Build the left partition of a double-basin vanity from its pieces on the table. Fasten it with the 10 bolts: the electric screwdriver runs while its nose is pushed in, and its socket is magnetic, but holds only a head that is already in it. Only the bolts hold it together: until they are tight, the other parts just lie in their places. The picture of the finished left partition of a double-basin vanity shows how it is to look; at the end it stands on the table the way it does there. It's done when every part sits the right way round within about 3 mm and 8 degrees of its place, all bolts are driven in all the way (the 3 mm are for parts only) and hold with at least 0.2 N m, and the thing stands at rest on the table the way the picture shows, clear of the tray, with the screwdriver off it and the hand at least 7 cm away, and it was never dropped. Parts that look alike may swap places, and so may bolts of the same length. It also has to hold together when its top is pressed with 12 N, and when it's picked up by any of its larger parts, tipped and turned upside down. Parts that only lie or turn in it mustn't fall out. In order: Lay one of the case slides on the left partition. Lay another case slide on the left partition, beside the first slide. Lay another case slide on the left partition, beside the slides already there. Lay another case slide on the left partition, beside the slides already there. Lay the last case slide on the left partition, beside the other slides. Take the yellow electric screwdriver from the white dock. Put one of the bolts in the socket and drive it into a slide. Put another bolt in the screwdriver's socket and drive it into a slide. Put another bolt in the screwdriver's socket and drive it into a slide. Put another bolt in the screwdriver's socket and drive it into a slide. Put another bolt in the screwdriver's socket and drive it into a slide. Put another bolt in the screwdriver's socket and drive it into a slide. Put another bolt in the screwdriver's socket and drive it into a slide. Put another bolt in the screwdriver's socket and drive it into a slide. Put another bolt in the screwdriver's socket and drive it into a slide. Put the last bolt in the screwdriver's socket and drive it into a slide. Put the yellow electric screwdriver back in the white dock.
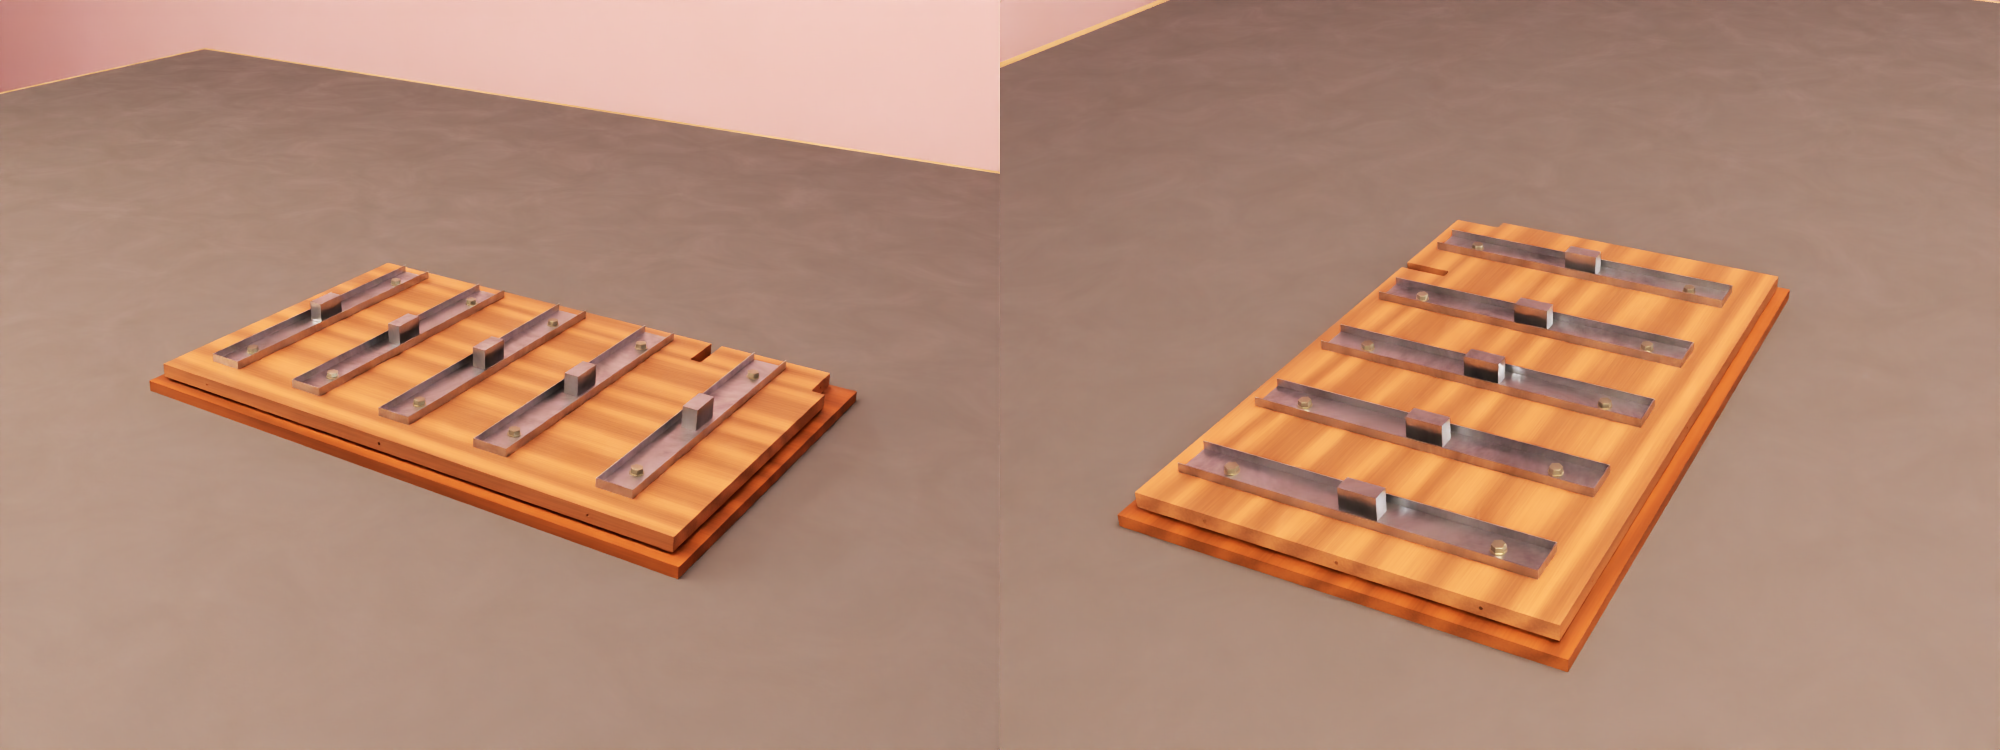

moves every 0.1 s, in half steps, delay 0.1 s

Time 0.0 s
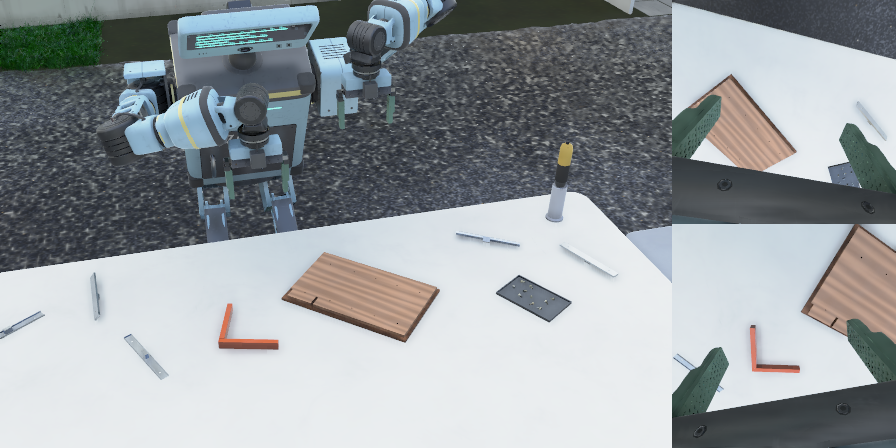C534 R455720617500600500597500523110e382689625 L517705673500600500597500524110e561650736

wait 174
L503500500
L507500498499498501500
L516498498497494500500
L524498498496492502500e506508517
L531498499496490502500
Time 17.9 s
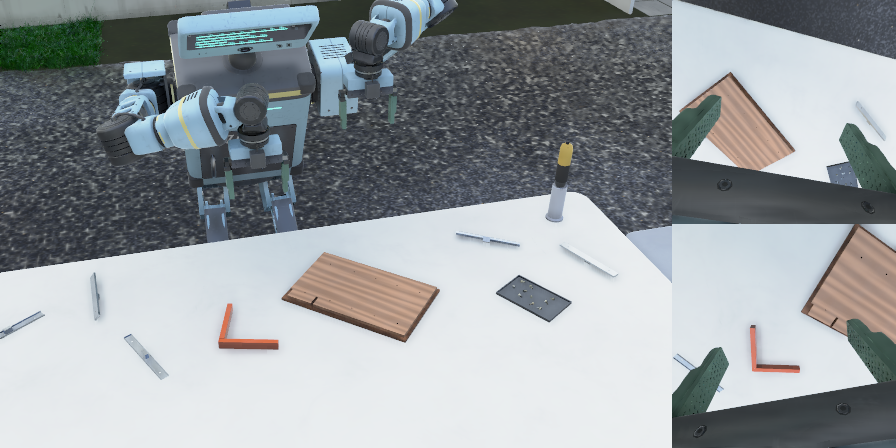C534 R455720617500600500597500523110e382689625 L519704672500600499596500526110e562651738

L540498499494488503500e514518526
L547500497493486504500
L554502498493484504500e518530533
L558506500493482504500
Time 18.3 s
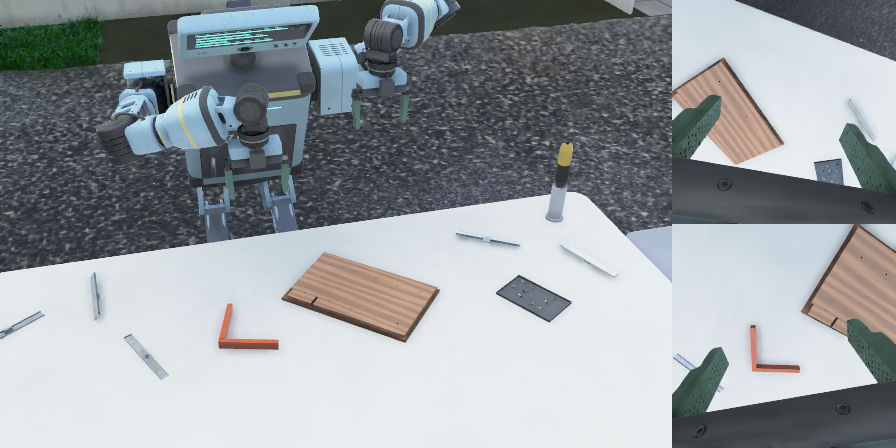C534 R455720617500600500597500523110e382689625 L528704672497600494593505535110e566657744

L561508502493480504500e520538538
L562514504493480507500e520542538
L565520504493480507500e522552535
L564528502495482509500e525560529
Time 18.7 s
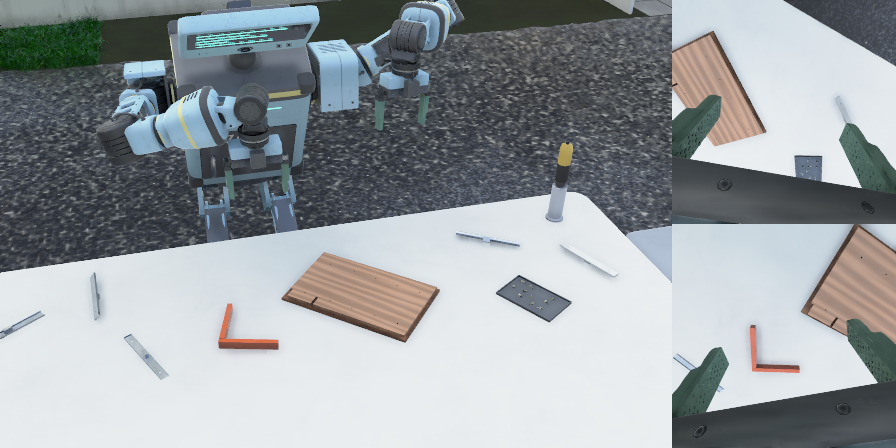C534 R455720617500600500597500523110e382689625 L541707673493599488587512548110e571667752

L561536502495482509500e523564525
L555544500496484510500
L548550496498486511500e521572509
L541556492499488510500
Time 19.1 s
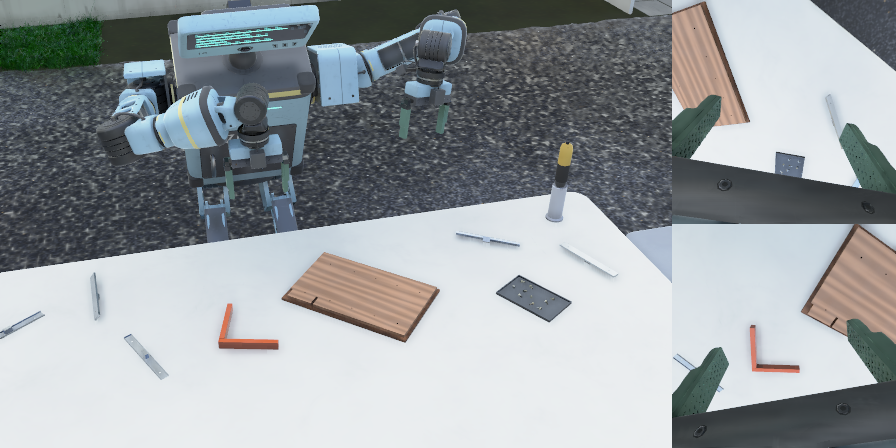C534 R455720617500600500597500523110e382689625 L554715673487598483579520558110e576682756

L531560488500492508500e517570491
L522564482503494508500e516576480
L512568476503498508500e515574470
L502568469504500507500e512570461
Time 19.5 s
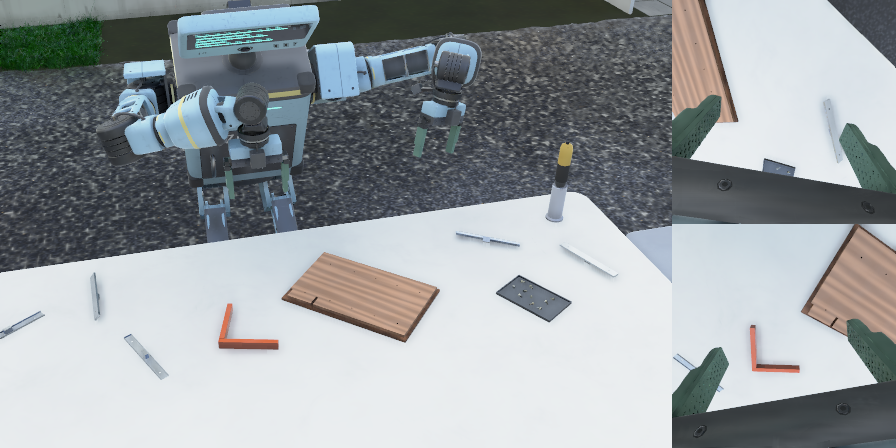C534 R455720617500600500597500523110e382690625 L560728670481597483574525563110e579698752

L493562463504504504500e509562453
Re500500500 L485562461506506503500e506554447
L477558457506508500500e503546442
L472552454506510497500e501542435
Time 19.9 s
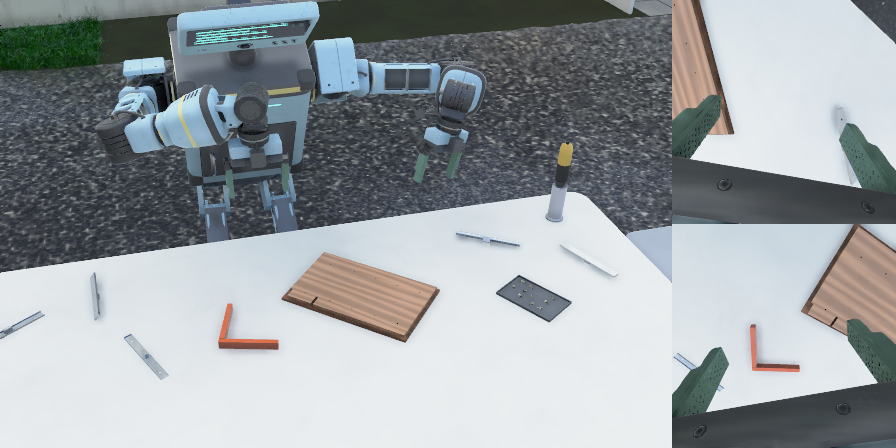C534 R455720617500600500597500523110e382690625 L558742662477597488575526561110e580710741

L470544453505512494500e497530434
L468540456505514491500e495524435
L468532456504514490500e491516437
L469528460504512490500e491512439
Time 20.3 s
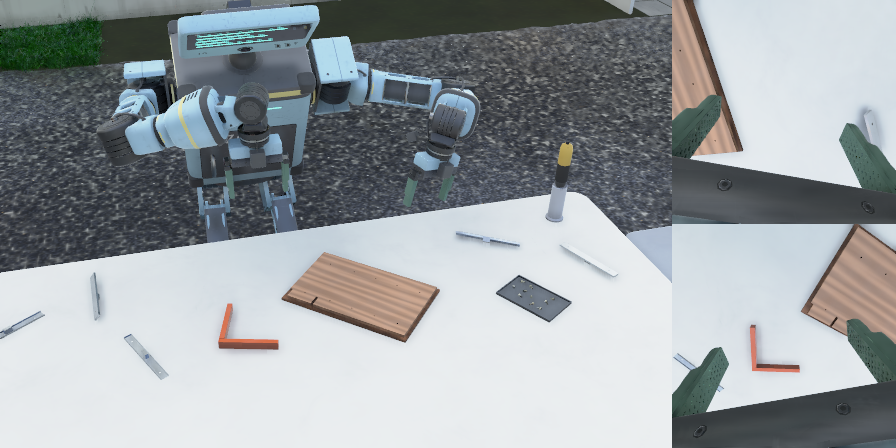C534 R455720617500600500597500523110e382690625 L552752652481598494582519555110e579716727

L472520463504512487500e490502444
L474520467504512487500e488500445
L478512468501512487500
L481512474501510487500e489496456
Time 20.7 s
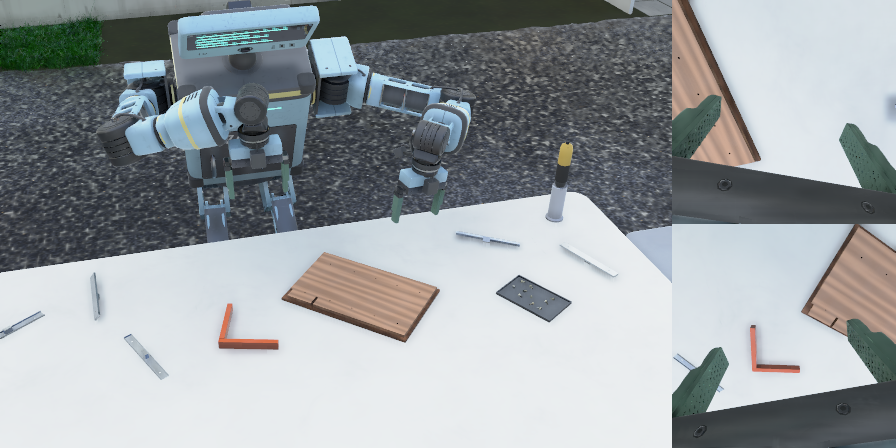C534 R455720617500600500597500523110e382689625 L546756644489599498587510547110e577716715

L484506476502508489500
L487504479501508490500e491490469
L490504485500506492500
L494502489500504494500
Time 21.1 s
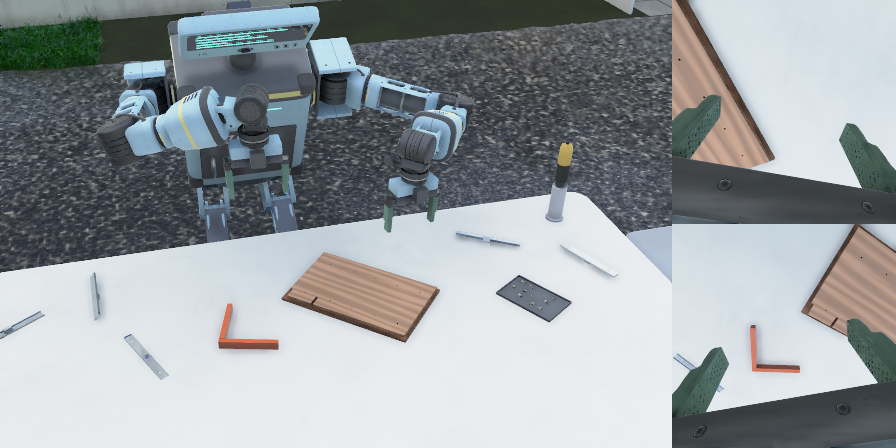C534 R455720617500600500597500523110e382689625 L542757639497600500591502542110e575714708

L496502493501502496500
L498500496500502497500
hold
hold
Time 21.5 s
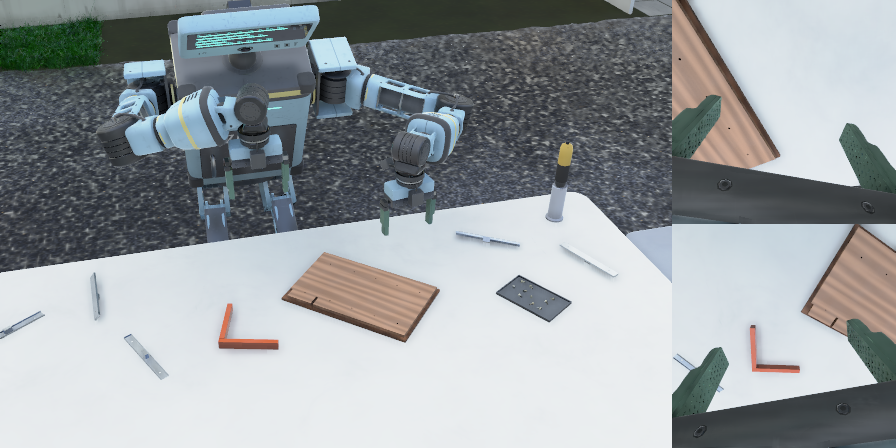C534 R455720617500600500597500523110e382690625 L542758638500600500592500540110e574715706

hold
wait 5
L500500500500498500460
L504500501500492500460
L511502505500486500460e505492510
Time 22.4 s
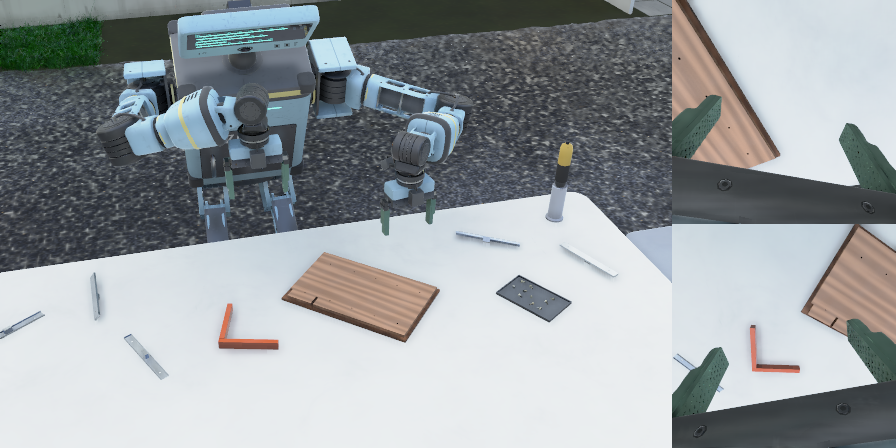C534 R455720617500600500597500523110e382689625 L542758638500600500591500542088e574715707

L523506511500472500460
L532506516500458500470
L539510520500450500500
L544510520500446500500
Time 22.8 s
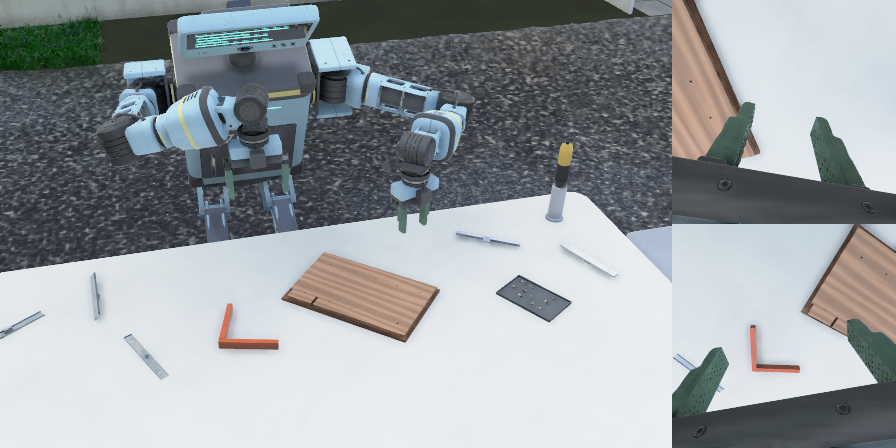C534 R455720617500600500597500523110e382689625 L547759640500600500579500562044e576714712

L546510521500444500500
L546510521500442500500
L545512523500442500500
L546512521500444500500
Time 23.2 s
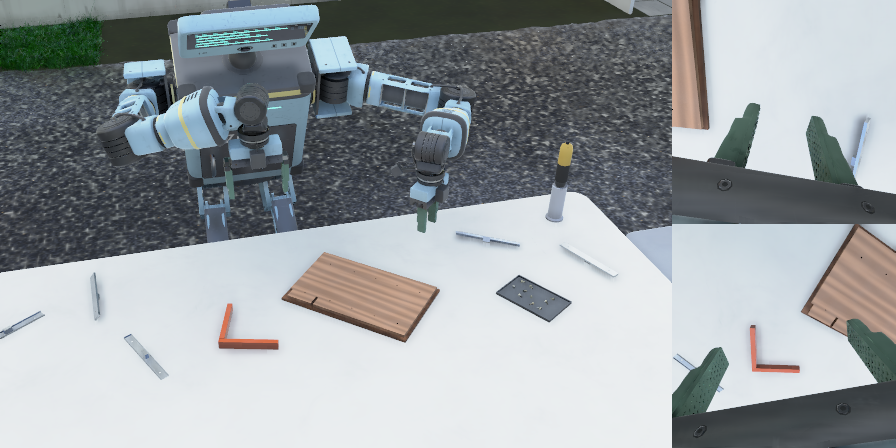C534 R455720617500600500597500523110e382689625 L558761646500600500541500591044e578713720

L546512521500444500500
L546512521500444500500
L546512521500444500500
L547512520500444500500
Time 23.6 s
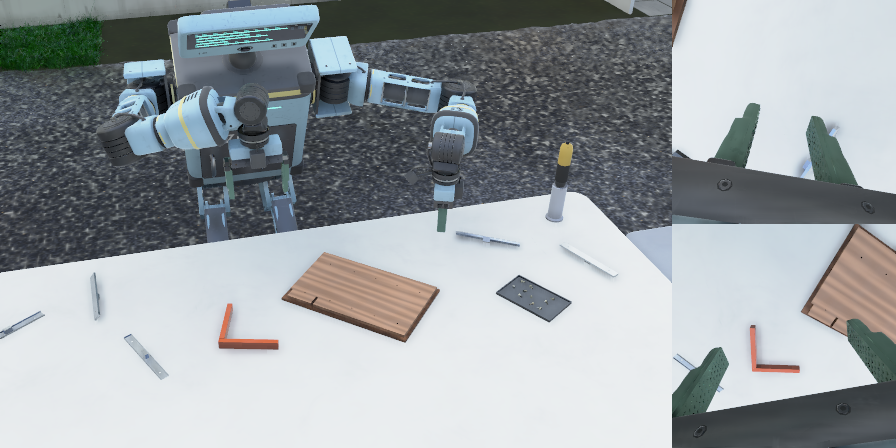C534 R455720617500600500597500523110e382689625 L567764650500600500505500600044e580712726

L546510518500444500500
L544510520500444500500
L544508520500444500500
L544508520500442500500
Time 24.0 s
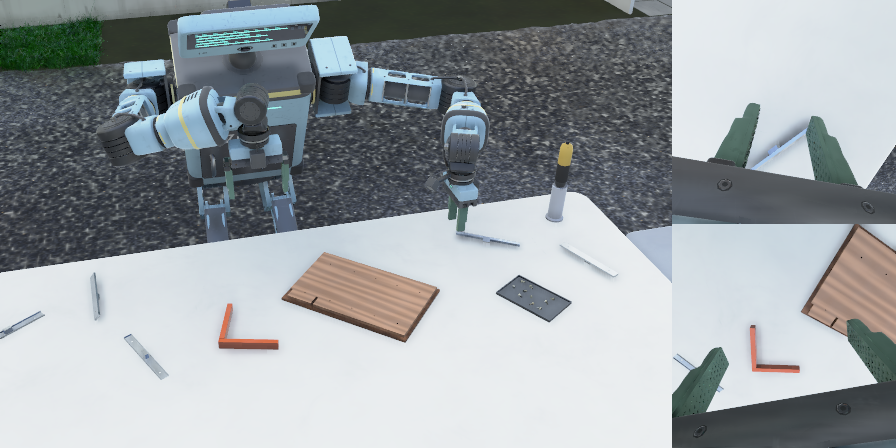C534 R455720617500600500597500523110e382689625 L577766654500600500464500593044e580712732

L543510521500442500500
L543510521500444500500
L544512520500444500500
L546512518500444500500
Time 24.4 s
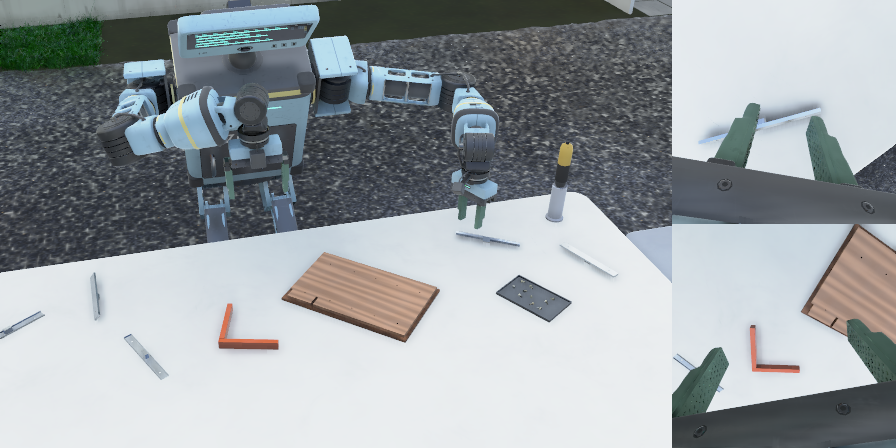C534 R455720617500600500597500523110e382689625 L586768659499600500428500570044e580711736

L542512517501448499500
L537510516500454497500
L527506512499466499500
L517502508500480500500
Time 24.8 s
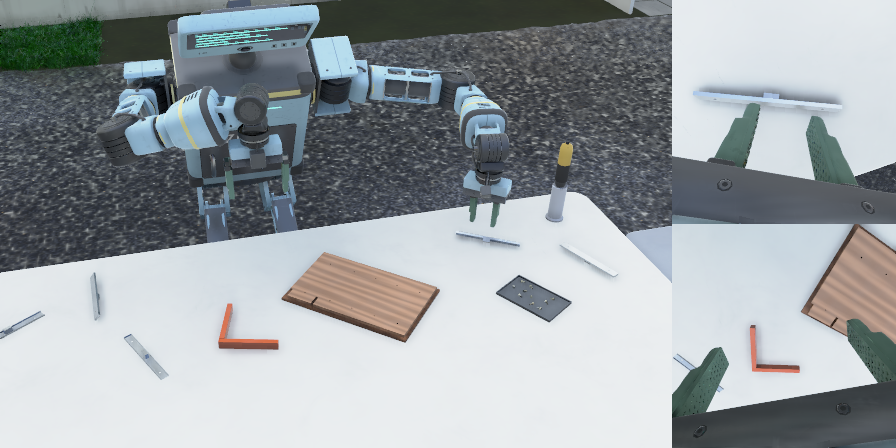C534 R455720617500600500597500523110e382689625 L594770662500600500408500539044e580710738

L506500503500492500500
hold
L500500500
L500500500500500500500
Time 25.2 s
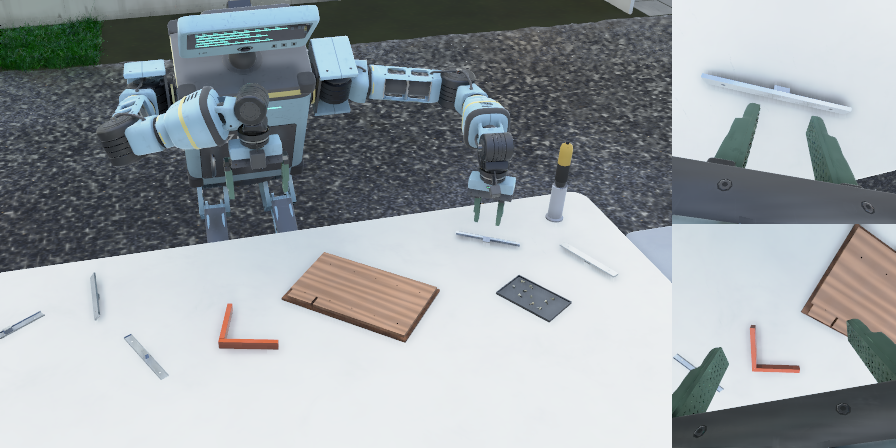C534 R455720617500600500597500523110e382689625 L596770663500600499406500533044e580710738

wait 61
L500504497500500500512
L498508493
L498518484
L496530475e499508472
L498538470
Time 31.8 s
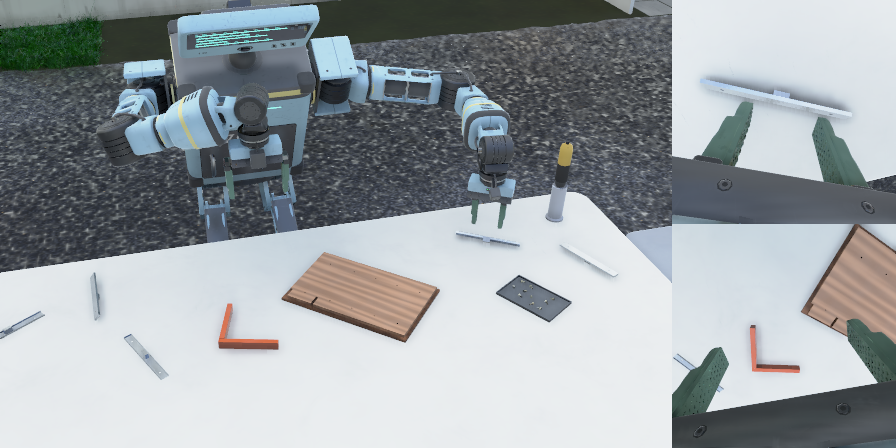C534 R455720617500600500597500523110e382689625 L595773661500600500406500533056e580712735

L498536470500502500500
L497534480
L498526493
L502518504
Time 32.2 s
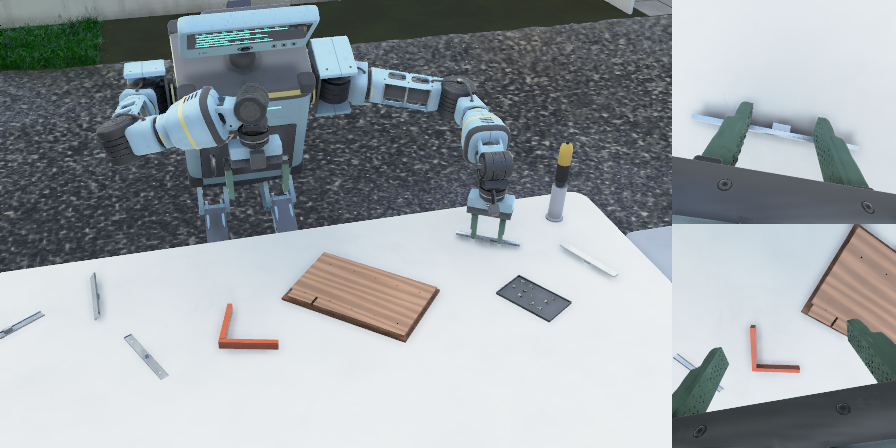C534 R455720617500600500597500523110e382689625 L595781655500600500406500534056e580714730

L505510513
L506504517
L506500520
L506500520
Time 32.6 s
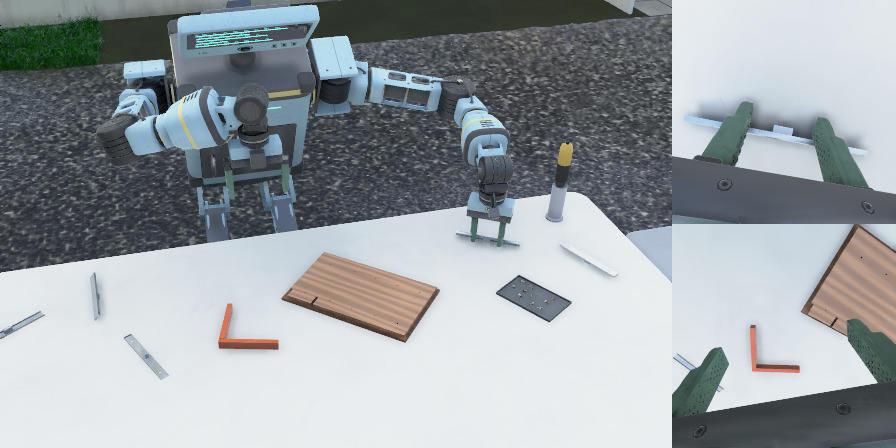C534 R455720617500600500597500523110e382689625 L596783658500600500406500534056e580714733

L508500521
L506500520
L508500518
L508500518
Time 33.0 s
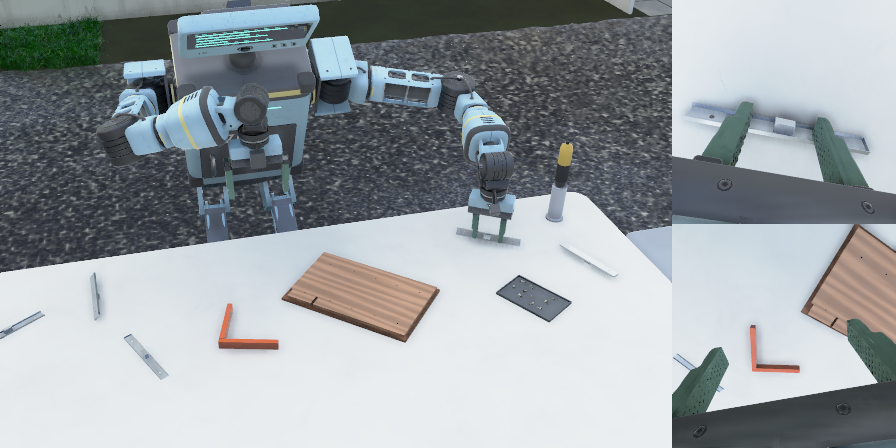C534 R455720617500600500597500523110e382689625 L597783663500600500406500534056e580712736

L506500517
L506500514
L503500508
L500500506
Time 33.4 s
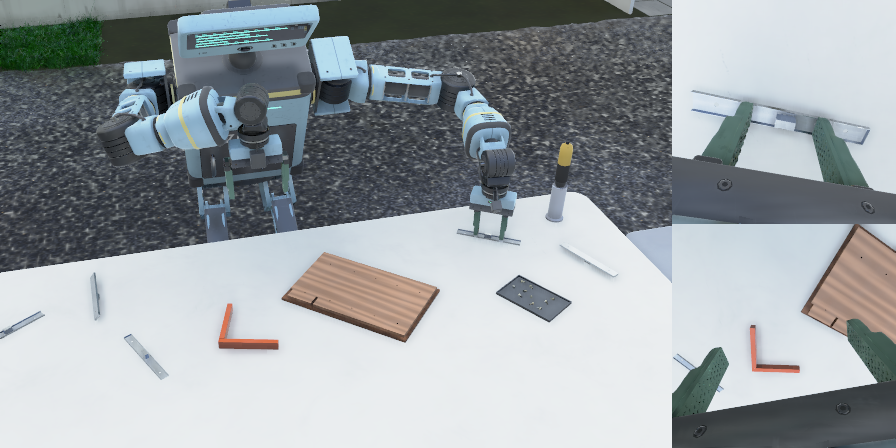C534 R455720617500600500597500523110e382689625 L599783666500600500406500534056e580711739

hold
hold
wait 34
L500502500
L497504500500500500460
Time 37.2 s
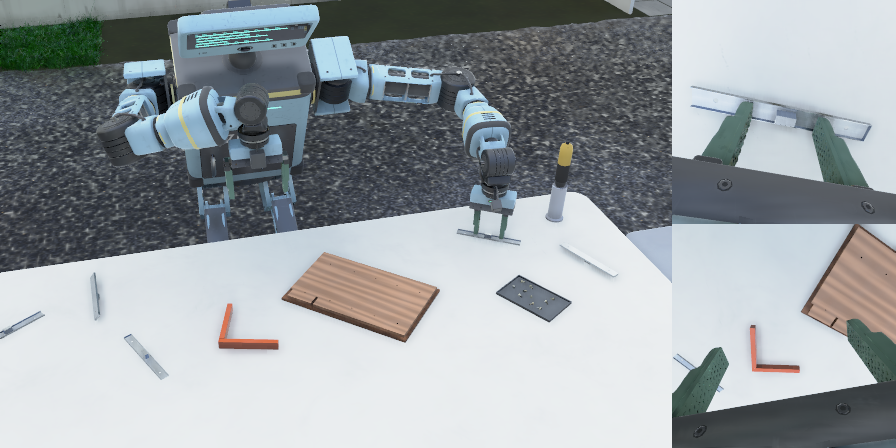C534 R455720617500600500597500523110e382689625 L599783666500600500406500534056e580711739

L497504500500500500460
L500502500500500500460
L500500500500500500461
hold
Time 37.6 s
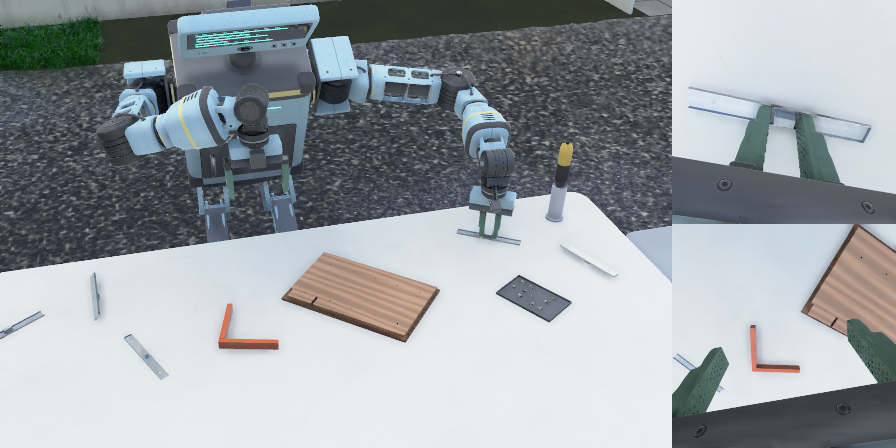C534 R455720617500600500597500523110e382689625 L598783666500600500406500534017e580711739

hold
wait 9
R493502499500502500500 L500492500
R483508498500506500500e479492499 L500478500
R464516494500516500500e455484501 L491458495500504500500e502490504
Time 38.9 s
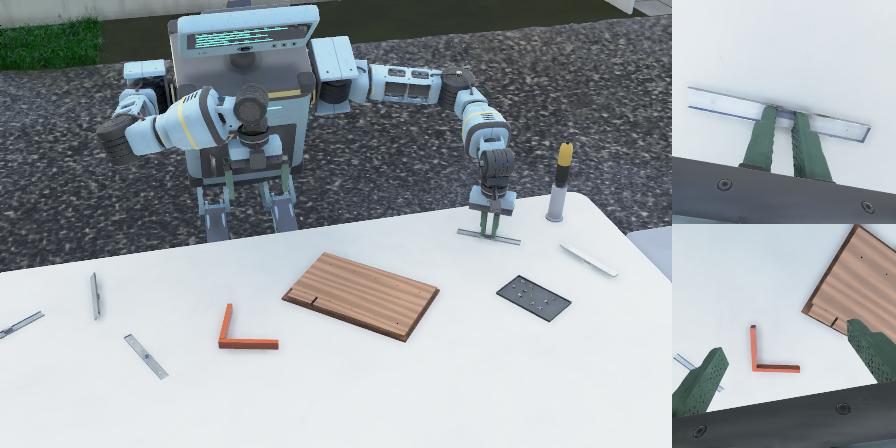C534 R454720617500600500598500522110e380689625 L598782666500600500406500534016e580710739

R445522492500524500500e434478503 L476440488500510500500
R426532491500530500500e419494504 L450448480500522500500e501500496
R419530490499532499500 L428464468500532500500
R412544491503534500500 L408492466503540500500
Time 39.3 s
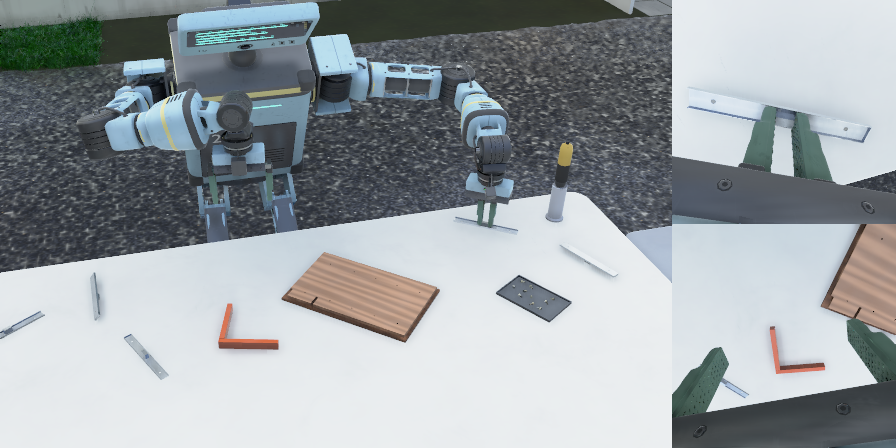C534 R441726615500600499600500504110e364688626 L591772663500600499410500544016e581710738

R415536488500536500500 L404490459500542500500
R413540490501536501500e417518518 L401498462500542500500
R416536493500536500500 L406500463500542500500
R416536493500536500500 L407500462501540501500
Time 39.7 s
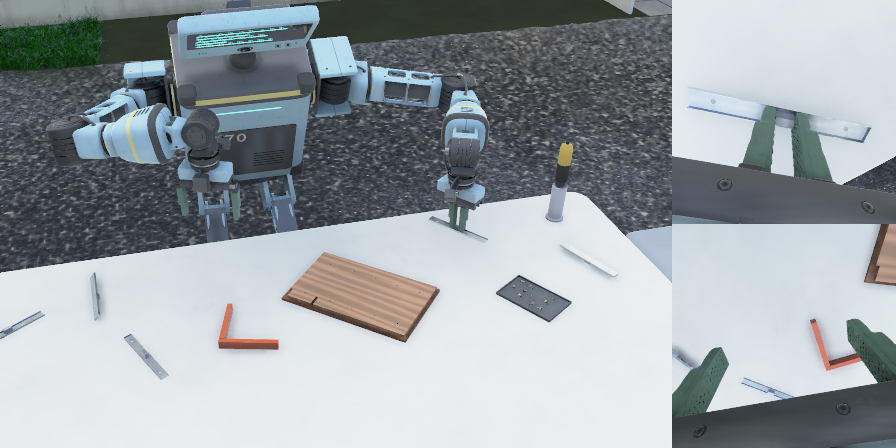C534 R423734613500600500597500477110e346692630 L571770655501600499428501570016e580712730

R415542491501536501500 L404502459501540501500
R415540491500536500500 L405500458499542501500
R415540491500534500500 L407502459499542501500
R415538491500534500500 L407502459500542500500
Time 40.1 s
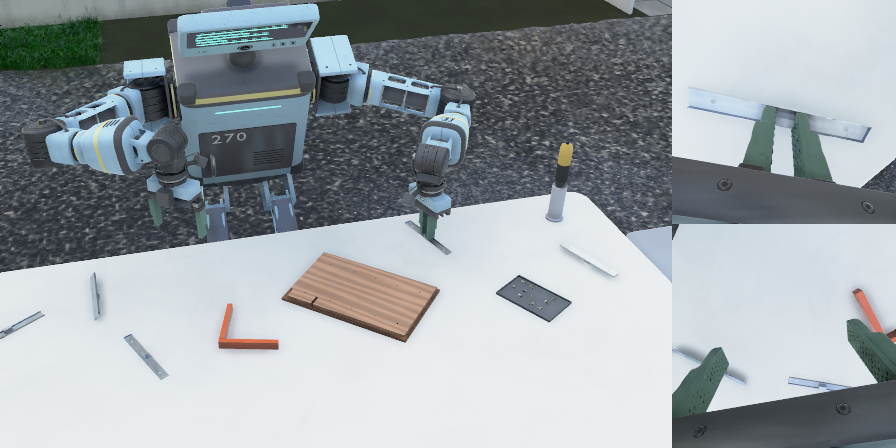C534 R402744611500600499586499449110e330698637 L548770645500600500456500590016e577717716

R413536490500536500500 L405502460500542500500e475514424
R412536491500536500500e441512548 L405500460500542500500
R413536493501536501500 L407496459500540500500
R416534490500534500500 L408496457500540500500
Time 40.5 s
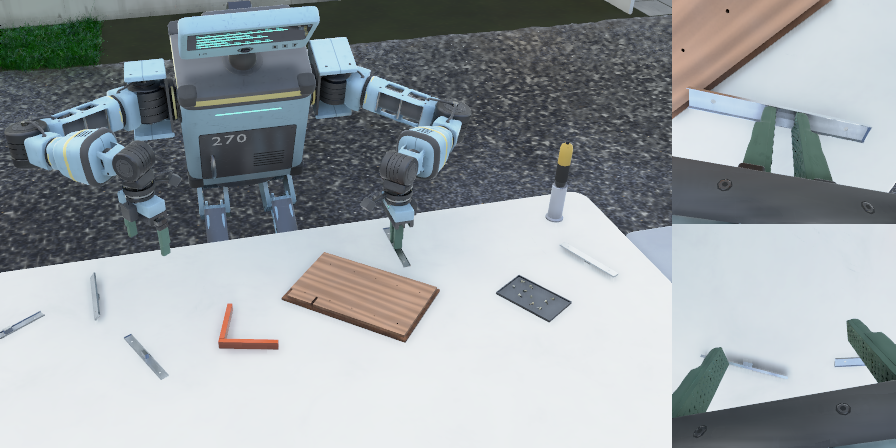C534 R383751609500600500569499428110e316701647 L528770636500600500486500599016e570720700

R413540490500534500500 L408502460500542500500
R412536488500536500500 L408498460499542501500
R413534490500536500500 L408498460499542501500
R422534492499534501500 L407498462500542500500
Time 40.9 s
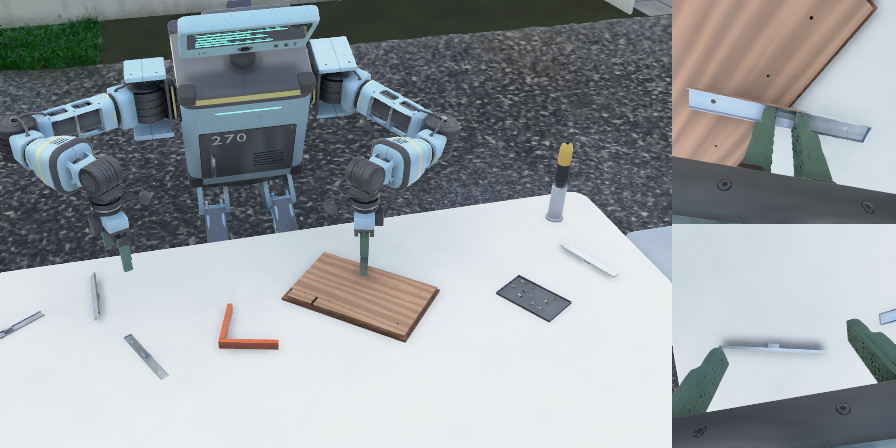C534 R367758607500600500551500414110e307704658 L510770628500600500514500599016e559722684

R429532494500530503500 L405496460500540500500
R445524495500522500500 L414498466500534500500
R463516495500514500500 L431502474499528501500
R482508499500508500500 L457508484499518501500
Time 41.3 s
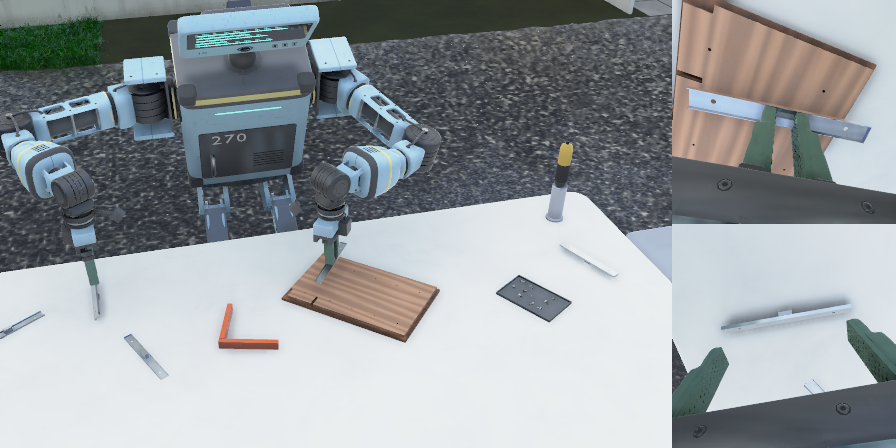C534 R353765605500600500533500406110e303705664 L491770620500600501541499591016e546723672

R494502500 L483512492500510500500
L497510497
L500504500
hold
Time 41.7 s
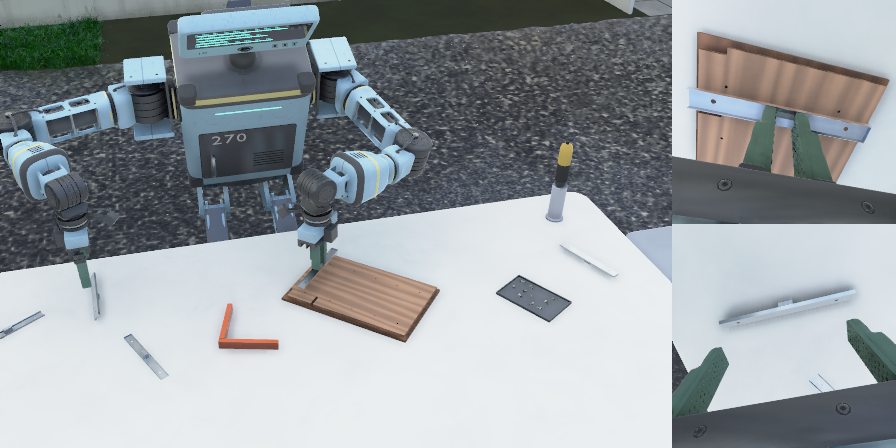C534 R351765605500600500531500405110e303705665 L488772619500600500547500588016e544723670

hold
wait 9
L500504500
L499510501
L499520504
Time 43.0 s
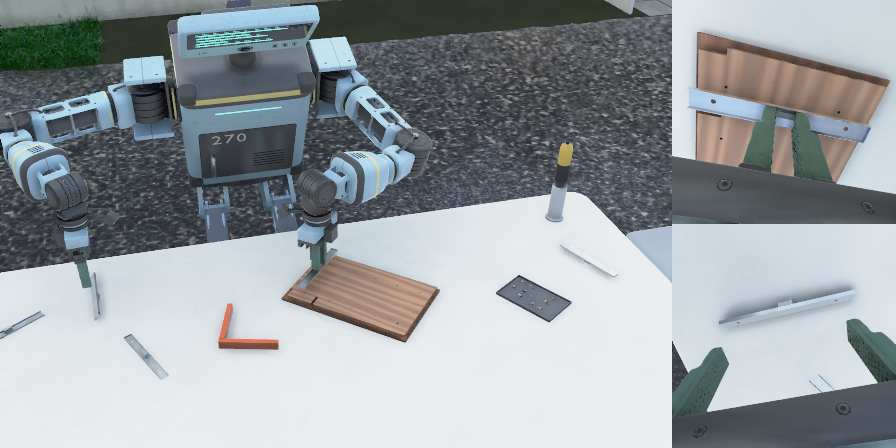C534 R351765605500600500531500405110e303705665 L487773619500600500547500589016e544724671

L497530503
L499530501
L499522501
L500514500
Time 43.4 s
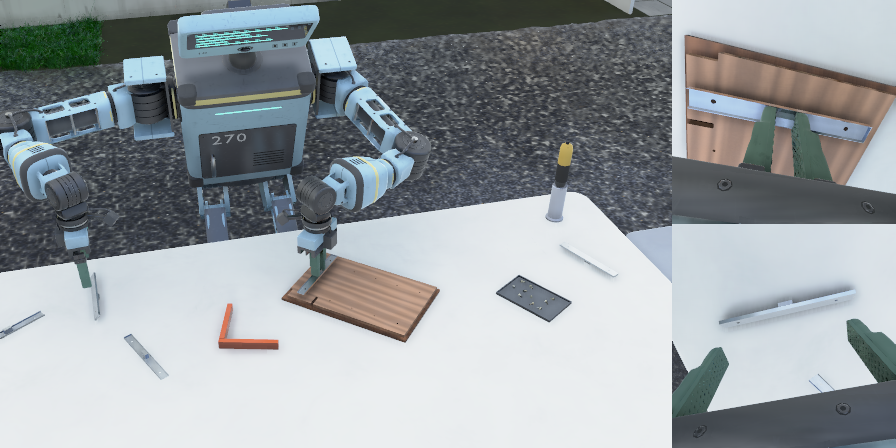C534 R352765605500600500531500405110e303705665 L487778619500600500547500589016e544726671

L500508500
hold
hold
L500500500
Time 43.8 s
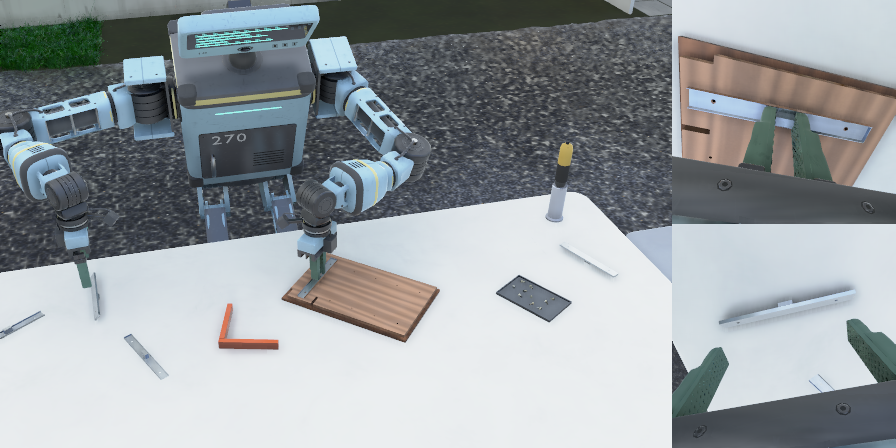C534 R351765605500600500531500405110e303705665 L487779619500600500547500588016e544727671

hold
hold
hold
hold
hold
hold
L500500500500502500500
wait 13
R501506499500500500460 L500500500500500500517
R501518499500500500460
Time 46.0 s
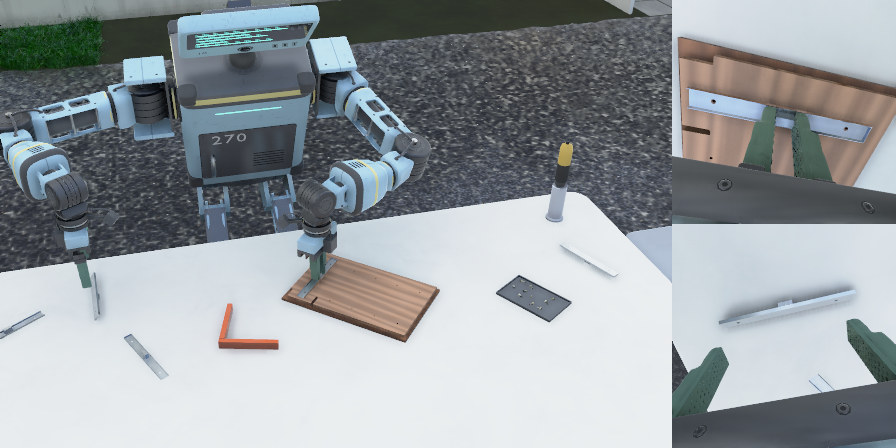C534 R352765605500600500531500405110e303705665 L487780619500600500547500588018e544727671

R501526499500500500460
R500526500500500500460
R500520500500500500464 L500494500
L500482500
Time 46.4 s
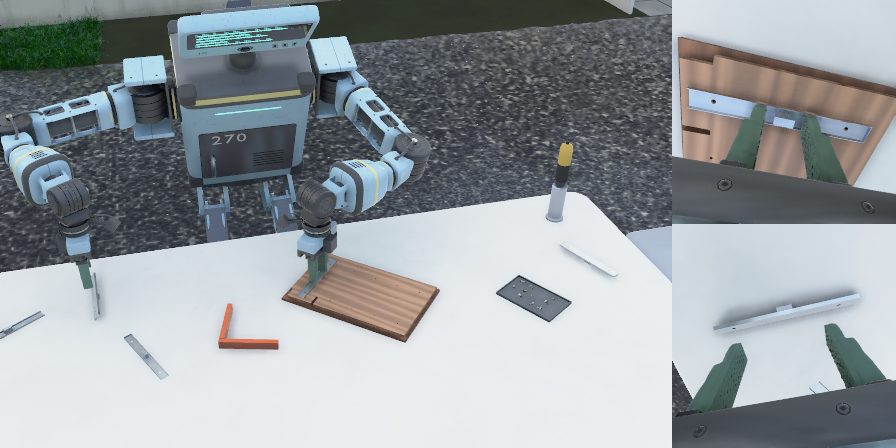C534 R352770605500600500531500405058e303707664 L487779619500600500547500588033e544727671

L512468508
L532454525
L555454538
L572466546
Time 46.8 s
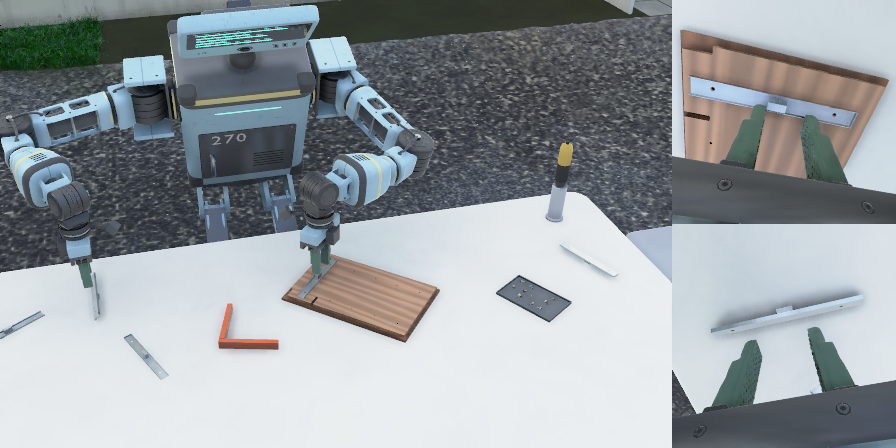C534 R352771605500600500531500405044e303707664 L491772623500600500547500588033e550723675

L581478551
L582482556
L584484557
L581484557
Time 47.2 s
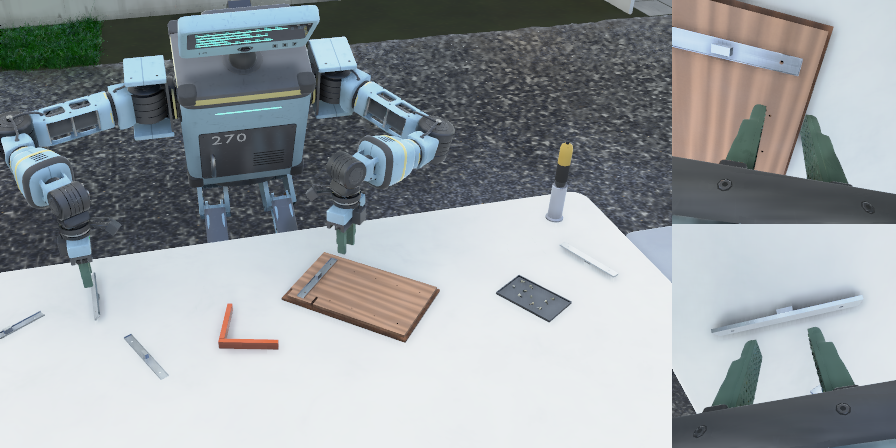C534 R352771605500600500531500405044e303707664 L509767634500600500547500588033e565720690

L578482557
L578480560
L577480559
L577482553
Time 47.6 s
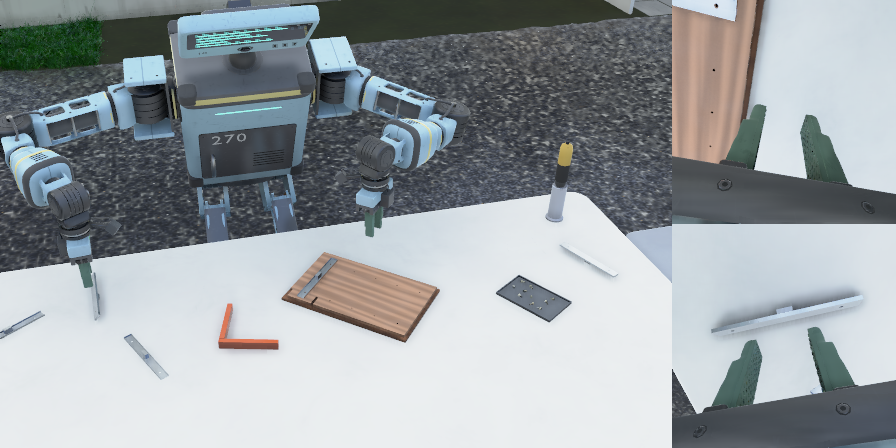C534 R352771605500600500531500405044e303707664 L528762648500600500547500588033e575716709

L565486542
L543492527
L520496514
L507498504
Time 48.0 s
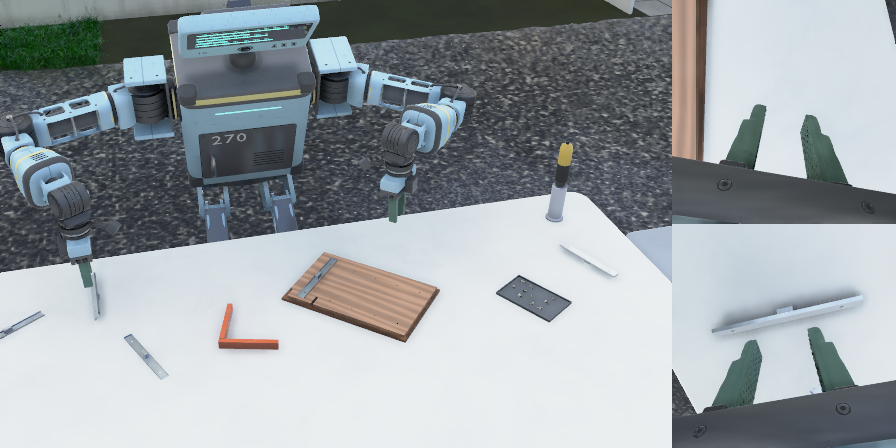C534 R352771605500600500531500405044e303707664 L537760655500600500547500588033e578713720

L501500501
hold
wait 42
R503502500500500500512
R506506500
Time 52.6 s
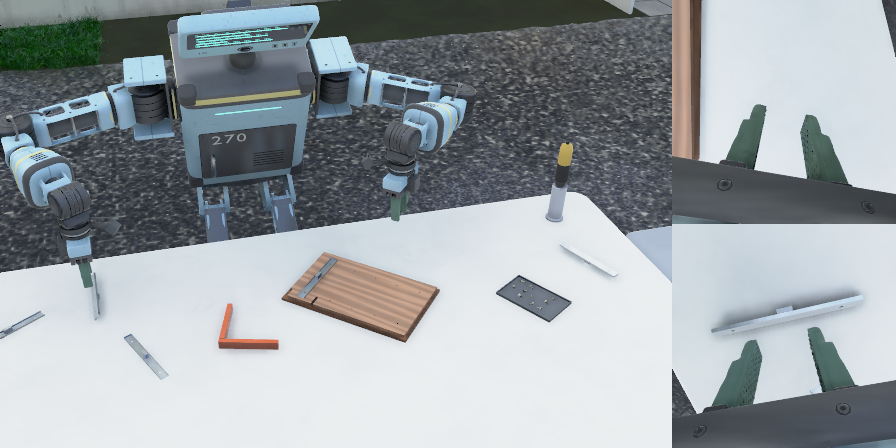C534 R352771605500600500531500405048e303707664 L538760655500600500547500588033e578713720

R511514502
R523524508
R531532510
R533536509
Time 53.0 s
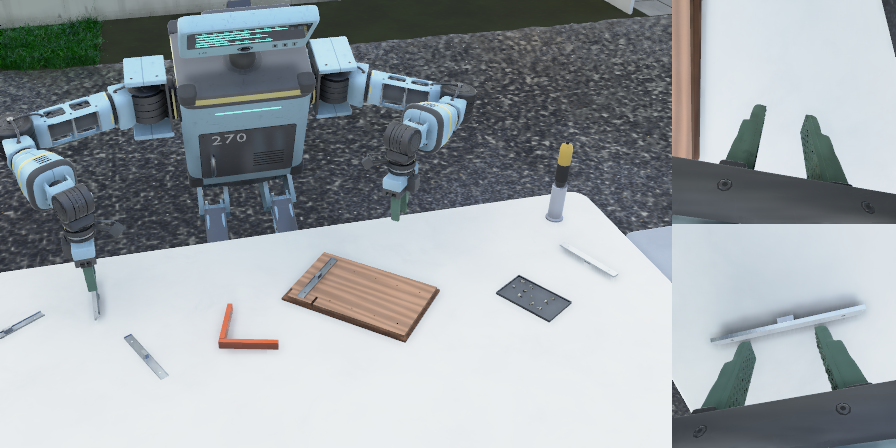C534 R355775606500600500531500405056e305708662 L538760655500600500547500588033e578713720

R529534508
R514528505
R500522500
R490514496
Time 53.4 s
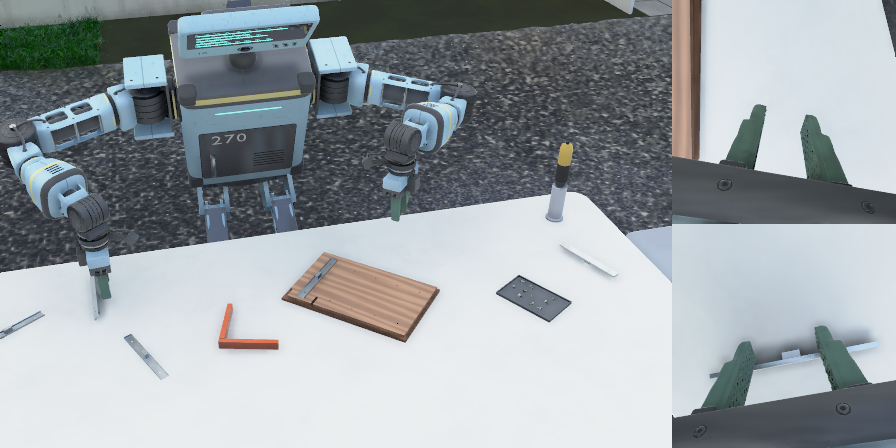C534 R360781607500600500531500405056e306710660 L538760655500600500547500588033e578713720

R486508495
R481504493
R480500492
R479500491
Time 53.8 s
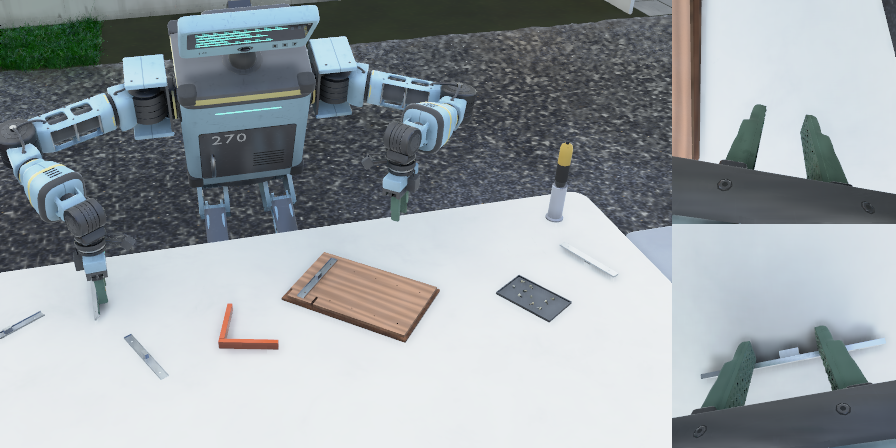C534 R357783606500600500531500405056e305710661 L538760655500600500547500588033e578713720

R480500492
R479500494
R479500494
R481500493
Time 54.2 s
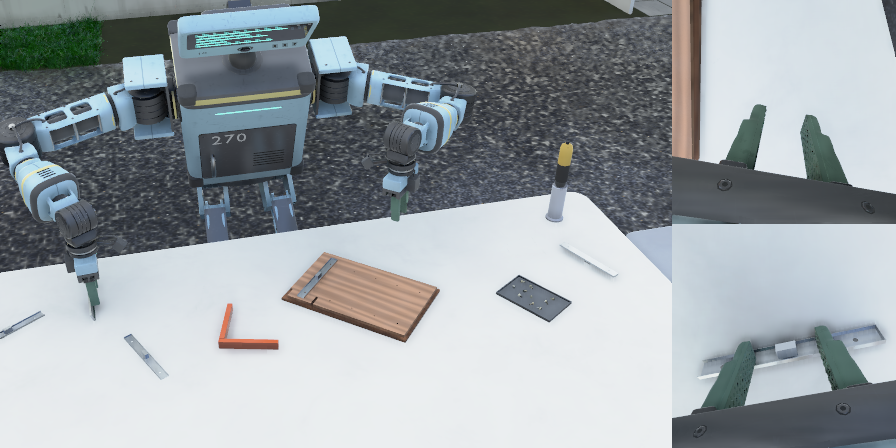C534 R352783605500600500531500405056e304710663 L538760655500600500547500588033e578713720

R484500496
R489500498
R493500499
hold
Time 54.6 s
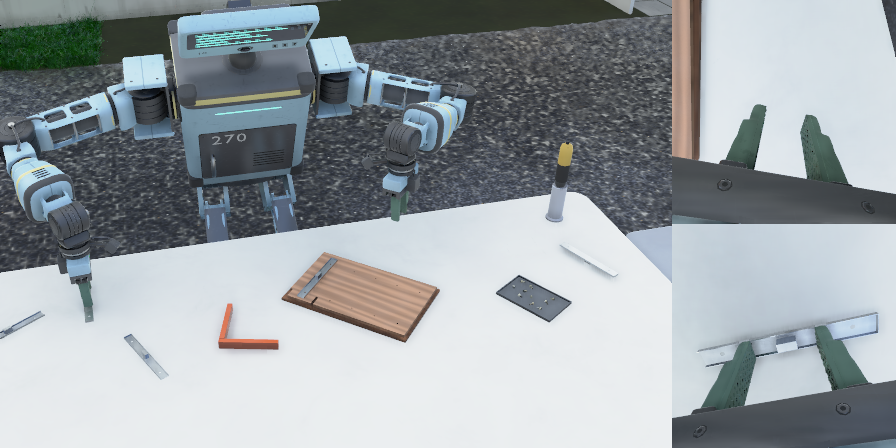C534 R349783604500600500531500405056e304710663 L538760655500600500547500588033e578713720

hold
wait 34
R501500499
R501502496
R501504496500500500460
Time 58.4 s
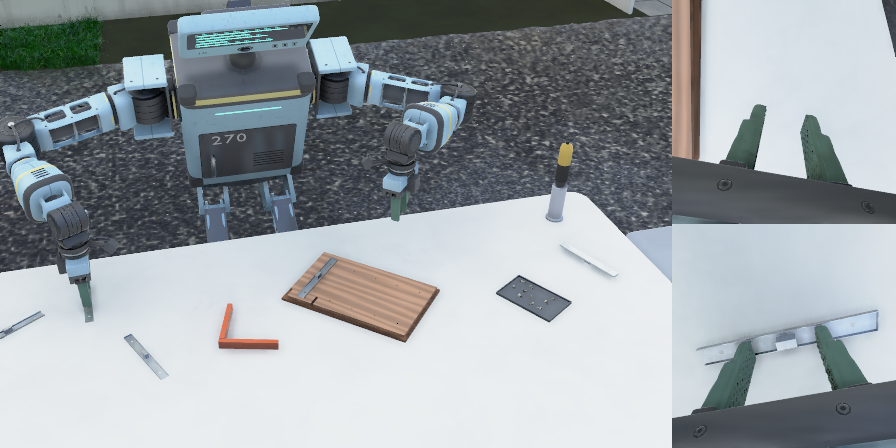C534 R349783604500600500531500405056e304710663 L538760655500600500547500588033e578713720

R501502499500500500460
R500500500500500500460
R500500500500500500461
hold
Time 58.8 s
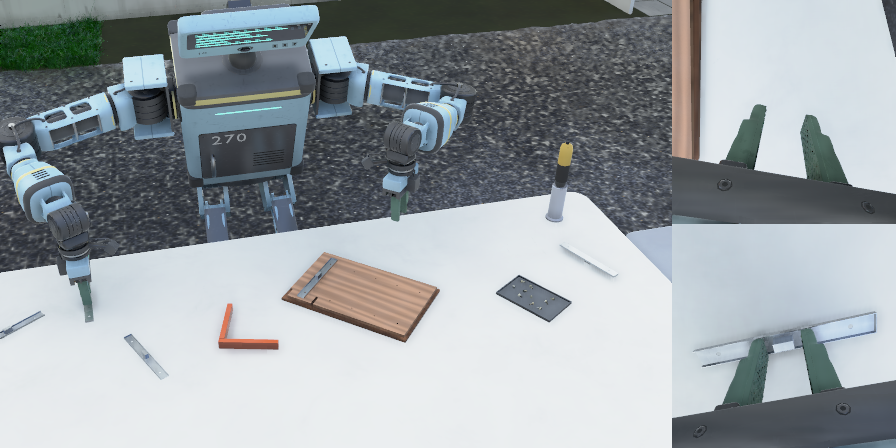C534 R349783603500600500531500405018e304710663 L538760655500600500547500588033e578713720

hold
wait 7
R500492500
R499478501
R509458503500494500500
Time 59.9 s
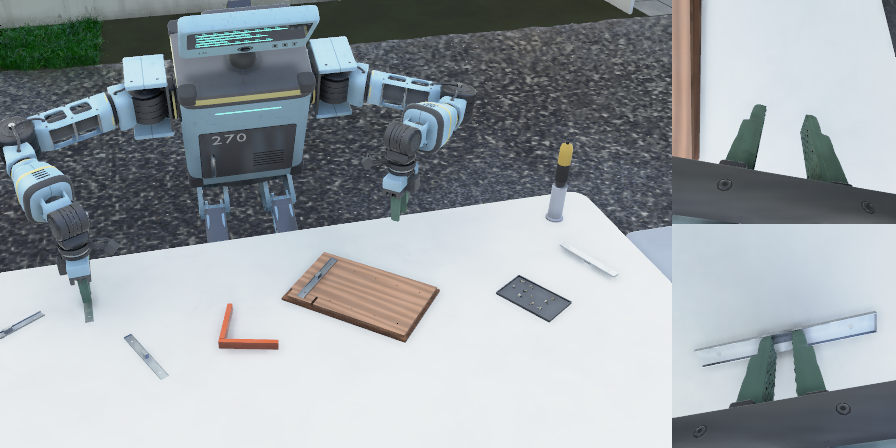C534 R349782603500600500531500405016e304710663 L538760655500600500547500588033e578713720

R521444504500488500500
R547448511500476500500e508484486
R573464519500464500500
R588482523500454500500
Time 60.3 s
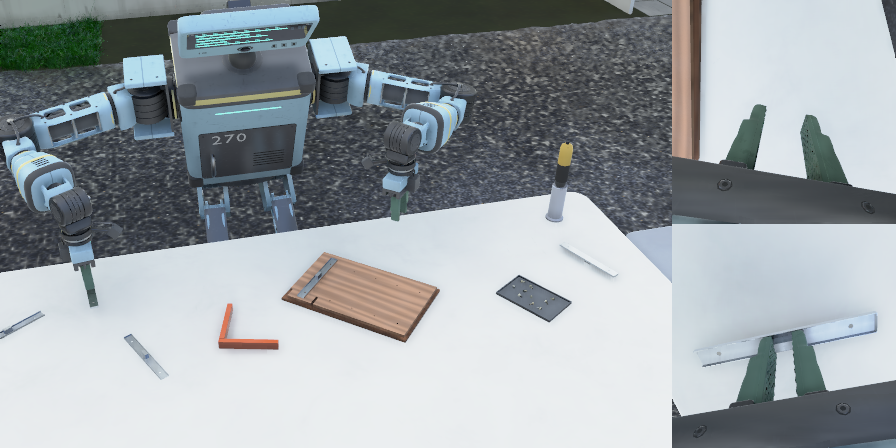C534 R356772605500600500543500410016e305707661 L538760655500600500547500588033e578713720

R594496523500452500500
R591502523500452500500
R591502523500452500500e541502451
R594500523500452500500 Le501494501
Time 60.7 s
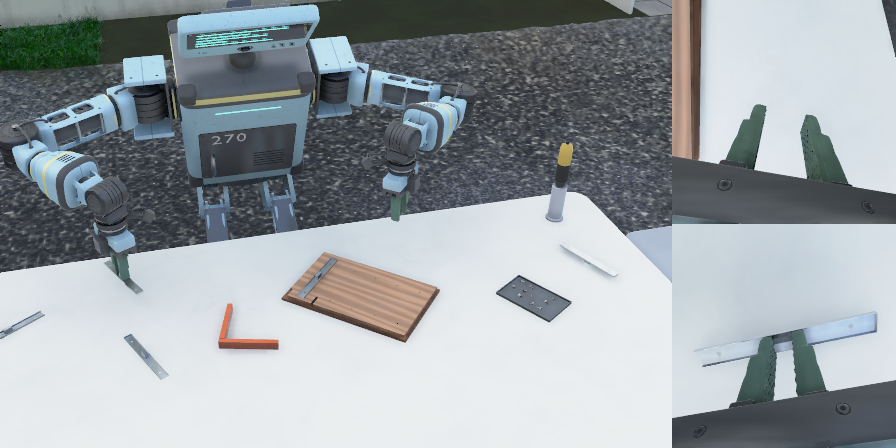C534 R376771610500600499572500431016e313708651 L538760655500600500547500588033e579713720

R594498523500452500500
R594500523501452499500
R593502521501452499500
R594500520500452500500
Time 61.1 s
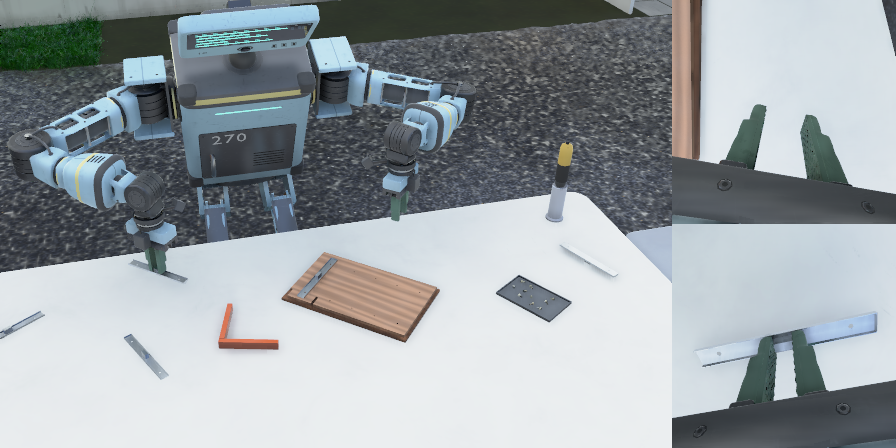C534 R396771615500600500592500461016e326709640 L538760655500600500547500588033e579712720

R594498520500450500500
R594498520500450500500e578498455
R595500521500452497500
R594500523499452499500
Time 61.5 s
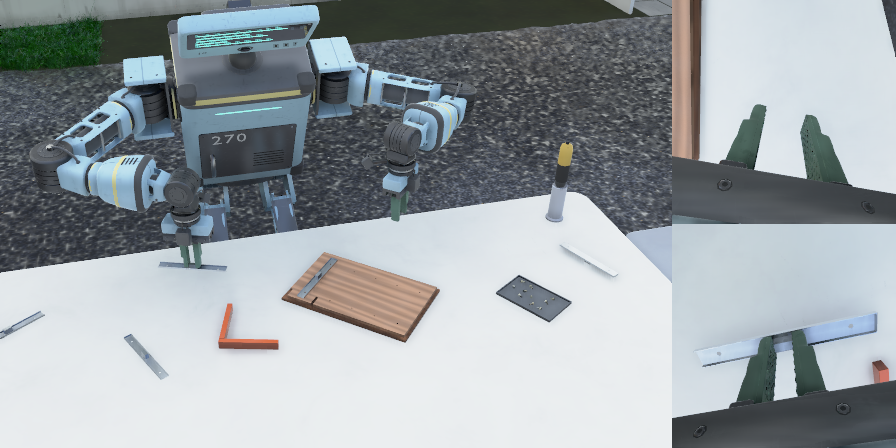C534 R417771619500600500600500497016e343710630 L538760655500600500547500588033e579713720

R593498524500452500500
R593496524500452500500
R593496524501452499500
R593496524501452499500
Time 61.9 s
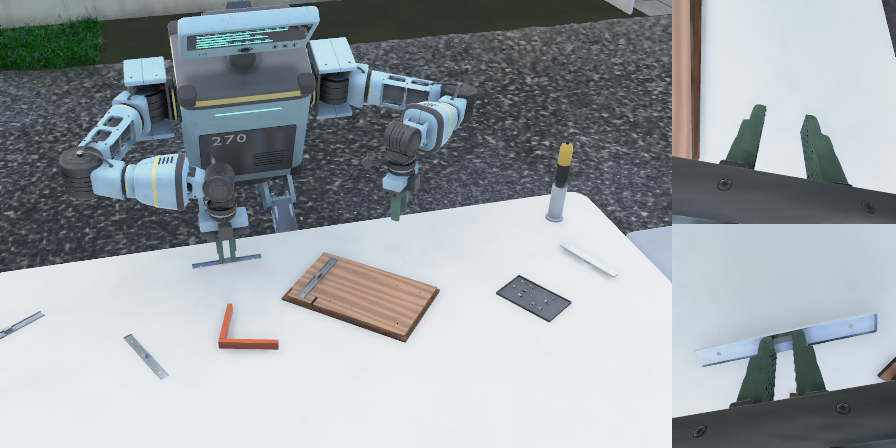C534 R437770625500600500595500533016e362711625 L538760655500600500547500588033e579712720

R593498524499452499500e593494492
R594500525499452499500
R596500524499452499500
R594500525500452500500
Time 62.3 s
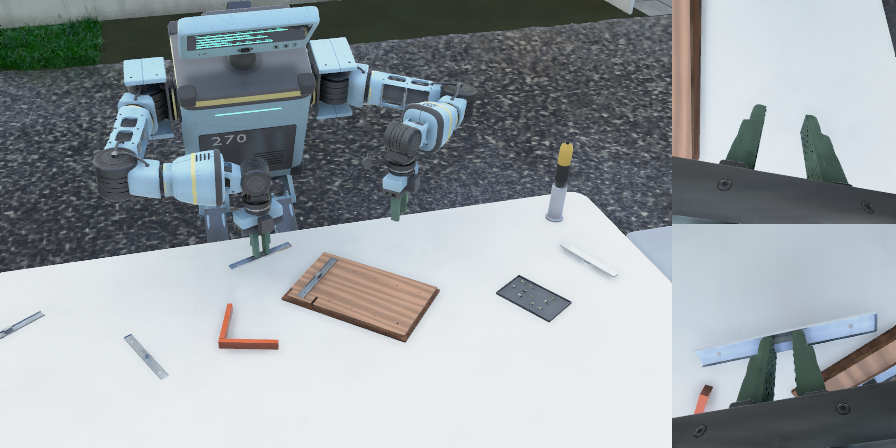C534 R460770631500600500574500567016e383710624 L538760655500600500547500588033e579712720

R590500524500454500500
R576502519499460499500
R557506512500470497500
R533508506501482499500
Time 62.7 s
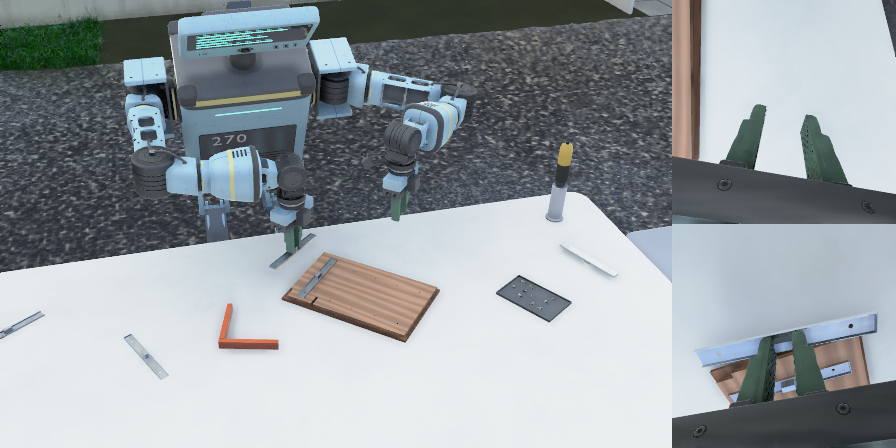C534 R475770635500600500553500585016e399711627 L538760655500600500547500588033e579712720

R514508502500492500500
hold
R500502500
hold
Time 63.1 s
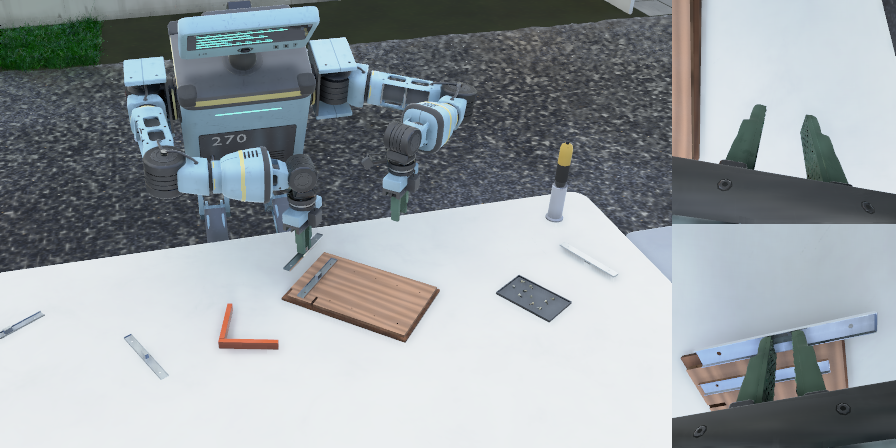C534 R478772635501600500548500588016e401711628 L538760655500600500547500588033e579712720

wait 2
B503502500
B513508500
B526516500
B538524500
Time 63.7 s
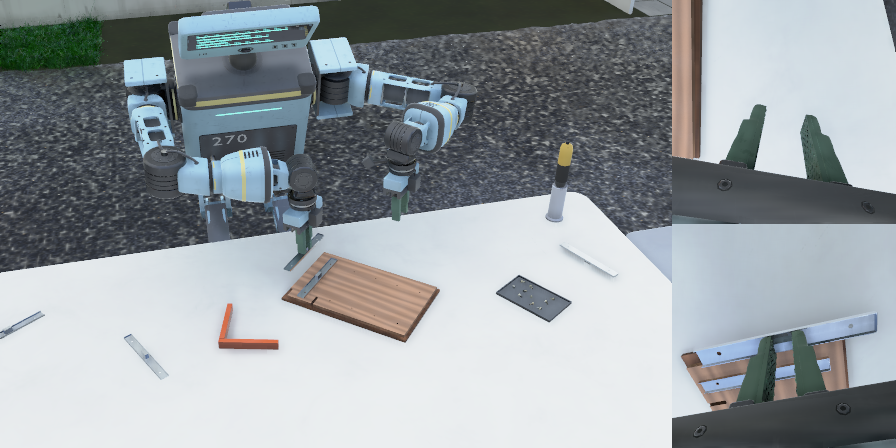C534 R482771632501600500548500588016e405711624 L542759651500600500547500588033e583712716

B545528501
B547529501
B543527501
B534521500
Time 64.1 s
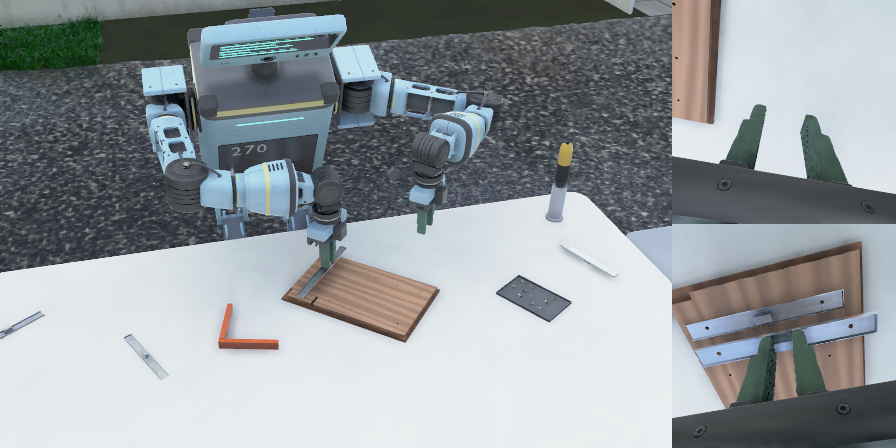C534 R497772617500600500548500588016e422711608 L557760637500600500547500588033e599712700

B522514500
hold
hold
hold
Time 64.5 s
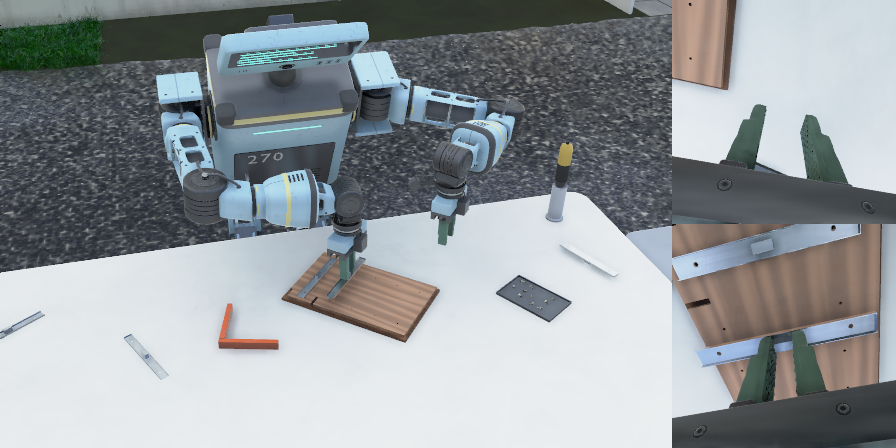C534 R504772610500600500548500588016e427711603 L564760630499600501547500588033e604713695

hold
hold
hold
hold
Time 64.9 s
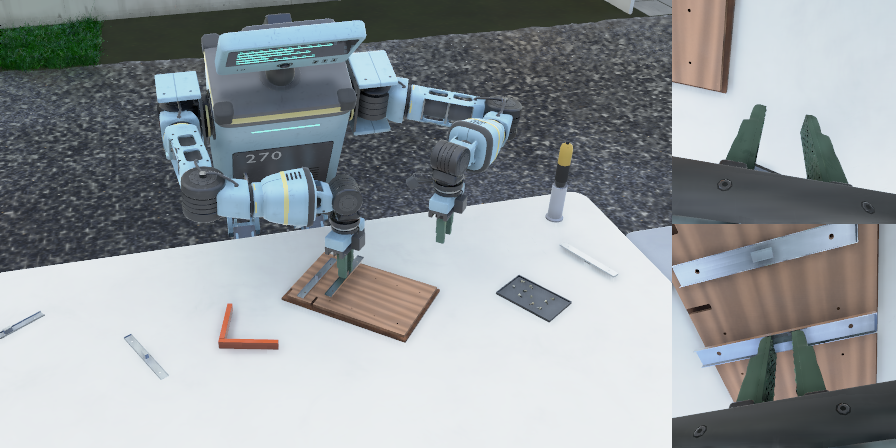C534 R503772611500600500548500588016e427711603 L563760631500600500547500588033e604712696

hold
hold
hold
hold
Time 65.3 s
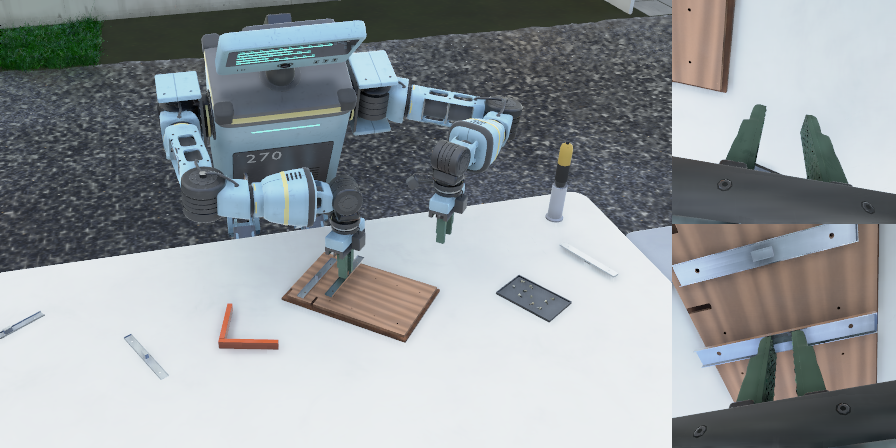C534 R503772611500600500548500588016e427711603 L564760631500600500547500588033e604712695

hold
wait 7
R499504501
R496510502
R493518502
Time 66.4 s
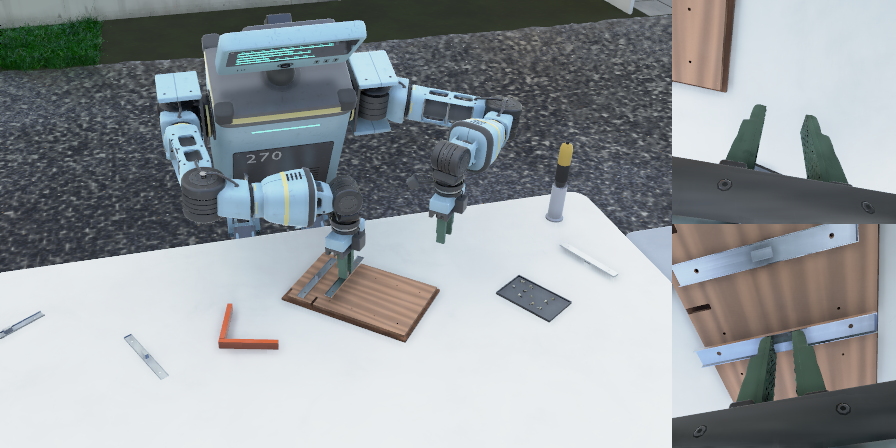C534 R503773611501600500548500588016e426712603 L563760631500600500547500588033e604712695

R490524502
R493526502
R496524502
R499516501
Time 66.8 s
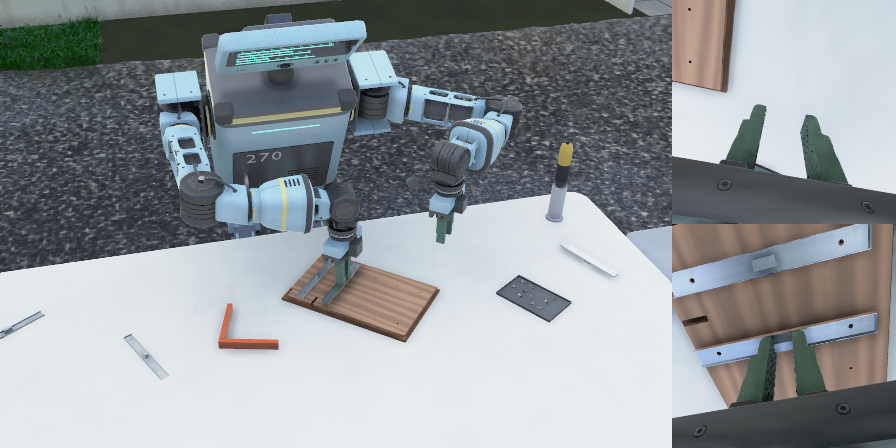C534 R502778611500600500548500588016e425715603 L563760631500600500547500588033e604712695

R499510501
R499506501
R500504500
R500502500
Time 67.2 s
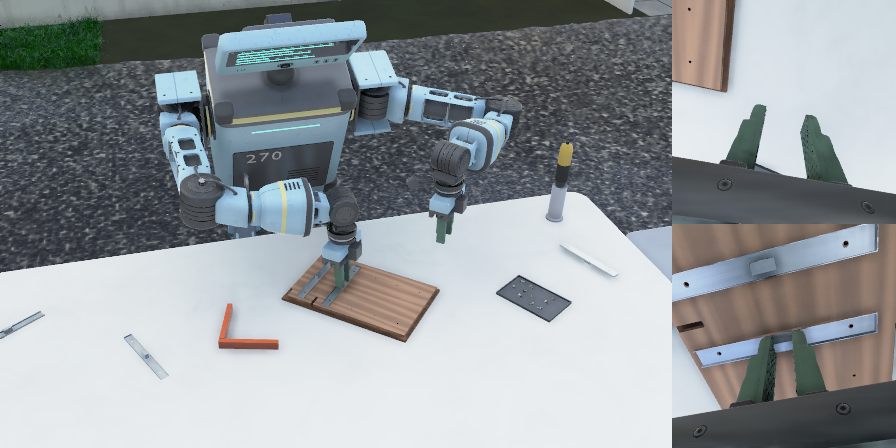C534 R501780611500600500548500588016e425716603 L563760631500600500547500588033e604712695

hold
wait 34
R500502500500500500517 L500500500500500500510
L510502501500496500500
L523504502500492500500
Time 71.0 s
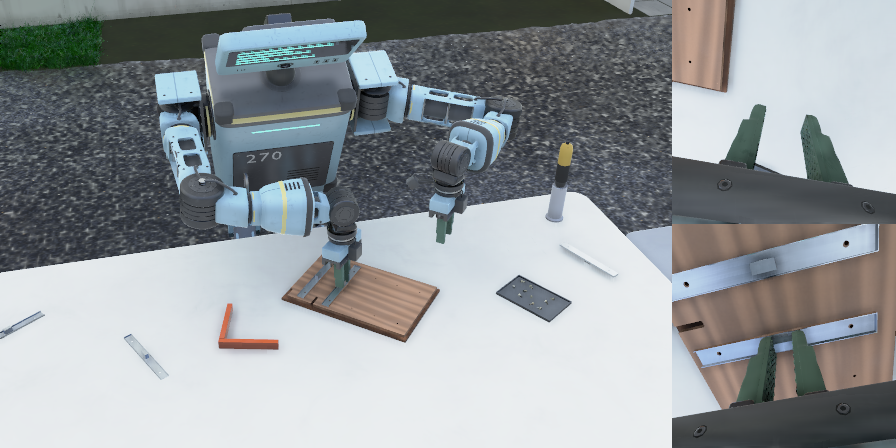C534 R501780611500600500548500588023e425716603 L564760631500600500547500588043e604712696

L547506506500484500500
R500498500 L570508508500476500500
R500488500 L587512510500470500500
R499474499500502500500 L594512509500468500500
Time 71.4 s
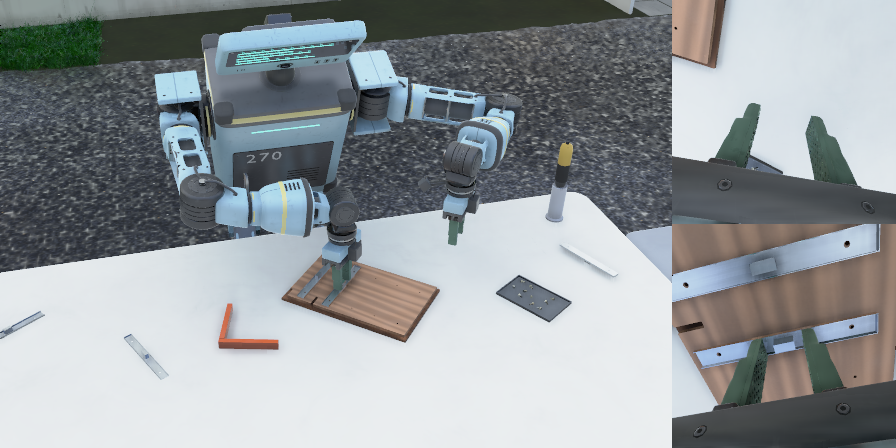C534 R501780611500600500548500588033e425715603 L575761632500600500534500594043e605711704

R479464494500512500500 L596512508500466500500
R450458489500524500500 L596512508499466499500
R426470482500536500500 L596514508499466499500
R412488480500546500500 L598512510501466499500
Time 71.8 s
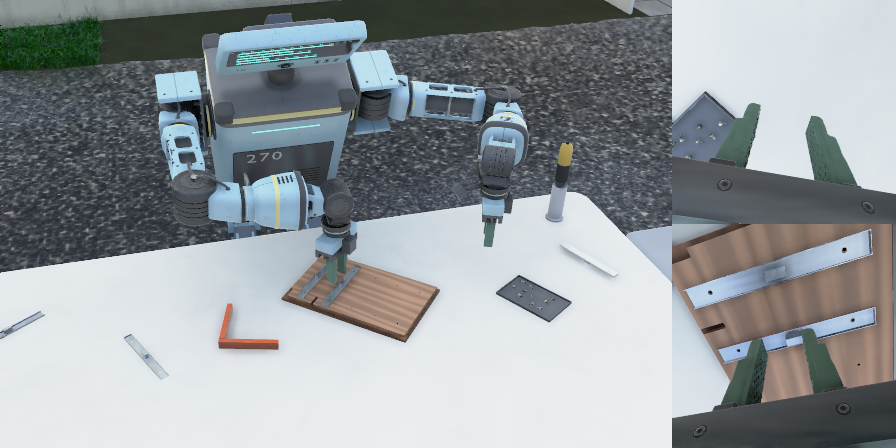C534 R494772610501600499558500581033e415711600 L596764634499600500510500600043e606710711

R405496479500550500500 L599512508501466499500
R400496478501550501500 L599510508499466499500
R400496478501548501500 L598508510499466499500
R402496479500548500500 L598508510500466500500
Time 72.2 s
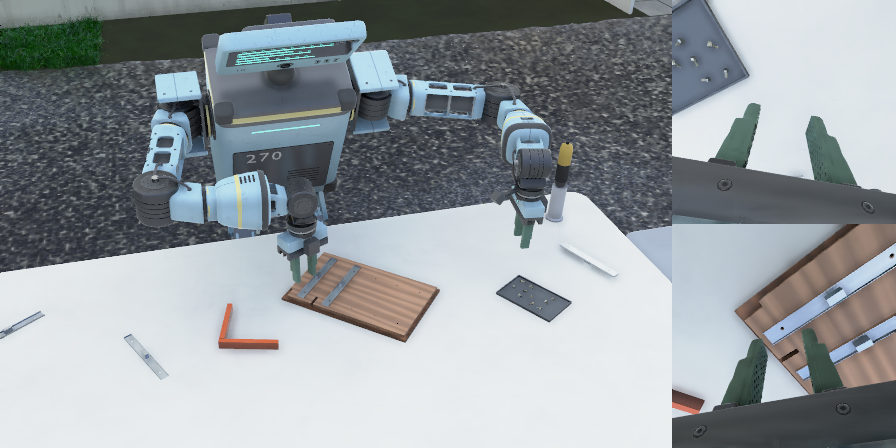C534 R474771605500600499583500555033e394711599 L617767636499600500484500599043e606710712

R402498479500548500500 L598510507501466499500
R402496476501550501500 L596512508500466497500e499502475
R403496475501550501500 L596512508500468497500
R403496477500548500500 L595510510499468499500
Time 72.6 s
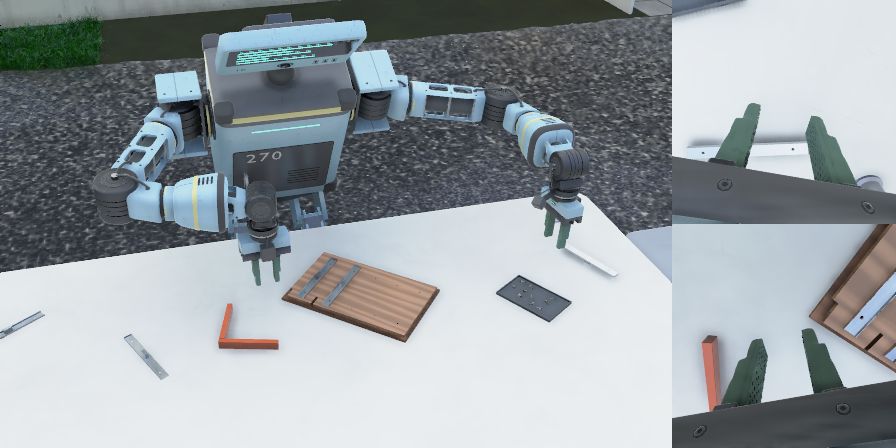C534 R453770600501600499598500521033e373710604 L638769638499600500459500591043e606711707

R402500479500548500500 L578512508500472500500
R402498479500548500500e414490542 L562506504500478497500
R403500477501548501500 L540504502500486497500e496502469
R403498477501550501500 L521502501
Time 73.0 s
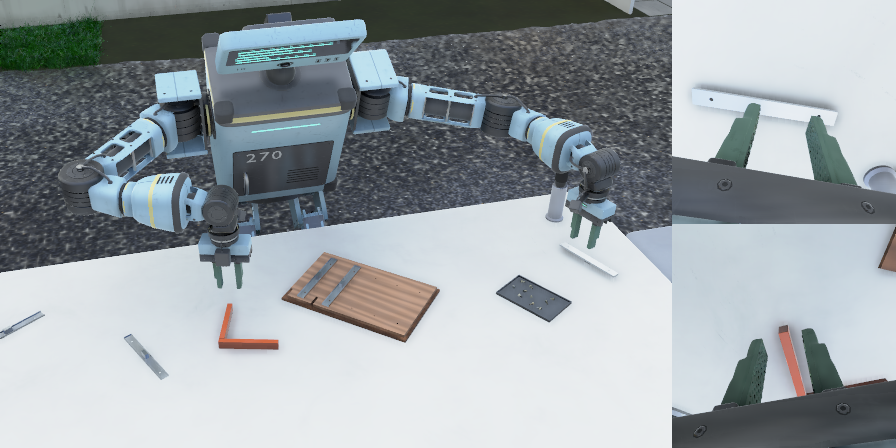C534 R431770595501600499599499485033e354709613 L654771640499600500443499582043e605713698

R404494476500550500500 L510498498499498499500
R402498476500548500500
R402496476500548500500
R402498479501550501500
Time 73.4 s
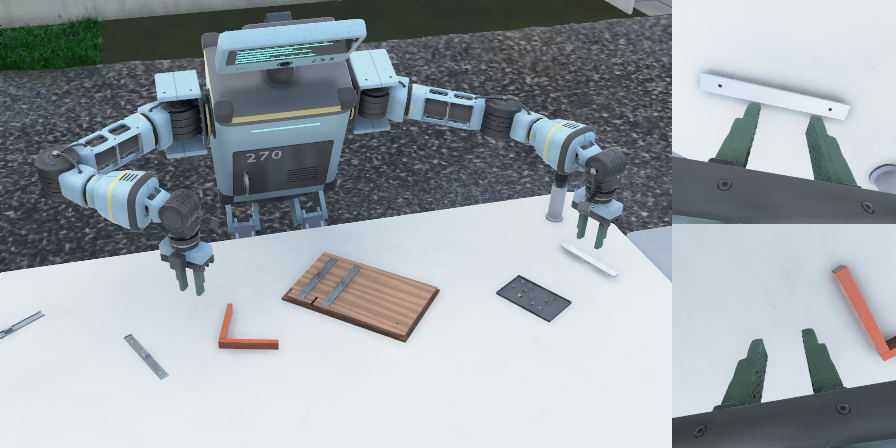C534 R410769590501600499587499450033e339707625 L656771640500600500441500581043e604713697

R403498477501550501500
R403498477499548501500
R400498478499548501500
R399498479500548500500
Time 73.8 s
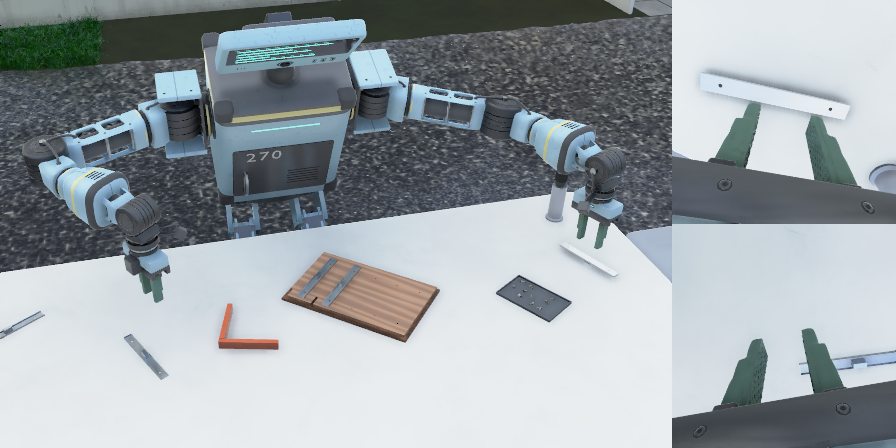C534 R389768585500600499563499422033e330706637 L656771640500600500441500581043e604712697

R400498480500550500500
R402498479500550500500
R402496479499548501500
R400494478499548501500
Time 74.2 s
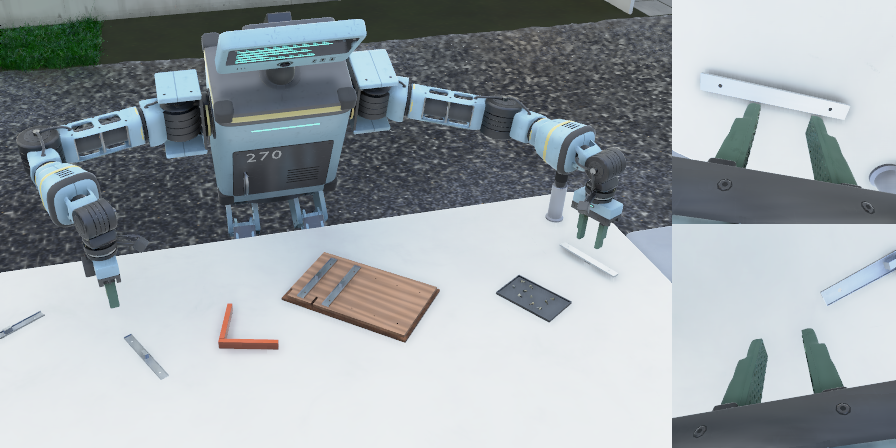C534 R368768580501600500530499405033e325706646 L656771640500600500441500581043e604712697

R402494479500550500500
R403496483500550500500
R403498489501552501500
R402498493501554501500
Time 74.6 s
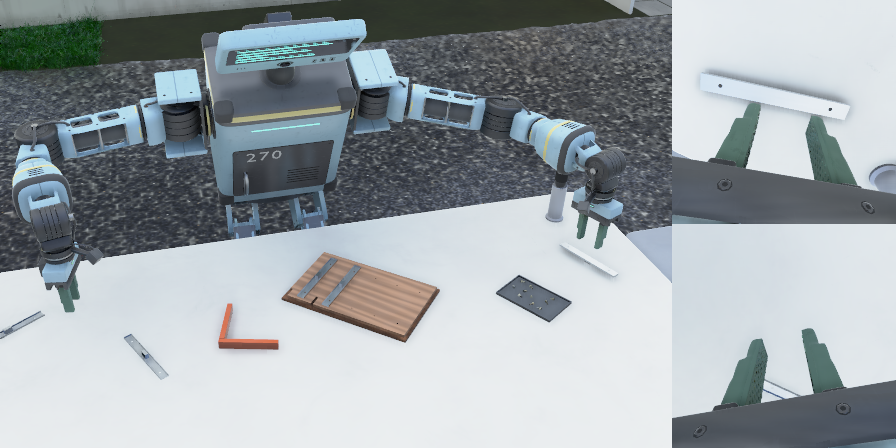C534 R346767576500600500493500400033e323705650 L656771640500600500441500581043e604712697

R401498494499556501500
R402498496499556501500
R408496499499552501500
R417496501500548500500
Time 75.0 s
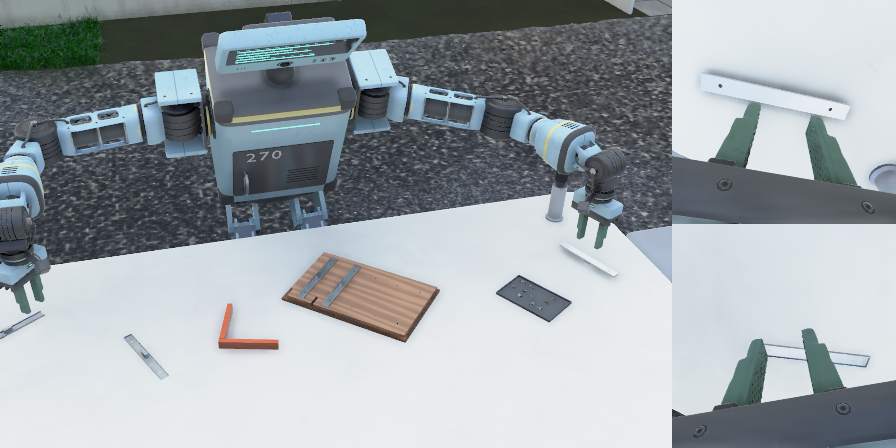C534 R325766575500600500453500412033e322705652 L656771640500600500441500581043e604712697

R438496502500536500500
R462498500499522501500
R482500499500510503500
hold
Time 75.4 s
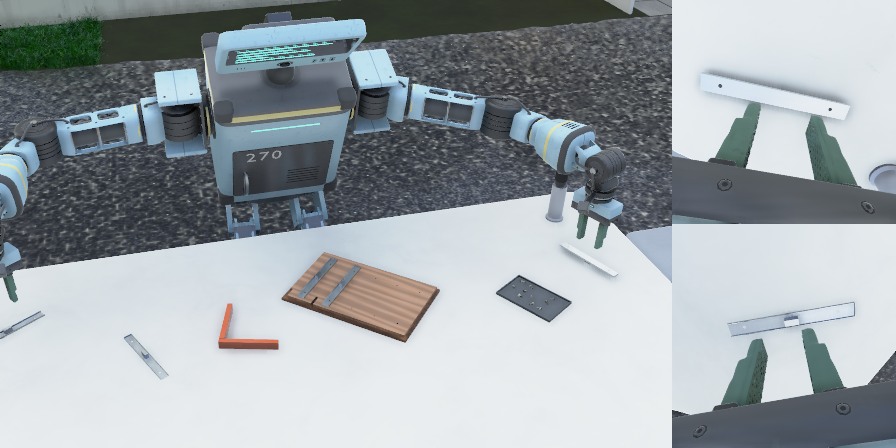C534 R313765576500600499434500425033e322705652 L656771640500600500441500581043e604712697

R500500500
hold
hold
hold
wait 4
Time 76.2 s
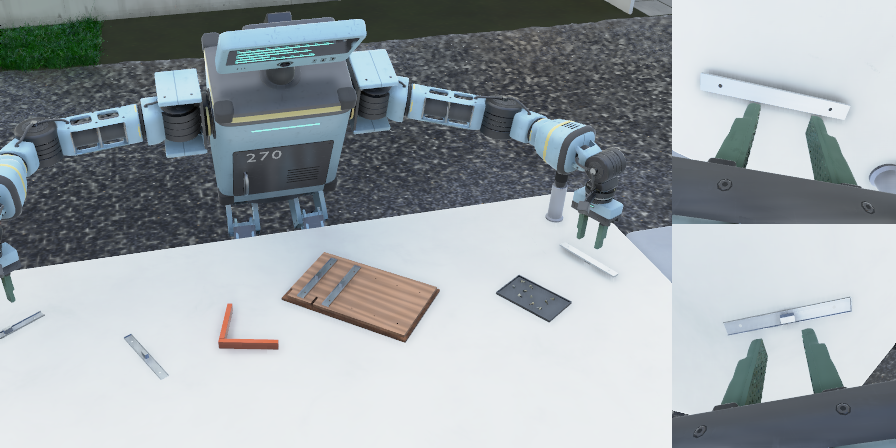C534 R313765576499600500434499425033e322705652 L656771640500600500441500581043e604712697

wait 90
L500500500500500500512
L504504501
L509510503
L519524504
L527538506
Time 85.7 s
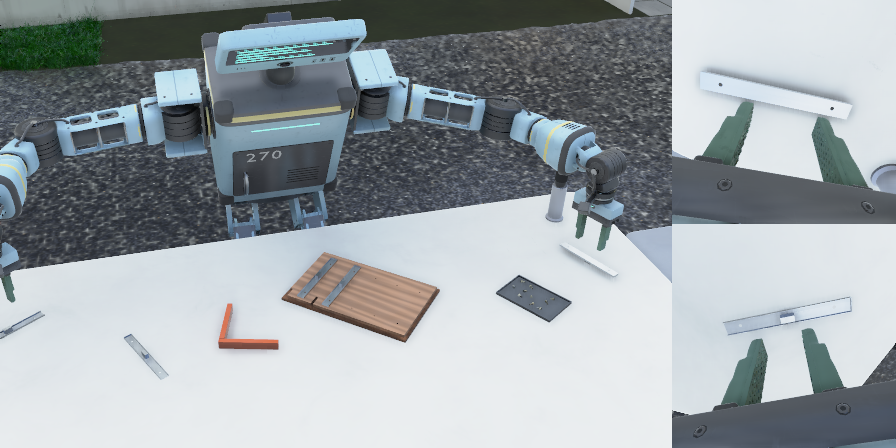C534 R313765576499600500434499425033e322705652 L657773641500600500441500581055e604713695

L524540506
L517534505
L507528501
L496522496
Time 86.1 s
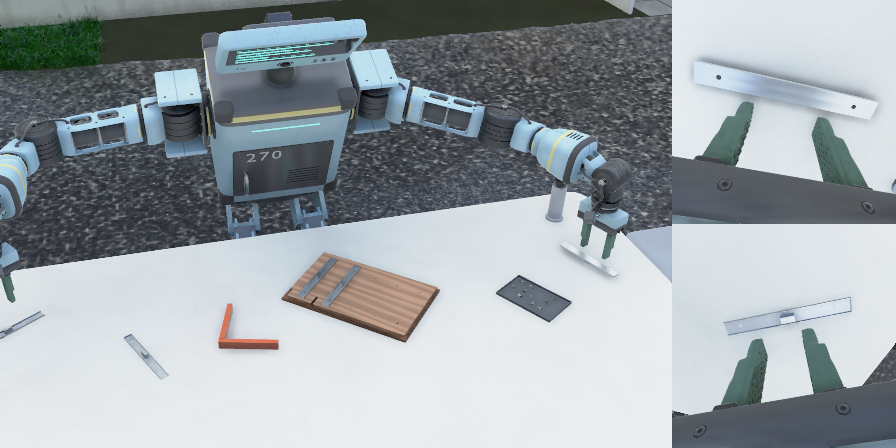C534 R313765576499600500434499425033e322705652 L662780642500600500441500581055e602717689

L490512490
L486504489
L484502488
L481500488
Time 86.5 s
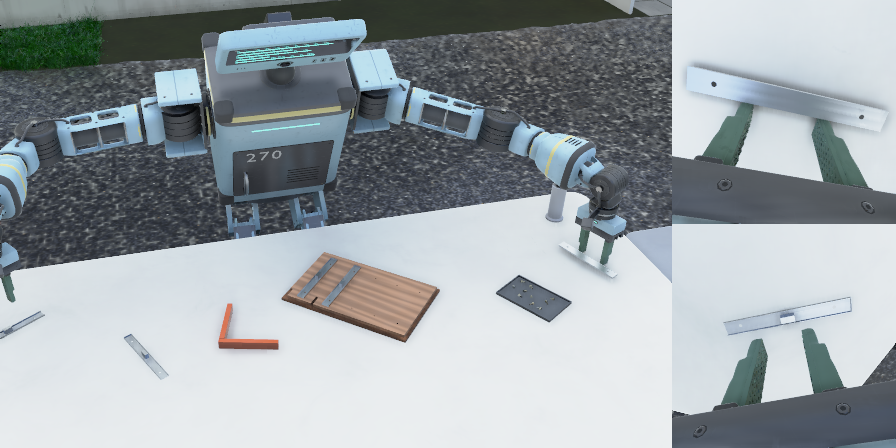C534 R313765576499600500434499425033e322705652 L659783640500600500441500581055e602717691

L481500488
L481500488
L481500485
L481500485
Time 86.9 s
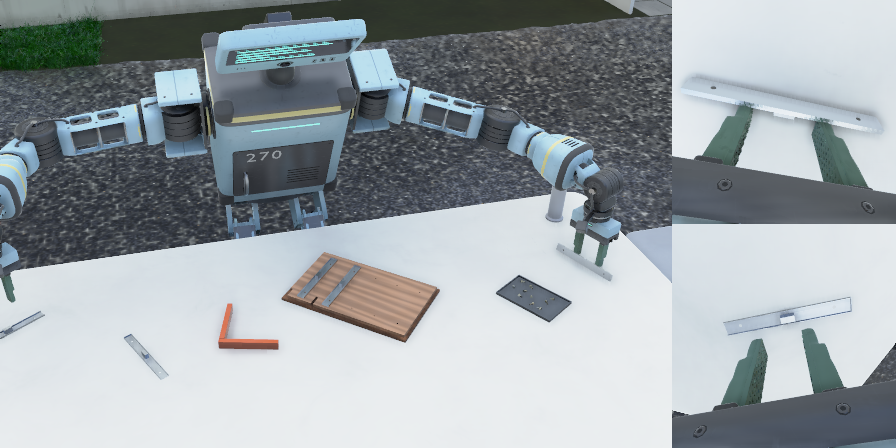C534 R313765576499600500434499425033e322705652 L655783637500600500441500581055e603717692

L483500489
L484498491
L488498492
L493500496
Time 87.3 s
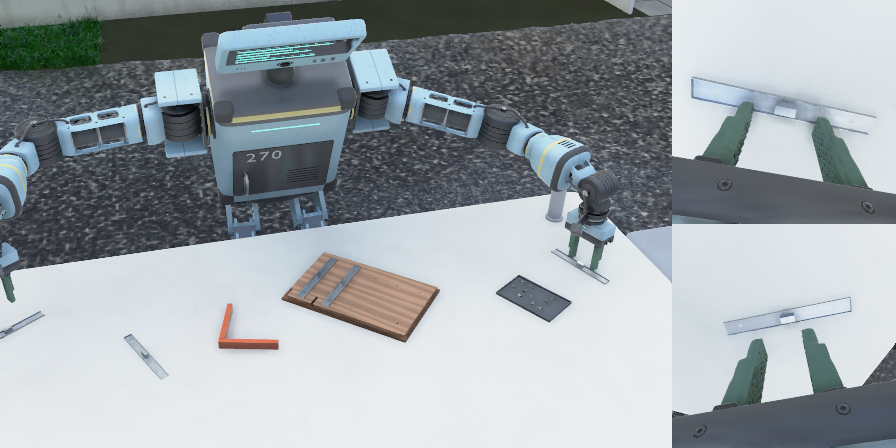C534 R313765576499600500434499425033e322705652 L652783634500600500441500581055e603717693

L497502497
hold
hold
hold
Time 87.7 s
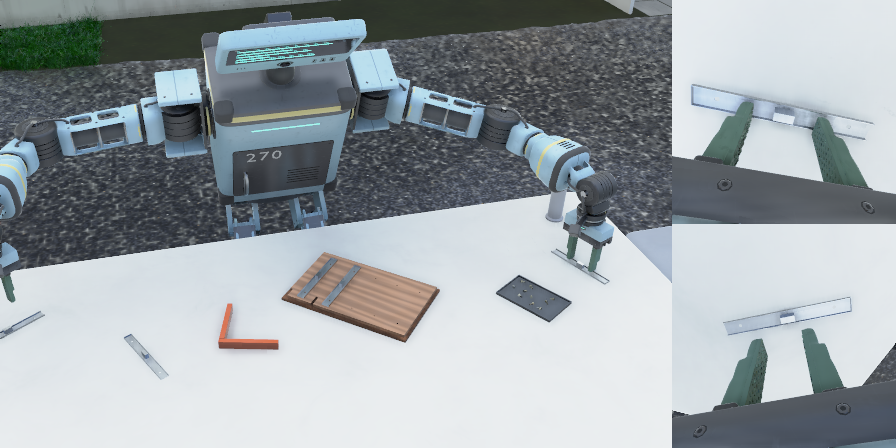C534 R313765576499600500434499425033e322705652 L651783634500600500441500581055e603717693

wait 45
L499502499
L498504496500500500460
L498504496500500500460
L500502500500500500460
L500500500500500500460
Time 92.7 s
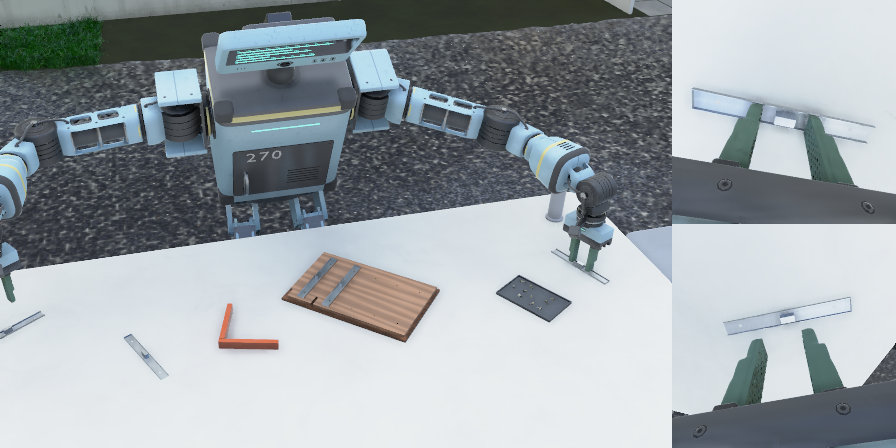C534 R313765576499600500434500425033e322705652 L651784634500600500441500581025e603718692

hold
hold
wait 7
L500498500
L500486500
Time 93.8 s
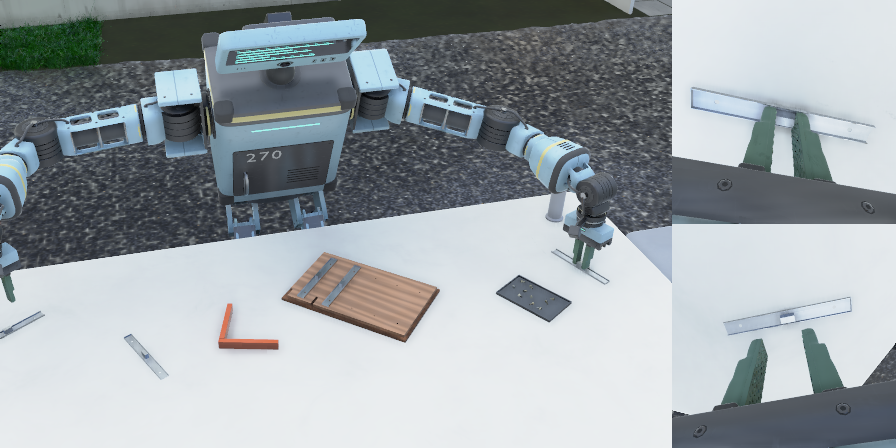C534 R313765576499600500434499425033e322705652 L651783633500600500441500581016e602718692

L497472500500498500500
L486450498500494500500
L467440494500486500500
L436454489501474501500
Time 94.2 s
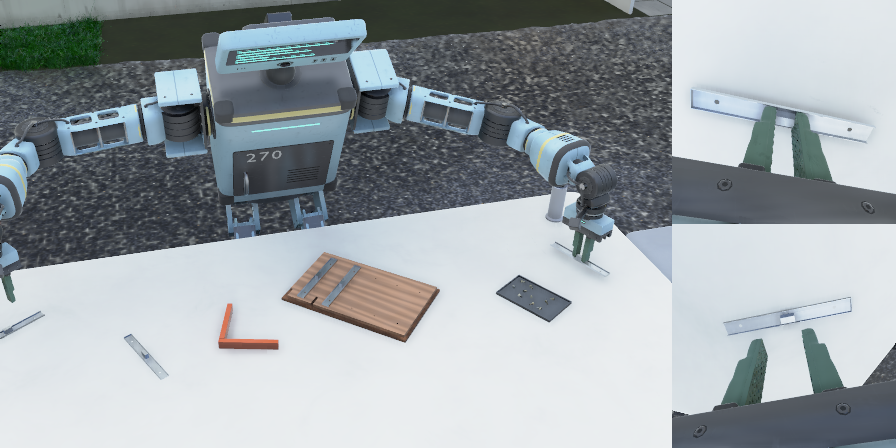C534 R313765576499600500434499425033e322705652 L647774633500600500437500578016e604714696

L413476484501464501500
L402492482500458500500
L400498483500458500500
L399498482500458503500
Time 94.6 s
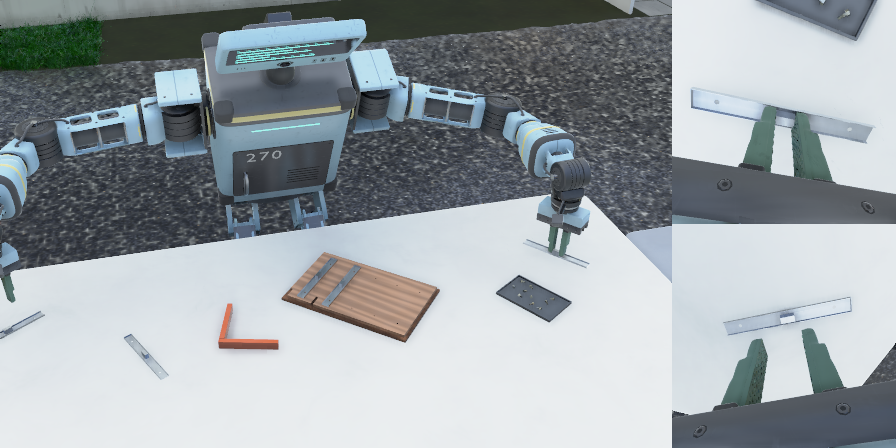C534 R313765576499600500434499425033e322705652 L628771629501600500418501557016e605713703

L400496480500458503500
L402498479500458503500
L403502477500458500500
L402500476500458500500e496504477
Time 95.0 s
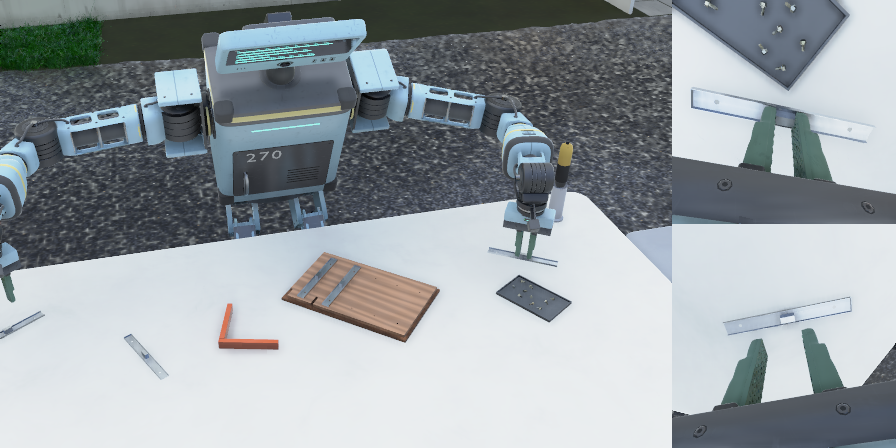C534 R313765576499600500434499425033e322705652 L606770625500600500404500529016e605714701

L400498478500458500500
L399494479500456503500
L399496479500456503500
L399498482500458500500
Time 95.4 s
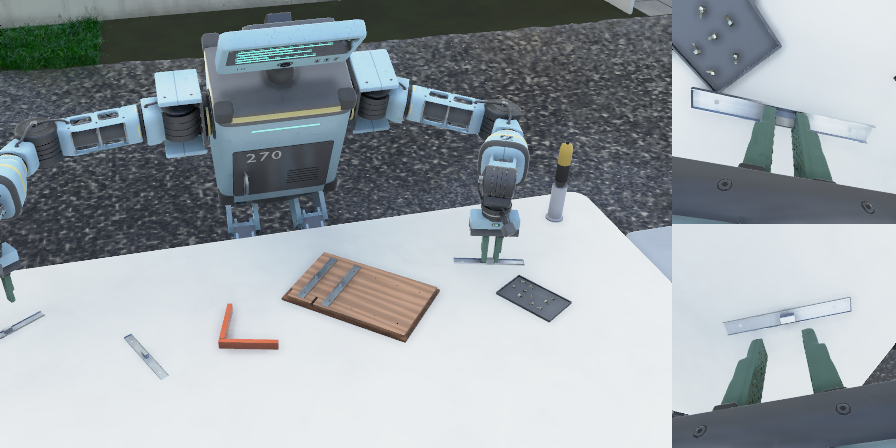C534 R313765576499600500434499425033e322705652 L585770620500600500400500497016e603716694

L399500482500458500500
L400500483500458500500
L403502483500458500500e479514447
L402500482500458500500
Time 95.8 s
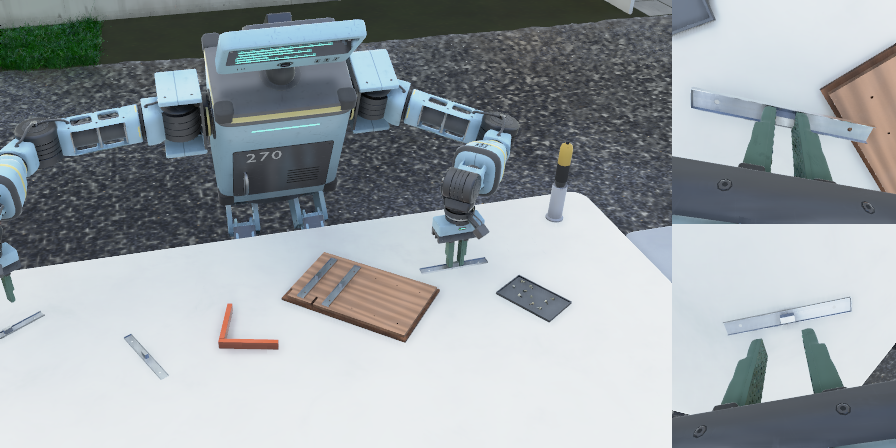C534 R313765576499600500434499425033e322705652 L563770616500600500406500467016e599720684

L400500480501458501500
L400502480501458501500
L400502480499458501500
L400500480499458501500
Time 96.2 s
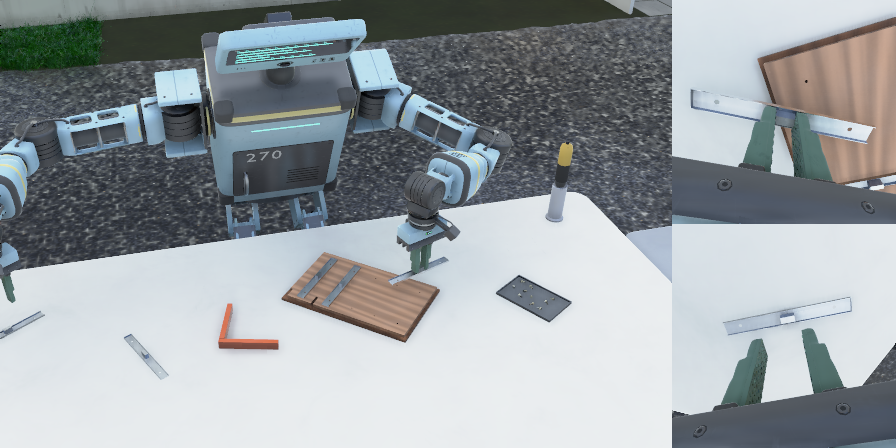C534 R313766576499600500434500425033e322705652 L542770611500600500420500439016e591725670

L400500480500458500500
L402498479500458500500e440512432
L405498479500460500500
L422502484500466500500
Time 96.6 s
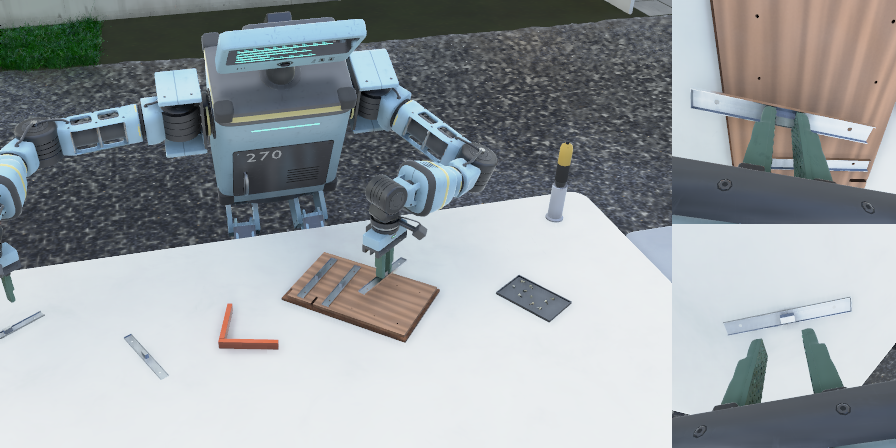C534 R313765576499600500434499425033e322705652 L521770607500600500443500418016e579728656

L443508490500474500500e465498467
L469510495499486501500
L489508498499494501500e497488492
L497506500
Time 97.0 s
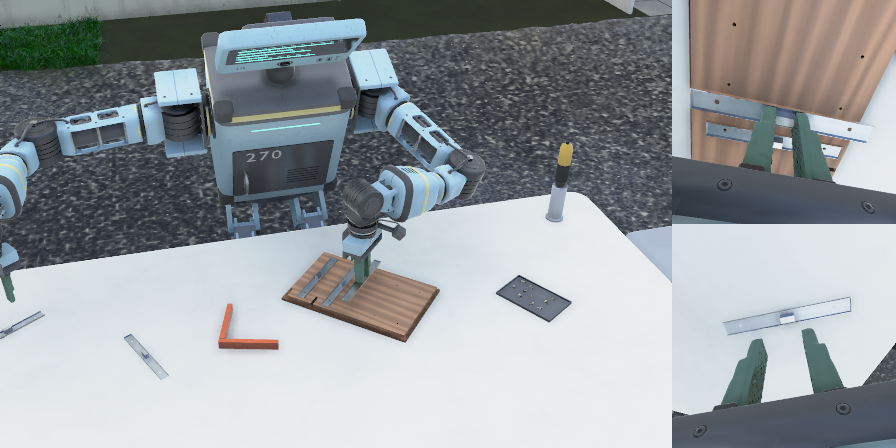C534 R313766576499600500434500425033e322705652 L513772605500600499453499412016e574728651

L500500500
hold
hold
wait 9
L501504499
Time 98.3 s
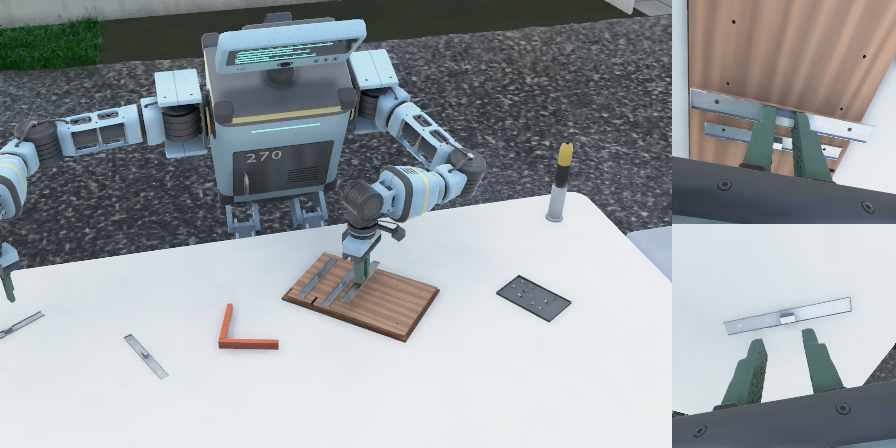C534 R313765576499600500434499425033e322705652 L513772605500600499454499411016e574727651

L504510498
L506520497
L507526496
L504528496
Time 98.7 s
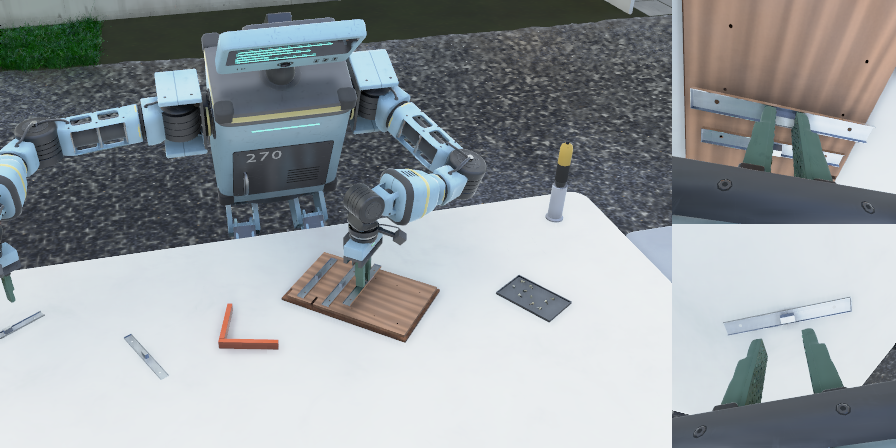C534 R313765576499600500434499425033e322705652 L514775605500600499453499411016e575729652

L503524497
L501518499
L500510500
hold
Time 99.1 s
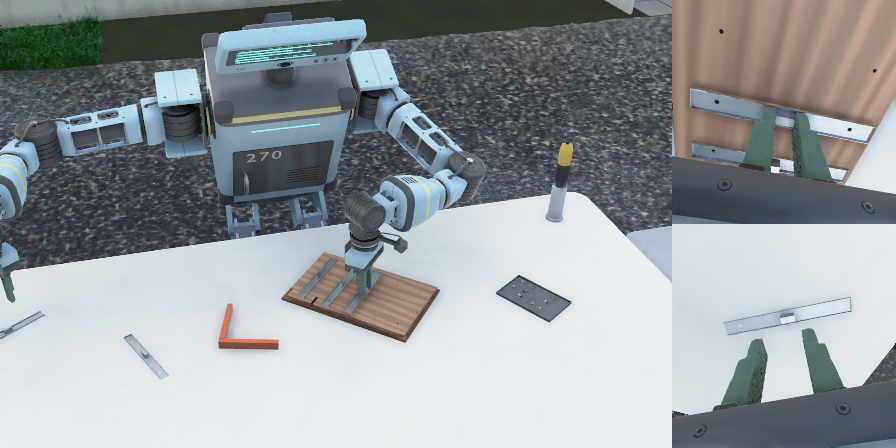C534 R313765576499600500434499425033e322705652 L514780604500600499453499411016e575731653

L501502501
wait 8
L499500499500502500500
hold
hold
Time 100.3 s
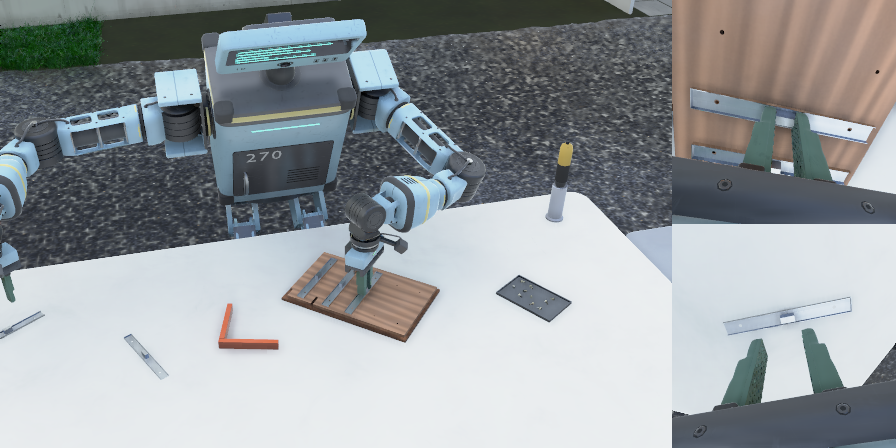C534 R313765576499600500434499425033e322705652 L514780604500600500453500412016e574731652

hold
hold
hold
L499500501
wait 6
R500500500500500500510 L500500500500500500517
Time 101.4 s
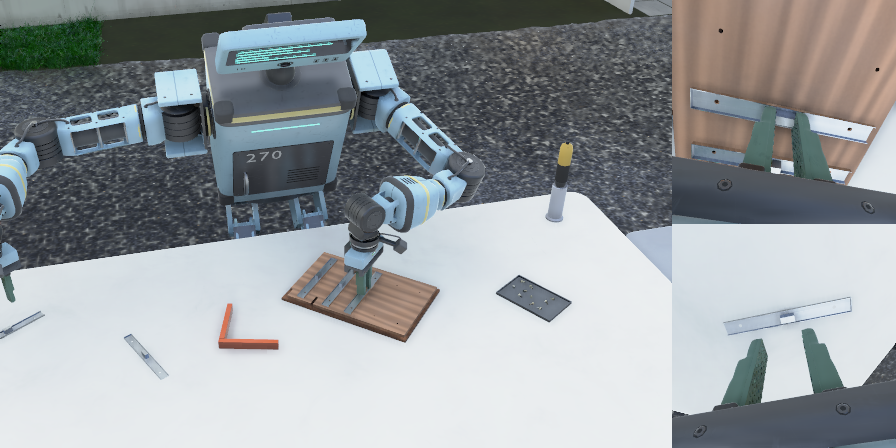C534 R313765576499600500434499425033e322705652 L514780604500600500453500412016e574731652

R497510500
R494520503
R493526504500502500500
R492522506 L500498500
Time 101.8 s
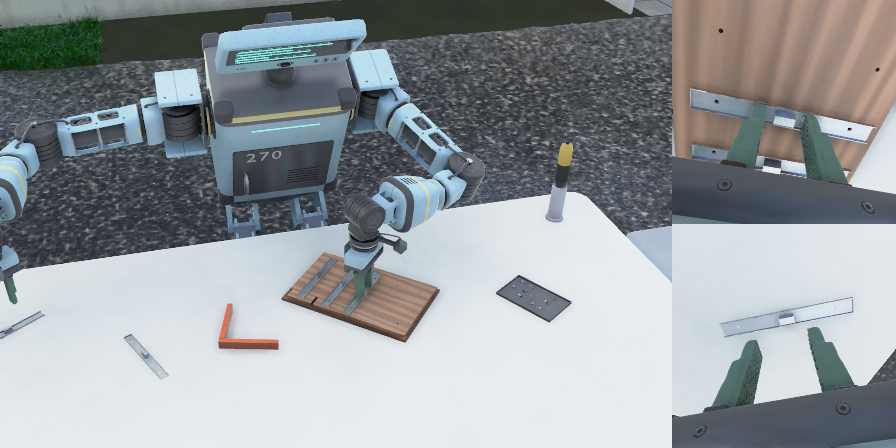C534 R312769576499600500434500425043e322705652 L514780604500600500453500412033e574731652

R494514503 L501492501
L503482500
L514468505
L530456515
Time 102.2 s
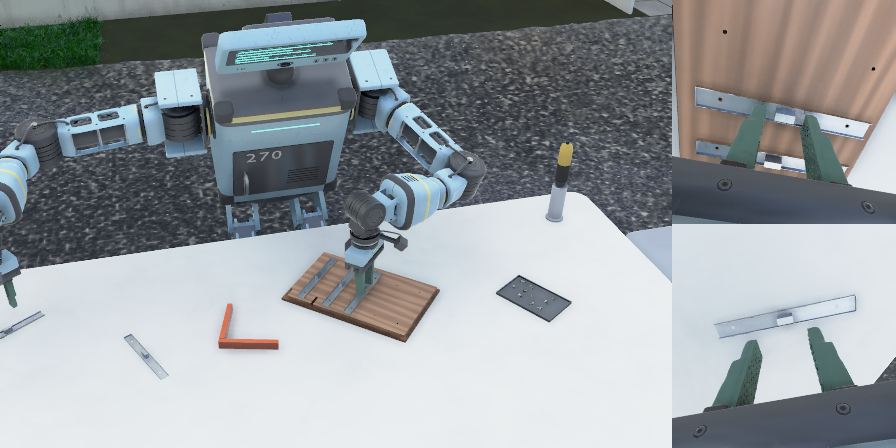C534 R311771576499600500433500426043e322705652 L515776605500600500453500412033e576729653

L552460527
L568470536
L579478541
R500500500 L582480541
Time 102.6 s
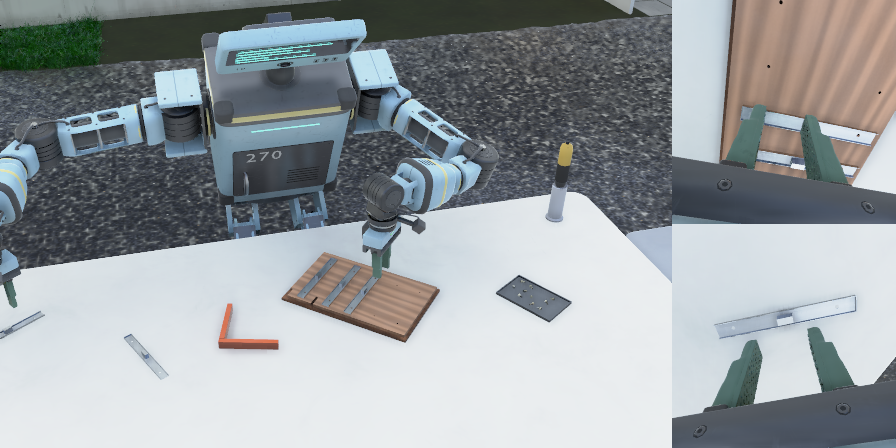C534 R311771576499600500433500425043e322705652 L529769612500600499453499412033e586725663

L583480543e556474572
L583480543
L582480541
L581480543
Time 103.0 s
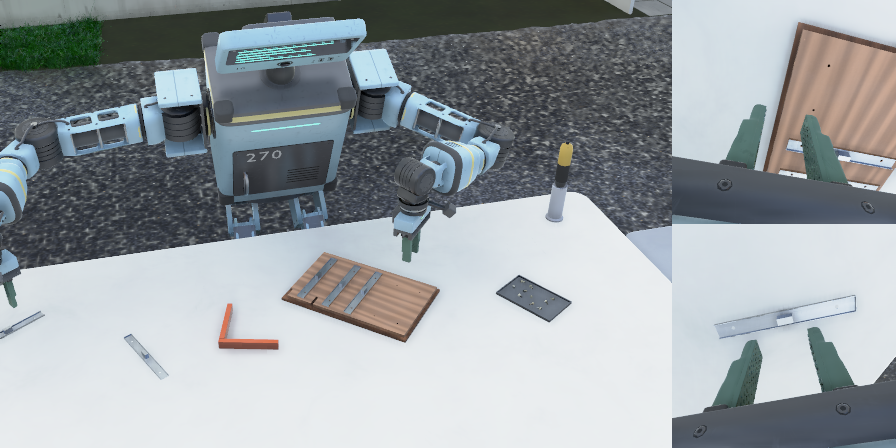C534 R311771576499600500433500425043e322705652 L546764621500600499453499412033e597720679

L576480542
L570484536
L552488527
L533492517
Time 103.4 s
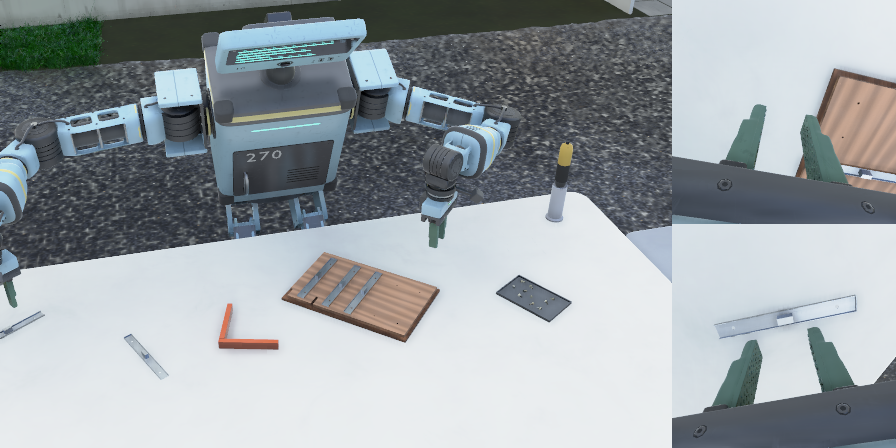C534 R311771576499600500433499425043e322705652 L561761629500600499453499412033e603715693

L517496508
hold
hold
hold
hold
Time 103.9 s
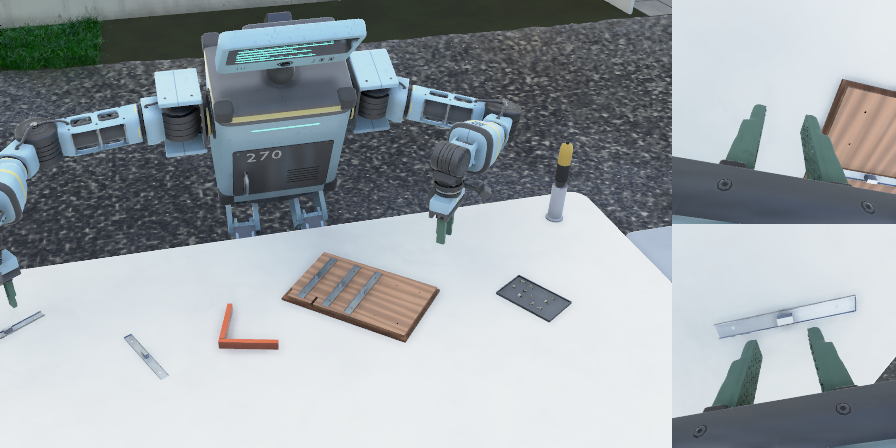C534 R311771576499600500433499426043e322705652 L563760630500600500453500412033e604714695

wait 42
R500506500
R500512500
R500526497
R498538496500502500500
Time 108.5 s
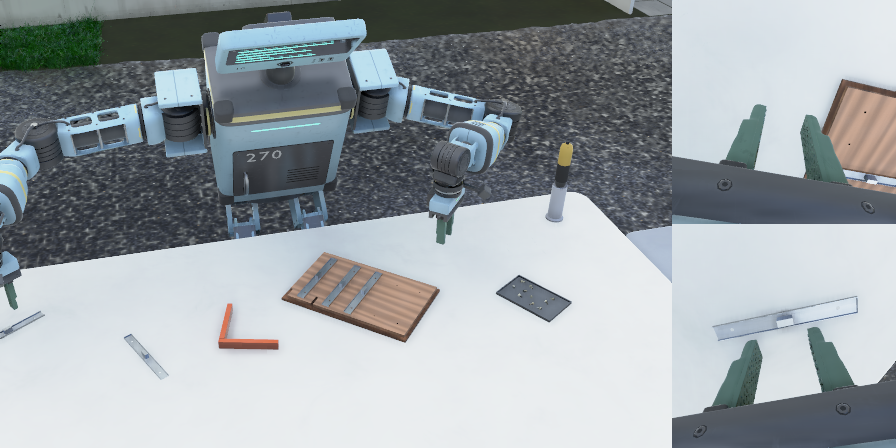C534 R311774576499600500433499426043e323706651 L563760630500600500453500412033e604714695

R500544497
R501542499
R501532499
R500520500
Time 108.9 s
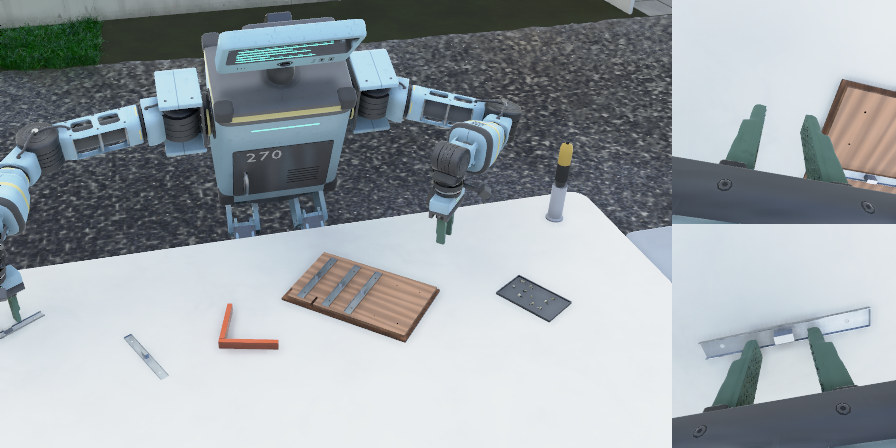C534 R311782576499600500433500426043e324708649 L563760630500600500453500412033e604714695

R501510501
R500506500
hold
hold
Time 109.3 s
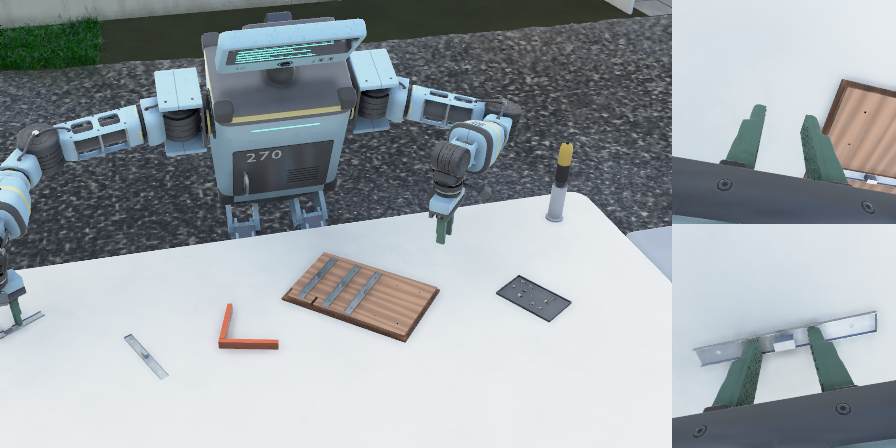C534 R311784576499600500433499426043e324708649 L563760630500600500453500412033e604714695

R500500500500500500460
R500500500500500500460
R500500500500500500463
hold
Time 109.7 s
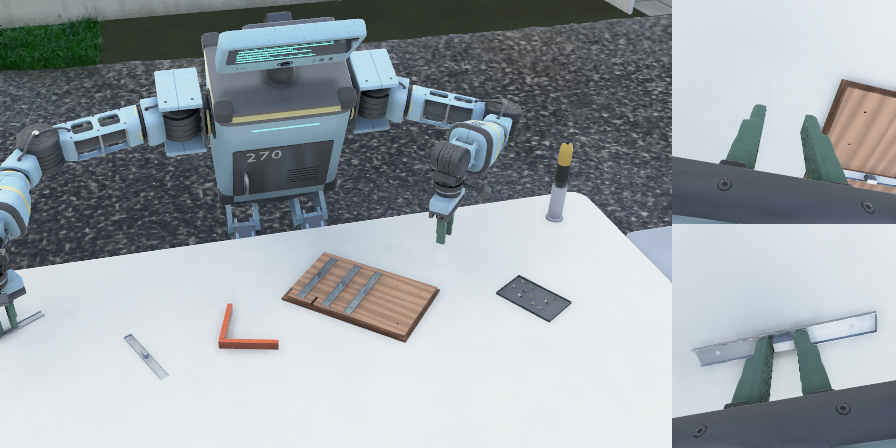C534 R311784576499600500433499426017e324708649 L563760630500600500453500412033e604714695

hold
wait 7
R500494500 L498500496
R500482500 L494500486
R507466498500498500500 L488498469
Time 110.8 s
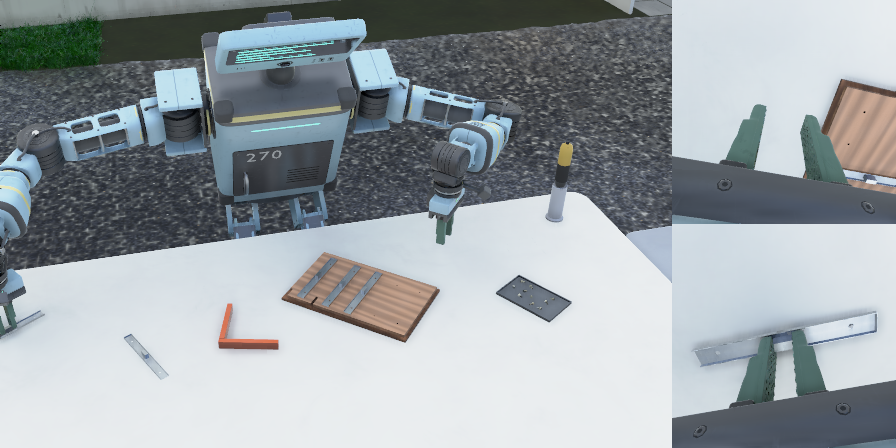C534 R311782576499600500433499426016e324708649 L563760629500600500453500412033e603715694

R520446499500492500500 L481498447
R540444502500478500500 L475498427e475506427
R567460505500462500500 L471500415
R588478506501452499500 L469500413
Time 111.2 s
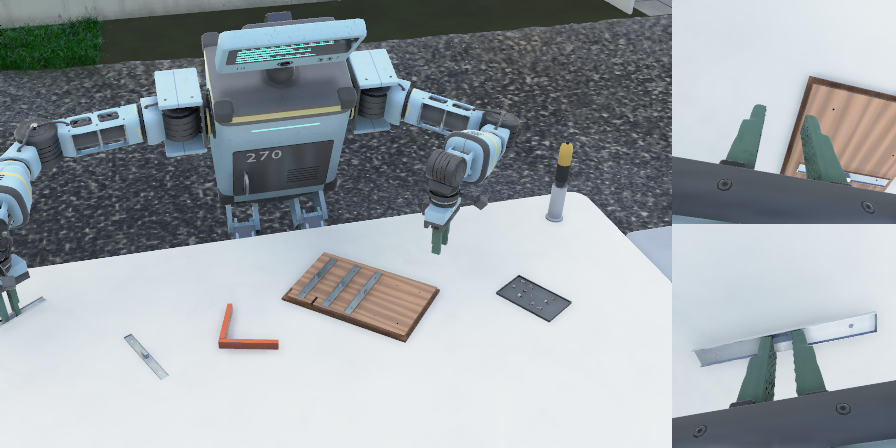C534 R320772576499600499445499416016e322705653 L558760614500600500453500412033e598717679

R595490507501448499500 L469500419
R598496507501446499500 L475500433
R601498507501446499500 L485500455
R603500507500448500500 L492500476
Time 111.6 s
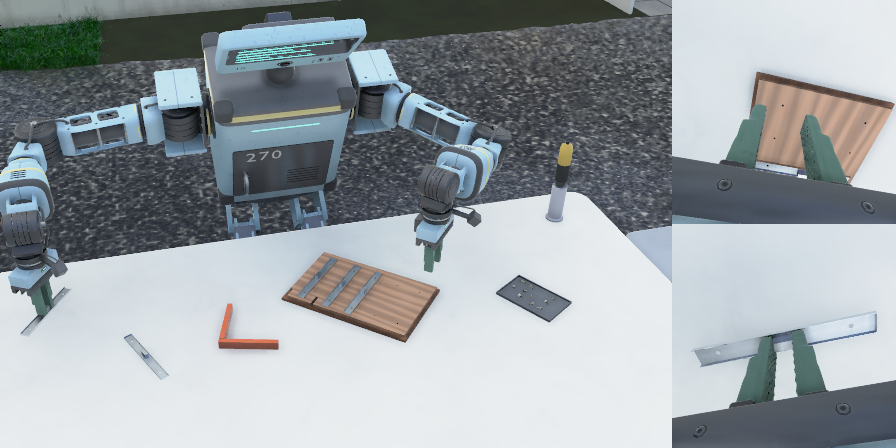C534 R341770578499600500482500402016e323705652 L552760600500600500453500412033e591718666

R603498507500448500500
R601496507501446499500
R598498504501446499500
R598498504501446499500e519504463
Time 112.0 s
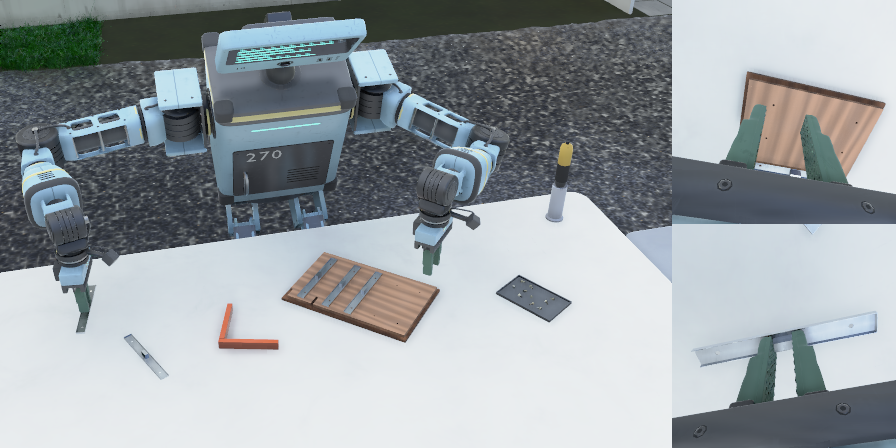C534 R363770579499600500522500402016e325707646 L552760599500600500453500412033e590718665

R599496506500448500500
R601496507499448499500
R599502508501446499500
R596500508501446499500e535508448
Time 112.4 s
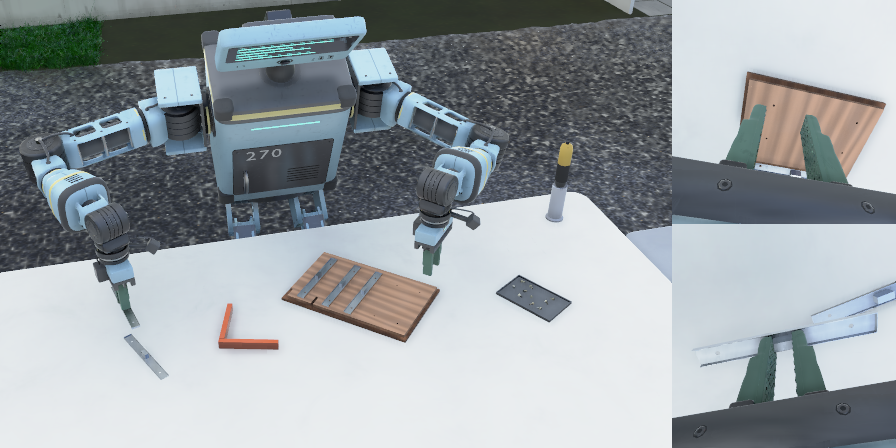C534 R384770581500600500558500419016e331710636 L552760599500600500453500412033e590717665

R598502507500448500500
R599502506500448500500
R602502505500446500500
R599500506499446499500
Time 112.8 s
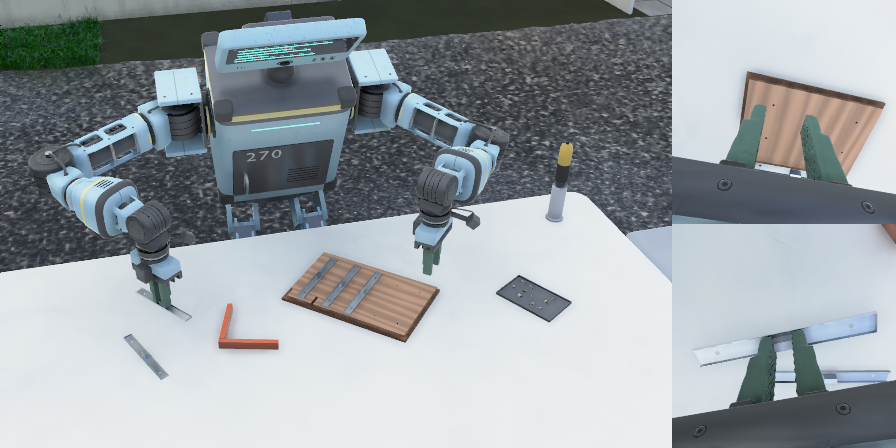C534 R406770582500600500585500448016e341712624 L552760599500600500453500412033e590717665

R599500506499448499500e562504443
R601500504500448500500
R602500505500448500500
R601498507501448499500
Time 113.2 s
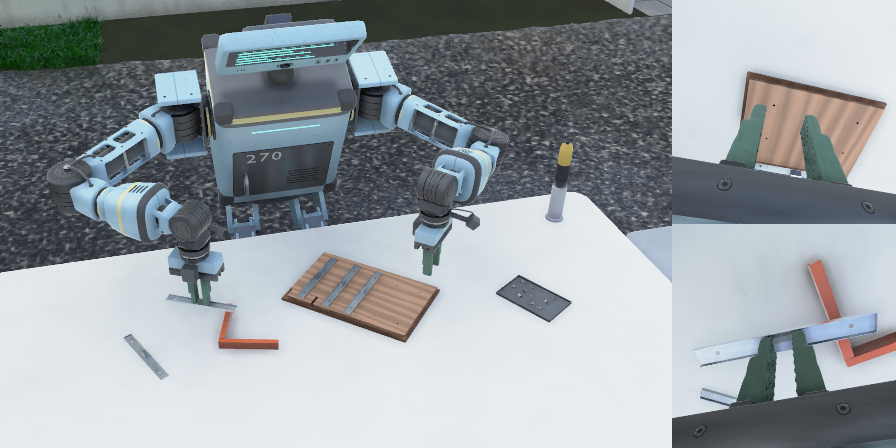C534 R428770583500600499599500485016e356714612 L552760599500600500453500412033e590718665

R596498508500446500500
R596498508500446500500
R598500507500448500500 L500500500
R601500507500448500500
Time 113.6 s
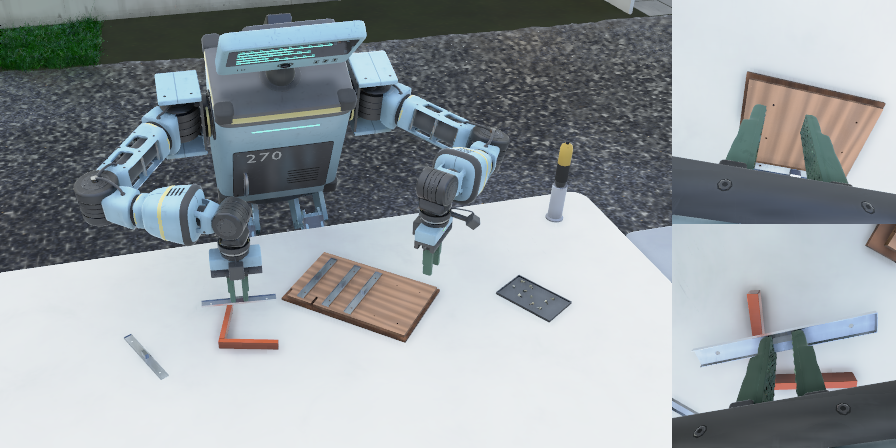C534 R451770585500600500596500529016e374715604 L552760599500600500453500412033e590718665

R601500504499446499500
R599502503499446499500
R598502504499448499500e593492489
R598502507500448500500
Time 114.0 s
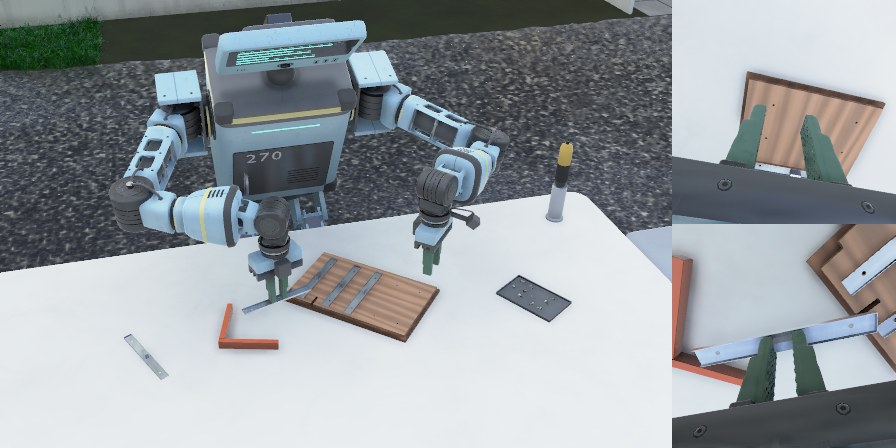C534 R470770586500600500580500561016e394715600 L552760599500600500453500412033e590718665

R599500506500446500500
R591502506500452500500
R572502505499462499500
R548506504499474499500
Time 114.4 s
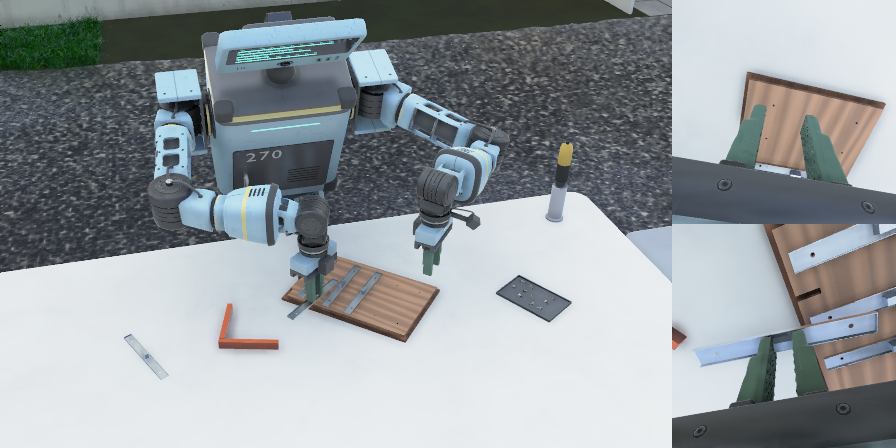C534 R489771588500600500554500584016e413714600 L552760599500600500453500412033e590718665

R523508502500486497500
R507508501501494499500
hold
hold
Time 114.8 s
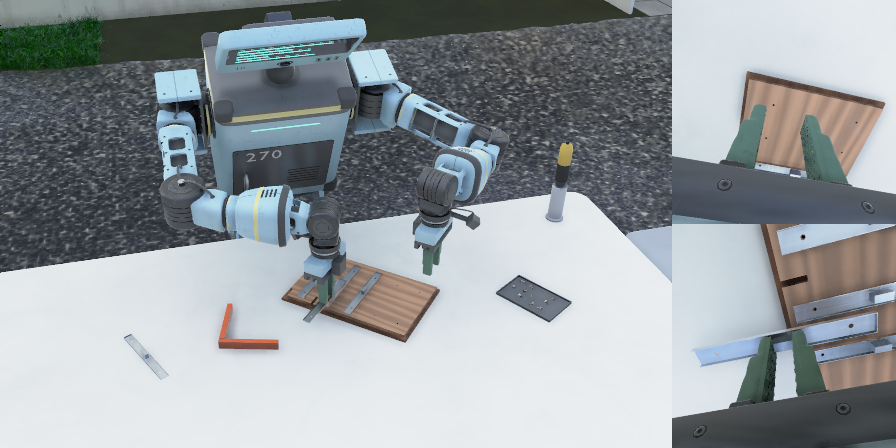C534 R492772588500600500548499588016e416714601 L552760599500600500453500412033e590718665

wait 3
B500503500
B500509500
R501500501499500501500 B500517500
R504500501 B500523500
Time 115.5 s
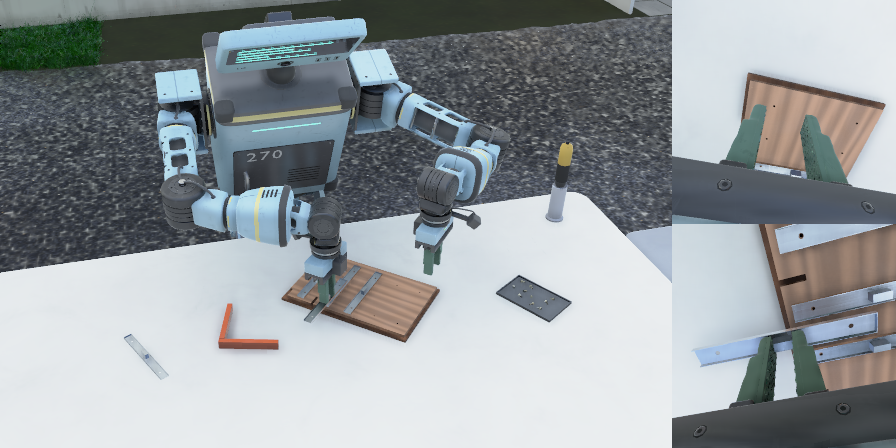C534 R494772588501600500548499588016e420714602 L554760599500600500453500412033e593718666

B500528500
B500531500
B500533500
B500535500
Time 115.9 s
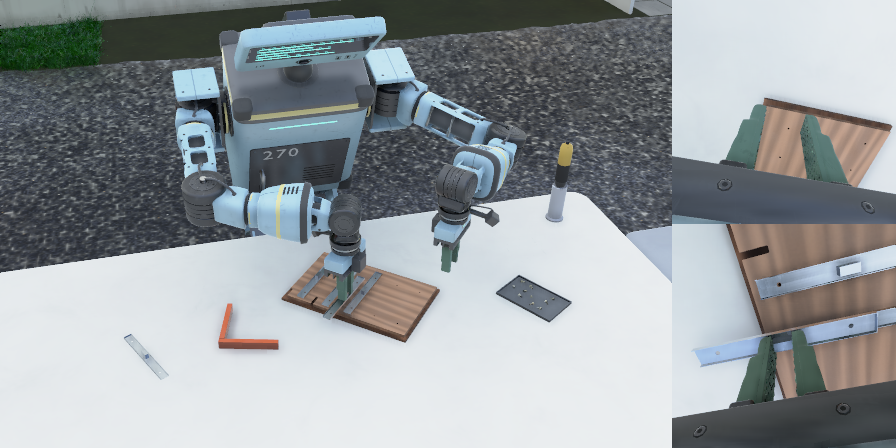C534 R506772591500600500548500588016e433714605 L566760602500600500453500412033e606718669

B500535500
B500532500
B500529500
B500525499
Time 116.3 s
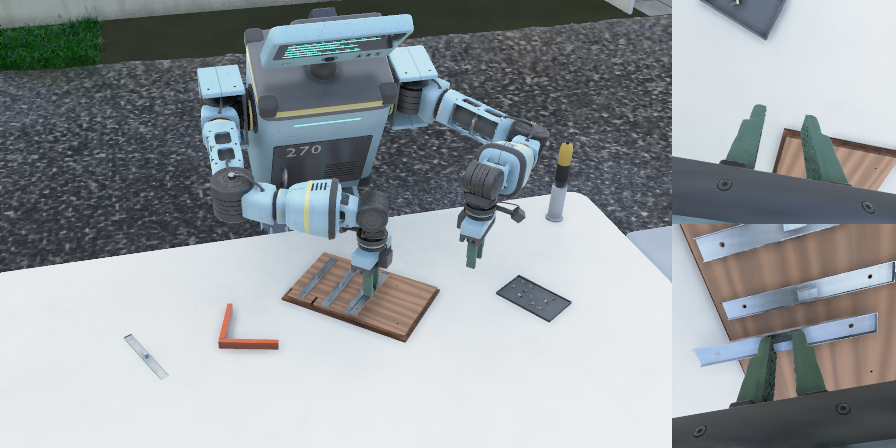C534 R521772595500600500548500588016e446714608 L581760606500600500453500412033e620718672

B500519499
B500513500
hold
hold
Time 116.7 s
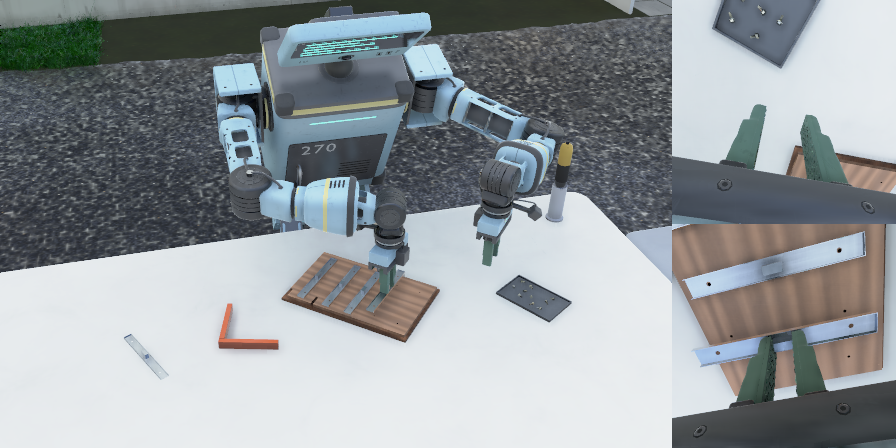C534 R528772597500600500548500588016e452714610 L588760608500600500453500412033e626718674

hold
hold
hold
hold
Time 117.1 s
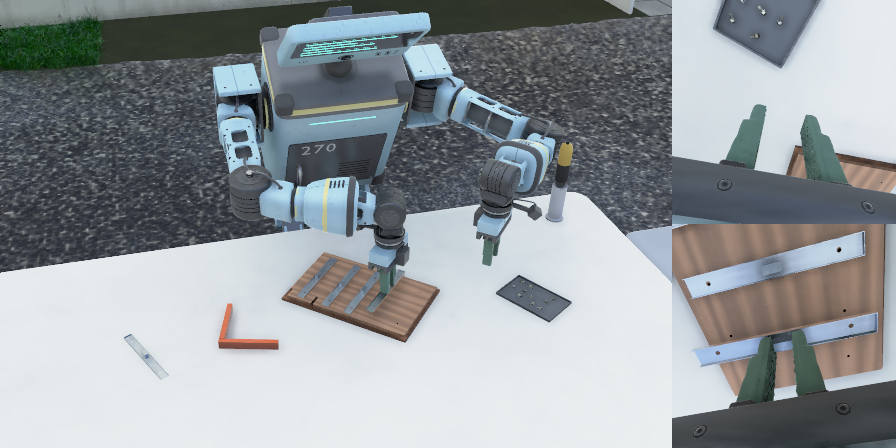C534 R527772597500600500548500588016e452714610 L587760608500600500453500412033e625718674

hold
hold
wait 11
R500504500
R500510503
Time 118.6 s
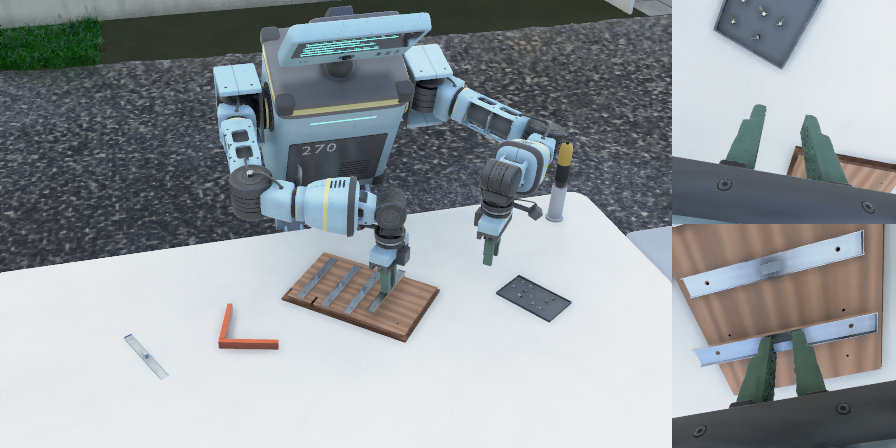C534 R528772597500600500548500588016e452714610 L587760608500600500453500412033e626718674

R500522506500498500500
R499532507
R497532506
R497522503
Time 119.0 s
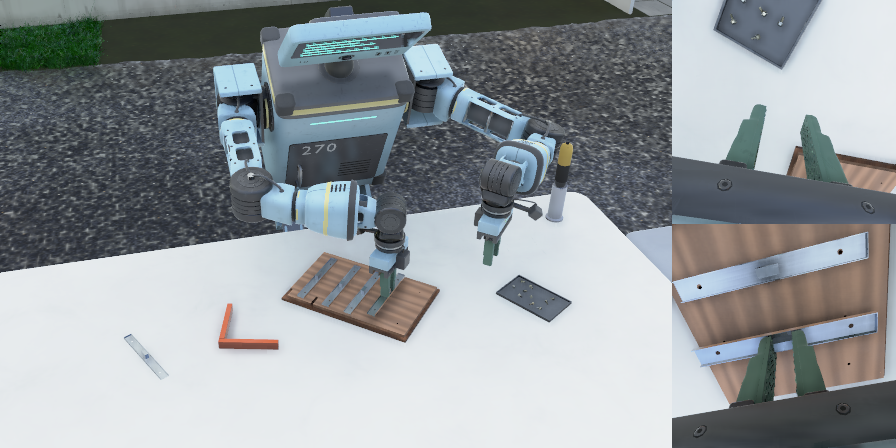C534 R528777598500600500547500588016e452717610 L587760608500600500453500412033e626718674

R500512500
R501506499
R500504500
hold
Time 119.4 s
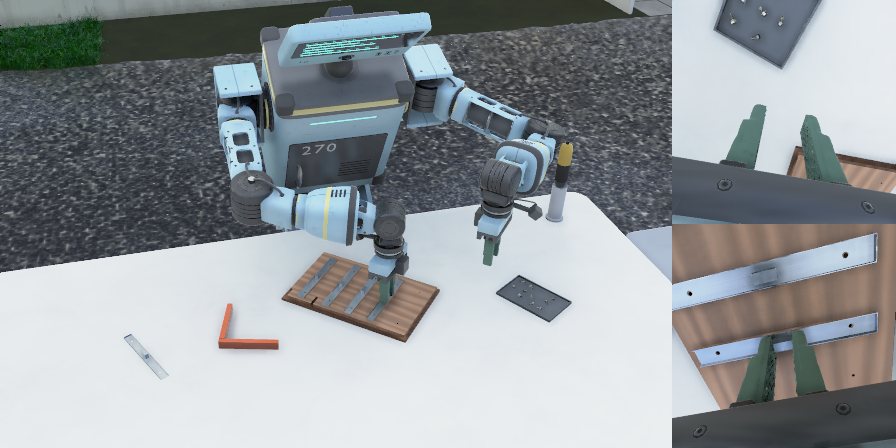C534 R528780598500600500547500588016e452718610 L587760608500600500453500412033e626718674

hold
R500500500
hold
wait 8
R500500500500500500517
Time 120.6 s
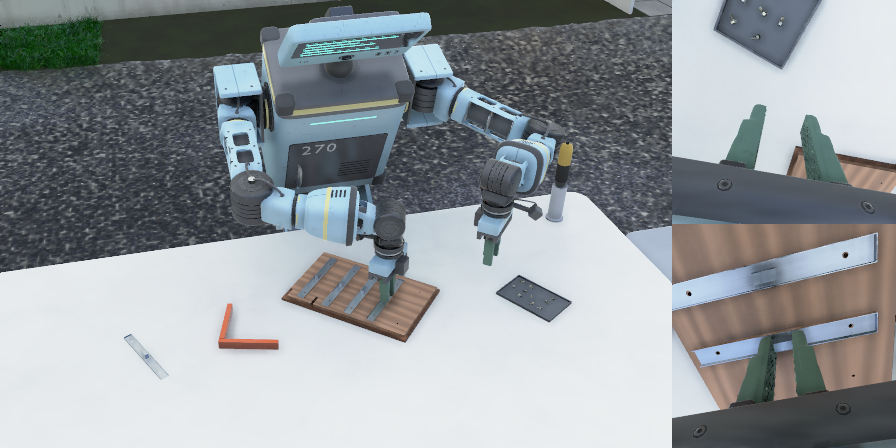C534 R527780598500600500547500588016e452718610 L587760608500600500453500412033e626718674

hold
hold
hold
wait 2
R500496500
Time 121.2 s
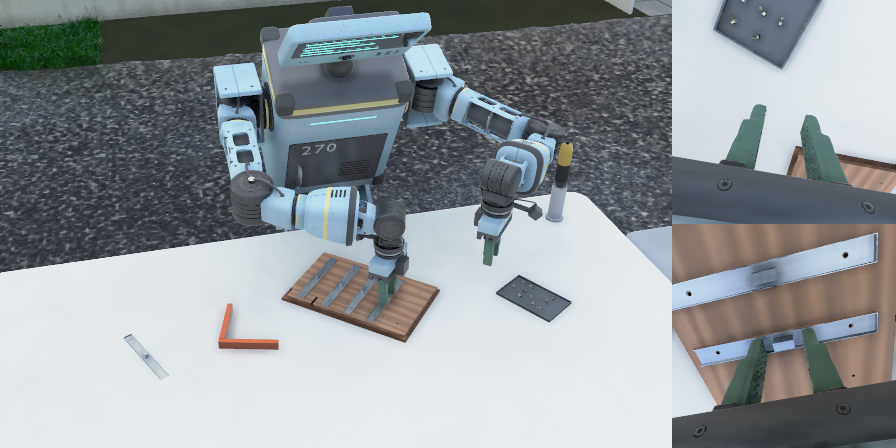C534 R527780598500600500547500588033e452718610 L587760608500600500453500412033e626718674

R500486500
R491474497500504500500
R469464490500512500500
R444464480500522500510
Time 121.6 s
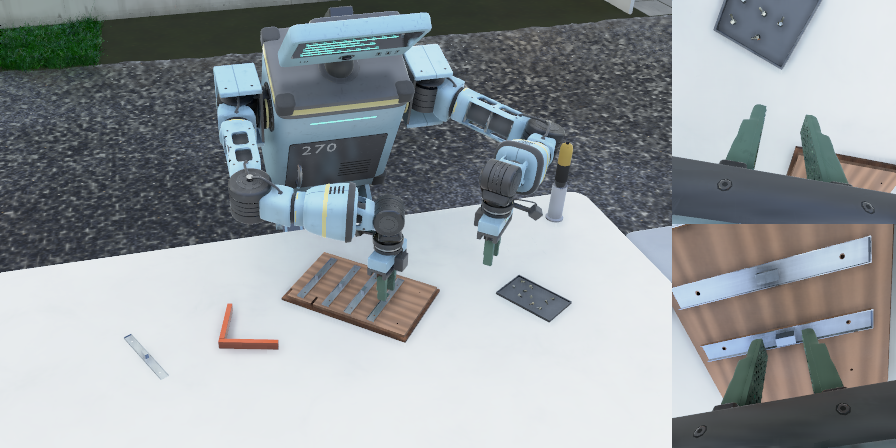C534 R525775597500600500551500586033e449716609 L588760608500600500453500412033e625718674

R426478474500532500500
R414492471500538500500
R407498470500538500500
R406500472500538500500
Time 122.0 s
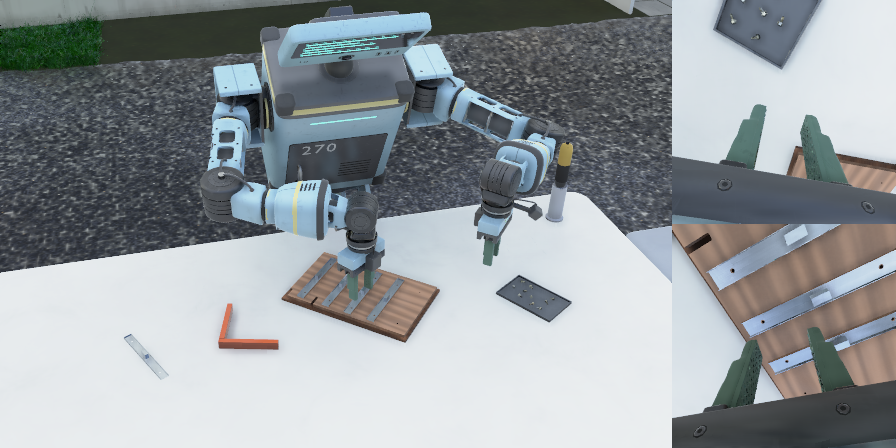C534 R504772590500600499574500568043e432715608 L587760608500600500453500412033e625718674

R407502473501540501500
R407500473501540501500
R407498470500540500500
R406496469500538500500
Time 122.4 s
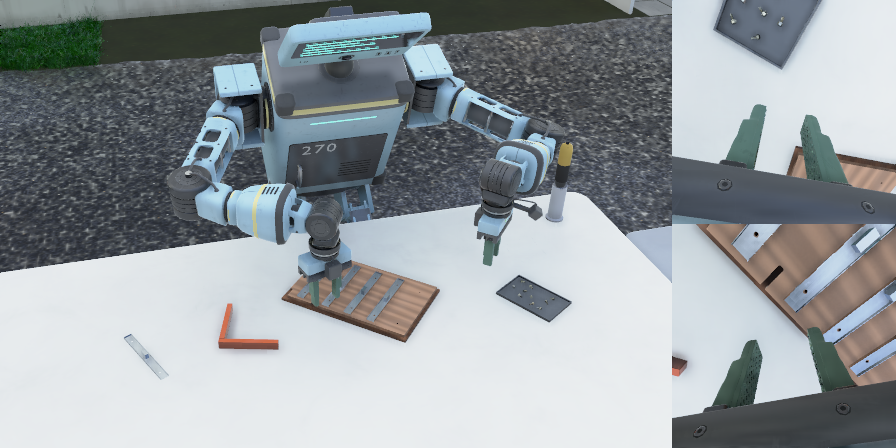C534 R487772585500600500589500546043e414714611 L587760608500600500453500412033e626718674

R404498470500538500500
R406498472500540500500
R407496473501540501500
R409496472501538501500
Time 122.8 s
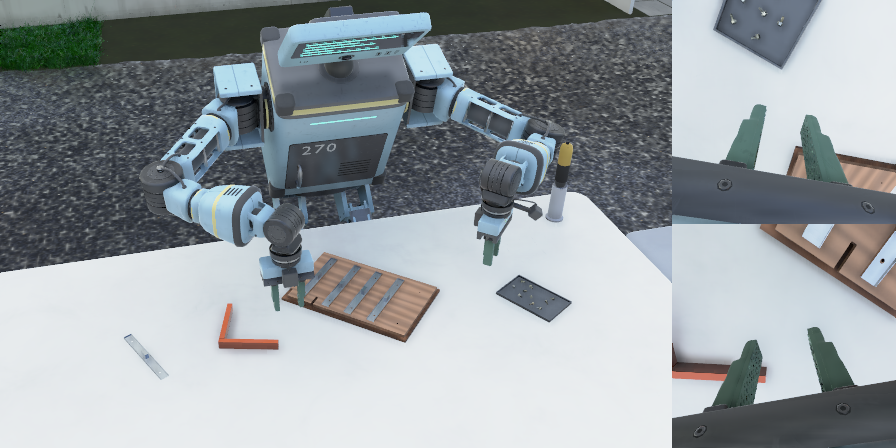C534 R467771578500600500598500518043e400714617 L587760608500600500453500412033e625718674

R409498472500538500500
R407500470500540500500
R407500470500540500500e454488528
R407502470500538500500
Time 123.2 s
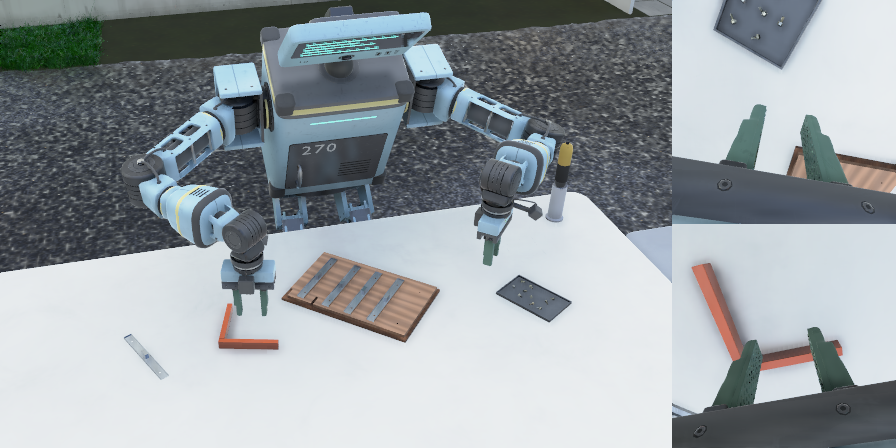C534 R447771572500600500599500489043e389712623 L587760608500600500453500412033e626718674

R406502469499538501500
R406502472500540500500
R407502473500540500500
R407502473500538500500
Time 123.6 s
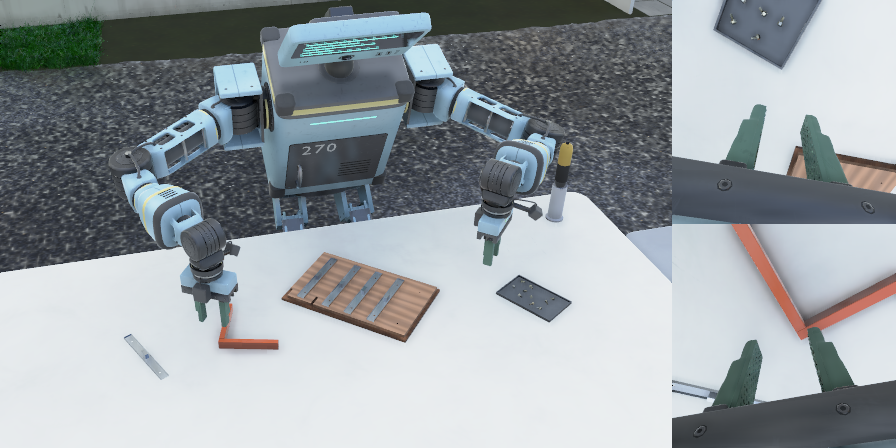C534 R426771566500600500592500460043e381712628 L587760608500600500453500412033e626718674

R407500470499538501500
R407500467499540501500
R407500467500538500500
R414500471500536500500
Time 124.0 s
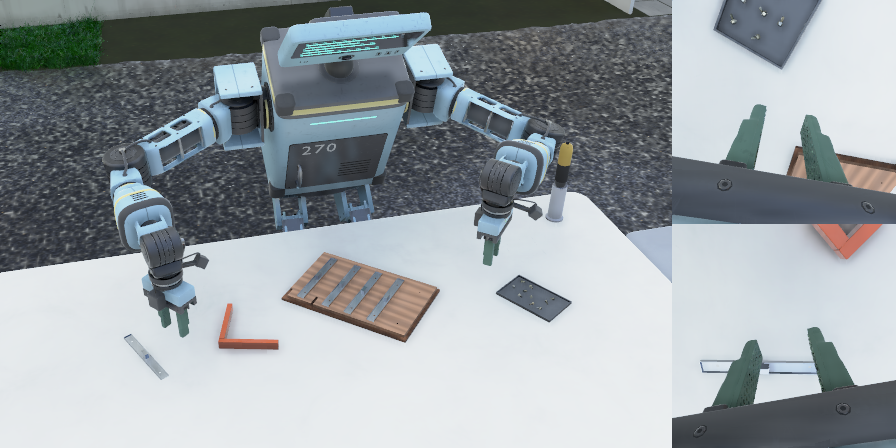C534 R404771558501600500575500433043e379711631 L587760608500600500453500412033e626718674

R430500478500530503500
R450500483500520503500
R470498488500512500500
R486498495
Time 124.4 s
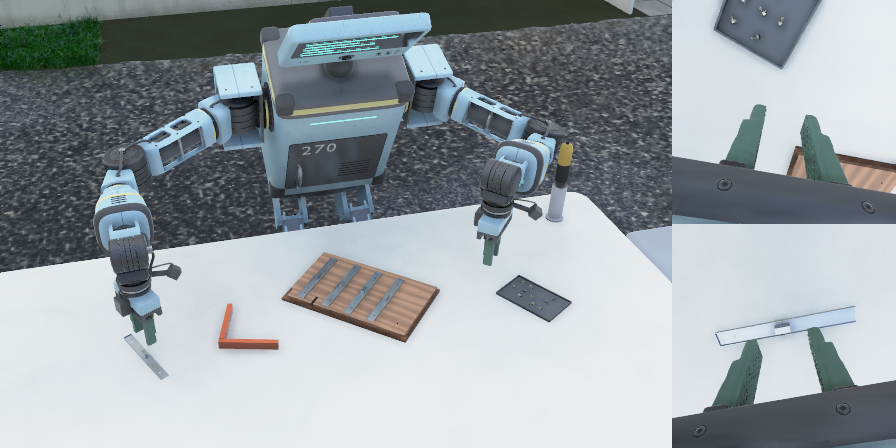C534 R395771555500600501565500424043e379711630 L587760608500600500453500412033e626718674

R496500499499502501500
R499500499
R500500500500500500500
hold
hold
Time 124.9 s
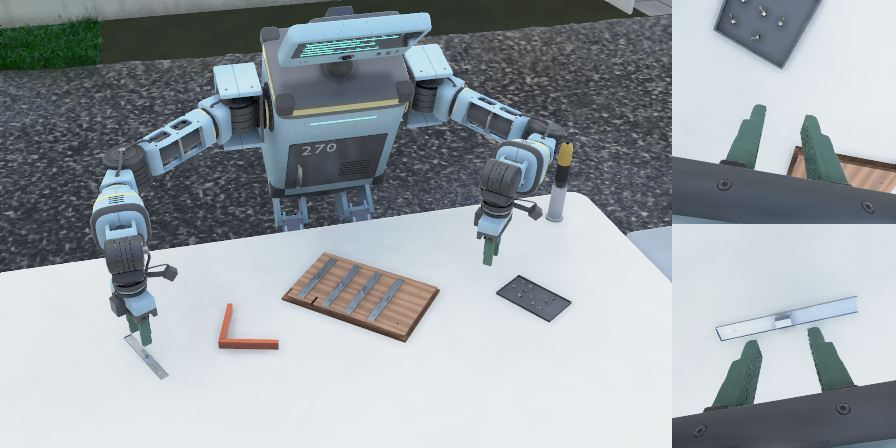C534 R394771555500600500564500423043e379711630 L587760608500600500453500412033e626718674

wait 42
R500502500
R500508500
R500518500
R500532500
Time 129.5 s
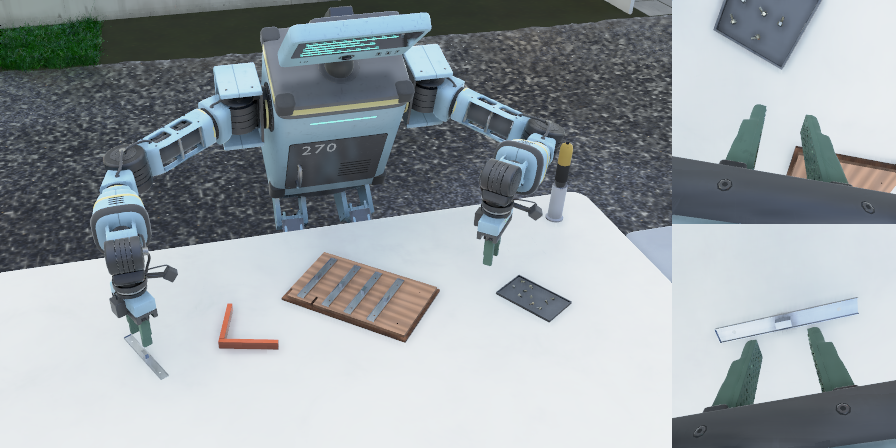C534 R394773555500600500564500423043e379712630 L587760608500600500453500412033e626718674

R500540500e501506499
R499540501
R499532501
R500522500
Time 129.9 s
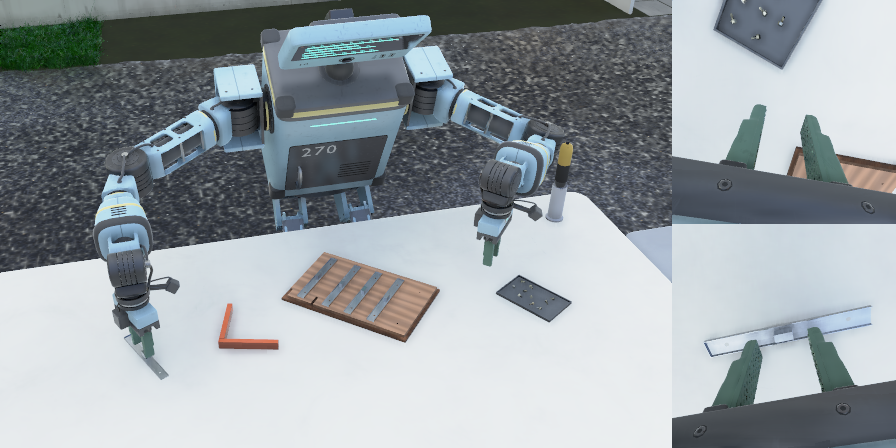C534 R394781555500600500564500423043e380714630 L587760608500600500453500412033e626718673

R501516501
R501510501
R500506500
R500502500
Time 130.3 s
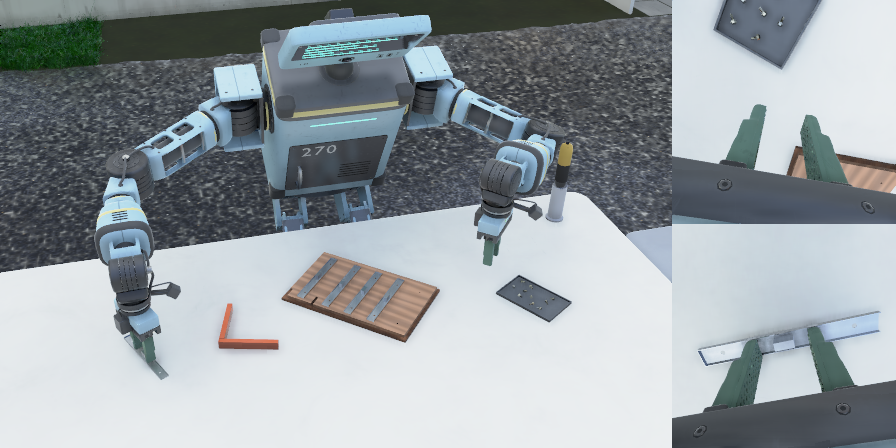C534 R394783555500600500564500423043e380715630 L587760608500600500453500412033e626718673

hold
hold
R500500500500500500460
R500500500500500500460
R500500500500500500460
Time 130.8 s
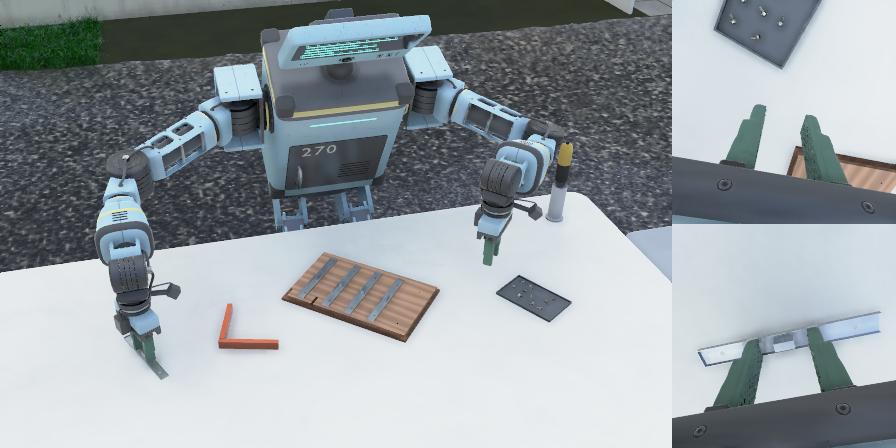C534 R394783555500600500564500423021e380715630 L587760608500600500453500412033e626718673

R500500500500500500472
hold
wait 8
R500492500
R499482501
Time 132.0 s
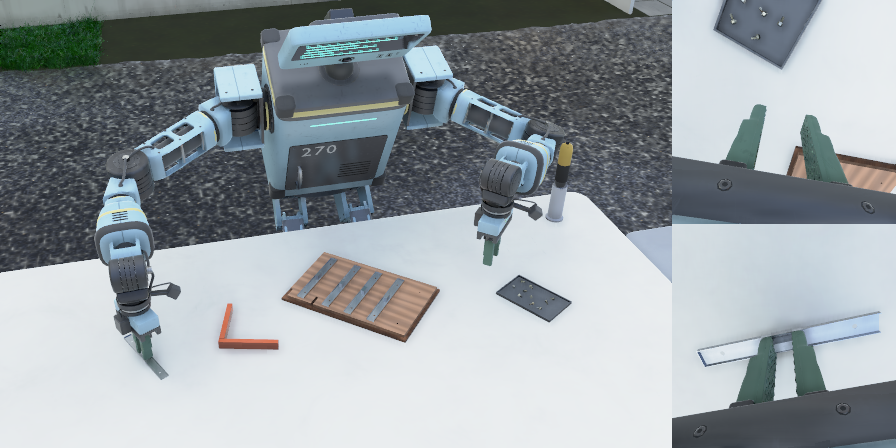C534 R394783555500600500564500423016e380715630 L587760608500600500453500412033e626718673

R506462503500502500500
R519442507500504500500
R544444511500510500500
R573462519500516500500
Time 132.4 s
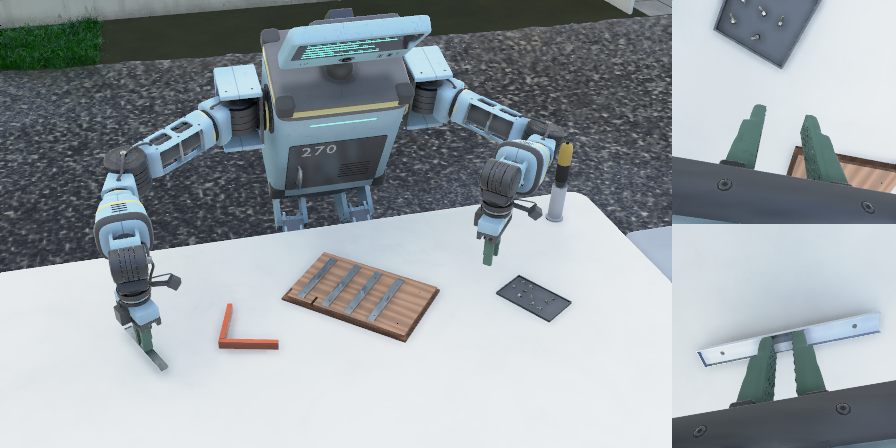C534 R397774556500600500562500422016e378711631 L587760608500600500453500412033e626718673

R593482521500520500500
R600494522500522500500
R600500522501524499500
R597502523501524499500
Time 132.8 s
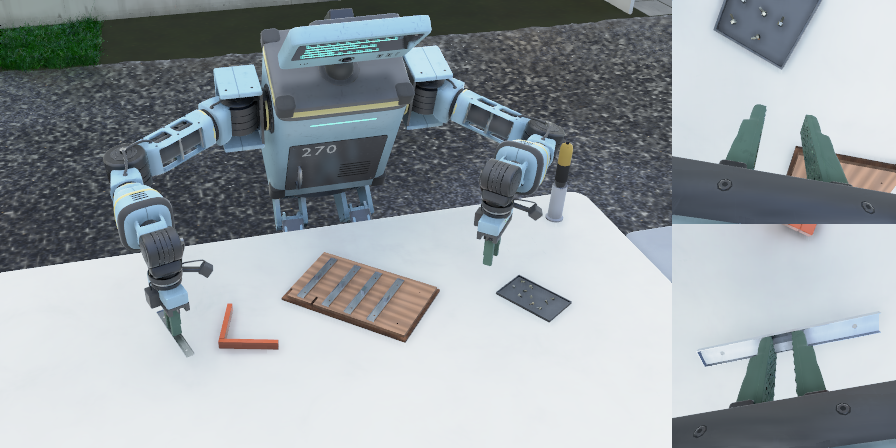C534 R416771561499600500550500413016e381712628 L587760608500600500453500412033e626718673

R595500521500522500500e528498477
R598500524500522500500
R600498525501524499500
R597500525501524499500
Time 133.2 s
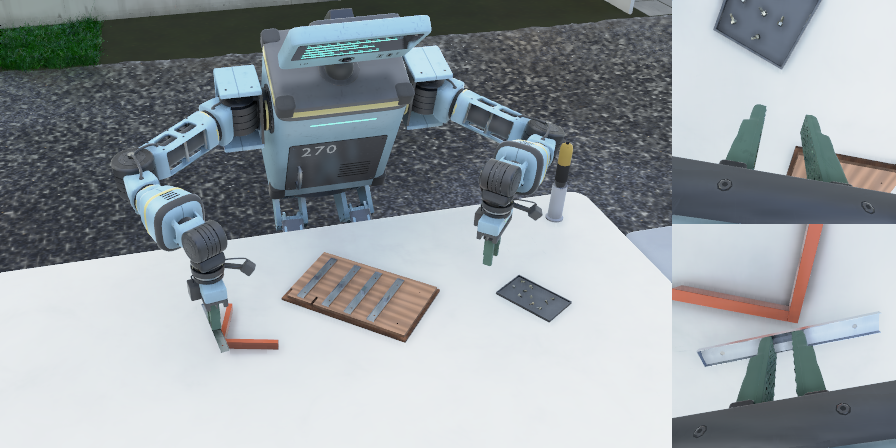C534 R437771566500600500534500406016e388712623 L587760608500600500453500412033e626718673

R596498524500522500500
R596498524500522500500
R596498524500522500500
R597500525500522500500
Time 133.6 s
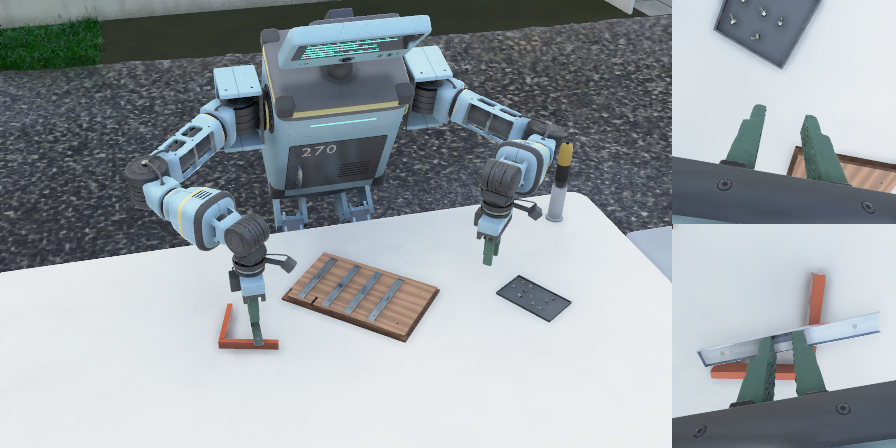C534 R458770571500600500517500402016e398714617 L587760608500600500453500412033e626718673

R597500525499524499500e561500473
R597500525499524499500
R597498525500522500500
R598500527500522500500
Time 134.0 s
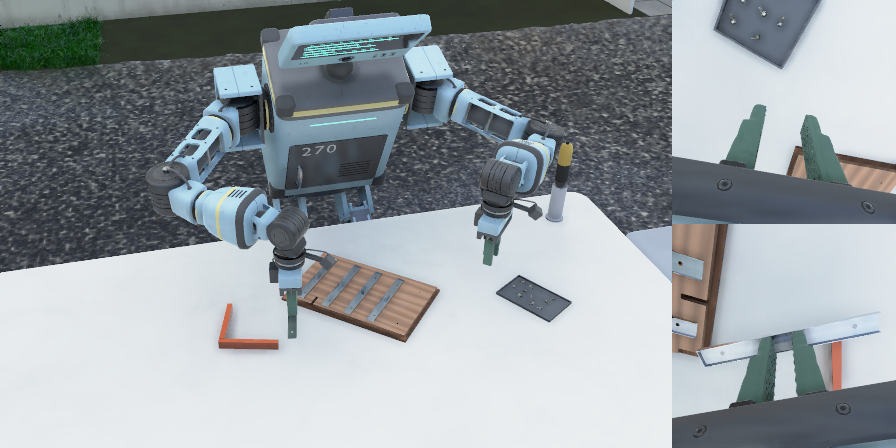C534 R479770577500600500500500400016e412714611 L587760608500600500453500412033e626718674

R598500524500522500500
R597500523500522500500
R595500521499524499500
R595500521499524499500
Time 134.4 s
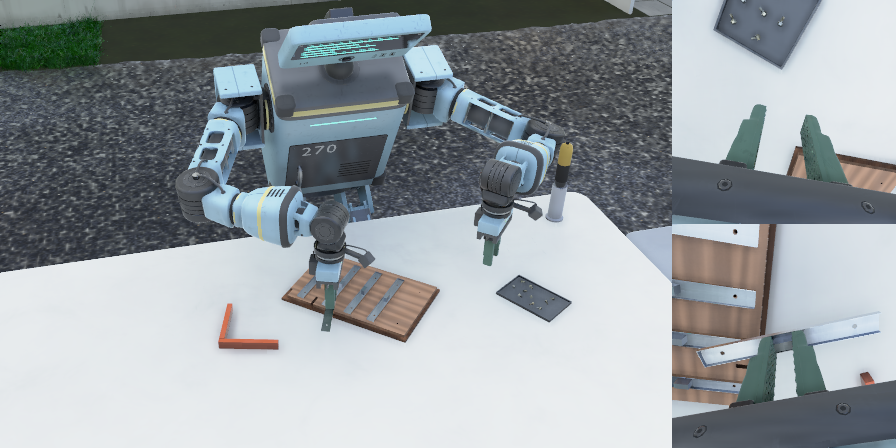C534 R500770582500600500483500401016e430716608 L587760608500600500453500412033e626718674

R594500523500522500500
R594498523500522500500
R595498521499522499500
R597500520499522499500
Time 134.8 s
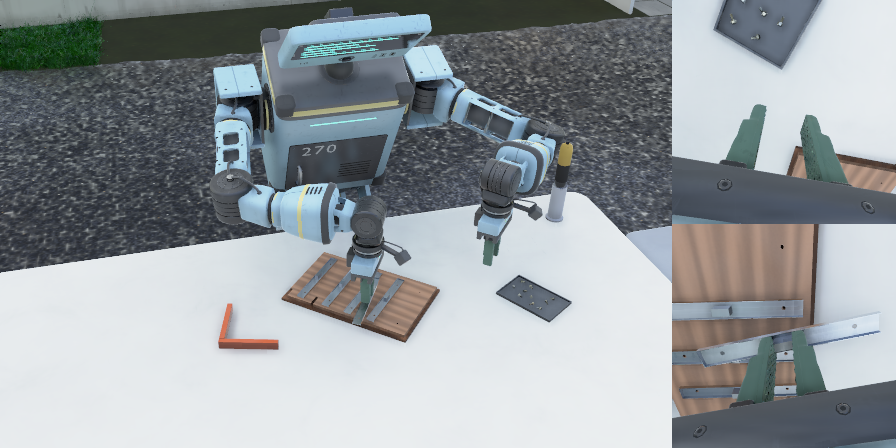C534 R523770587500600500464500407016e449716609 L587760608500600500453500412033e626718674

R587504519500520500500
R567504516500516500500
R541506511499510499500
R520510505
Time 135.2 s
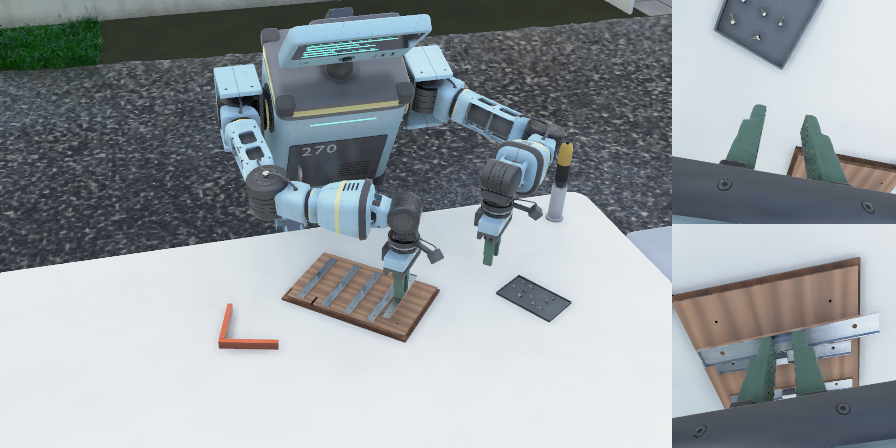C534 R537771591500600500454500411016e464716613 L588760608500600500453500412033e626718674

hold
hold
R500500500
hold
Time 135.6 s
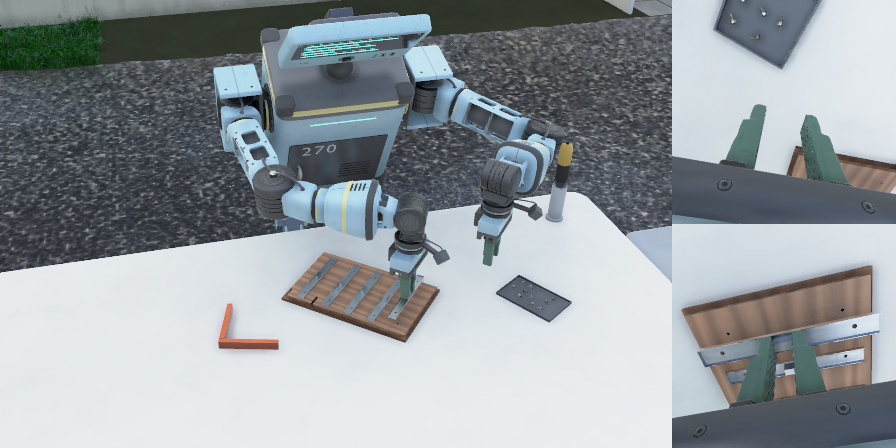C534 R539772591500600500453500412016e465716614 L587760608500600500453500412033e626718674

R500500500500502500500
hold
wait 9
R500504500
R503510500
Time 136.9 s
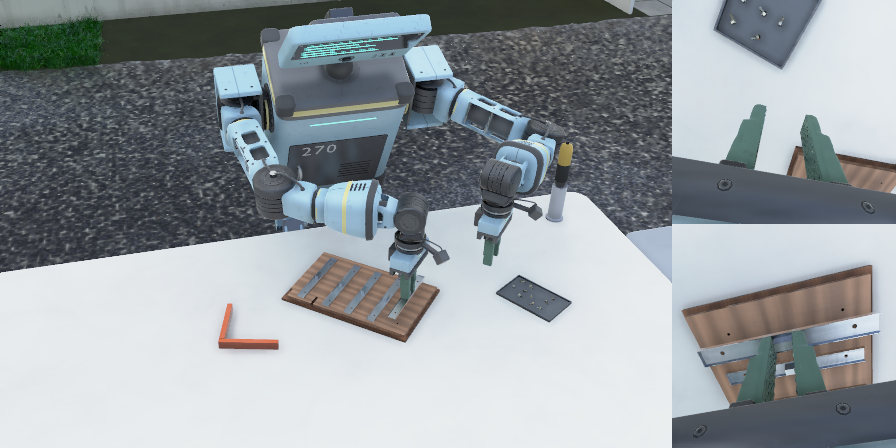C534 R539772591500600500453500412016e465717614 L587760608500600500453500412033e626718674

R504520498
R506528497
R506530497
R504522498
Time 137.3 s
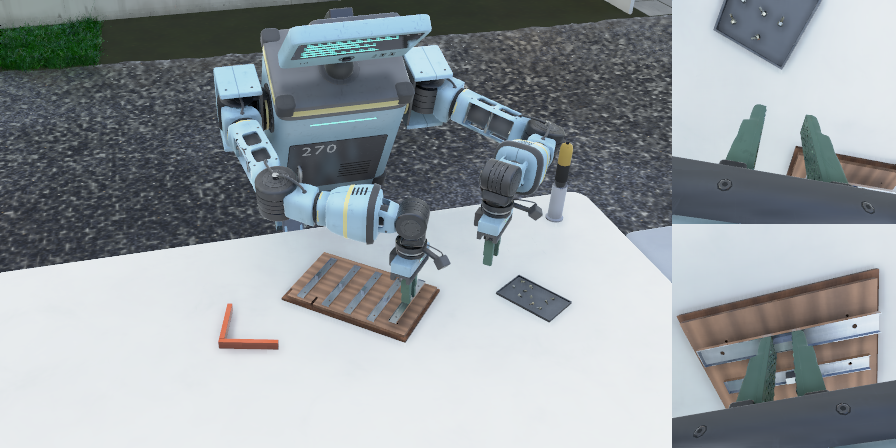C534 R540777591500600500453500412016e466719615 L587760608500600500453500412033e626718674

R501514499
R500508500
hold
hold
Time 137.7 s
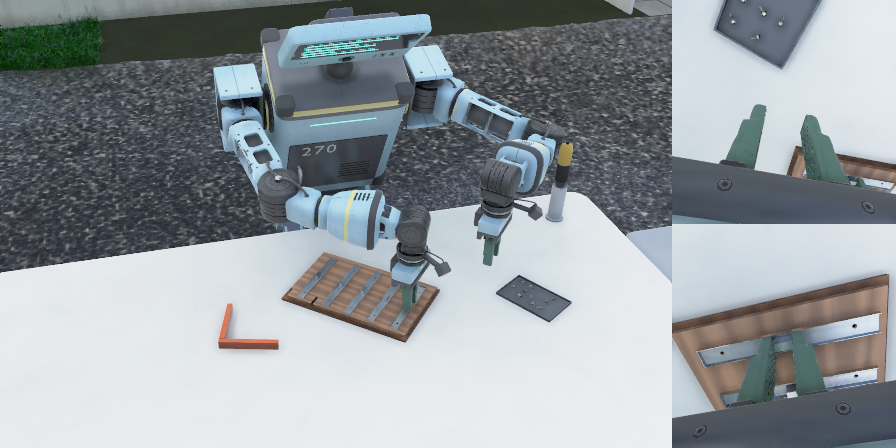C534 R540780591500600500453500412016e467720615 L587760608500600500453500412033e626718674

hold
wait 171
R500502500500500500517
L500490500
L500478500
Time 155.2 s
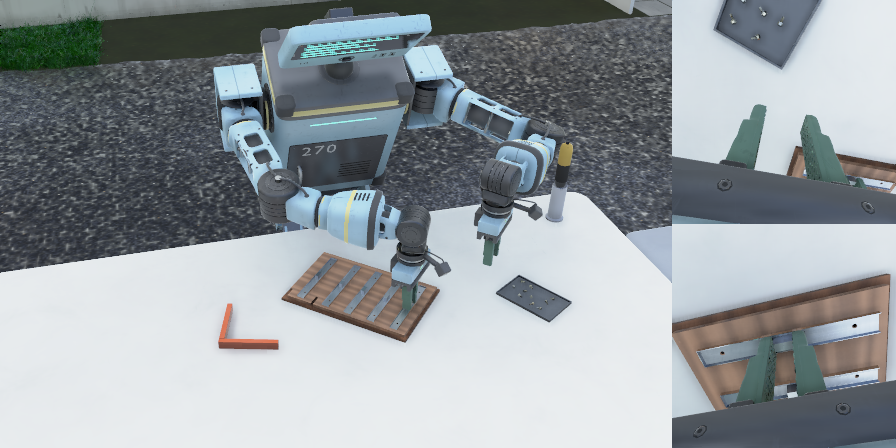C534 R540780591500600500453500412030e467720615 L587760608500600500453500412033e626718673

L499458499
R500498500 L499440499e503456491
R500488500 L499422499e504430493
R499476501 L500408500e501422496
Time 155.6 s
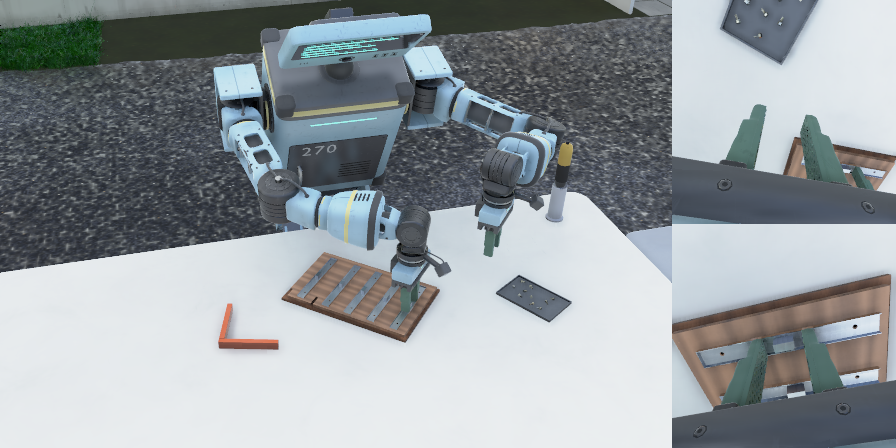C534 R540779591500600500453500412033e467720615 L587747607500600500453500412033e626709672

R497452503 L499402501e497416497
R495434506500500500528 L497406503e494416500
R489414506 L502408510e497422509
R486404509e481450485 L506412522e501422523
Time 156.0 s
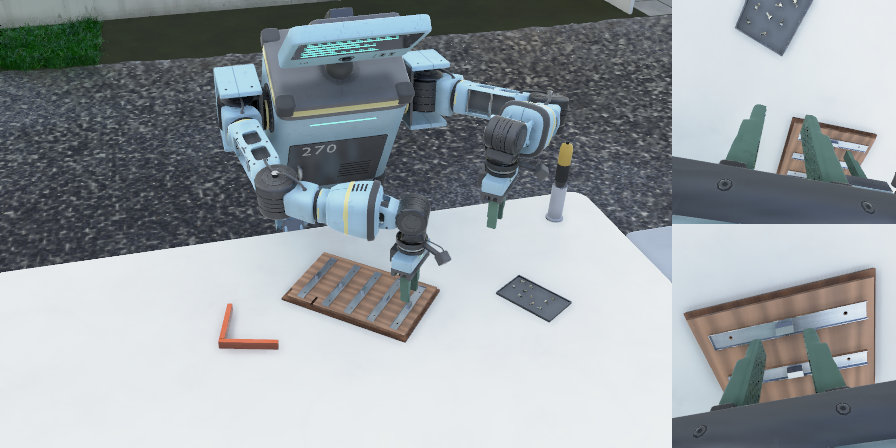C534 R539768591500600499453500412050e464711614 L587728608500600499453500412033e625691673

R481404512 L518436548e515442545
R478404512 L529458571
R481396512 L535474582
R481402512e484434499 L535494588
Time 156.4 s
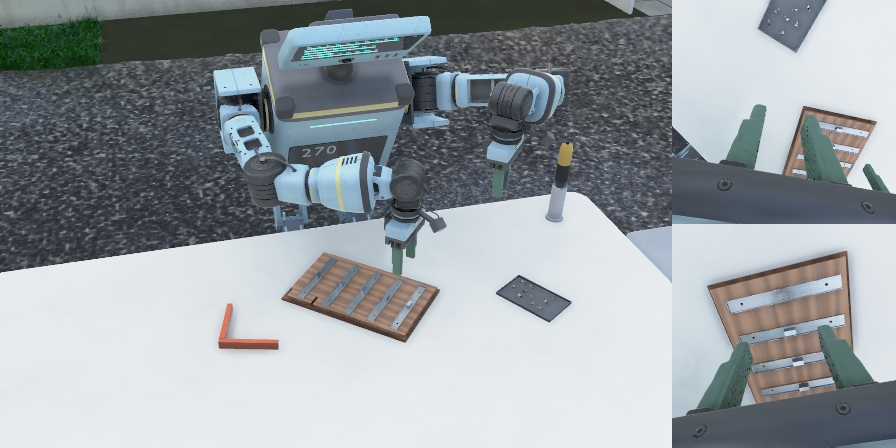C534 R535747594501600499453500412061e460703611 L591716619500600499453500412033e631685685

R482406510e484422502 L532502583
R482404508e485414508 L528502570
R482424508 L520506549e518514545
R489436506 L511498529
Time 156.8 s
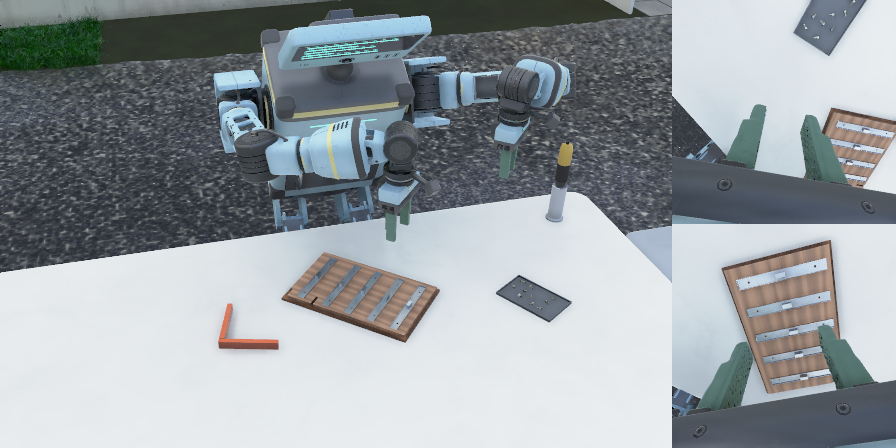C534 R531727596500600499453500412061e457687612 L598716636500600499453499412033e637688698

R493464504e496464507 L503502514
R494486500 L503506506
R497490500
hold
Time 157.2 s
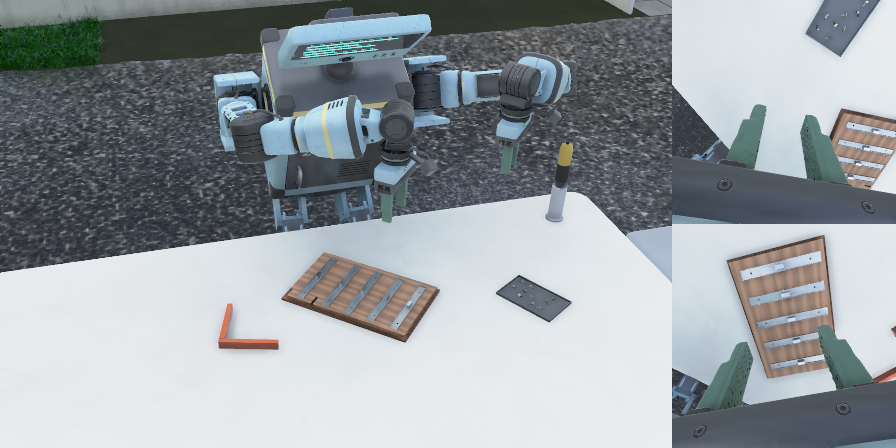C534 R529719597500600500453500412061e456682613 L599717639500600500453500412033e638688700

R500500500
hold
hold
B500501503
B501503511
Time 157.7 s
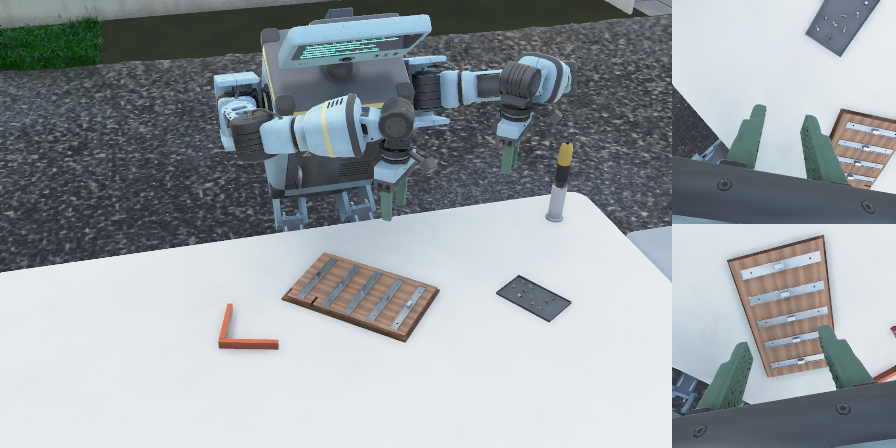C534 R529719597500600500453500412061e456682613 L599716639500600500453500412033e638688700

B501507522
L503500500 B502511532
B502514542
B502517552
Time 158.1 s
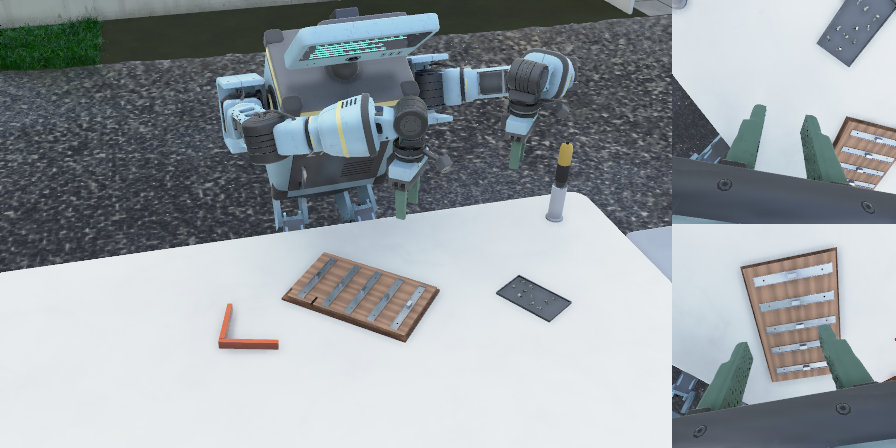C534 R542719600500600500459500409061e470682610 L608716647500600500459500409033e643688714

B502520560
B503522567
B503524572
B503525576
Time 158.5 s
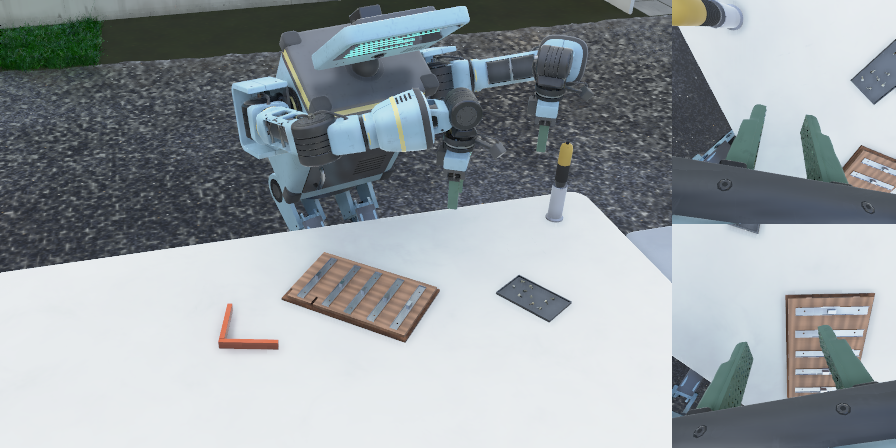C534 R573719613500600500477500403061e502682610 L629716671500600500477500403033e652688745

B502526579
B502526581
B503526580
B503525577
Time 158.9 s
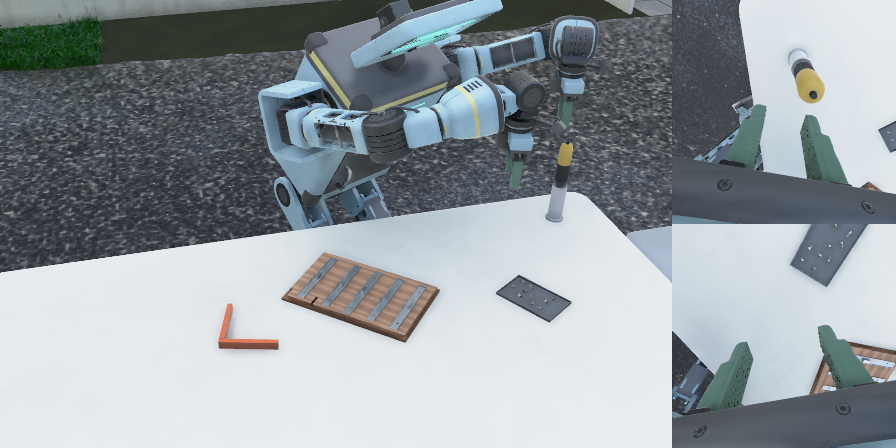C534 R612719641500600500504500400061e540682617 L651716712500600500504500400033e653688784

B503524574
B502522569
B502520563
B502518555
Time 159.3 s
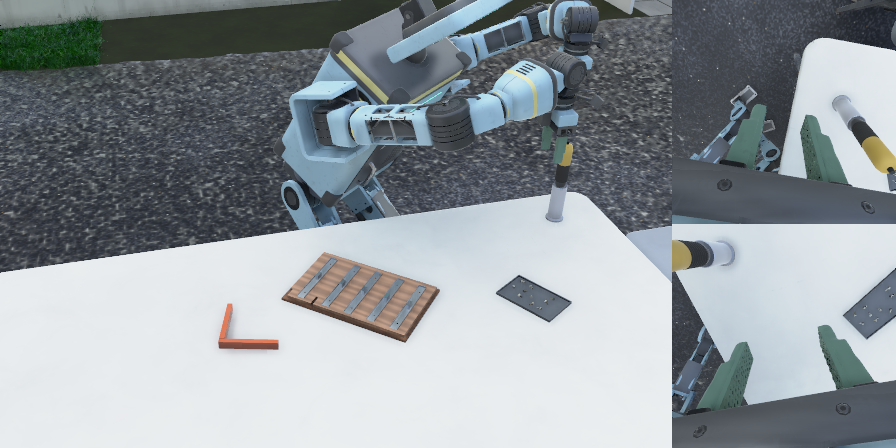C534 R634719666500600500522500402061e571682631 L659716743500600500522500402033e647688818

B502516547
B502512537
B502508527
B501505516
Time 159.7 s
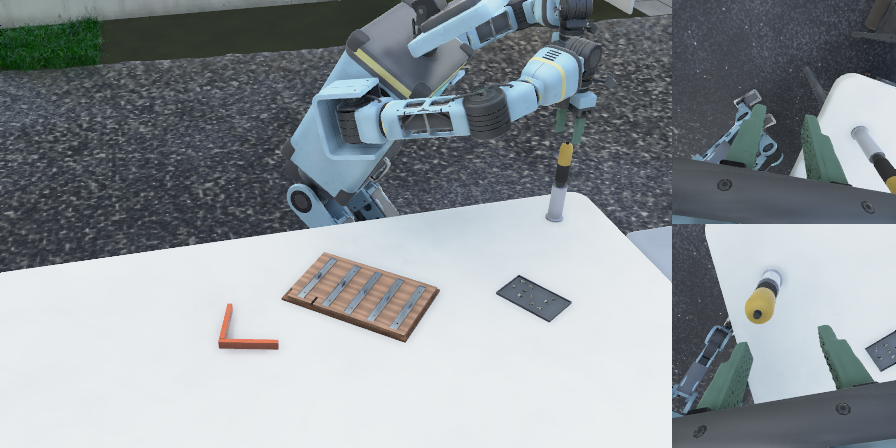C534 R647719686500600500535500406061e587682642 L661716765500600500535500406033e640688836

hold
hold
hold
hold
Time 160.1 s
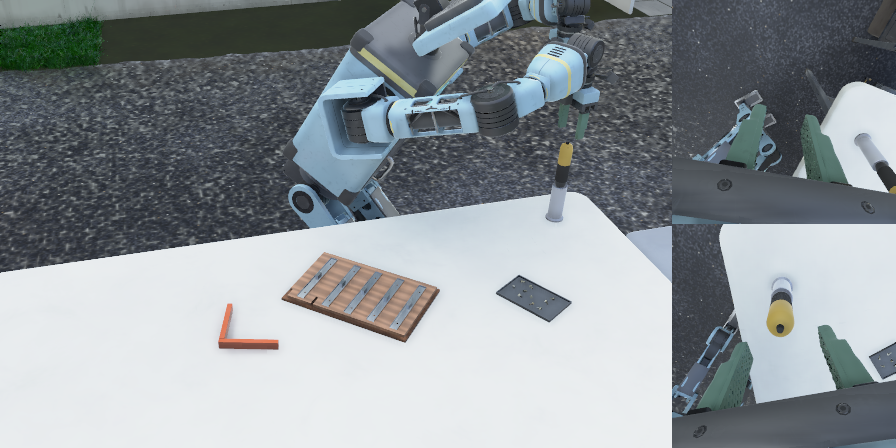C534 R648719688500600500536500407061e588682643 L661716768500600500536500407033e639688837

hold
hold
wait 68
R500504500
R500512503
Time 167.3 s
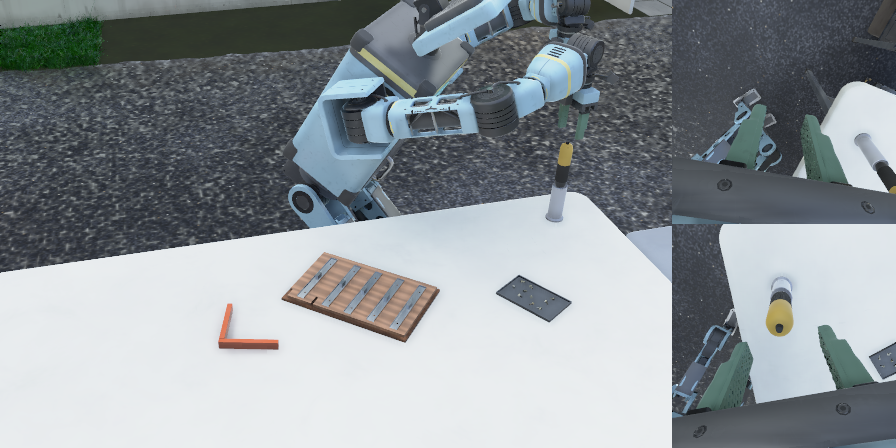C534 R648720688500600500537500407061e588682643 L661716768500600500536500407033e639688837

R499526504
R497540506
R499556504
R500566503
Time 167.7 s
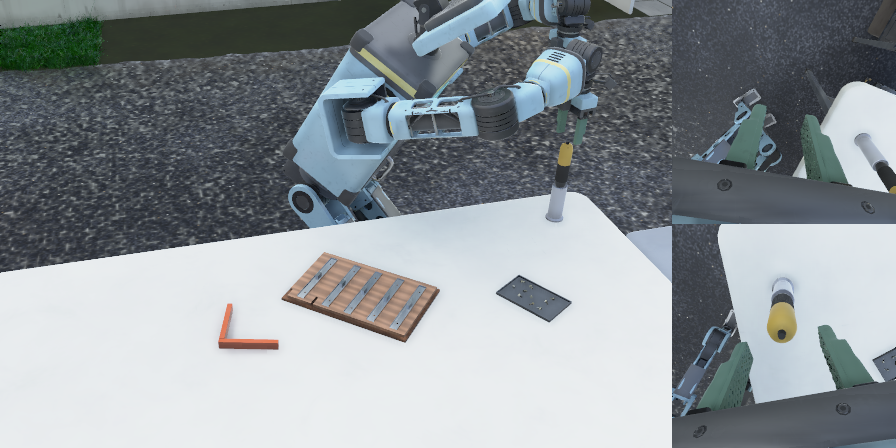C534 R648726689500600500536500407061e589686641 L661716768500600500536500407033e639688837

R500568503
R499562501
R499548499
R499534499
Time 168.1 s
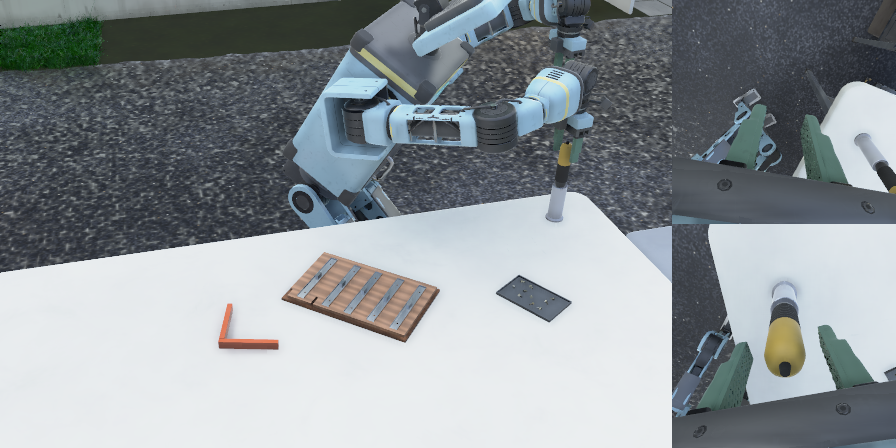C534 R648740690500600500536500407061e589693640 L661716768500600500536500407033e639688837

R501520499
R500512500
hold
R500502500
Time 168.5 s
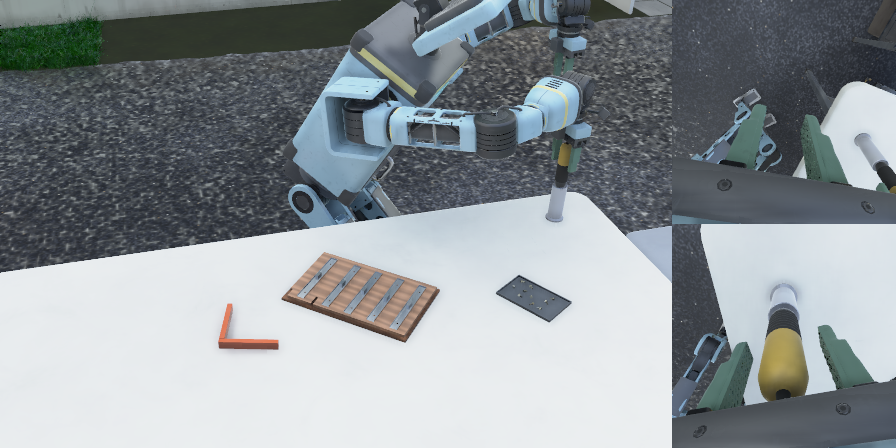C534 R648744689500600500536500407061e589695639 L661716768500600500536500407033e639688837

R500500500500500500460
R500500500500500500460
R500500500500500500460
R500500500500500500460
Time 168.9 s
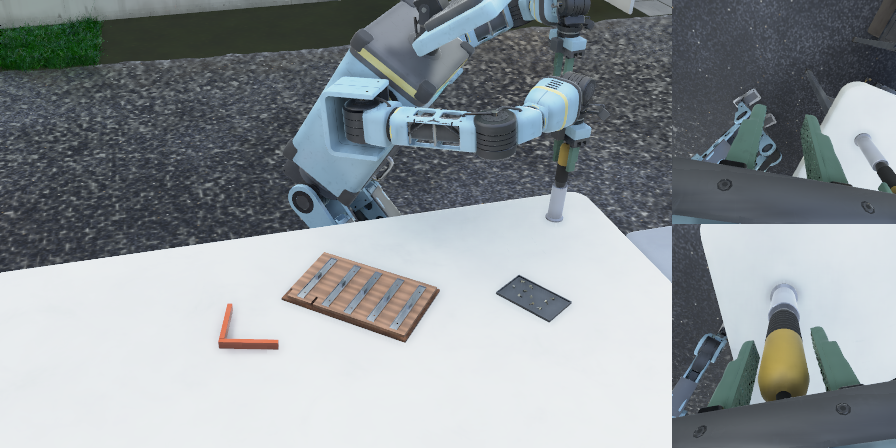C534 R648744689500600500536500407034e589695639 L661716768500600500536500407033e639688837

R500500500500500500467
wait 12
R500494500
R500488500
R500470500
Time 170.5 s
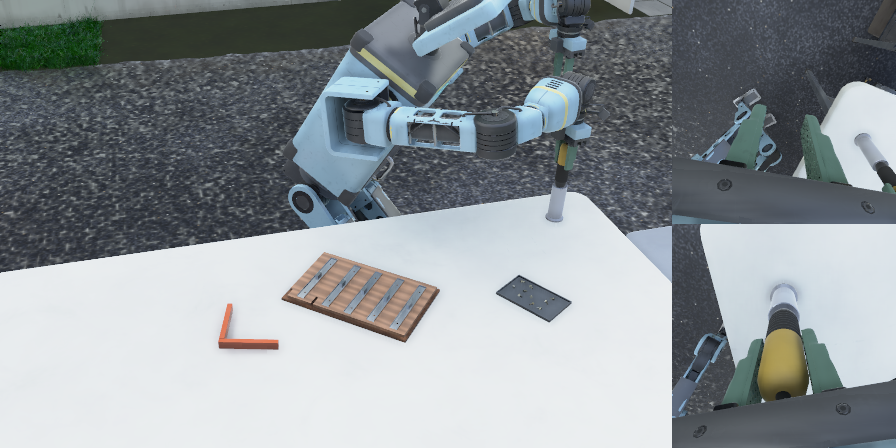C534 R648743689500600500536500407033e589694639 L661716768500600500536500407033e639688837

R500454500
R500442500
R500434500
R501432501
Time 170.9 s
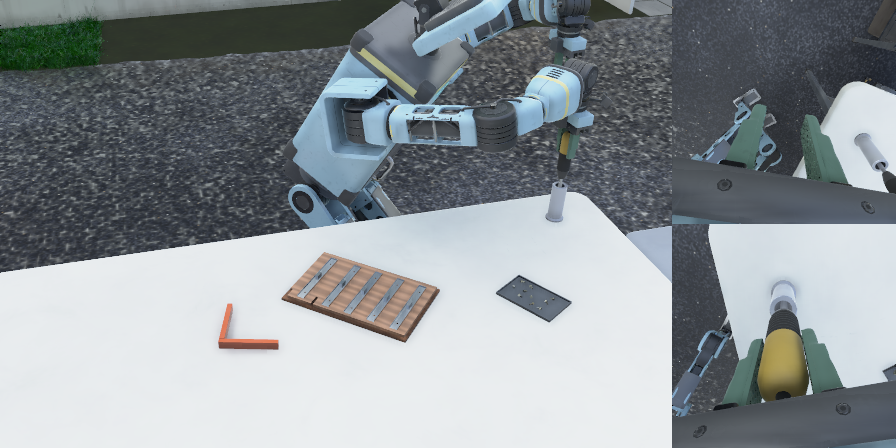C534 R648732689500600500536500407033e589688640 L661716768500600500536500407033e639688837

R501432501
R501440501
R500448500
R499462499
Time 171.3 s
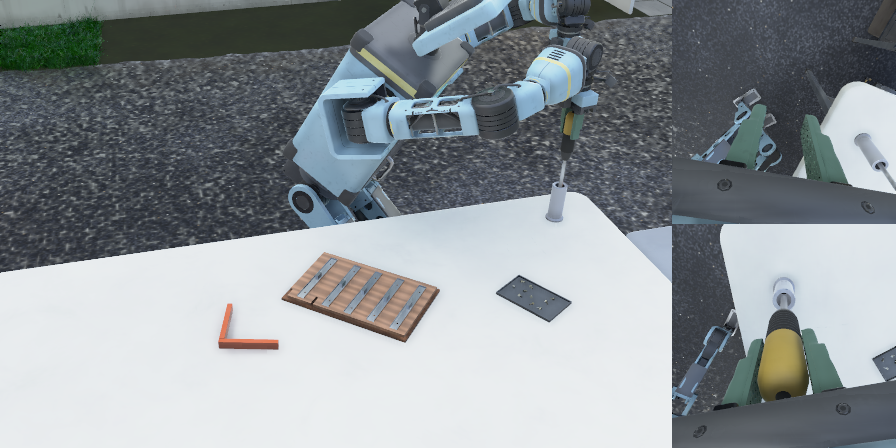C534 R648719689500600500536500407033e588682643 L661716768500600500536500407033e639688837

R500476500
R500488500
R499494501
hold
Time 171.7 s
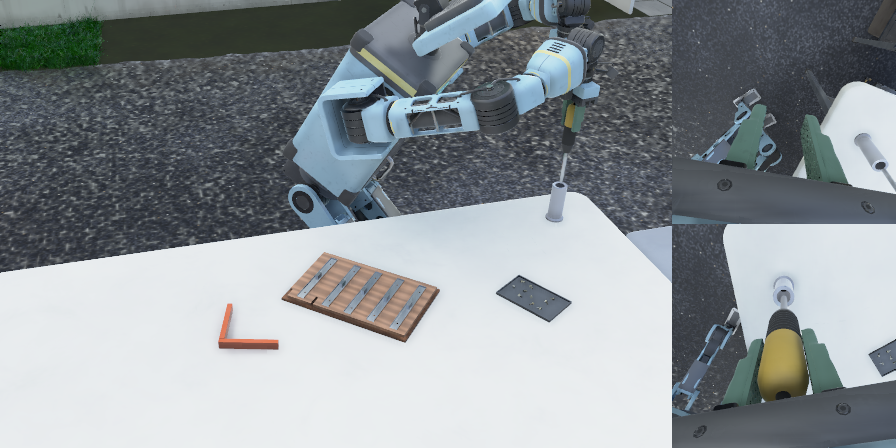C534 R648716689500600500536500407033e588680644 L661716768500600500536500407033e639688837

R500498500
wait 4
R494498497500504500500 L500504497500504500500
R487498490500508500500e487486485 L503512491500510500500
R471498478500518500500e474476467 L505524480500522500500
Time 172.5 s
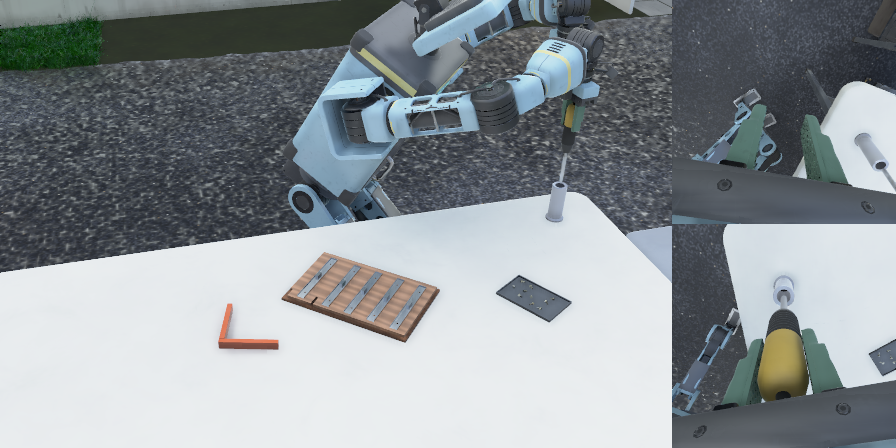C534 R647716689500600500535500406033e587679642 L661717768500600500534500406033e640689837

R451498465500530500500 L508536471500534500500
R435496455500540500500 L512548464500544500500
R425496451501544501500e444488428 L516556457500552500500
R421496447501546501500 L516558454500554500500
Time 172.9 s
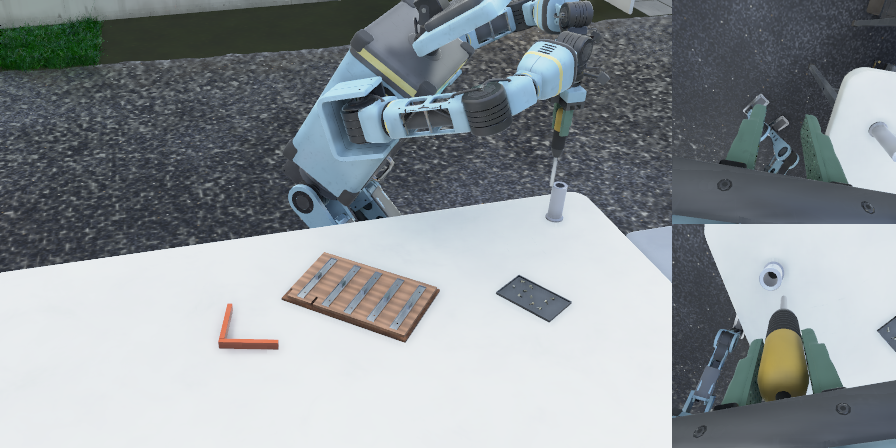C534 R636716681501600500512500401033e577676629 L663726761500600500508500400033e644692832

R419498446501548501500 L513558454499556499500
R426500450499542501500 L513558454499556499500
R442498459499534501500 L514558456499554499500
R462498473499522501500 L514558459500554500500
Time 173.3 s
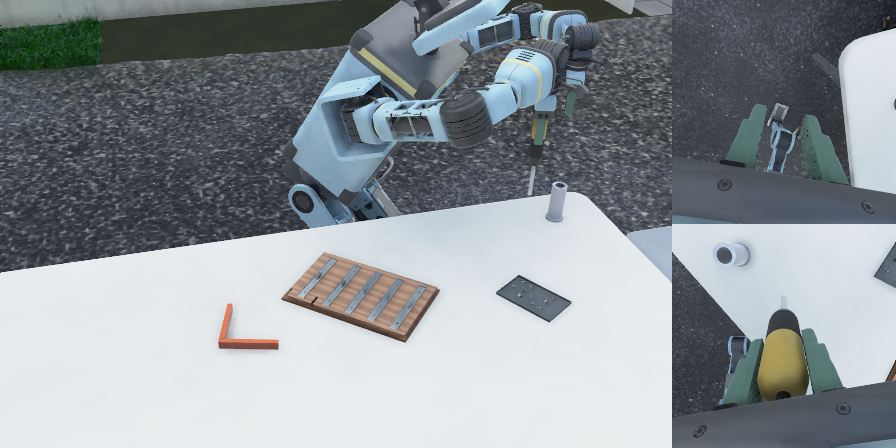C534 R620716670501600500480500402033e564676616 L666738751500600500467500406033e648696824

R480498484501512501500 L514558459500554500500e516516463
R490498493501506501500 L514558456499556499500
L514558453499556499500
L513560454500554500500
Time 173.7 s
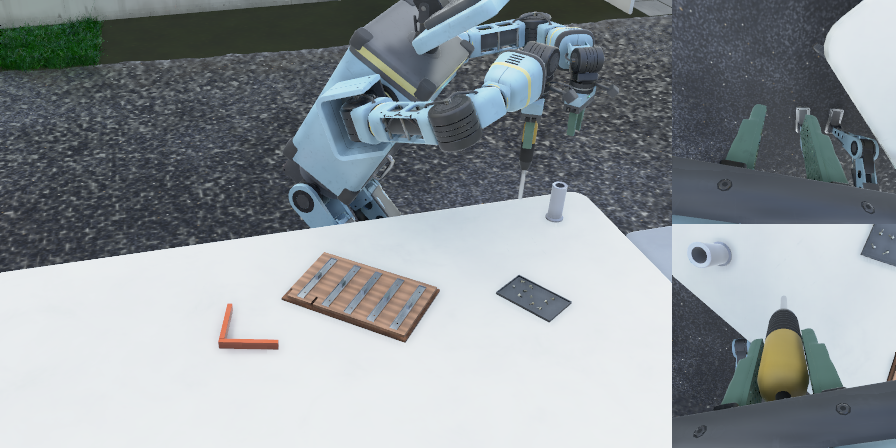C534 R616716667500600501471501404033e562675614 L669751742500600500432500427033e652701815

L513556454499554499500
L511552459499552499500
R500496500 L510548466500548500500
L509538473500538500500
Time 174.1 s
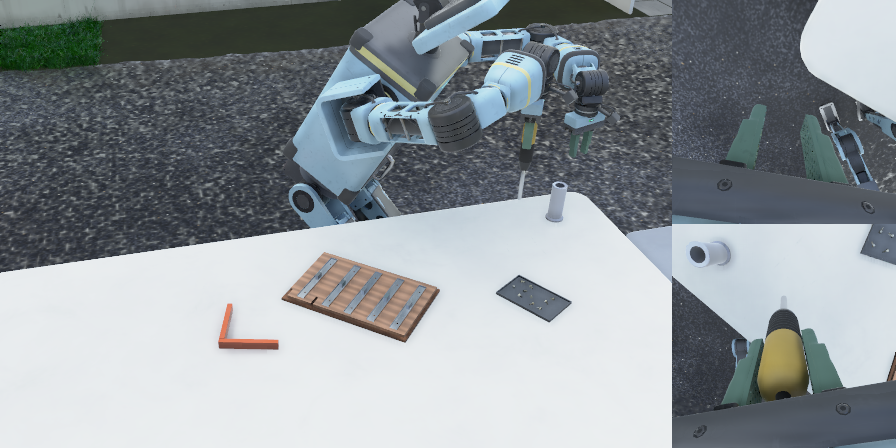C534 R616716667500600501471501404033e562675614 L672763733500600500409500459033e654706806

L507526481499524499500
L504512490499512499500
L501504496
L501500499500502500500
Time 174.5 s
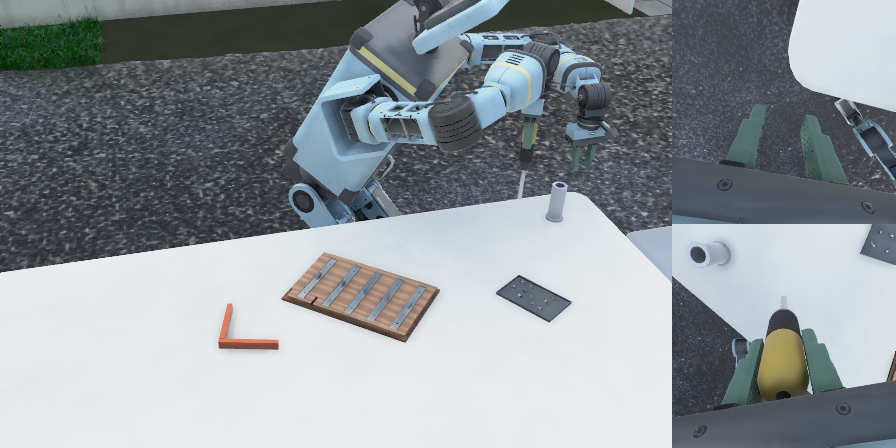C534 R616716667500600501471501404033e562675614 L674768729500600500403500474033e654708804

hold
hold
B500500499
B501501493
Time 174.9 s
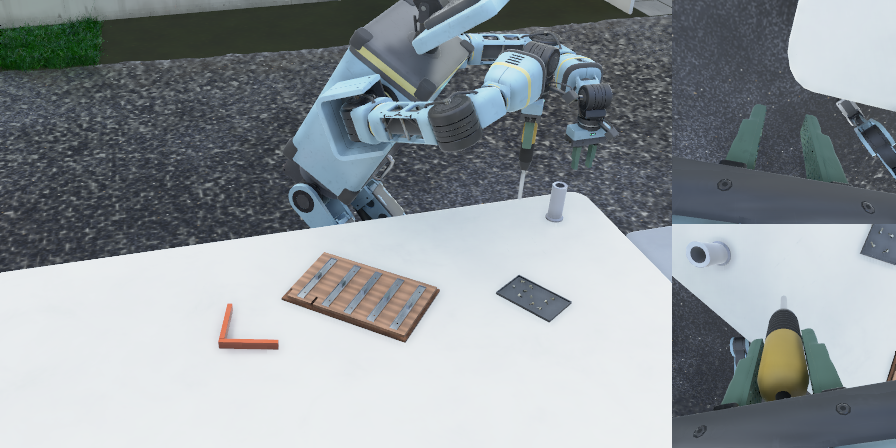C534 R616716667500600501471501404033e562675614 L674768729500600500403500475033e654708803

B502502484
B503503475
L500500500 B505504466
B506505457
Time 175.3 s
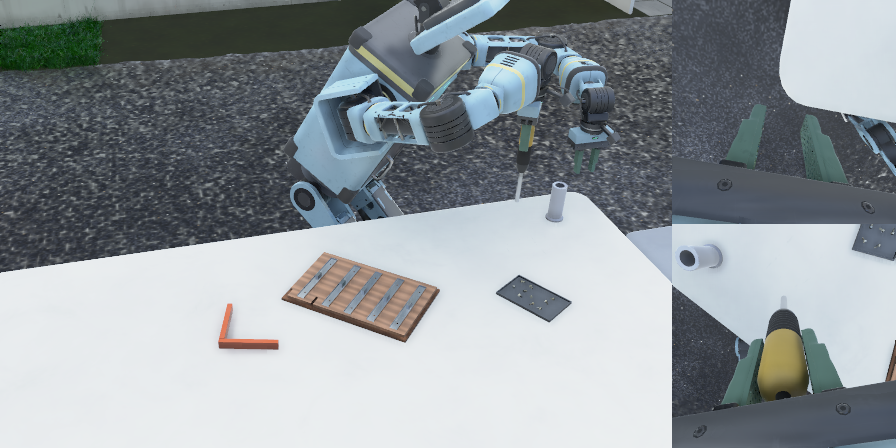C534 R612716662500600501465501406033e554675612 L674768719500600500402500482033e660708795

B507505449
B508506442
B509507436
B509507431
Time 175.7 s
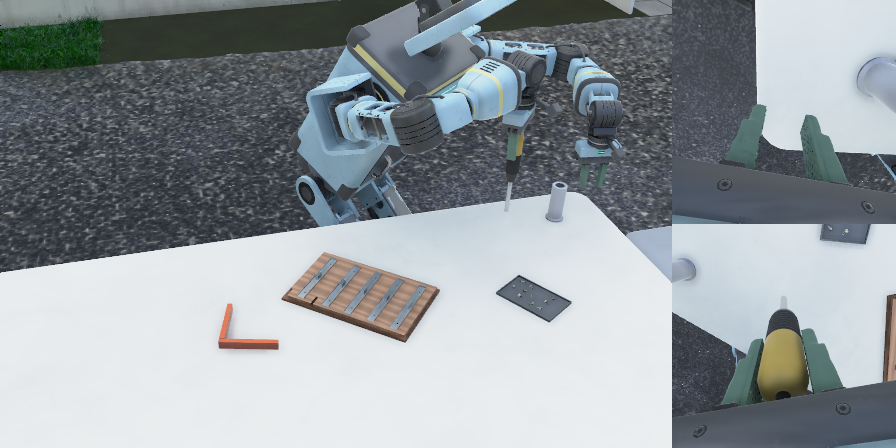C534 R601716649500600501449501414033e536675610 L672768696500600500400500499033e671708772

B510508426
B511508422
B511508419
B511508418
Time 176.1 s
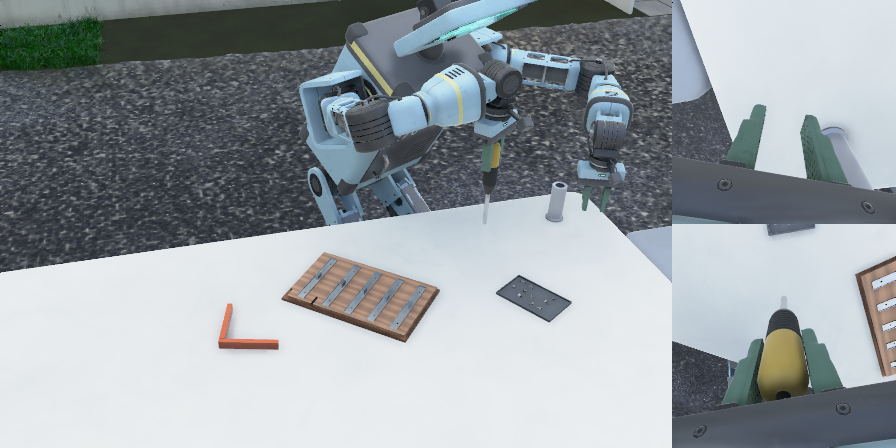C534 R581716634500600501429501430033e511675613 L661768660500600500403500525033e680708739

B511509418
B511509419
B511508421
B510508424
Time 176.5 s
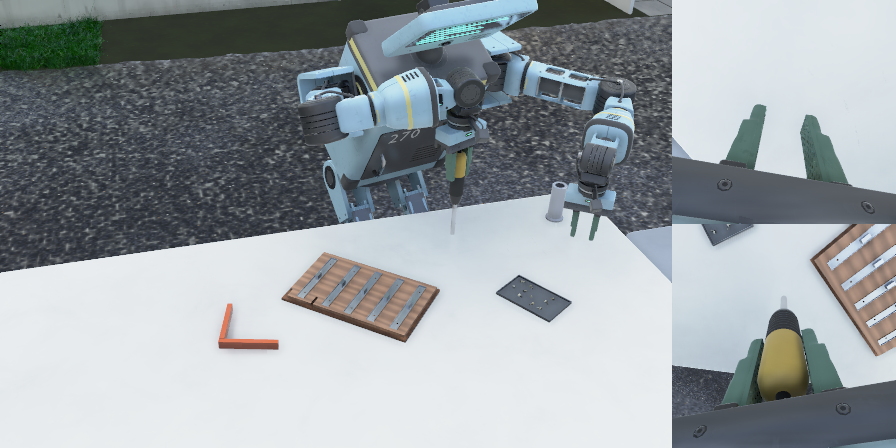C534 R562716626500600500415501447033e486675621 L646768635500600500410500544033e681708704

B510508427
B509507432
B508507438
B507506445
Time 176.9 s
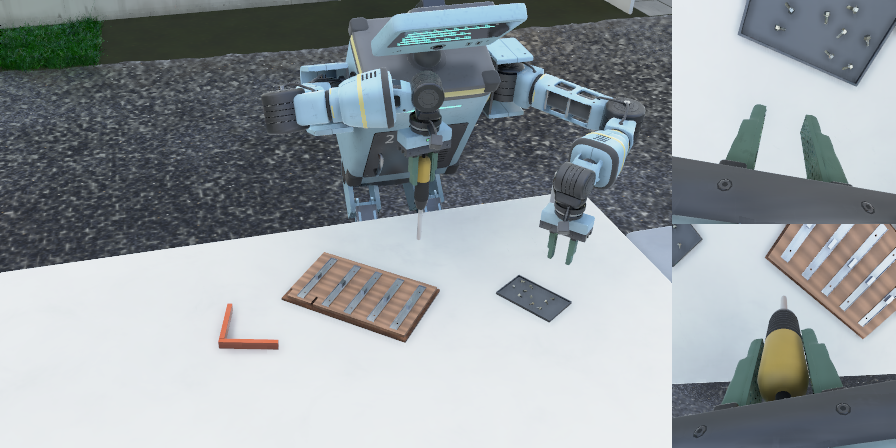C534 R540716622501600500406501467033e467675633 L624768612500600500423500564033e674708674

B507505452
B506504461
B504503469
B503503478
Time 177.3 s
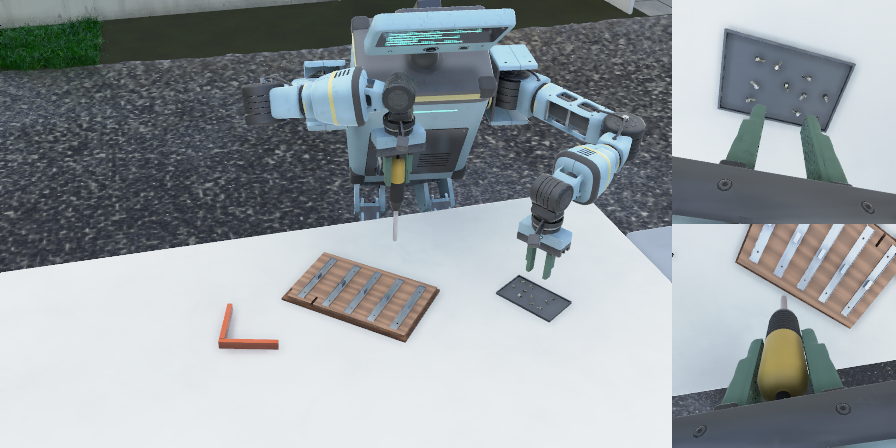C534 R530716622501600500402501478033e457675642 L612768602500600500430500572033e668708657

B501502487
hold
hold
hold
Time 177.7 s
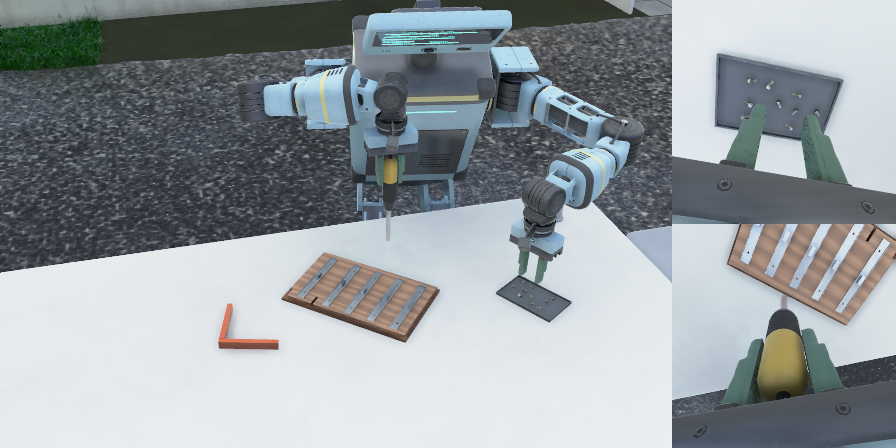C534 R528716622501600500402501479033e456675644 L610768601500600500431500573033e666708654

hold
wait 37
R504500498 L500498500
R513504495 L504492498500498500500
R528510491500498500500 L507490496500496500540
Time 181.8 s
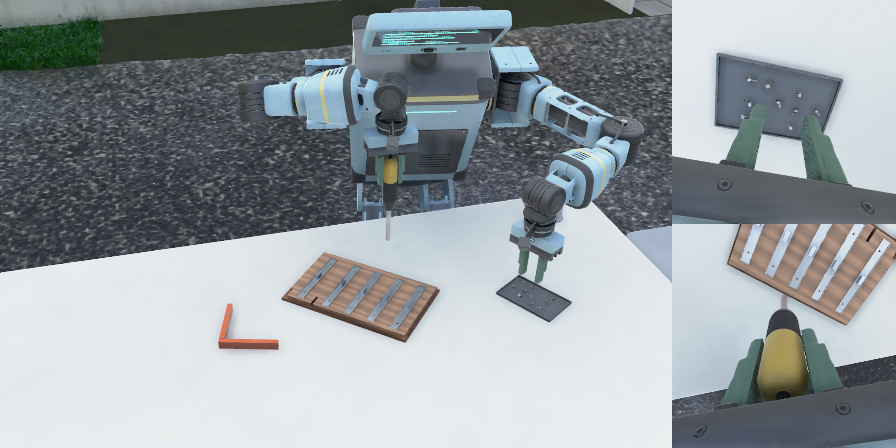C534 R529716622501600500402501479033e457675644 L610767601500600500431500573033e667707654

R550516484 L508500494500496500540
R562520481500498500500 L507512496500498500540
R553518484500498500500 L504512498500498500540
R534510491 L501504499500498500540
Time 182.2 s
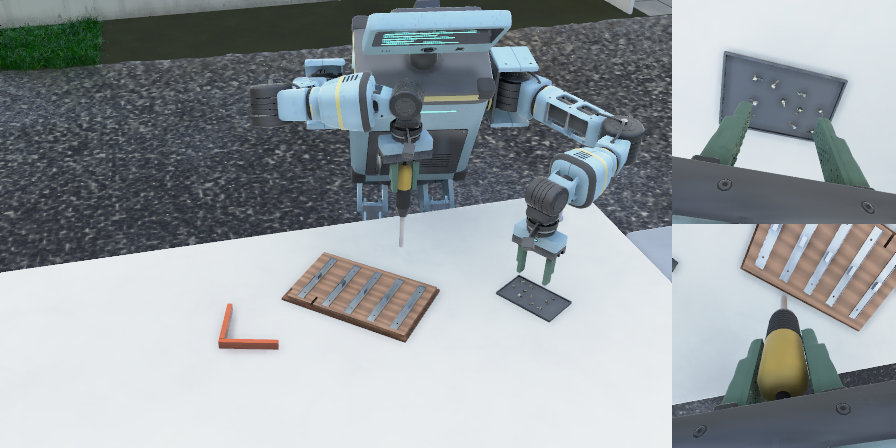C534 R540720619500600501403500478033e467677639 L612768600500600500430500571072e667708654

R514504497499498499500 L500498500500500500531
R503500500
hold
hold
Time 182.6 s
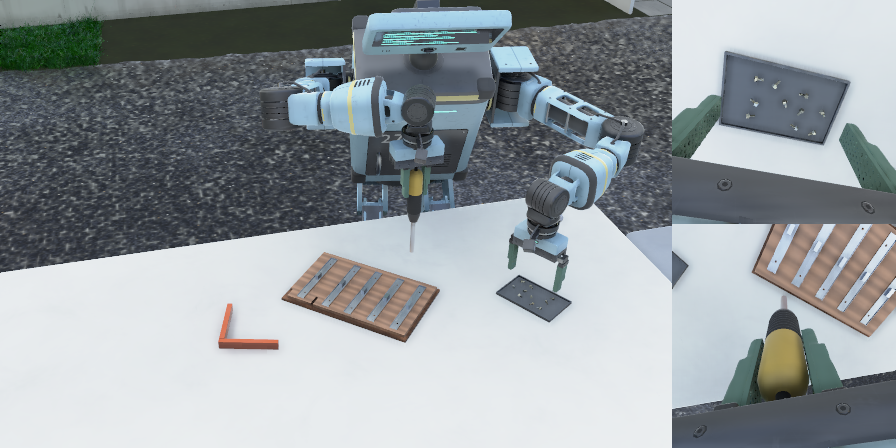C534 R542721618501600500403501477033e469677639 L612768600500600500429500571110e667708654

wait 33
L499500501500502500460
L499500501500508500460
L500502503501518499460
L503504506501530499460
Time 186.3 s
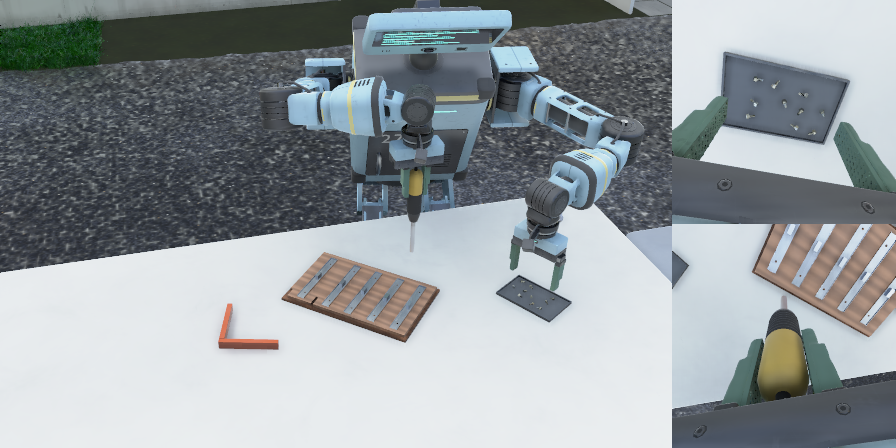C534 R542721618501600500403501477033e469677639 L612768600500600500432500574084e667708654

L505506510501540499460
L506508511501548496460
L506508511501552496460
L506508511501554496500
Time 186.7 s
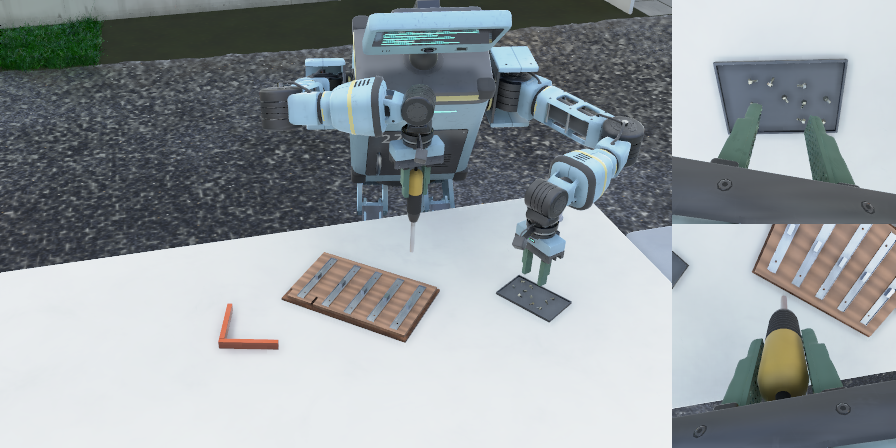C534 R542721618501600500403501477033e469677639 L613769602503600501459500591027e667708655

L507508510501554496500
L505508510501554496500
L505506510501554496500
L505506510500554494500e507492504
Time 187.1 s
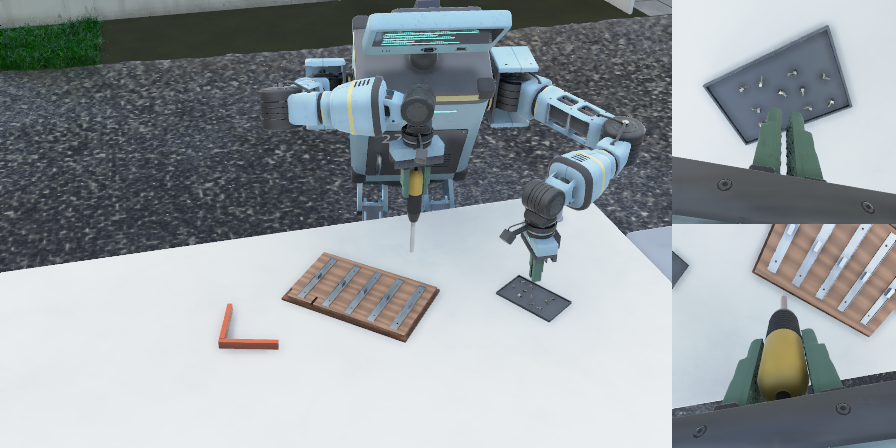C534 R542721618501600500403501477033e469677639 L614771604506600500498500600007e668709655

L506508511498554496500
L506508511500554497500
L505508510500554497500
L505510510498554496500
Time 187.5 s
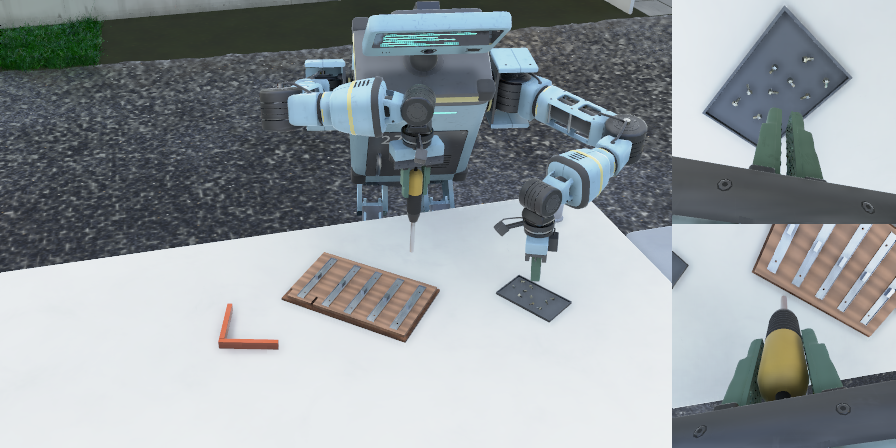C534 R542721618501600500403501477033e469678639 L616773606508600497538500593007e670708657

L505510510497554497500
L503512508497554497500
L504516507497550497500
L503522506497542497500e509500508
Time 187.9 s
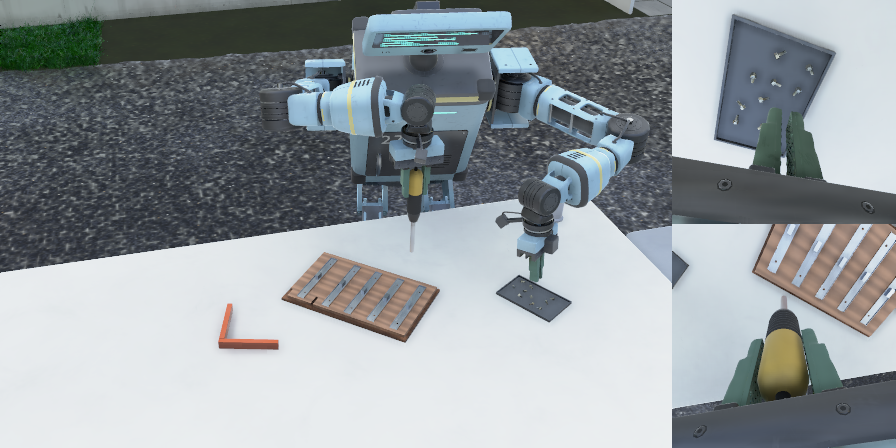C534 R542721618501600500403501477033e469678639 L616775608508599491571500570007e673709659

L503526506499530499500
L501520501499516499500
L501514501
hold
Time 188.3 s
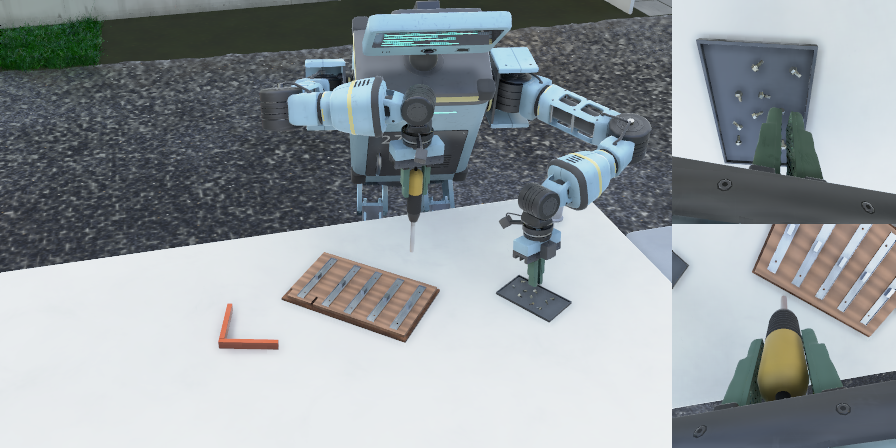C534 R542721618501600500403501477033e469678639 L617780609508599489583500556007e673710660

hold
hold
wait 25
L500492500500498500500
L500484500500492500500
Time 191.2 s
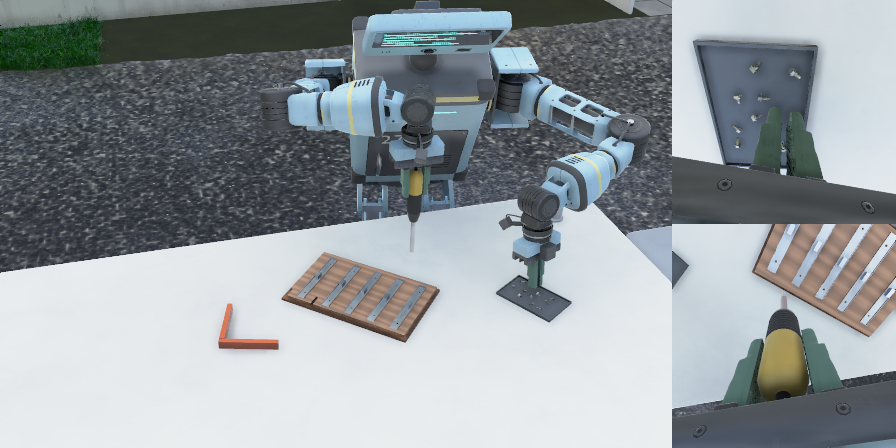C534 R542721618501600500403501477033e469678639 L617780609508599489583500556007e673710660

L500482497501480501500
L497484494503468503500
L497486492503456503500
L497486492503450503500
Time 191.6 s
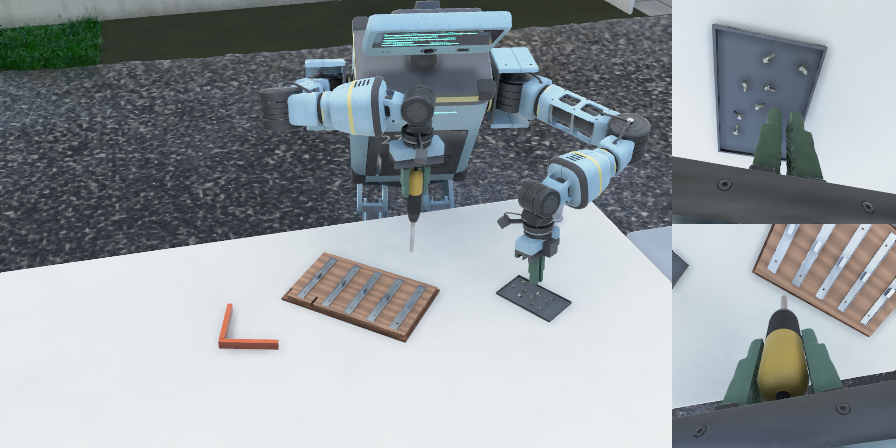C534 R542721618501600500403501477033e469678639 L617776608509599492568500573007e672709659

L497488492503448503500
L494488492502448504500
L494490492502448504500
L497492492502448504540e490494493
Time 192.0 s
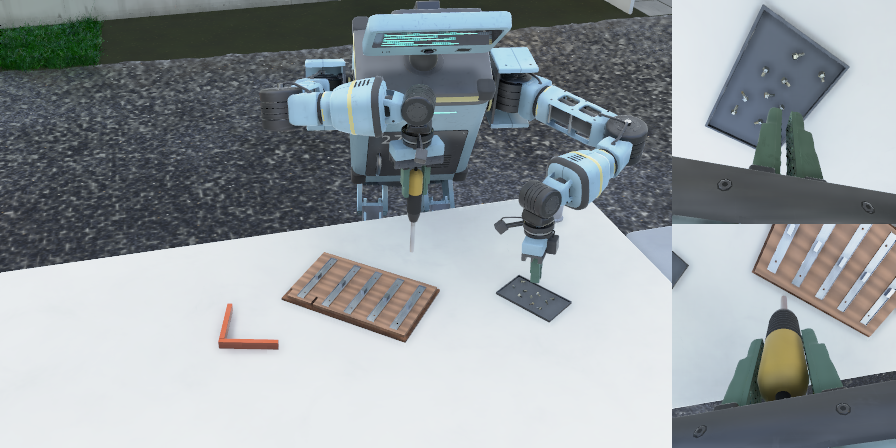C534 R542721618501600500403501477033e469678639 L616774606508600497535500594007e670709657

L496490493502448504540
L494490492500448503540
L494494492500448503540
L495490490499448504540
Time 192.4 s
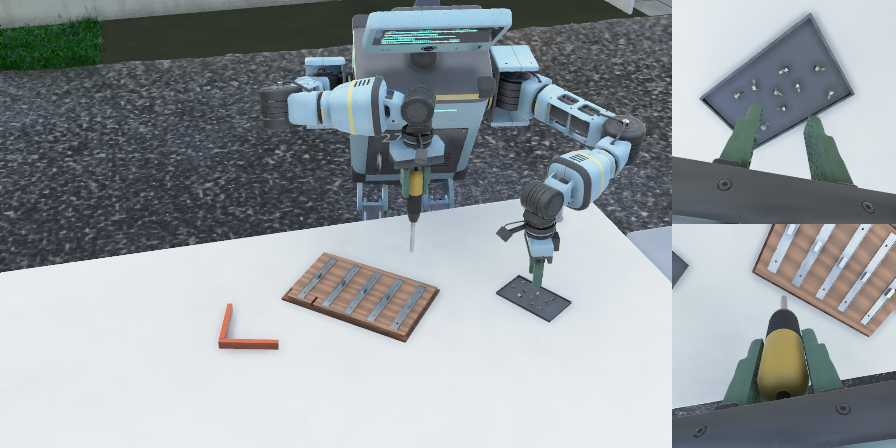C534 R542722618501600500403501477033e469677639 L615772604506600500496500600054e668708655

L495490490499448504540
L495490490499448504540
L494492489499448504527
L494492489499448504500
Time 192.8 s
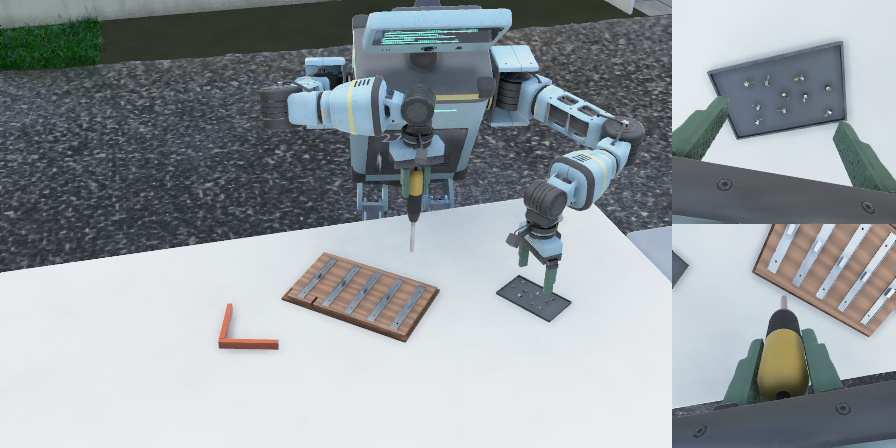C534 R542721618501600500403501477033e469677639 L613770602502600501458500591110e667709655

L495490490499452504500
L497490492497458503500
L496494493499470501500e500492497
L496498496499482501500
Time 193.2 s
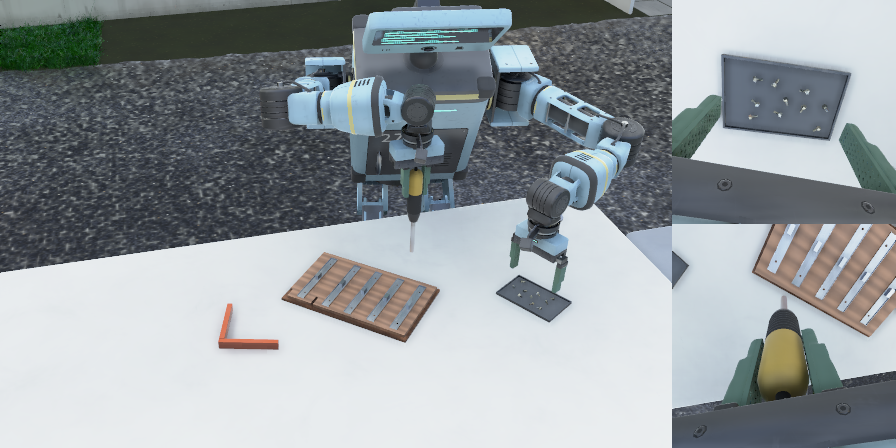C534 R542721618501600500403501477033e469677639 L612768600500600500432500574110e667708654

L499498499500490500500
hold
hold
hold
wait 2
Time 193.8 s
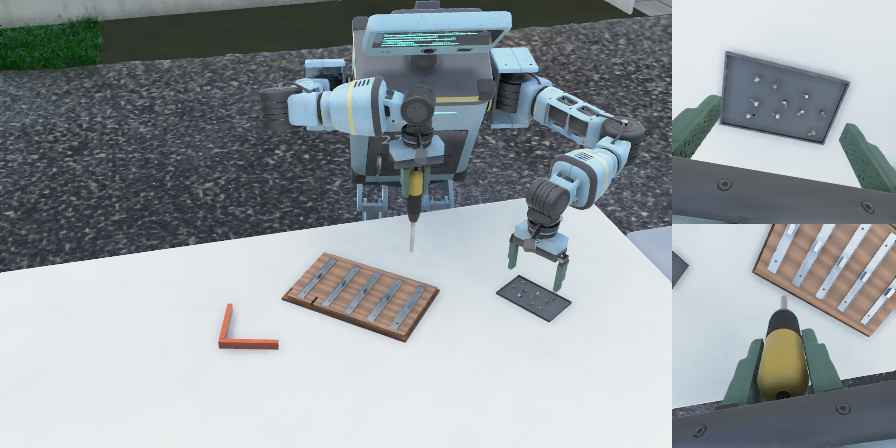C534 R542721618501600500403501477033e469678639 L612768600500600500429500571110e667708654

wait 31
L500500500500502500460
L500504506501506499460
L500508511503510497460
L502514518504520493460
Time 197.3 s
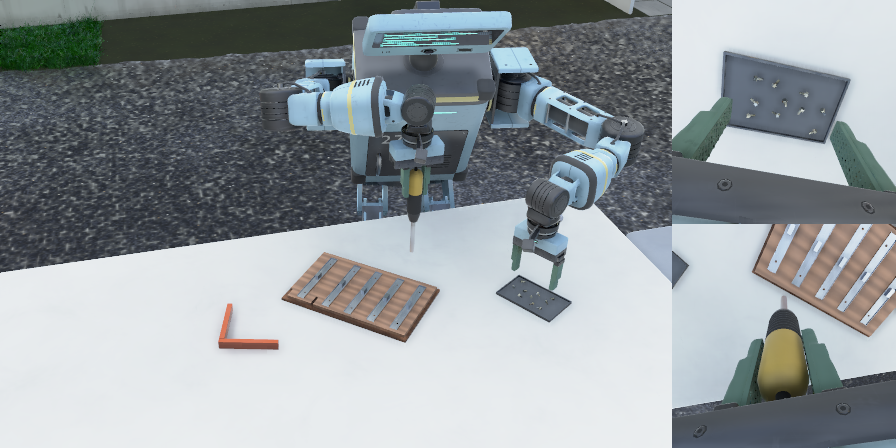C534 R542721618501600500403501477033e469678639 L612769601501600501432500573077e667708654

L504522525505528491460
L505532532508536488460
L508538535510536487460
L505538524505526491460
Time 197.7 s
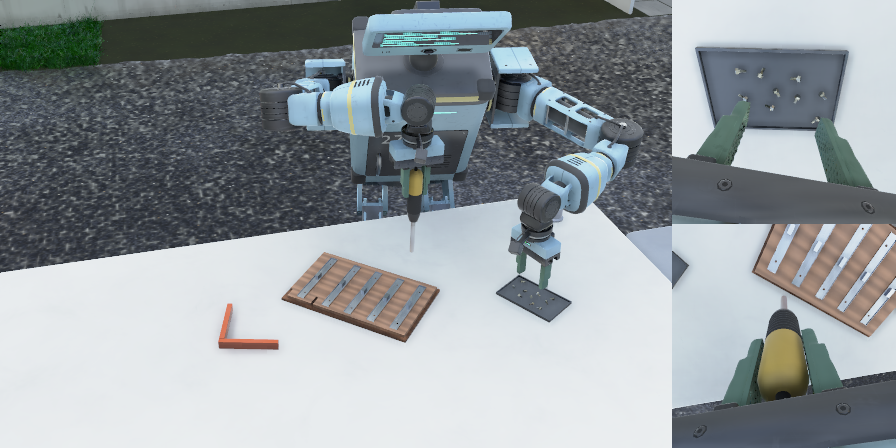C534 R542721618501600500403501477033e469678639 L613775607510599505452500588047e666710654

L502534513503514494461
L500522506
L499512501
L500504500
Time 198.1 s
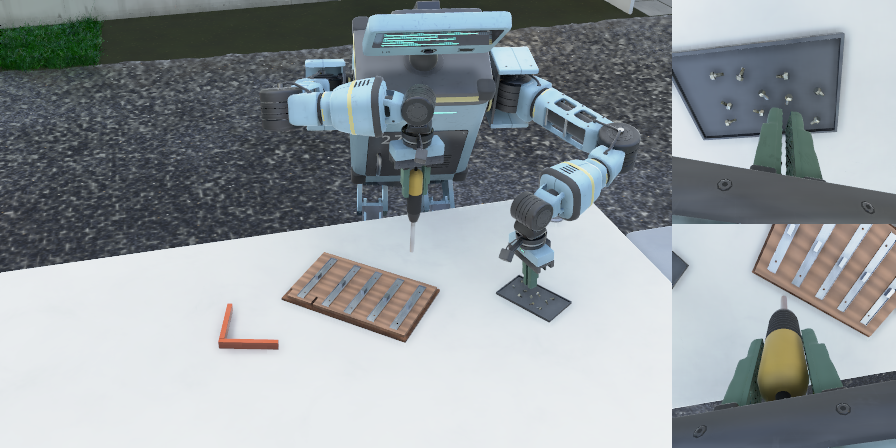C534 R542721618501600500403501477033e469678639 L614780609513599506457500591006e666712654

hold
hold
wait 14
L500504500
L499508501
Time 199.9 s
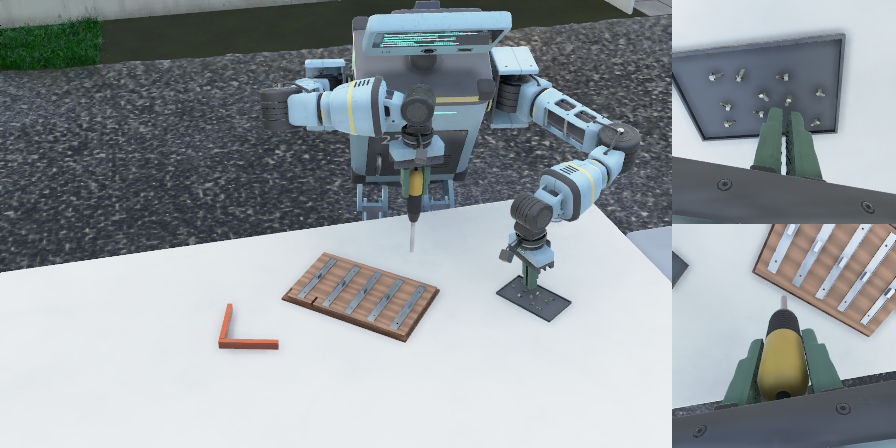C534 R542721618501600500403501477033e469678639 L614780609513599506457500590006e666712654

L499514501
L500516500
L500514500
L499508501
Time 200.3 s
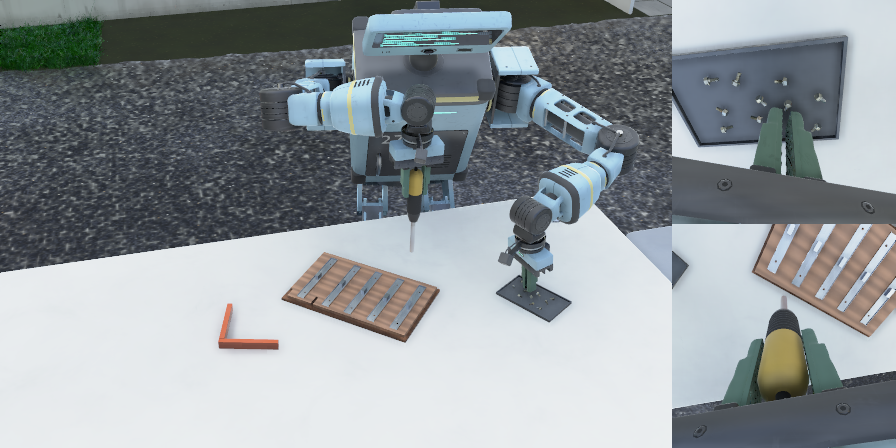C534 R542721618501600500403501477033e469678639 L614783609513599506457500590006e665714654

L500504500
hold
hold
hold
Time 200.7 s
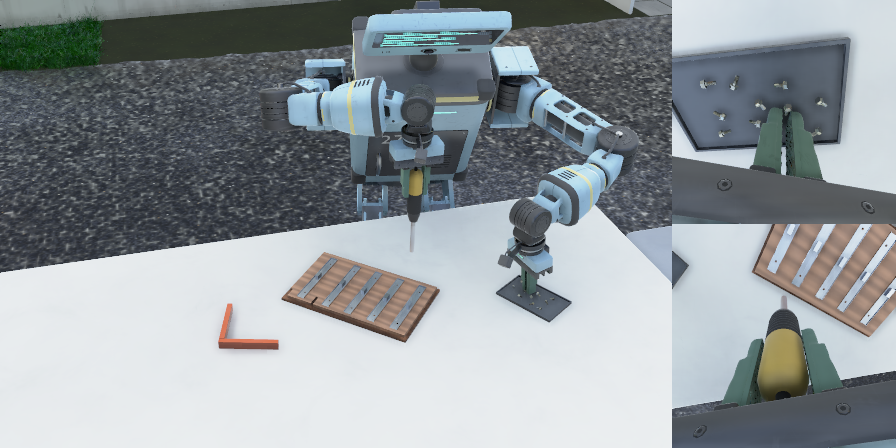C534 R542721618501600500403501477033e469678639 L614784609513599506457500590006e665714654

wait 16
L500500500500500500494
hold
hold
hold
hold
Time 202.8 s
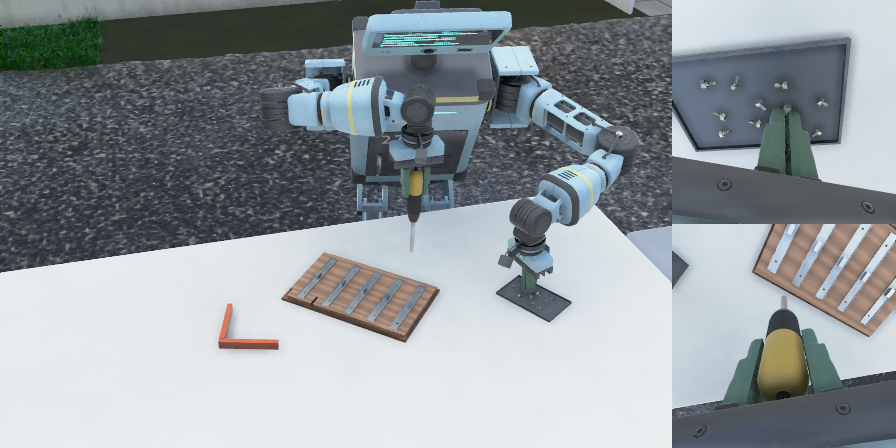C534 R542721618501600500403501477033e469678639 L614784609513599506457500590001e665714654

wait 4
L500496500
L500490500
L500482500
L501474501
L500474503
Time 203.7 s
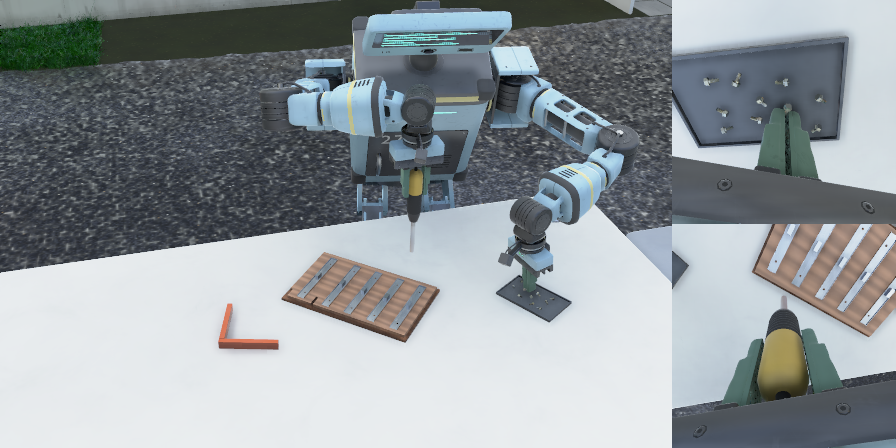C534 R542721618501600500403501477033e469678639 L614781609512599506457500590001e666713654

L500482503
hold
L500498500
hold
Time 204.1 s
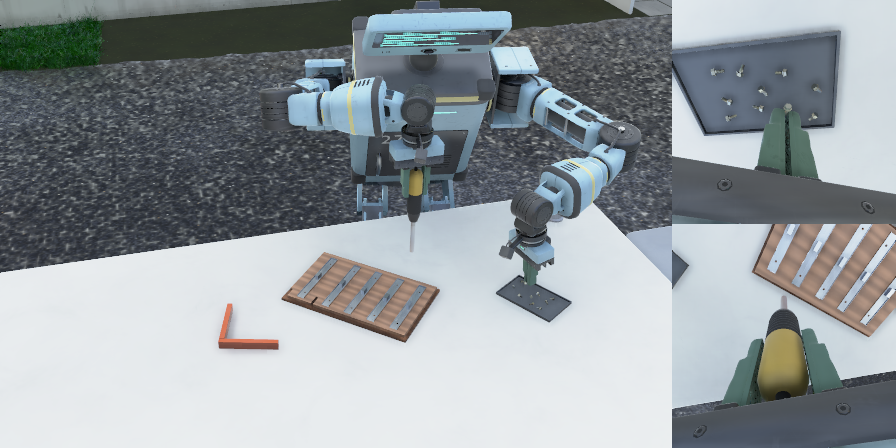C534 R542721618501600500403501477033e469678639 L614778609513599506457500590001e666712654

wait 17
L500496500
L500488500
L493480502497502506500
L473476505491504519500
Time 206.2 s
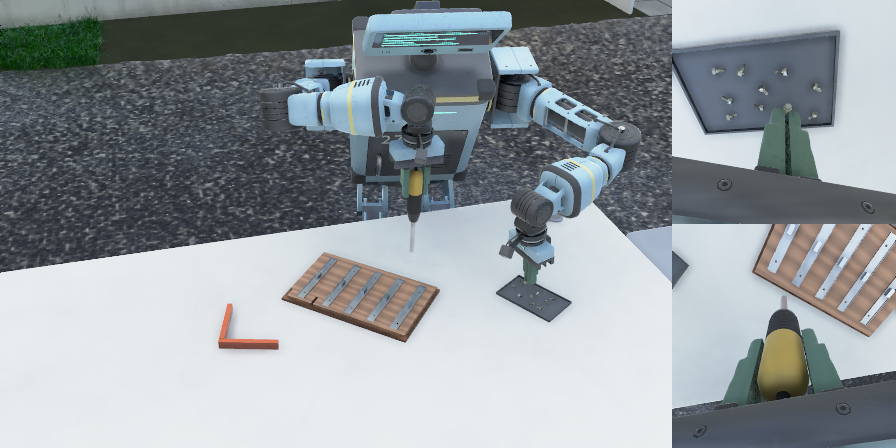C534 R542721618501600500403501477033e469678639 L613776609512599505458500591001e667711654

L454478511487506532500e529496525
L441488516483506542500
L435496516480506547500
L433502519480508550500
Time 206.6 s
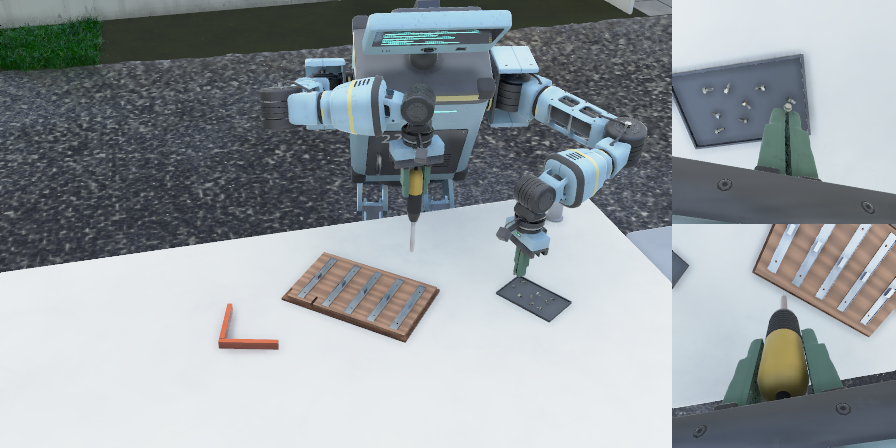C534 R542721618501600500403501477033e469677639 L603773612488599494461500592001e673713660

L431500520482508551500
L433500522482508551500
L433498522482508551500
L431498520483508550500
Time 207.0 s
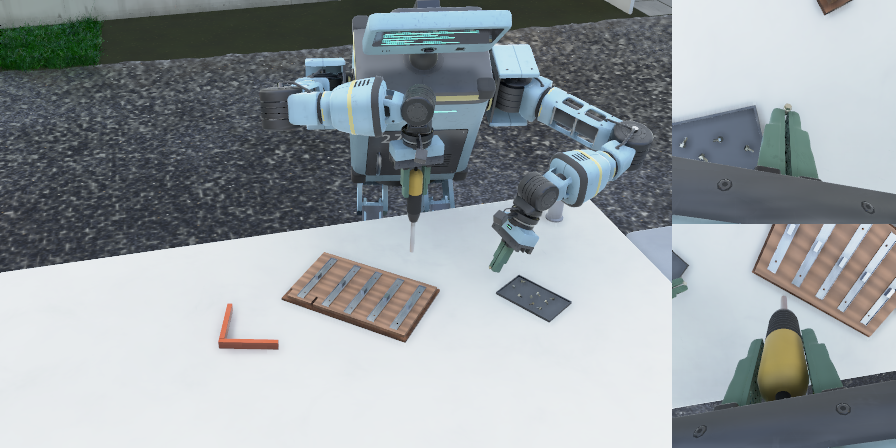C534 R542721618501600500403501477033e469677639 L589773616453586483467500594001e679720669

L431496520485508551500e511536527
L433496522485508551500
L436496522486508550500
L441496522487508546500
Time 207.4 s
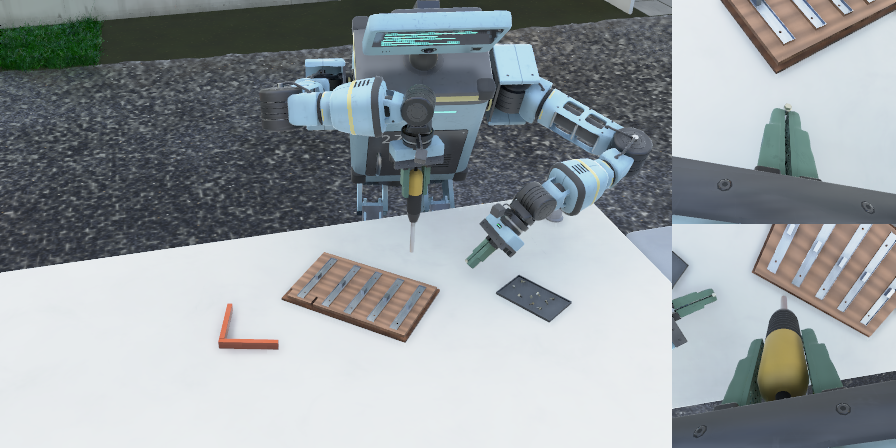C534 R542721618501600500403501477033e469677639 L574772621424561478473500596001e680729674

L451496517490506540500
L468496511492504529500
L483498506495502517500
hold
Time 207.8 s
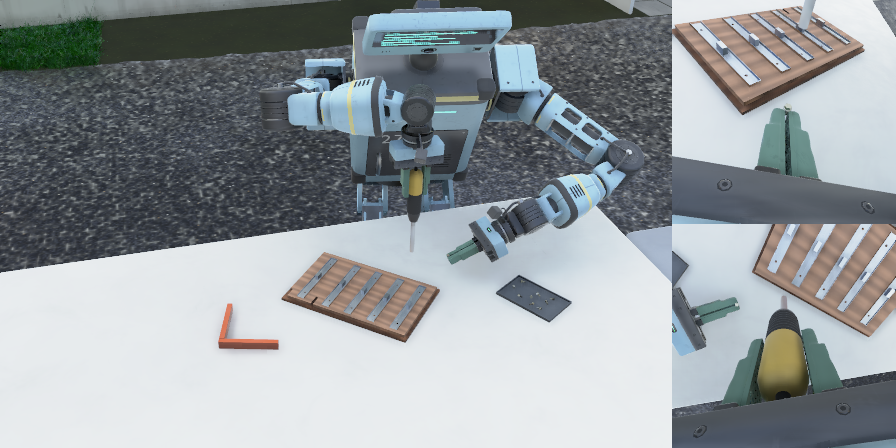C534 R542721618501600500403501477033e469677639 L565771623410538478477500597001e678738677

hold
L499500501
hold
hold
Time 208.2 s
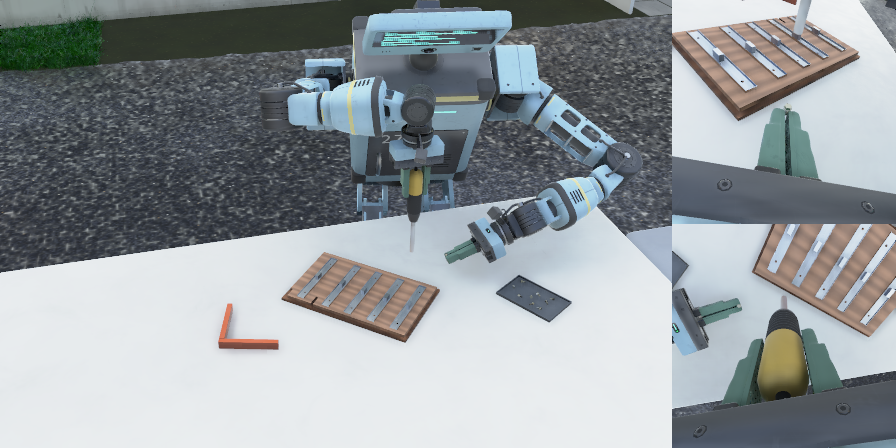C534 R542721618501600500403501477033e469677639 L565771624410537478477500597001e678738677

hold
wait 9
R507496504
R517494508
R537492513
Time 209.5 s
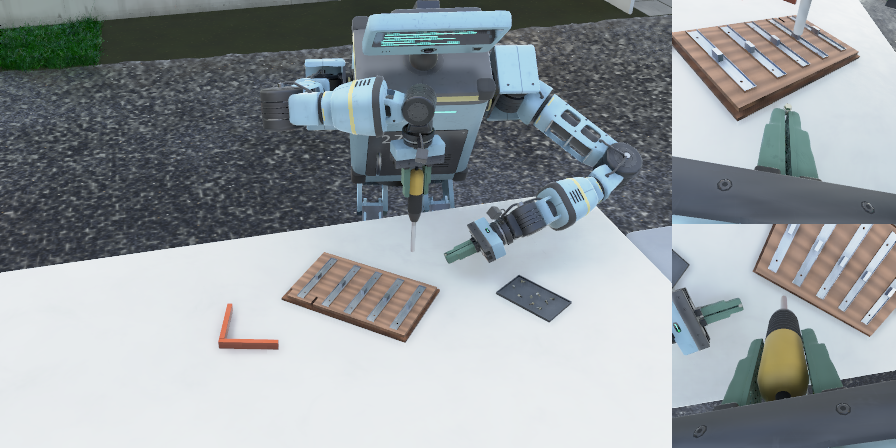C534 R544721619501600500403501477033e470677638 L565771624410537478477500597001e678738677

R557490518
R571490523
R577494526
R563502521e557490498
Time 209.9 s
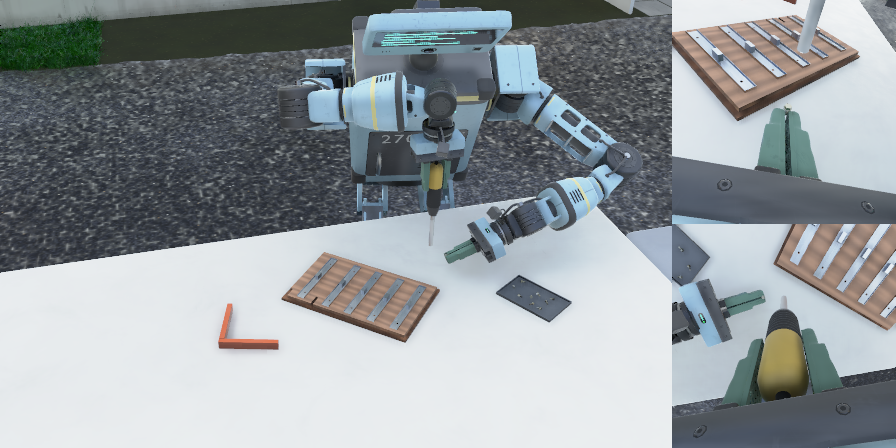C534 R558720623501600500403501477033e483675637 L565771624410537478477500597001e678738677

R540510513
R517512505
R507508501
R503504500
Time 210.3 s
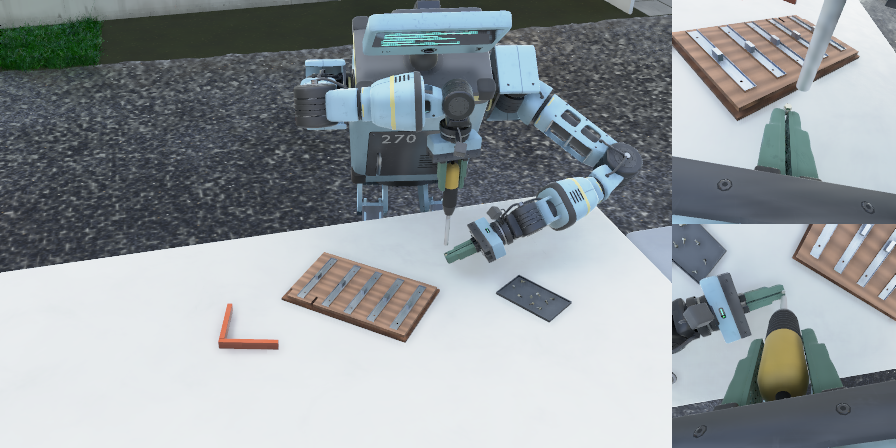C534 R564722625501600500403501477033e488675637 L565771624410537478477500597001e678738677

R500500500
hold
hold
hold
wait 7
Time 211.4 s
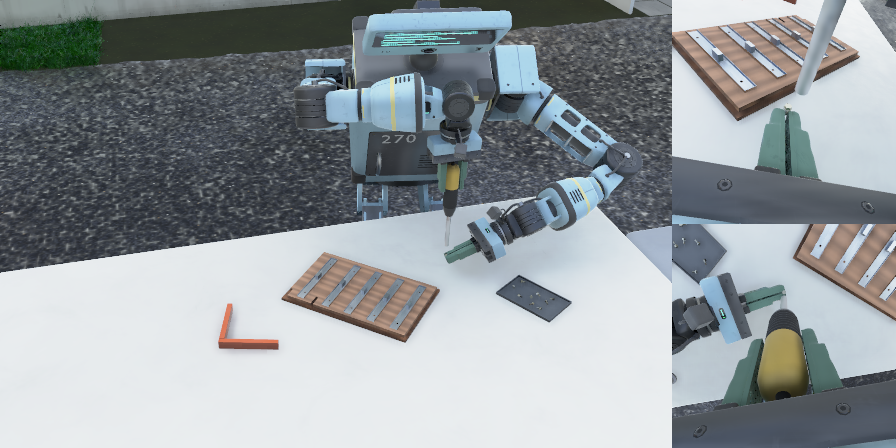C534 R564722625501600500403501477033e488675637 L565771624410537478477500597001e678738677

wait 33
R500500500
R500504500
R500508497
R498514496
R497520494
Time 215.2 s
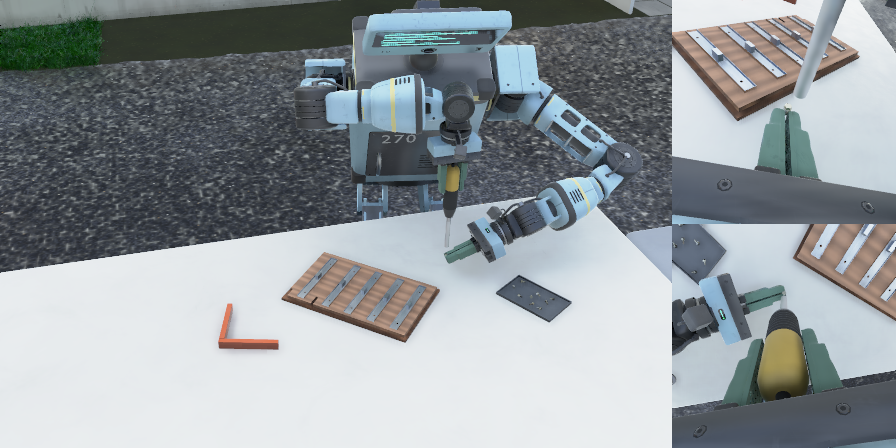C534 R564724625501600500403501477033e488676636 L565771624410537478477500597001e678738677

R498518496
R499510499 L500498500
R500504500
R500502500
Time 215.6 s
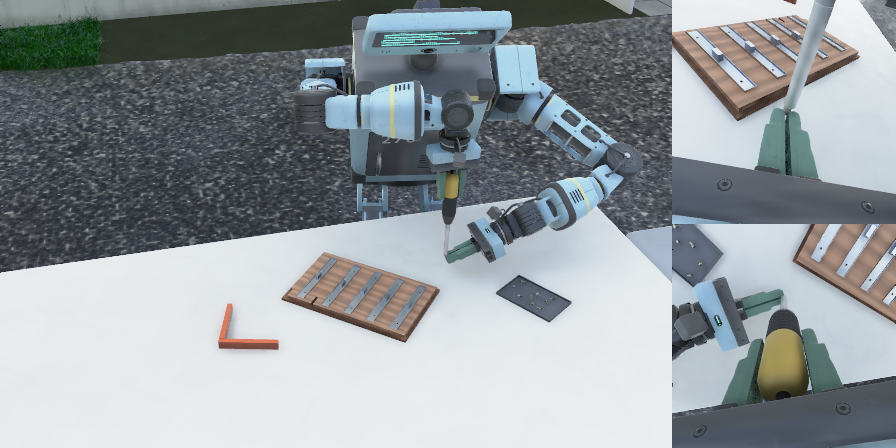C534 R563727624501600500403501477033e487678636 L565771624410537478477500597001e678738677

R500504500 L500498500
hold
hold
R501502499
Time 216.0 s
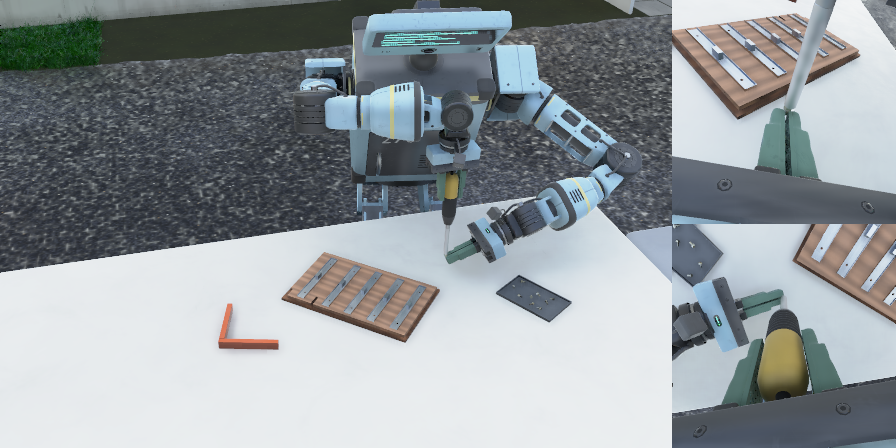C534 R563727624501600500403501477033e487678636 L565771624410537478477500597001e678738677

hold
R501502501
R500502503
R497502503
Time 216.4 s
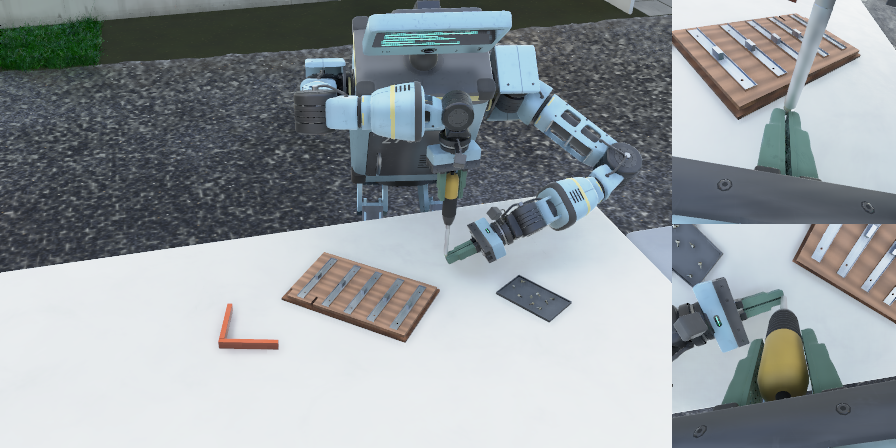C534 R564727624501600500403501477033e487678636 L565771624410537478477500597001e678738677

hold
R499502499
hold
R501502499501490501500
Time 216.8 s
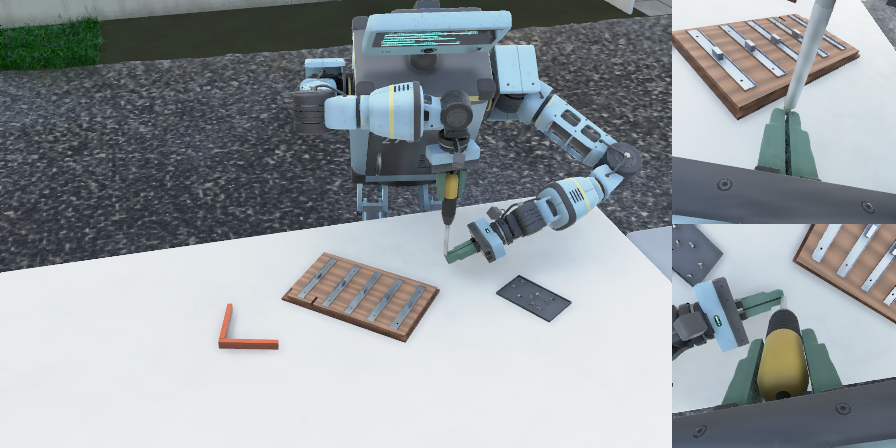C534 R563727624501600500403501477033e487678636 L565771624410537478477500597001e678738677

R501502501499452501500
R501504501500412500500
R500504500500394500500
R499504499500392500500
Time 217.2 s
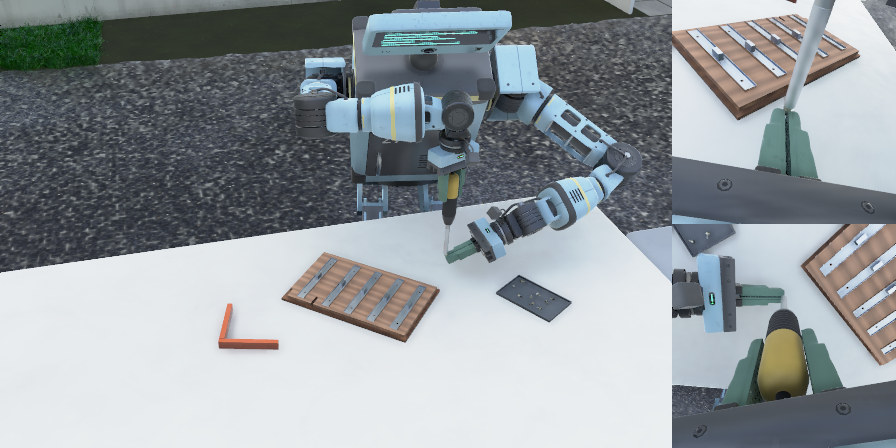C534 R564727624500600500428500430033e488681635 L565771624410537478477500597001e678738677

R500502500500392500500e503514497
R501502499501390501500 Le500498500
R503502500501390501500
R503502500500392500500
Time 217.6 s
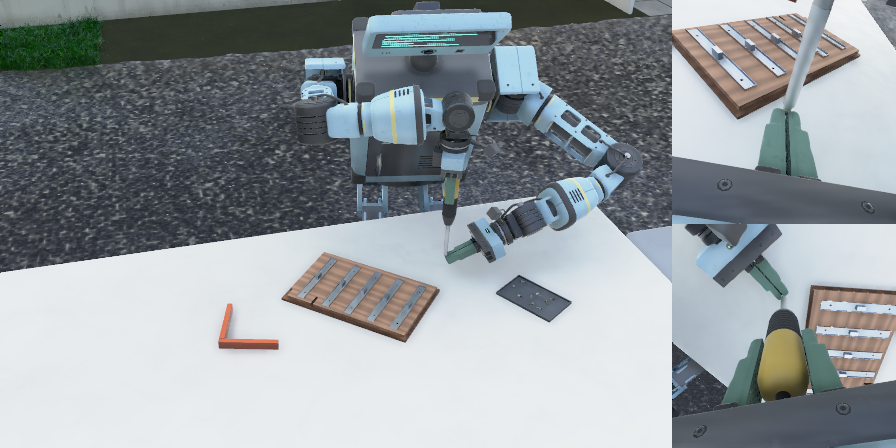C534 R564727623500600500501500400033e488683634 L565771624410537478477501597001e678737677

R501508501501392499500
R501502501501392499500
R500502500500392500500
R500502500500402500500
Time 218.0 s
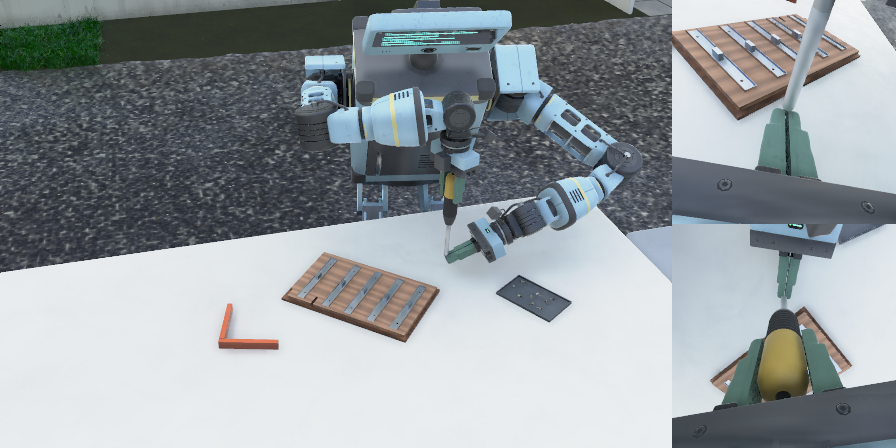C534 R564728623500600500572500431033e489687633 L565771624410537478477500597001e678737677

R500504500500440500500
hold
R500502500
hold
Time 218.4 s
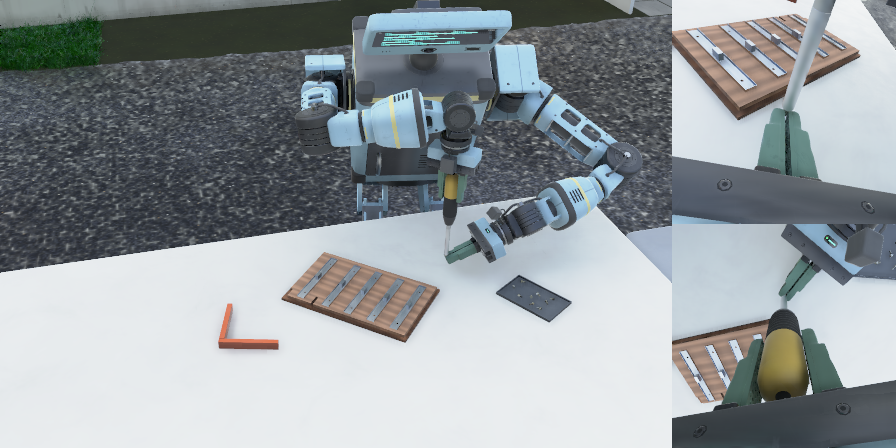C534 R564728623500600500588500452033e489688633 L565771624410537478477500597001e678737677

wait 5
R500500500
R500496500500494500500
R500496500500466500500
R501498501500434500500e499480504
R501498501500420500500
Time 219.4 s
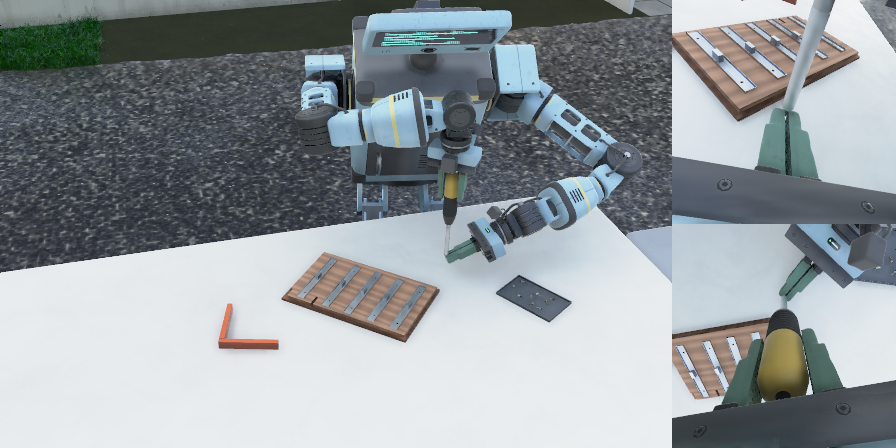C534 R564727623500600500595500468033e489687633 L565771624410537478477500597001e678738677

R501496501500422500500
R500496500500450500500e500500500
hold
hold
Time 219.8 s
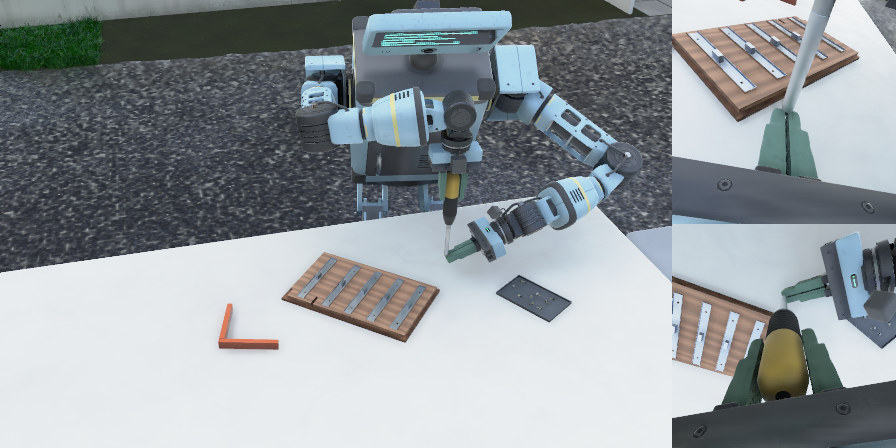C534 R564727624500600500599500513033e489686633 L565771624410537478477501597001e678737677

hold
L500502500500500500515
L500504500500500500507
L500502500
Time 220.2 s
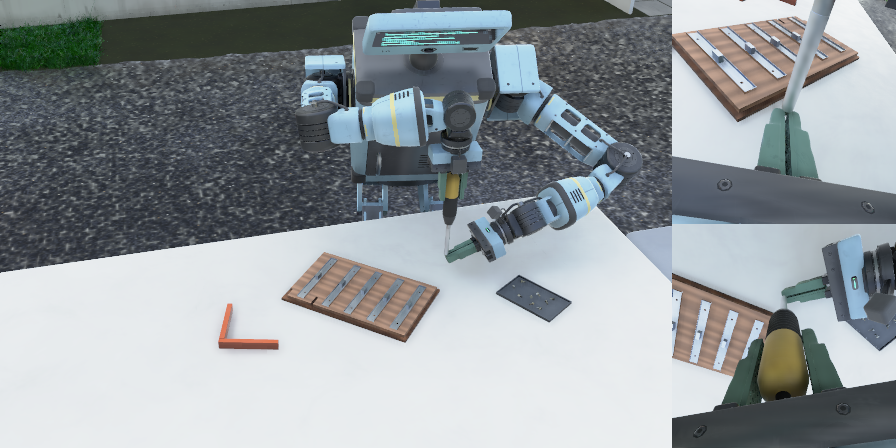C534 R564727623500600500599500513033e489686633 L565771624409536478477500597011e678738677

hold
hold
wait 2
R501496501
R501492501
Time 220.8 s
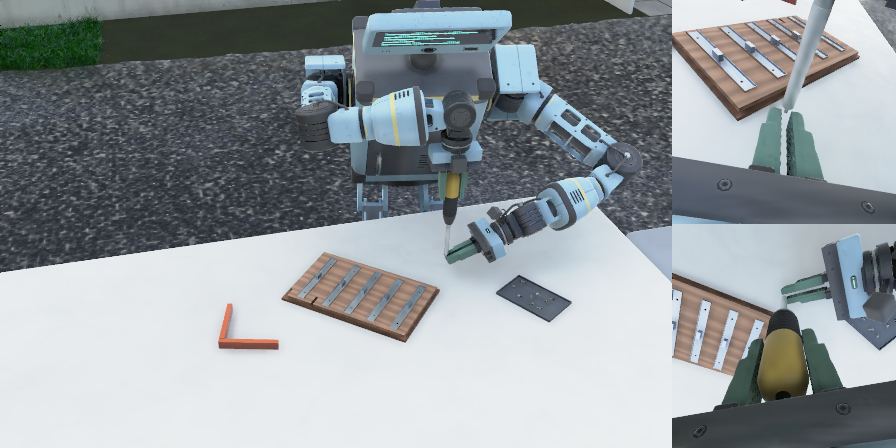C534 R565727624500600500599500513033e489686633 L565771624410536478477500597007e678738677

R501484501
R499476501
R499476501
R500482500
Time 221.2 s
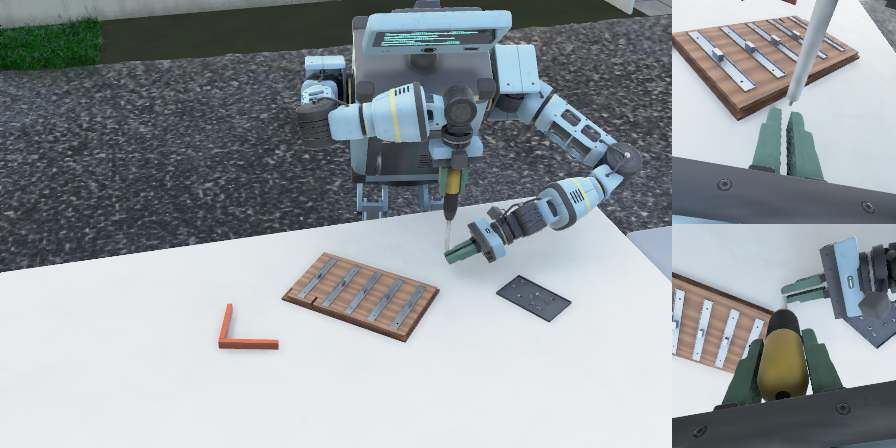C534 R564723624500600500599500512033e490684634 L565771624410536478477501597007e678738677

hold
R501496501
hold
hold
hold
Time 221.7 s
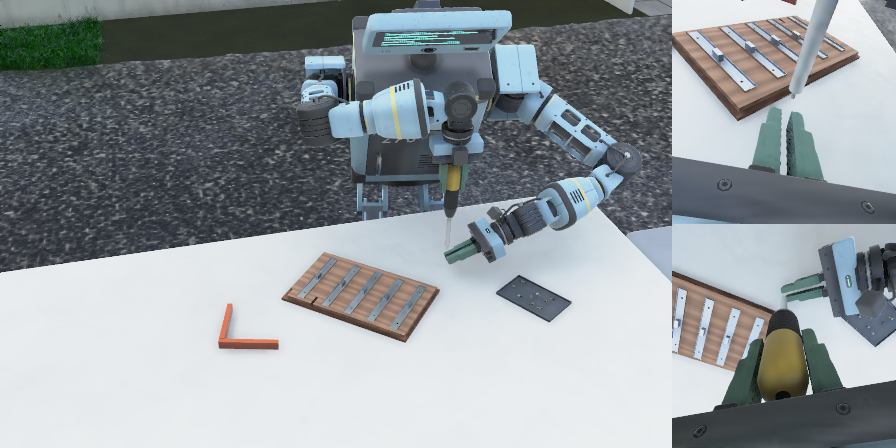C534 R565722624500600500599500513033e490684634 L565771624410536478477501597007e678738677

hold
hold
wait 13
R499498499 L503500500501500499500
R496494496500506500500e494488503 L507502498501504493500
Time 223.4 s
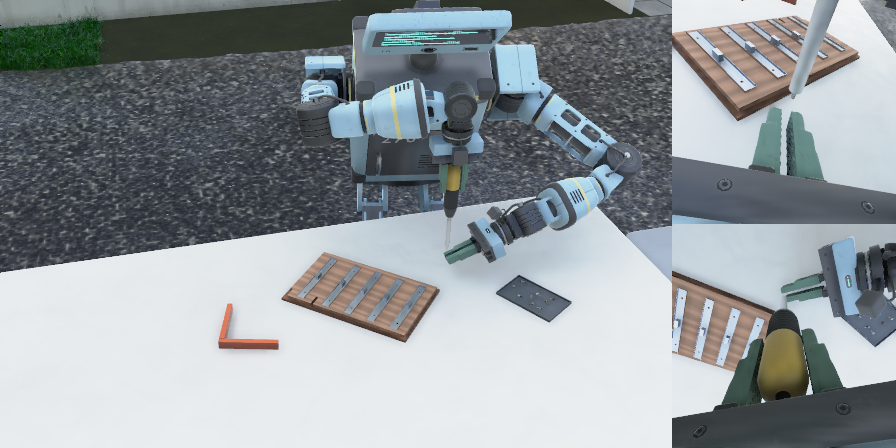C534 R565722624500600500599500513033e490684634 L565771624410537478477500597007e678738677

R491490489500514500500e492476506 L515502495502508486500
R484494479500528500500e485474508 L529504492505514474500
R475500468500542500500 L541508489506520464500
R472504460500552500500 L548510487506524456500
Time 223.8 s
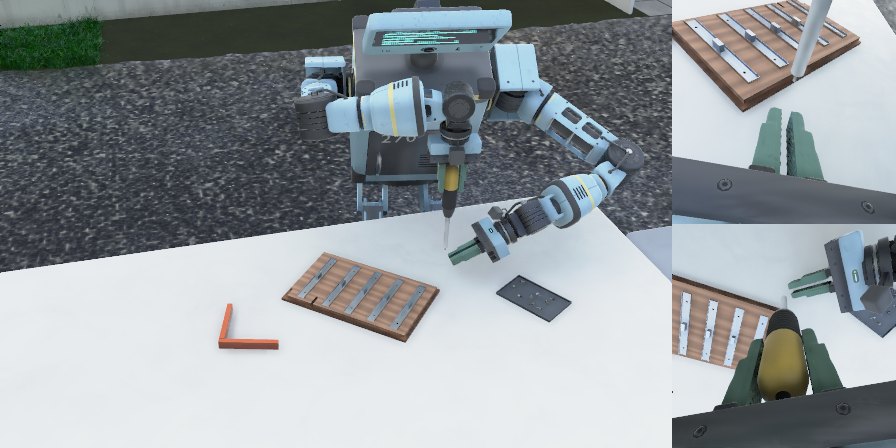C534 R562722621500600500600500497033e487680635 L570772623414550486484501599007e679732673

R469504457500554500500 L552508486504528452500
R468506459500556500500 L556508484501528449500
R468504459499556499500 L556508481498528449500
R469504460497556500500 L559506478496530449500
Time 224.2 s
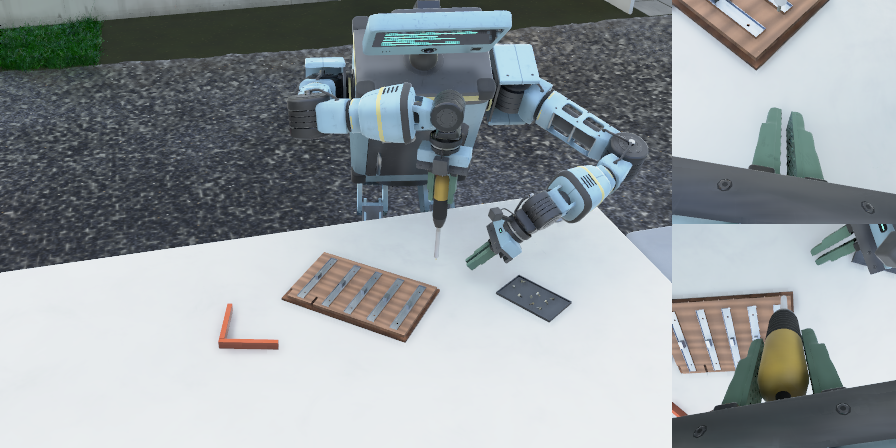C534 R556723612500600500591500457033e482681635 L581774619436577502504500600007e675723665

R469506460500556500500e486494503 L562506478493532452500e475456463
R471506461500556500500 L563506477490534455500
R470506458500556500500 L563506477489536456500
R470506458500556500500 L562504476488538461500
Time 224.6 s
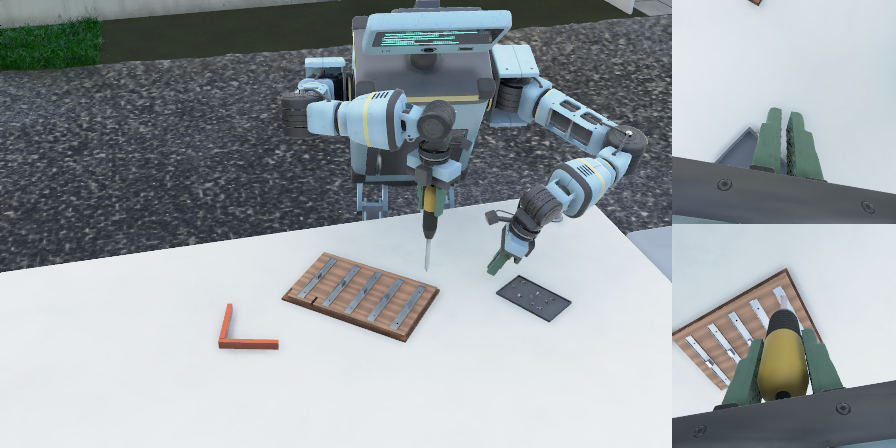C534 R549725603500600500565500424033e480680636 L594775615467594509528500596007e670715658

R470506458500556500500 L561502473485542466500
R469506460500556500500 L563500471484546471500
R468506461500556500500 L561500473482548472500
R469506460499556501500 L559502473481548477500
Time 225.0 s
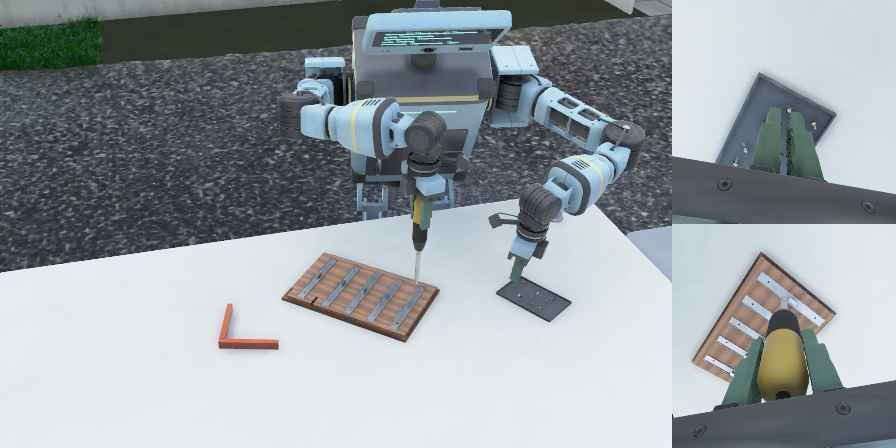C534 R542727594500600500528500404033e478681635 L608775609493600504557500582007e669711657

R469506457499556501500 L554506471481546479500
R469506457500556500500 L546514475483540484500
R468510459499556499500 L533522479486530489500
R469516460499556499500 L518522490491516495500
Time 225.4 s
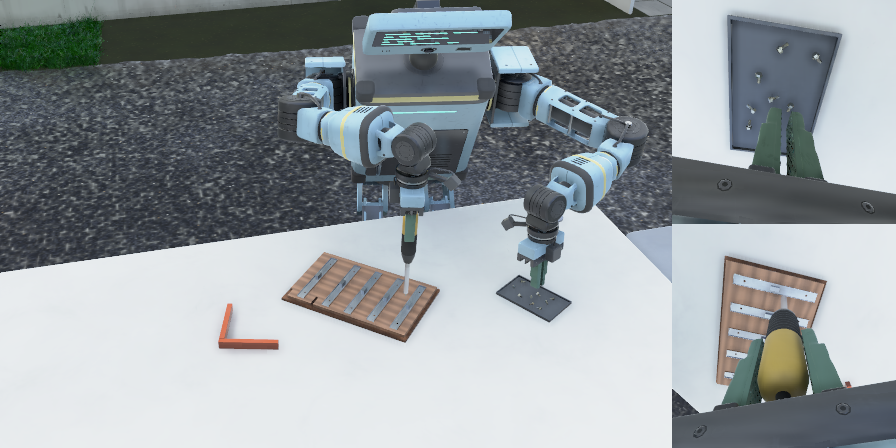C534 R535728584500600501486501401033e478683635 L619777603507599491580500560007e672711659

R472522465500552500500 L506516497
R481528477500536500500
R490530488499520501500
R494522495
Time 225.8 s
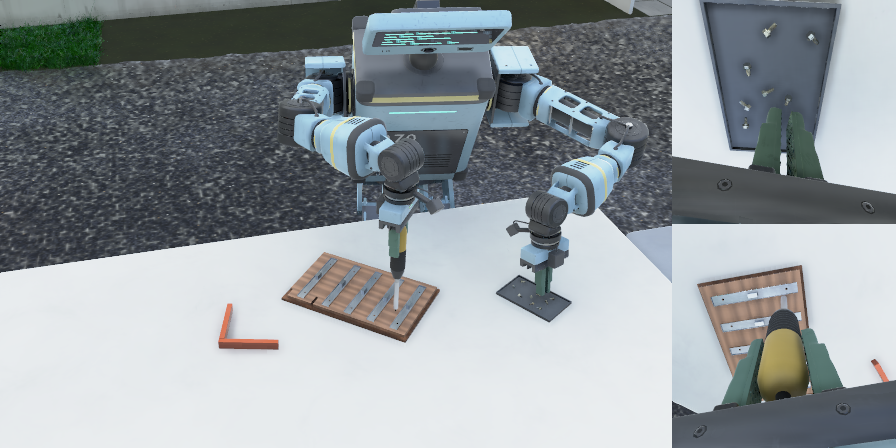C534 R530734578500600500455500411033e478686634 L620780602508599488583500556007e672711659

R499510499500502500500
R500502500
hold
hold
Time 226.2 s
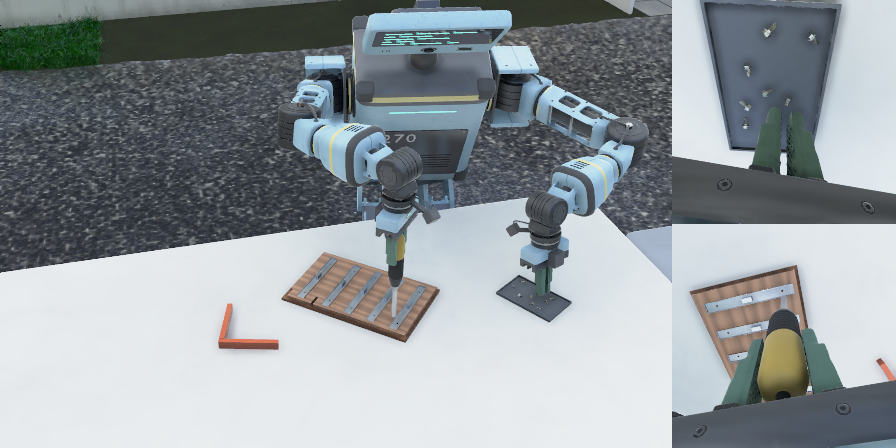C534 R530737577500600500453500412033e478687634 L620780602508599488583500556007e672711659

hold
hold
hold
hold
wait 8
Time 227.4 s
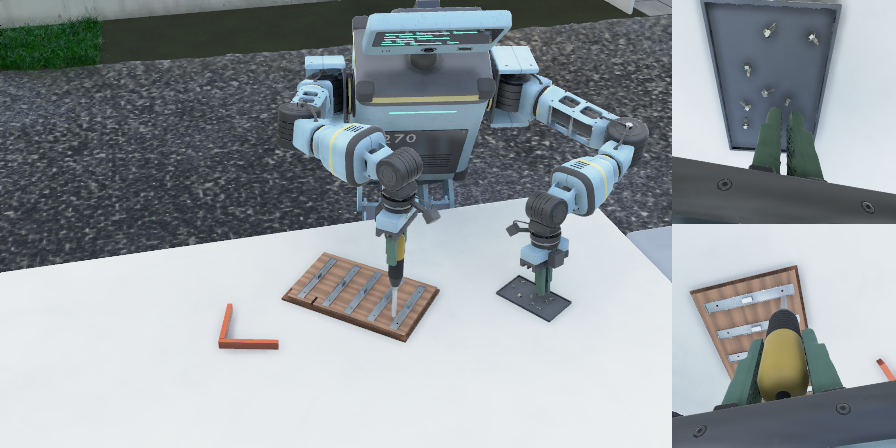C534 R530737578500600500453500412033e478687634 L620780602508599488583500556007e672711659

hold
hold
hold
hold
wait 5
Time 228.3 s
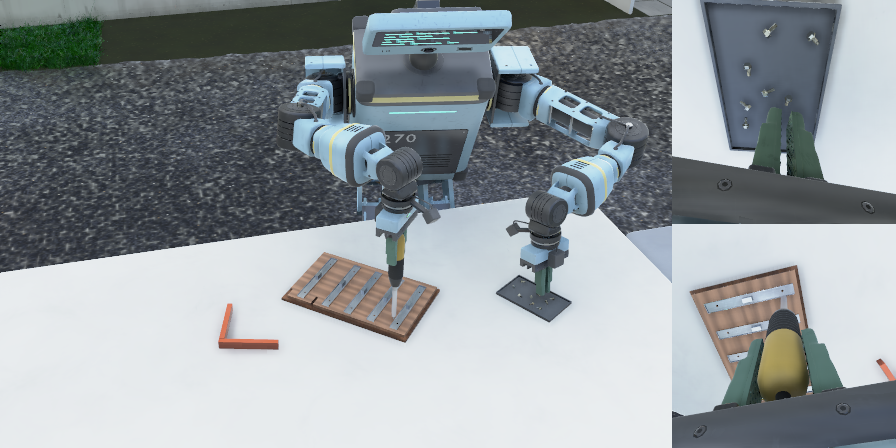C534 R530737578500600500453500412033e478687634 L620780602508599488583500556007e672711659

hold
hold
hold
hold
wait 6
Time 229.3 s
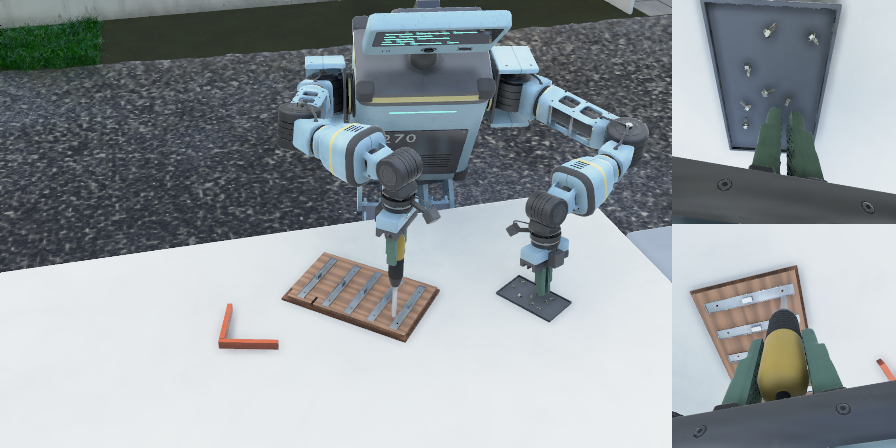C534 R530737578500600500453500412033e478687634 L620780602508599488583500556007e672711659

hold
hold
hold
hold
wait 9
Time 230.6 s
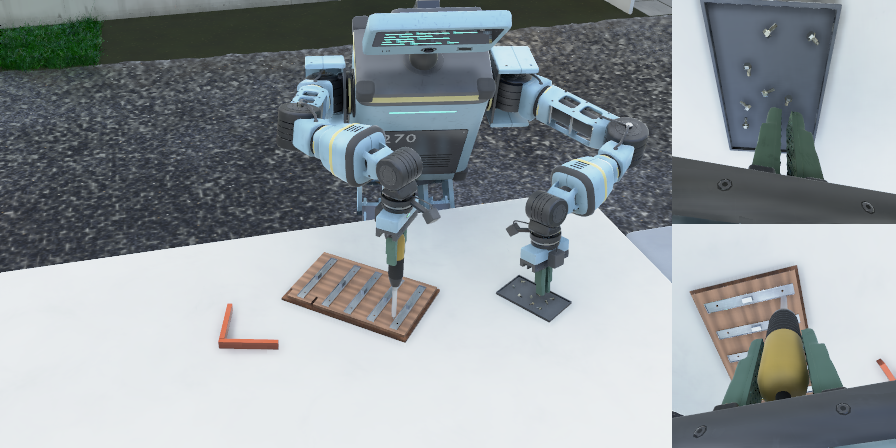C534 R530737578500600500453500412033e478687634 L620780602508599488583500556007e672711659

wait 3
R504500498 L499504501
R508502497 L500508500
R511504497 L500514500e497498497
R508506497 L500516500
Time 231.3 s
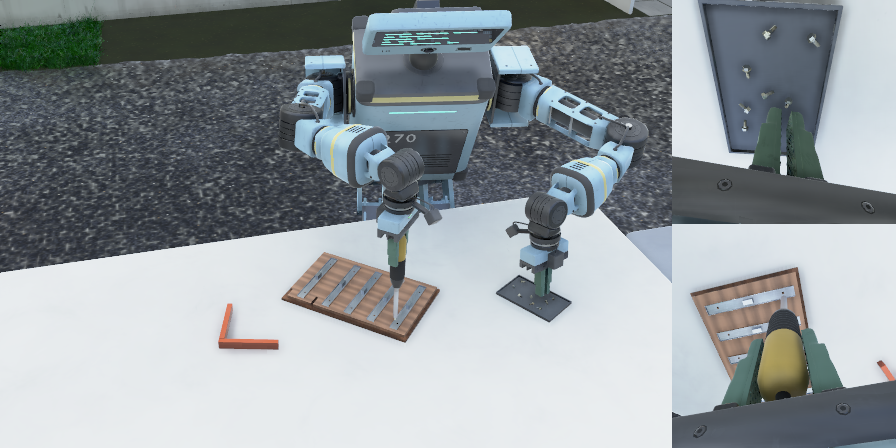C534 R531737577500600500453500412033e479687634 L620782602508599488583500556007e672712659

R504506498 L500514500
R500506500 L501510501
R500504500 L500504500
R500504500 L500502500
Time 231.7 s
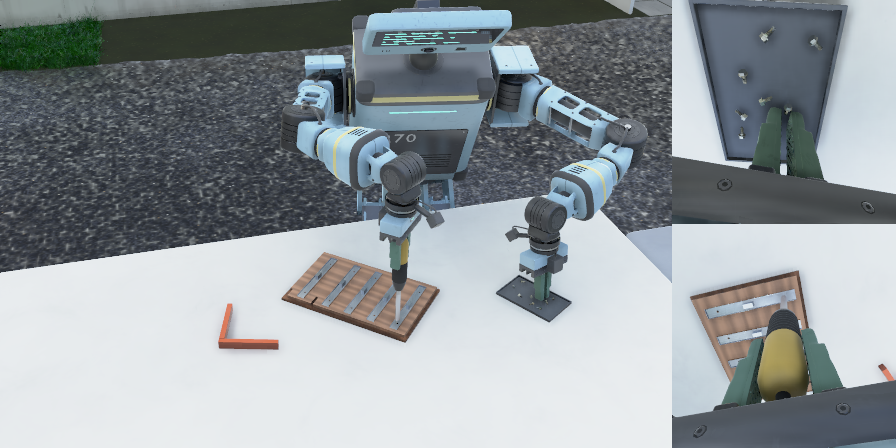C534 R532739577500600500453500412033e480688634 L620784602508599488583500556007e672712659

R500502500 L500502500
R500502500
hold
hold
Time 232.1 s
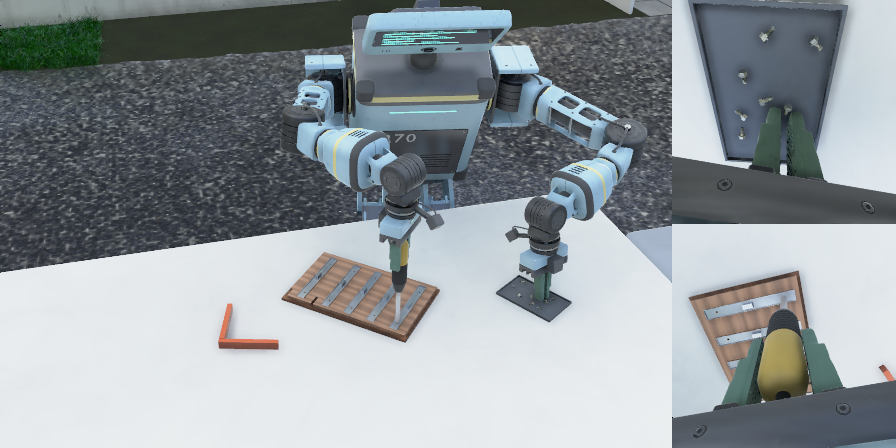C534 R532740577500600500453500412033e480688634 L620784602508599488583500556007e672712659

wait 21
R500500500 L500502500500500500493
R501500501
R501502499
R501502496
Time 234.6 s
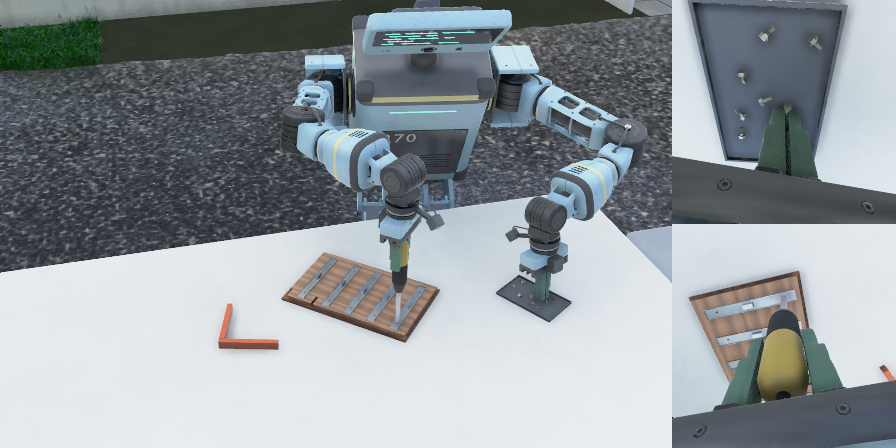C534 R532740577500600500453500412033e480689634 L620784602508599488583500556001e672712659

R501500496
R504500501
R504500504 L500500500
R499500507 L500496500
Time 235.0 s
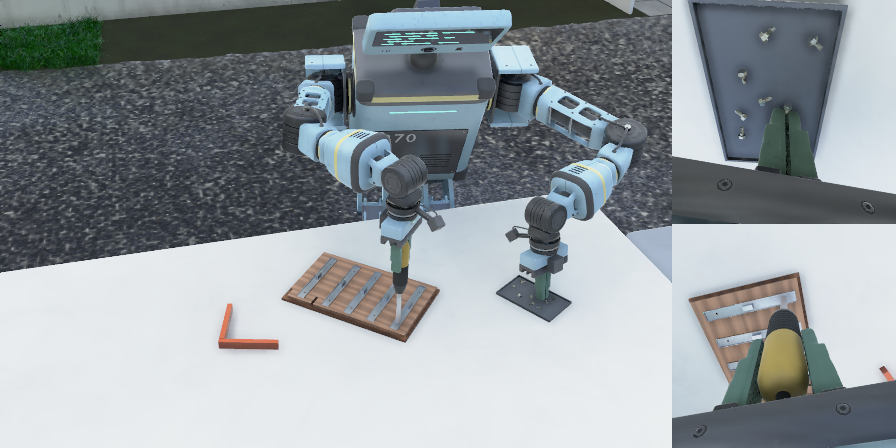C534 R533740577500600500453500412033e480689633 L620784602508599488583500556001e672712659

R495500506e493492502 L500488500
R493500499 L500476500
R496500496 L501472501
R503500494 L501476499
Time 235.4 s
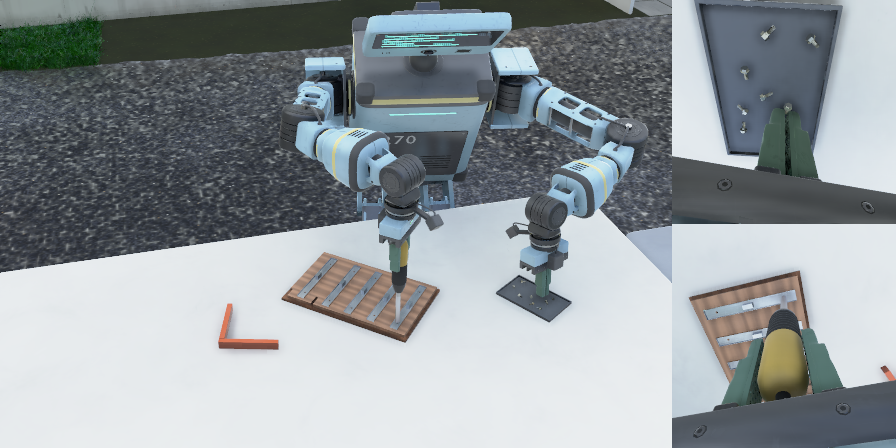C534 R532740577501600500453500412033e479688634 L620780602507599488583501556001e672711659

R506500497 L501488501
R504500501
R502500504
R497500503
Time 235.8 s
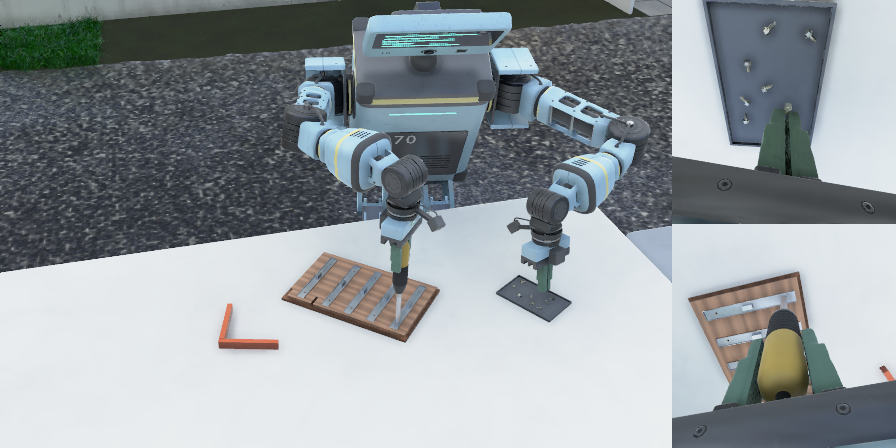C534 R532741577500600499453499412033e480688634 L620778602508599488583500556001e673710659

R497500500
R497500497
R500500497
R501500499
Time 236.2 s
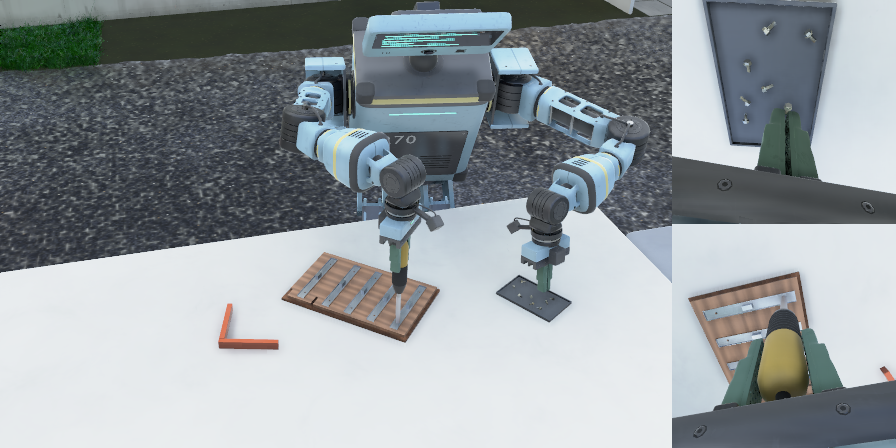C534 R532741576501600500453500412033e480688634 L620778602508599488583500556001e673711659

hold
hold
R500500500
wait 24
R501500501 L499494499
L499484499
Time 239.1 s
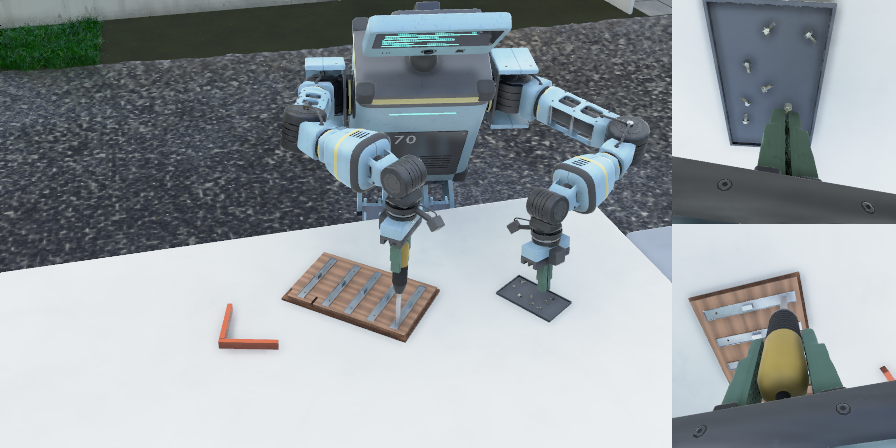C534 R532741576500600500453500412033e480688634 L620778602508599488583500556001e673710659

R503500503 L489476506506490503500
L472476515512474508500
L455482521517462514500
L447492527519456518500
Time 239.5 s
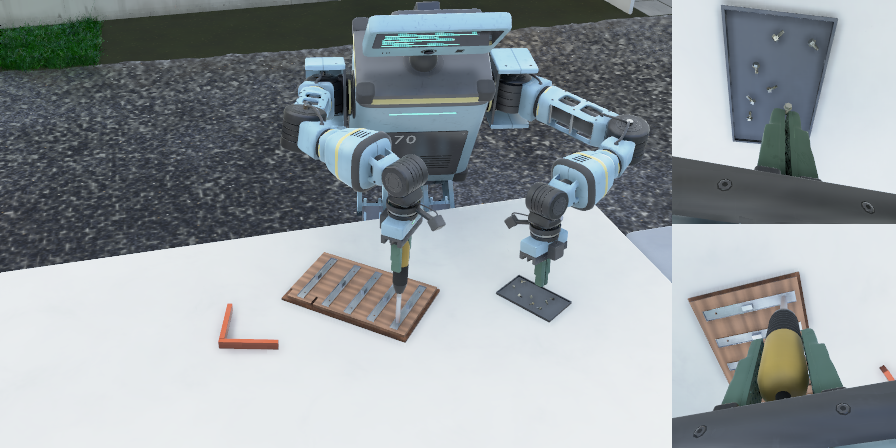C534 R532741577499600499453499412033e480688634 L616774604505600495575500566001e670710657

L443498529518454522500
L441502530516454524500
L440502529516456526500
L439500527517458532500
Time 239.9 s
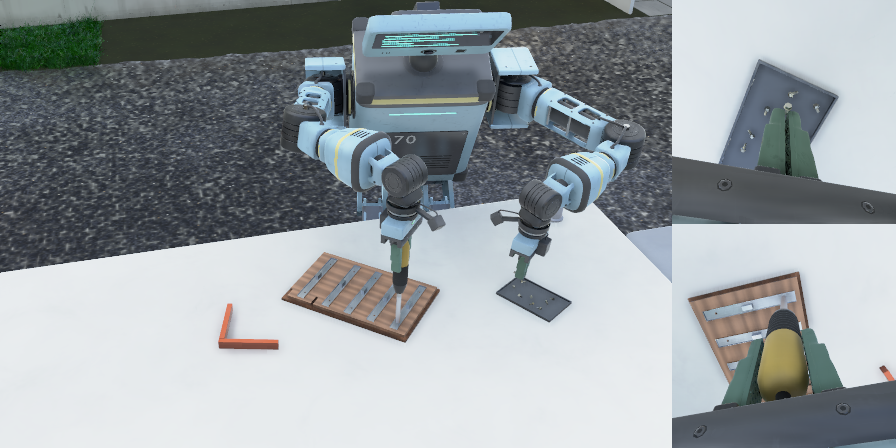C534 R532741577499600499453499412033e480688634 L604773610488599506548500587001e669713656

L440500526515460536500
L440500526512462539500e520522522
L440498523510466542500
L440498520507468545500
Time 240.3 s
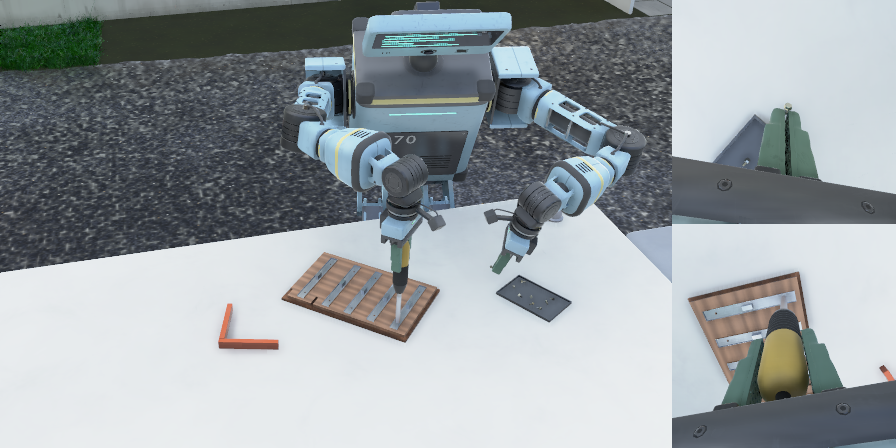C534 R532741577499600499453499412033e480688634 L590773616460591509521500598001e672718660

L441498519504470548500
L443498517503472549500
L444496516500474550500
L445494514497474550500
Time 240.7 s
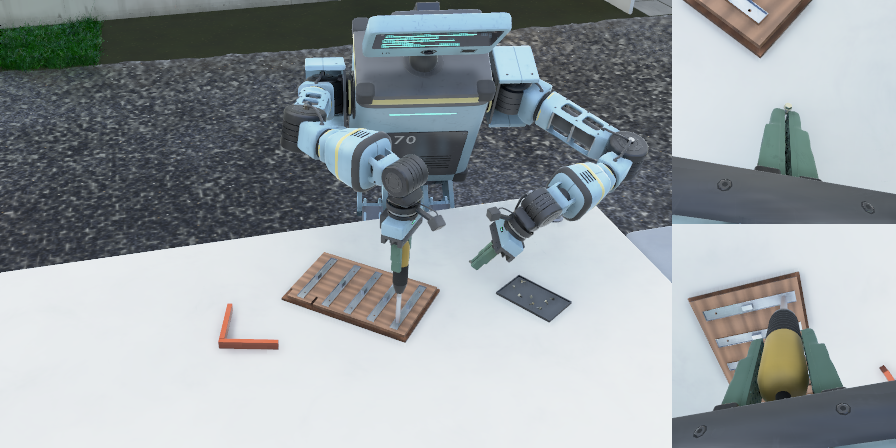C534 R532741577499600499453499412033e480688634 L578773620430571500499500600001e677728668

L450494516494474547500
L457494517493476543500
L465494514494480536500
L478496509495486523500
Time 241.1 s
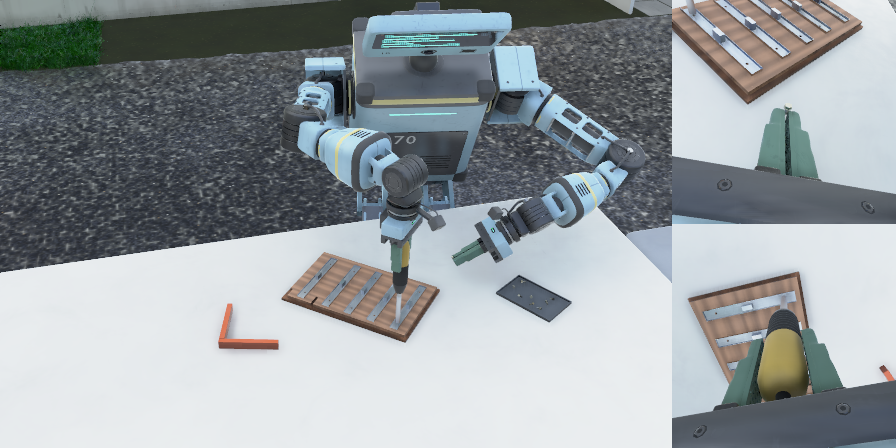C534 R532741577499600499453499412033e480688634 L567771623412545483481500598001e679737676

L487498505498494511500
L494500503499498504500
hold
hold
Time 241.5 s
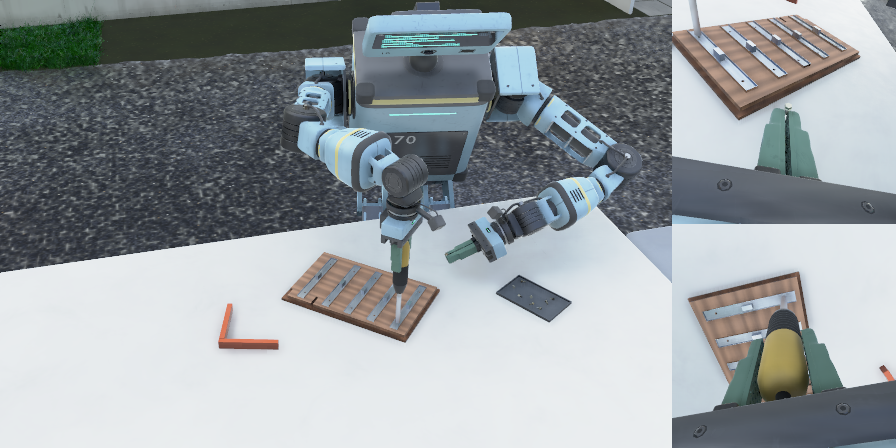C534 R532741577499600499453499412033e480688634 L565771624410537478476500597001e678739677

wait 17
R500502500
hold
R499504499
R499508499
R499510499
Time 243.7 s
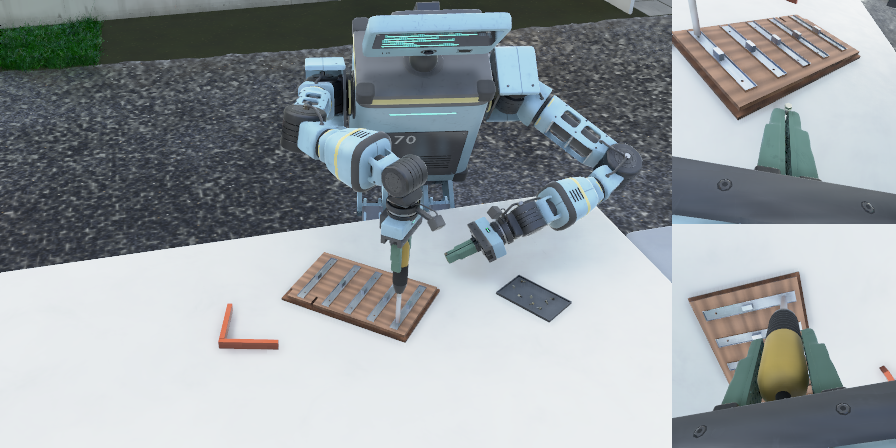C534 R532741577500600500453500412033e480688634 L565771624410537478476500597001e678739677

R499512499
R499514499
hold
R500512500
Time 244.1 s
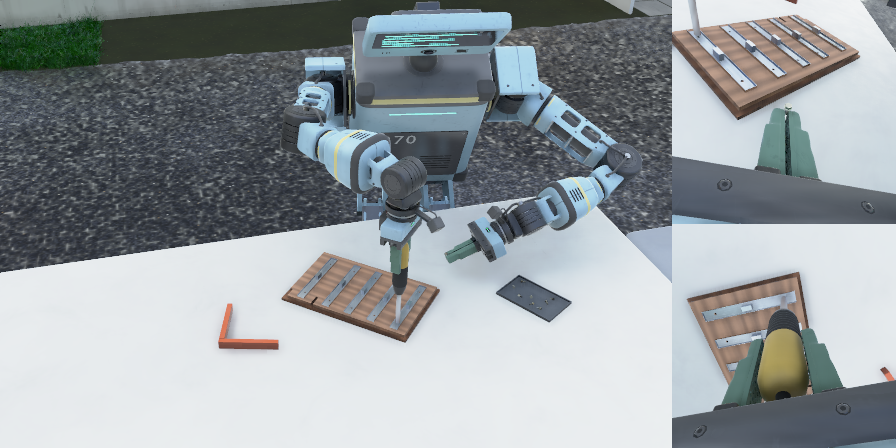C534 R532742577500600500453500412033e480689634 L565771624410537478476500597001e678739677

hold
hold
R499512499
hold
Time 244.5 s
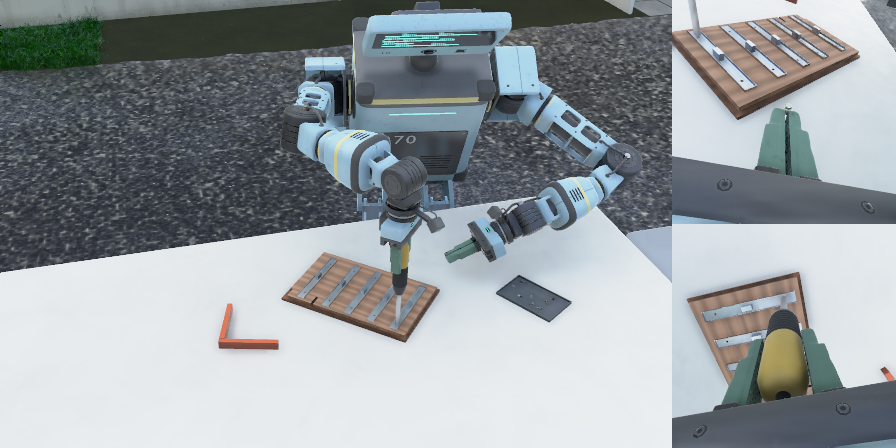C534 R532742577500600500453500412033e480689634 L565771624410537478476500597001e678739677

hold
hold
hold
hold
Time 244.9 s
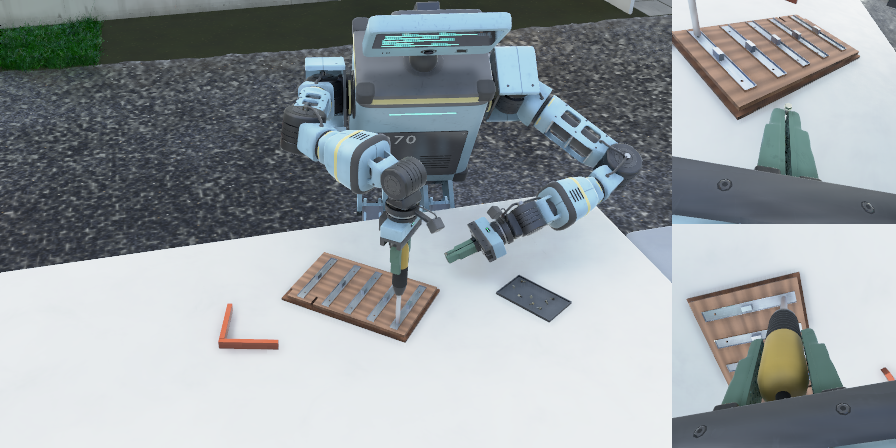C534 R532742577500600500453500412033e480689634 L565771624410537478476500597001e678739677

hold
hold
hold
hold
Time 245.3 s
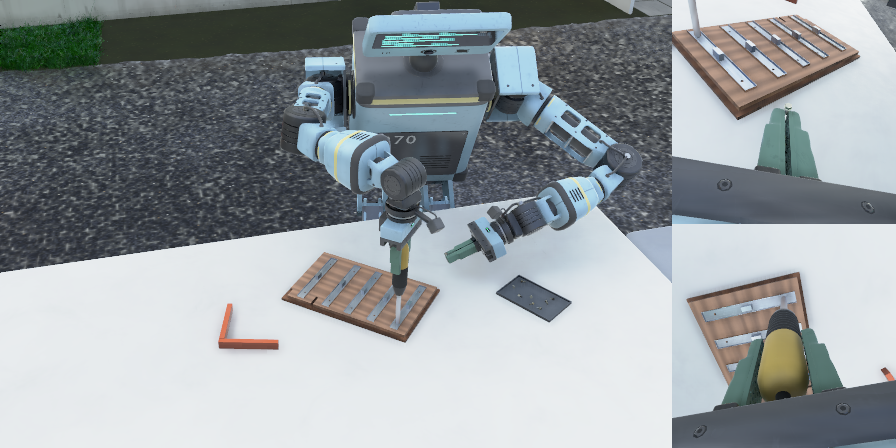C534 R532742577500600500453500412033e480689634 L565771624410537478476500597001e678739677

hold
hold
hold
hold
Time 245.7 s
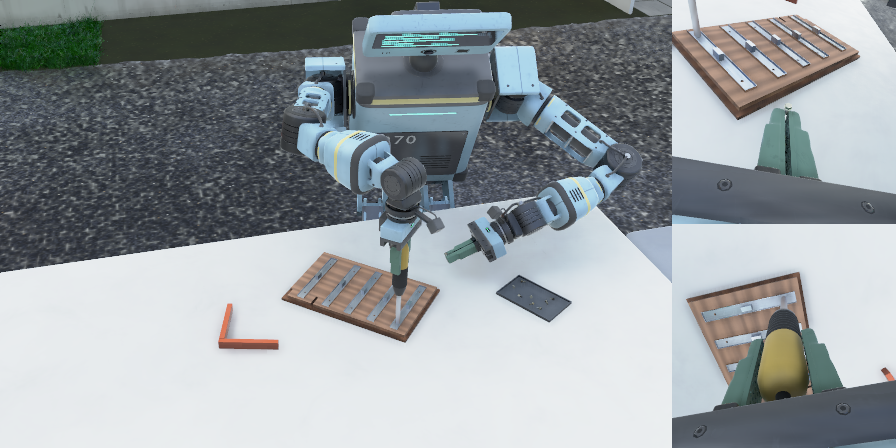C534 R532742577500600500453500412033e480689634 L565771624410537478476500597001e678739677

hold
hold
hold
hold
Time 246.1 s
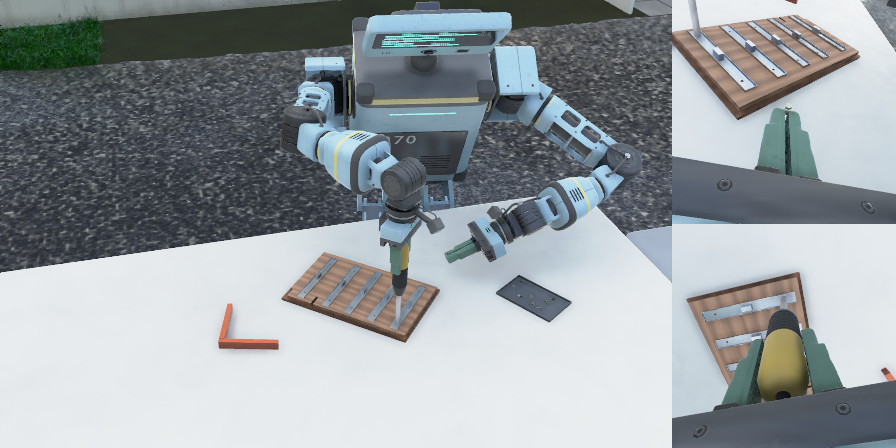C534 R532742577500600500453500412033e480689634 L565771624410537478476500597001e678739677

hold
hold
hold
hold
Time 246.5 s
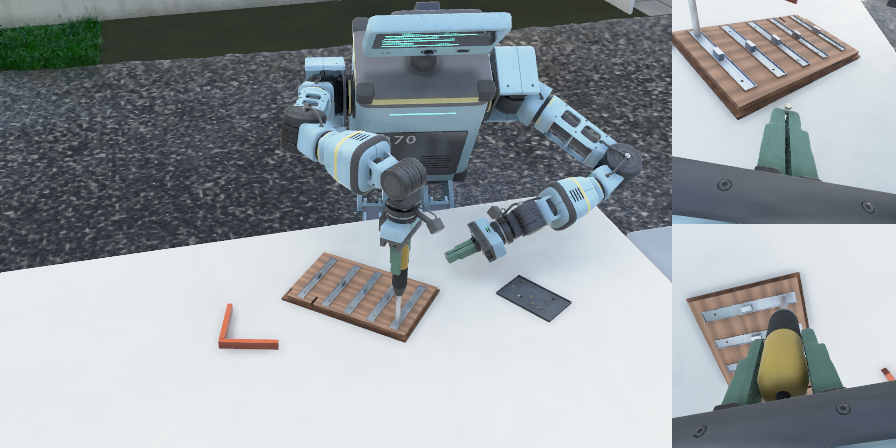C534 R532742577500600500453500412033e480689634 L565771624410537478476500597001e678739677

hold
hold
hold
hold
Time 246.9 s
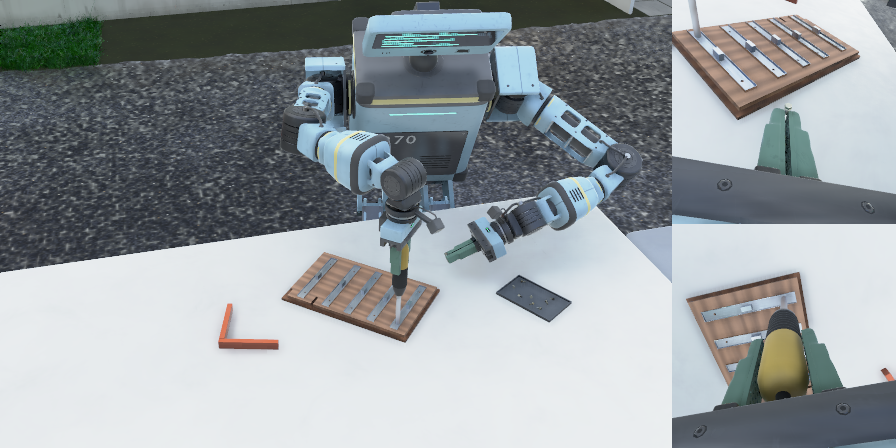C534 R532742577500600500453500412033e480689634 L565771624410537478476500597001e678739677

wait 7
R499504499
R497500500
R497498500500494500500
R499494501500490500500
R499480501501492501500
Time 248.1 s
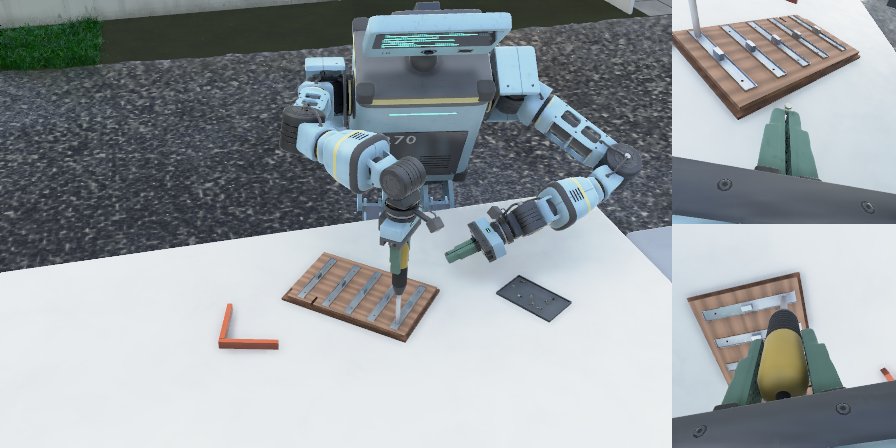C534 R532741577501600500456500410033e479689634 L565771624410537478476500597001e678739677

R500464500
R501458501
R504466507500504500500
R515464522500514500500
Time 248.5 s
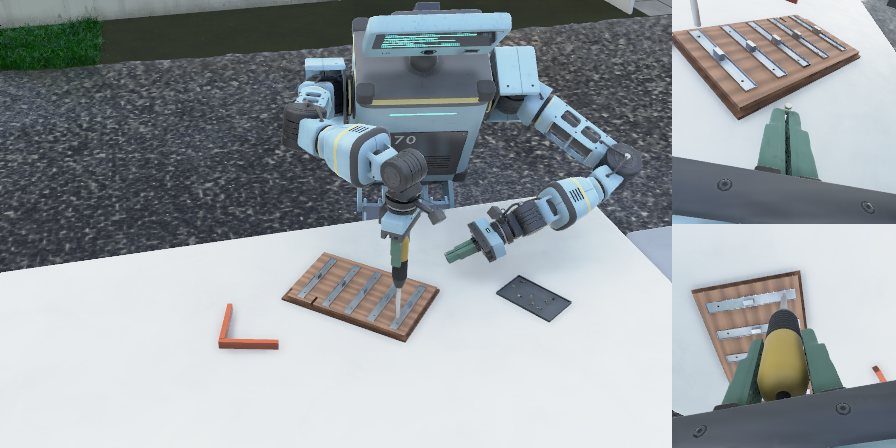C534 R532735577500600500457500409033e481685634 L565771624410537478476500597001e678739677

R528460543500522500500
R541466561500532500500
R547476572500538500500
R550480578500540500500
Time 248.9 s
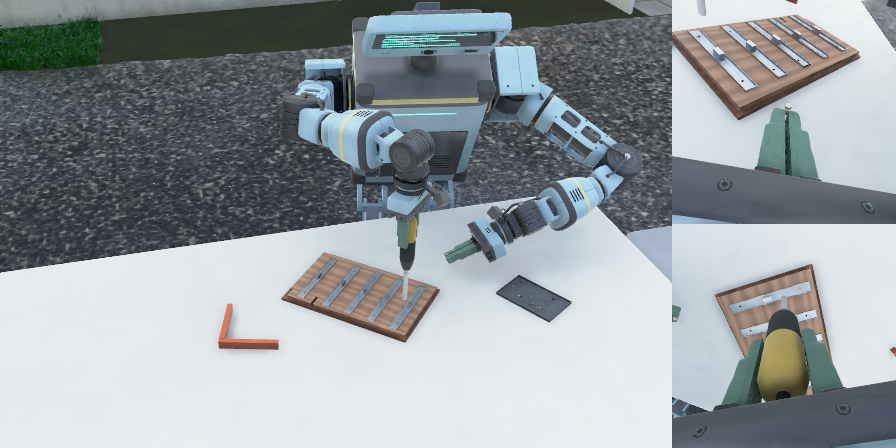C534 R539728587500600500441500419033e479680636 L565771624410537478476500597001e678739677

R552480579500542500500
R553480578500542500500e513468510
R552482576500542500500
R552482576500542500500
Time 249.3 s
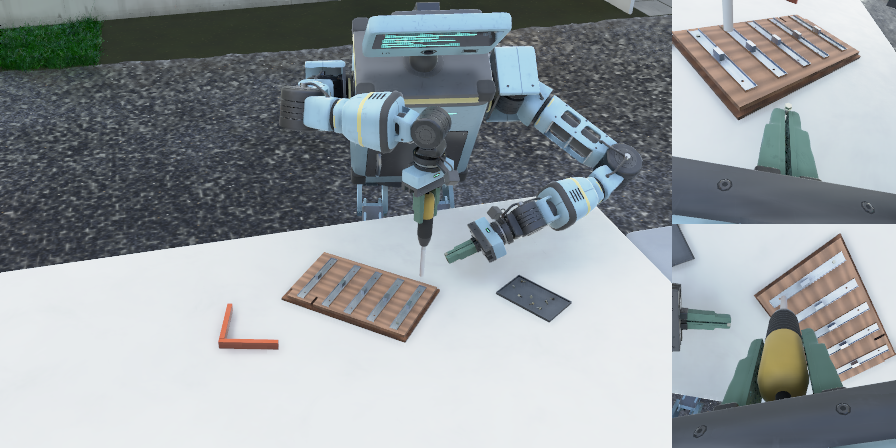C534 R550725604500600500419500441033e481674638 L565771624410537478476500597001e678739677

R550484578501542499500
R549486574501540499500
R542490564500534500500
R528500546500524500500
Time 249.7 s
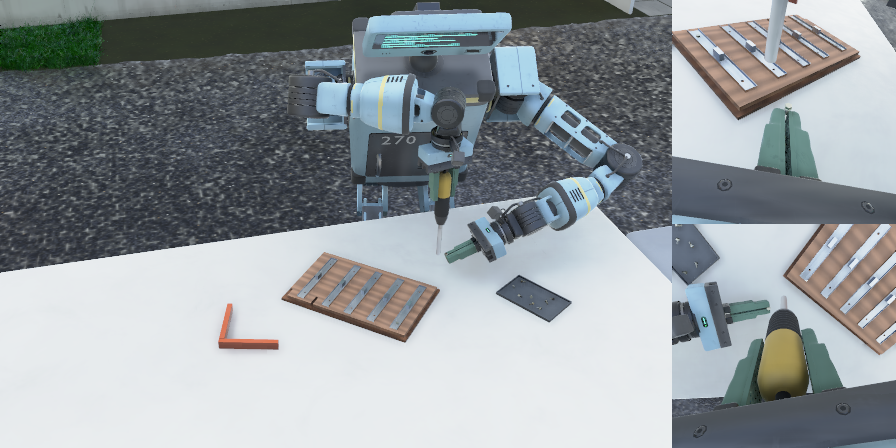C534 R560722620500600500405500467033e486669640 L565771624410537478476500597001e678739677

R516508526500516500500
R506510511
R502508504
hold
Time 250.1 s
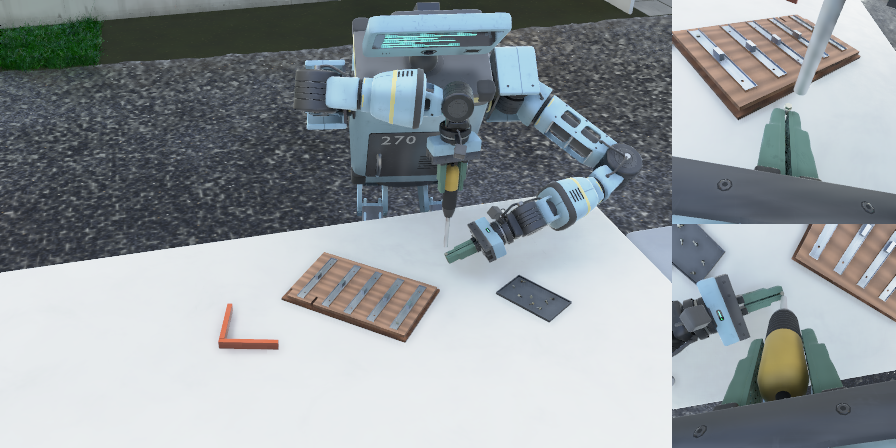C534 R564723625500600500403500477033e488668640 L565771624410537478476500597001e678739677

hold
hold
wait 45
R501500499
R501504496
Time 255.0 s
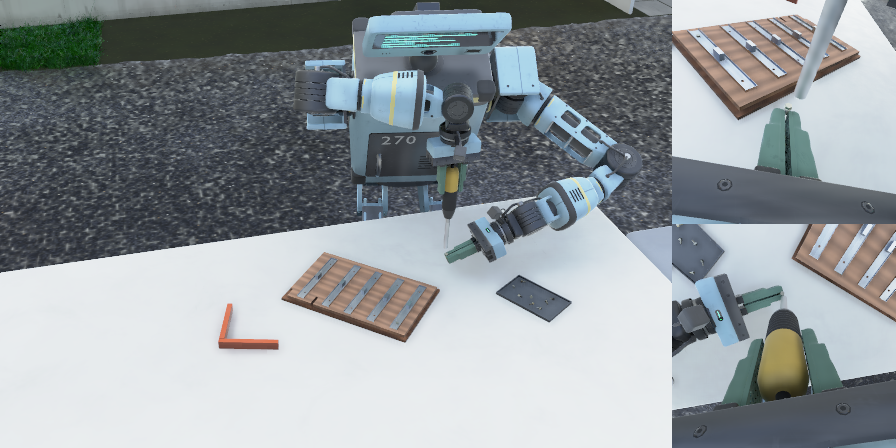C534 R564724625500600500403500477033e488668640 L565771624410537478476500597001e678739677

R503510494
R503512494
R501512496e503500500
R501508499
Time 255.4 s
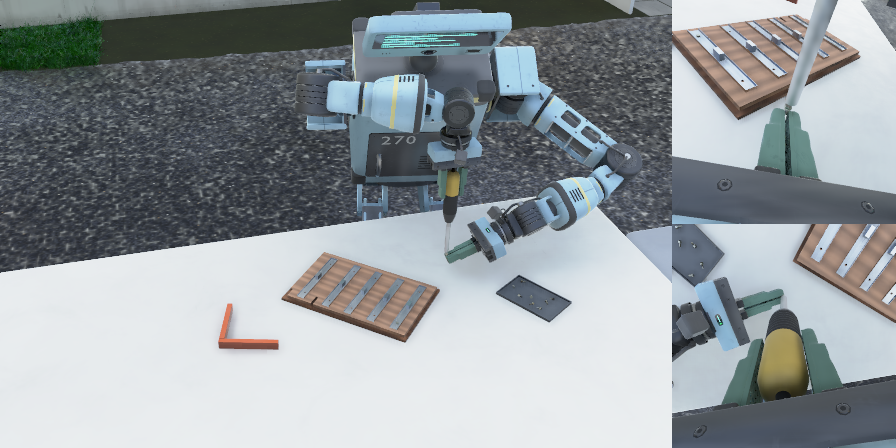C534 R564727624500600500403500477033e488669639 L565771624410537478476500597001e678739677

hold
L500498500
R500500500
hold
R501500499
R503500500
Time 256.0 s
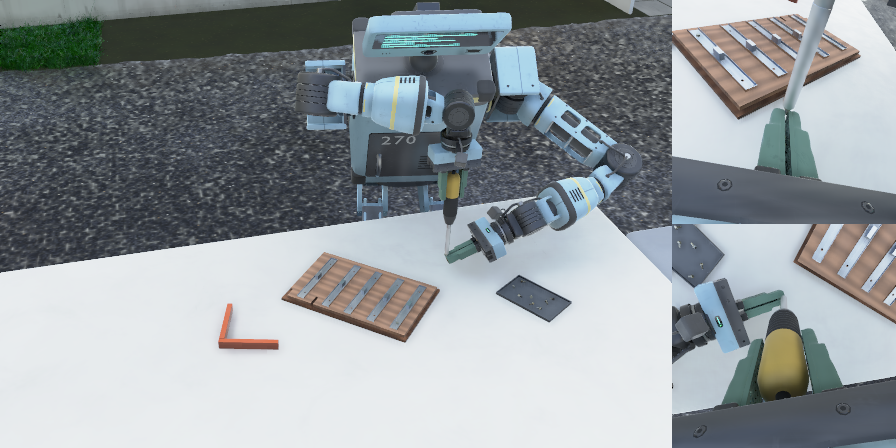C534 R564727624500600500403500477033e489669639 L565771624410537478476500597001e678739677

R501502501
R500500503
R497500503
R497500500
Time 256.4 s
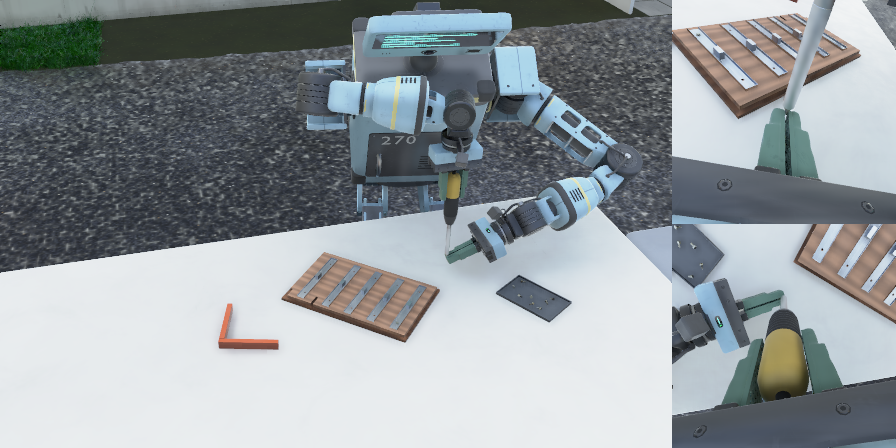C534 R564727624500600499403500477033e489669639 L565771624410538478476500597001e679739677

hold
R500502497 L500498500500500503500
R501502499501484501500
R500502500500442500500
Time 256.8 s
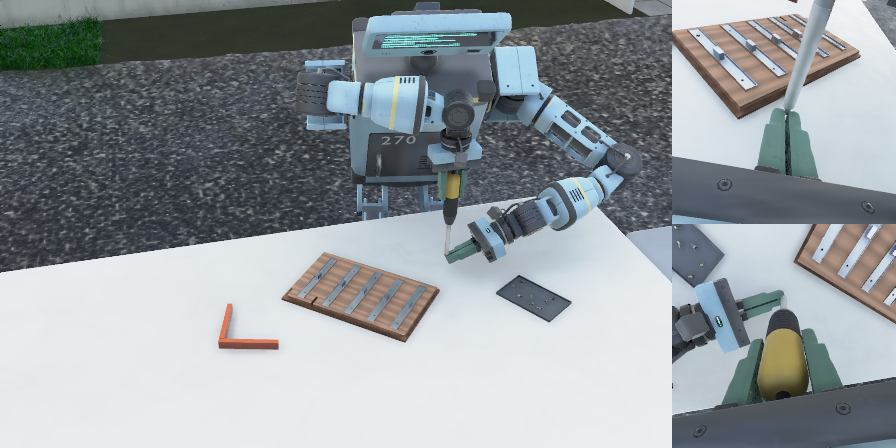C534 R564727624500600500403500476033e489670639 L565771624410537478476500597001e678739677

R499502501500408500500
R499502501500394500500
R499502501500392500500e500522492
R500502500500392500500
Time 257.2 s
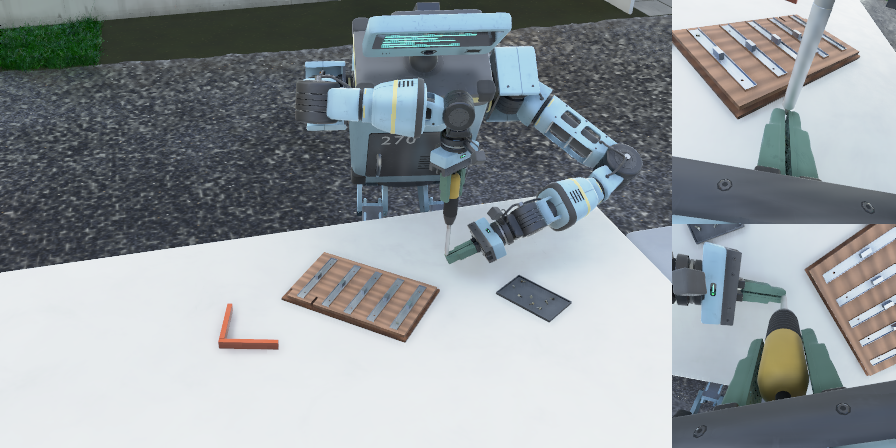C534 R564728624500600500447500415033e488675637 L565771624410537478476500597001e678739677

R500500500501392501500
R500500500501392501500
R500500500500392500500e500518494
R500500500500392500500 Le500492497
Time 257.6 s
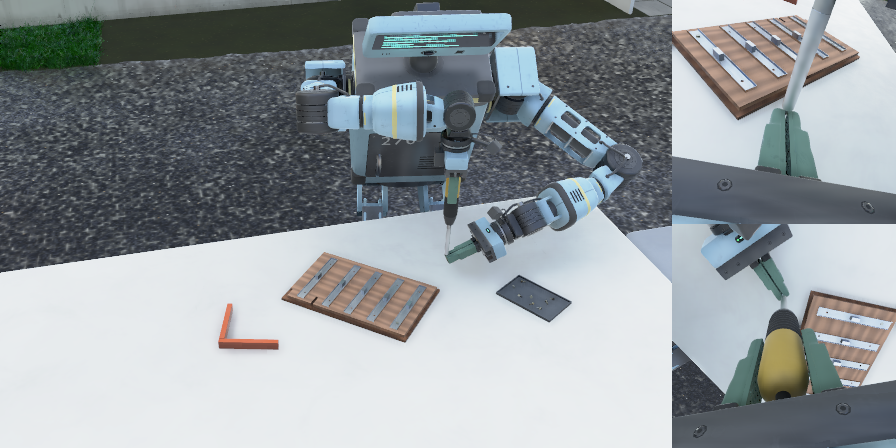C534 R564728624500600500514500401033e488679635 L565771624410537478476500597001e679739677

R500500500500392500500
R500500497500392500500
R501502499501408501500
R501498499500450500500
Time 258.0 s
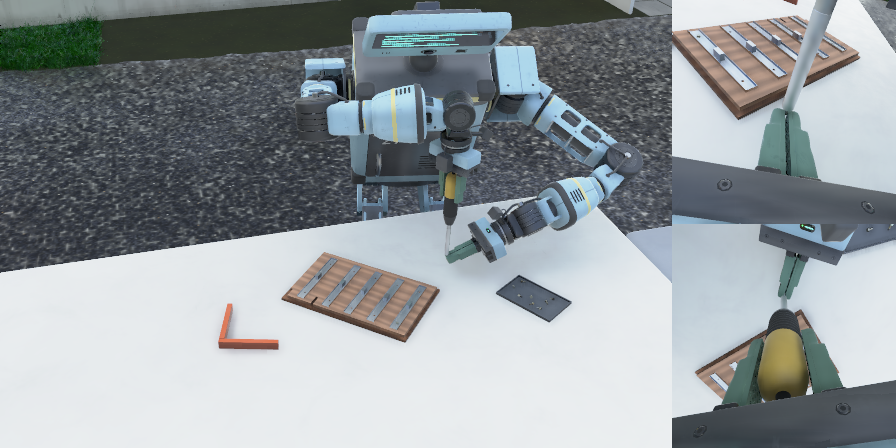C534 R564728623500600500580500441033e489683634 L565771624410537478476500597001e679738677

R500498500500484500500
hold
R500500500
hold
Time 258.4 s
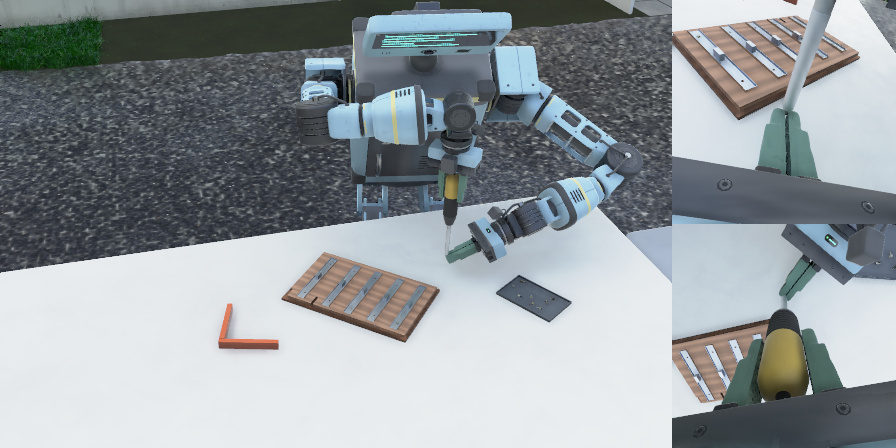C534 R564728623500600500588500452033e489684634 L565771624410537478476500597001e679738677

hold
hold
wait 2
R500496500
R500496500500492500500
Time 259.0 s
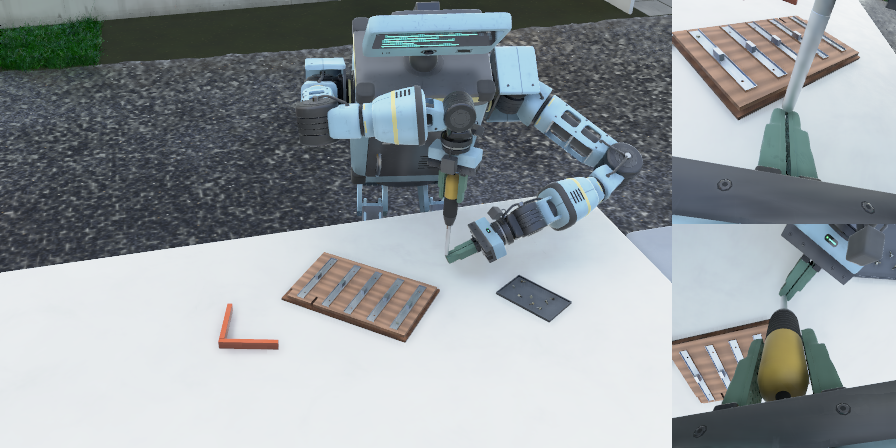C534 R565728623500600500588500452033e489684634 L565771624410536478476500597001e679738677

R500494500500462500500
R500496500500432500500
R500496500500418500500e499506499
R500498500500424500500
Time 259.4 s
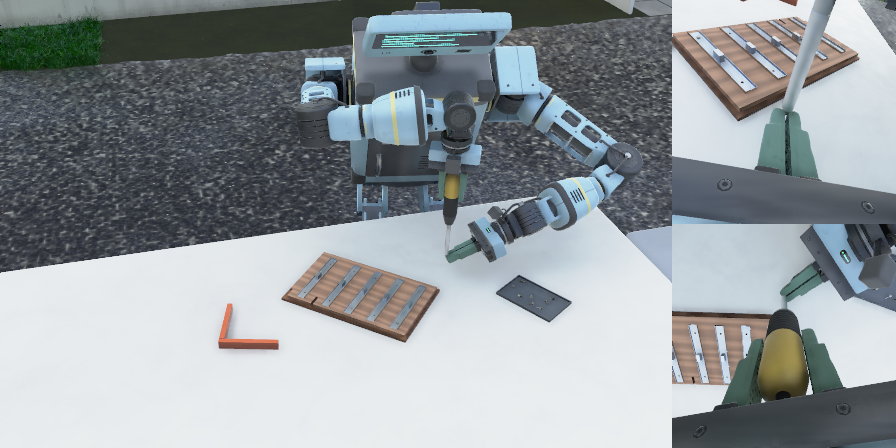C534 R565727623500600500600500492033e489685634 L565771624409536478476500597001e679738677

R500496500500454500500
R500498500
hold
hold
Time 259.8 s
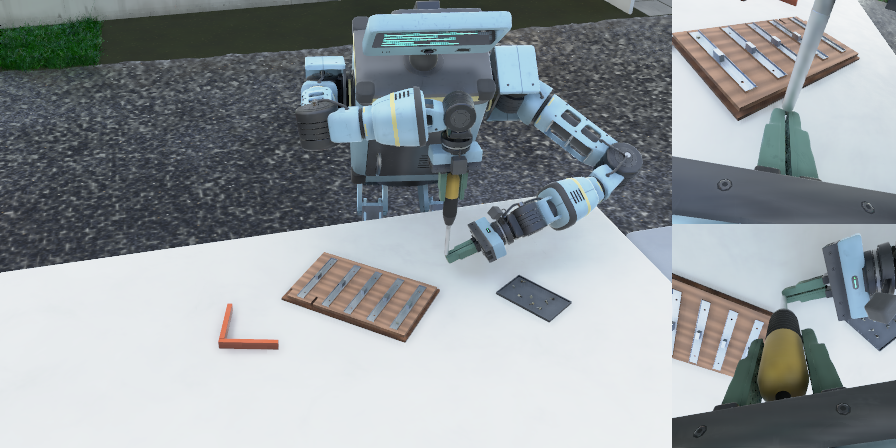C534 R564728623500600500599500513033e489686634 L565771624409536478476500597001e678738677

L500502500500500497514
L500502500500500497507
L500502500500500500500
hold
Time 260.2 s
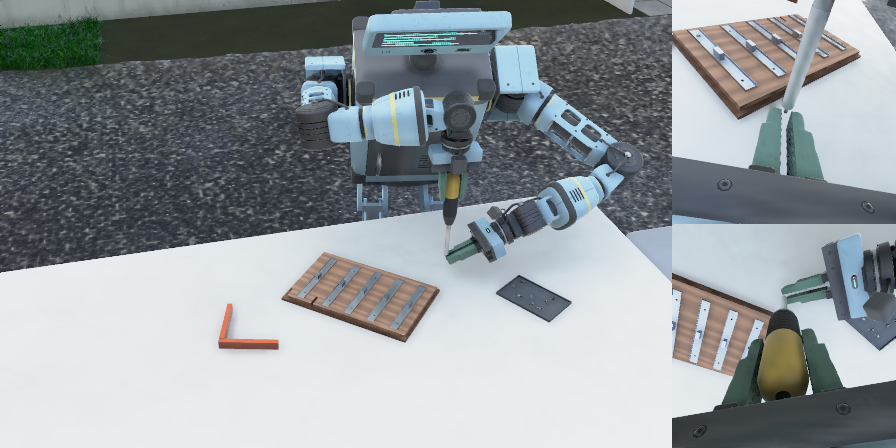C534 R564727623500600500599500513033e489686634 L565771624410537478476500597007e678738677

hold
L500498500
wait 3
R500494500
R500490500
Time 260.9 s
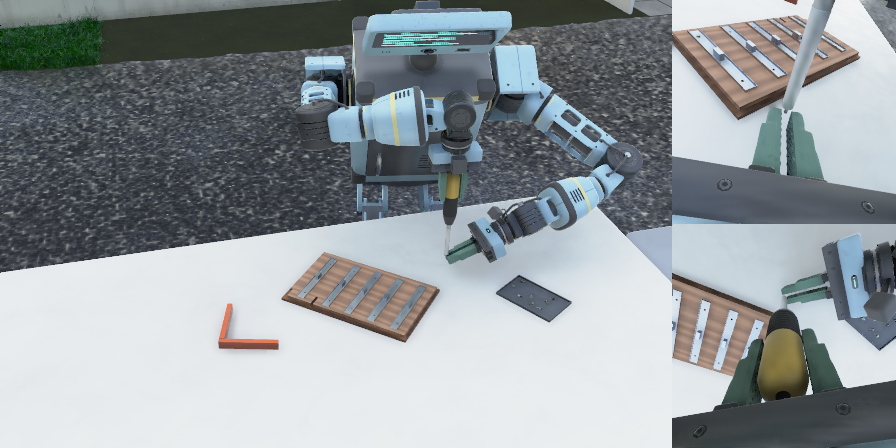C534 R564727623500600500599500512033e489686634 L565771624410537478476500597007e678738677

R500482500
R501476501
R501478501
R501486501
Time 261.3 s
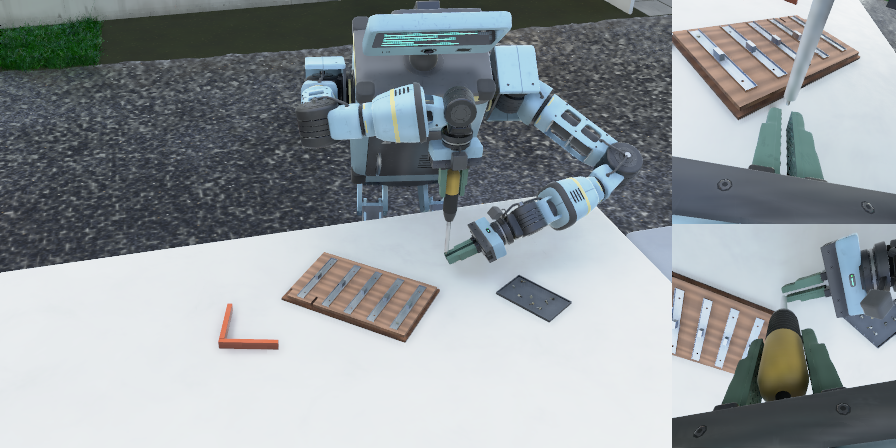C534 R565724623500600500599500512033e490684634 L565771624410537478476500597007e678738677

R500492500
hold
hold
hold
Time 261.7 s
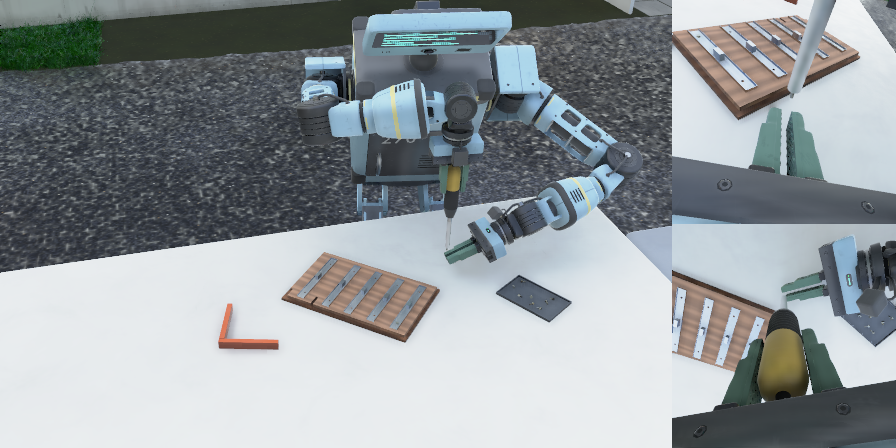C534 R565722623500600500599500512033e490683634 L565771624410537478476500597007e678738677

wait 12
R499496501500502500500 L503502500501498496500
R499494499500508500500 L510502495503496491500
R494494495500518500500 L520504491505492483500e508476491
R490496493500530500500 L531508485509486473500e508480494
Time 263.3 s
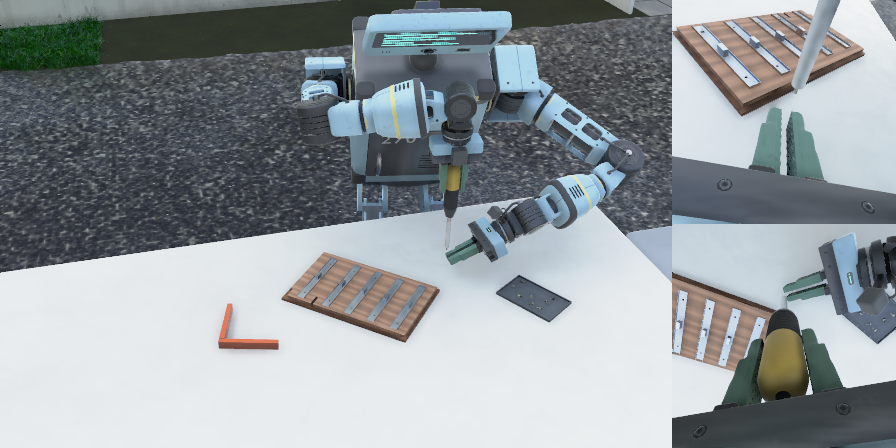C534 R564722623500600500600500506033e489683634 L567772623413543476473500596007e679734676

R486500489500540500500 L542510479510480466500
R485502486499548499500 L550508473514474459500
R484504485500554500500e483492503 L557508471518472454500
R484506485500556500500 L559508473523470455500
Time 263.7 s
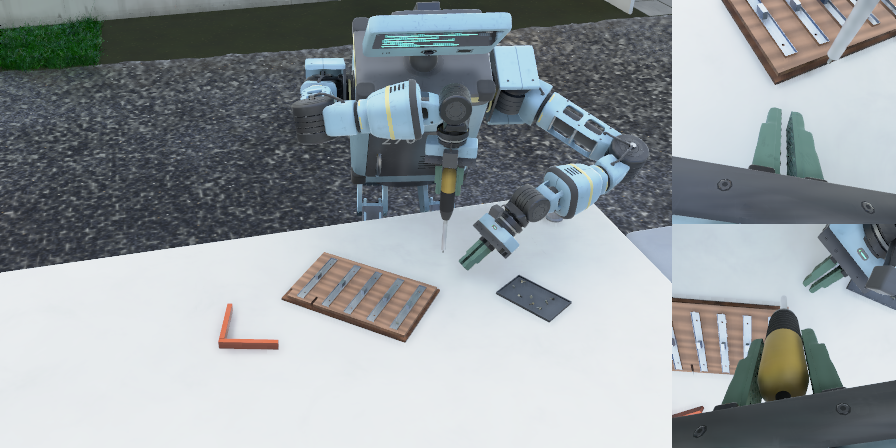C534 R561723620500600500596500472033e486682635 L577774618434569469457500590007e680730673

R483506484500556500500 L562508476526470455500
R483506484500554500500 L562506478527470457500
R483504484500556500500 L560504480530470459500
R483504484500556500500 L560504480531468461500
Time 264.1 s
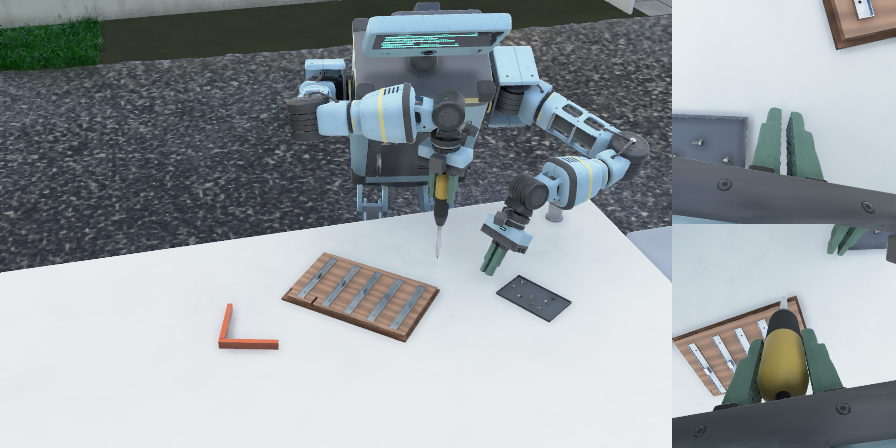C534 R557724617500600500576500435033e483682635 L591775613466590473437500578007e676724666

R483504484500556500500 L560504480533466465500
R483506484500556500500e486492503 L560504480534464469500e471474464
R484506485500556500500 L560504483535462472500
R484506485499556501500 L559502484533460476500
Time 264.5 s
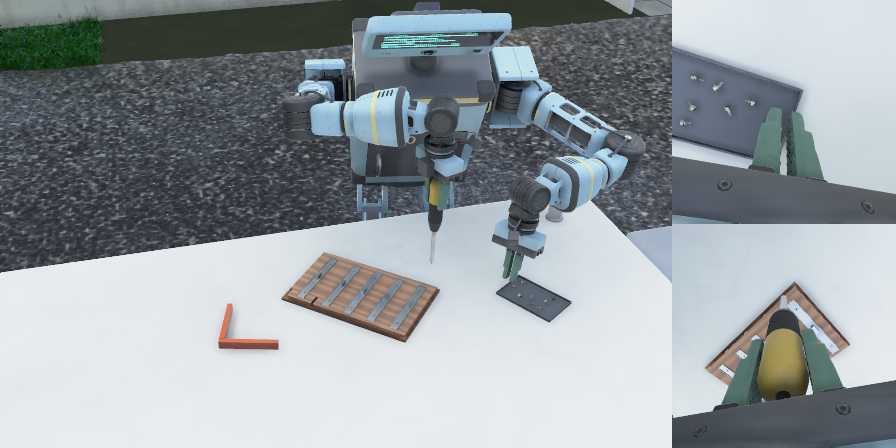C534 R554726613500600500543500410033e480681635 L604775608493599491419500558007e670719658

R481508485500556500500 L555506486532460481500e474484475
R483508484500556500500 L545516487528466485500
R483508484500556500500 L532524492521476489500
R484508485500554500500 L517524497510488495500
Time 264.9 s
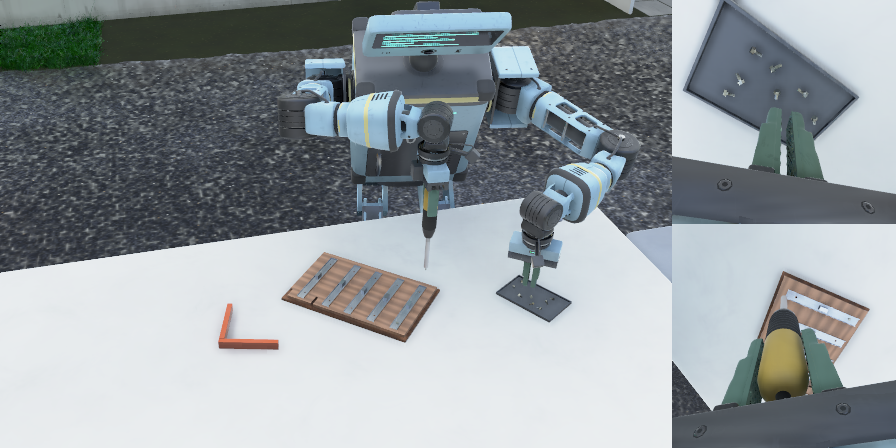C534 R550728609500600500502500400033e478681636 L614778606504599512407500536007e665718654

R484510485500554500500 L504514498501496499500
R484514485500556500500 L500506500
R484520485499552501500 L500502500
R488526489499538501500
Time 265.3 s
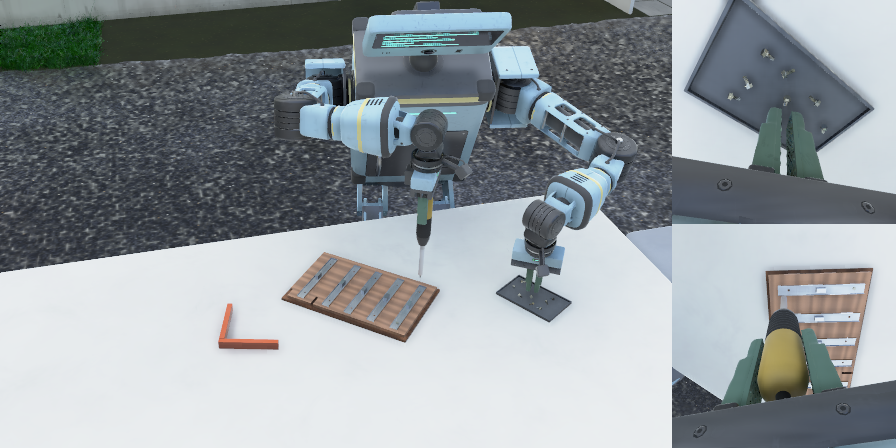C534 R546732606500600500462500407033e476682636 L614780606505599513406500534007e665719654

R494526495500522500500
R497518497500510500500
R497508500
R499502501
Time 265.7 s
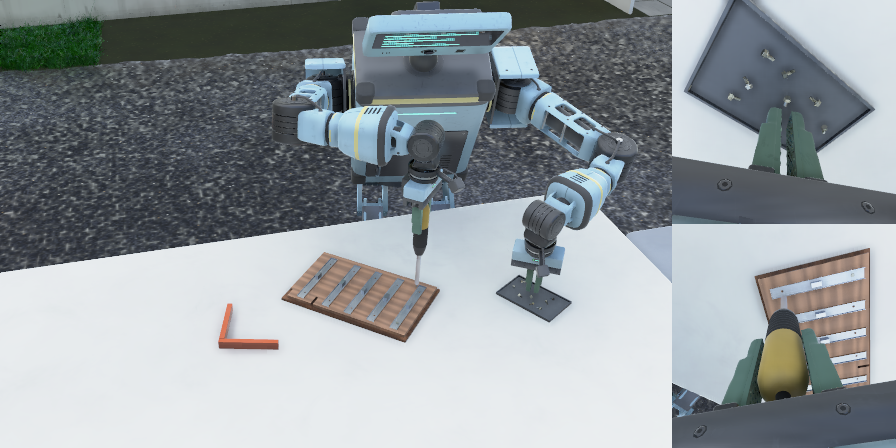C534 R545736605499600500453500412033e475684635 L614780606505599513406500535007e665719654

hold
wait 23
R501500499 L500502500
R504500498 L501506499
R507502498 L501510499
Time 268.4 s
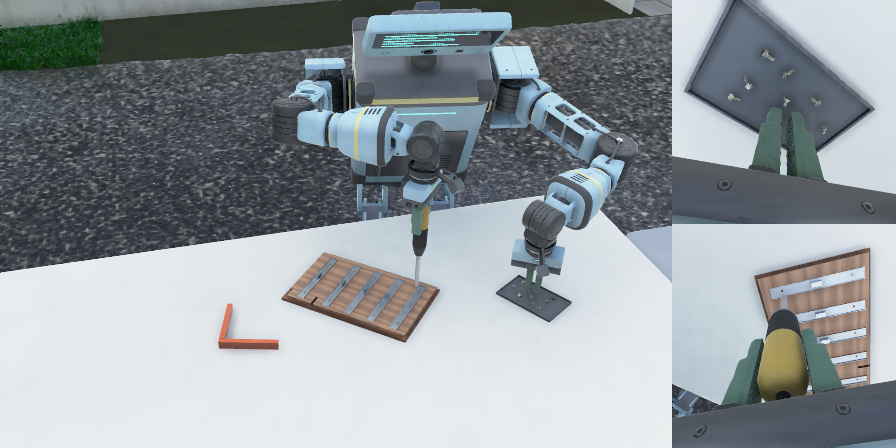C534 R545736605499600500453500412033e475684635 L614781606505599513406500535007e665719654

R510504498 L500514500
R508506497 L500514500
R504506498 L500510500
R503504500 L500506500
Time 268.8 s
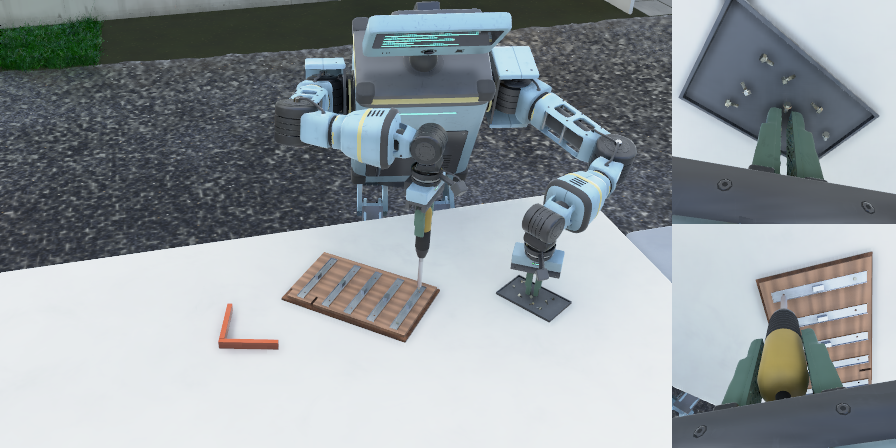C534 R547738604499600500453500412033e476685635 L614783605505599513406500535007e664720654

R501504501
R500504500 L500502500
R497504500e497496500
R500504500 Le500496500
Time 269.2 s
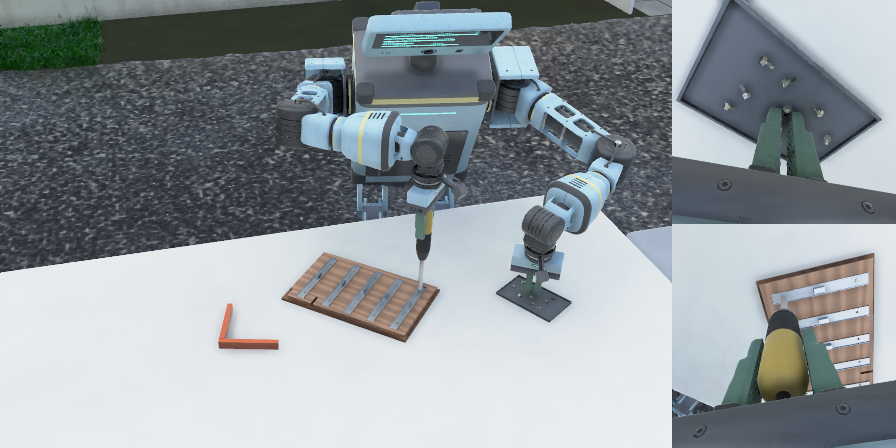C534 R547739604499600500453500412033e476685635 L614784605505599513406500535007e664720654

Re499498501
R500506503
hold
hold
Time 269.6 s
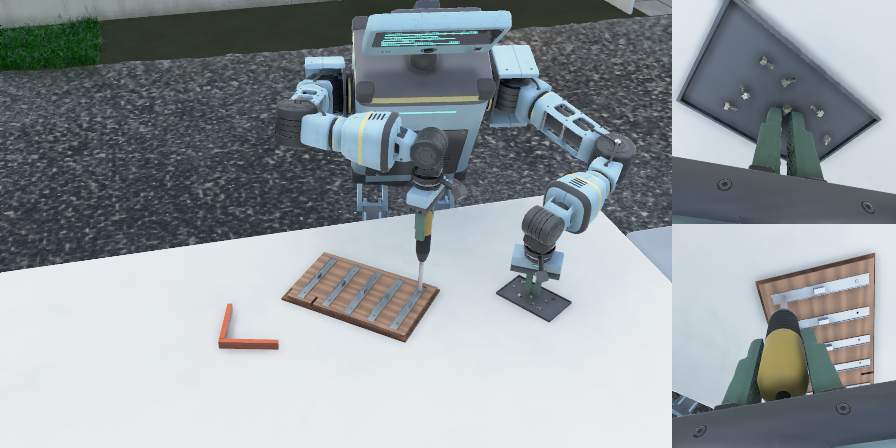C534 R547740605499600500453500412033e476685635 L614784605505599513406500535007e664720654

hold
hold
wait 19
R499498499
L499498501
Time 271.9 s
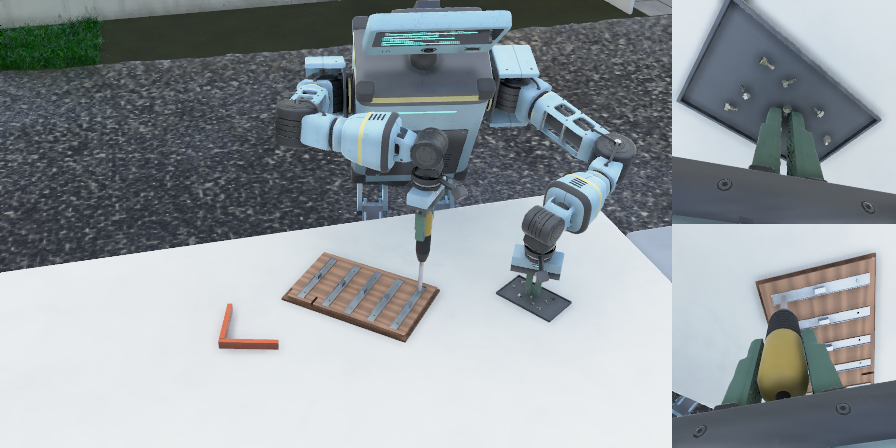C534 R547740604499600500453500412033e476685635 L614784605505599513406500535007e664720654

R500500497
R503502494 L501498501
hold
R504500504 L500502500
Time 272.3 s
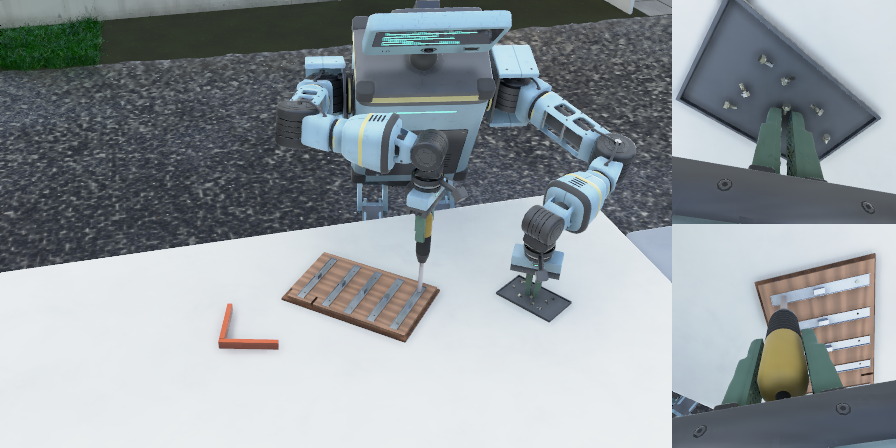C534 R547741604499600501453500412033e477686635 L614784606505599513406500535007e664720654

R502498507
R497498506
R494500500
R496500496501500499500
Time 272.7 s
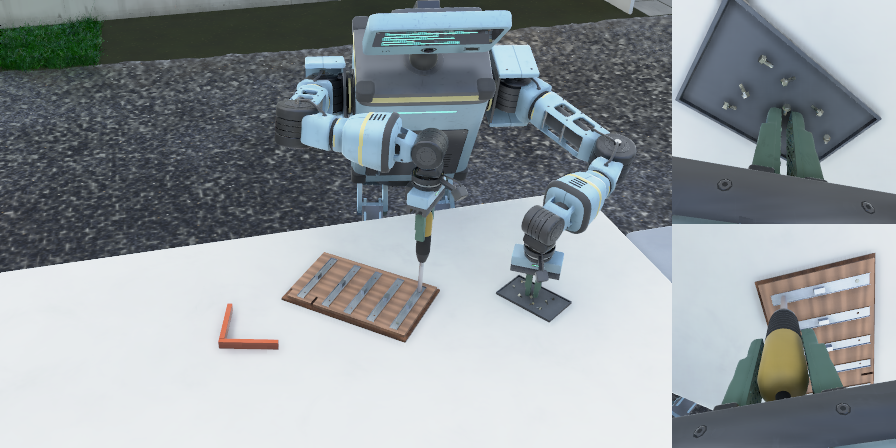C534 R547741604500600500453500412033e476685635 L614784605505599513406500535007e664720654

R500500494
R506500497
R507500501
R503500506
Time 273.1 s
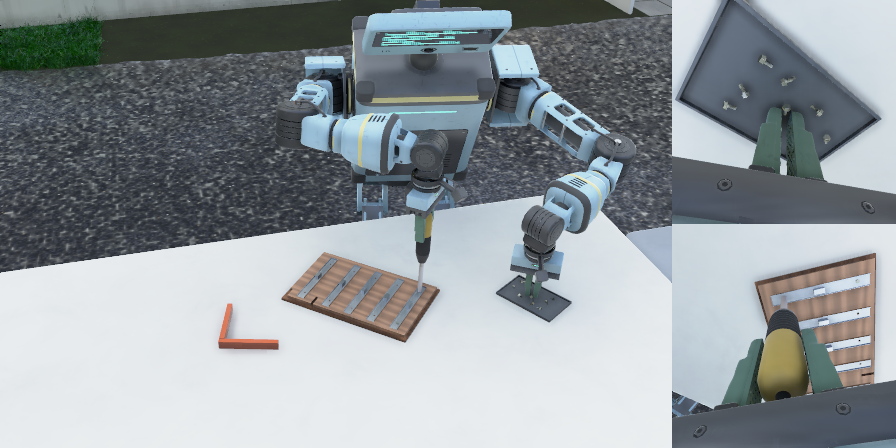C534 R548741604499600500453500412033e477685635 L614784605505599513406500535007e664720654

hold
R496500502
R497500497
R500500494
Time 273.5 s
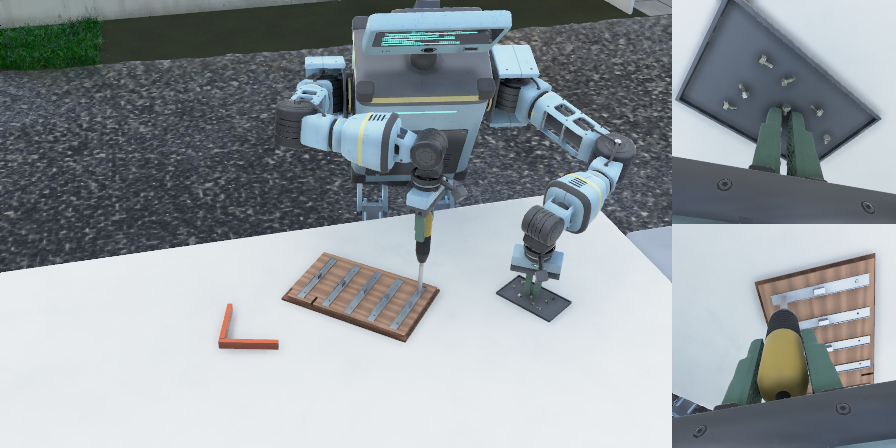C534 R547741604500600500453500412033e476686635 L614784606505599513406500535007e664720654

hold
hold
hold
hold
hold
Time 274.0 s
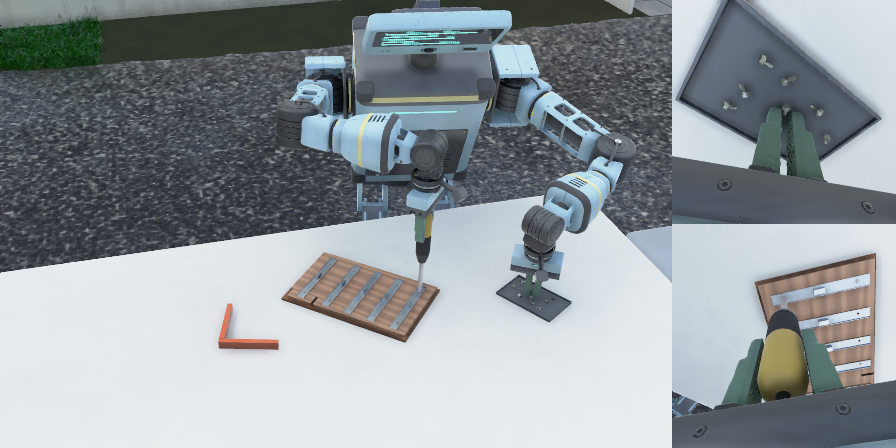C534 R547741604500600501453500412033e477686635 L614784606505599513406500535007e664720654

hold
hold
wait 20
L500500500500500500493
R500502500
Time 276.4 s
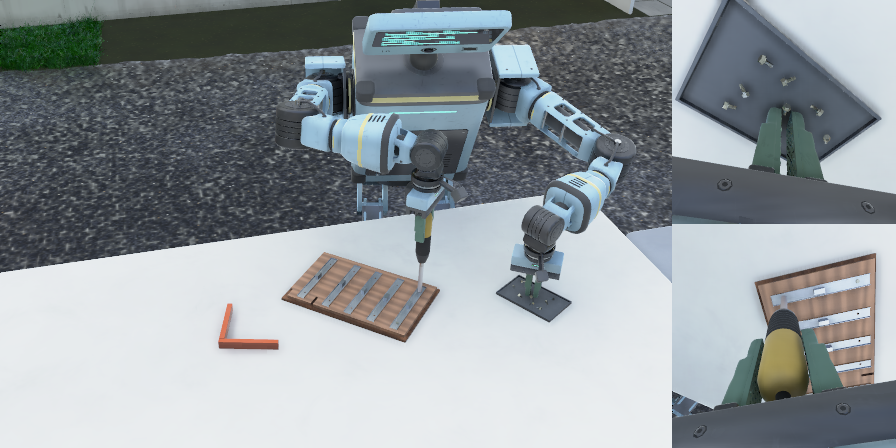C534 R547741604500600501453500412033e477686635 L614784606505599513406500535002e664720654

hold
R501506501
R503510500
R501512499
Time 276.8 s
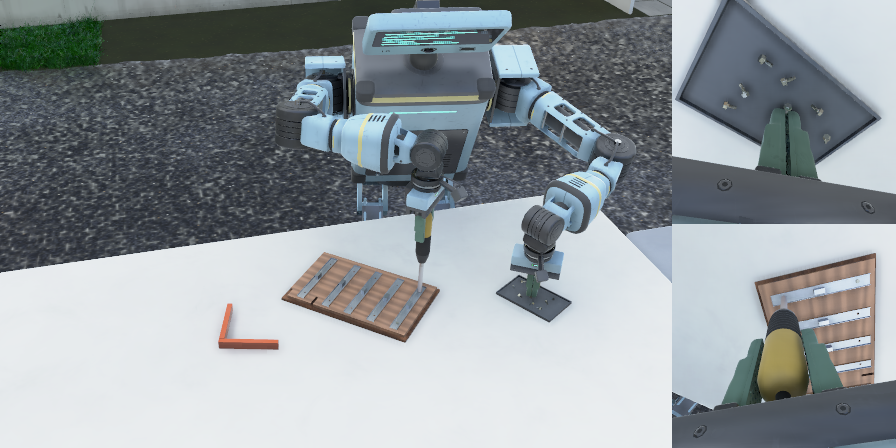C534 R547741604499600500453500412033e477686635 L614784606505599513406500535001e664720654

R501514499
R500514500 L501496499
L501490499
R500512500 L501480499
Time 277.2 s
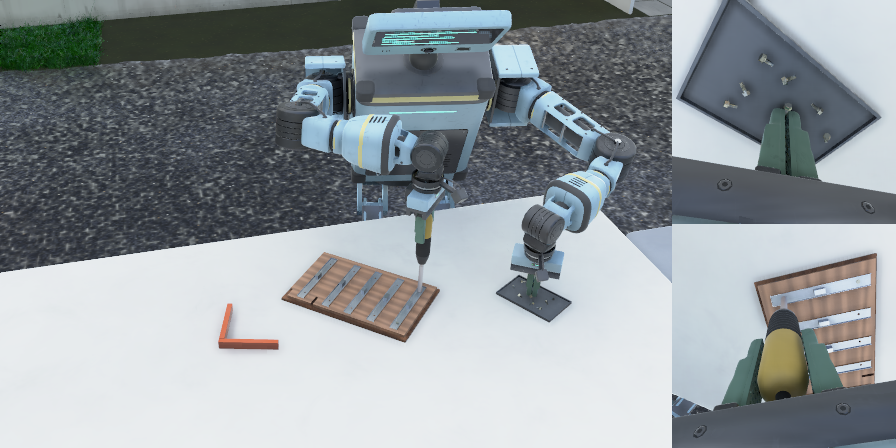C534 R547742604499600500453500412033e477686634 L614783606505599513406500535001e664719654

L500474500
L500476500
L500484497
L500494497
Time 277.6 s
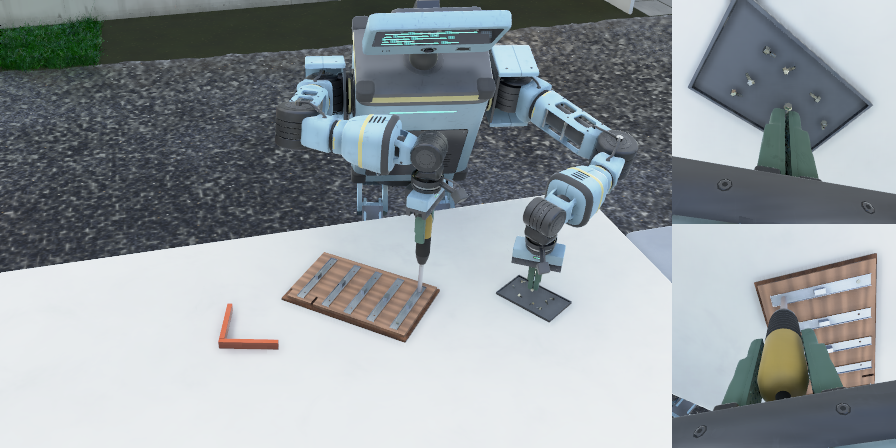C534 R547742604499600500453500412033e477686634 L614778606505599513406500535001e665717654

hold
hold
hold
hold
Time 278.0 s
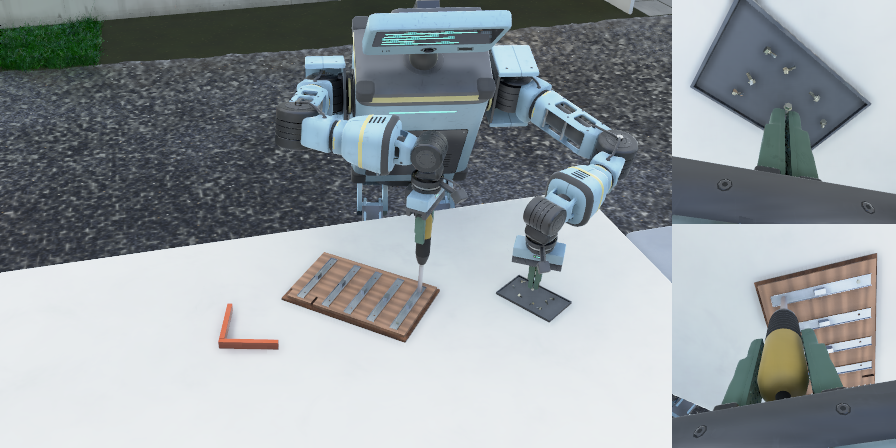C534 R547742604499600500453500412033e477686634 L614778605505599513406500535001e665717654

L500500500
hold
hold
hold
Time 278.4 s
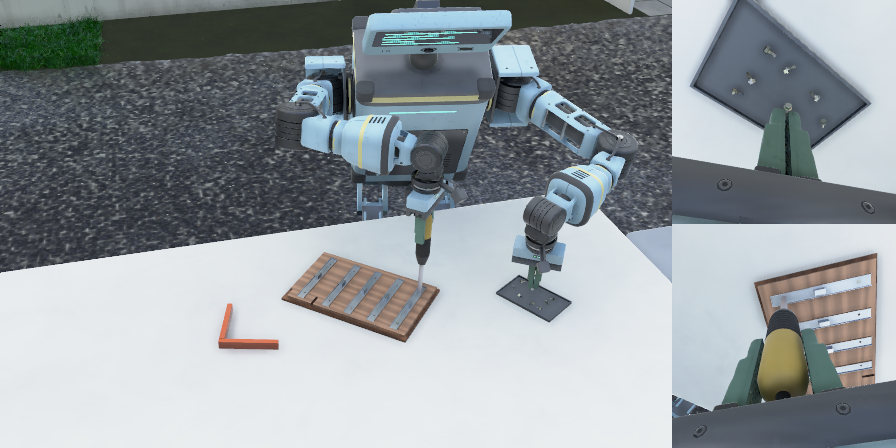C534 R547742604499600500453500412033e477686634 L614778606505599513406500535001e665717654

hold
hold
hold
hold
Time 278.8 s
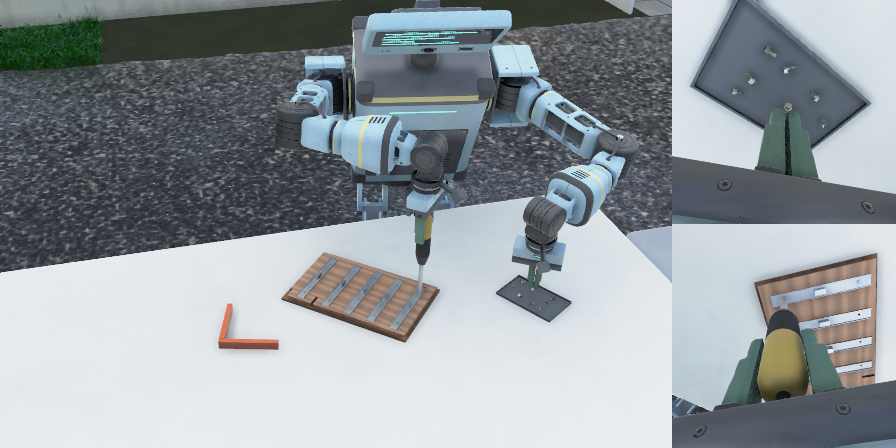C534 R547742604499600500453500412033e477686634 L614778606505599513406500535001e665717654

hold
hold
hold
hold
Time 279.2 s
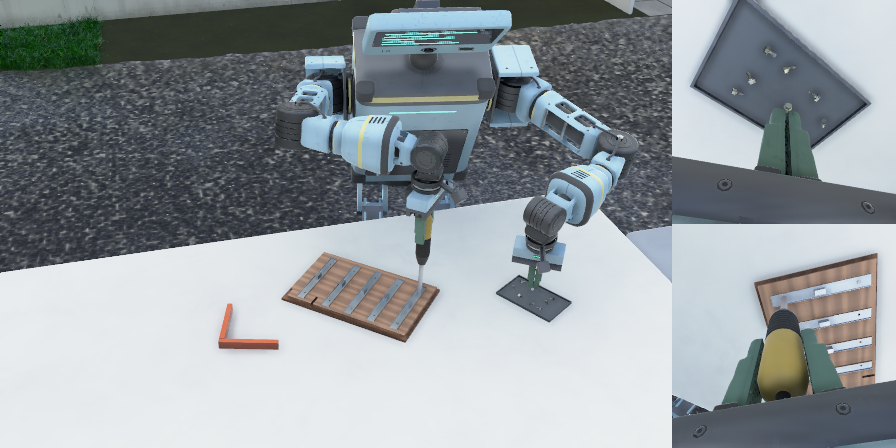C534 R547742604499600500453500412033e477686634 L614778606505599513406500535001e665717654

hold
hold
hold
hold
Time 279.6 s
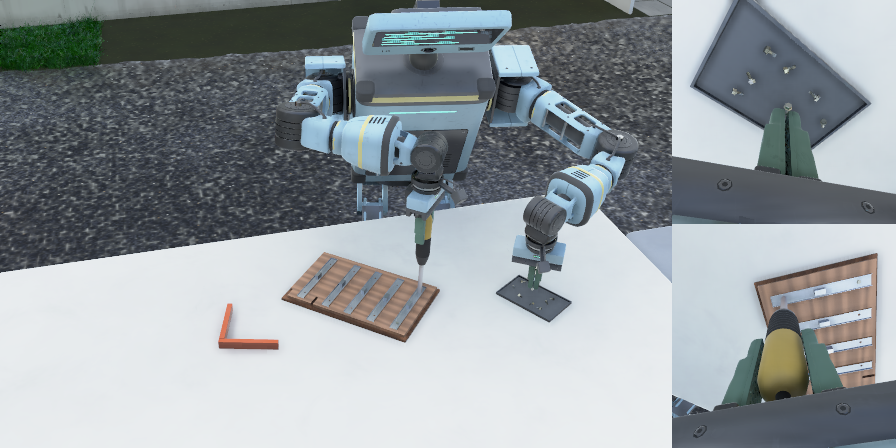C534 R547742604499600500453500412033e477686634 L614778606505599513406500535001e665717654

L500496500
L500486500
L493478502496506502500
L475476506486518506500
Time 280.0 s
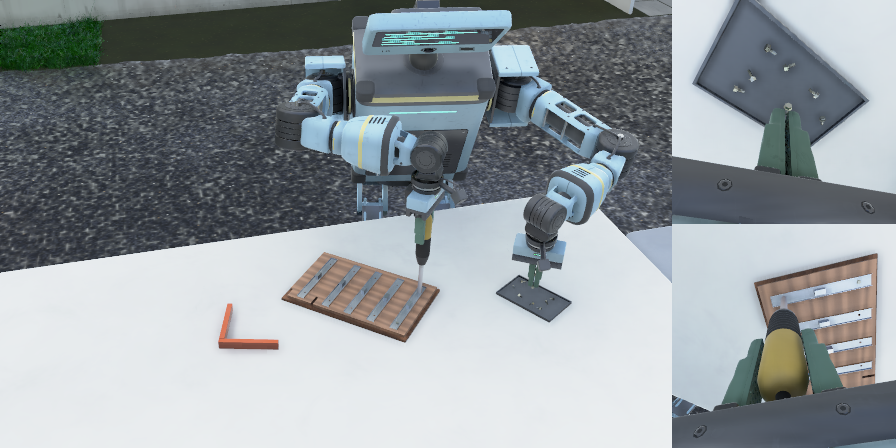C534 R547742604499600500453500412033e477686634 L614775606504599512407500536001e665716654

L461480510475530512500
L451490514469538518500
L447500516469540521500
L444504516470540524500
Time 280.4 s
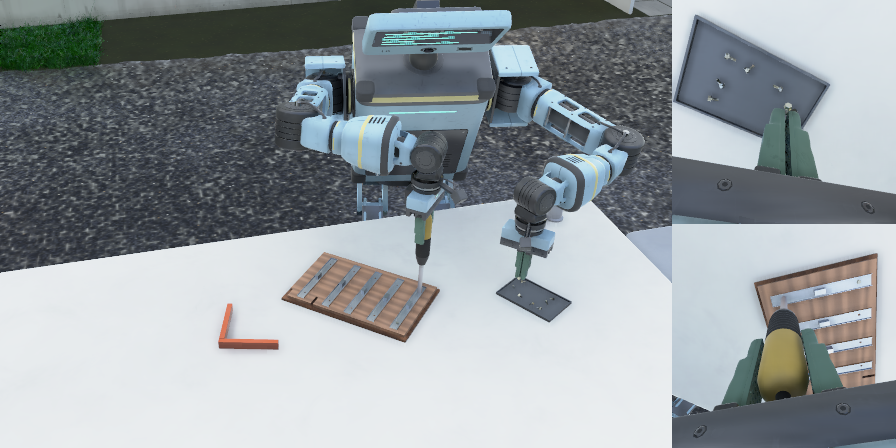C534 R547742604499600500453500412033e477686634 L604773609494599491419500559001e670717658

L441504516468538528500
L440502517470534532500
L440502520471532536500
L440500520471530539500
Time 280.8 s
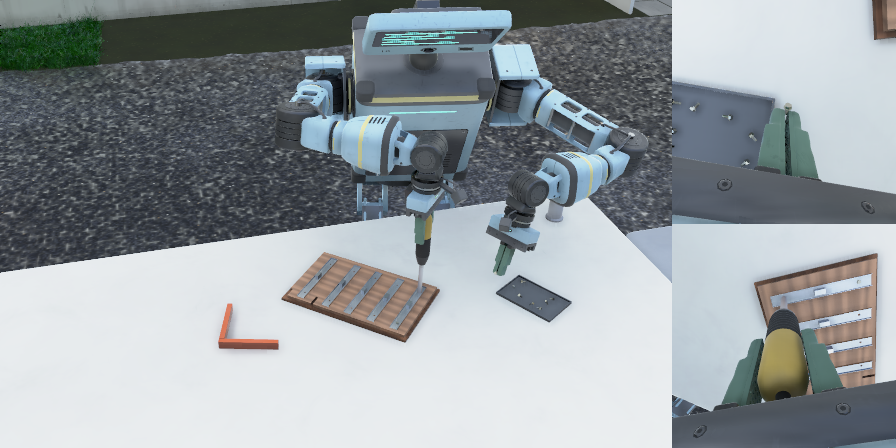C534 R547742604499600500453500412033e477686634 L591773613467591474437500578001e676722665

L440498520473530540500
L440498523474528542500e521526533
L440498523477526545500
L440496526479528546500
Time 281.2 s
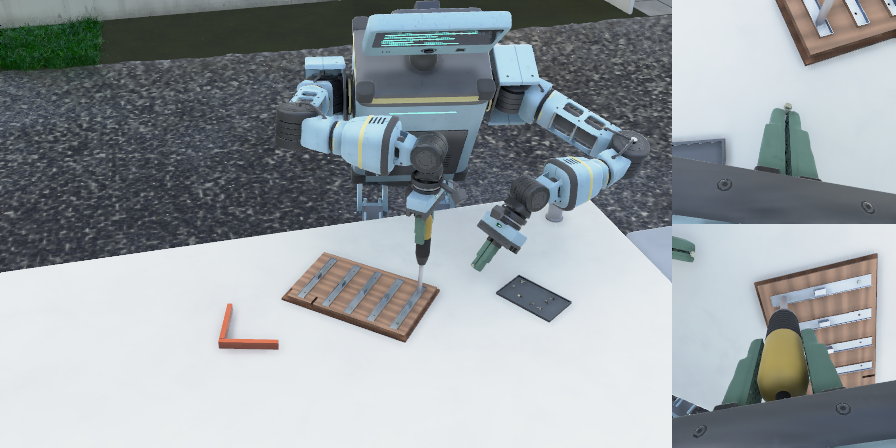C534 R547742604499600500453500412033e477687634 L578773618436570469456500590001e680728672

L444494524482528546500
L451496523486524541500
L458496518490520534500
L469496512492514526500
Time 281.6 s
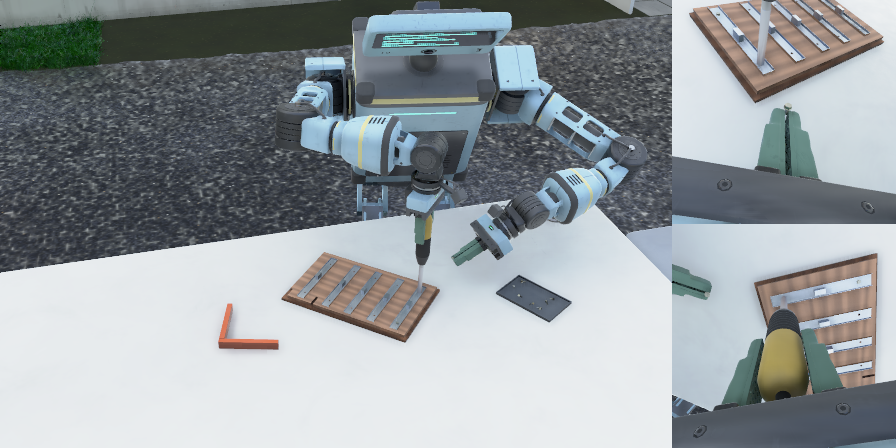C534 R547742604499600500453500412033e476687634 L567772623414544476473500596001e679734675

L480496509495508517500
hold
L497500500
hold
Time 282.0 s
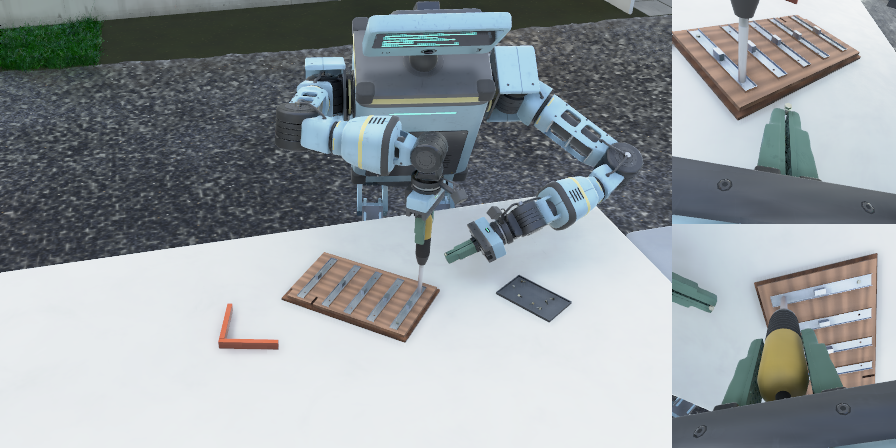C534 R547742604499600500453500412033e476687634 L565771624410537478476500597001e678738676

hold
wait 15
R500506500
R500502500
R500498500500496500500
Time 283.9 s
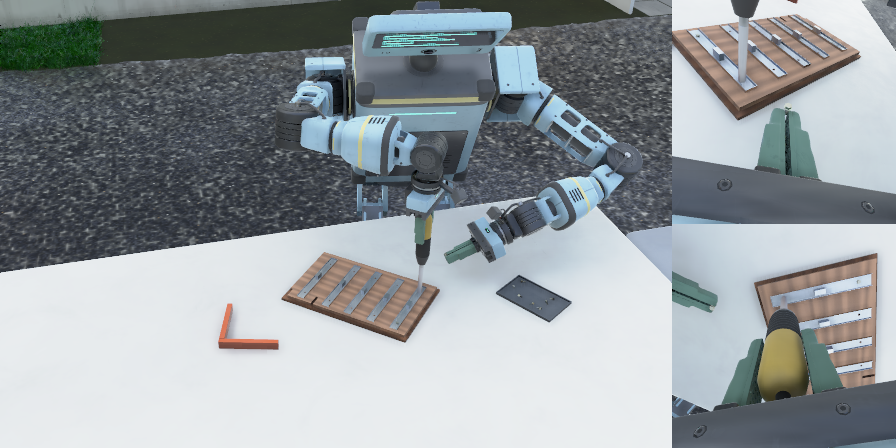C534 R547742604500600500453500412033e476687634 L565771624410537478476500597001e678738676

R500496500500492500500e499492501
R500486500500492500500 Le500494497
R499468499
R499460501
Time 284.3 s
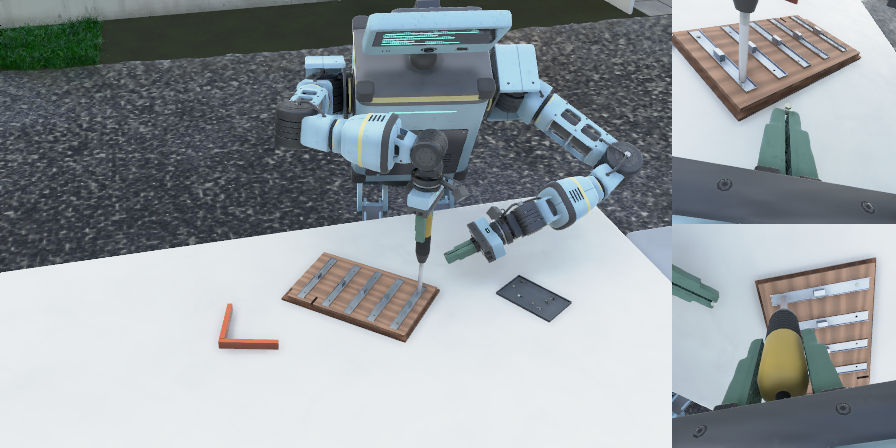C534 R547739604499600500457500410033e476686635 L565772624410538478476500597001e678737676

R500460503e500474506
R507468510500510500500
R519462521500528500500
R529462536500544500500
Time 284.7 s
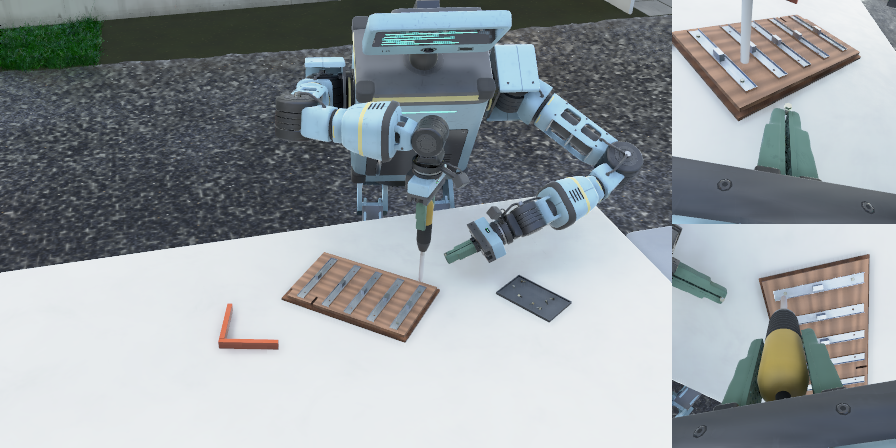C534 R549731606500600500449500414033e478680636 L564771624410537478476500597001e678737676

R532466544500552500500
R535470547500554500500
R537472546500554497500e523466511
R538474544499556499500
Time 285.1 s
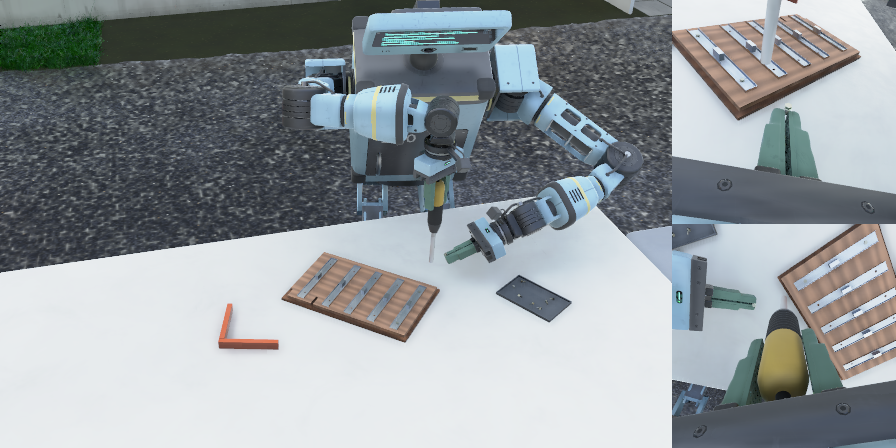C534 R556725616500600500420500440033e482674637 L565771624410537478476500597001e678737676

R537480543500556500500
R531488537500548500500
R522500529500538500500
R515506517500524500500
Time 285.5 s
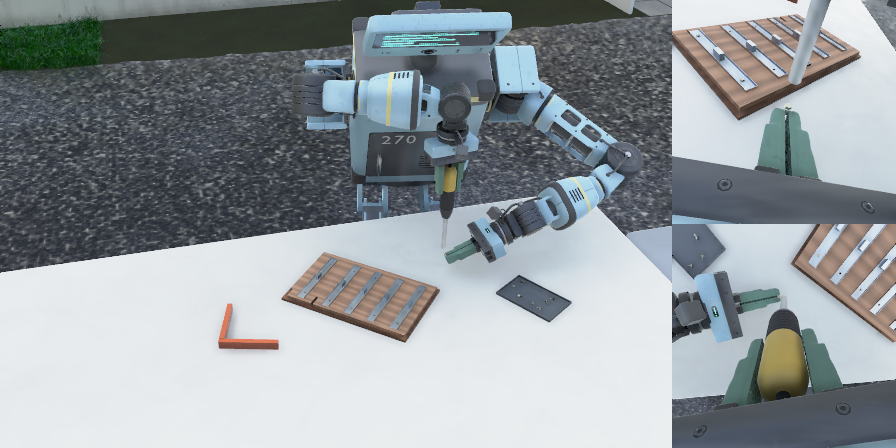C534 R563722624500600500404500472033e487669639 L565771624410537478476500597001e678737676

R507508507
hold
R499500499
hold
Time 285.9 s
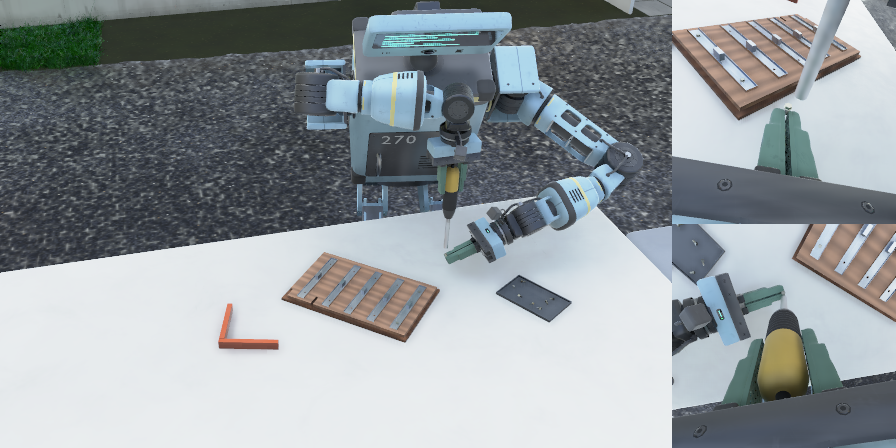C534 R564724625500600500403500476033e488669639 L565771624410537478476500597001e678737676

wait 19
R500502497
R500508494
R501512493
R503512494
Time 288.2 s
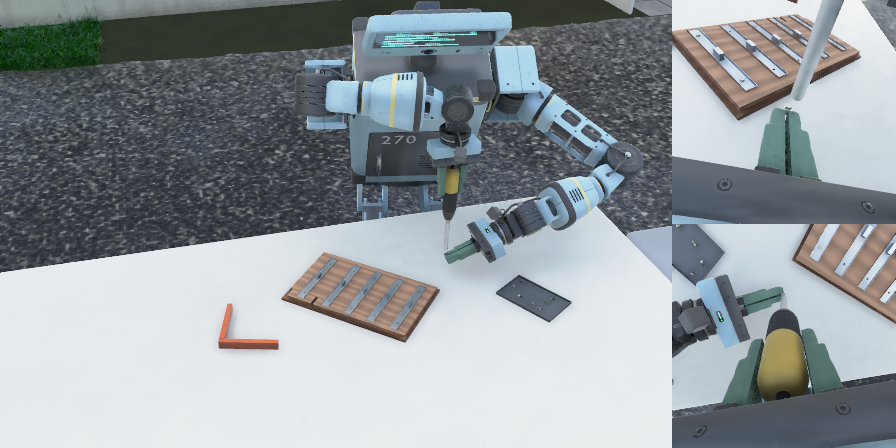C534 R564726624500600500403500476033e488670639 L565771624410537478476500597001e678737676

R501510499
R500506500
R499502501
R499500501
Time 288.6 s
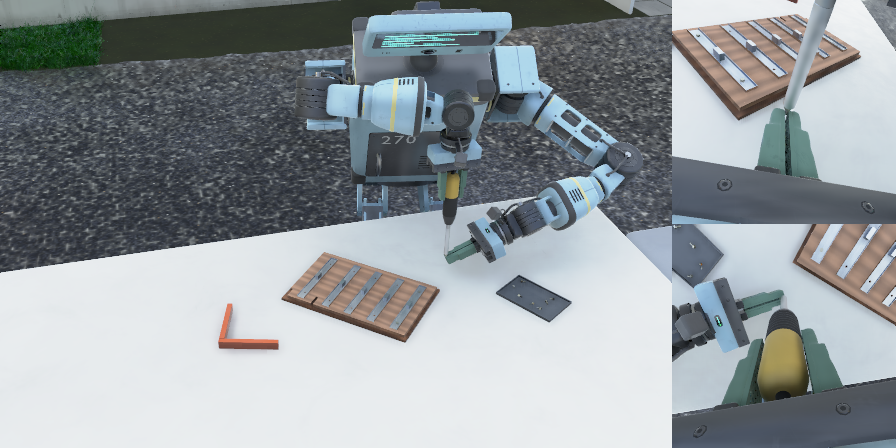C534 R564727624500600500403500476033e488671638 L565771624410537478476500597001e678737676

L500498500
R499498499
R500500500
R501500501
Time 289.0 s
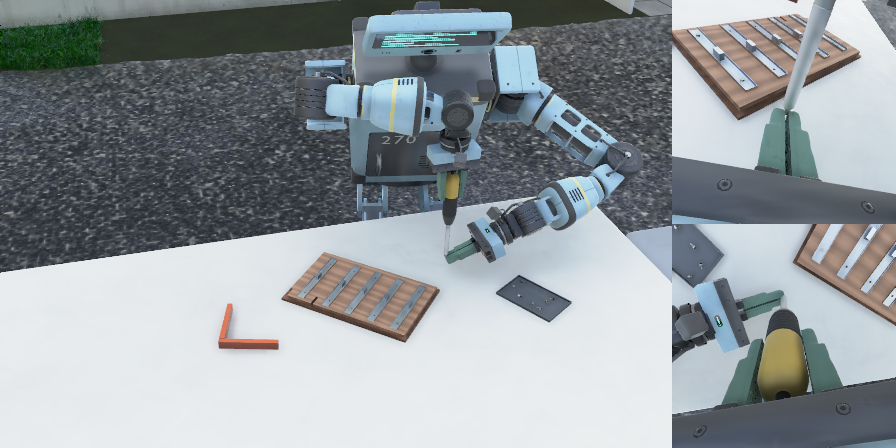C534 R564727624501600500403500476033e488671638 L565771624410538478476500597001e678737676

R502500504
R499500504
hold
R497500497 L500498500
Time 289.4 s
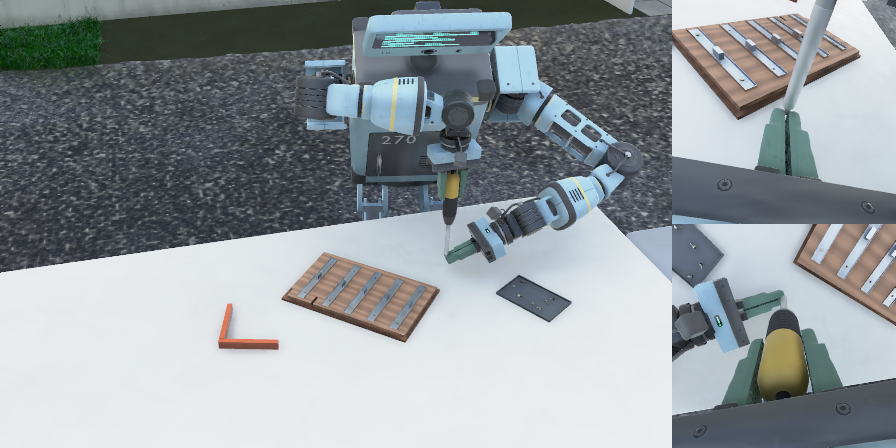C534 R564727624501600499403500476033e488671638 L565771624410538478476500597001e678737676

hold
hold
R500500500500470500500
R500500500500426500500
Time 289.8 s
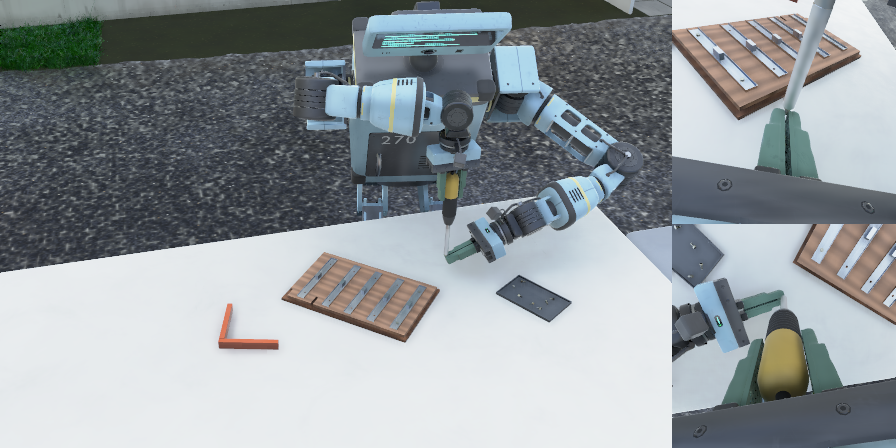C534 R564727624501600500405501468033e487672638 L565771624410538478476500597001e678737676

R500500500500398500500
R500500500500392500500e501518493
R500500500500392500500
R501500501500392500500 L499500501499500501500
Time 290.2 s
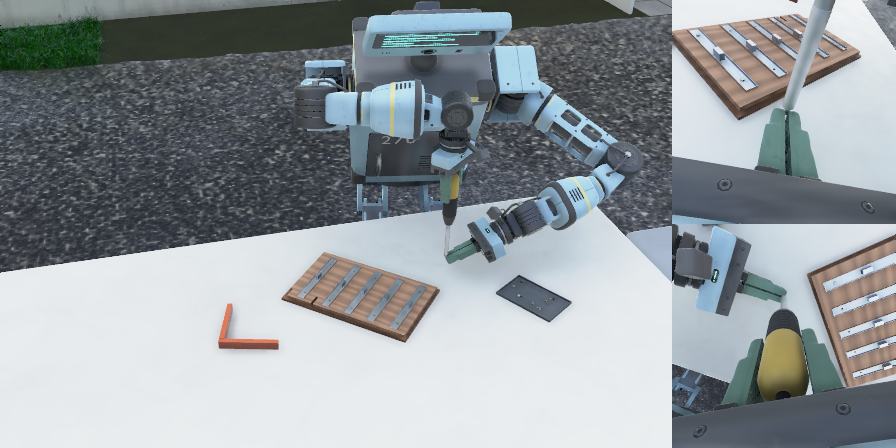C534 R564727623501600500454500411033e487676636 L565771624410537478476500597001e678737676

R500500500500392500500
R500500500500392500500 L500500500
R501500499500392500500
R501500499500392500500e504514496
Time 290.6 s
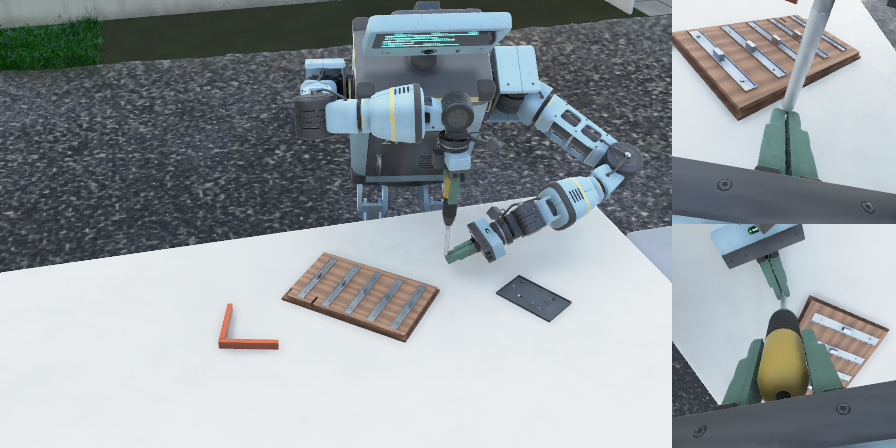C534 R564728623500600500532500405033e488682635 L565771624410537478476500597001e678737676

R501498499500392500500
R503498500500394500500
R503500500500424500500
R500498500500466500500
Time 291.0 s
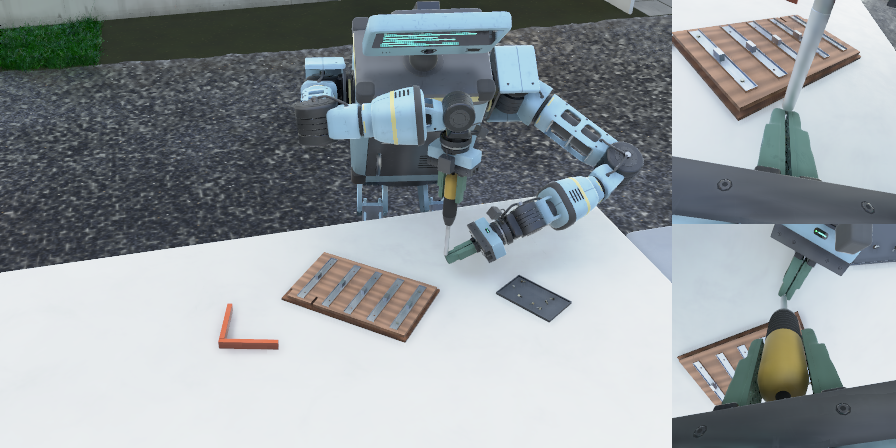C534 R564728623500600500586500449033e489684634 L565771624410537478476500597001e678737676

R500498500
hold
hold
hold
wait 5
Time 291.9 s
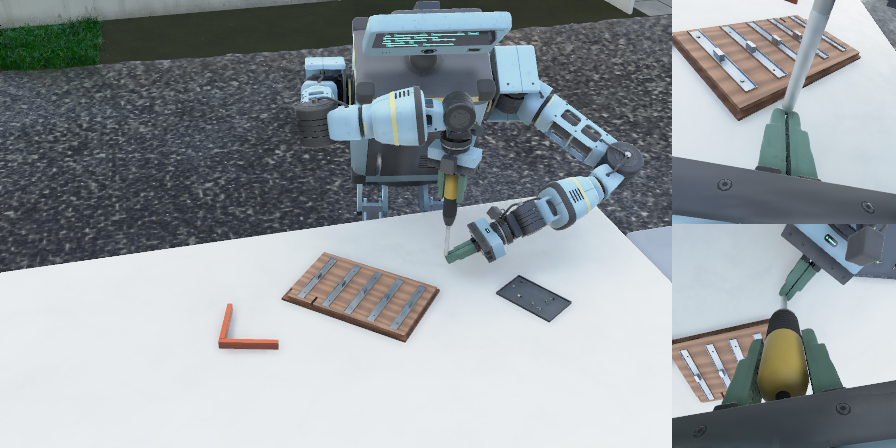C534 R564728623500600500588500452033e489685634 L565771624410537478476500597001e678737676

R500496500500478500500
R500496500501444499500
R500496500500424500500
R500496500500418500500
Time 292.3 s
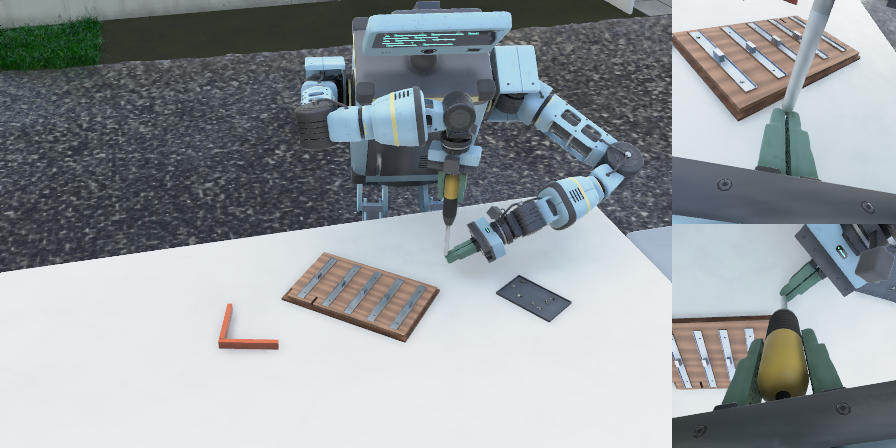C534 R564728623500600500599500485033e489686633 L565771624410537478476500597001e678737676

R500496500500438500500e500502500
R500498500500470500500
hold
hold
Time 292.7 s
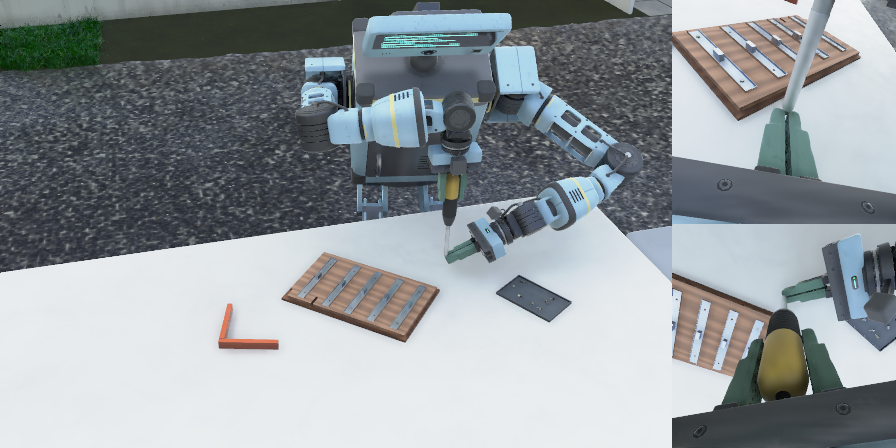C534 R564728623500600500599500513033e489687633 L565771624410537478476500597001e679737676

R500496500
L500502500500500500515
L500502500501500499507
hold
hold
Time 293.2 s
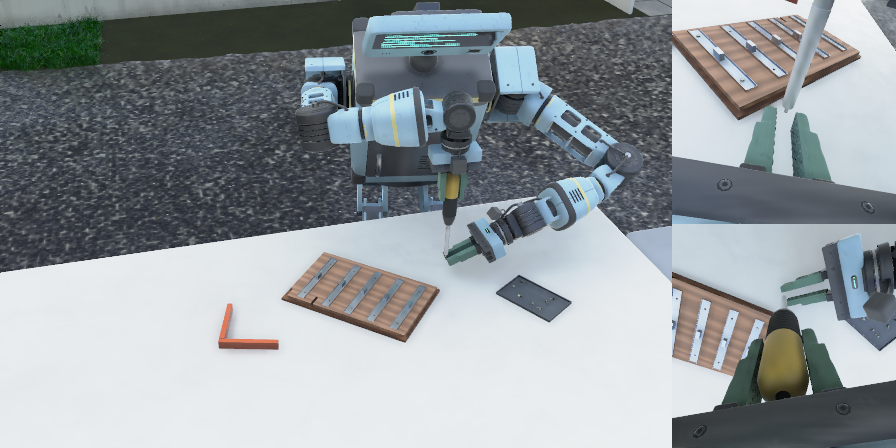C534 R564727623500600500599500513033e489687633 L565771624410537478476500597008e678737676

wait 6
R500496500
R500492500
R499486501
R499480501
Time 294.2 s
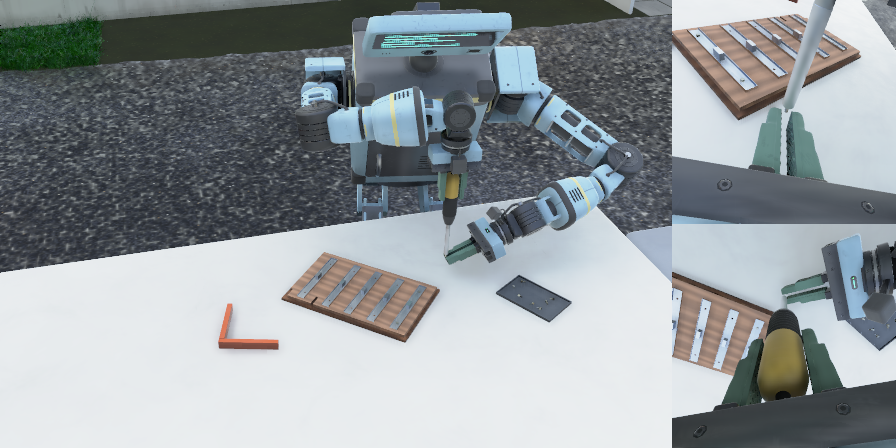C534 R564727623500600500599500513033e489686634 L565771624410538478476500597007e678737676

R499476501
R500480500
R500488500
hold
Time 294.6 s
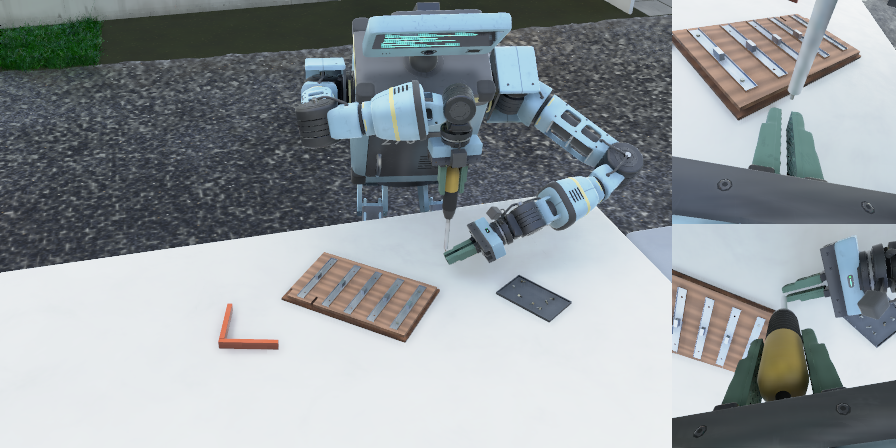C534 R564723623500600500599500513033e489684634 L565771624410538478476500597007e678737676

hold
hold
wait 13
R497496497500506500500 L504500498501504496500
R493494493500512500500 L511502497502508489500
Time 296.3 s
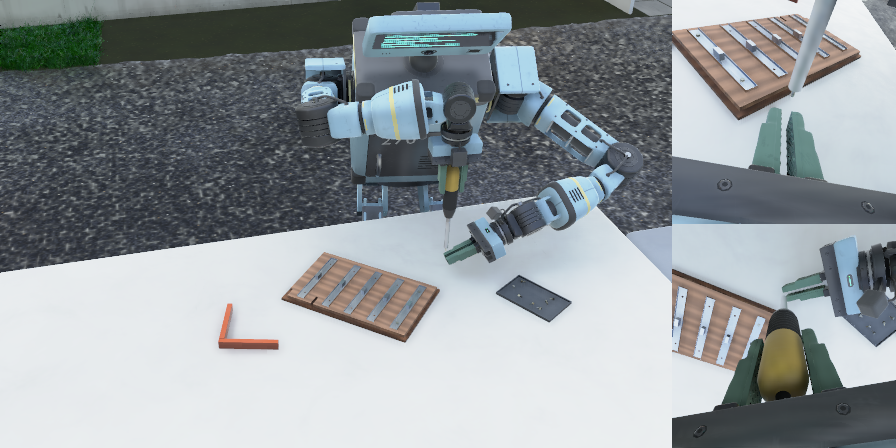C534 R564722623500600500599500512033e489684634 L565771624410539479477500597007e678737676

R483494484500526500500 L522506491504514476500
R471498475500540500500 L535510486506520464500
R461502469500550500500 L545508482506524456500
R458506466500554500500 L550508479504526452500
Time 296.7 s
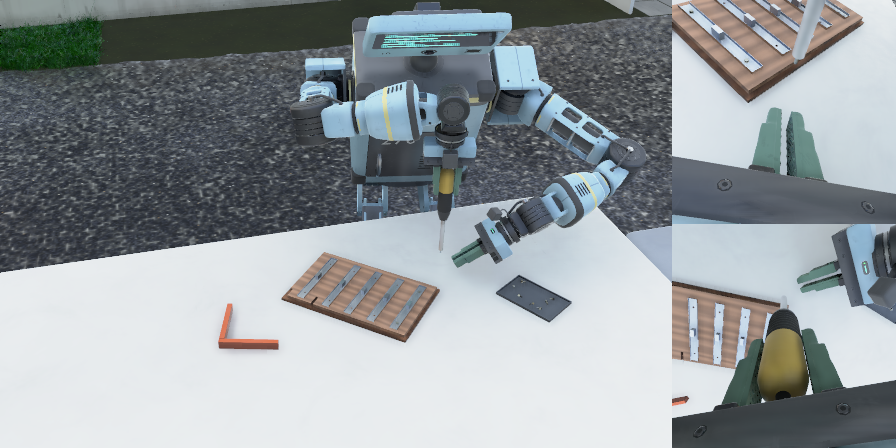C534 R558722618500600500599500485033e485684634 L572773621420559492491500600007e677730670

R458506463500556500500 L553508479501528449500e477450454
R459504464500556500500 L553508479498530449500
R458504466500556500500 L554508477496530449500
R458506466500556500500 L554508477494530451500
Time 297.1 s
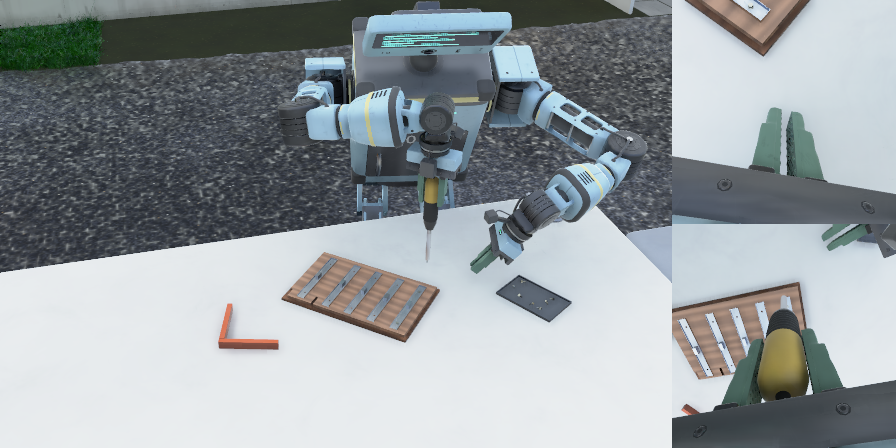C534 R548724609500600500581500441033e478684635 L585775616451587507515500599007e672721661

R456506465500556500500e469496507 L556504473490532452500
R458506466500556500500 L557502471489534454500
R458506466497556500500 L559500470486536457500
R459506467499556501500 L557502469483538459500
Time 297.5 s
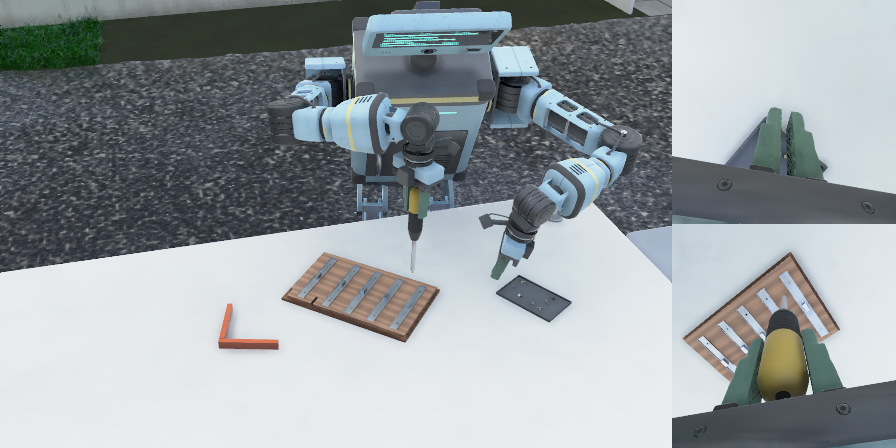C534 R539726602500600500549500413033e472684636 L597775609484598507540500592007e666713654

R459506467500558500500 L556502467480540462500
R459506467500556500500 L551504466481540465500
R458506466500556500500 L544512470482536472500e494482495
R459504464500556500500 L535524478484530479500
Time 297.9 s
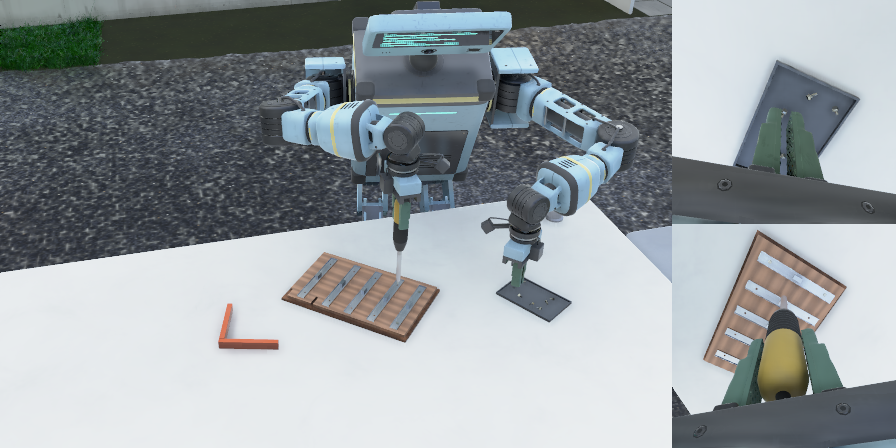C534 R531728595500600500514500401033e467685637 L607776603506600496561500579007e664709652

R459506464500556500500 L521524487490518488500
R458510466500556500500 L507520496
R457514467499556501500 L499510499
R458518469499554501500
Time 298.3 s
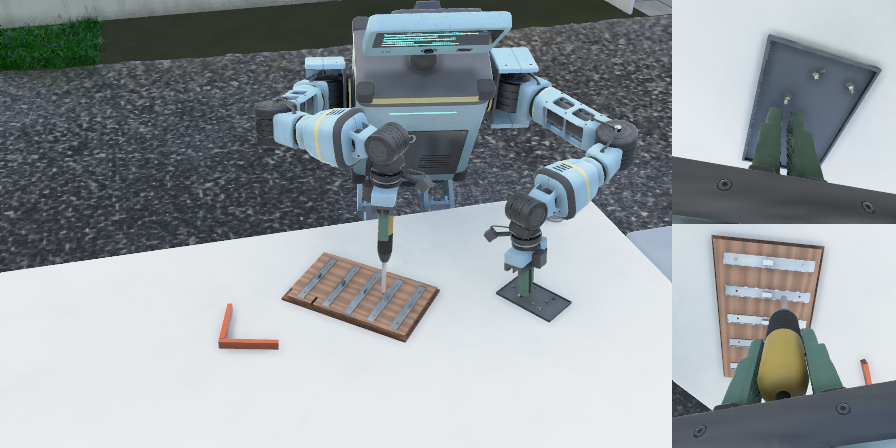C534 R522730588500600500472500404033e464686637 L610780601511599491568499574007e664710652

R470524477499540499500
R483530486499522499500
R494522495500510500500
R500512500
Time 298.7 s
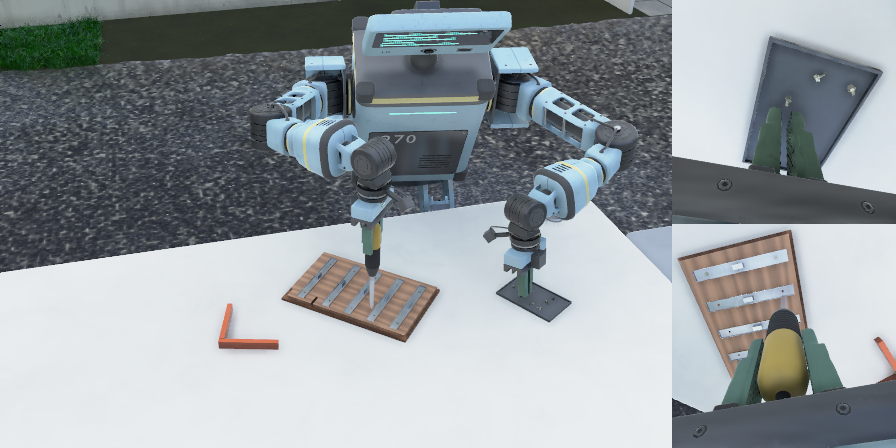C534 R517736584500600500453500412033e462689638 L609780601511599491567499574007e663710652

R501504501
R500500500
hold
hold
hold
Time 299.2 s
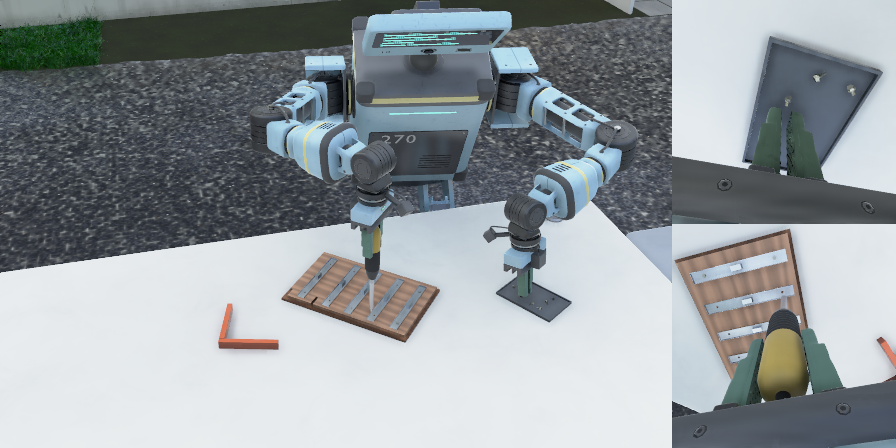C534 R518737584500600500453500412033e462690637 L609780601510599491567499574007e663710652

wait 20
R503500500 L501502501
R506502500 L501504501
R507506498 L501508501
R507506498 L500514503
R504506498 L500518503
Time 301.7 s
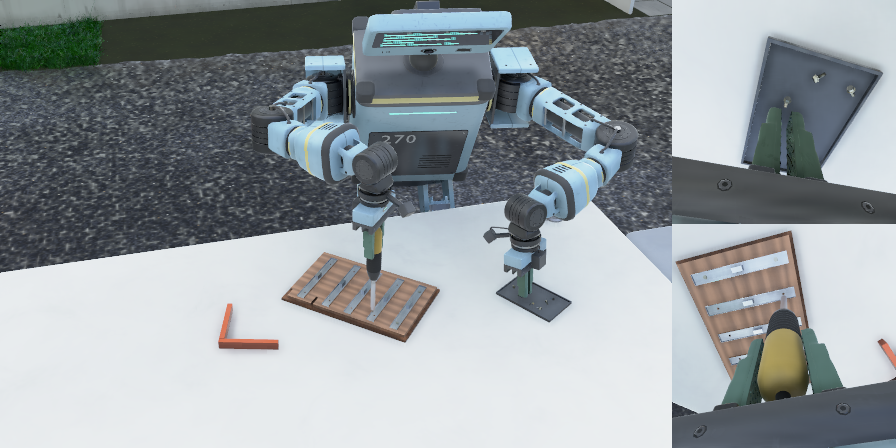C534 R519738584500600500453500412033e463690637 L610781602510599491567499574007e664711652

R501504499e503496500 L499514501
R500504500 L500508500
R500502500
R500502500
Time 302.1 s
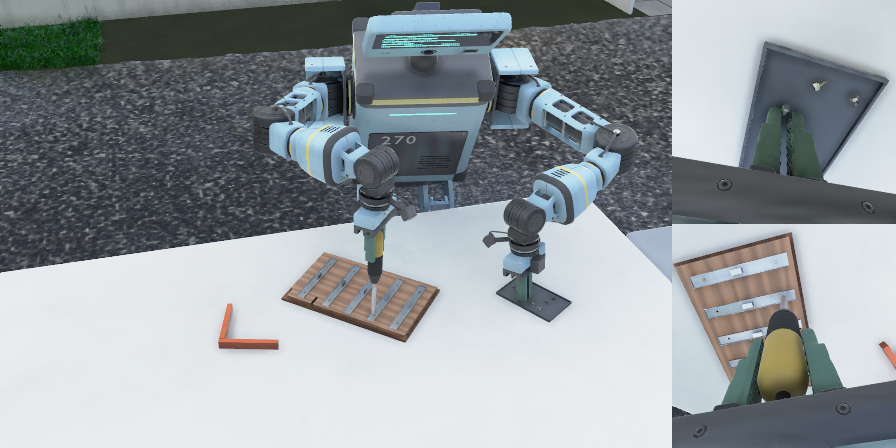C534 R519739584500600500453500412033e463690637 L610784602511599491567499574007e664712652

R500504500 L500502500
R501502501
R501500501
hold
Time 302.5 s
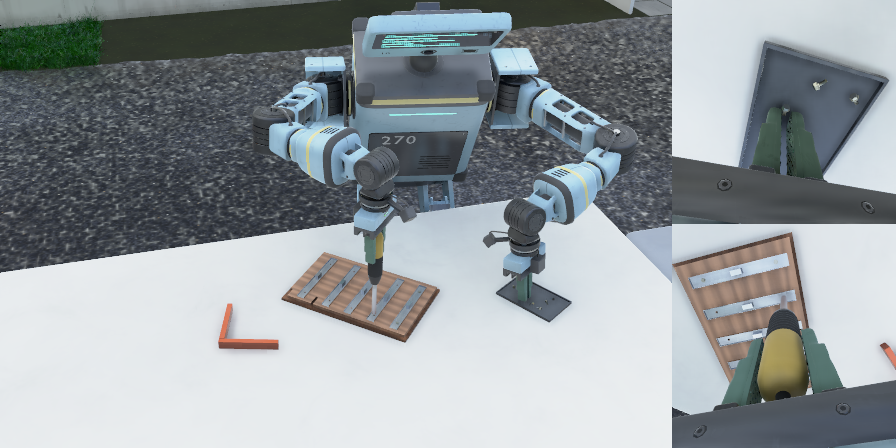C534 R519740584500600500453500412033e463691637 L610784602510599491567499574007e664712652

hold
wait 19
L500502500500500500493
hold
R500500500
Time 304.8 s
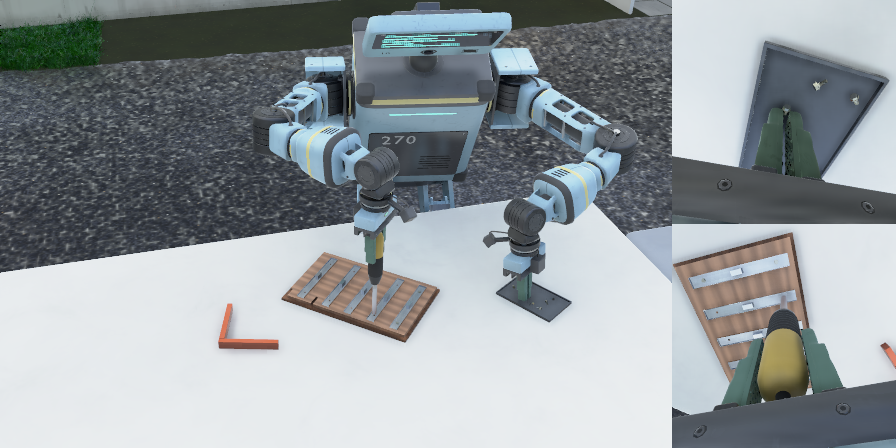C534 R519740584500600500453500412033e463691637 L609784602510599491567500574001e663712652

R500500497
R500500494
R503500497
R506500503
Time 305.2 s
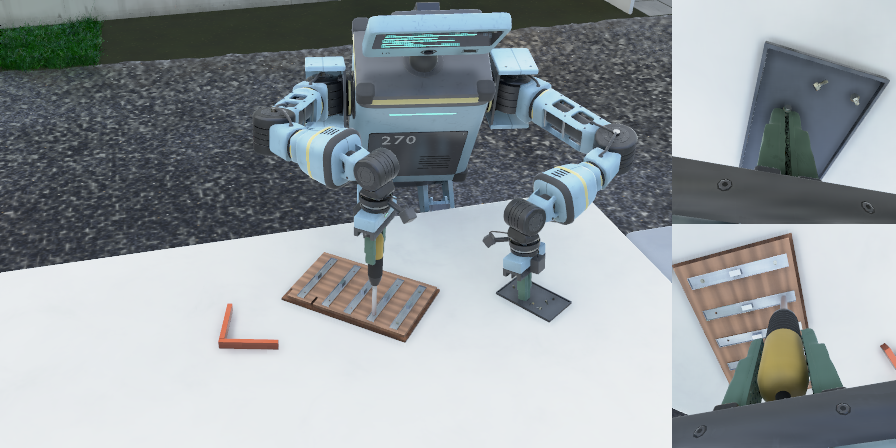C534 R519740583500600500453500412033e464691637 L609784602510599491567500574001e663712652

R504498507 L501498501
R499498507 L501494499
R493498502 L501482499
R493498496 L501472499
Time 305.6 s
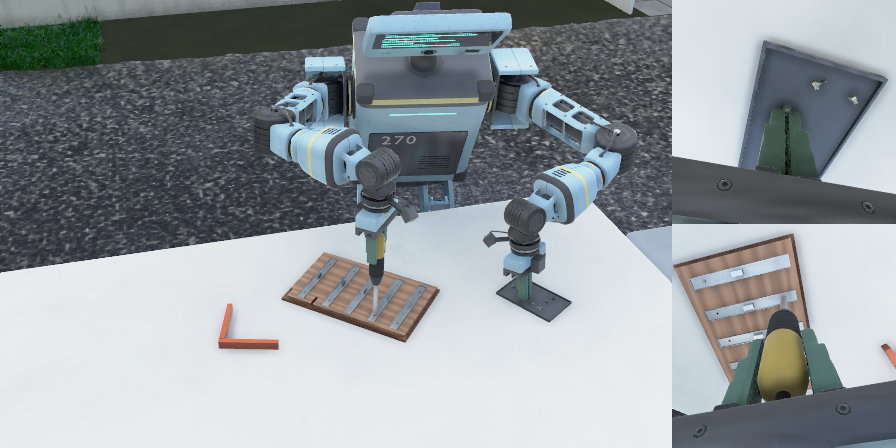C534 R519740584500600499453500412033e463691637 L610783602510599491567499574001e664711652

R500498494 L503474500
R507498496 L503482500
R506498500 L501490501
R503498506
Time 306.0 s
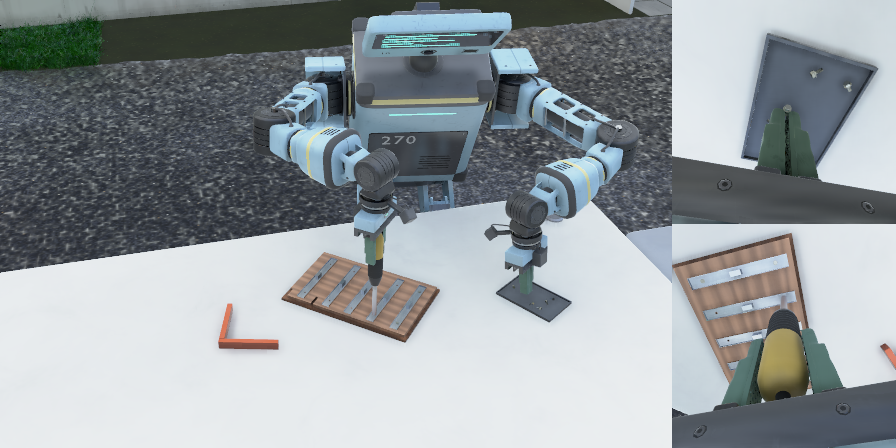C534 R519740583500600500453500412033e464691637 L610778602510599491567499574001e664709652

R499498507
R494498503
R494498497
R498498496
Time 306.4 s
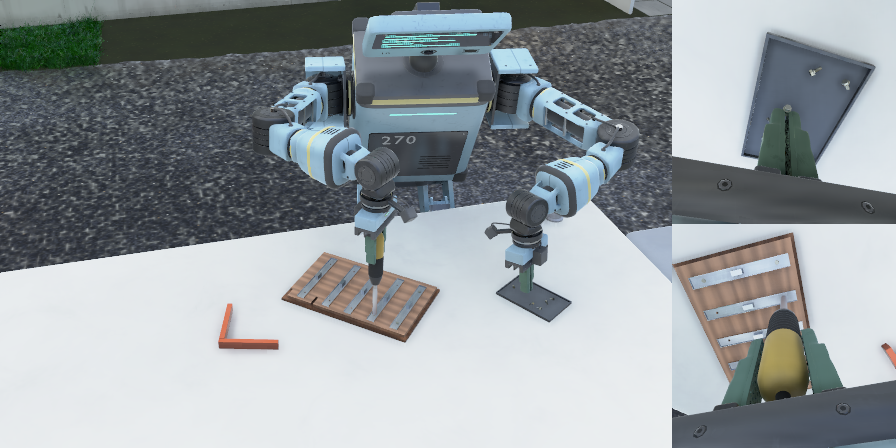C534 R519740584500600500453500412033e463691637 L610778602510599491567499574001e665709652

hold
R503498500
hold
hold
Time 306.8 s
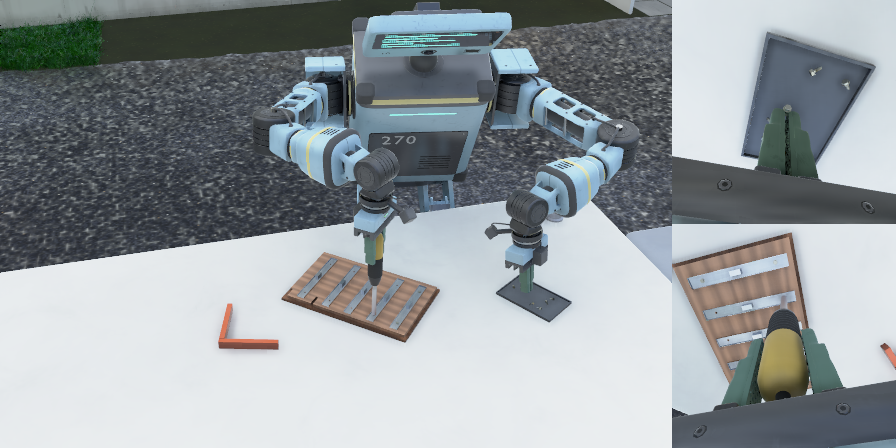C534 R519740583500600500453500412033e464691637 L610778602510599491567499574001e665709652

hold
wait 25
L500494500
L500484500
R501498501 L492476506503492506500
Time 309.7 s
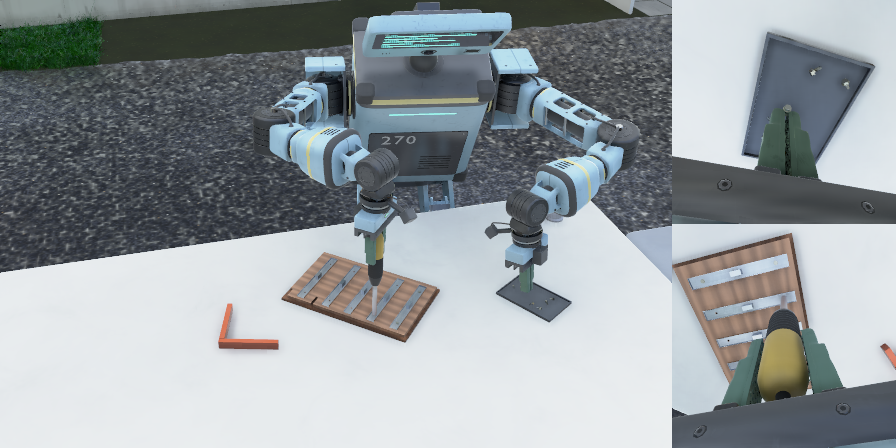C534 R519740583500600500453500412033e464691637 L610777602510599491567499574001e665709652

R504500504 L474474516510478515500
R503500506 L458480527516468524500
R497500503 L449490531519464529500e500506500
R494500500 L446498531519460532500
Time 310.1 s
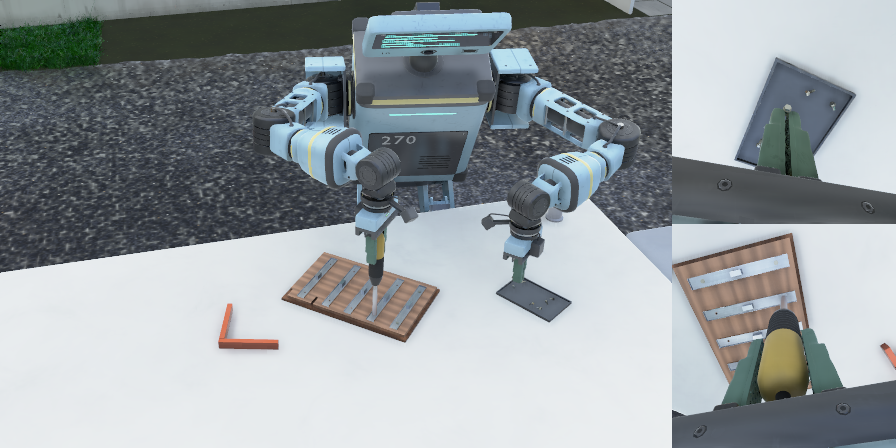C534 R519741584500600499453499412033e463691637 L602773607496600502551500586001e665709653

R496500496 L446502531518460536500
R500500494 L446504531517464541500
R506500497 L447502530514466543500
R506500503 L447498527510468545500
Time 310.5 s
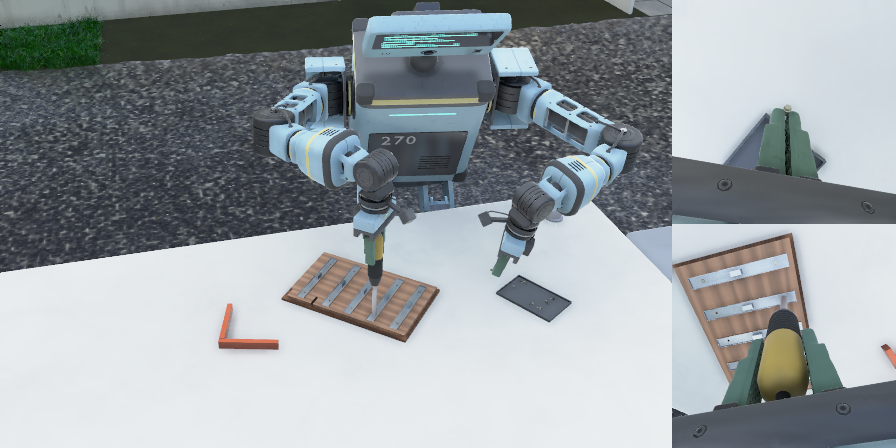C534 R519741583500600500453500412033e464691637 L590773613466594509525500597001e669715656

R500500506 L446498526508470546500
R496500504 L447496524507470548500
R494500500 L447496521503472549500
R497500497 L448496520500472550500
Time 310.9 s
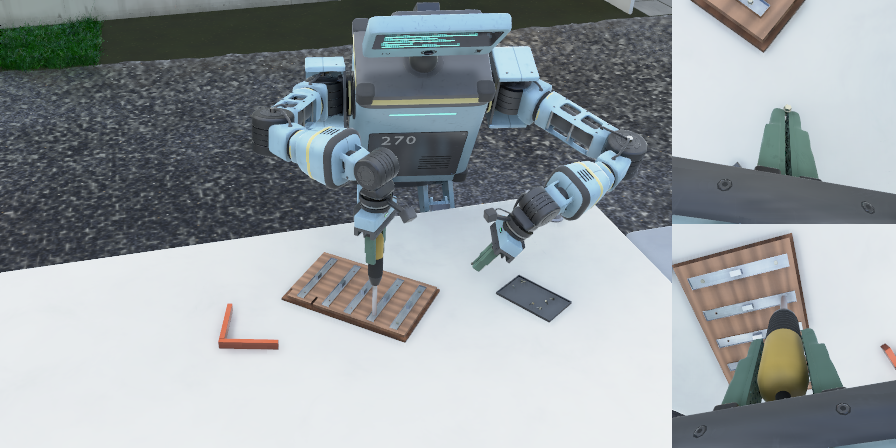C534 R519741584501600499453500412033e463691637 L579772618435576502503500600001e675724664

R501500496 L448496520499472551500e523540543
R503500497 L451496520496474548500
R504502501 L455494518494476544500
R503502503 L464494515493480537500
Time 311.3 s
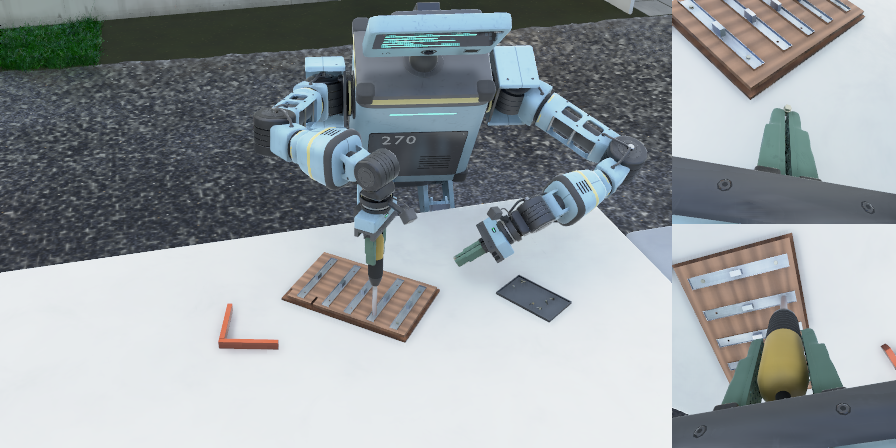C534 R519741583500600500453500412033e464691637 L568771622414549485483500599001e678733673

L476496511495486526500
R500502500 L486498506498492514500
hold
L497500500499500501500
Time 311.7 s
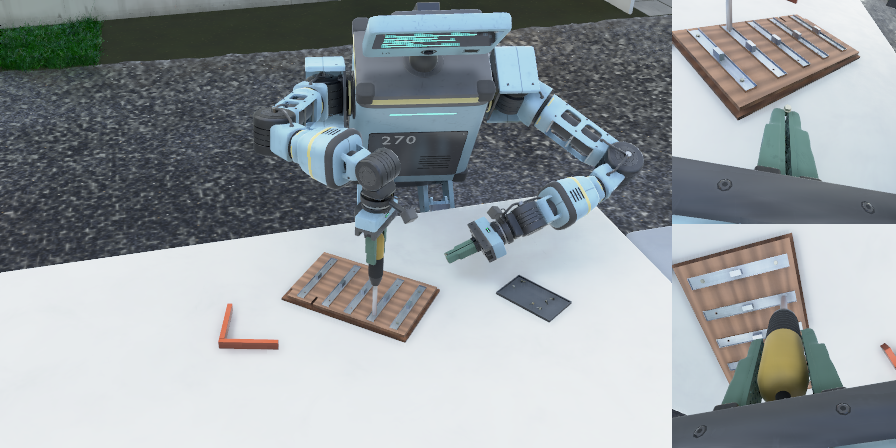C534 R519741584500600500453499412033e464691637 L565771624410537478476499597001e679737676

R500502500
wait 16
R500504500
hold
R499508501
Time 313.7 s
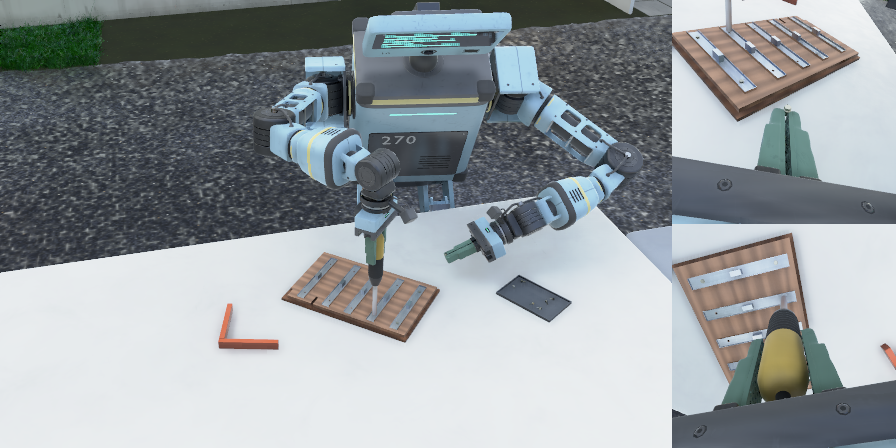C534 R519741584500600500453500412033e464691637 L565771624410537478476500597001e679737676

R497510500
R499512499
R499514499
R500514500 L500502500
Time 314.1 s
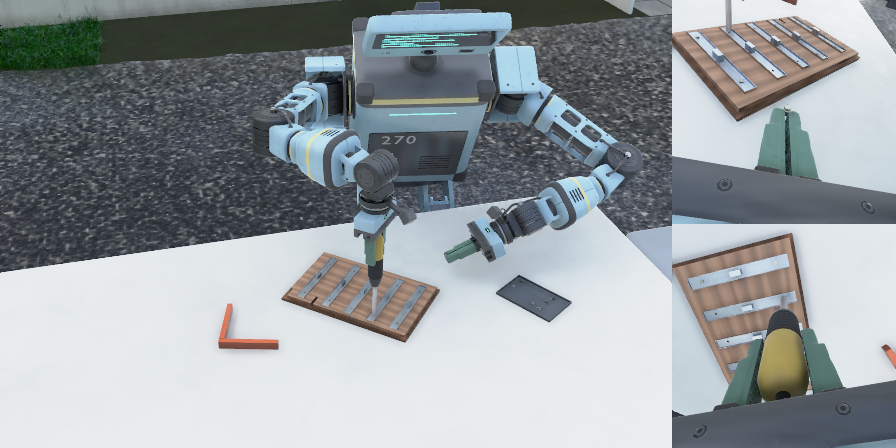C534 R519742584500600499453500412033e463692637 L565771624410537478476500597001e679737676

hold
hold
hold
hold
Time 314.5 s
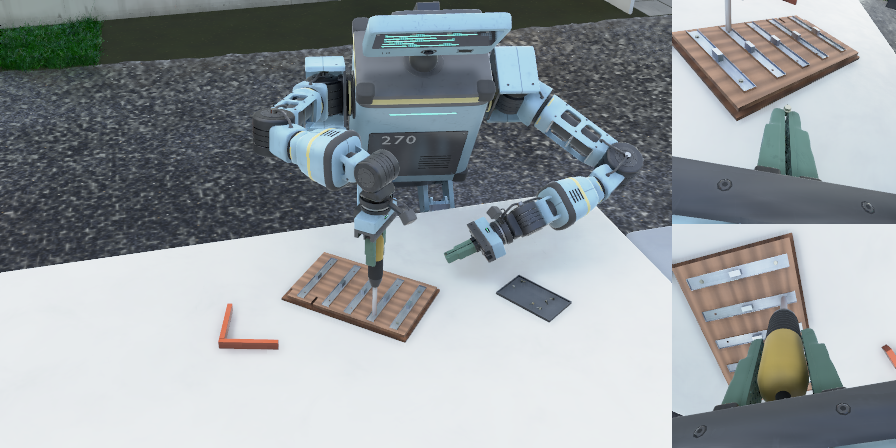C534 R519742584500600499453500412033e463692637 L565771624410537478476500597001e679737676

hold
hold
hold
hold
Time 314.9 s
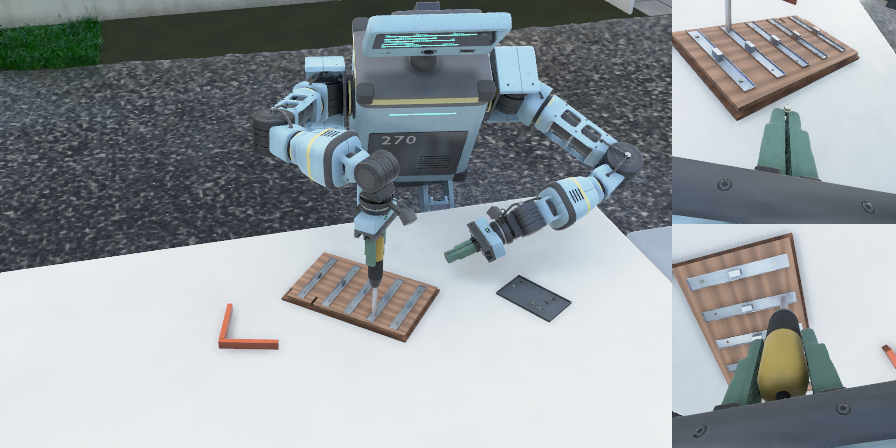C534 R519742584500600499453500412033e463692637 L565771624410537478476500597001e679737676

hold
hold
hold
hold
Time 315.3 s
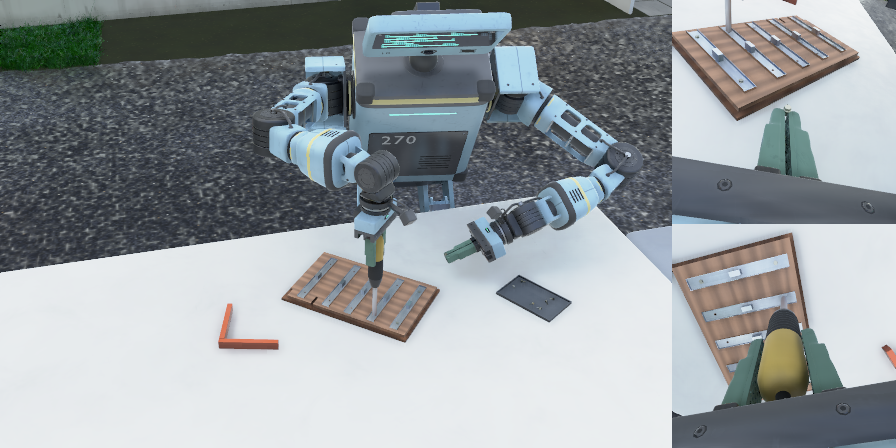C534 R519742584500600499453500412033e463692637 L565771624410537478476500597001e679737676

hold
hold
hold
hold
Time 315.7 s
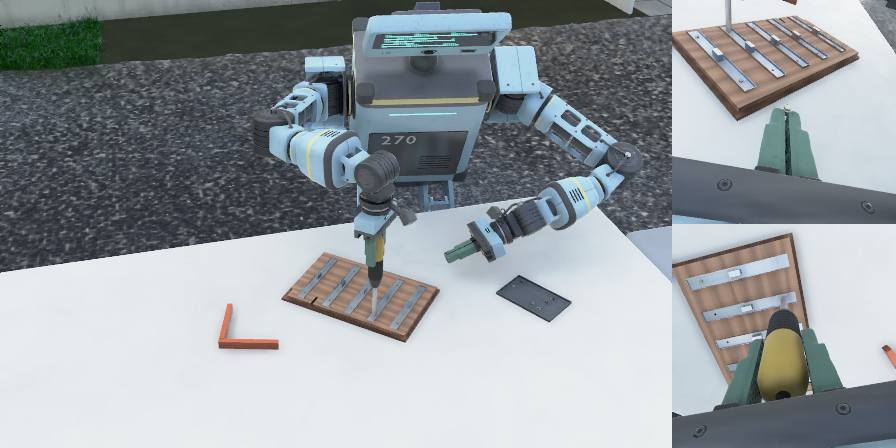C534 R519742584500600499453500412033e463692637 L565771624410537478476500597001e679737676

hold
hold
hold
hold
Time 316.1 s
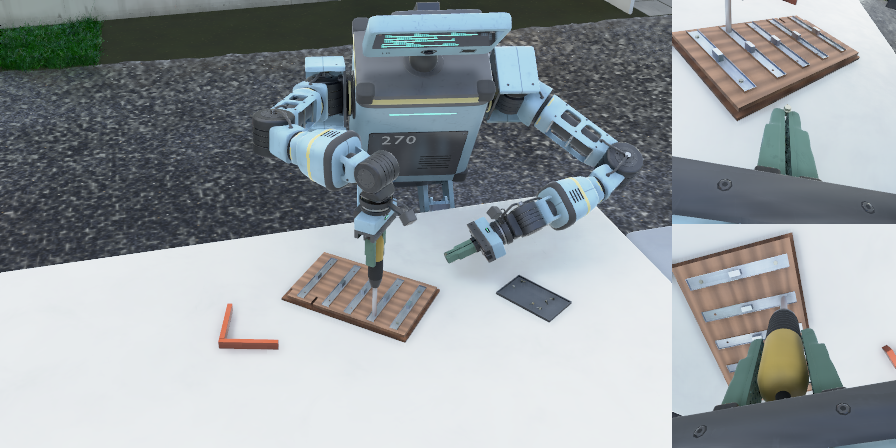C534 R519742584500600499453500412033e463692637 L565771624410537478476500597001e679737676

hold
hold
hold
hold
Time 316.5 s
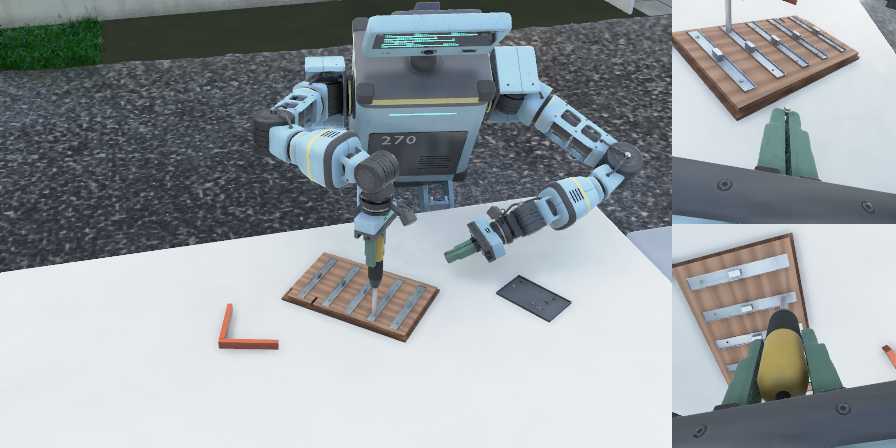C534 R519742584500600499453500412033e463692637 L565771624410537478476500597001e679737676

hold
hold
hold
hold
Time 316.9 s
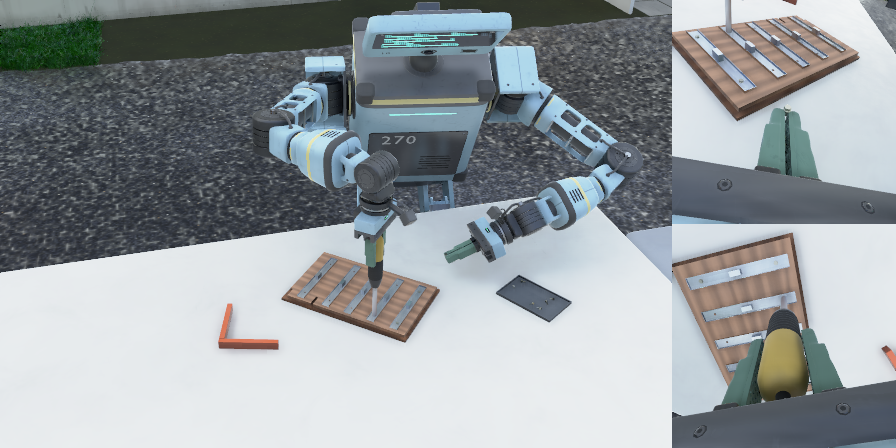C534 R519742584500600499453500412033e463692637 L565771624410537478476500597001e679737676

hold
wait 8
R500504500
R500502500
R500500500500494500500
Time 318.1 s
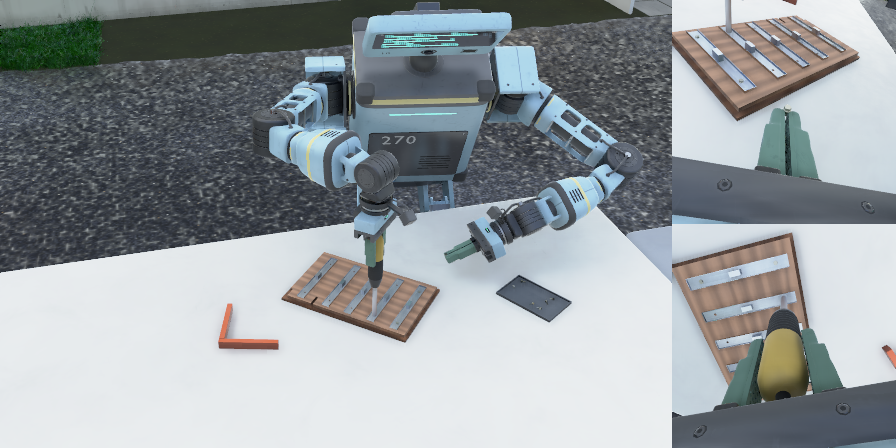C534 R519742584500600499453500412033e463692637 L565771624410537478476500597001e679737676

R500496500500490500500
R499482499500492500500
R500466500
R501456501
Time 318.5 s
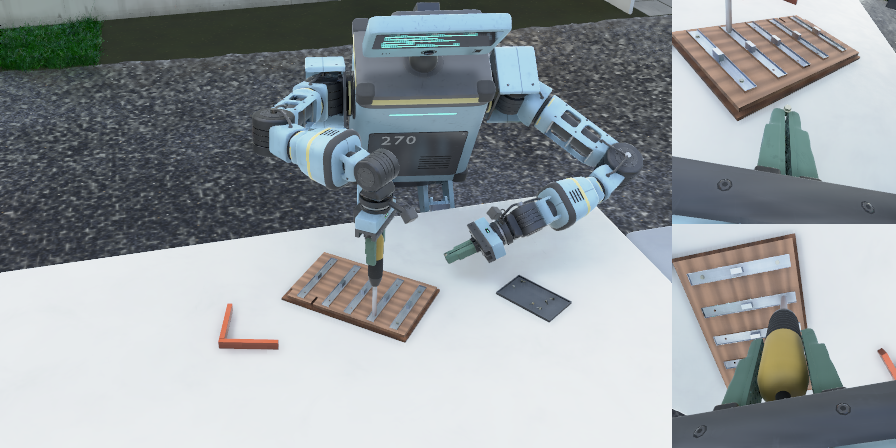C534 R519738583500600500457500410033e463690637 L564771624410537478476500597001e679737676

R504464507500502500500
R519466521501512501500
R539462537500522500500 L500500500
R560466551500532500500e517470502
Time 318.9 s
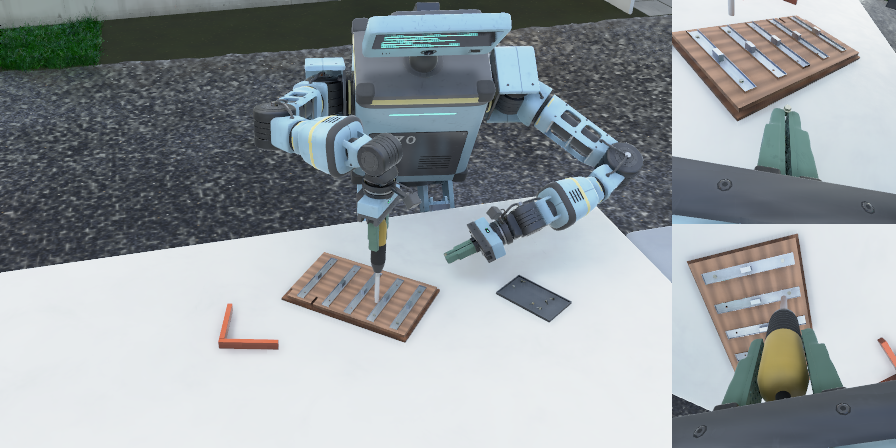C534 R523731588500600500450500414033e465686637 L564771624410537478476500597001e679737676

R568474562500538500500
R571480564500540500500
R570482563500540500500
R570482563500540500500
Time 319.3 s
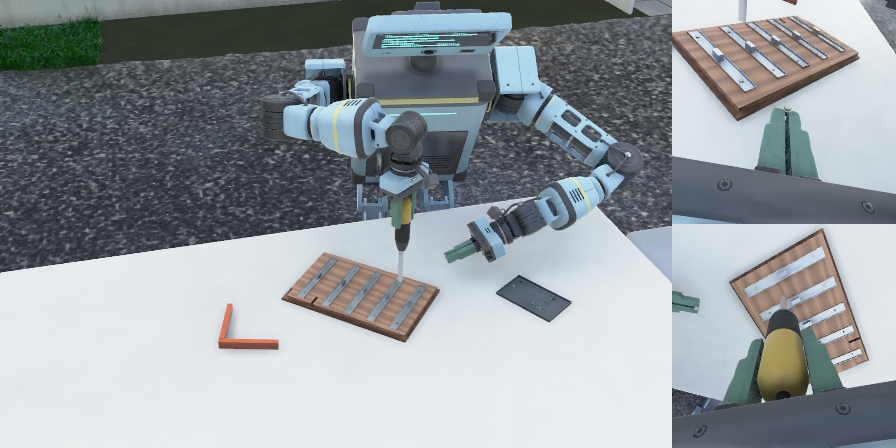C534 R538726601500600500427500432033e471681637 L565771624410537478476500597001e679737676

R571482564500542500500
R570480569501542499500
R567480569501540499500
R566484565500538500500
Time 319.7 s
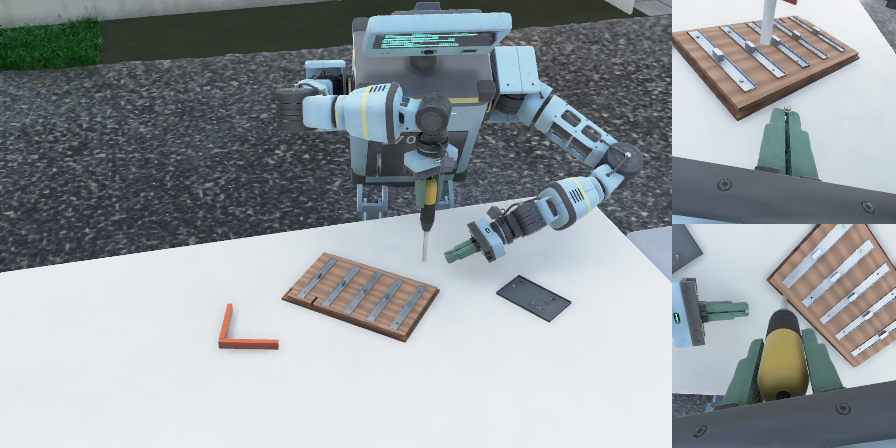C534 R553723616500600500410500457033e479676637 L565771624410537478476500597001e679737676

R561490558500536500500
R545498543500526500500e534482505
R526508525500516500500
R512512511500508500500
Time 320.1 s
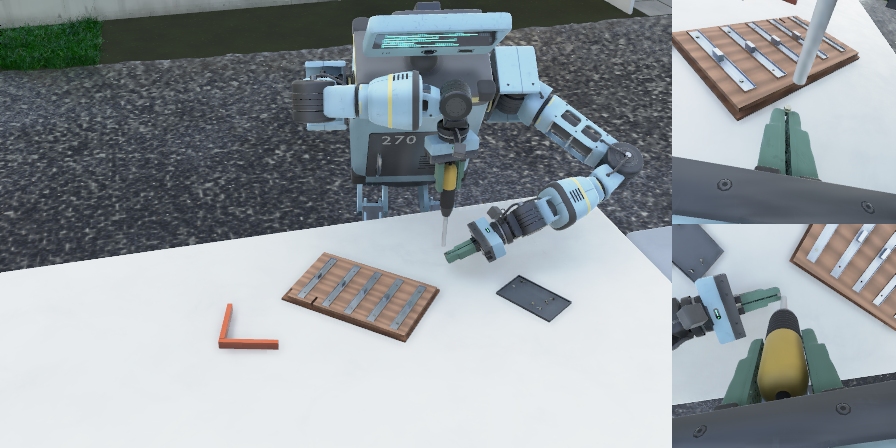C534 R563722625500600500403500475033e487673638 L565771624410537478476500597001e679737676

R504508504
R501502501
R500500500
hold
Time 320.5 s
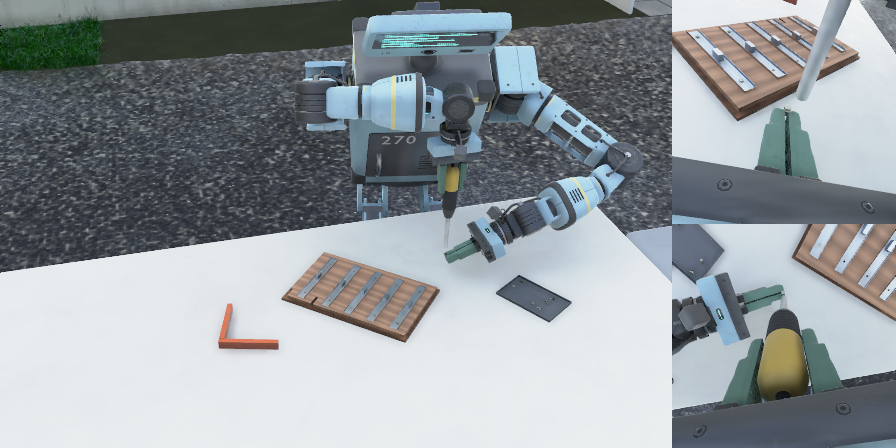C534 R564724625500600500403500476033e488673638 L565771624410537478476500597001e679737676

hold
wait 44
R501502499
R501506496
R503510491
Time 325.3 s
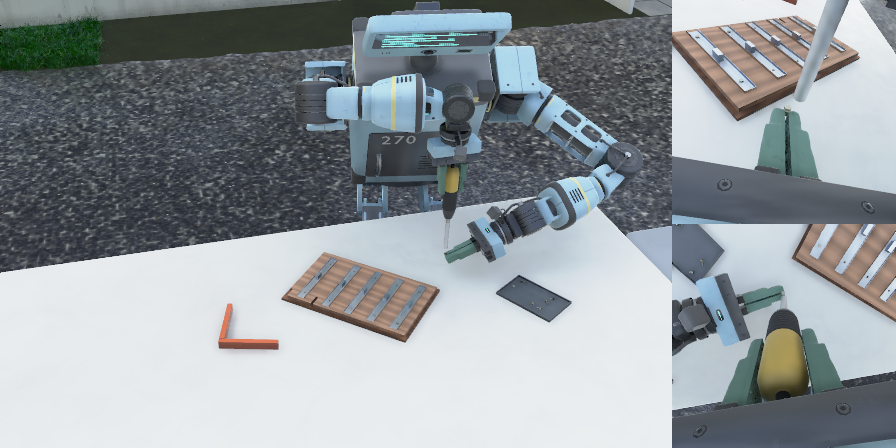C534 R564725625500600500403500476033e488674637 L565771624410537478476500597001e679737676

R503512491
R501510496 L500498500
R501506499
R500504500
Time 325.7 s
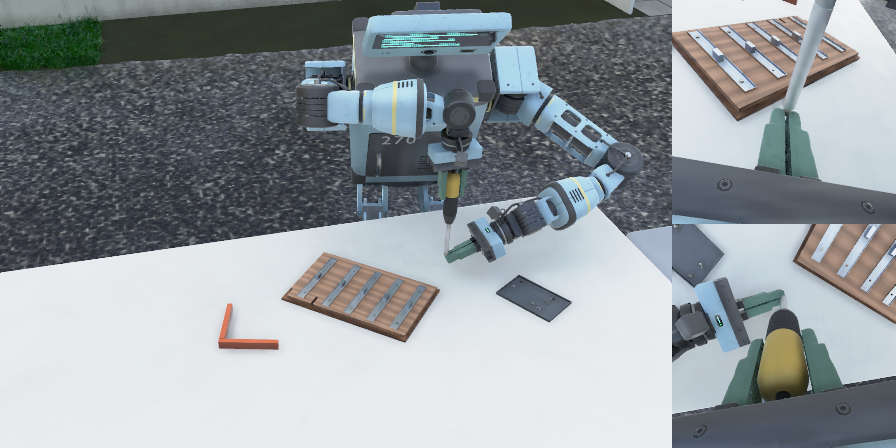C534 R564727624500600500403500476033e488675637 L565771624410537478476500597001e679737676

hold
R500502500
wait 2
R501500499
hold
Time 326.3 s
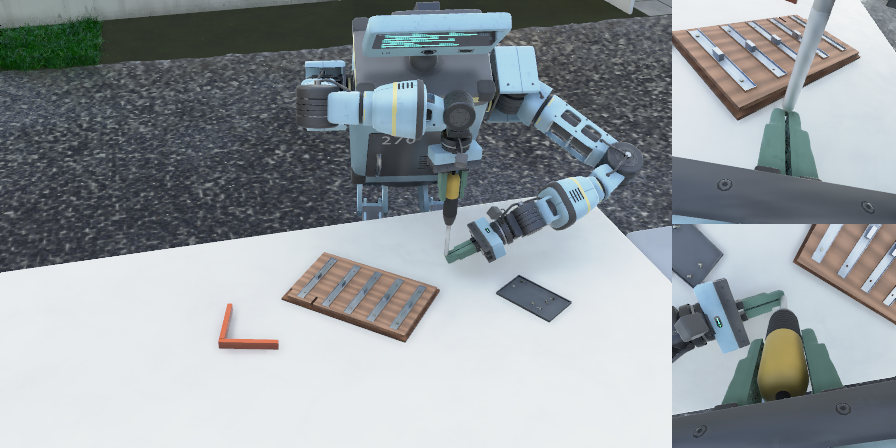C534 R564727624500600500403500476033e488675637 L565771624410537478476500597001e679737676

R500500500
R499500501
R497500503
R497500500
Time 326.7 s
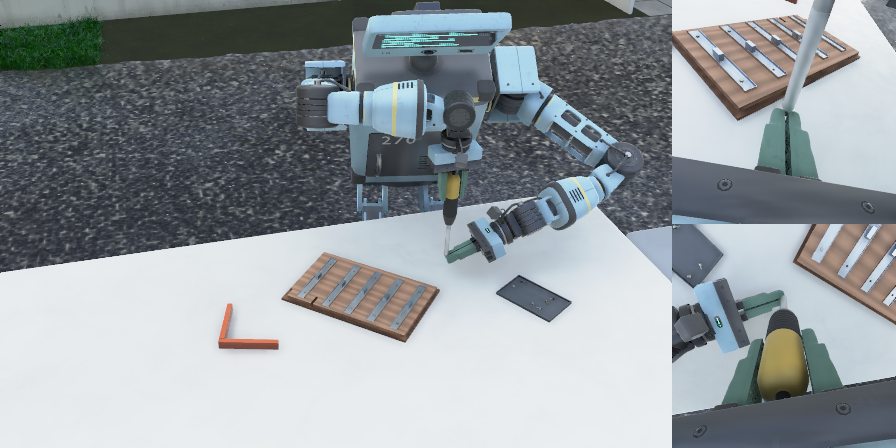C534 R564727624500600500403500476033e488675637 L565771624410537478476500597001e679737676

hold
hold
R500500500500484500500
R501500501500442500500
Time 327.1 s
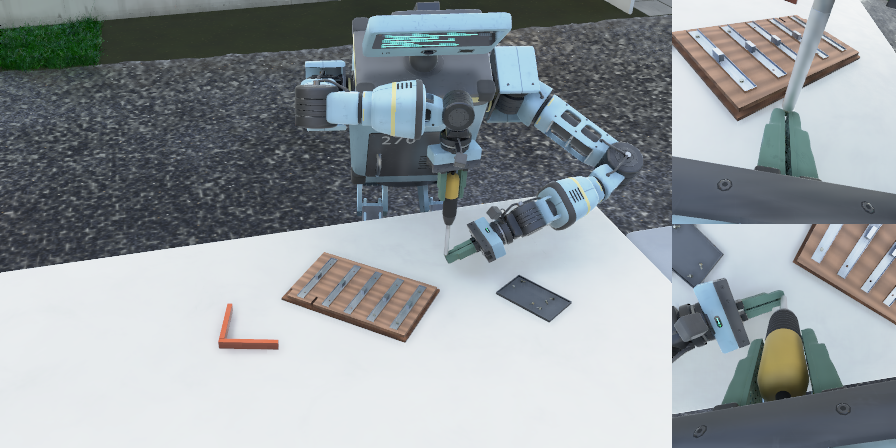C534 R564727624500600500404500472033e488676637 L565771624410537478476500597001e679737676

R501502501500408500500
R500502500500394500500
R499502499501392499500e500518494
R500502500500392500500
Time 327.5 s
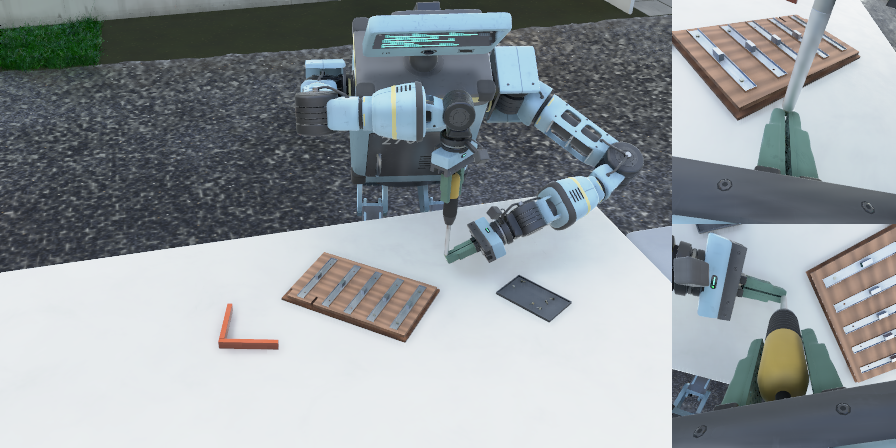C534 R564728624500600500448500415033e488680635 L565771624410537478476500597001e679737676

R500502500500392500500
R500500500500392500500
R501502499500392500500
R501502499500392500500e501514496
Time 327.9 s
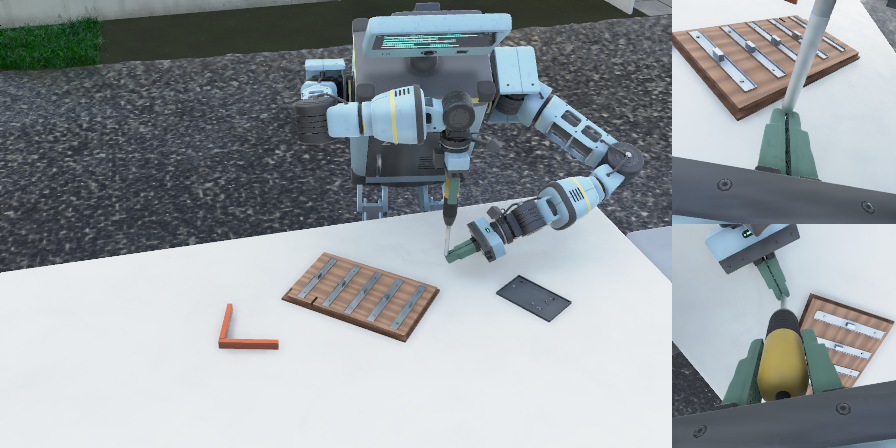C534 R564728623500600499525499403033e488684634 L565771624410537478476500597001e679737676

R501502499500392500500
R499500499500392500500
R499502499500410500500
R500500500500450500500
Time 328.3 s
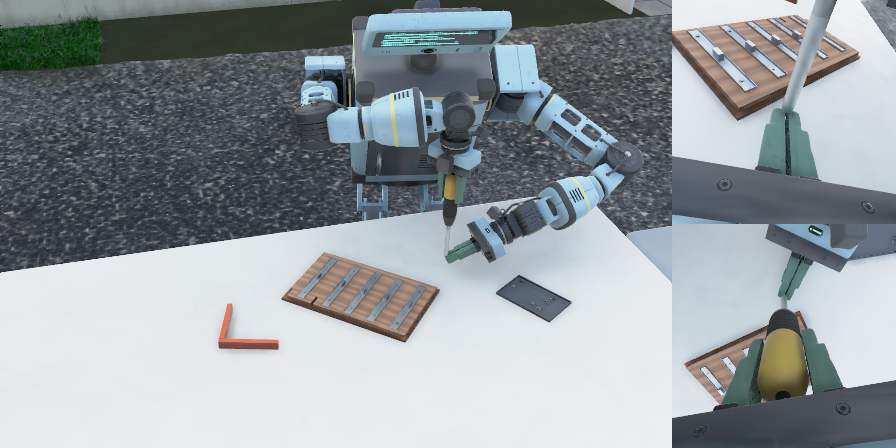C534 R564728623500600500584500446033e489687633 L565771624410537478476500597001e678737676

R500500500
hold
hold
hold
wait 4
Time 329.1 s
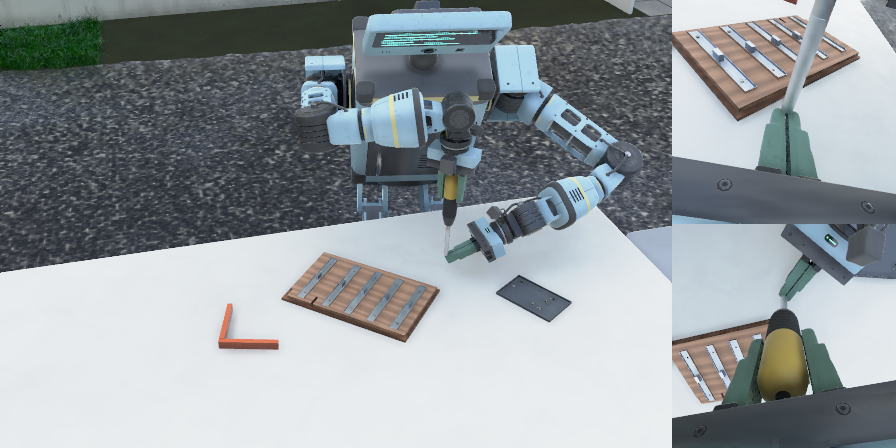C534 R564728623500600500588500452033e489687633 L565771624410537478476500597001e678737676

R500498500
R500496500500486500500
R500496500500454500500
R501496501500428500500
R501496501500418500500
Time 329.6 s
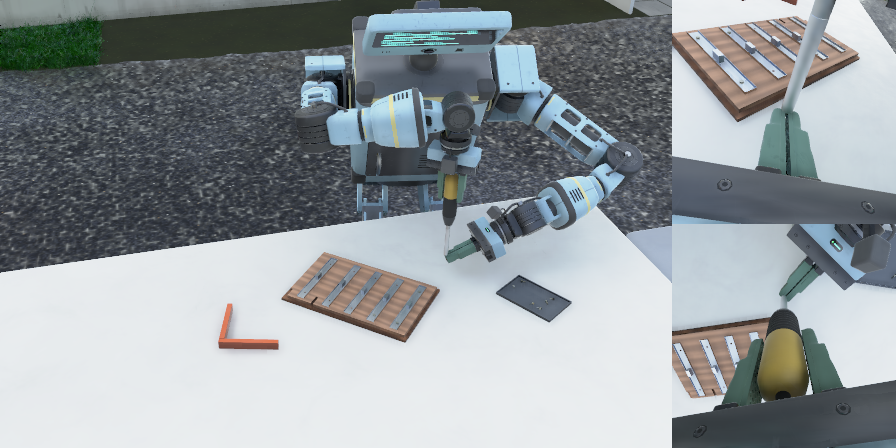C534 R564728623500600500596500473033e489688633 L565771624410537478476500597001e678737676

R500496500500428500500
R500498500500460500500
hold
hold
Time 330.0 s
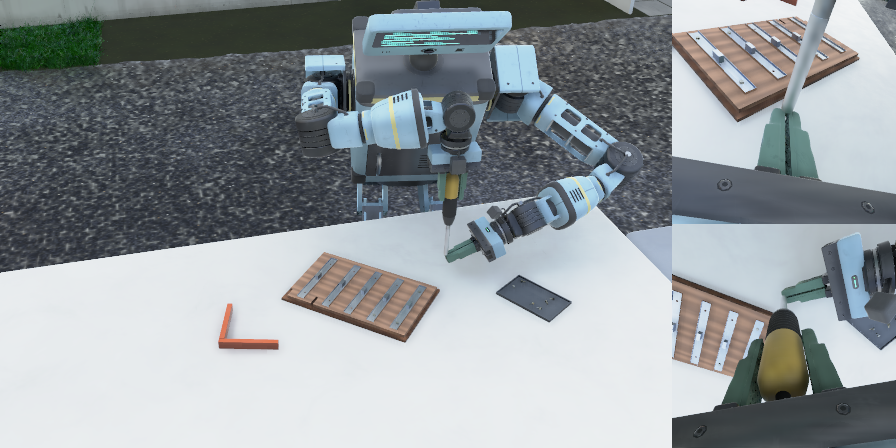C534 R564728623500600500599500513033e489689633 L565771624410537478476500597001e678737676

hold
L500502500500500500514
L500502500500500500507
hold
hold
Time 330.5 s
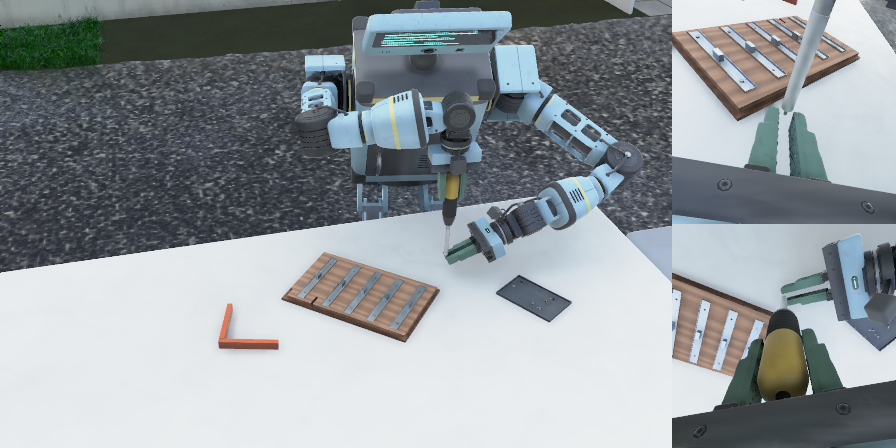C534 R564728623500600500599500513033e489689633 L565771624410537478476500597007e678737676

hold
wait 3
Re499492501
R499494501
R499488501e496478504
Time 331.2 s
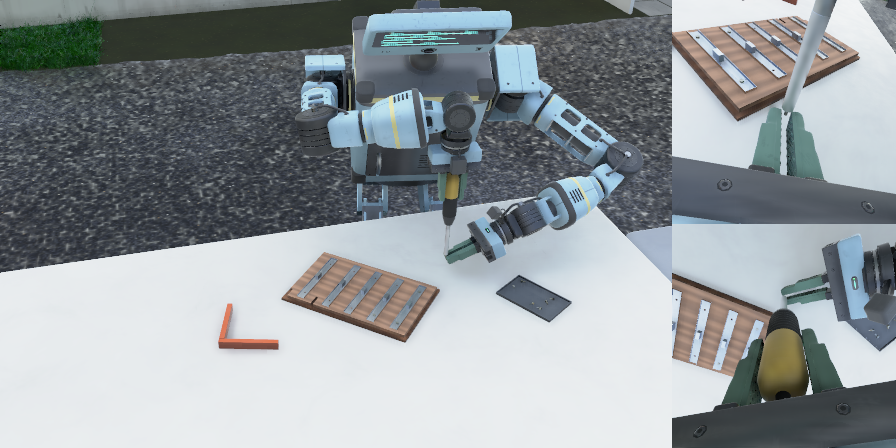C534 R564727624500600500599500513033e489688633 L565771624410537478476500597007e678737676

R500480500
R500474500e499470507
R500478500
R499484499
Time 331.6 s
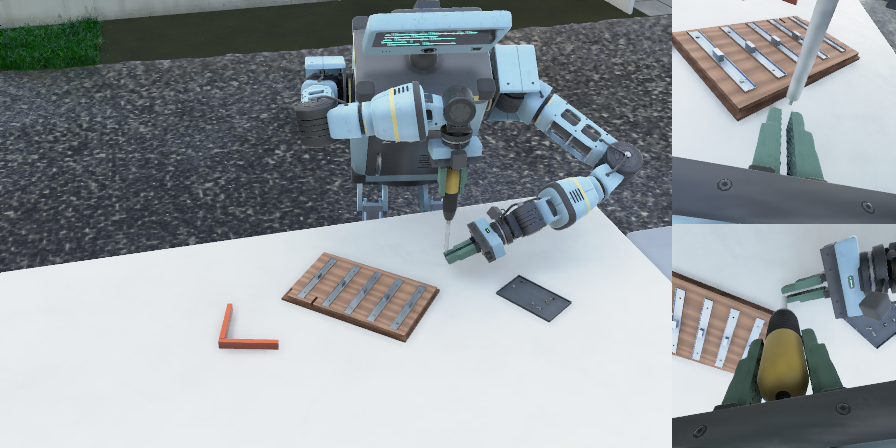C534 R564723624500600500599500513033e489683634 L565771624410537478476500597007e678737676

hold
hold
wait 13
R500496500500504500500 L503500500501502496500
R497492500500508500500 L508502497503504491500
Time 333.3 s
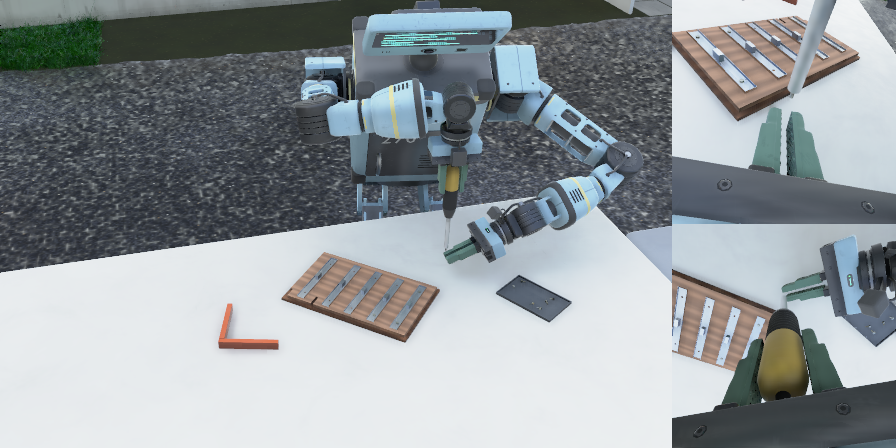C534 R564723623500600500599500513033e489683634 L565771624410537478476500597007e678736676

R489494498500520500500 L521504492504510481500
R481498493500536500500 L534508488505518469500
R476502491500546500500 L543508483506524459500
R474504489500552500500 L549510480504526455500
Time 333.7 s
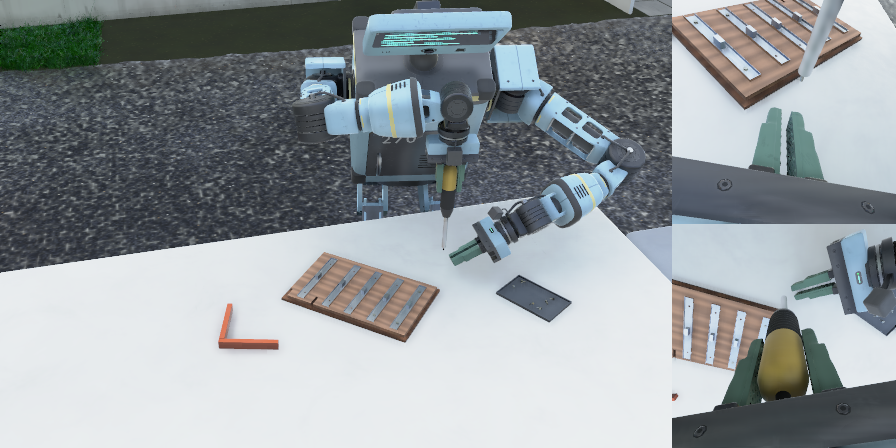C534 R561722622500600500600500493033e486682635 L570772622416553488486500599007e678730672

R471504490500556500500 L555510480501526452500
R473504491500556500500e470492505 L555510480500528450500
R473504491500556500500 L553508479498528449500
R471506490500556500500 L556506476494530451500
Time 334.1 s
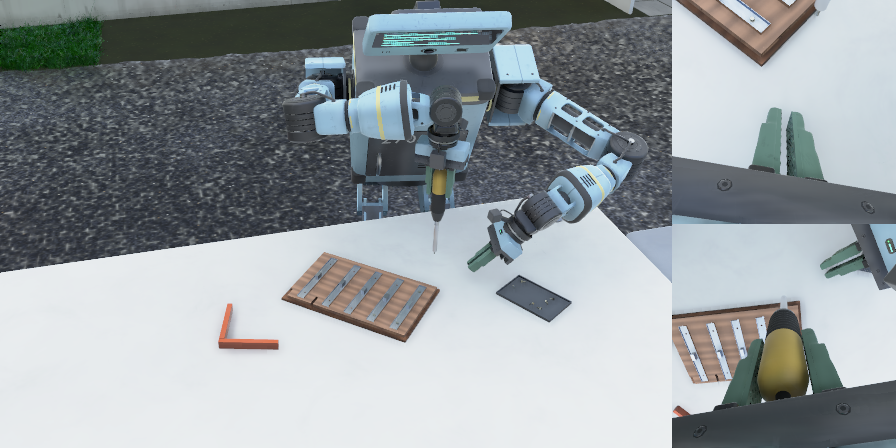C534 R555724620500600500589500454033e480681635 L582774618439579504506500600007e674722663

R471508490500556500500 L559504473492532454500
R473506491500556500500 L560504471490536458500
R473504491500556500500 L560504468489540462500
R473504491500556500500e473492508 L558502467486542465500
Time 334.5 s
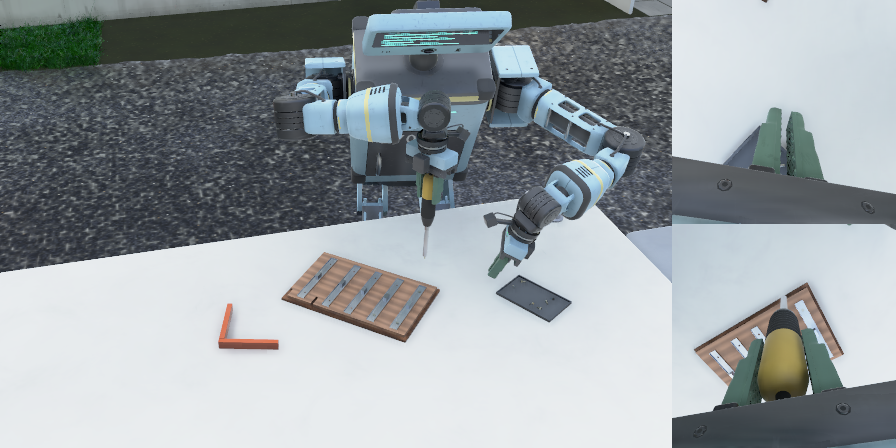C534 R549725618500600500562500421033e474681636 L594775612469595510531501595007e668715656

R471506490500556500500 L557500469485546469500
R471504492500556500500 L554498469485548475500e491476489
R470506491500556500500 L556500467485550481500
R470506491500556500500 L557500466484550482500
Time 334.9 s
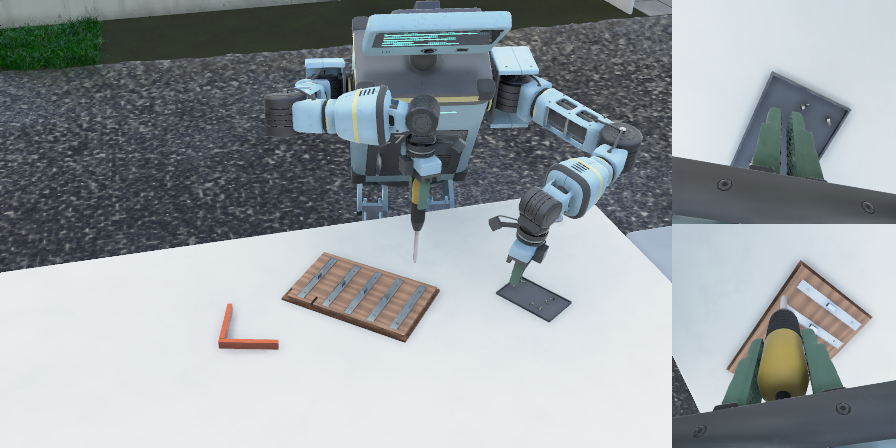C534 R543727616500600500524500403033e469680638 L607775605492600505562500579007e667711654

R470506491500556500500 L557502466483550484500
R471508492500556500500e476494511 L554506466481552485500
R471512490499556501500 L547514470483546489500e516496512
R473516488499556501500 L537522475486536492500
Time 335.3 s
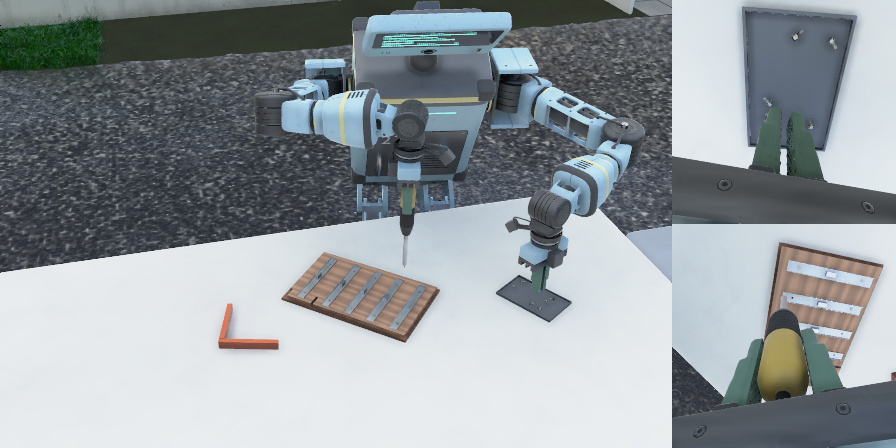C534 R537729614500600500482500402033e463680640 L618776597504600493587500550007e670710656

R479520491500546500500 L522520482490524496500
R484532493500530500500 L510522495
R493526496500516500500 L503510500
R497516500
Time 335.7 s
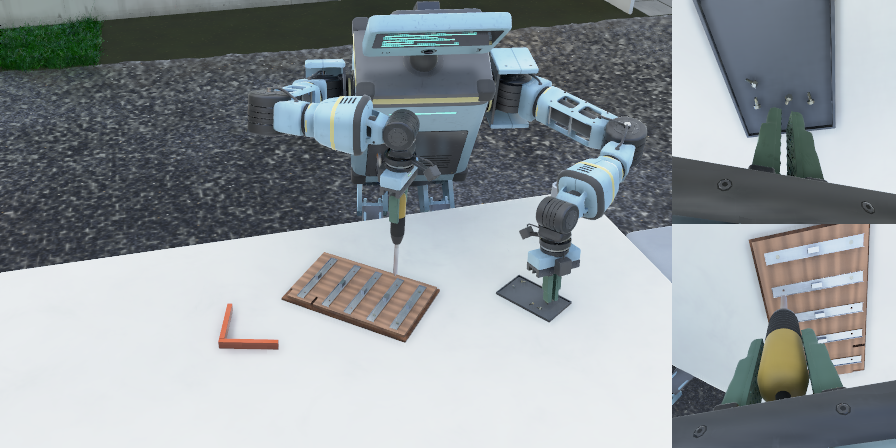C534 R533735612500600500454500411033e461682640 L623780594505599487593500537007e671711658

R500506500 L500502500
hold
hold
hold
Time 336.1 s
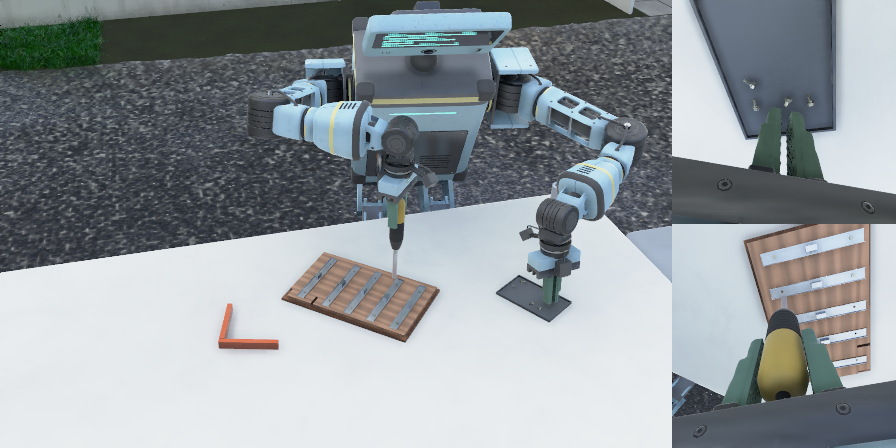C534 R532736612500600500453500412033e461682640 L623781594505599487593500537007e671711658

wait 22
L499500501499502499500
R504500498 L499504501499506499500
R508504497 L500508500500510500500
R510508498 L500514500500514500500
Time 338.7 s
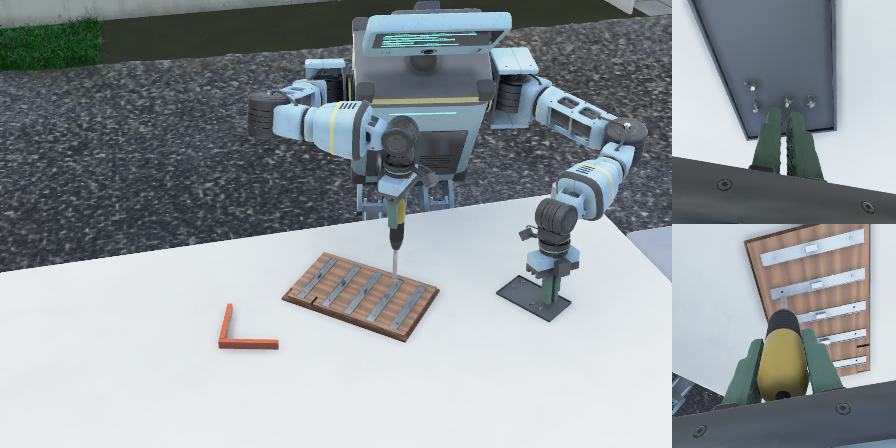C534 R533737611500600500453500412033e461682639 L623781594505599487594500534007e671711658

R508508500 L500516500500514500500
R506508500 L497510500
R501506499 L499506499
R499504501
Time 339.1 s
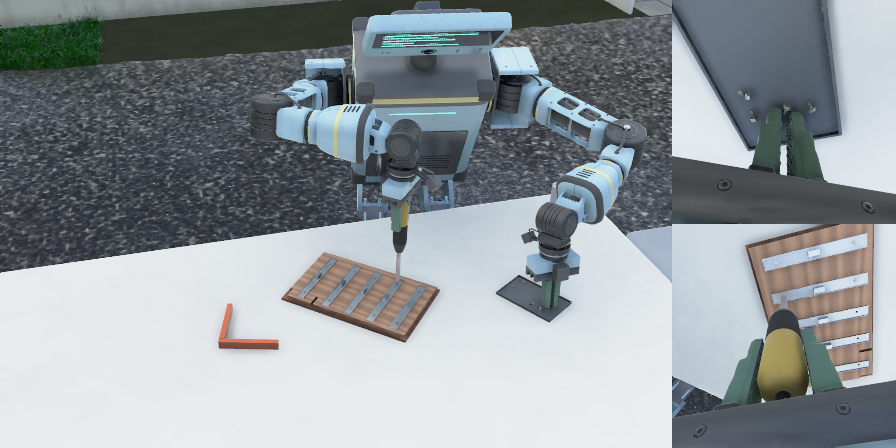C534 R535739611500600500453500412033e463683639 L622784594504599486596500528007e671712658

R499502501
R500502500
hold
R500500500
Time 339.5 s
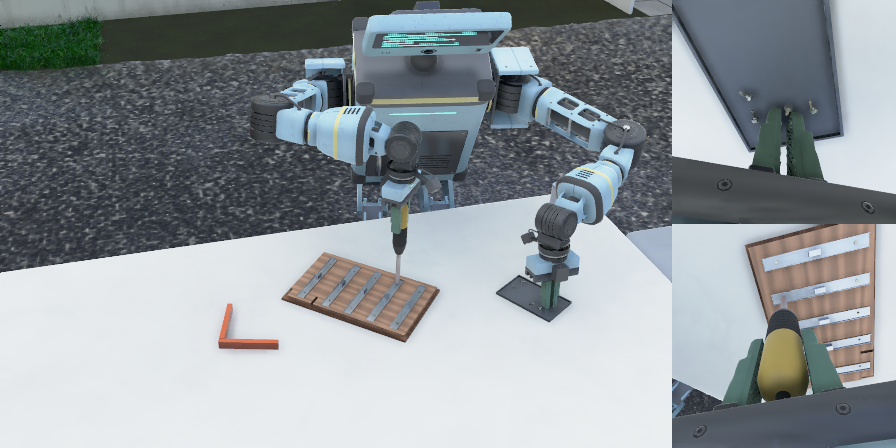C534 R534740611500600500453500412033e462684639 L622784594504599486596500528007e671712658

hold
hold
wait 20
L501502501500500500493
hold
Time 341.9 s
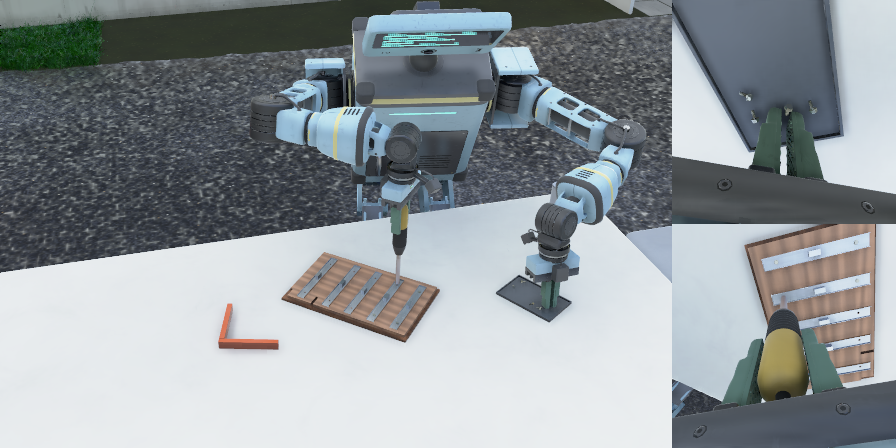C534 R534740611500600500453500412033e462684639 L622784594504599486596500528005e671712658

R501500499
R500502497
R500502494
R501500499
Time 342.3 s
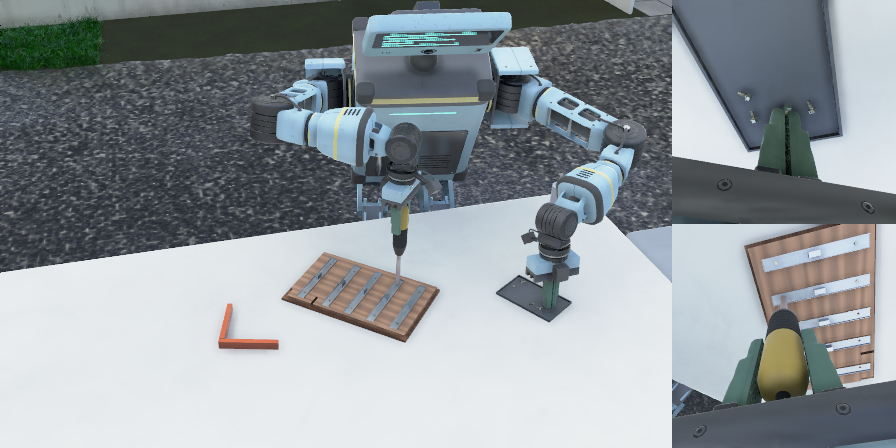C534 R534741611500600500453500412033e463684638 L622784594504599486596500528001e671712658

R504498504 L500500500
R502498507 L499496499
R497498506 L499490499
R494500500 L500478500
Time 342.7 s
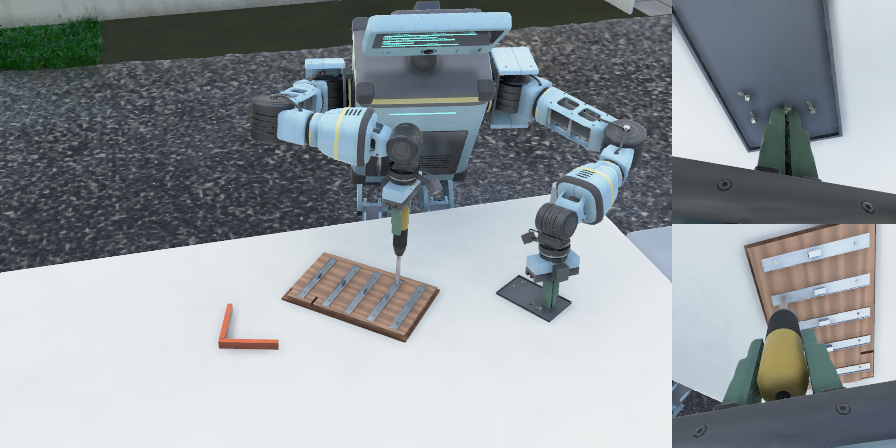C534 R534740612499600499453499412033e462684639 L622783594504599486596500528001e671712658

R496500496 L499472501
R500498494 L499476501
R506498497 L500484500
R506498503
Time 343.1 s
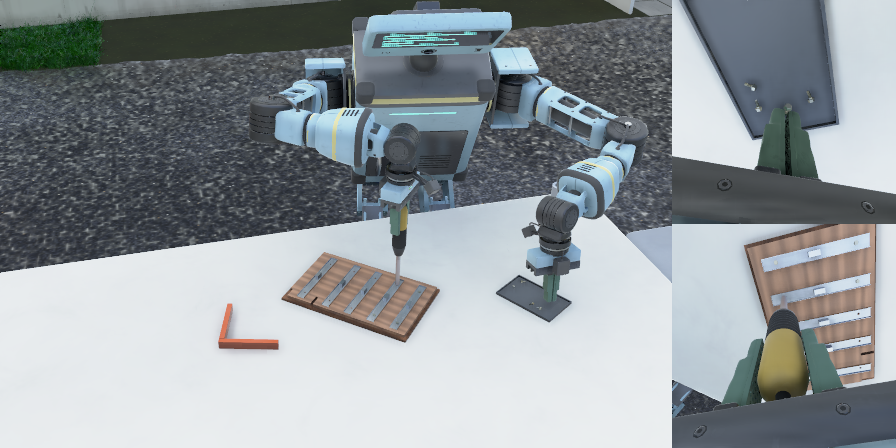C534 R534741611500600501453501412033e463685638 L622779595504599486596500528001e671710658

R503500506
R499498504
R493498502
R496498499
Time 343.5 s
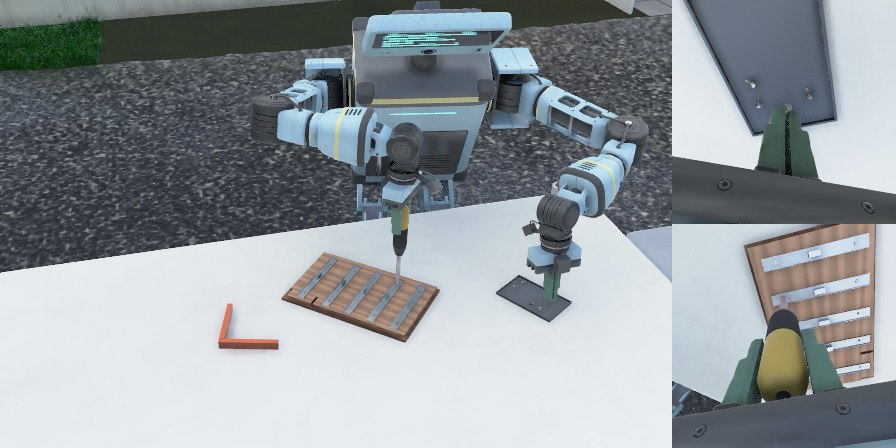C534 R534740611499600499453499412033e462684639 L622778594504599486596500528001e671710658

R498500496
R503500497
hold
R501500501
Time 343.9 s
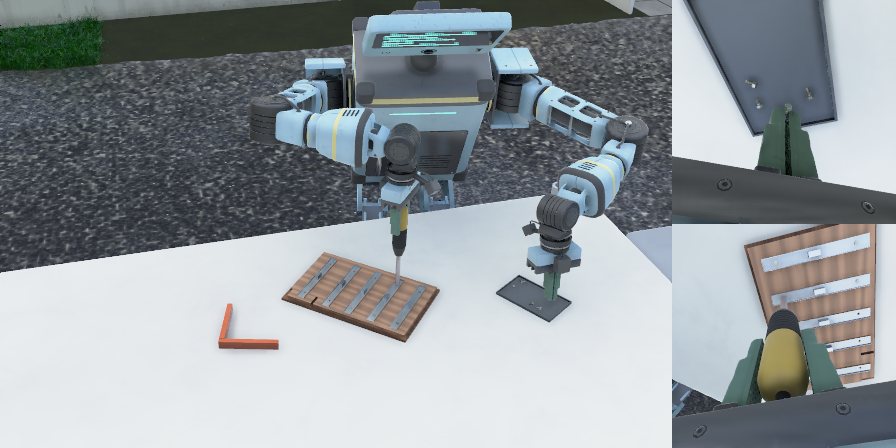C534 R534741611500600500453500412033e462685638 L622778594504599486596500528001e671710658

hold
hold
hold
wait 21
L500494500
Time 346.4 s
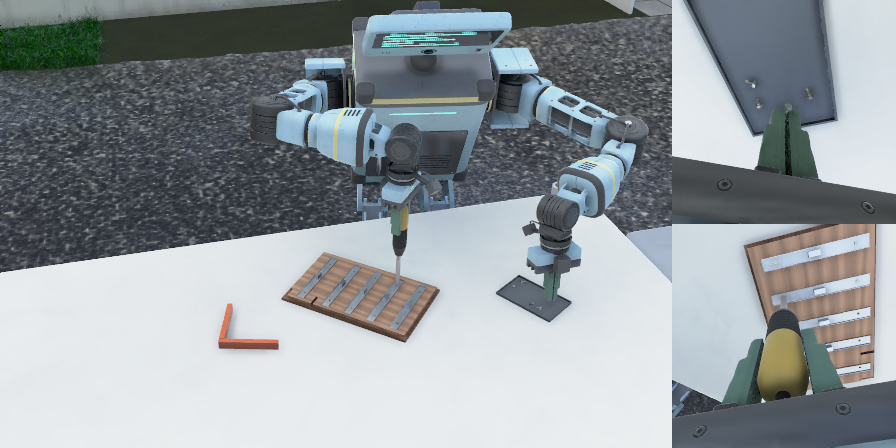C534 R534741611500600500453500412033e462684639 L622778594504599486596500528001e671710658

L499484501
R500504500 L492476506504490501500
R500508500 L476476516510474504500
R500510500 L461480524516460507500
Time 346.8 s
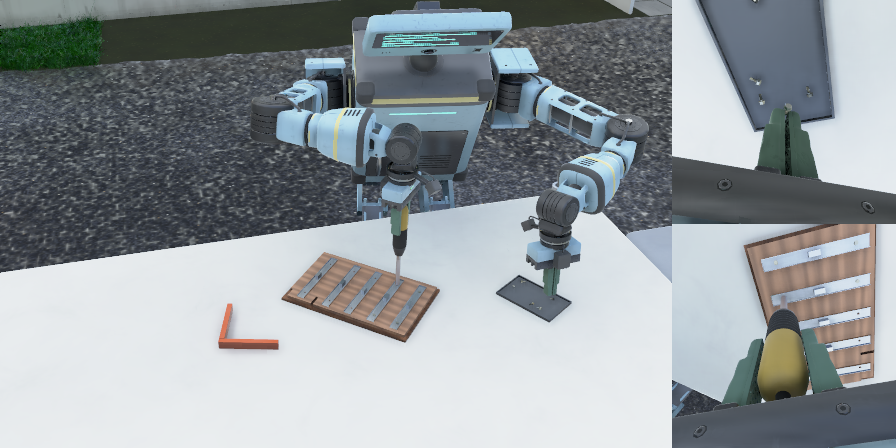C534 R534741611500600500453500412033e462685638 L620774596503599490593501536001e670708657

R500512500 L451490531519452509500
R500514500 L449498534517448511500
R500514500 L449502534517448514500e486504489
L449504531516448515500
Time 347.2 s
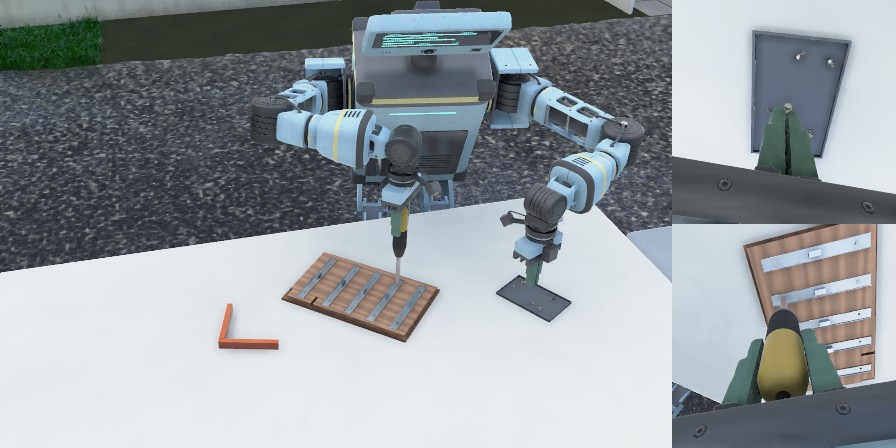C534 R534742611500600500453500412033e462685638 L609773603497600503574501568001e667709654

L447504530515448517500
R500512500 L446506531516448521500
L441504530515452525500
L441504530514454529500
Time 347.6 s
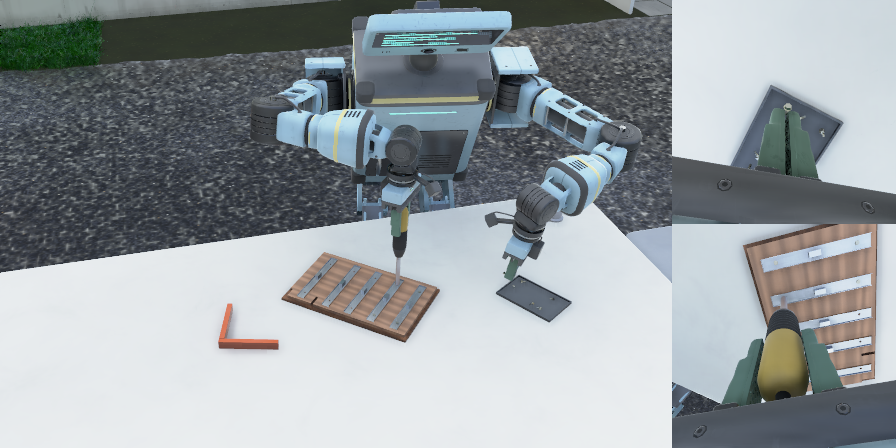C534 R534742611499600500453500412033e462685638 L596774611477597510539500592001e667713654

L440502529512458536500
L441500527511460541500
L444498524508464544500
L446498523506468547500e531532537
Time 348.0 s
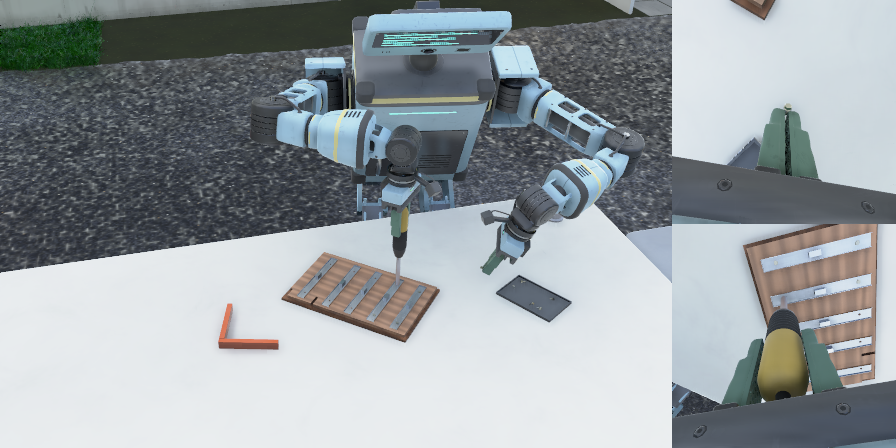C534 R534742611499600500453499412033e462685638 L585774616450587507514501599001e672720660

L448496523506472549500
L450496521502472551500
L448494520499472551500
L450494518496474548500
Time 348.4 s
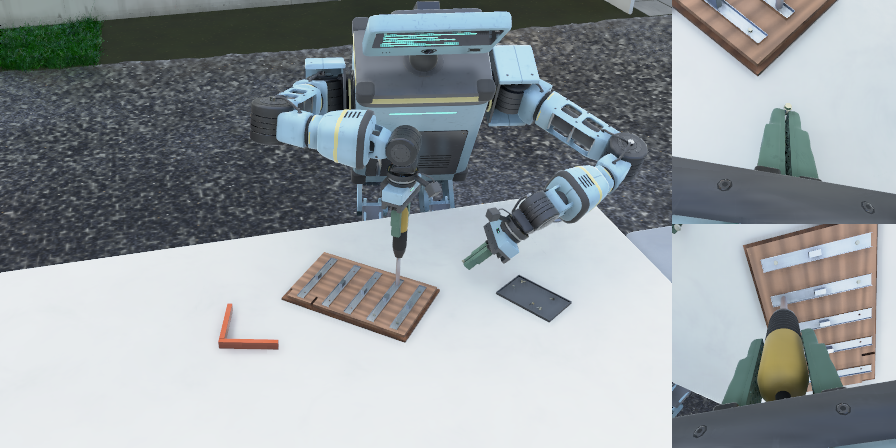C534 R534742611499600500453499412033e462685638 L573773621422563494493500600001e677728669

L455494515493476545500
L465494514493478537500
L478494509495484526500
L486496506498492514500
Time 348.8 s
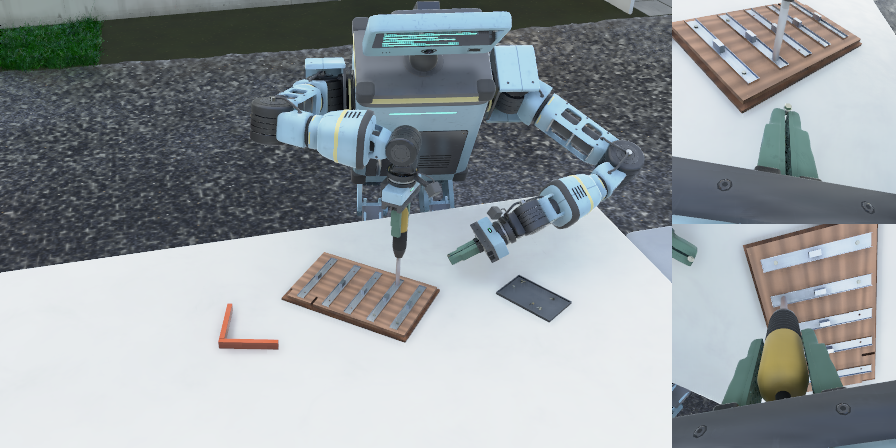C534 R534742611499600500453499412033e462685638 L566771624411540479477500597001e679736676

L493500502499498507500
hold
hold
hold
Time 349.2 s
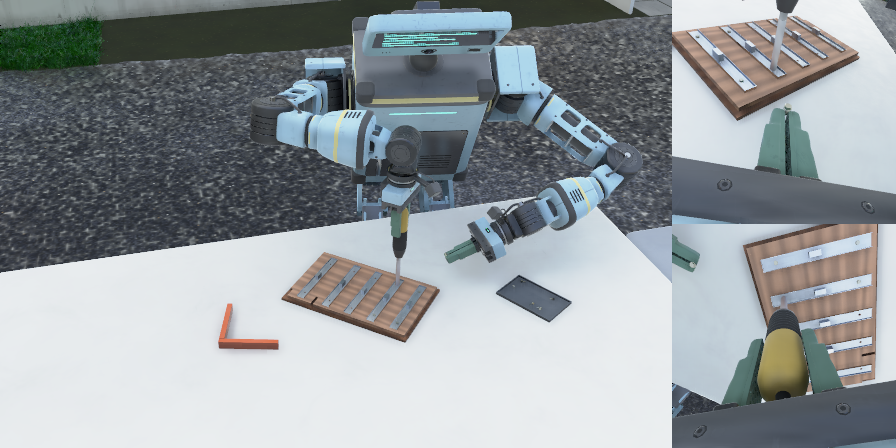C534 R534742611499600500453500412033e462685638 L565771624410536478476500597001e678738677

hold
hold
hold
hold
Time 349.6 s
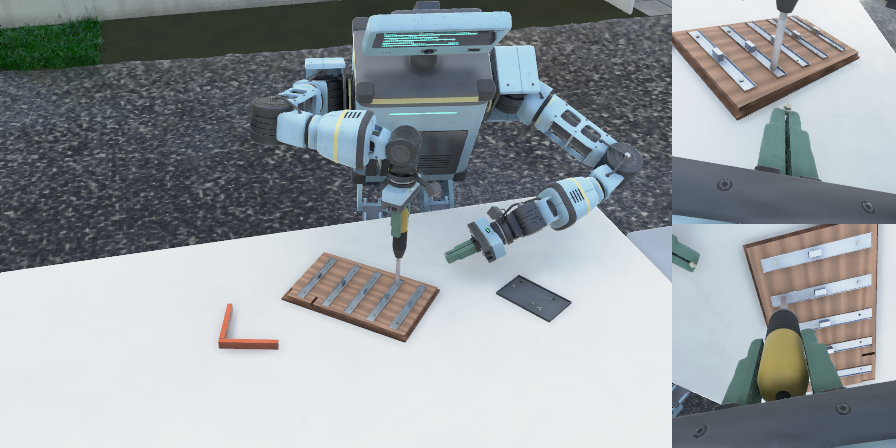C534 R534742611500600500453500412033e462685638 L565771624410537478476500597001e678738677

hold
hold
hold
hold
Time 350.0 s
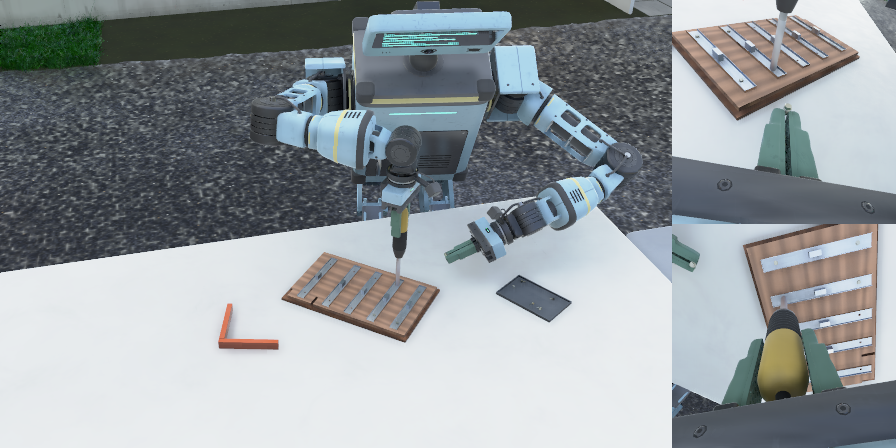C534 R534742611500600500453500412033e462685638 L565771624410537478476500597001e678738677

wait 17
R500504500
R500500500
R499498501501494499500
R499494501501490499500
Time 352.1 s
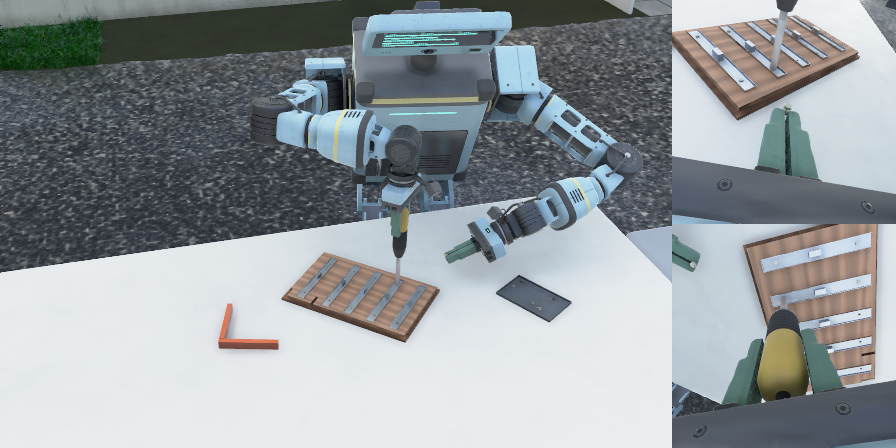C534 R534742611500600500453500411033e462685638 L565771624410537478476500597001e678738677

R499480499
R500462500500498500500
R501458501
R509464505500506500500
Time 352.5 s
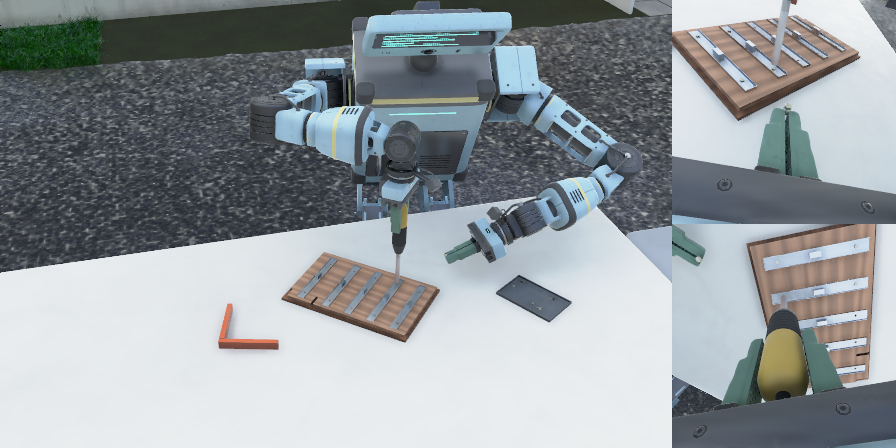C534 R534736611500600500457500410033e462683639 L565771624410537478476500597001e678738677

R527462512500522500500
R546460518500538500500e540464499
R560464526500548500500
R565470531500554500500
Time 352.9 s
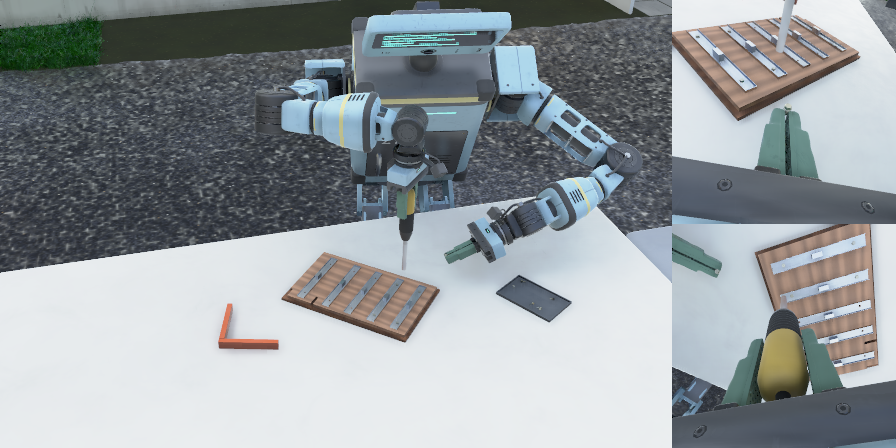C534 R541729614500600500440500420033e469677639 L565771624410537478476500597001e678738677

R562474531499556499500
R560478529499558499500
R560480529500556500500
R559482528500552500500
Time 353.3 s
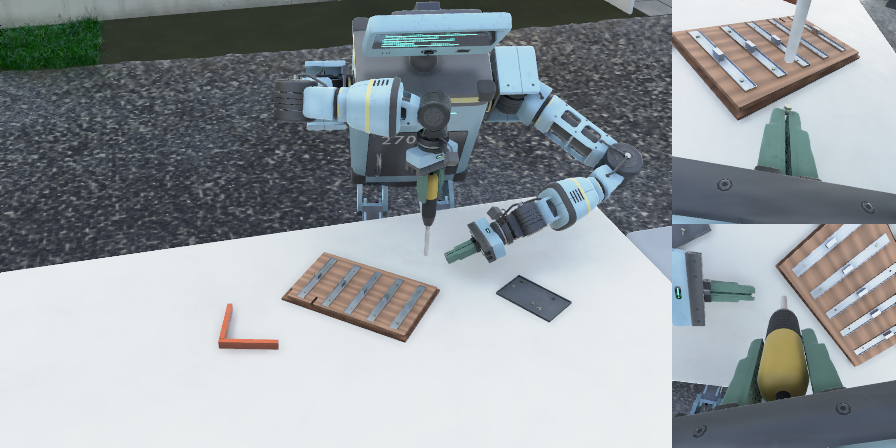C534 R554724621501600500413500451033e481671639 L565771624410537478476500597001e678738677

R547492523500542500500
R532502516500528500500
R514508508
R504506501500504500500 L500500500
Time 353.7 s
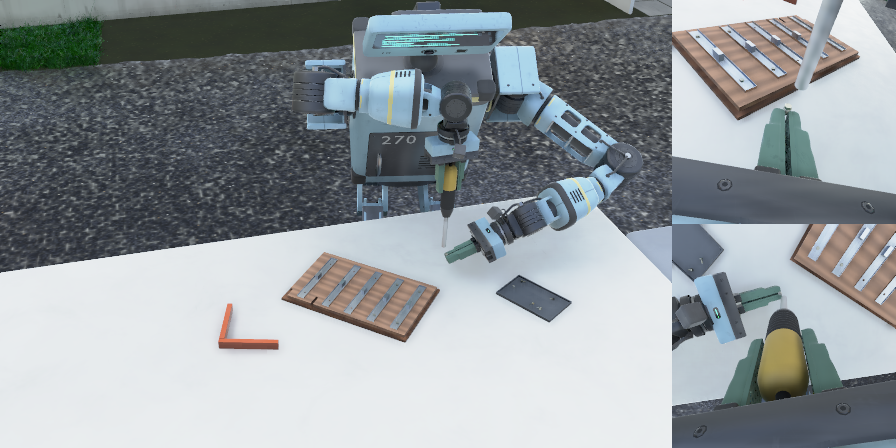C534 R563723625500600500403500476033e488669639 L565771624410537478476500597001e678738677

hold
R500500500
hold
hold
hold
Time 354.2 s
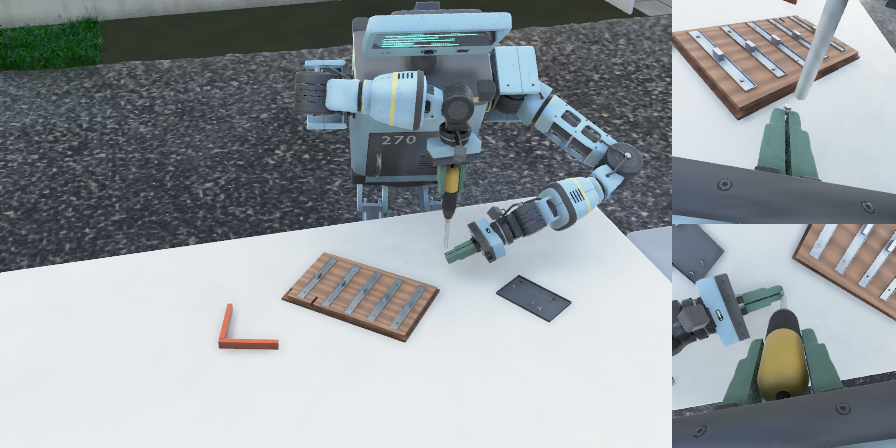C534 R564724625500600500403500477033e488669639 L565771624410537478476500597001e678738677

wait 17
R500504497
R501510493
R503512491e504502498
R503512494
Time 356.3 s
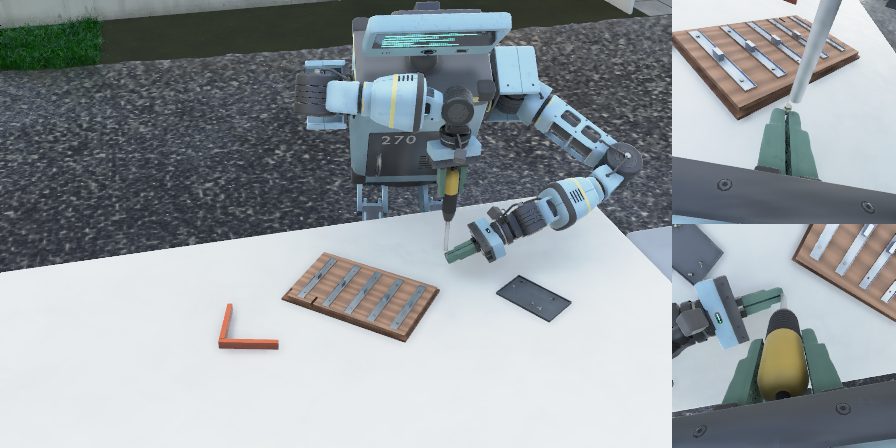C534 R564726624500600500403500477033e488670639 L565771624410537478476500597001e678738677

R501508499
R500504500
L500498500
hold
R500500500
R501500499
hold
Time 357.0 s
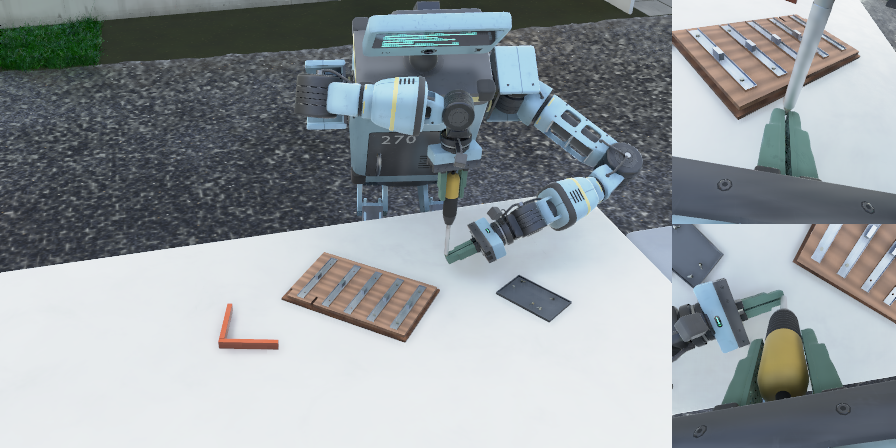C534 R564727624500600500403500477033e488670639 L565771624410537478476500597001e678738677

R501500501
R499500504
hold
R497500500
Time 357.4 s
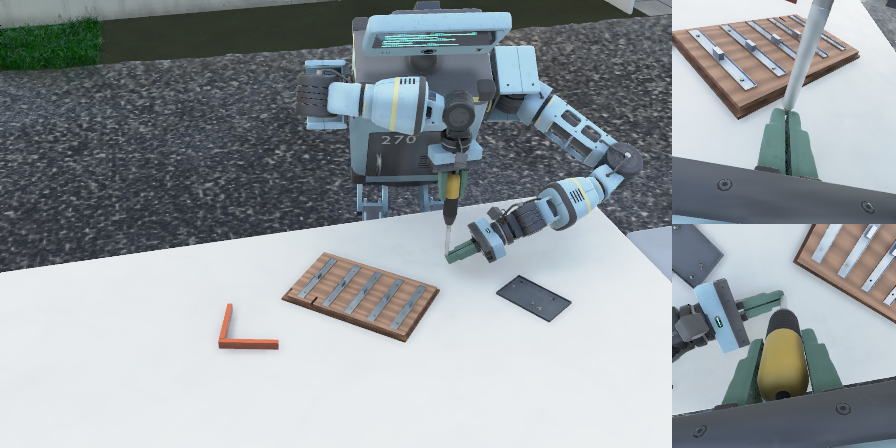C534 R564727624500600499403500477033e488670639 L565771624410537478477500597001e678738677

R499500499 L500498500
R500500497
R501500499500490500500
R500500500500450500500
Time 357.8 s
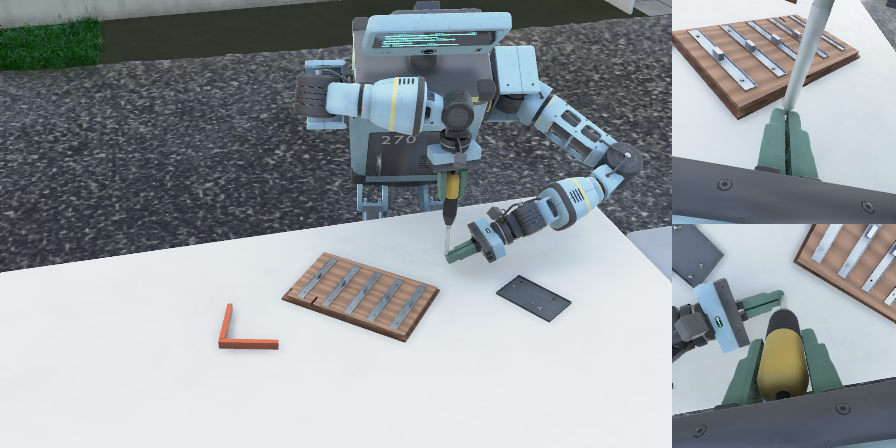C534 R564727624501600500403501476033e488670639 L565771624410537478476500597001e678738677

R500500500500412500500
R500502500500396500500
R500500500500394500500e498518493
R501500501500392500500
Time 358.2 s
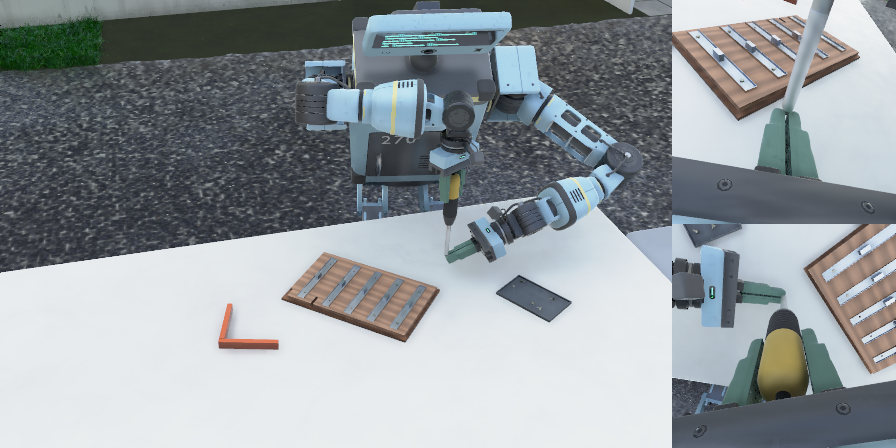C534 R564728624500600500436500423033e488675637 L565771624410537478476500597001e678738677

R501498501500392500500
R500500500500392500500
R500498500501392499500
R500498500501392499500e498516496
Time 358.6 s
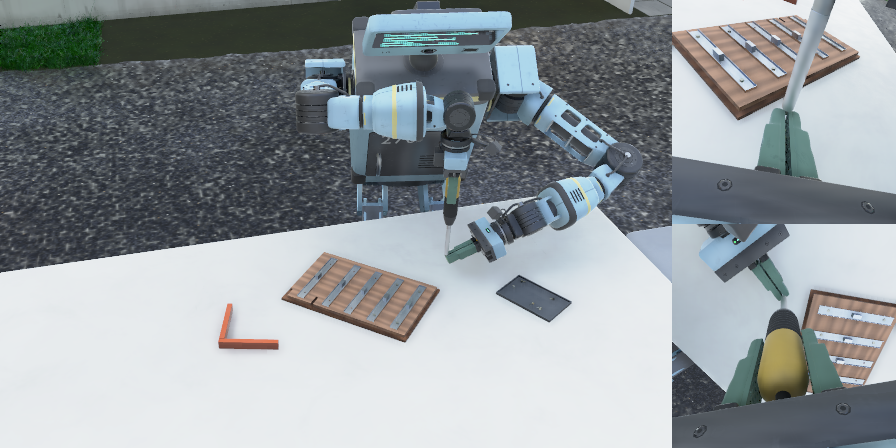C534 R564728624500600500510500401033e488680635 L565771624410537478476500597001e678738677

R500498500500392500500
R501498499500392500500
R501498499500402500500
R500500500500440500500
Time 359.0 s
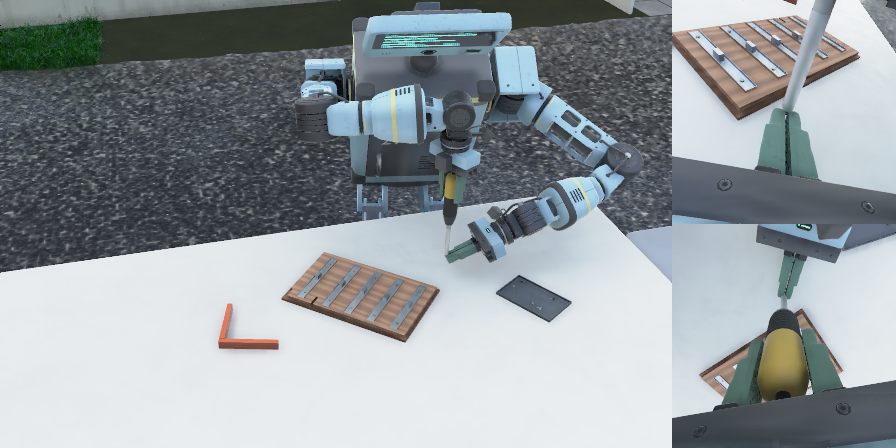C534 R564728623500600500578500438033e489683634 L565771624410537478476500597001e679738677

hold
hold
hold
hold
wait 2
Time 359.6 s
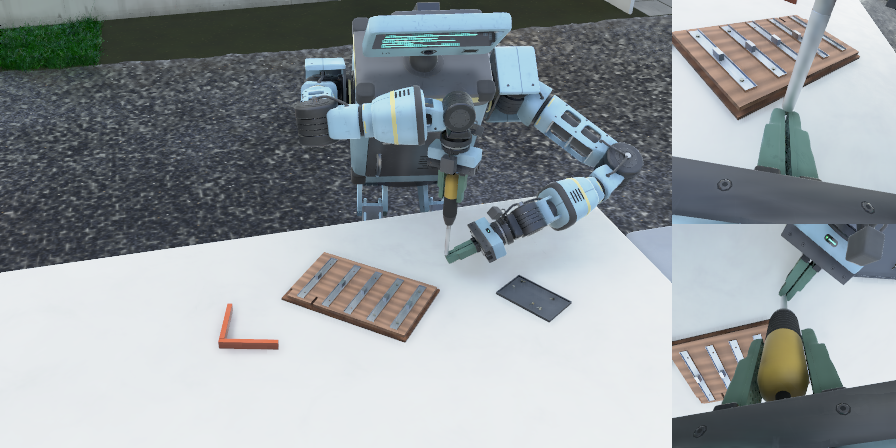C534 R564728623500600500588500452033e489684634 L565771624410537478476500597001e679738677

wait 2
R500498500
R500496500500492500500
R500496500500462500500
R500496500500430500500
R500498500500418500500e501506499
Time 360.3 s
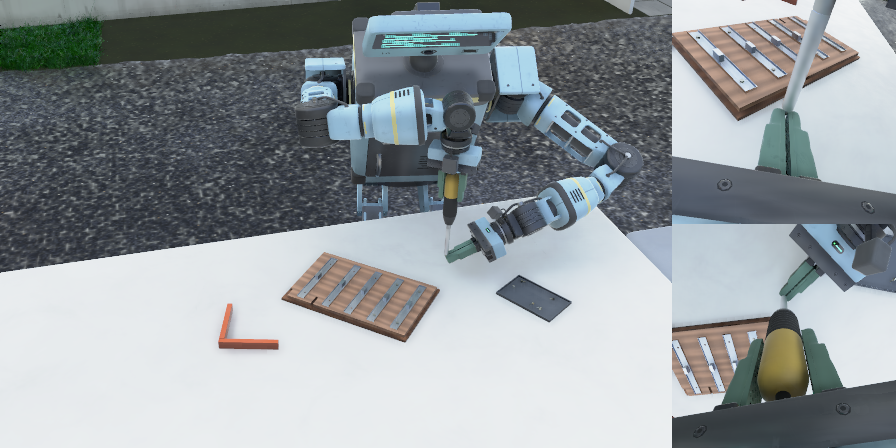C534 R564727623500600500597500477033e489685634 L565771624410537478476500597001e679738677

R500498500500424500500
R500498500500454500500
hold
R500496500500498500500
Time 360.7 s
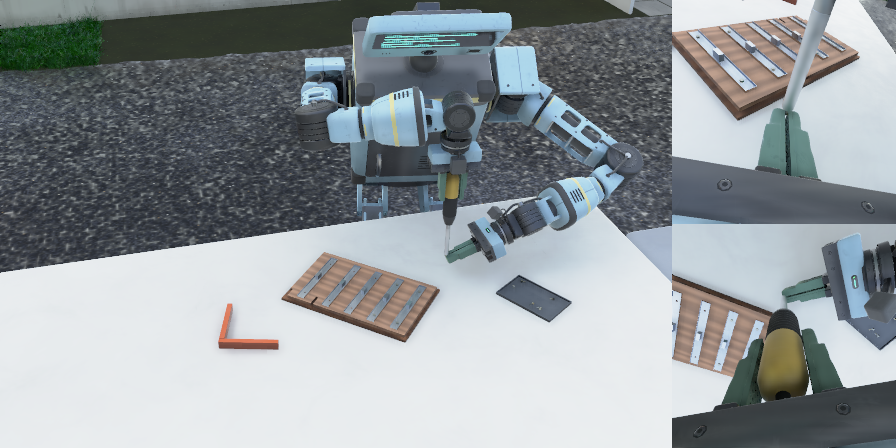C534 R564728623500600500599500513033e489686634 L565771624410537478476500597001e679738677

hold
hold
L500502500500500500515
L500502500500500500507
hold
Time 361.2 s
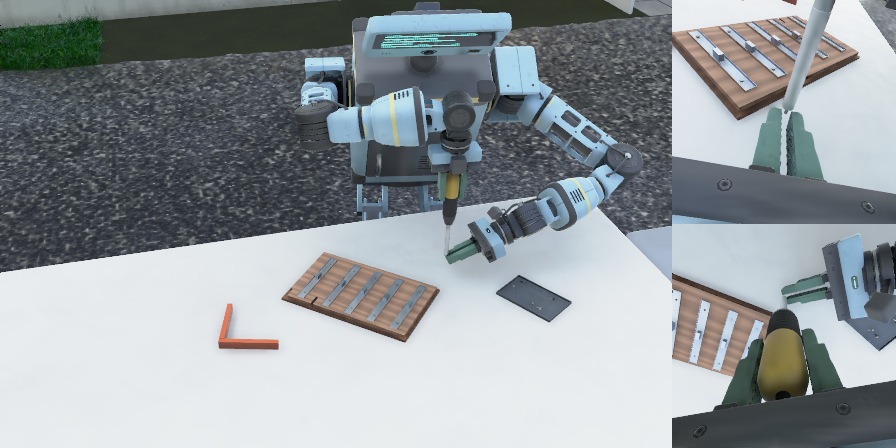C534 R564727623500600500599500513033e489686634 L565771624410537478476500597007e679738677

hold
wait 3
R499496501
R499492501
R500484500
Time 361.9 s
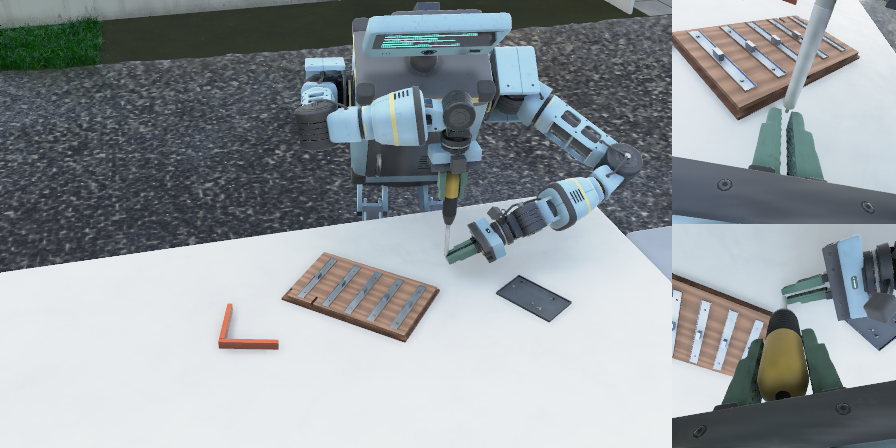C534 R564727624500600500599500513033e489686634 L565771624410537478476500597007e679738677

R503476500
R501478501
R501484501
R500490500
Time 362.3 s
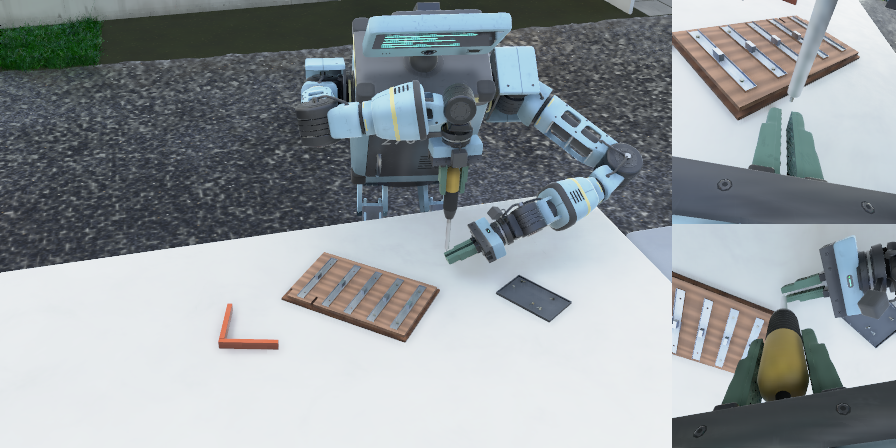C534 R564723624500600500599500513033e489684634 L565771624410537478476500597007e679738677

hold
hold
hold
hold
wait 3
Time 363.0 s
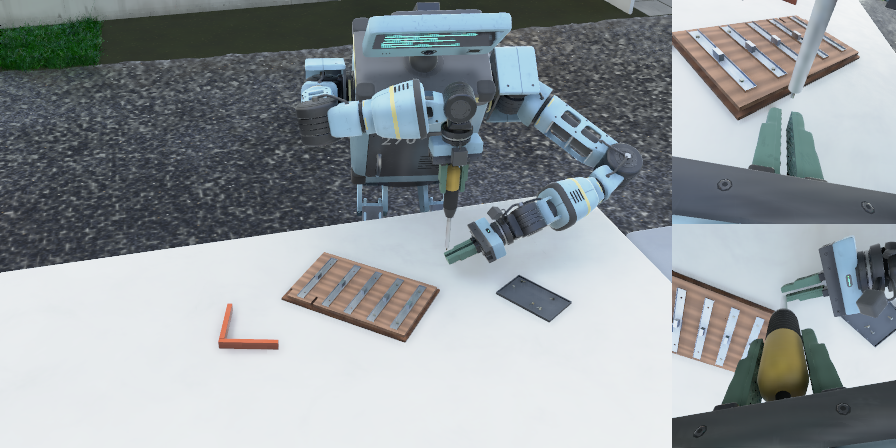C534 R564723624500600500599500513033e489684634 L565771624410537478476500597007e679738677

hold
hold
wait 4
R499496499500502500500 L500500500500498497500
R493494496500506500500 L506502497501496493500e505474489
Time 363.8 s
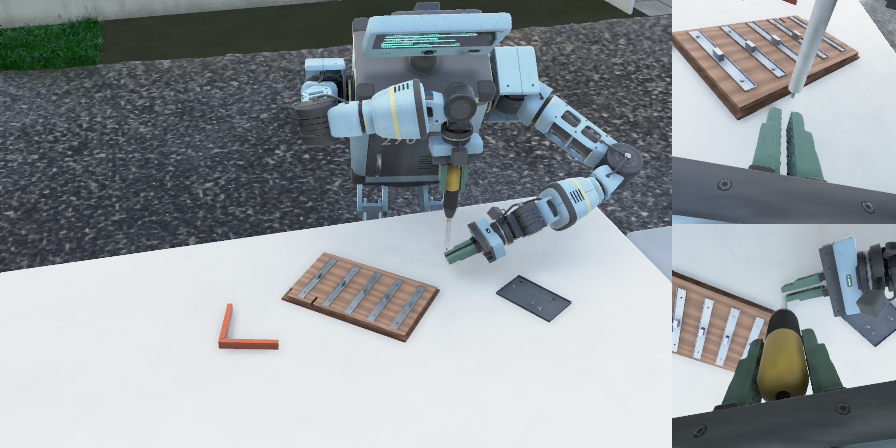C534 R564723624500600500599500513033e489684634 L565771624410537478476500597007e679738676

R486492492500514500500 L513502495504494487500
R474496487500526500500 L520504491506488479500e507474493
R464500483500534500500 L524506489509484473500
R457502479500542500500 L532508486512480467500
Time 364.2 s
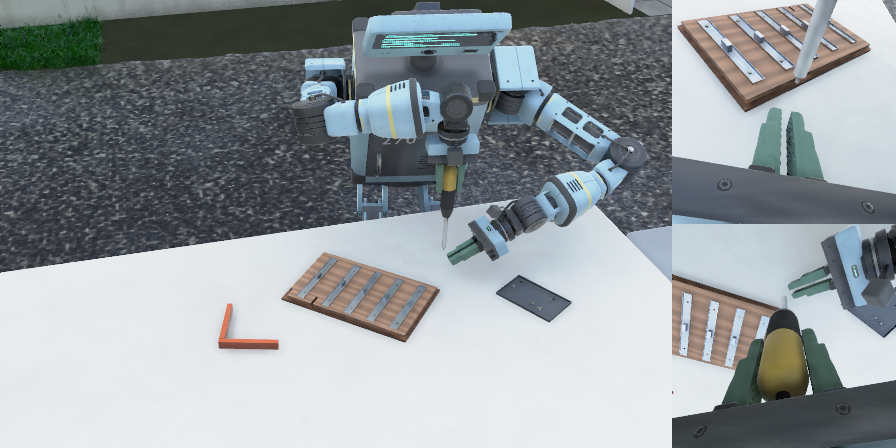C534 R560722621500600500600500498033e485683634 L568772623416548474470500595007e680732674

R453504475500552500500 L542508482516476460500
R450504472500556500500 L546508480519472457500
R448504470500556500500 L546506483521472457500
R445506471500556500500e456496508 L548506484524470460500
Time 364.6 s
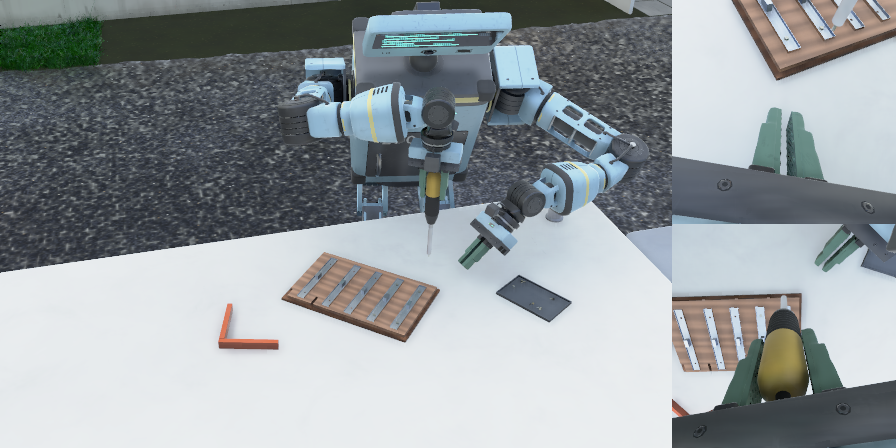C534 R550723616500600500592500461033e476684635 L577774619439573468453500588007e678728670

R445506471500556500500 L548506484524468462500
R448506470500556500500 L548508484524464465500
R448508470500558500500 L545508487526462470500
R447506472500558500500 L545504487526458475500
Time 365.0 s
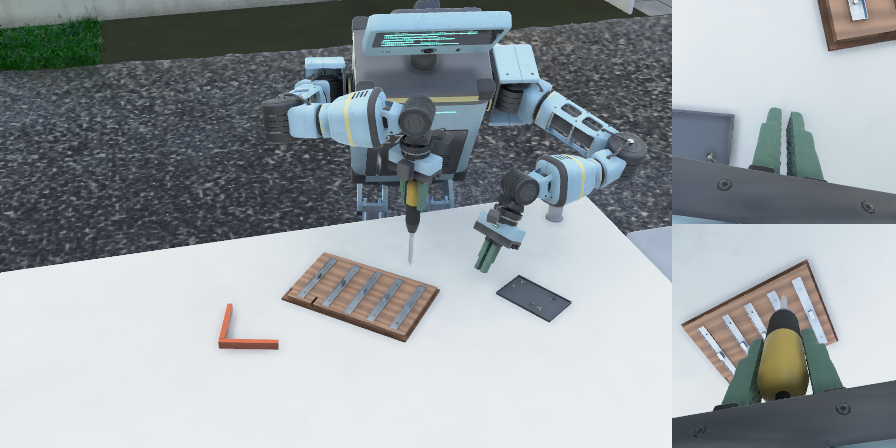C534 R539725609500600500568500427033e467684637 L587775616469591471432500574007e673724663

R444506472500556500500 L545502487525456479500
R444506472500556500500 L543500486521454484500
R445506471500556500500 L541500486519452488500
R447506472500556500500e471496514 L539502488518448492500
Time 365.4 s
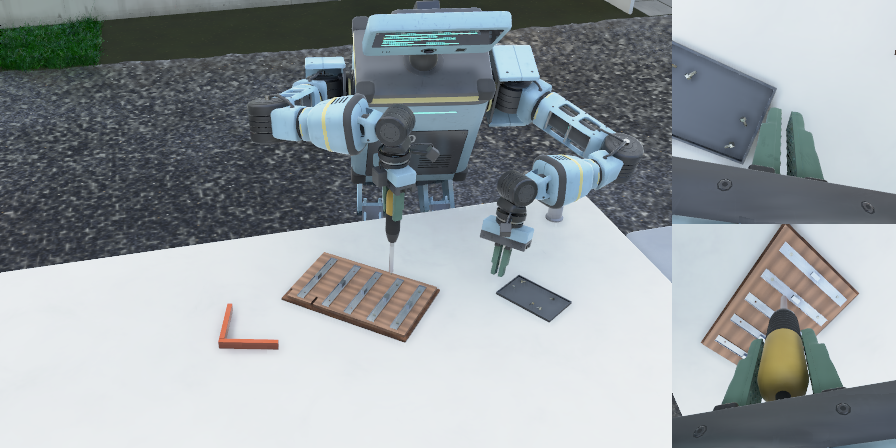C534 R527727603501600500531500405033e459685640 L596775613490598481412500547007e670722659

R448506470500556500500 L539502488514448494500e497492492
R448504470500556500500 L536498488513448495500
R450504472499556501500 L535494486513448498500
R448512473499556501500 L534500488514448500500
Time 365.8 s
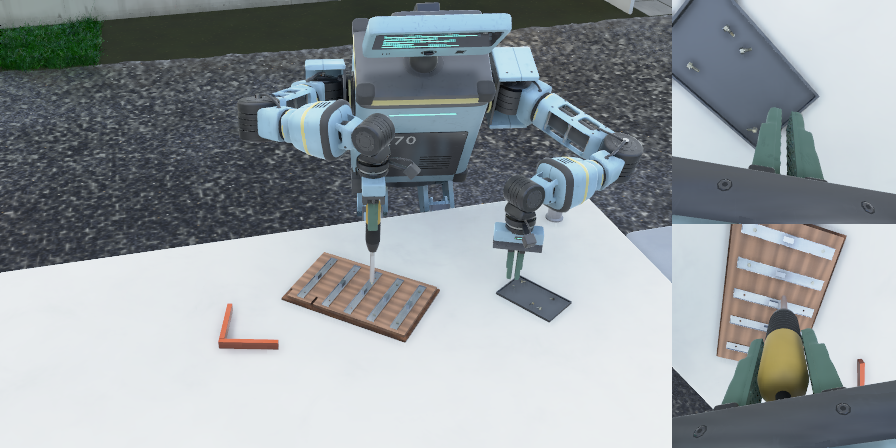C534 R515728596501600500489500401033e453685642 L604775610499599490400500510007e669721658

R450520475500556500500 L535502489513446501500
R458526480500544500500 L534500488510446501500
R476530488500524500500 L535500486511448502500
R490524496500510500500 L535500486513448504500
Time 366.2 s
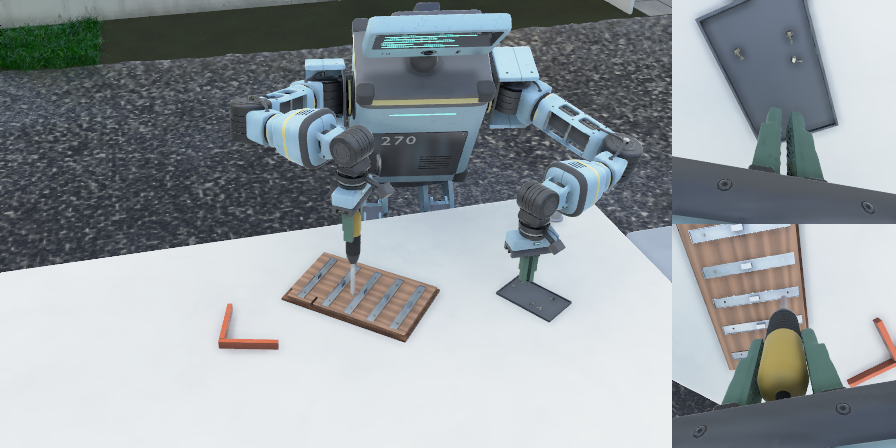C534 R505733591500600500455500411033e449688644 L612775607500600499405500470007e670722659

R497514497 L535502486511448505500
R500504500 L532504486510448507500
L532506486510448507500
L531512488507454507500
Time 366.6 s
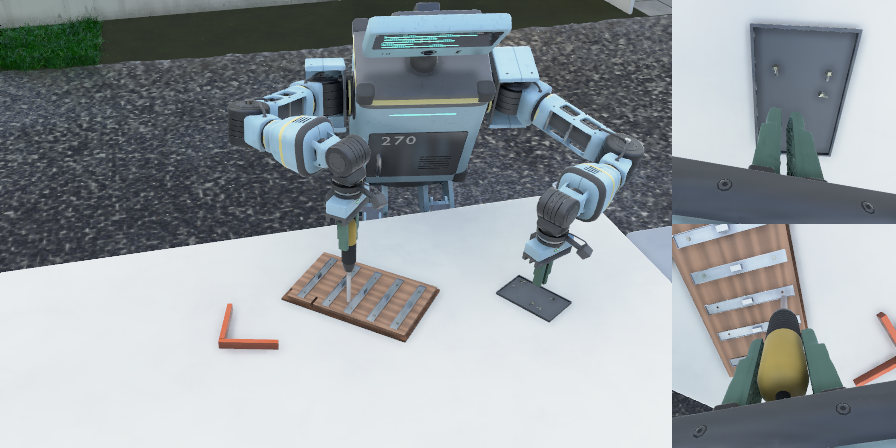C534 R505737591500600500453500412033e449689644 L619775604494600507423500436007e671723660

R500498500 L524520489506462505500e507502510
L514522494503476503500
L506516497
L500510500
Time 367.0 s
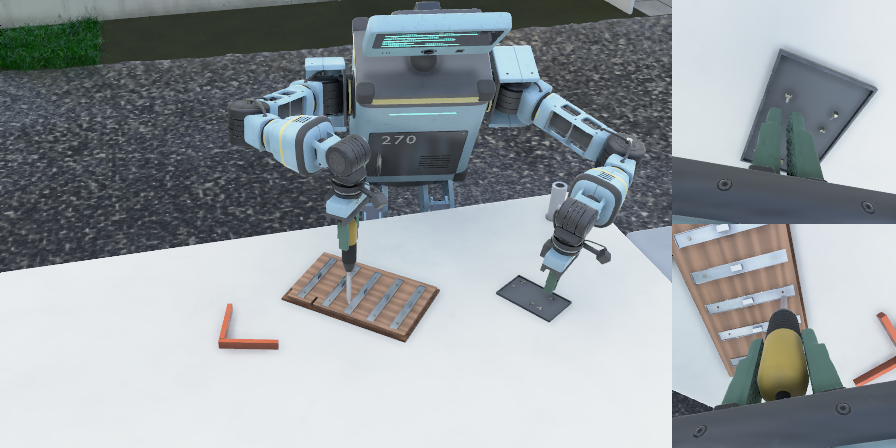C534 R505736591500600500453500412033e449689644 L623779602489599509441500419007e672724662

hold
hold
hold
hold
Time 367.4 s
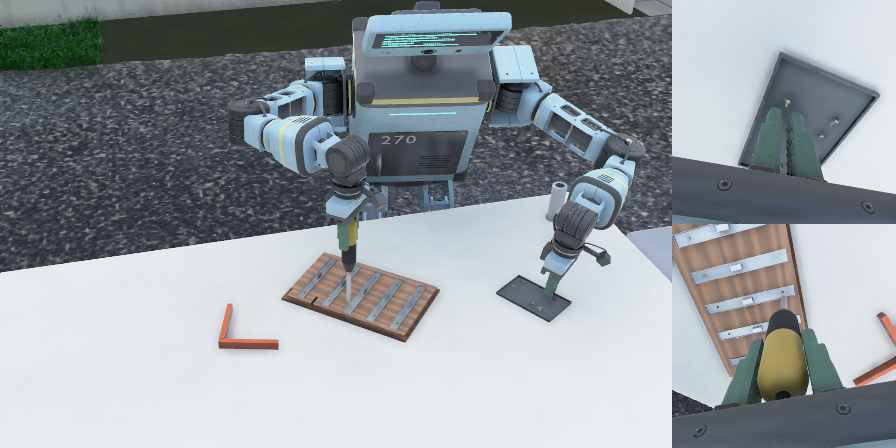C534 R505737591500600500453500412033e449689644 L623780602489599508441500420007e672724662

hold
hold
hold
hold
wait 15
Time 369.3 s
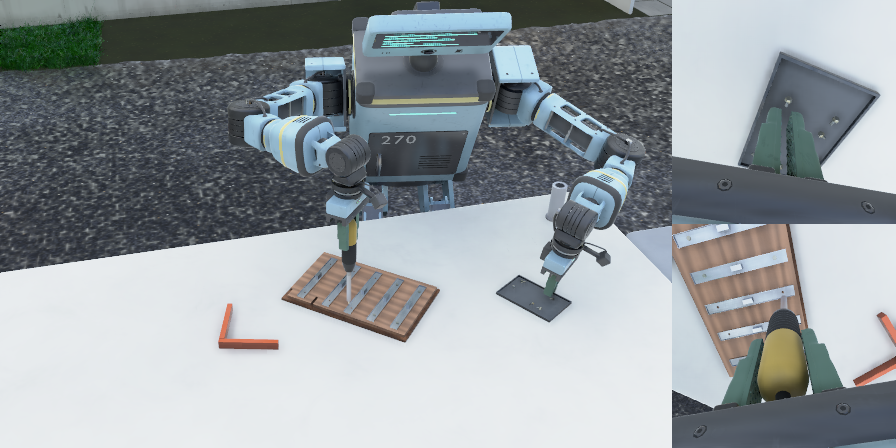C534 R505737591500600500453500412033e449689644 L623780602489599508440500420007e672724662

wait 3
R503500500 L500504500
R507502498 L499506501
R507506498 L499510501
R506506497 L500514500
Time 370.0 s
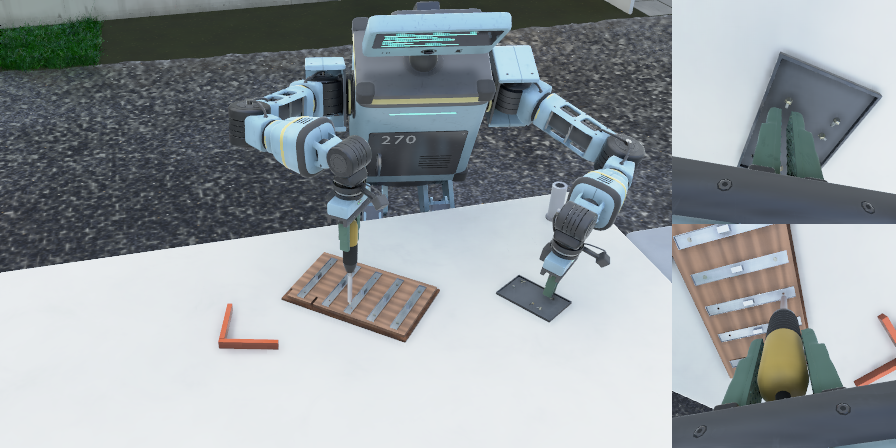C534 R506737591500600500453500412033e450689643 L623781602489599508440500420007e672724662

R504506498 L499516499
R501504499 L497512500
R500504500 L499506501
R499504501 L499502501
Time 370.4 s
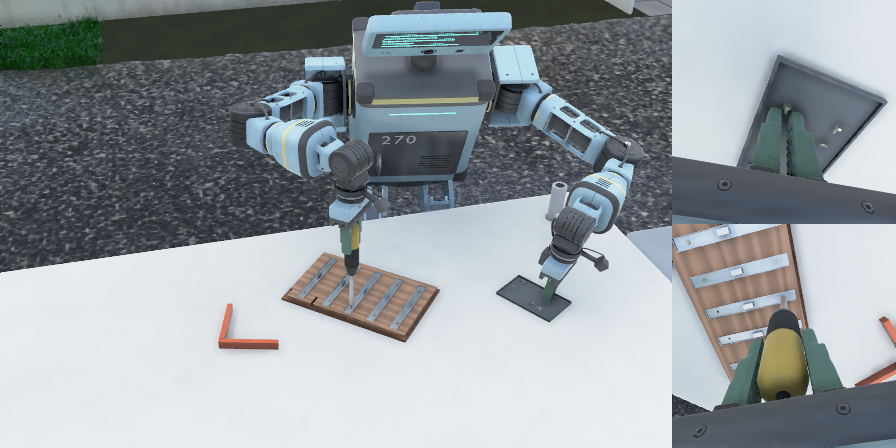C534 R506739590500600500453500412033e450690643 L623784602489599508440500420007e671725662

R499502501 L500502500
R499502499
hold
hold
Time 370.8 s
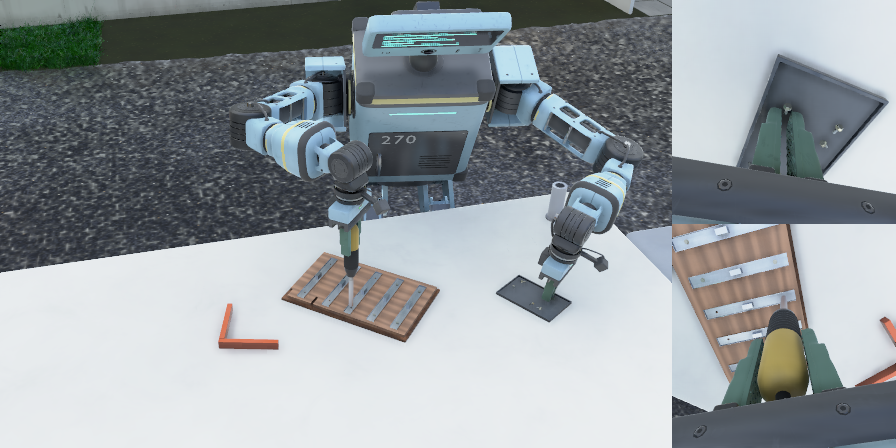C534 R506740590500600500453500412033e450691643 L623784602489599508440500420007e671725662

hold
hold
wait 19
L500500500500500500493
R501500501
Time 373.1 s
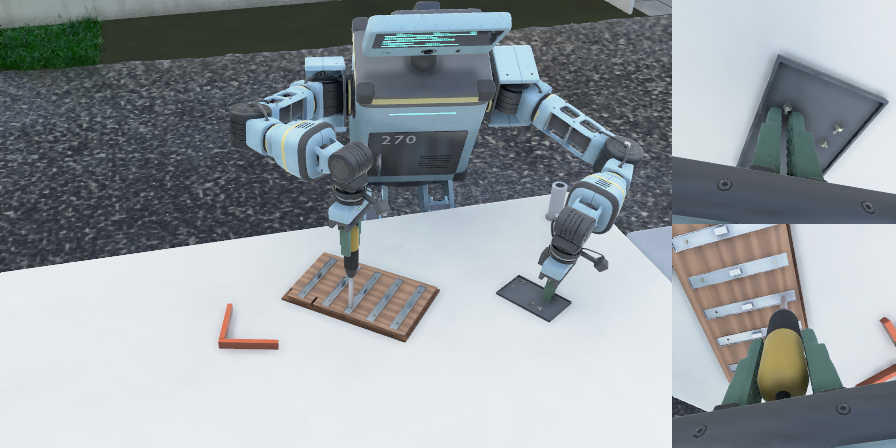C534 R506740590500600500453500412033e450691643 L623784602489599508440500420002e671725662

R503500500
R503500497
R501502496
R503500500
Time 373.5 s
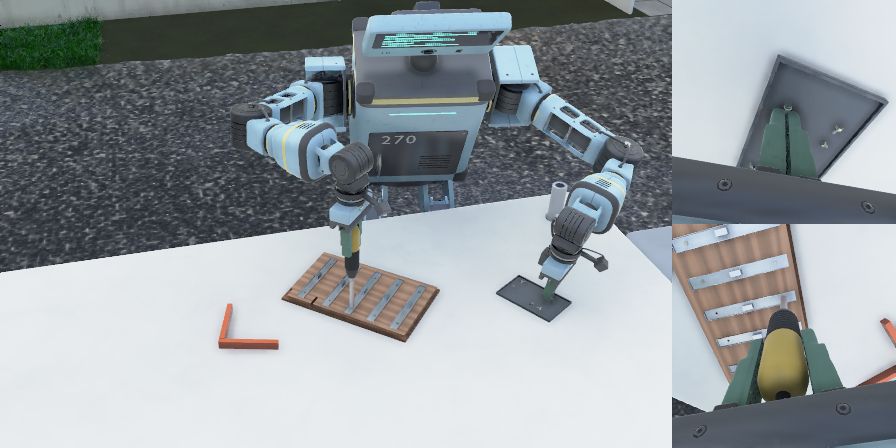C534 R506740590500600500453500412033e450691643 L623784602489599508440500420001e671725662

R506498505
R503498506 L500496500
R496500504 L499490501
R493500502 L499480501
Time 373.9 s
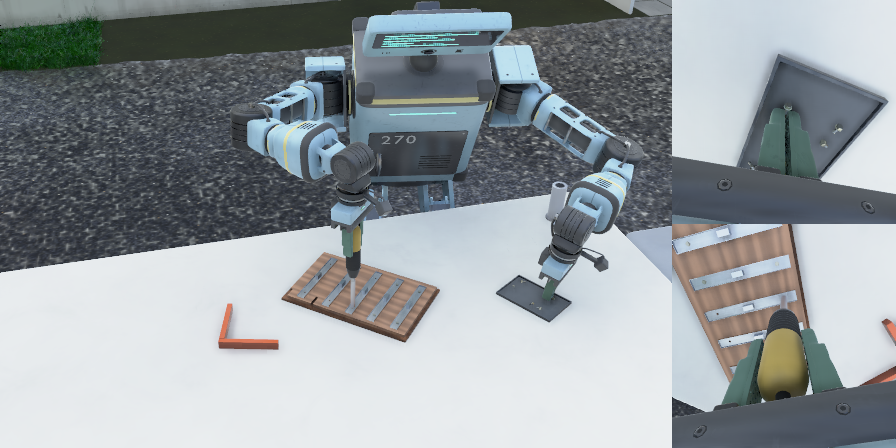C534 R507740591500600500453500412033e450691643 L623783602489599508440500420001e672725662

R494500497 L500474500
R500500494 L501476499
R507500496 L501484499
R507500501 L500492500
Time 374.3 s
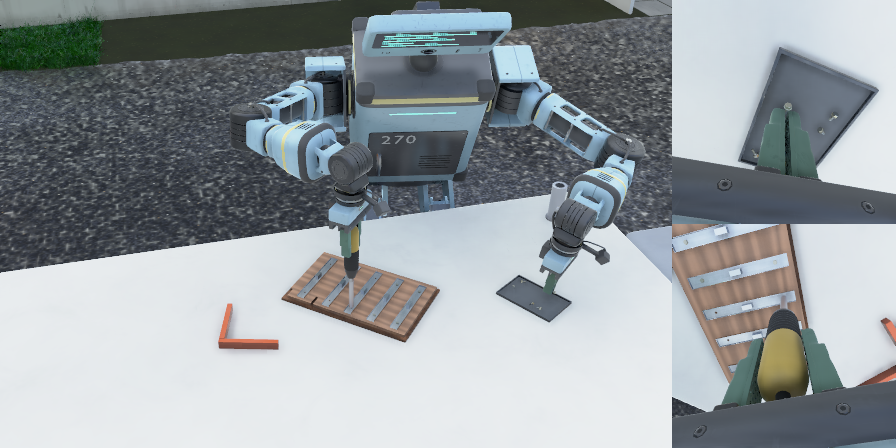C534 R507740590500600500453500412033e450691642 L623778602489599508440500420001e672723661

R503500506
R496500504
R493500502
R496500499
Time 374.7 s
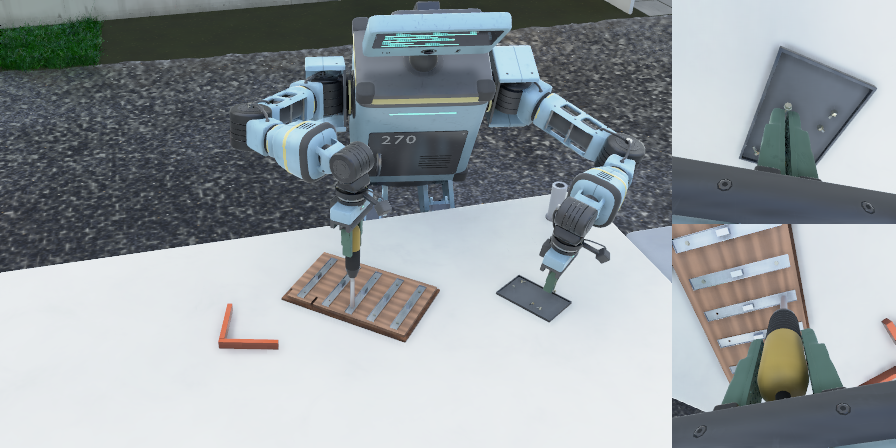C534 R506740591501600500453500412033e450691643 L623778602489599508440500420001e672723661

R498500496
R501500499
hold
hold
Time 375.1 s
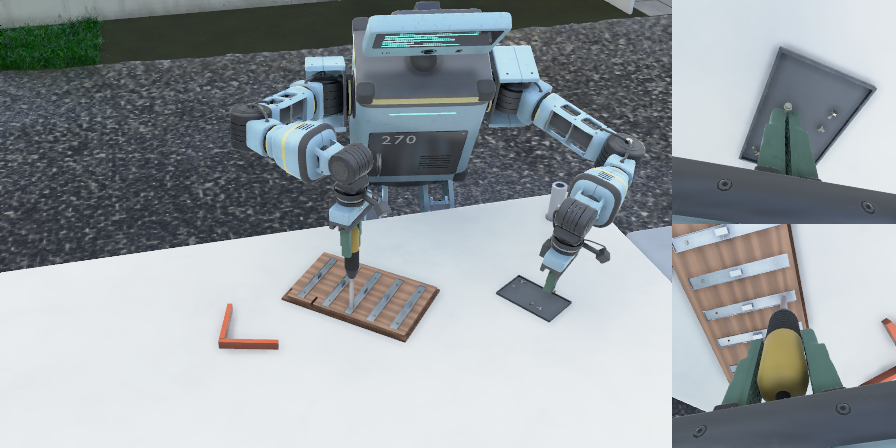C534 R506741590500600500453500412033e450691643 L623778602489599508440500420001e672723661

hold
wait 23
L500496500
R500500500 L501486501
R501502501 L496478504499508499500
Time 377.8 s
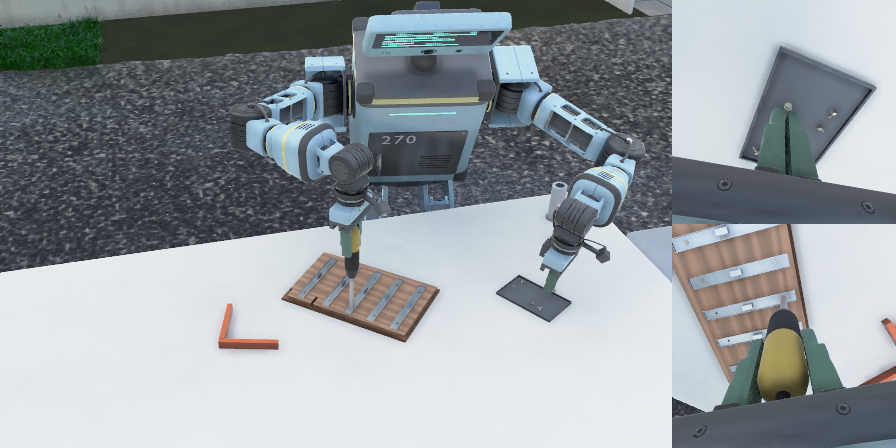C534 R506741590500600500453500412033e450691643 L623777602489599508440500420001e672723661

R501506501 L485476508496526496500
R500510500 L475480512493544493500
R500514500 L468488514491552492500
R500516500 L465496514491554492500
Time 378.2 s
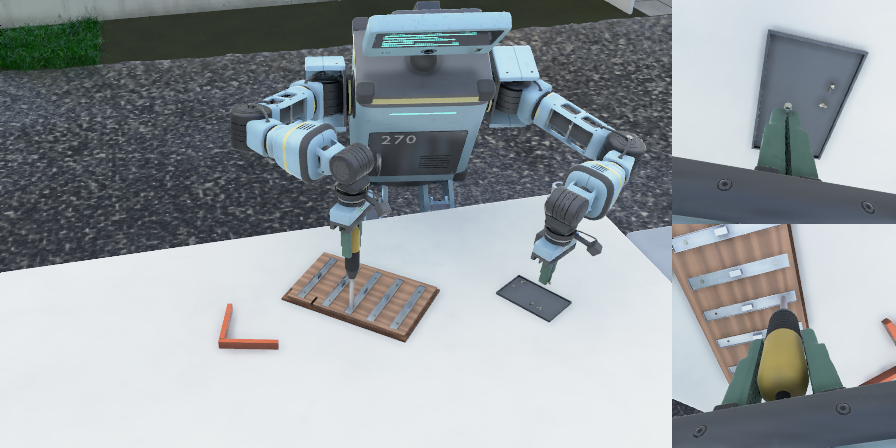C534 R507741590500600500453500412033e450691643 L618773605496600506421500439001e671721660

R500514500 L466500512490556493500
L468502511489556495500
L465502511489556498500
L464504512487556499500
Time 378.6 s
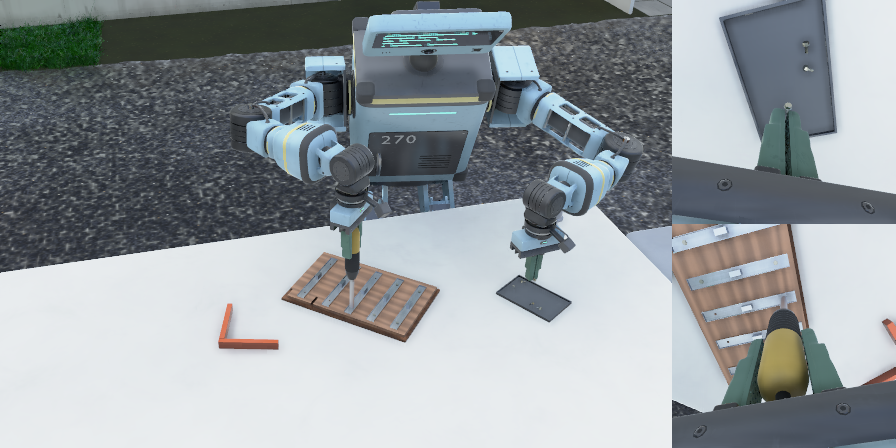C534 R507742590500600499453499412033e450692643 L611773607501600498403500477001e669721658

L464504512487554499500e500496497
R500512500e500500500 L464504512486554500500
L462502511487556502500
L462502511487556505500
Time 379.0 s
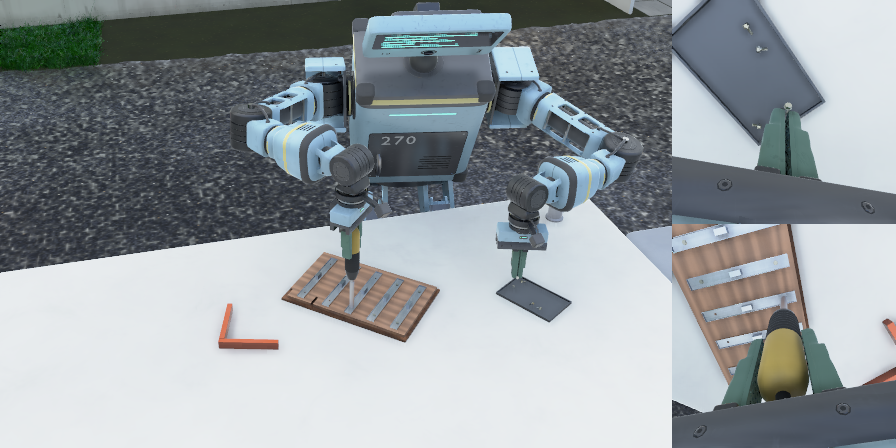C534 R507742590500600499453500412033e450691643 L603774610498599488402500518001e669721658

L459502511486554506500
L458502513482552508500
L457500514481552512500
L455500515479550516500
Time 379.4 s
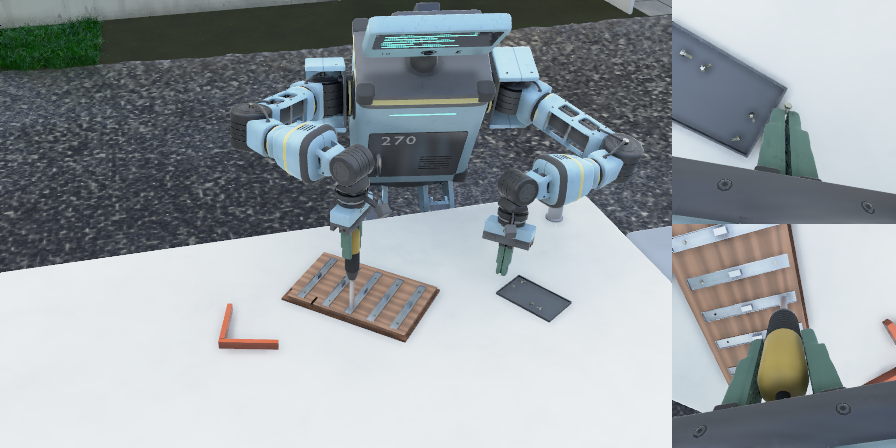C534 R507742590500600500453500412033e450691643 L594774613486597479417500555001e670723659

L454500514475546521500e521508525
L451500514474544528500
L451500514475540532500
L452500516474536536500
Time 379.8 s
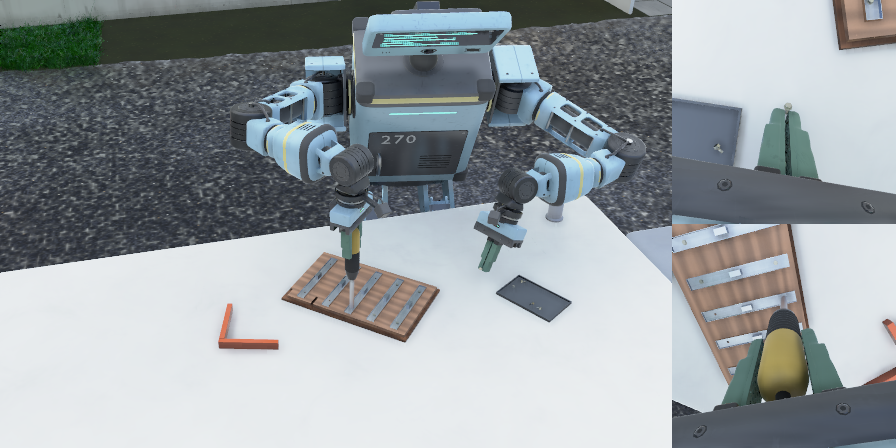C534 R507742590500600500453500412033e450691643 L583774617460587470439500580001e675726665

L451496517474532539500
L451494517476530543500
L451494517479530546500
L455492518483528544500
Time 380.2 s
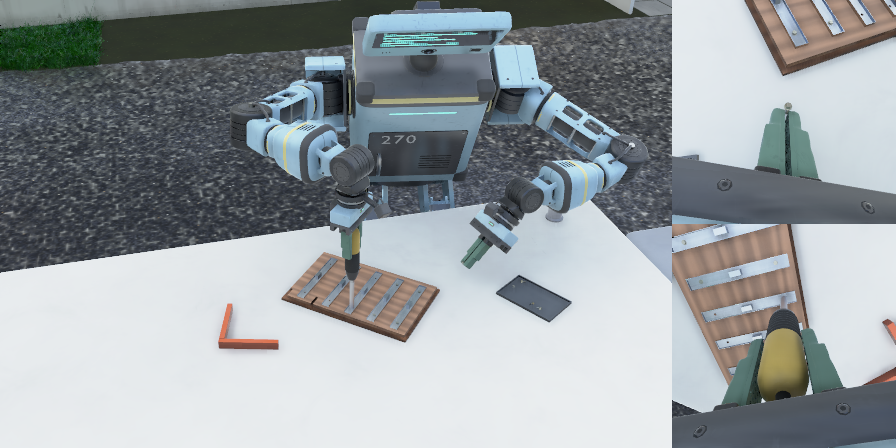C534 R507742590500600499453500412033e450691643 L573773620429564469460500592001e679731673

L462492517487522540500e505510513
L468494514488518536500
L478496509491514527500
L486498506495510517500
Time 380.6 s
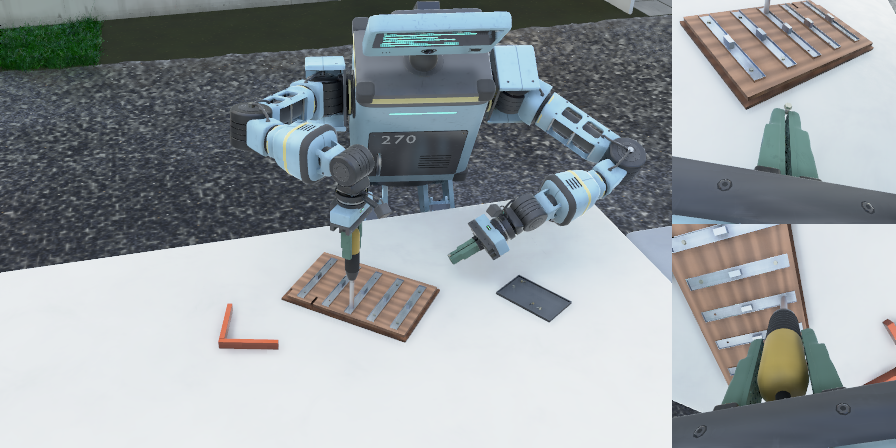C534 R507742590500600500453500412033e450691643 L566771624412541476474500596001e679735676

L492500503496506510500
hold
hold
hold
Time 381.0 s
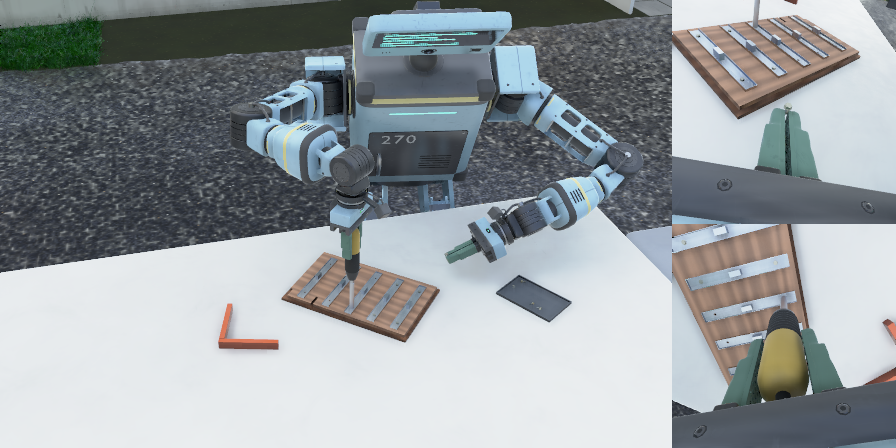C534 R507742590500600500453500412033e450691643 L565771624410537478476500597001e679738677

hold
hold
L500500500
hold
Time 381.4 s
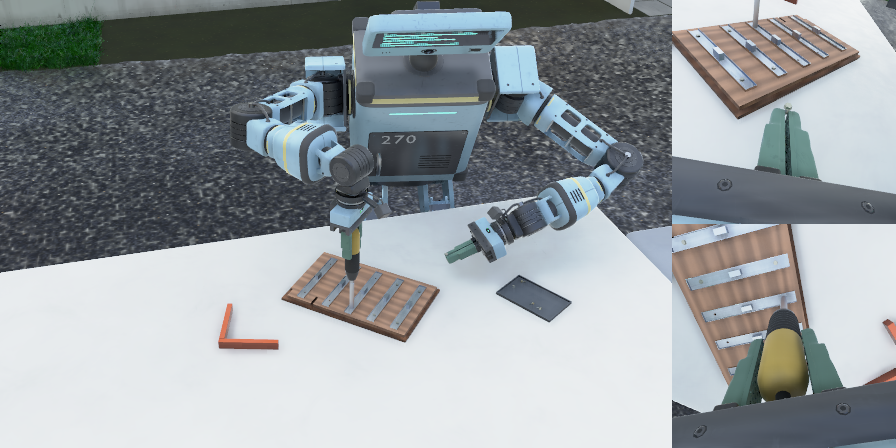C534 R507742590500600500453500412033e450691643 L565771624410537478476500597001e679738677

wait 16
R500504500
R499500501501498499500
R499498501501492499500
R499492501500490500500
R500478500
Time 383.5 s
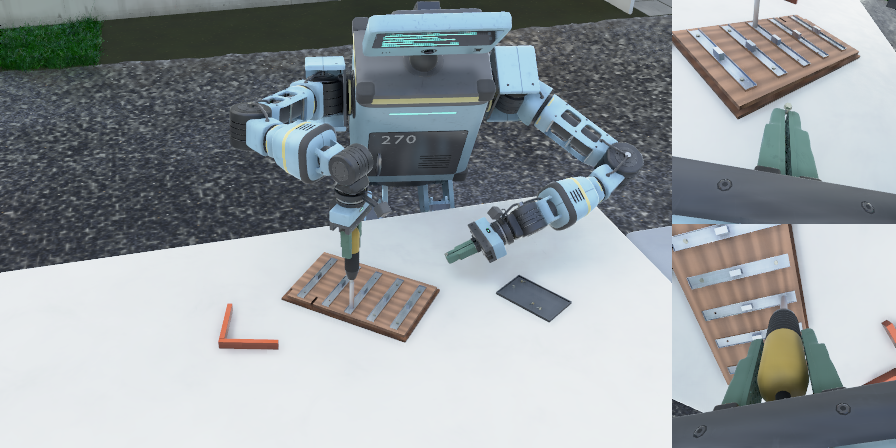C534 R506741590500600499457500410033e449691643 L565771624410537478476500597001e679738677

R500462500
R501460501
R510466507500504500500
R529466516500512500500
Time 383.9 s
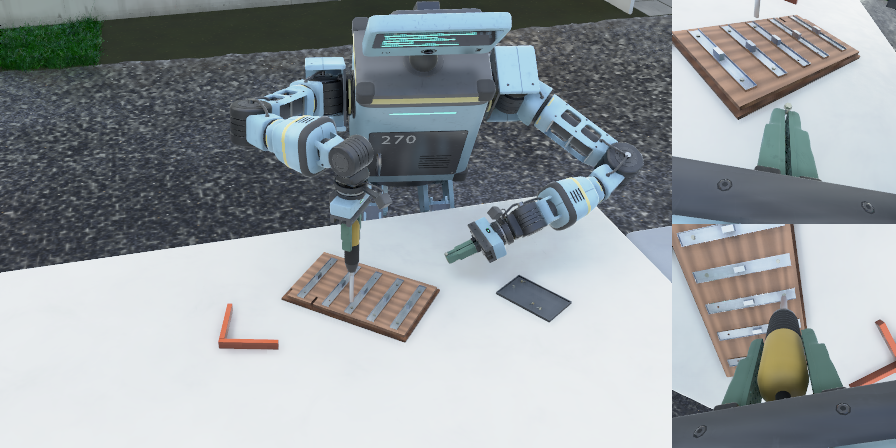C534 R507735591500600500457500410033e451688643 L565771624410537478476500597001e679737677

R549466527500520500500
R566472538500528500500
R576480544500534500500
R581484549500536500500
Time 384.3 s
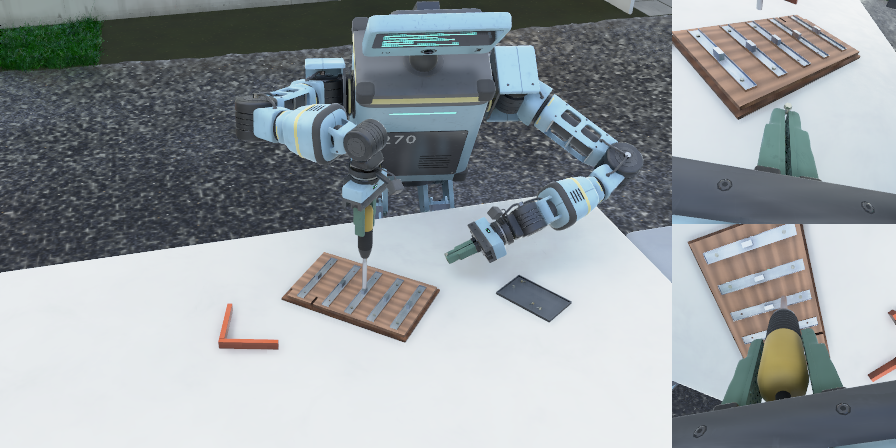C534 R518729597500600500442500418033e456684641 L565771624410537478476500597001e679738677

R581484549500536500500
R579482550501536499500e546474492
R576480550501536499500 Le501494496
R576482550500534500500
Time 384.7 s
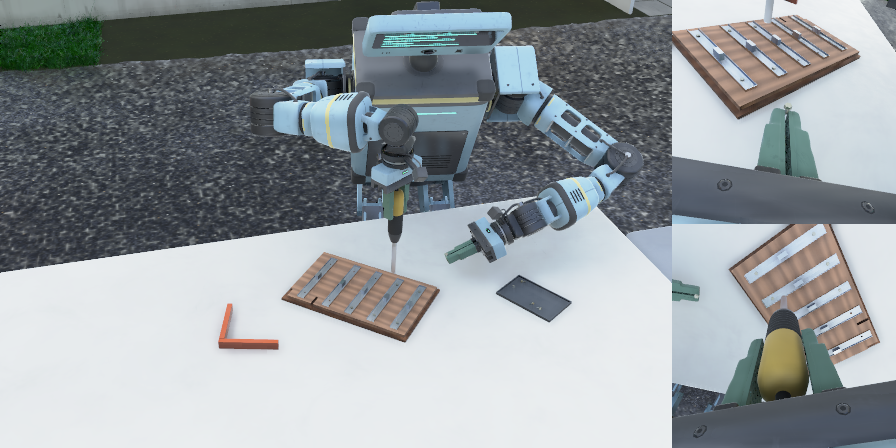C534 R535726608501600500422501437033e466678639 L565772624410537478476500597001e679737676

R578482549500534500500
R579488547500536500500
R578486546500536500500
R571488545500532500500
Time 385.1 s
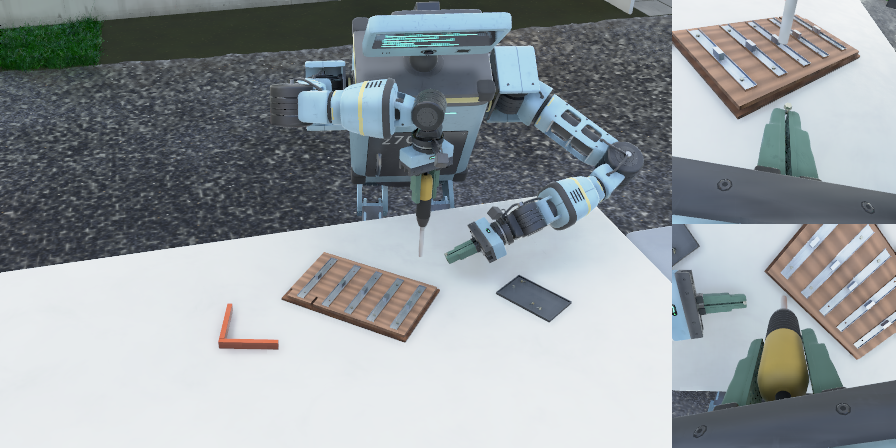C534 R552723618500600500409500459033e479673638 L565771624410537478476500597001e679737676

R558494538500528500500
R540504524500520500500
R523510513500510500500
R509510505
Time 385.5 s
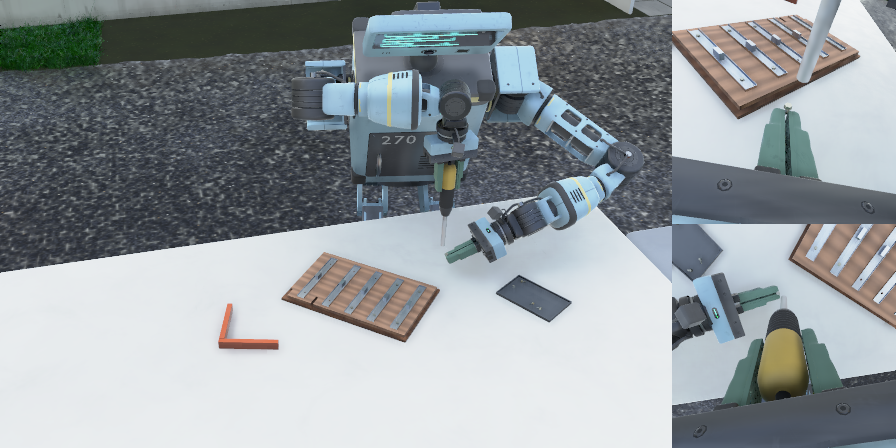C534 R563723625500600500403500476033e487672638 L565771624410537478476500597001e679737676

R501506501
hold
hold
hold
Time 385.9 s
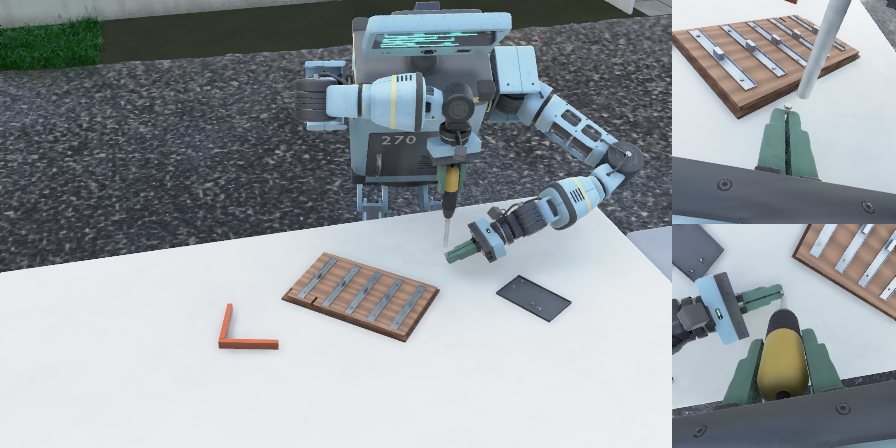C534 R564724626500600500403500476033e488672638 L565771624410537478476500597001e679737676

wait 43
R501500499
R503502497
R503508494
R504512493
R504510493
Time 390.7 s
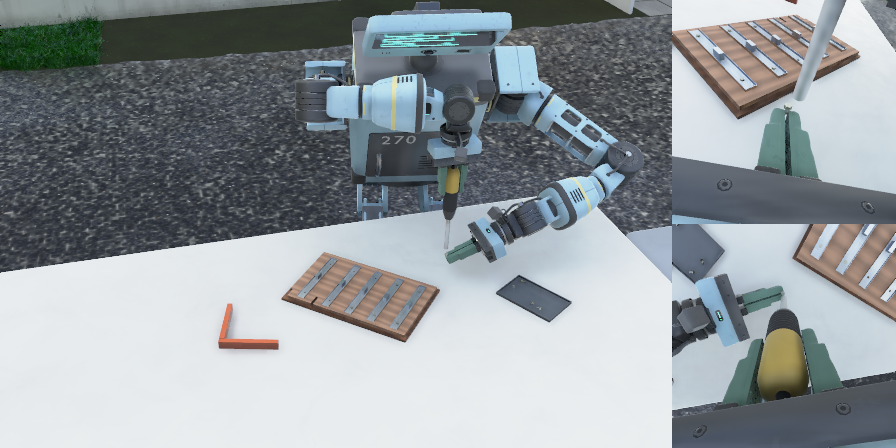C534 R564725625500600500403500476033e488673637 L565771624410537478476500597001e679737676

R501506496 L500498500
R500504500
R500504500
hold
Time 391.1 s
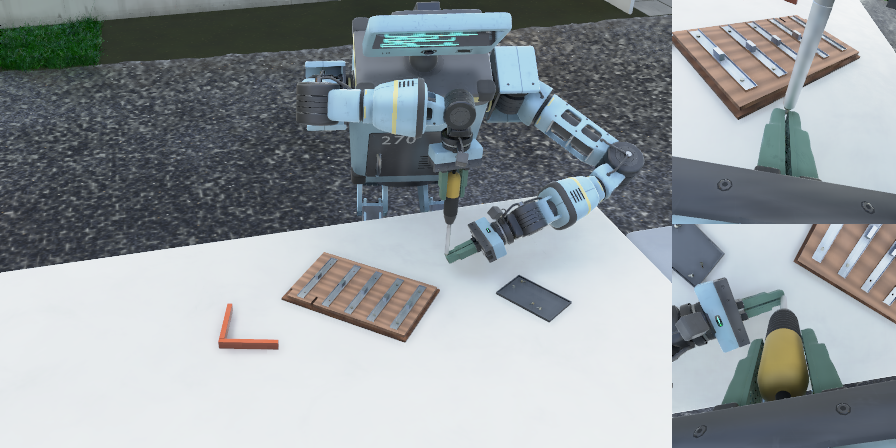C534 R564727624500600500403500476033e489674637 L565771624410537478476500597001e679737676

hold
R500500497
hold
hold
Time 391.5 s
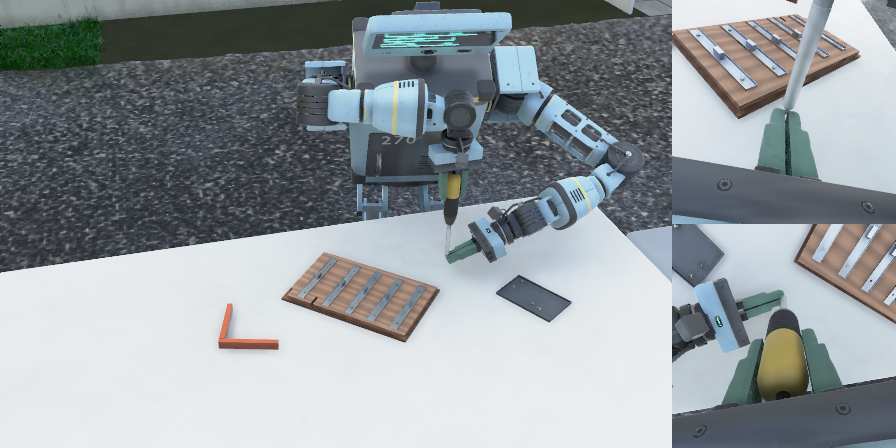C534 R564727623500600500403500476033e489674637 L565771624410537478476500597001e679737676

R501500501
R500500503
R499500504
hold
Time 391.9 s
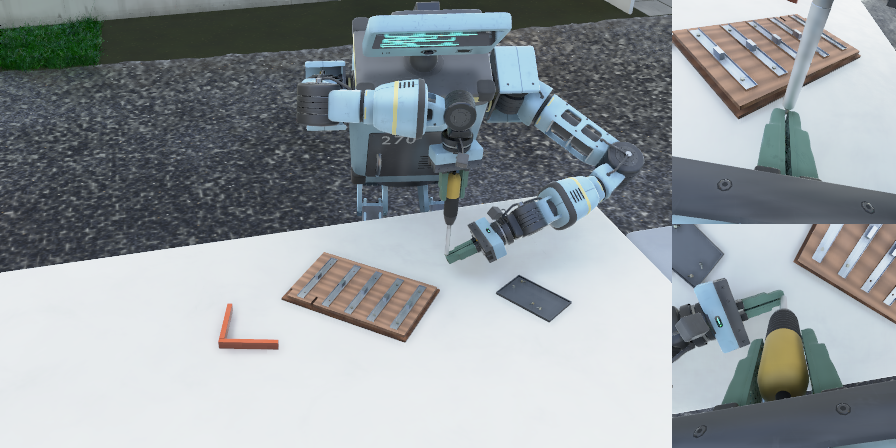C534 R564727624500600500403500476033e488674637 L565771624410537478476500597001e679737676

R497500500
R499500499
R501500499500498500500
R501500499500466500500
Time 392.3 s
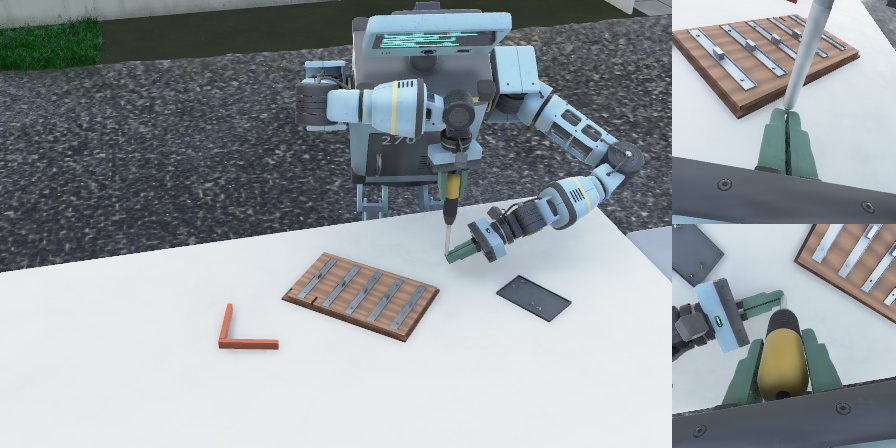C534 R564727624500600500403500476033e488674637 L565771624410537478476500597001e679737676

R500502500500422500500
R499502501500398500500e498518493
R499502501500392500500
R500502500500392500500
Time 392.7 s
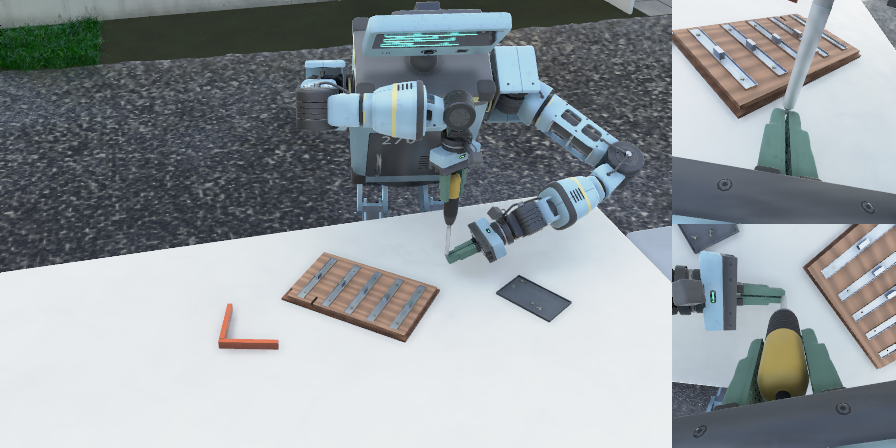C534 R564727624500600500439500421033e488678636 L565771624410537478476500597001e679736676

R500502500501392499500
R500500500500392500500
R500500500500392500500e501514496
R500500500500392500500
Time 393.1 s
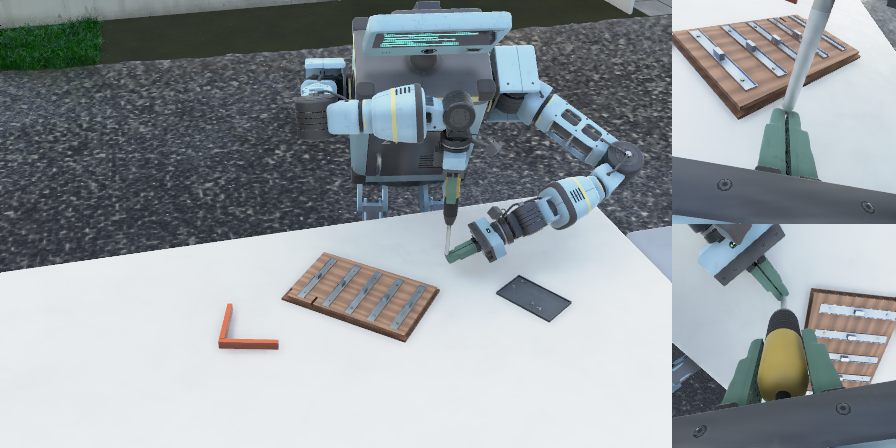C534 R564728624500600500514500401033e488682634 L565771624410537478476500597001e679736676

R500500500501392501500
R501502501501392501500
R501500501500394500500
R501500501500428500500
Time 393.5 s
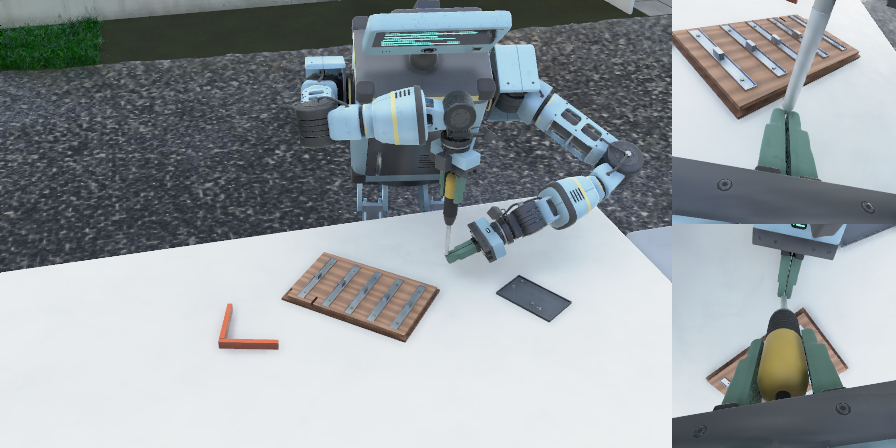C534 R565728624500600500575500434033e489686634 L565771624410537478476500597001e679736676

R500500500500470500500
hold
hold
hold
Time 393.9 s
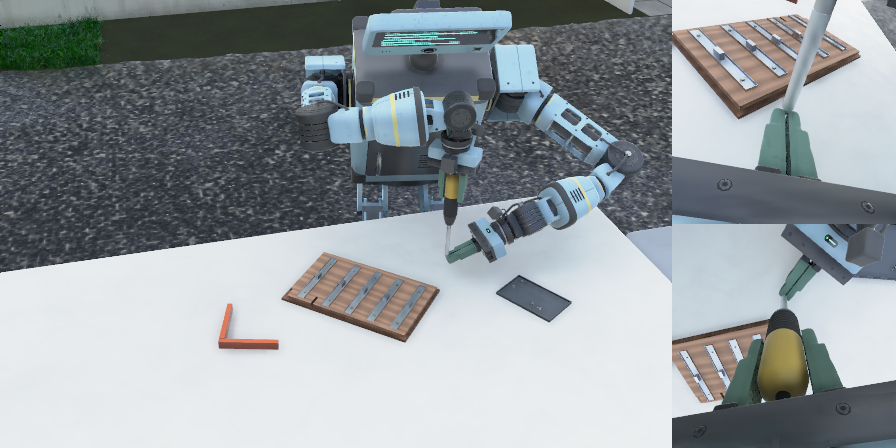C534 R565728624500600499588500452033e489686633 L565771624410537478476500597001e679736676

hold
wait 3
R500498500
R500496500500498500500
R500494500500472500500
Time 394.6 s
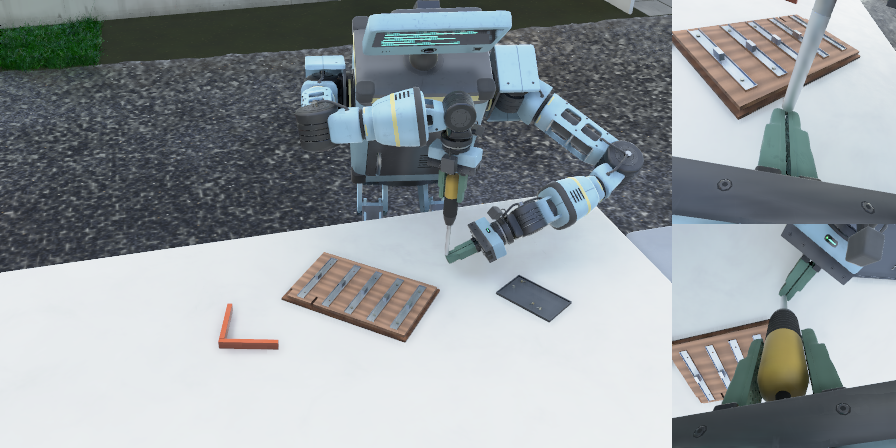C534 R565728624500600499588500452033e489686633 L565771624410537478476500597001e679736676

R501494501500438500500
R501496501500420500500
R500496500500418500500
R500496500500444500500
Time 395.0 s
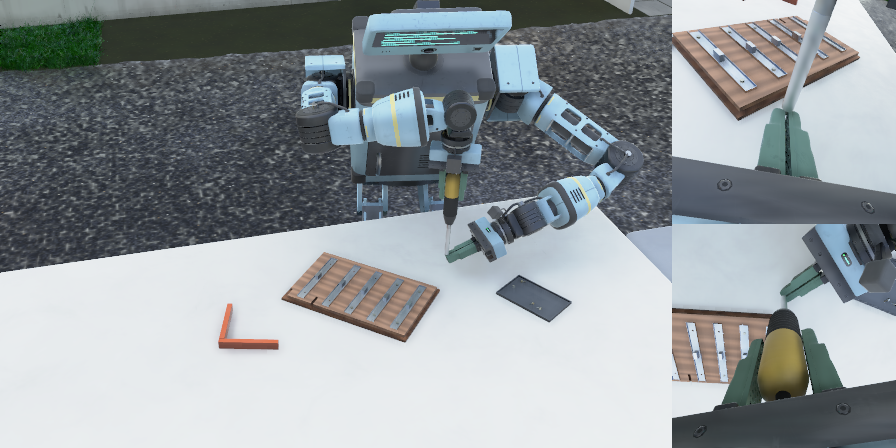C534 R565727624500600499600500503033e490688633 L565771624410537478476500597001e679736677

hold
hold
hold
hold
L500504500501500499514
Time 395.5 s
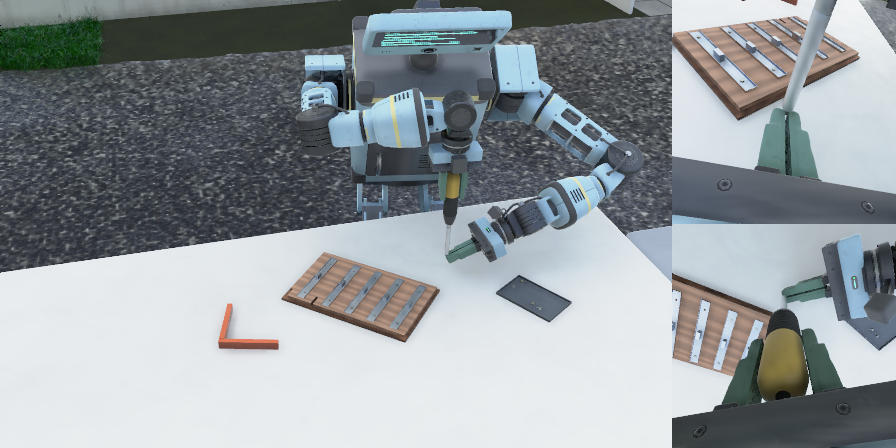C534 R565727624500600499599500512033e490689633 L565771624410536478476500597001e679736677

L500504500501500499507
hold
hold
hold
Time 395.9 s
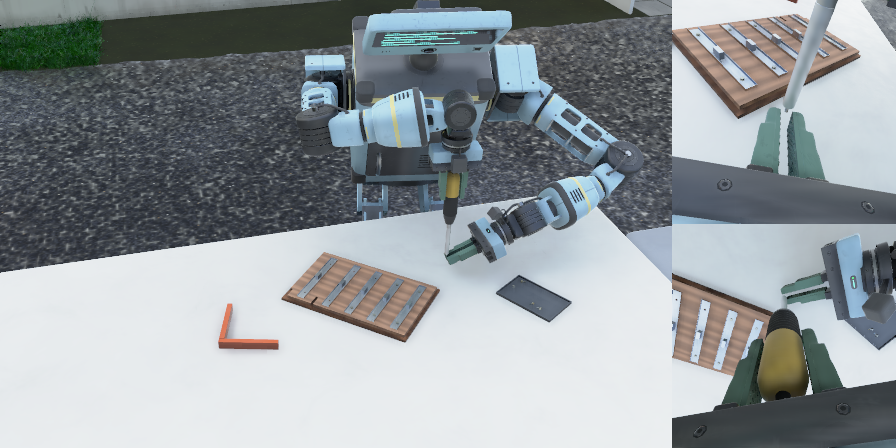C534 R565727624500600499599500512033e490688633 L565771624410537478476500597007e679736676

hold
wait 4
R500496500
R500492500
R501486499e500484503
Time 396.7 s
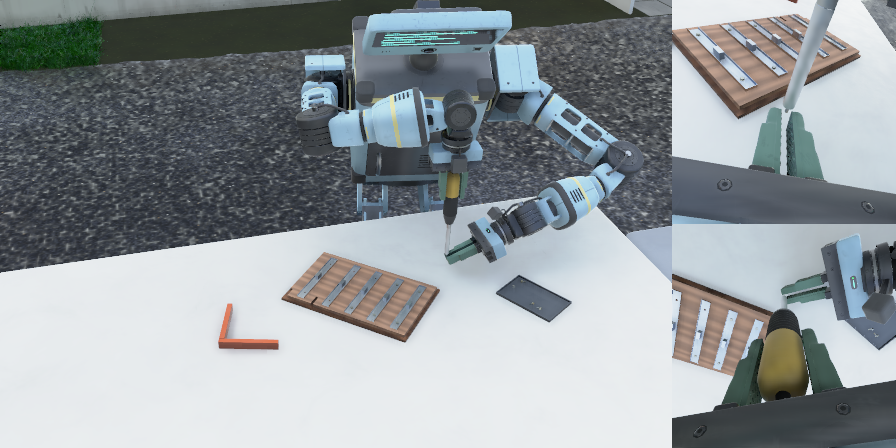C534 R565727624500600499599500512033e490688633 L565771624410537478476500597007e679736676

R501478499e500474506 Le500504500
R500476500e499470507
R497482500e499476507 L500500503
R499484499500500500500
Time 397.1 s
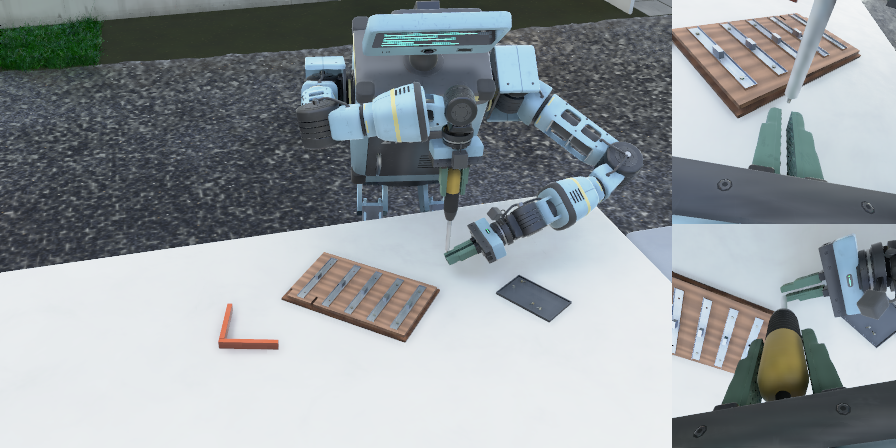C534 R565723624500600499599500512033e490683634 L565771624410537478476500597007e679737676

hold
hold
L500502500
hold
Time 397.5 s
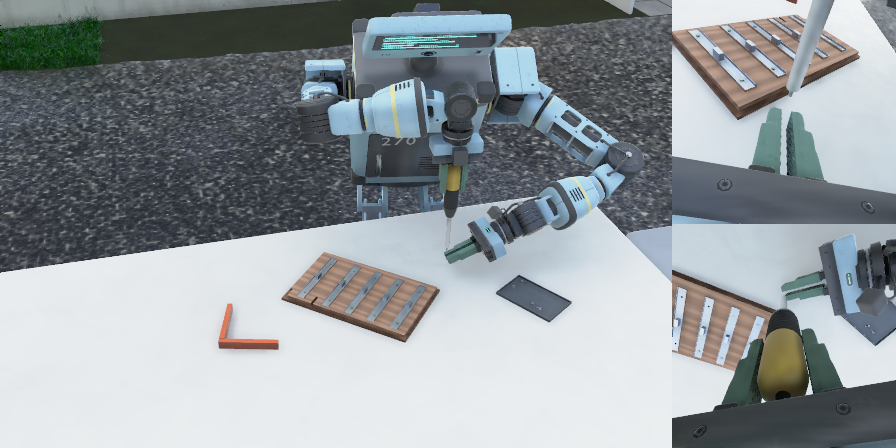C534 R565722623500600499599500512033e490682635 L565771624410537478476500597007e679737676

hold
hold
hold
hold
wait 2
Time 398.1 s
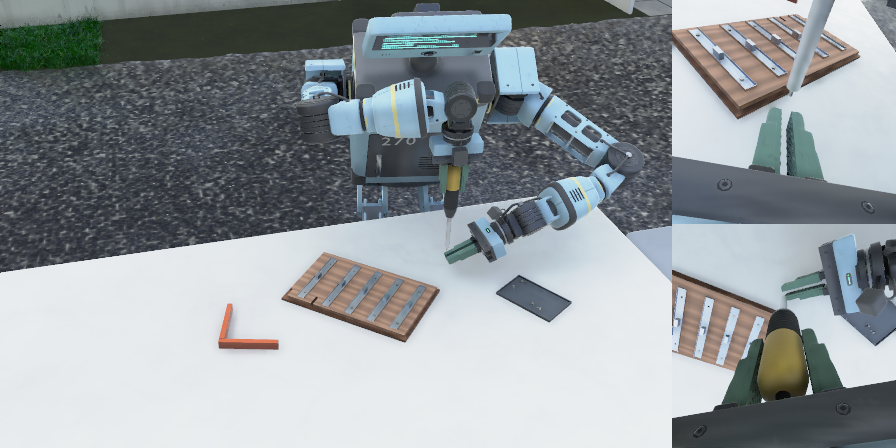C534 R565722623500600499599500512033e490682635 L565771624410537478476500597007e679737676

hold
hold
hold
hold
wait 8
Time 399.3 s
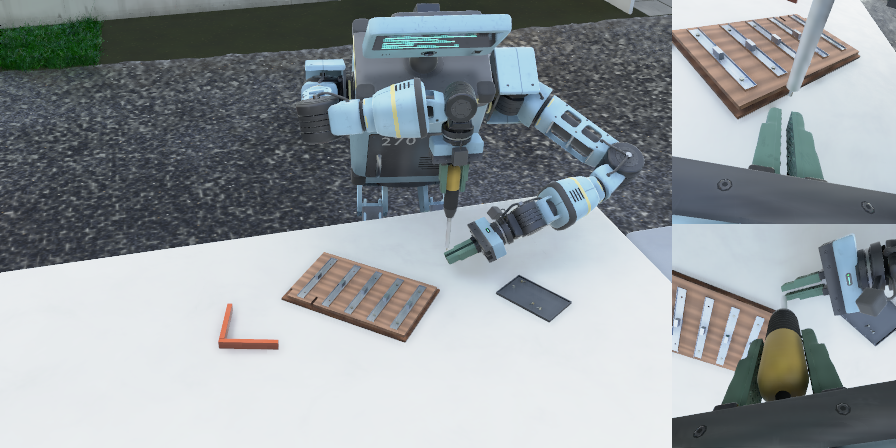C534 R565722623500600499599500512033e490682635 L565771624410537478476500597007e679737676

hold
R500496500 L501500499500500500503
R496494499500506500500 L506502497501498493503
R490492499500512500500 L510504493504494487497
R482496499500524500500 L515504487505488480500
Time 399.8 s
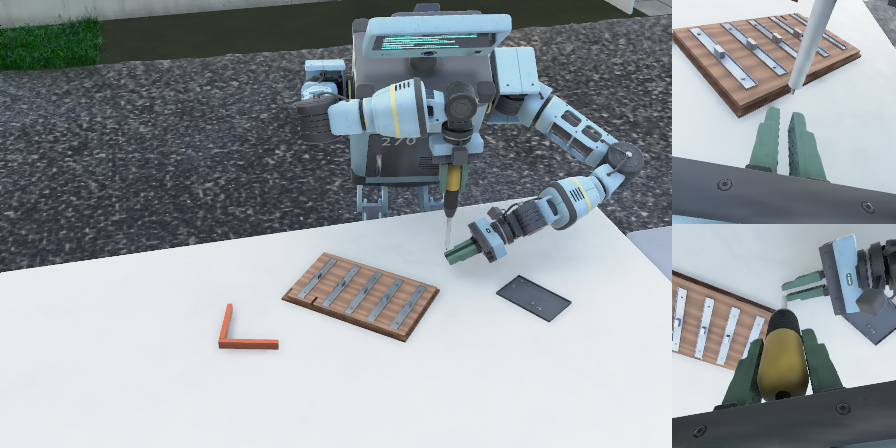C534 R564722623500600499600500509033e489682635 L566772624411540477475500597004e679734675

R476498499500532500500e476490502 L521506484508484474500e500478492
R472502498500540500500 L526506481512482467500
R467504497500548500500 L535506478516476460500
R462510497500554500500 L540506475519472457500
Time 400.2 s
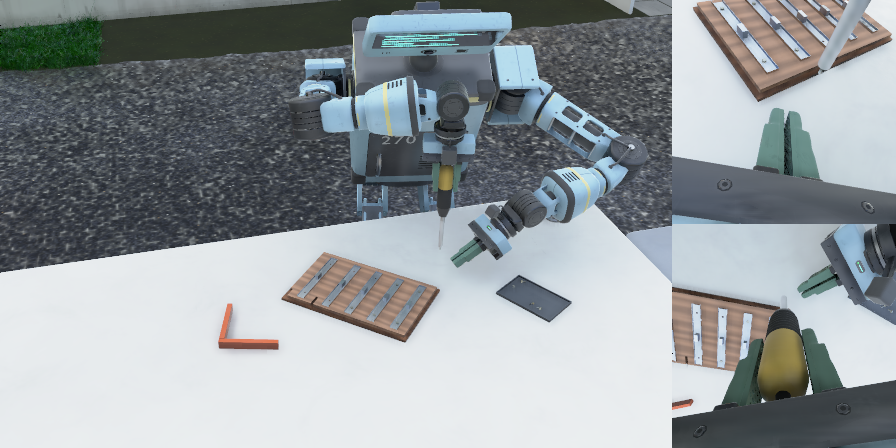C534 R559722623500600499599500484033e483681635 L571773620425559471464499593003e679730672

R460506496500556500500 L540506475521470457500
R460506496501556499500 L540506475523470458500
R459506497501556499500e458494510 L542504476526468461500
R459506497500556500500 L542504479527464465500
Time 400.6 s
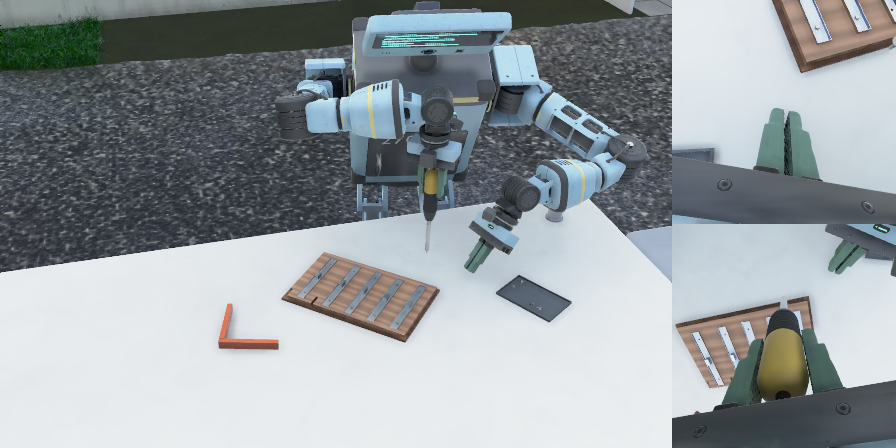C534 R550724622500600500583500445033e474681636 L580774614454583469444500583003e673726664

R459504497499556501500 L543504480527462468500e465472459
R462504497500556500500 L542502479527460471500
R460504496500556500500 L540502480528458477500
R459506497500556500500 L539504482526456481500
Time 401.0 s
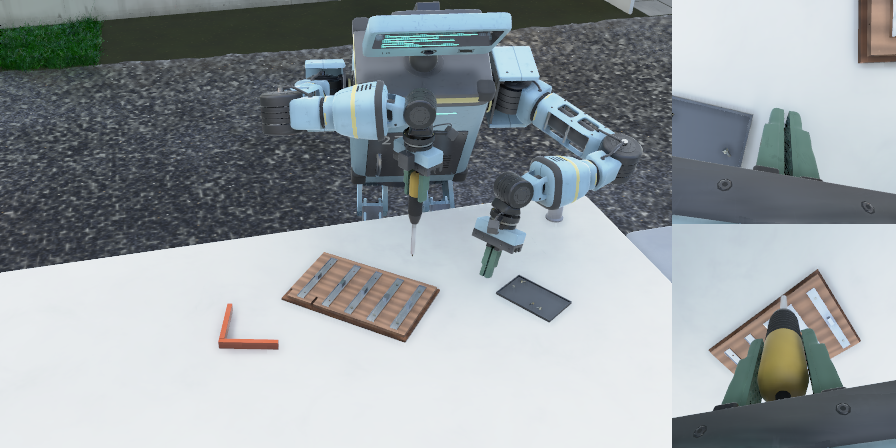C534 R542726621500600500554500416033e466680639 L589774610482596478422500563003e667721656

R459506497500556500500 L539500482526454484500
R459506497500556500500 L536498482525452488500
R459506497500556500500e465494517 L533498482522450491500
R460506498500556500500 L533500482520448494500e487486488
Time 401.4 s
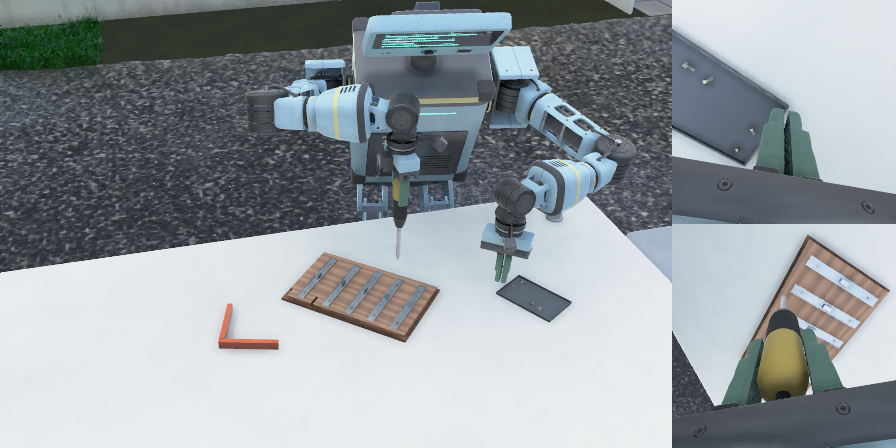C534 R533727620500600500514500401033e457680642 L597775606497600494405499532003e662719652

R459508500500556500500 L533500482520448497500
R460510498500556500500 L532498481521448498500
R462518497500556500500 L531496479521450501500
R467524497500548500500 L529496481520450502500
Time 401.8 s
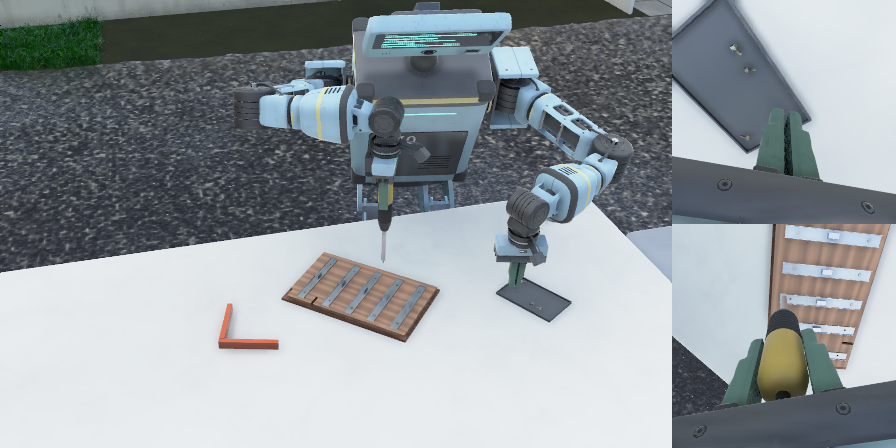C534 R524730620500600500472500404033e450680645 L604774602499600509400499493003e660718650

R479528496501532501500 L529500484519448504500
R490524499500516500500 L528502482520448505500
R496516499e496502502 L526504478519450509500
R499508499 L522510480516454509500
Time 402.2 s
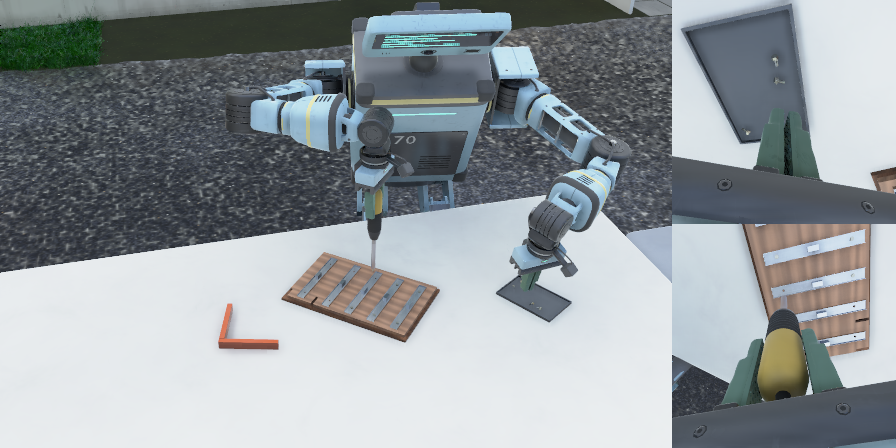C534 R520736619500600500453500412033e447683646 L610774597489597522410500456003e659719650

L519518482513460507500
L515522490509472505500
L508518494
L504512498
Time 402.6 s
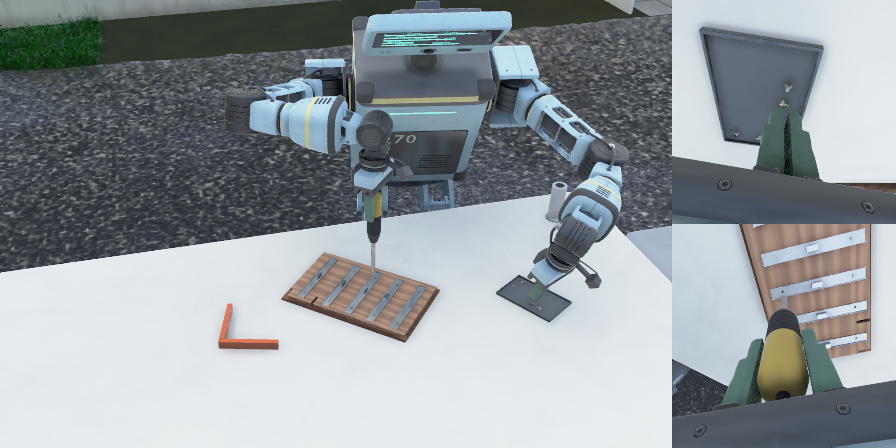C534 R520737619500600500453500412033e447683646 L613778594478594526425500434003e658721650

hold
L500502500500500500500
L500500500
hold
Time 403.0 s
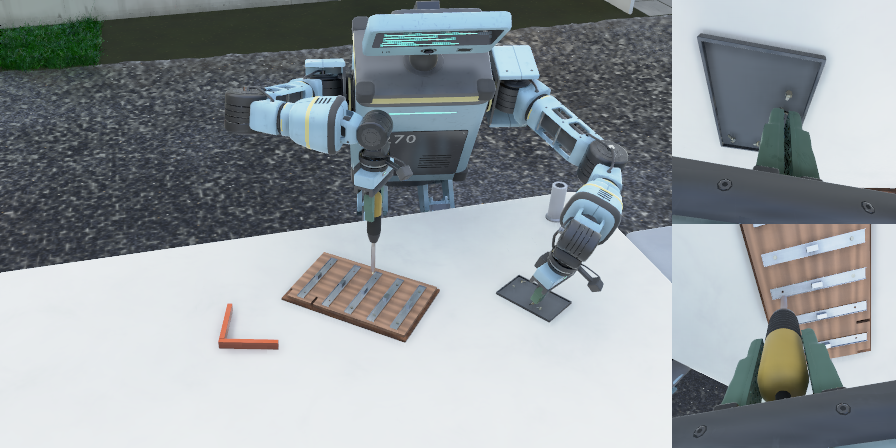C534 R520736619500600500453500412033e447683646 L614779594478594525425500434003e658722650

hold
hold
hold
hold
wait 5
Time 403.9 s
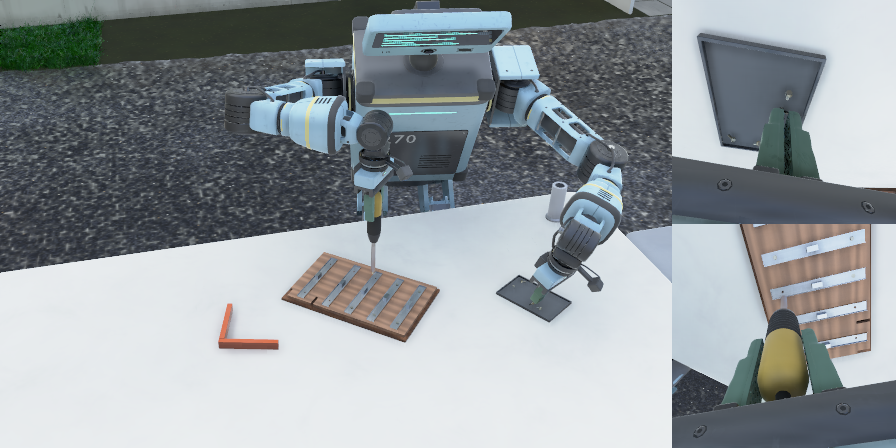C534 R520736619500600500453500412033e447683646 L614779594478594525425500434003e658722650

hold
hold
hold
hold
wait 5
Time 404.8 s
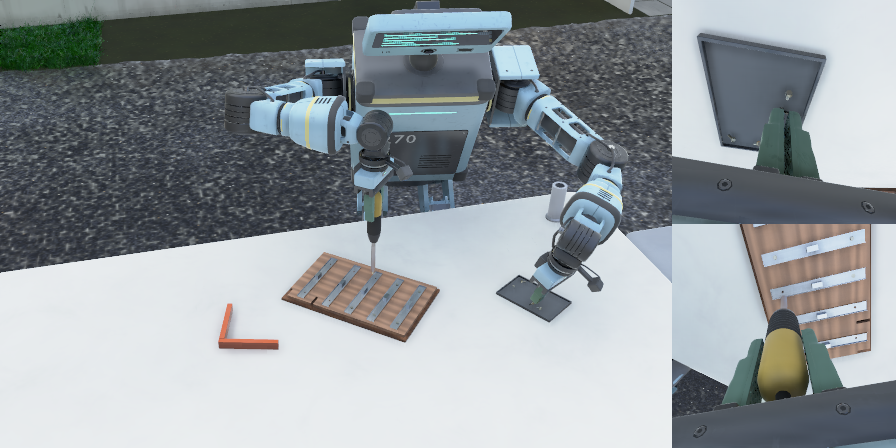C534 R520736619500600500453500412033e447683646 L614779594478594525425500434003e658722650

hold
hold
hold
hold
hold
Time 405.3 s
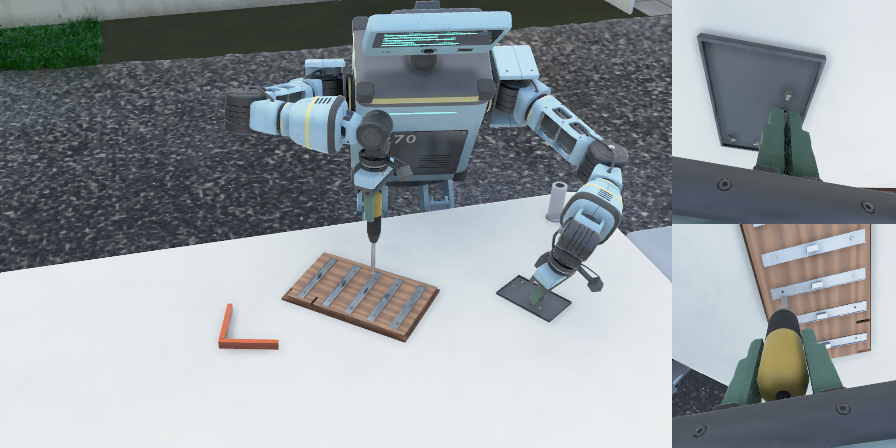C534 R520736619500600500453500412033e447683646 L614779594478594525425500434003e658722650

L499502501
R506502500 L499510501500496500500
R510506498 L499516501500492500500
R508508497 L500518500
R506508497 L499514499
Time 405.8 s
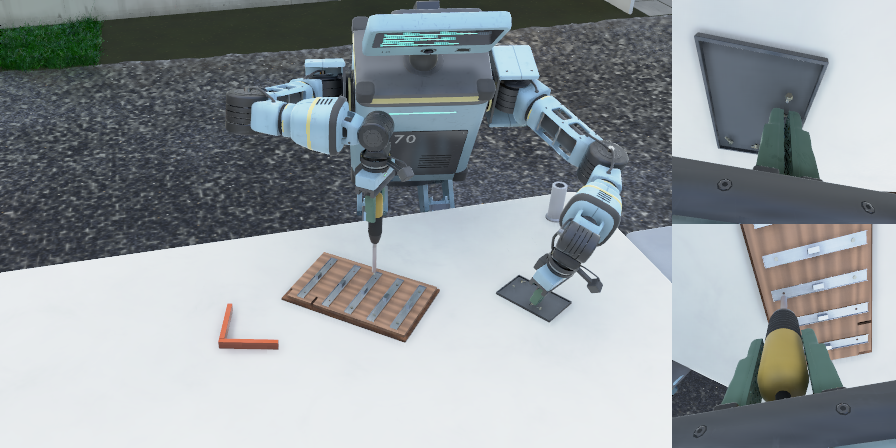C534 R521738619500600500453500412033e448683645 L613781594477594525427500432003e658723651

R501506499 L499506499
R500504500 L503500497
R499502501 L507498493
R499502499 L508498491500498500500
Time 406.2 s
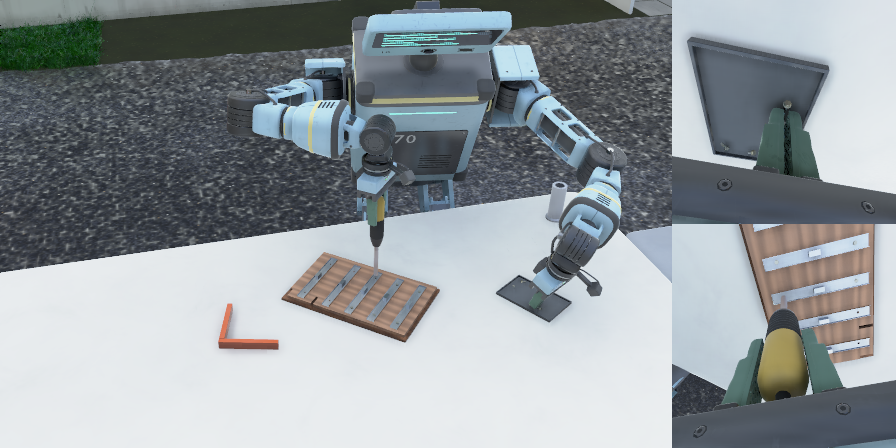C534 R521739618500600500453500412033e449684645 L614783594477594524427500432003e657723650

R499502499 L508500491
R500502500 L507500493
L504500493
L501498496
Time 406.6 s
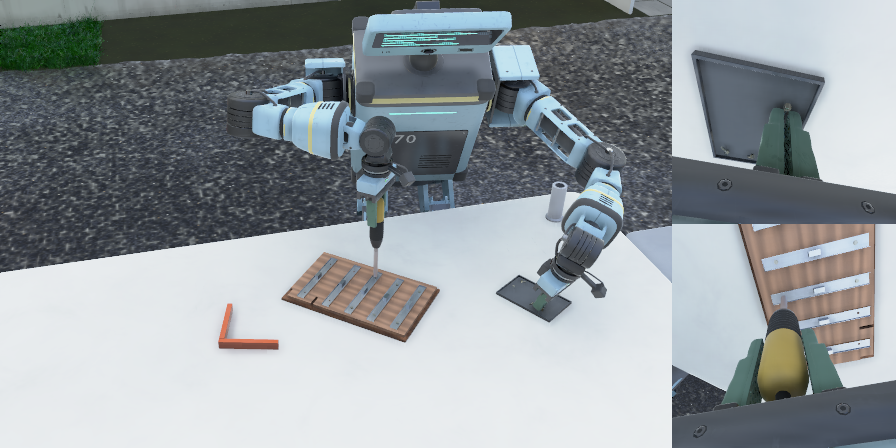C534 R521740618500600500453500412033e448684645 L615782592476594524427500431003e657723650

L500496500
L500492503497500497506
L500490503491500492500
L499490501485500486500
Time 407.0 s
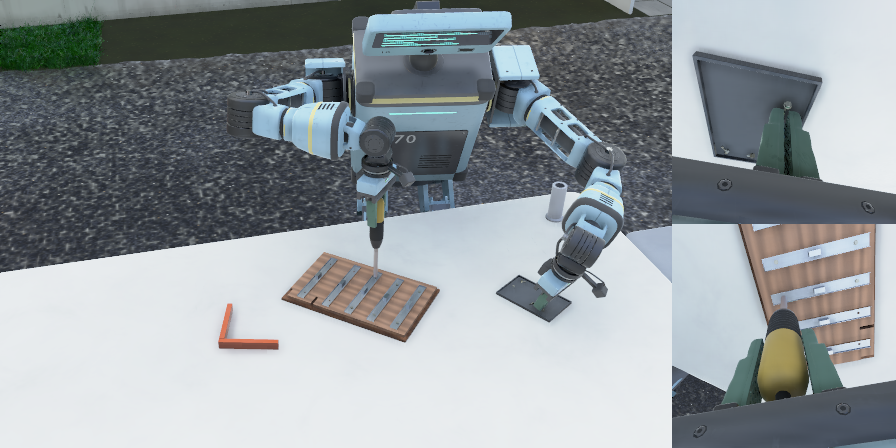C534 R521740618500600500453500412033e448684645 L615781592479595522427500431008e658722650

R500498500 L500494500487500488500
L500498500491500492500
L500500500496500496500
hold
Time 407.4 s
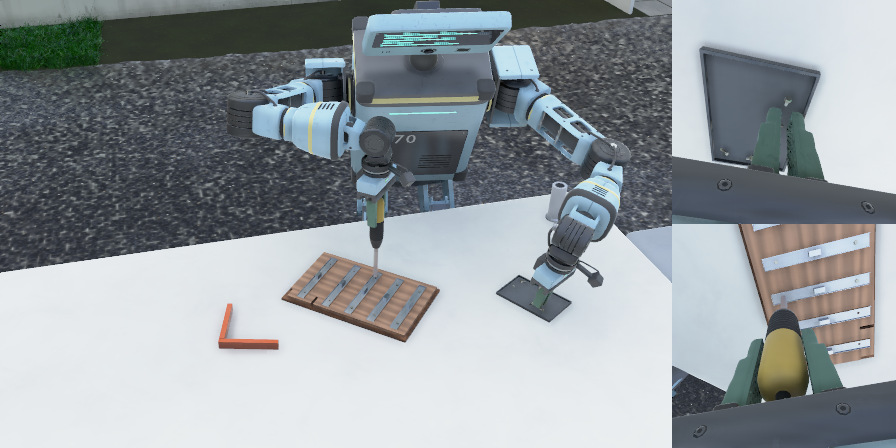C534 R521740618500600500453500412033e449684645 L615780592486598515427500431008e660721651

hold
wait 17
L500502500497500497500
R501500499 L500508500494500495500
R500500497 L500514500493500493500
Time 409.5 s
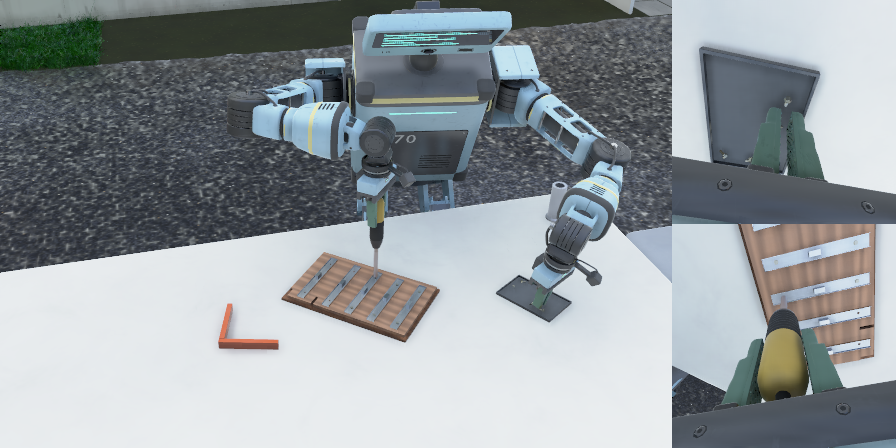C534 R521740618500600500453500412033e449684645 L615781592488598513427500431008e660721652

R501500496 L500516503494500495500
R503500500 L500514503496500496500
R506500505 L500510500
R502500507
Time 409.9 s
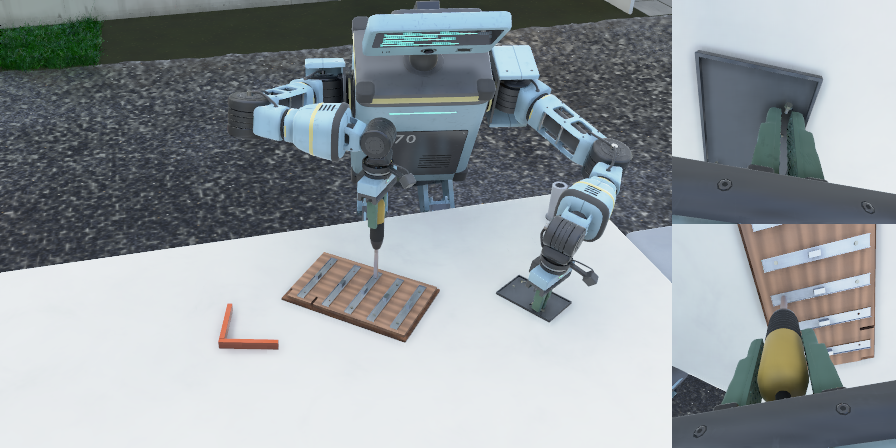C534 R522741618499600499453499412033e449684645 L615784592491599509427500431008e661722652

R497498506 L500502500
R494498500
R496500496
R500500494
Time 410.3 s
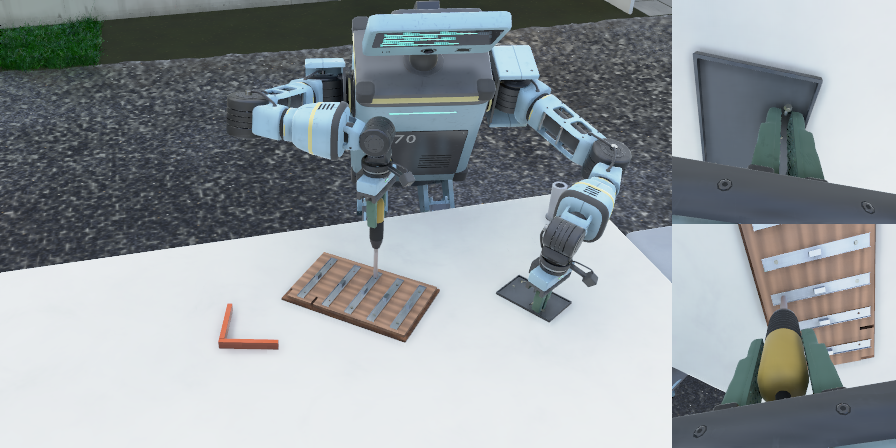C534 R521741618501600499453500412033e448685645 L615784592491599509427500431008e661722652

R504500498
R504500501
R503500506
R499500504
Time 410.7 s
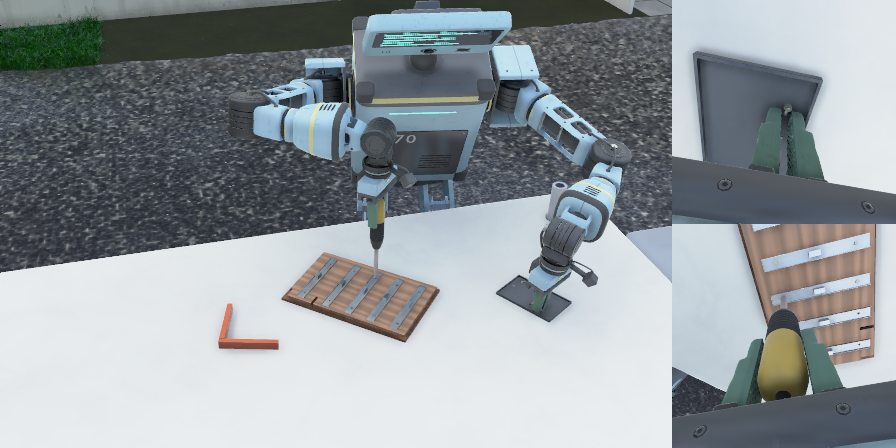C534 R522741618500600499453499412033e449684645 L615784592491599509427500431008e661722652

R496500502
R496500499
R498500496
R501500499
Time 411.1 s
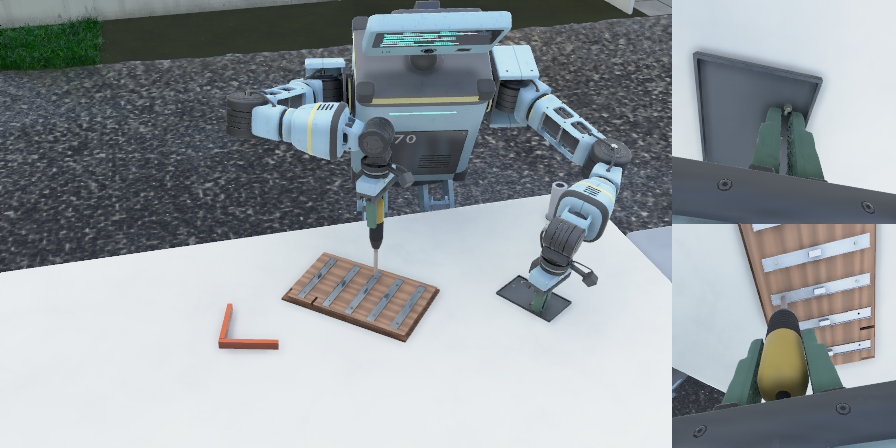C534 R521741618501600500453500412033e448685645 L615784592491599509427500431008e661722652

hold
hold
hold
hold
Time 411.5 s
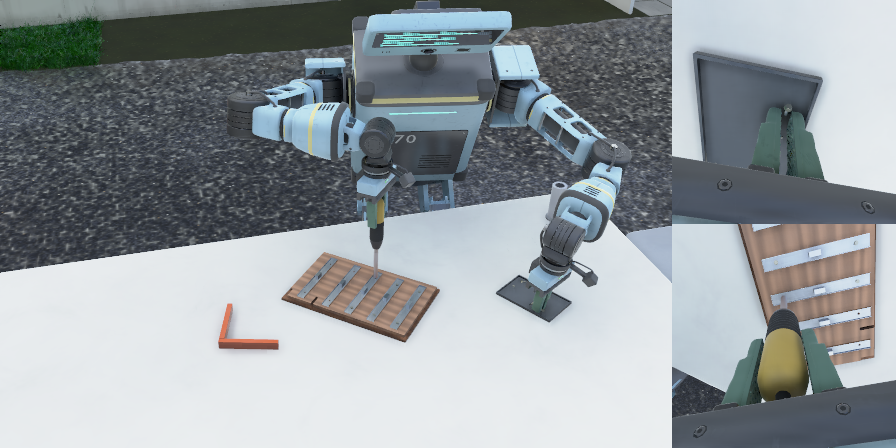C534 R521741618500600499453500412033e448685645 L615784592491599509427500431008e661722652

hold
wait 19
L500502500500500500492
R500502500
R500504500
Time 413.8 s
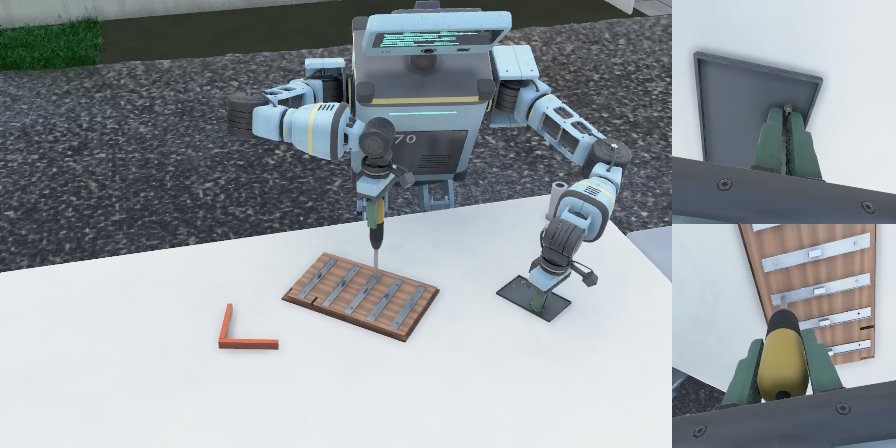C534 R521741618500600499453500412033e448685645 L615784592491599509427500431002e661722652

R501508499
R501510499
R501512499
R500512500 L500500497
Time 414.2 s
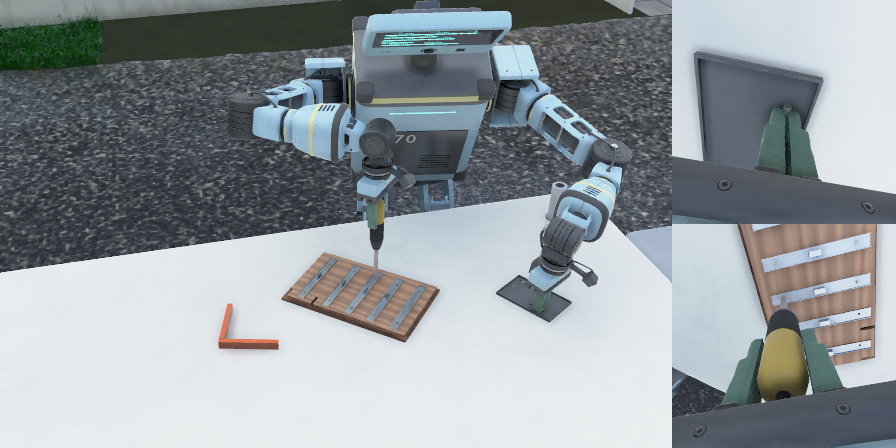C534 R521741618500600500453500412033e449685645 L615784592491599509427500431001e661722652

R500512500 L500496497
R500512500 L501488499
L501478499
L500474497
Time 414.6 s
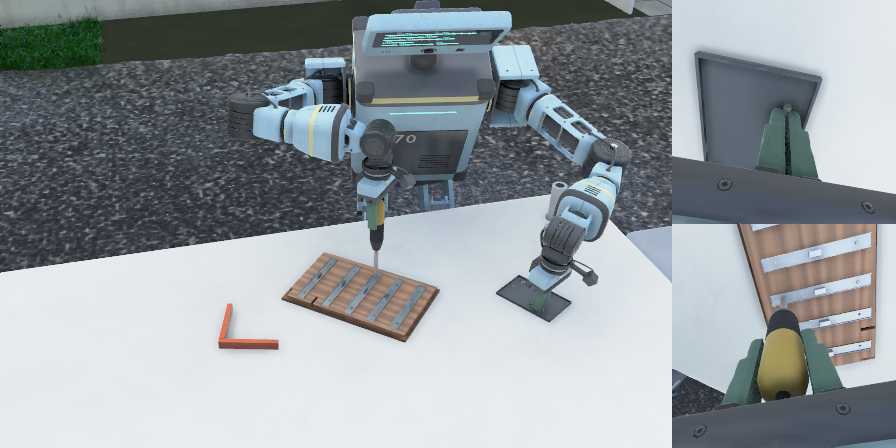C534 R521742618500600499453499412033e449685645 L615782592491599509427500431001e661721652

L499478499
L499486499
L500494500
hold
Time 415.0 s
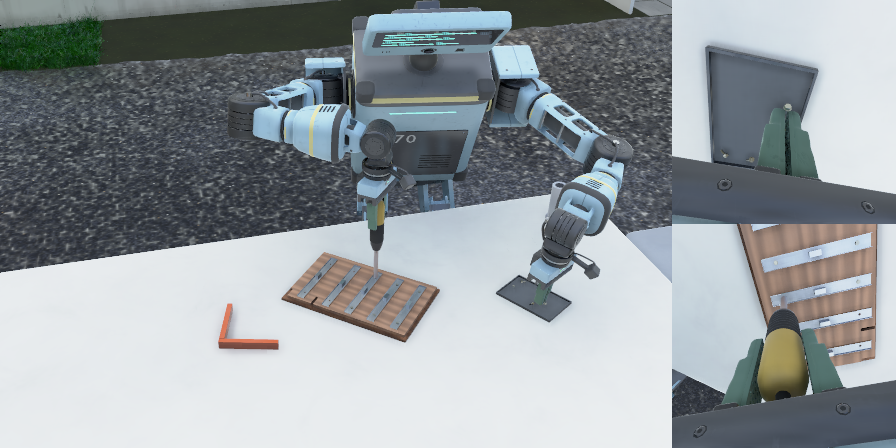C534 R521742618500600499453499412033e449685645 L615778592491599509427499431001e661720652

hold
hold
hold
hold
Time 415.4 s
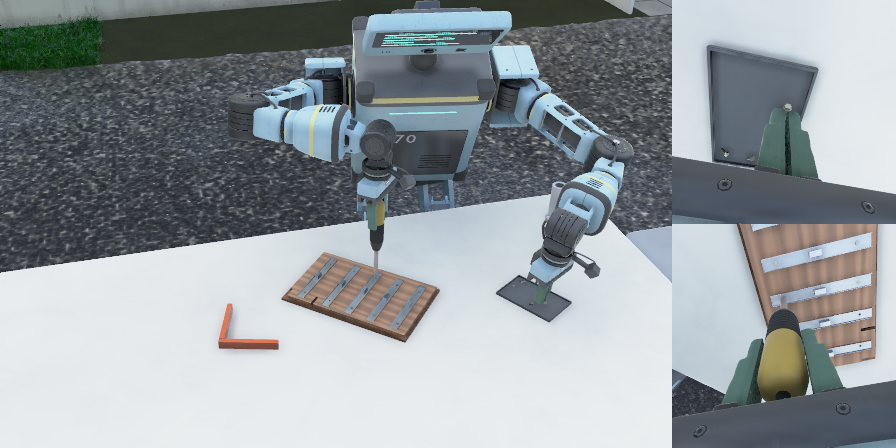C534 R521742618500600499453499412033e449685645 L615778592491599509427500431001e662720652

hold
hold
hold
hold
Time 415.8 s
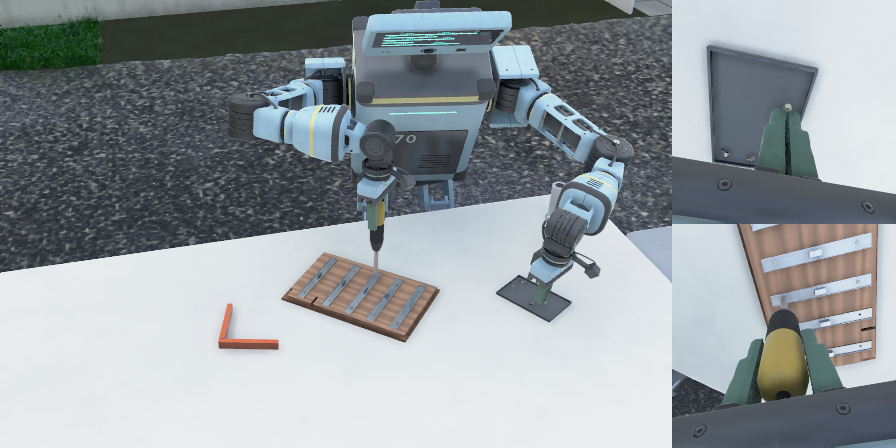C534 R521742618500600499453499412033e449685645 L615778592491599509427500431001e662720652

hold
hold
hold
hold
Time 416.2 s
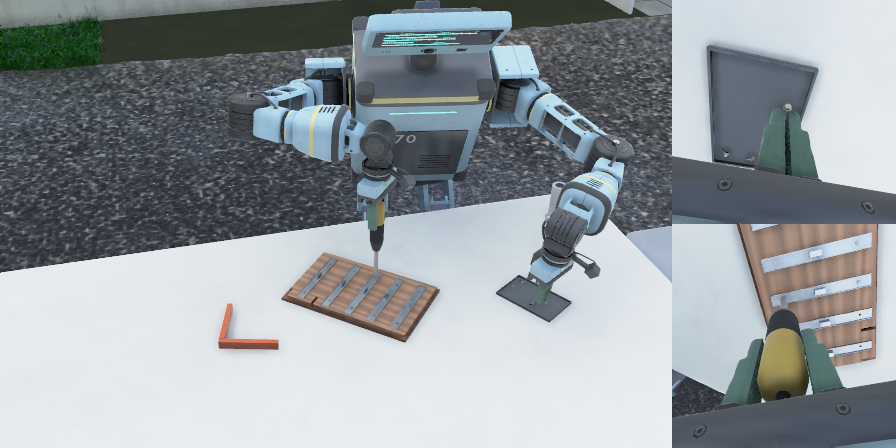C534 R521742618500600499453499412033e449686645 L615778592491599509427500431001e662720652

hold
hold
hold
hold
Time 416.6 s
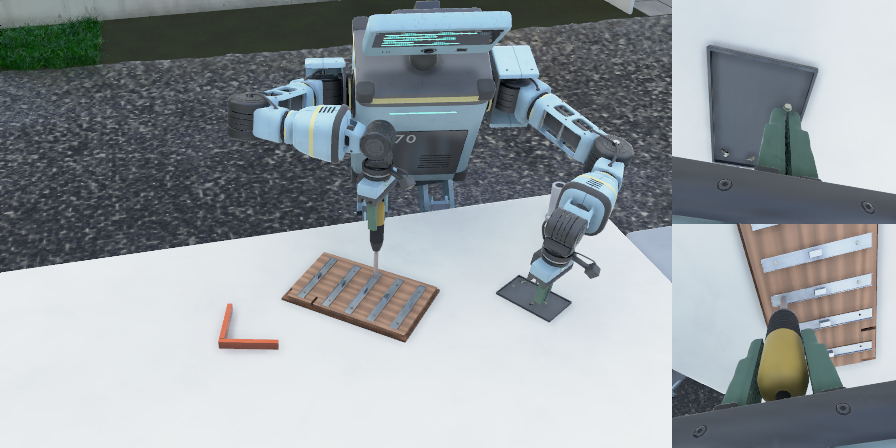C534 R521742618500600499453499412033e449686645 L615778592491599509427500431001e662720652

hold
L499498499
L499488499500502500500
L496480502500506500500
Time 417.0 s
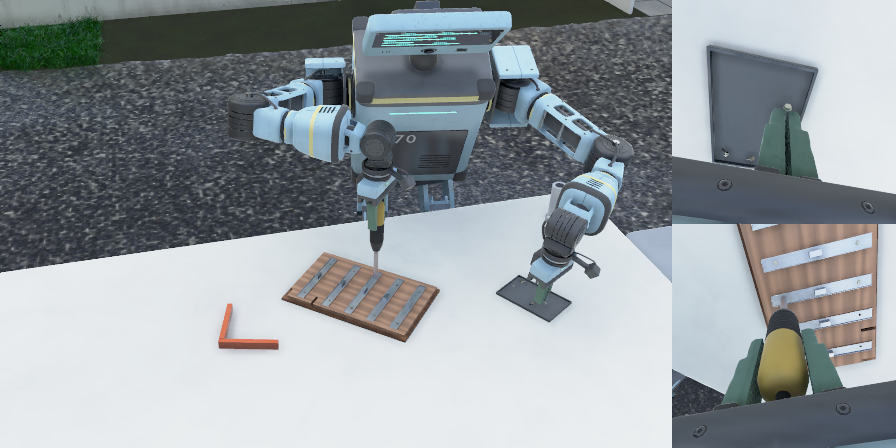C534 R521742618500600499454499411033e449686645 L615778592491599509427500431001e661719652

L489476509497520497500
L479478516493536493500
L474486519490546493500e503484497
Re500498500 L469496521489550495500
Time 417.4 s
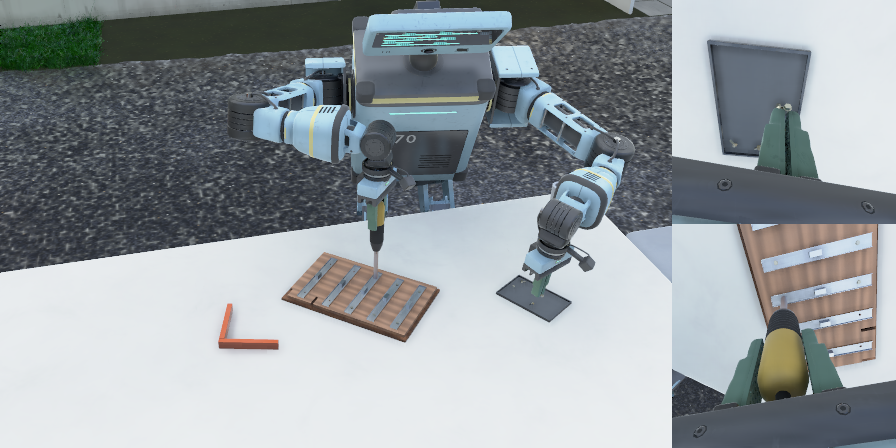C534 R521742618500600499453499412033e449686645 L612773594495600507416500446001e662716651

L469500521489552495500
L469502521487552496500
L471508522489552498500
L469502521487552499500
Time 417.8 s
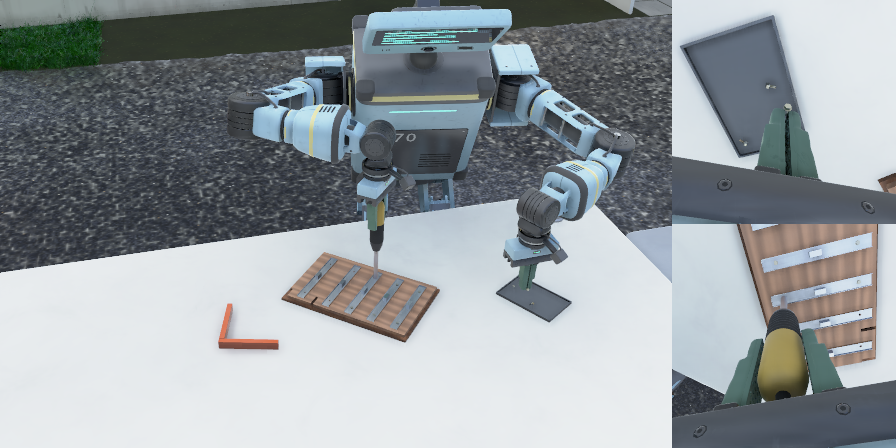C534 R521742618500600499453500412033e449685645 L605773600500600497401500487001e662715652

L468502522486552500500
L468502522487552502500
L467502521489552503500
L464502521486552506500
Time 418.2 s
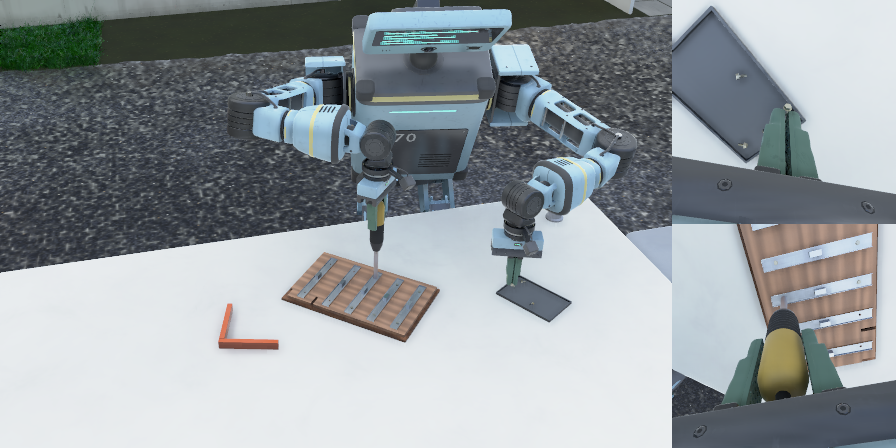C534 R521742618500600499453499412033e449685645 L599773604497599489402500522001e664716653

L464502521482550508500
L464502521480548509500
L461502521479548513500
L460502522478546518500
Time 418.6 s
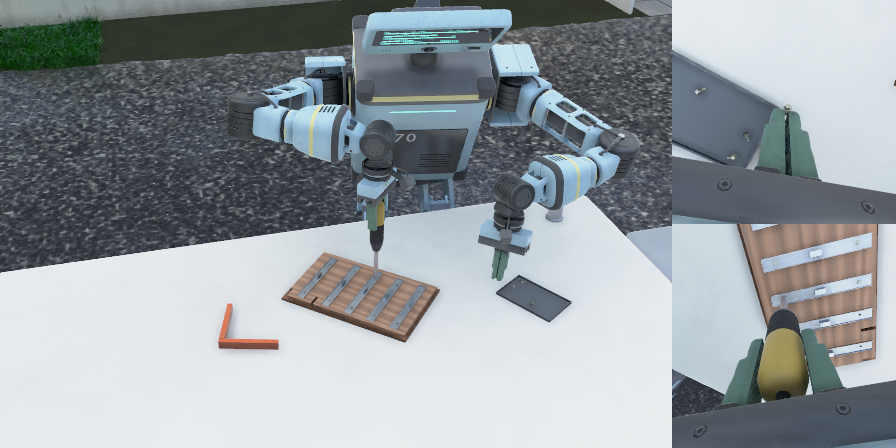C534 R521742618500600499453499412033e449685645 L591774609486597479417500556001e667718656

L458500524477542522500
L457500523477538528500
L457498523475536532500
L457496523474534536500e534522537
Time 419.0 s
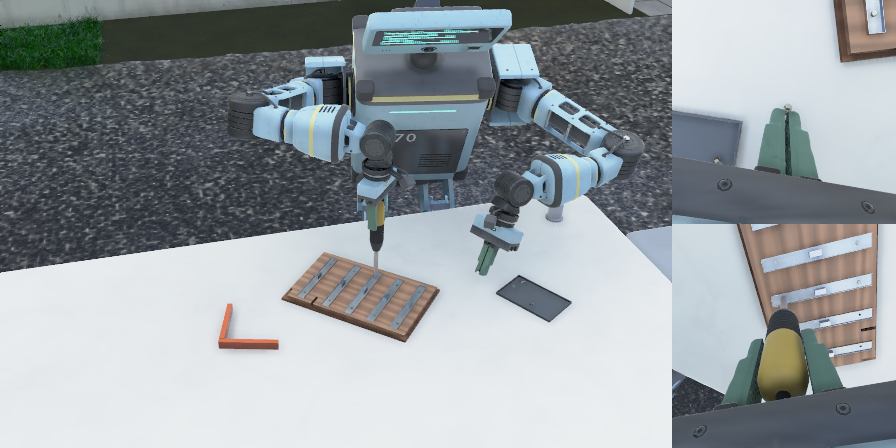C534 R521742618500600499453500412033e449685645 L582774614462588470438500579001e673723663

L457496523477532539500
L460494522480528542500
L461492524480526544500
L463496525481526543500
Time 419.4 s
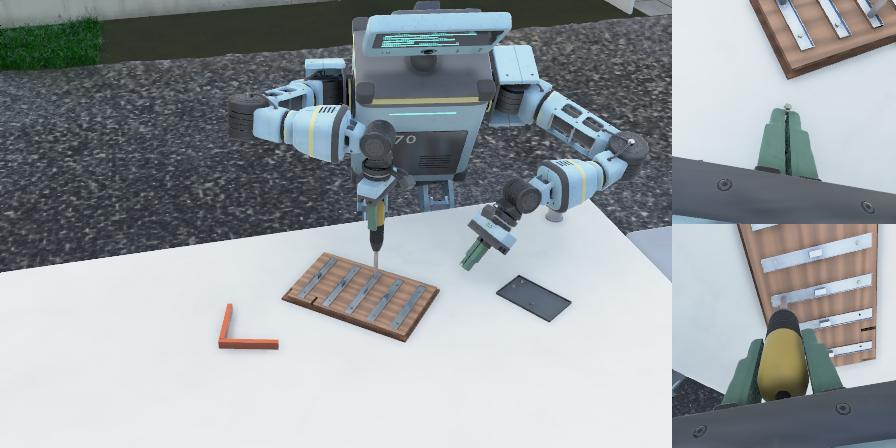C534 R521742618500600499453500412033e449686645 L573773619432567469458500591001e679728671

L469496521487522537500
L475496515491518530500
L481496512491514524500
L485498510493510519500
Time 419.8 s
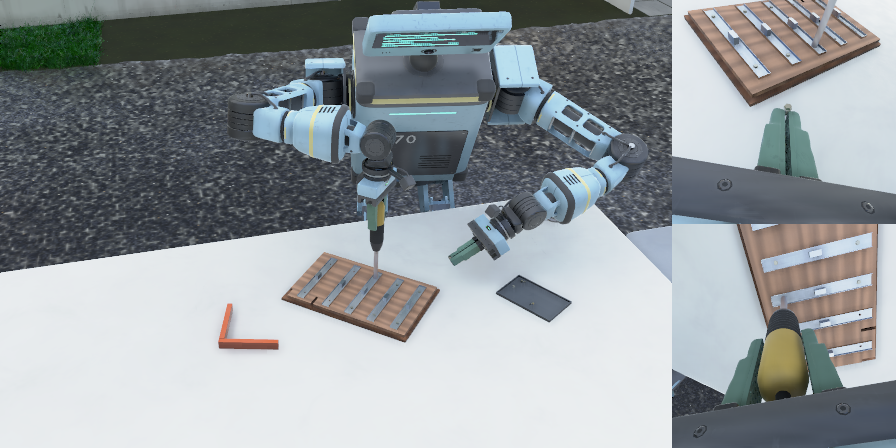C534 R521742618500600499453500412033e449686645 L566772623414544476473500596001e679731673

L490498507496506513500
hold
hold
hold
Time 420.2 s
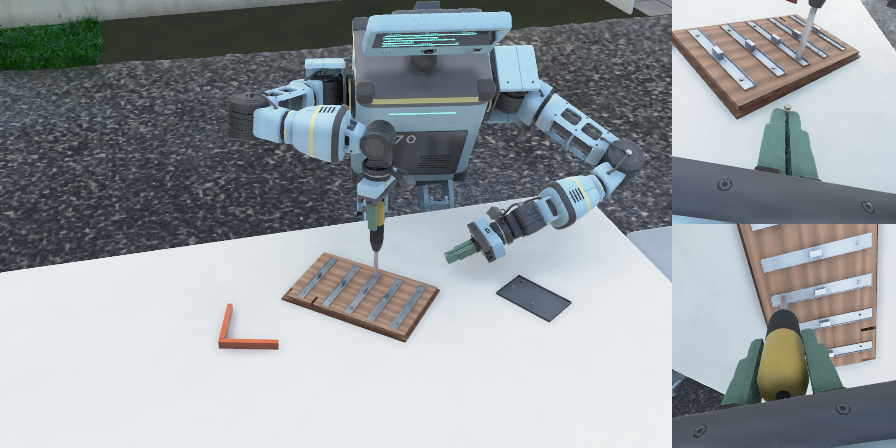C534 R521742618500600499453500412033e449686645 L565771624410537478476500597001e679735675

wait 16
R500504500
R500500500
R500498500500496500500
R499496499500490500500
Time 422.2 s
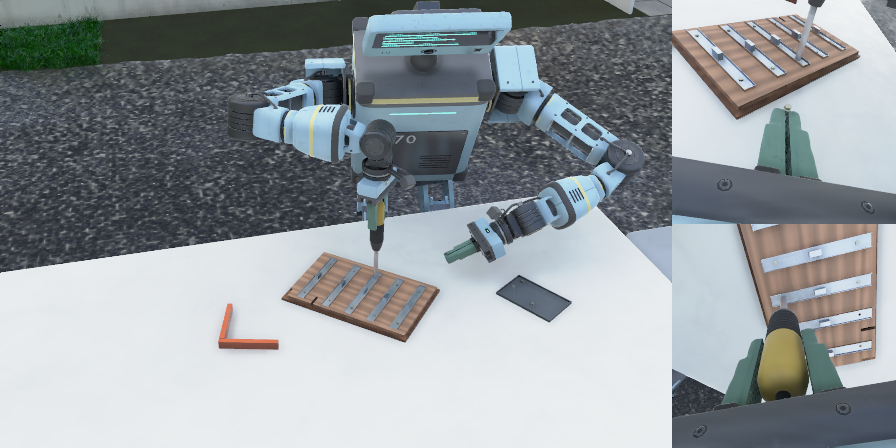C534 R521742618500600499454500411033e449685645 L565771624410537478476500597001e679735675

R499484499
R500466500e502480504
R501458501
R504466501
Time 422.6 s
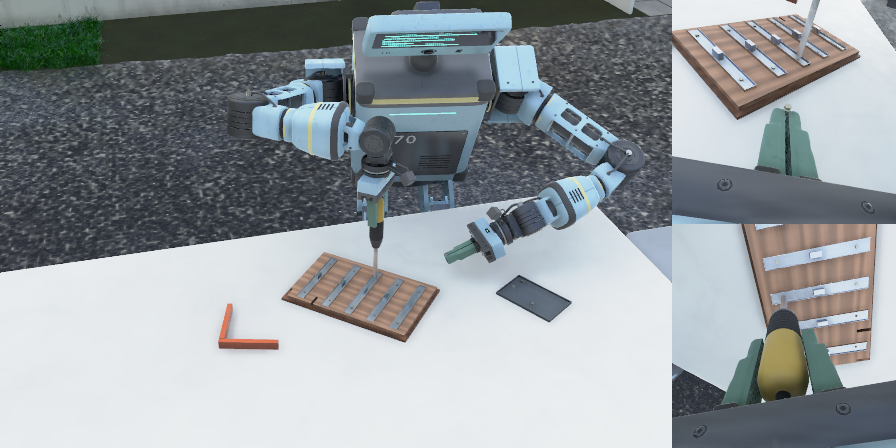C534 R521737618500600499457500410033e449682645 L565771624410537478476500597001e679735675

R519468504500510500500 L500500500
R537462507500522500500
R560462510500536500500
R577468512500546500500e567464484
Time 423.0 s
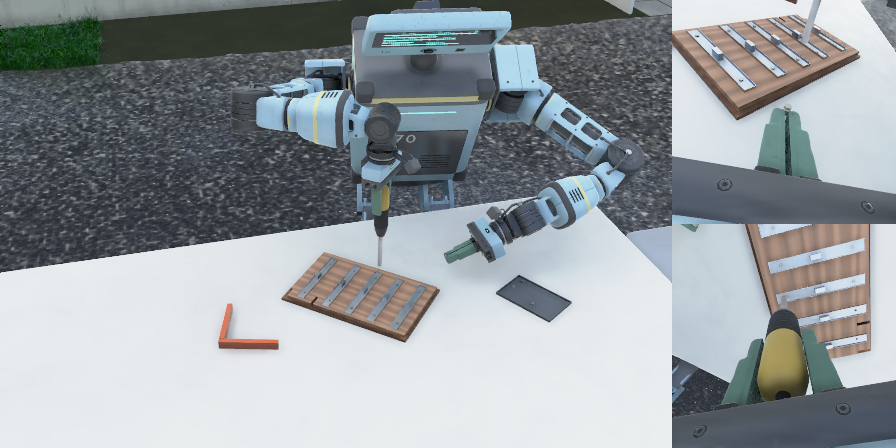C534 R527730619500600500447500415033e455678643 L565771624410537478476500597001e679735675

R585476514500550500500
R584478516500550500500
R582478515500550500500
R582482515500552500500
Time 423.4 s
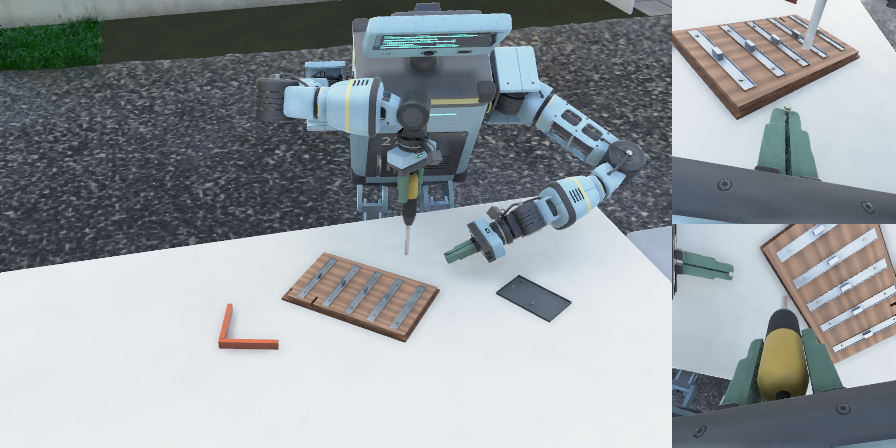C534 R544725622500600500420500440033e472671640 L565771624410537478476500597001e679735675

R580484515499550499500e574472498
R572486511499544499500
R554496507500532500500
R531508505500520500500
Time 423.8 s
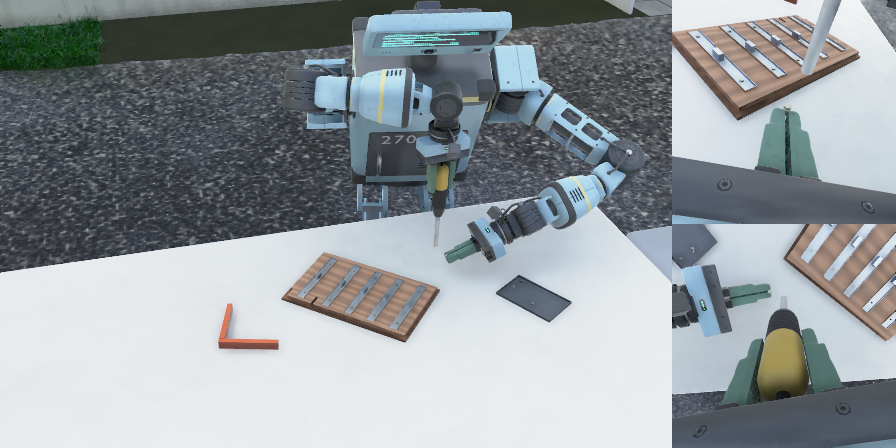C534 R561722625500600500404500470033e486667640 L565771624410537478476500597001e679735675

R513510501499510499500
R503506500
R500502500
hold
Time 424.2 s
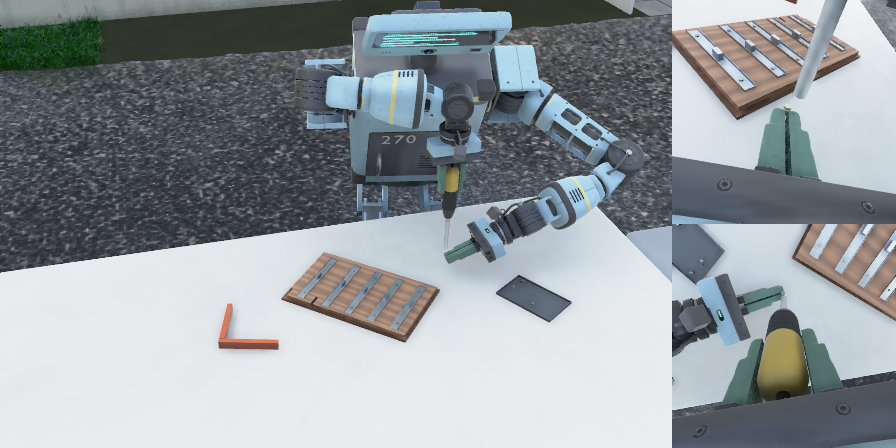C534 R564724625500600500403500477033e488668640 L565771624410537478476500597001e679735675

hold
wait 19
R501502499
R503508494
R503512494
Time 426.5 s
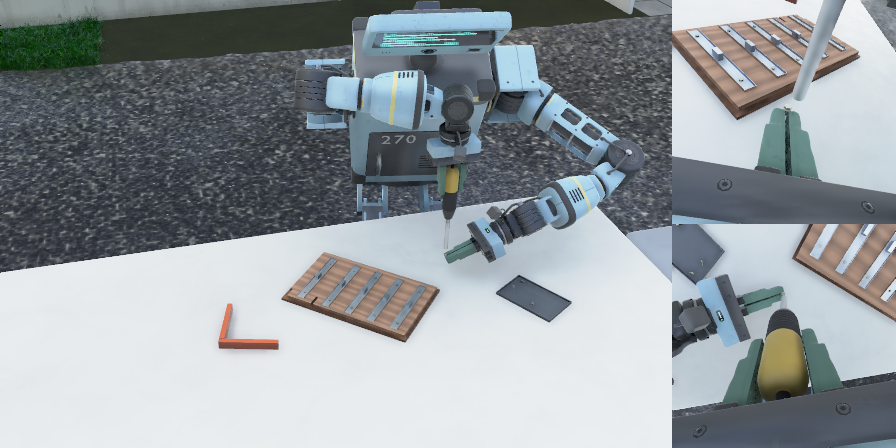C534 R564725625500600500403500477033e488668640 L565771624410537478476500597001e679735675

R503514494
R500512497
R500506500
R500502500
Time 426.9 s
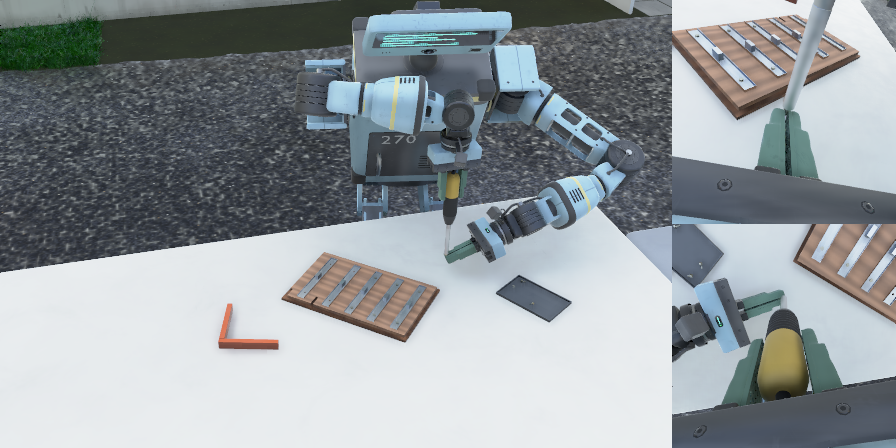C534 R564728624500600500403500477033e488669639 L565771624410537478476500597001e679735675

R500500500501500499500
hold
R501500499
hold
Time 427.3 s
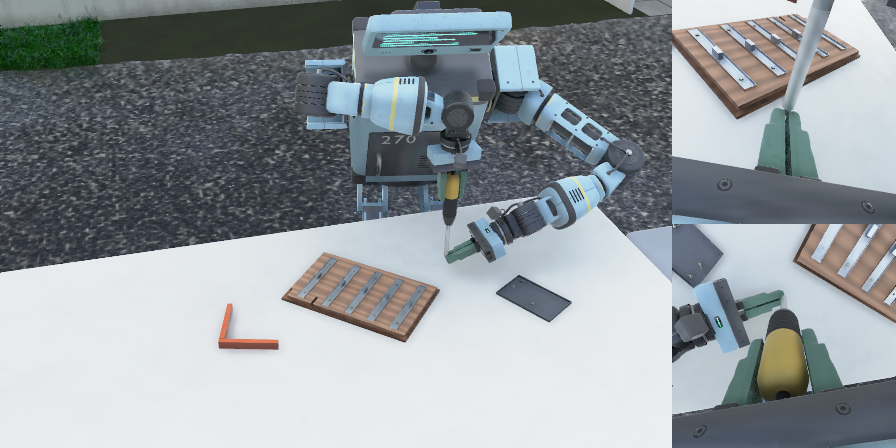C534 R564728624500600500403500477033e488670639 L565771624410537478476500597001e679735675

R503500503500500500500
hold
R500498503
R499500501
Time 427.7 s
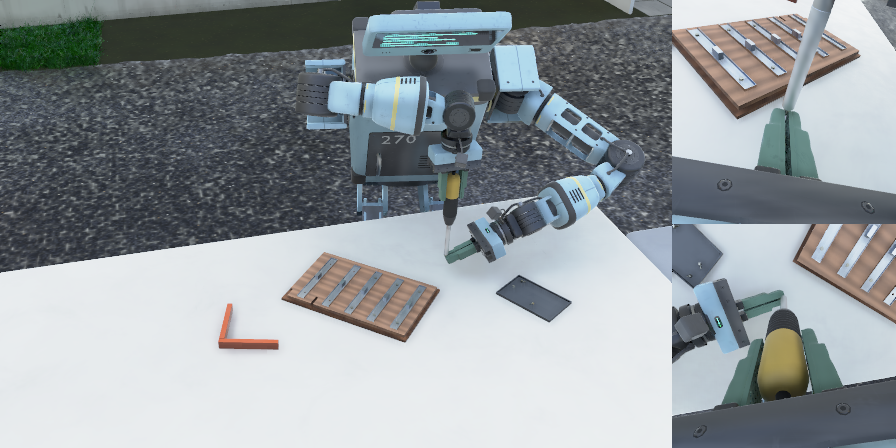C534 R564728624500600500403500477033e489669639 L565771624410537478476500597001e679735675

R497500500
R499500499
hold
R500500500500472500500 L500498500
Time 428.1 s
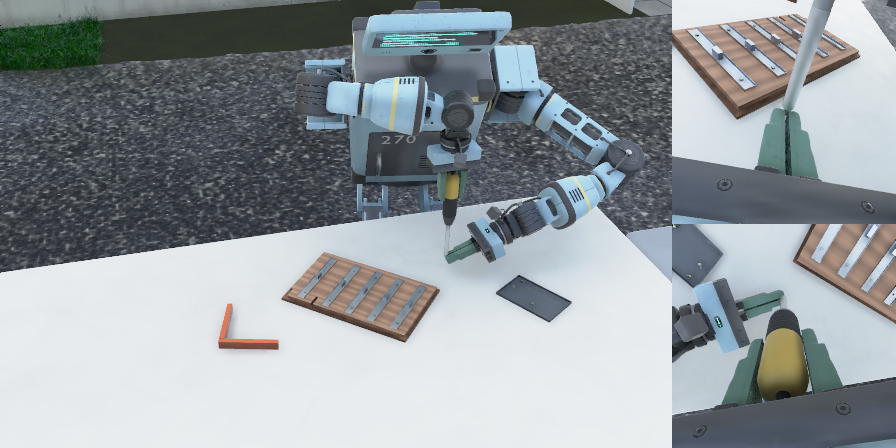C534 R564728624500600500403500477033e488670639 L565771624410537478476500597001e679735675

R500500500500430500500
R499500499500402500500e498520493
R499500499501394501500
R500500500500392500500
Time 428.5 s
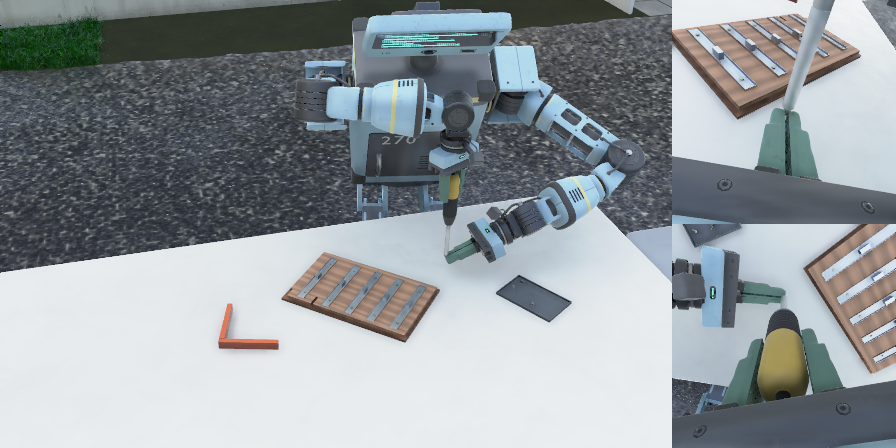C534 R564728624500600500436500424033e488674637 L565772624410537478476500597001e679735675

R500500500500392500500
R500502500500392500500e500518492
R500502500500392500500
R500500500500392500500
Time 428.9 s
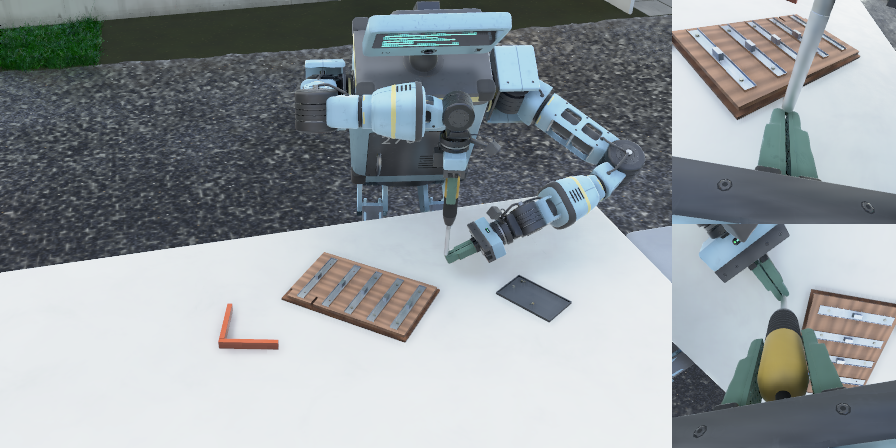C534 R564728624500600499510499401033e488678636 L565771624410537478476500597001e679734675

R500504500501392501500
R501498499500392500500
R501498499500392500500
R500500500500420500500e501508499
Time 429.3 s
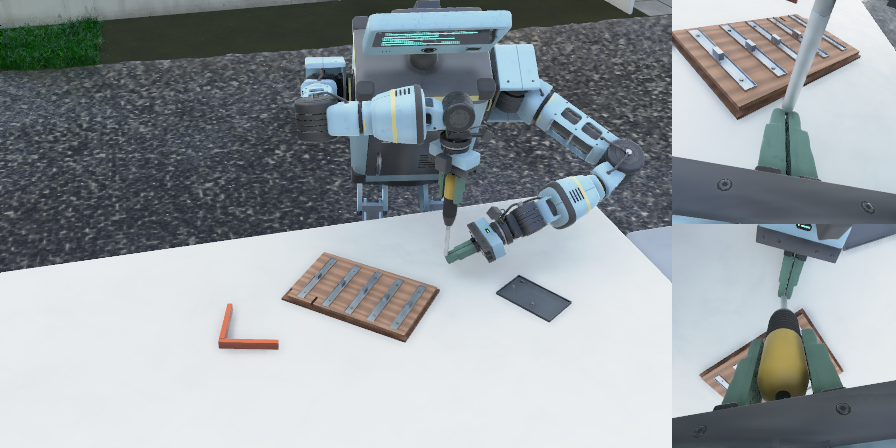C534 R564728624500600500579500438033e488683634 L565771624410537478476500597001e679734675

R500500500500462500500
hold
hold
hold
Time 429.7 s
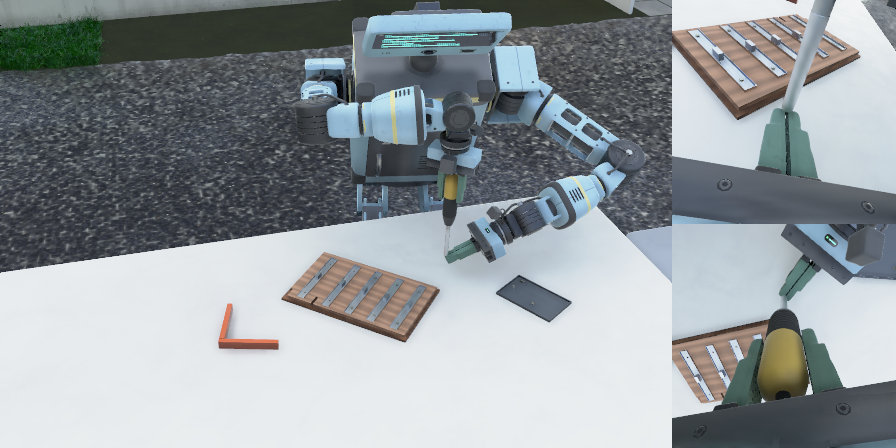C534 R564728624500600500588500452033e488683634 L565771624410537478476500597001e679735675

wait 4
R500498500
R500496500
R501494499500482500500
R501494499500448500500
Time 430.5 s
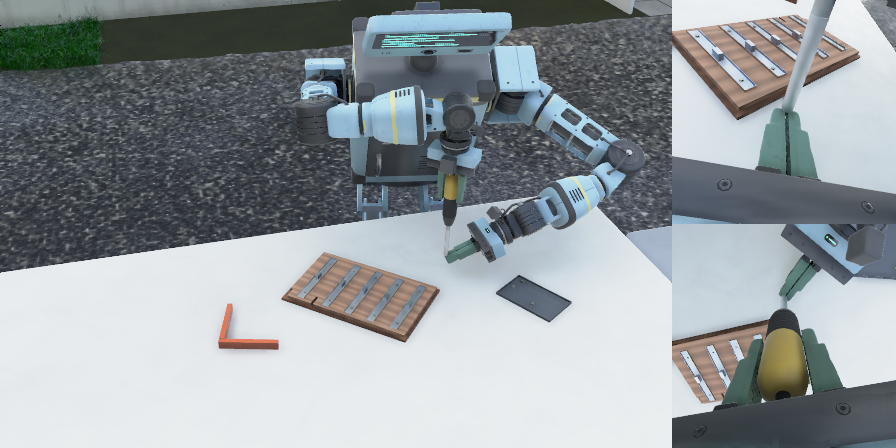C534 R564728624500600500588500453033e489683634 L565771624410537478476500597001e679735675

R500496500499424499500
R500496500499416499500
R501496499500434500500
R501496499500468500500
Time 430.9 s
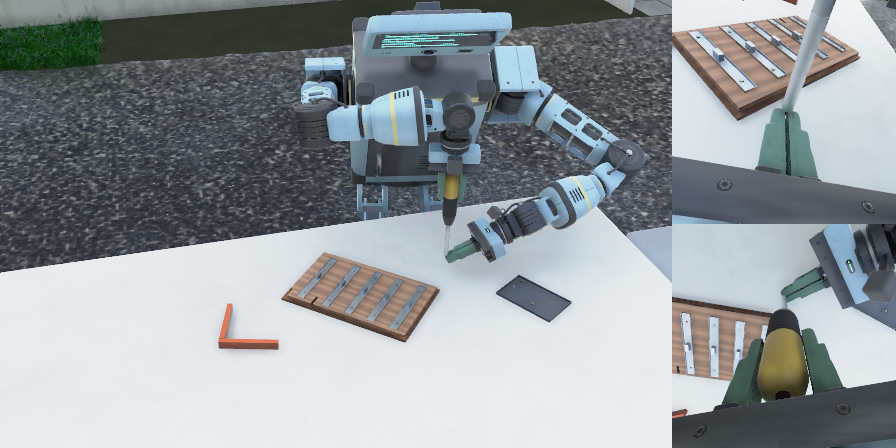C534 R564728624500600500600500505033e489686634 L565771624410537478476500597001e679735675

hold
R500496500
hold
L500502500500500500514
L500502500500500500507
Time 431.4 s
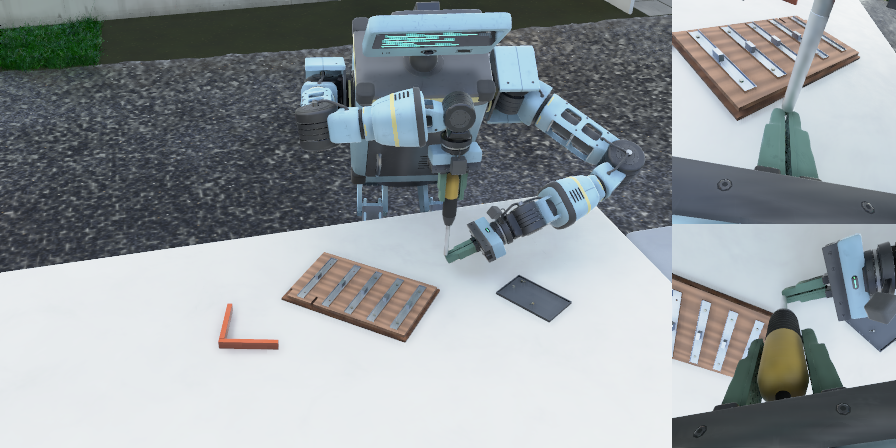C534 R564728623500600500599500513033e489686633 L565771624410536478476500597001e679735675

hold
hold
hold
hold
hold
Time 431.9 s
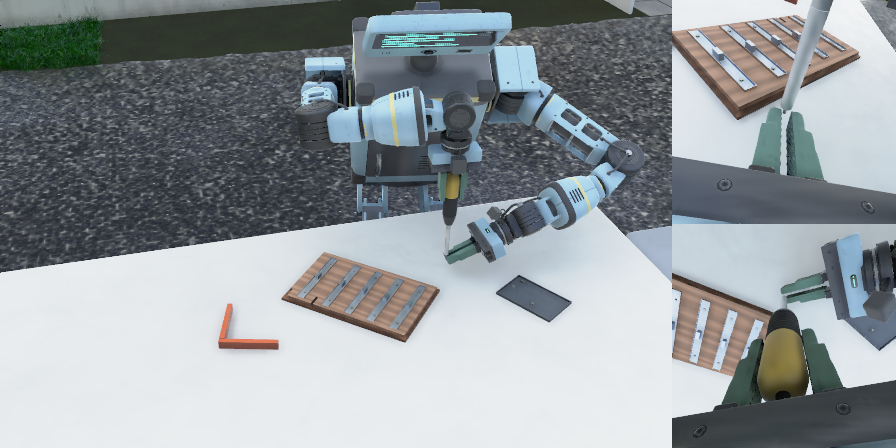C534 R564728623500600500599500513033e489686634 L565771624410537478476500597007e679735675

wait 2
R500494500
R500488500
R501480501
R500476503
R500480500
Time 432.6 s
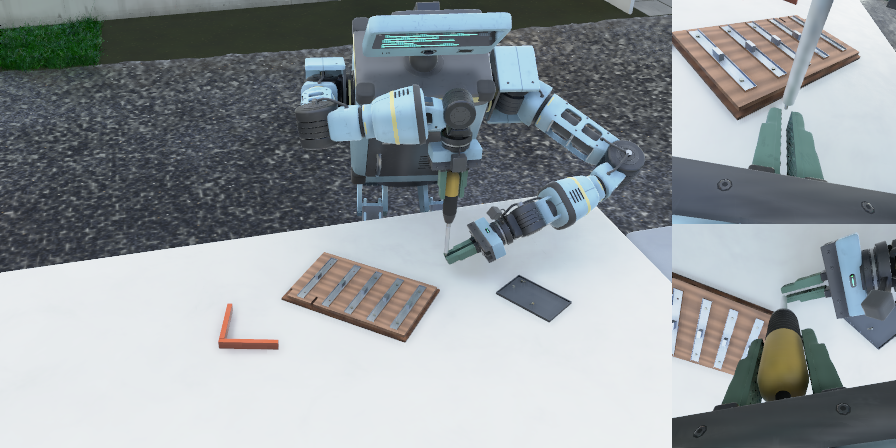C534 R564725624500600500599500513033e489684634 L565771624410537478476500597007e679735675

R500488500
R500494500
hold
hold
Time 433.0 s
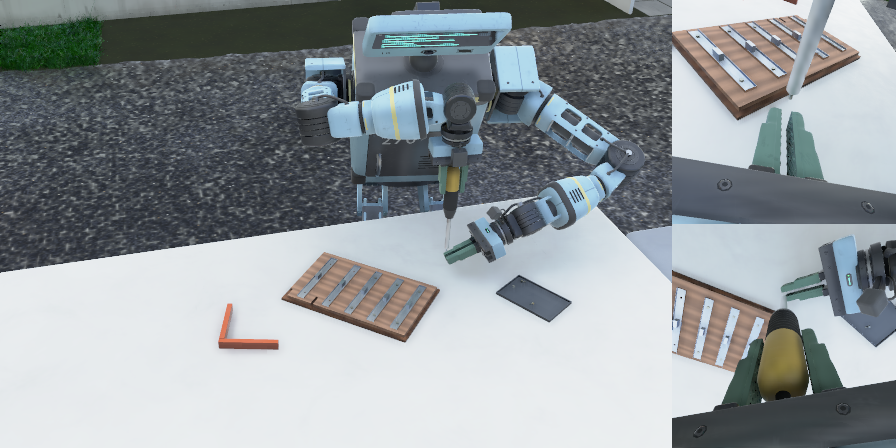C534 R564723624500600500599500513033e489684634 L565771624410537478476500597007e679735675

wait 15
L500500500501500499503
R493494499500506500500 L503502497501498493503
R484490496500512500500 L507502496502494489496
R474492492500522500500e475490504 L514502491505490483500e502472489
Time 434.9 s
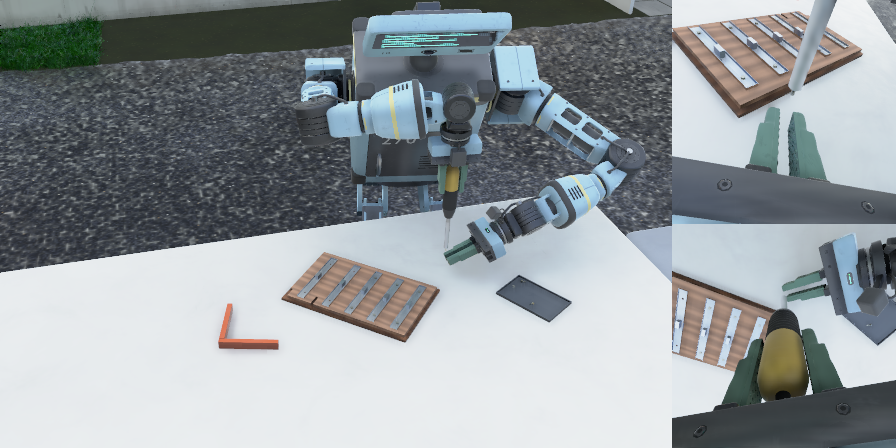C534 R563722623500600500600500508033e488683634 L565772623412541476474500597005e679731673

R466498490500528500500 L518504490508488477500
R460500487500534500500 L522504485509484473500
R449502482500544500500 L528506479513478466500
R438504478500554500500 L533508476517474458500
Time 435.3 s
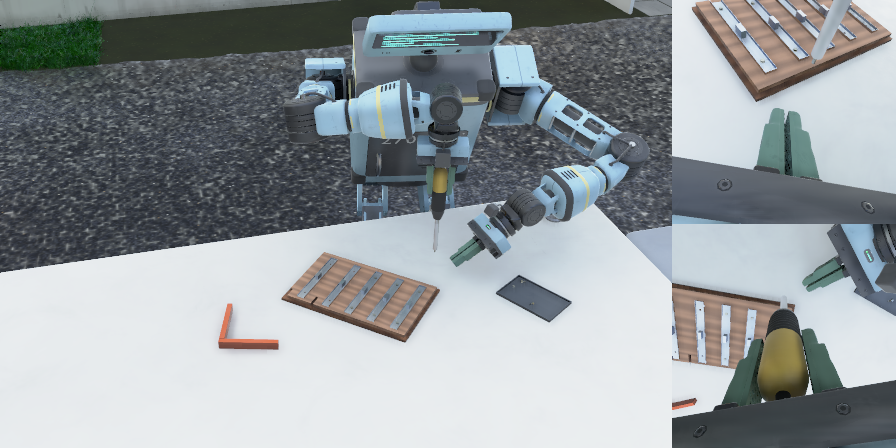C534 R554722620500600499598500482033e480683635 L570773621425559470463500593002e679728671

R434506476500556500500 L536506476520472456500
R434508476500556500500 L536506479523470458500
R436508478500556500500e442498514 L536504479524466462500
R434506479500558500500 L536504482524462465500
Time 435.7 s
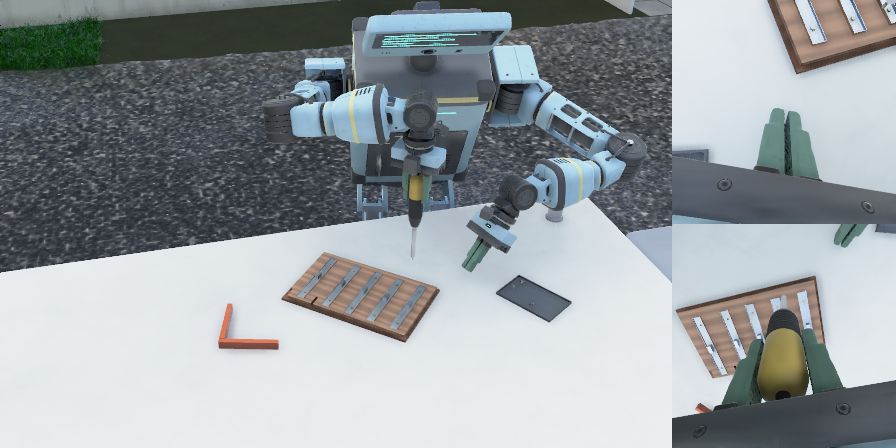C534 R540724615500600499582500443033e467683637 L578774616454583468443499582002e674724664

R434504479500556500500 L535504483523460470500
R433506481501556501500 L532506486525458474500
R433502478500556500500 L531502485525454479500
R434502476500558500500 L529502486524452484500
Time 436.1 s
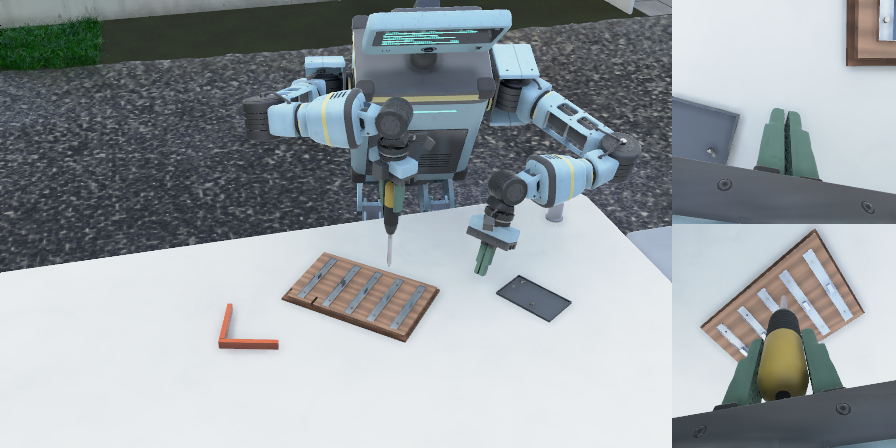C534 R526726610500600500551500414033e456684641 L585774612480595474420499560002e667721656

R436504478500558500500 L528502488521452487500
R438504478500556500500e461498524 L527500489521450489500
R438504478500556500500 L524498489518448492500e483496484
R437504476500556500500 L521498492515448495500
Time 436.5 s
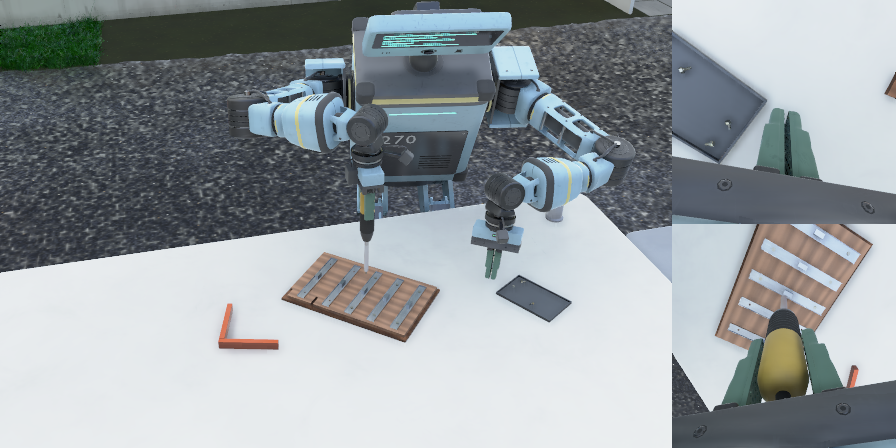C534 R512728605500600501511501401033e447684646 L591775610496599485403499526002e662721652

R437504476497556500500 L518496487513448498500
R437516479500556500500 L518506492514448500500
R437514476500556500500 L518500490511446500500
R438520478501552501500 L520500491513446501500
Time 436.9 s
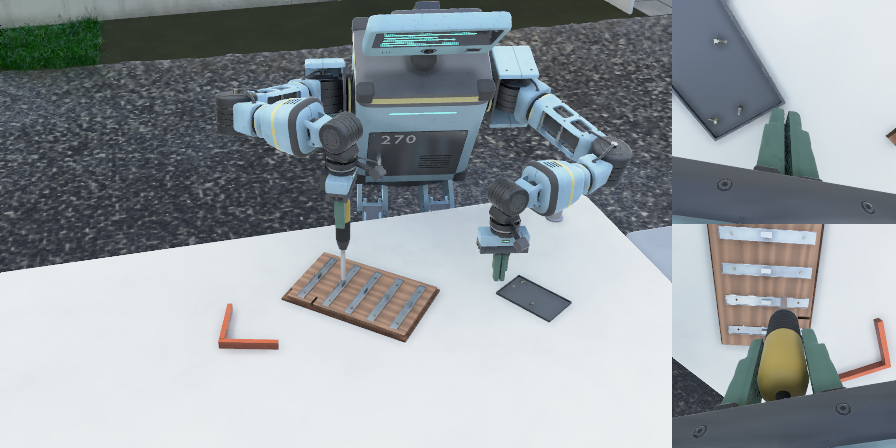C534 R498730600500600500469500405033e440686650 L595774607500600494401499486002e660720651

R457526484500534500500 L517500491511446502500
R479526491500518500500 L514500491510446504500
R494518497 L515500492510446504500
R500510500 L517500491510446507500e506498503
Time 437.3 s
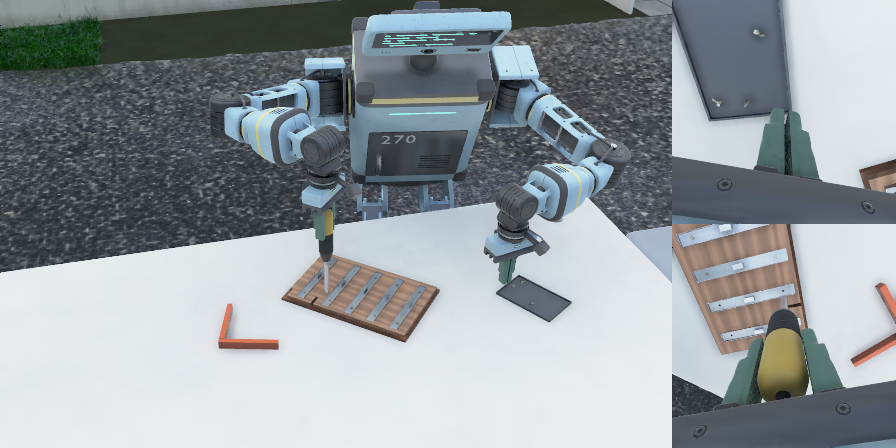C534 R492735598500600500453500412033e437689652 L598774605498600502415500448002e660722652

L515500490509448508500
L514498488509448508500
L514498488509446508500
L514498488506446508500
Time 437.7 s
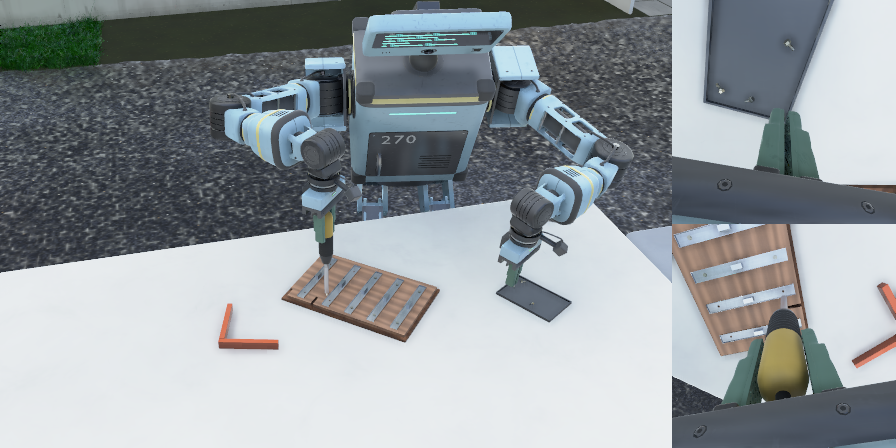C534 R492736598500600500453500412033e437689652 L601774603490599507442500419002e662722653

L514498488505446510500
L512496487503446511500
L512500487503448511500
L514500485503448511500
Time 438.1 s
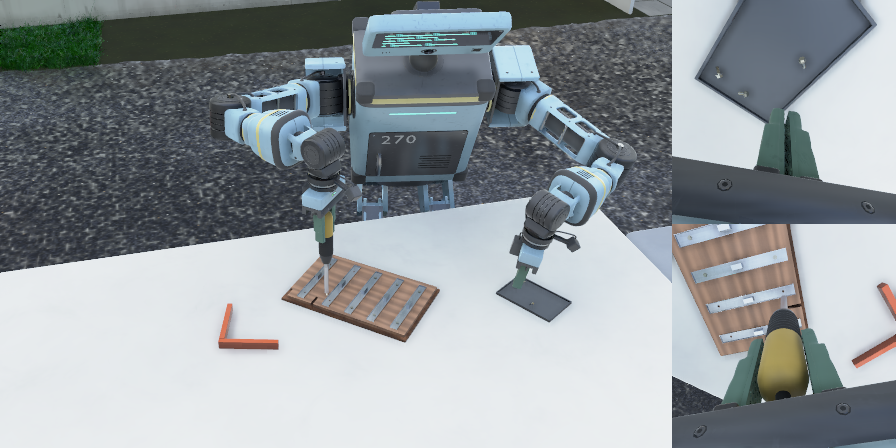C534 R492736598500600500453500412033e437689652 L604774600480598504479499402002e666724656

L515500484502446513500
L515500484499446513500
L515504484498446511500
L514508485498448511500
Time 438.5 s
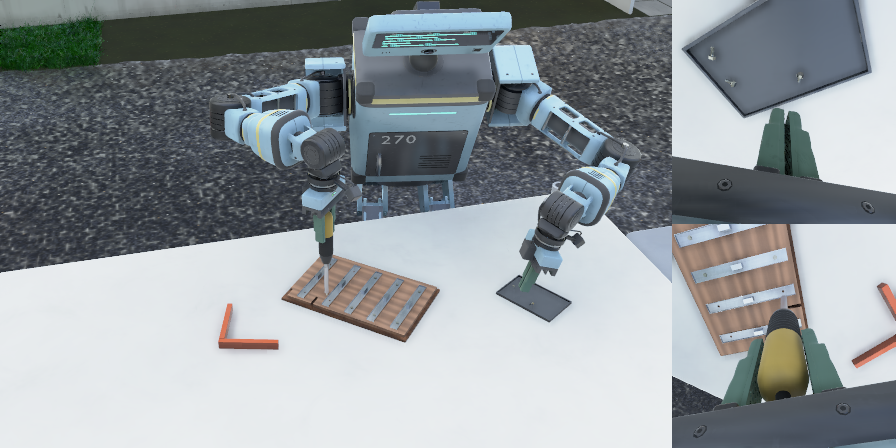C534 R492736598500600500453500412033e437689652 L607774596472596494519499402002e670726661

L512516487497456509500
L511520488497464506500
L504518493499480504500
L503514497
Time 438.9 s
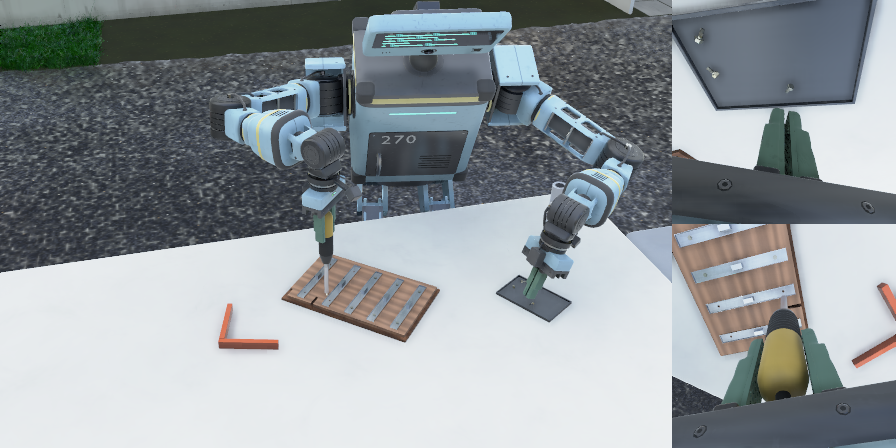C534 R492736598500600500453500412033e437689652 L609778594470594485544500410002e673728664

hold
L500502500
hold
hold
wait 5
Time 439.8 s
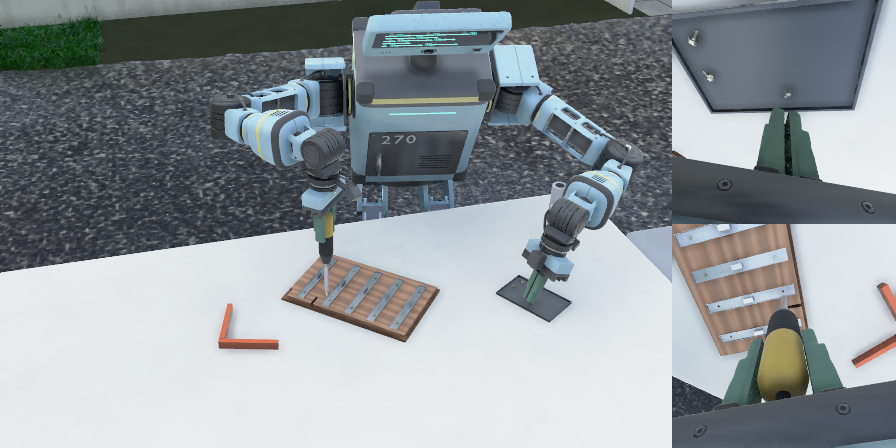C534 R492736598500600500453500412033e437689652 L609779594470594485544500410002e673729664

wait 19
R501500501 L500504500500496500500
R503502500 L500510500500492500500
R506504497 L500516500500492500500
R508506494 L499518499e501500501
R507506496 L500514500500498500500
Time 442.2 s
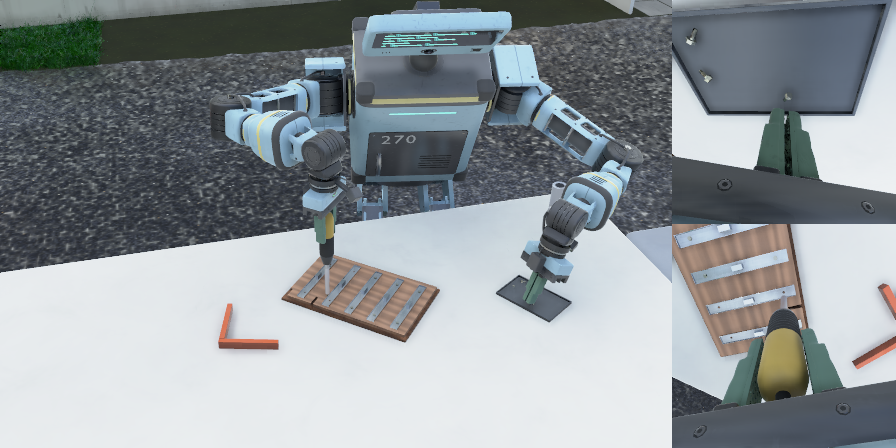C534 R493737597500600500453500412033e438690651 L609781594470594483548500412002e673729664

R503504497 L504506501
R501504499 L506500503
R501506501 L509498505
R501504501 L510498507
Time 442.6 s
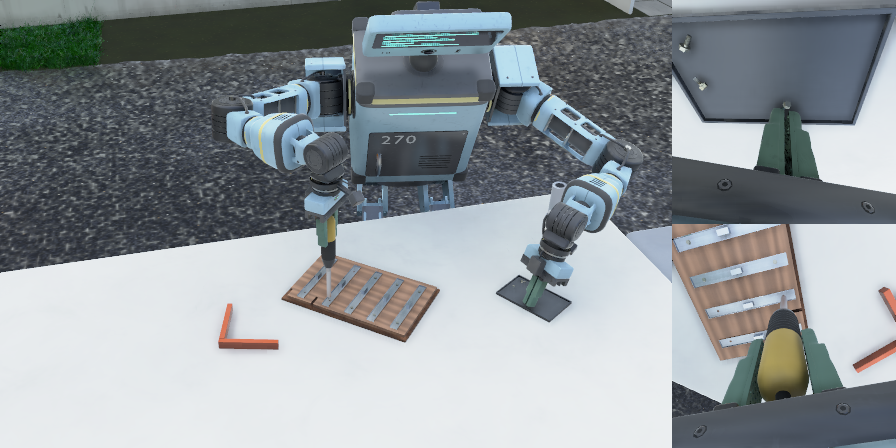C534 R493738597500600500453500412033e438690650 L610782594470594483548500412002e673729665

R500502500 L510500507
R500502500 L509500505
R500504500 L506500503
L503498500
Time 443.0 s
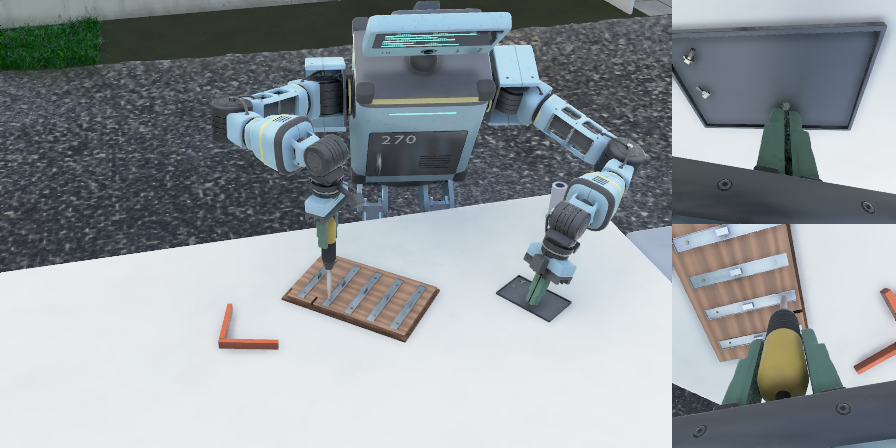C534 R493740597500600500453500412033e438691650 L612782595470594483548499412002e675729667

L500494500500500500506
L497490500503506494500
L496490502507518484500
L496492502508524483500
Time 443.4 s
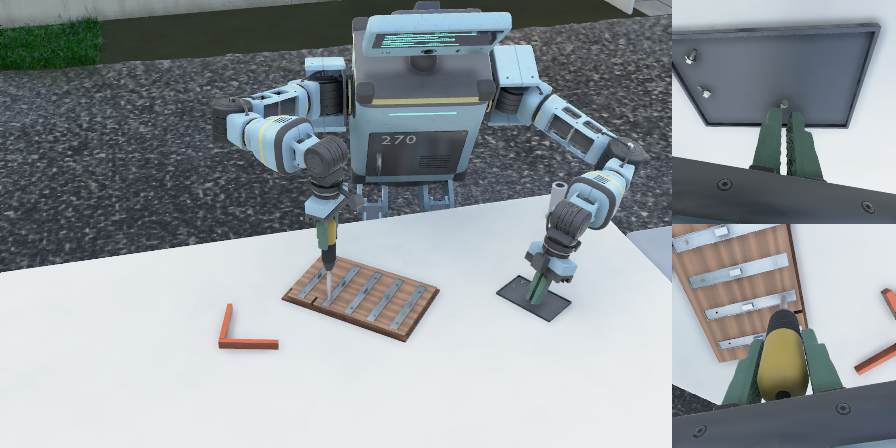C534 R494740597500600500453500412033e438691650 L612781595473595485545499411007e673728664

L499496501507518484500
R501498501 L501498501504510490500
hold
hold
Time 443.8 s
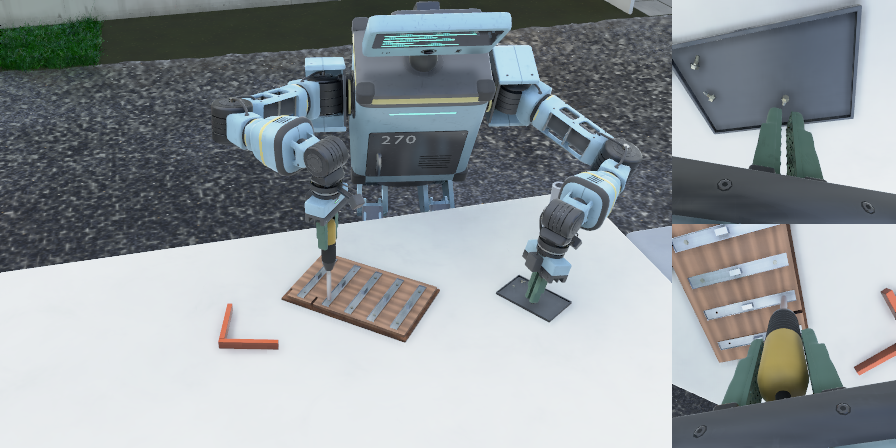C534 R494740597500600500453500412033e438691650 L612780596481598492534499406007e670726661

hold
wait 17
L499504501500500497500
R500500500 L499508501503500494500
R500500497 L497514503503502491500
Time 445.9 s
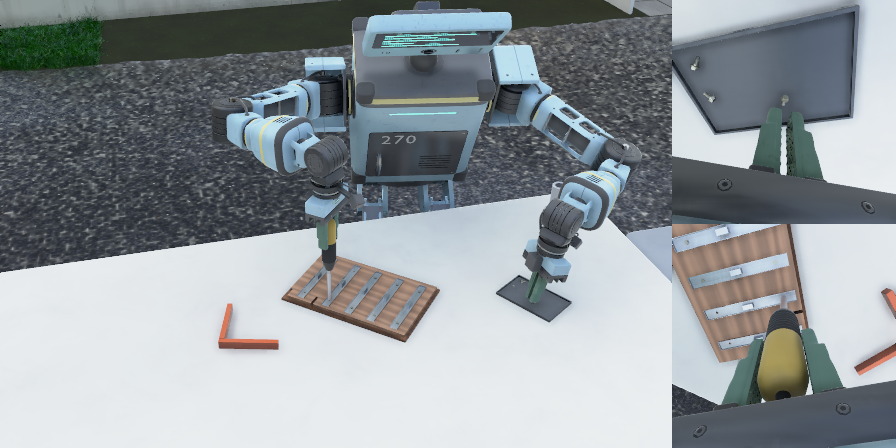C534 R494740597500600500453500412033e438691650 L612781596482598492535499406007e669726660

R501502496 L496516502504502490500
R504500498 L499514501
R506500505 L500510500
R502500507
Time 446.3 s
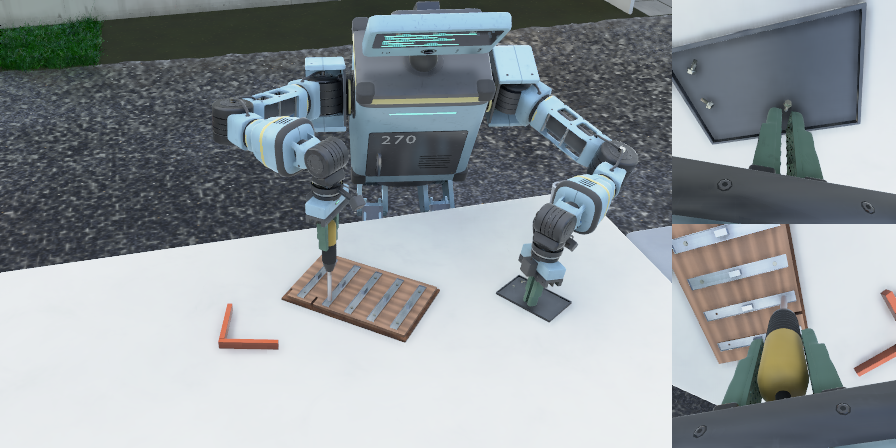C534 R494740596500600500453500412033e439691650 L611783596487599495534500406007e667727659

R495500506
R492500500
R494500497
R501500496
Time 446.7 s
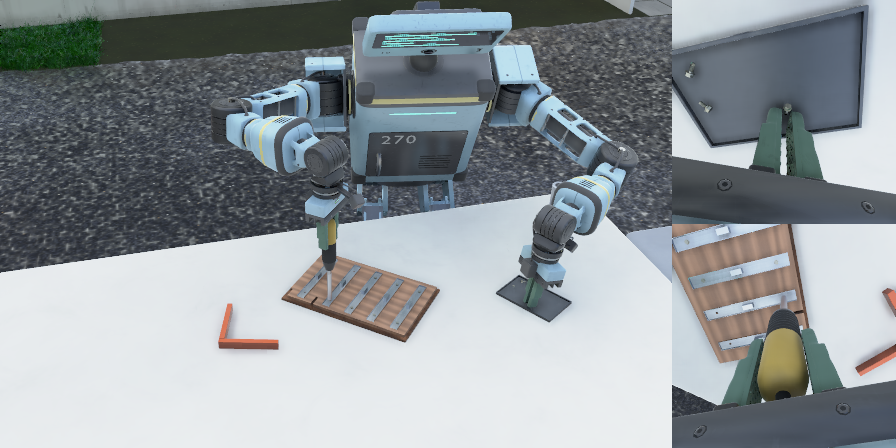C534 R493740597501600500453500412033e438691651 L611784596487599495534500406007e667727659

R506500497
R506500503
R503502506
R497500506
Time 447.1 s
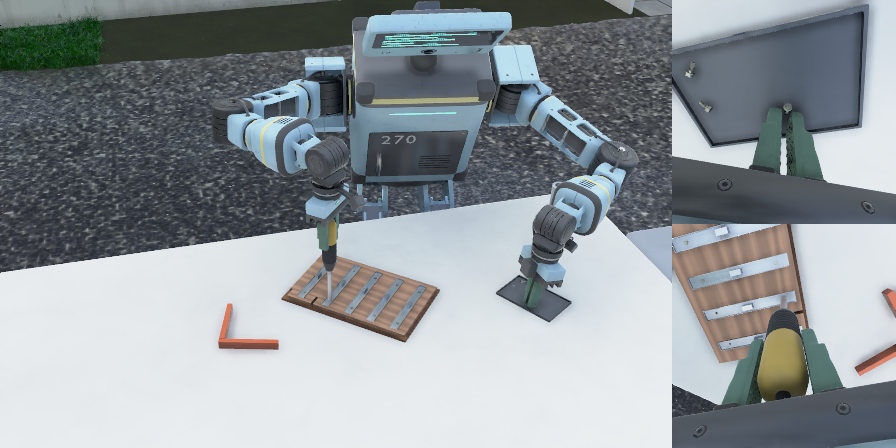C534 R494741597500600500453500412033e438691650 L611784596487599495534500406007e667727659

R496500502
R497500497
R500500494
R500500497
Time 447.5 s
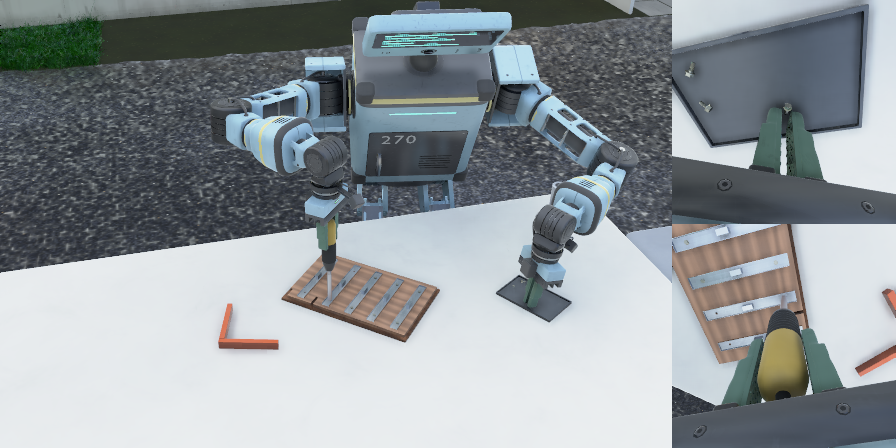C534 R494741597501600500453500412033e438691650 L611784596487599495534500406007e667727659

R500500500
hold
hold
R500500500
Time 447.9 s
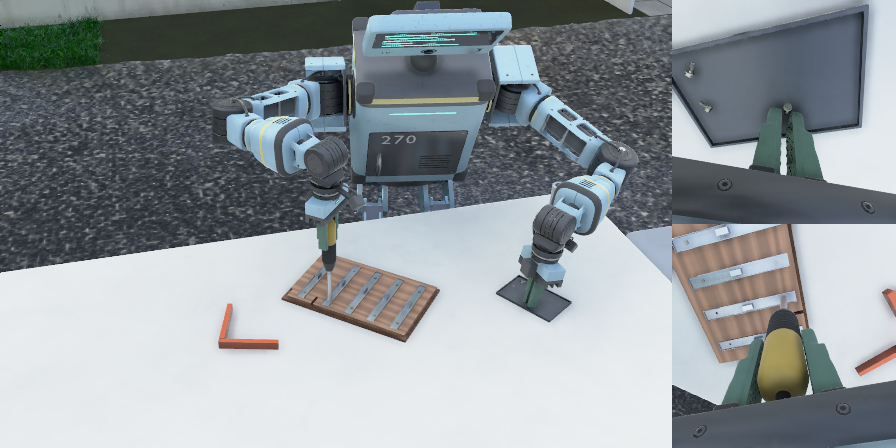C534 R494741597500600500453500412033e438691650 L611784596487599495534500406007e667727659

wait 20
L500500500500500500493
hold
R501502501
R501506501
R499508501
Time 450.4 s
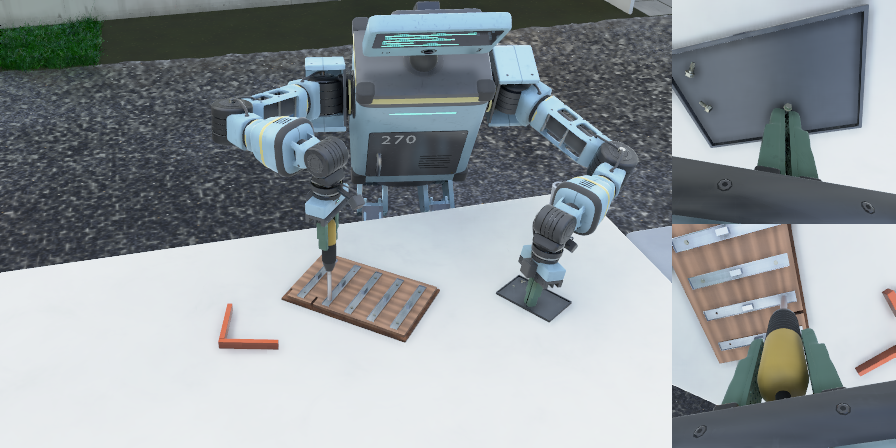C534 R494741597500600500453500412033e438691650 L611784596487599495534500406001e667727659

R499512501
R497514500
R499514499 L500496500
L500490500
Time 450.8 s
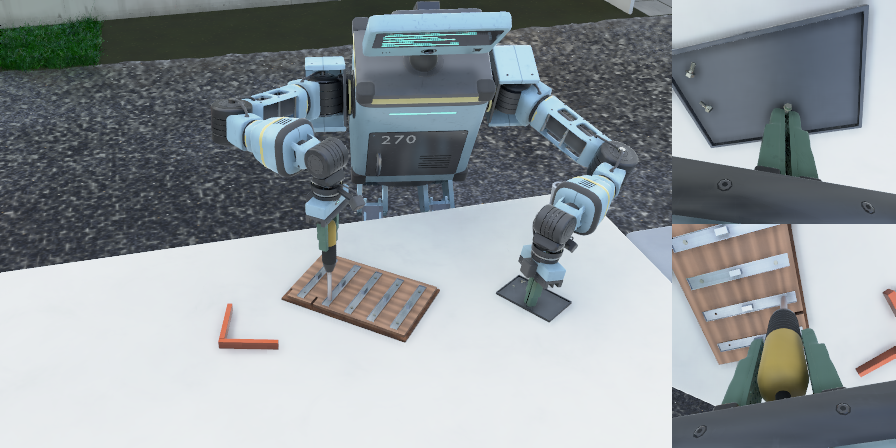C534 R494742597500600500453500412033e438692651 L611784596487599495534500406001e667727659

R500512500 L500482497
L500476497
L499478499
L499484499
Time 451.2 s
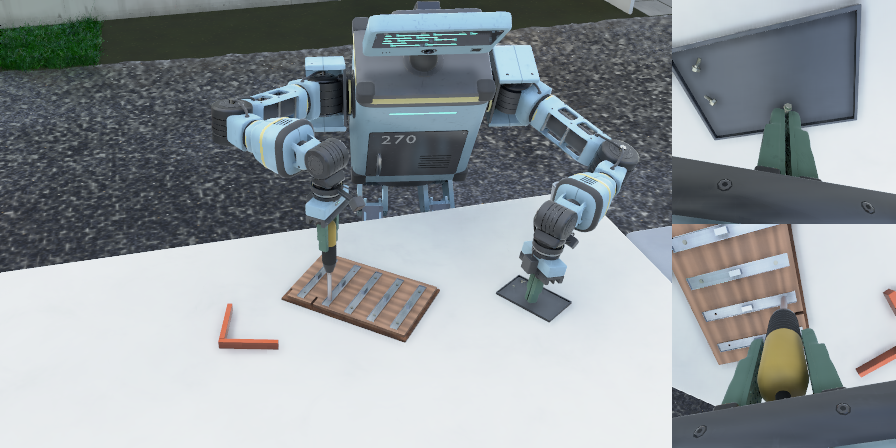C534 R494742597500600500453500412033e438692650 L611780596487599495534499406001e668726658

L501492499
hold
hold
hold
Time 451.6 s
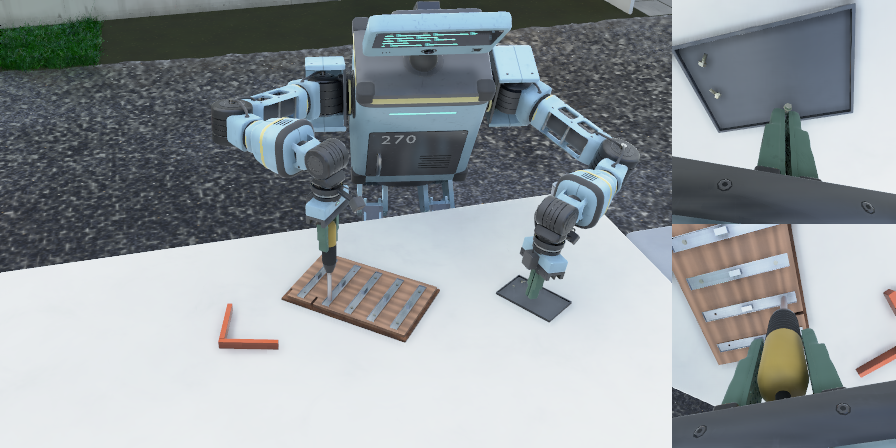C534 R494742597500600500453500412033e438692650 L611778596487599495534500406001e668725658

hold
hold
hold
hold
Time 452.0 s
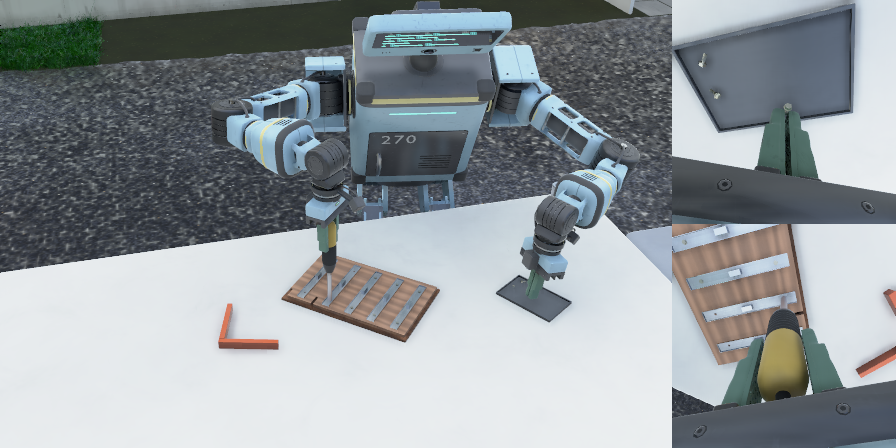C534 R494742597500600500453500412033e438692650 L611778596487599495534499406001e668725658

hold
hold
hold
hold
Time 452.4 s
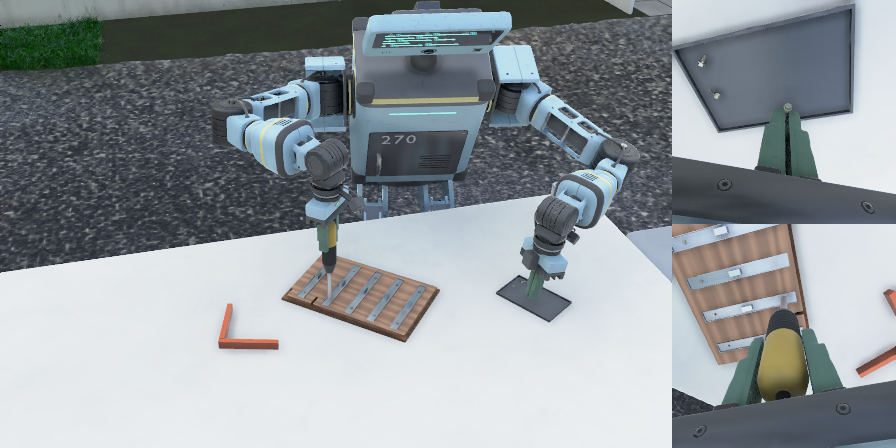C534 R494742597500600500453500412033e438692650 L611778596487599495534499406001e668725658

hold
hold
hold
hold
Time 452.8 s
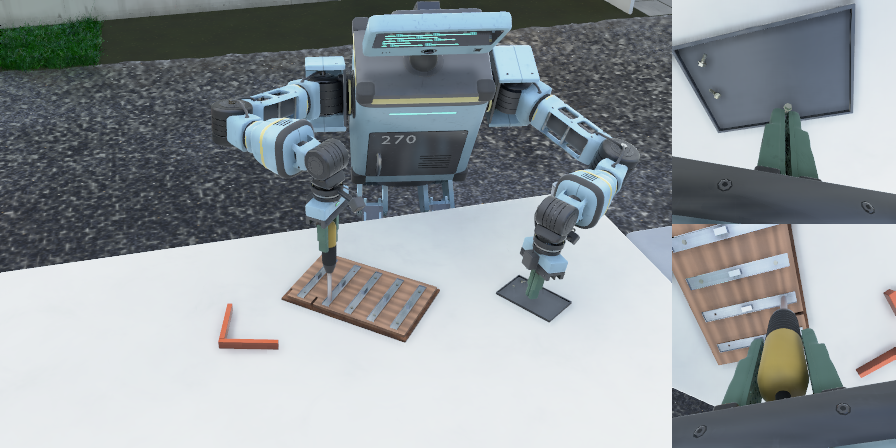C534 R494742597500600500453500412033e438692650 L611778596487599495534500406001e668725658

hold
hold
hold
hold
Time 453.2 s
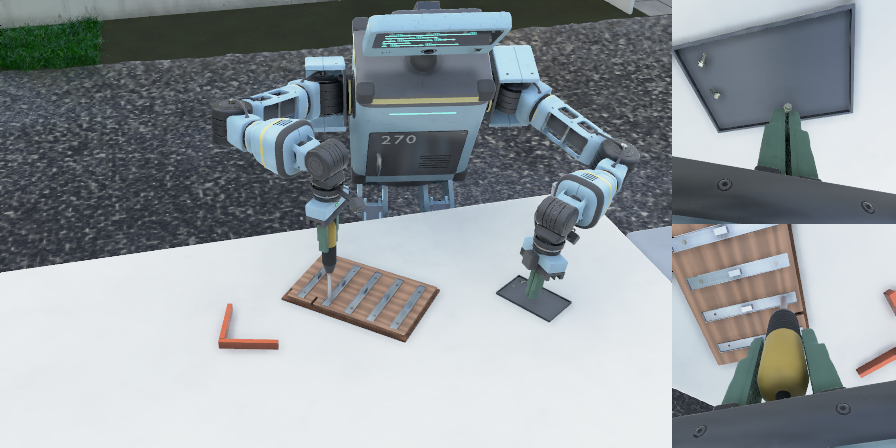C534 R494742597500600500453500412033e438692650 L611778596487599495534500406001e668725658

hold
L499498499
R499508499500502500500 L497490500
L496480502500504497500
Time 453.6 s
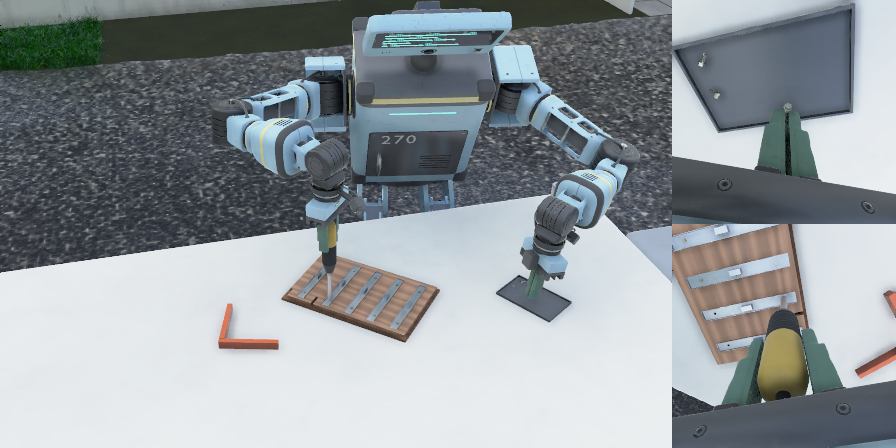C534 R494742597500600500453500411033e438692650 L611778596487599495534500406001e668725658

L493476504501520496500
L488480510503538494500
L485486513501548493500
L485492513501552493500
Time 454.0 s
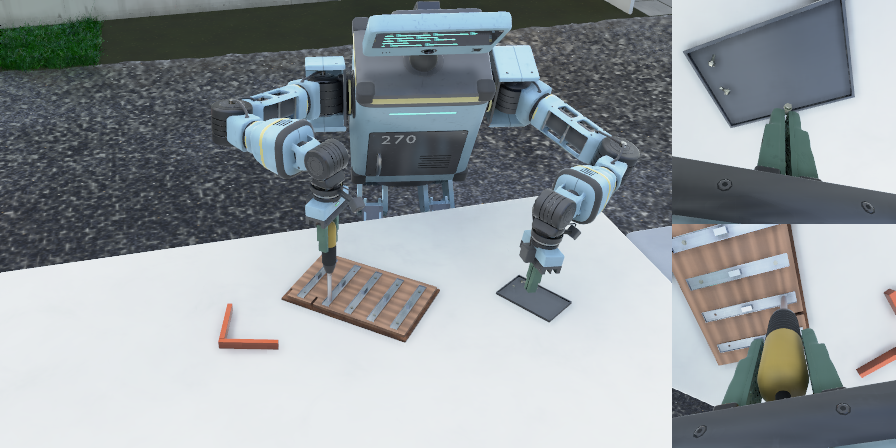C534 R494742597500600500453500412033e438692650 L609773598489599498515499401001e666722656

L485498513500554492500
L485500513500554492500
L483500512498554493500
L485500510498554493500e493488490
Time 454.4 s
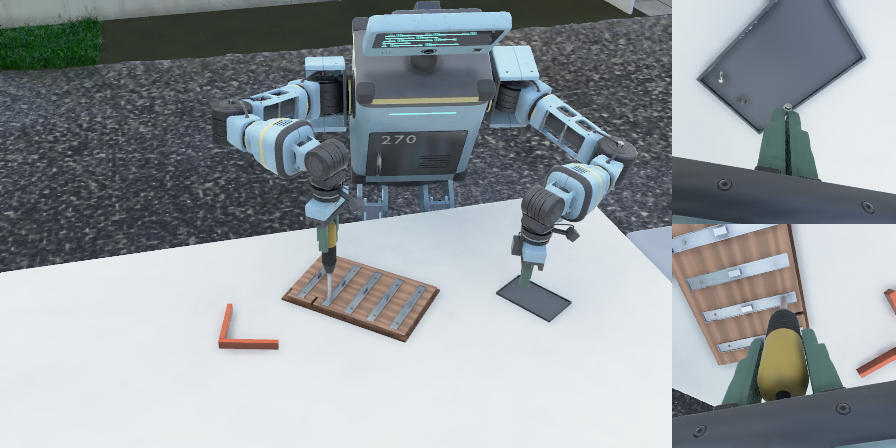C534 R494742597500600500453500412033e438692650 L606772601495600501475499403001e664721654

L485502510497556492500
L483502512496556493500
L483502512496554493500
L485502510494554495500
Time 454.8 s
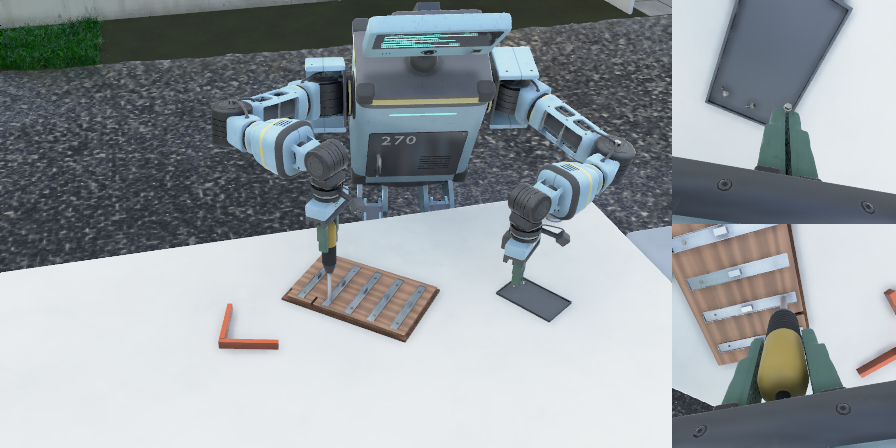C534 R494742597500600500453500412033e438692650 L602773603500600499438499422001e662720652

L483502509494554495500
L483502509493554496500
L482502508493554496500
L482502510493554496500
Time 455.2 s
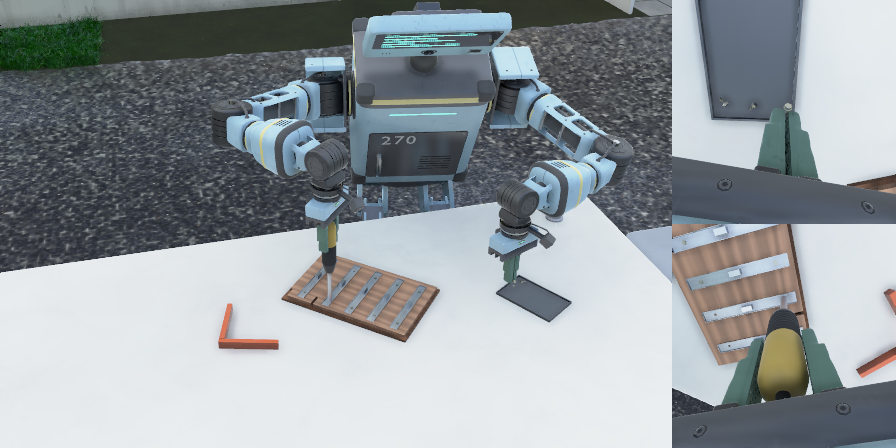C534 R494742597500600500453500412033e438692650 L599773605503600493412499453001e662719652

L481502512493554499500
L482502510493554499500
L480502509493554499500e506492503
L479502508492554500500
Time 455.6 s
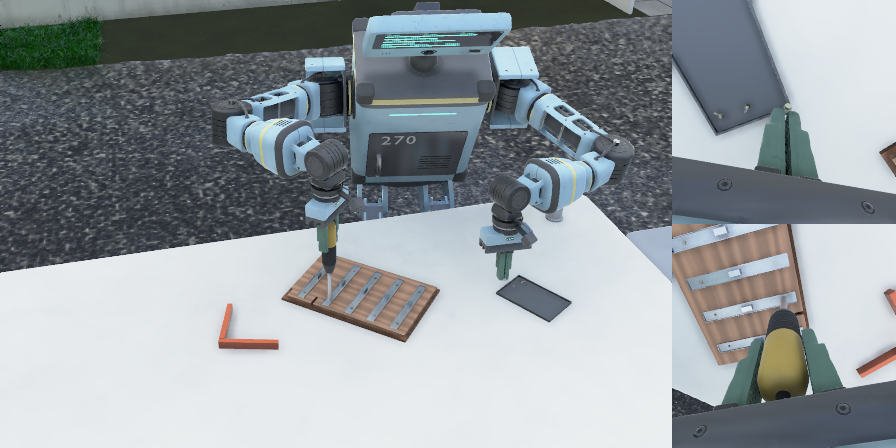C534 R494742597500600500453500412033e438692650 L595773608501599487400500492001e662719652

L480502509490554502500
R500508500 L481502512489554503500
L478502512485552505500
L475502512482552508500
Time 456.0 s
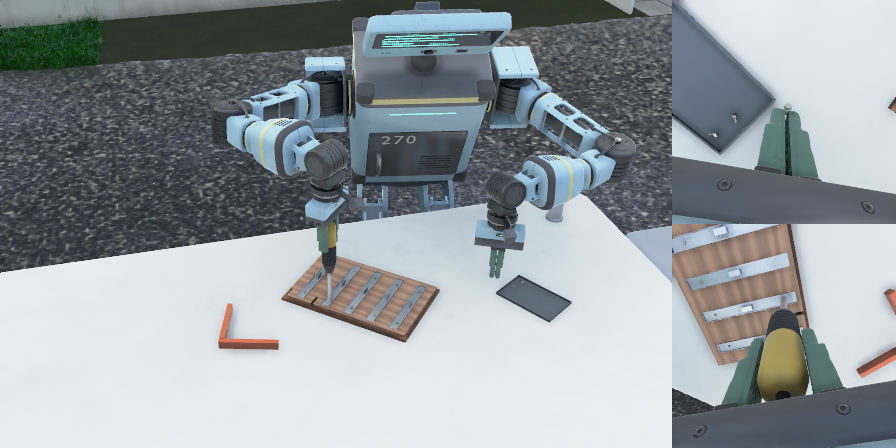C534 R494742597500600500453500412033e438692650 L590774610493598480405500532001e665719654

L472500512482550510500
L469500512481548515500e525504520
L468500514479546519500
L466500515477546522500
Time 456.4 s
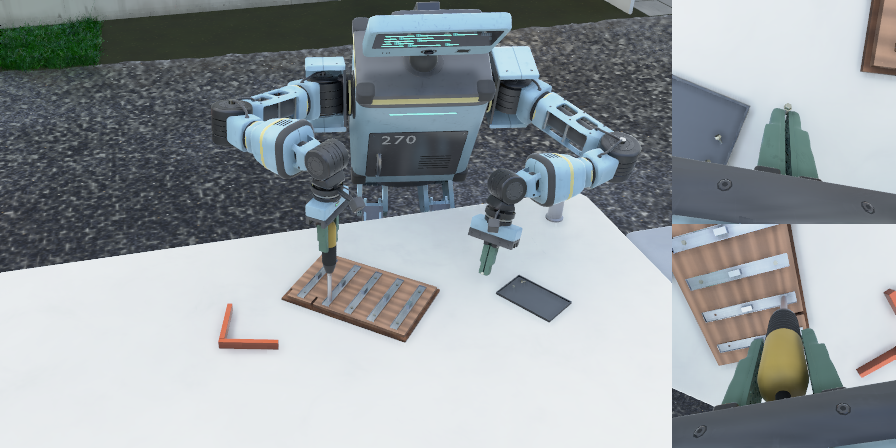C534 R494742597500600500453500412033e438692650 L584774613476593472423499564001e670720658

L462498517475542526500
L462498517475538532500
L461498518477536536500
L462496520479532540500
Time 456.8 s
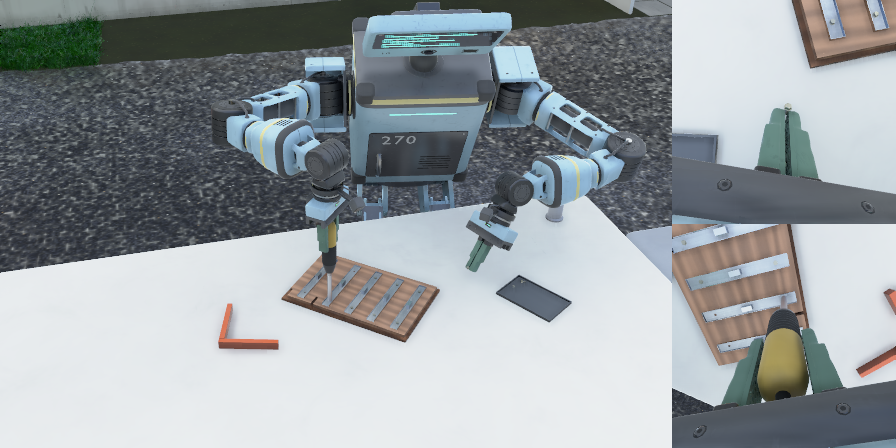C534 R494742597500600500453500412033e438692650 L576773617448579467446500584001e676725666

L462494522480530544500e522518535
L464494521481528543500
L471494516487522537500
L479494513491516530500
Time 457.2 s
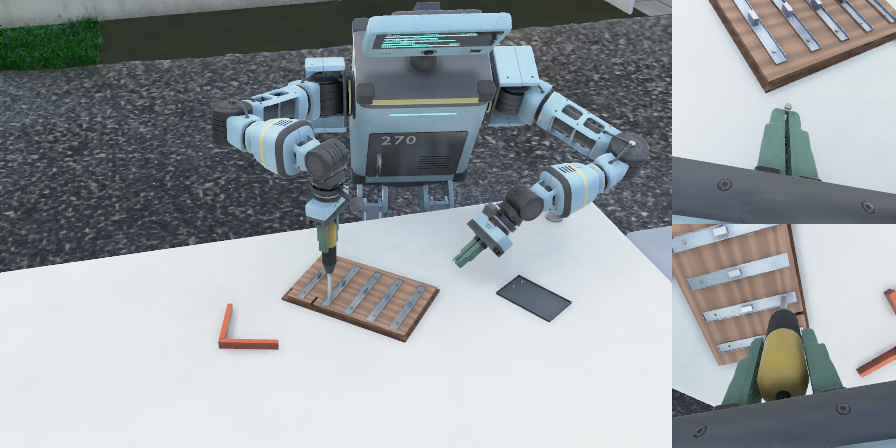C534 R494742597500600500453500412033e438692650 L569772621421555472466500594001e679729672

L482494510492514526500
L486496509492510520500
L489498506495508514500
L494498503497504509500
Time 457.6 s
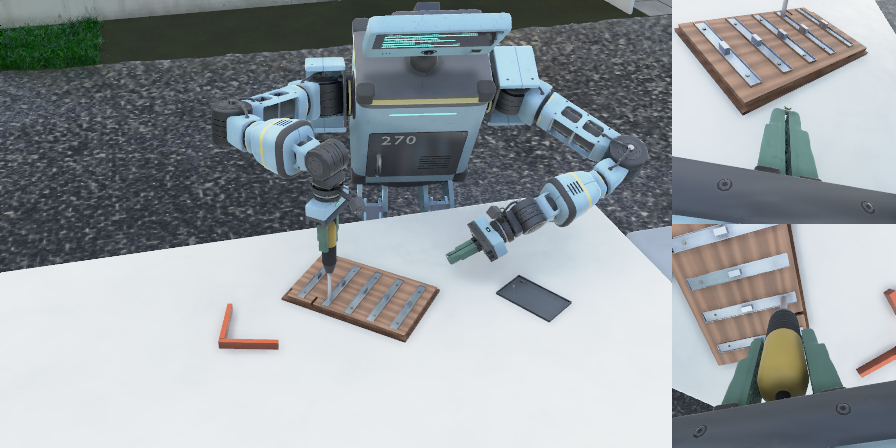C534 R494742597500600500453500412033e438692650 L565771624410538477475500597001e679733674

hold
hold
hold
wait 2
L500500500500502500500
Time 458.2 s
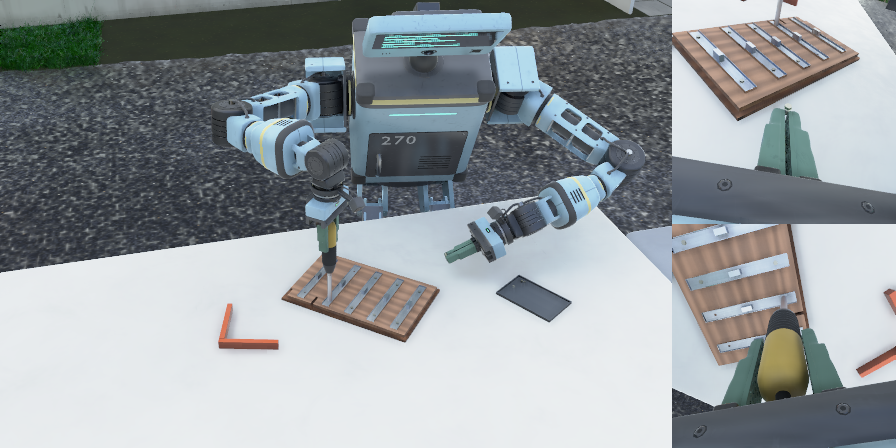C534 R494742597500600500453500412033e438692650 L565771624410536478476500597001e679735675

hold
hold
hold
hold
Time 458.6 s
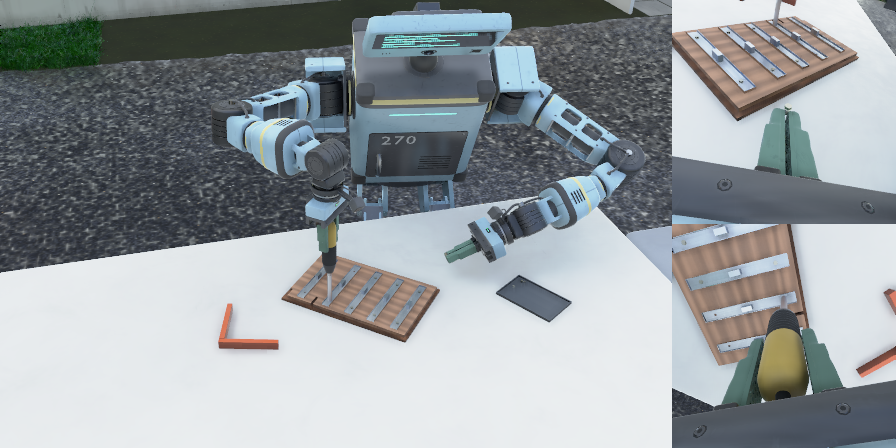C534 R494742597500600500453500412033e438692650 L565771624409536478477500597001e679735675

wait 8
R499506499
R500502500
R500500500500496500500
R499500499500492500500e500494500
R499490499500490500500
R497474500 Le500504500
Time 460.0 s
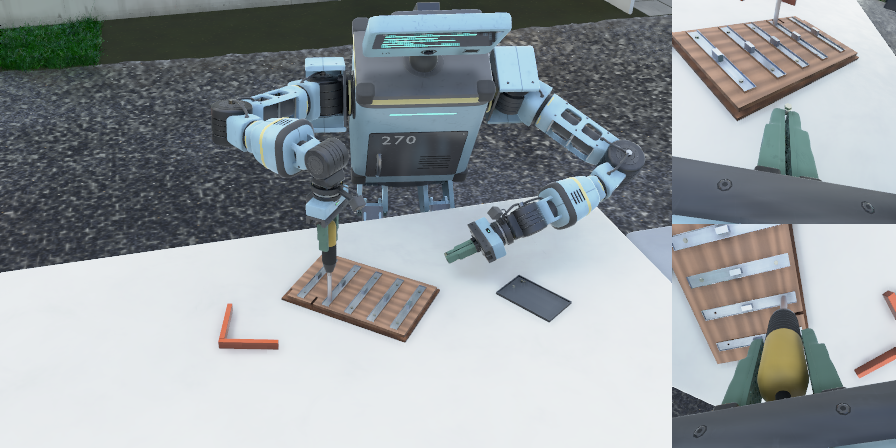C534 R494741597500600500456500410033e438691651 L565771624409536478477500597001e679734675

R499460501e503482503
R501458501
R517460505500506500500
R543464516500516500500
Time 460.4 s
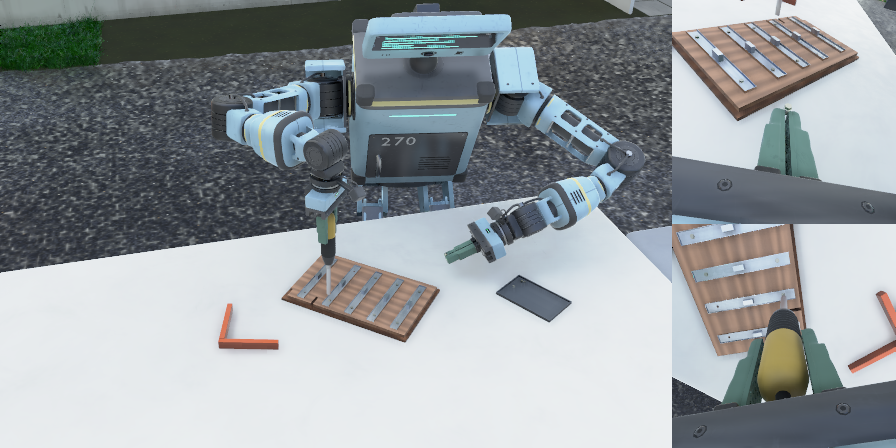C534 R495733598500600500456500410033e439688651 L565771624409536478477500597001e679735675

R569468526500524500500
R584476533500530500500
R590482536500534500500
R593484538500534500500
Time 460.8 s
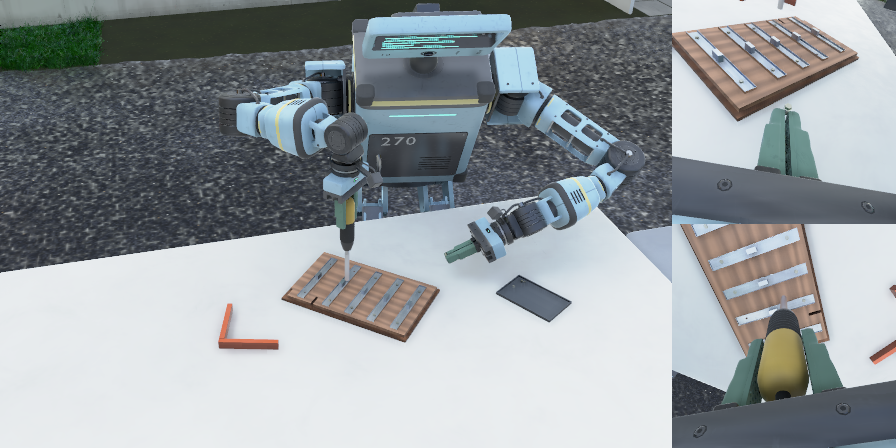C534 R509729603500600500440500420033e447684646 L565771624409536478477500597001e679735675

R594482537500534500500e556472476
R596484538500534500500
R594486537500534500500
R592490537500534500500
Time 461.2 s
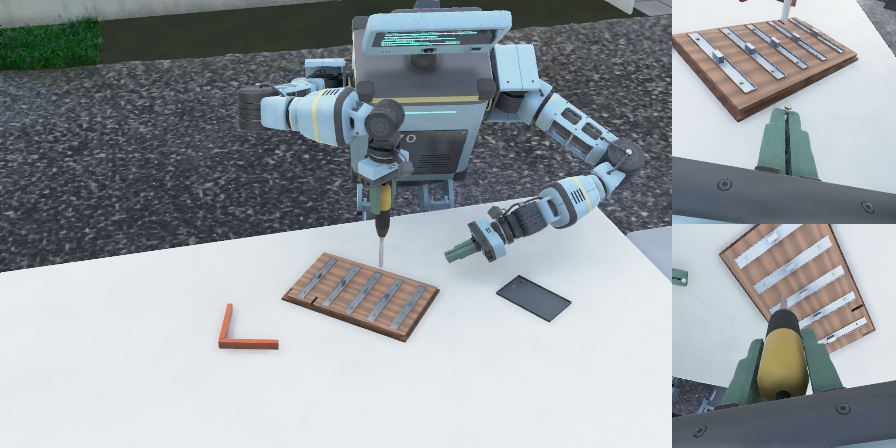C534 R529725611500600500422500437033e461678641 L565771624409536478477500597001e679735675

R593482535499536499500e572470488
R594482537499536499500 L500500500
R592484537500534500500
R587486533500532500500
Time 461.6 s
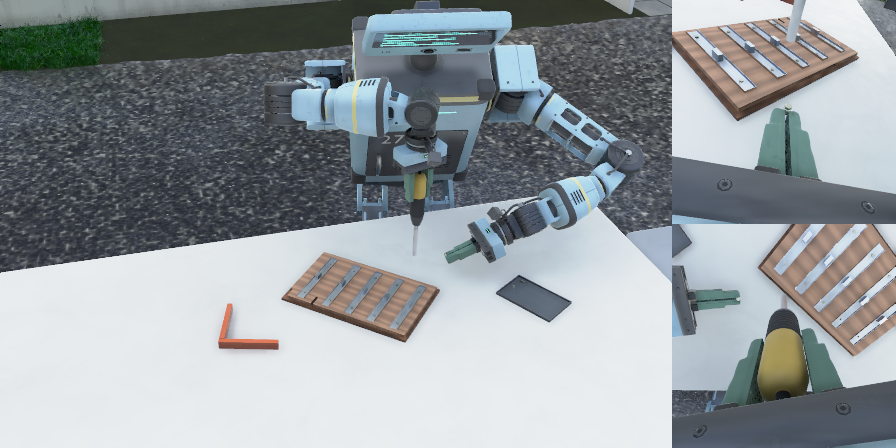C534 R549722619500600500408500460033e477673639 L565771624409536478477500597001e679735675

R570494528500526500500
R547504520499518499500
R524512512499510499500
R509512505500504500500
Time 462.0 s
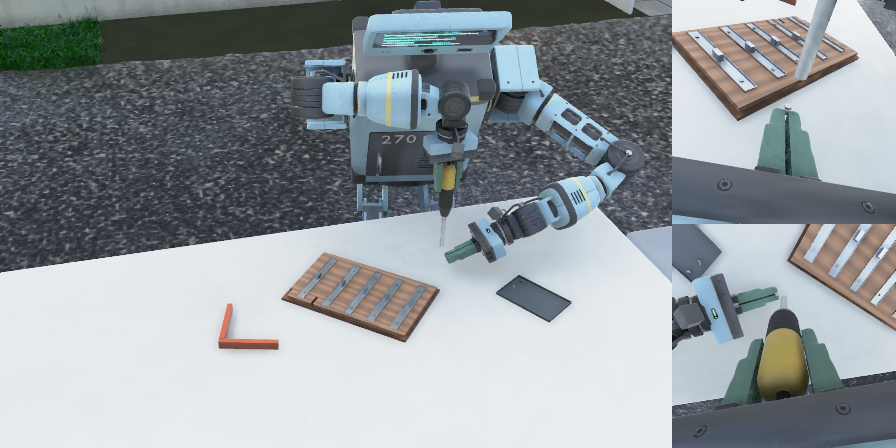C534 R563722625500600499403500476033e487671638 L565771624409536478477500597001e679735675

hold
R500500500
hold
hold
hold
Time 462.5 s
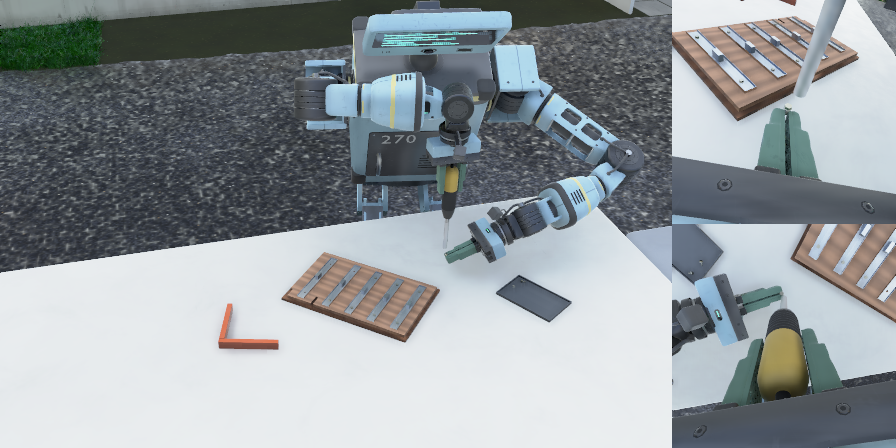C534 R563724625500600500403500477033e487672638 L565771624409536478477500597001e679735675

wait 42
R501502499
R504508496
R505512494
R504512496
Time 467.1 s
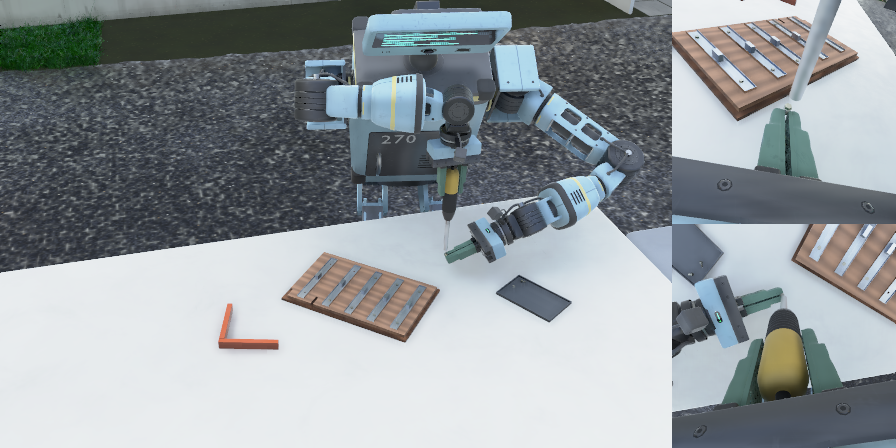C534 R564725624500600500403500477033e488673638 L565771624409536478477500597001e679735675

R503510497 L500498500
hold
R501502501
hold
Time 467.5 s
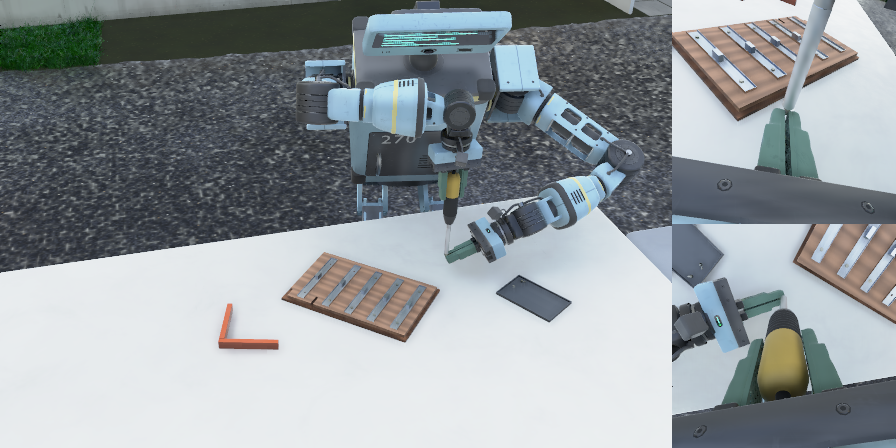C534 R564727624500600500403500477033e488673637 L565771624409536478477500597001e679735675

hold
R501500499
hold
R501500501
R500500503
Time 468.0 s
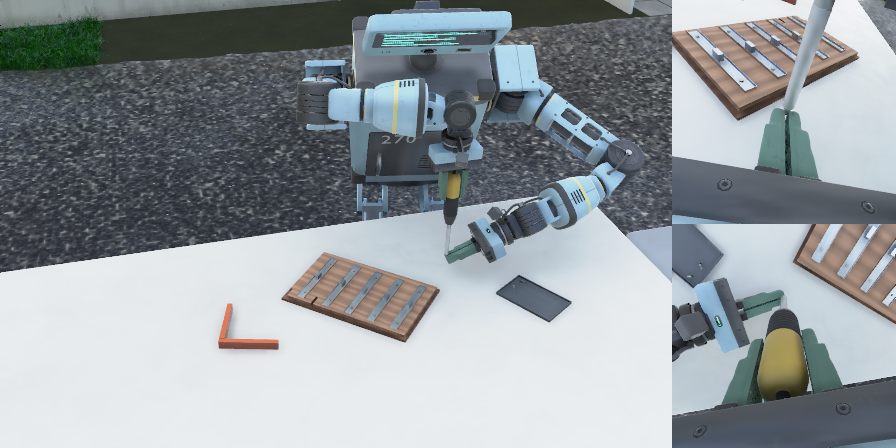C534 R564727624499600500403499477033e489673637 L565771624409536478477500597001e679735675

R497500503
hold
R499500499
hold
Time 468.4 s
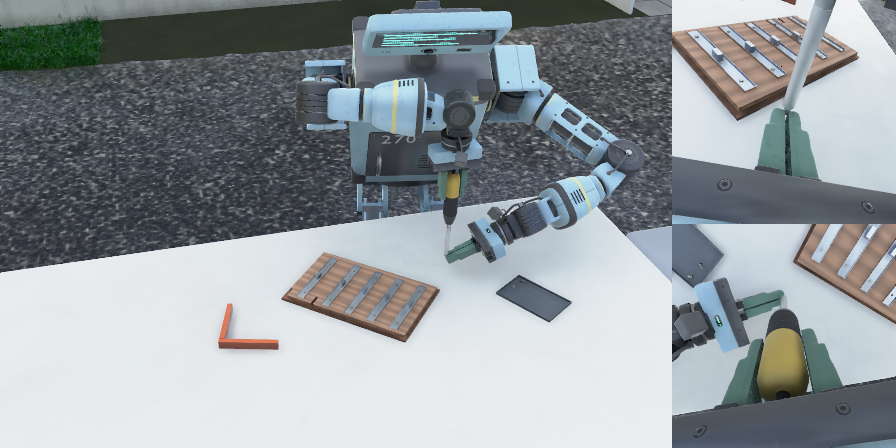C534 R564727624500600499403500477033e488673637 L565771624409536479477500597001e679735675

R501500499501498499500
R501500501500464500500e500504500
R500500503500422500500
R499500501500398500500
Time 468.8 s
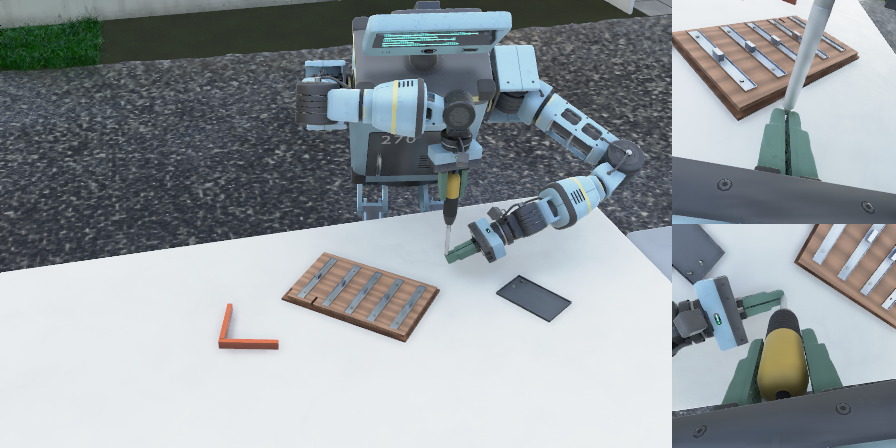C534 R564727624500600499409499459033e488675637 L565771624409537478477500597001e679735675

R500500500501394499500
R500502500503392500500e498520493
R500500500503392500500
R500500500501392499500
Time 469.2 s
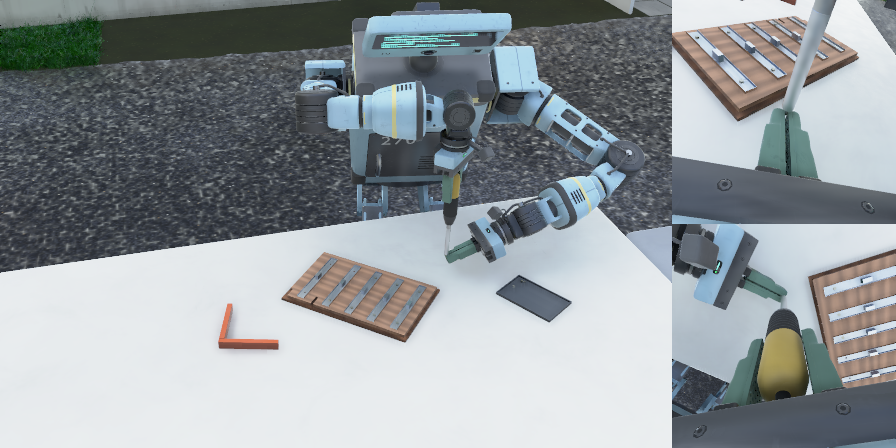C534 R564727624500600499465499406033e488679635 L565771624409536478477500597001e679735675

R500502500501392499500
R500500500500392500500
R500500500500392500500e501514496
R499500499501392501500
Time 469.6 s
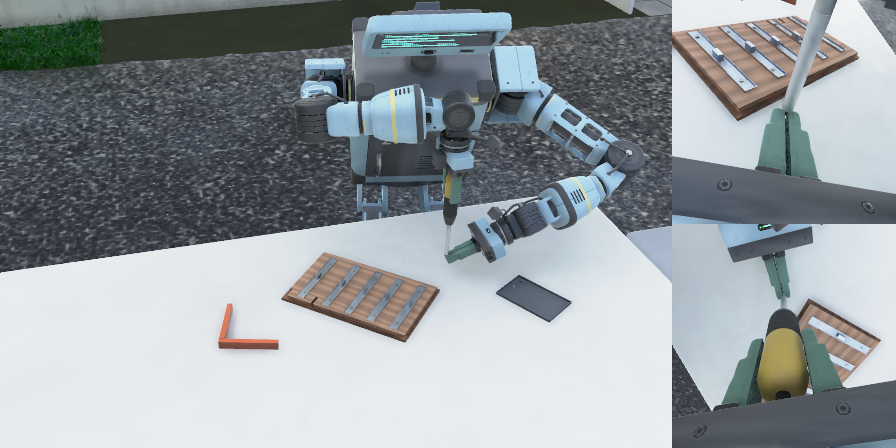C534 R564728624500600499552499414033e488683634 L565771624409536478477500597001e679735675

R499500499501394501500
R499500499500428500500
R500500500500470500500
hold
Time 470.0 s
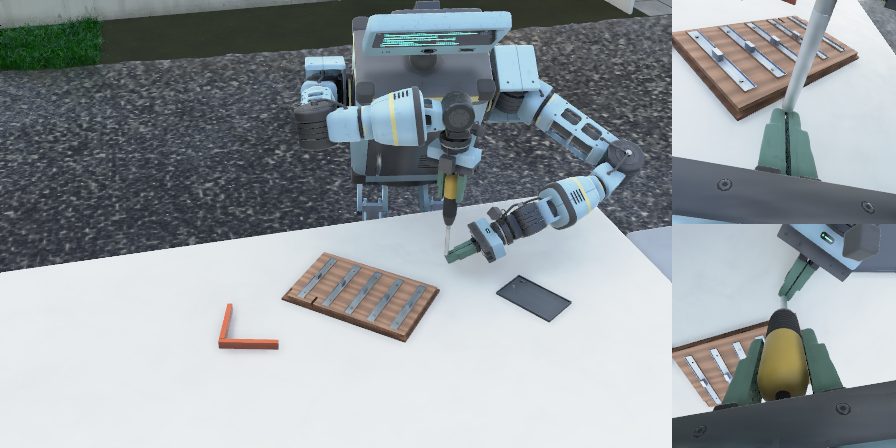C534 R564728623501600499587499451033e488686634 L565771624409536478477500597001e679735675

hold
hold
hold
hold
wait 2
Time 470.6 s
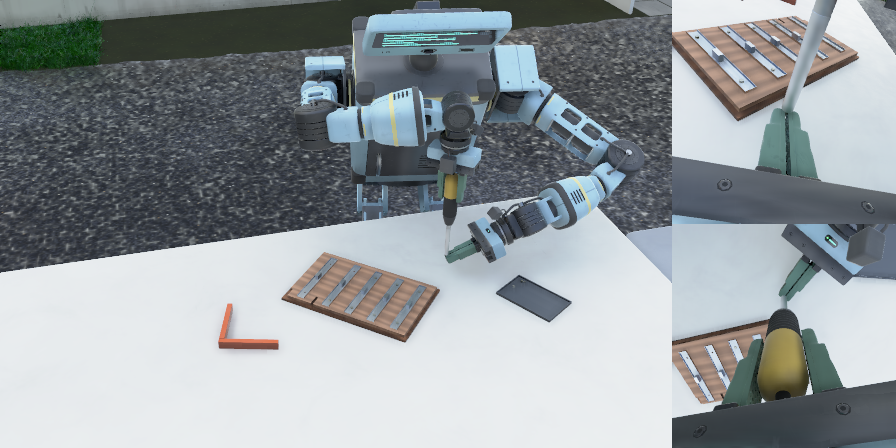C534 R564728623501600500588499452033e488686634 L565771624409536478477500597001e679735675

R500498500
R500496500500498500500
R500494500500472500500
R501494501500438500500
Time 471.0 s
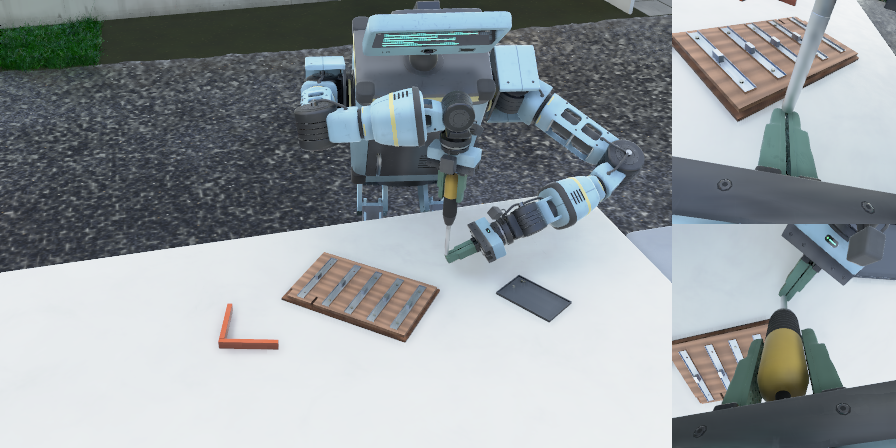C534 R564727623501600500591499459033e488686634 L565771624409536478477500597001e679735675

R501496501500420500500
R500496500500418500500
R500496500501444501500
hold
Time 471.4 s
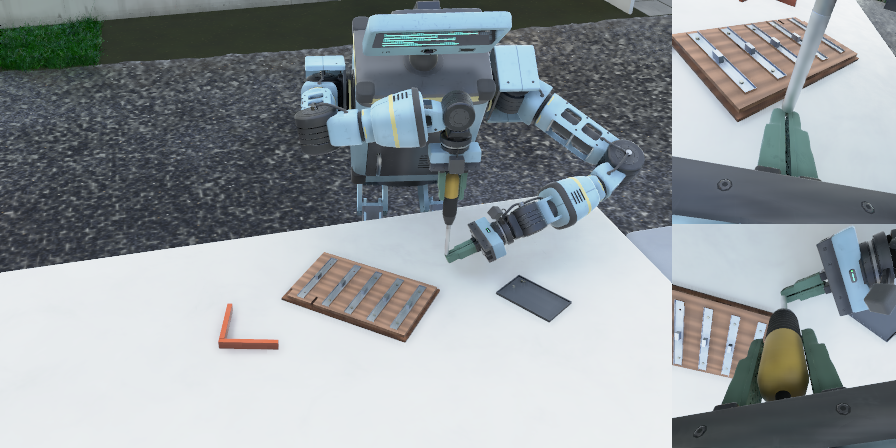C534 R564727623501600500599499511033e489688633 L565771624409536478477500597001e679735675

R499496501500496500500
hold
hold
hold
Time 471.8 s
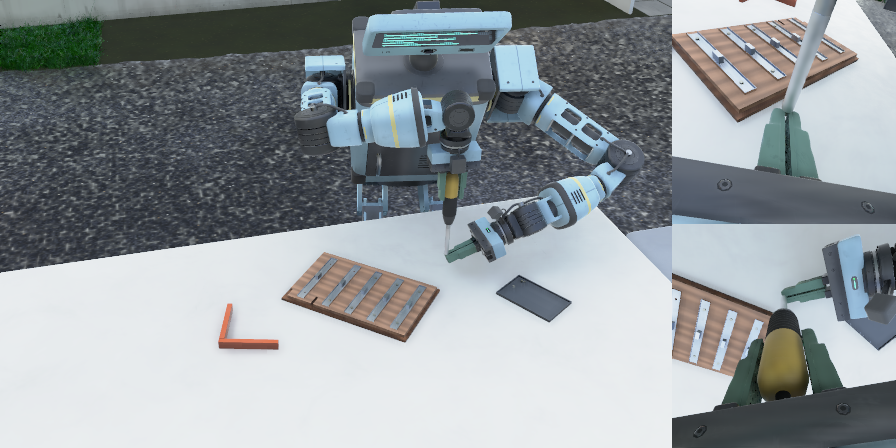C534 R564727624501600500599499513033e489688633 L565771624409536478477500597001e679735675

L501504501501500499515
L500504500501500499507
hold
hold
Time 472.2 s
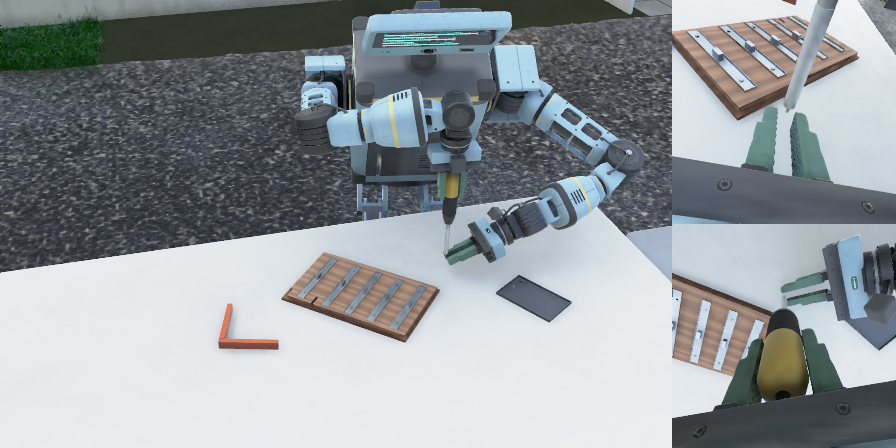C534 R564727624501600500599499513033e489688633 L565771624409537479477499597007e679735675

hold
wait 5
R501496501
R501492501
R500486500e502482504
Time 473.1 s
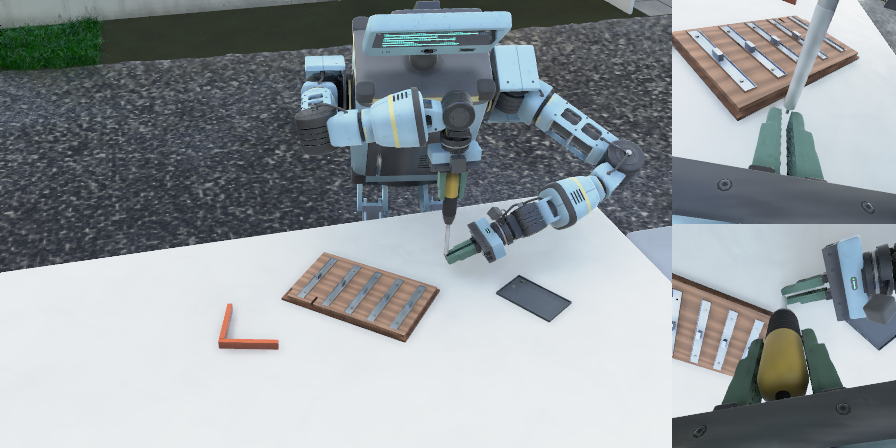C534 R564727624501600500599499513033e489688633 L565771624409537479477499597007e679735675

R500478500
R500476500e500472506
R500480500e499470507
R500492500
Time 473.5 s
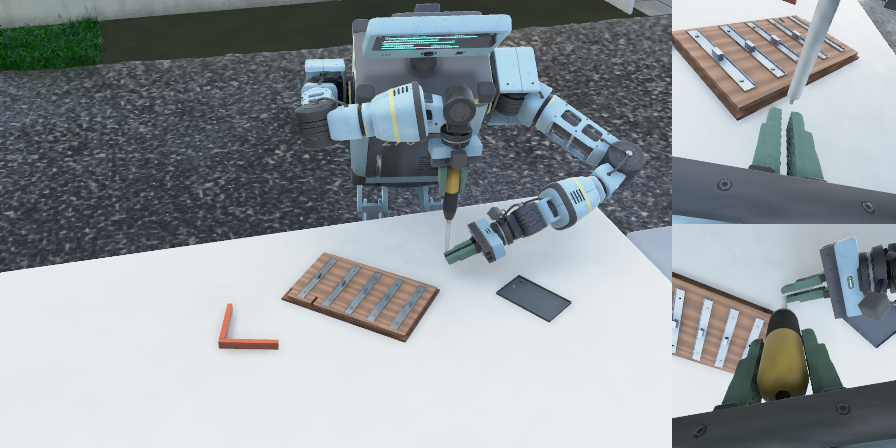C534 R564722624501600500599499513033e489682634 L565770624409536478477500597007e679735675

R500498500 L500504503
hold
R500498500
hold
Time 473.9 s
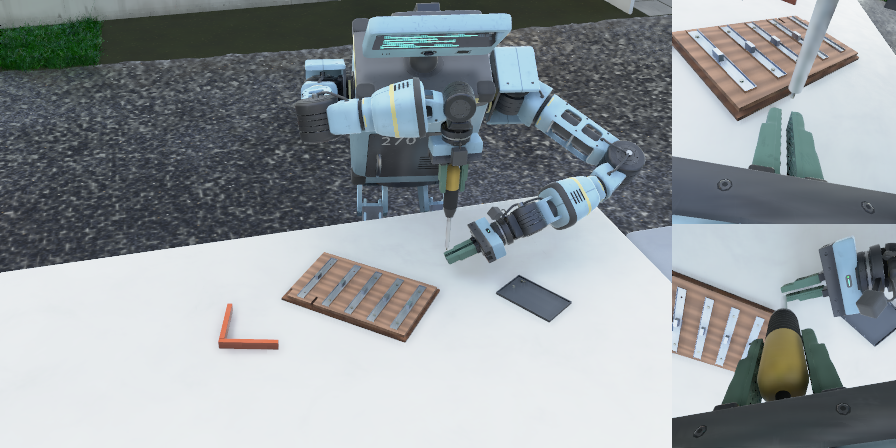C534 R564722624501600500599499513033e489682635 L565771624409537479477500597007e679735675

hold
hold
hold
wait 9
R497496500500502500500 L501502499500498497503
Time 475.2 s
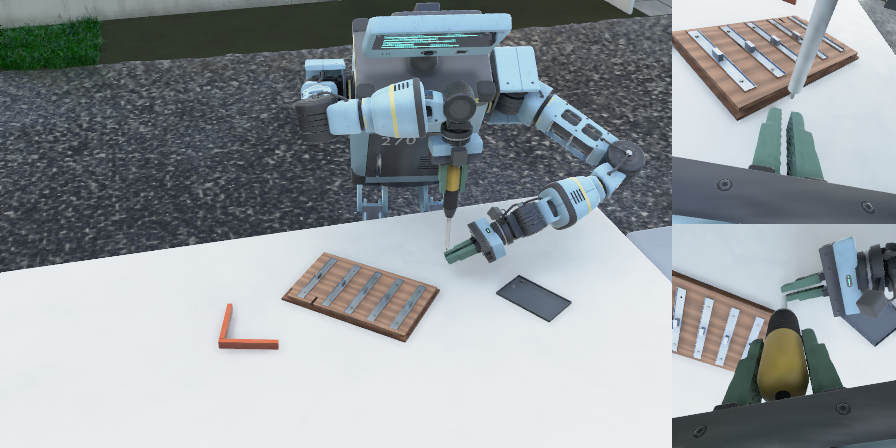C534 R564722624501600500599499513033e489682635 L565771624409537479477499597007e679735675

R493492502500508500500 L506502497501496493503
R487492502500516500500 L511502497504492487496
R480496501500522500500 L514504497505490480500e504466490
R473498499500528500500 L517504494506488476500
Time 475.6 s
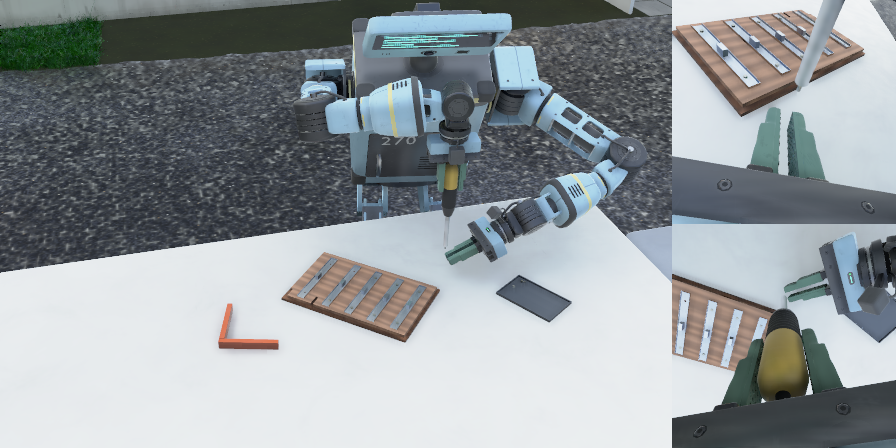C534 R562722624500600500600500505033e486681635 L566772623413543476473500596002e680729673

R469500501500532500500 L520506491509484473500
R459504503501542501500 L529508489513478466500
R453504503500552500500 L535506486519474460500
R449504502500556500500e448492511 L538506486520470458500
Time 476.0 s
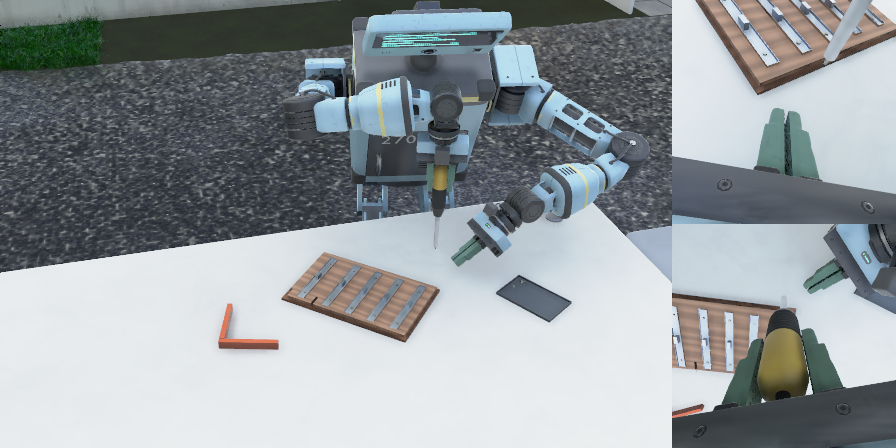C534 R554722624500600500596500471033e478681636 L573773621432567469458499591002e679727671

R446504502500558500500 L539506488523470458500
R448504503500558500500 L538506492524468460500
R449504504500556500500 L538504492526466464500
R449508504501556501500 L541504495529466467500e466470460
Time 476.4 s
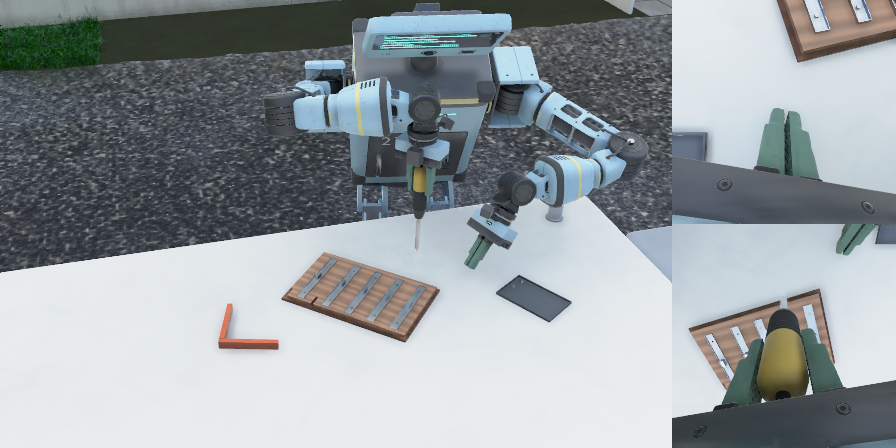C534 R542724624500600499575499434033e467680639 L581774619462587470437500578002e674723663

R448508503500556500500 L541502495530464468500
R449508502500556500500 L538500495530462471500
R448506503500556500500 L537502496532462475500
R448504503500556500500e453494524 L535500495531460479500
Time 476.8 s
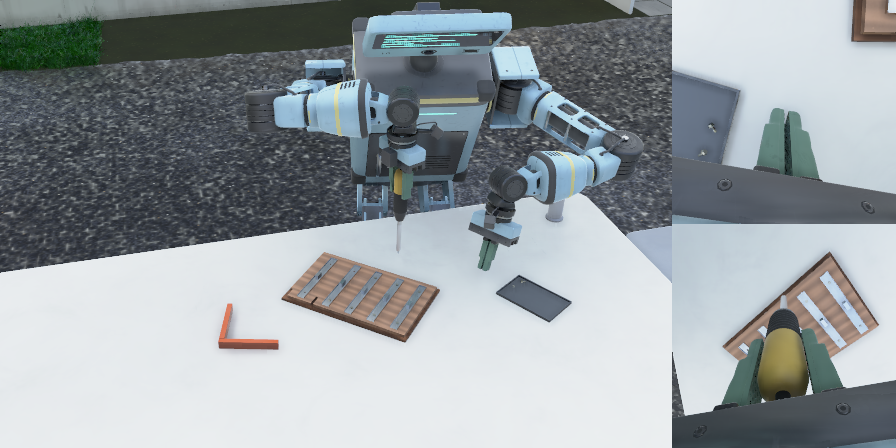C534 R532726625500600500546500411033e456680642 L588774618486597482420499560002e667718656

R449506502500556500500 L534500496531458482500
R451506503500558500500 L532500498529456484500
R449508504500558500500 L530500498528454488500e485486486
R449506502500556500500 L530498498529454492500
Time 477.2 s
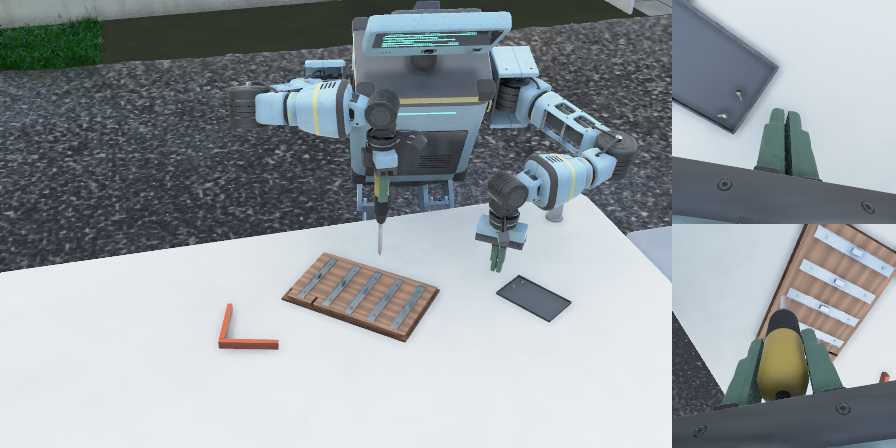C534 R520728625500600499500499400033e446680648 L596774617501600505404500527002e663716652

R449508502500556500500 L530498498530454495500
R449512502501556501500e460502531 L528504496528452496500
R452520501501550501500 L525510496525454499500e500508503
R468526502500534500500 L520516497523462502500
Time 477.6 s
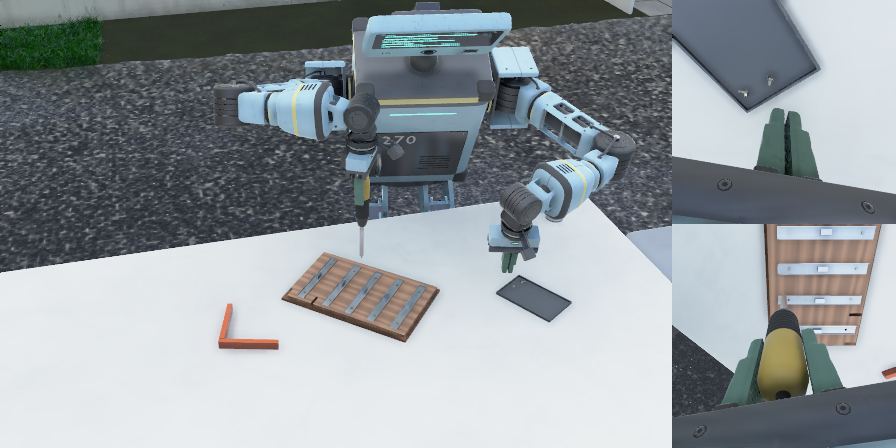C534 R510731626500600500464500407033e437681654 L602775616499597524400500496002e662717652

R484526502499518499500 L513518495517472502500
R493524502500508500500 L507522501510486501500
R497510500 L503512500
R500502500 L500506500
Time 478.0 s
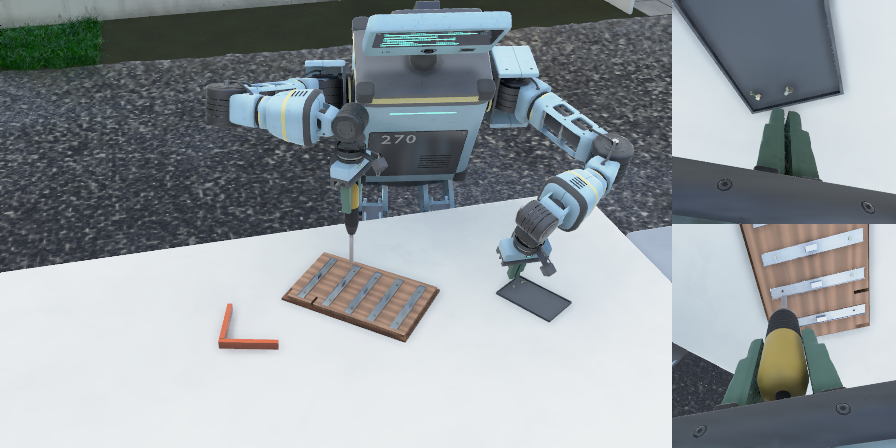C534 R507736626500600500452500412033e435683655 L604778616493594533402500479002e662719652

hold
hold
hold
hold
hold
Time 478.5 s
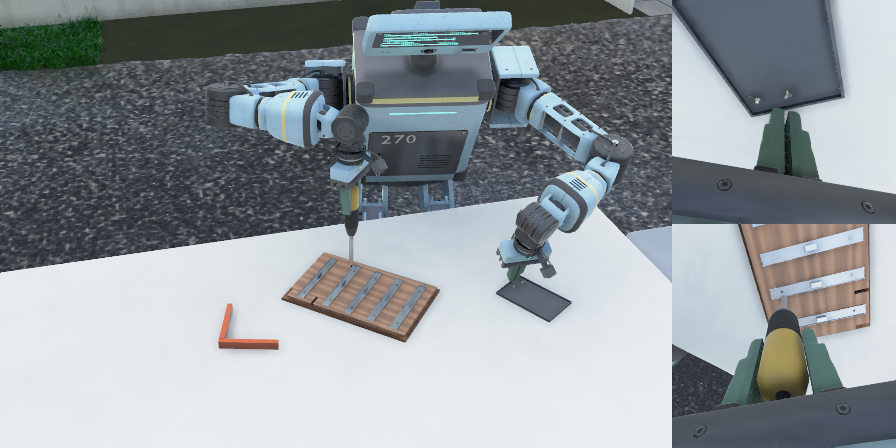C534 R507736626500600500452500412033e435683655 L604779616493594533402500480002e662719652

hold
hold
hold
hold
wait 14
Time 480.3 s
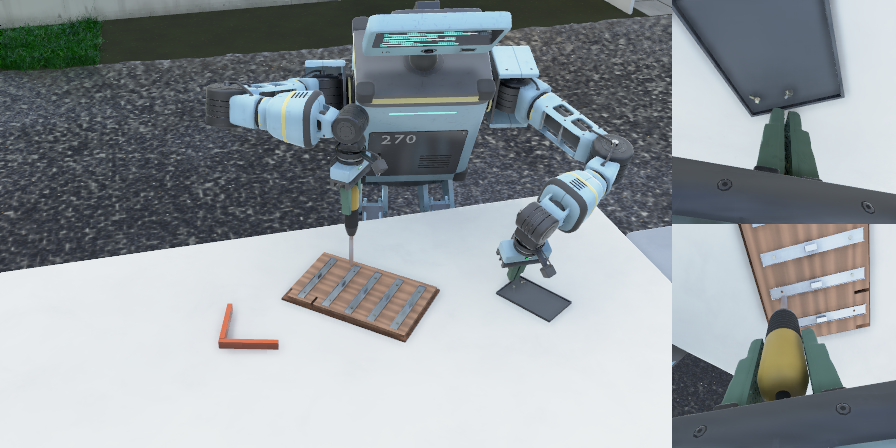C534 R507736626500600500453500412033e435683655 L604779615493594533402500480002e662719652

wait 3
R501500501 L500502500
R506502500 L500508500
R508506497 L501514501
R508508497 L501518501
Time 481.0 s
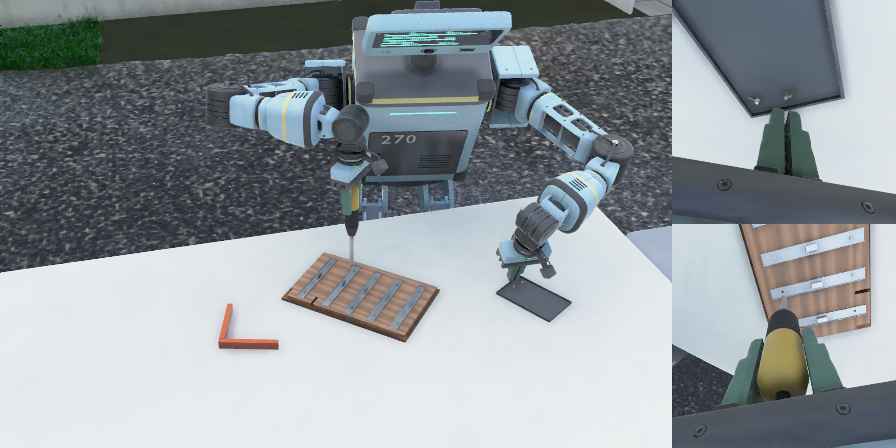C534 R507737626500600499453500412033e436683654 L604780616493594533402500480002e662720652

R507508498 L501516501
R503506500 L500508500
R501506501 L500502497
R500504500 L501500493
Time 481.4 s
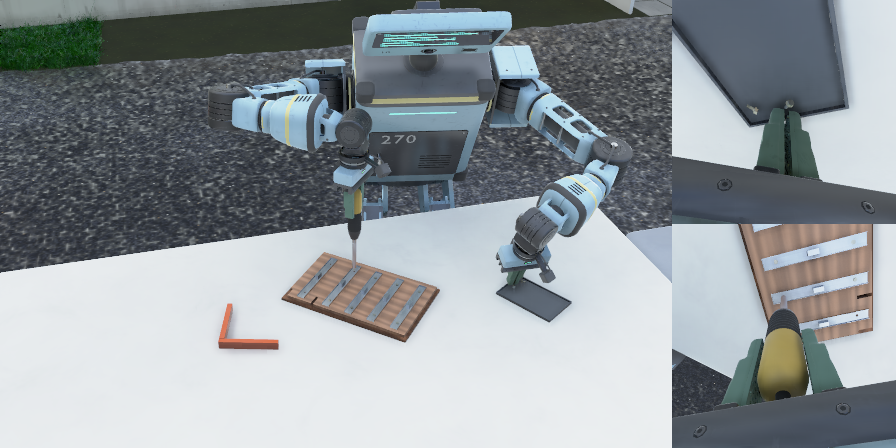C534 R508739625500600500453500412033e436684654 L604782616493594533402500480002e661721652

R500504500 L501500490
R500502500 L501500487
R500502500 L502500486
L502500486
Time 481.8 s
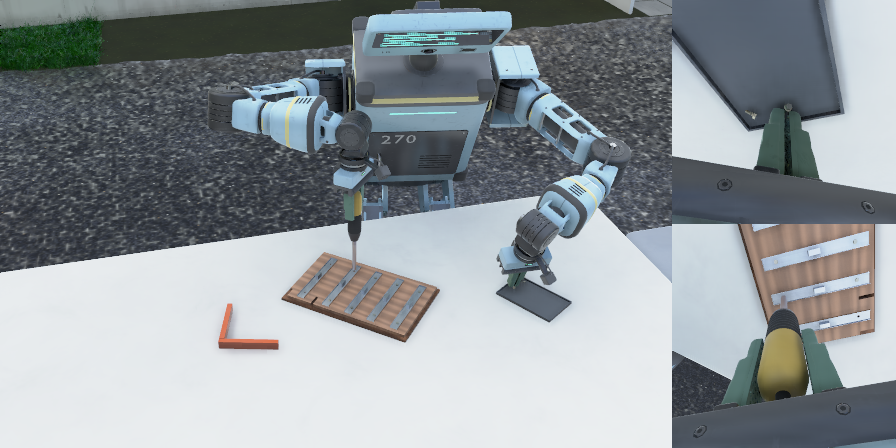C534 R508740625500600500453500412033e436685654 L604783613493594533402500480002e660721651

L502500489
L502500489
L503500491
hold
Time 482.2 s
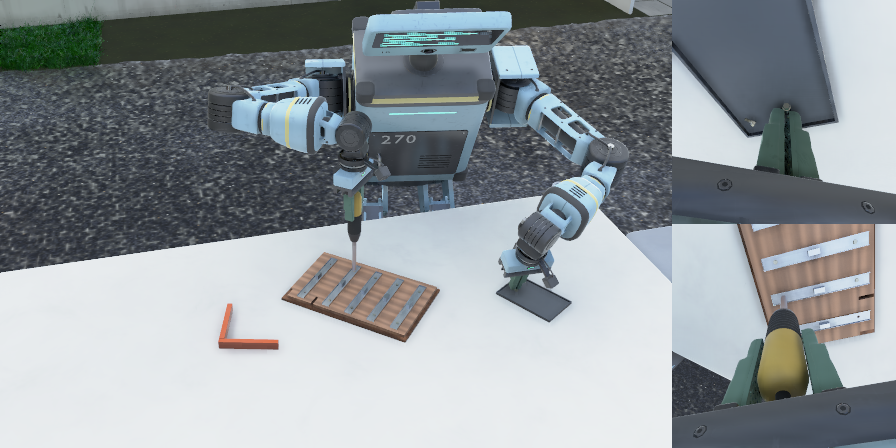C534 R508740625500600500453500412033e436685654 L605783611493594533402500480002e659721650

L500500497
L500496500
L500492503497502500506
L501488501487512499500
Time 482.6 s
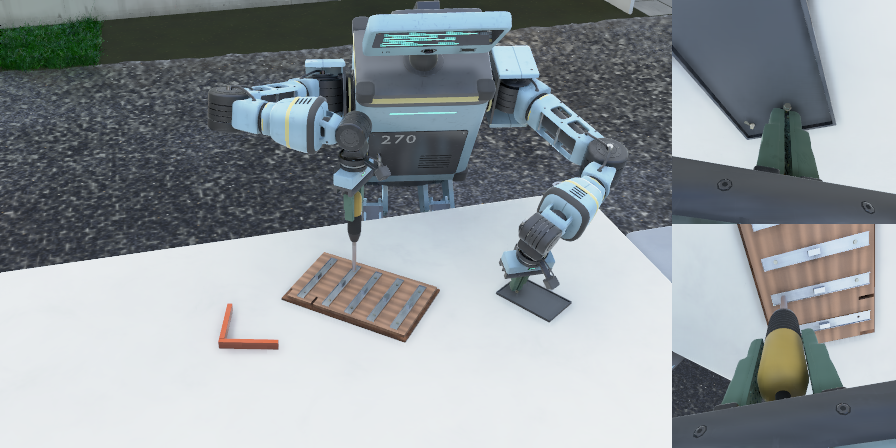C534 R508740625500600500453500412033e436685654 L605782610493594533402500480002e659720651

L501490501480520498500
L501492501481518496500
L501496501489512498500
L500498500494506500500
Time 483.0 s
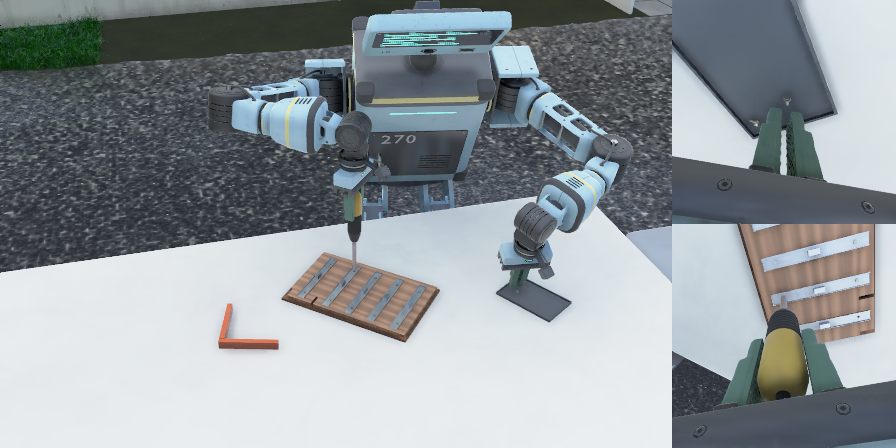C534 R508740625500600500453500412033e436685654 L605780611498598522400500492007e662718652

hold
hold
hold
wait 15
L500502500499498499500
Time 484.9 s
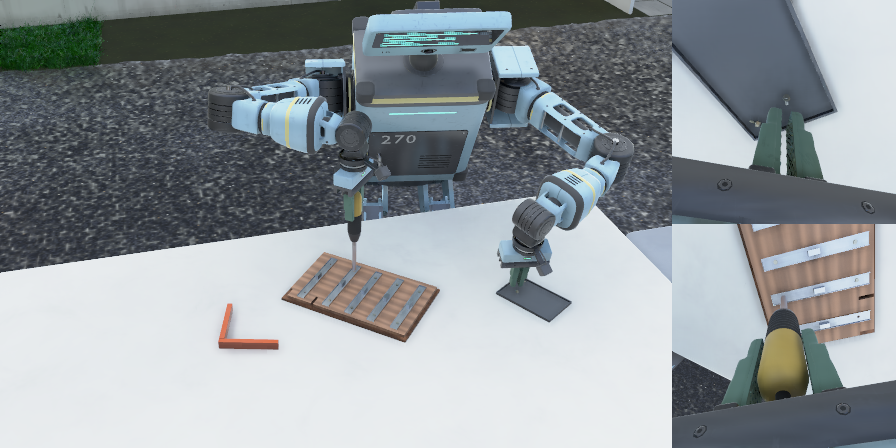C534 R508740625500600500453500412033e436685654 L605780611498598520400499493007e662718652

L500502500499492499500
R501500499 L500506500496484499500
R501502496 L499508499493476499500
R503502497 L499512499493474499500
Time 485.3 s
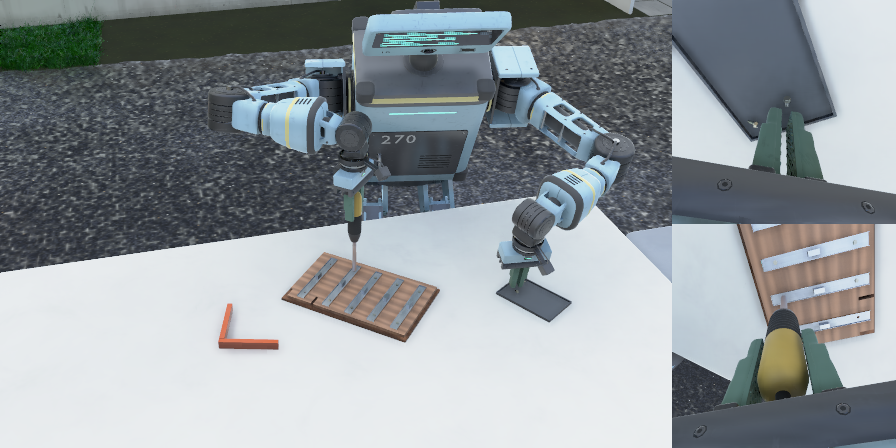C534 R509740625500600500453500412033e437685653 L605781610497598517402500482007e663719653

R506500503 L499514499493476499500
R504498504 L499512499496482499500
R499498507 L500508500
R494498503 L500506500
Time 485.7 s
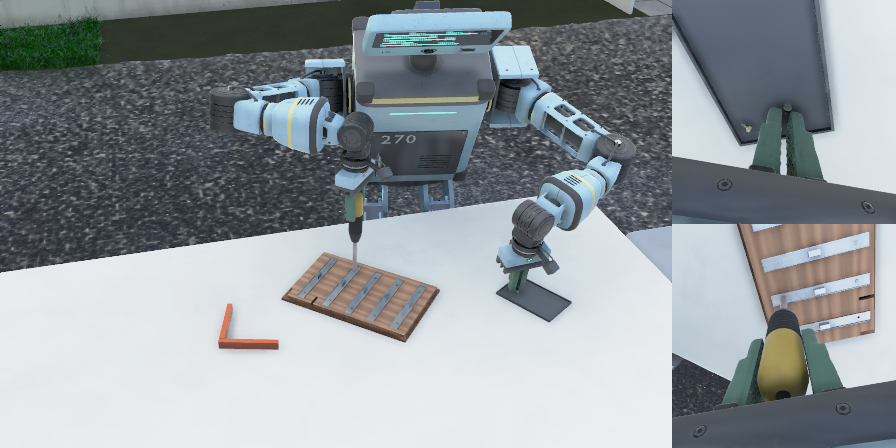C534 R509740625500600499453499412033e437685653 L605784610496599514405500470007e664720654

R494500497
R500500494
R504498496
R506498500
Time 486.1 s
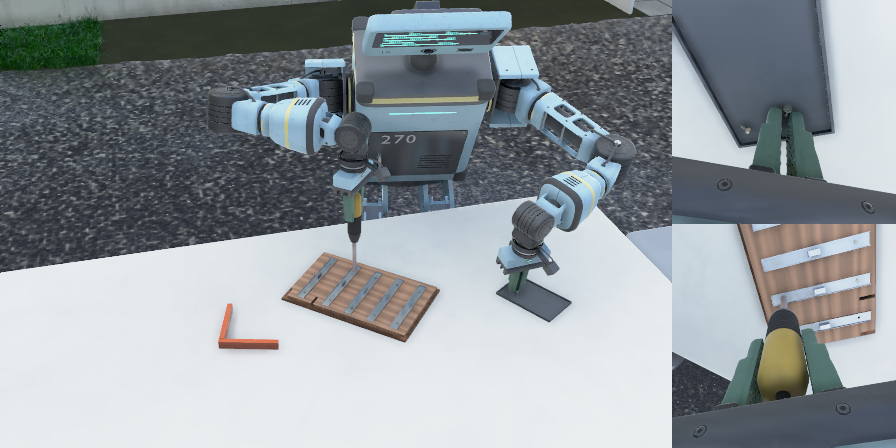C534 R509741625500600500453500412033e437685653 L605784610496599514405500470007e664720654

R504498504
R500498506
R497500503
R496500499
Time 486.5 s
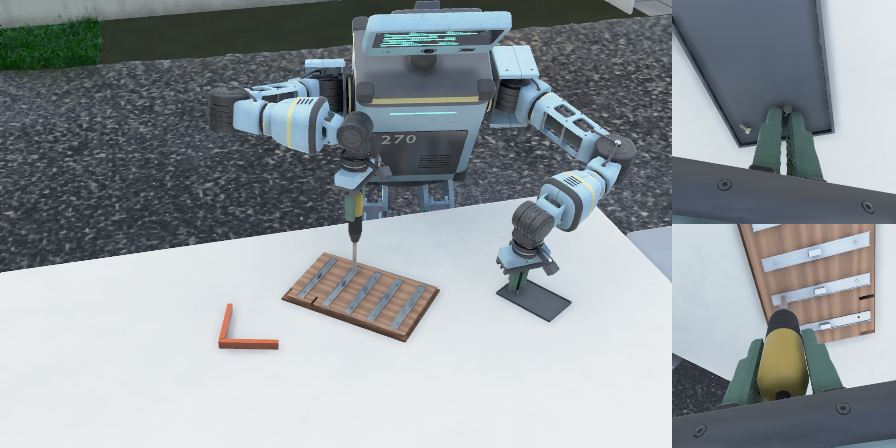C534 R509741625500600499452499412033e436685653 L605784610496599514405500470007e664720654

R498498496
R500500497
R503500500
hold
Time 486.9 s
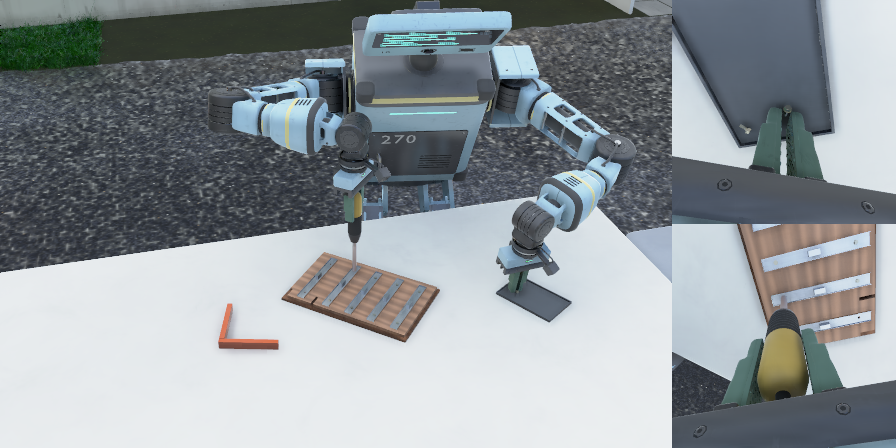C534 R509741625500600500452500412033e437685653 L605784610496599514405500470007e664720654

hold
hold
hold
hold
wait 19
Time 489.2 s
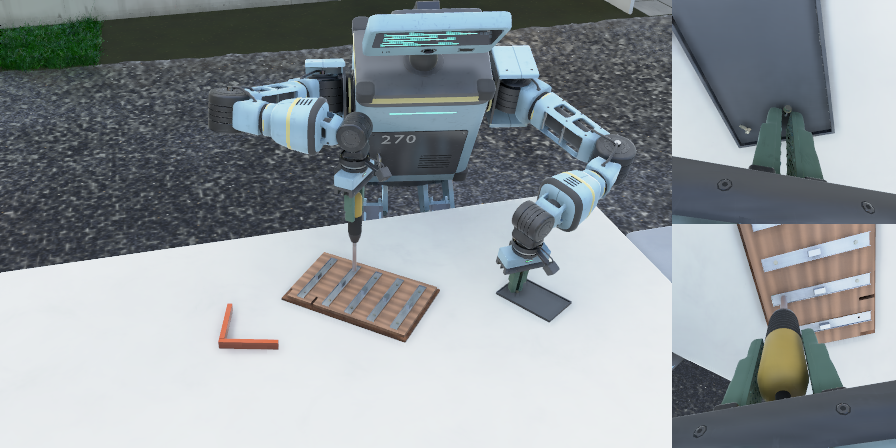C534 R509741625500600500453500412033e437685653 L605784610496599514405500470007e664720654

hold
L500502500500500500493
R500502500
R499504501
R499508501
R500510500
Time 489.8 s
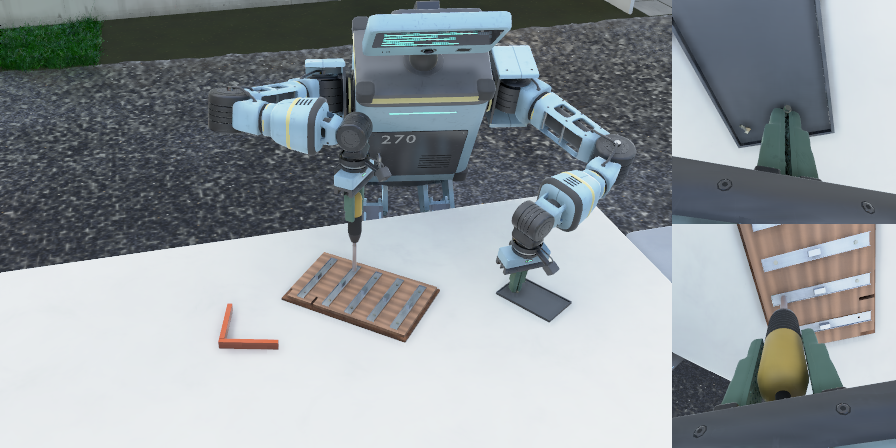C534 R509741625500600499453499412033e436686653 L605784610496599513405500470001e664720654

R500512500
R500514500 L500500500
R500514500 L500494500
L500486500
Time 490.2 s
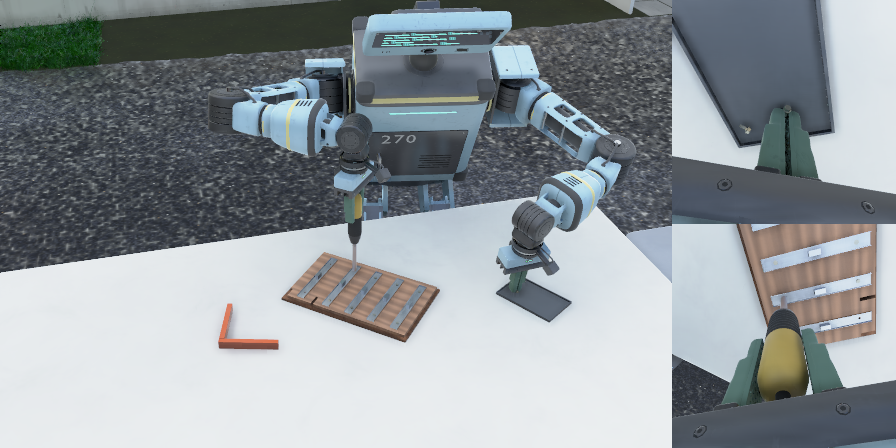C534 R509742625500600499452499412033e437686653 L605784610496599514405500470001e664720654

L500476500
L500474500
L500480497
L500488497
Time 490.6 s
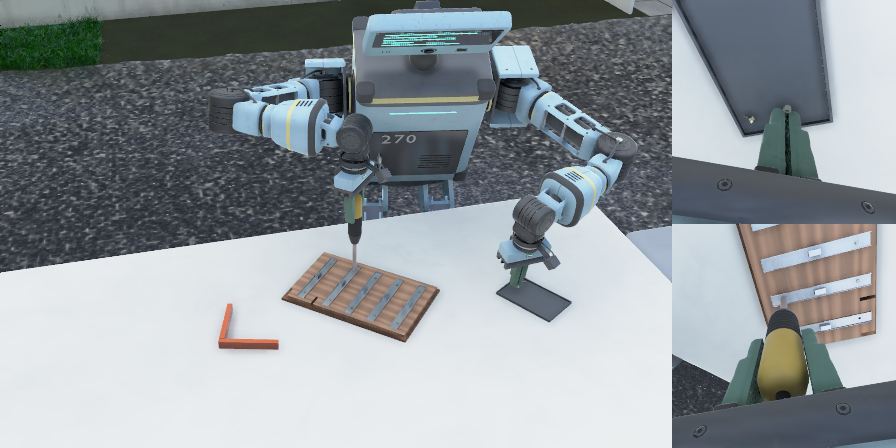C534 R509742625500600499452499412033e437686653 L605779611496599513405500470001e665718654

hold
hold
hold
hold
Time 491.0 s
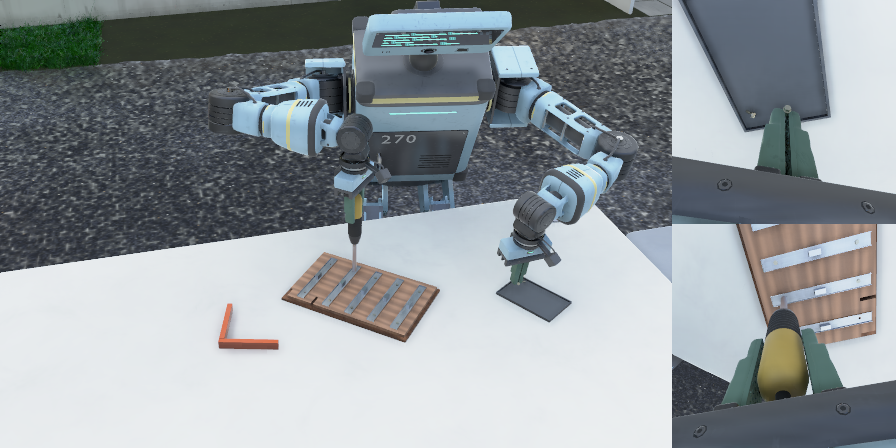C534 R509742625500600499453499412033e437686653 L605778610496599513405500470001e665718654

hold
hold
hold
hold
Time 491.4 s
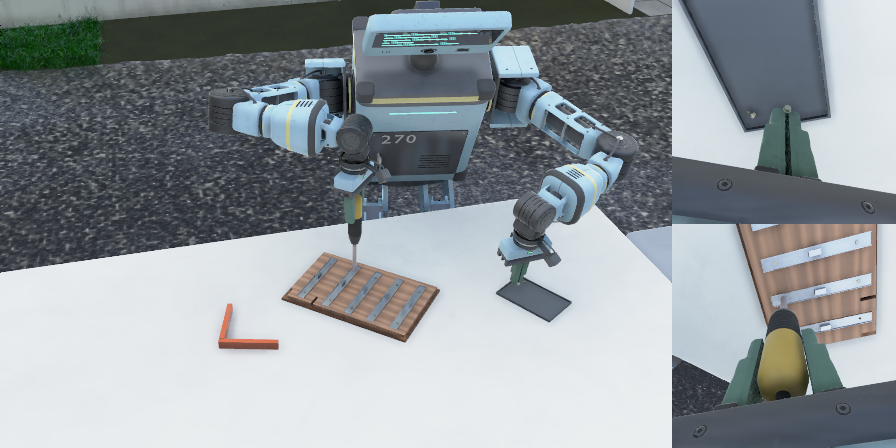C534 R509742625500600499453499412033e437686653 L605778610496599514405500470001e665718654

hold
hold
hold
hold
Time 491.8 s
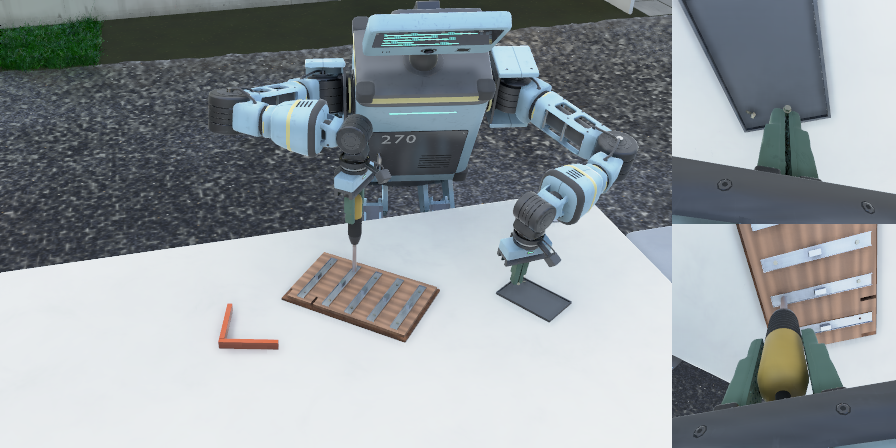C534 R509742625500600499453499412033e437686653 L605778610496599514405500470001e665718654

hold
hold
hold
hold
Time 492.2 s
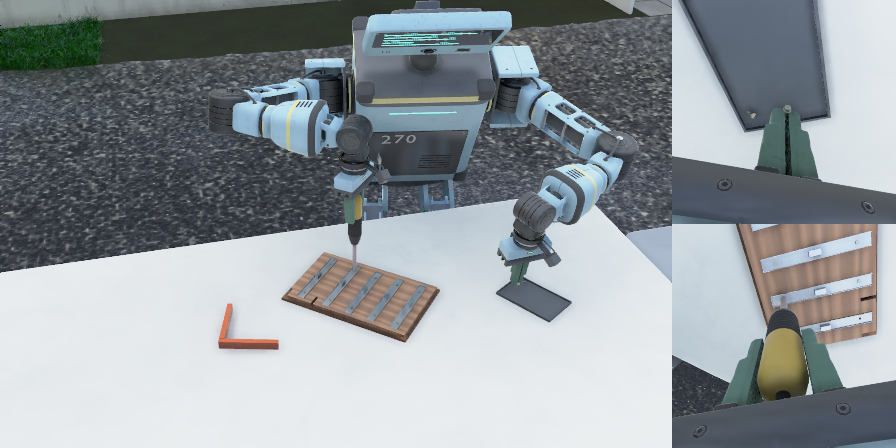C534 R509742625500600499453499412033e437686653 L605778610496599514405500470001e665718654

hold
hold
hold
hold
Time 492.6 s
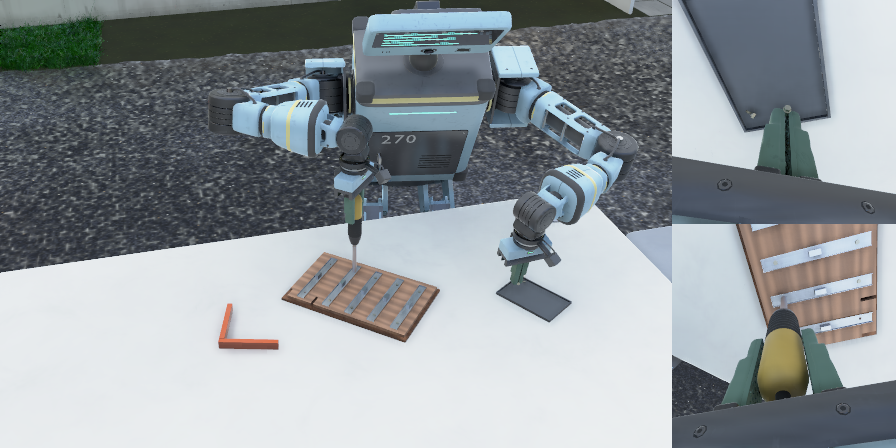C534 R509742625500600499453499412033e436686653 L605778610496599514405500470001e665718654

L500496500
L500486500
L496478502496506499500
L486478503491522497500e500480494
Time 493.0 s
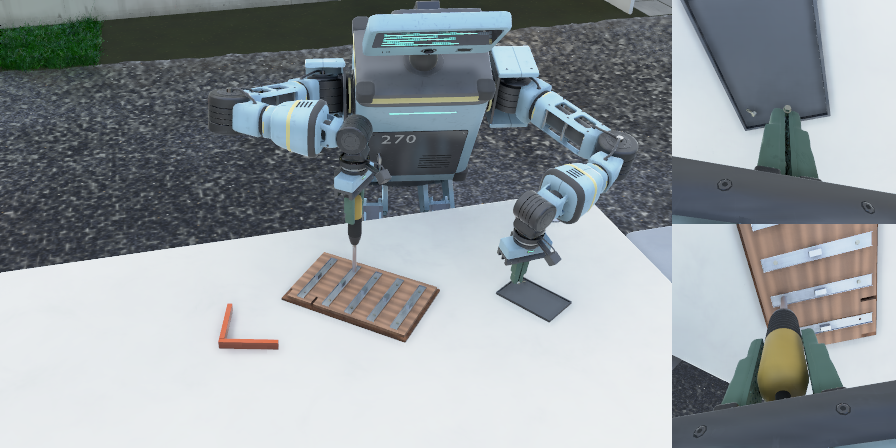C534 R509742625500600499453499412033e436686653 L605776610496599513405500470001e665717654

L478480506487538496500
L473486508484546499500
L471494508483548501500
L469500509482550502500
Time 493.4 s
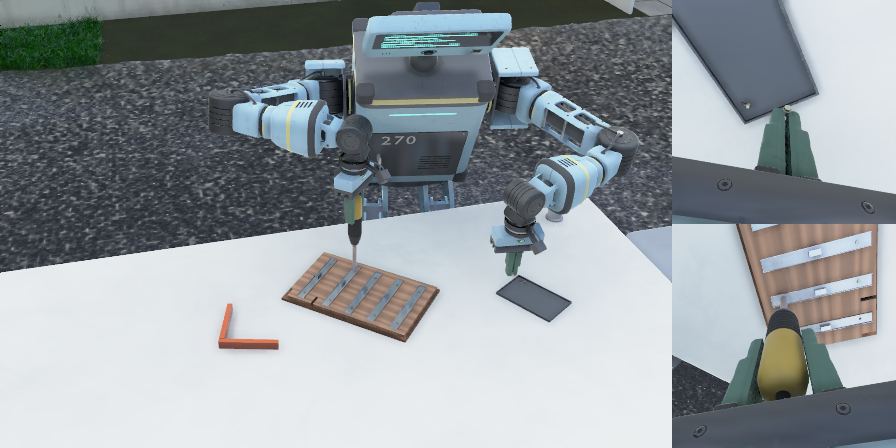C534 R509742625500600499453499412033e436687653 L600773612500600503400500498001e664714653

L469502509482550502500
L469504509482550505500
L468504508479550508500
L468502508478548512500
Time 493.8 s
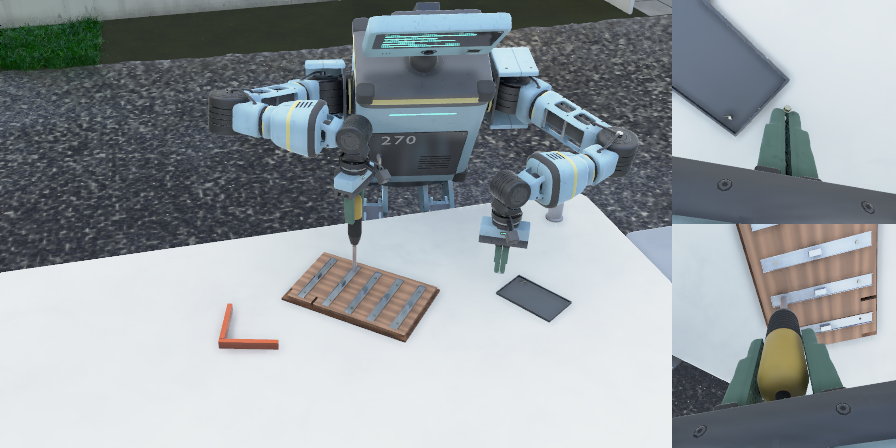C534 R509742625500600499453499412033e436687653 L593773614496599490406500535001e665715653

L464500510475544515500
L462500511475542518500e522506521
L462500511475542521500
L464500510474540525500
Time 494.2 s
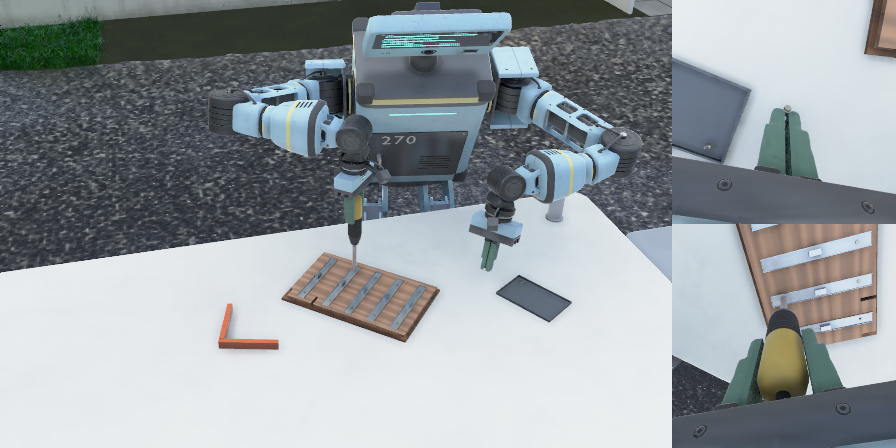C534 R509742625500600499453499412033e436686653 L586773616480595475423500564001e669717658

L464502510474538530500
L461498510474536533500
L461496510476532535500
L462498511478530537500
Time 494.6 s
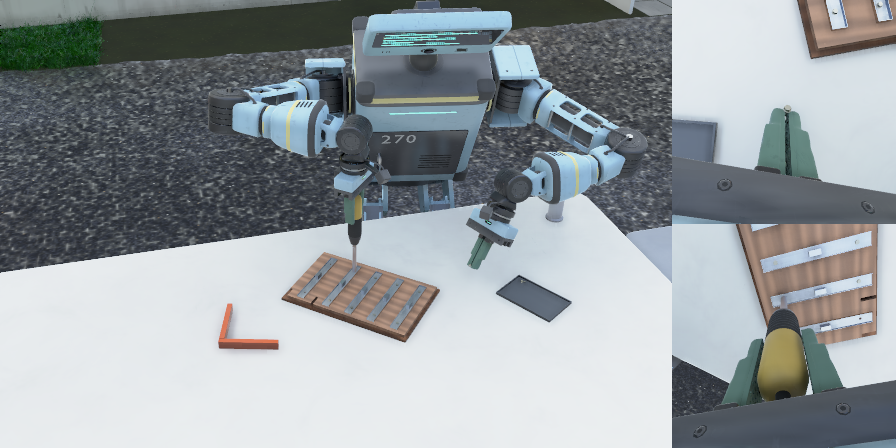C534 R509742625500600499453499412033e436686653 L577773619452582467444500583001e676722665

L462498514480530542500
L464496515481528543500e518514525
L468494514484524540500
L475494509488518533500
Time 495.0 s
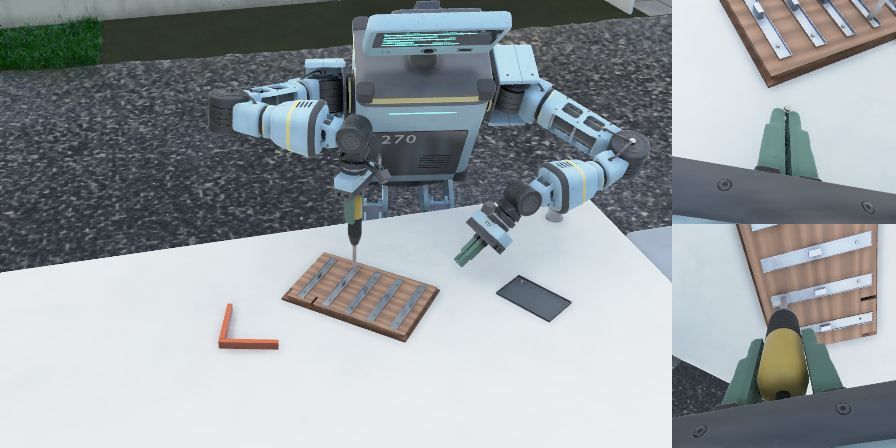C534 R509742625500600499453499412033e436687653 L570772622425558470463500593001e679726671

L482494508492514526500
L486496506494512521500e499512504
L487496505495510517500
L490498505496508513500
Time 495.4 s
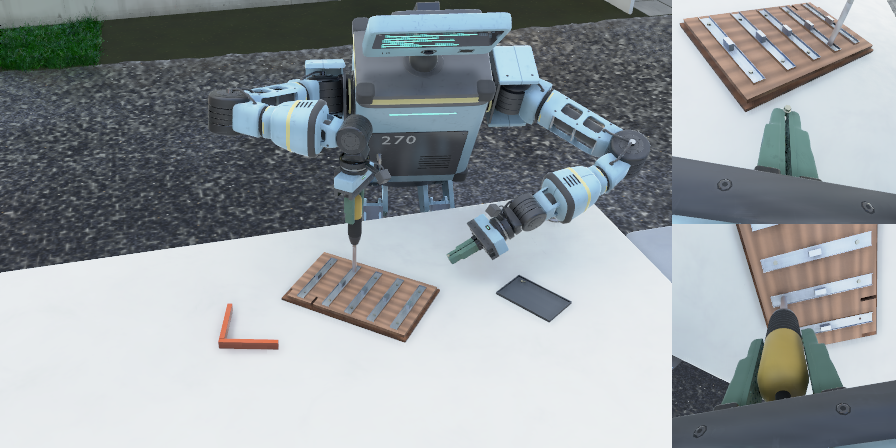C534 R509742625500600499453499412033e436687653 L566771623412542476473499596001e679729672

L494498503497506509500
hold
L500500500499500501500
hold
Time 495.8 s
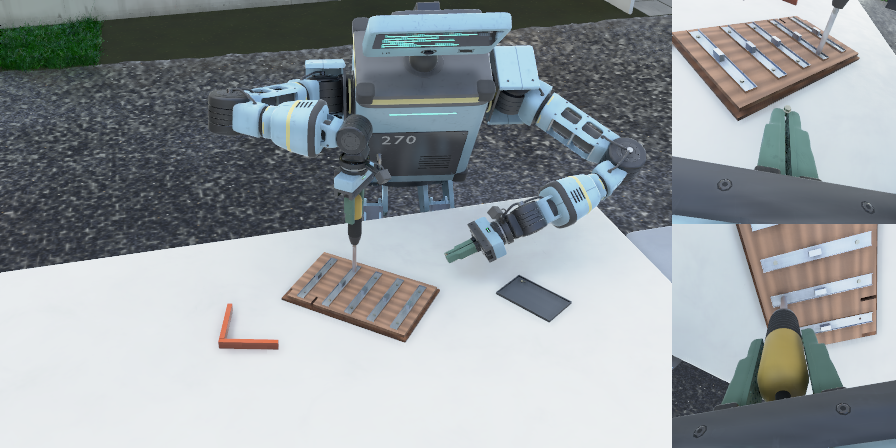C534 R509742625500600499453499412033e436687653 L565771624410537478476499597001e679733674

hold
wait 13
R500506500
R500502500
R500498500500498500500
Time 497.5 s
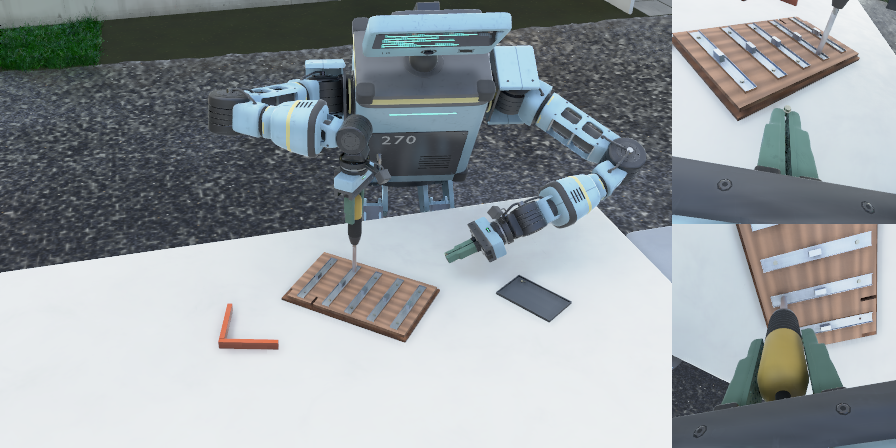C534 R509742625500600499453499412033e436686653 L565771624410536478476500597001e679733674

R499498501500492500500
R499492501500490500500
R499476501
R499460501501498501500
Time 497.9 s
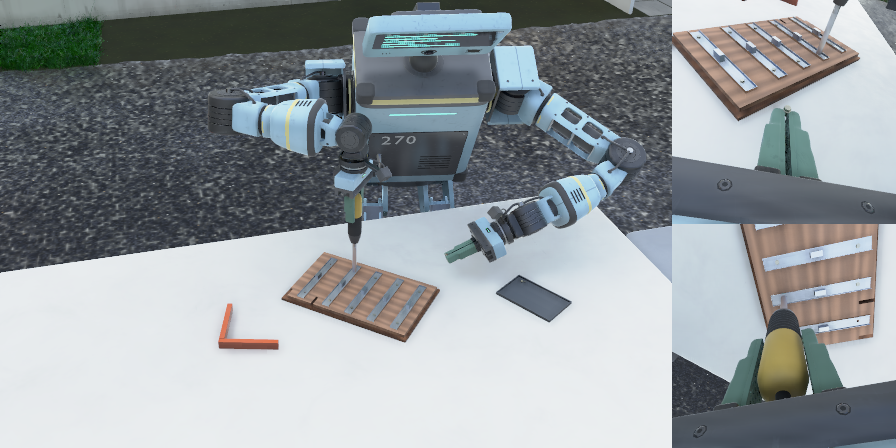C534 R508740625500600499457499410033e436686653 L565771624410536478476500597001e679733674

R500462500
R510468498500504500500e508478500
R530464498500514500500
R552460500500524500500
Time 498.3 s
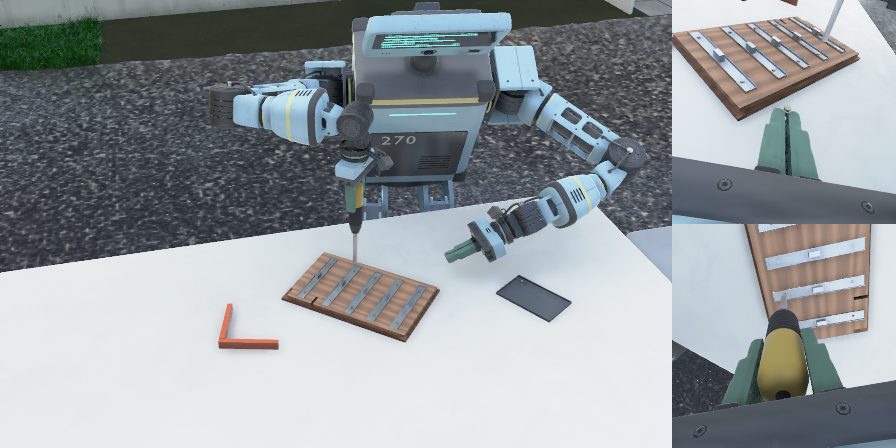C534 R511732625500600500453500412033e439681653 L565771624410536478476500597001e679733674

R575468499500534500500
R586476499500540500500
R591480500500542500500e578466469
R591482500499542499500
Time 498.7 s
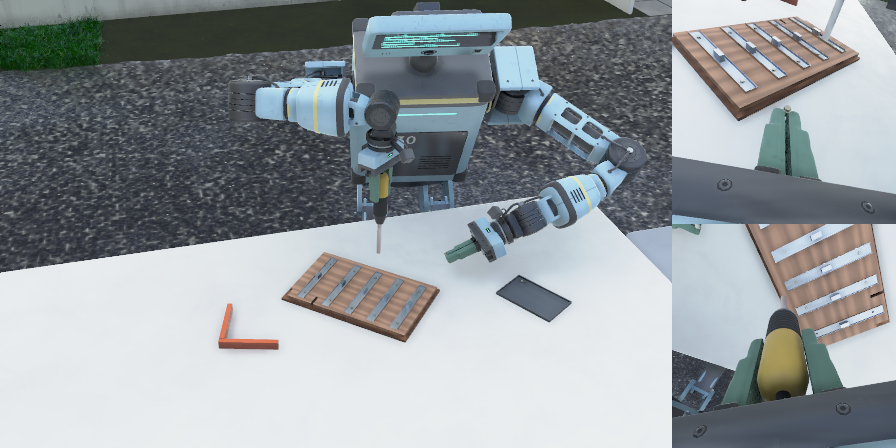C534 R528726625500600500431500428033e454675645 L565771624410536478476500597001e679733674

R592484499499542499500
R593482497500542500500
R592482499500540500500
R591484500499540499500e585474492
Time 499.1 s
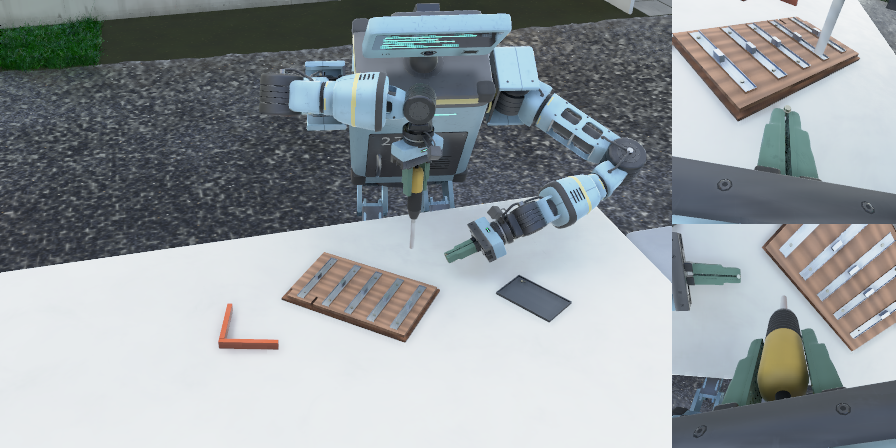C534 R548723625500600500412500453033e473669641 L565771624410536478476500597001e679733674

R584488502499538499500
R569494502500532500500 L499500501
R545504501500522500500
R524508501500512500500
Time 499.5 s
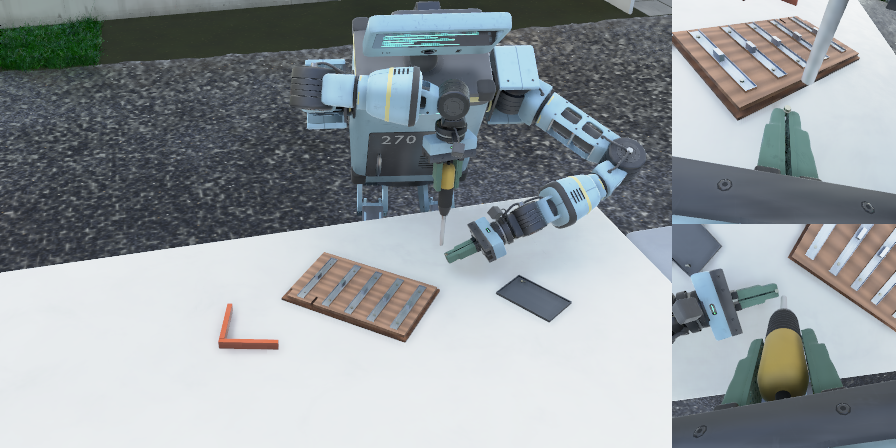C534 R563722625500600500403500475033e488667640 L565771624410536478476500597001e679733674

R508508500
R500506500
hold
hold
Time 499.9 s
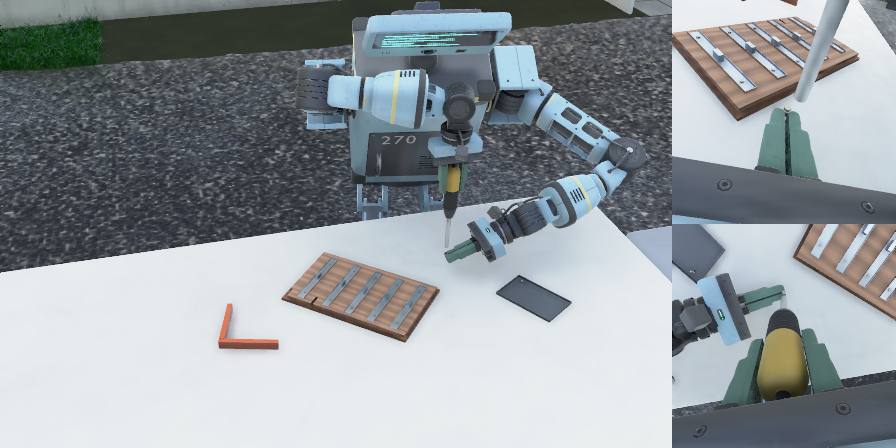C534 R564724625500600500403500476033e489667640 L565771624410536478476500597001e679733674

R500498500
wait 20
R500502497
R501506493
R503510491
R501512493
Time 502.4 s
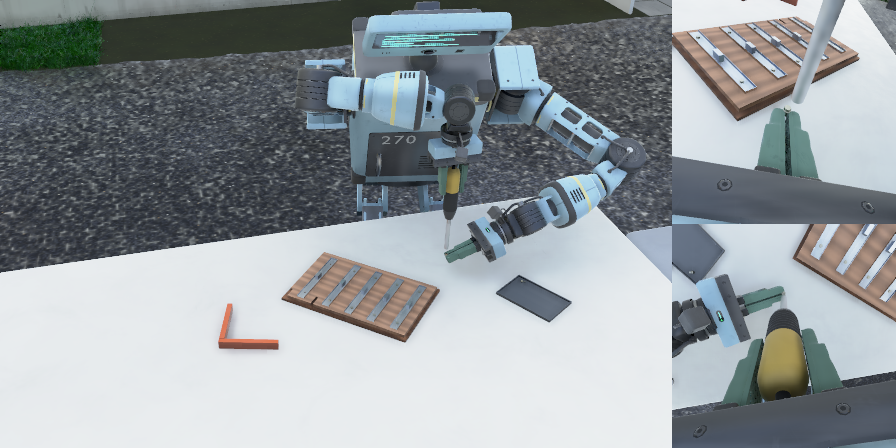C534 R564725624500600501403500476033e489668640 L565771624410536478476500597001e679733674

R501510496499500499500 L500498500
R499506499
R499502501
R499502501
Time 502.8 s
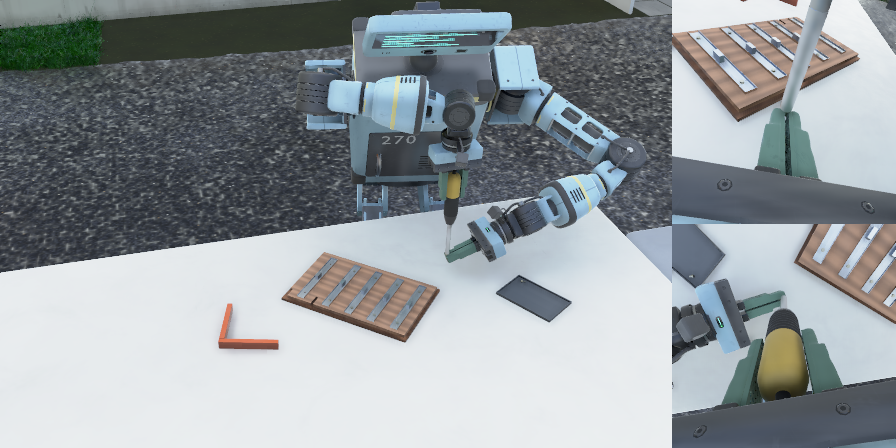C534 R564727623501600500403500476033e489669639 L565771624410536478476500597001e679733674

hold
R500500500
R501500499 L500498500
hold
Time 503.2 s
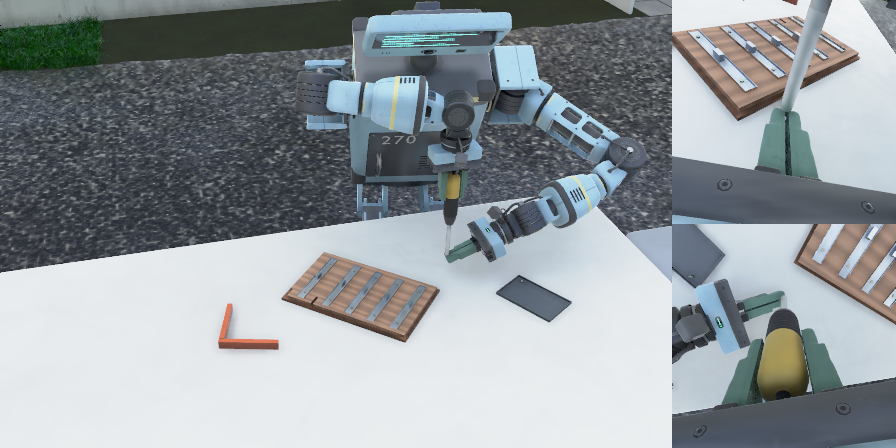C534 R564727623500600500403500476033e489669639 L565771624410537478476500597001e679733674

R501500501
R500500503
R499500504
hold
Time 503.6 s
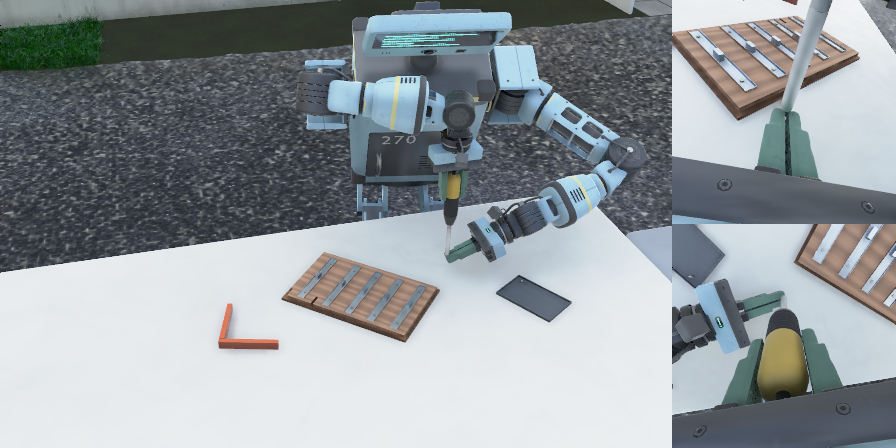C534 R564727624500600500403500476033e489669639 L565771624410537478476500597001e679733674

R499500499
hold
R500502497
R501502499500476500500
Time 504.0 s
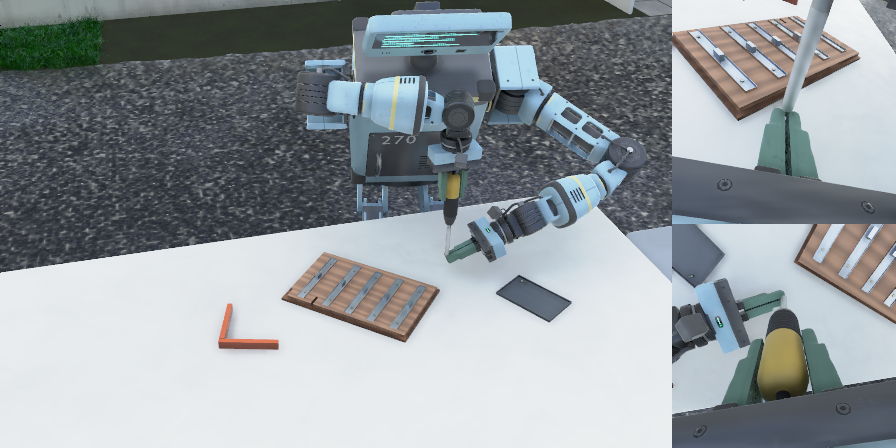C534 R564727623501600500403501476033e489669639 L565771624410537478476500597001e679733674

R501502501500434500500
R501502501500404500500e500518492
R500502503500394500500
R500502503500392500500
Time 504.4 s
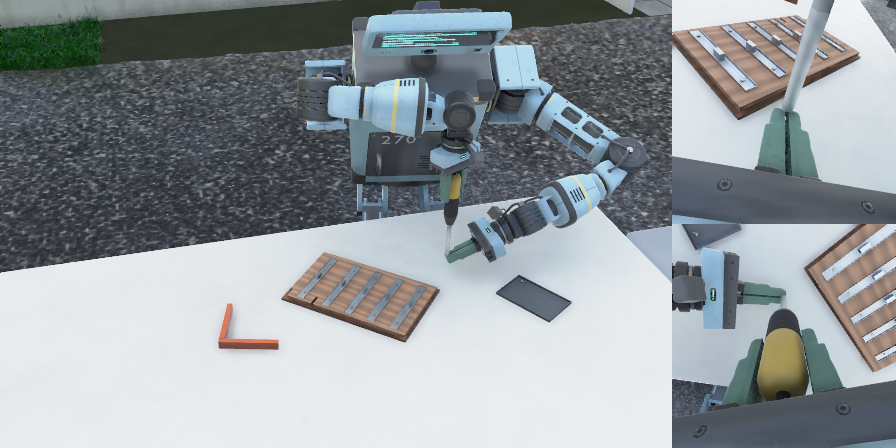C534 R565727624500600500434500425033e489673638 L565771624410537478476500597001e679732674

R501502501500392500500
R500500500501392499500
R501500501501392499500e497520494
R500500500501392499500
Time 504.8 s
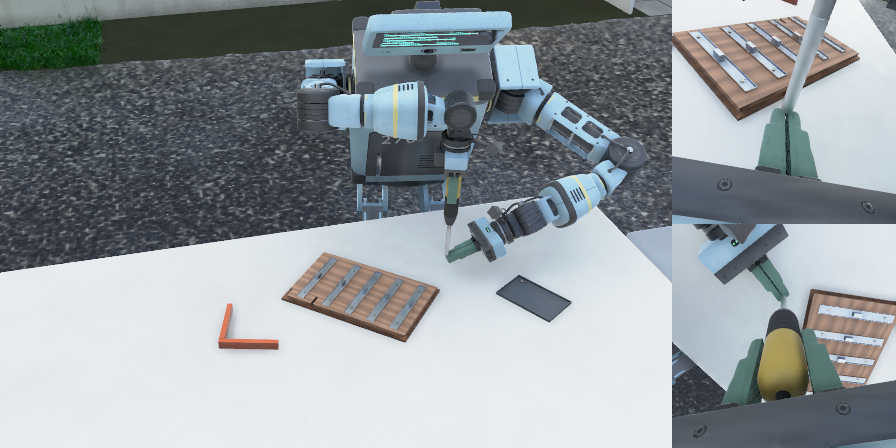C534 R565728624500600499508499400033e489678636 L565771624410537478476500597001e679733674

R501500501501392499500
R500498500501392499500
R500500500501392499500e498516496
R499500501501416499500
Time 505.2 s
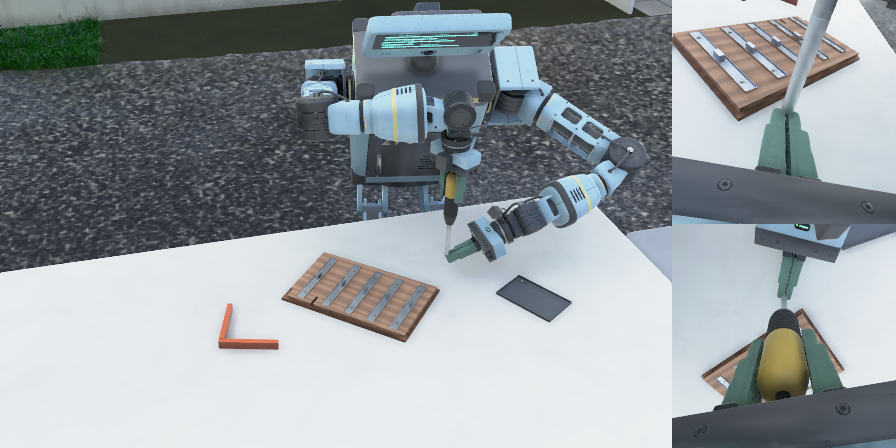C534 R565728624500600499582500443033e489682635 L565771624410537478476500597001e679733674

R500500503500458500500
R501500501500488500500
hold
R500500500
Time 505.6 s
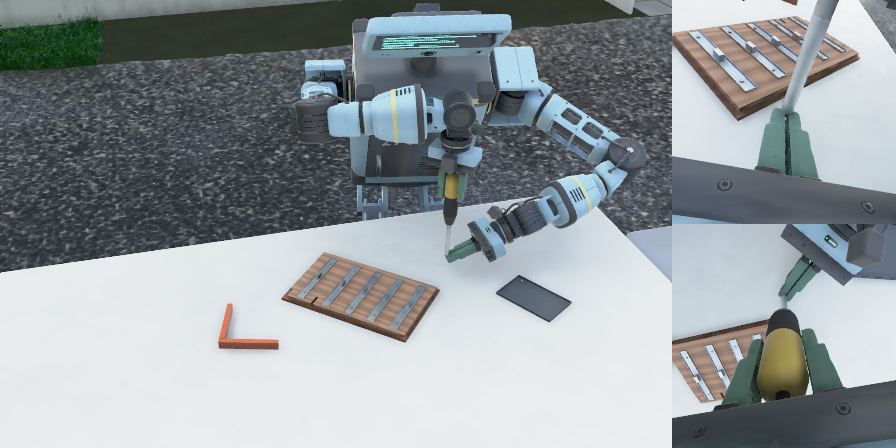C534 R565728624500600499588500452033e489683634 L565771624410537478476500597001e679733674

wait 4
R500498500
R499496501
R499496501501482499500
R499496501501448501500
R501496501501424501500
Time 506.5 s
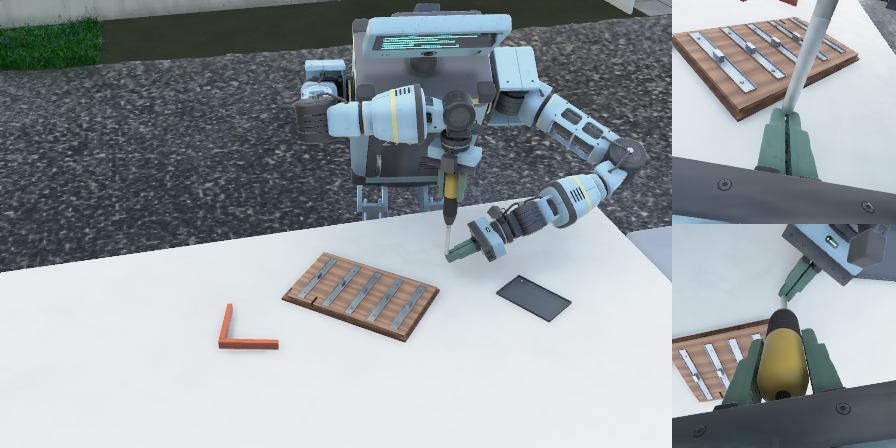C534 R564727624500600499595499468033e488683634 L565770624410536478476500597001e679733674

R501498501501416501500
R500498500503434500500
R500498500503468500500
hold
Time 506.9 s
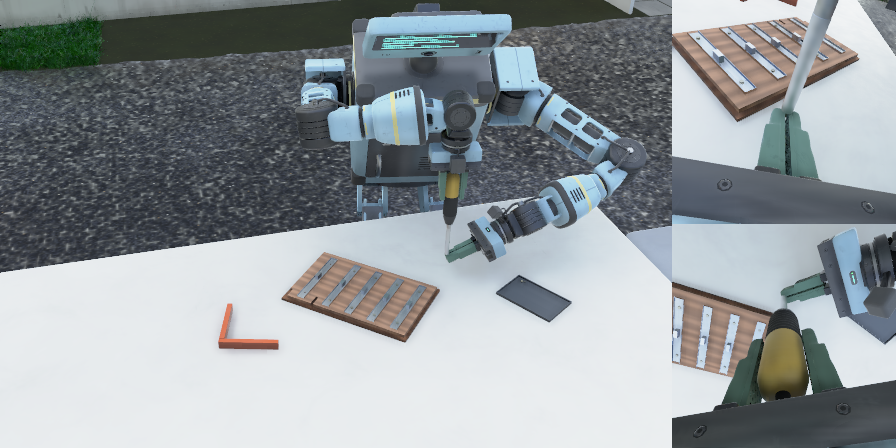C534 R565728624500600499599500513033e489686634 L565771624410536478476500597001e679733674

R500498503500500500500
Re499492501
hold
hold
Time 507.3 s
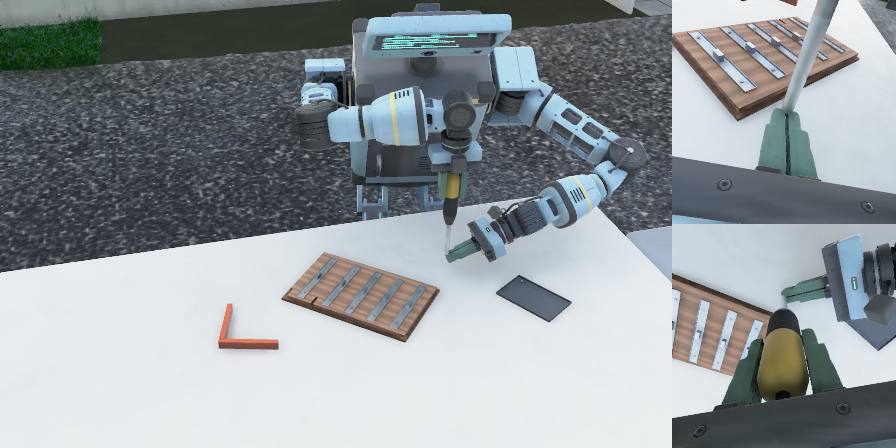C534 R565727624500600499599500513033e489685634 L565770624410536478476500597001e679733674

R500498500 L500502500500500500514
L500500500500500500508
L500500500
hold
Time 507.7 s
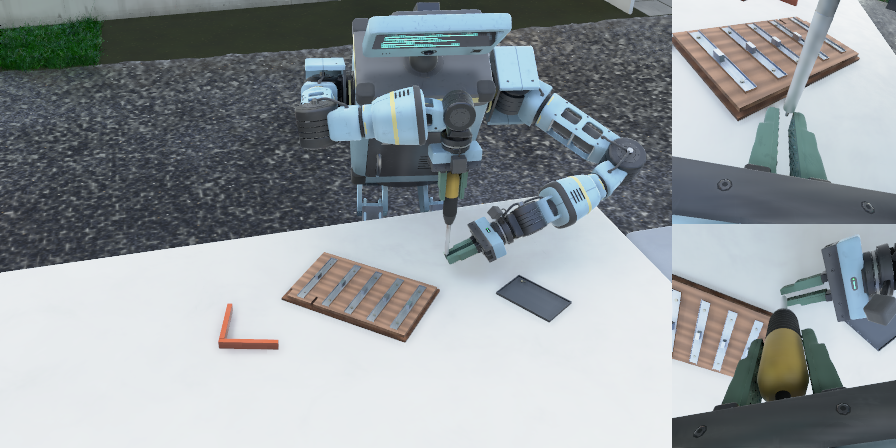C534 R565727624500600500599500513033e489685634 L565771624410536478476500597008e679733674

hold
hold
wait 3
R500492500
R500486500
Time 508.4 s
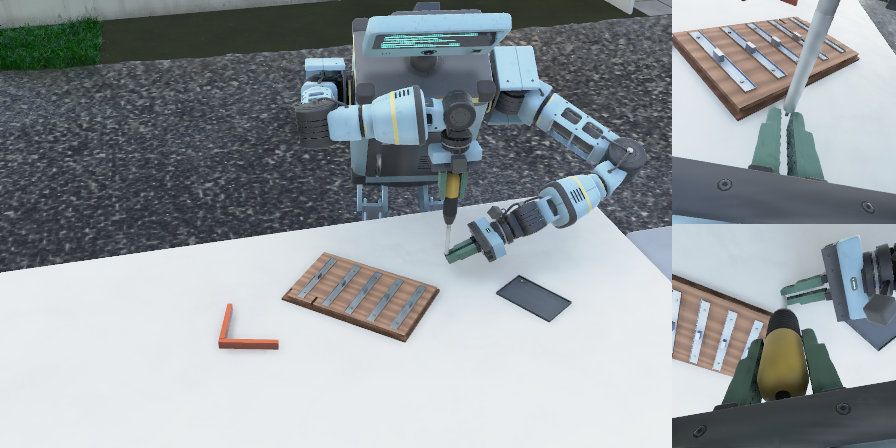C534 R565727624500600499599500513033e489685634 L565771624410536478476500597008e679733674

R501480501
R501478501
R500480500
R500486500
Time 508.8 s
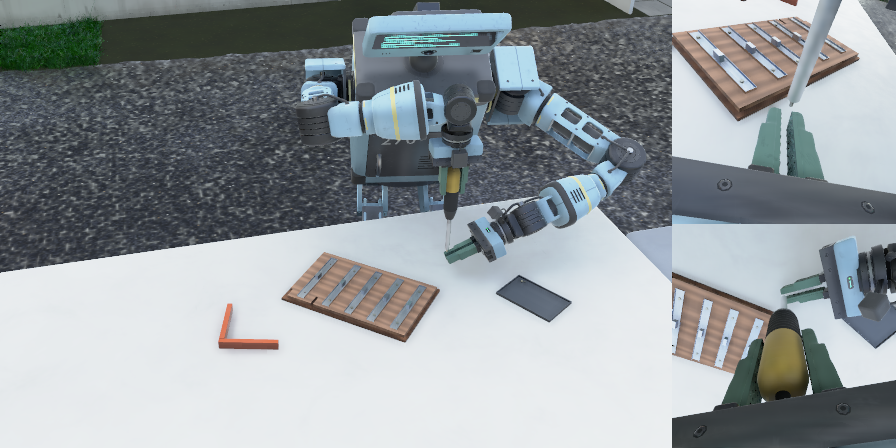C534 R565723624500600499599500513033e489683634 L565771624410536478476500597008e679733674

hold
hold
R499498501
hold
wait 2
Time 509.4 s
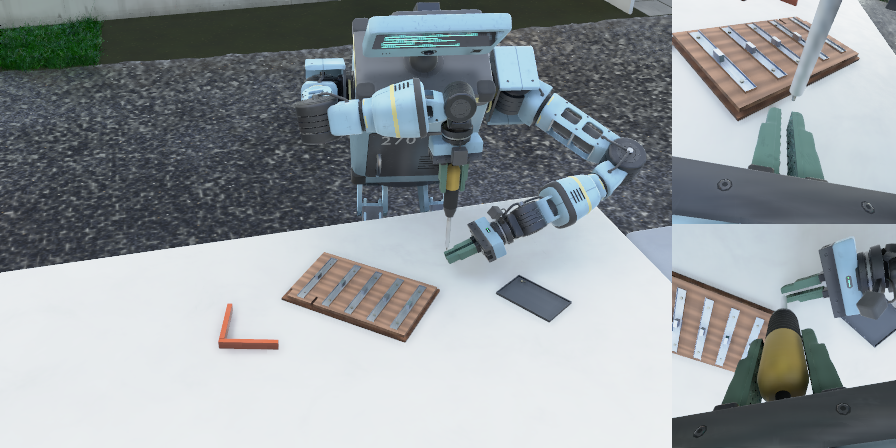C534 R565722624500600499599500513033e489683634 L565771624410536478476500597008e679733674

hold
hold
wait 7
R497496500500502500500 L503502500500500497503
R492492500500508500500 L508502500503498491503
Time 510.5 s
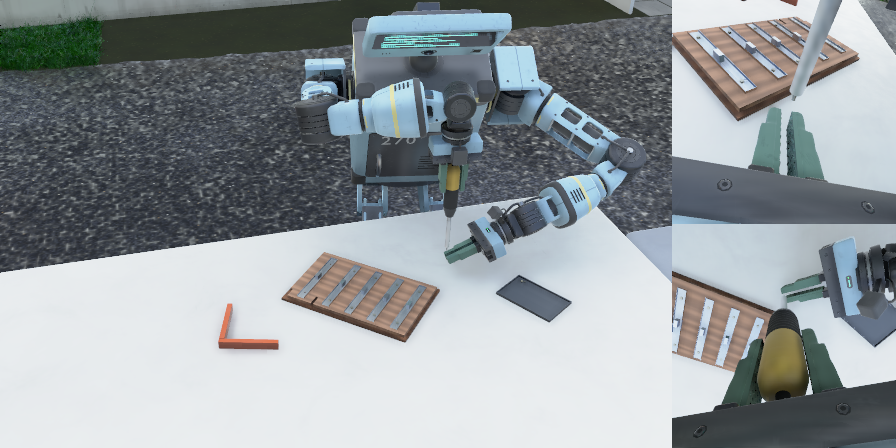C534 R564722624500600499599500513033e489683634 L565771624410537478476500597008e679732674

R480490503500518500500 L518504498505496483496
R463494507500530500500 L531506496508494471500
R451500509500540500500 L541508495510494463500
R441504507500550500500 L549508491513490454500
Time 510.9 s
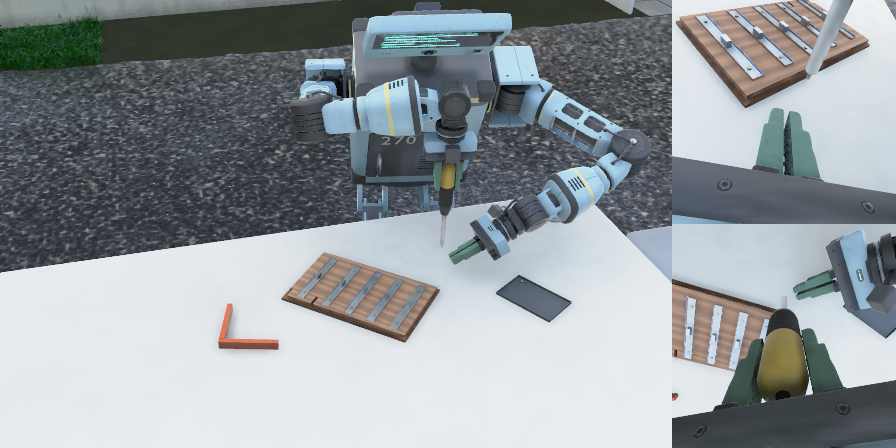C534 R559722625500600499600500496033e482682635 L570772623417551477473500596003e681721670

R437504506500556500500 L558510491515488449500e497450483
R435504508501556501500 L561508491517488447500
R437504509501556501500e437492517 L561506491520488447500
R437504509500558500500 L561504491521488448500
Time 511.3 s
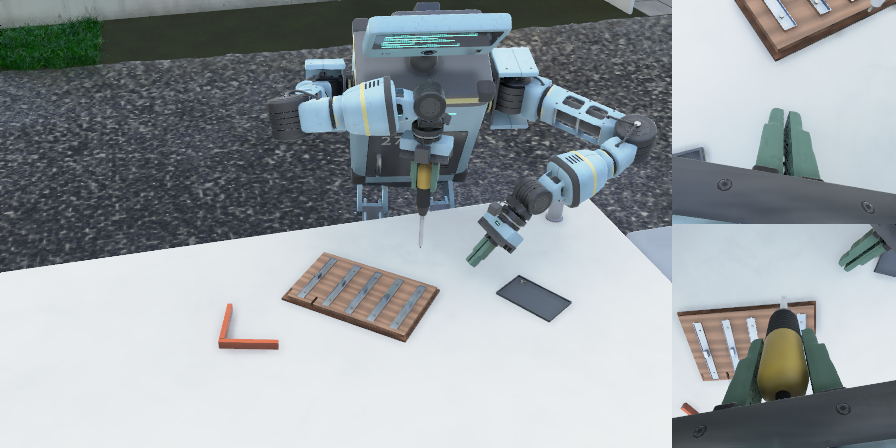C534 R544723627500600500588500452033e468681638 L584774621448583479464500593003e679711667

R435506508500558500500 L562504492523488450500
R435508508500556500500 L562504495523488450500
R434506509500556500500 L561504497525490450500e461462460
R435506510500556500500 L561502497527490451500
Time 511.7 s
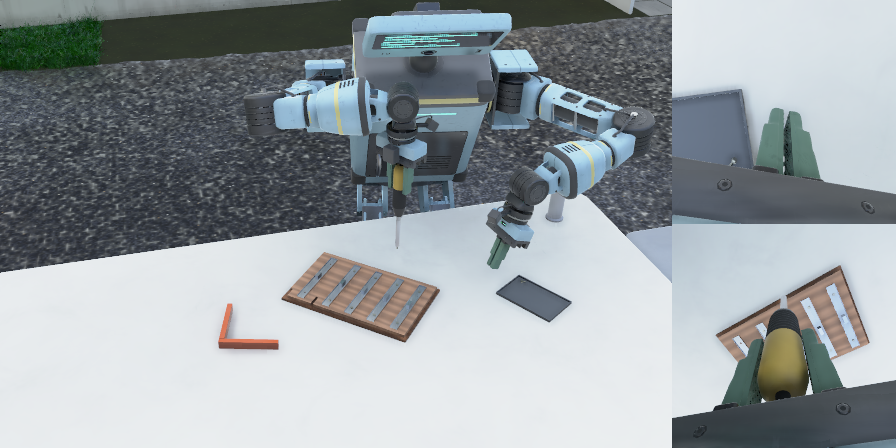C534 R531725628500600499564500423033e454682643 L596774620478597489456501590003e673703659

R434506512500556500500e437498534 L559500498527488451500
R434506512500556500500 L559500501527488451500
R432504511500558500500 L554504501527490454500
R431508509503558500500 L544516503524492462500
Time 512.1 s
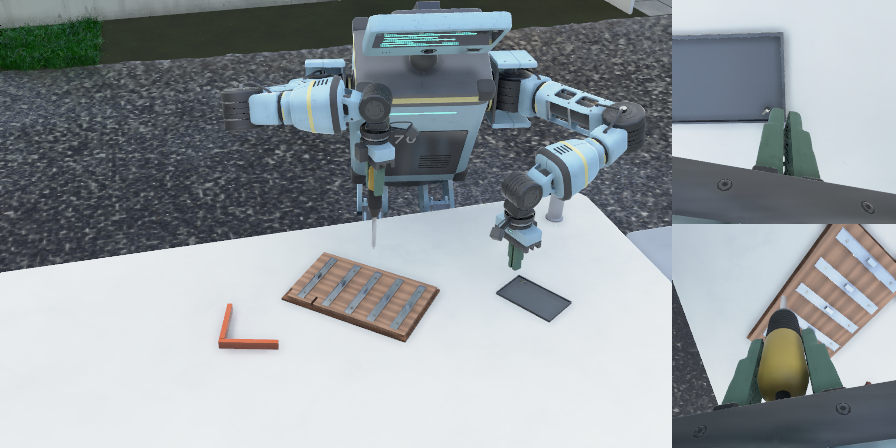C534 R515727631500600499521499402033e441682651 L610775619517598510448501585003e664698652

R432504508500556500500 L531522502518494473500
R434506509500556500500e446506548 L517520502
R435508510500556500500 L506514500
R437514512500556500500 L500508500501500499500
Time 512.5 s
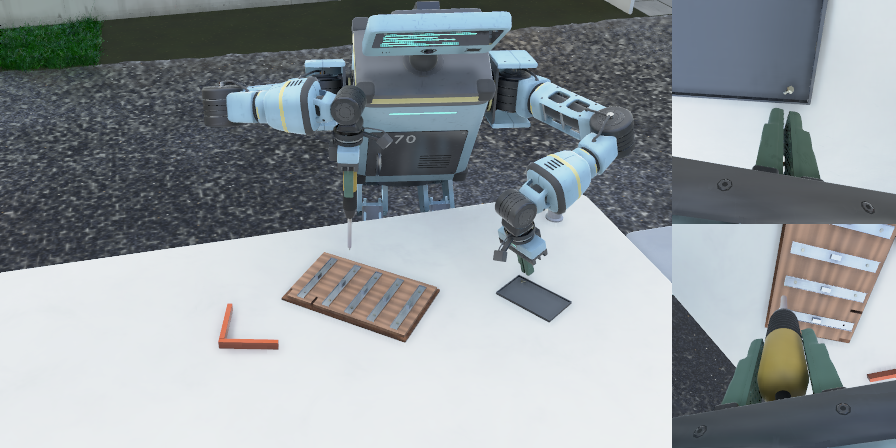C534 R500729633501600500478500402033e429685661 L615778619528594518445500584003e659700649

R444522510500550500500
R461528507501534501500
R482528502501516501500
R496520499500506500500
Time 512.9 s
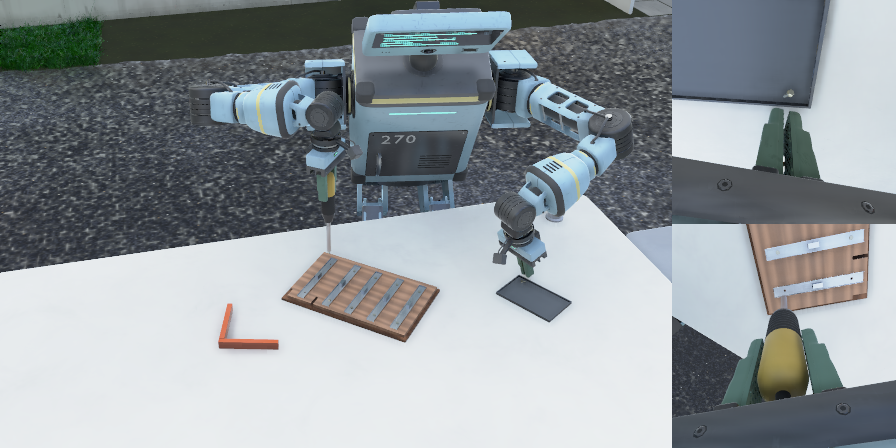C534 R492734634500600500454500411033e423689667 L614779619529594519445500584003e659700648

R500510500
hold
hold
R500498500
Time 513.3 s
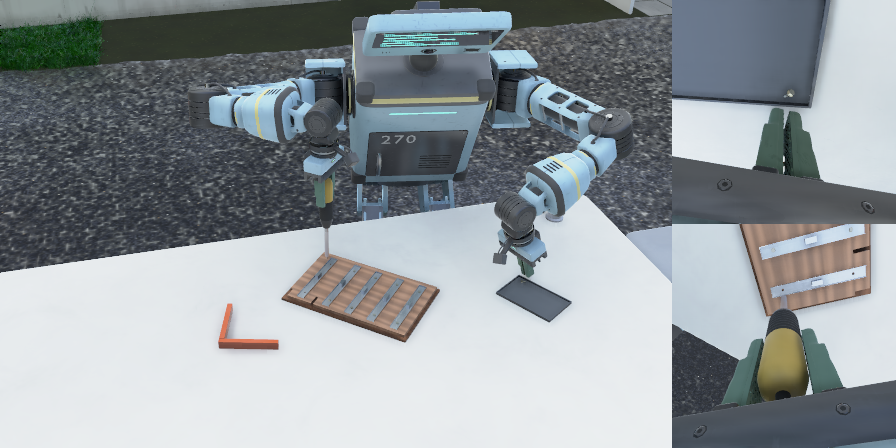C534 R492736634500600500453500412033e422690667 L614779619529594519445500584003e659700648

hold
hold
hold
hold
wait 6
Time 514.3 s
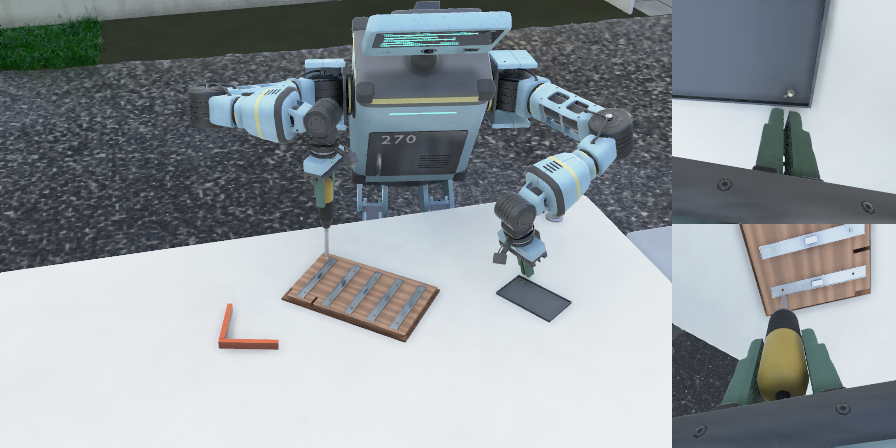C534 R492736634500600500453500412033e422690667 L614779619529594519445500584003e659700648

hold
hold
hold
hold
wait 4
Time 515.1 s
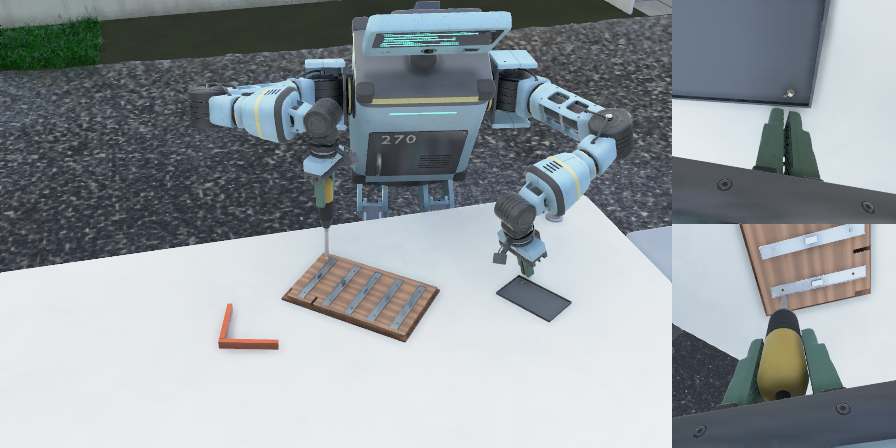C534 R492736634500600500453500412033e422690667 L614779619529594519445500584003e659700648

hold
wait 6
R501500499 L500504500499498501500
R504500496 L499510501499494501500
R508502494 L500516503500494500500
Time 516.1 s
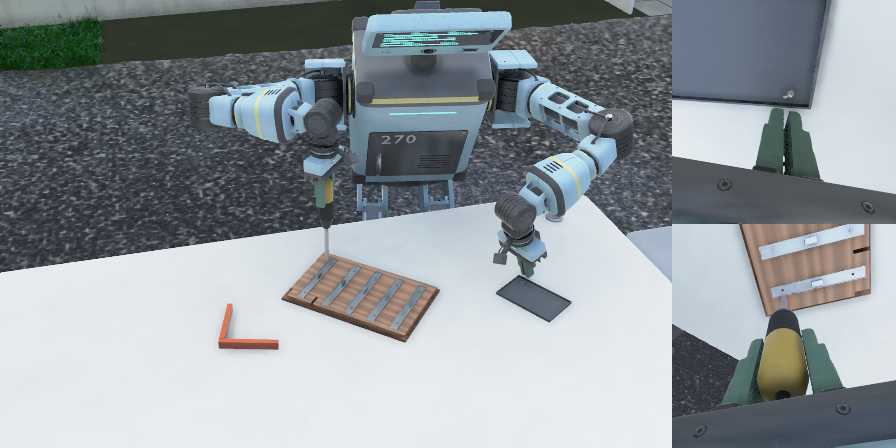C534 R492736633500600500453500412033e423690667 L614780619528594519444500583003e659701649

R511506494 L500518500
R508508497 L500512500
R506506500 L499504499
R503504500e501494499 L496500499
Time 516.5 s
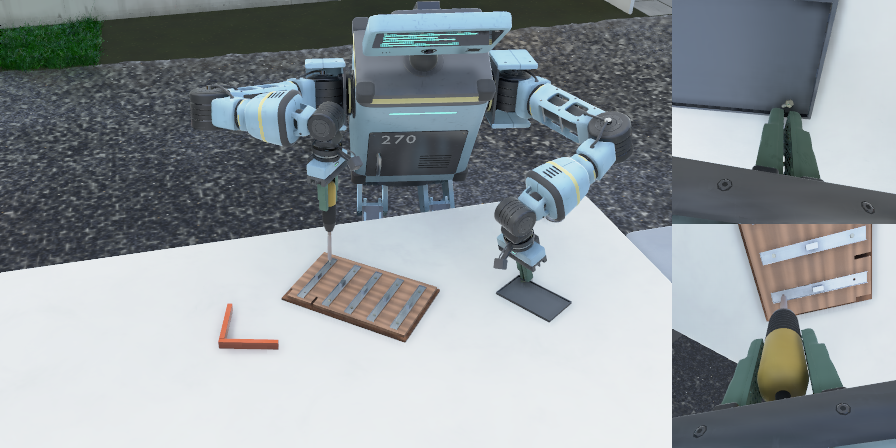C534 R494738633500600500453500412033e424690665 L614782619528594519443500582003e658702648

R501506499 L493500496
R501506499 L491500495
R500506500 L490504493
R500502500 L488500492
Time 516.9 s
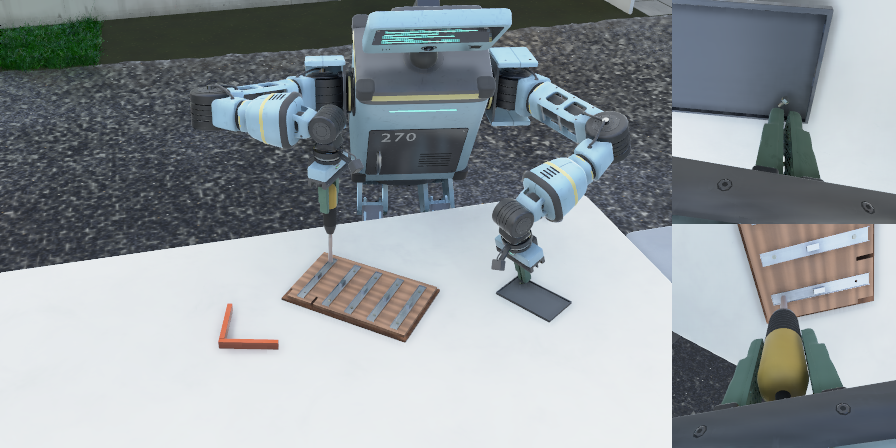C534 R494740632500600500453500412033e424690665 L612782618528594519443500582003e656702647

R500502500 L490498493
L490498493
L490500493
L493500496
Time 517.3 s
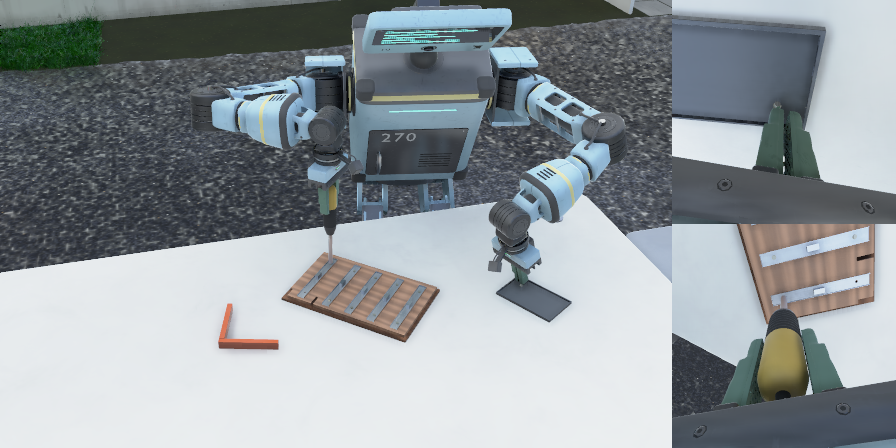C534 R494740632500600500453500412033e424690665 L610782617528594519443500582003e654702646

L496500496
R500498500 L499498499
L501494501500500500505
L504490501499508504500
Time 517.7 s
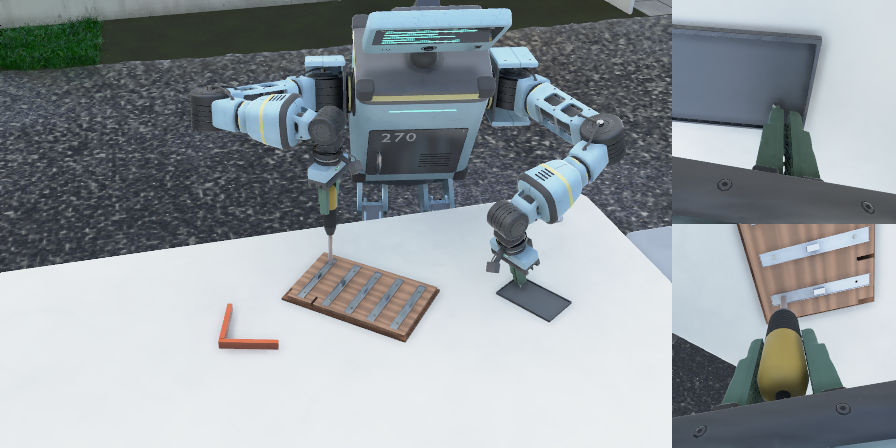C534 R494740632500600500453500412033e424690665 L610781616528594519443500582007e654702646

L504490498495522509500
R500498500 L503492497493532513500
L501496496493536516500
L501498496495530514500
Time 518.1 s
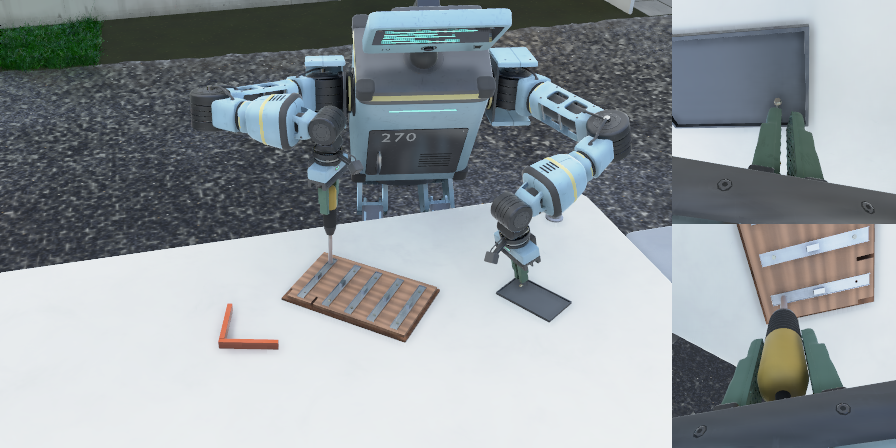C534 R494740632500600500453500412033e424690665 L610780616523597510461500592007e659701649

L501498499496520510500
L500498500499510504500
L500500500499504501500
hold
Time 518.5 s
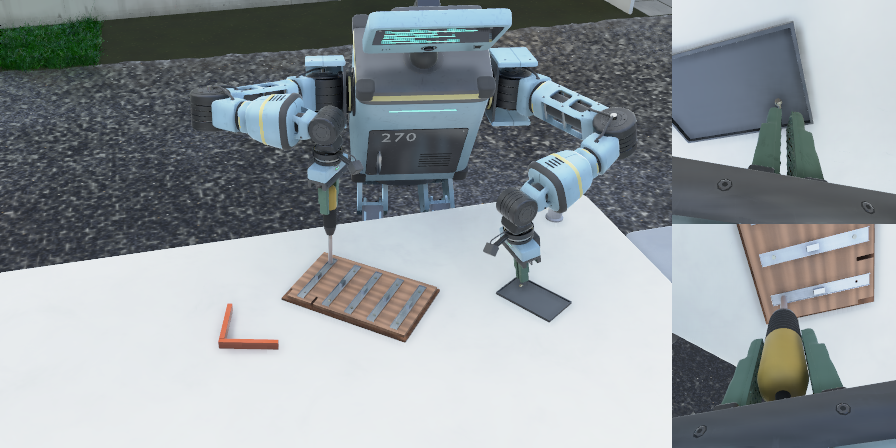C534 R494740632500600500453500412033e424690665 L610780615519598506470500596007e661701650

L500500500
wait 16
L500500500500498500500
R500498503 L501502499500494500500
L503504500500488503500
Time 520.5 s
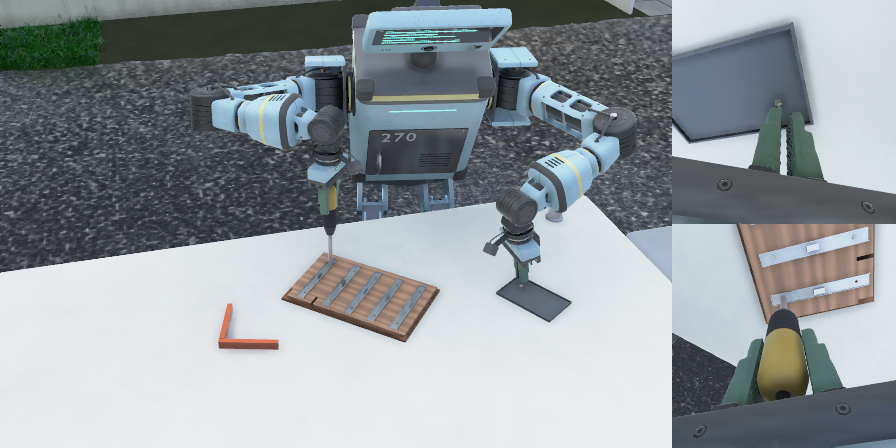C534 R494740632500600500453500412033e424690665 L610780615519598506469500595007e661701650

R499500499 L506508500497476506500
R500500497 L507510498496468507500
R503500500 L507514498497466506500
R504500504 L506516500497470506500
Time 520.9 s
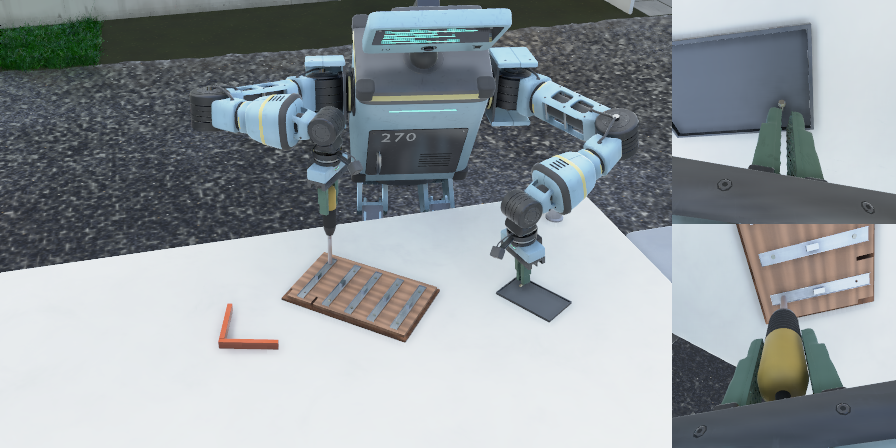C534 R494740632500600500453500412033e424690665 L612782615513599508449500586007e664703652

R502500507 L503512500499482504500
R496500507 L501506501
R493502499 L500504500
R494502495
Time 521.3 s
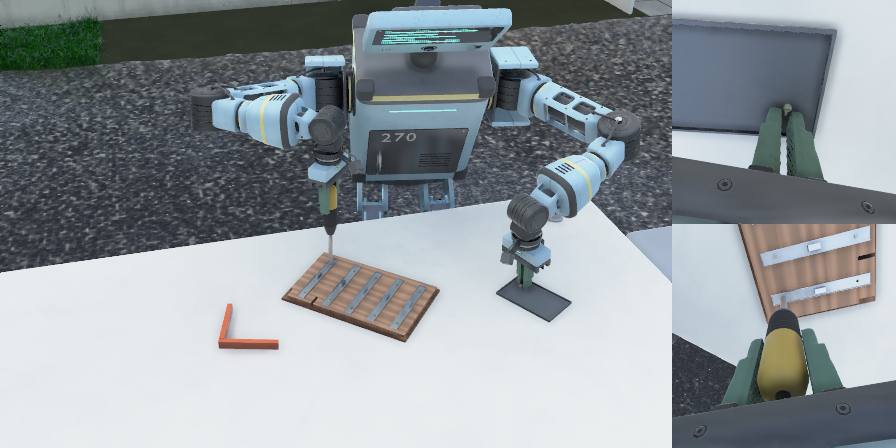C534 R494740633501600499453500412033e423690666 L612784615511599508443499582007e665704653

R500502494 L500502500
R506500497
R507502501
R503502506
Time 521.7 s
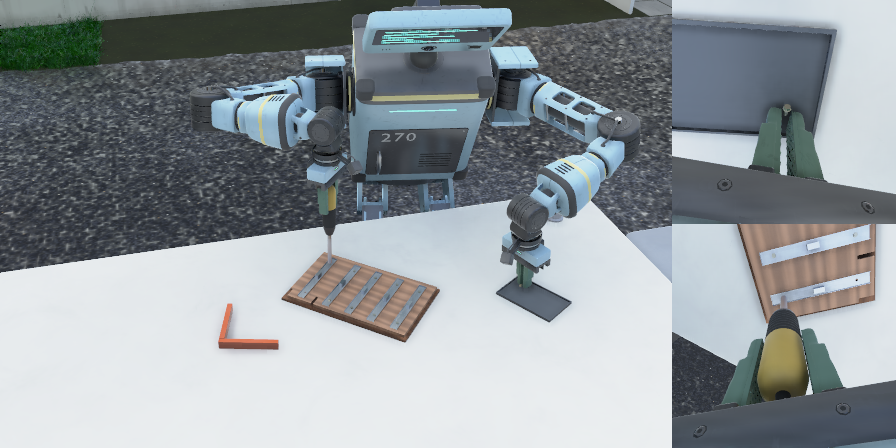C534 R494741633500600500453500412033e424690665 L612784615511599508443499582007e665704653

R499500504
R494500500
R497500497
R501500496
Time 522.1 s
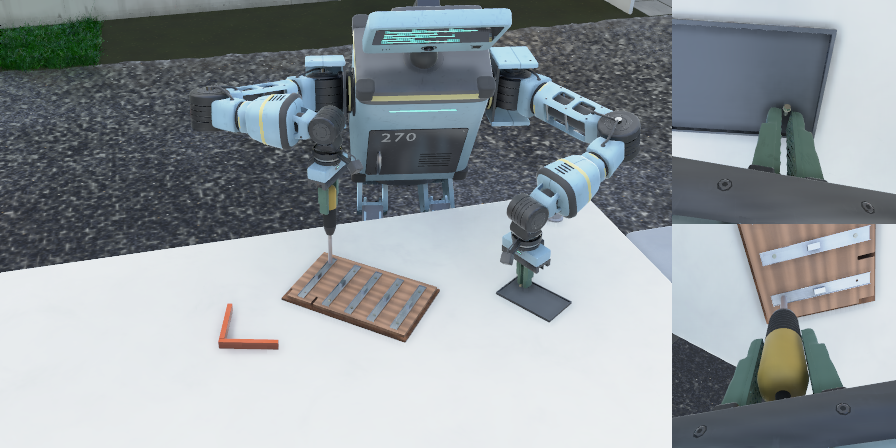C534 R493741633501600500453500412033e423691666 L612784615511599508443499582007e665704653

hold
R501500499
hold
hold
hold
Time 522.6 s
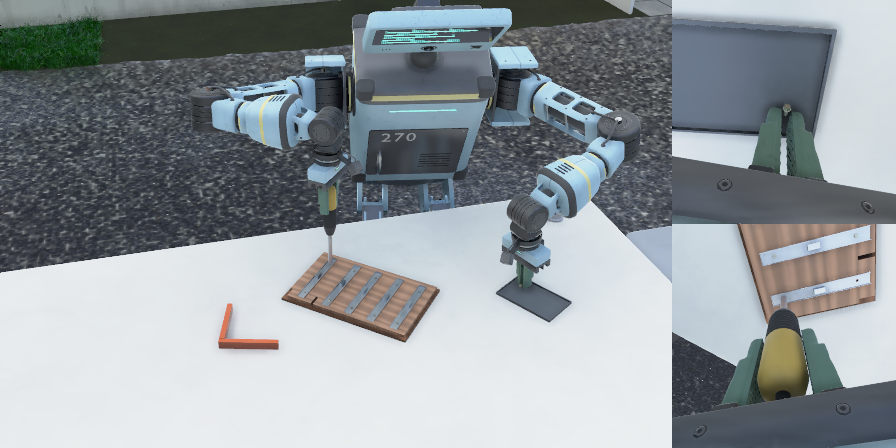C534 R494741633500600500453500412033e424691665 L612784615511599508443499582007e665704653

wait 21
L500502500500500500493
R500500500
R500502500
R500504500
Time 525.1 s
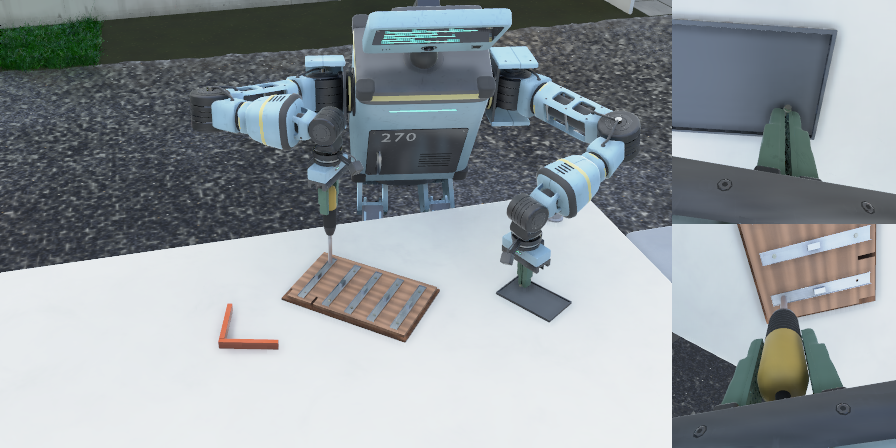C534 R494741633500600500453500412033e424691665 L612784615511599508443500582001e665704653

R500508500
R500512500
R500512500
R500512500 L500498500
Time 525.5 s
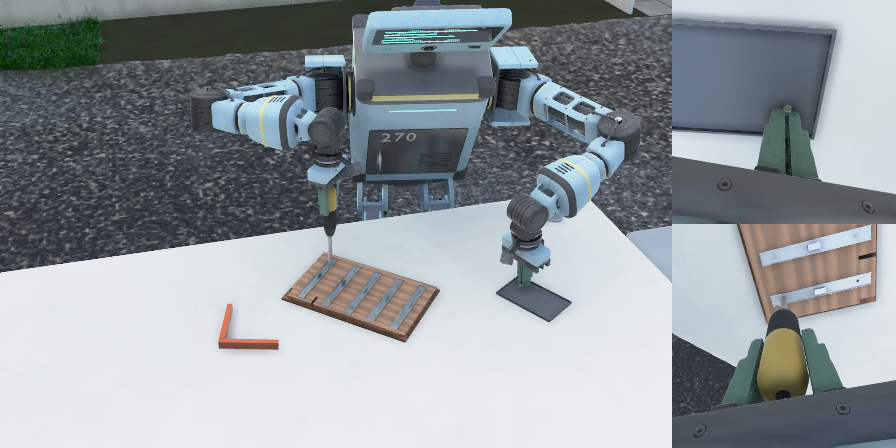C534 R494741633500600500453500412033e424691665 L612784615511599508443500582001e665704653

R500512500 L500492500
L501484499
L499476499
L499476499
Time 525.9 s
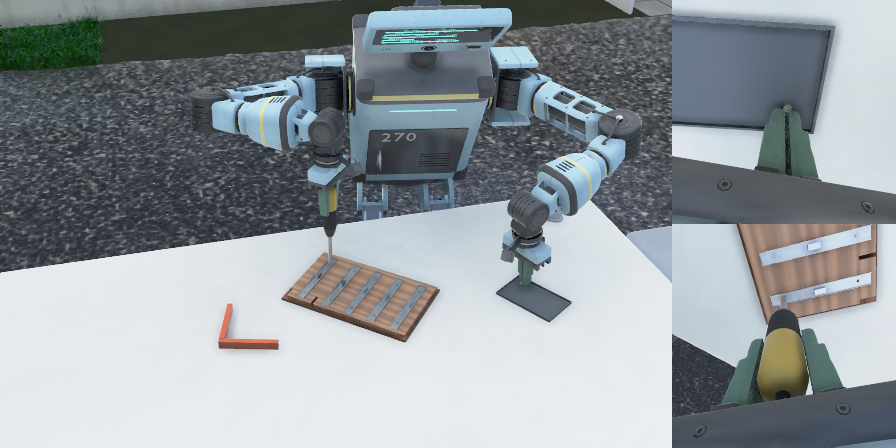C534 R494742633500600500453500412033e424691665 L612781615511599508443500582001e666703653

L499480499
L500490500
hold
hold
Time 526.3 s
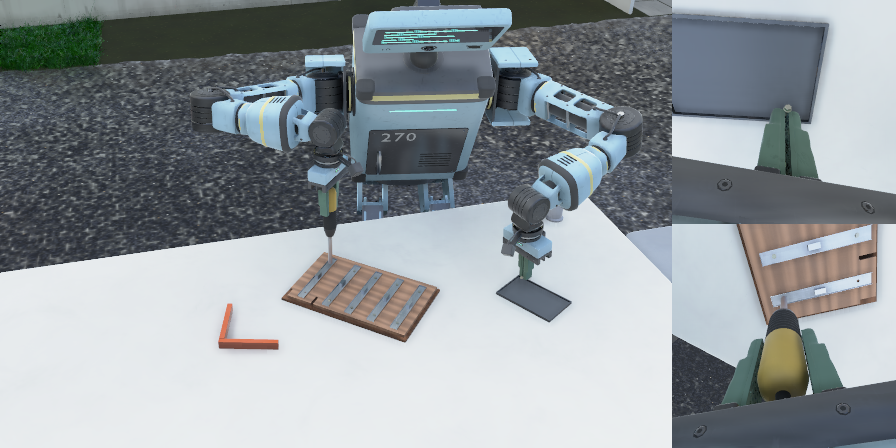C534 R494742633500600500453500412033e424691665 L612778615511599508443500582001e666702654

hold
hold
hold
hold
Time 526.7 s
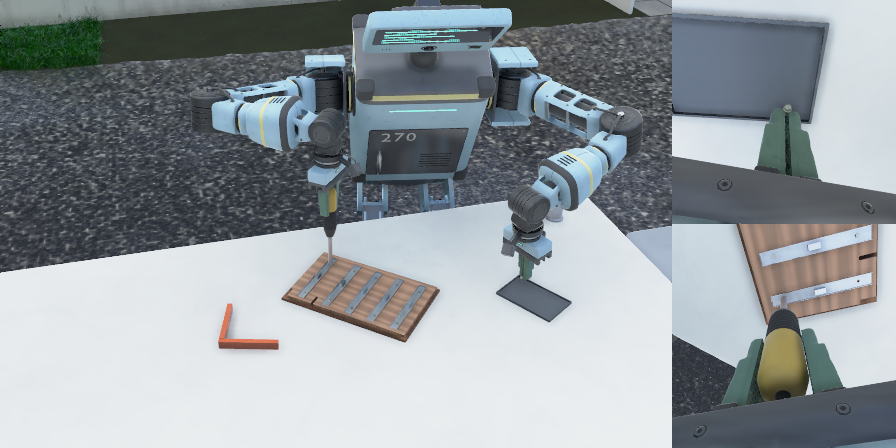C534 R494742633500600500453500412033e424691665 L612778615511599508443500582001e666702654

hold
hold
hold
hold
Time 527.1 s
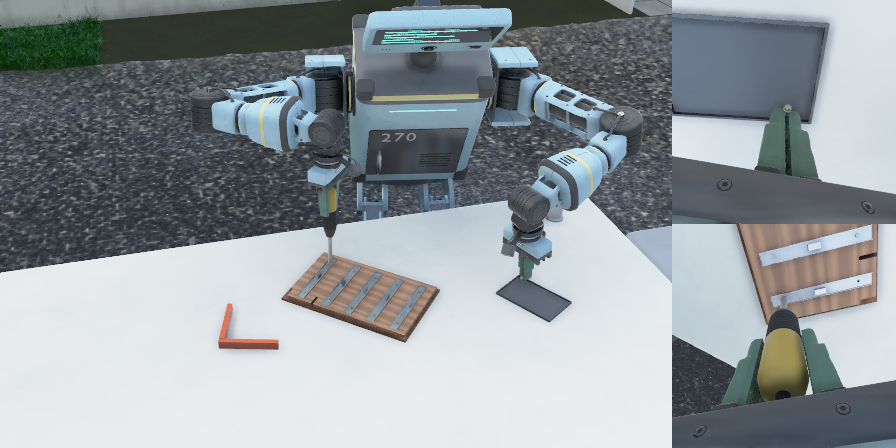C534 R494742633500600500453500412033e424691665 L612778615511599508443500582001e666702654

hold
hold
hold
hold
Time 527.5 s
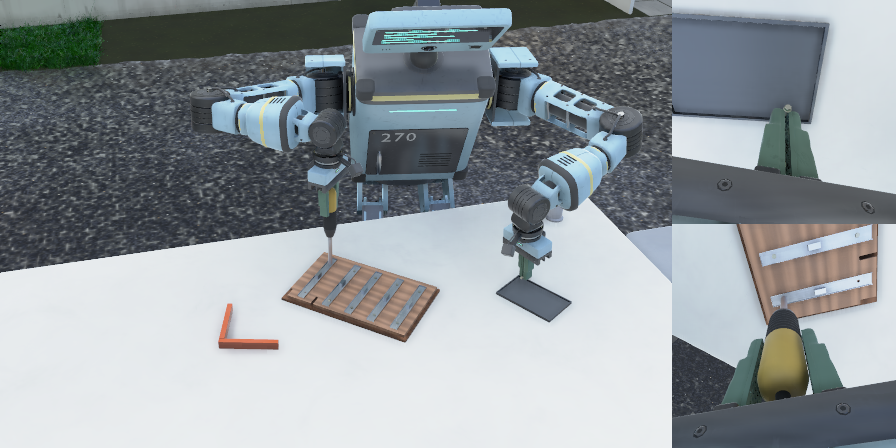C534 R494742633500600500453500412033e424691665 L612778615511599508443500582001e666702654

hold
hold
hold
hold
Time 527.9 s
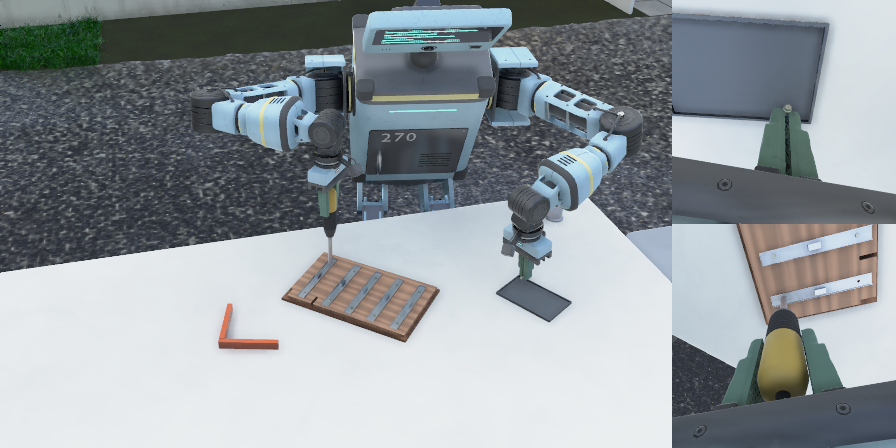C534 R494742633500600500453500412033e424691665 L612778615511599508443500582001e666702654

hold
hold
L500494500
L500484500
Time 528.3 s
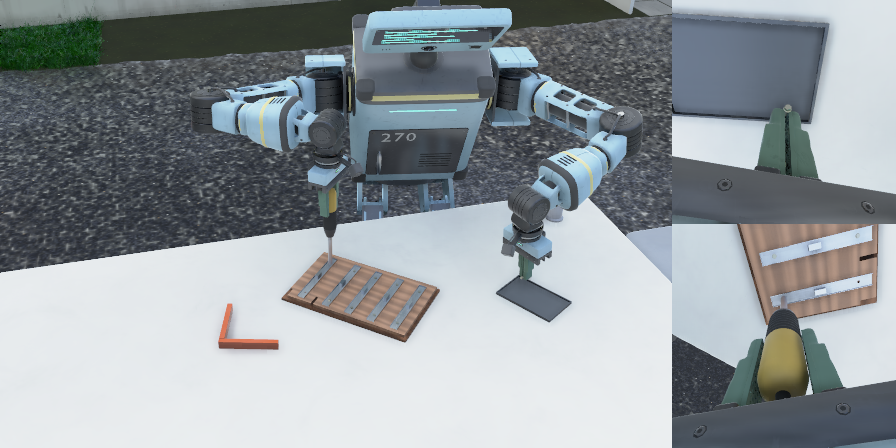C534 R494742633500600500453500412033e424691665 L612778615511599508443500582001e666702654

L489478500495504509500
L469476501485508522500
L451480503480510533500e530498526
L438490508476512540500
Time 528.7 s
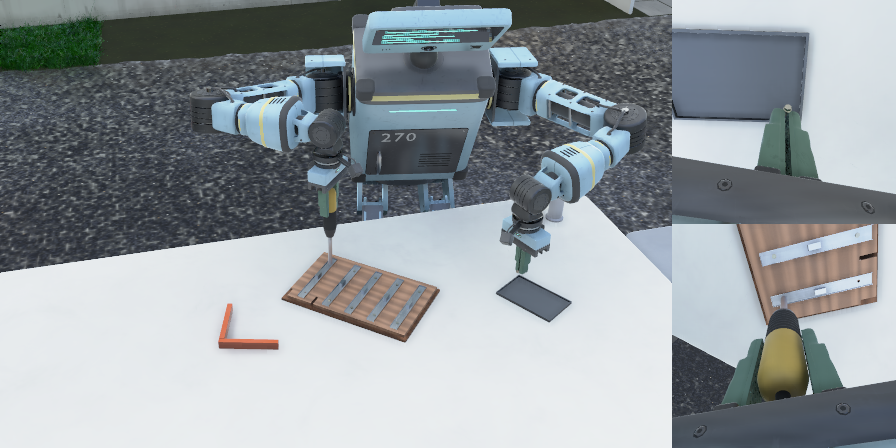C534 R494742633500600500453500412033e424691665 L606773616497600499447500585001e670700657

L432498508474514545500
L434502509476514546500
L435500508477514547500
L435500510477514547500
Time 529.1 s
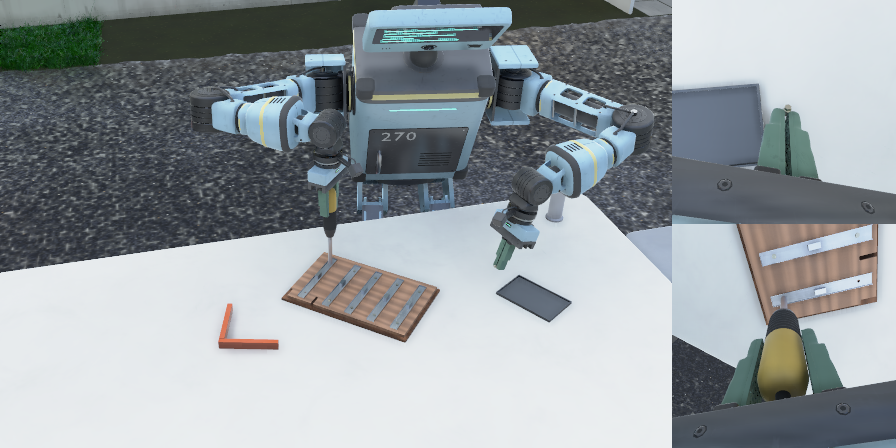C534 R494742633500600500453500412033e424691665 L590773618460590482457500590001e677706664

L434500512477514550500e522536529
L434498515480514550500
L435496513480516550500
L437494515482516551500
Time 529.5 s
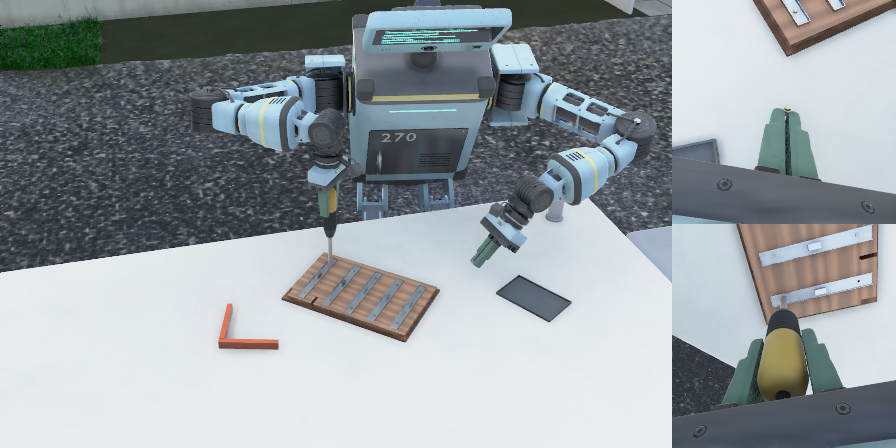C534 R494742633500600500453500412033e424691665 L578772620433570476467500594001e680715669

L442496514484514549500
L451496511489510541500
L459498508490508534500
L472498506494506524500
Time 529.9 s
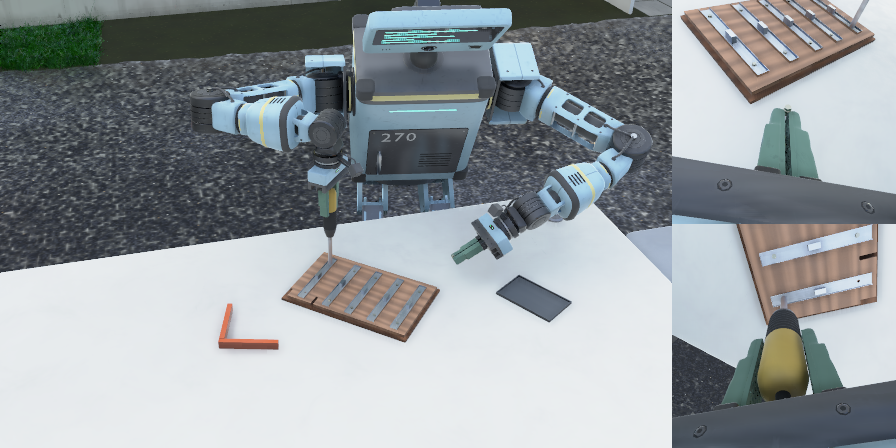C534 R494742633500600500453500412033e424691665 L567771623413544477475500597001e679725672

L485498505496504516500
L493498502
hold
hold
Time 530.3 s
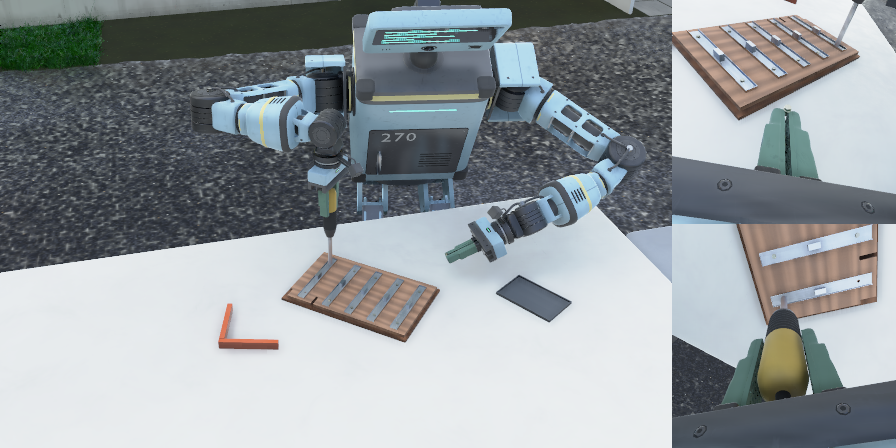C534 R494742633500600500453500412033e424691665 L565771624410537478477500597001e679731674

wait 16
R500504500
R500500500
R501498501500494500500
R500496503500490500500
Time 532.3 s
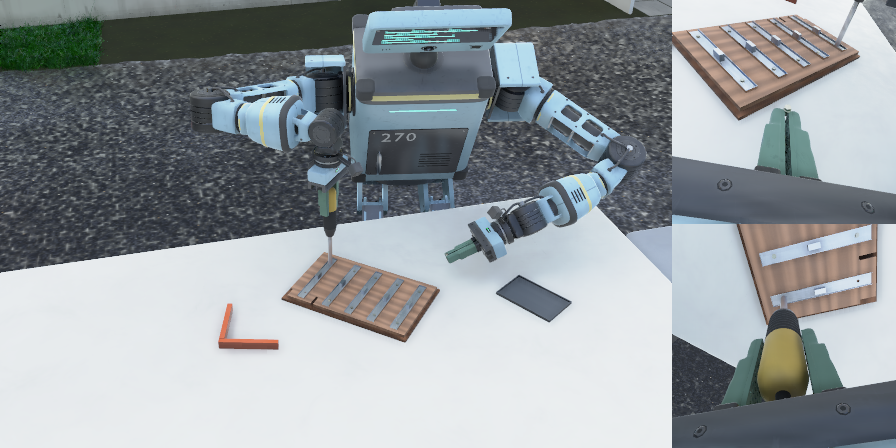C534 R494741633500600500454500411033e424691665 L565771624410537478477500597001e679731674

R500482503500492500500
R500464500
R501458501
R504466501
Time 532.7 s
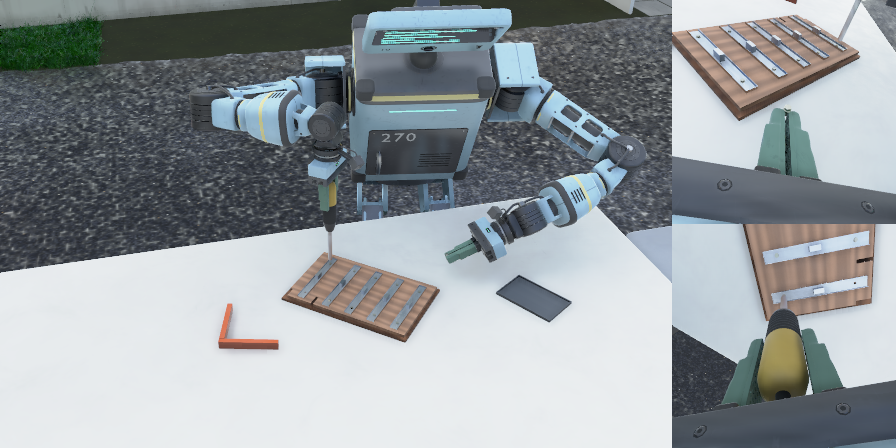C534 R494736633500600500457500410033e424689665 L565771624410537478477500597001e679731674

R525466496500508500500e519474482
R551462493500518500500
R575468491500528500500
R590476489500532500500
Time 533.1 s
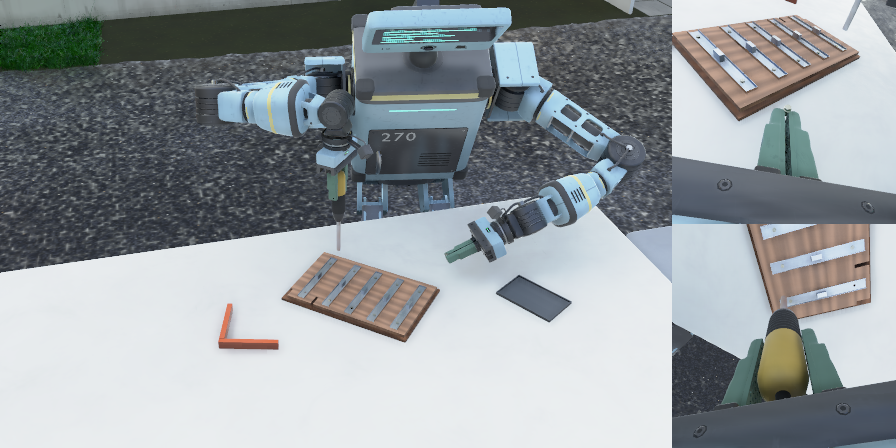C534 R503729632500600500447500416033e431683658 L565771624410537478477500597001e679731674

R594482490500534500500e578466444
R595484493499534499500 L500500500
R595486493499536499500
R596486491500536500500
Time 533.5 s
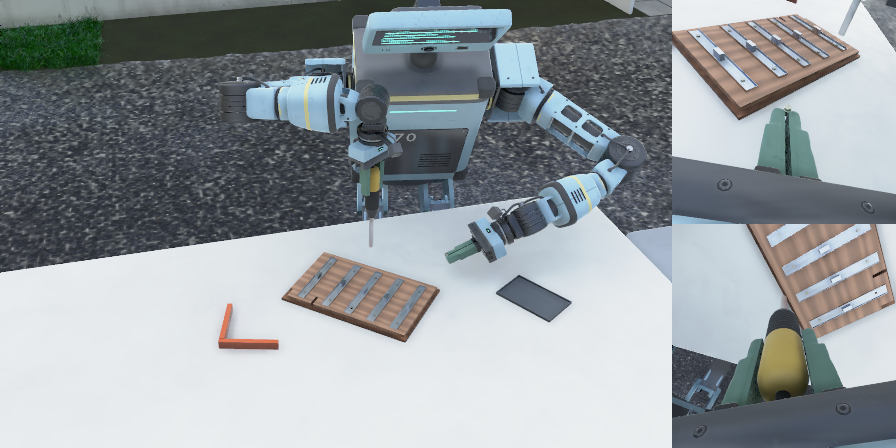C534 R524726630500600500427500432033e449677647 L565771624410537478477500597001e679731674

R596486489500534500500e591470465
R596486486499534499500
R594484487497534500500
R593486489500534500500
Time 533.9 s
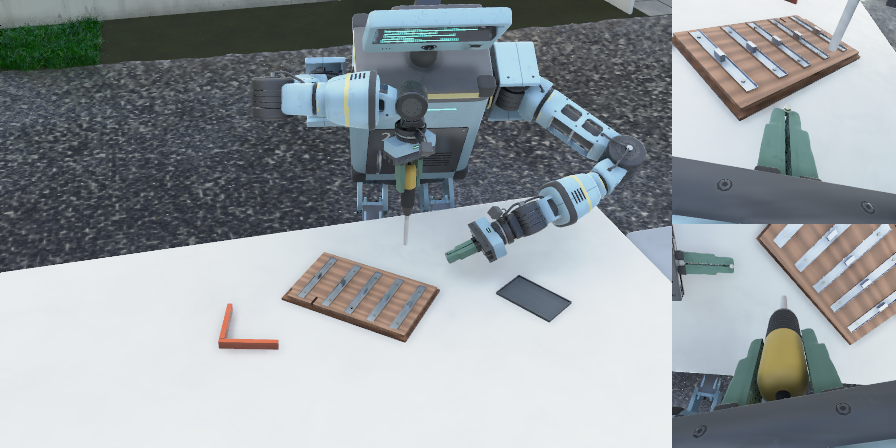C534 R545723628500600500412500453033e469671640 L565771624410537478477500597001e678731674

R590486489500534500500
R585490489500532500500
R562500492499522499500e561490500
R538508495499514499500
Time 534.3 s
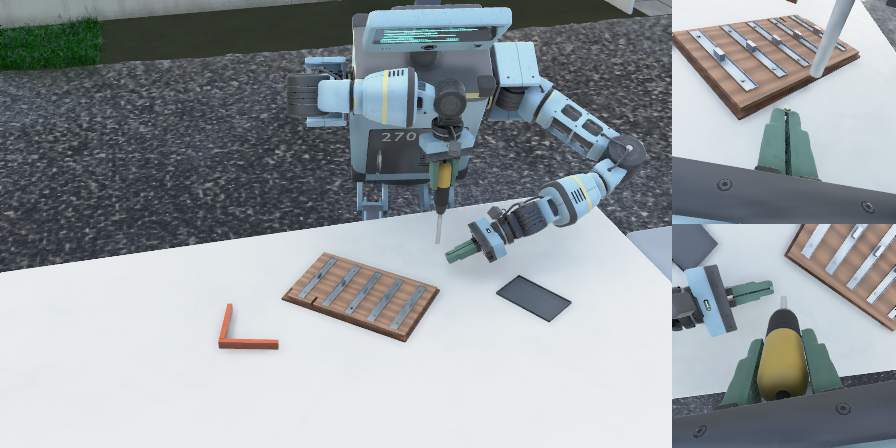C534 R562722626500600500404500474033e486669639 L565771624410537478477500597001e679731674

R517510497
R504508498
R499506499
hold
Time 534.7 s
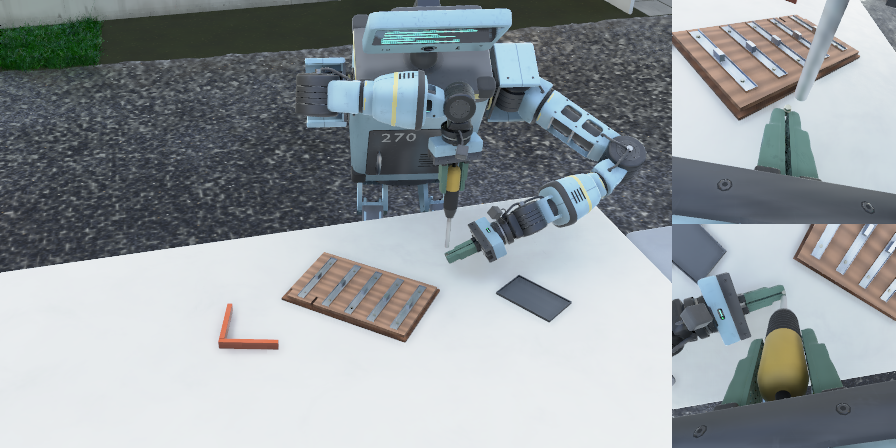C534 R564724625500600500403500476033e488670639 L565771624410537478477500597001e679731674

hold
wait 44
R501500499
R501504496
R500508494
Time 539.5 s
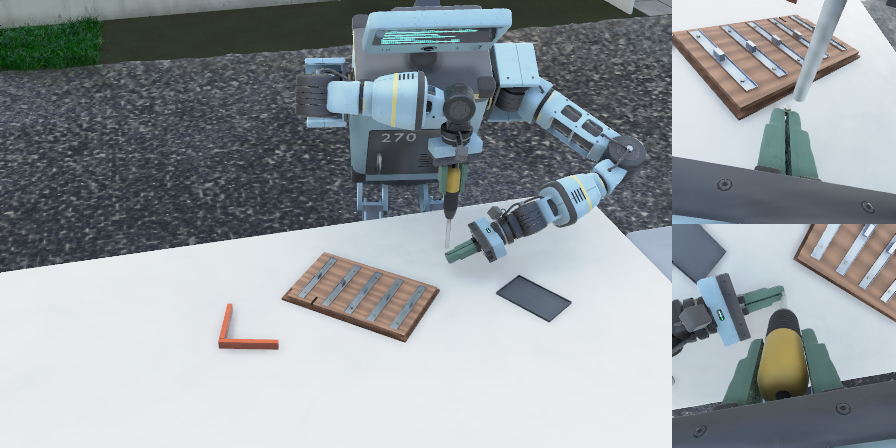C534 R564724625500600500403500476033e488670638 L565771624410537478477500597001e679731674

R501512493
R501510496
R500508497
R500504500
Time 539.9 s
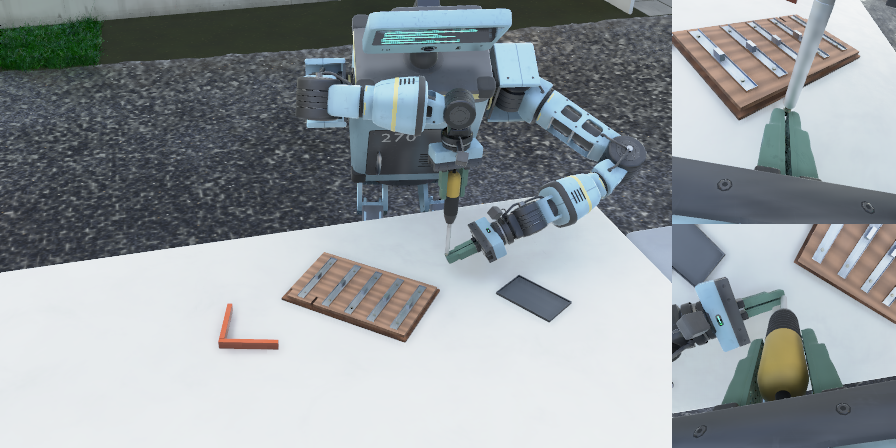C534 R564727623500600500403500476033e489671638 L565771624410537478477500597001e679731674

R500504500
hold
hold
R500500500
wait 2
R501500501
R500500503
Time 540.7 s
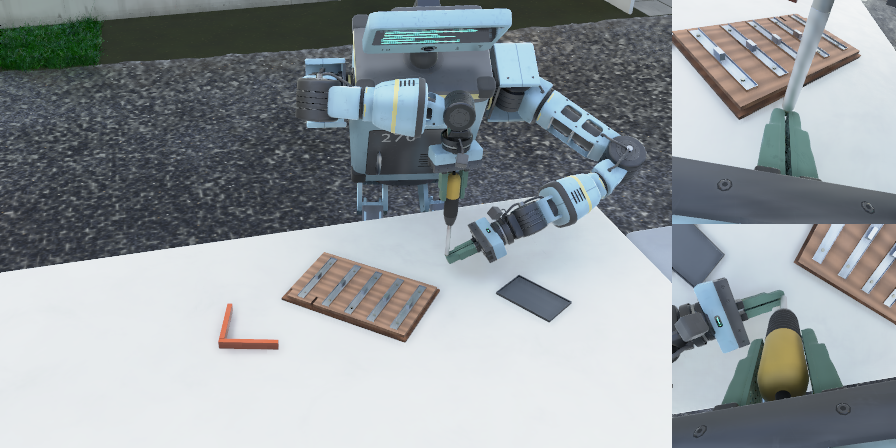C534 R564727623500600500403500476033e489672638 L565771624410538478477500597001e679731674

hold
R497500500
hold
R499500499
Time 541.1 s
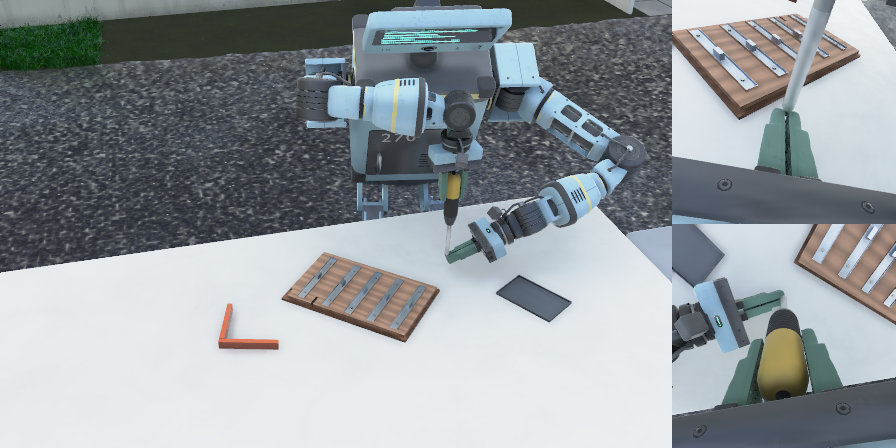C534 R564727624500600500403500476033e488672638 L565771624410538478477500597001e679731674

R501500499500496500500 L500498500499500501500
R503500500500460500500
R501500501500418500500
R499500501500398500500
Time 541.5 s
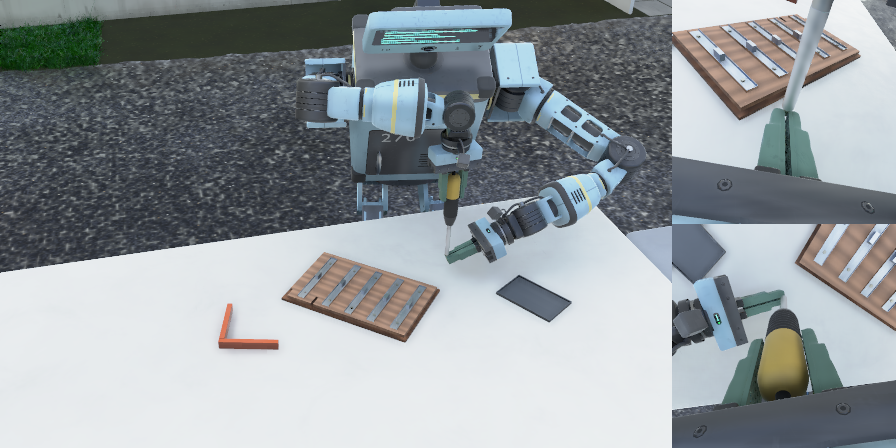C534 R565727623500600500410500457033e489674637 L565771624410537478477500597001e679731674

R500500500500394500500
R500500500500392500500e500516494
R500500500500392500500
R500500500500392500500
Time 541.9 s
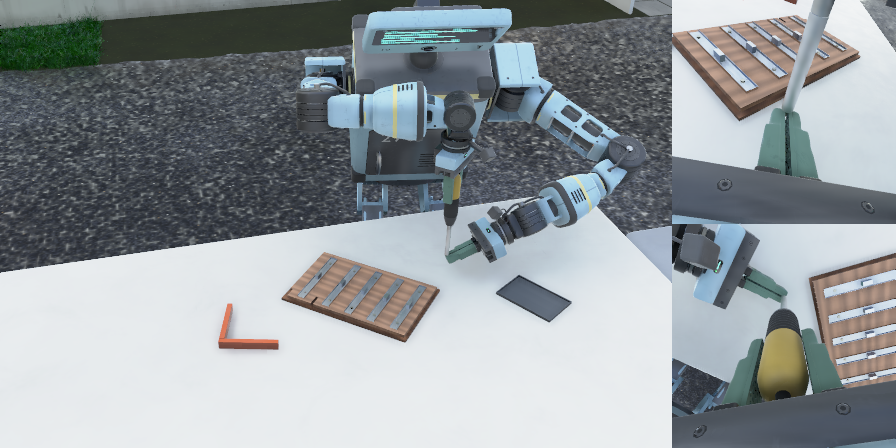C534 R565728623500600499467499406033e488678635 L565771624410537478477500597001e679731674

R501500499500392500500
R501500499500392500500
R501500499501392499500
R501500499501392499500e500512497
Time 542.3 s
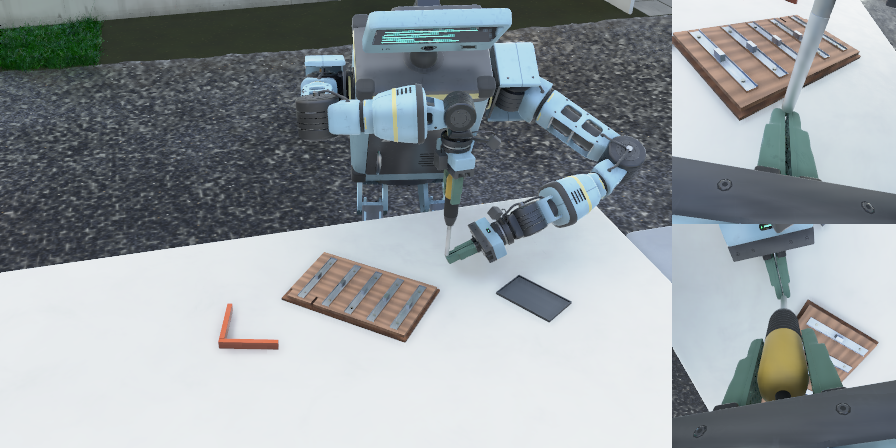C534 R565728623500600499545500411033e489683634 L565771624410537478477500597001e679731674

R501500499500396500500
R501500501500432500500
R500500500500474500500
hold
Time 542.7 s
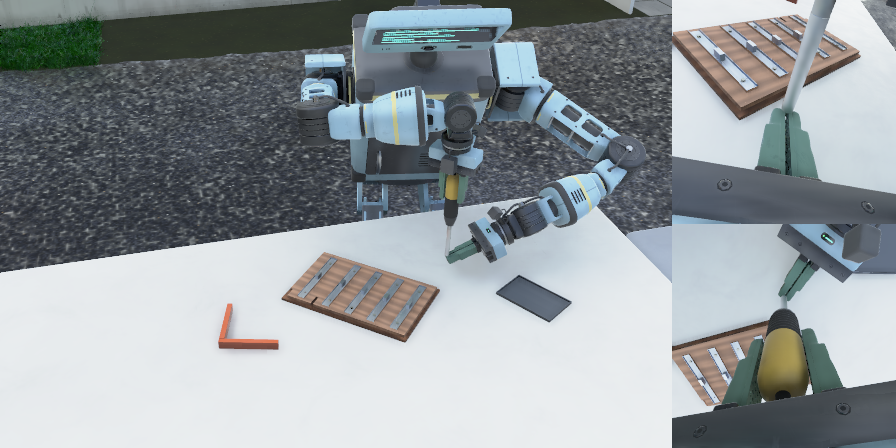C534 R565728623500600500588500452033e489684634 L565771624410537478477500597001e679731674

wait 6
R500498500
R500496500499498499500
R500496500499474499500
R501496501500442500500
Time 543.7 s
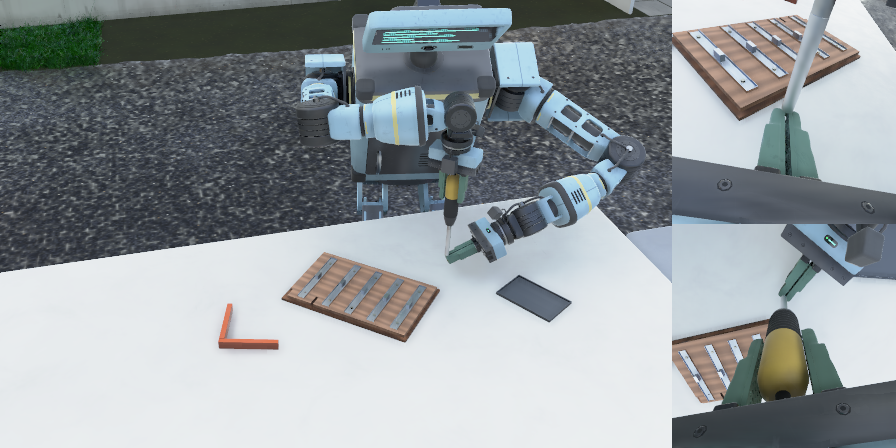C534 R565728623500600500589500454033e489684634 L565771623410537478477501597001e679731674

R503496500500422500500
R501498499501418499500
R500498500501440499500
R500496500499474499500 L500500500
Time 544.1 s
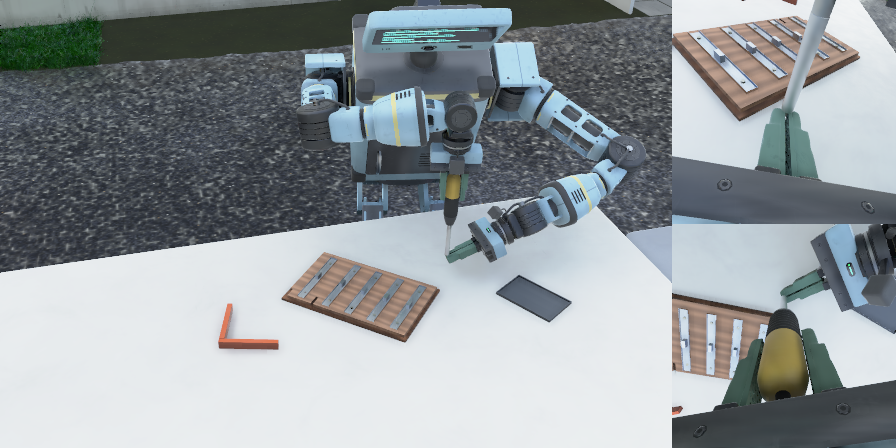C534 R565728623500600500600500507033e489687633 L565771624410537478477500597001e679732674

hold
hold
hold
L500502500500500500514
L500502500500500500507
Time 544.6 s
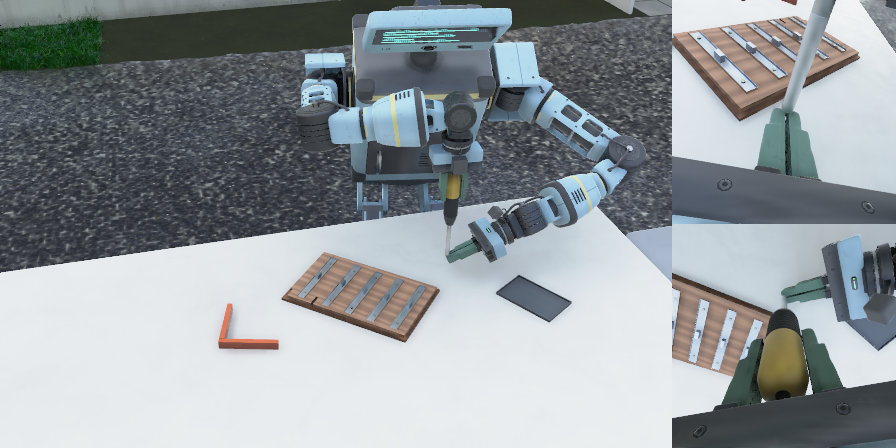C534 R565728623500600500599500513033e489686633 L565771624410537478477500597001e679732674

hold
hold
hold
hold
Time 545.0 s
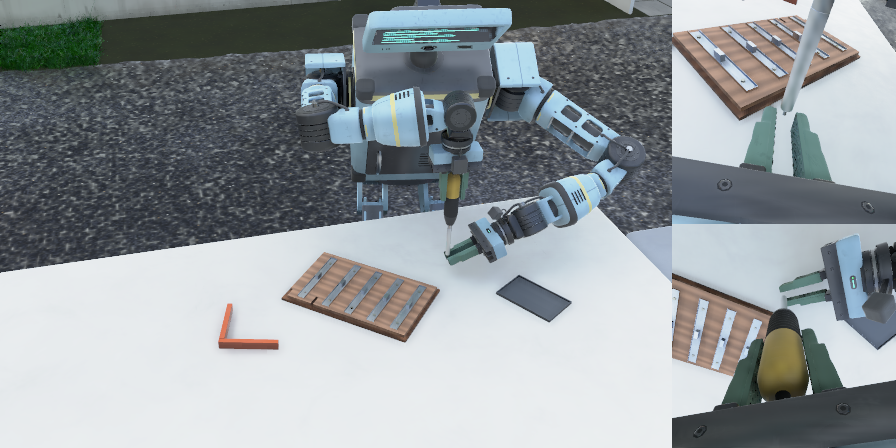C534 R565727623501600499599499513033e489686633 L565771623410537478477500597007e679732674

hold
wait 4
R500492500
R500486500
R500478500
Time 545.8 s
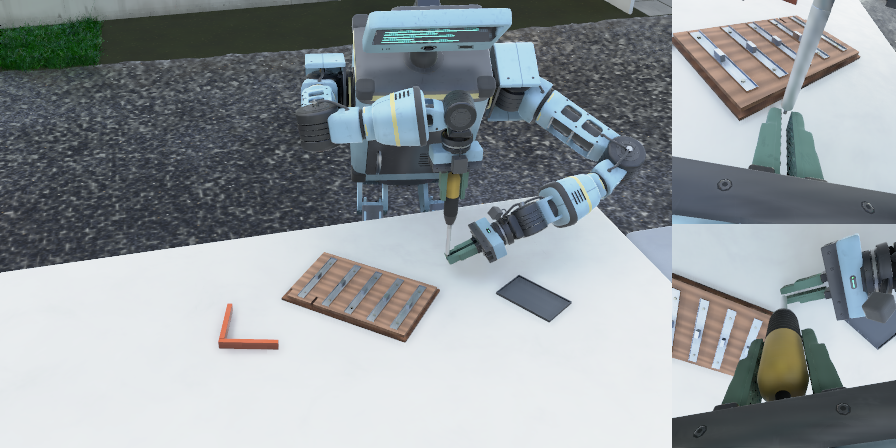C534 R565726623501600499599500513033e489686633 L565771623410537478477500597007e679732674

R500476500
R500480503
R500488503
hold
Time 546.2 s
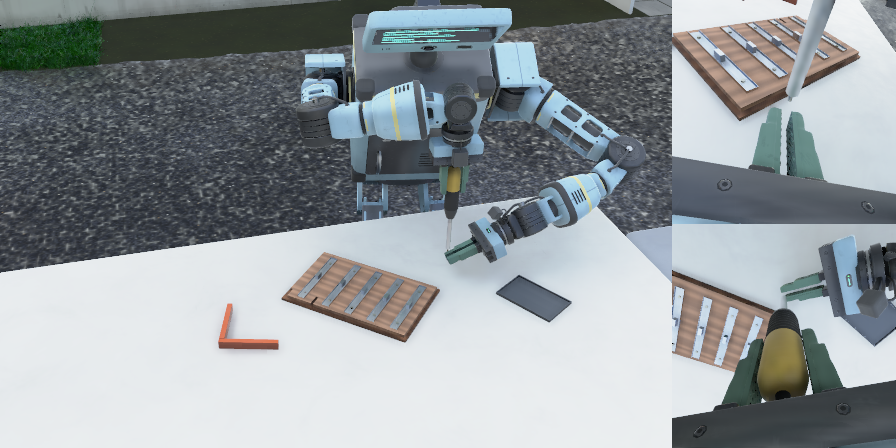C534 R565723623501600499599500513033e490684634 L565771623410537478477500597007e679732674

hold
hold
hold
R500498500
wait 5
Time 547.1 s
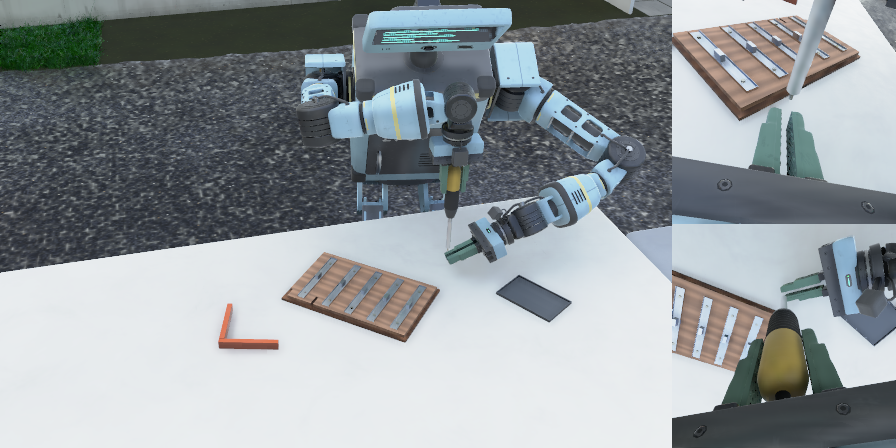C534 R565723623501600499599500513033e490684634 L565771623410537478477500597007e679732674

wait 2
L500500500500500500540
R493494499500504500500 L507494498500500500540
R484492496500510500500 L515488495500500500537
R464494494500524500500 L532476489
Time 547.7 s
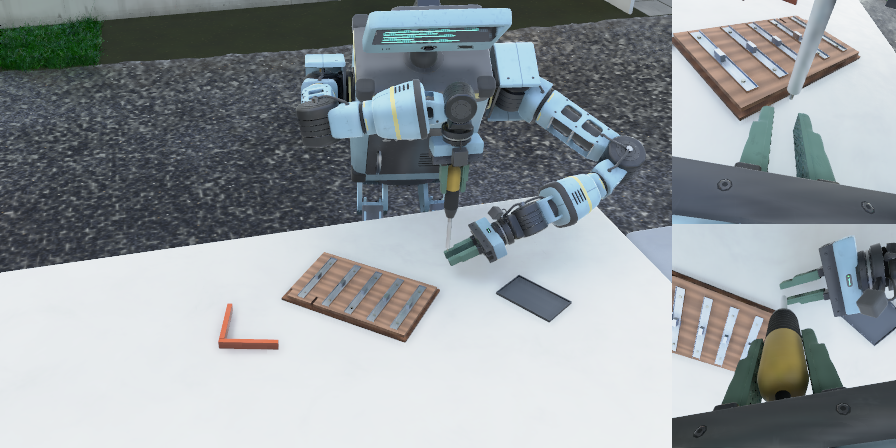C534 R564722623501600499599500511033e488684634 L566770623410537478477500597034e679731675

R443500490500540500500e446494504 L550466482
R427502487500550500500 L564456478
R423502485503554500500 L573450478
R422504487503556500500 L572450479
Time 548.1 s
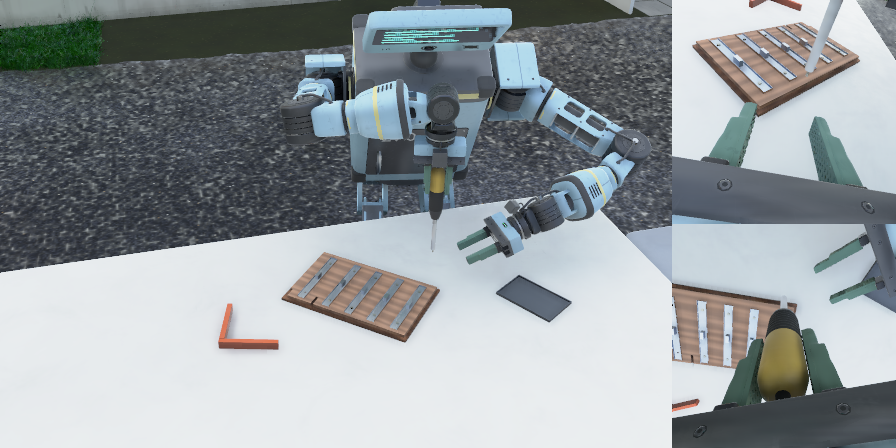C534 R551722621501600499598499480033e475683635 L578762619410537478477500597050e685728682

R422506487500558500500 L563456483
R422506484499558501500 L548468487
R423504482500558500500e434498523 L532478492
R422504484500556500500 L517490497
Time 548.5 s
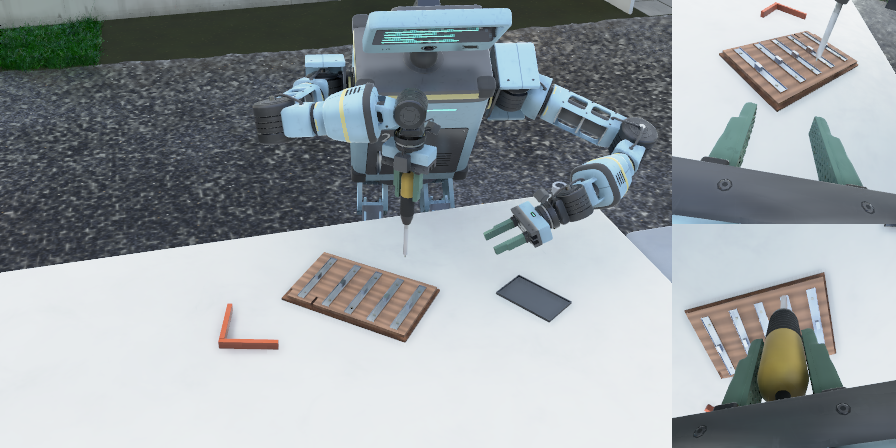C534 R535724617500600500581499441033e460684639 L590754616410537478477501597050e689724687

R422504484500556500500
R420506485501556501500
R419506484501558501500
R419506484500558500500
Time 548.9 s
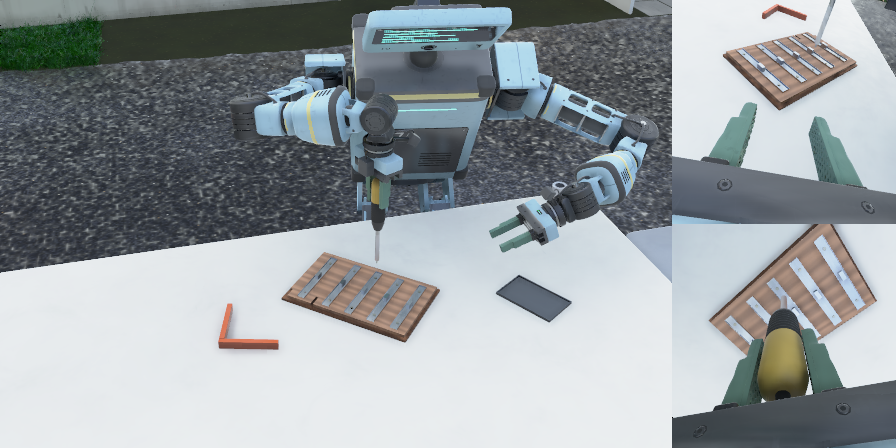C534 R517725614500600500549500413033e447686646 L591753616410537478477500597050e689724687

R420506485500556500500e446502537
R422506487500556500500
R422508487500556500500
R422510487500556500500
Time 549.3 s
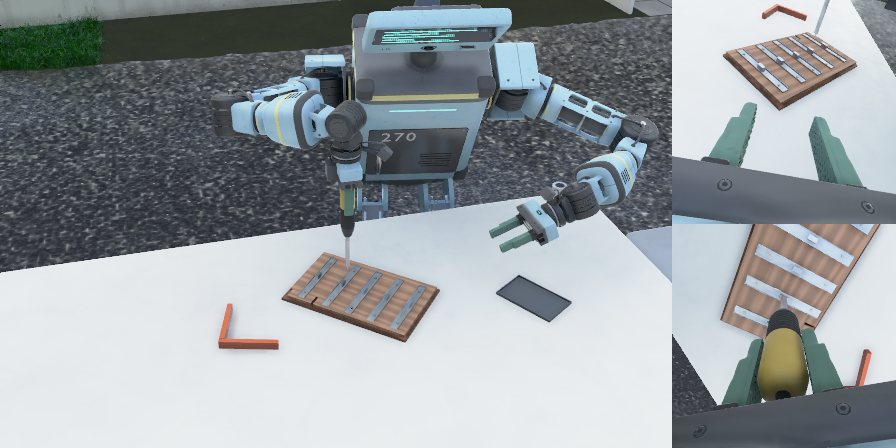C534 R500727610501600500508500400033e435687653 L591753616410537478477500597050e689724687

R423510485500556500500
R423510485500556500500
R425516487500554500500 L500500500
R443524490500540500500
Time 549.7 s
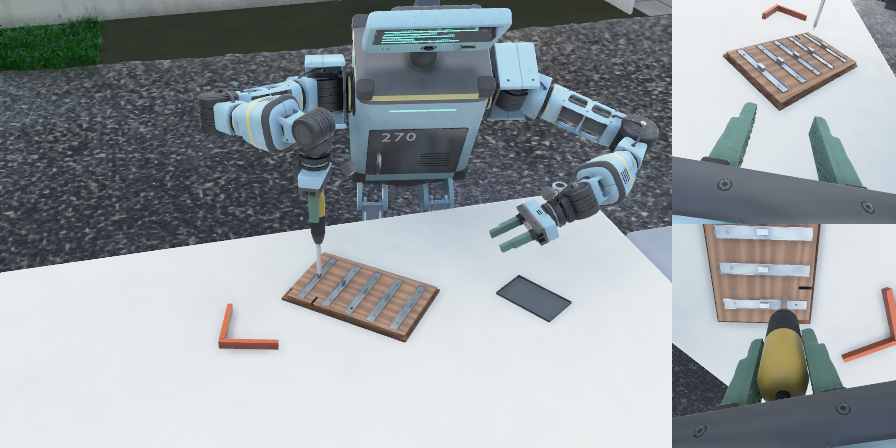C534 R483730607501600500466500406033e427690661 L591753616410537478477500597050e689724687

R470530494499522501500
R491524497
R497514500e499498501
R500504500500500500500
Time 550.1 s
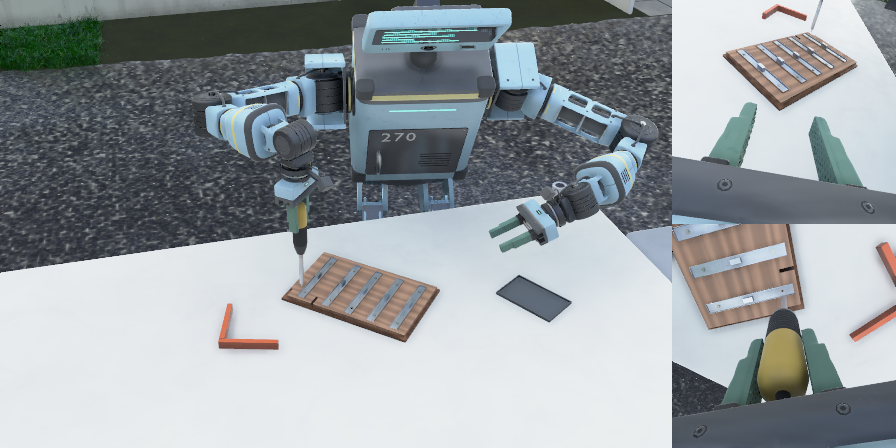C534 R477736606500600499453499412033e425692663 L591753616410537478477500597050e689723687

hold
hold
R501496501
hold
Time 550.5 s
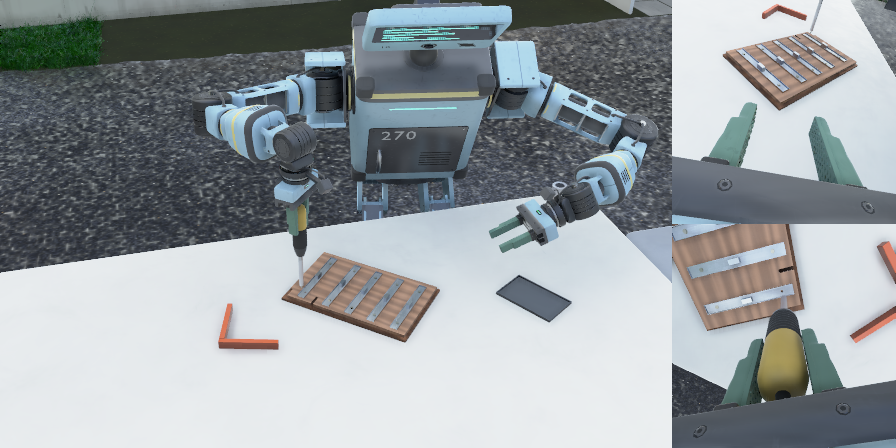C534 R477737606500600499453500412033e425692663 L591753616410537478477500597050e689723687

hold
hold
hold
hold
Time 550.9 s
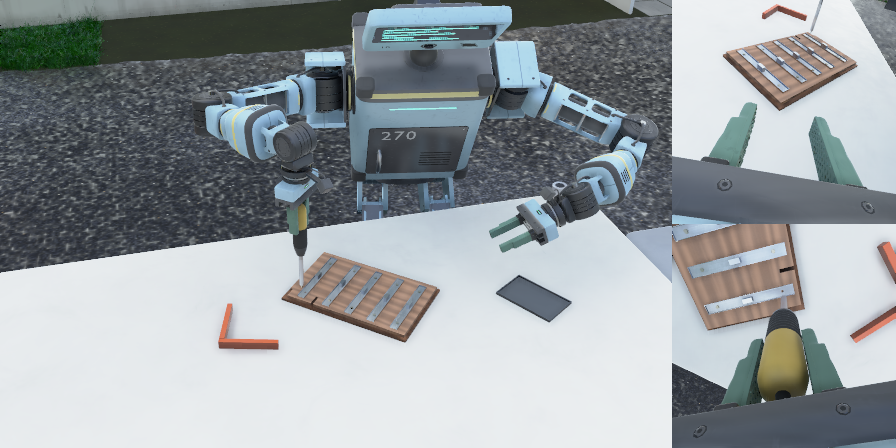C534 R477736606500600499453499412033e425692663 L591753616410537478477500597050e689723687

hold
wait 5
R501500499
R504500498
R507502498
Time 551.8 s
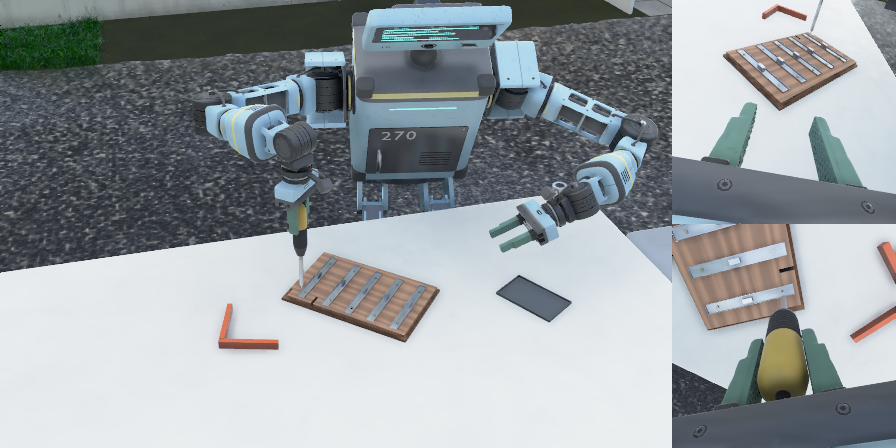C534 R477737606500600499453499412033e426692662 L591753616410537478477500597050e689723687

R511506497
R508506497
R504504498
R500504500
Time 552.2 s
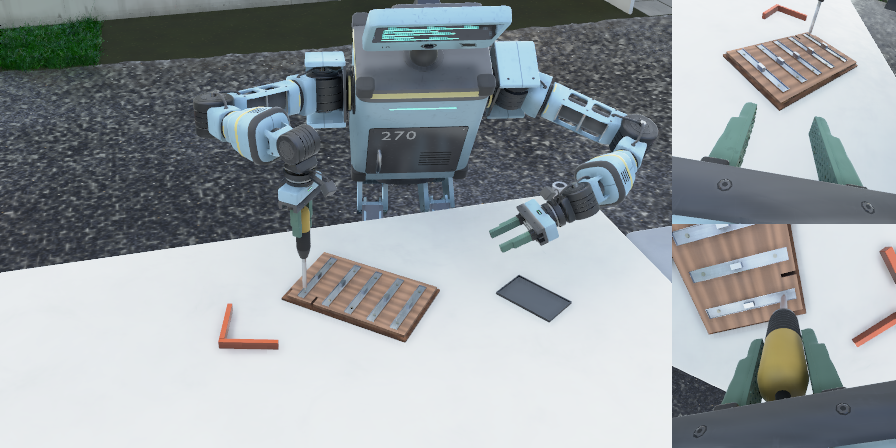C534 R479738605500600499453500412033e427692661 L591753616410537478477500597050e689723687

R500506500
R500504500
R501502501
R500502500
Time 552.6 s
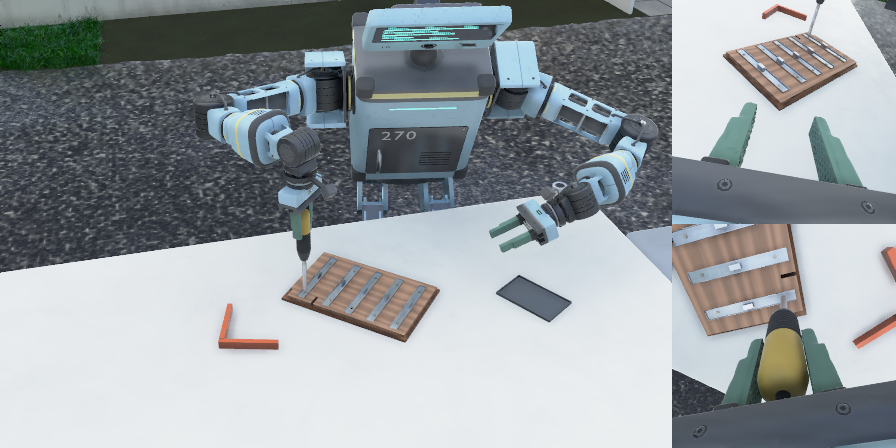C534 R479739605500600499453500412033e426693661 L591753616410537478477500597050e689723687

R500502500
hold
hold
hold
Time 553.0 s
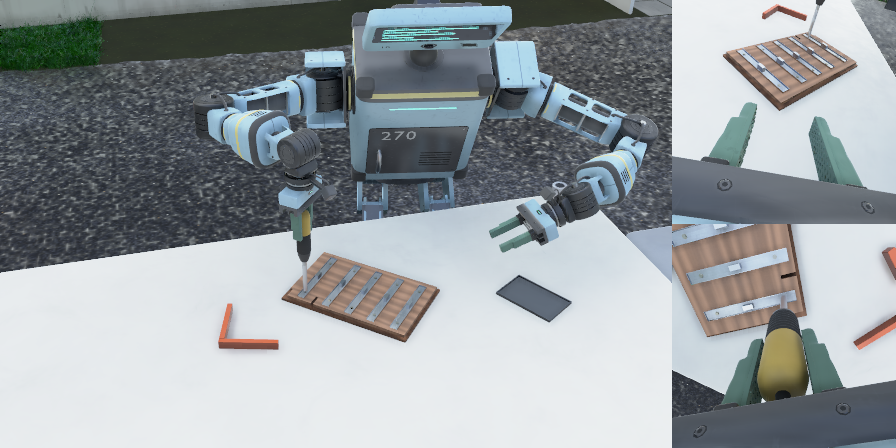C534 R479740605500600499453499412033e426693661 L591753616410537478477500597050e689723687

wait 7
R497500500
R497500497
R498500496
R500500497
R503500500
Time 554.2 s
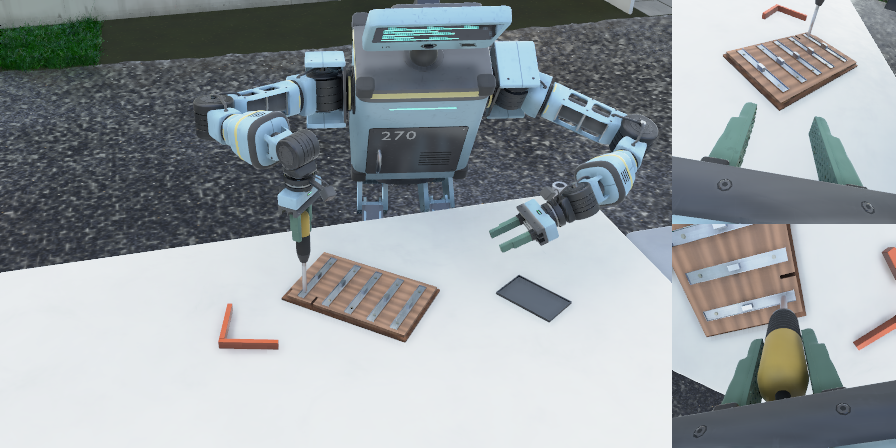C534 R479740605500600500453500412033e427693661 L591753616410537478477500597050e689723687

R504500504
R500500506
R496500504
R493500499
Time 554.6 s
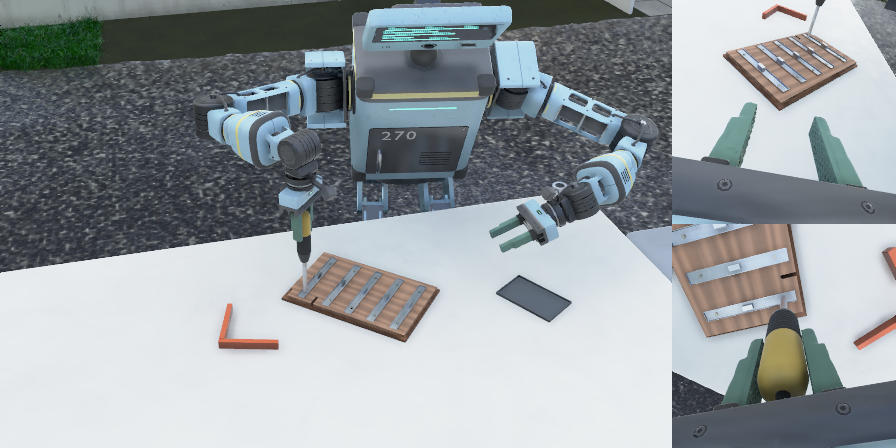C534 R479741605500600499453499412033e426694662 L591753616410537478477500597050e689723687

R496498496
R500498494
R504498498
R506500503
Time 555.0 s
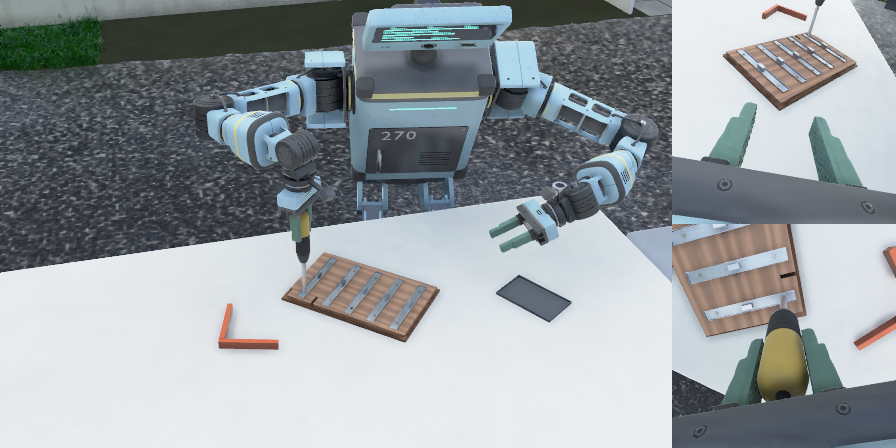C534 R479741605500600500453500412033e427694661 L591753616410537478477500597050e689723687

R503500506
R497498503
R494498500
R497498497
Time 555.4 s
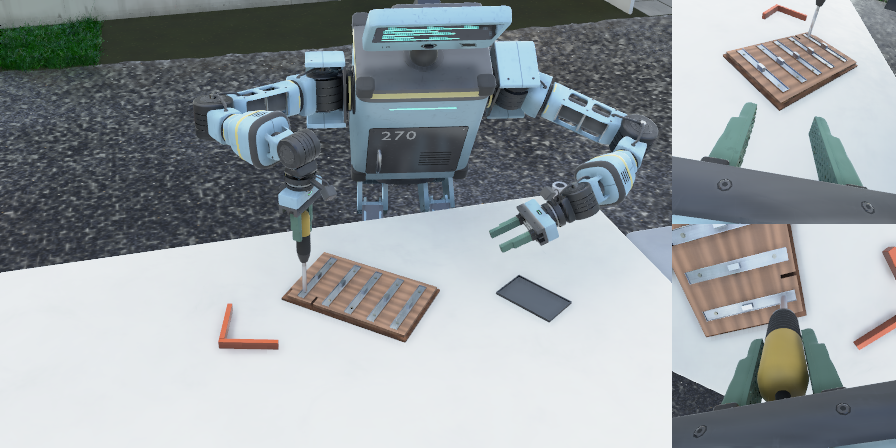C534 R479741605501600499453500412033e426694662 L591753616410537478477500597050e689723687

R500498497
hold
R500500500
hold
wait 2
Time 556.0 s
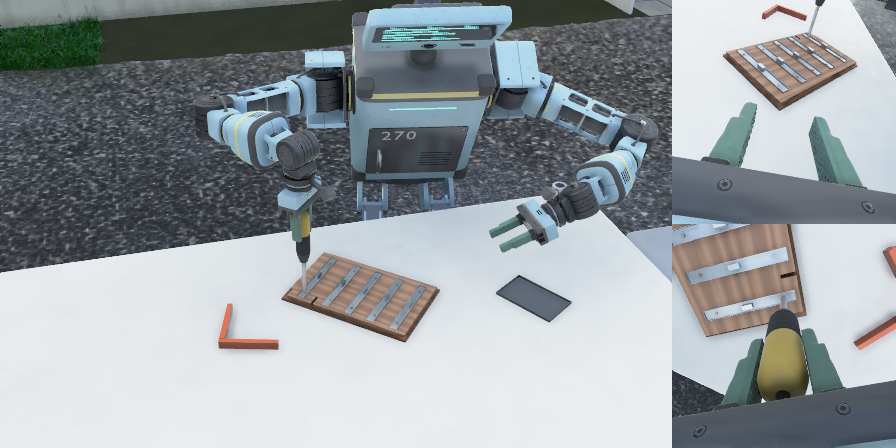C534 R479741605500600500453500412033e426694662 L591753616410537478477500597050e689723687

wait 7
R500500500
R501502501
R501506501
R501510501
R500514500
R500514500
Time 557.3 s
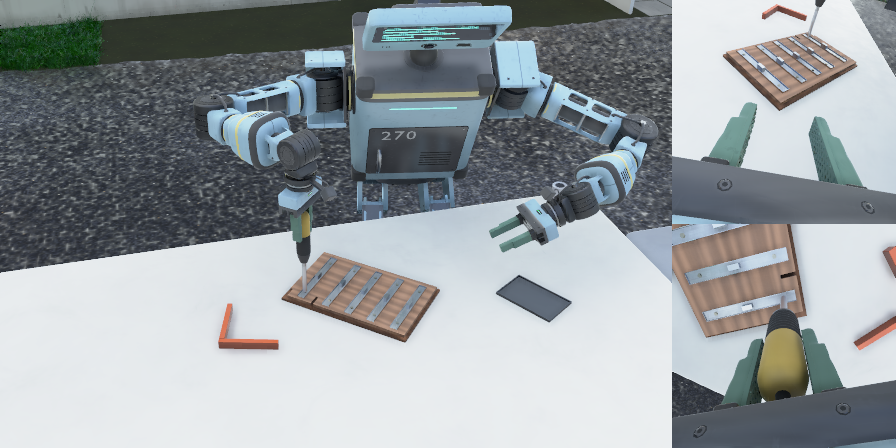C534 R479741605500600499453499412033e426694662 L591753616410537478477500597050e689723687

R500512500
R500512500
hold
hold
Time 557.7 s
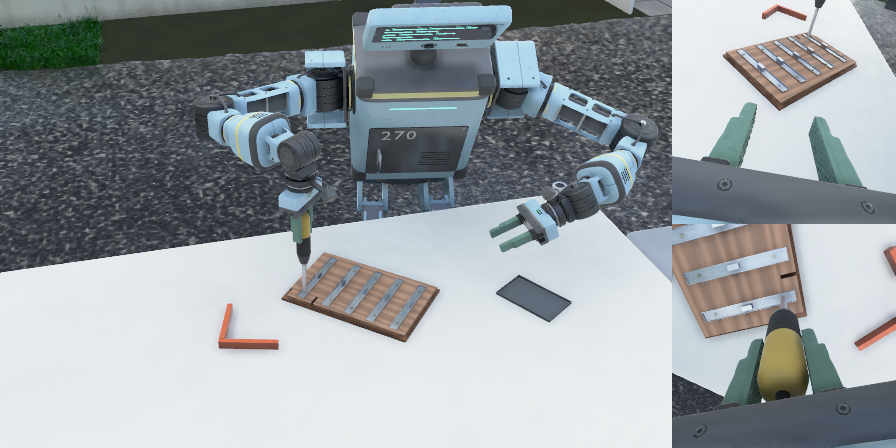C534 R479742605500600499453499412033e426694661 L591753616410537478477500597050e689723687

hold
hold
hold
hold
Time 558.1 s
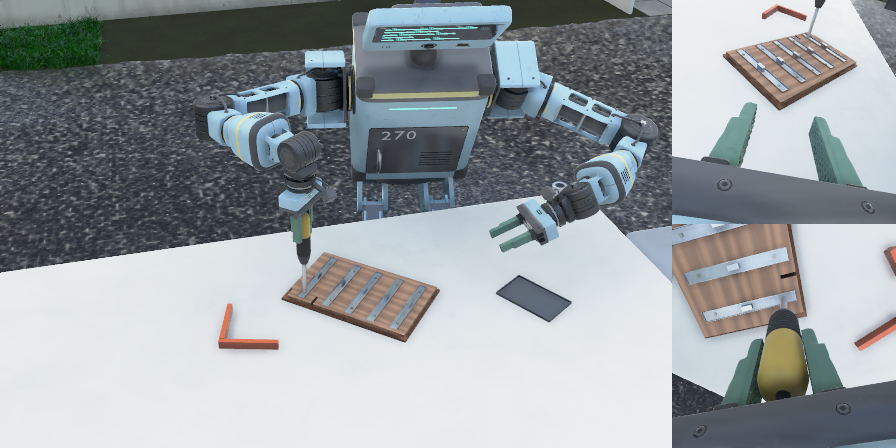C534 R479742605500600499453499412033e426694661 L591753616410537478477500597050e689723687

hold
hold
hold
hold
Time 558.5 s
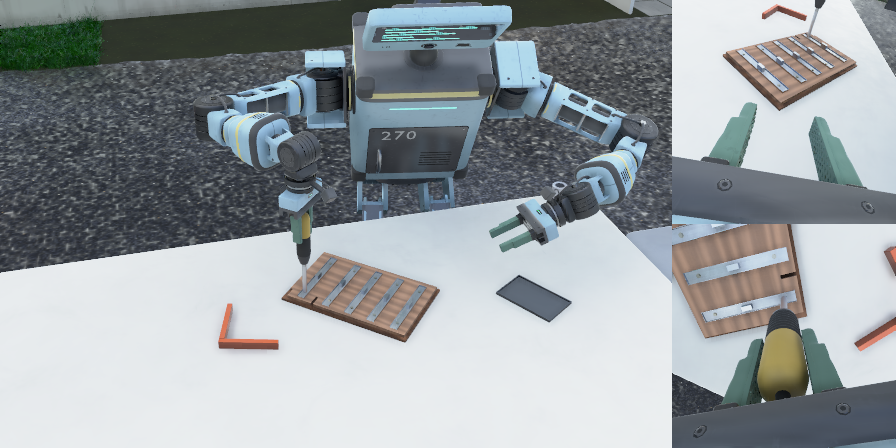C534 R479742605500600499453499412033e426694661 L591753616410537478477500597050e689723687

hold
hold
hold
hold
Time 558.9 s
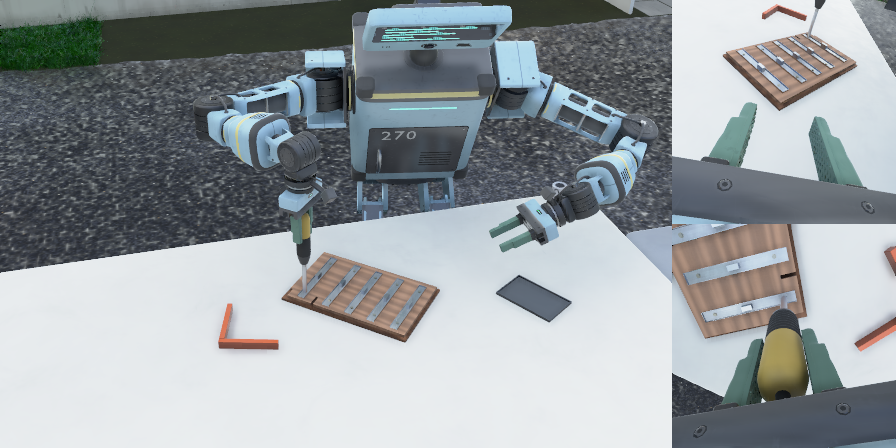C534 R479742605500600499453499412033e426694661 L591753616410537478477500597050e689723687

hold
hold
hold
hold
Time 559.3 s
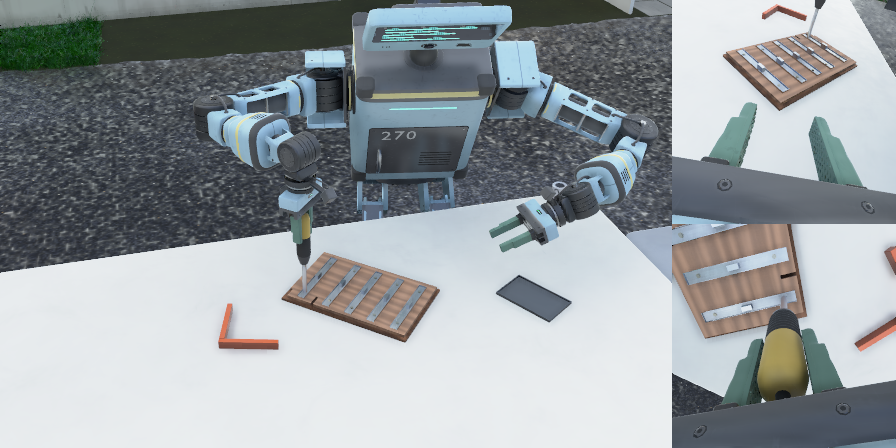C534 R479742605500600499453499412033e426694662 L591753616410537478477500597050e689723687

hold
hold
hold
hold
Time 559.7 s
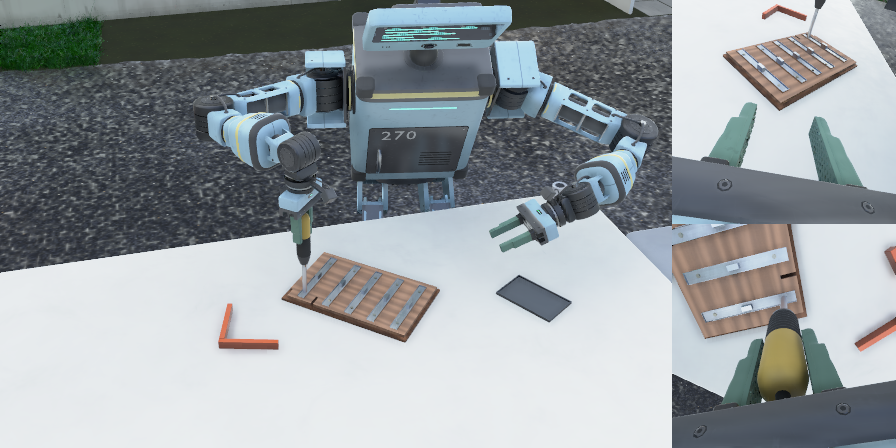C534 R479742605500600499453499412033e426694662 L591753616410537478477500597050e689723687

hold
hold
hold
hold
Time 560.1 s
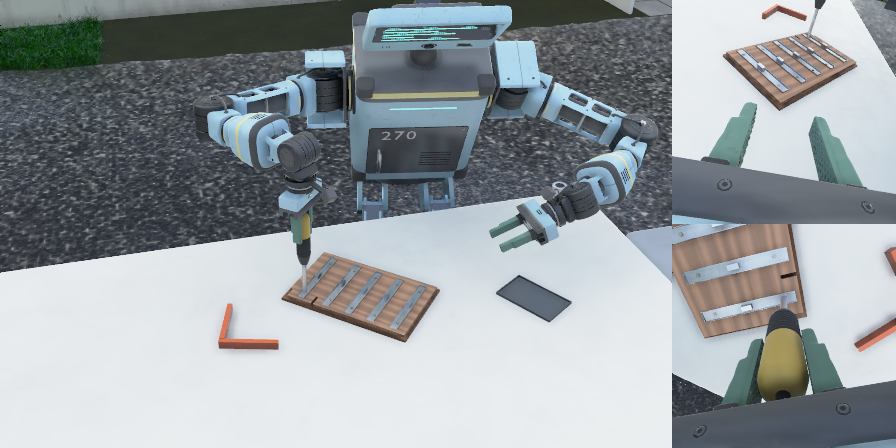C534 R479742605500600499453499412033e426694662 L591753616410537478477500597050e689723687

hold
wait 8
R500506500
R500502500
R499498499500496500500
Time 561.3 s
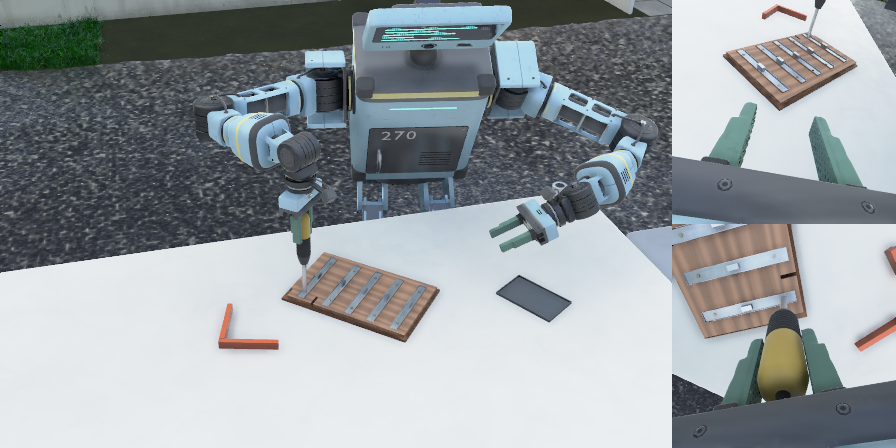C534 R479742605500600499453499412033e426694662 L591753616410537478477500597050e689723687

R499498499500492500500
R499490499500490500500
R499474501
R499462501
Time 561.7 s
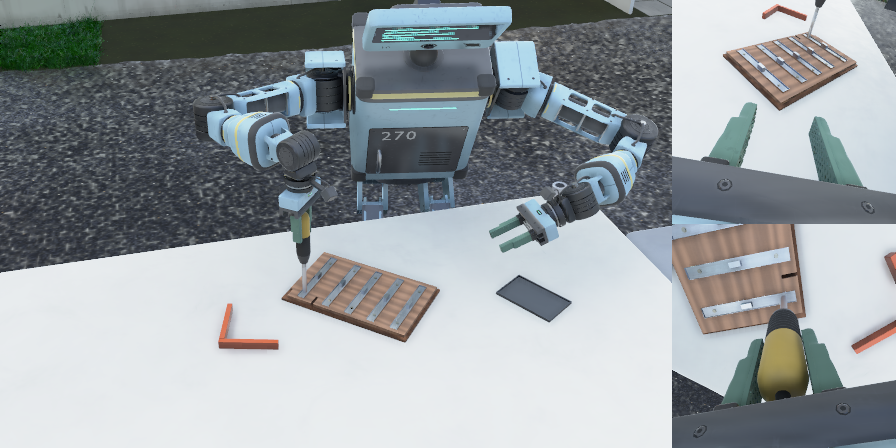C534 R478740605500600500458500409033e426694662 L591753616410537478477500597050e689723687

R501468501
R503474500
R501468499
R500466500 L500500500
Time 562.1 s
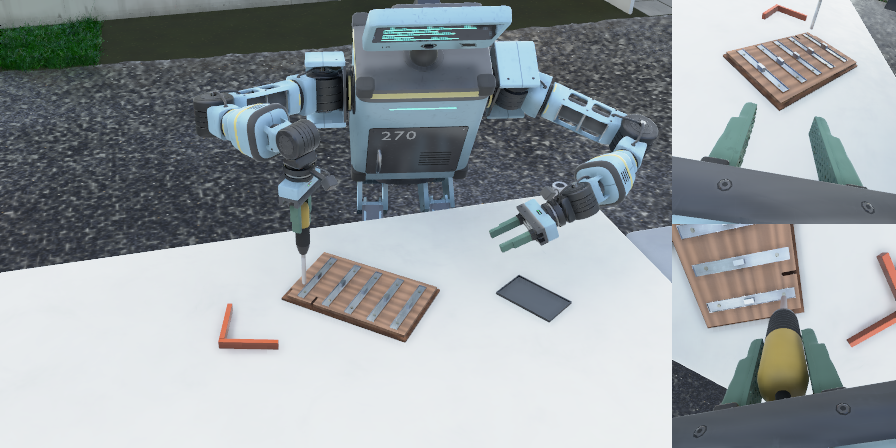C534 R479733605500600499458499409033e427691661 L591753616410537478477500597050e689723687

R500472500
R500482500
Re501490501
hold
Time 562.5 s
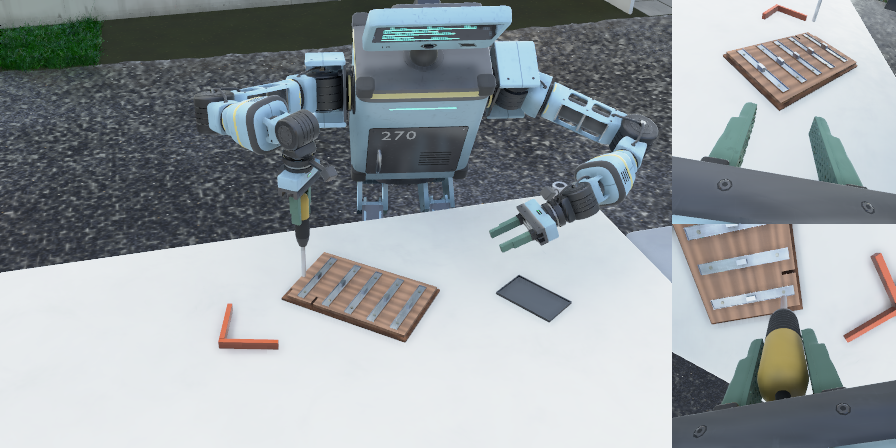C534 R479729605500600499458499409033e427689661 L591753616410537478477500597050e689724687

hold
hold
hold
hold
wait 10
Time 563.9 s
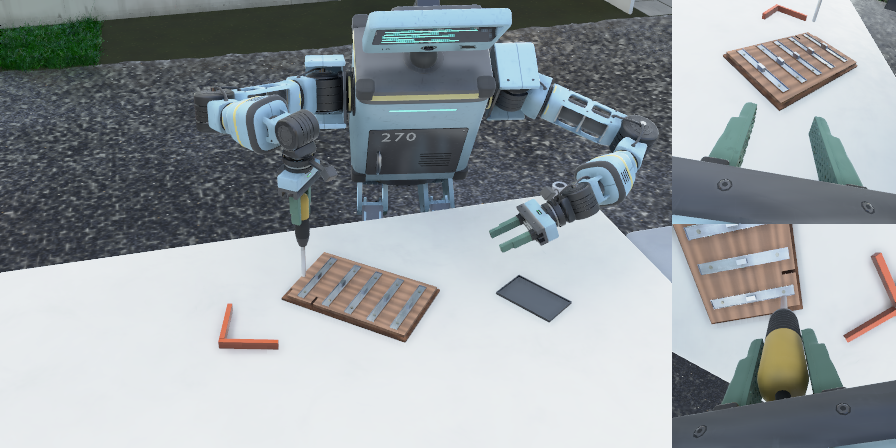C534 R479729605500600499458499409033e427689661 L591753616410537478477500597050e689724687

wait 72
R500494500 L503500500501500499500
R500484500 L507502498501500493500
R508474500 L514502497504500484500
R530464501500504500500 L525500496506500473500
R552460500500506500500 L538500495509500464500
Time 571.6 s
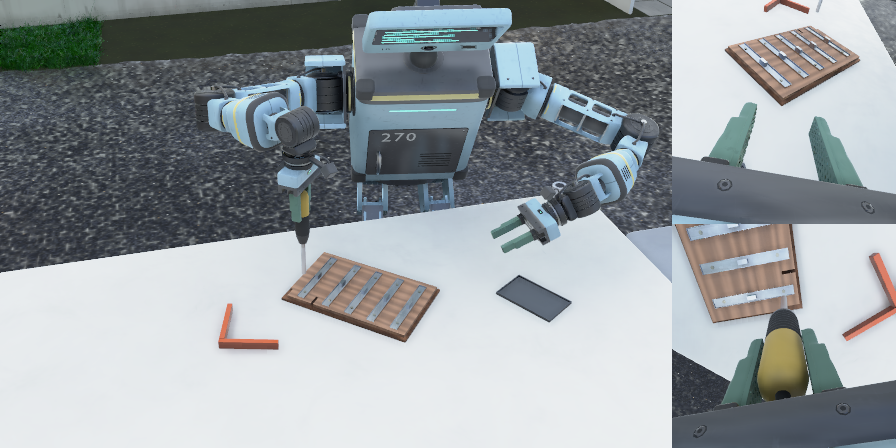C534 R480726605500600499457499410033e429687660 L593753615413544479477500597050e690720686

R574466501500506500500 L548500493511500456500
R588478500500508500500 L555500491513500449500
R593486500500510500500e557478457 L555498488511500447500
R595488499500510500500 L558496488513500449500
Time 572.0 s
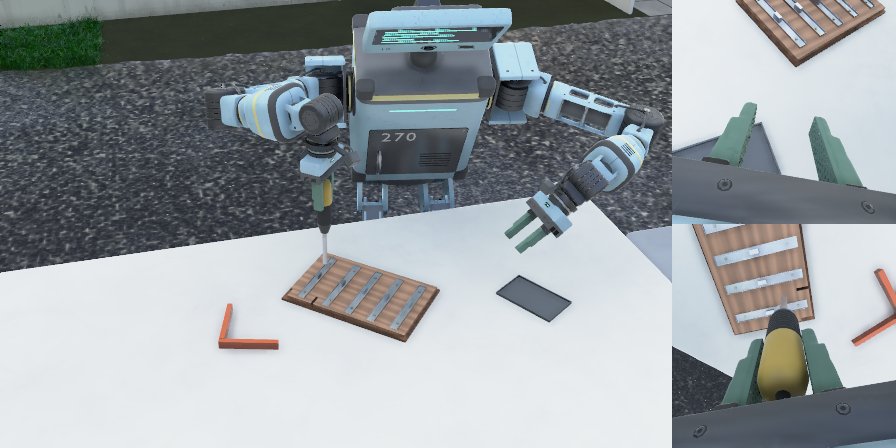C534 R496720605500600500452500412033e439683651 L604753614433572484477500597050e689712682

R595486501500510500500 L558496491513500449500
R595488501501510499500 L559496493513500449500
R593486500501510499500e570478470 L558492494511500447500
R593486500500508500500 L556490493513500449500e475468460
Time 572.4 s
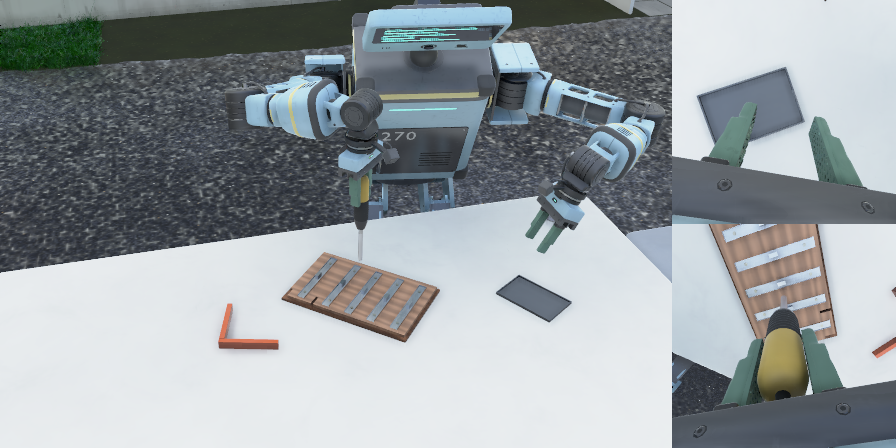C534 R517717606500600500446501416033e454679643 L617752612464593491476500597050e685706674

R593486500497508500500 L551492493511500453500
R596486500499508499500 L542490493509500462500
R595494501500508500500 L530496498506500473500
R595494499500508500500 L517496497505500483500
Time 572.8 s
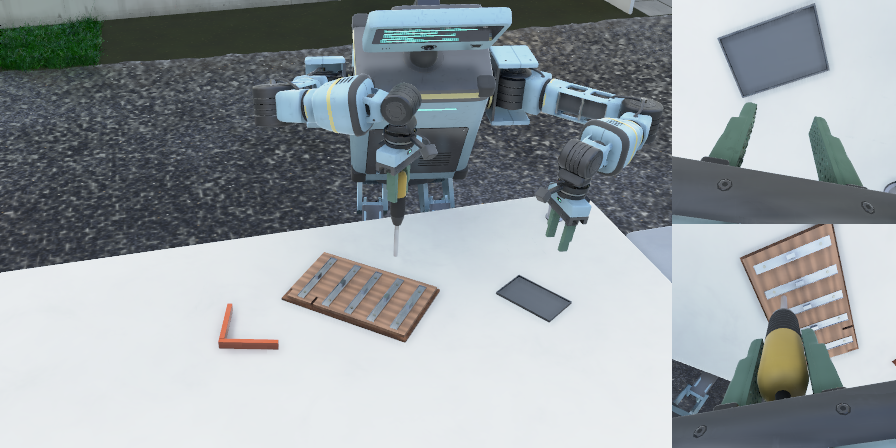C534 R537715606500600500441500420033e472675638 L627750610495600499476500597050e681701668

R593496500499508499500
R588496500499506499500
R571496498500504500500
R551496498
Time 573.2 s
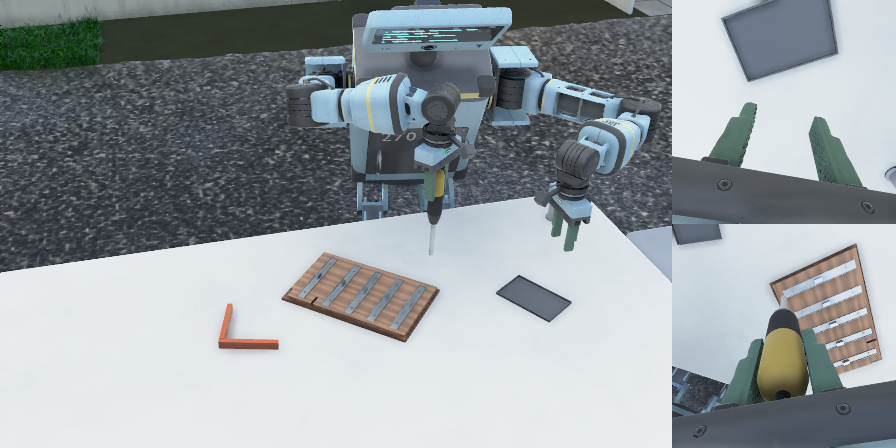C534 R556715605500600500436500423033e489674637 L628750610500600500476500597050e680700667

R530498501499502499500
R514498500
hold
L501500501
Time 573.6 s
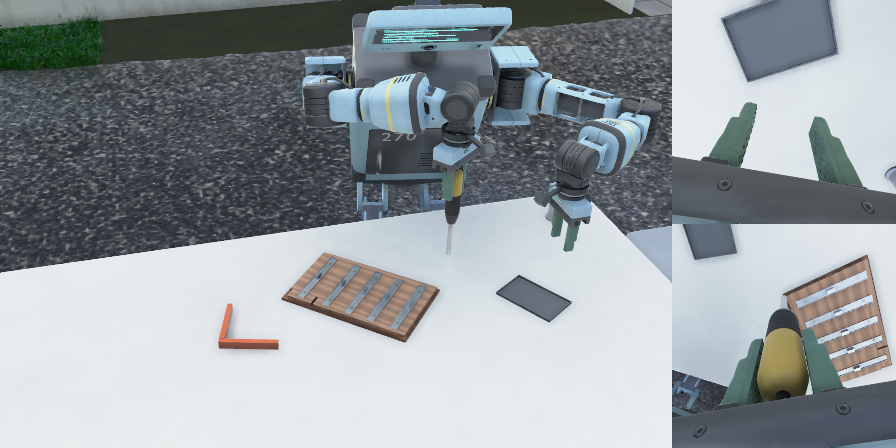C534 R562714605501600500436500424033e493674637 L628750610500600500476500597050e680700667

R500498500
hold
hold
B499500504
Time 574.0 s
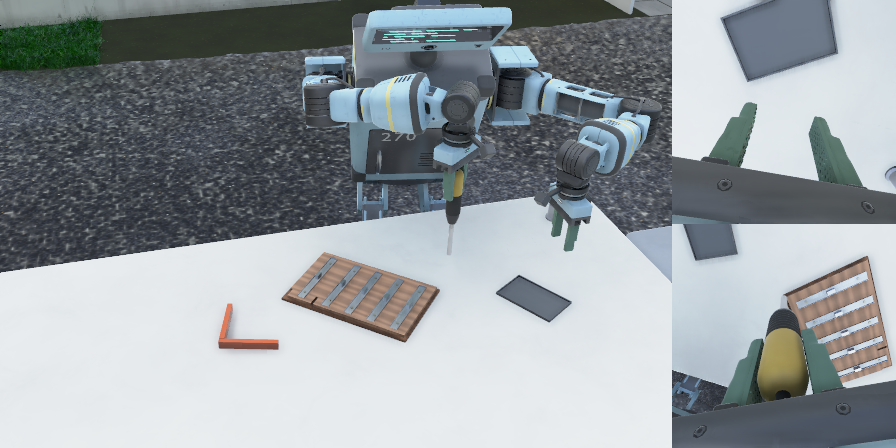C534 R562714605501600500436500424033e493674637 L628750610500600500476500597050e680700667

B499499512
B498497522
B496496531
B495495539
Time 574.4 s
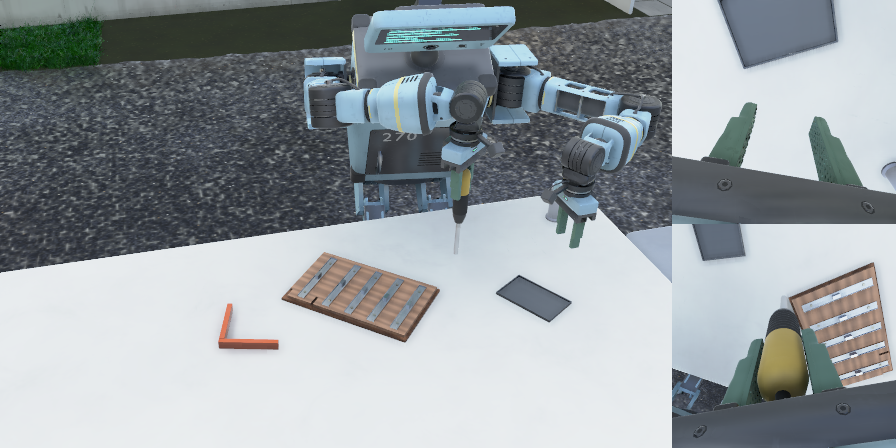C534 R569715607501600500440500420033e498674634 L634750616500600500470500595050e683700675

B494494547
B493493555
B493493562
B492492568
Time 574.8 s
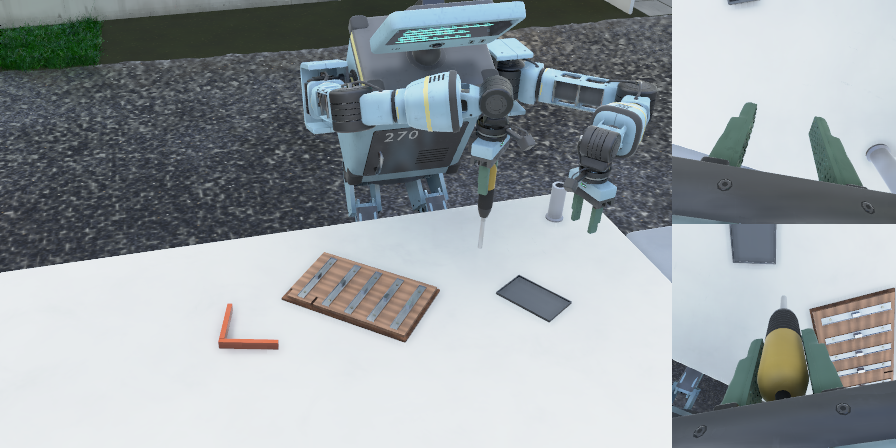C534 R589714615501600500456500410033e512674630 L652750636500600500453500588050e688700700

B491491573
B491491576
B491490579
B491490581
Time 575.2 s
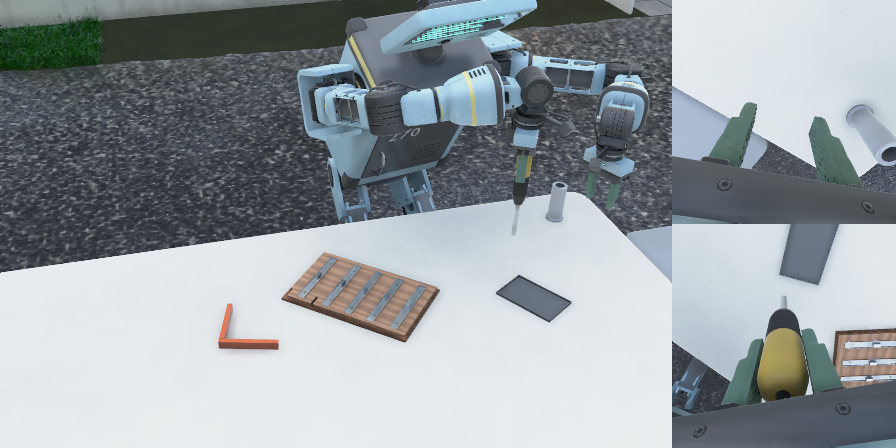C534 R609714628501600500475500403033e533674627 L666750661500600500436500577050e688700735

B491490583
B490490583
B490490581
B491490578
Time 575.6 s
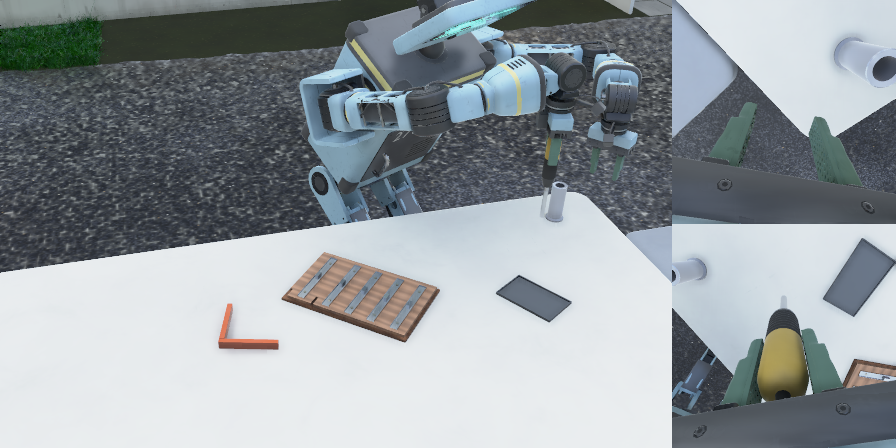C534 R629714650500600500500500400033e555674629 L676750696500600500419500559050e679700772

L499500499 B492491575
B492492570
B492492565
B493493558
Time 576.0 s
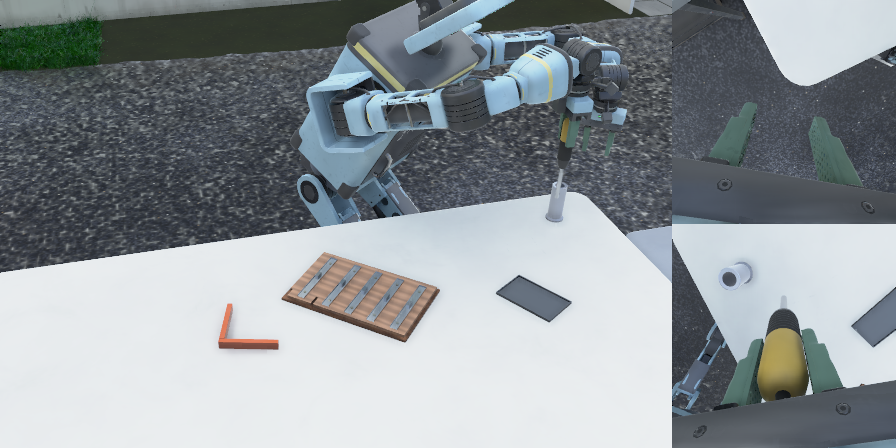C534 R641714671500600500521500402033e574674636 L678750726500600500409500540050e665700801

B494494551
B495495544
B496496536
B497497526
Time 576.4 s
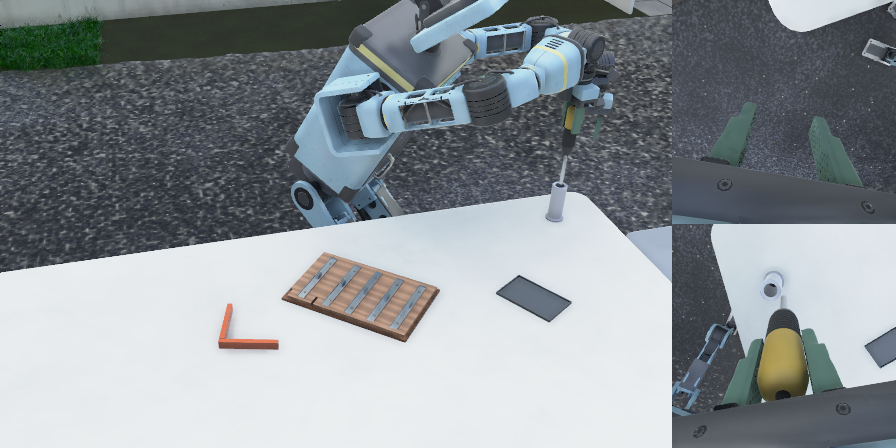C534 R647714686500600500534500406033e585674642 L676750745500600500404500528050e652700818

B497498517
R500498500 B499499508
hold
hold
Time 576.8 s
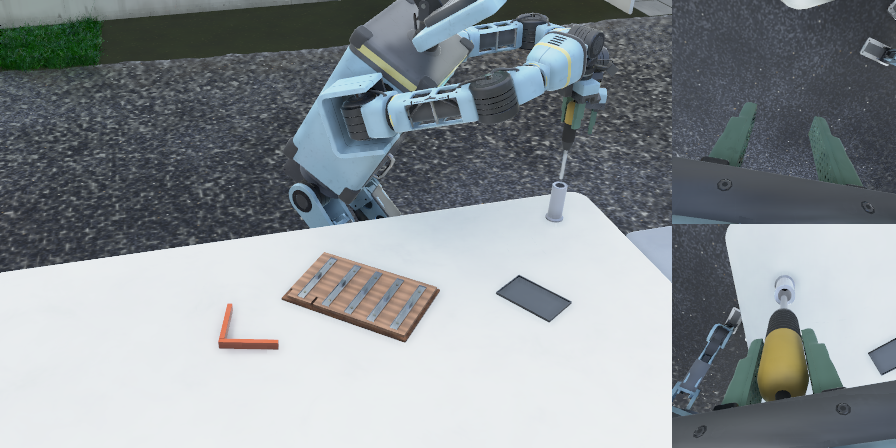C534 R648714690501600500537500407033e587674643 L675750750500600500403500525050e649700822

hold
hold
hold
hold
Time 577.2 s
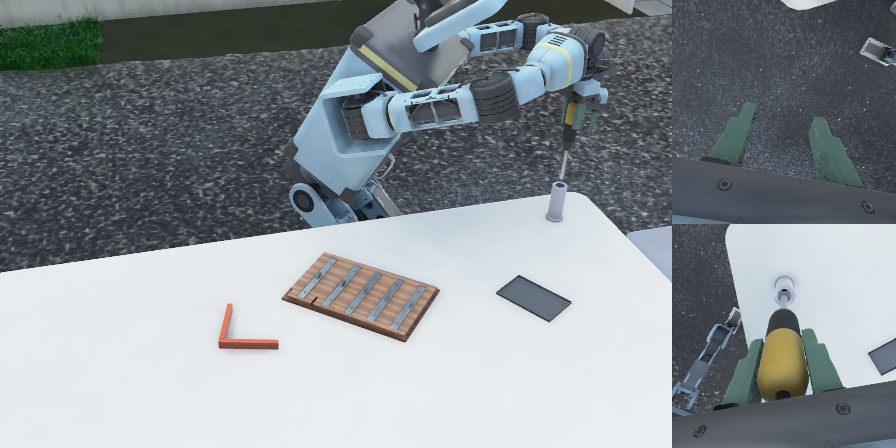C534 R648714689500600500537500407033e587674643 L675750750500600500403500525050e649700822

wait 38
R500500500
R500504500
R499508499
R499510499
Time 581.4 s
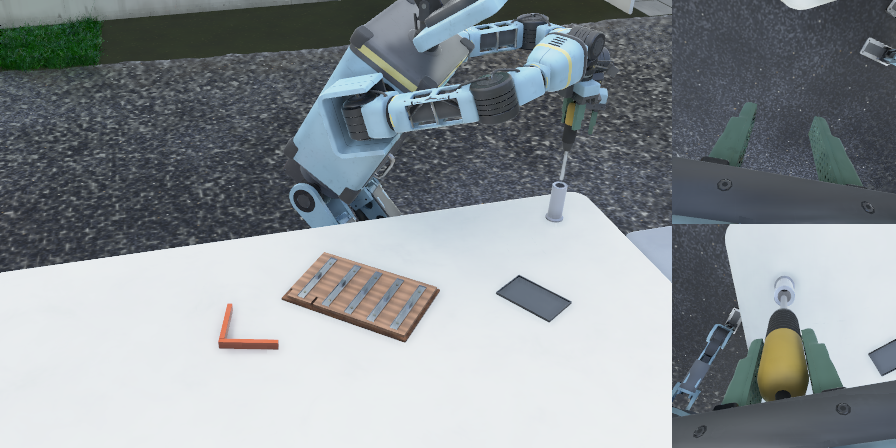C534 R648715689501600500537500407033e587675643 L675750750500600500403500525050e649700822

R497510500
R499508501
R500508500
R500510500
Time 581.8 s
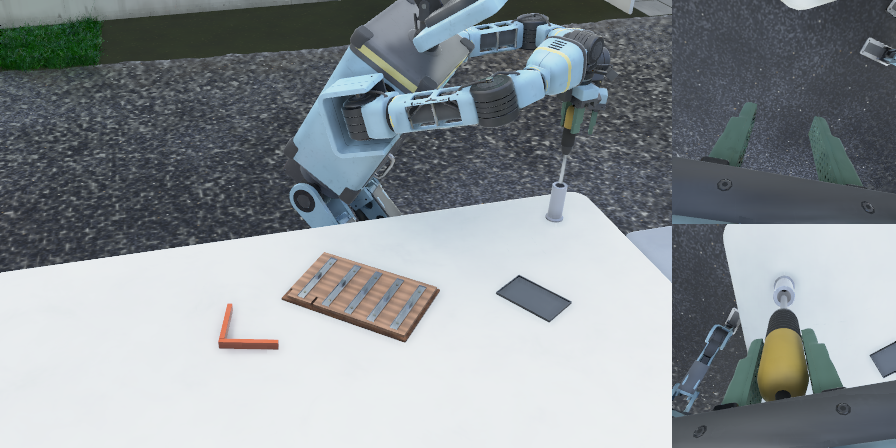C534 R648718689500600500537500407033e587676642 L675750750500600500403500525050e649700822

R499510499
R497510500
R499510501
R500510500
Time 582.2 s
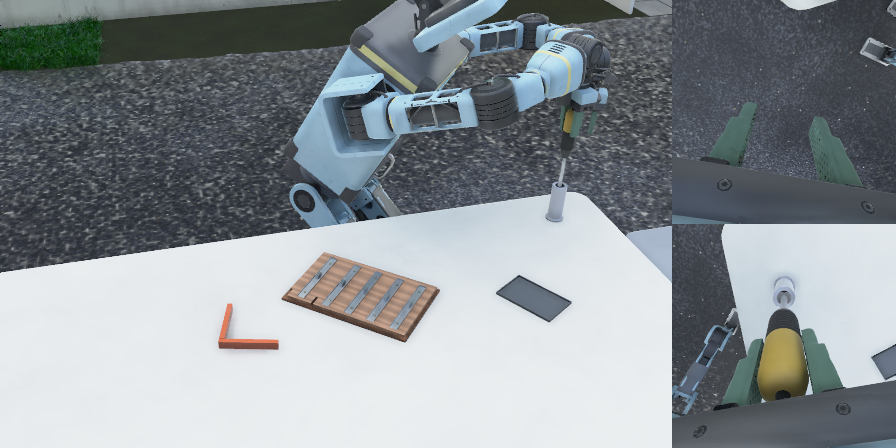C534 R647721689501600501537500407033e587677642 L675750750500600500403500525050e649700822

R500510500
R500506500
R500502500
hold
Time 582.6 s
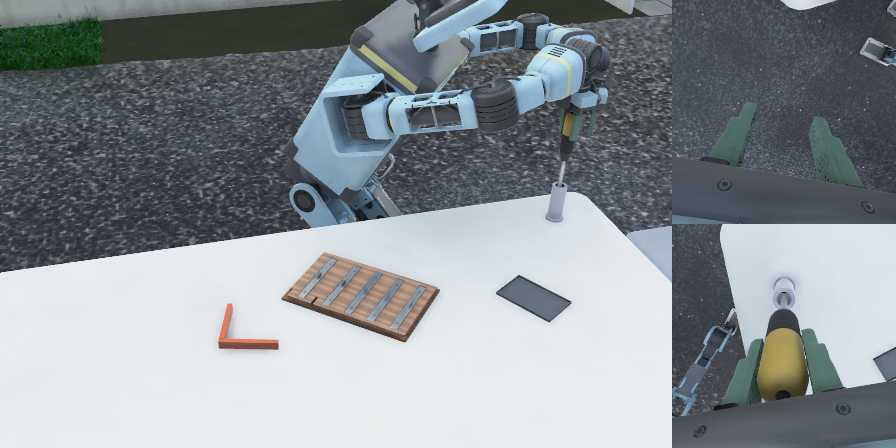C534 R647722689500600500537500407033e588678641 L675750750500600500403500525050e649700822

hold
R500498500
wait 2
R500502500
R500508500
R500520500
R500532500
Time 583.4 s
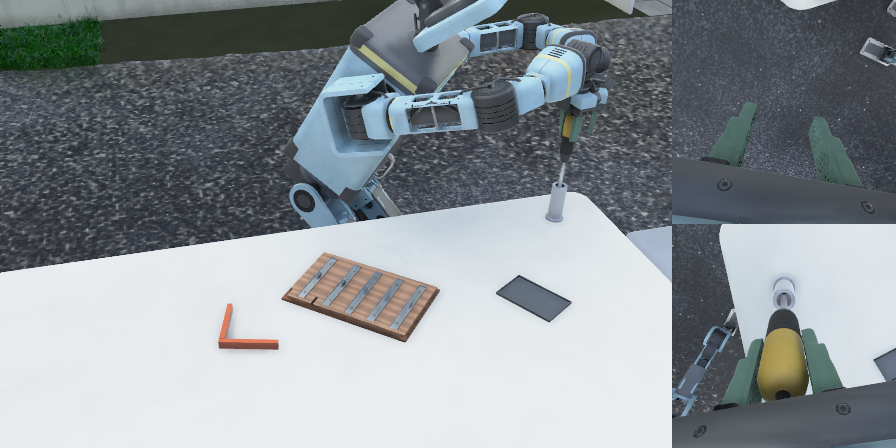C534 R648724689501600500537500407033e588679641 L675750750500600500403500525050e649700822

R499540499
R499544499
R500544500
R500542500
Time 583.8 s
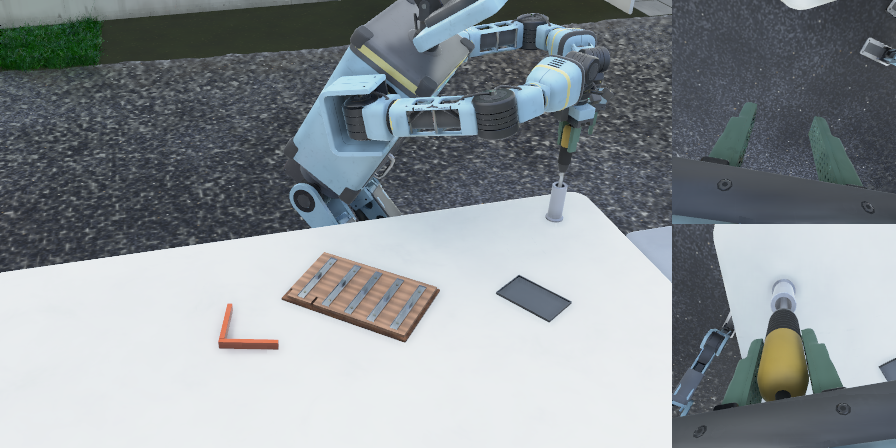C534 R647733689500600500537500407033e588684639 L675750750500600500403500525050e649700822

R500532500
R500522500
R500516500
R500514503
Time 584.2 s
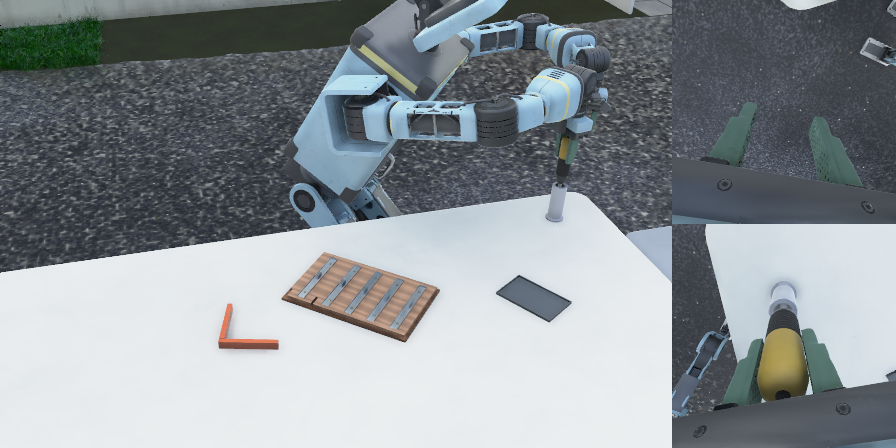C534 R648740689500600500537500407033e589688639 L675750750500600500403500525050e649700822

R500514503
R501514501
R500510500
R500504500
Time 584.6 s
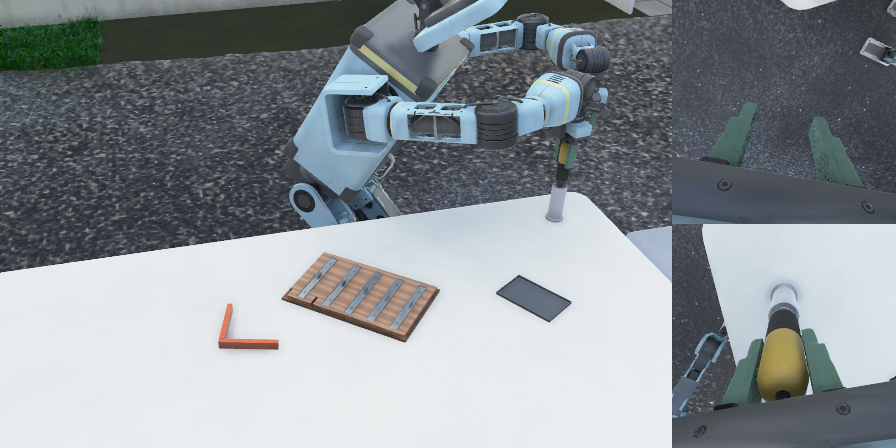C534 R648743689500600500537500407033e589689639 L675750750500600500403500525050e649700822

hold
hold
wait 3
R500500500500500500529
hold
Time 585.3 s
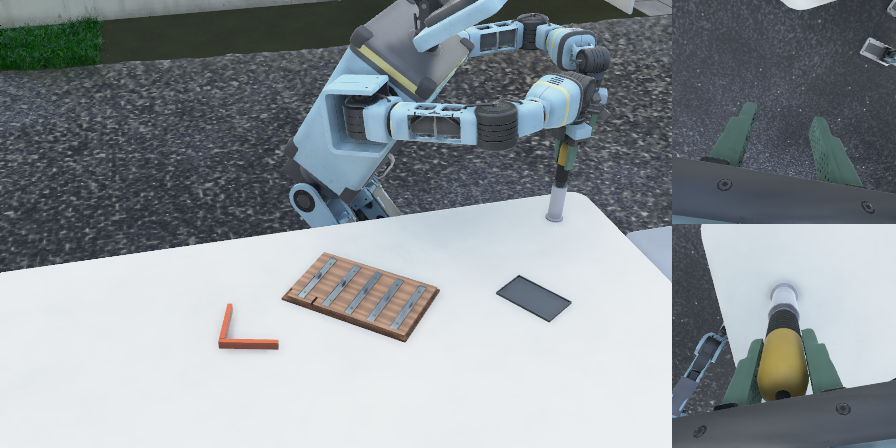C534 R648744689500600500537500407033e589689639 L675750750500600500403500525050e649700822

hold
hold
hold
hold
hold
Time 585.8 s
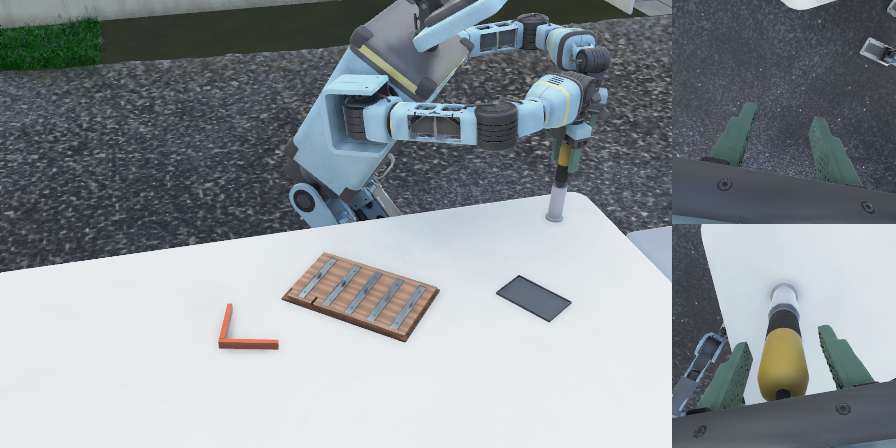C534 R648744689500600500537500407062e589689639 L675750750500600500403500525050e649700822

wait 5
R500496500
R500488500
R500474500
R499456499
R499440499
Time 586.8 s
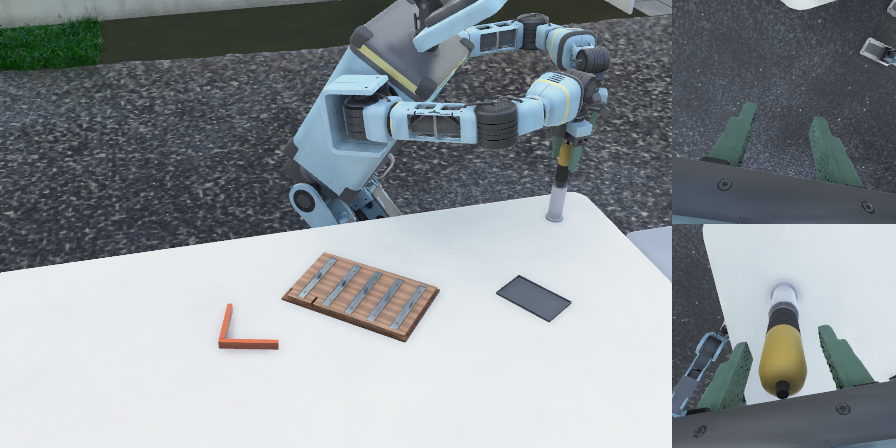C534 R648740689500600501537500407062e589687639 L675750750500600500403500525050e649700822

R500430497
R500426497
R500430500
R501442501
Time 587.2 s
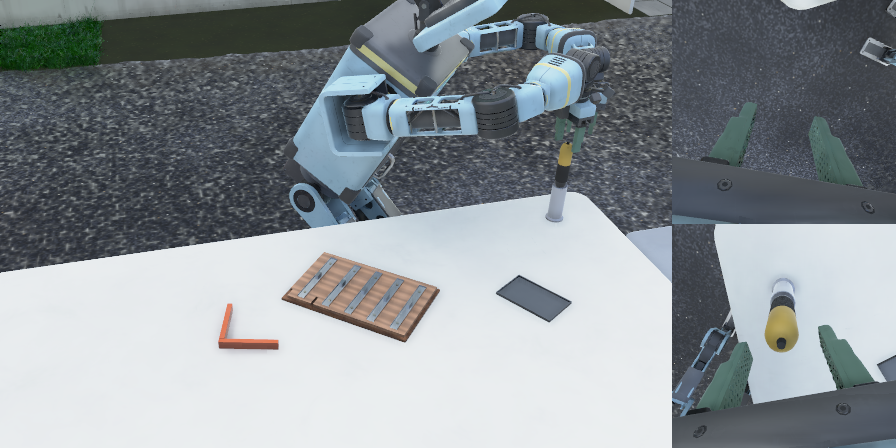C534 R647725689500600501537500407062e588679641 L675750750500600500403500525050e649700822

R501462501
R501478501
R500492500
hold
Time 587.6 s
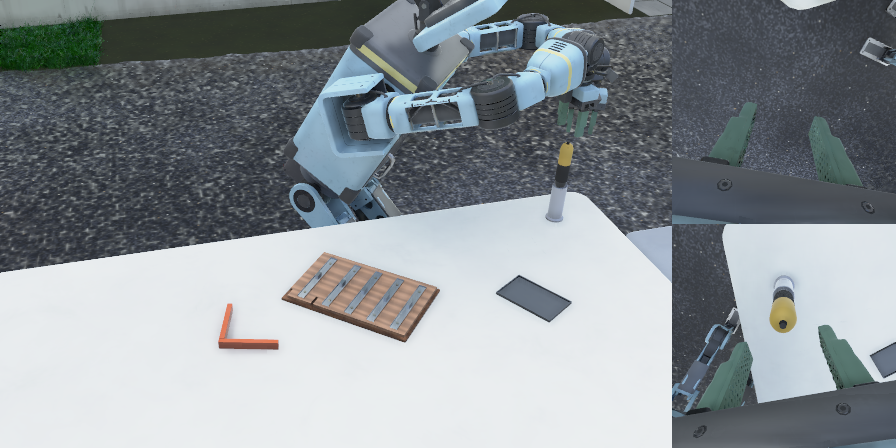C534 R648717689500600501537501407062e588677642 L675750750500600500403500525050e649700822

hold
R500500500
hold
hold
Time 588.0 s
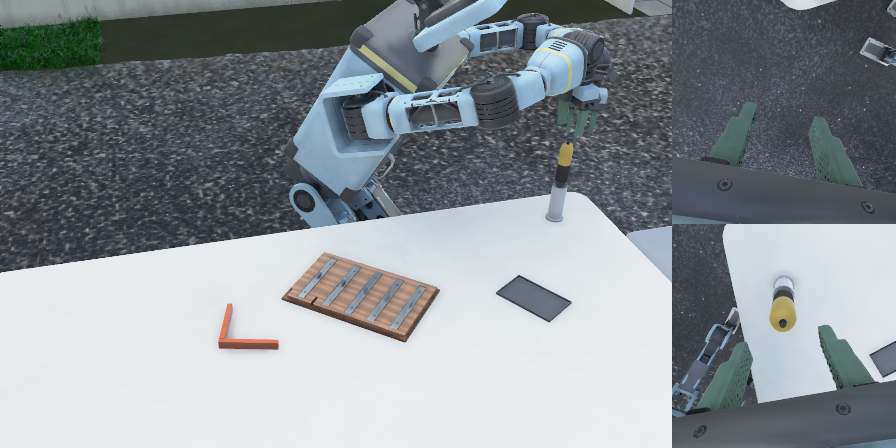C534 R648717689500600501537500407062e588677642 L675750750500600500403500525050e649700822

hold
hold
hold
hold
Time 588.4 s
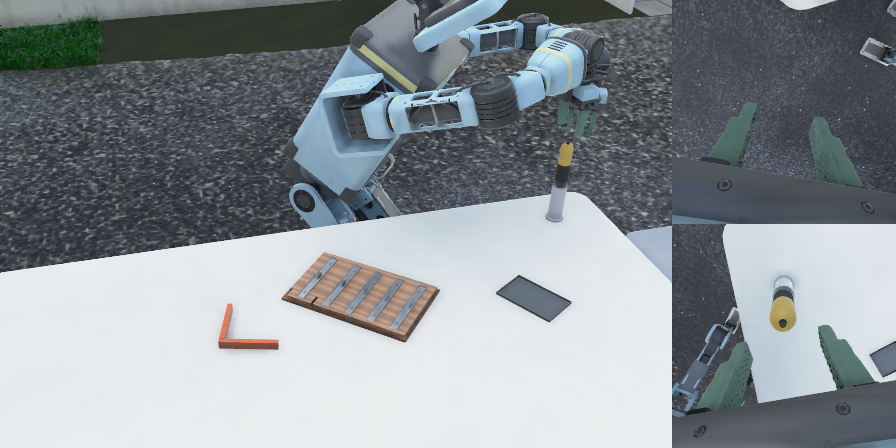C534 R648717689500600501537500407062e588677642 L675750750500600500403500525050e649700822

done
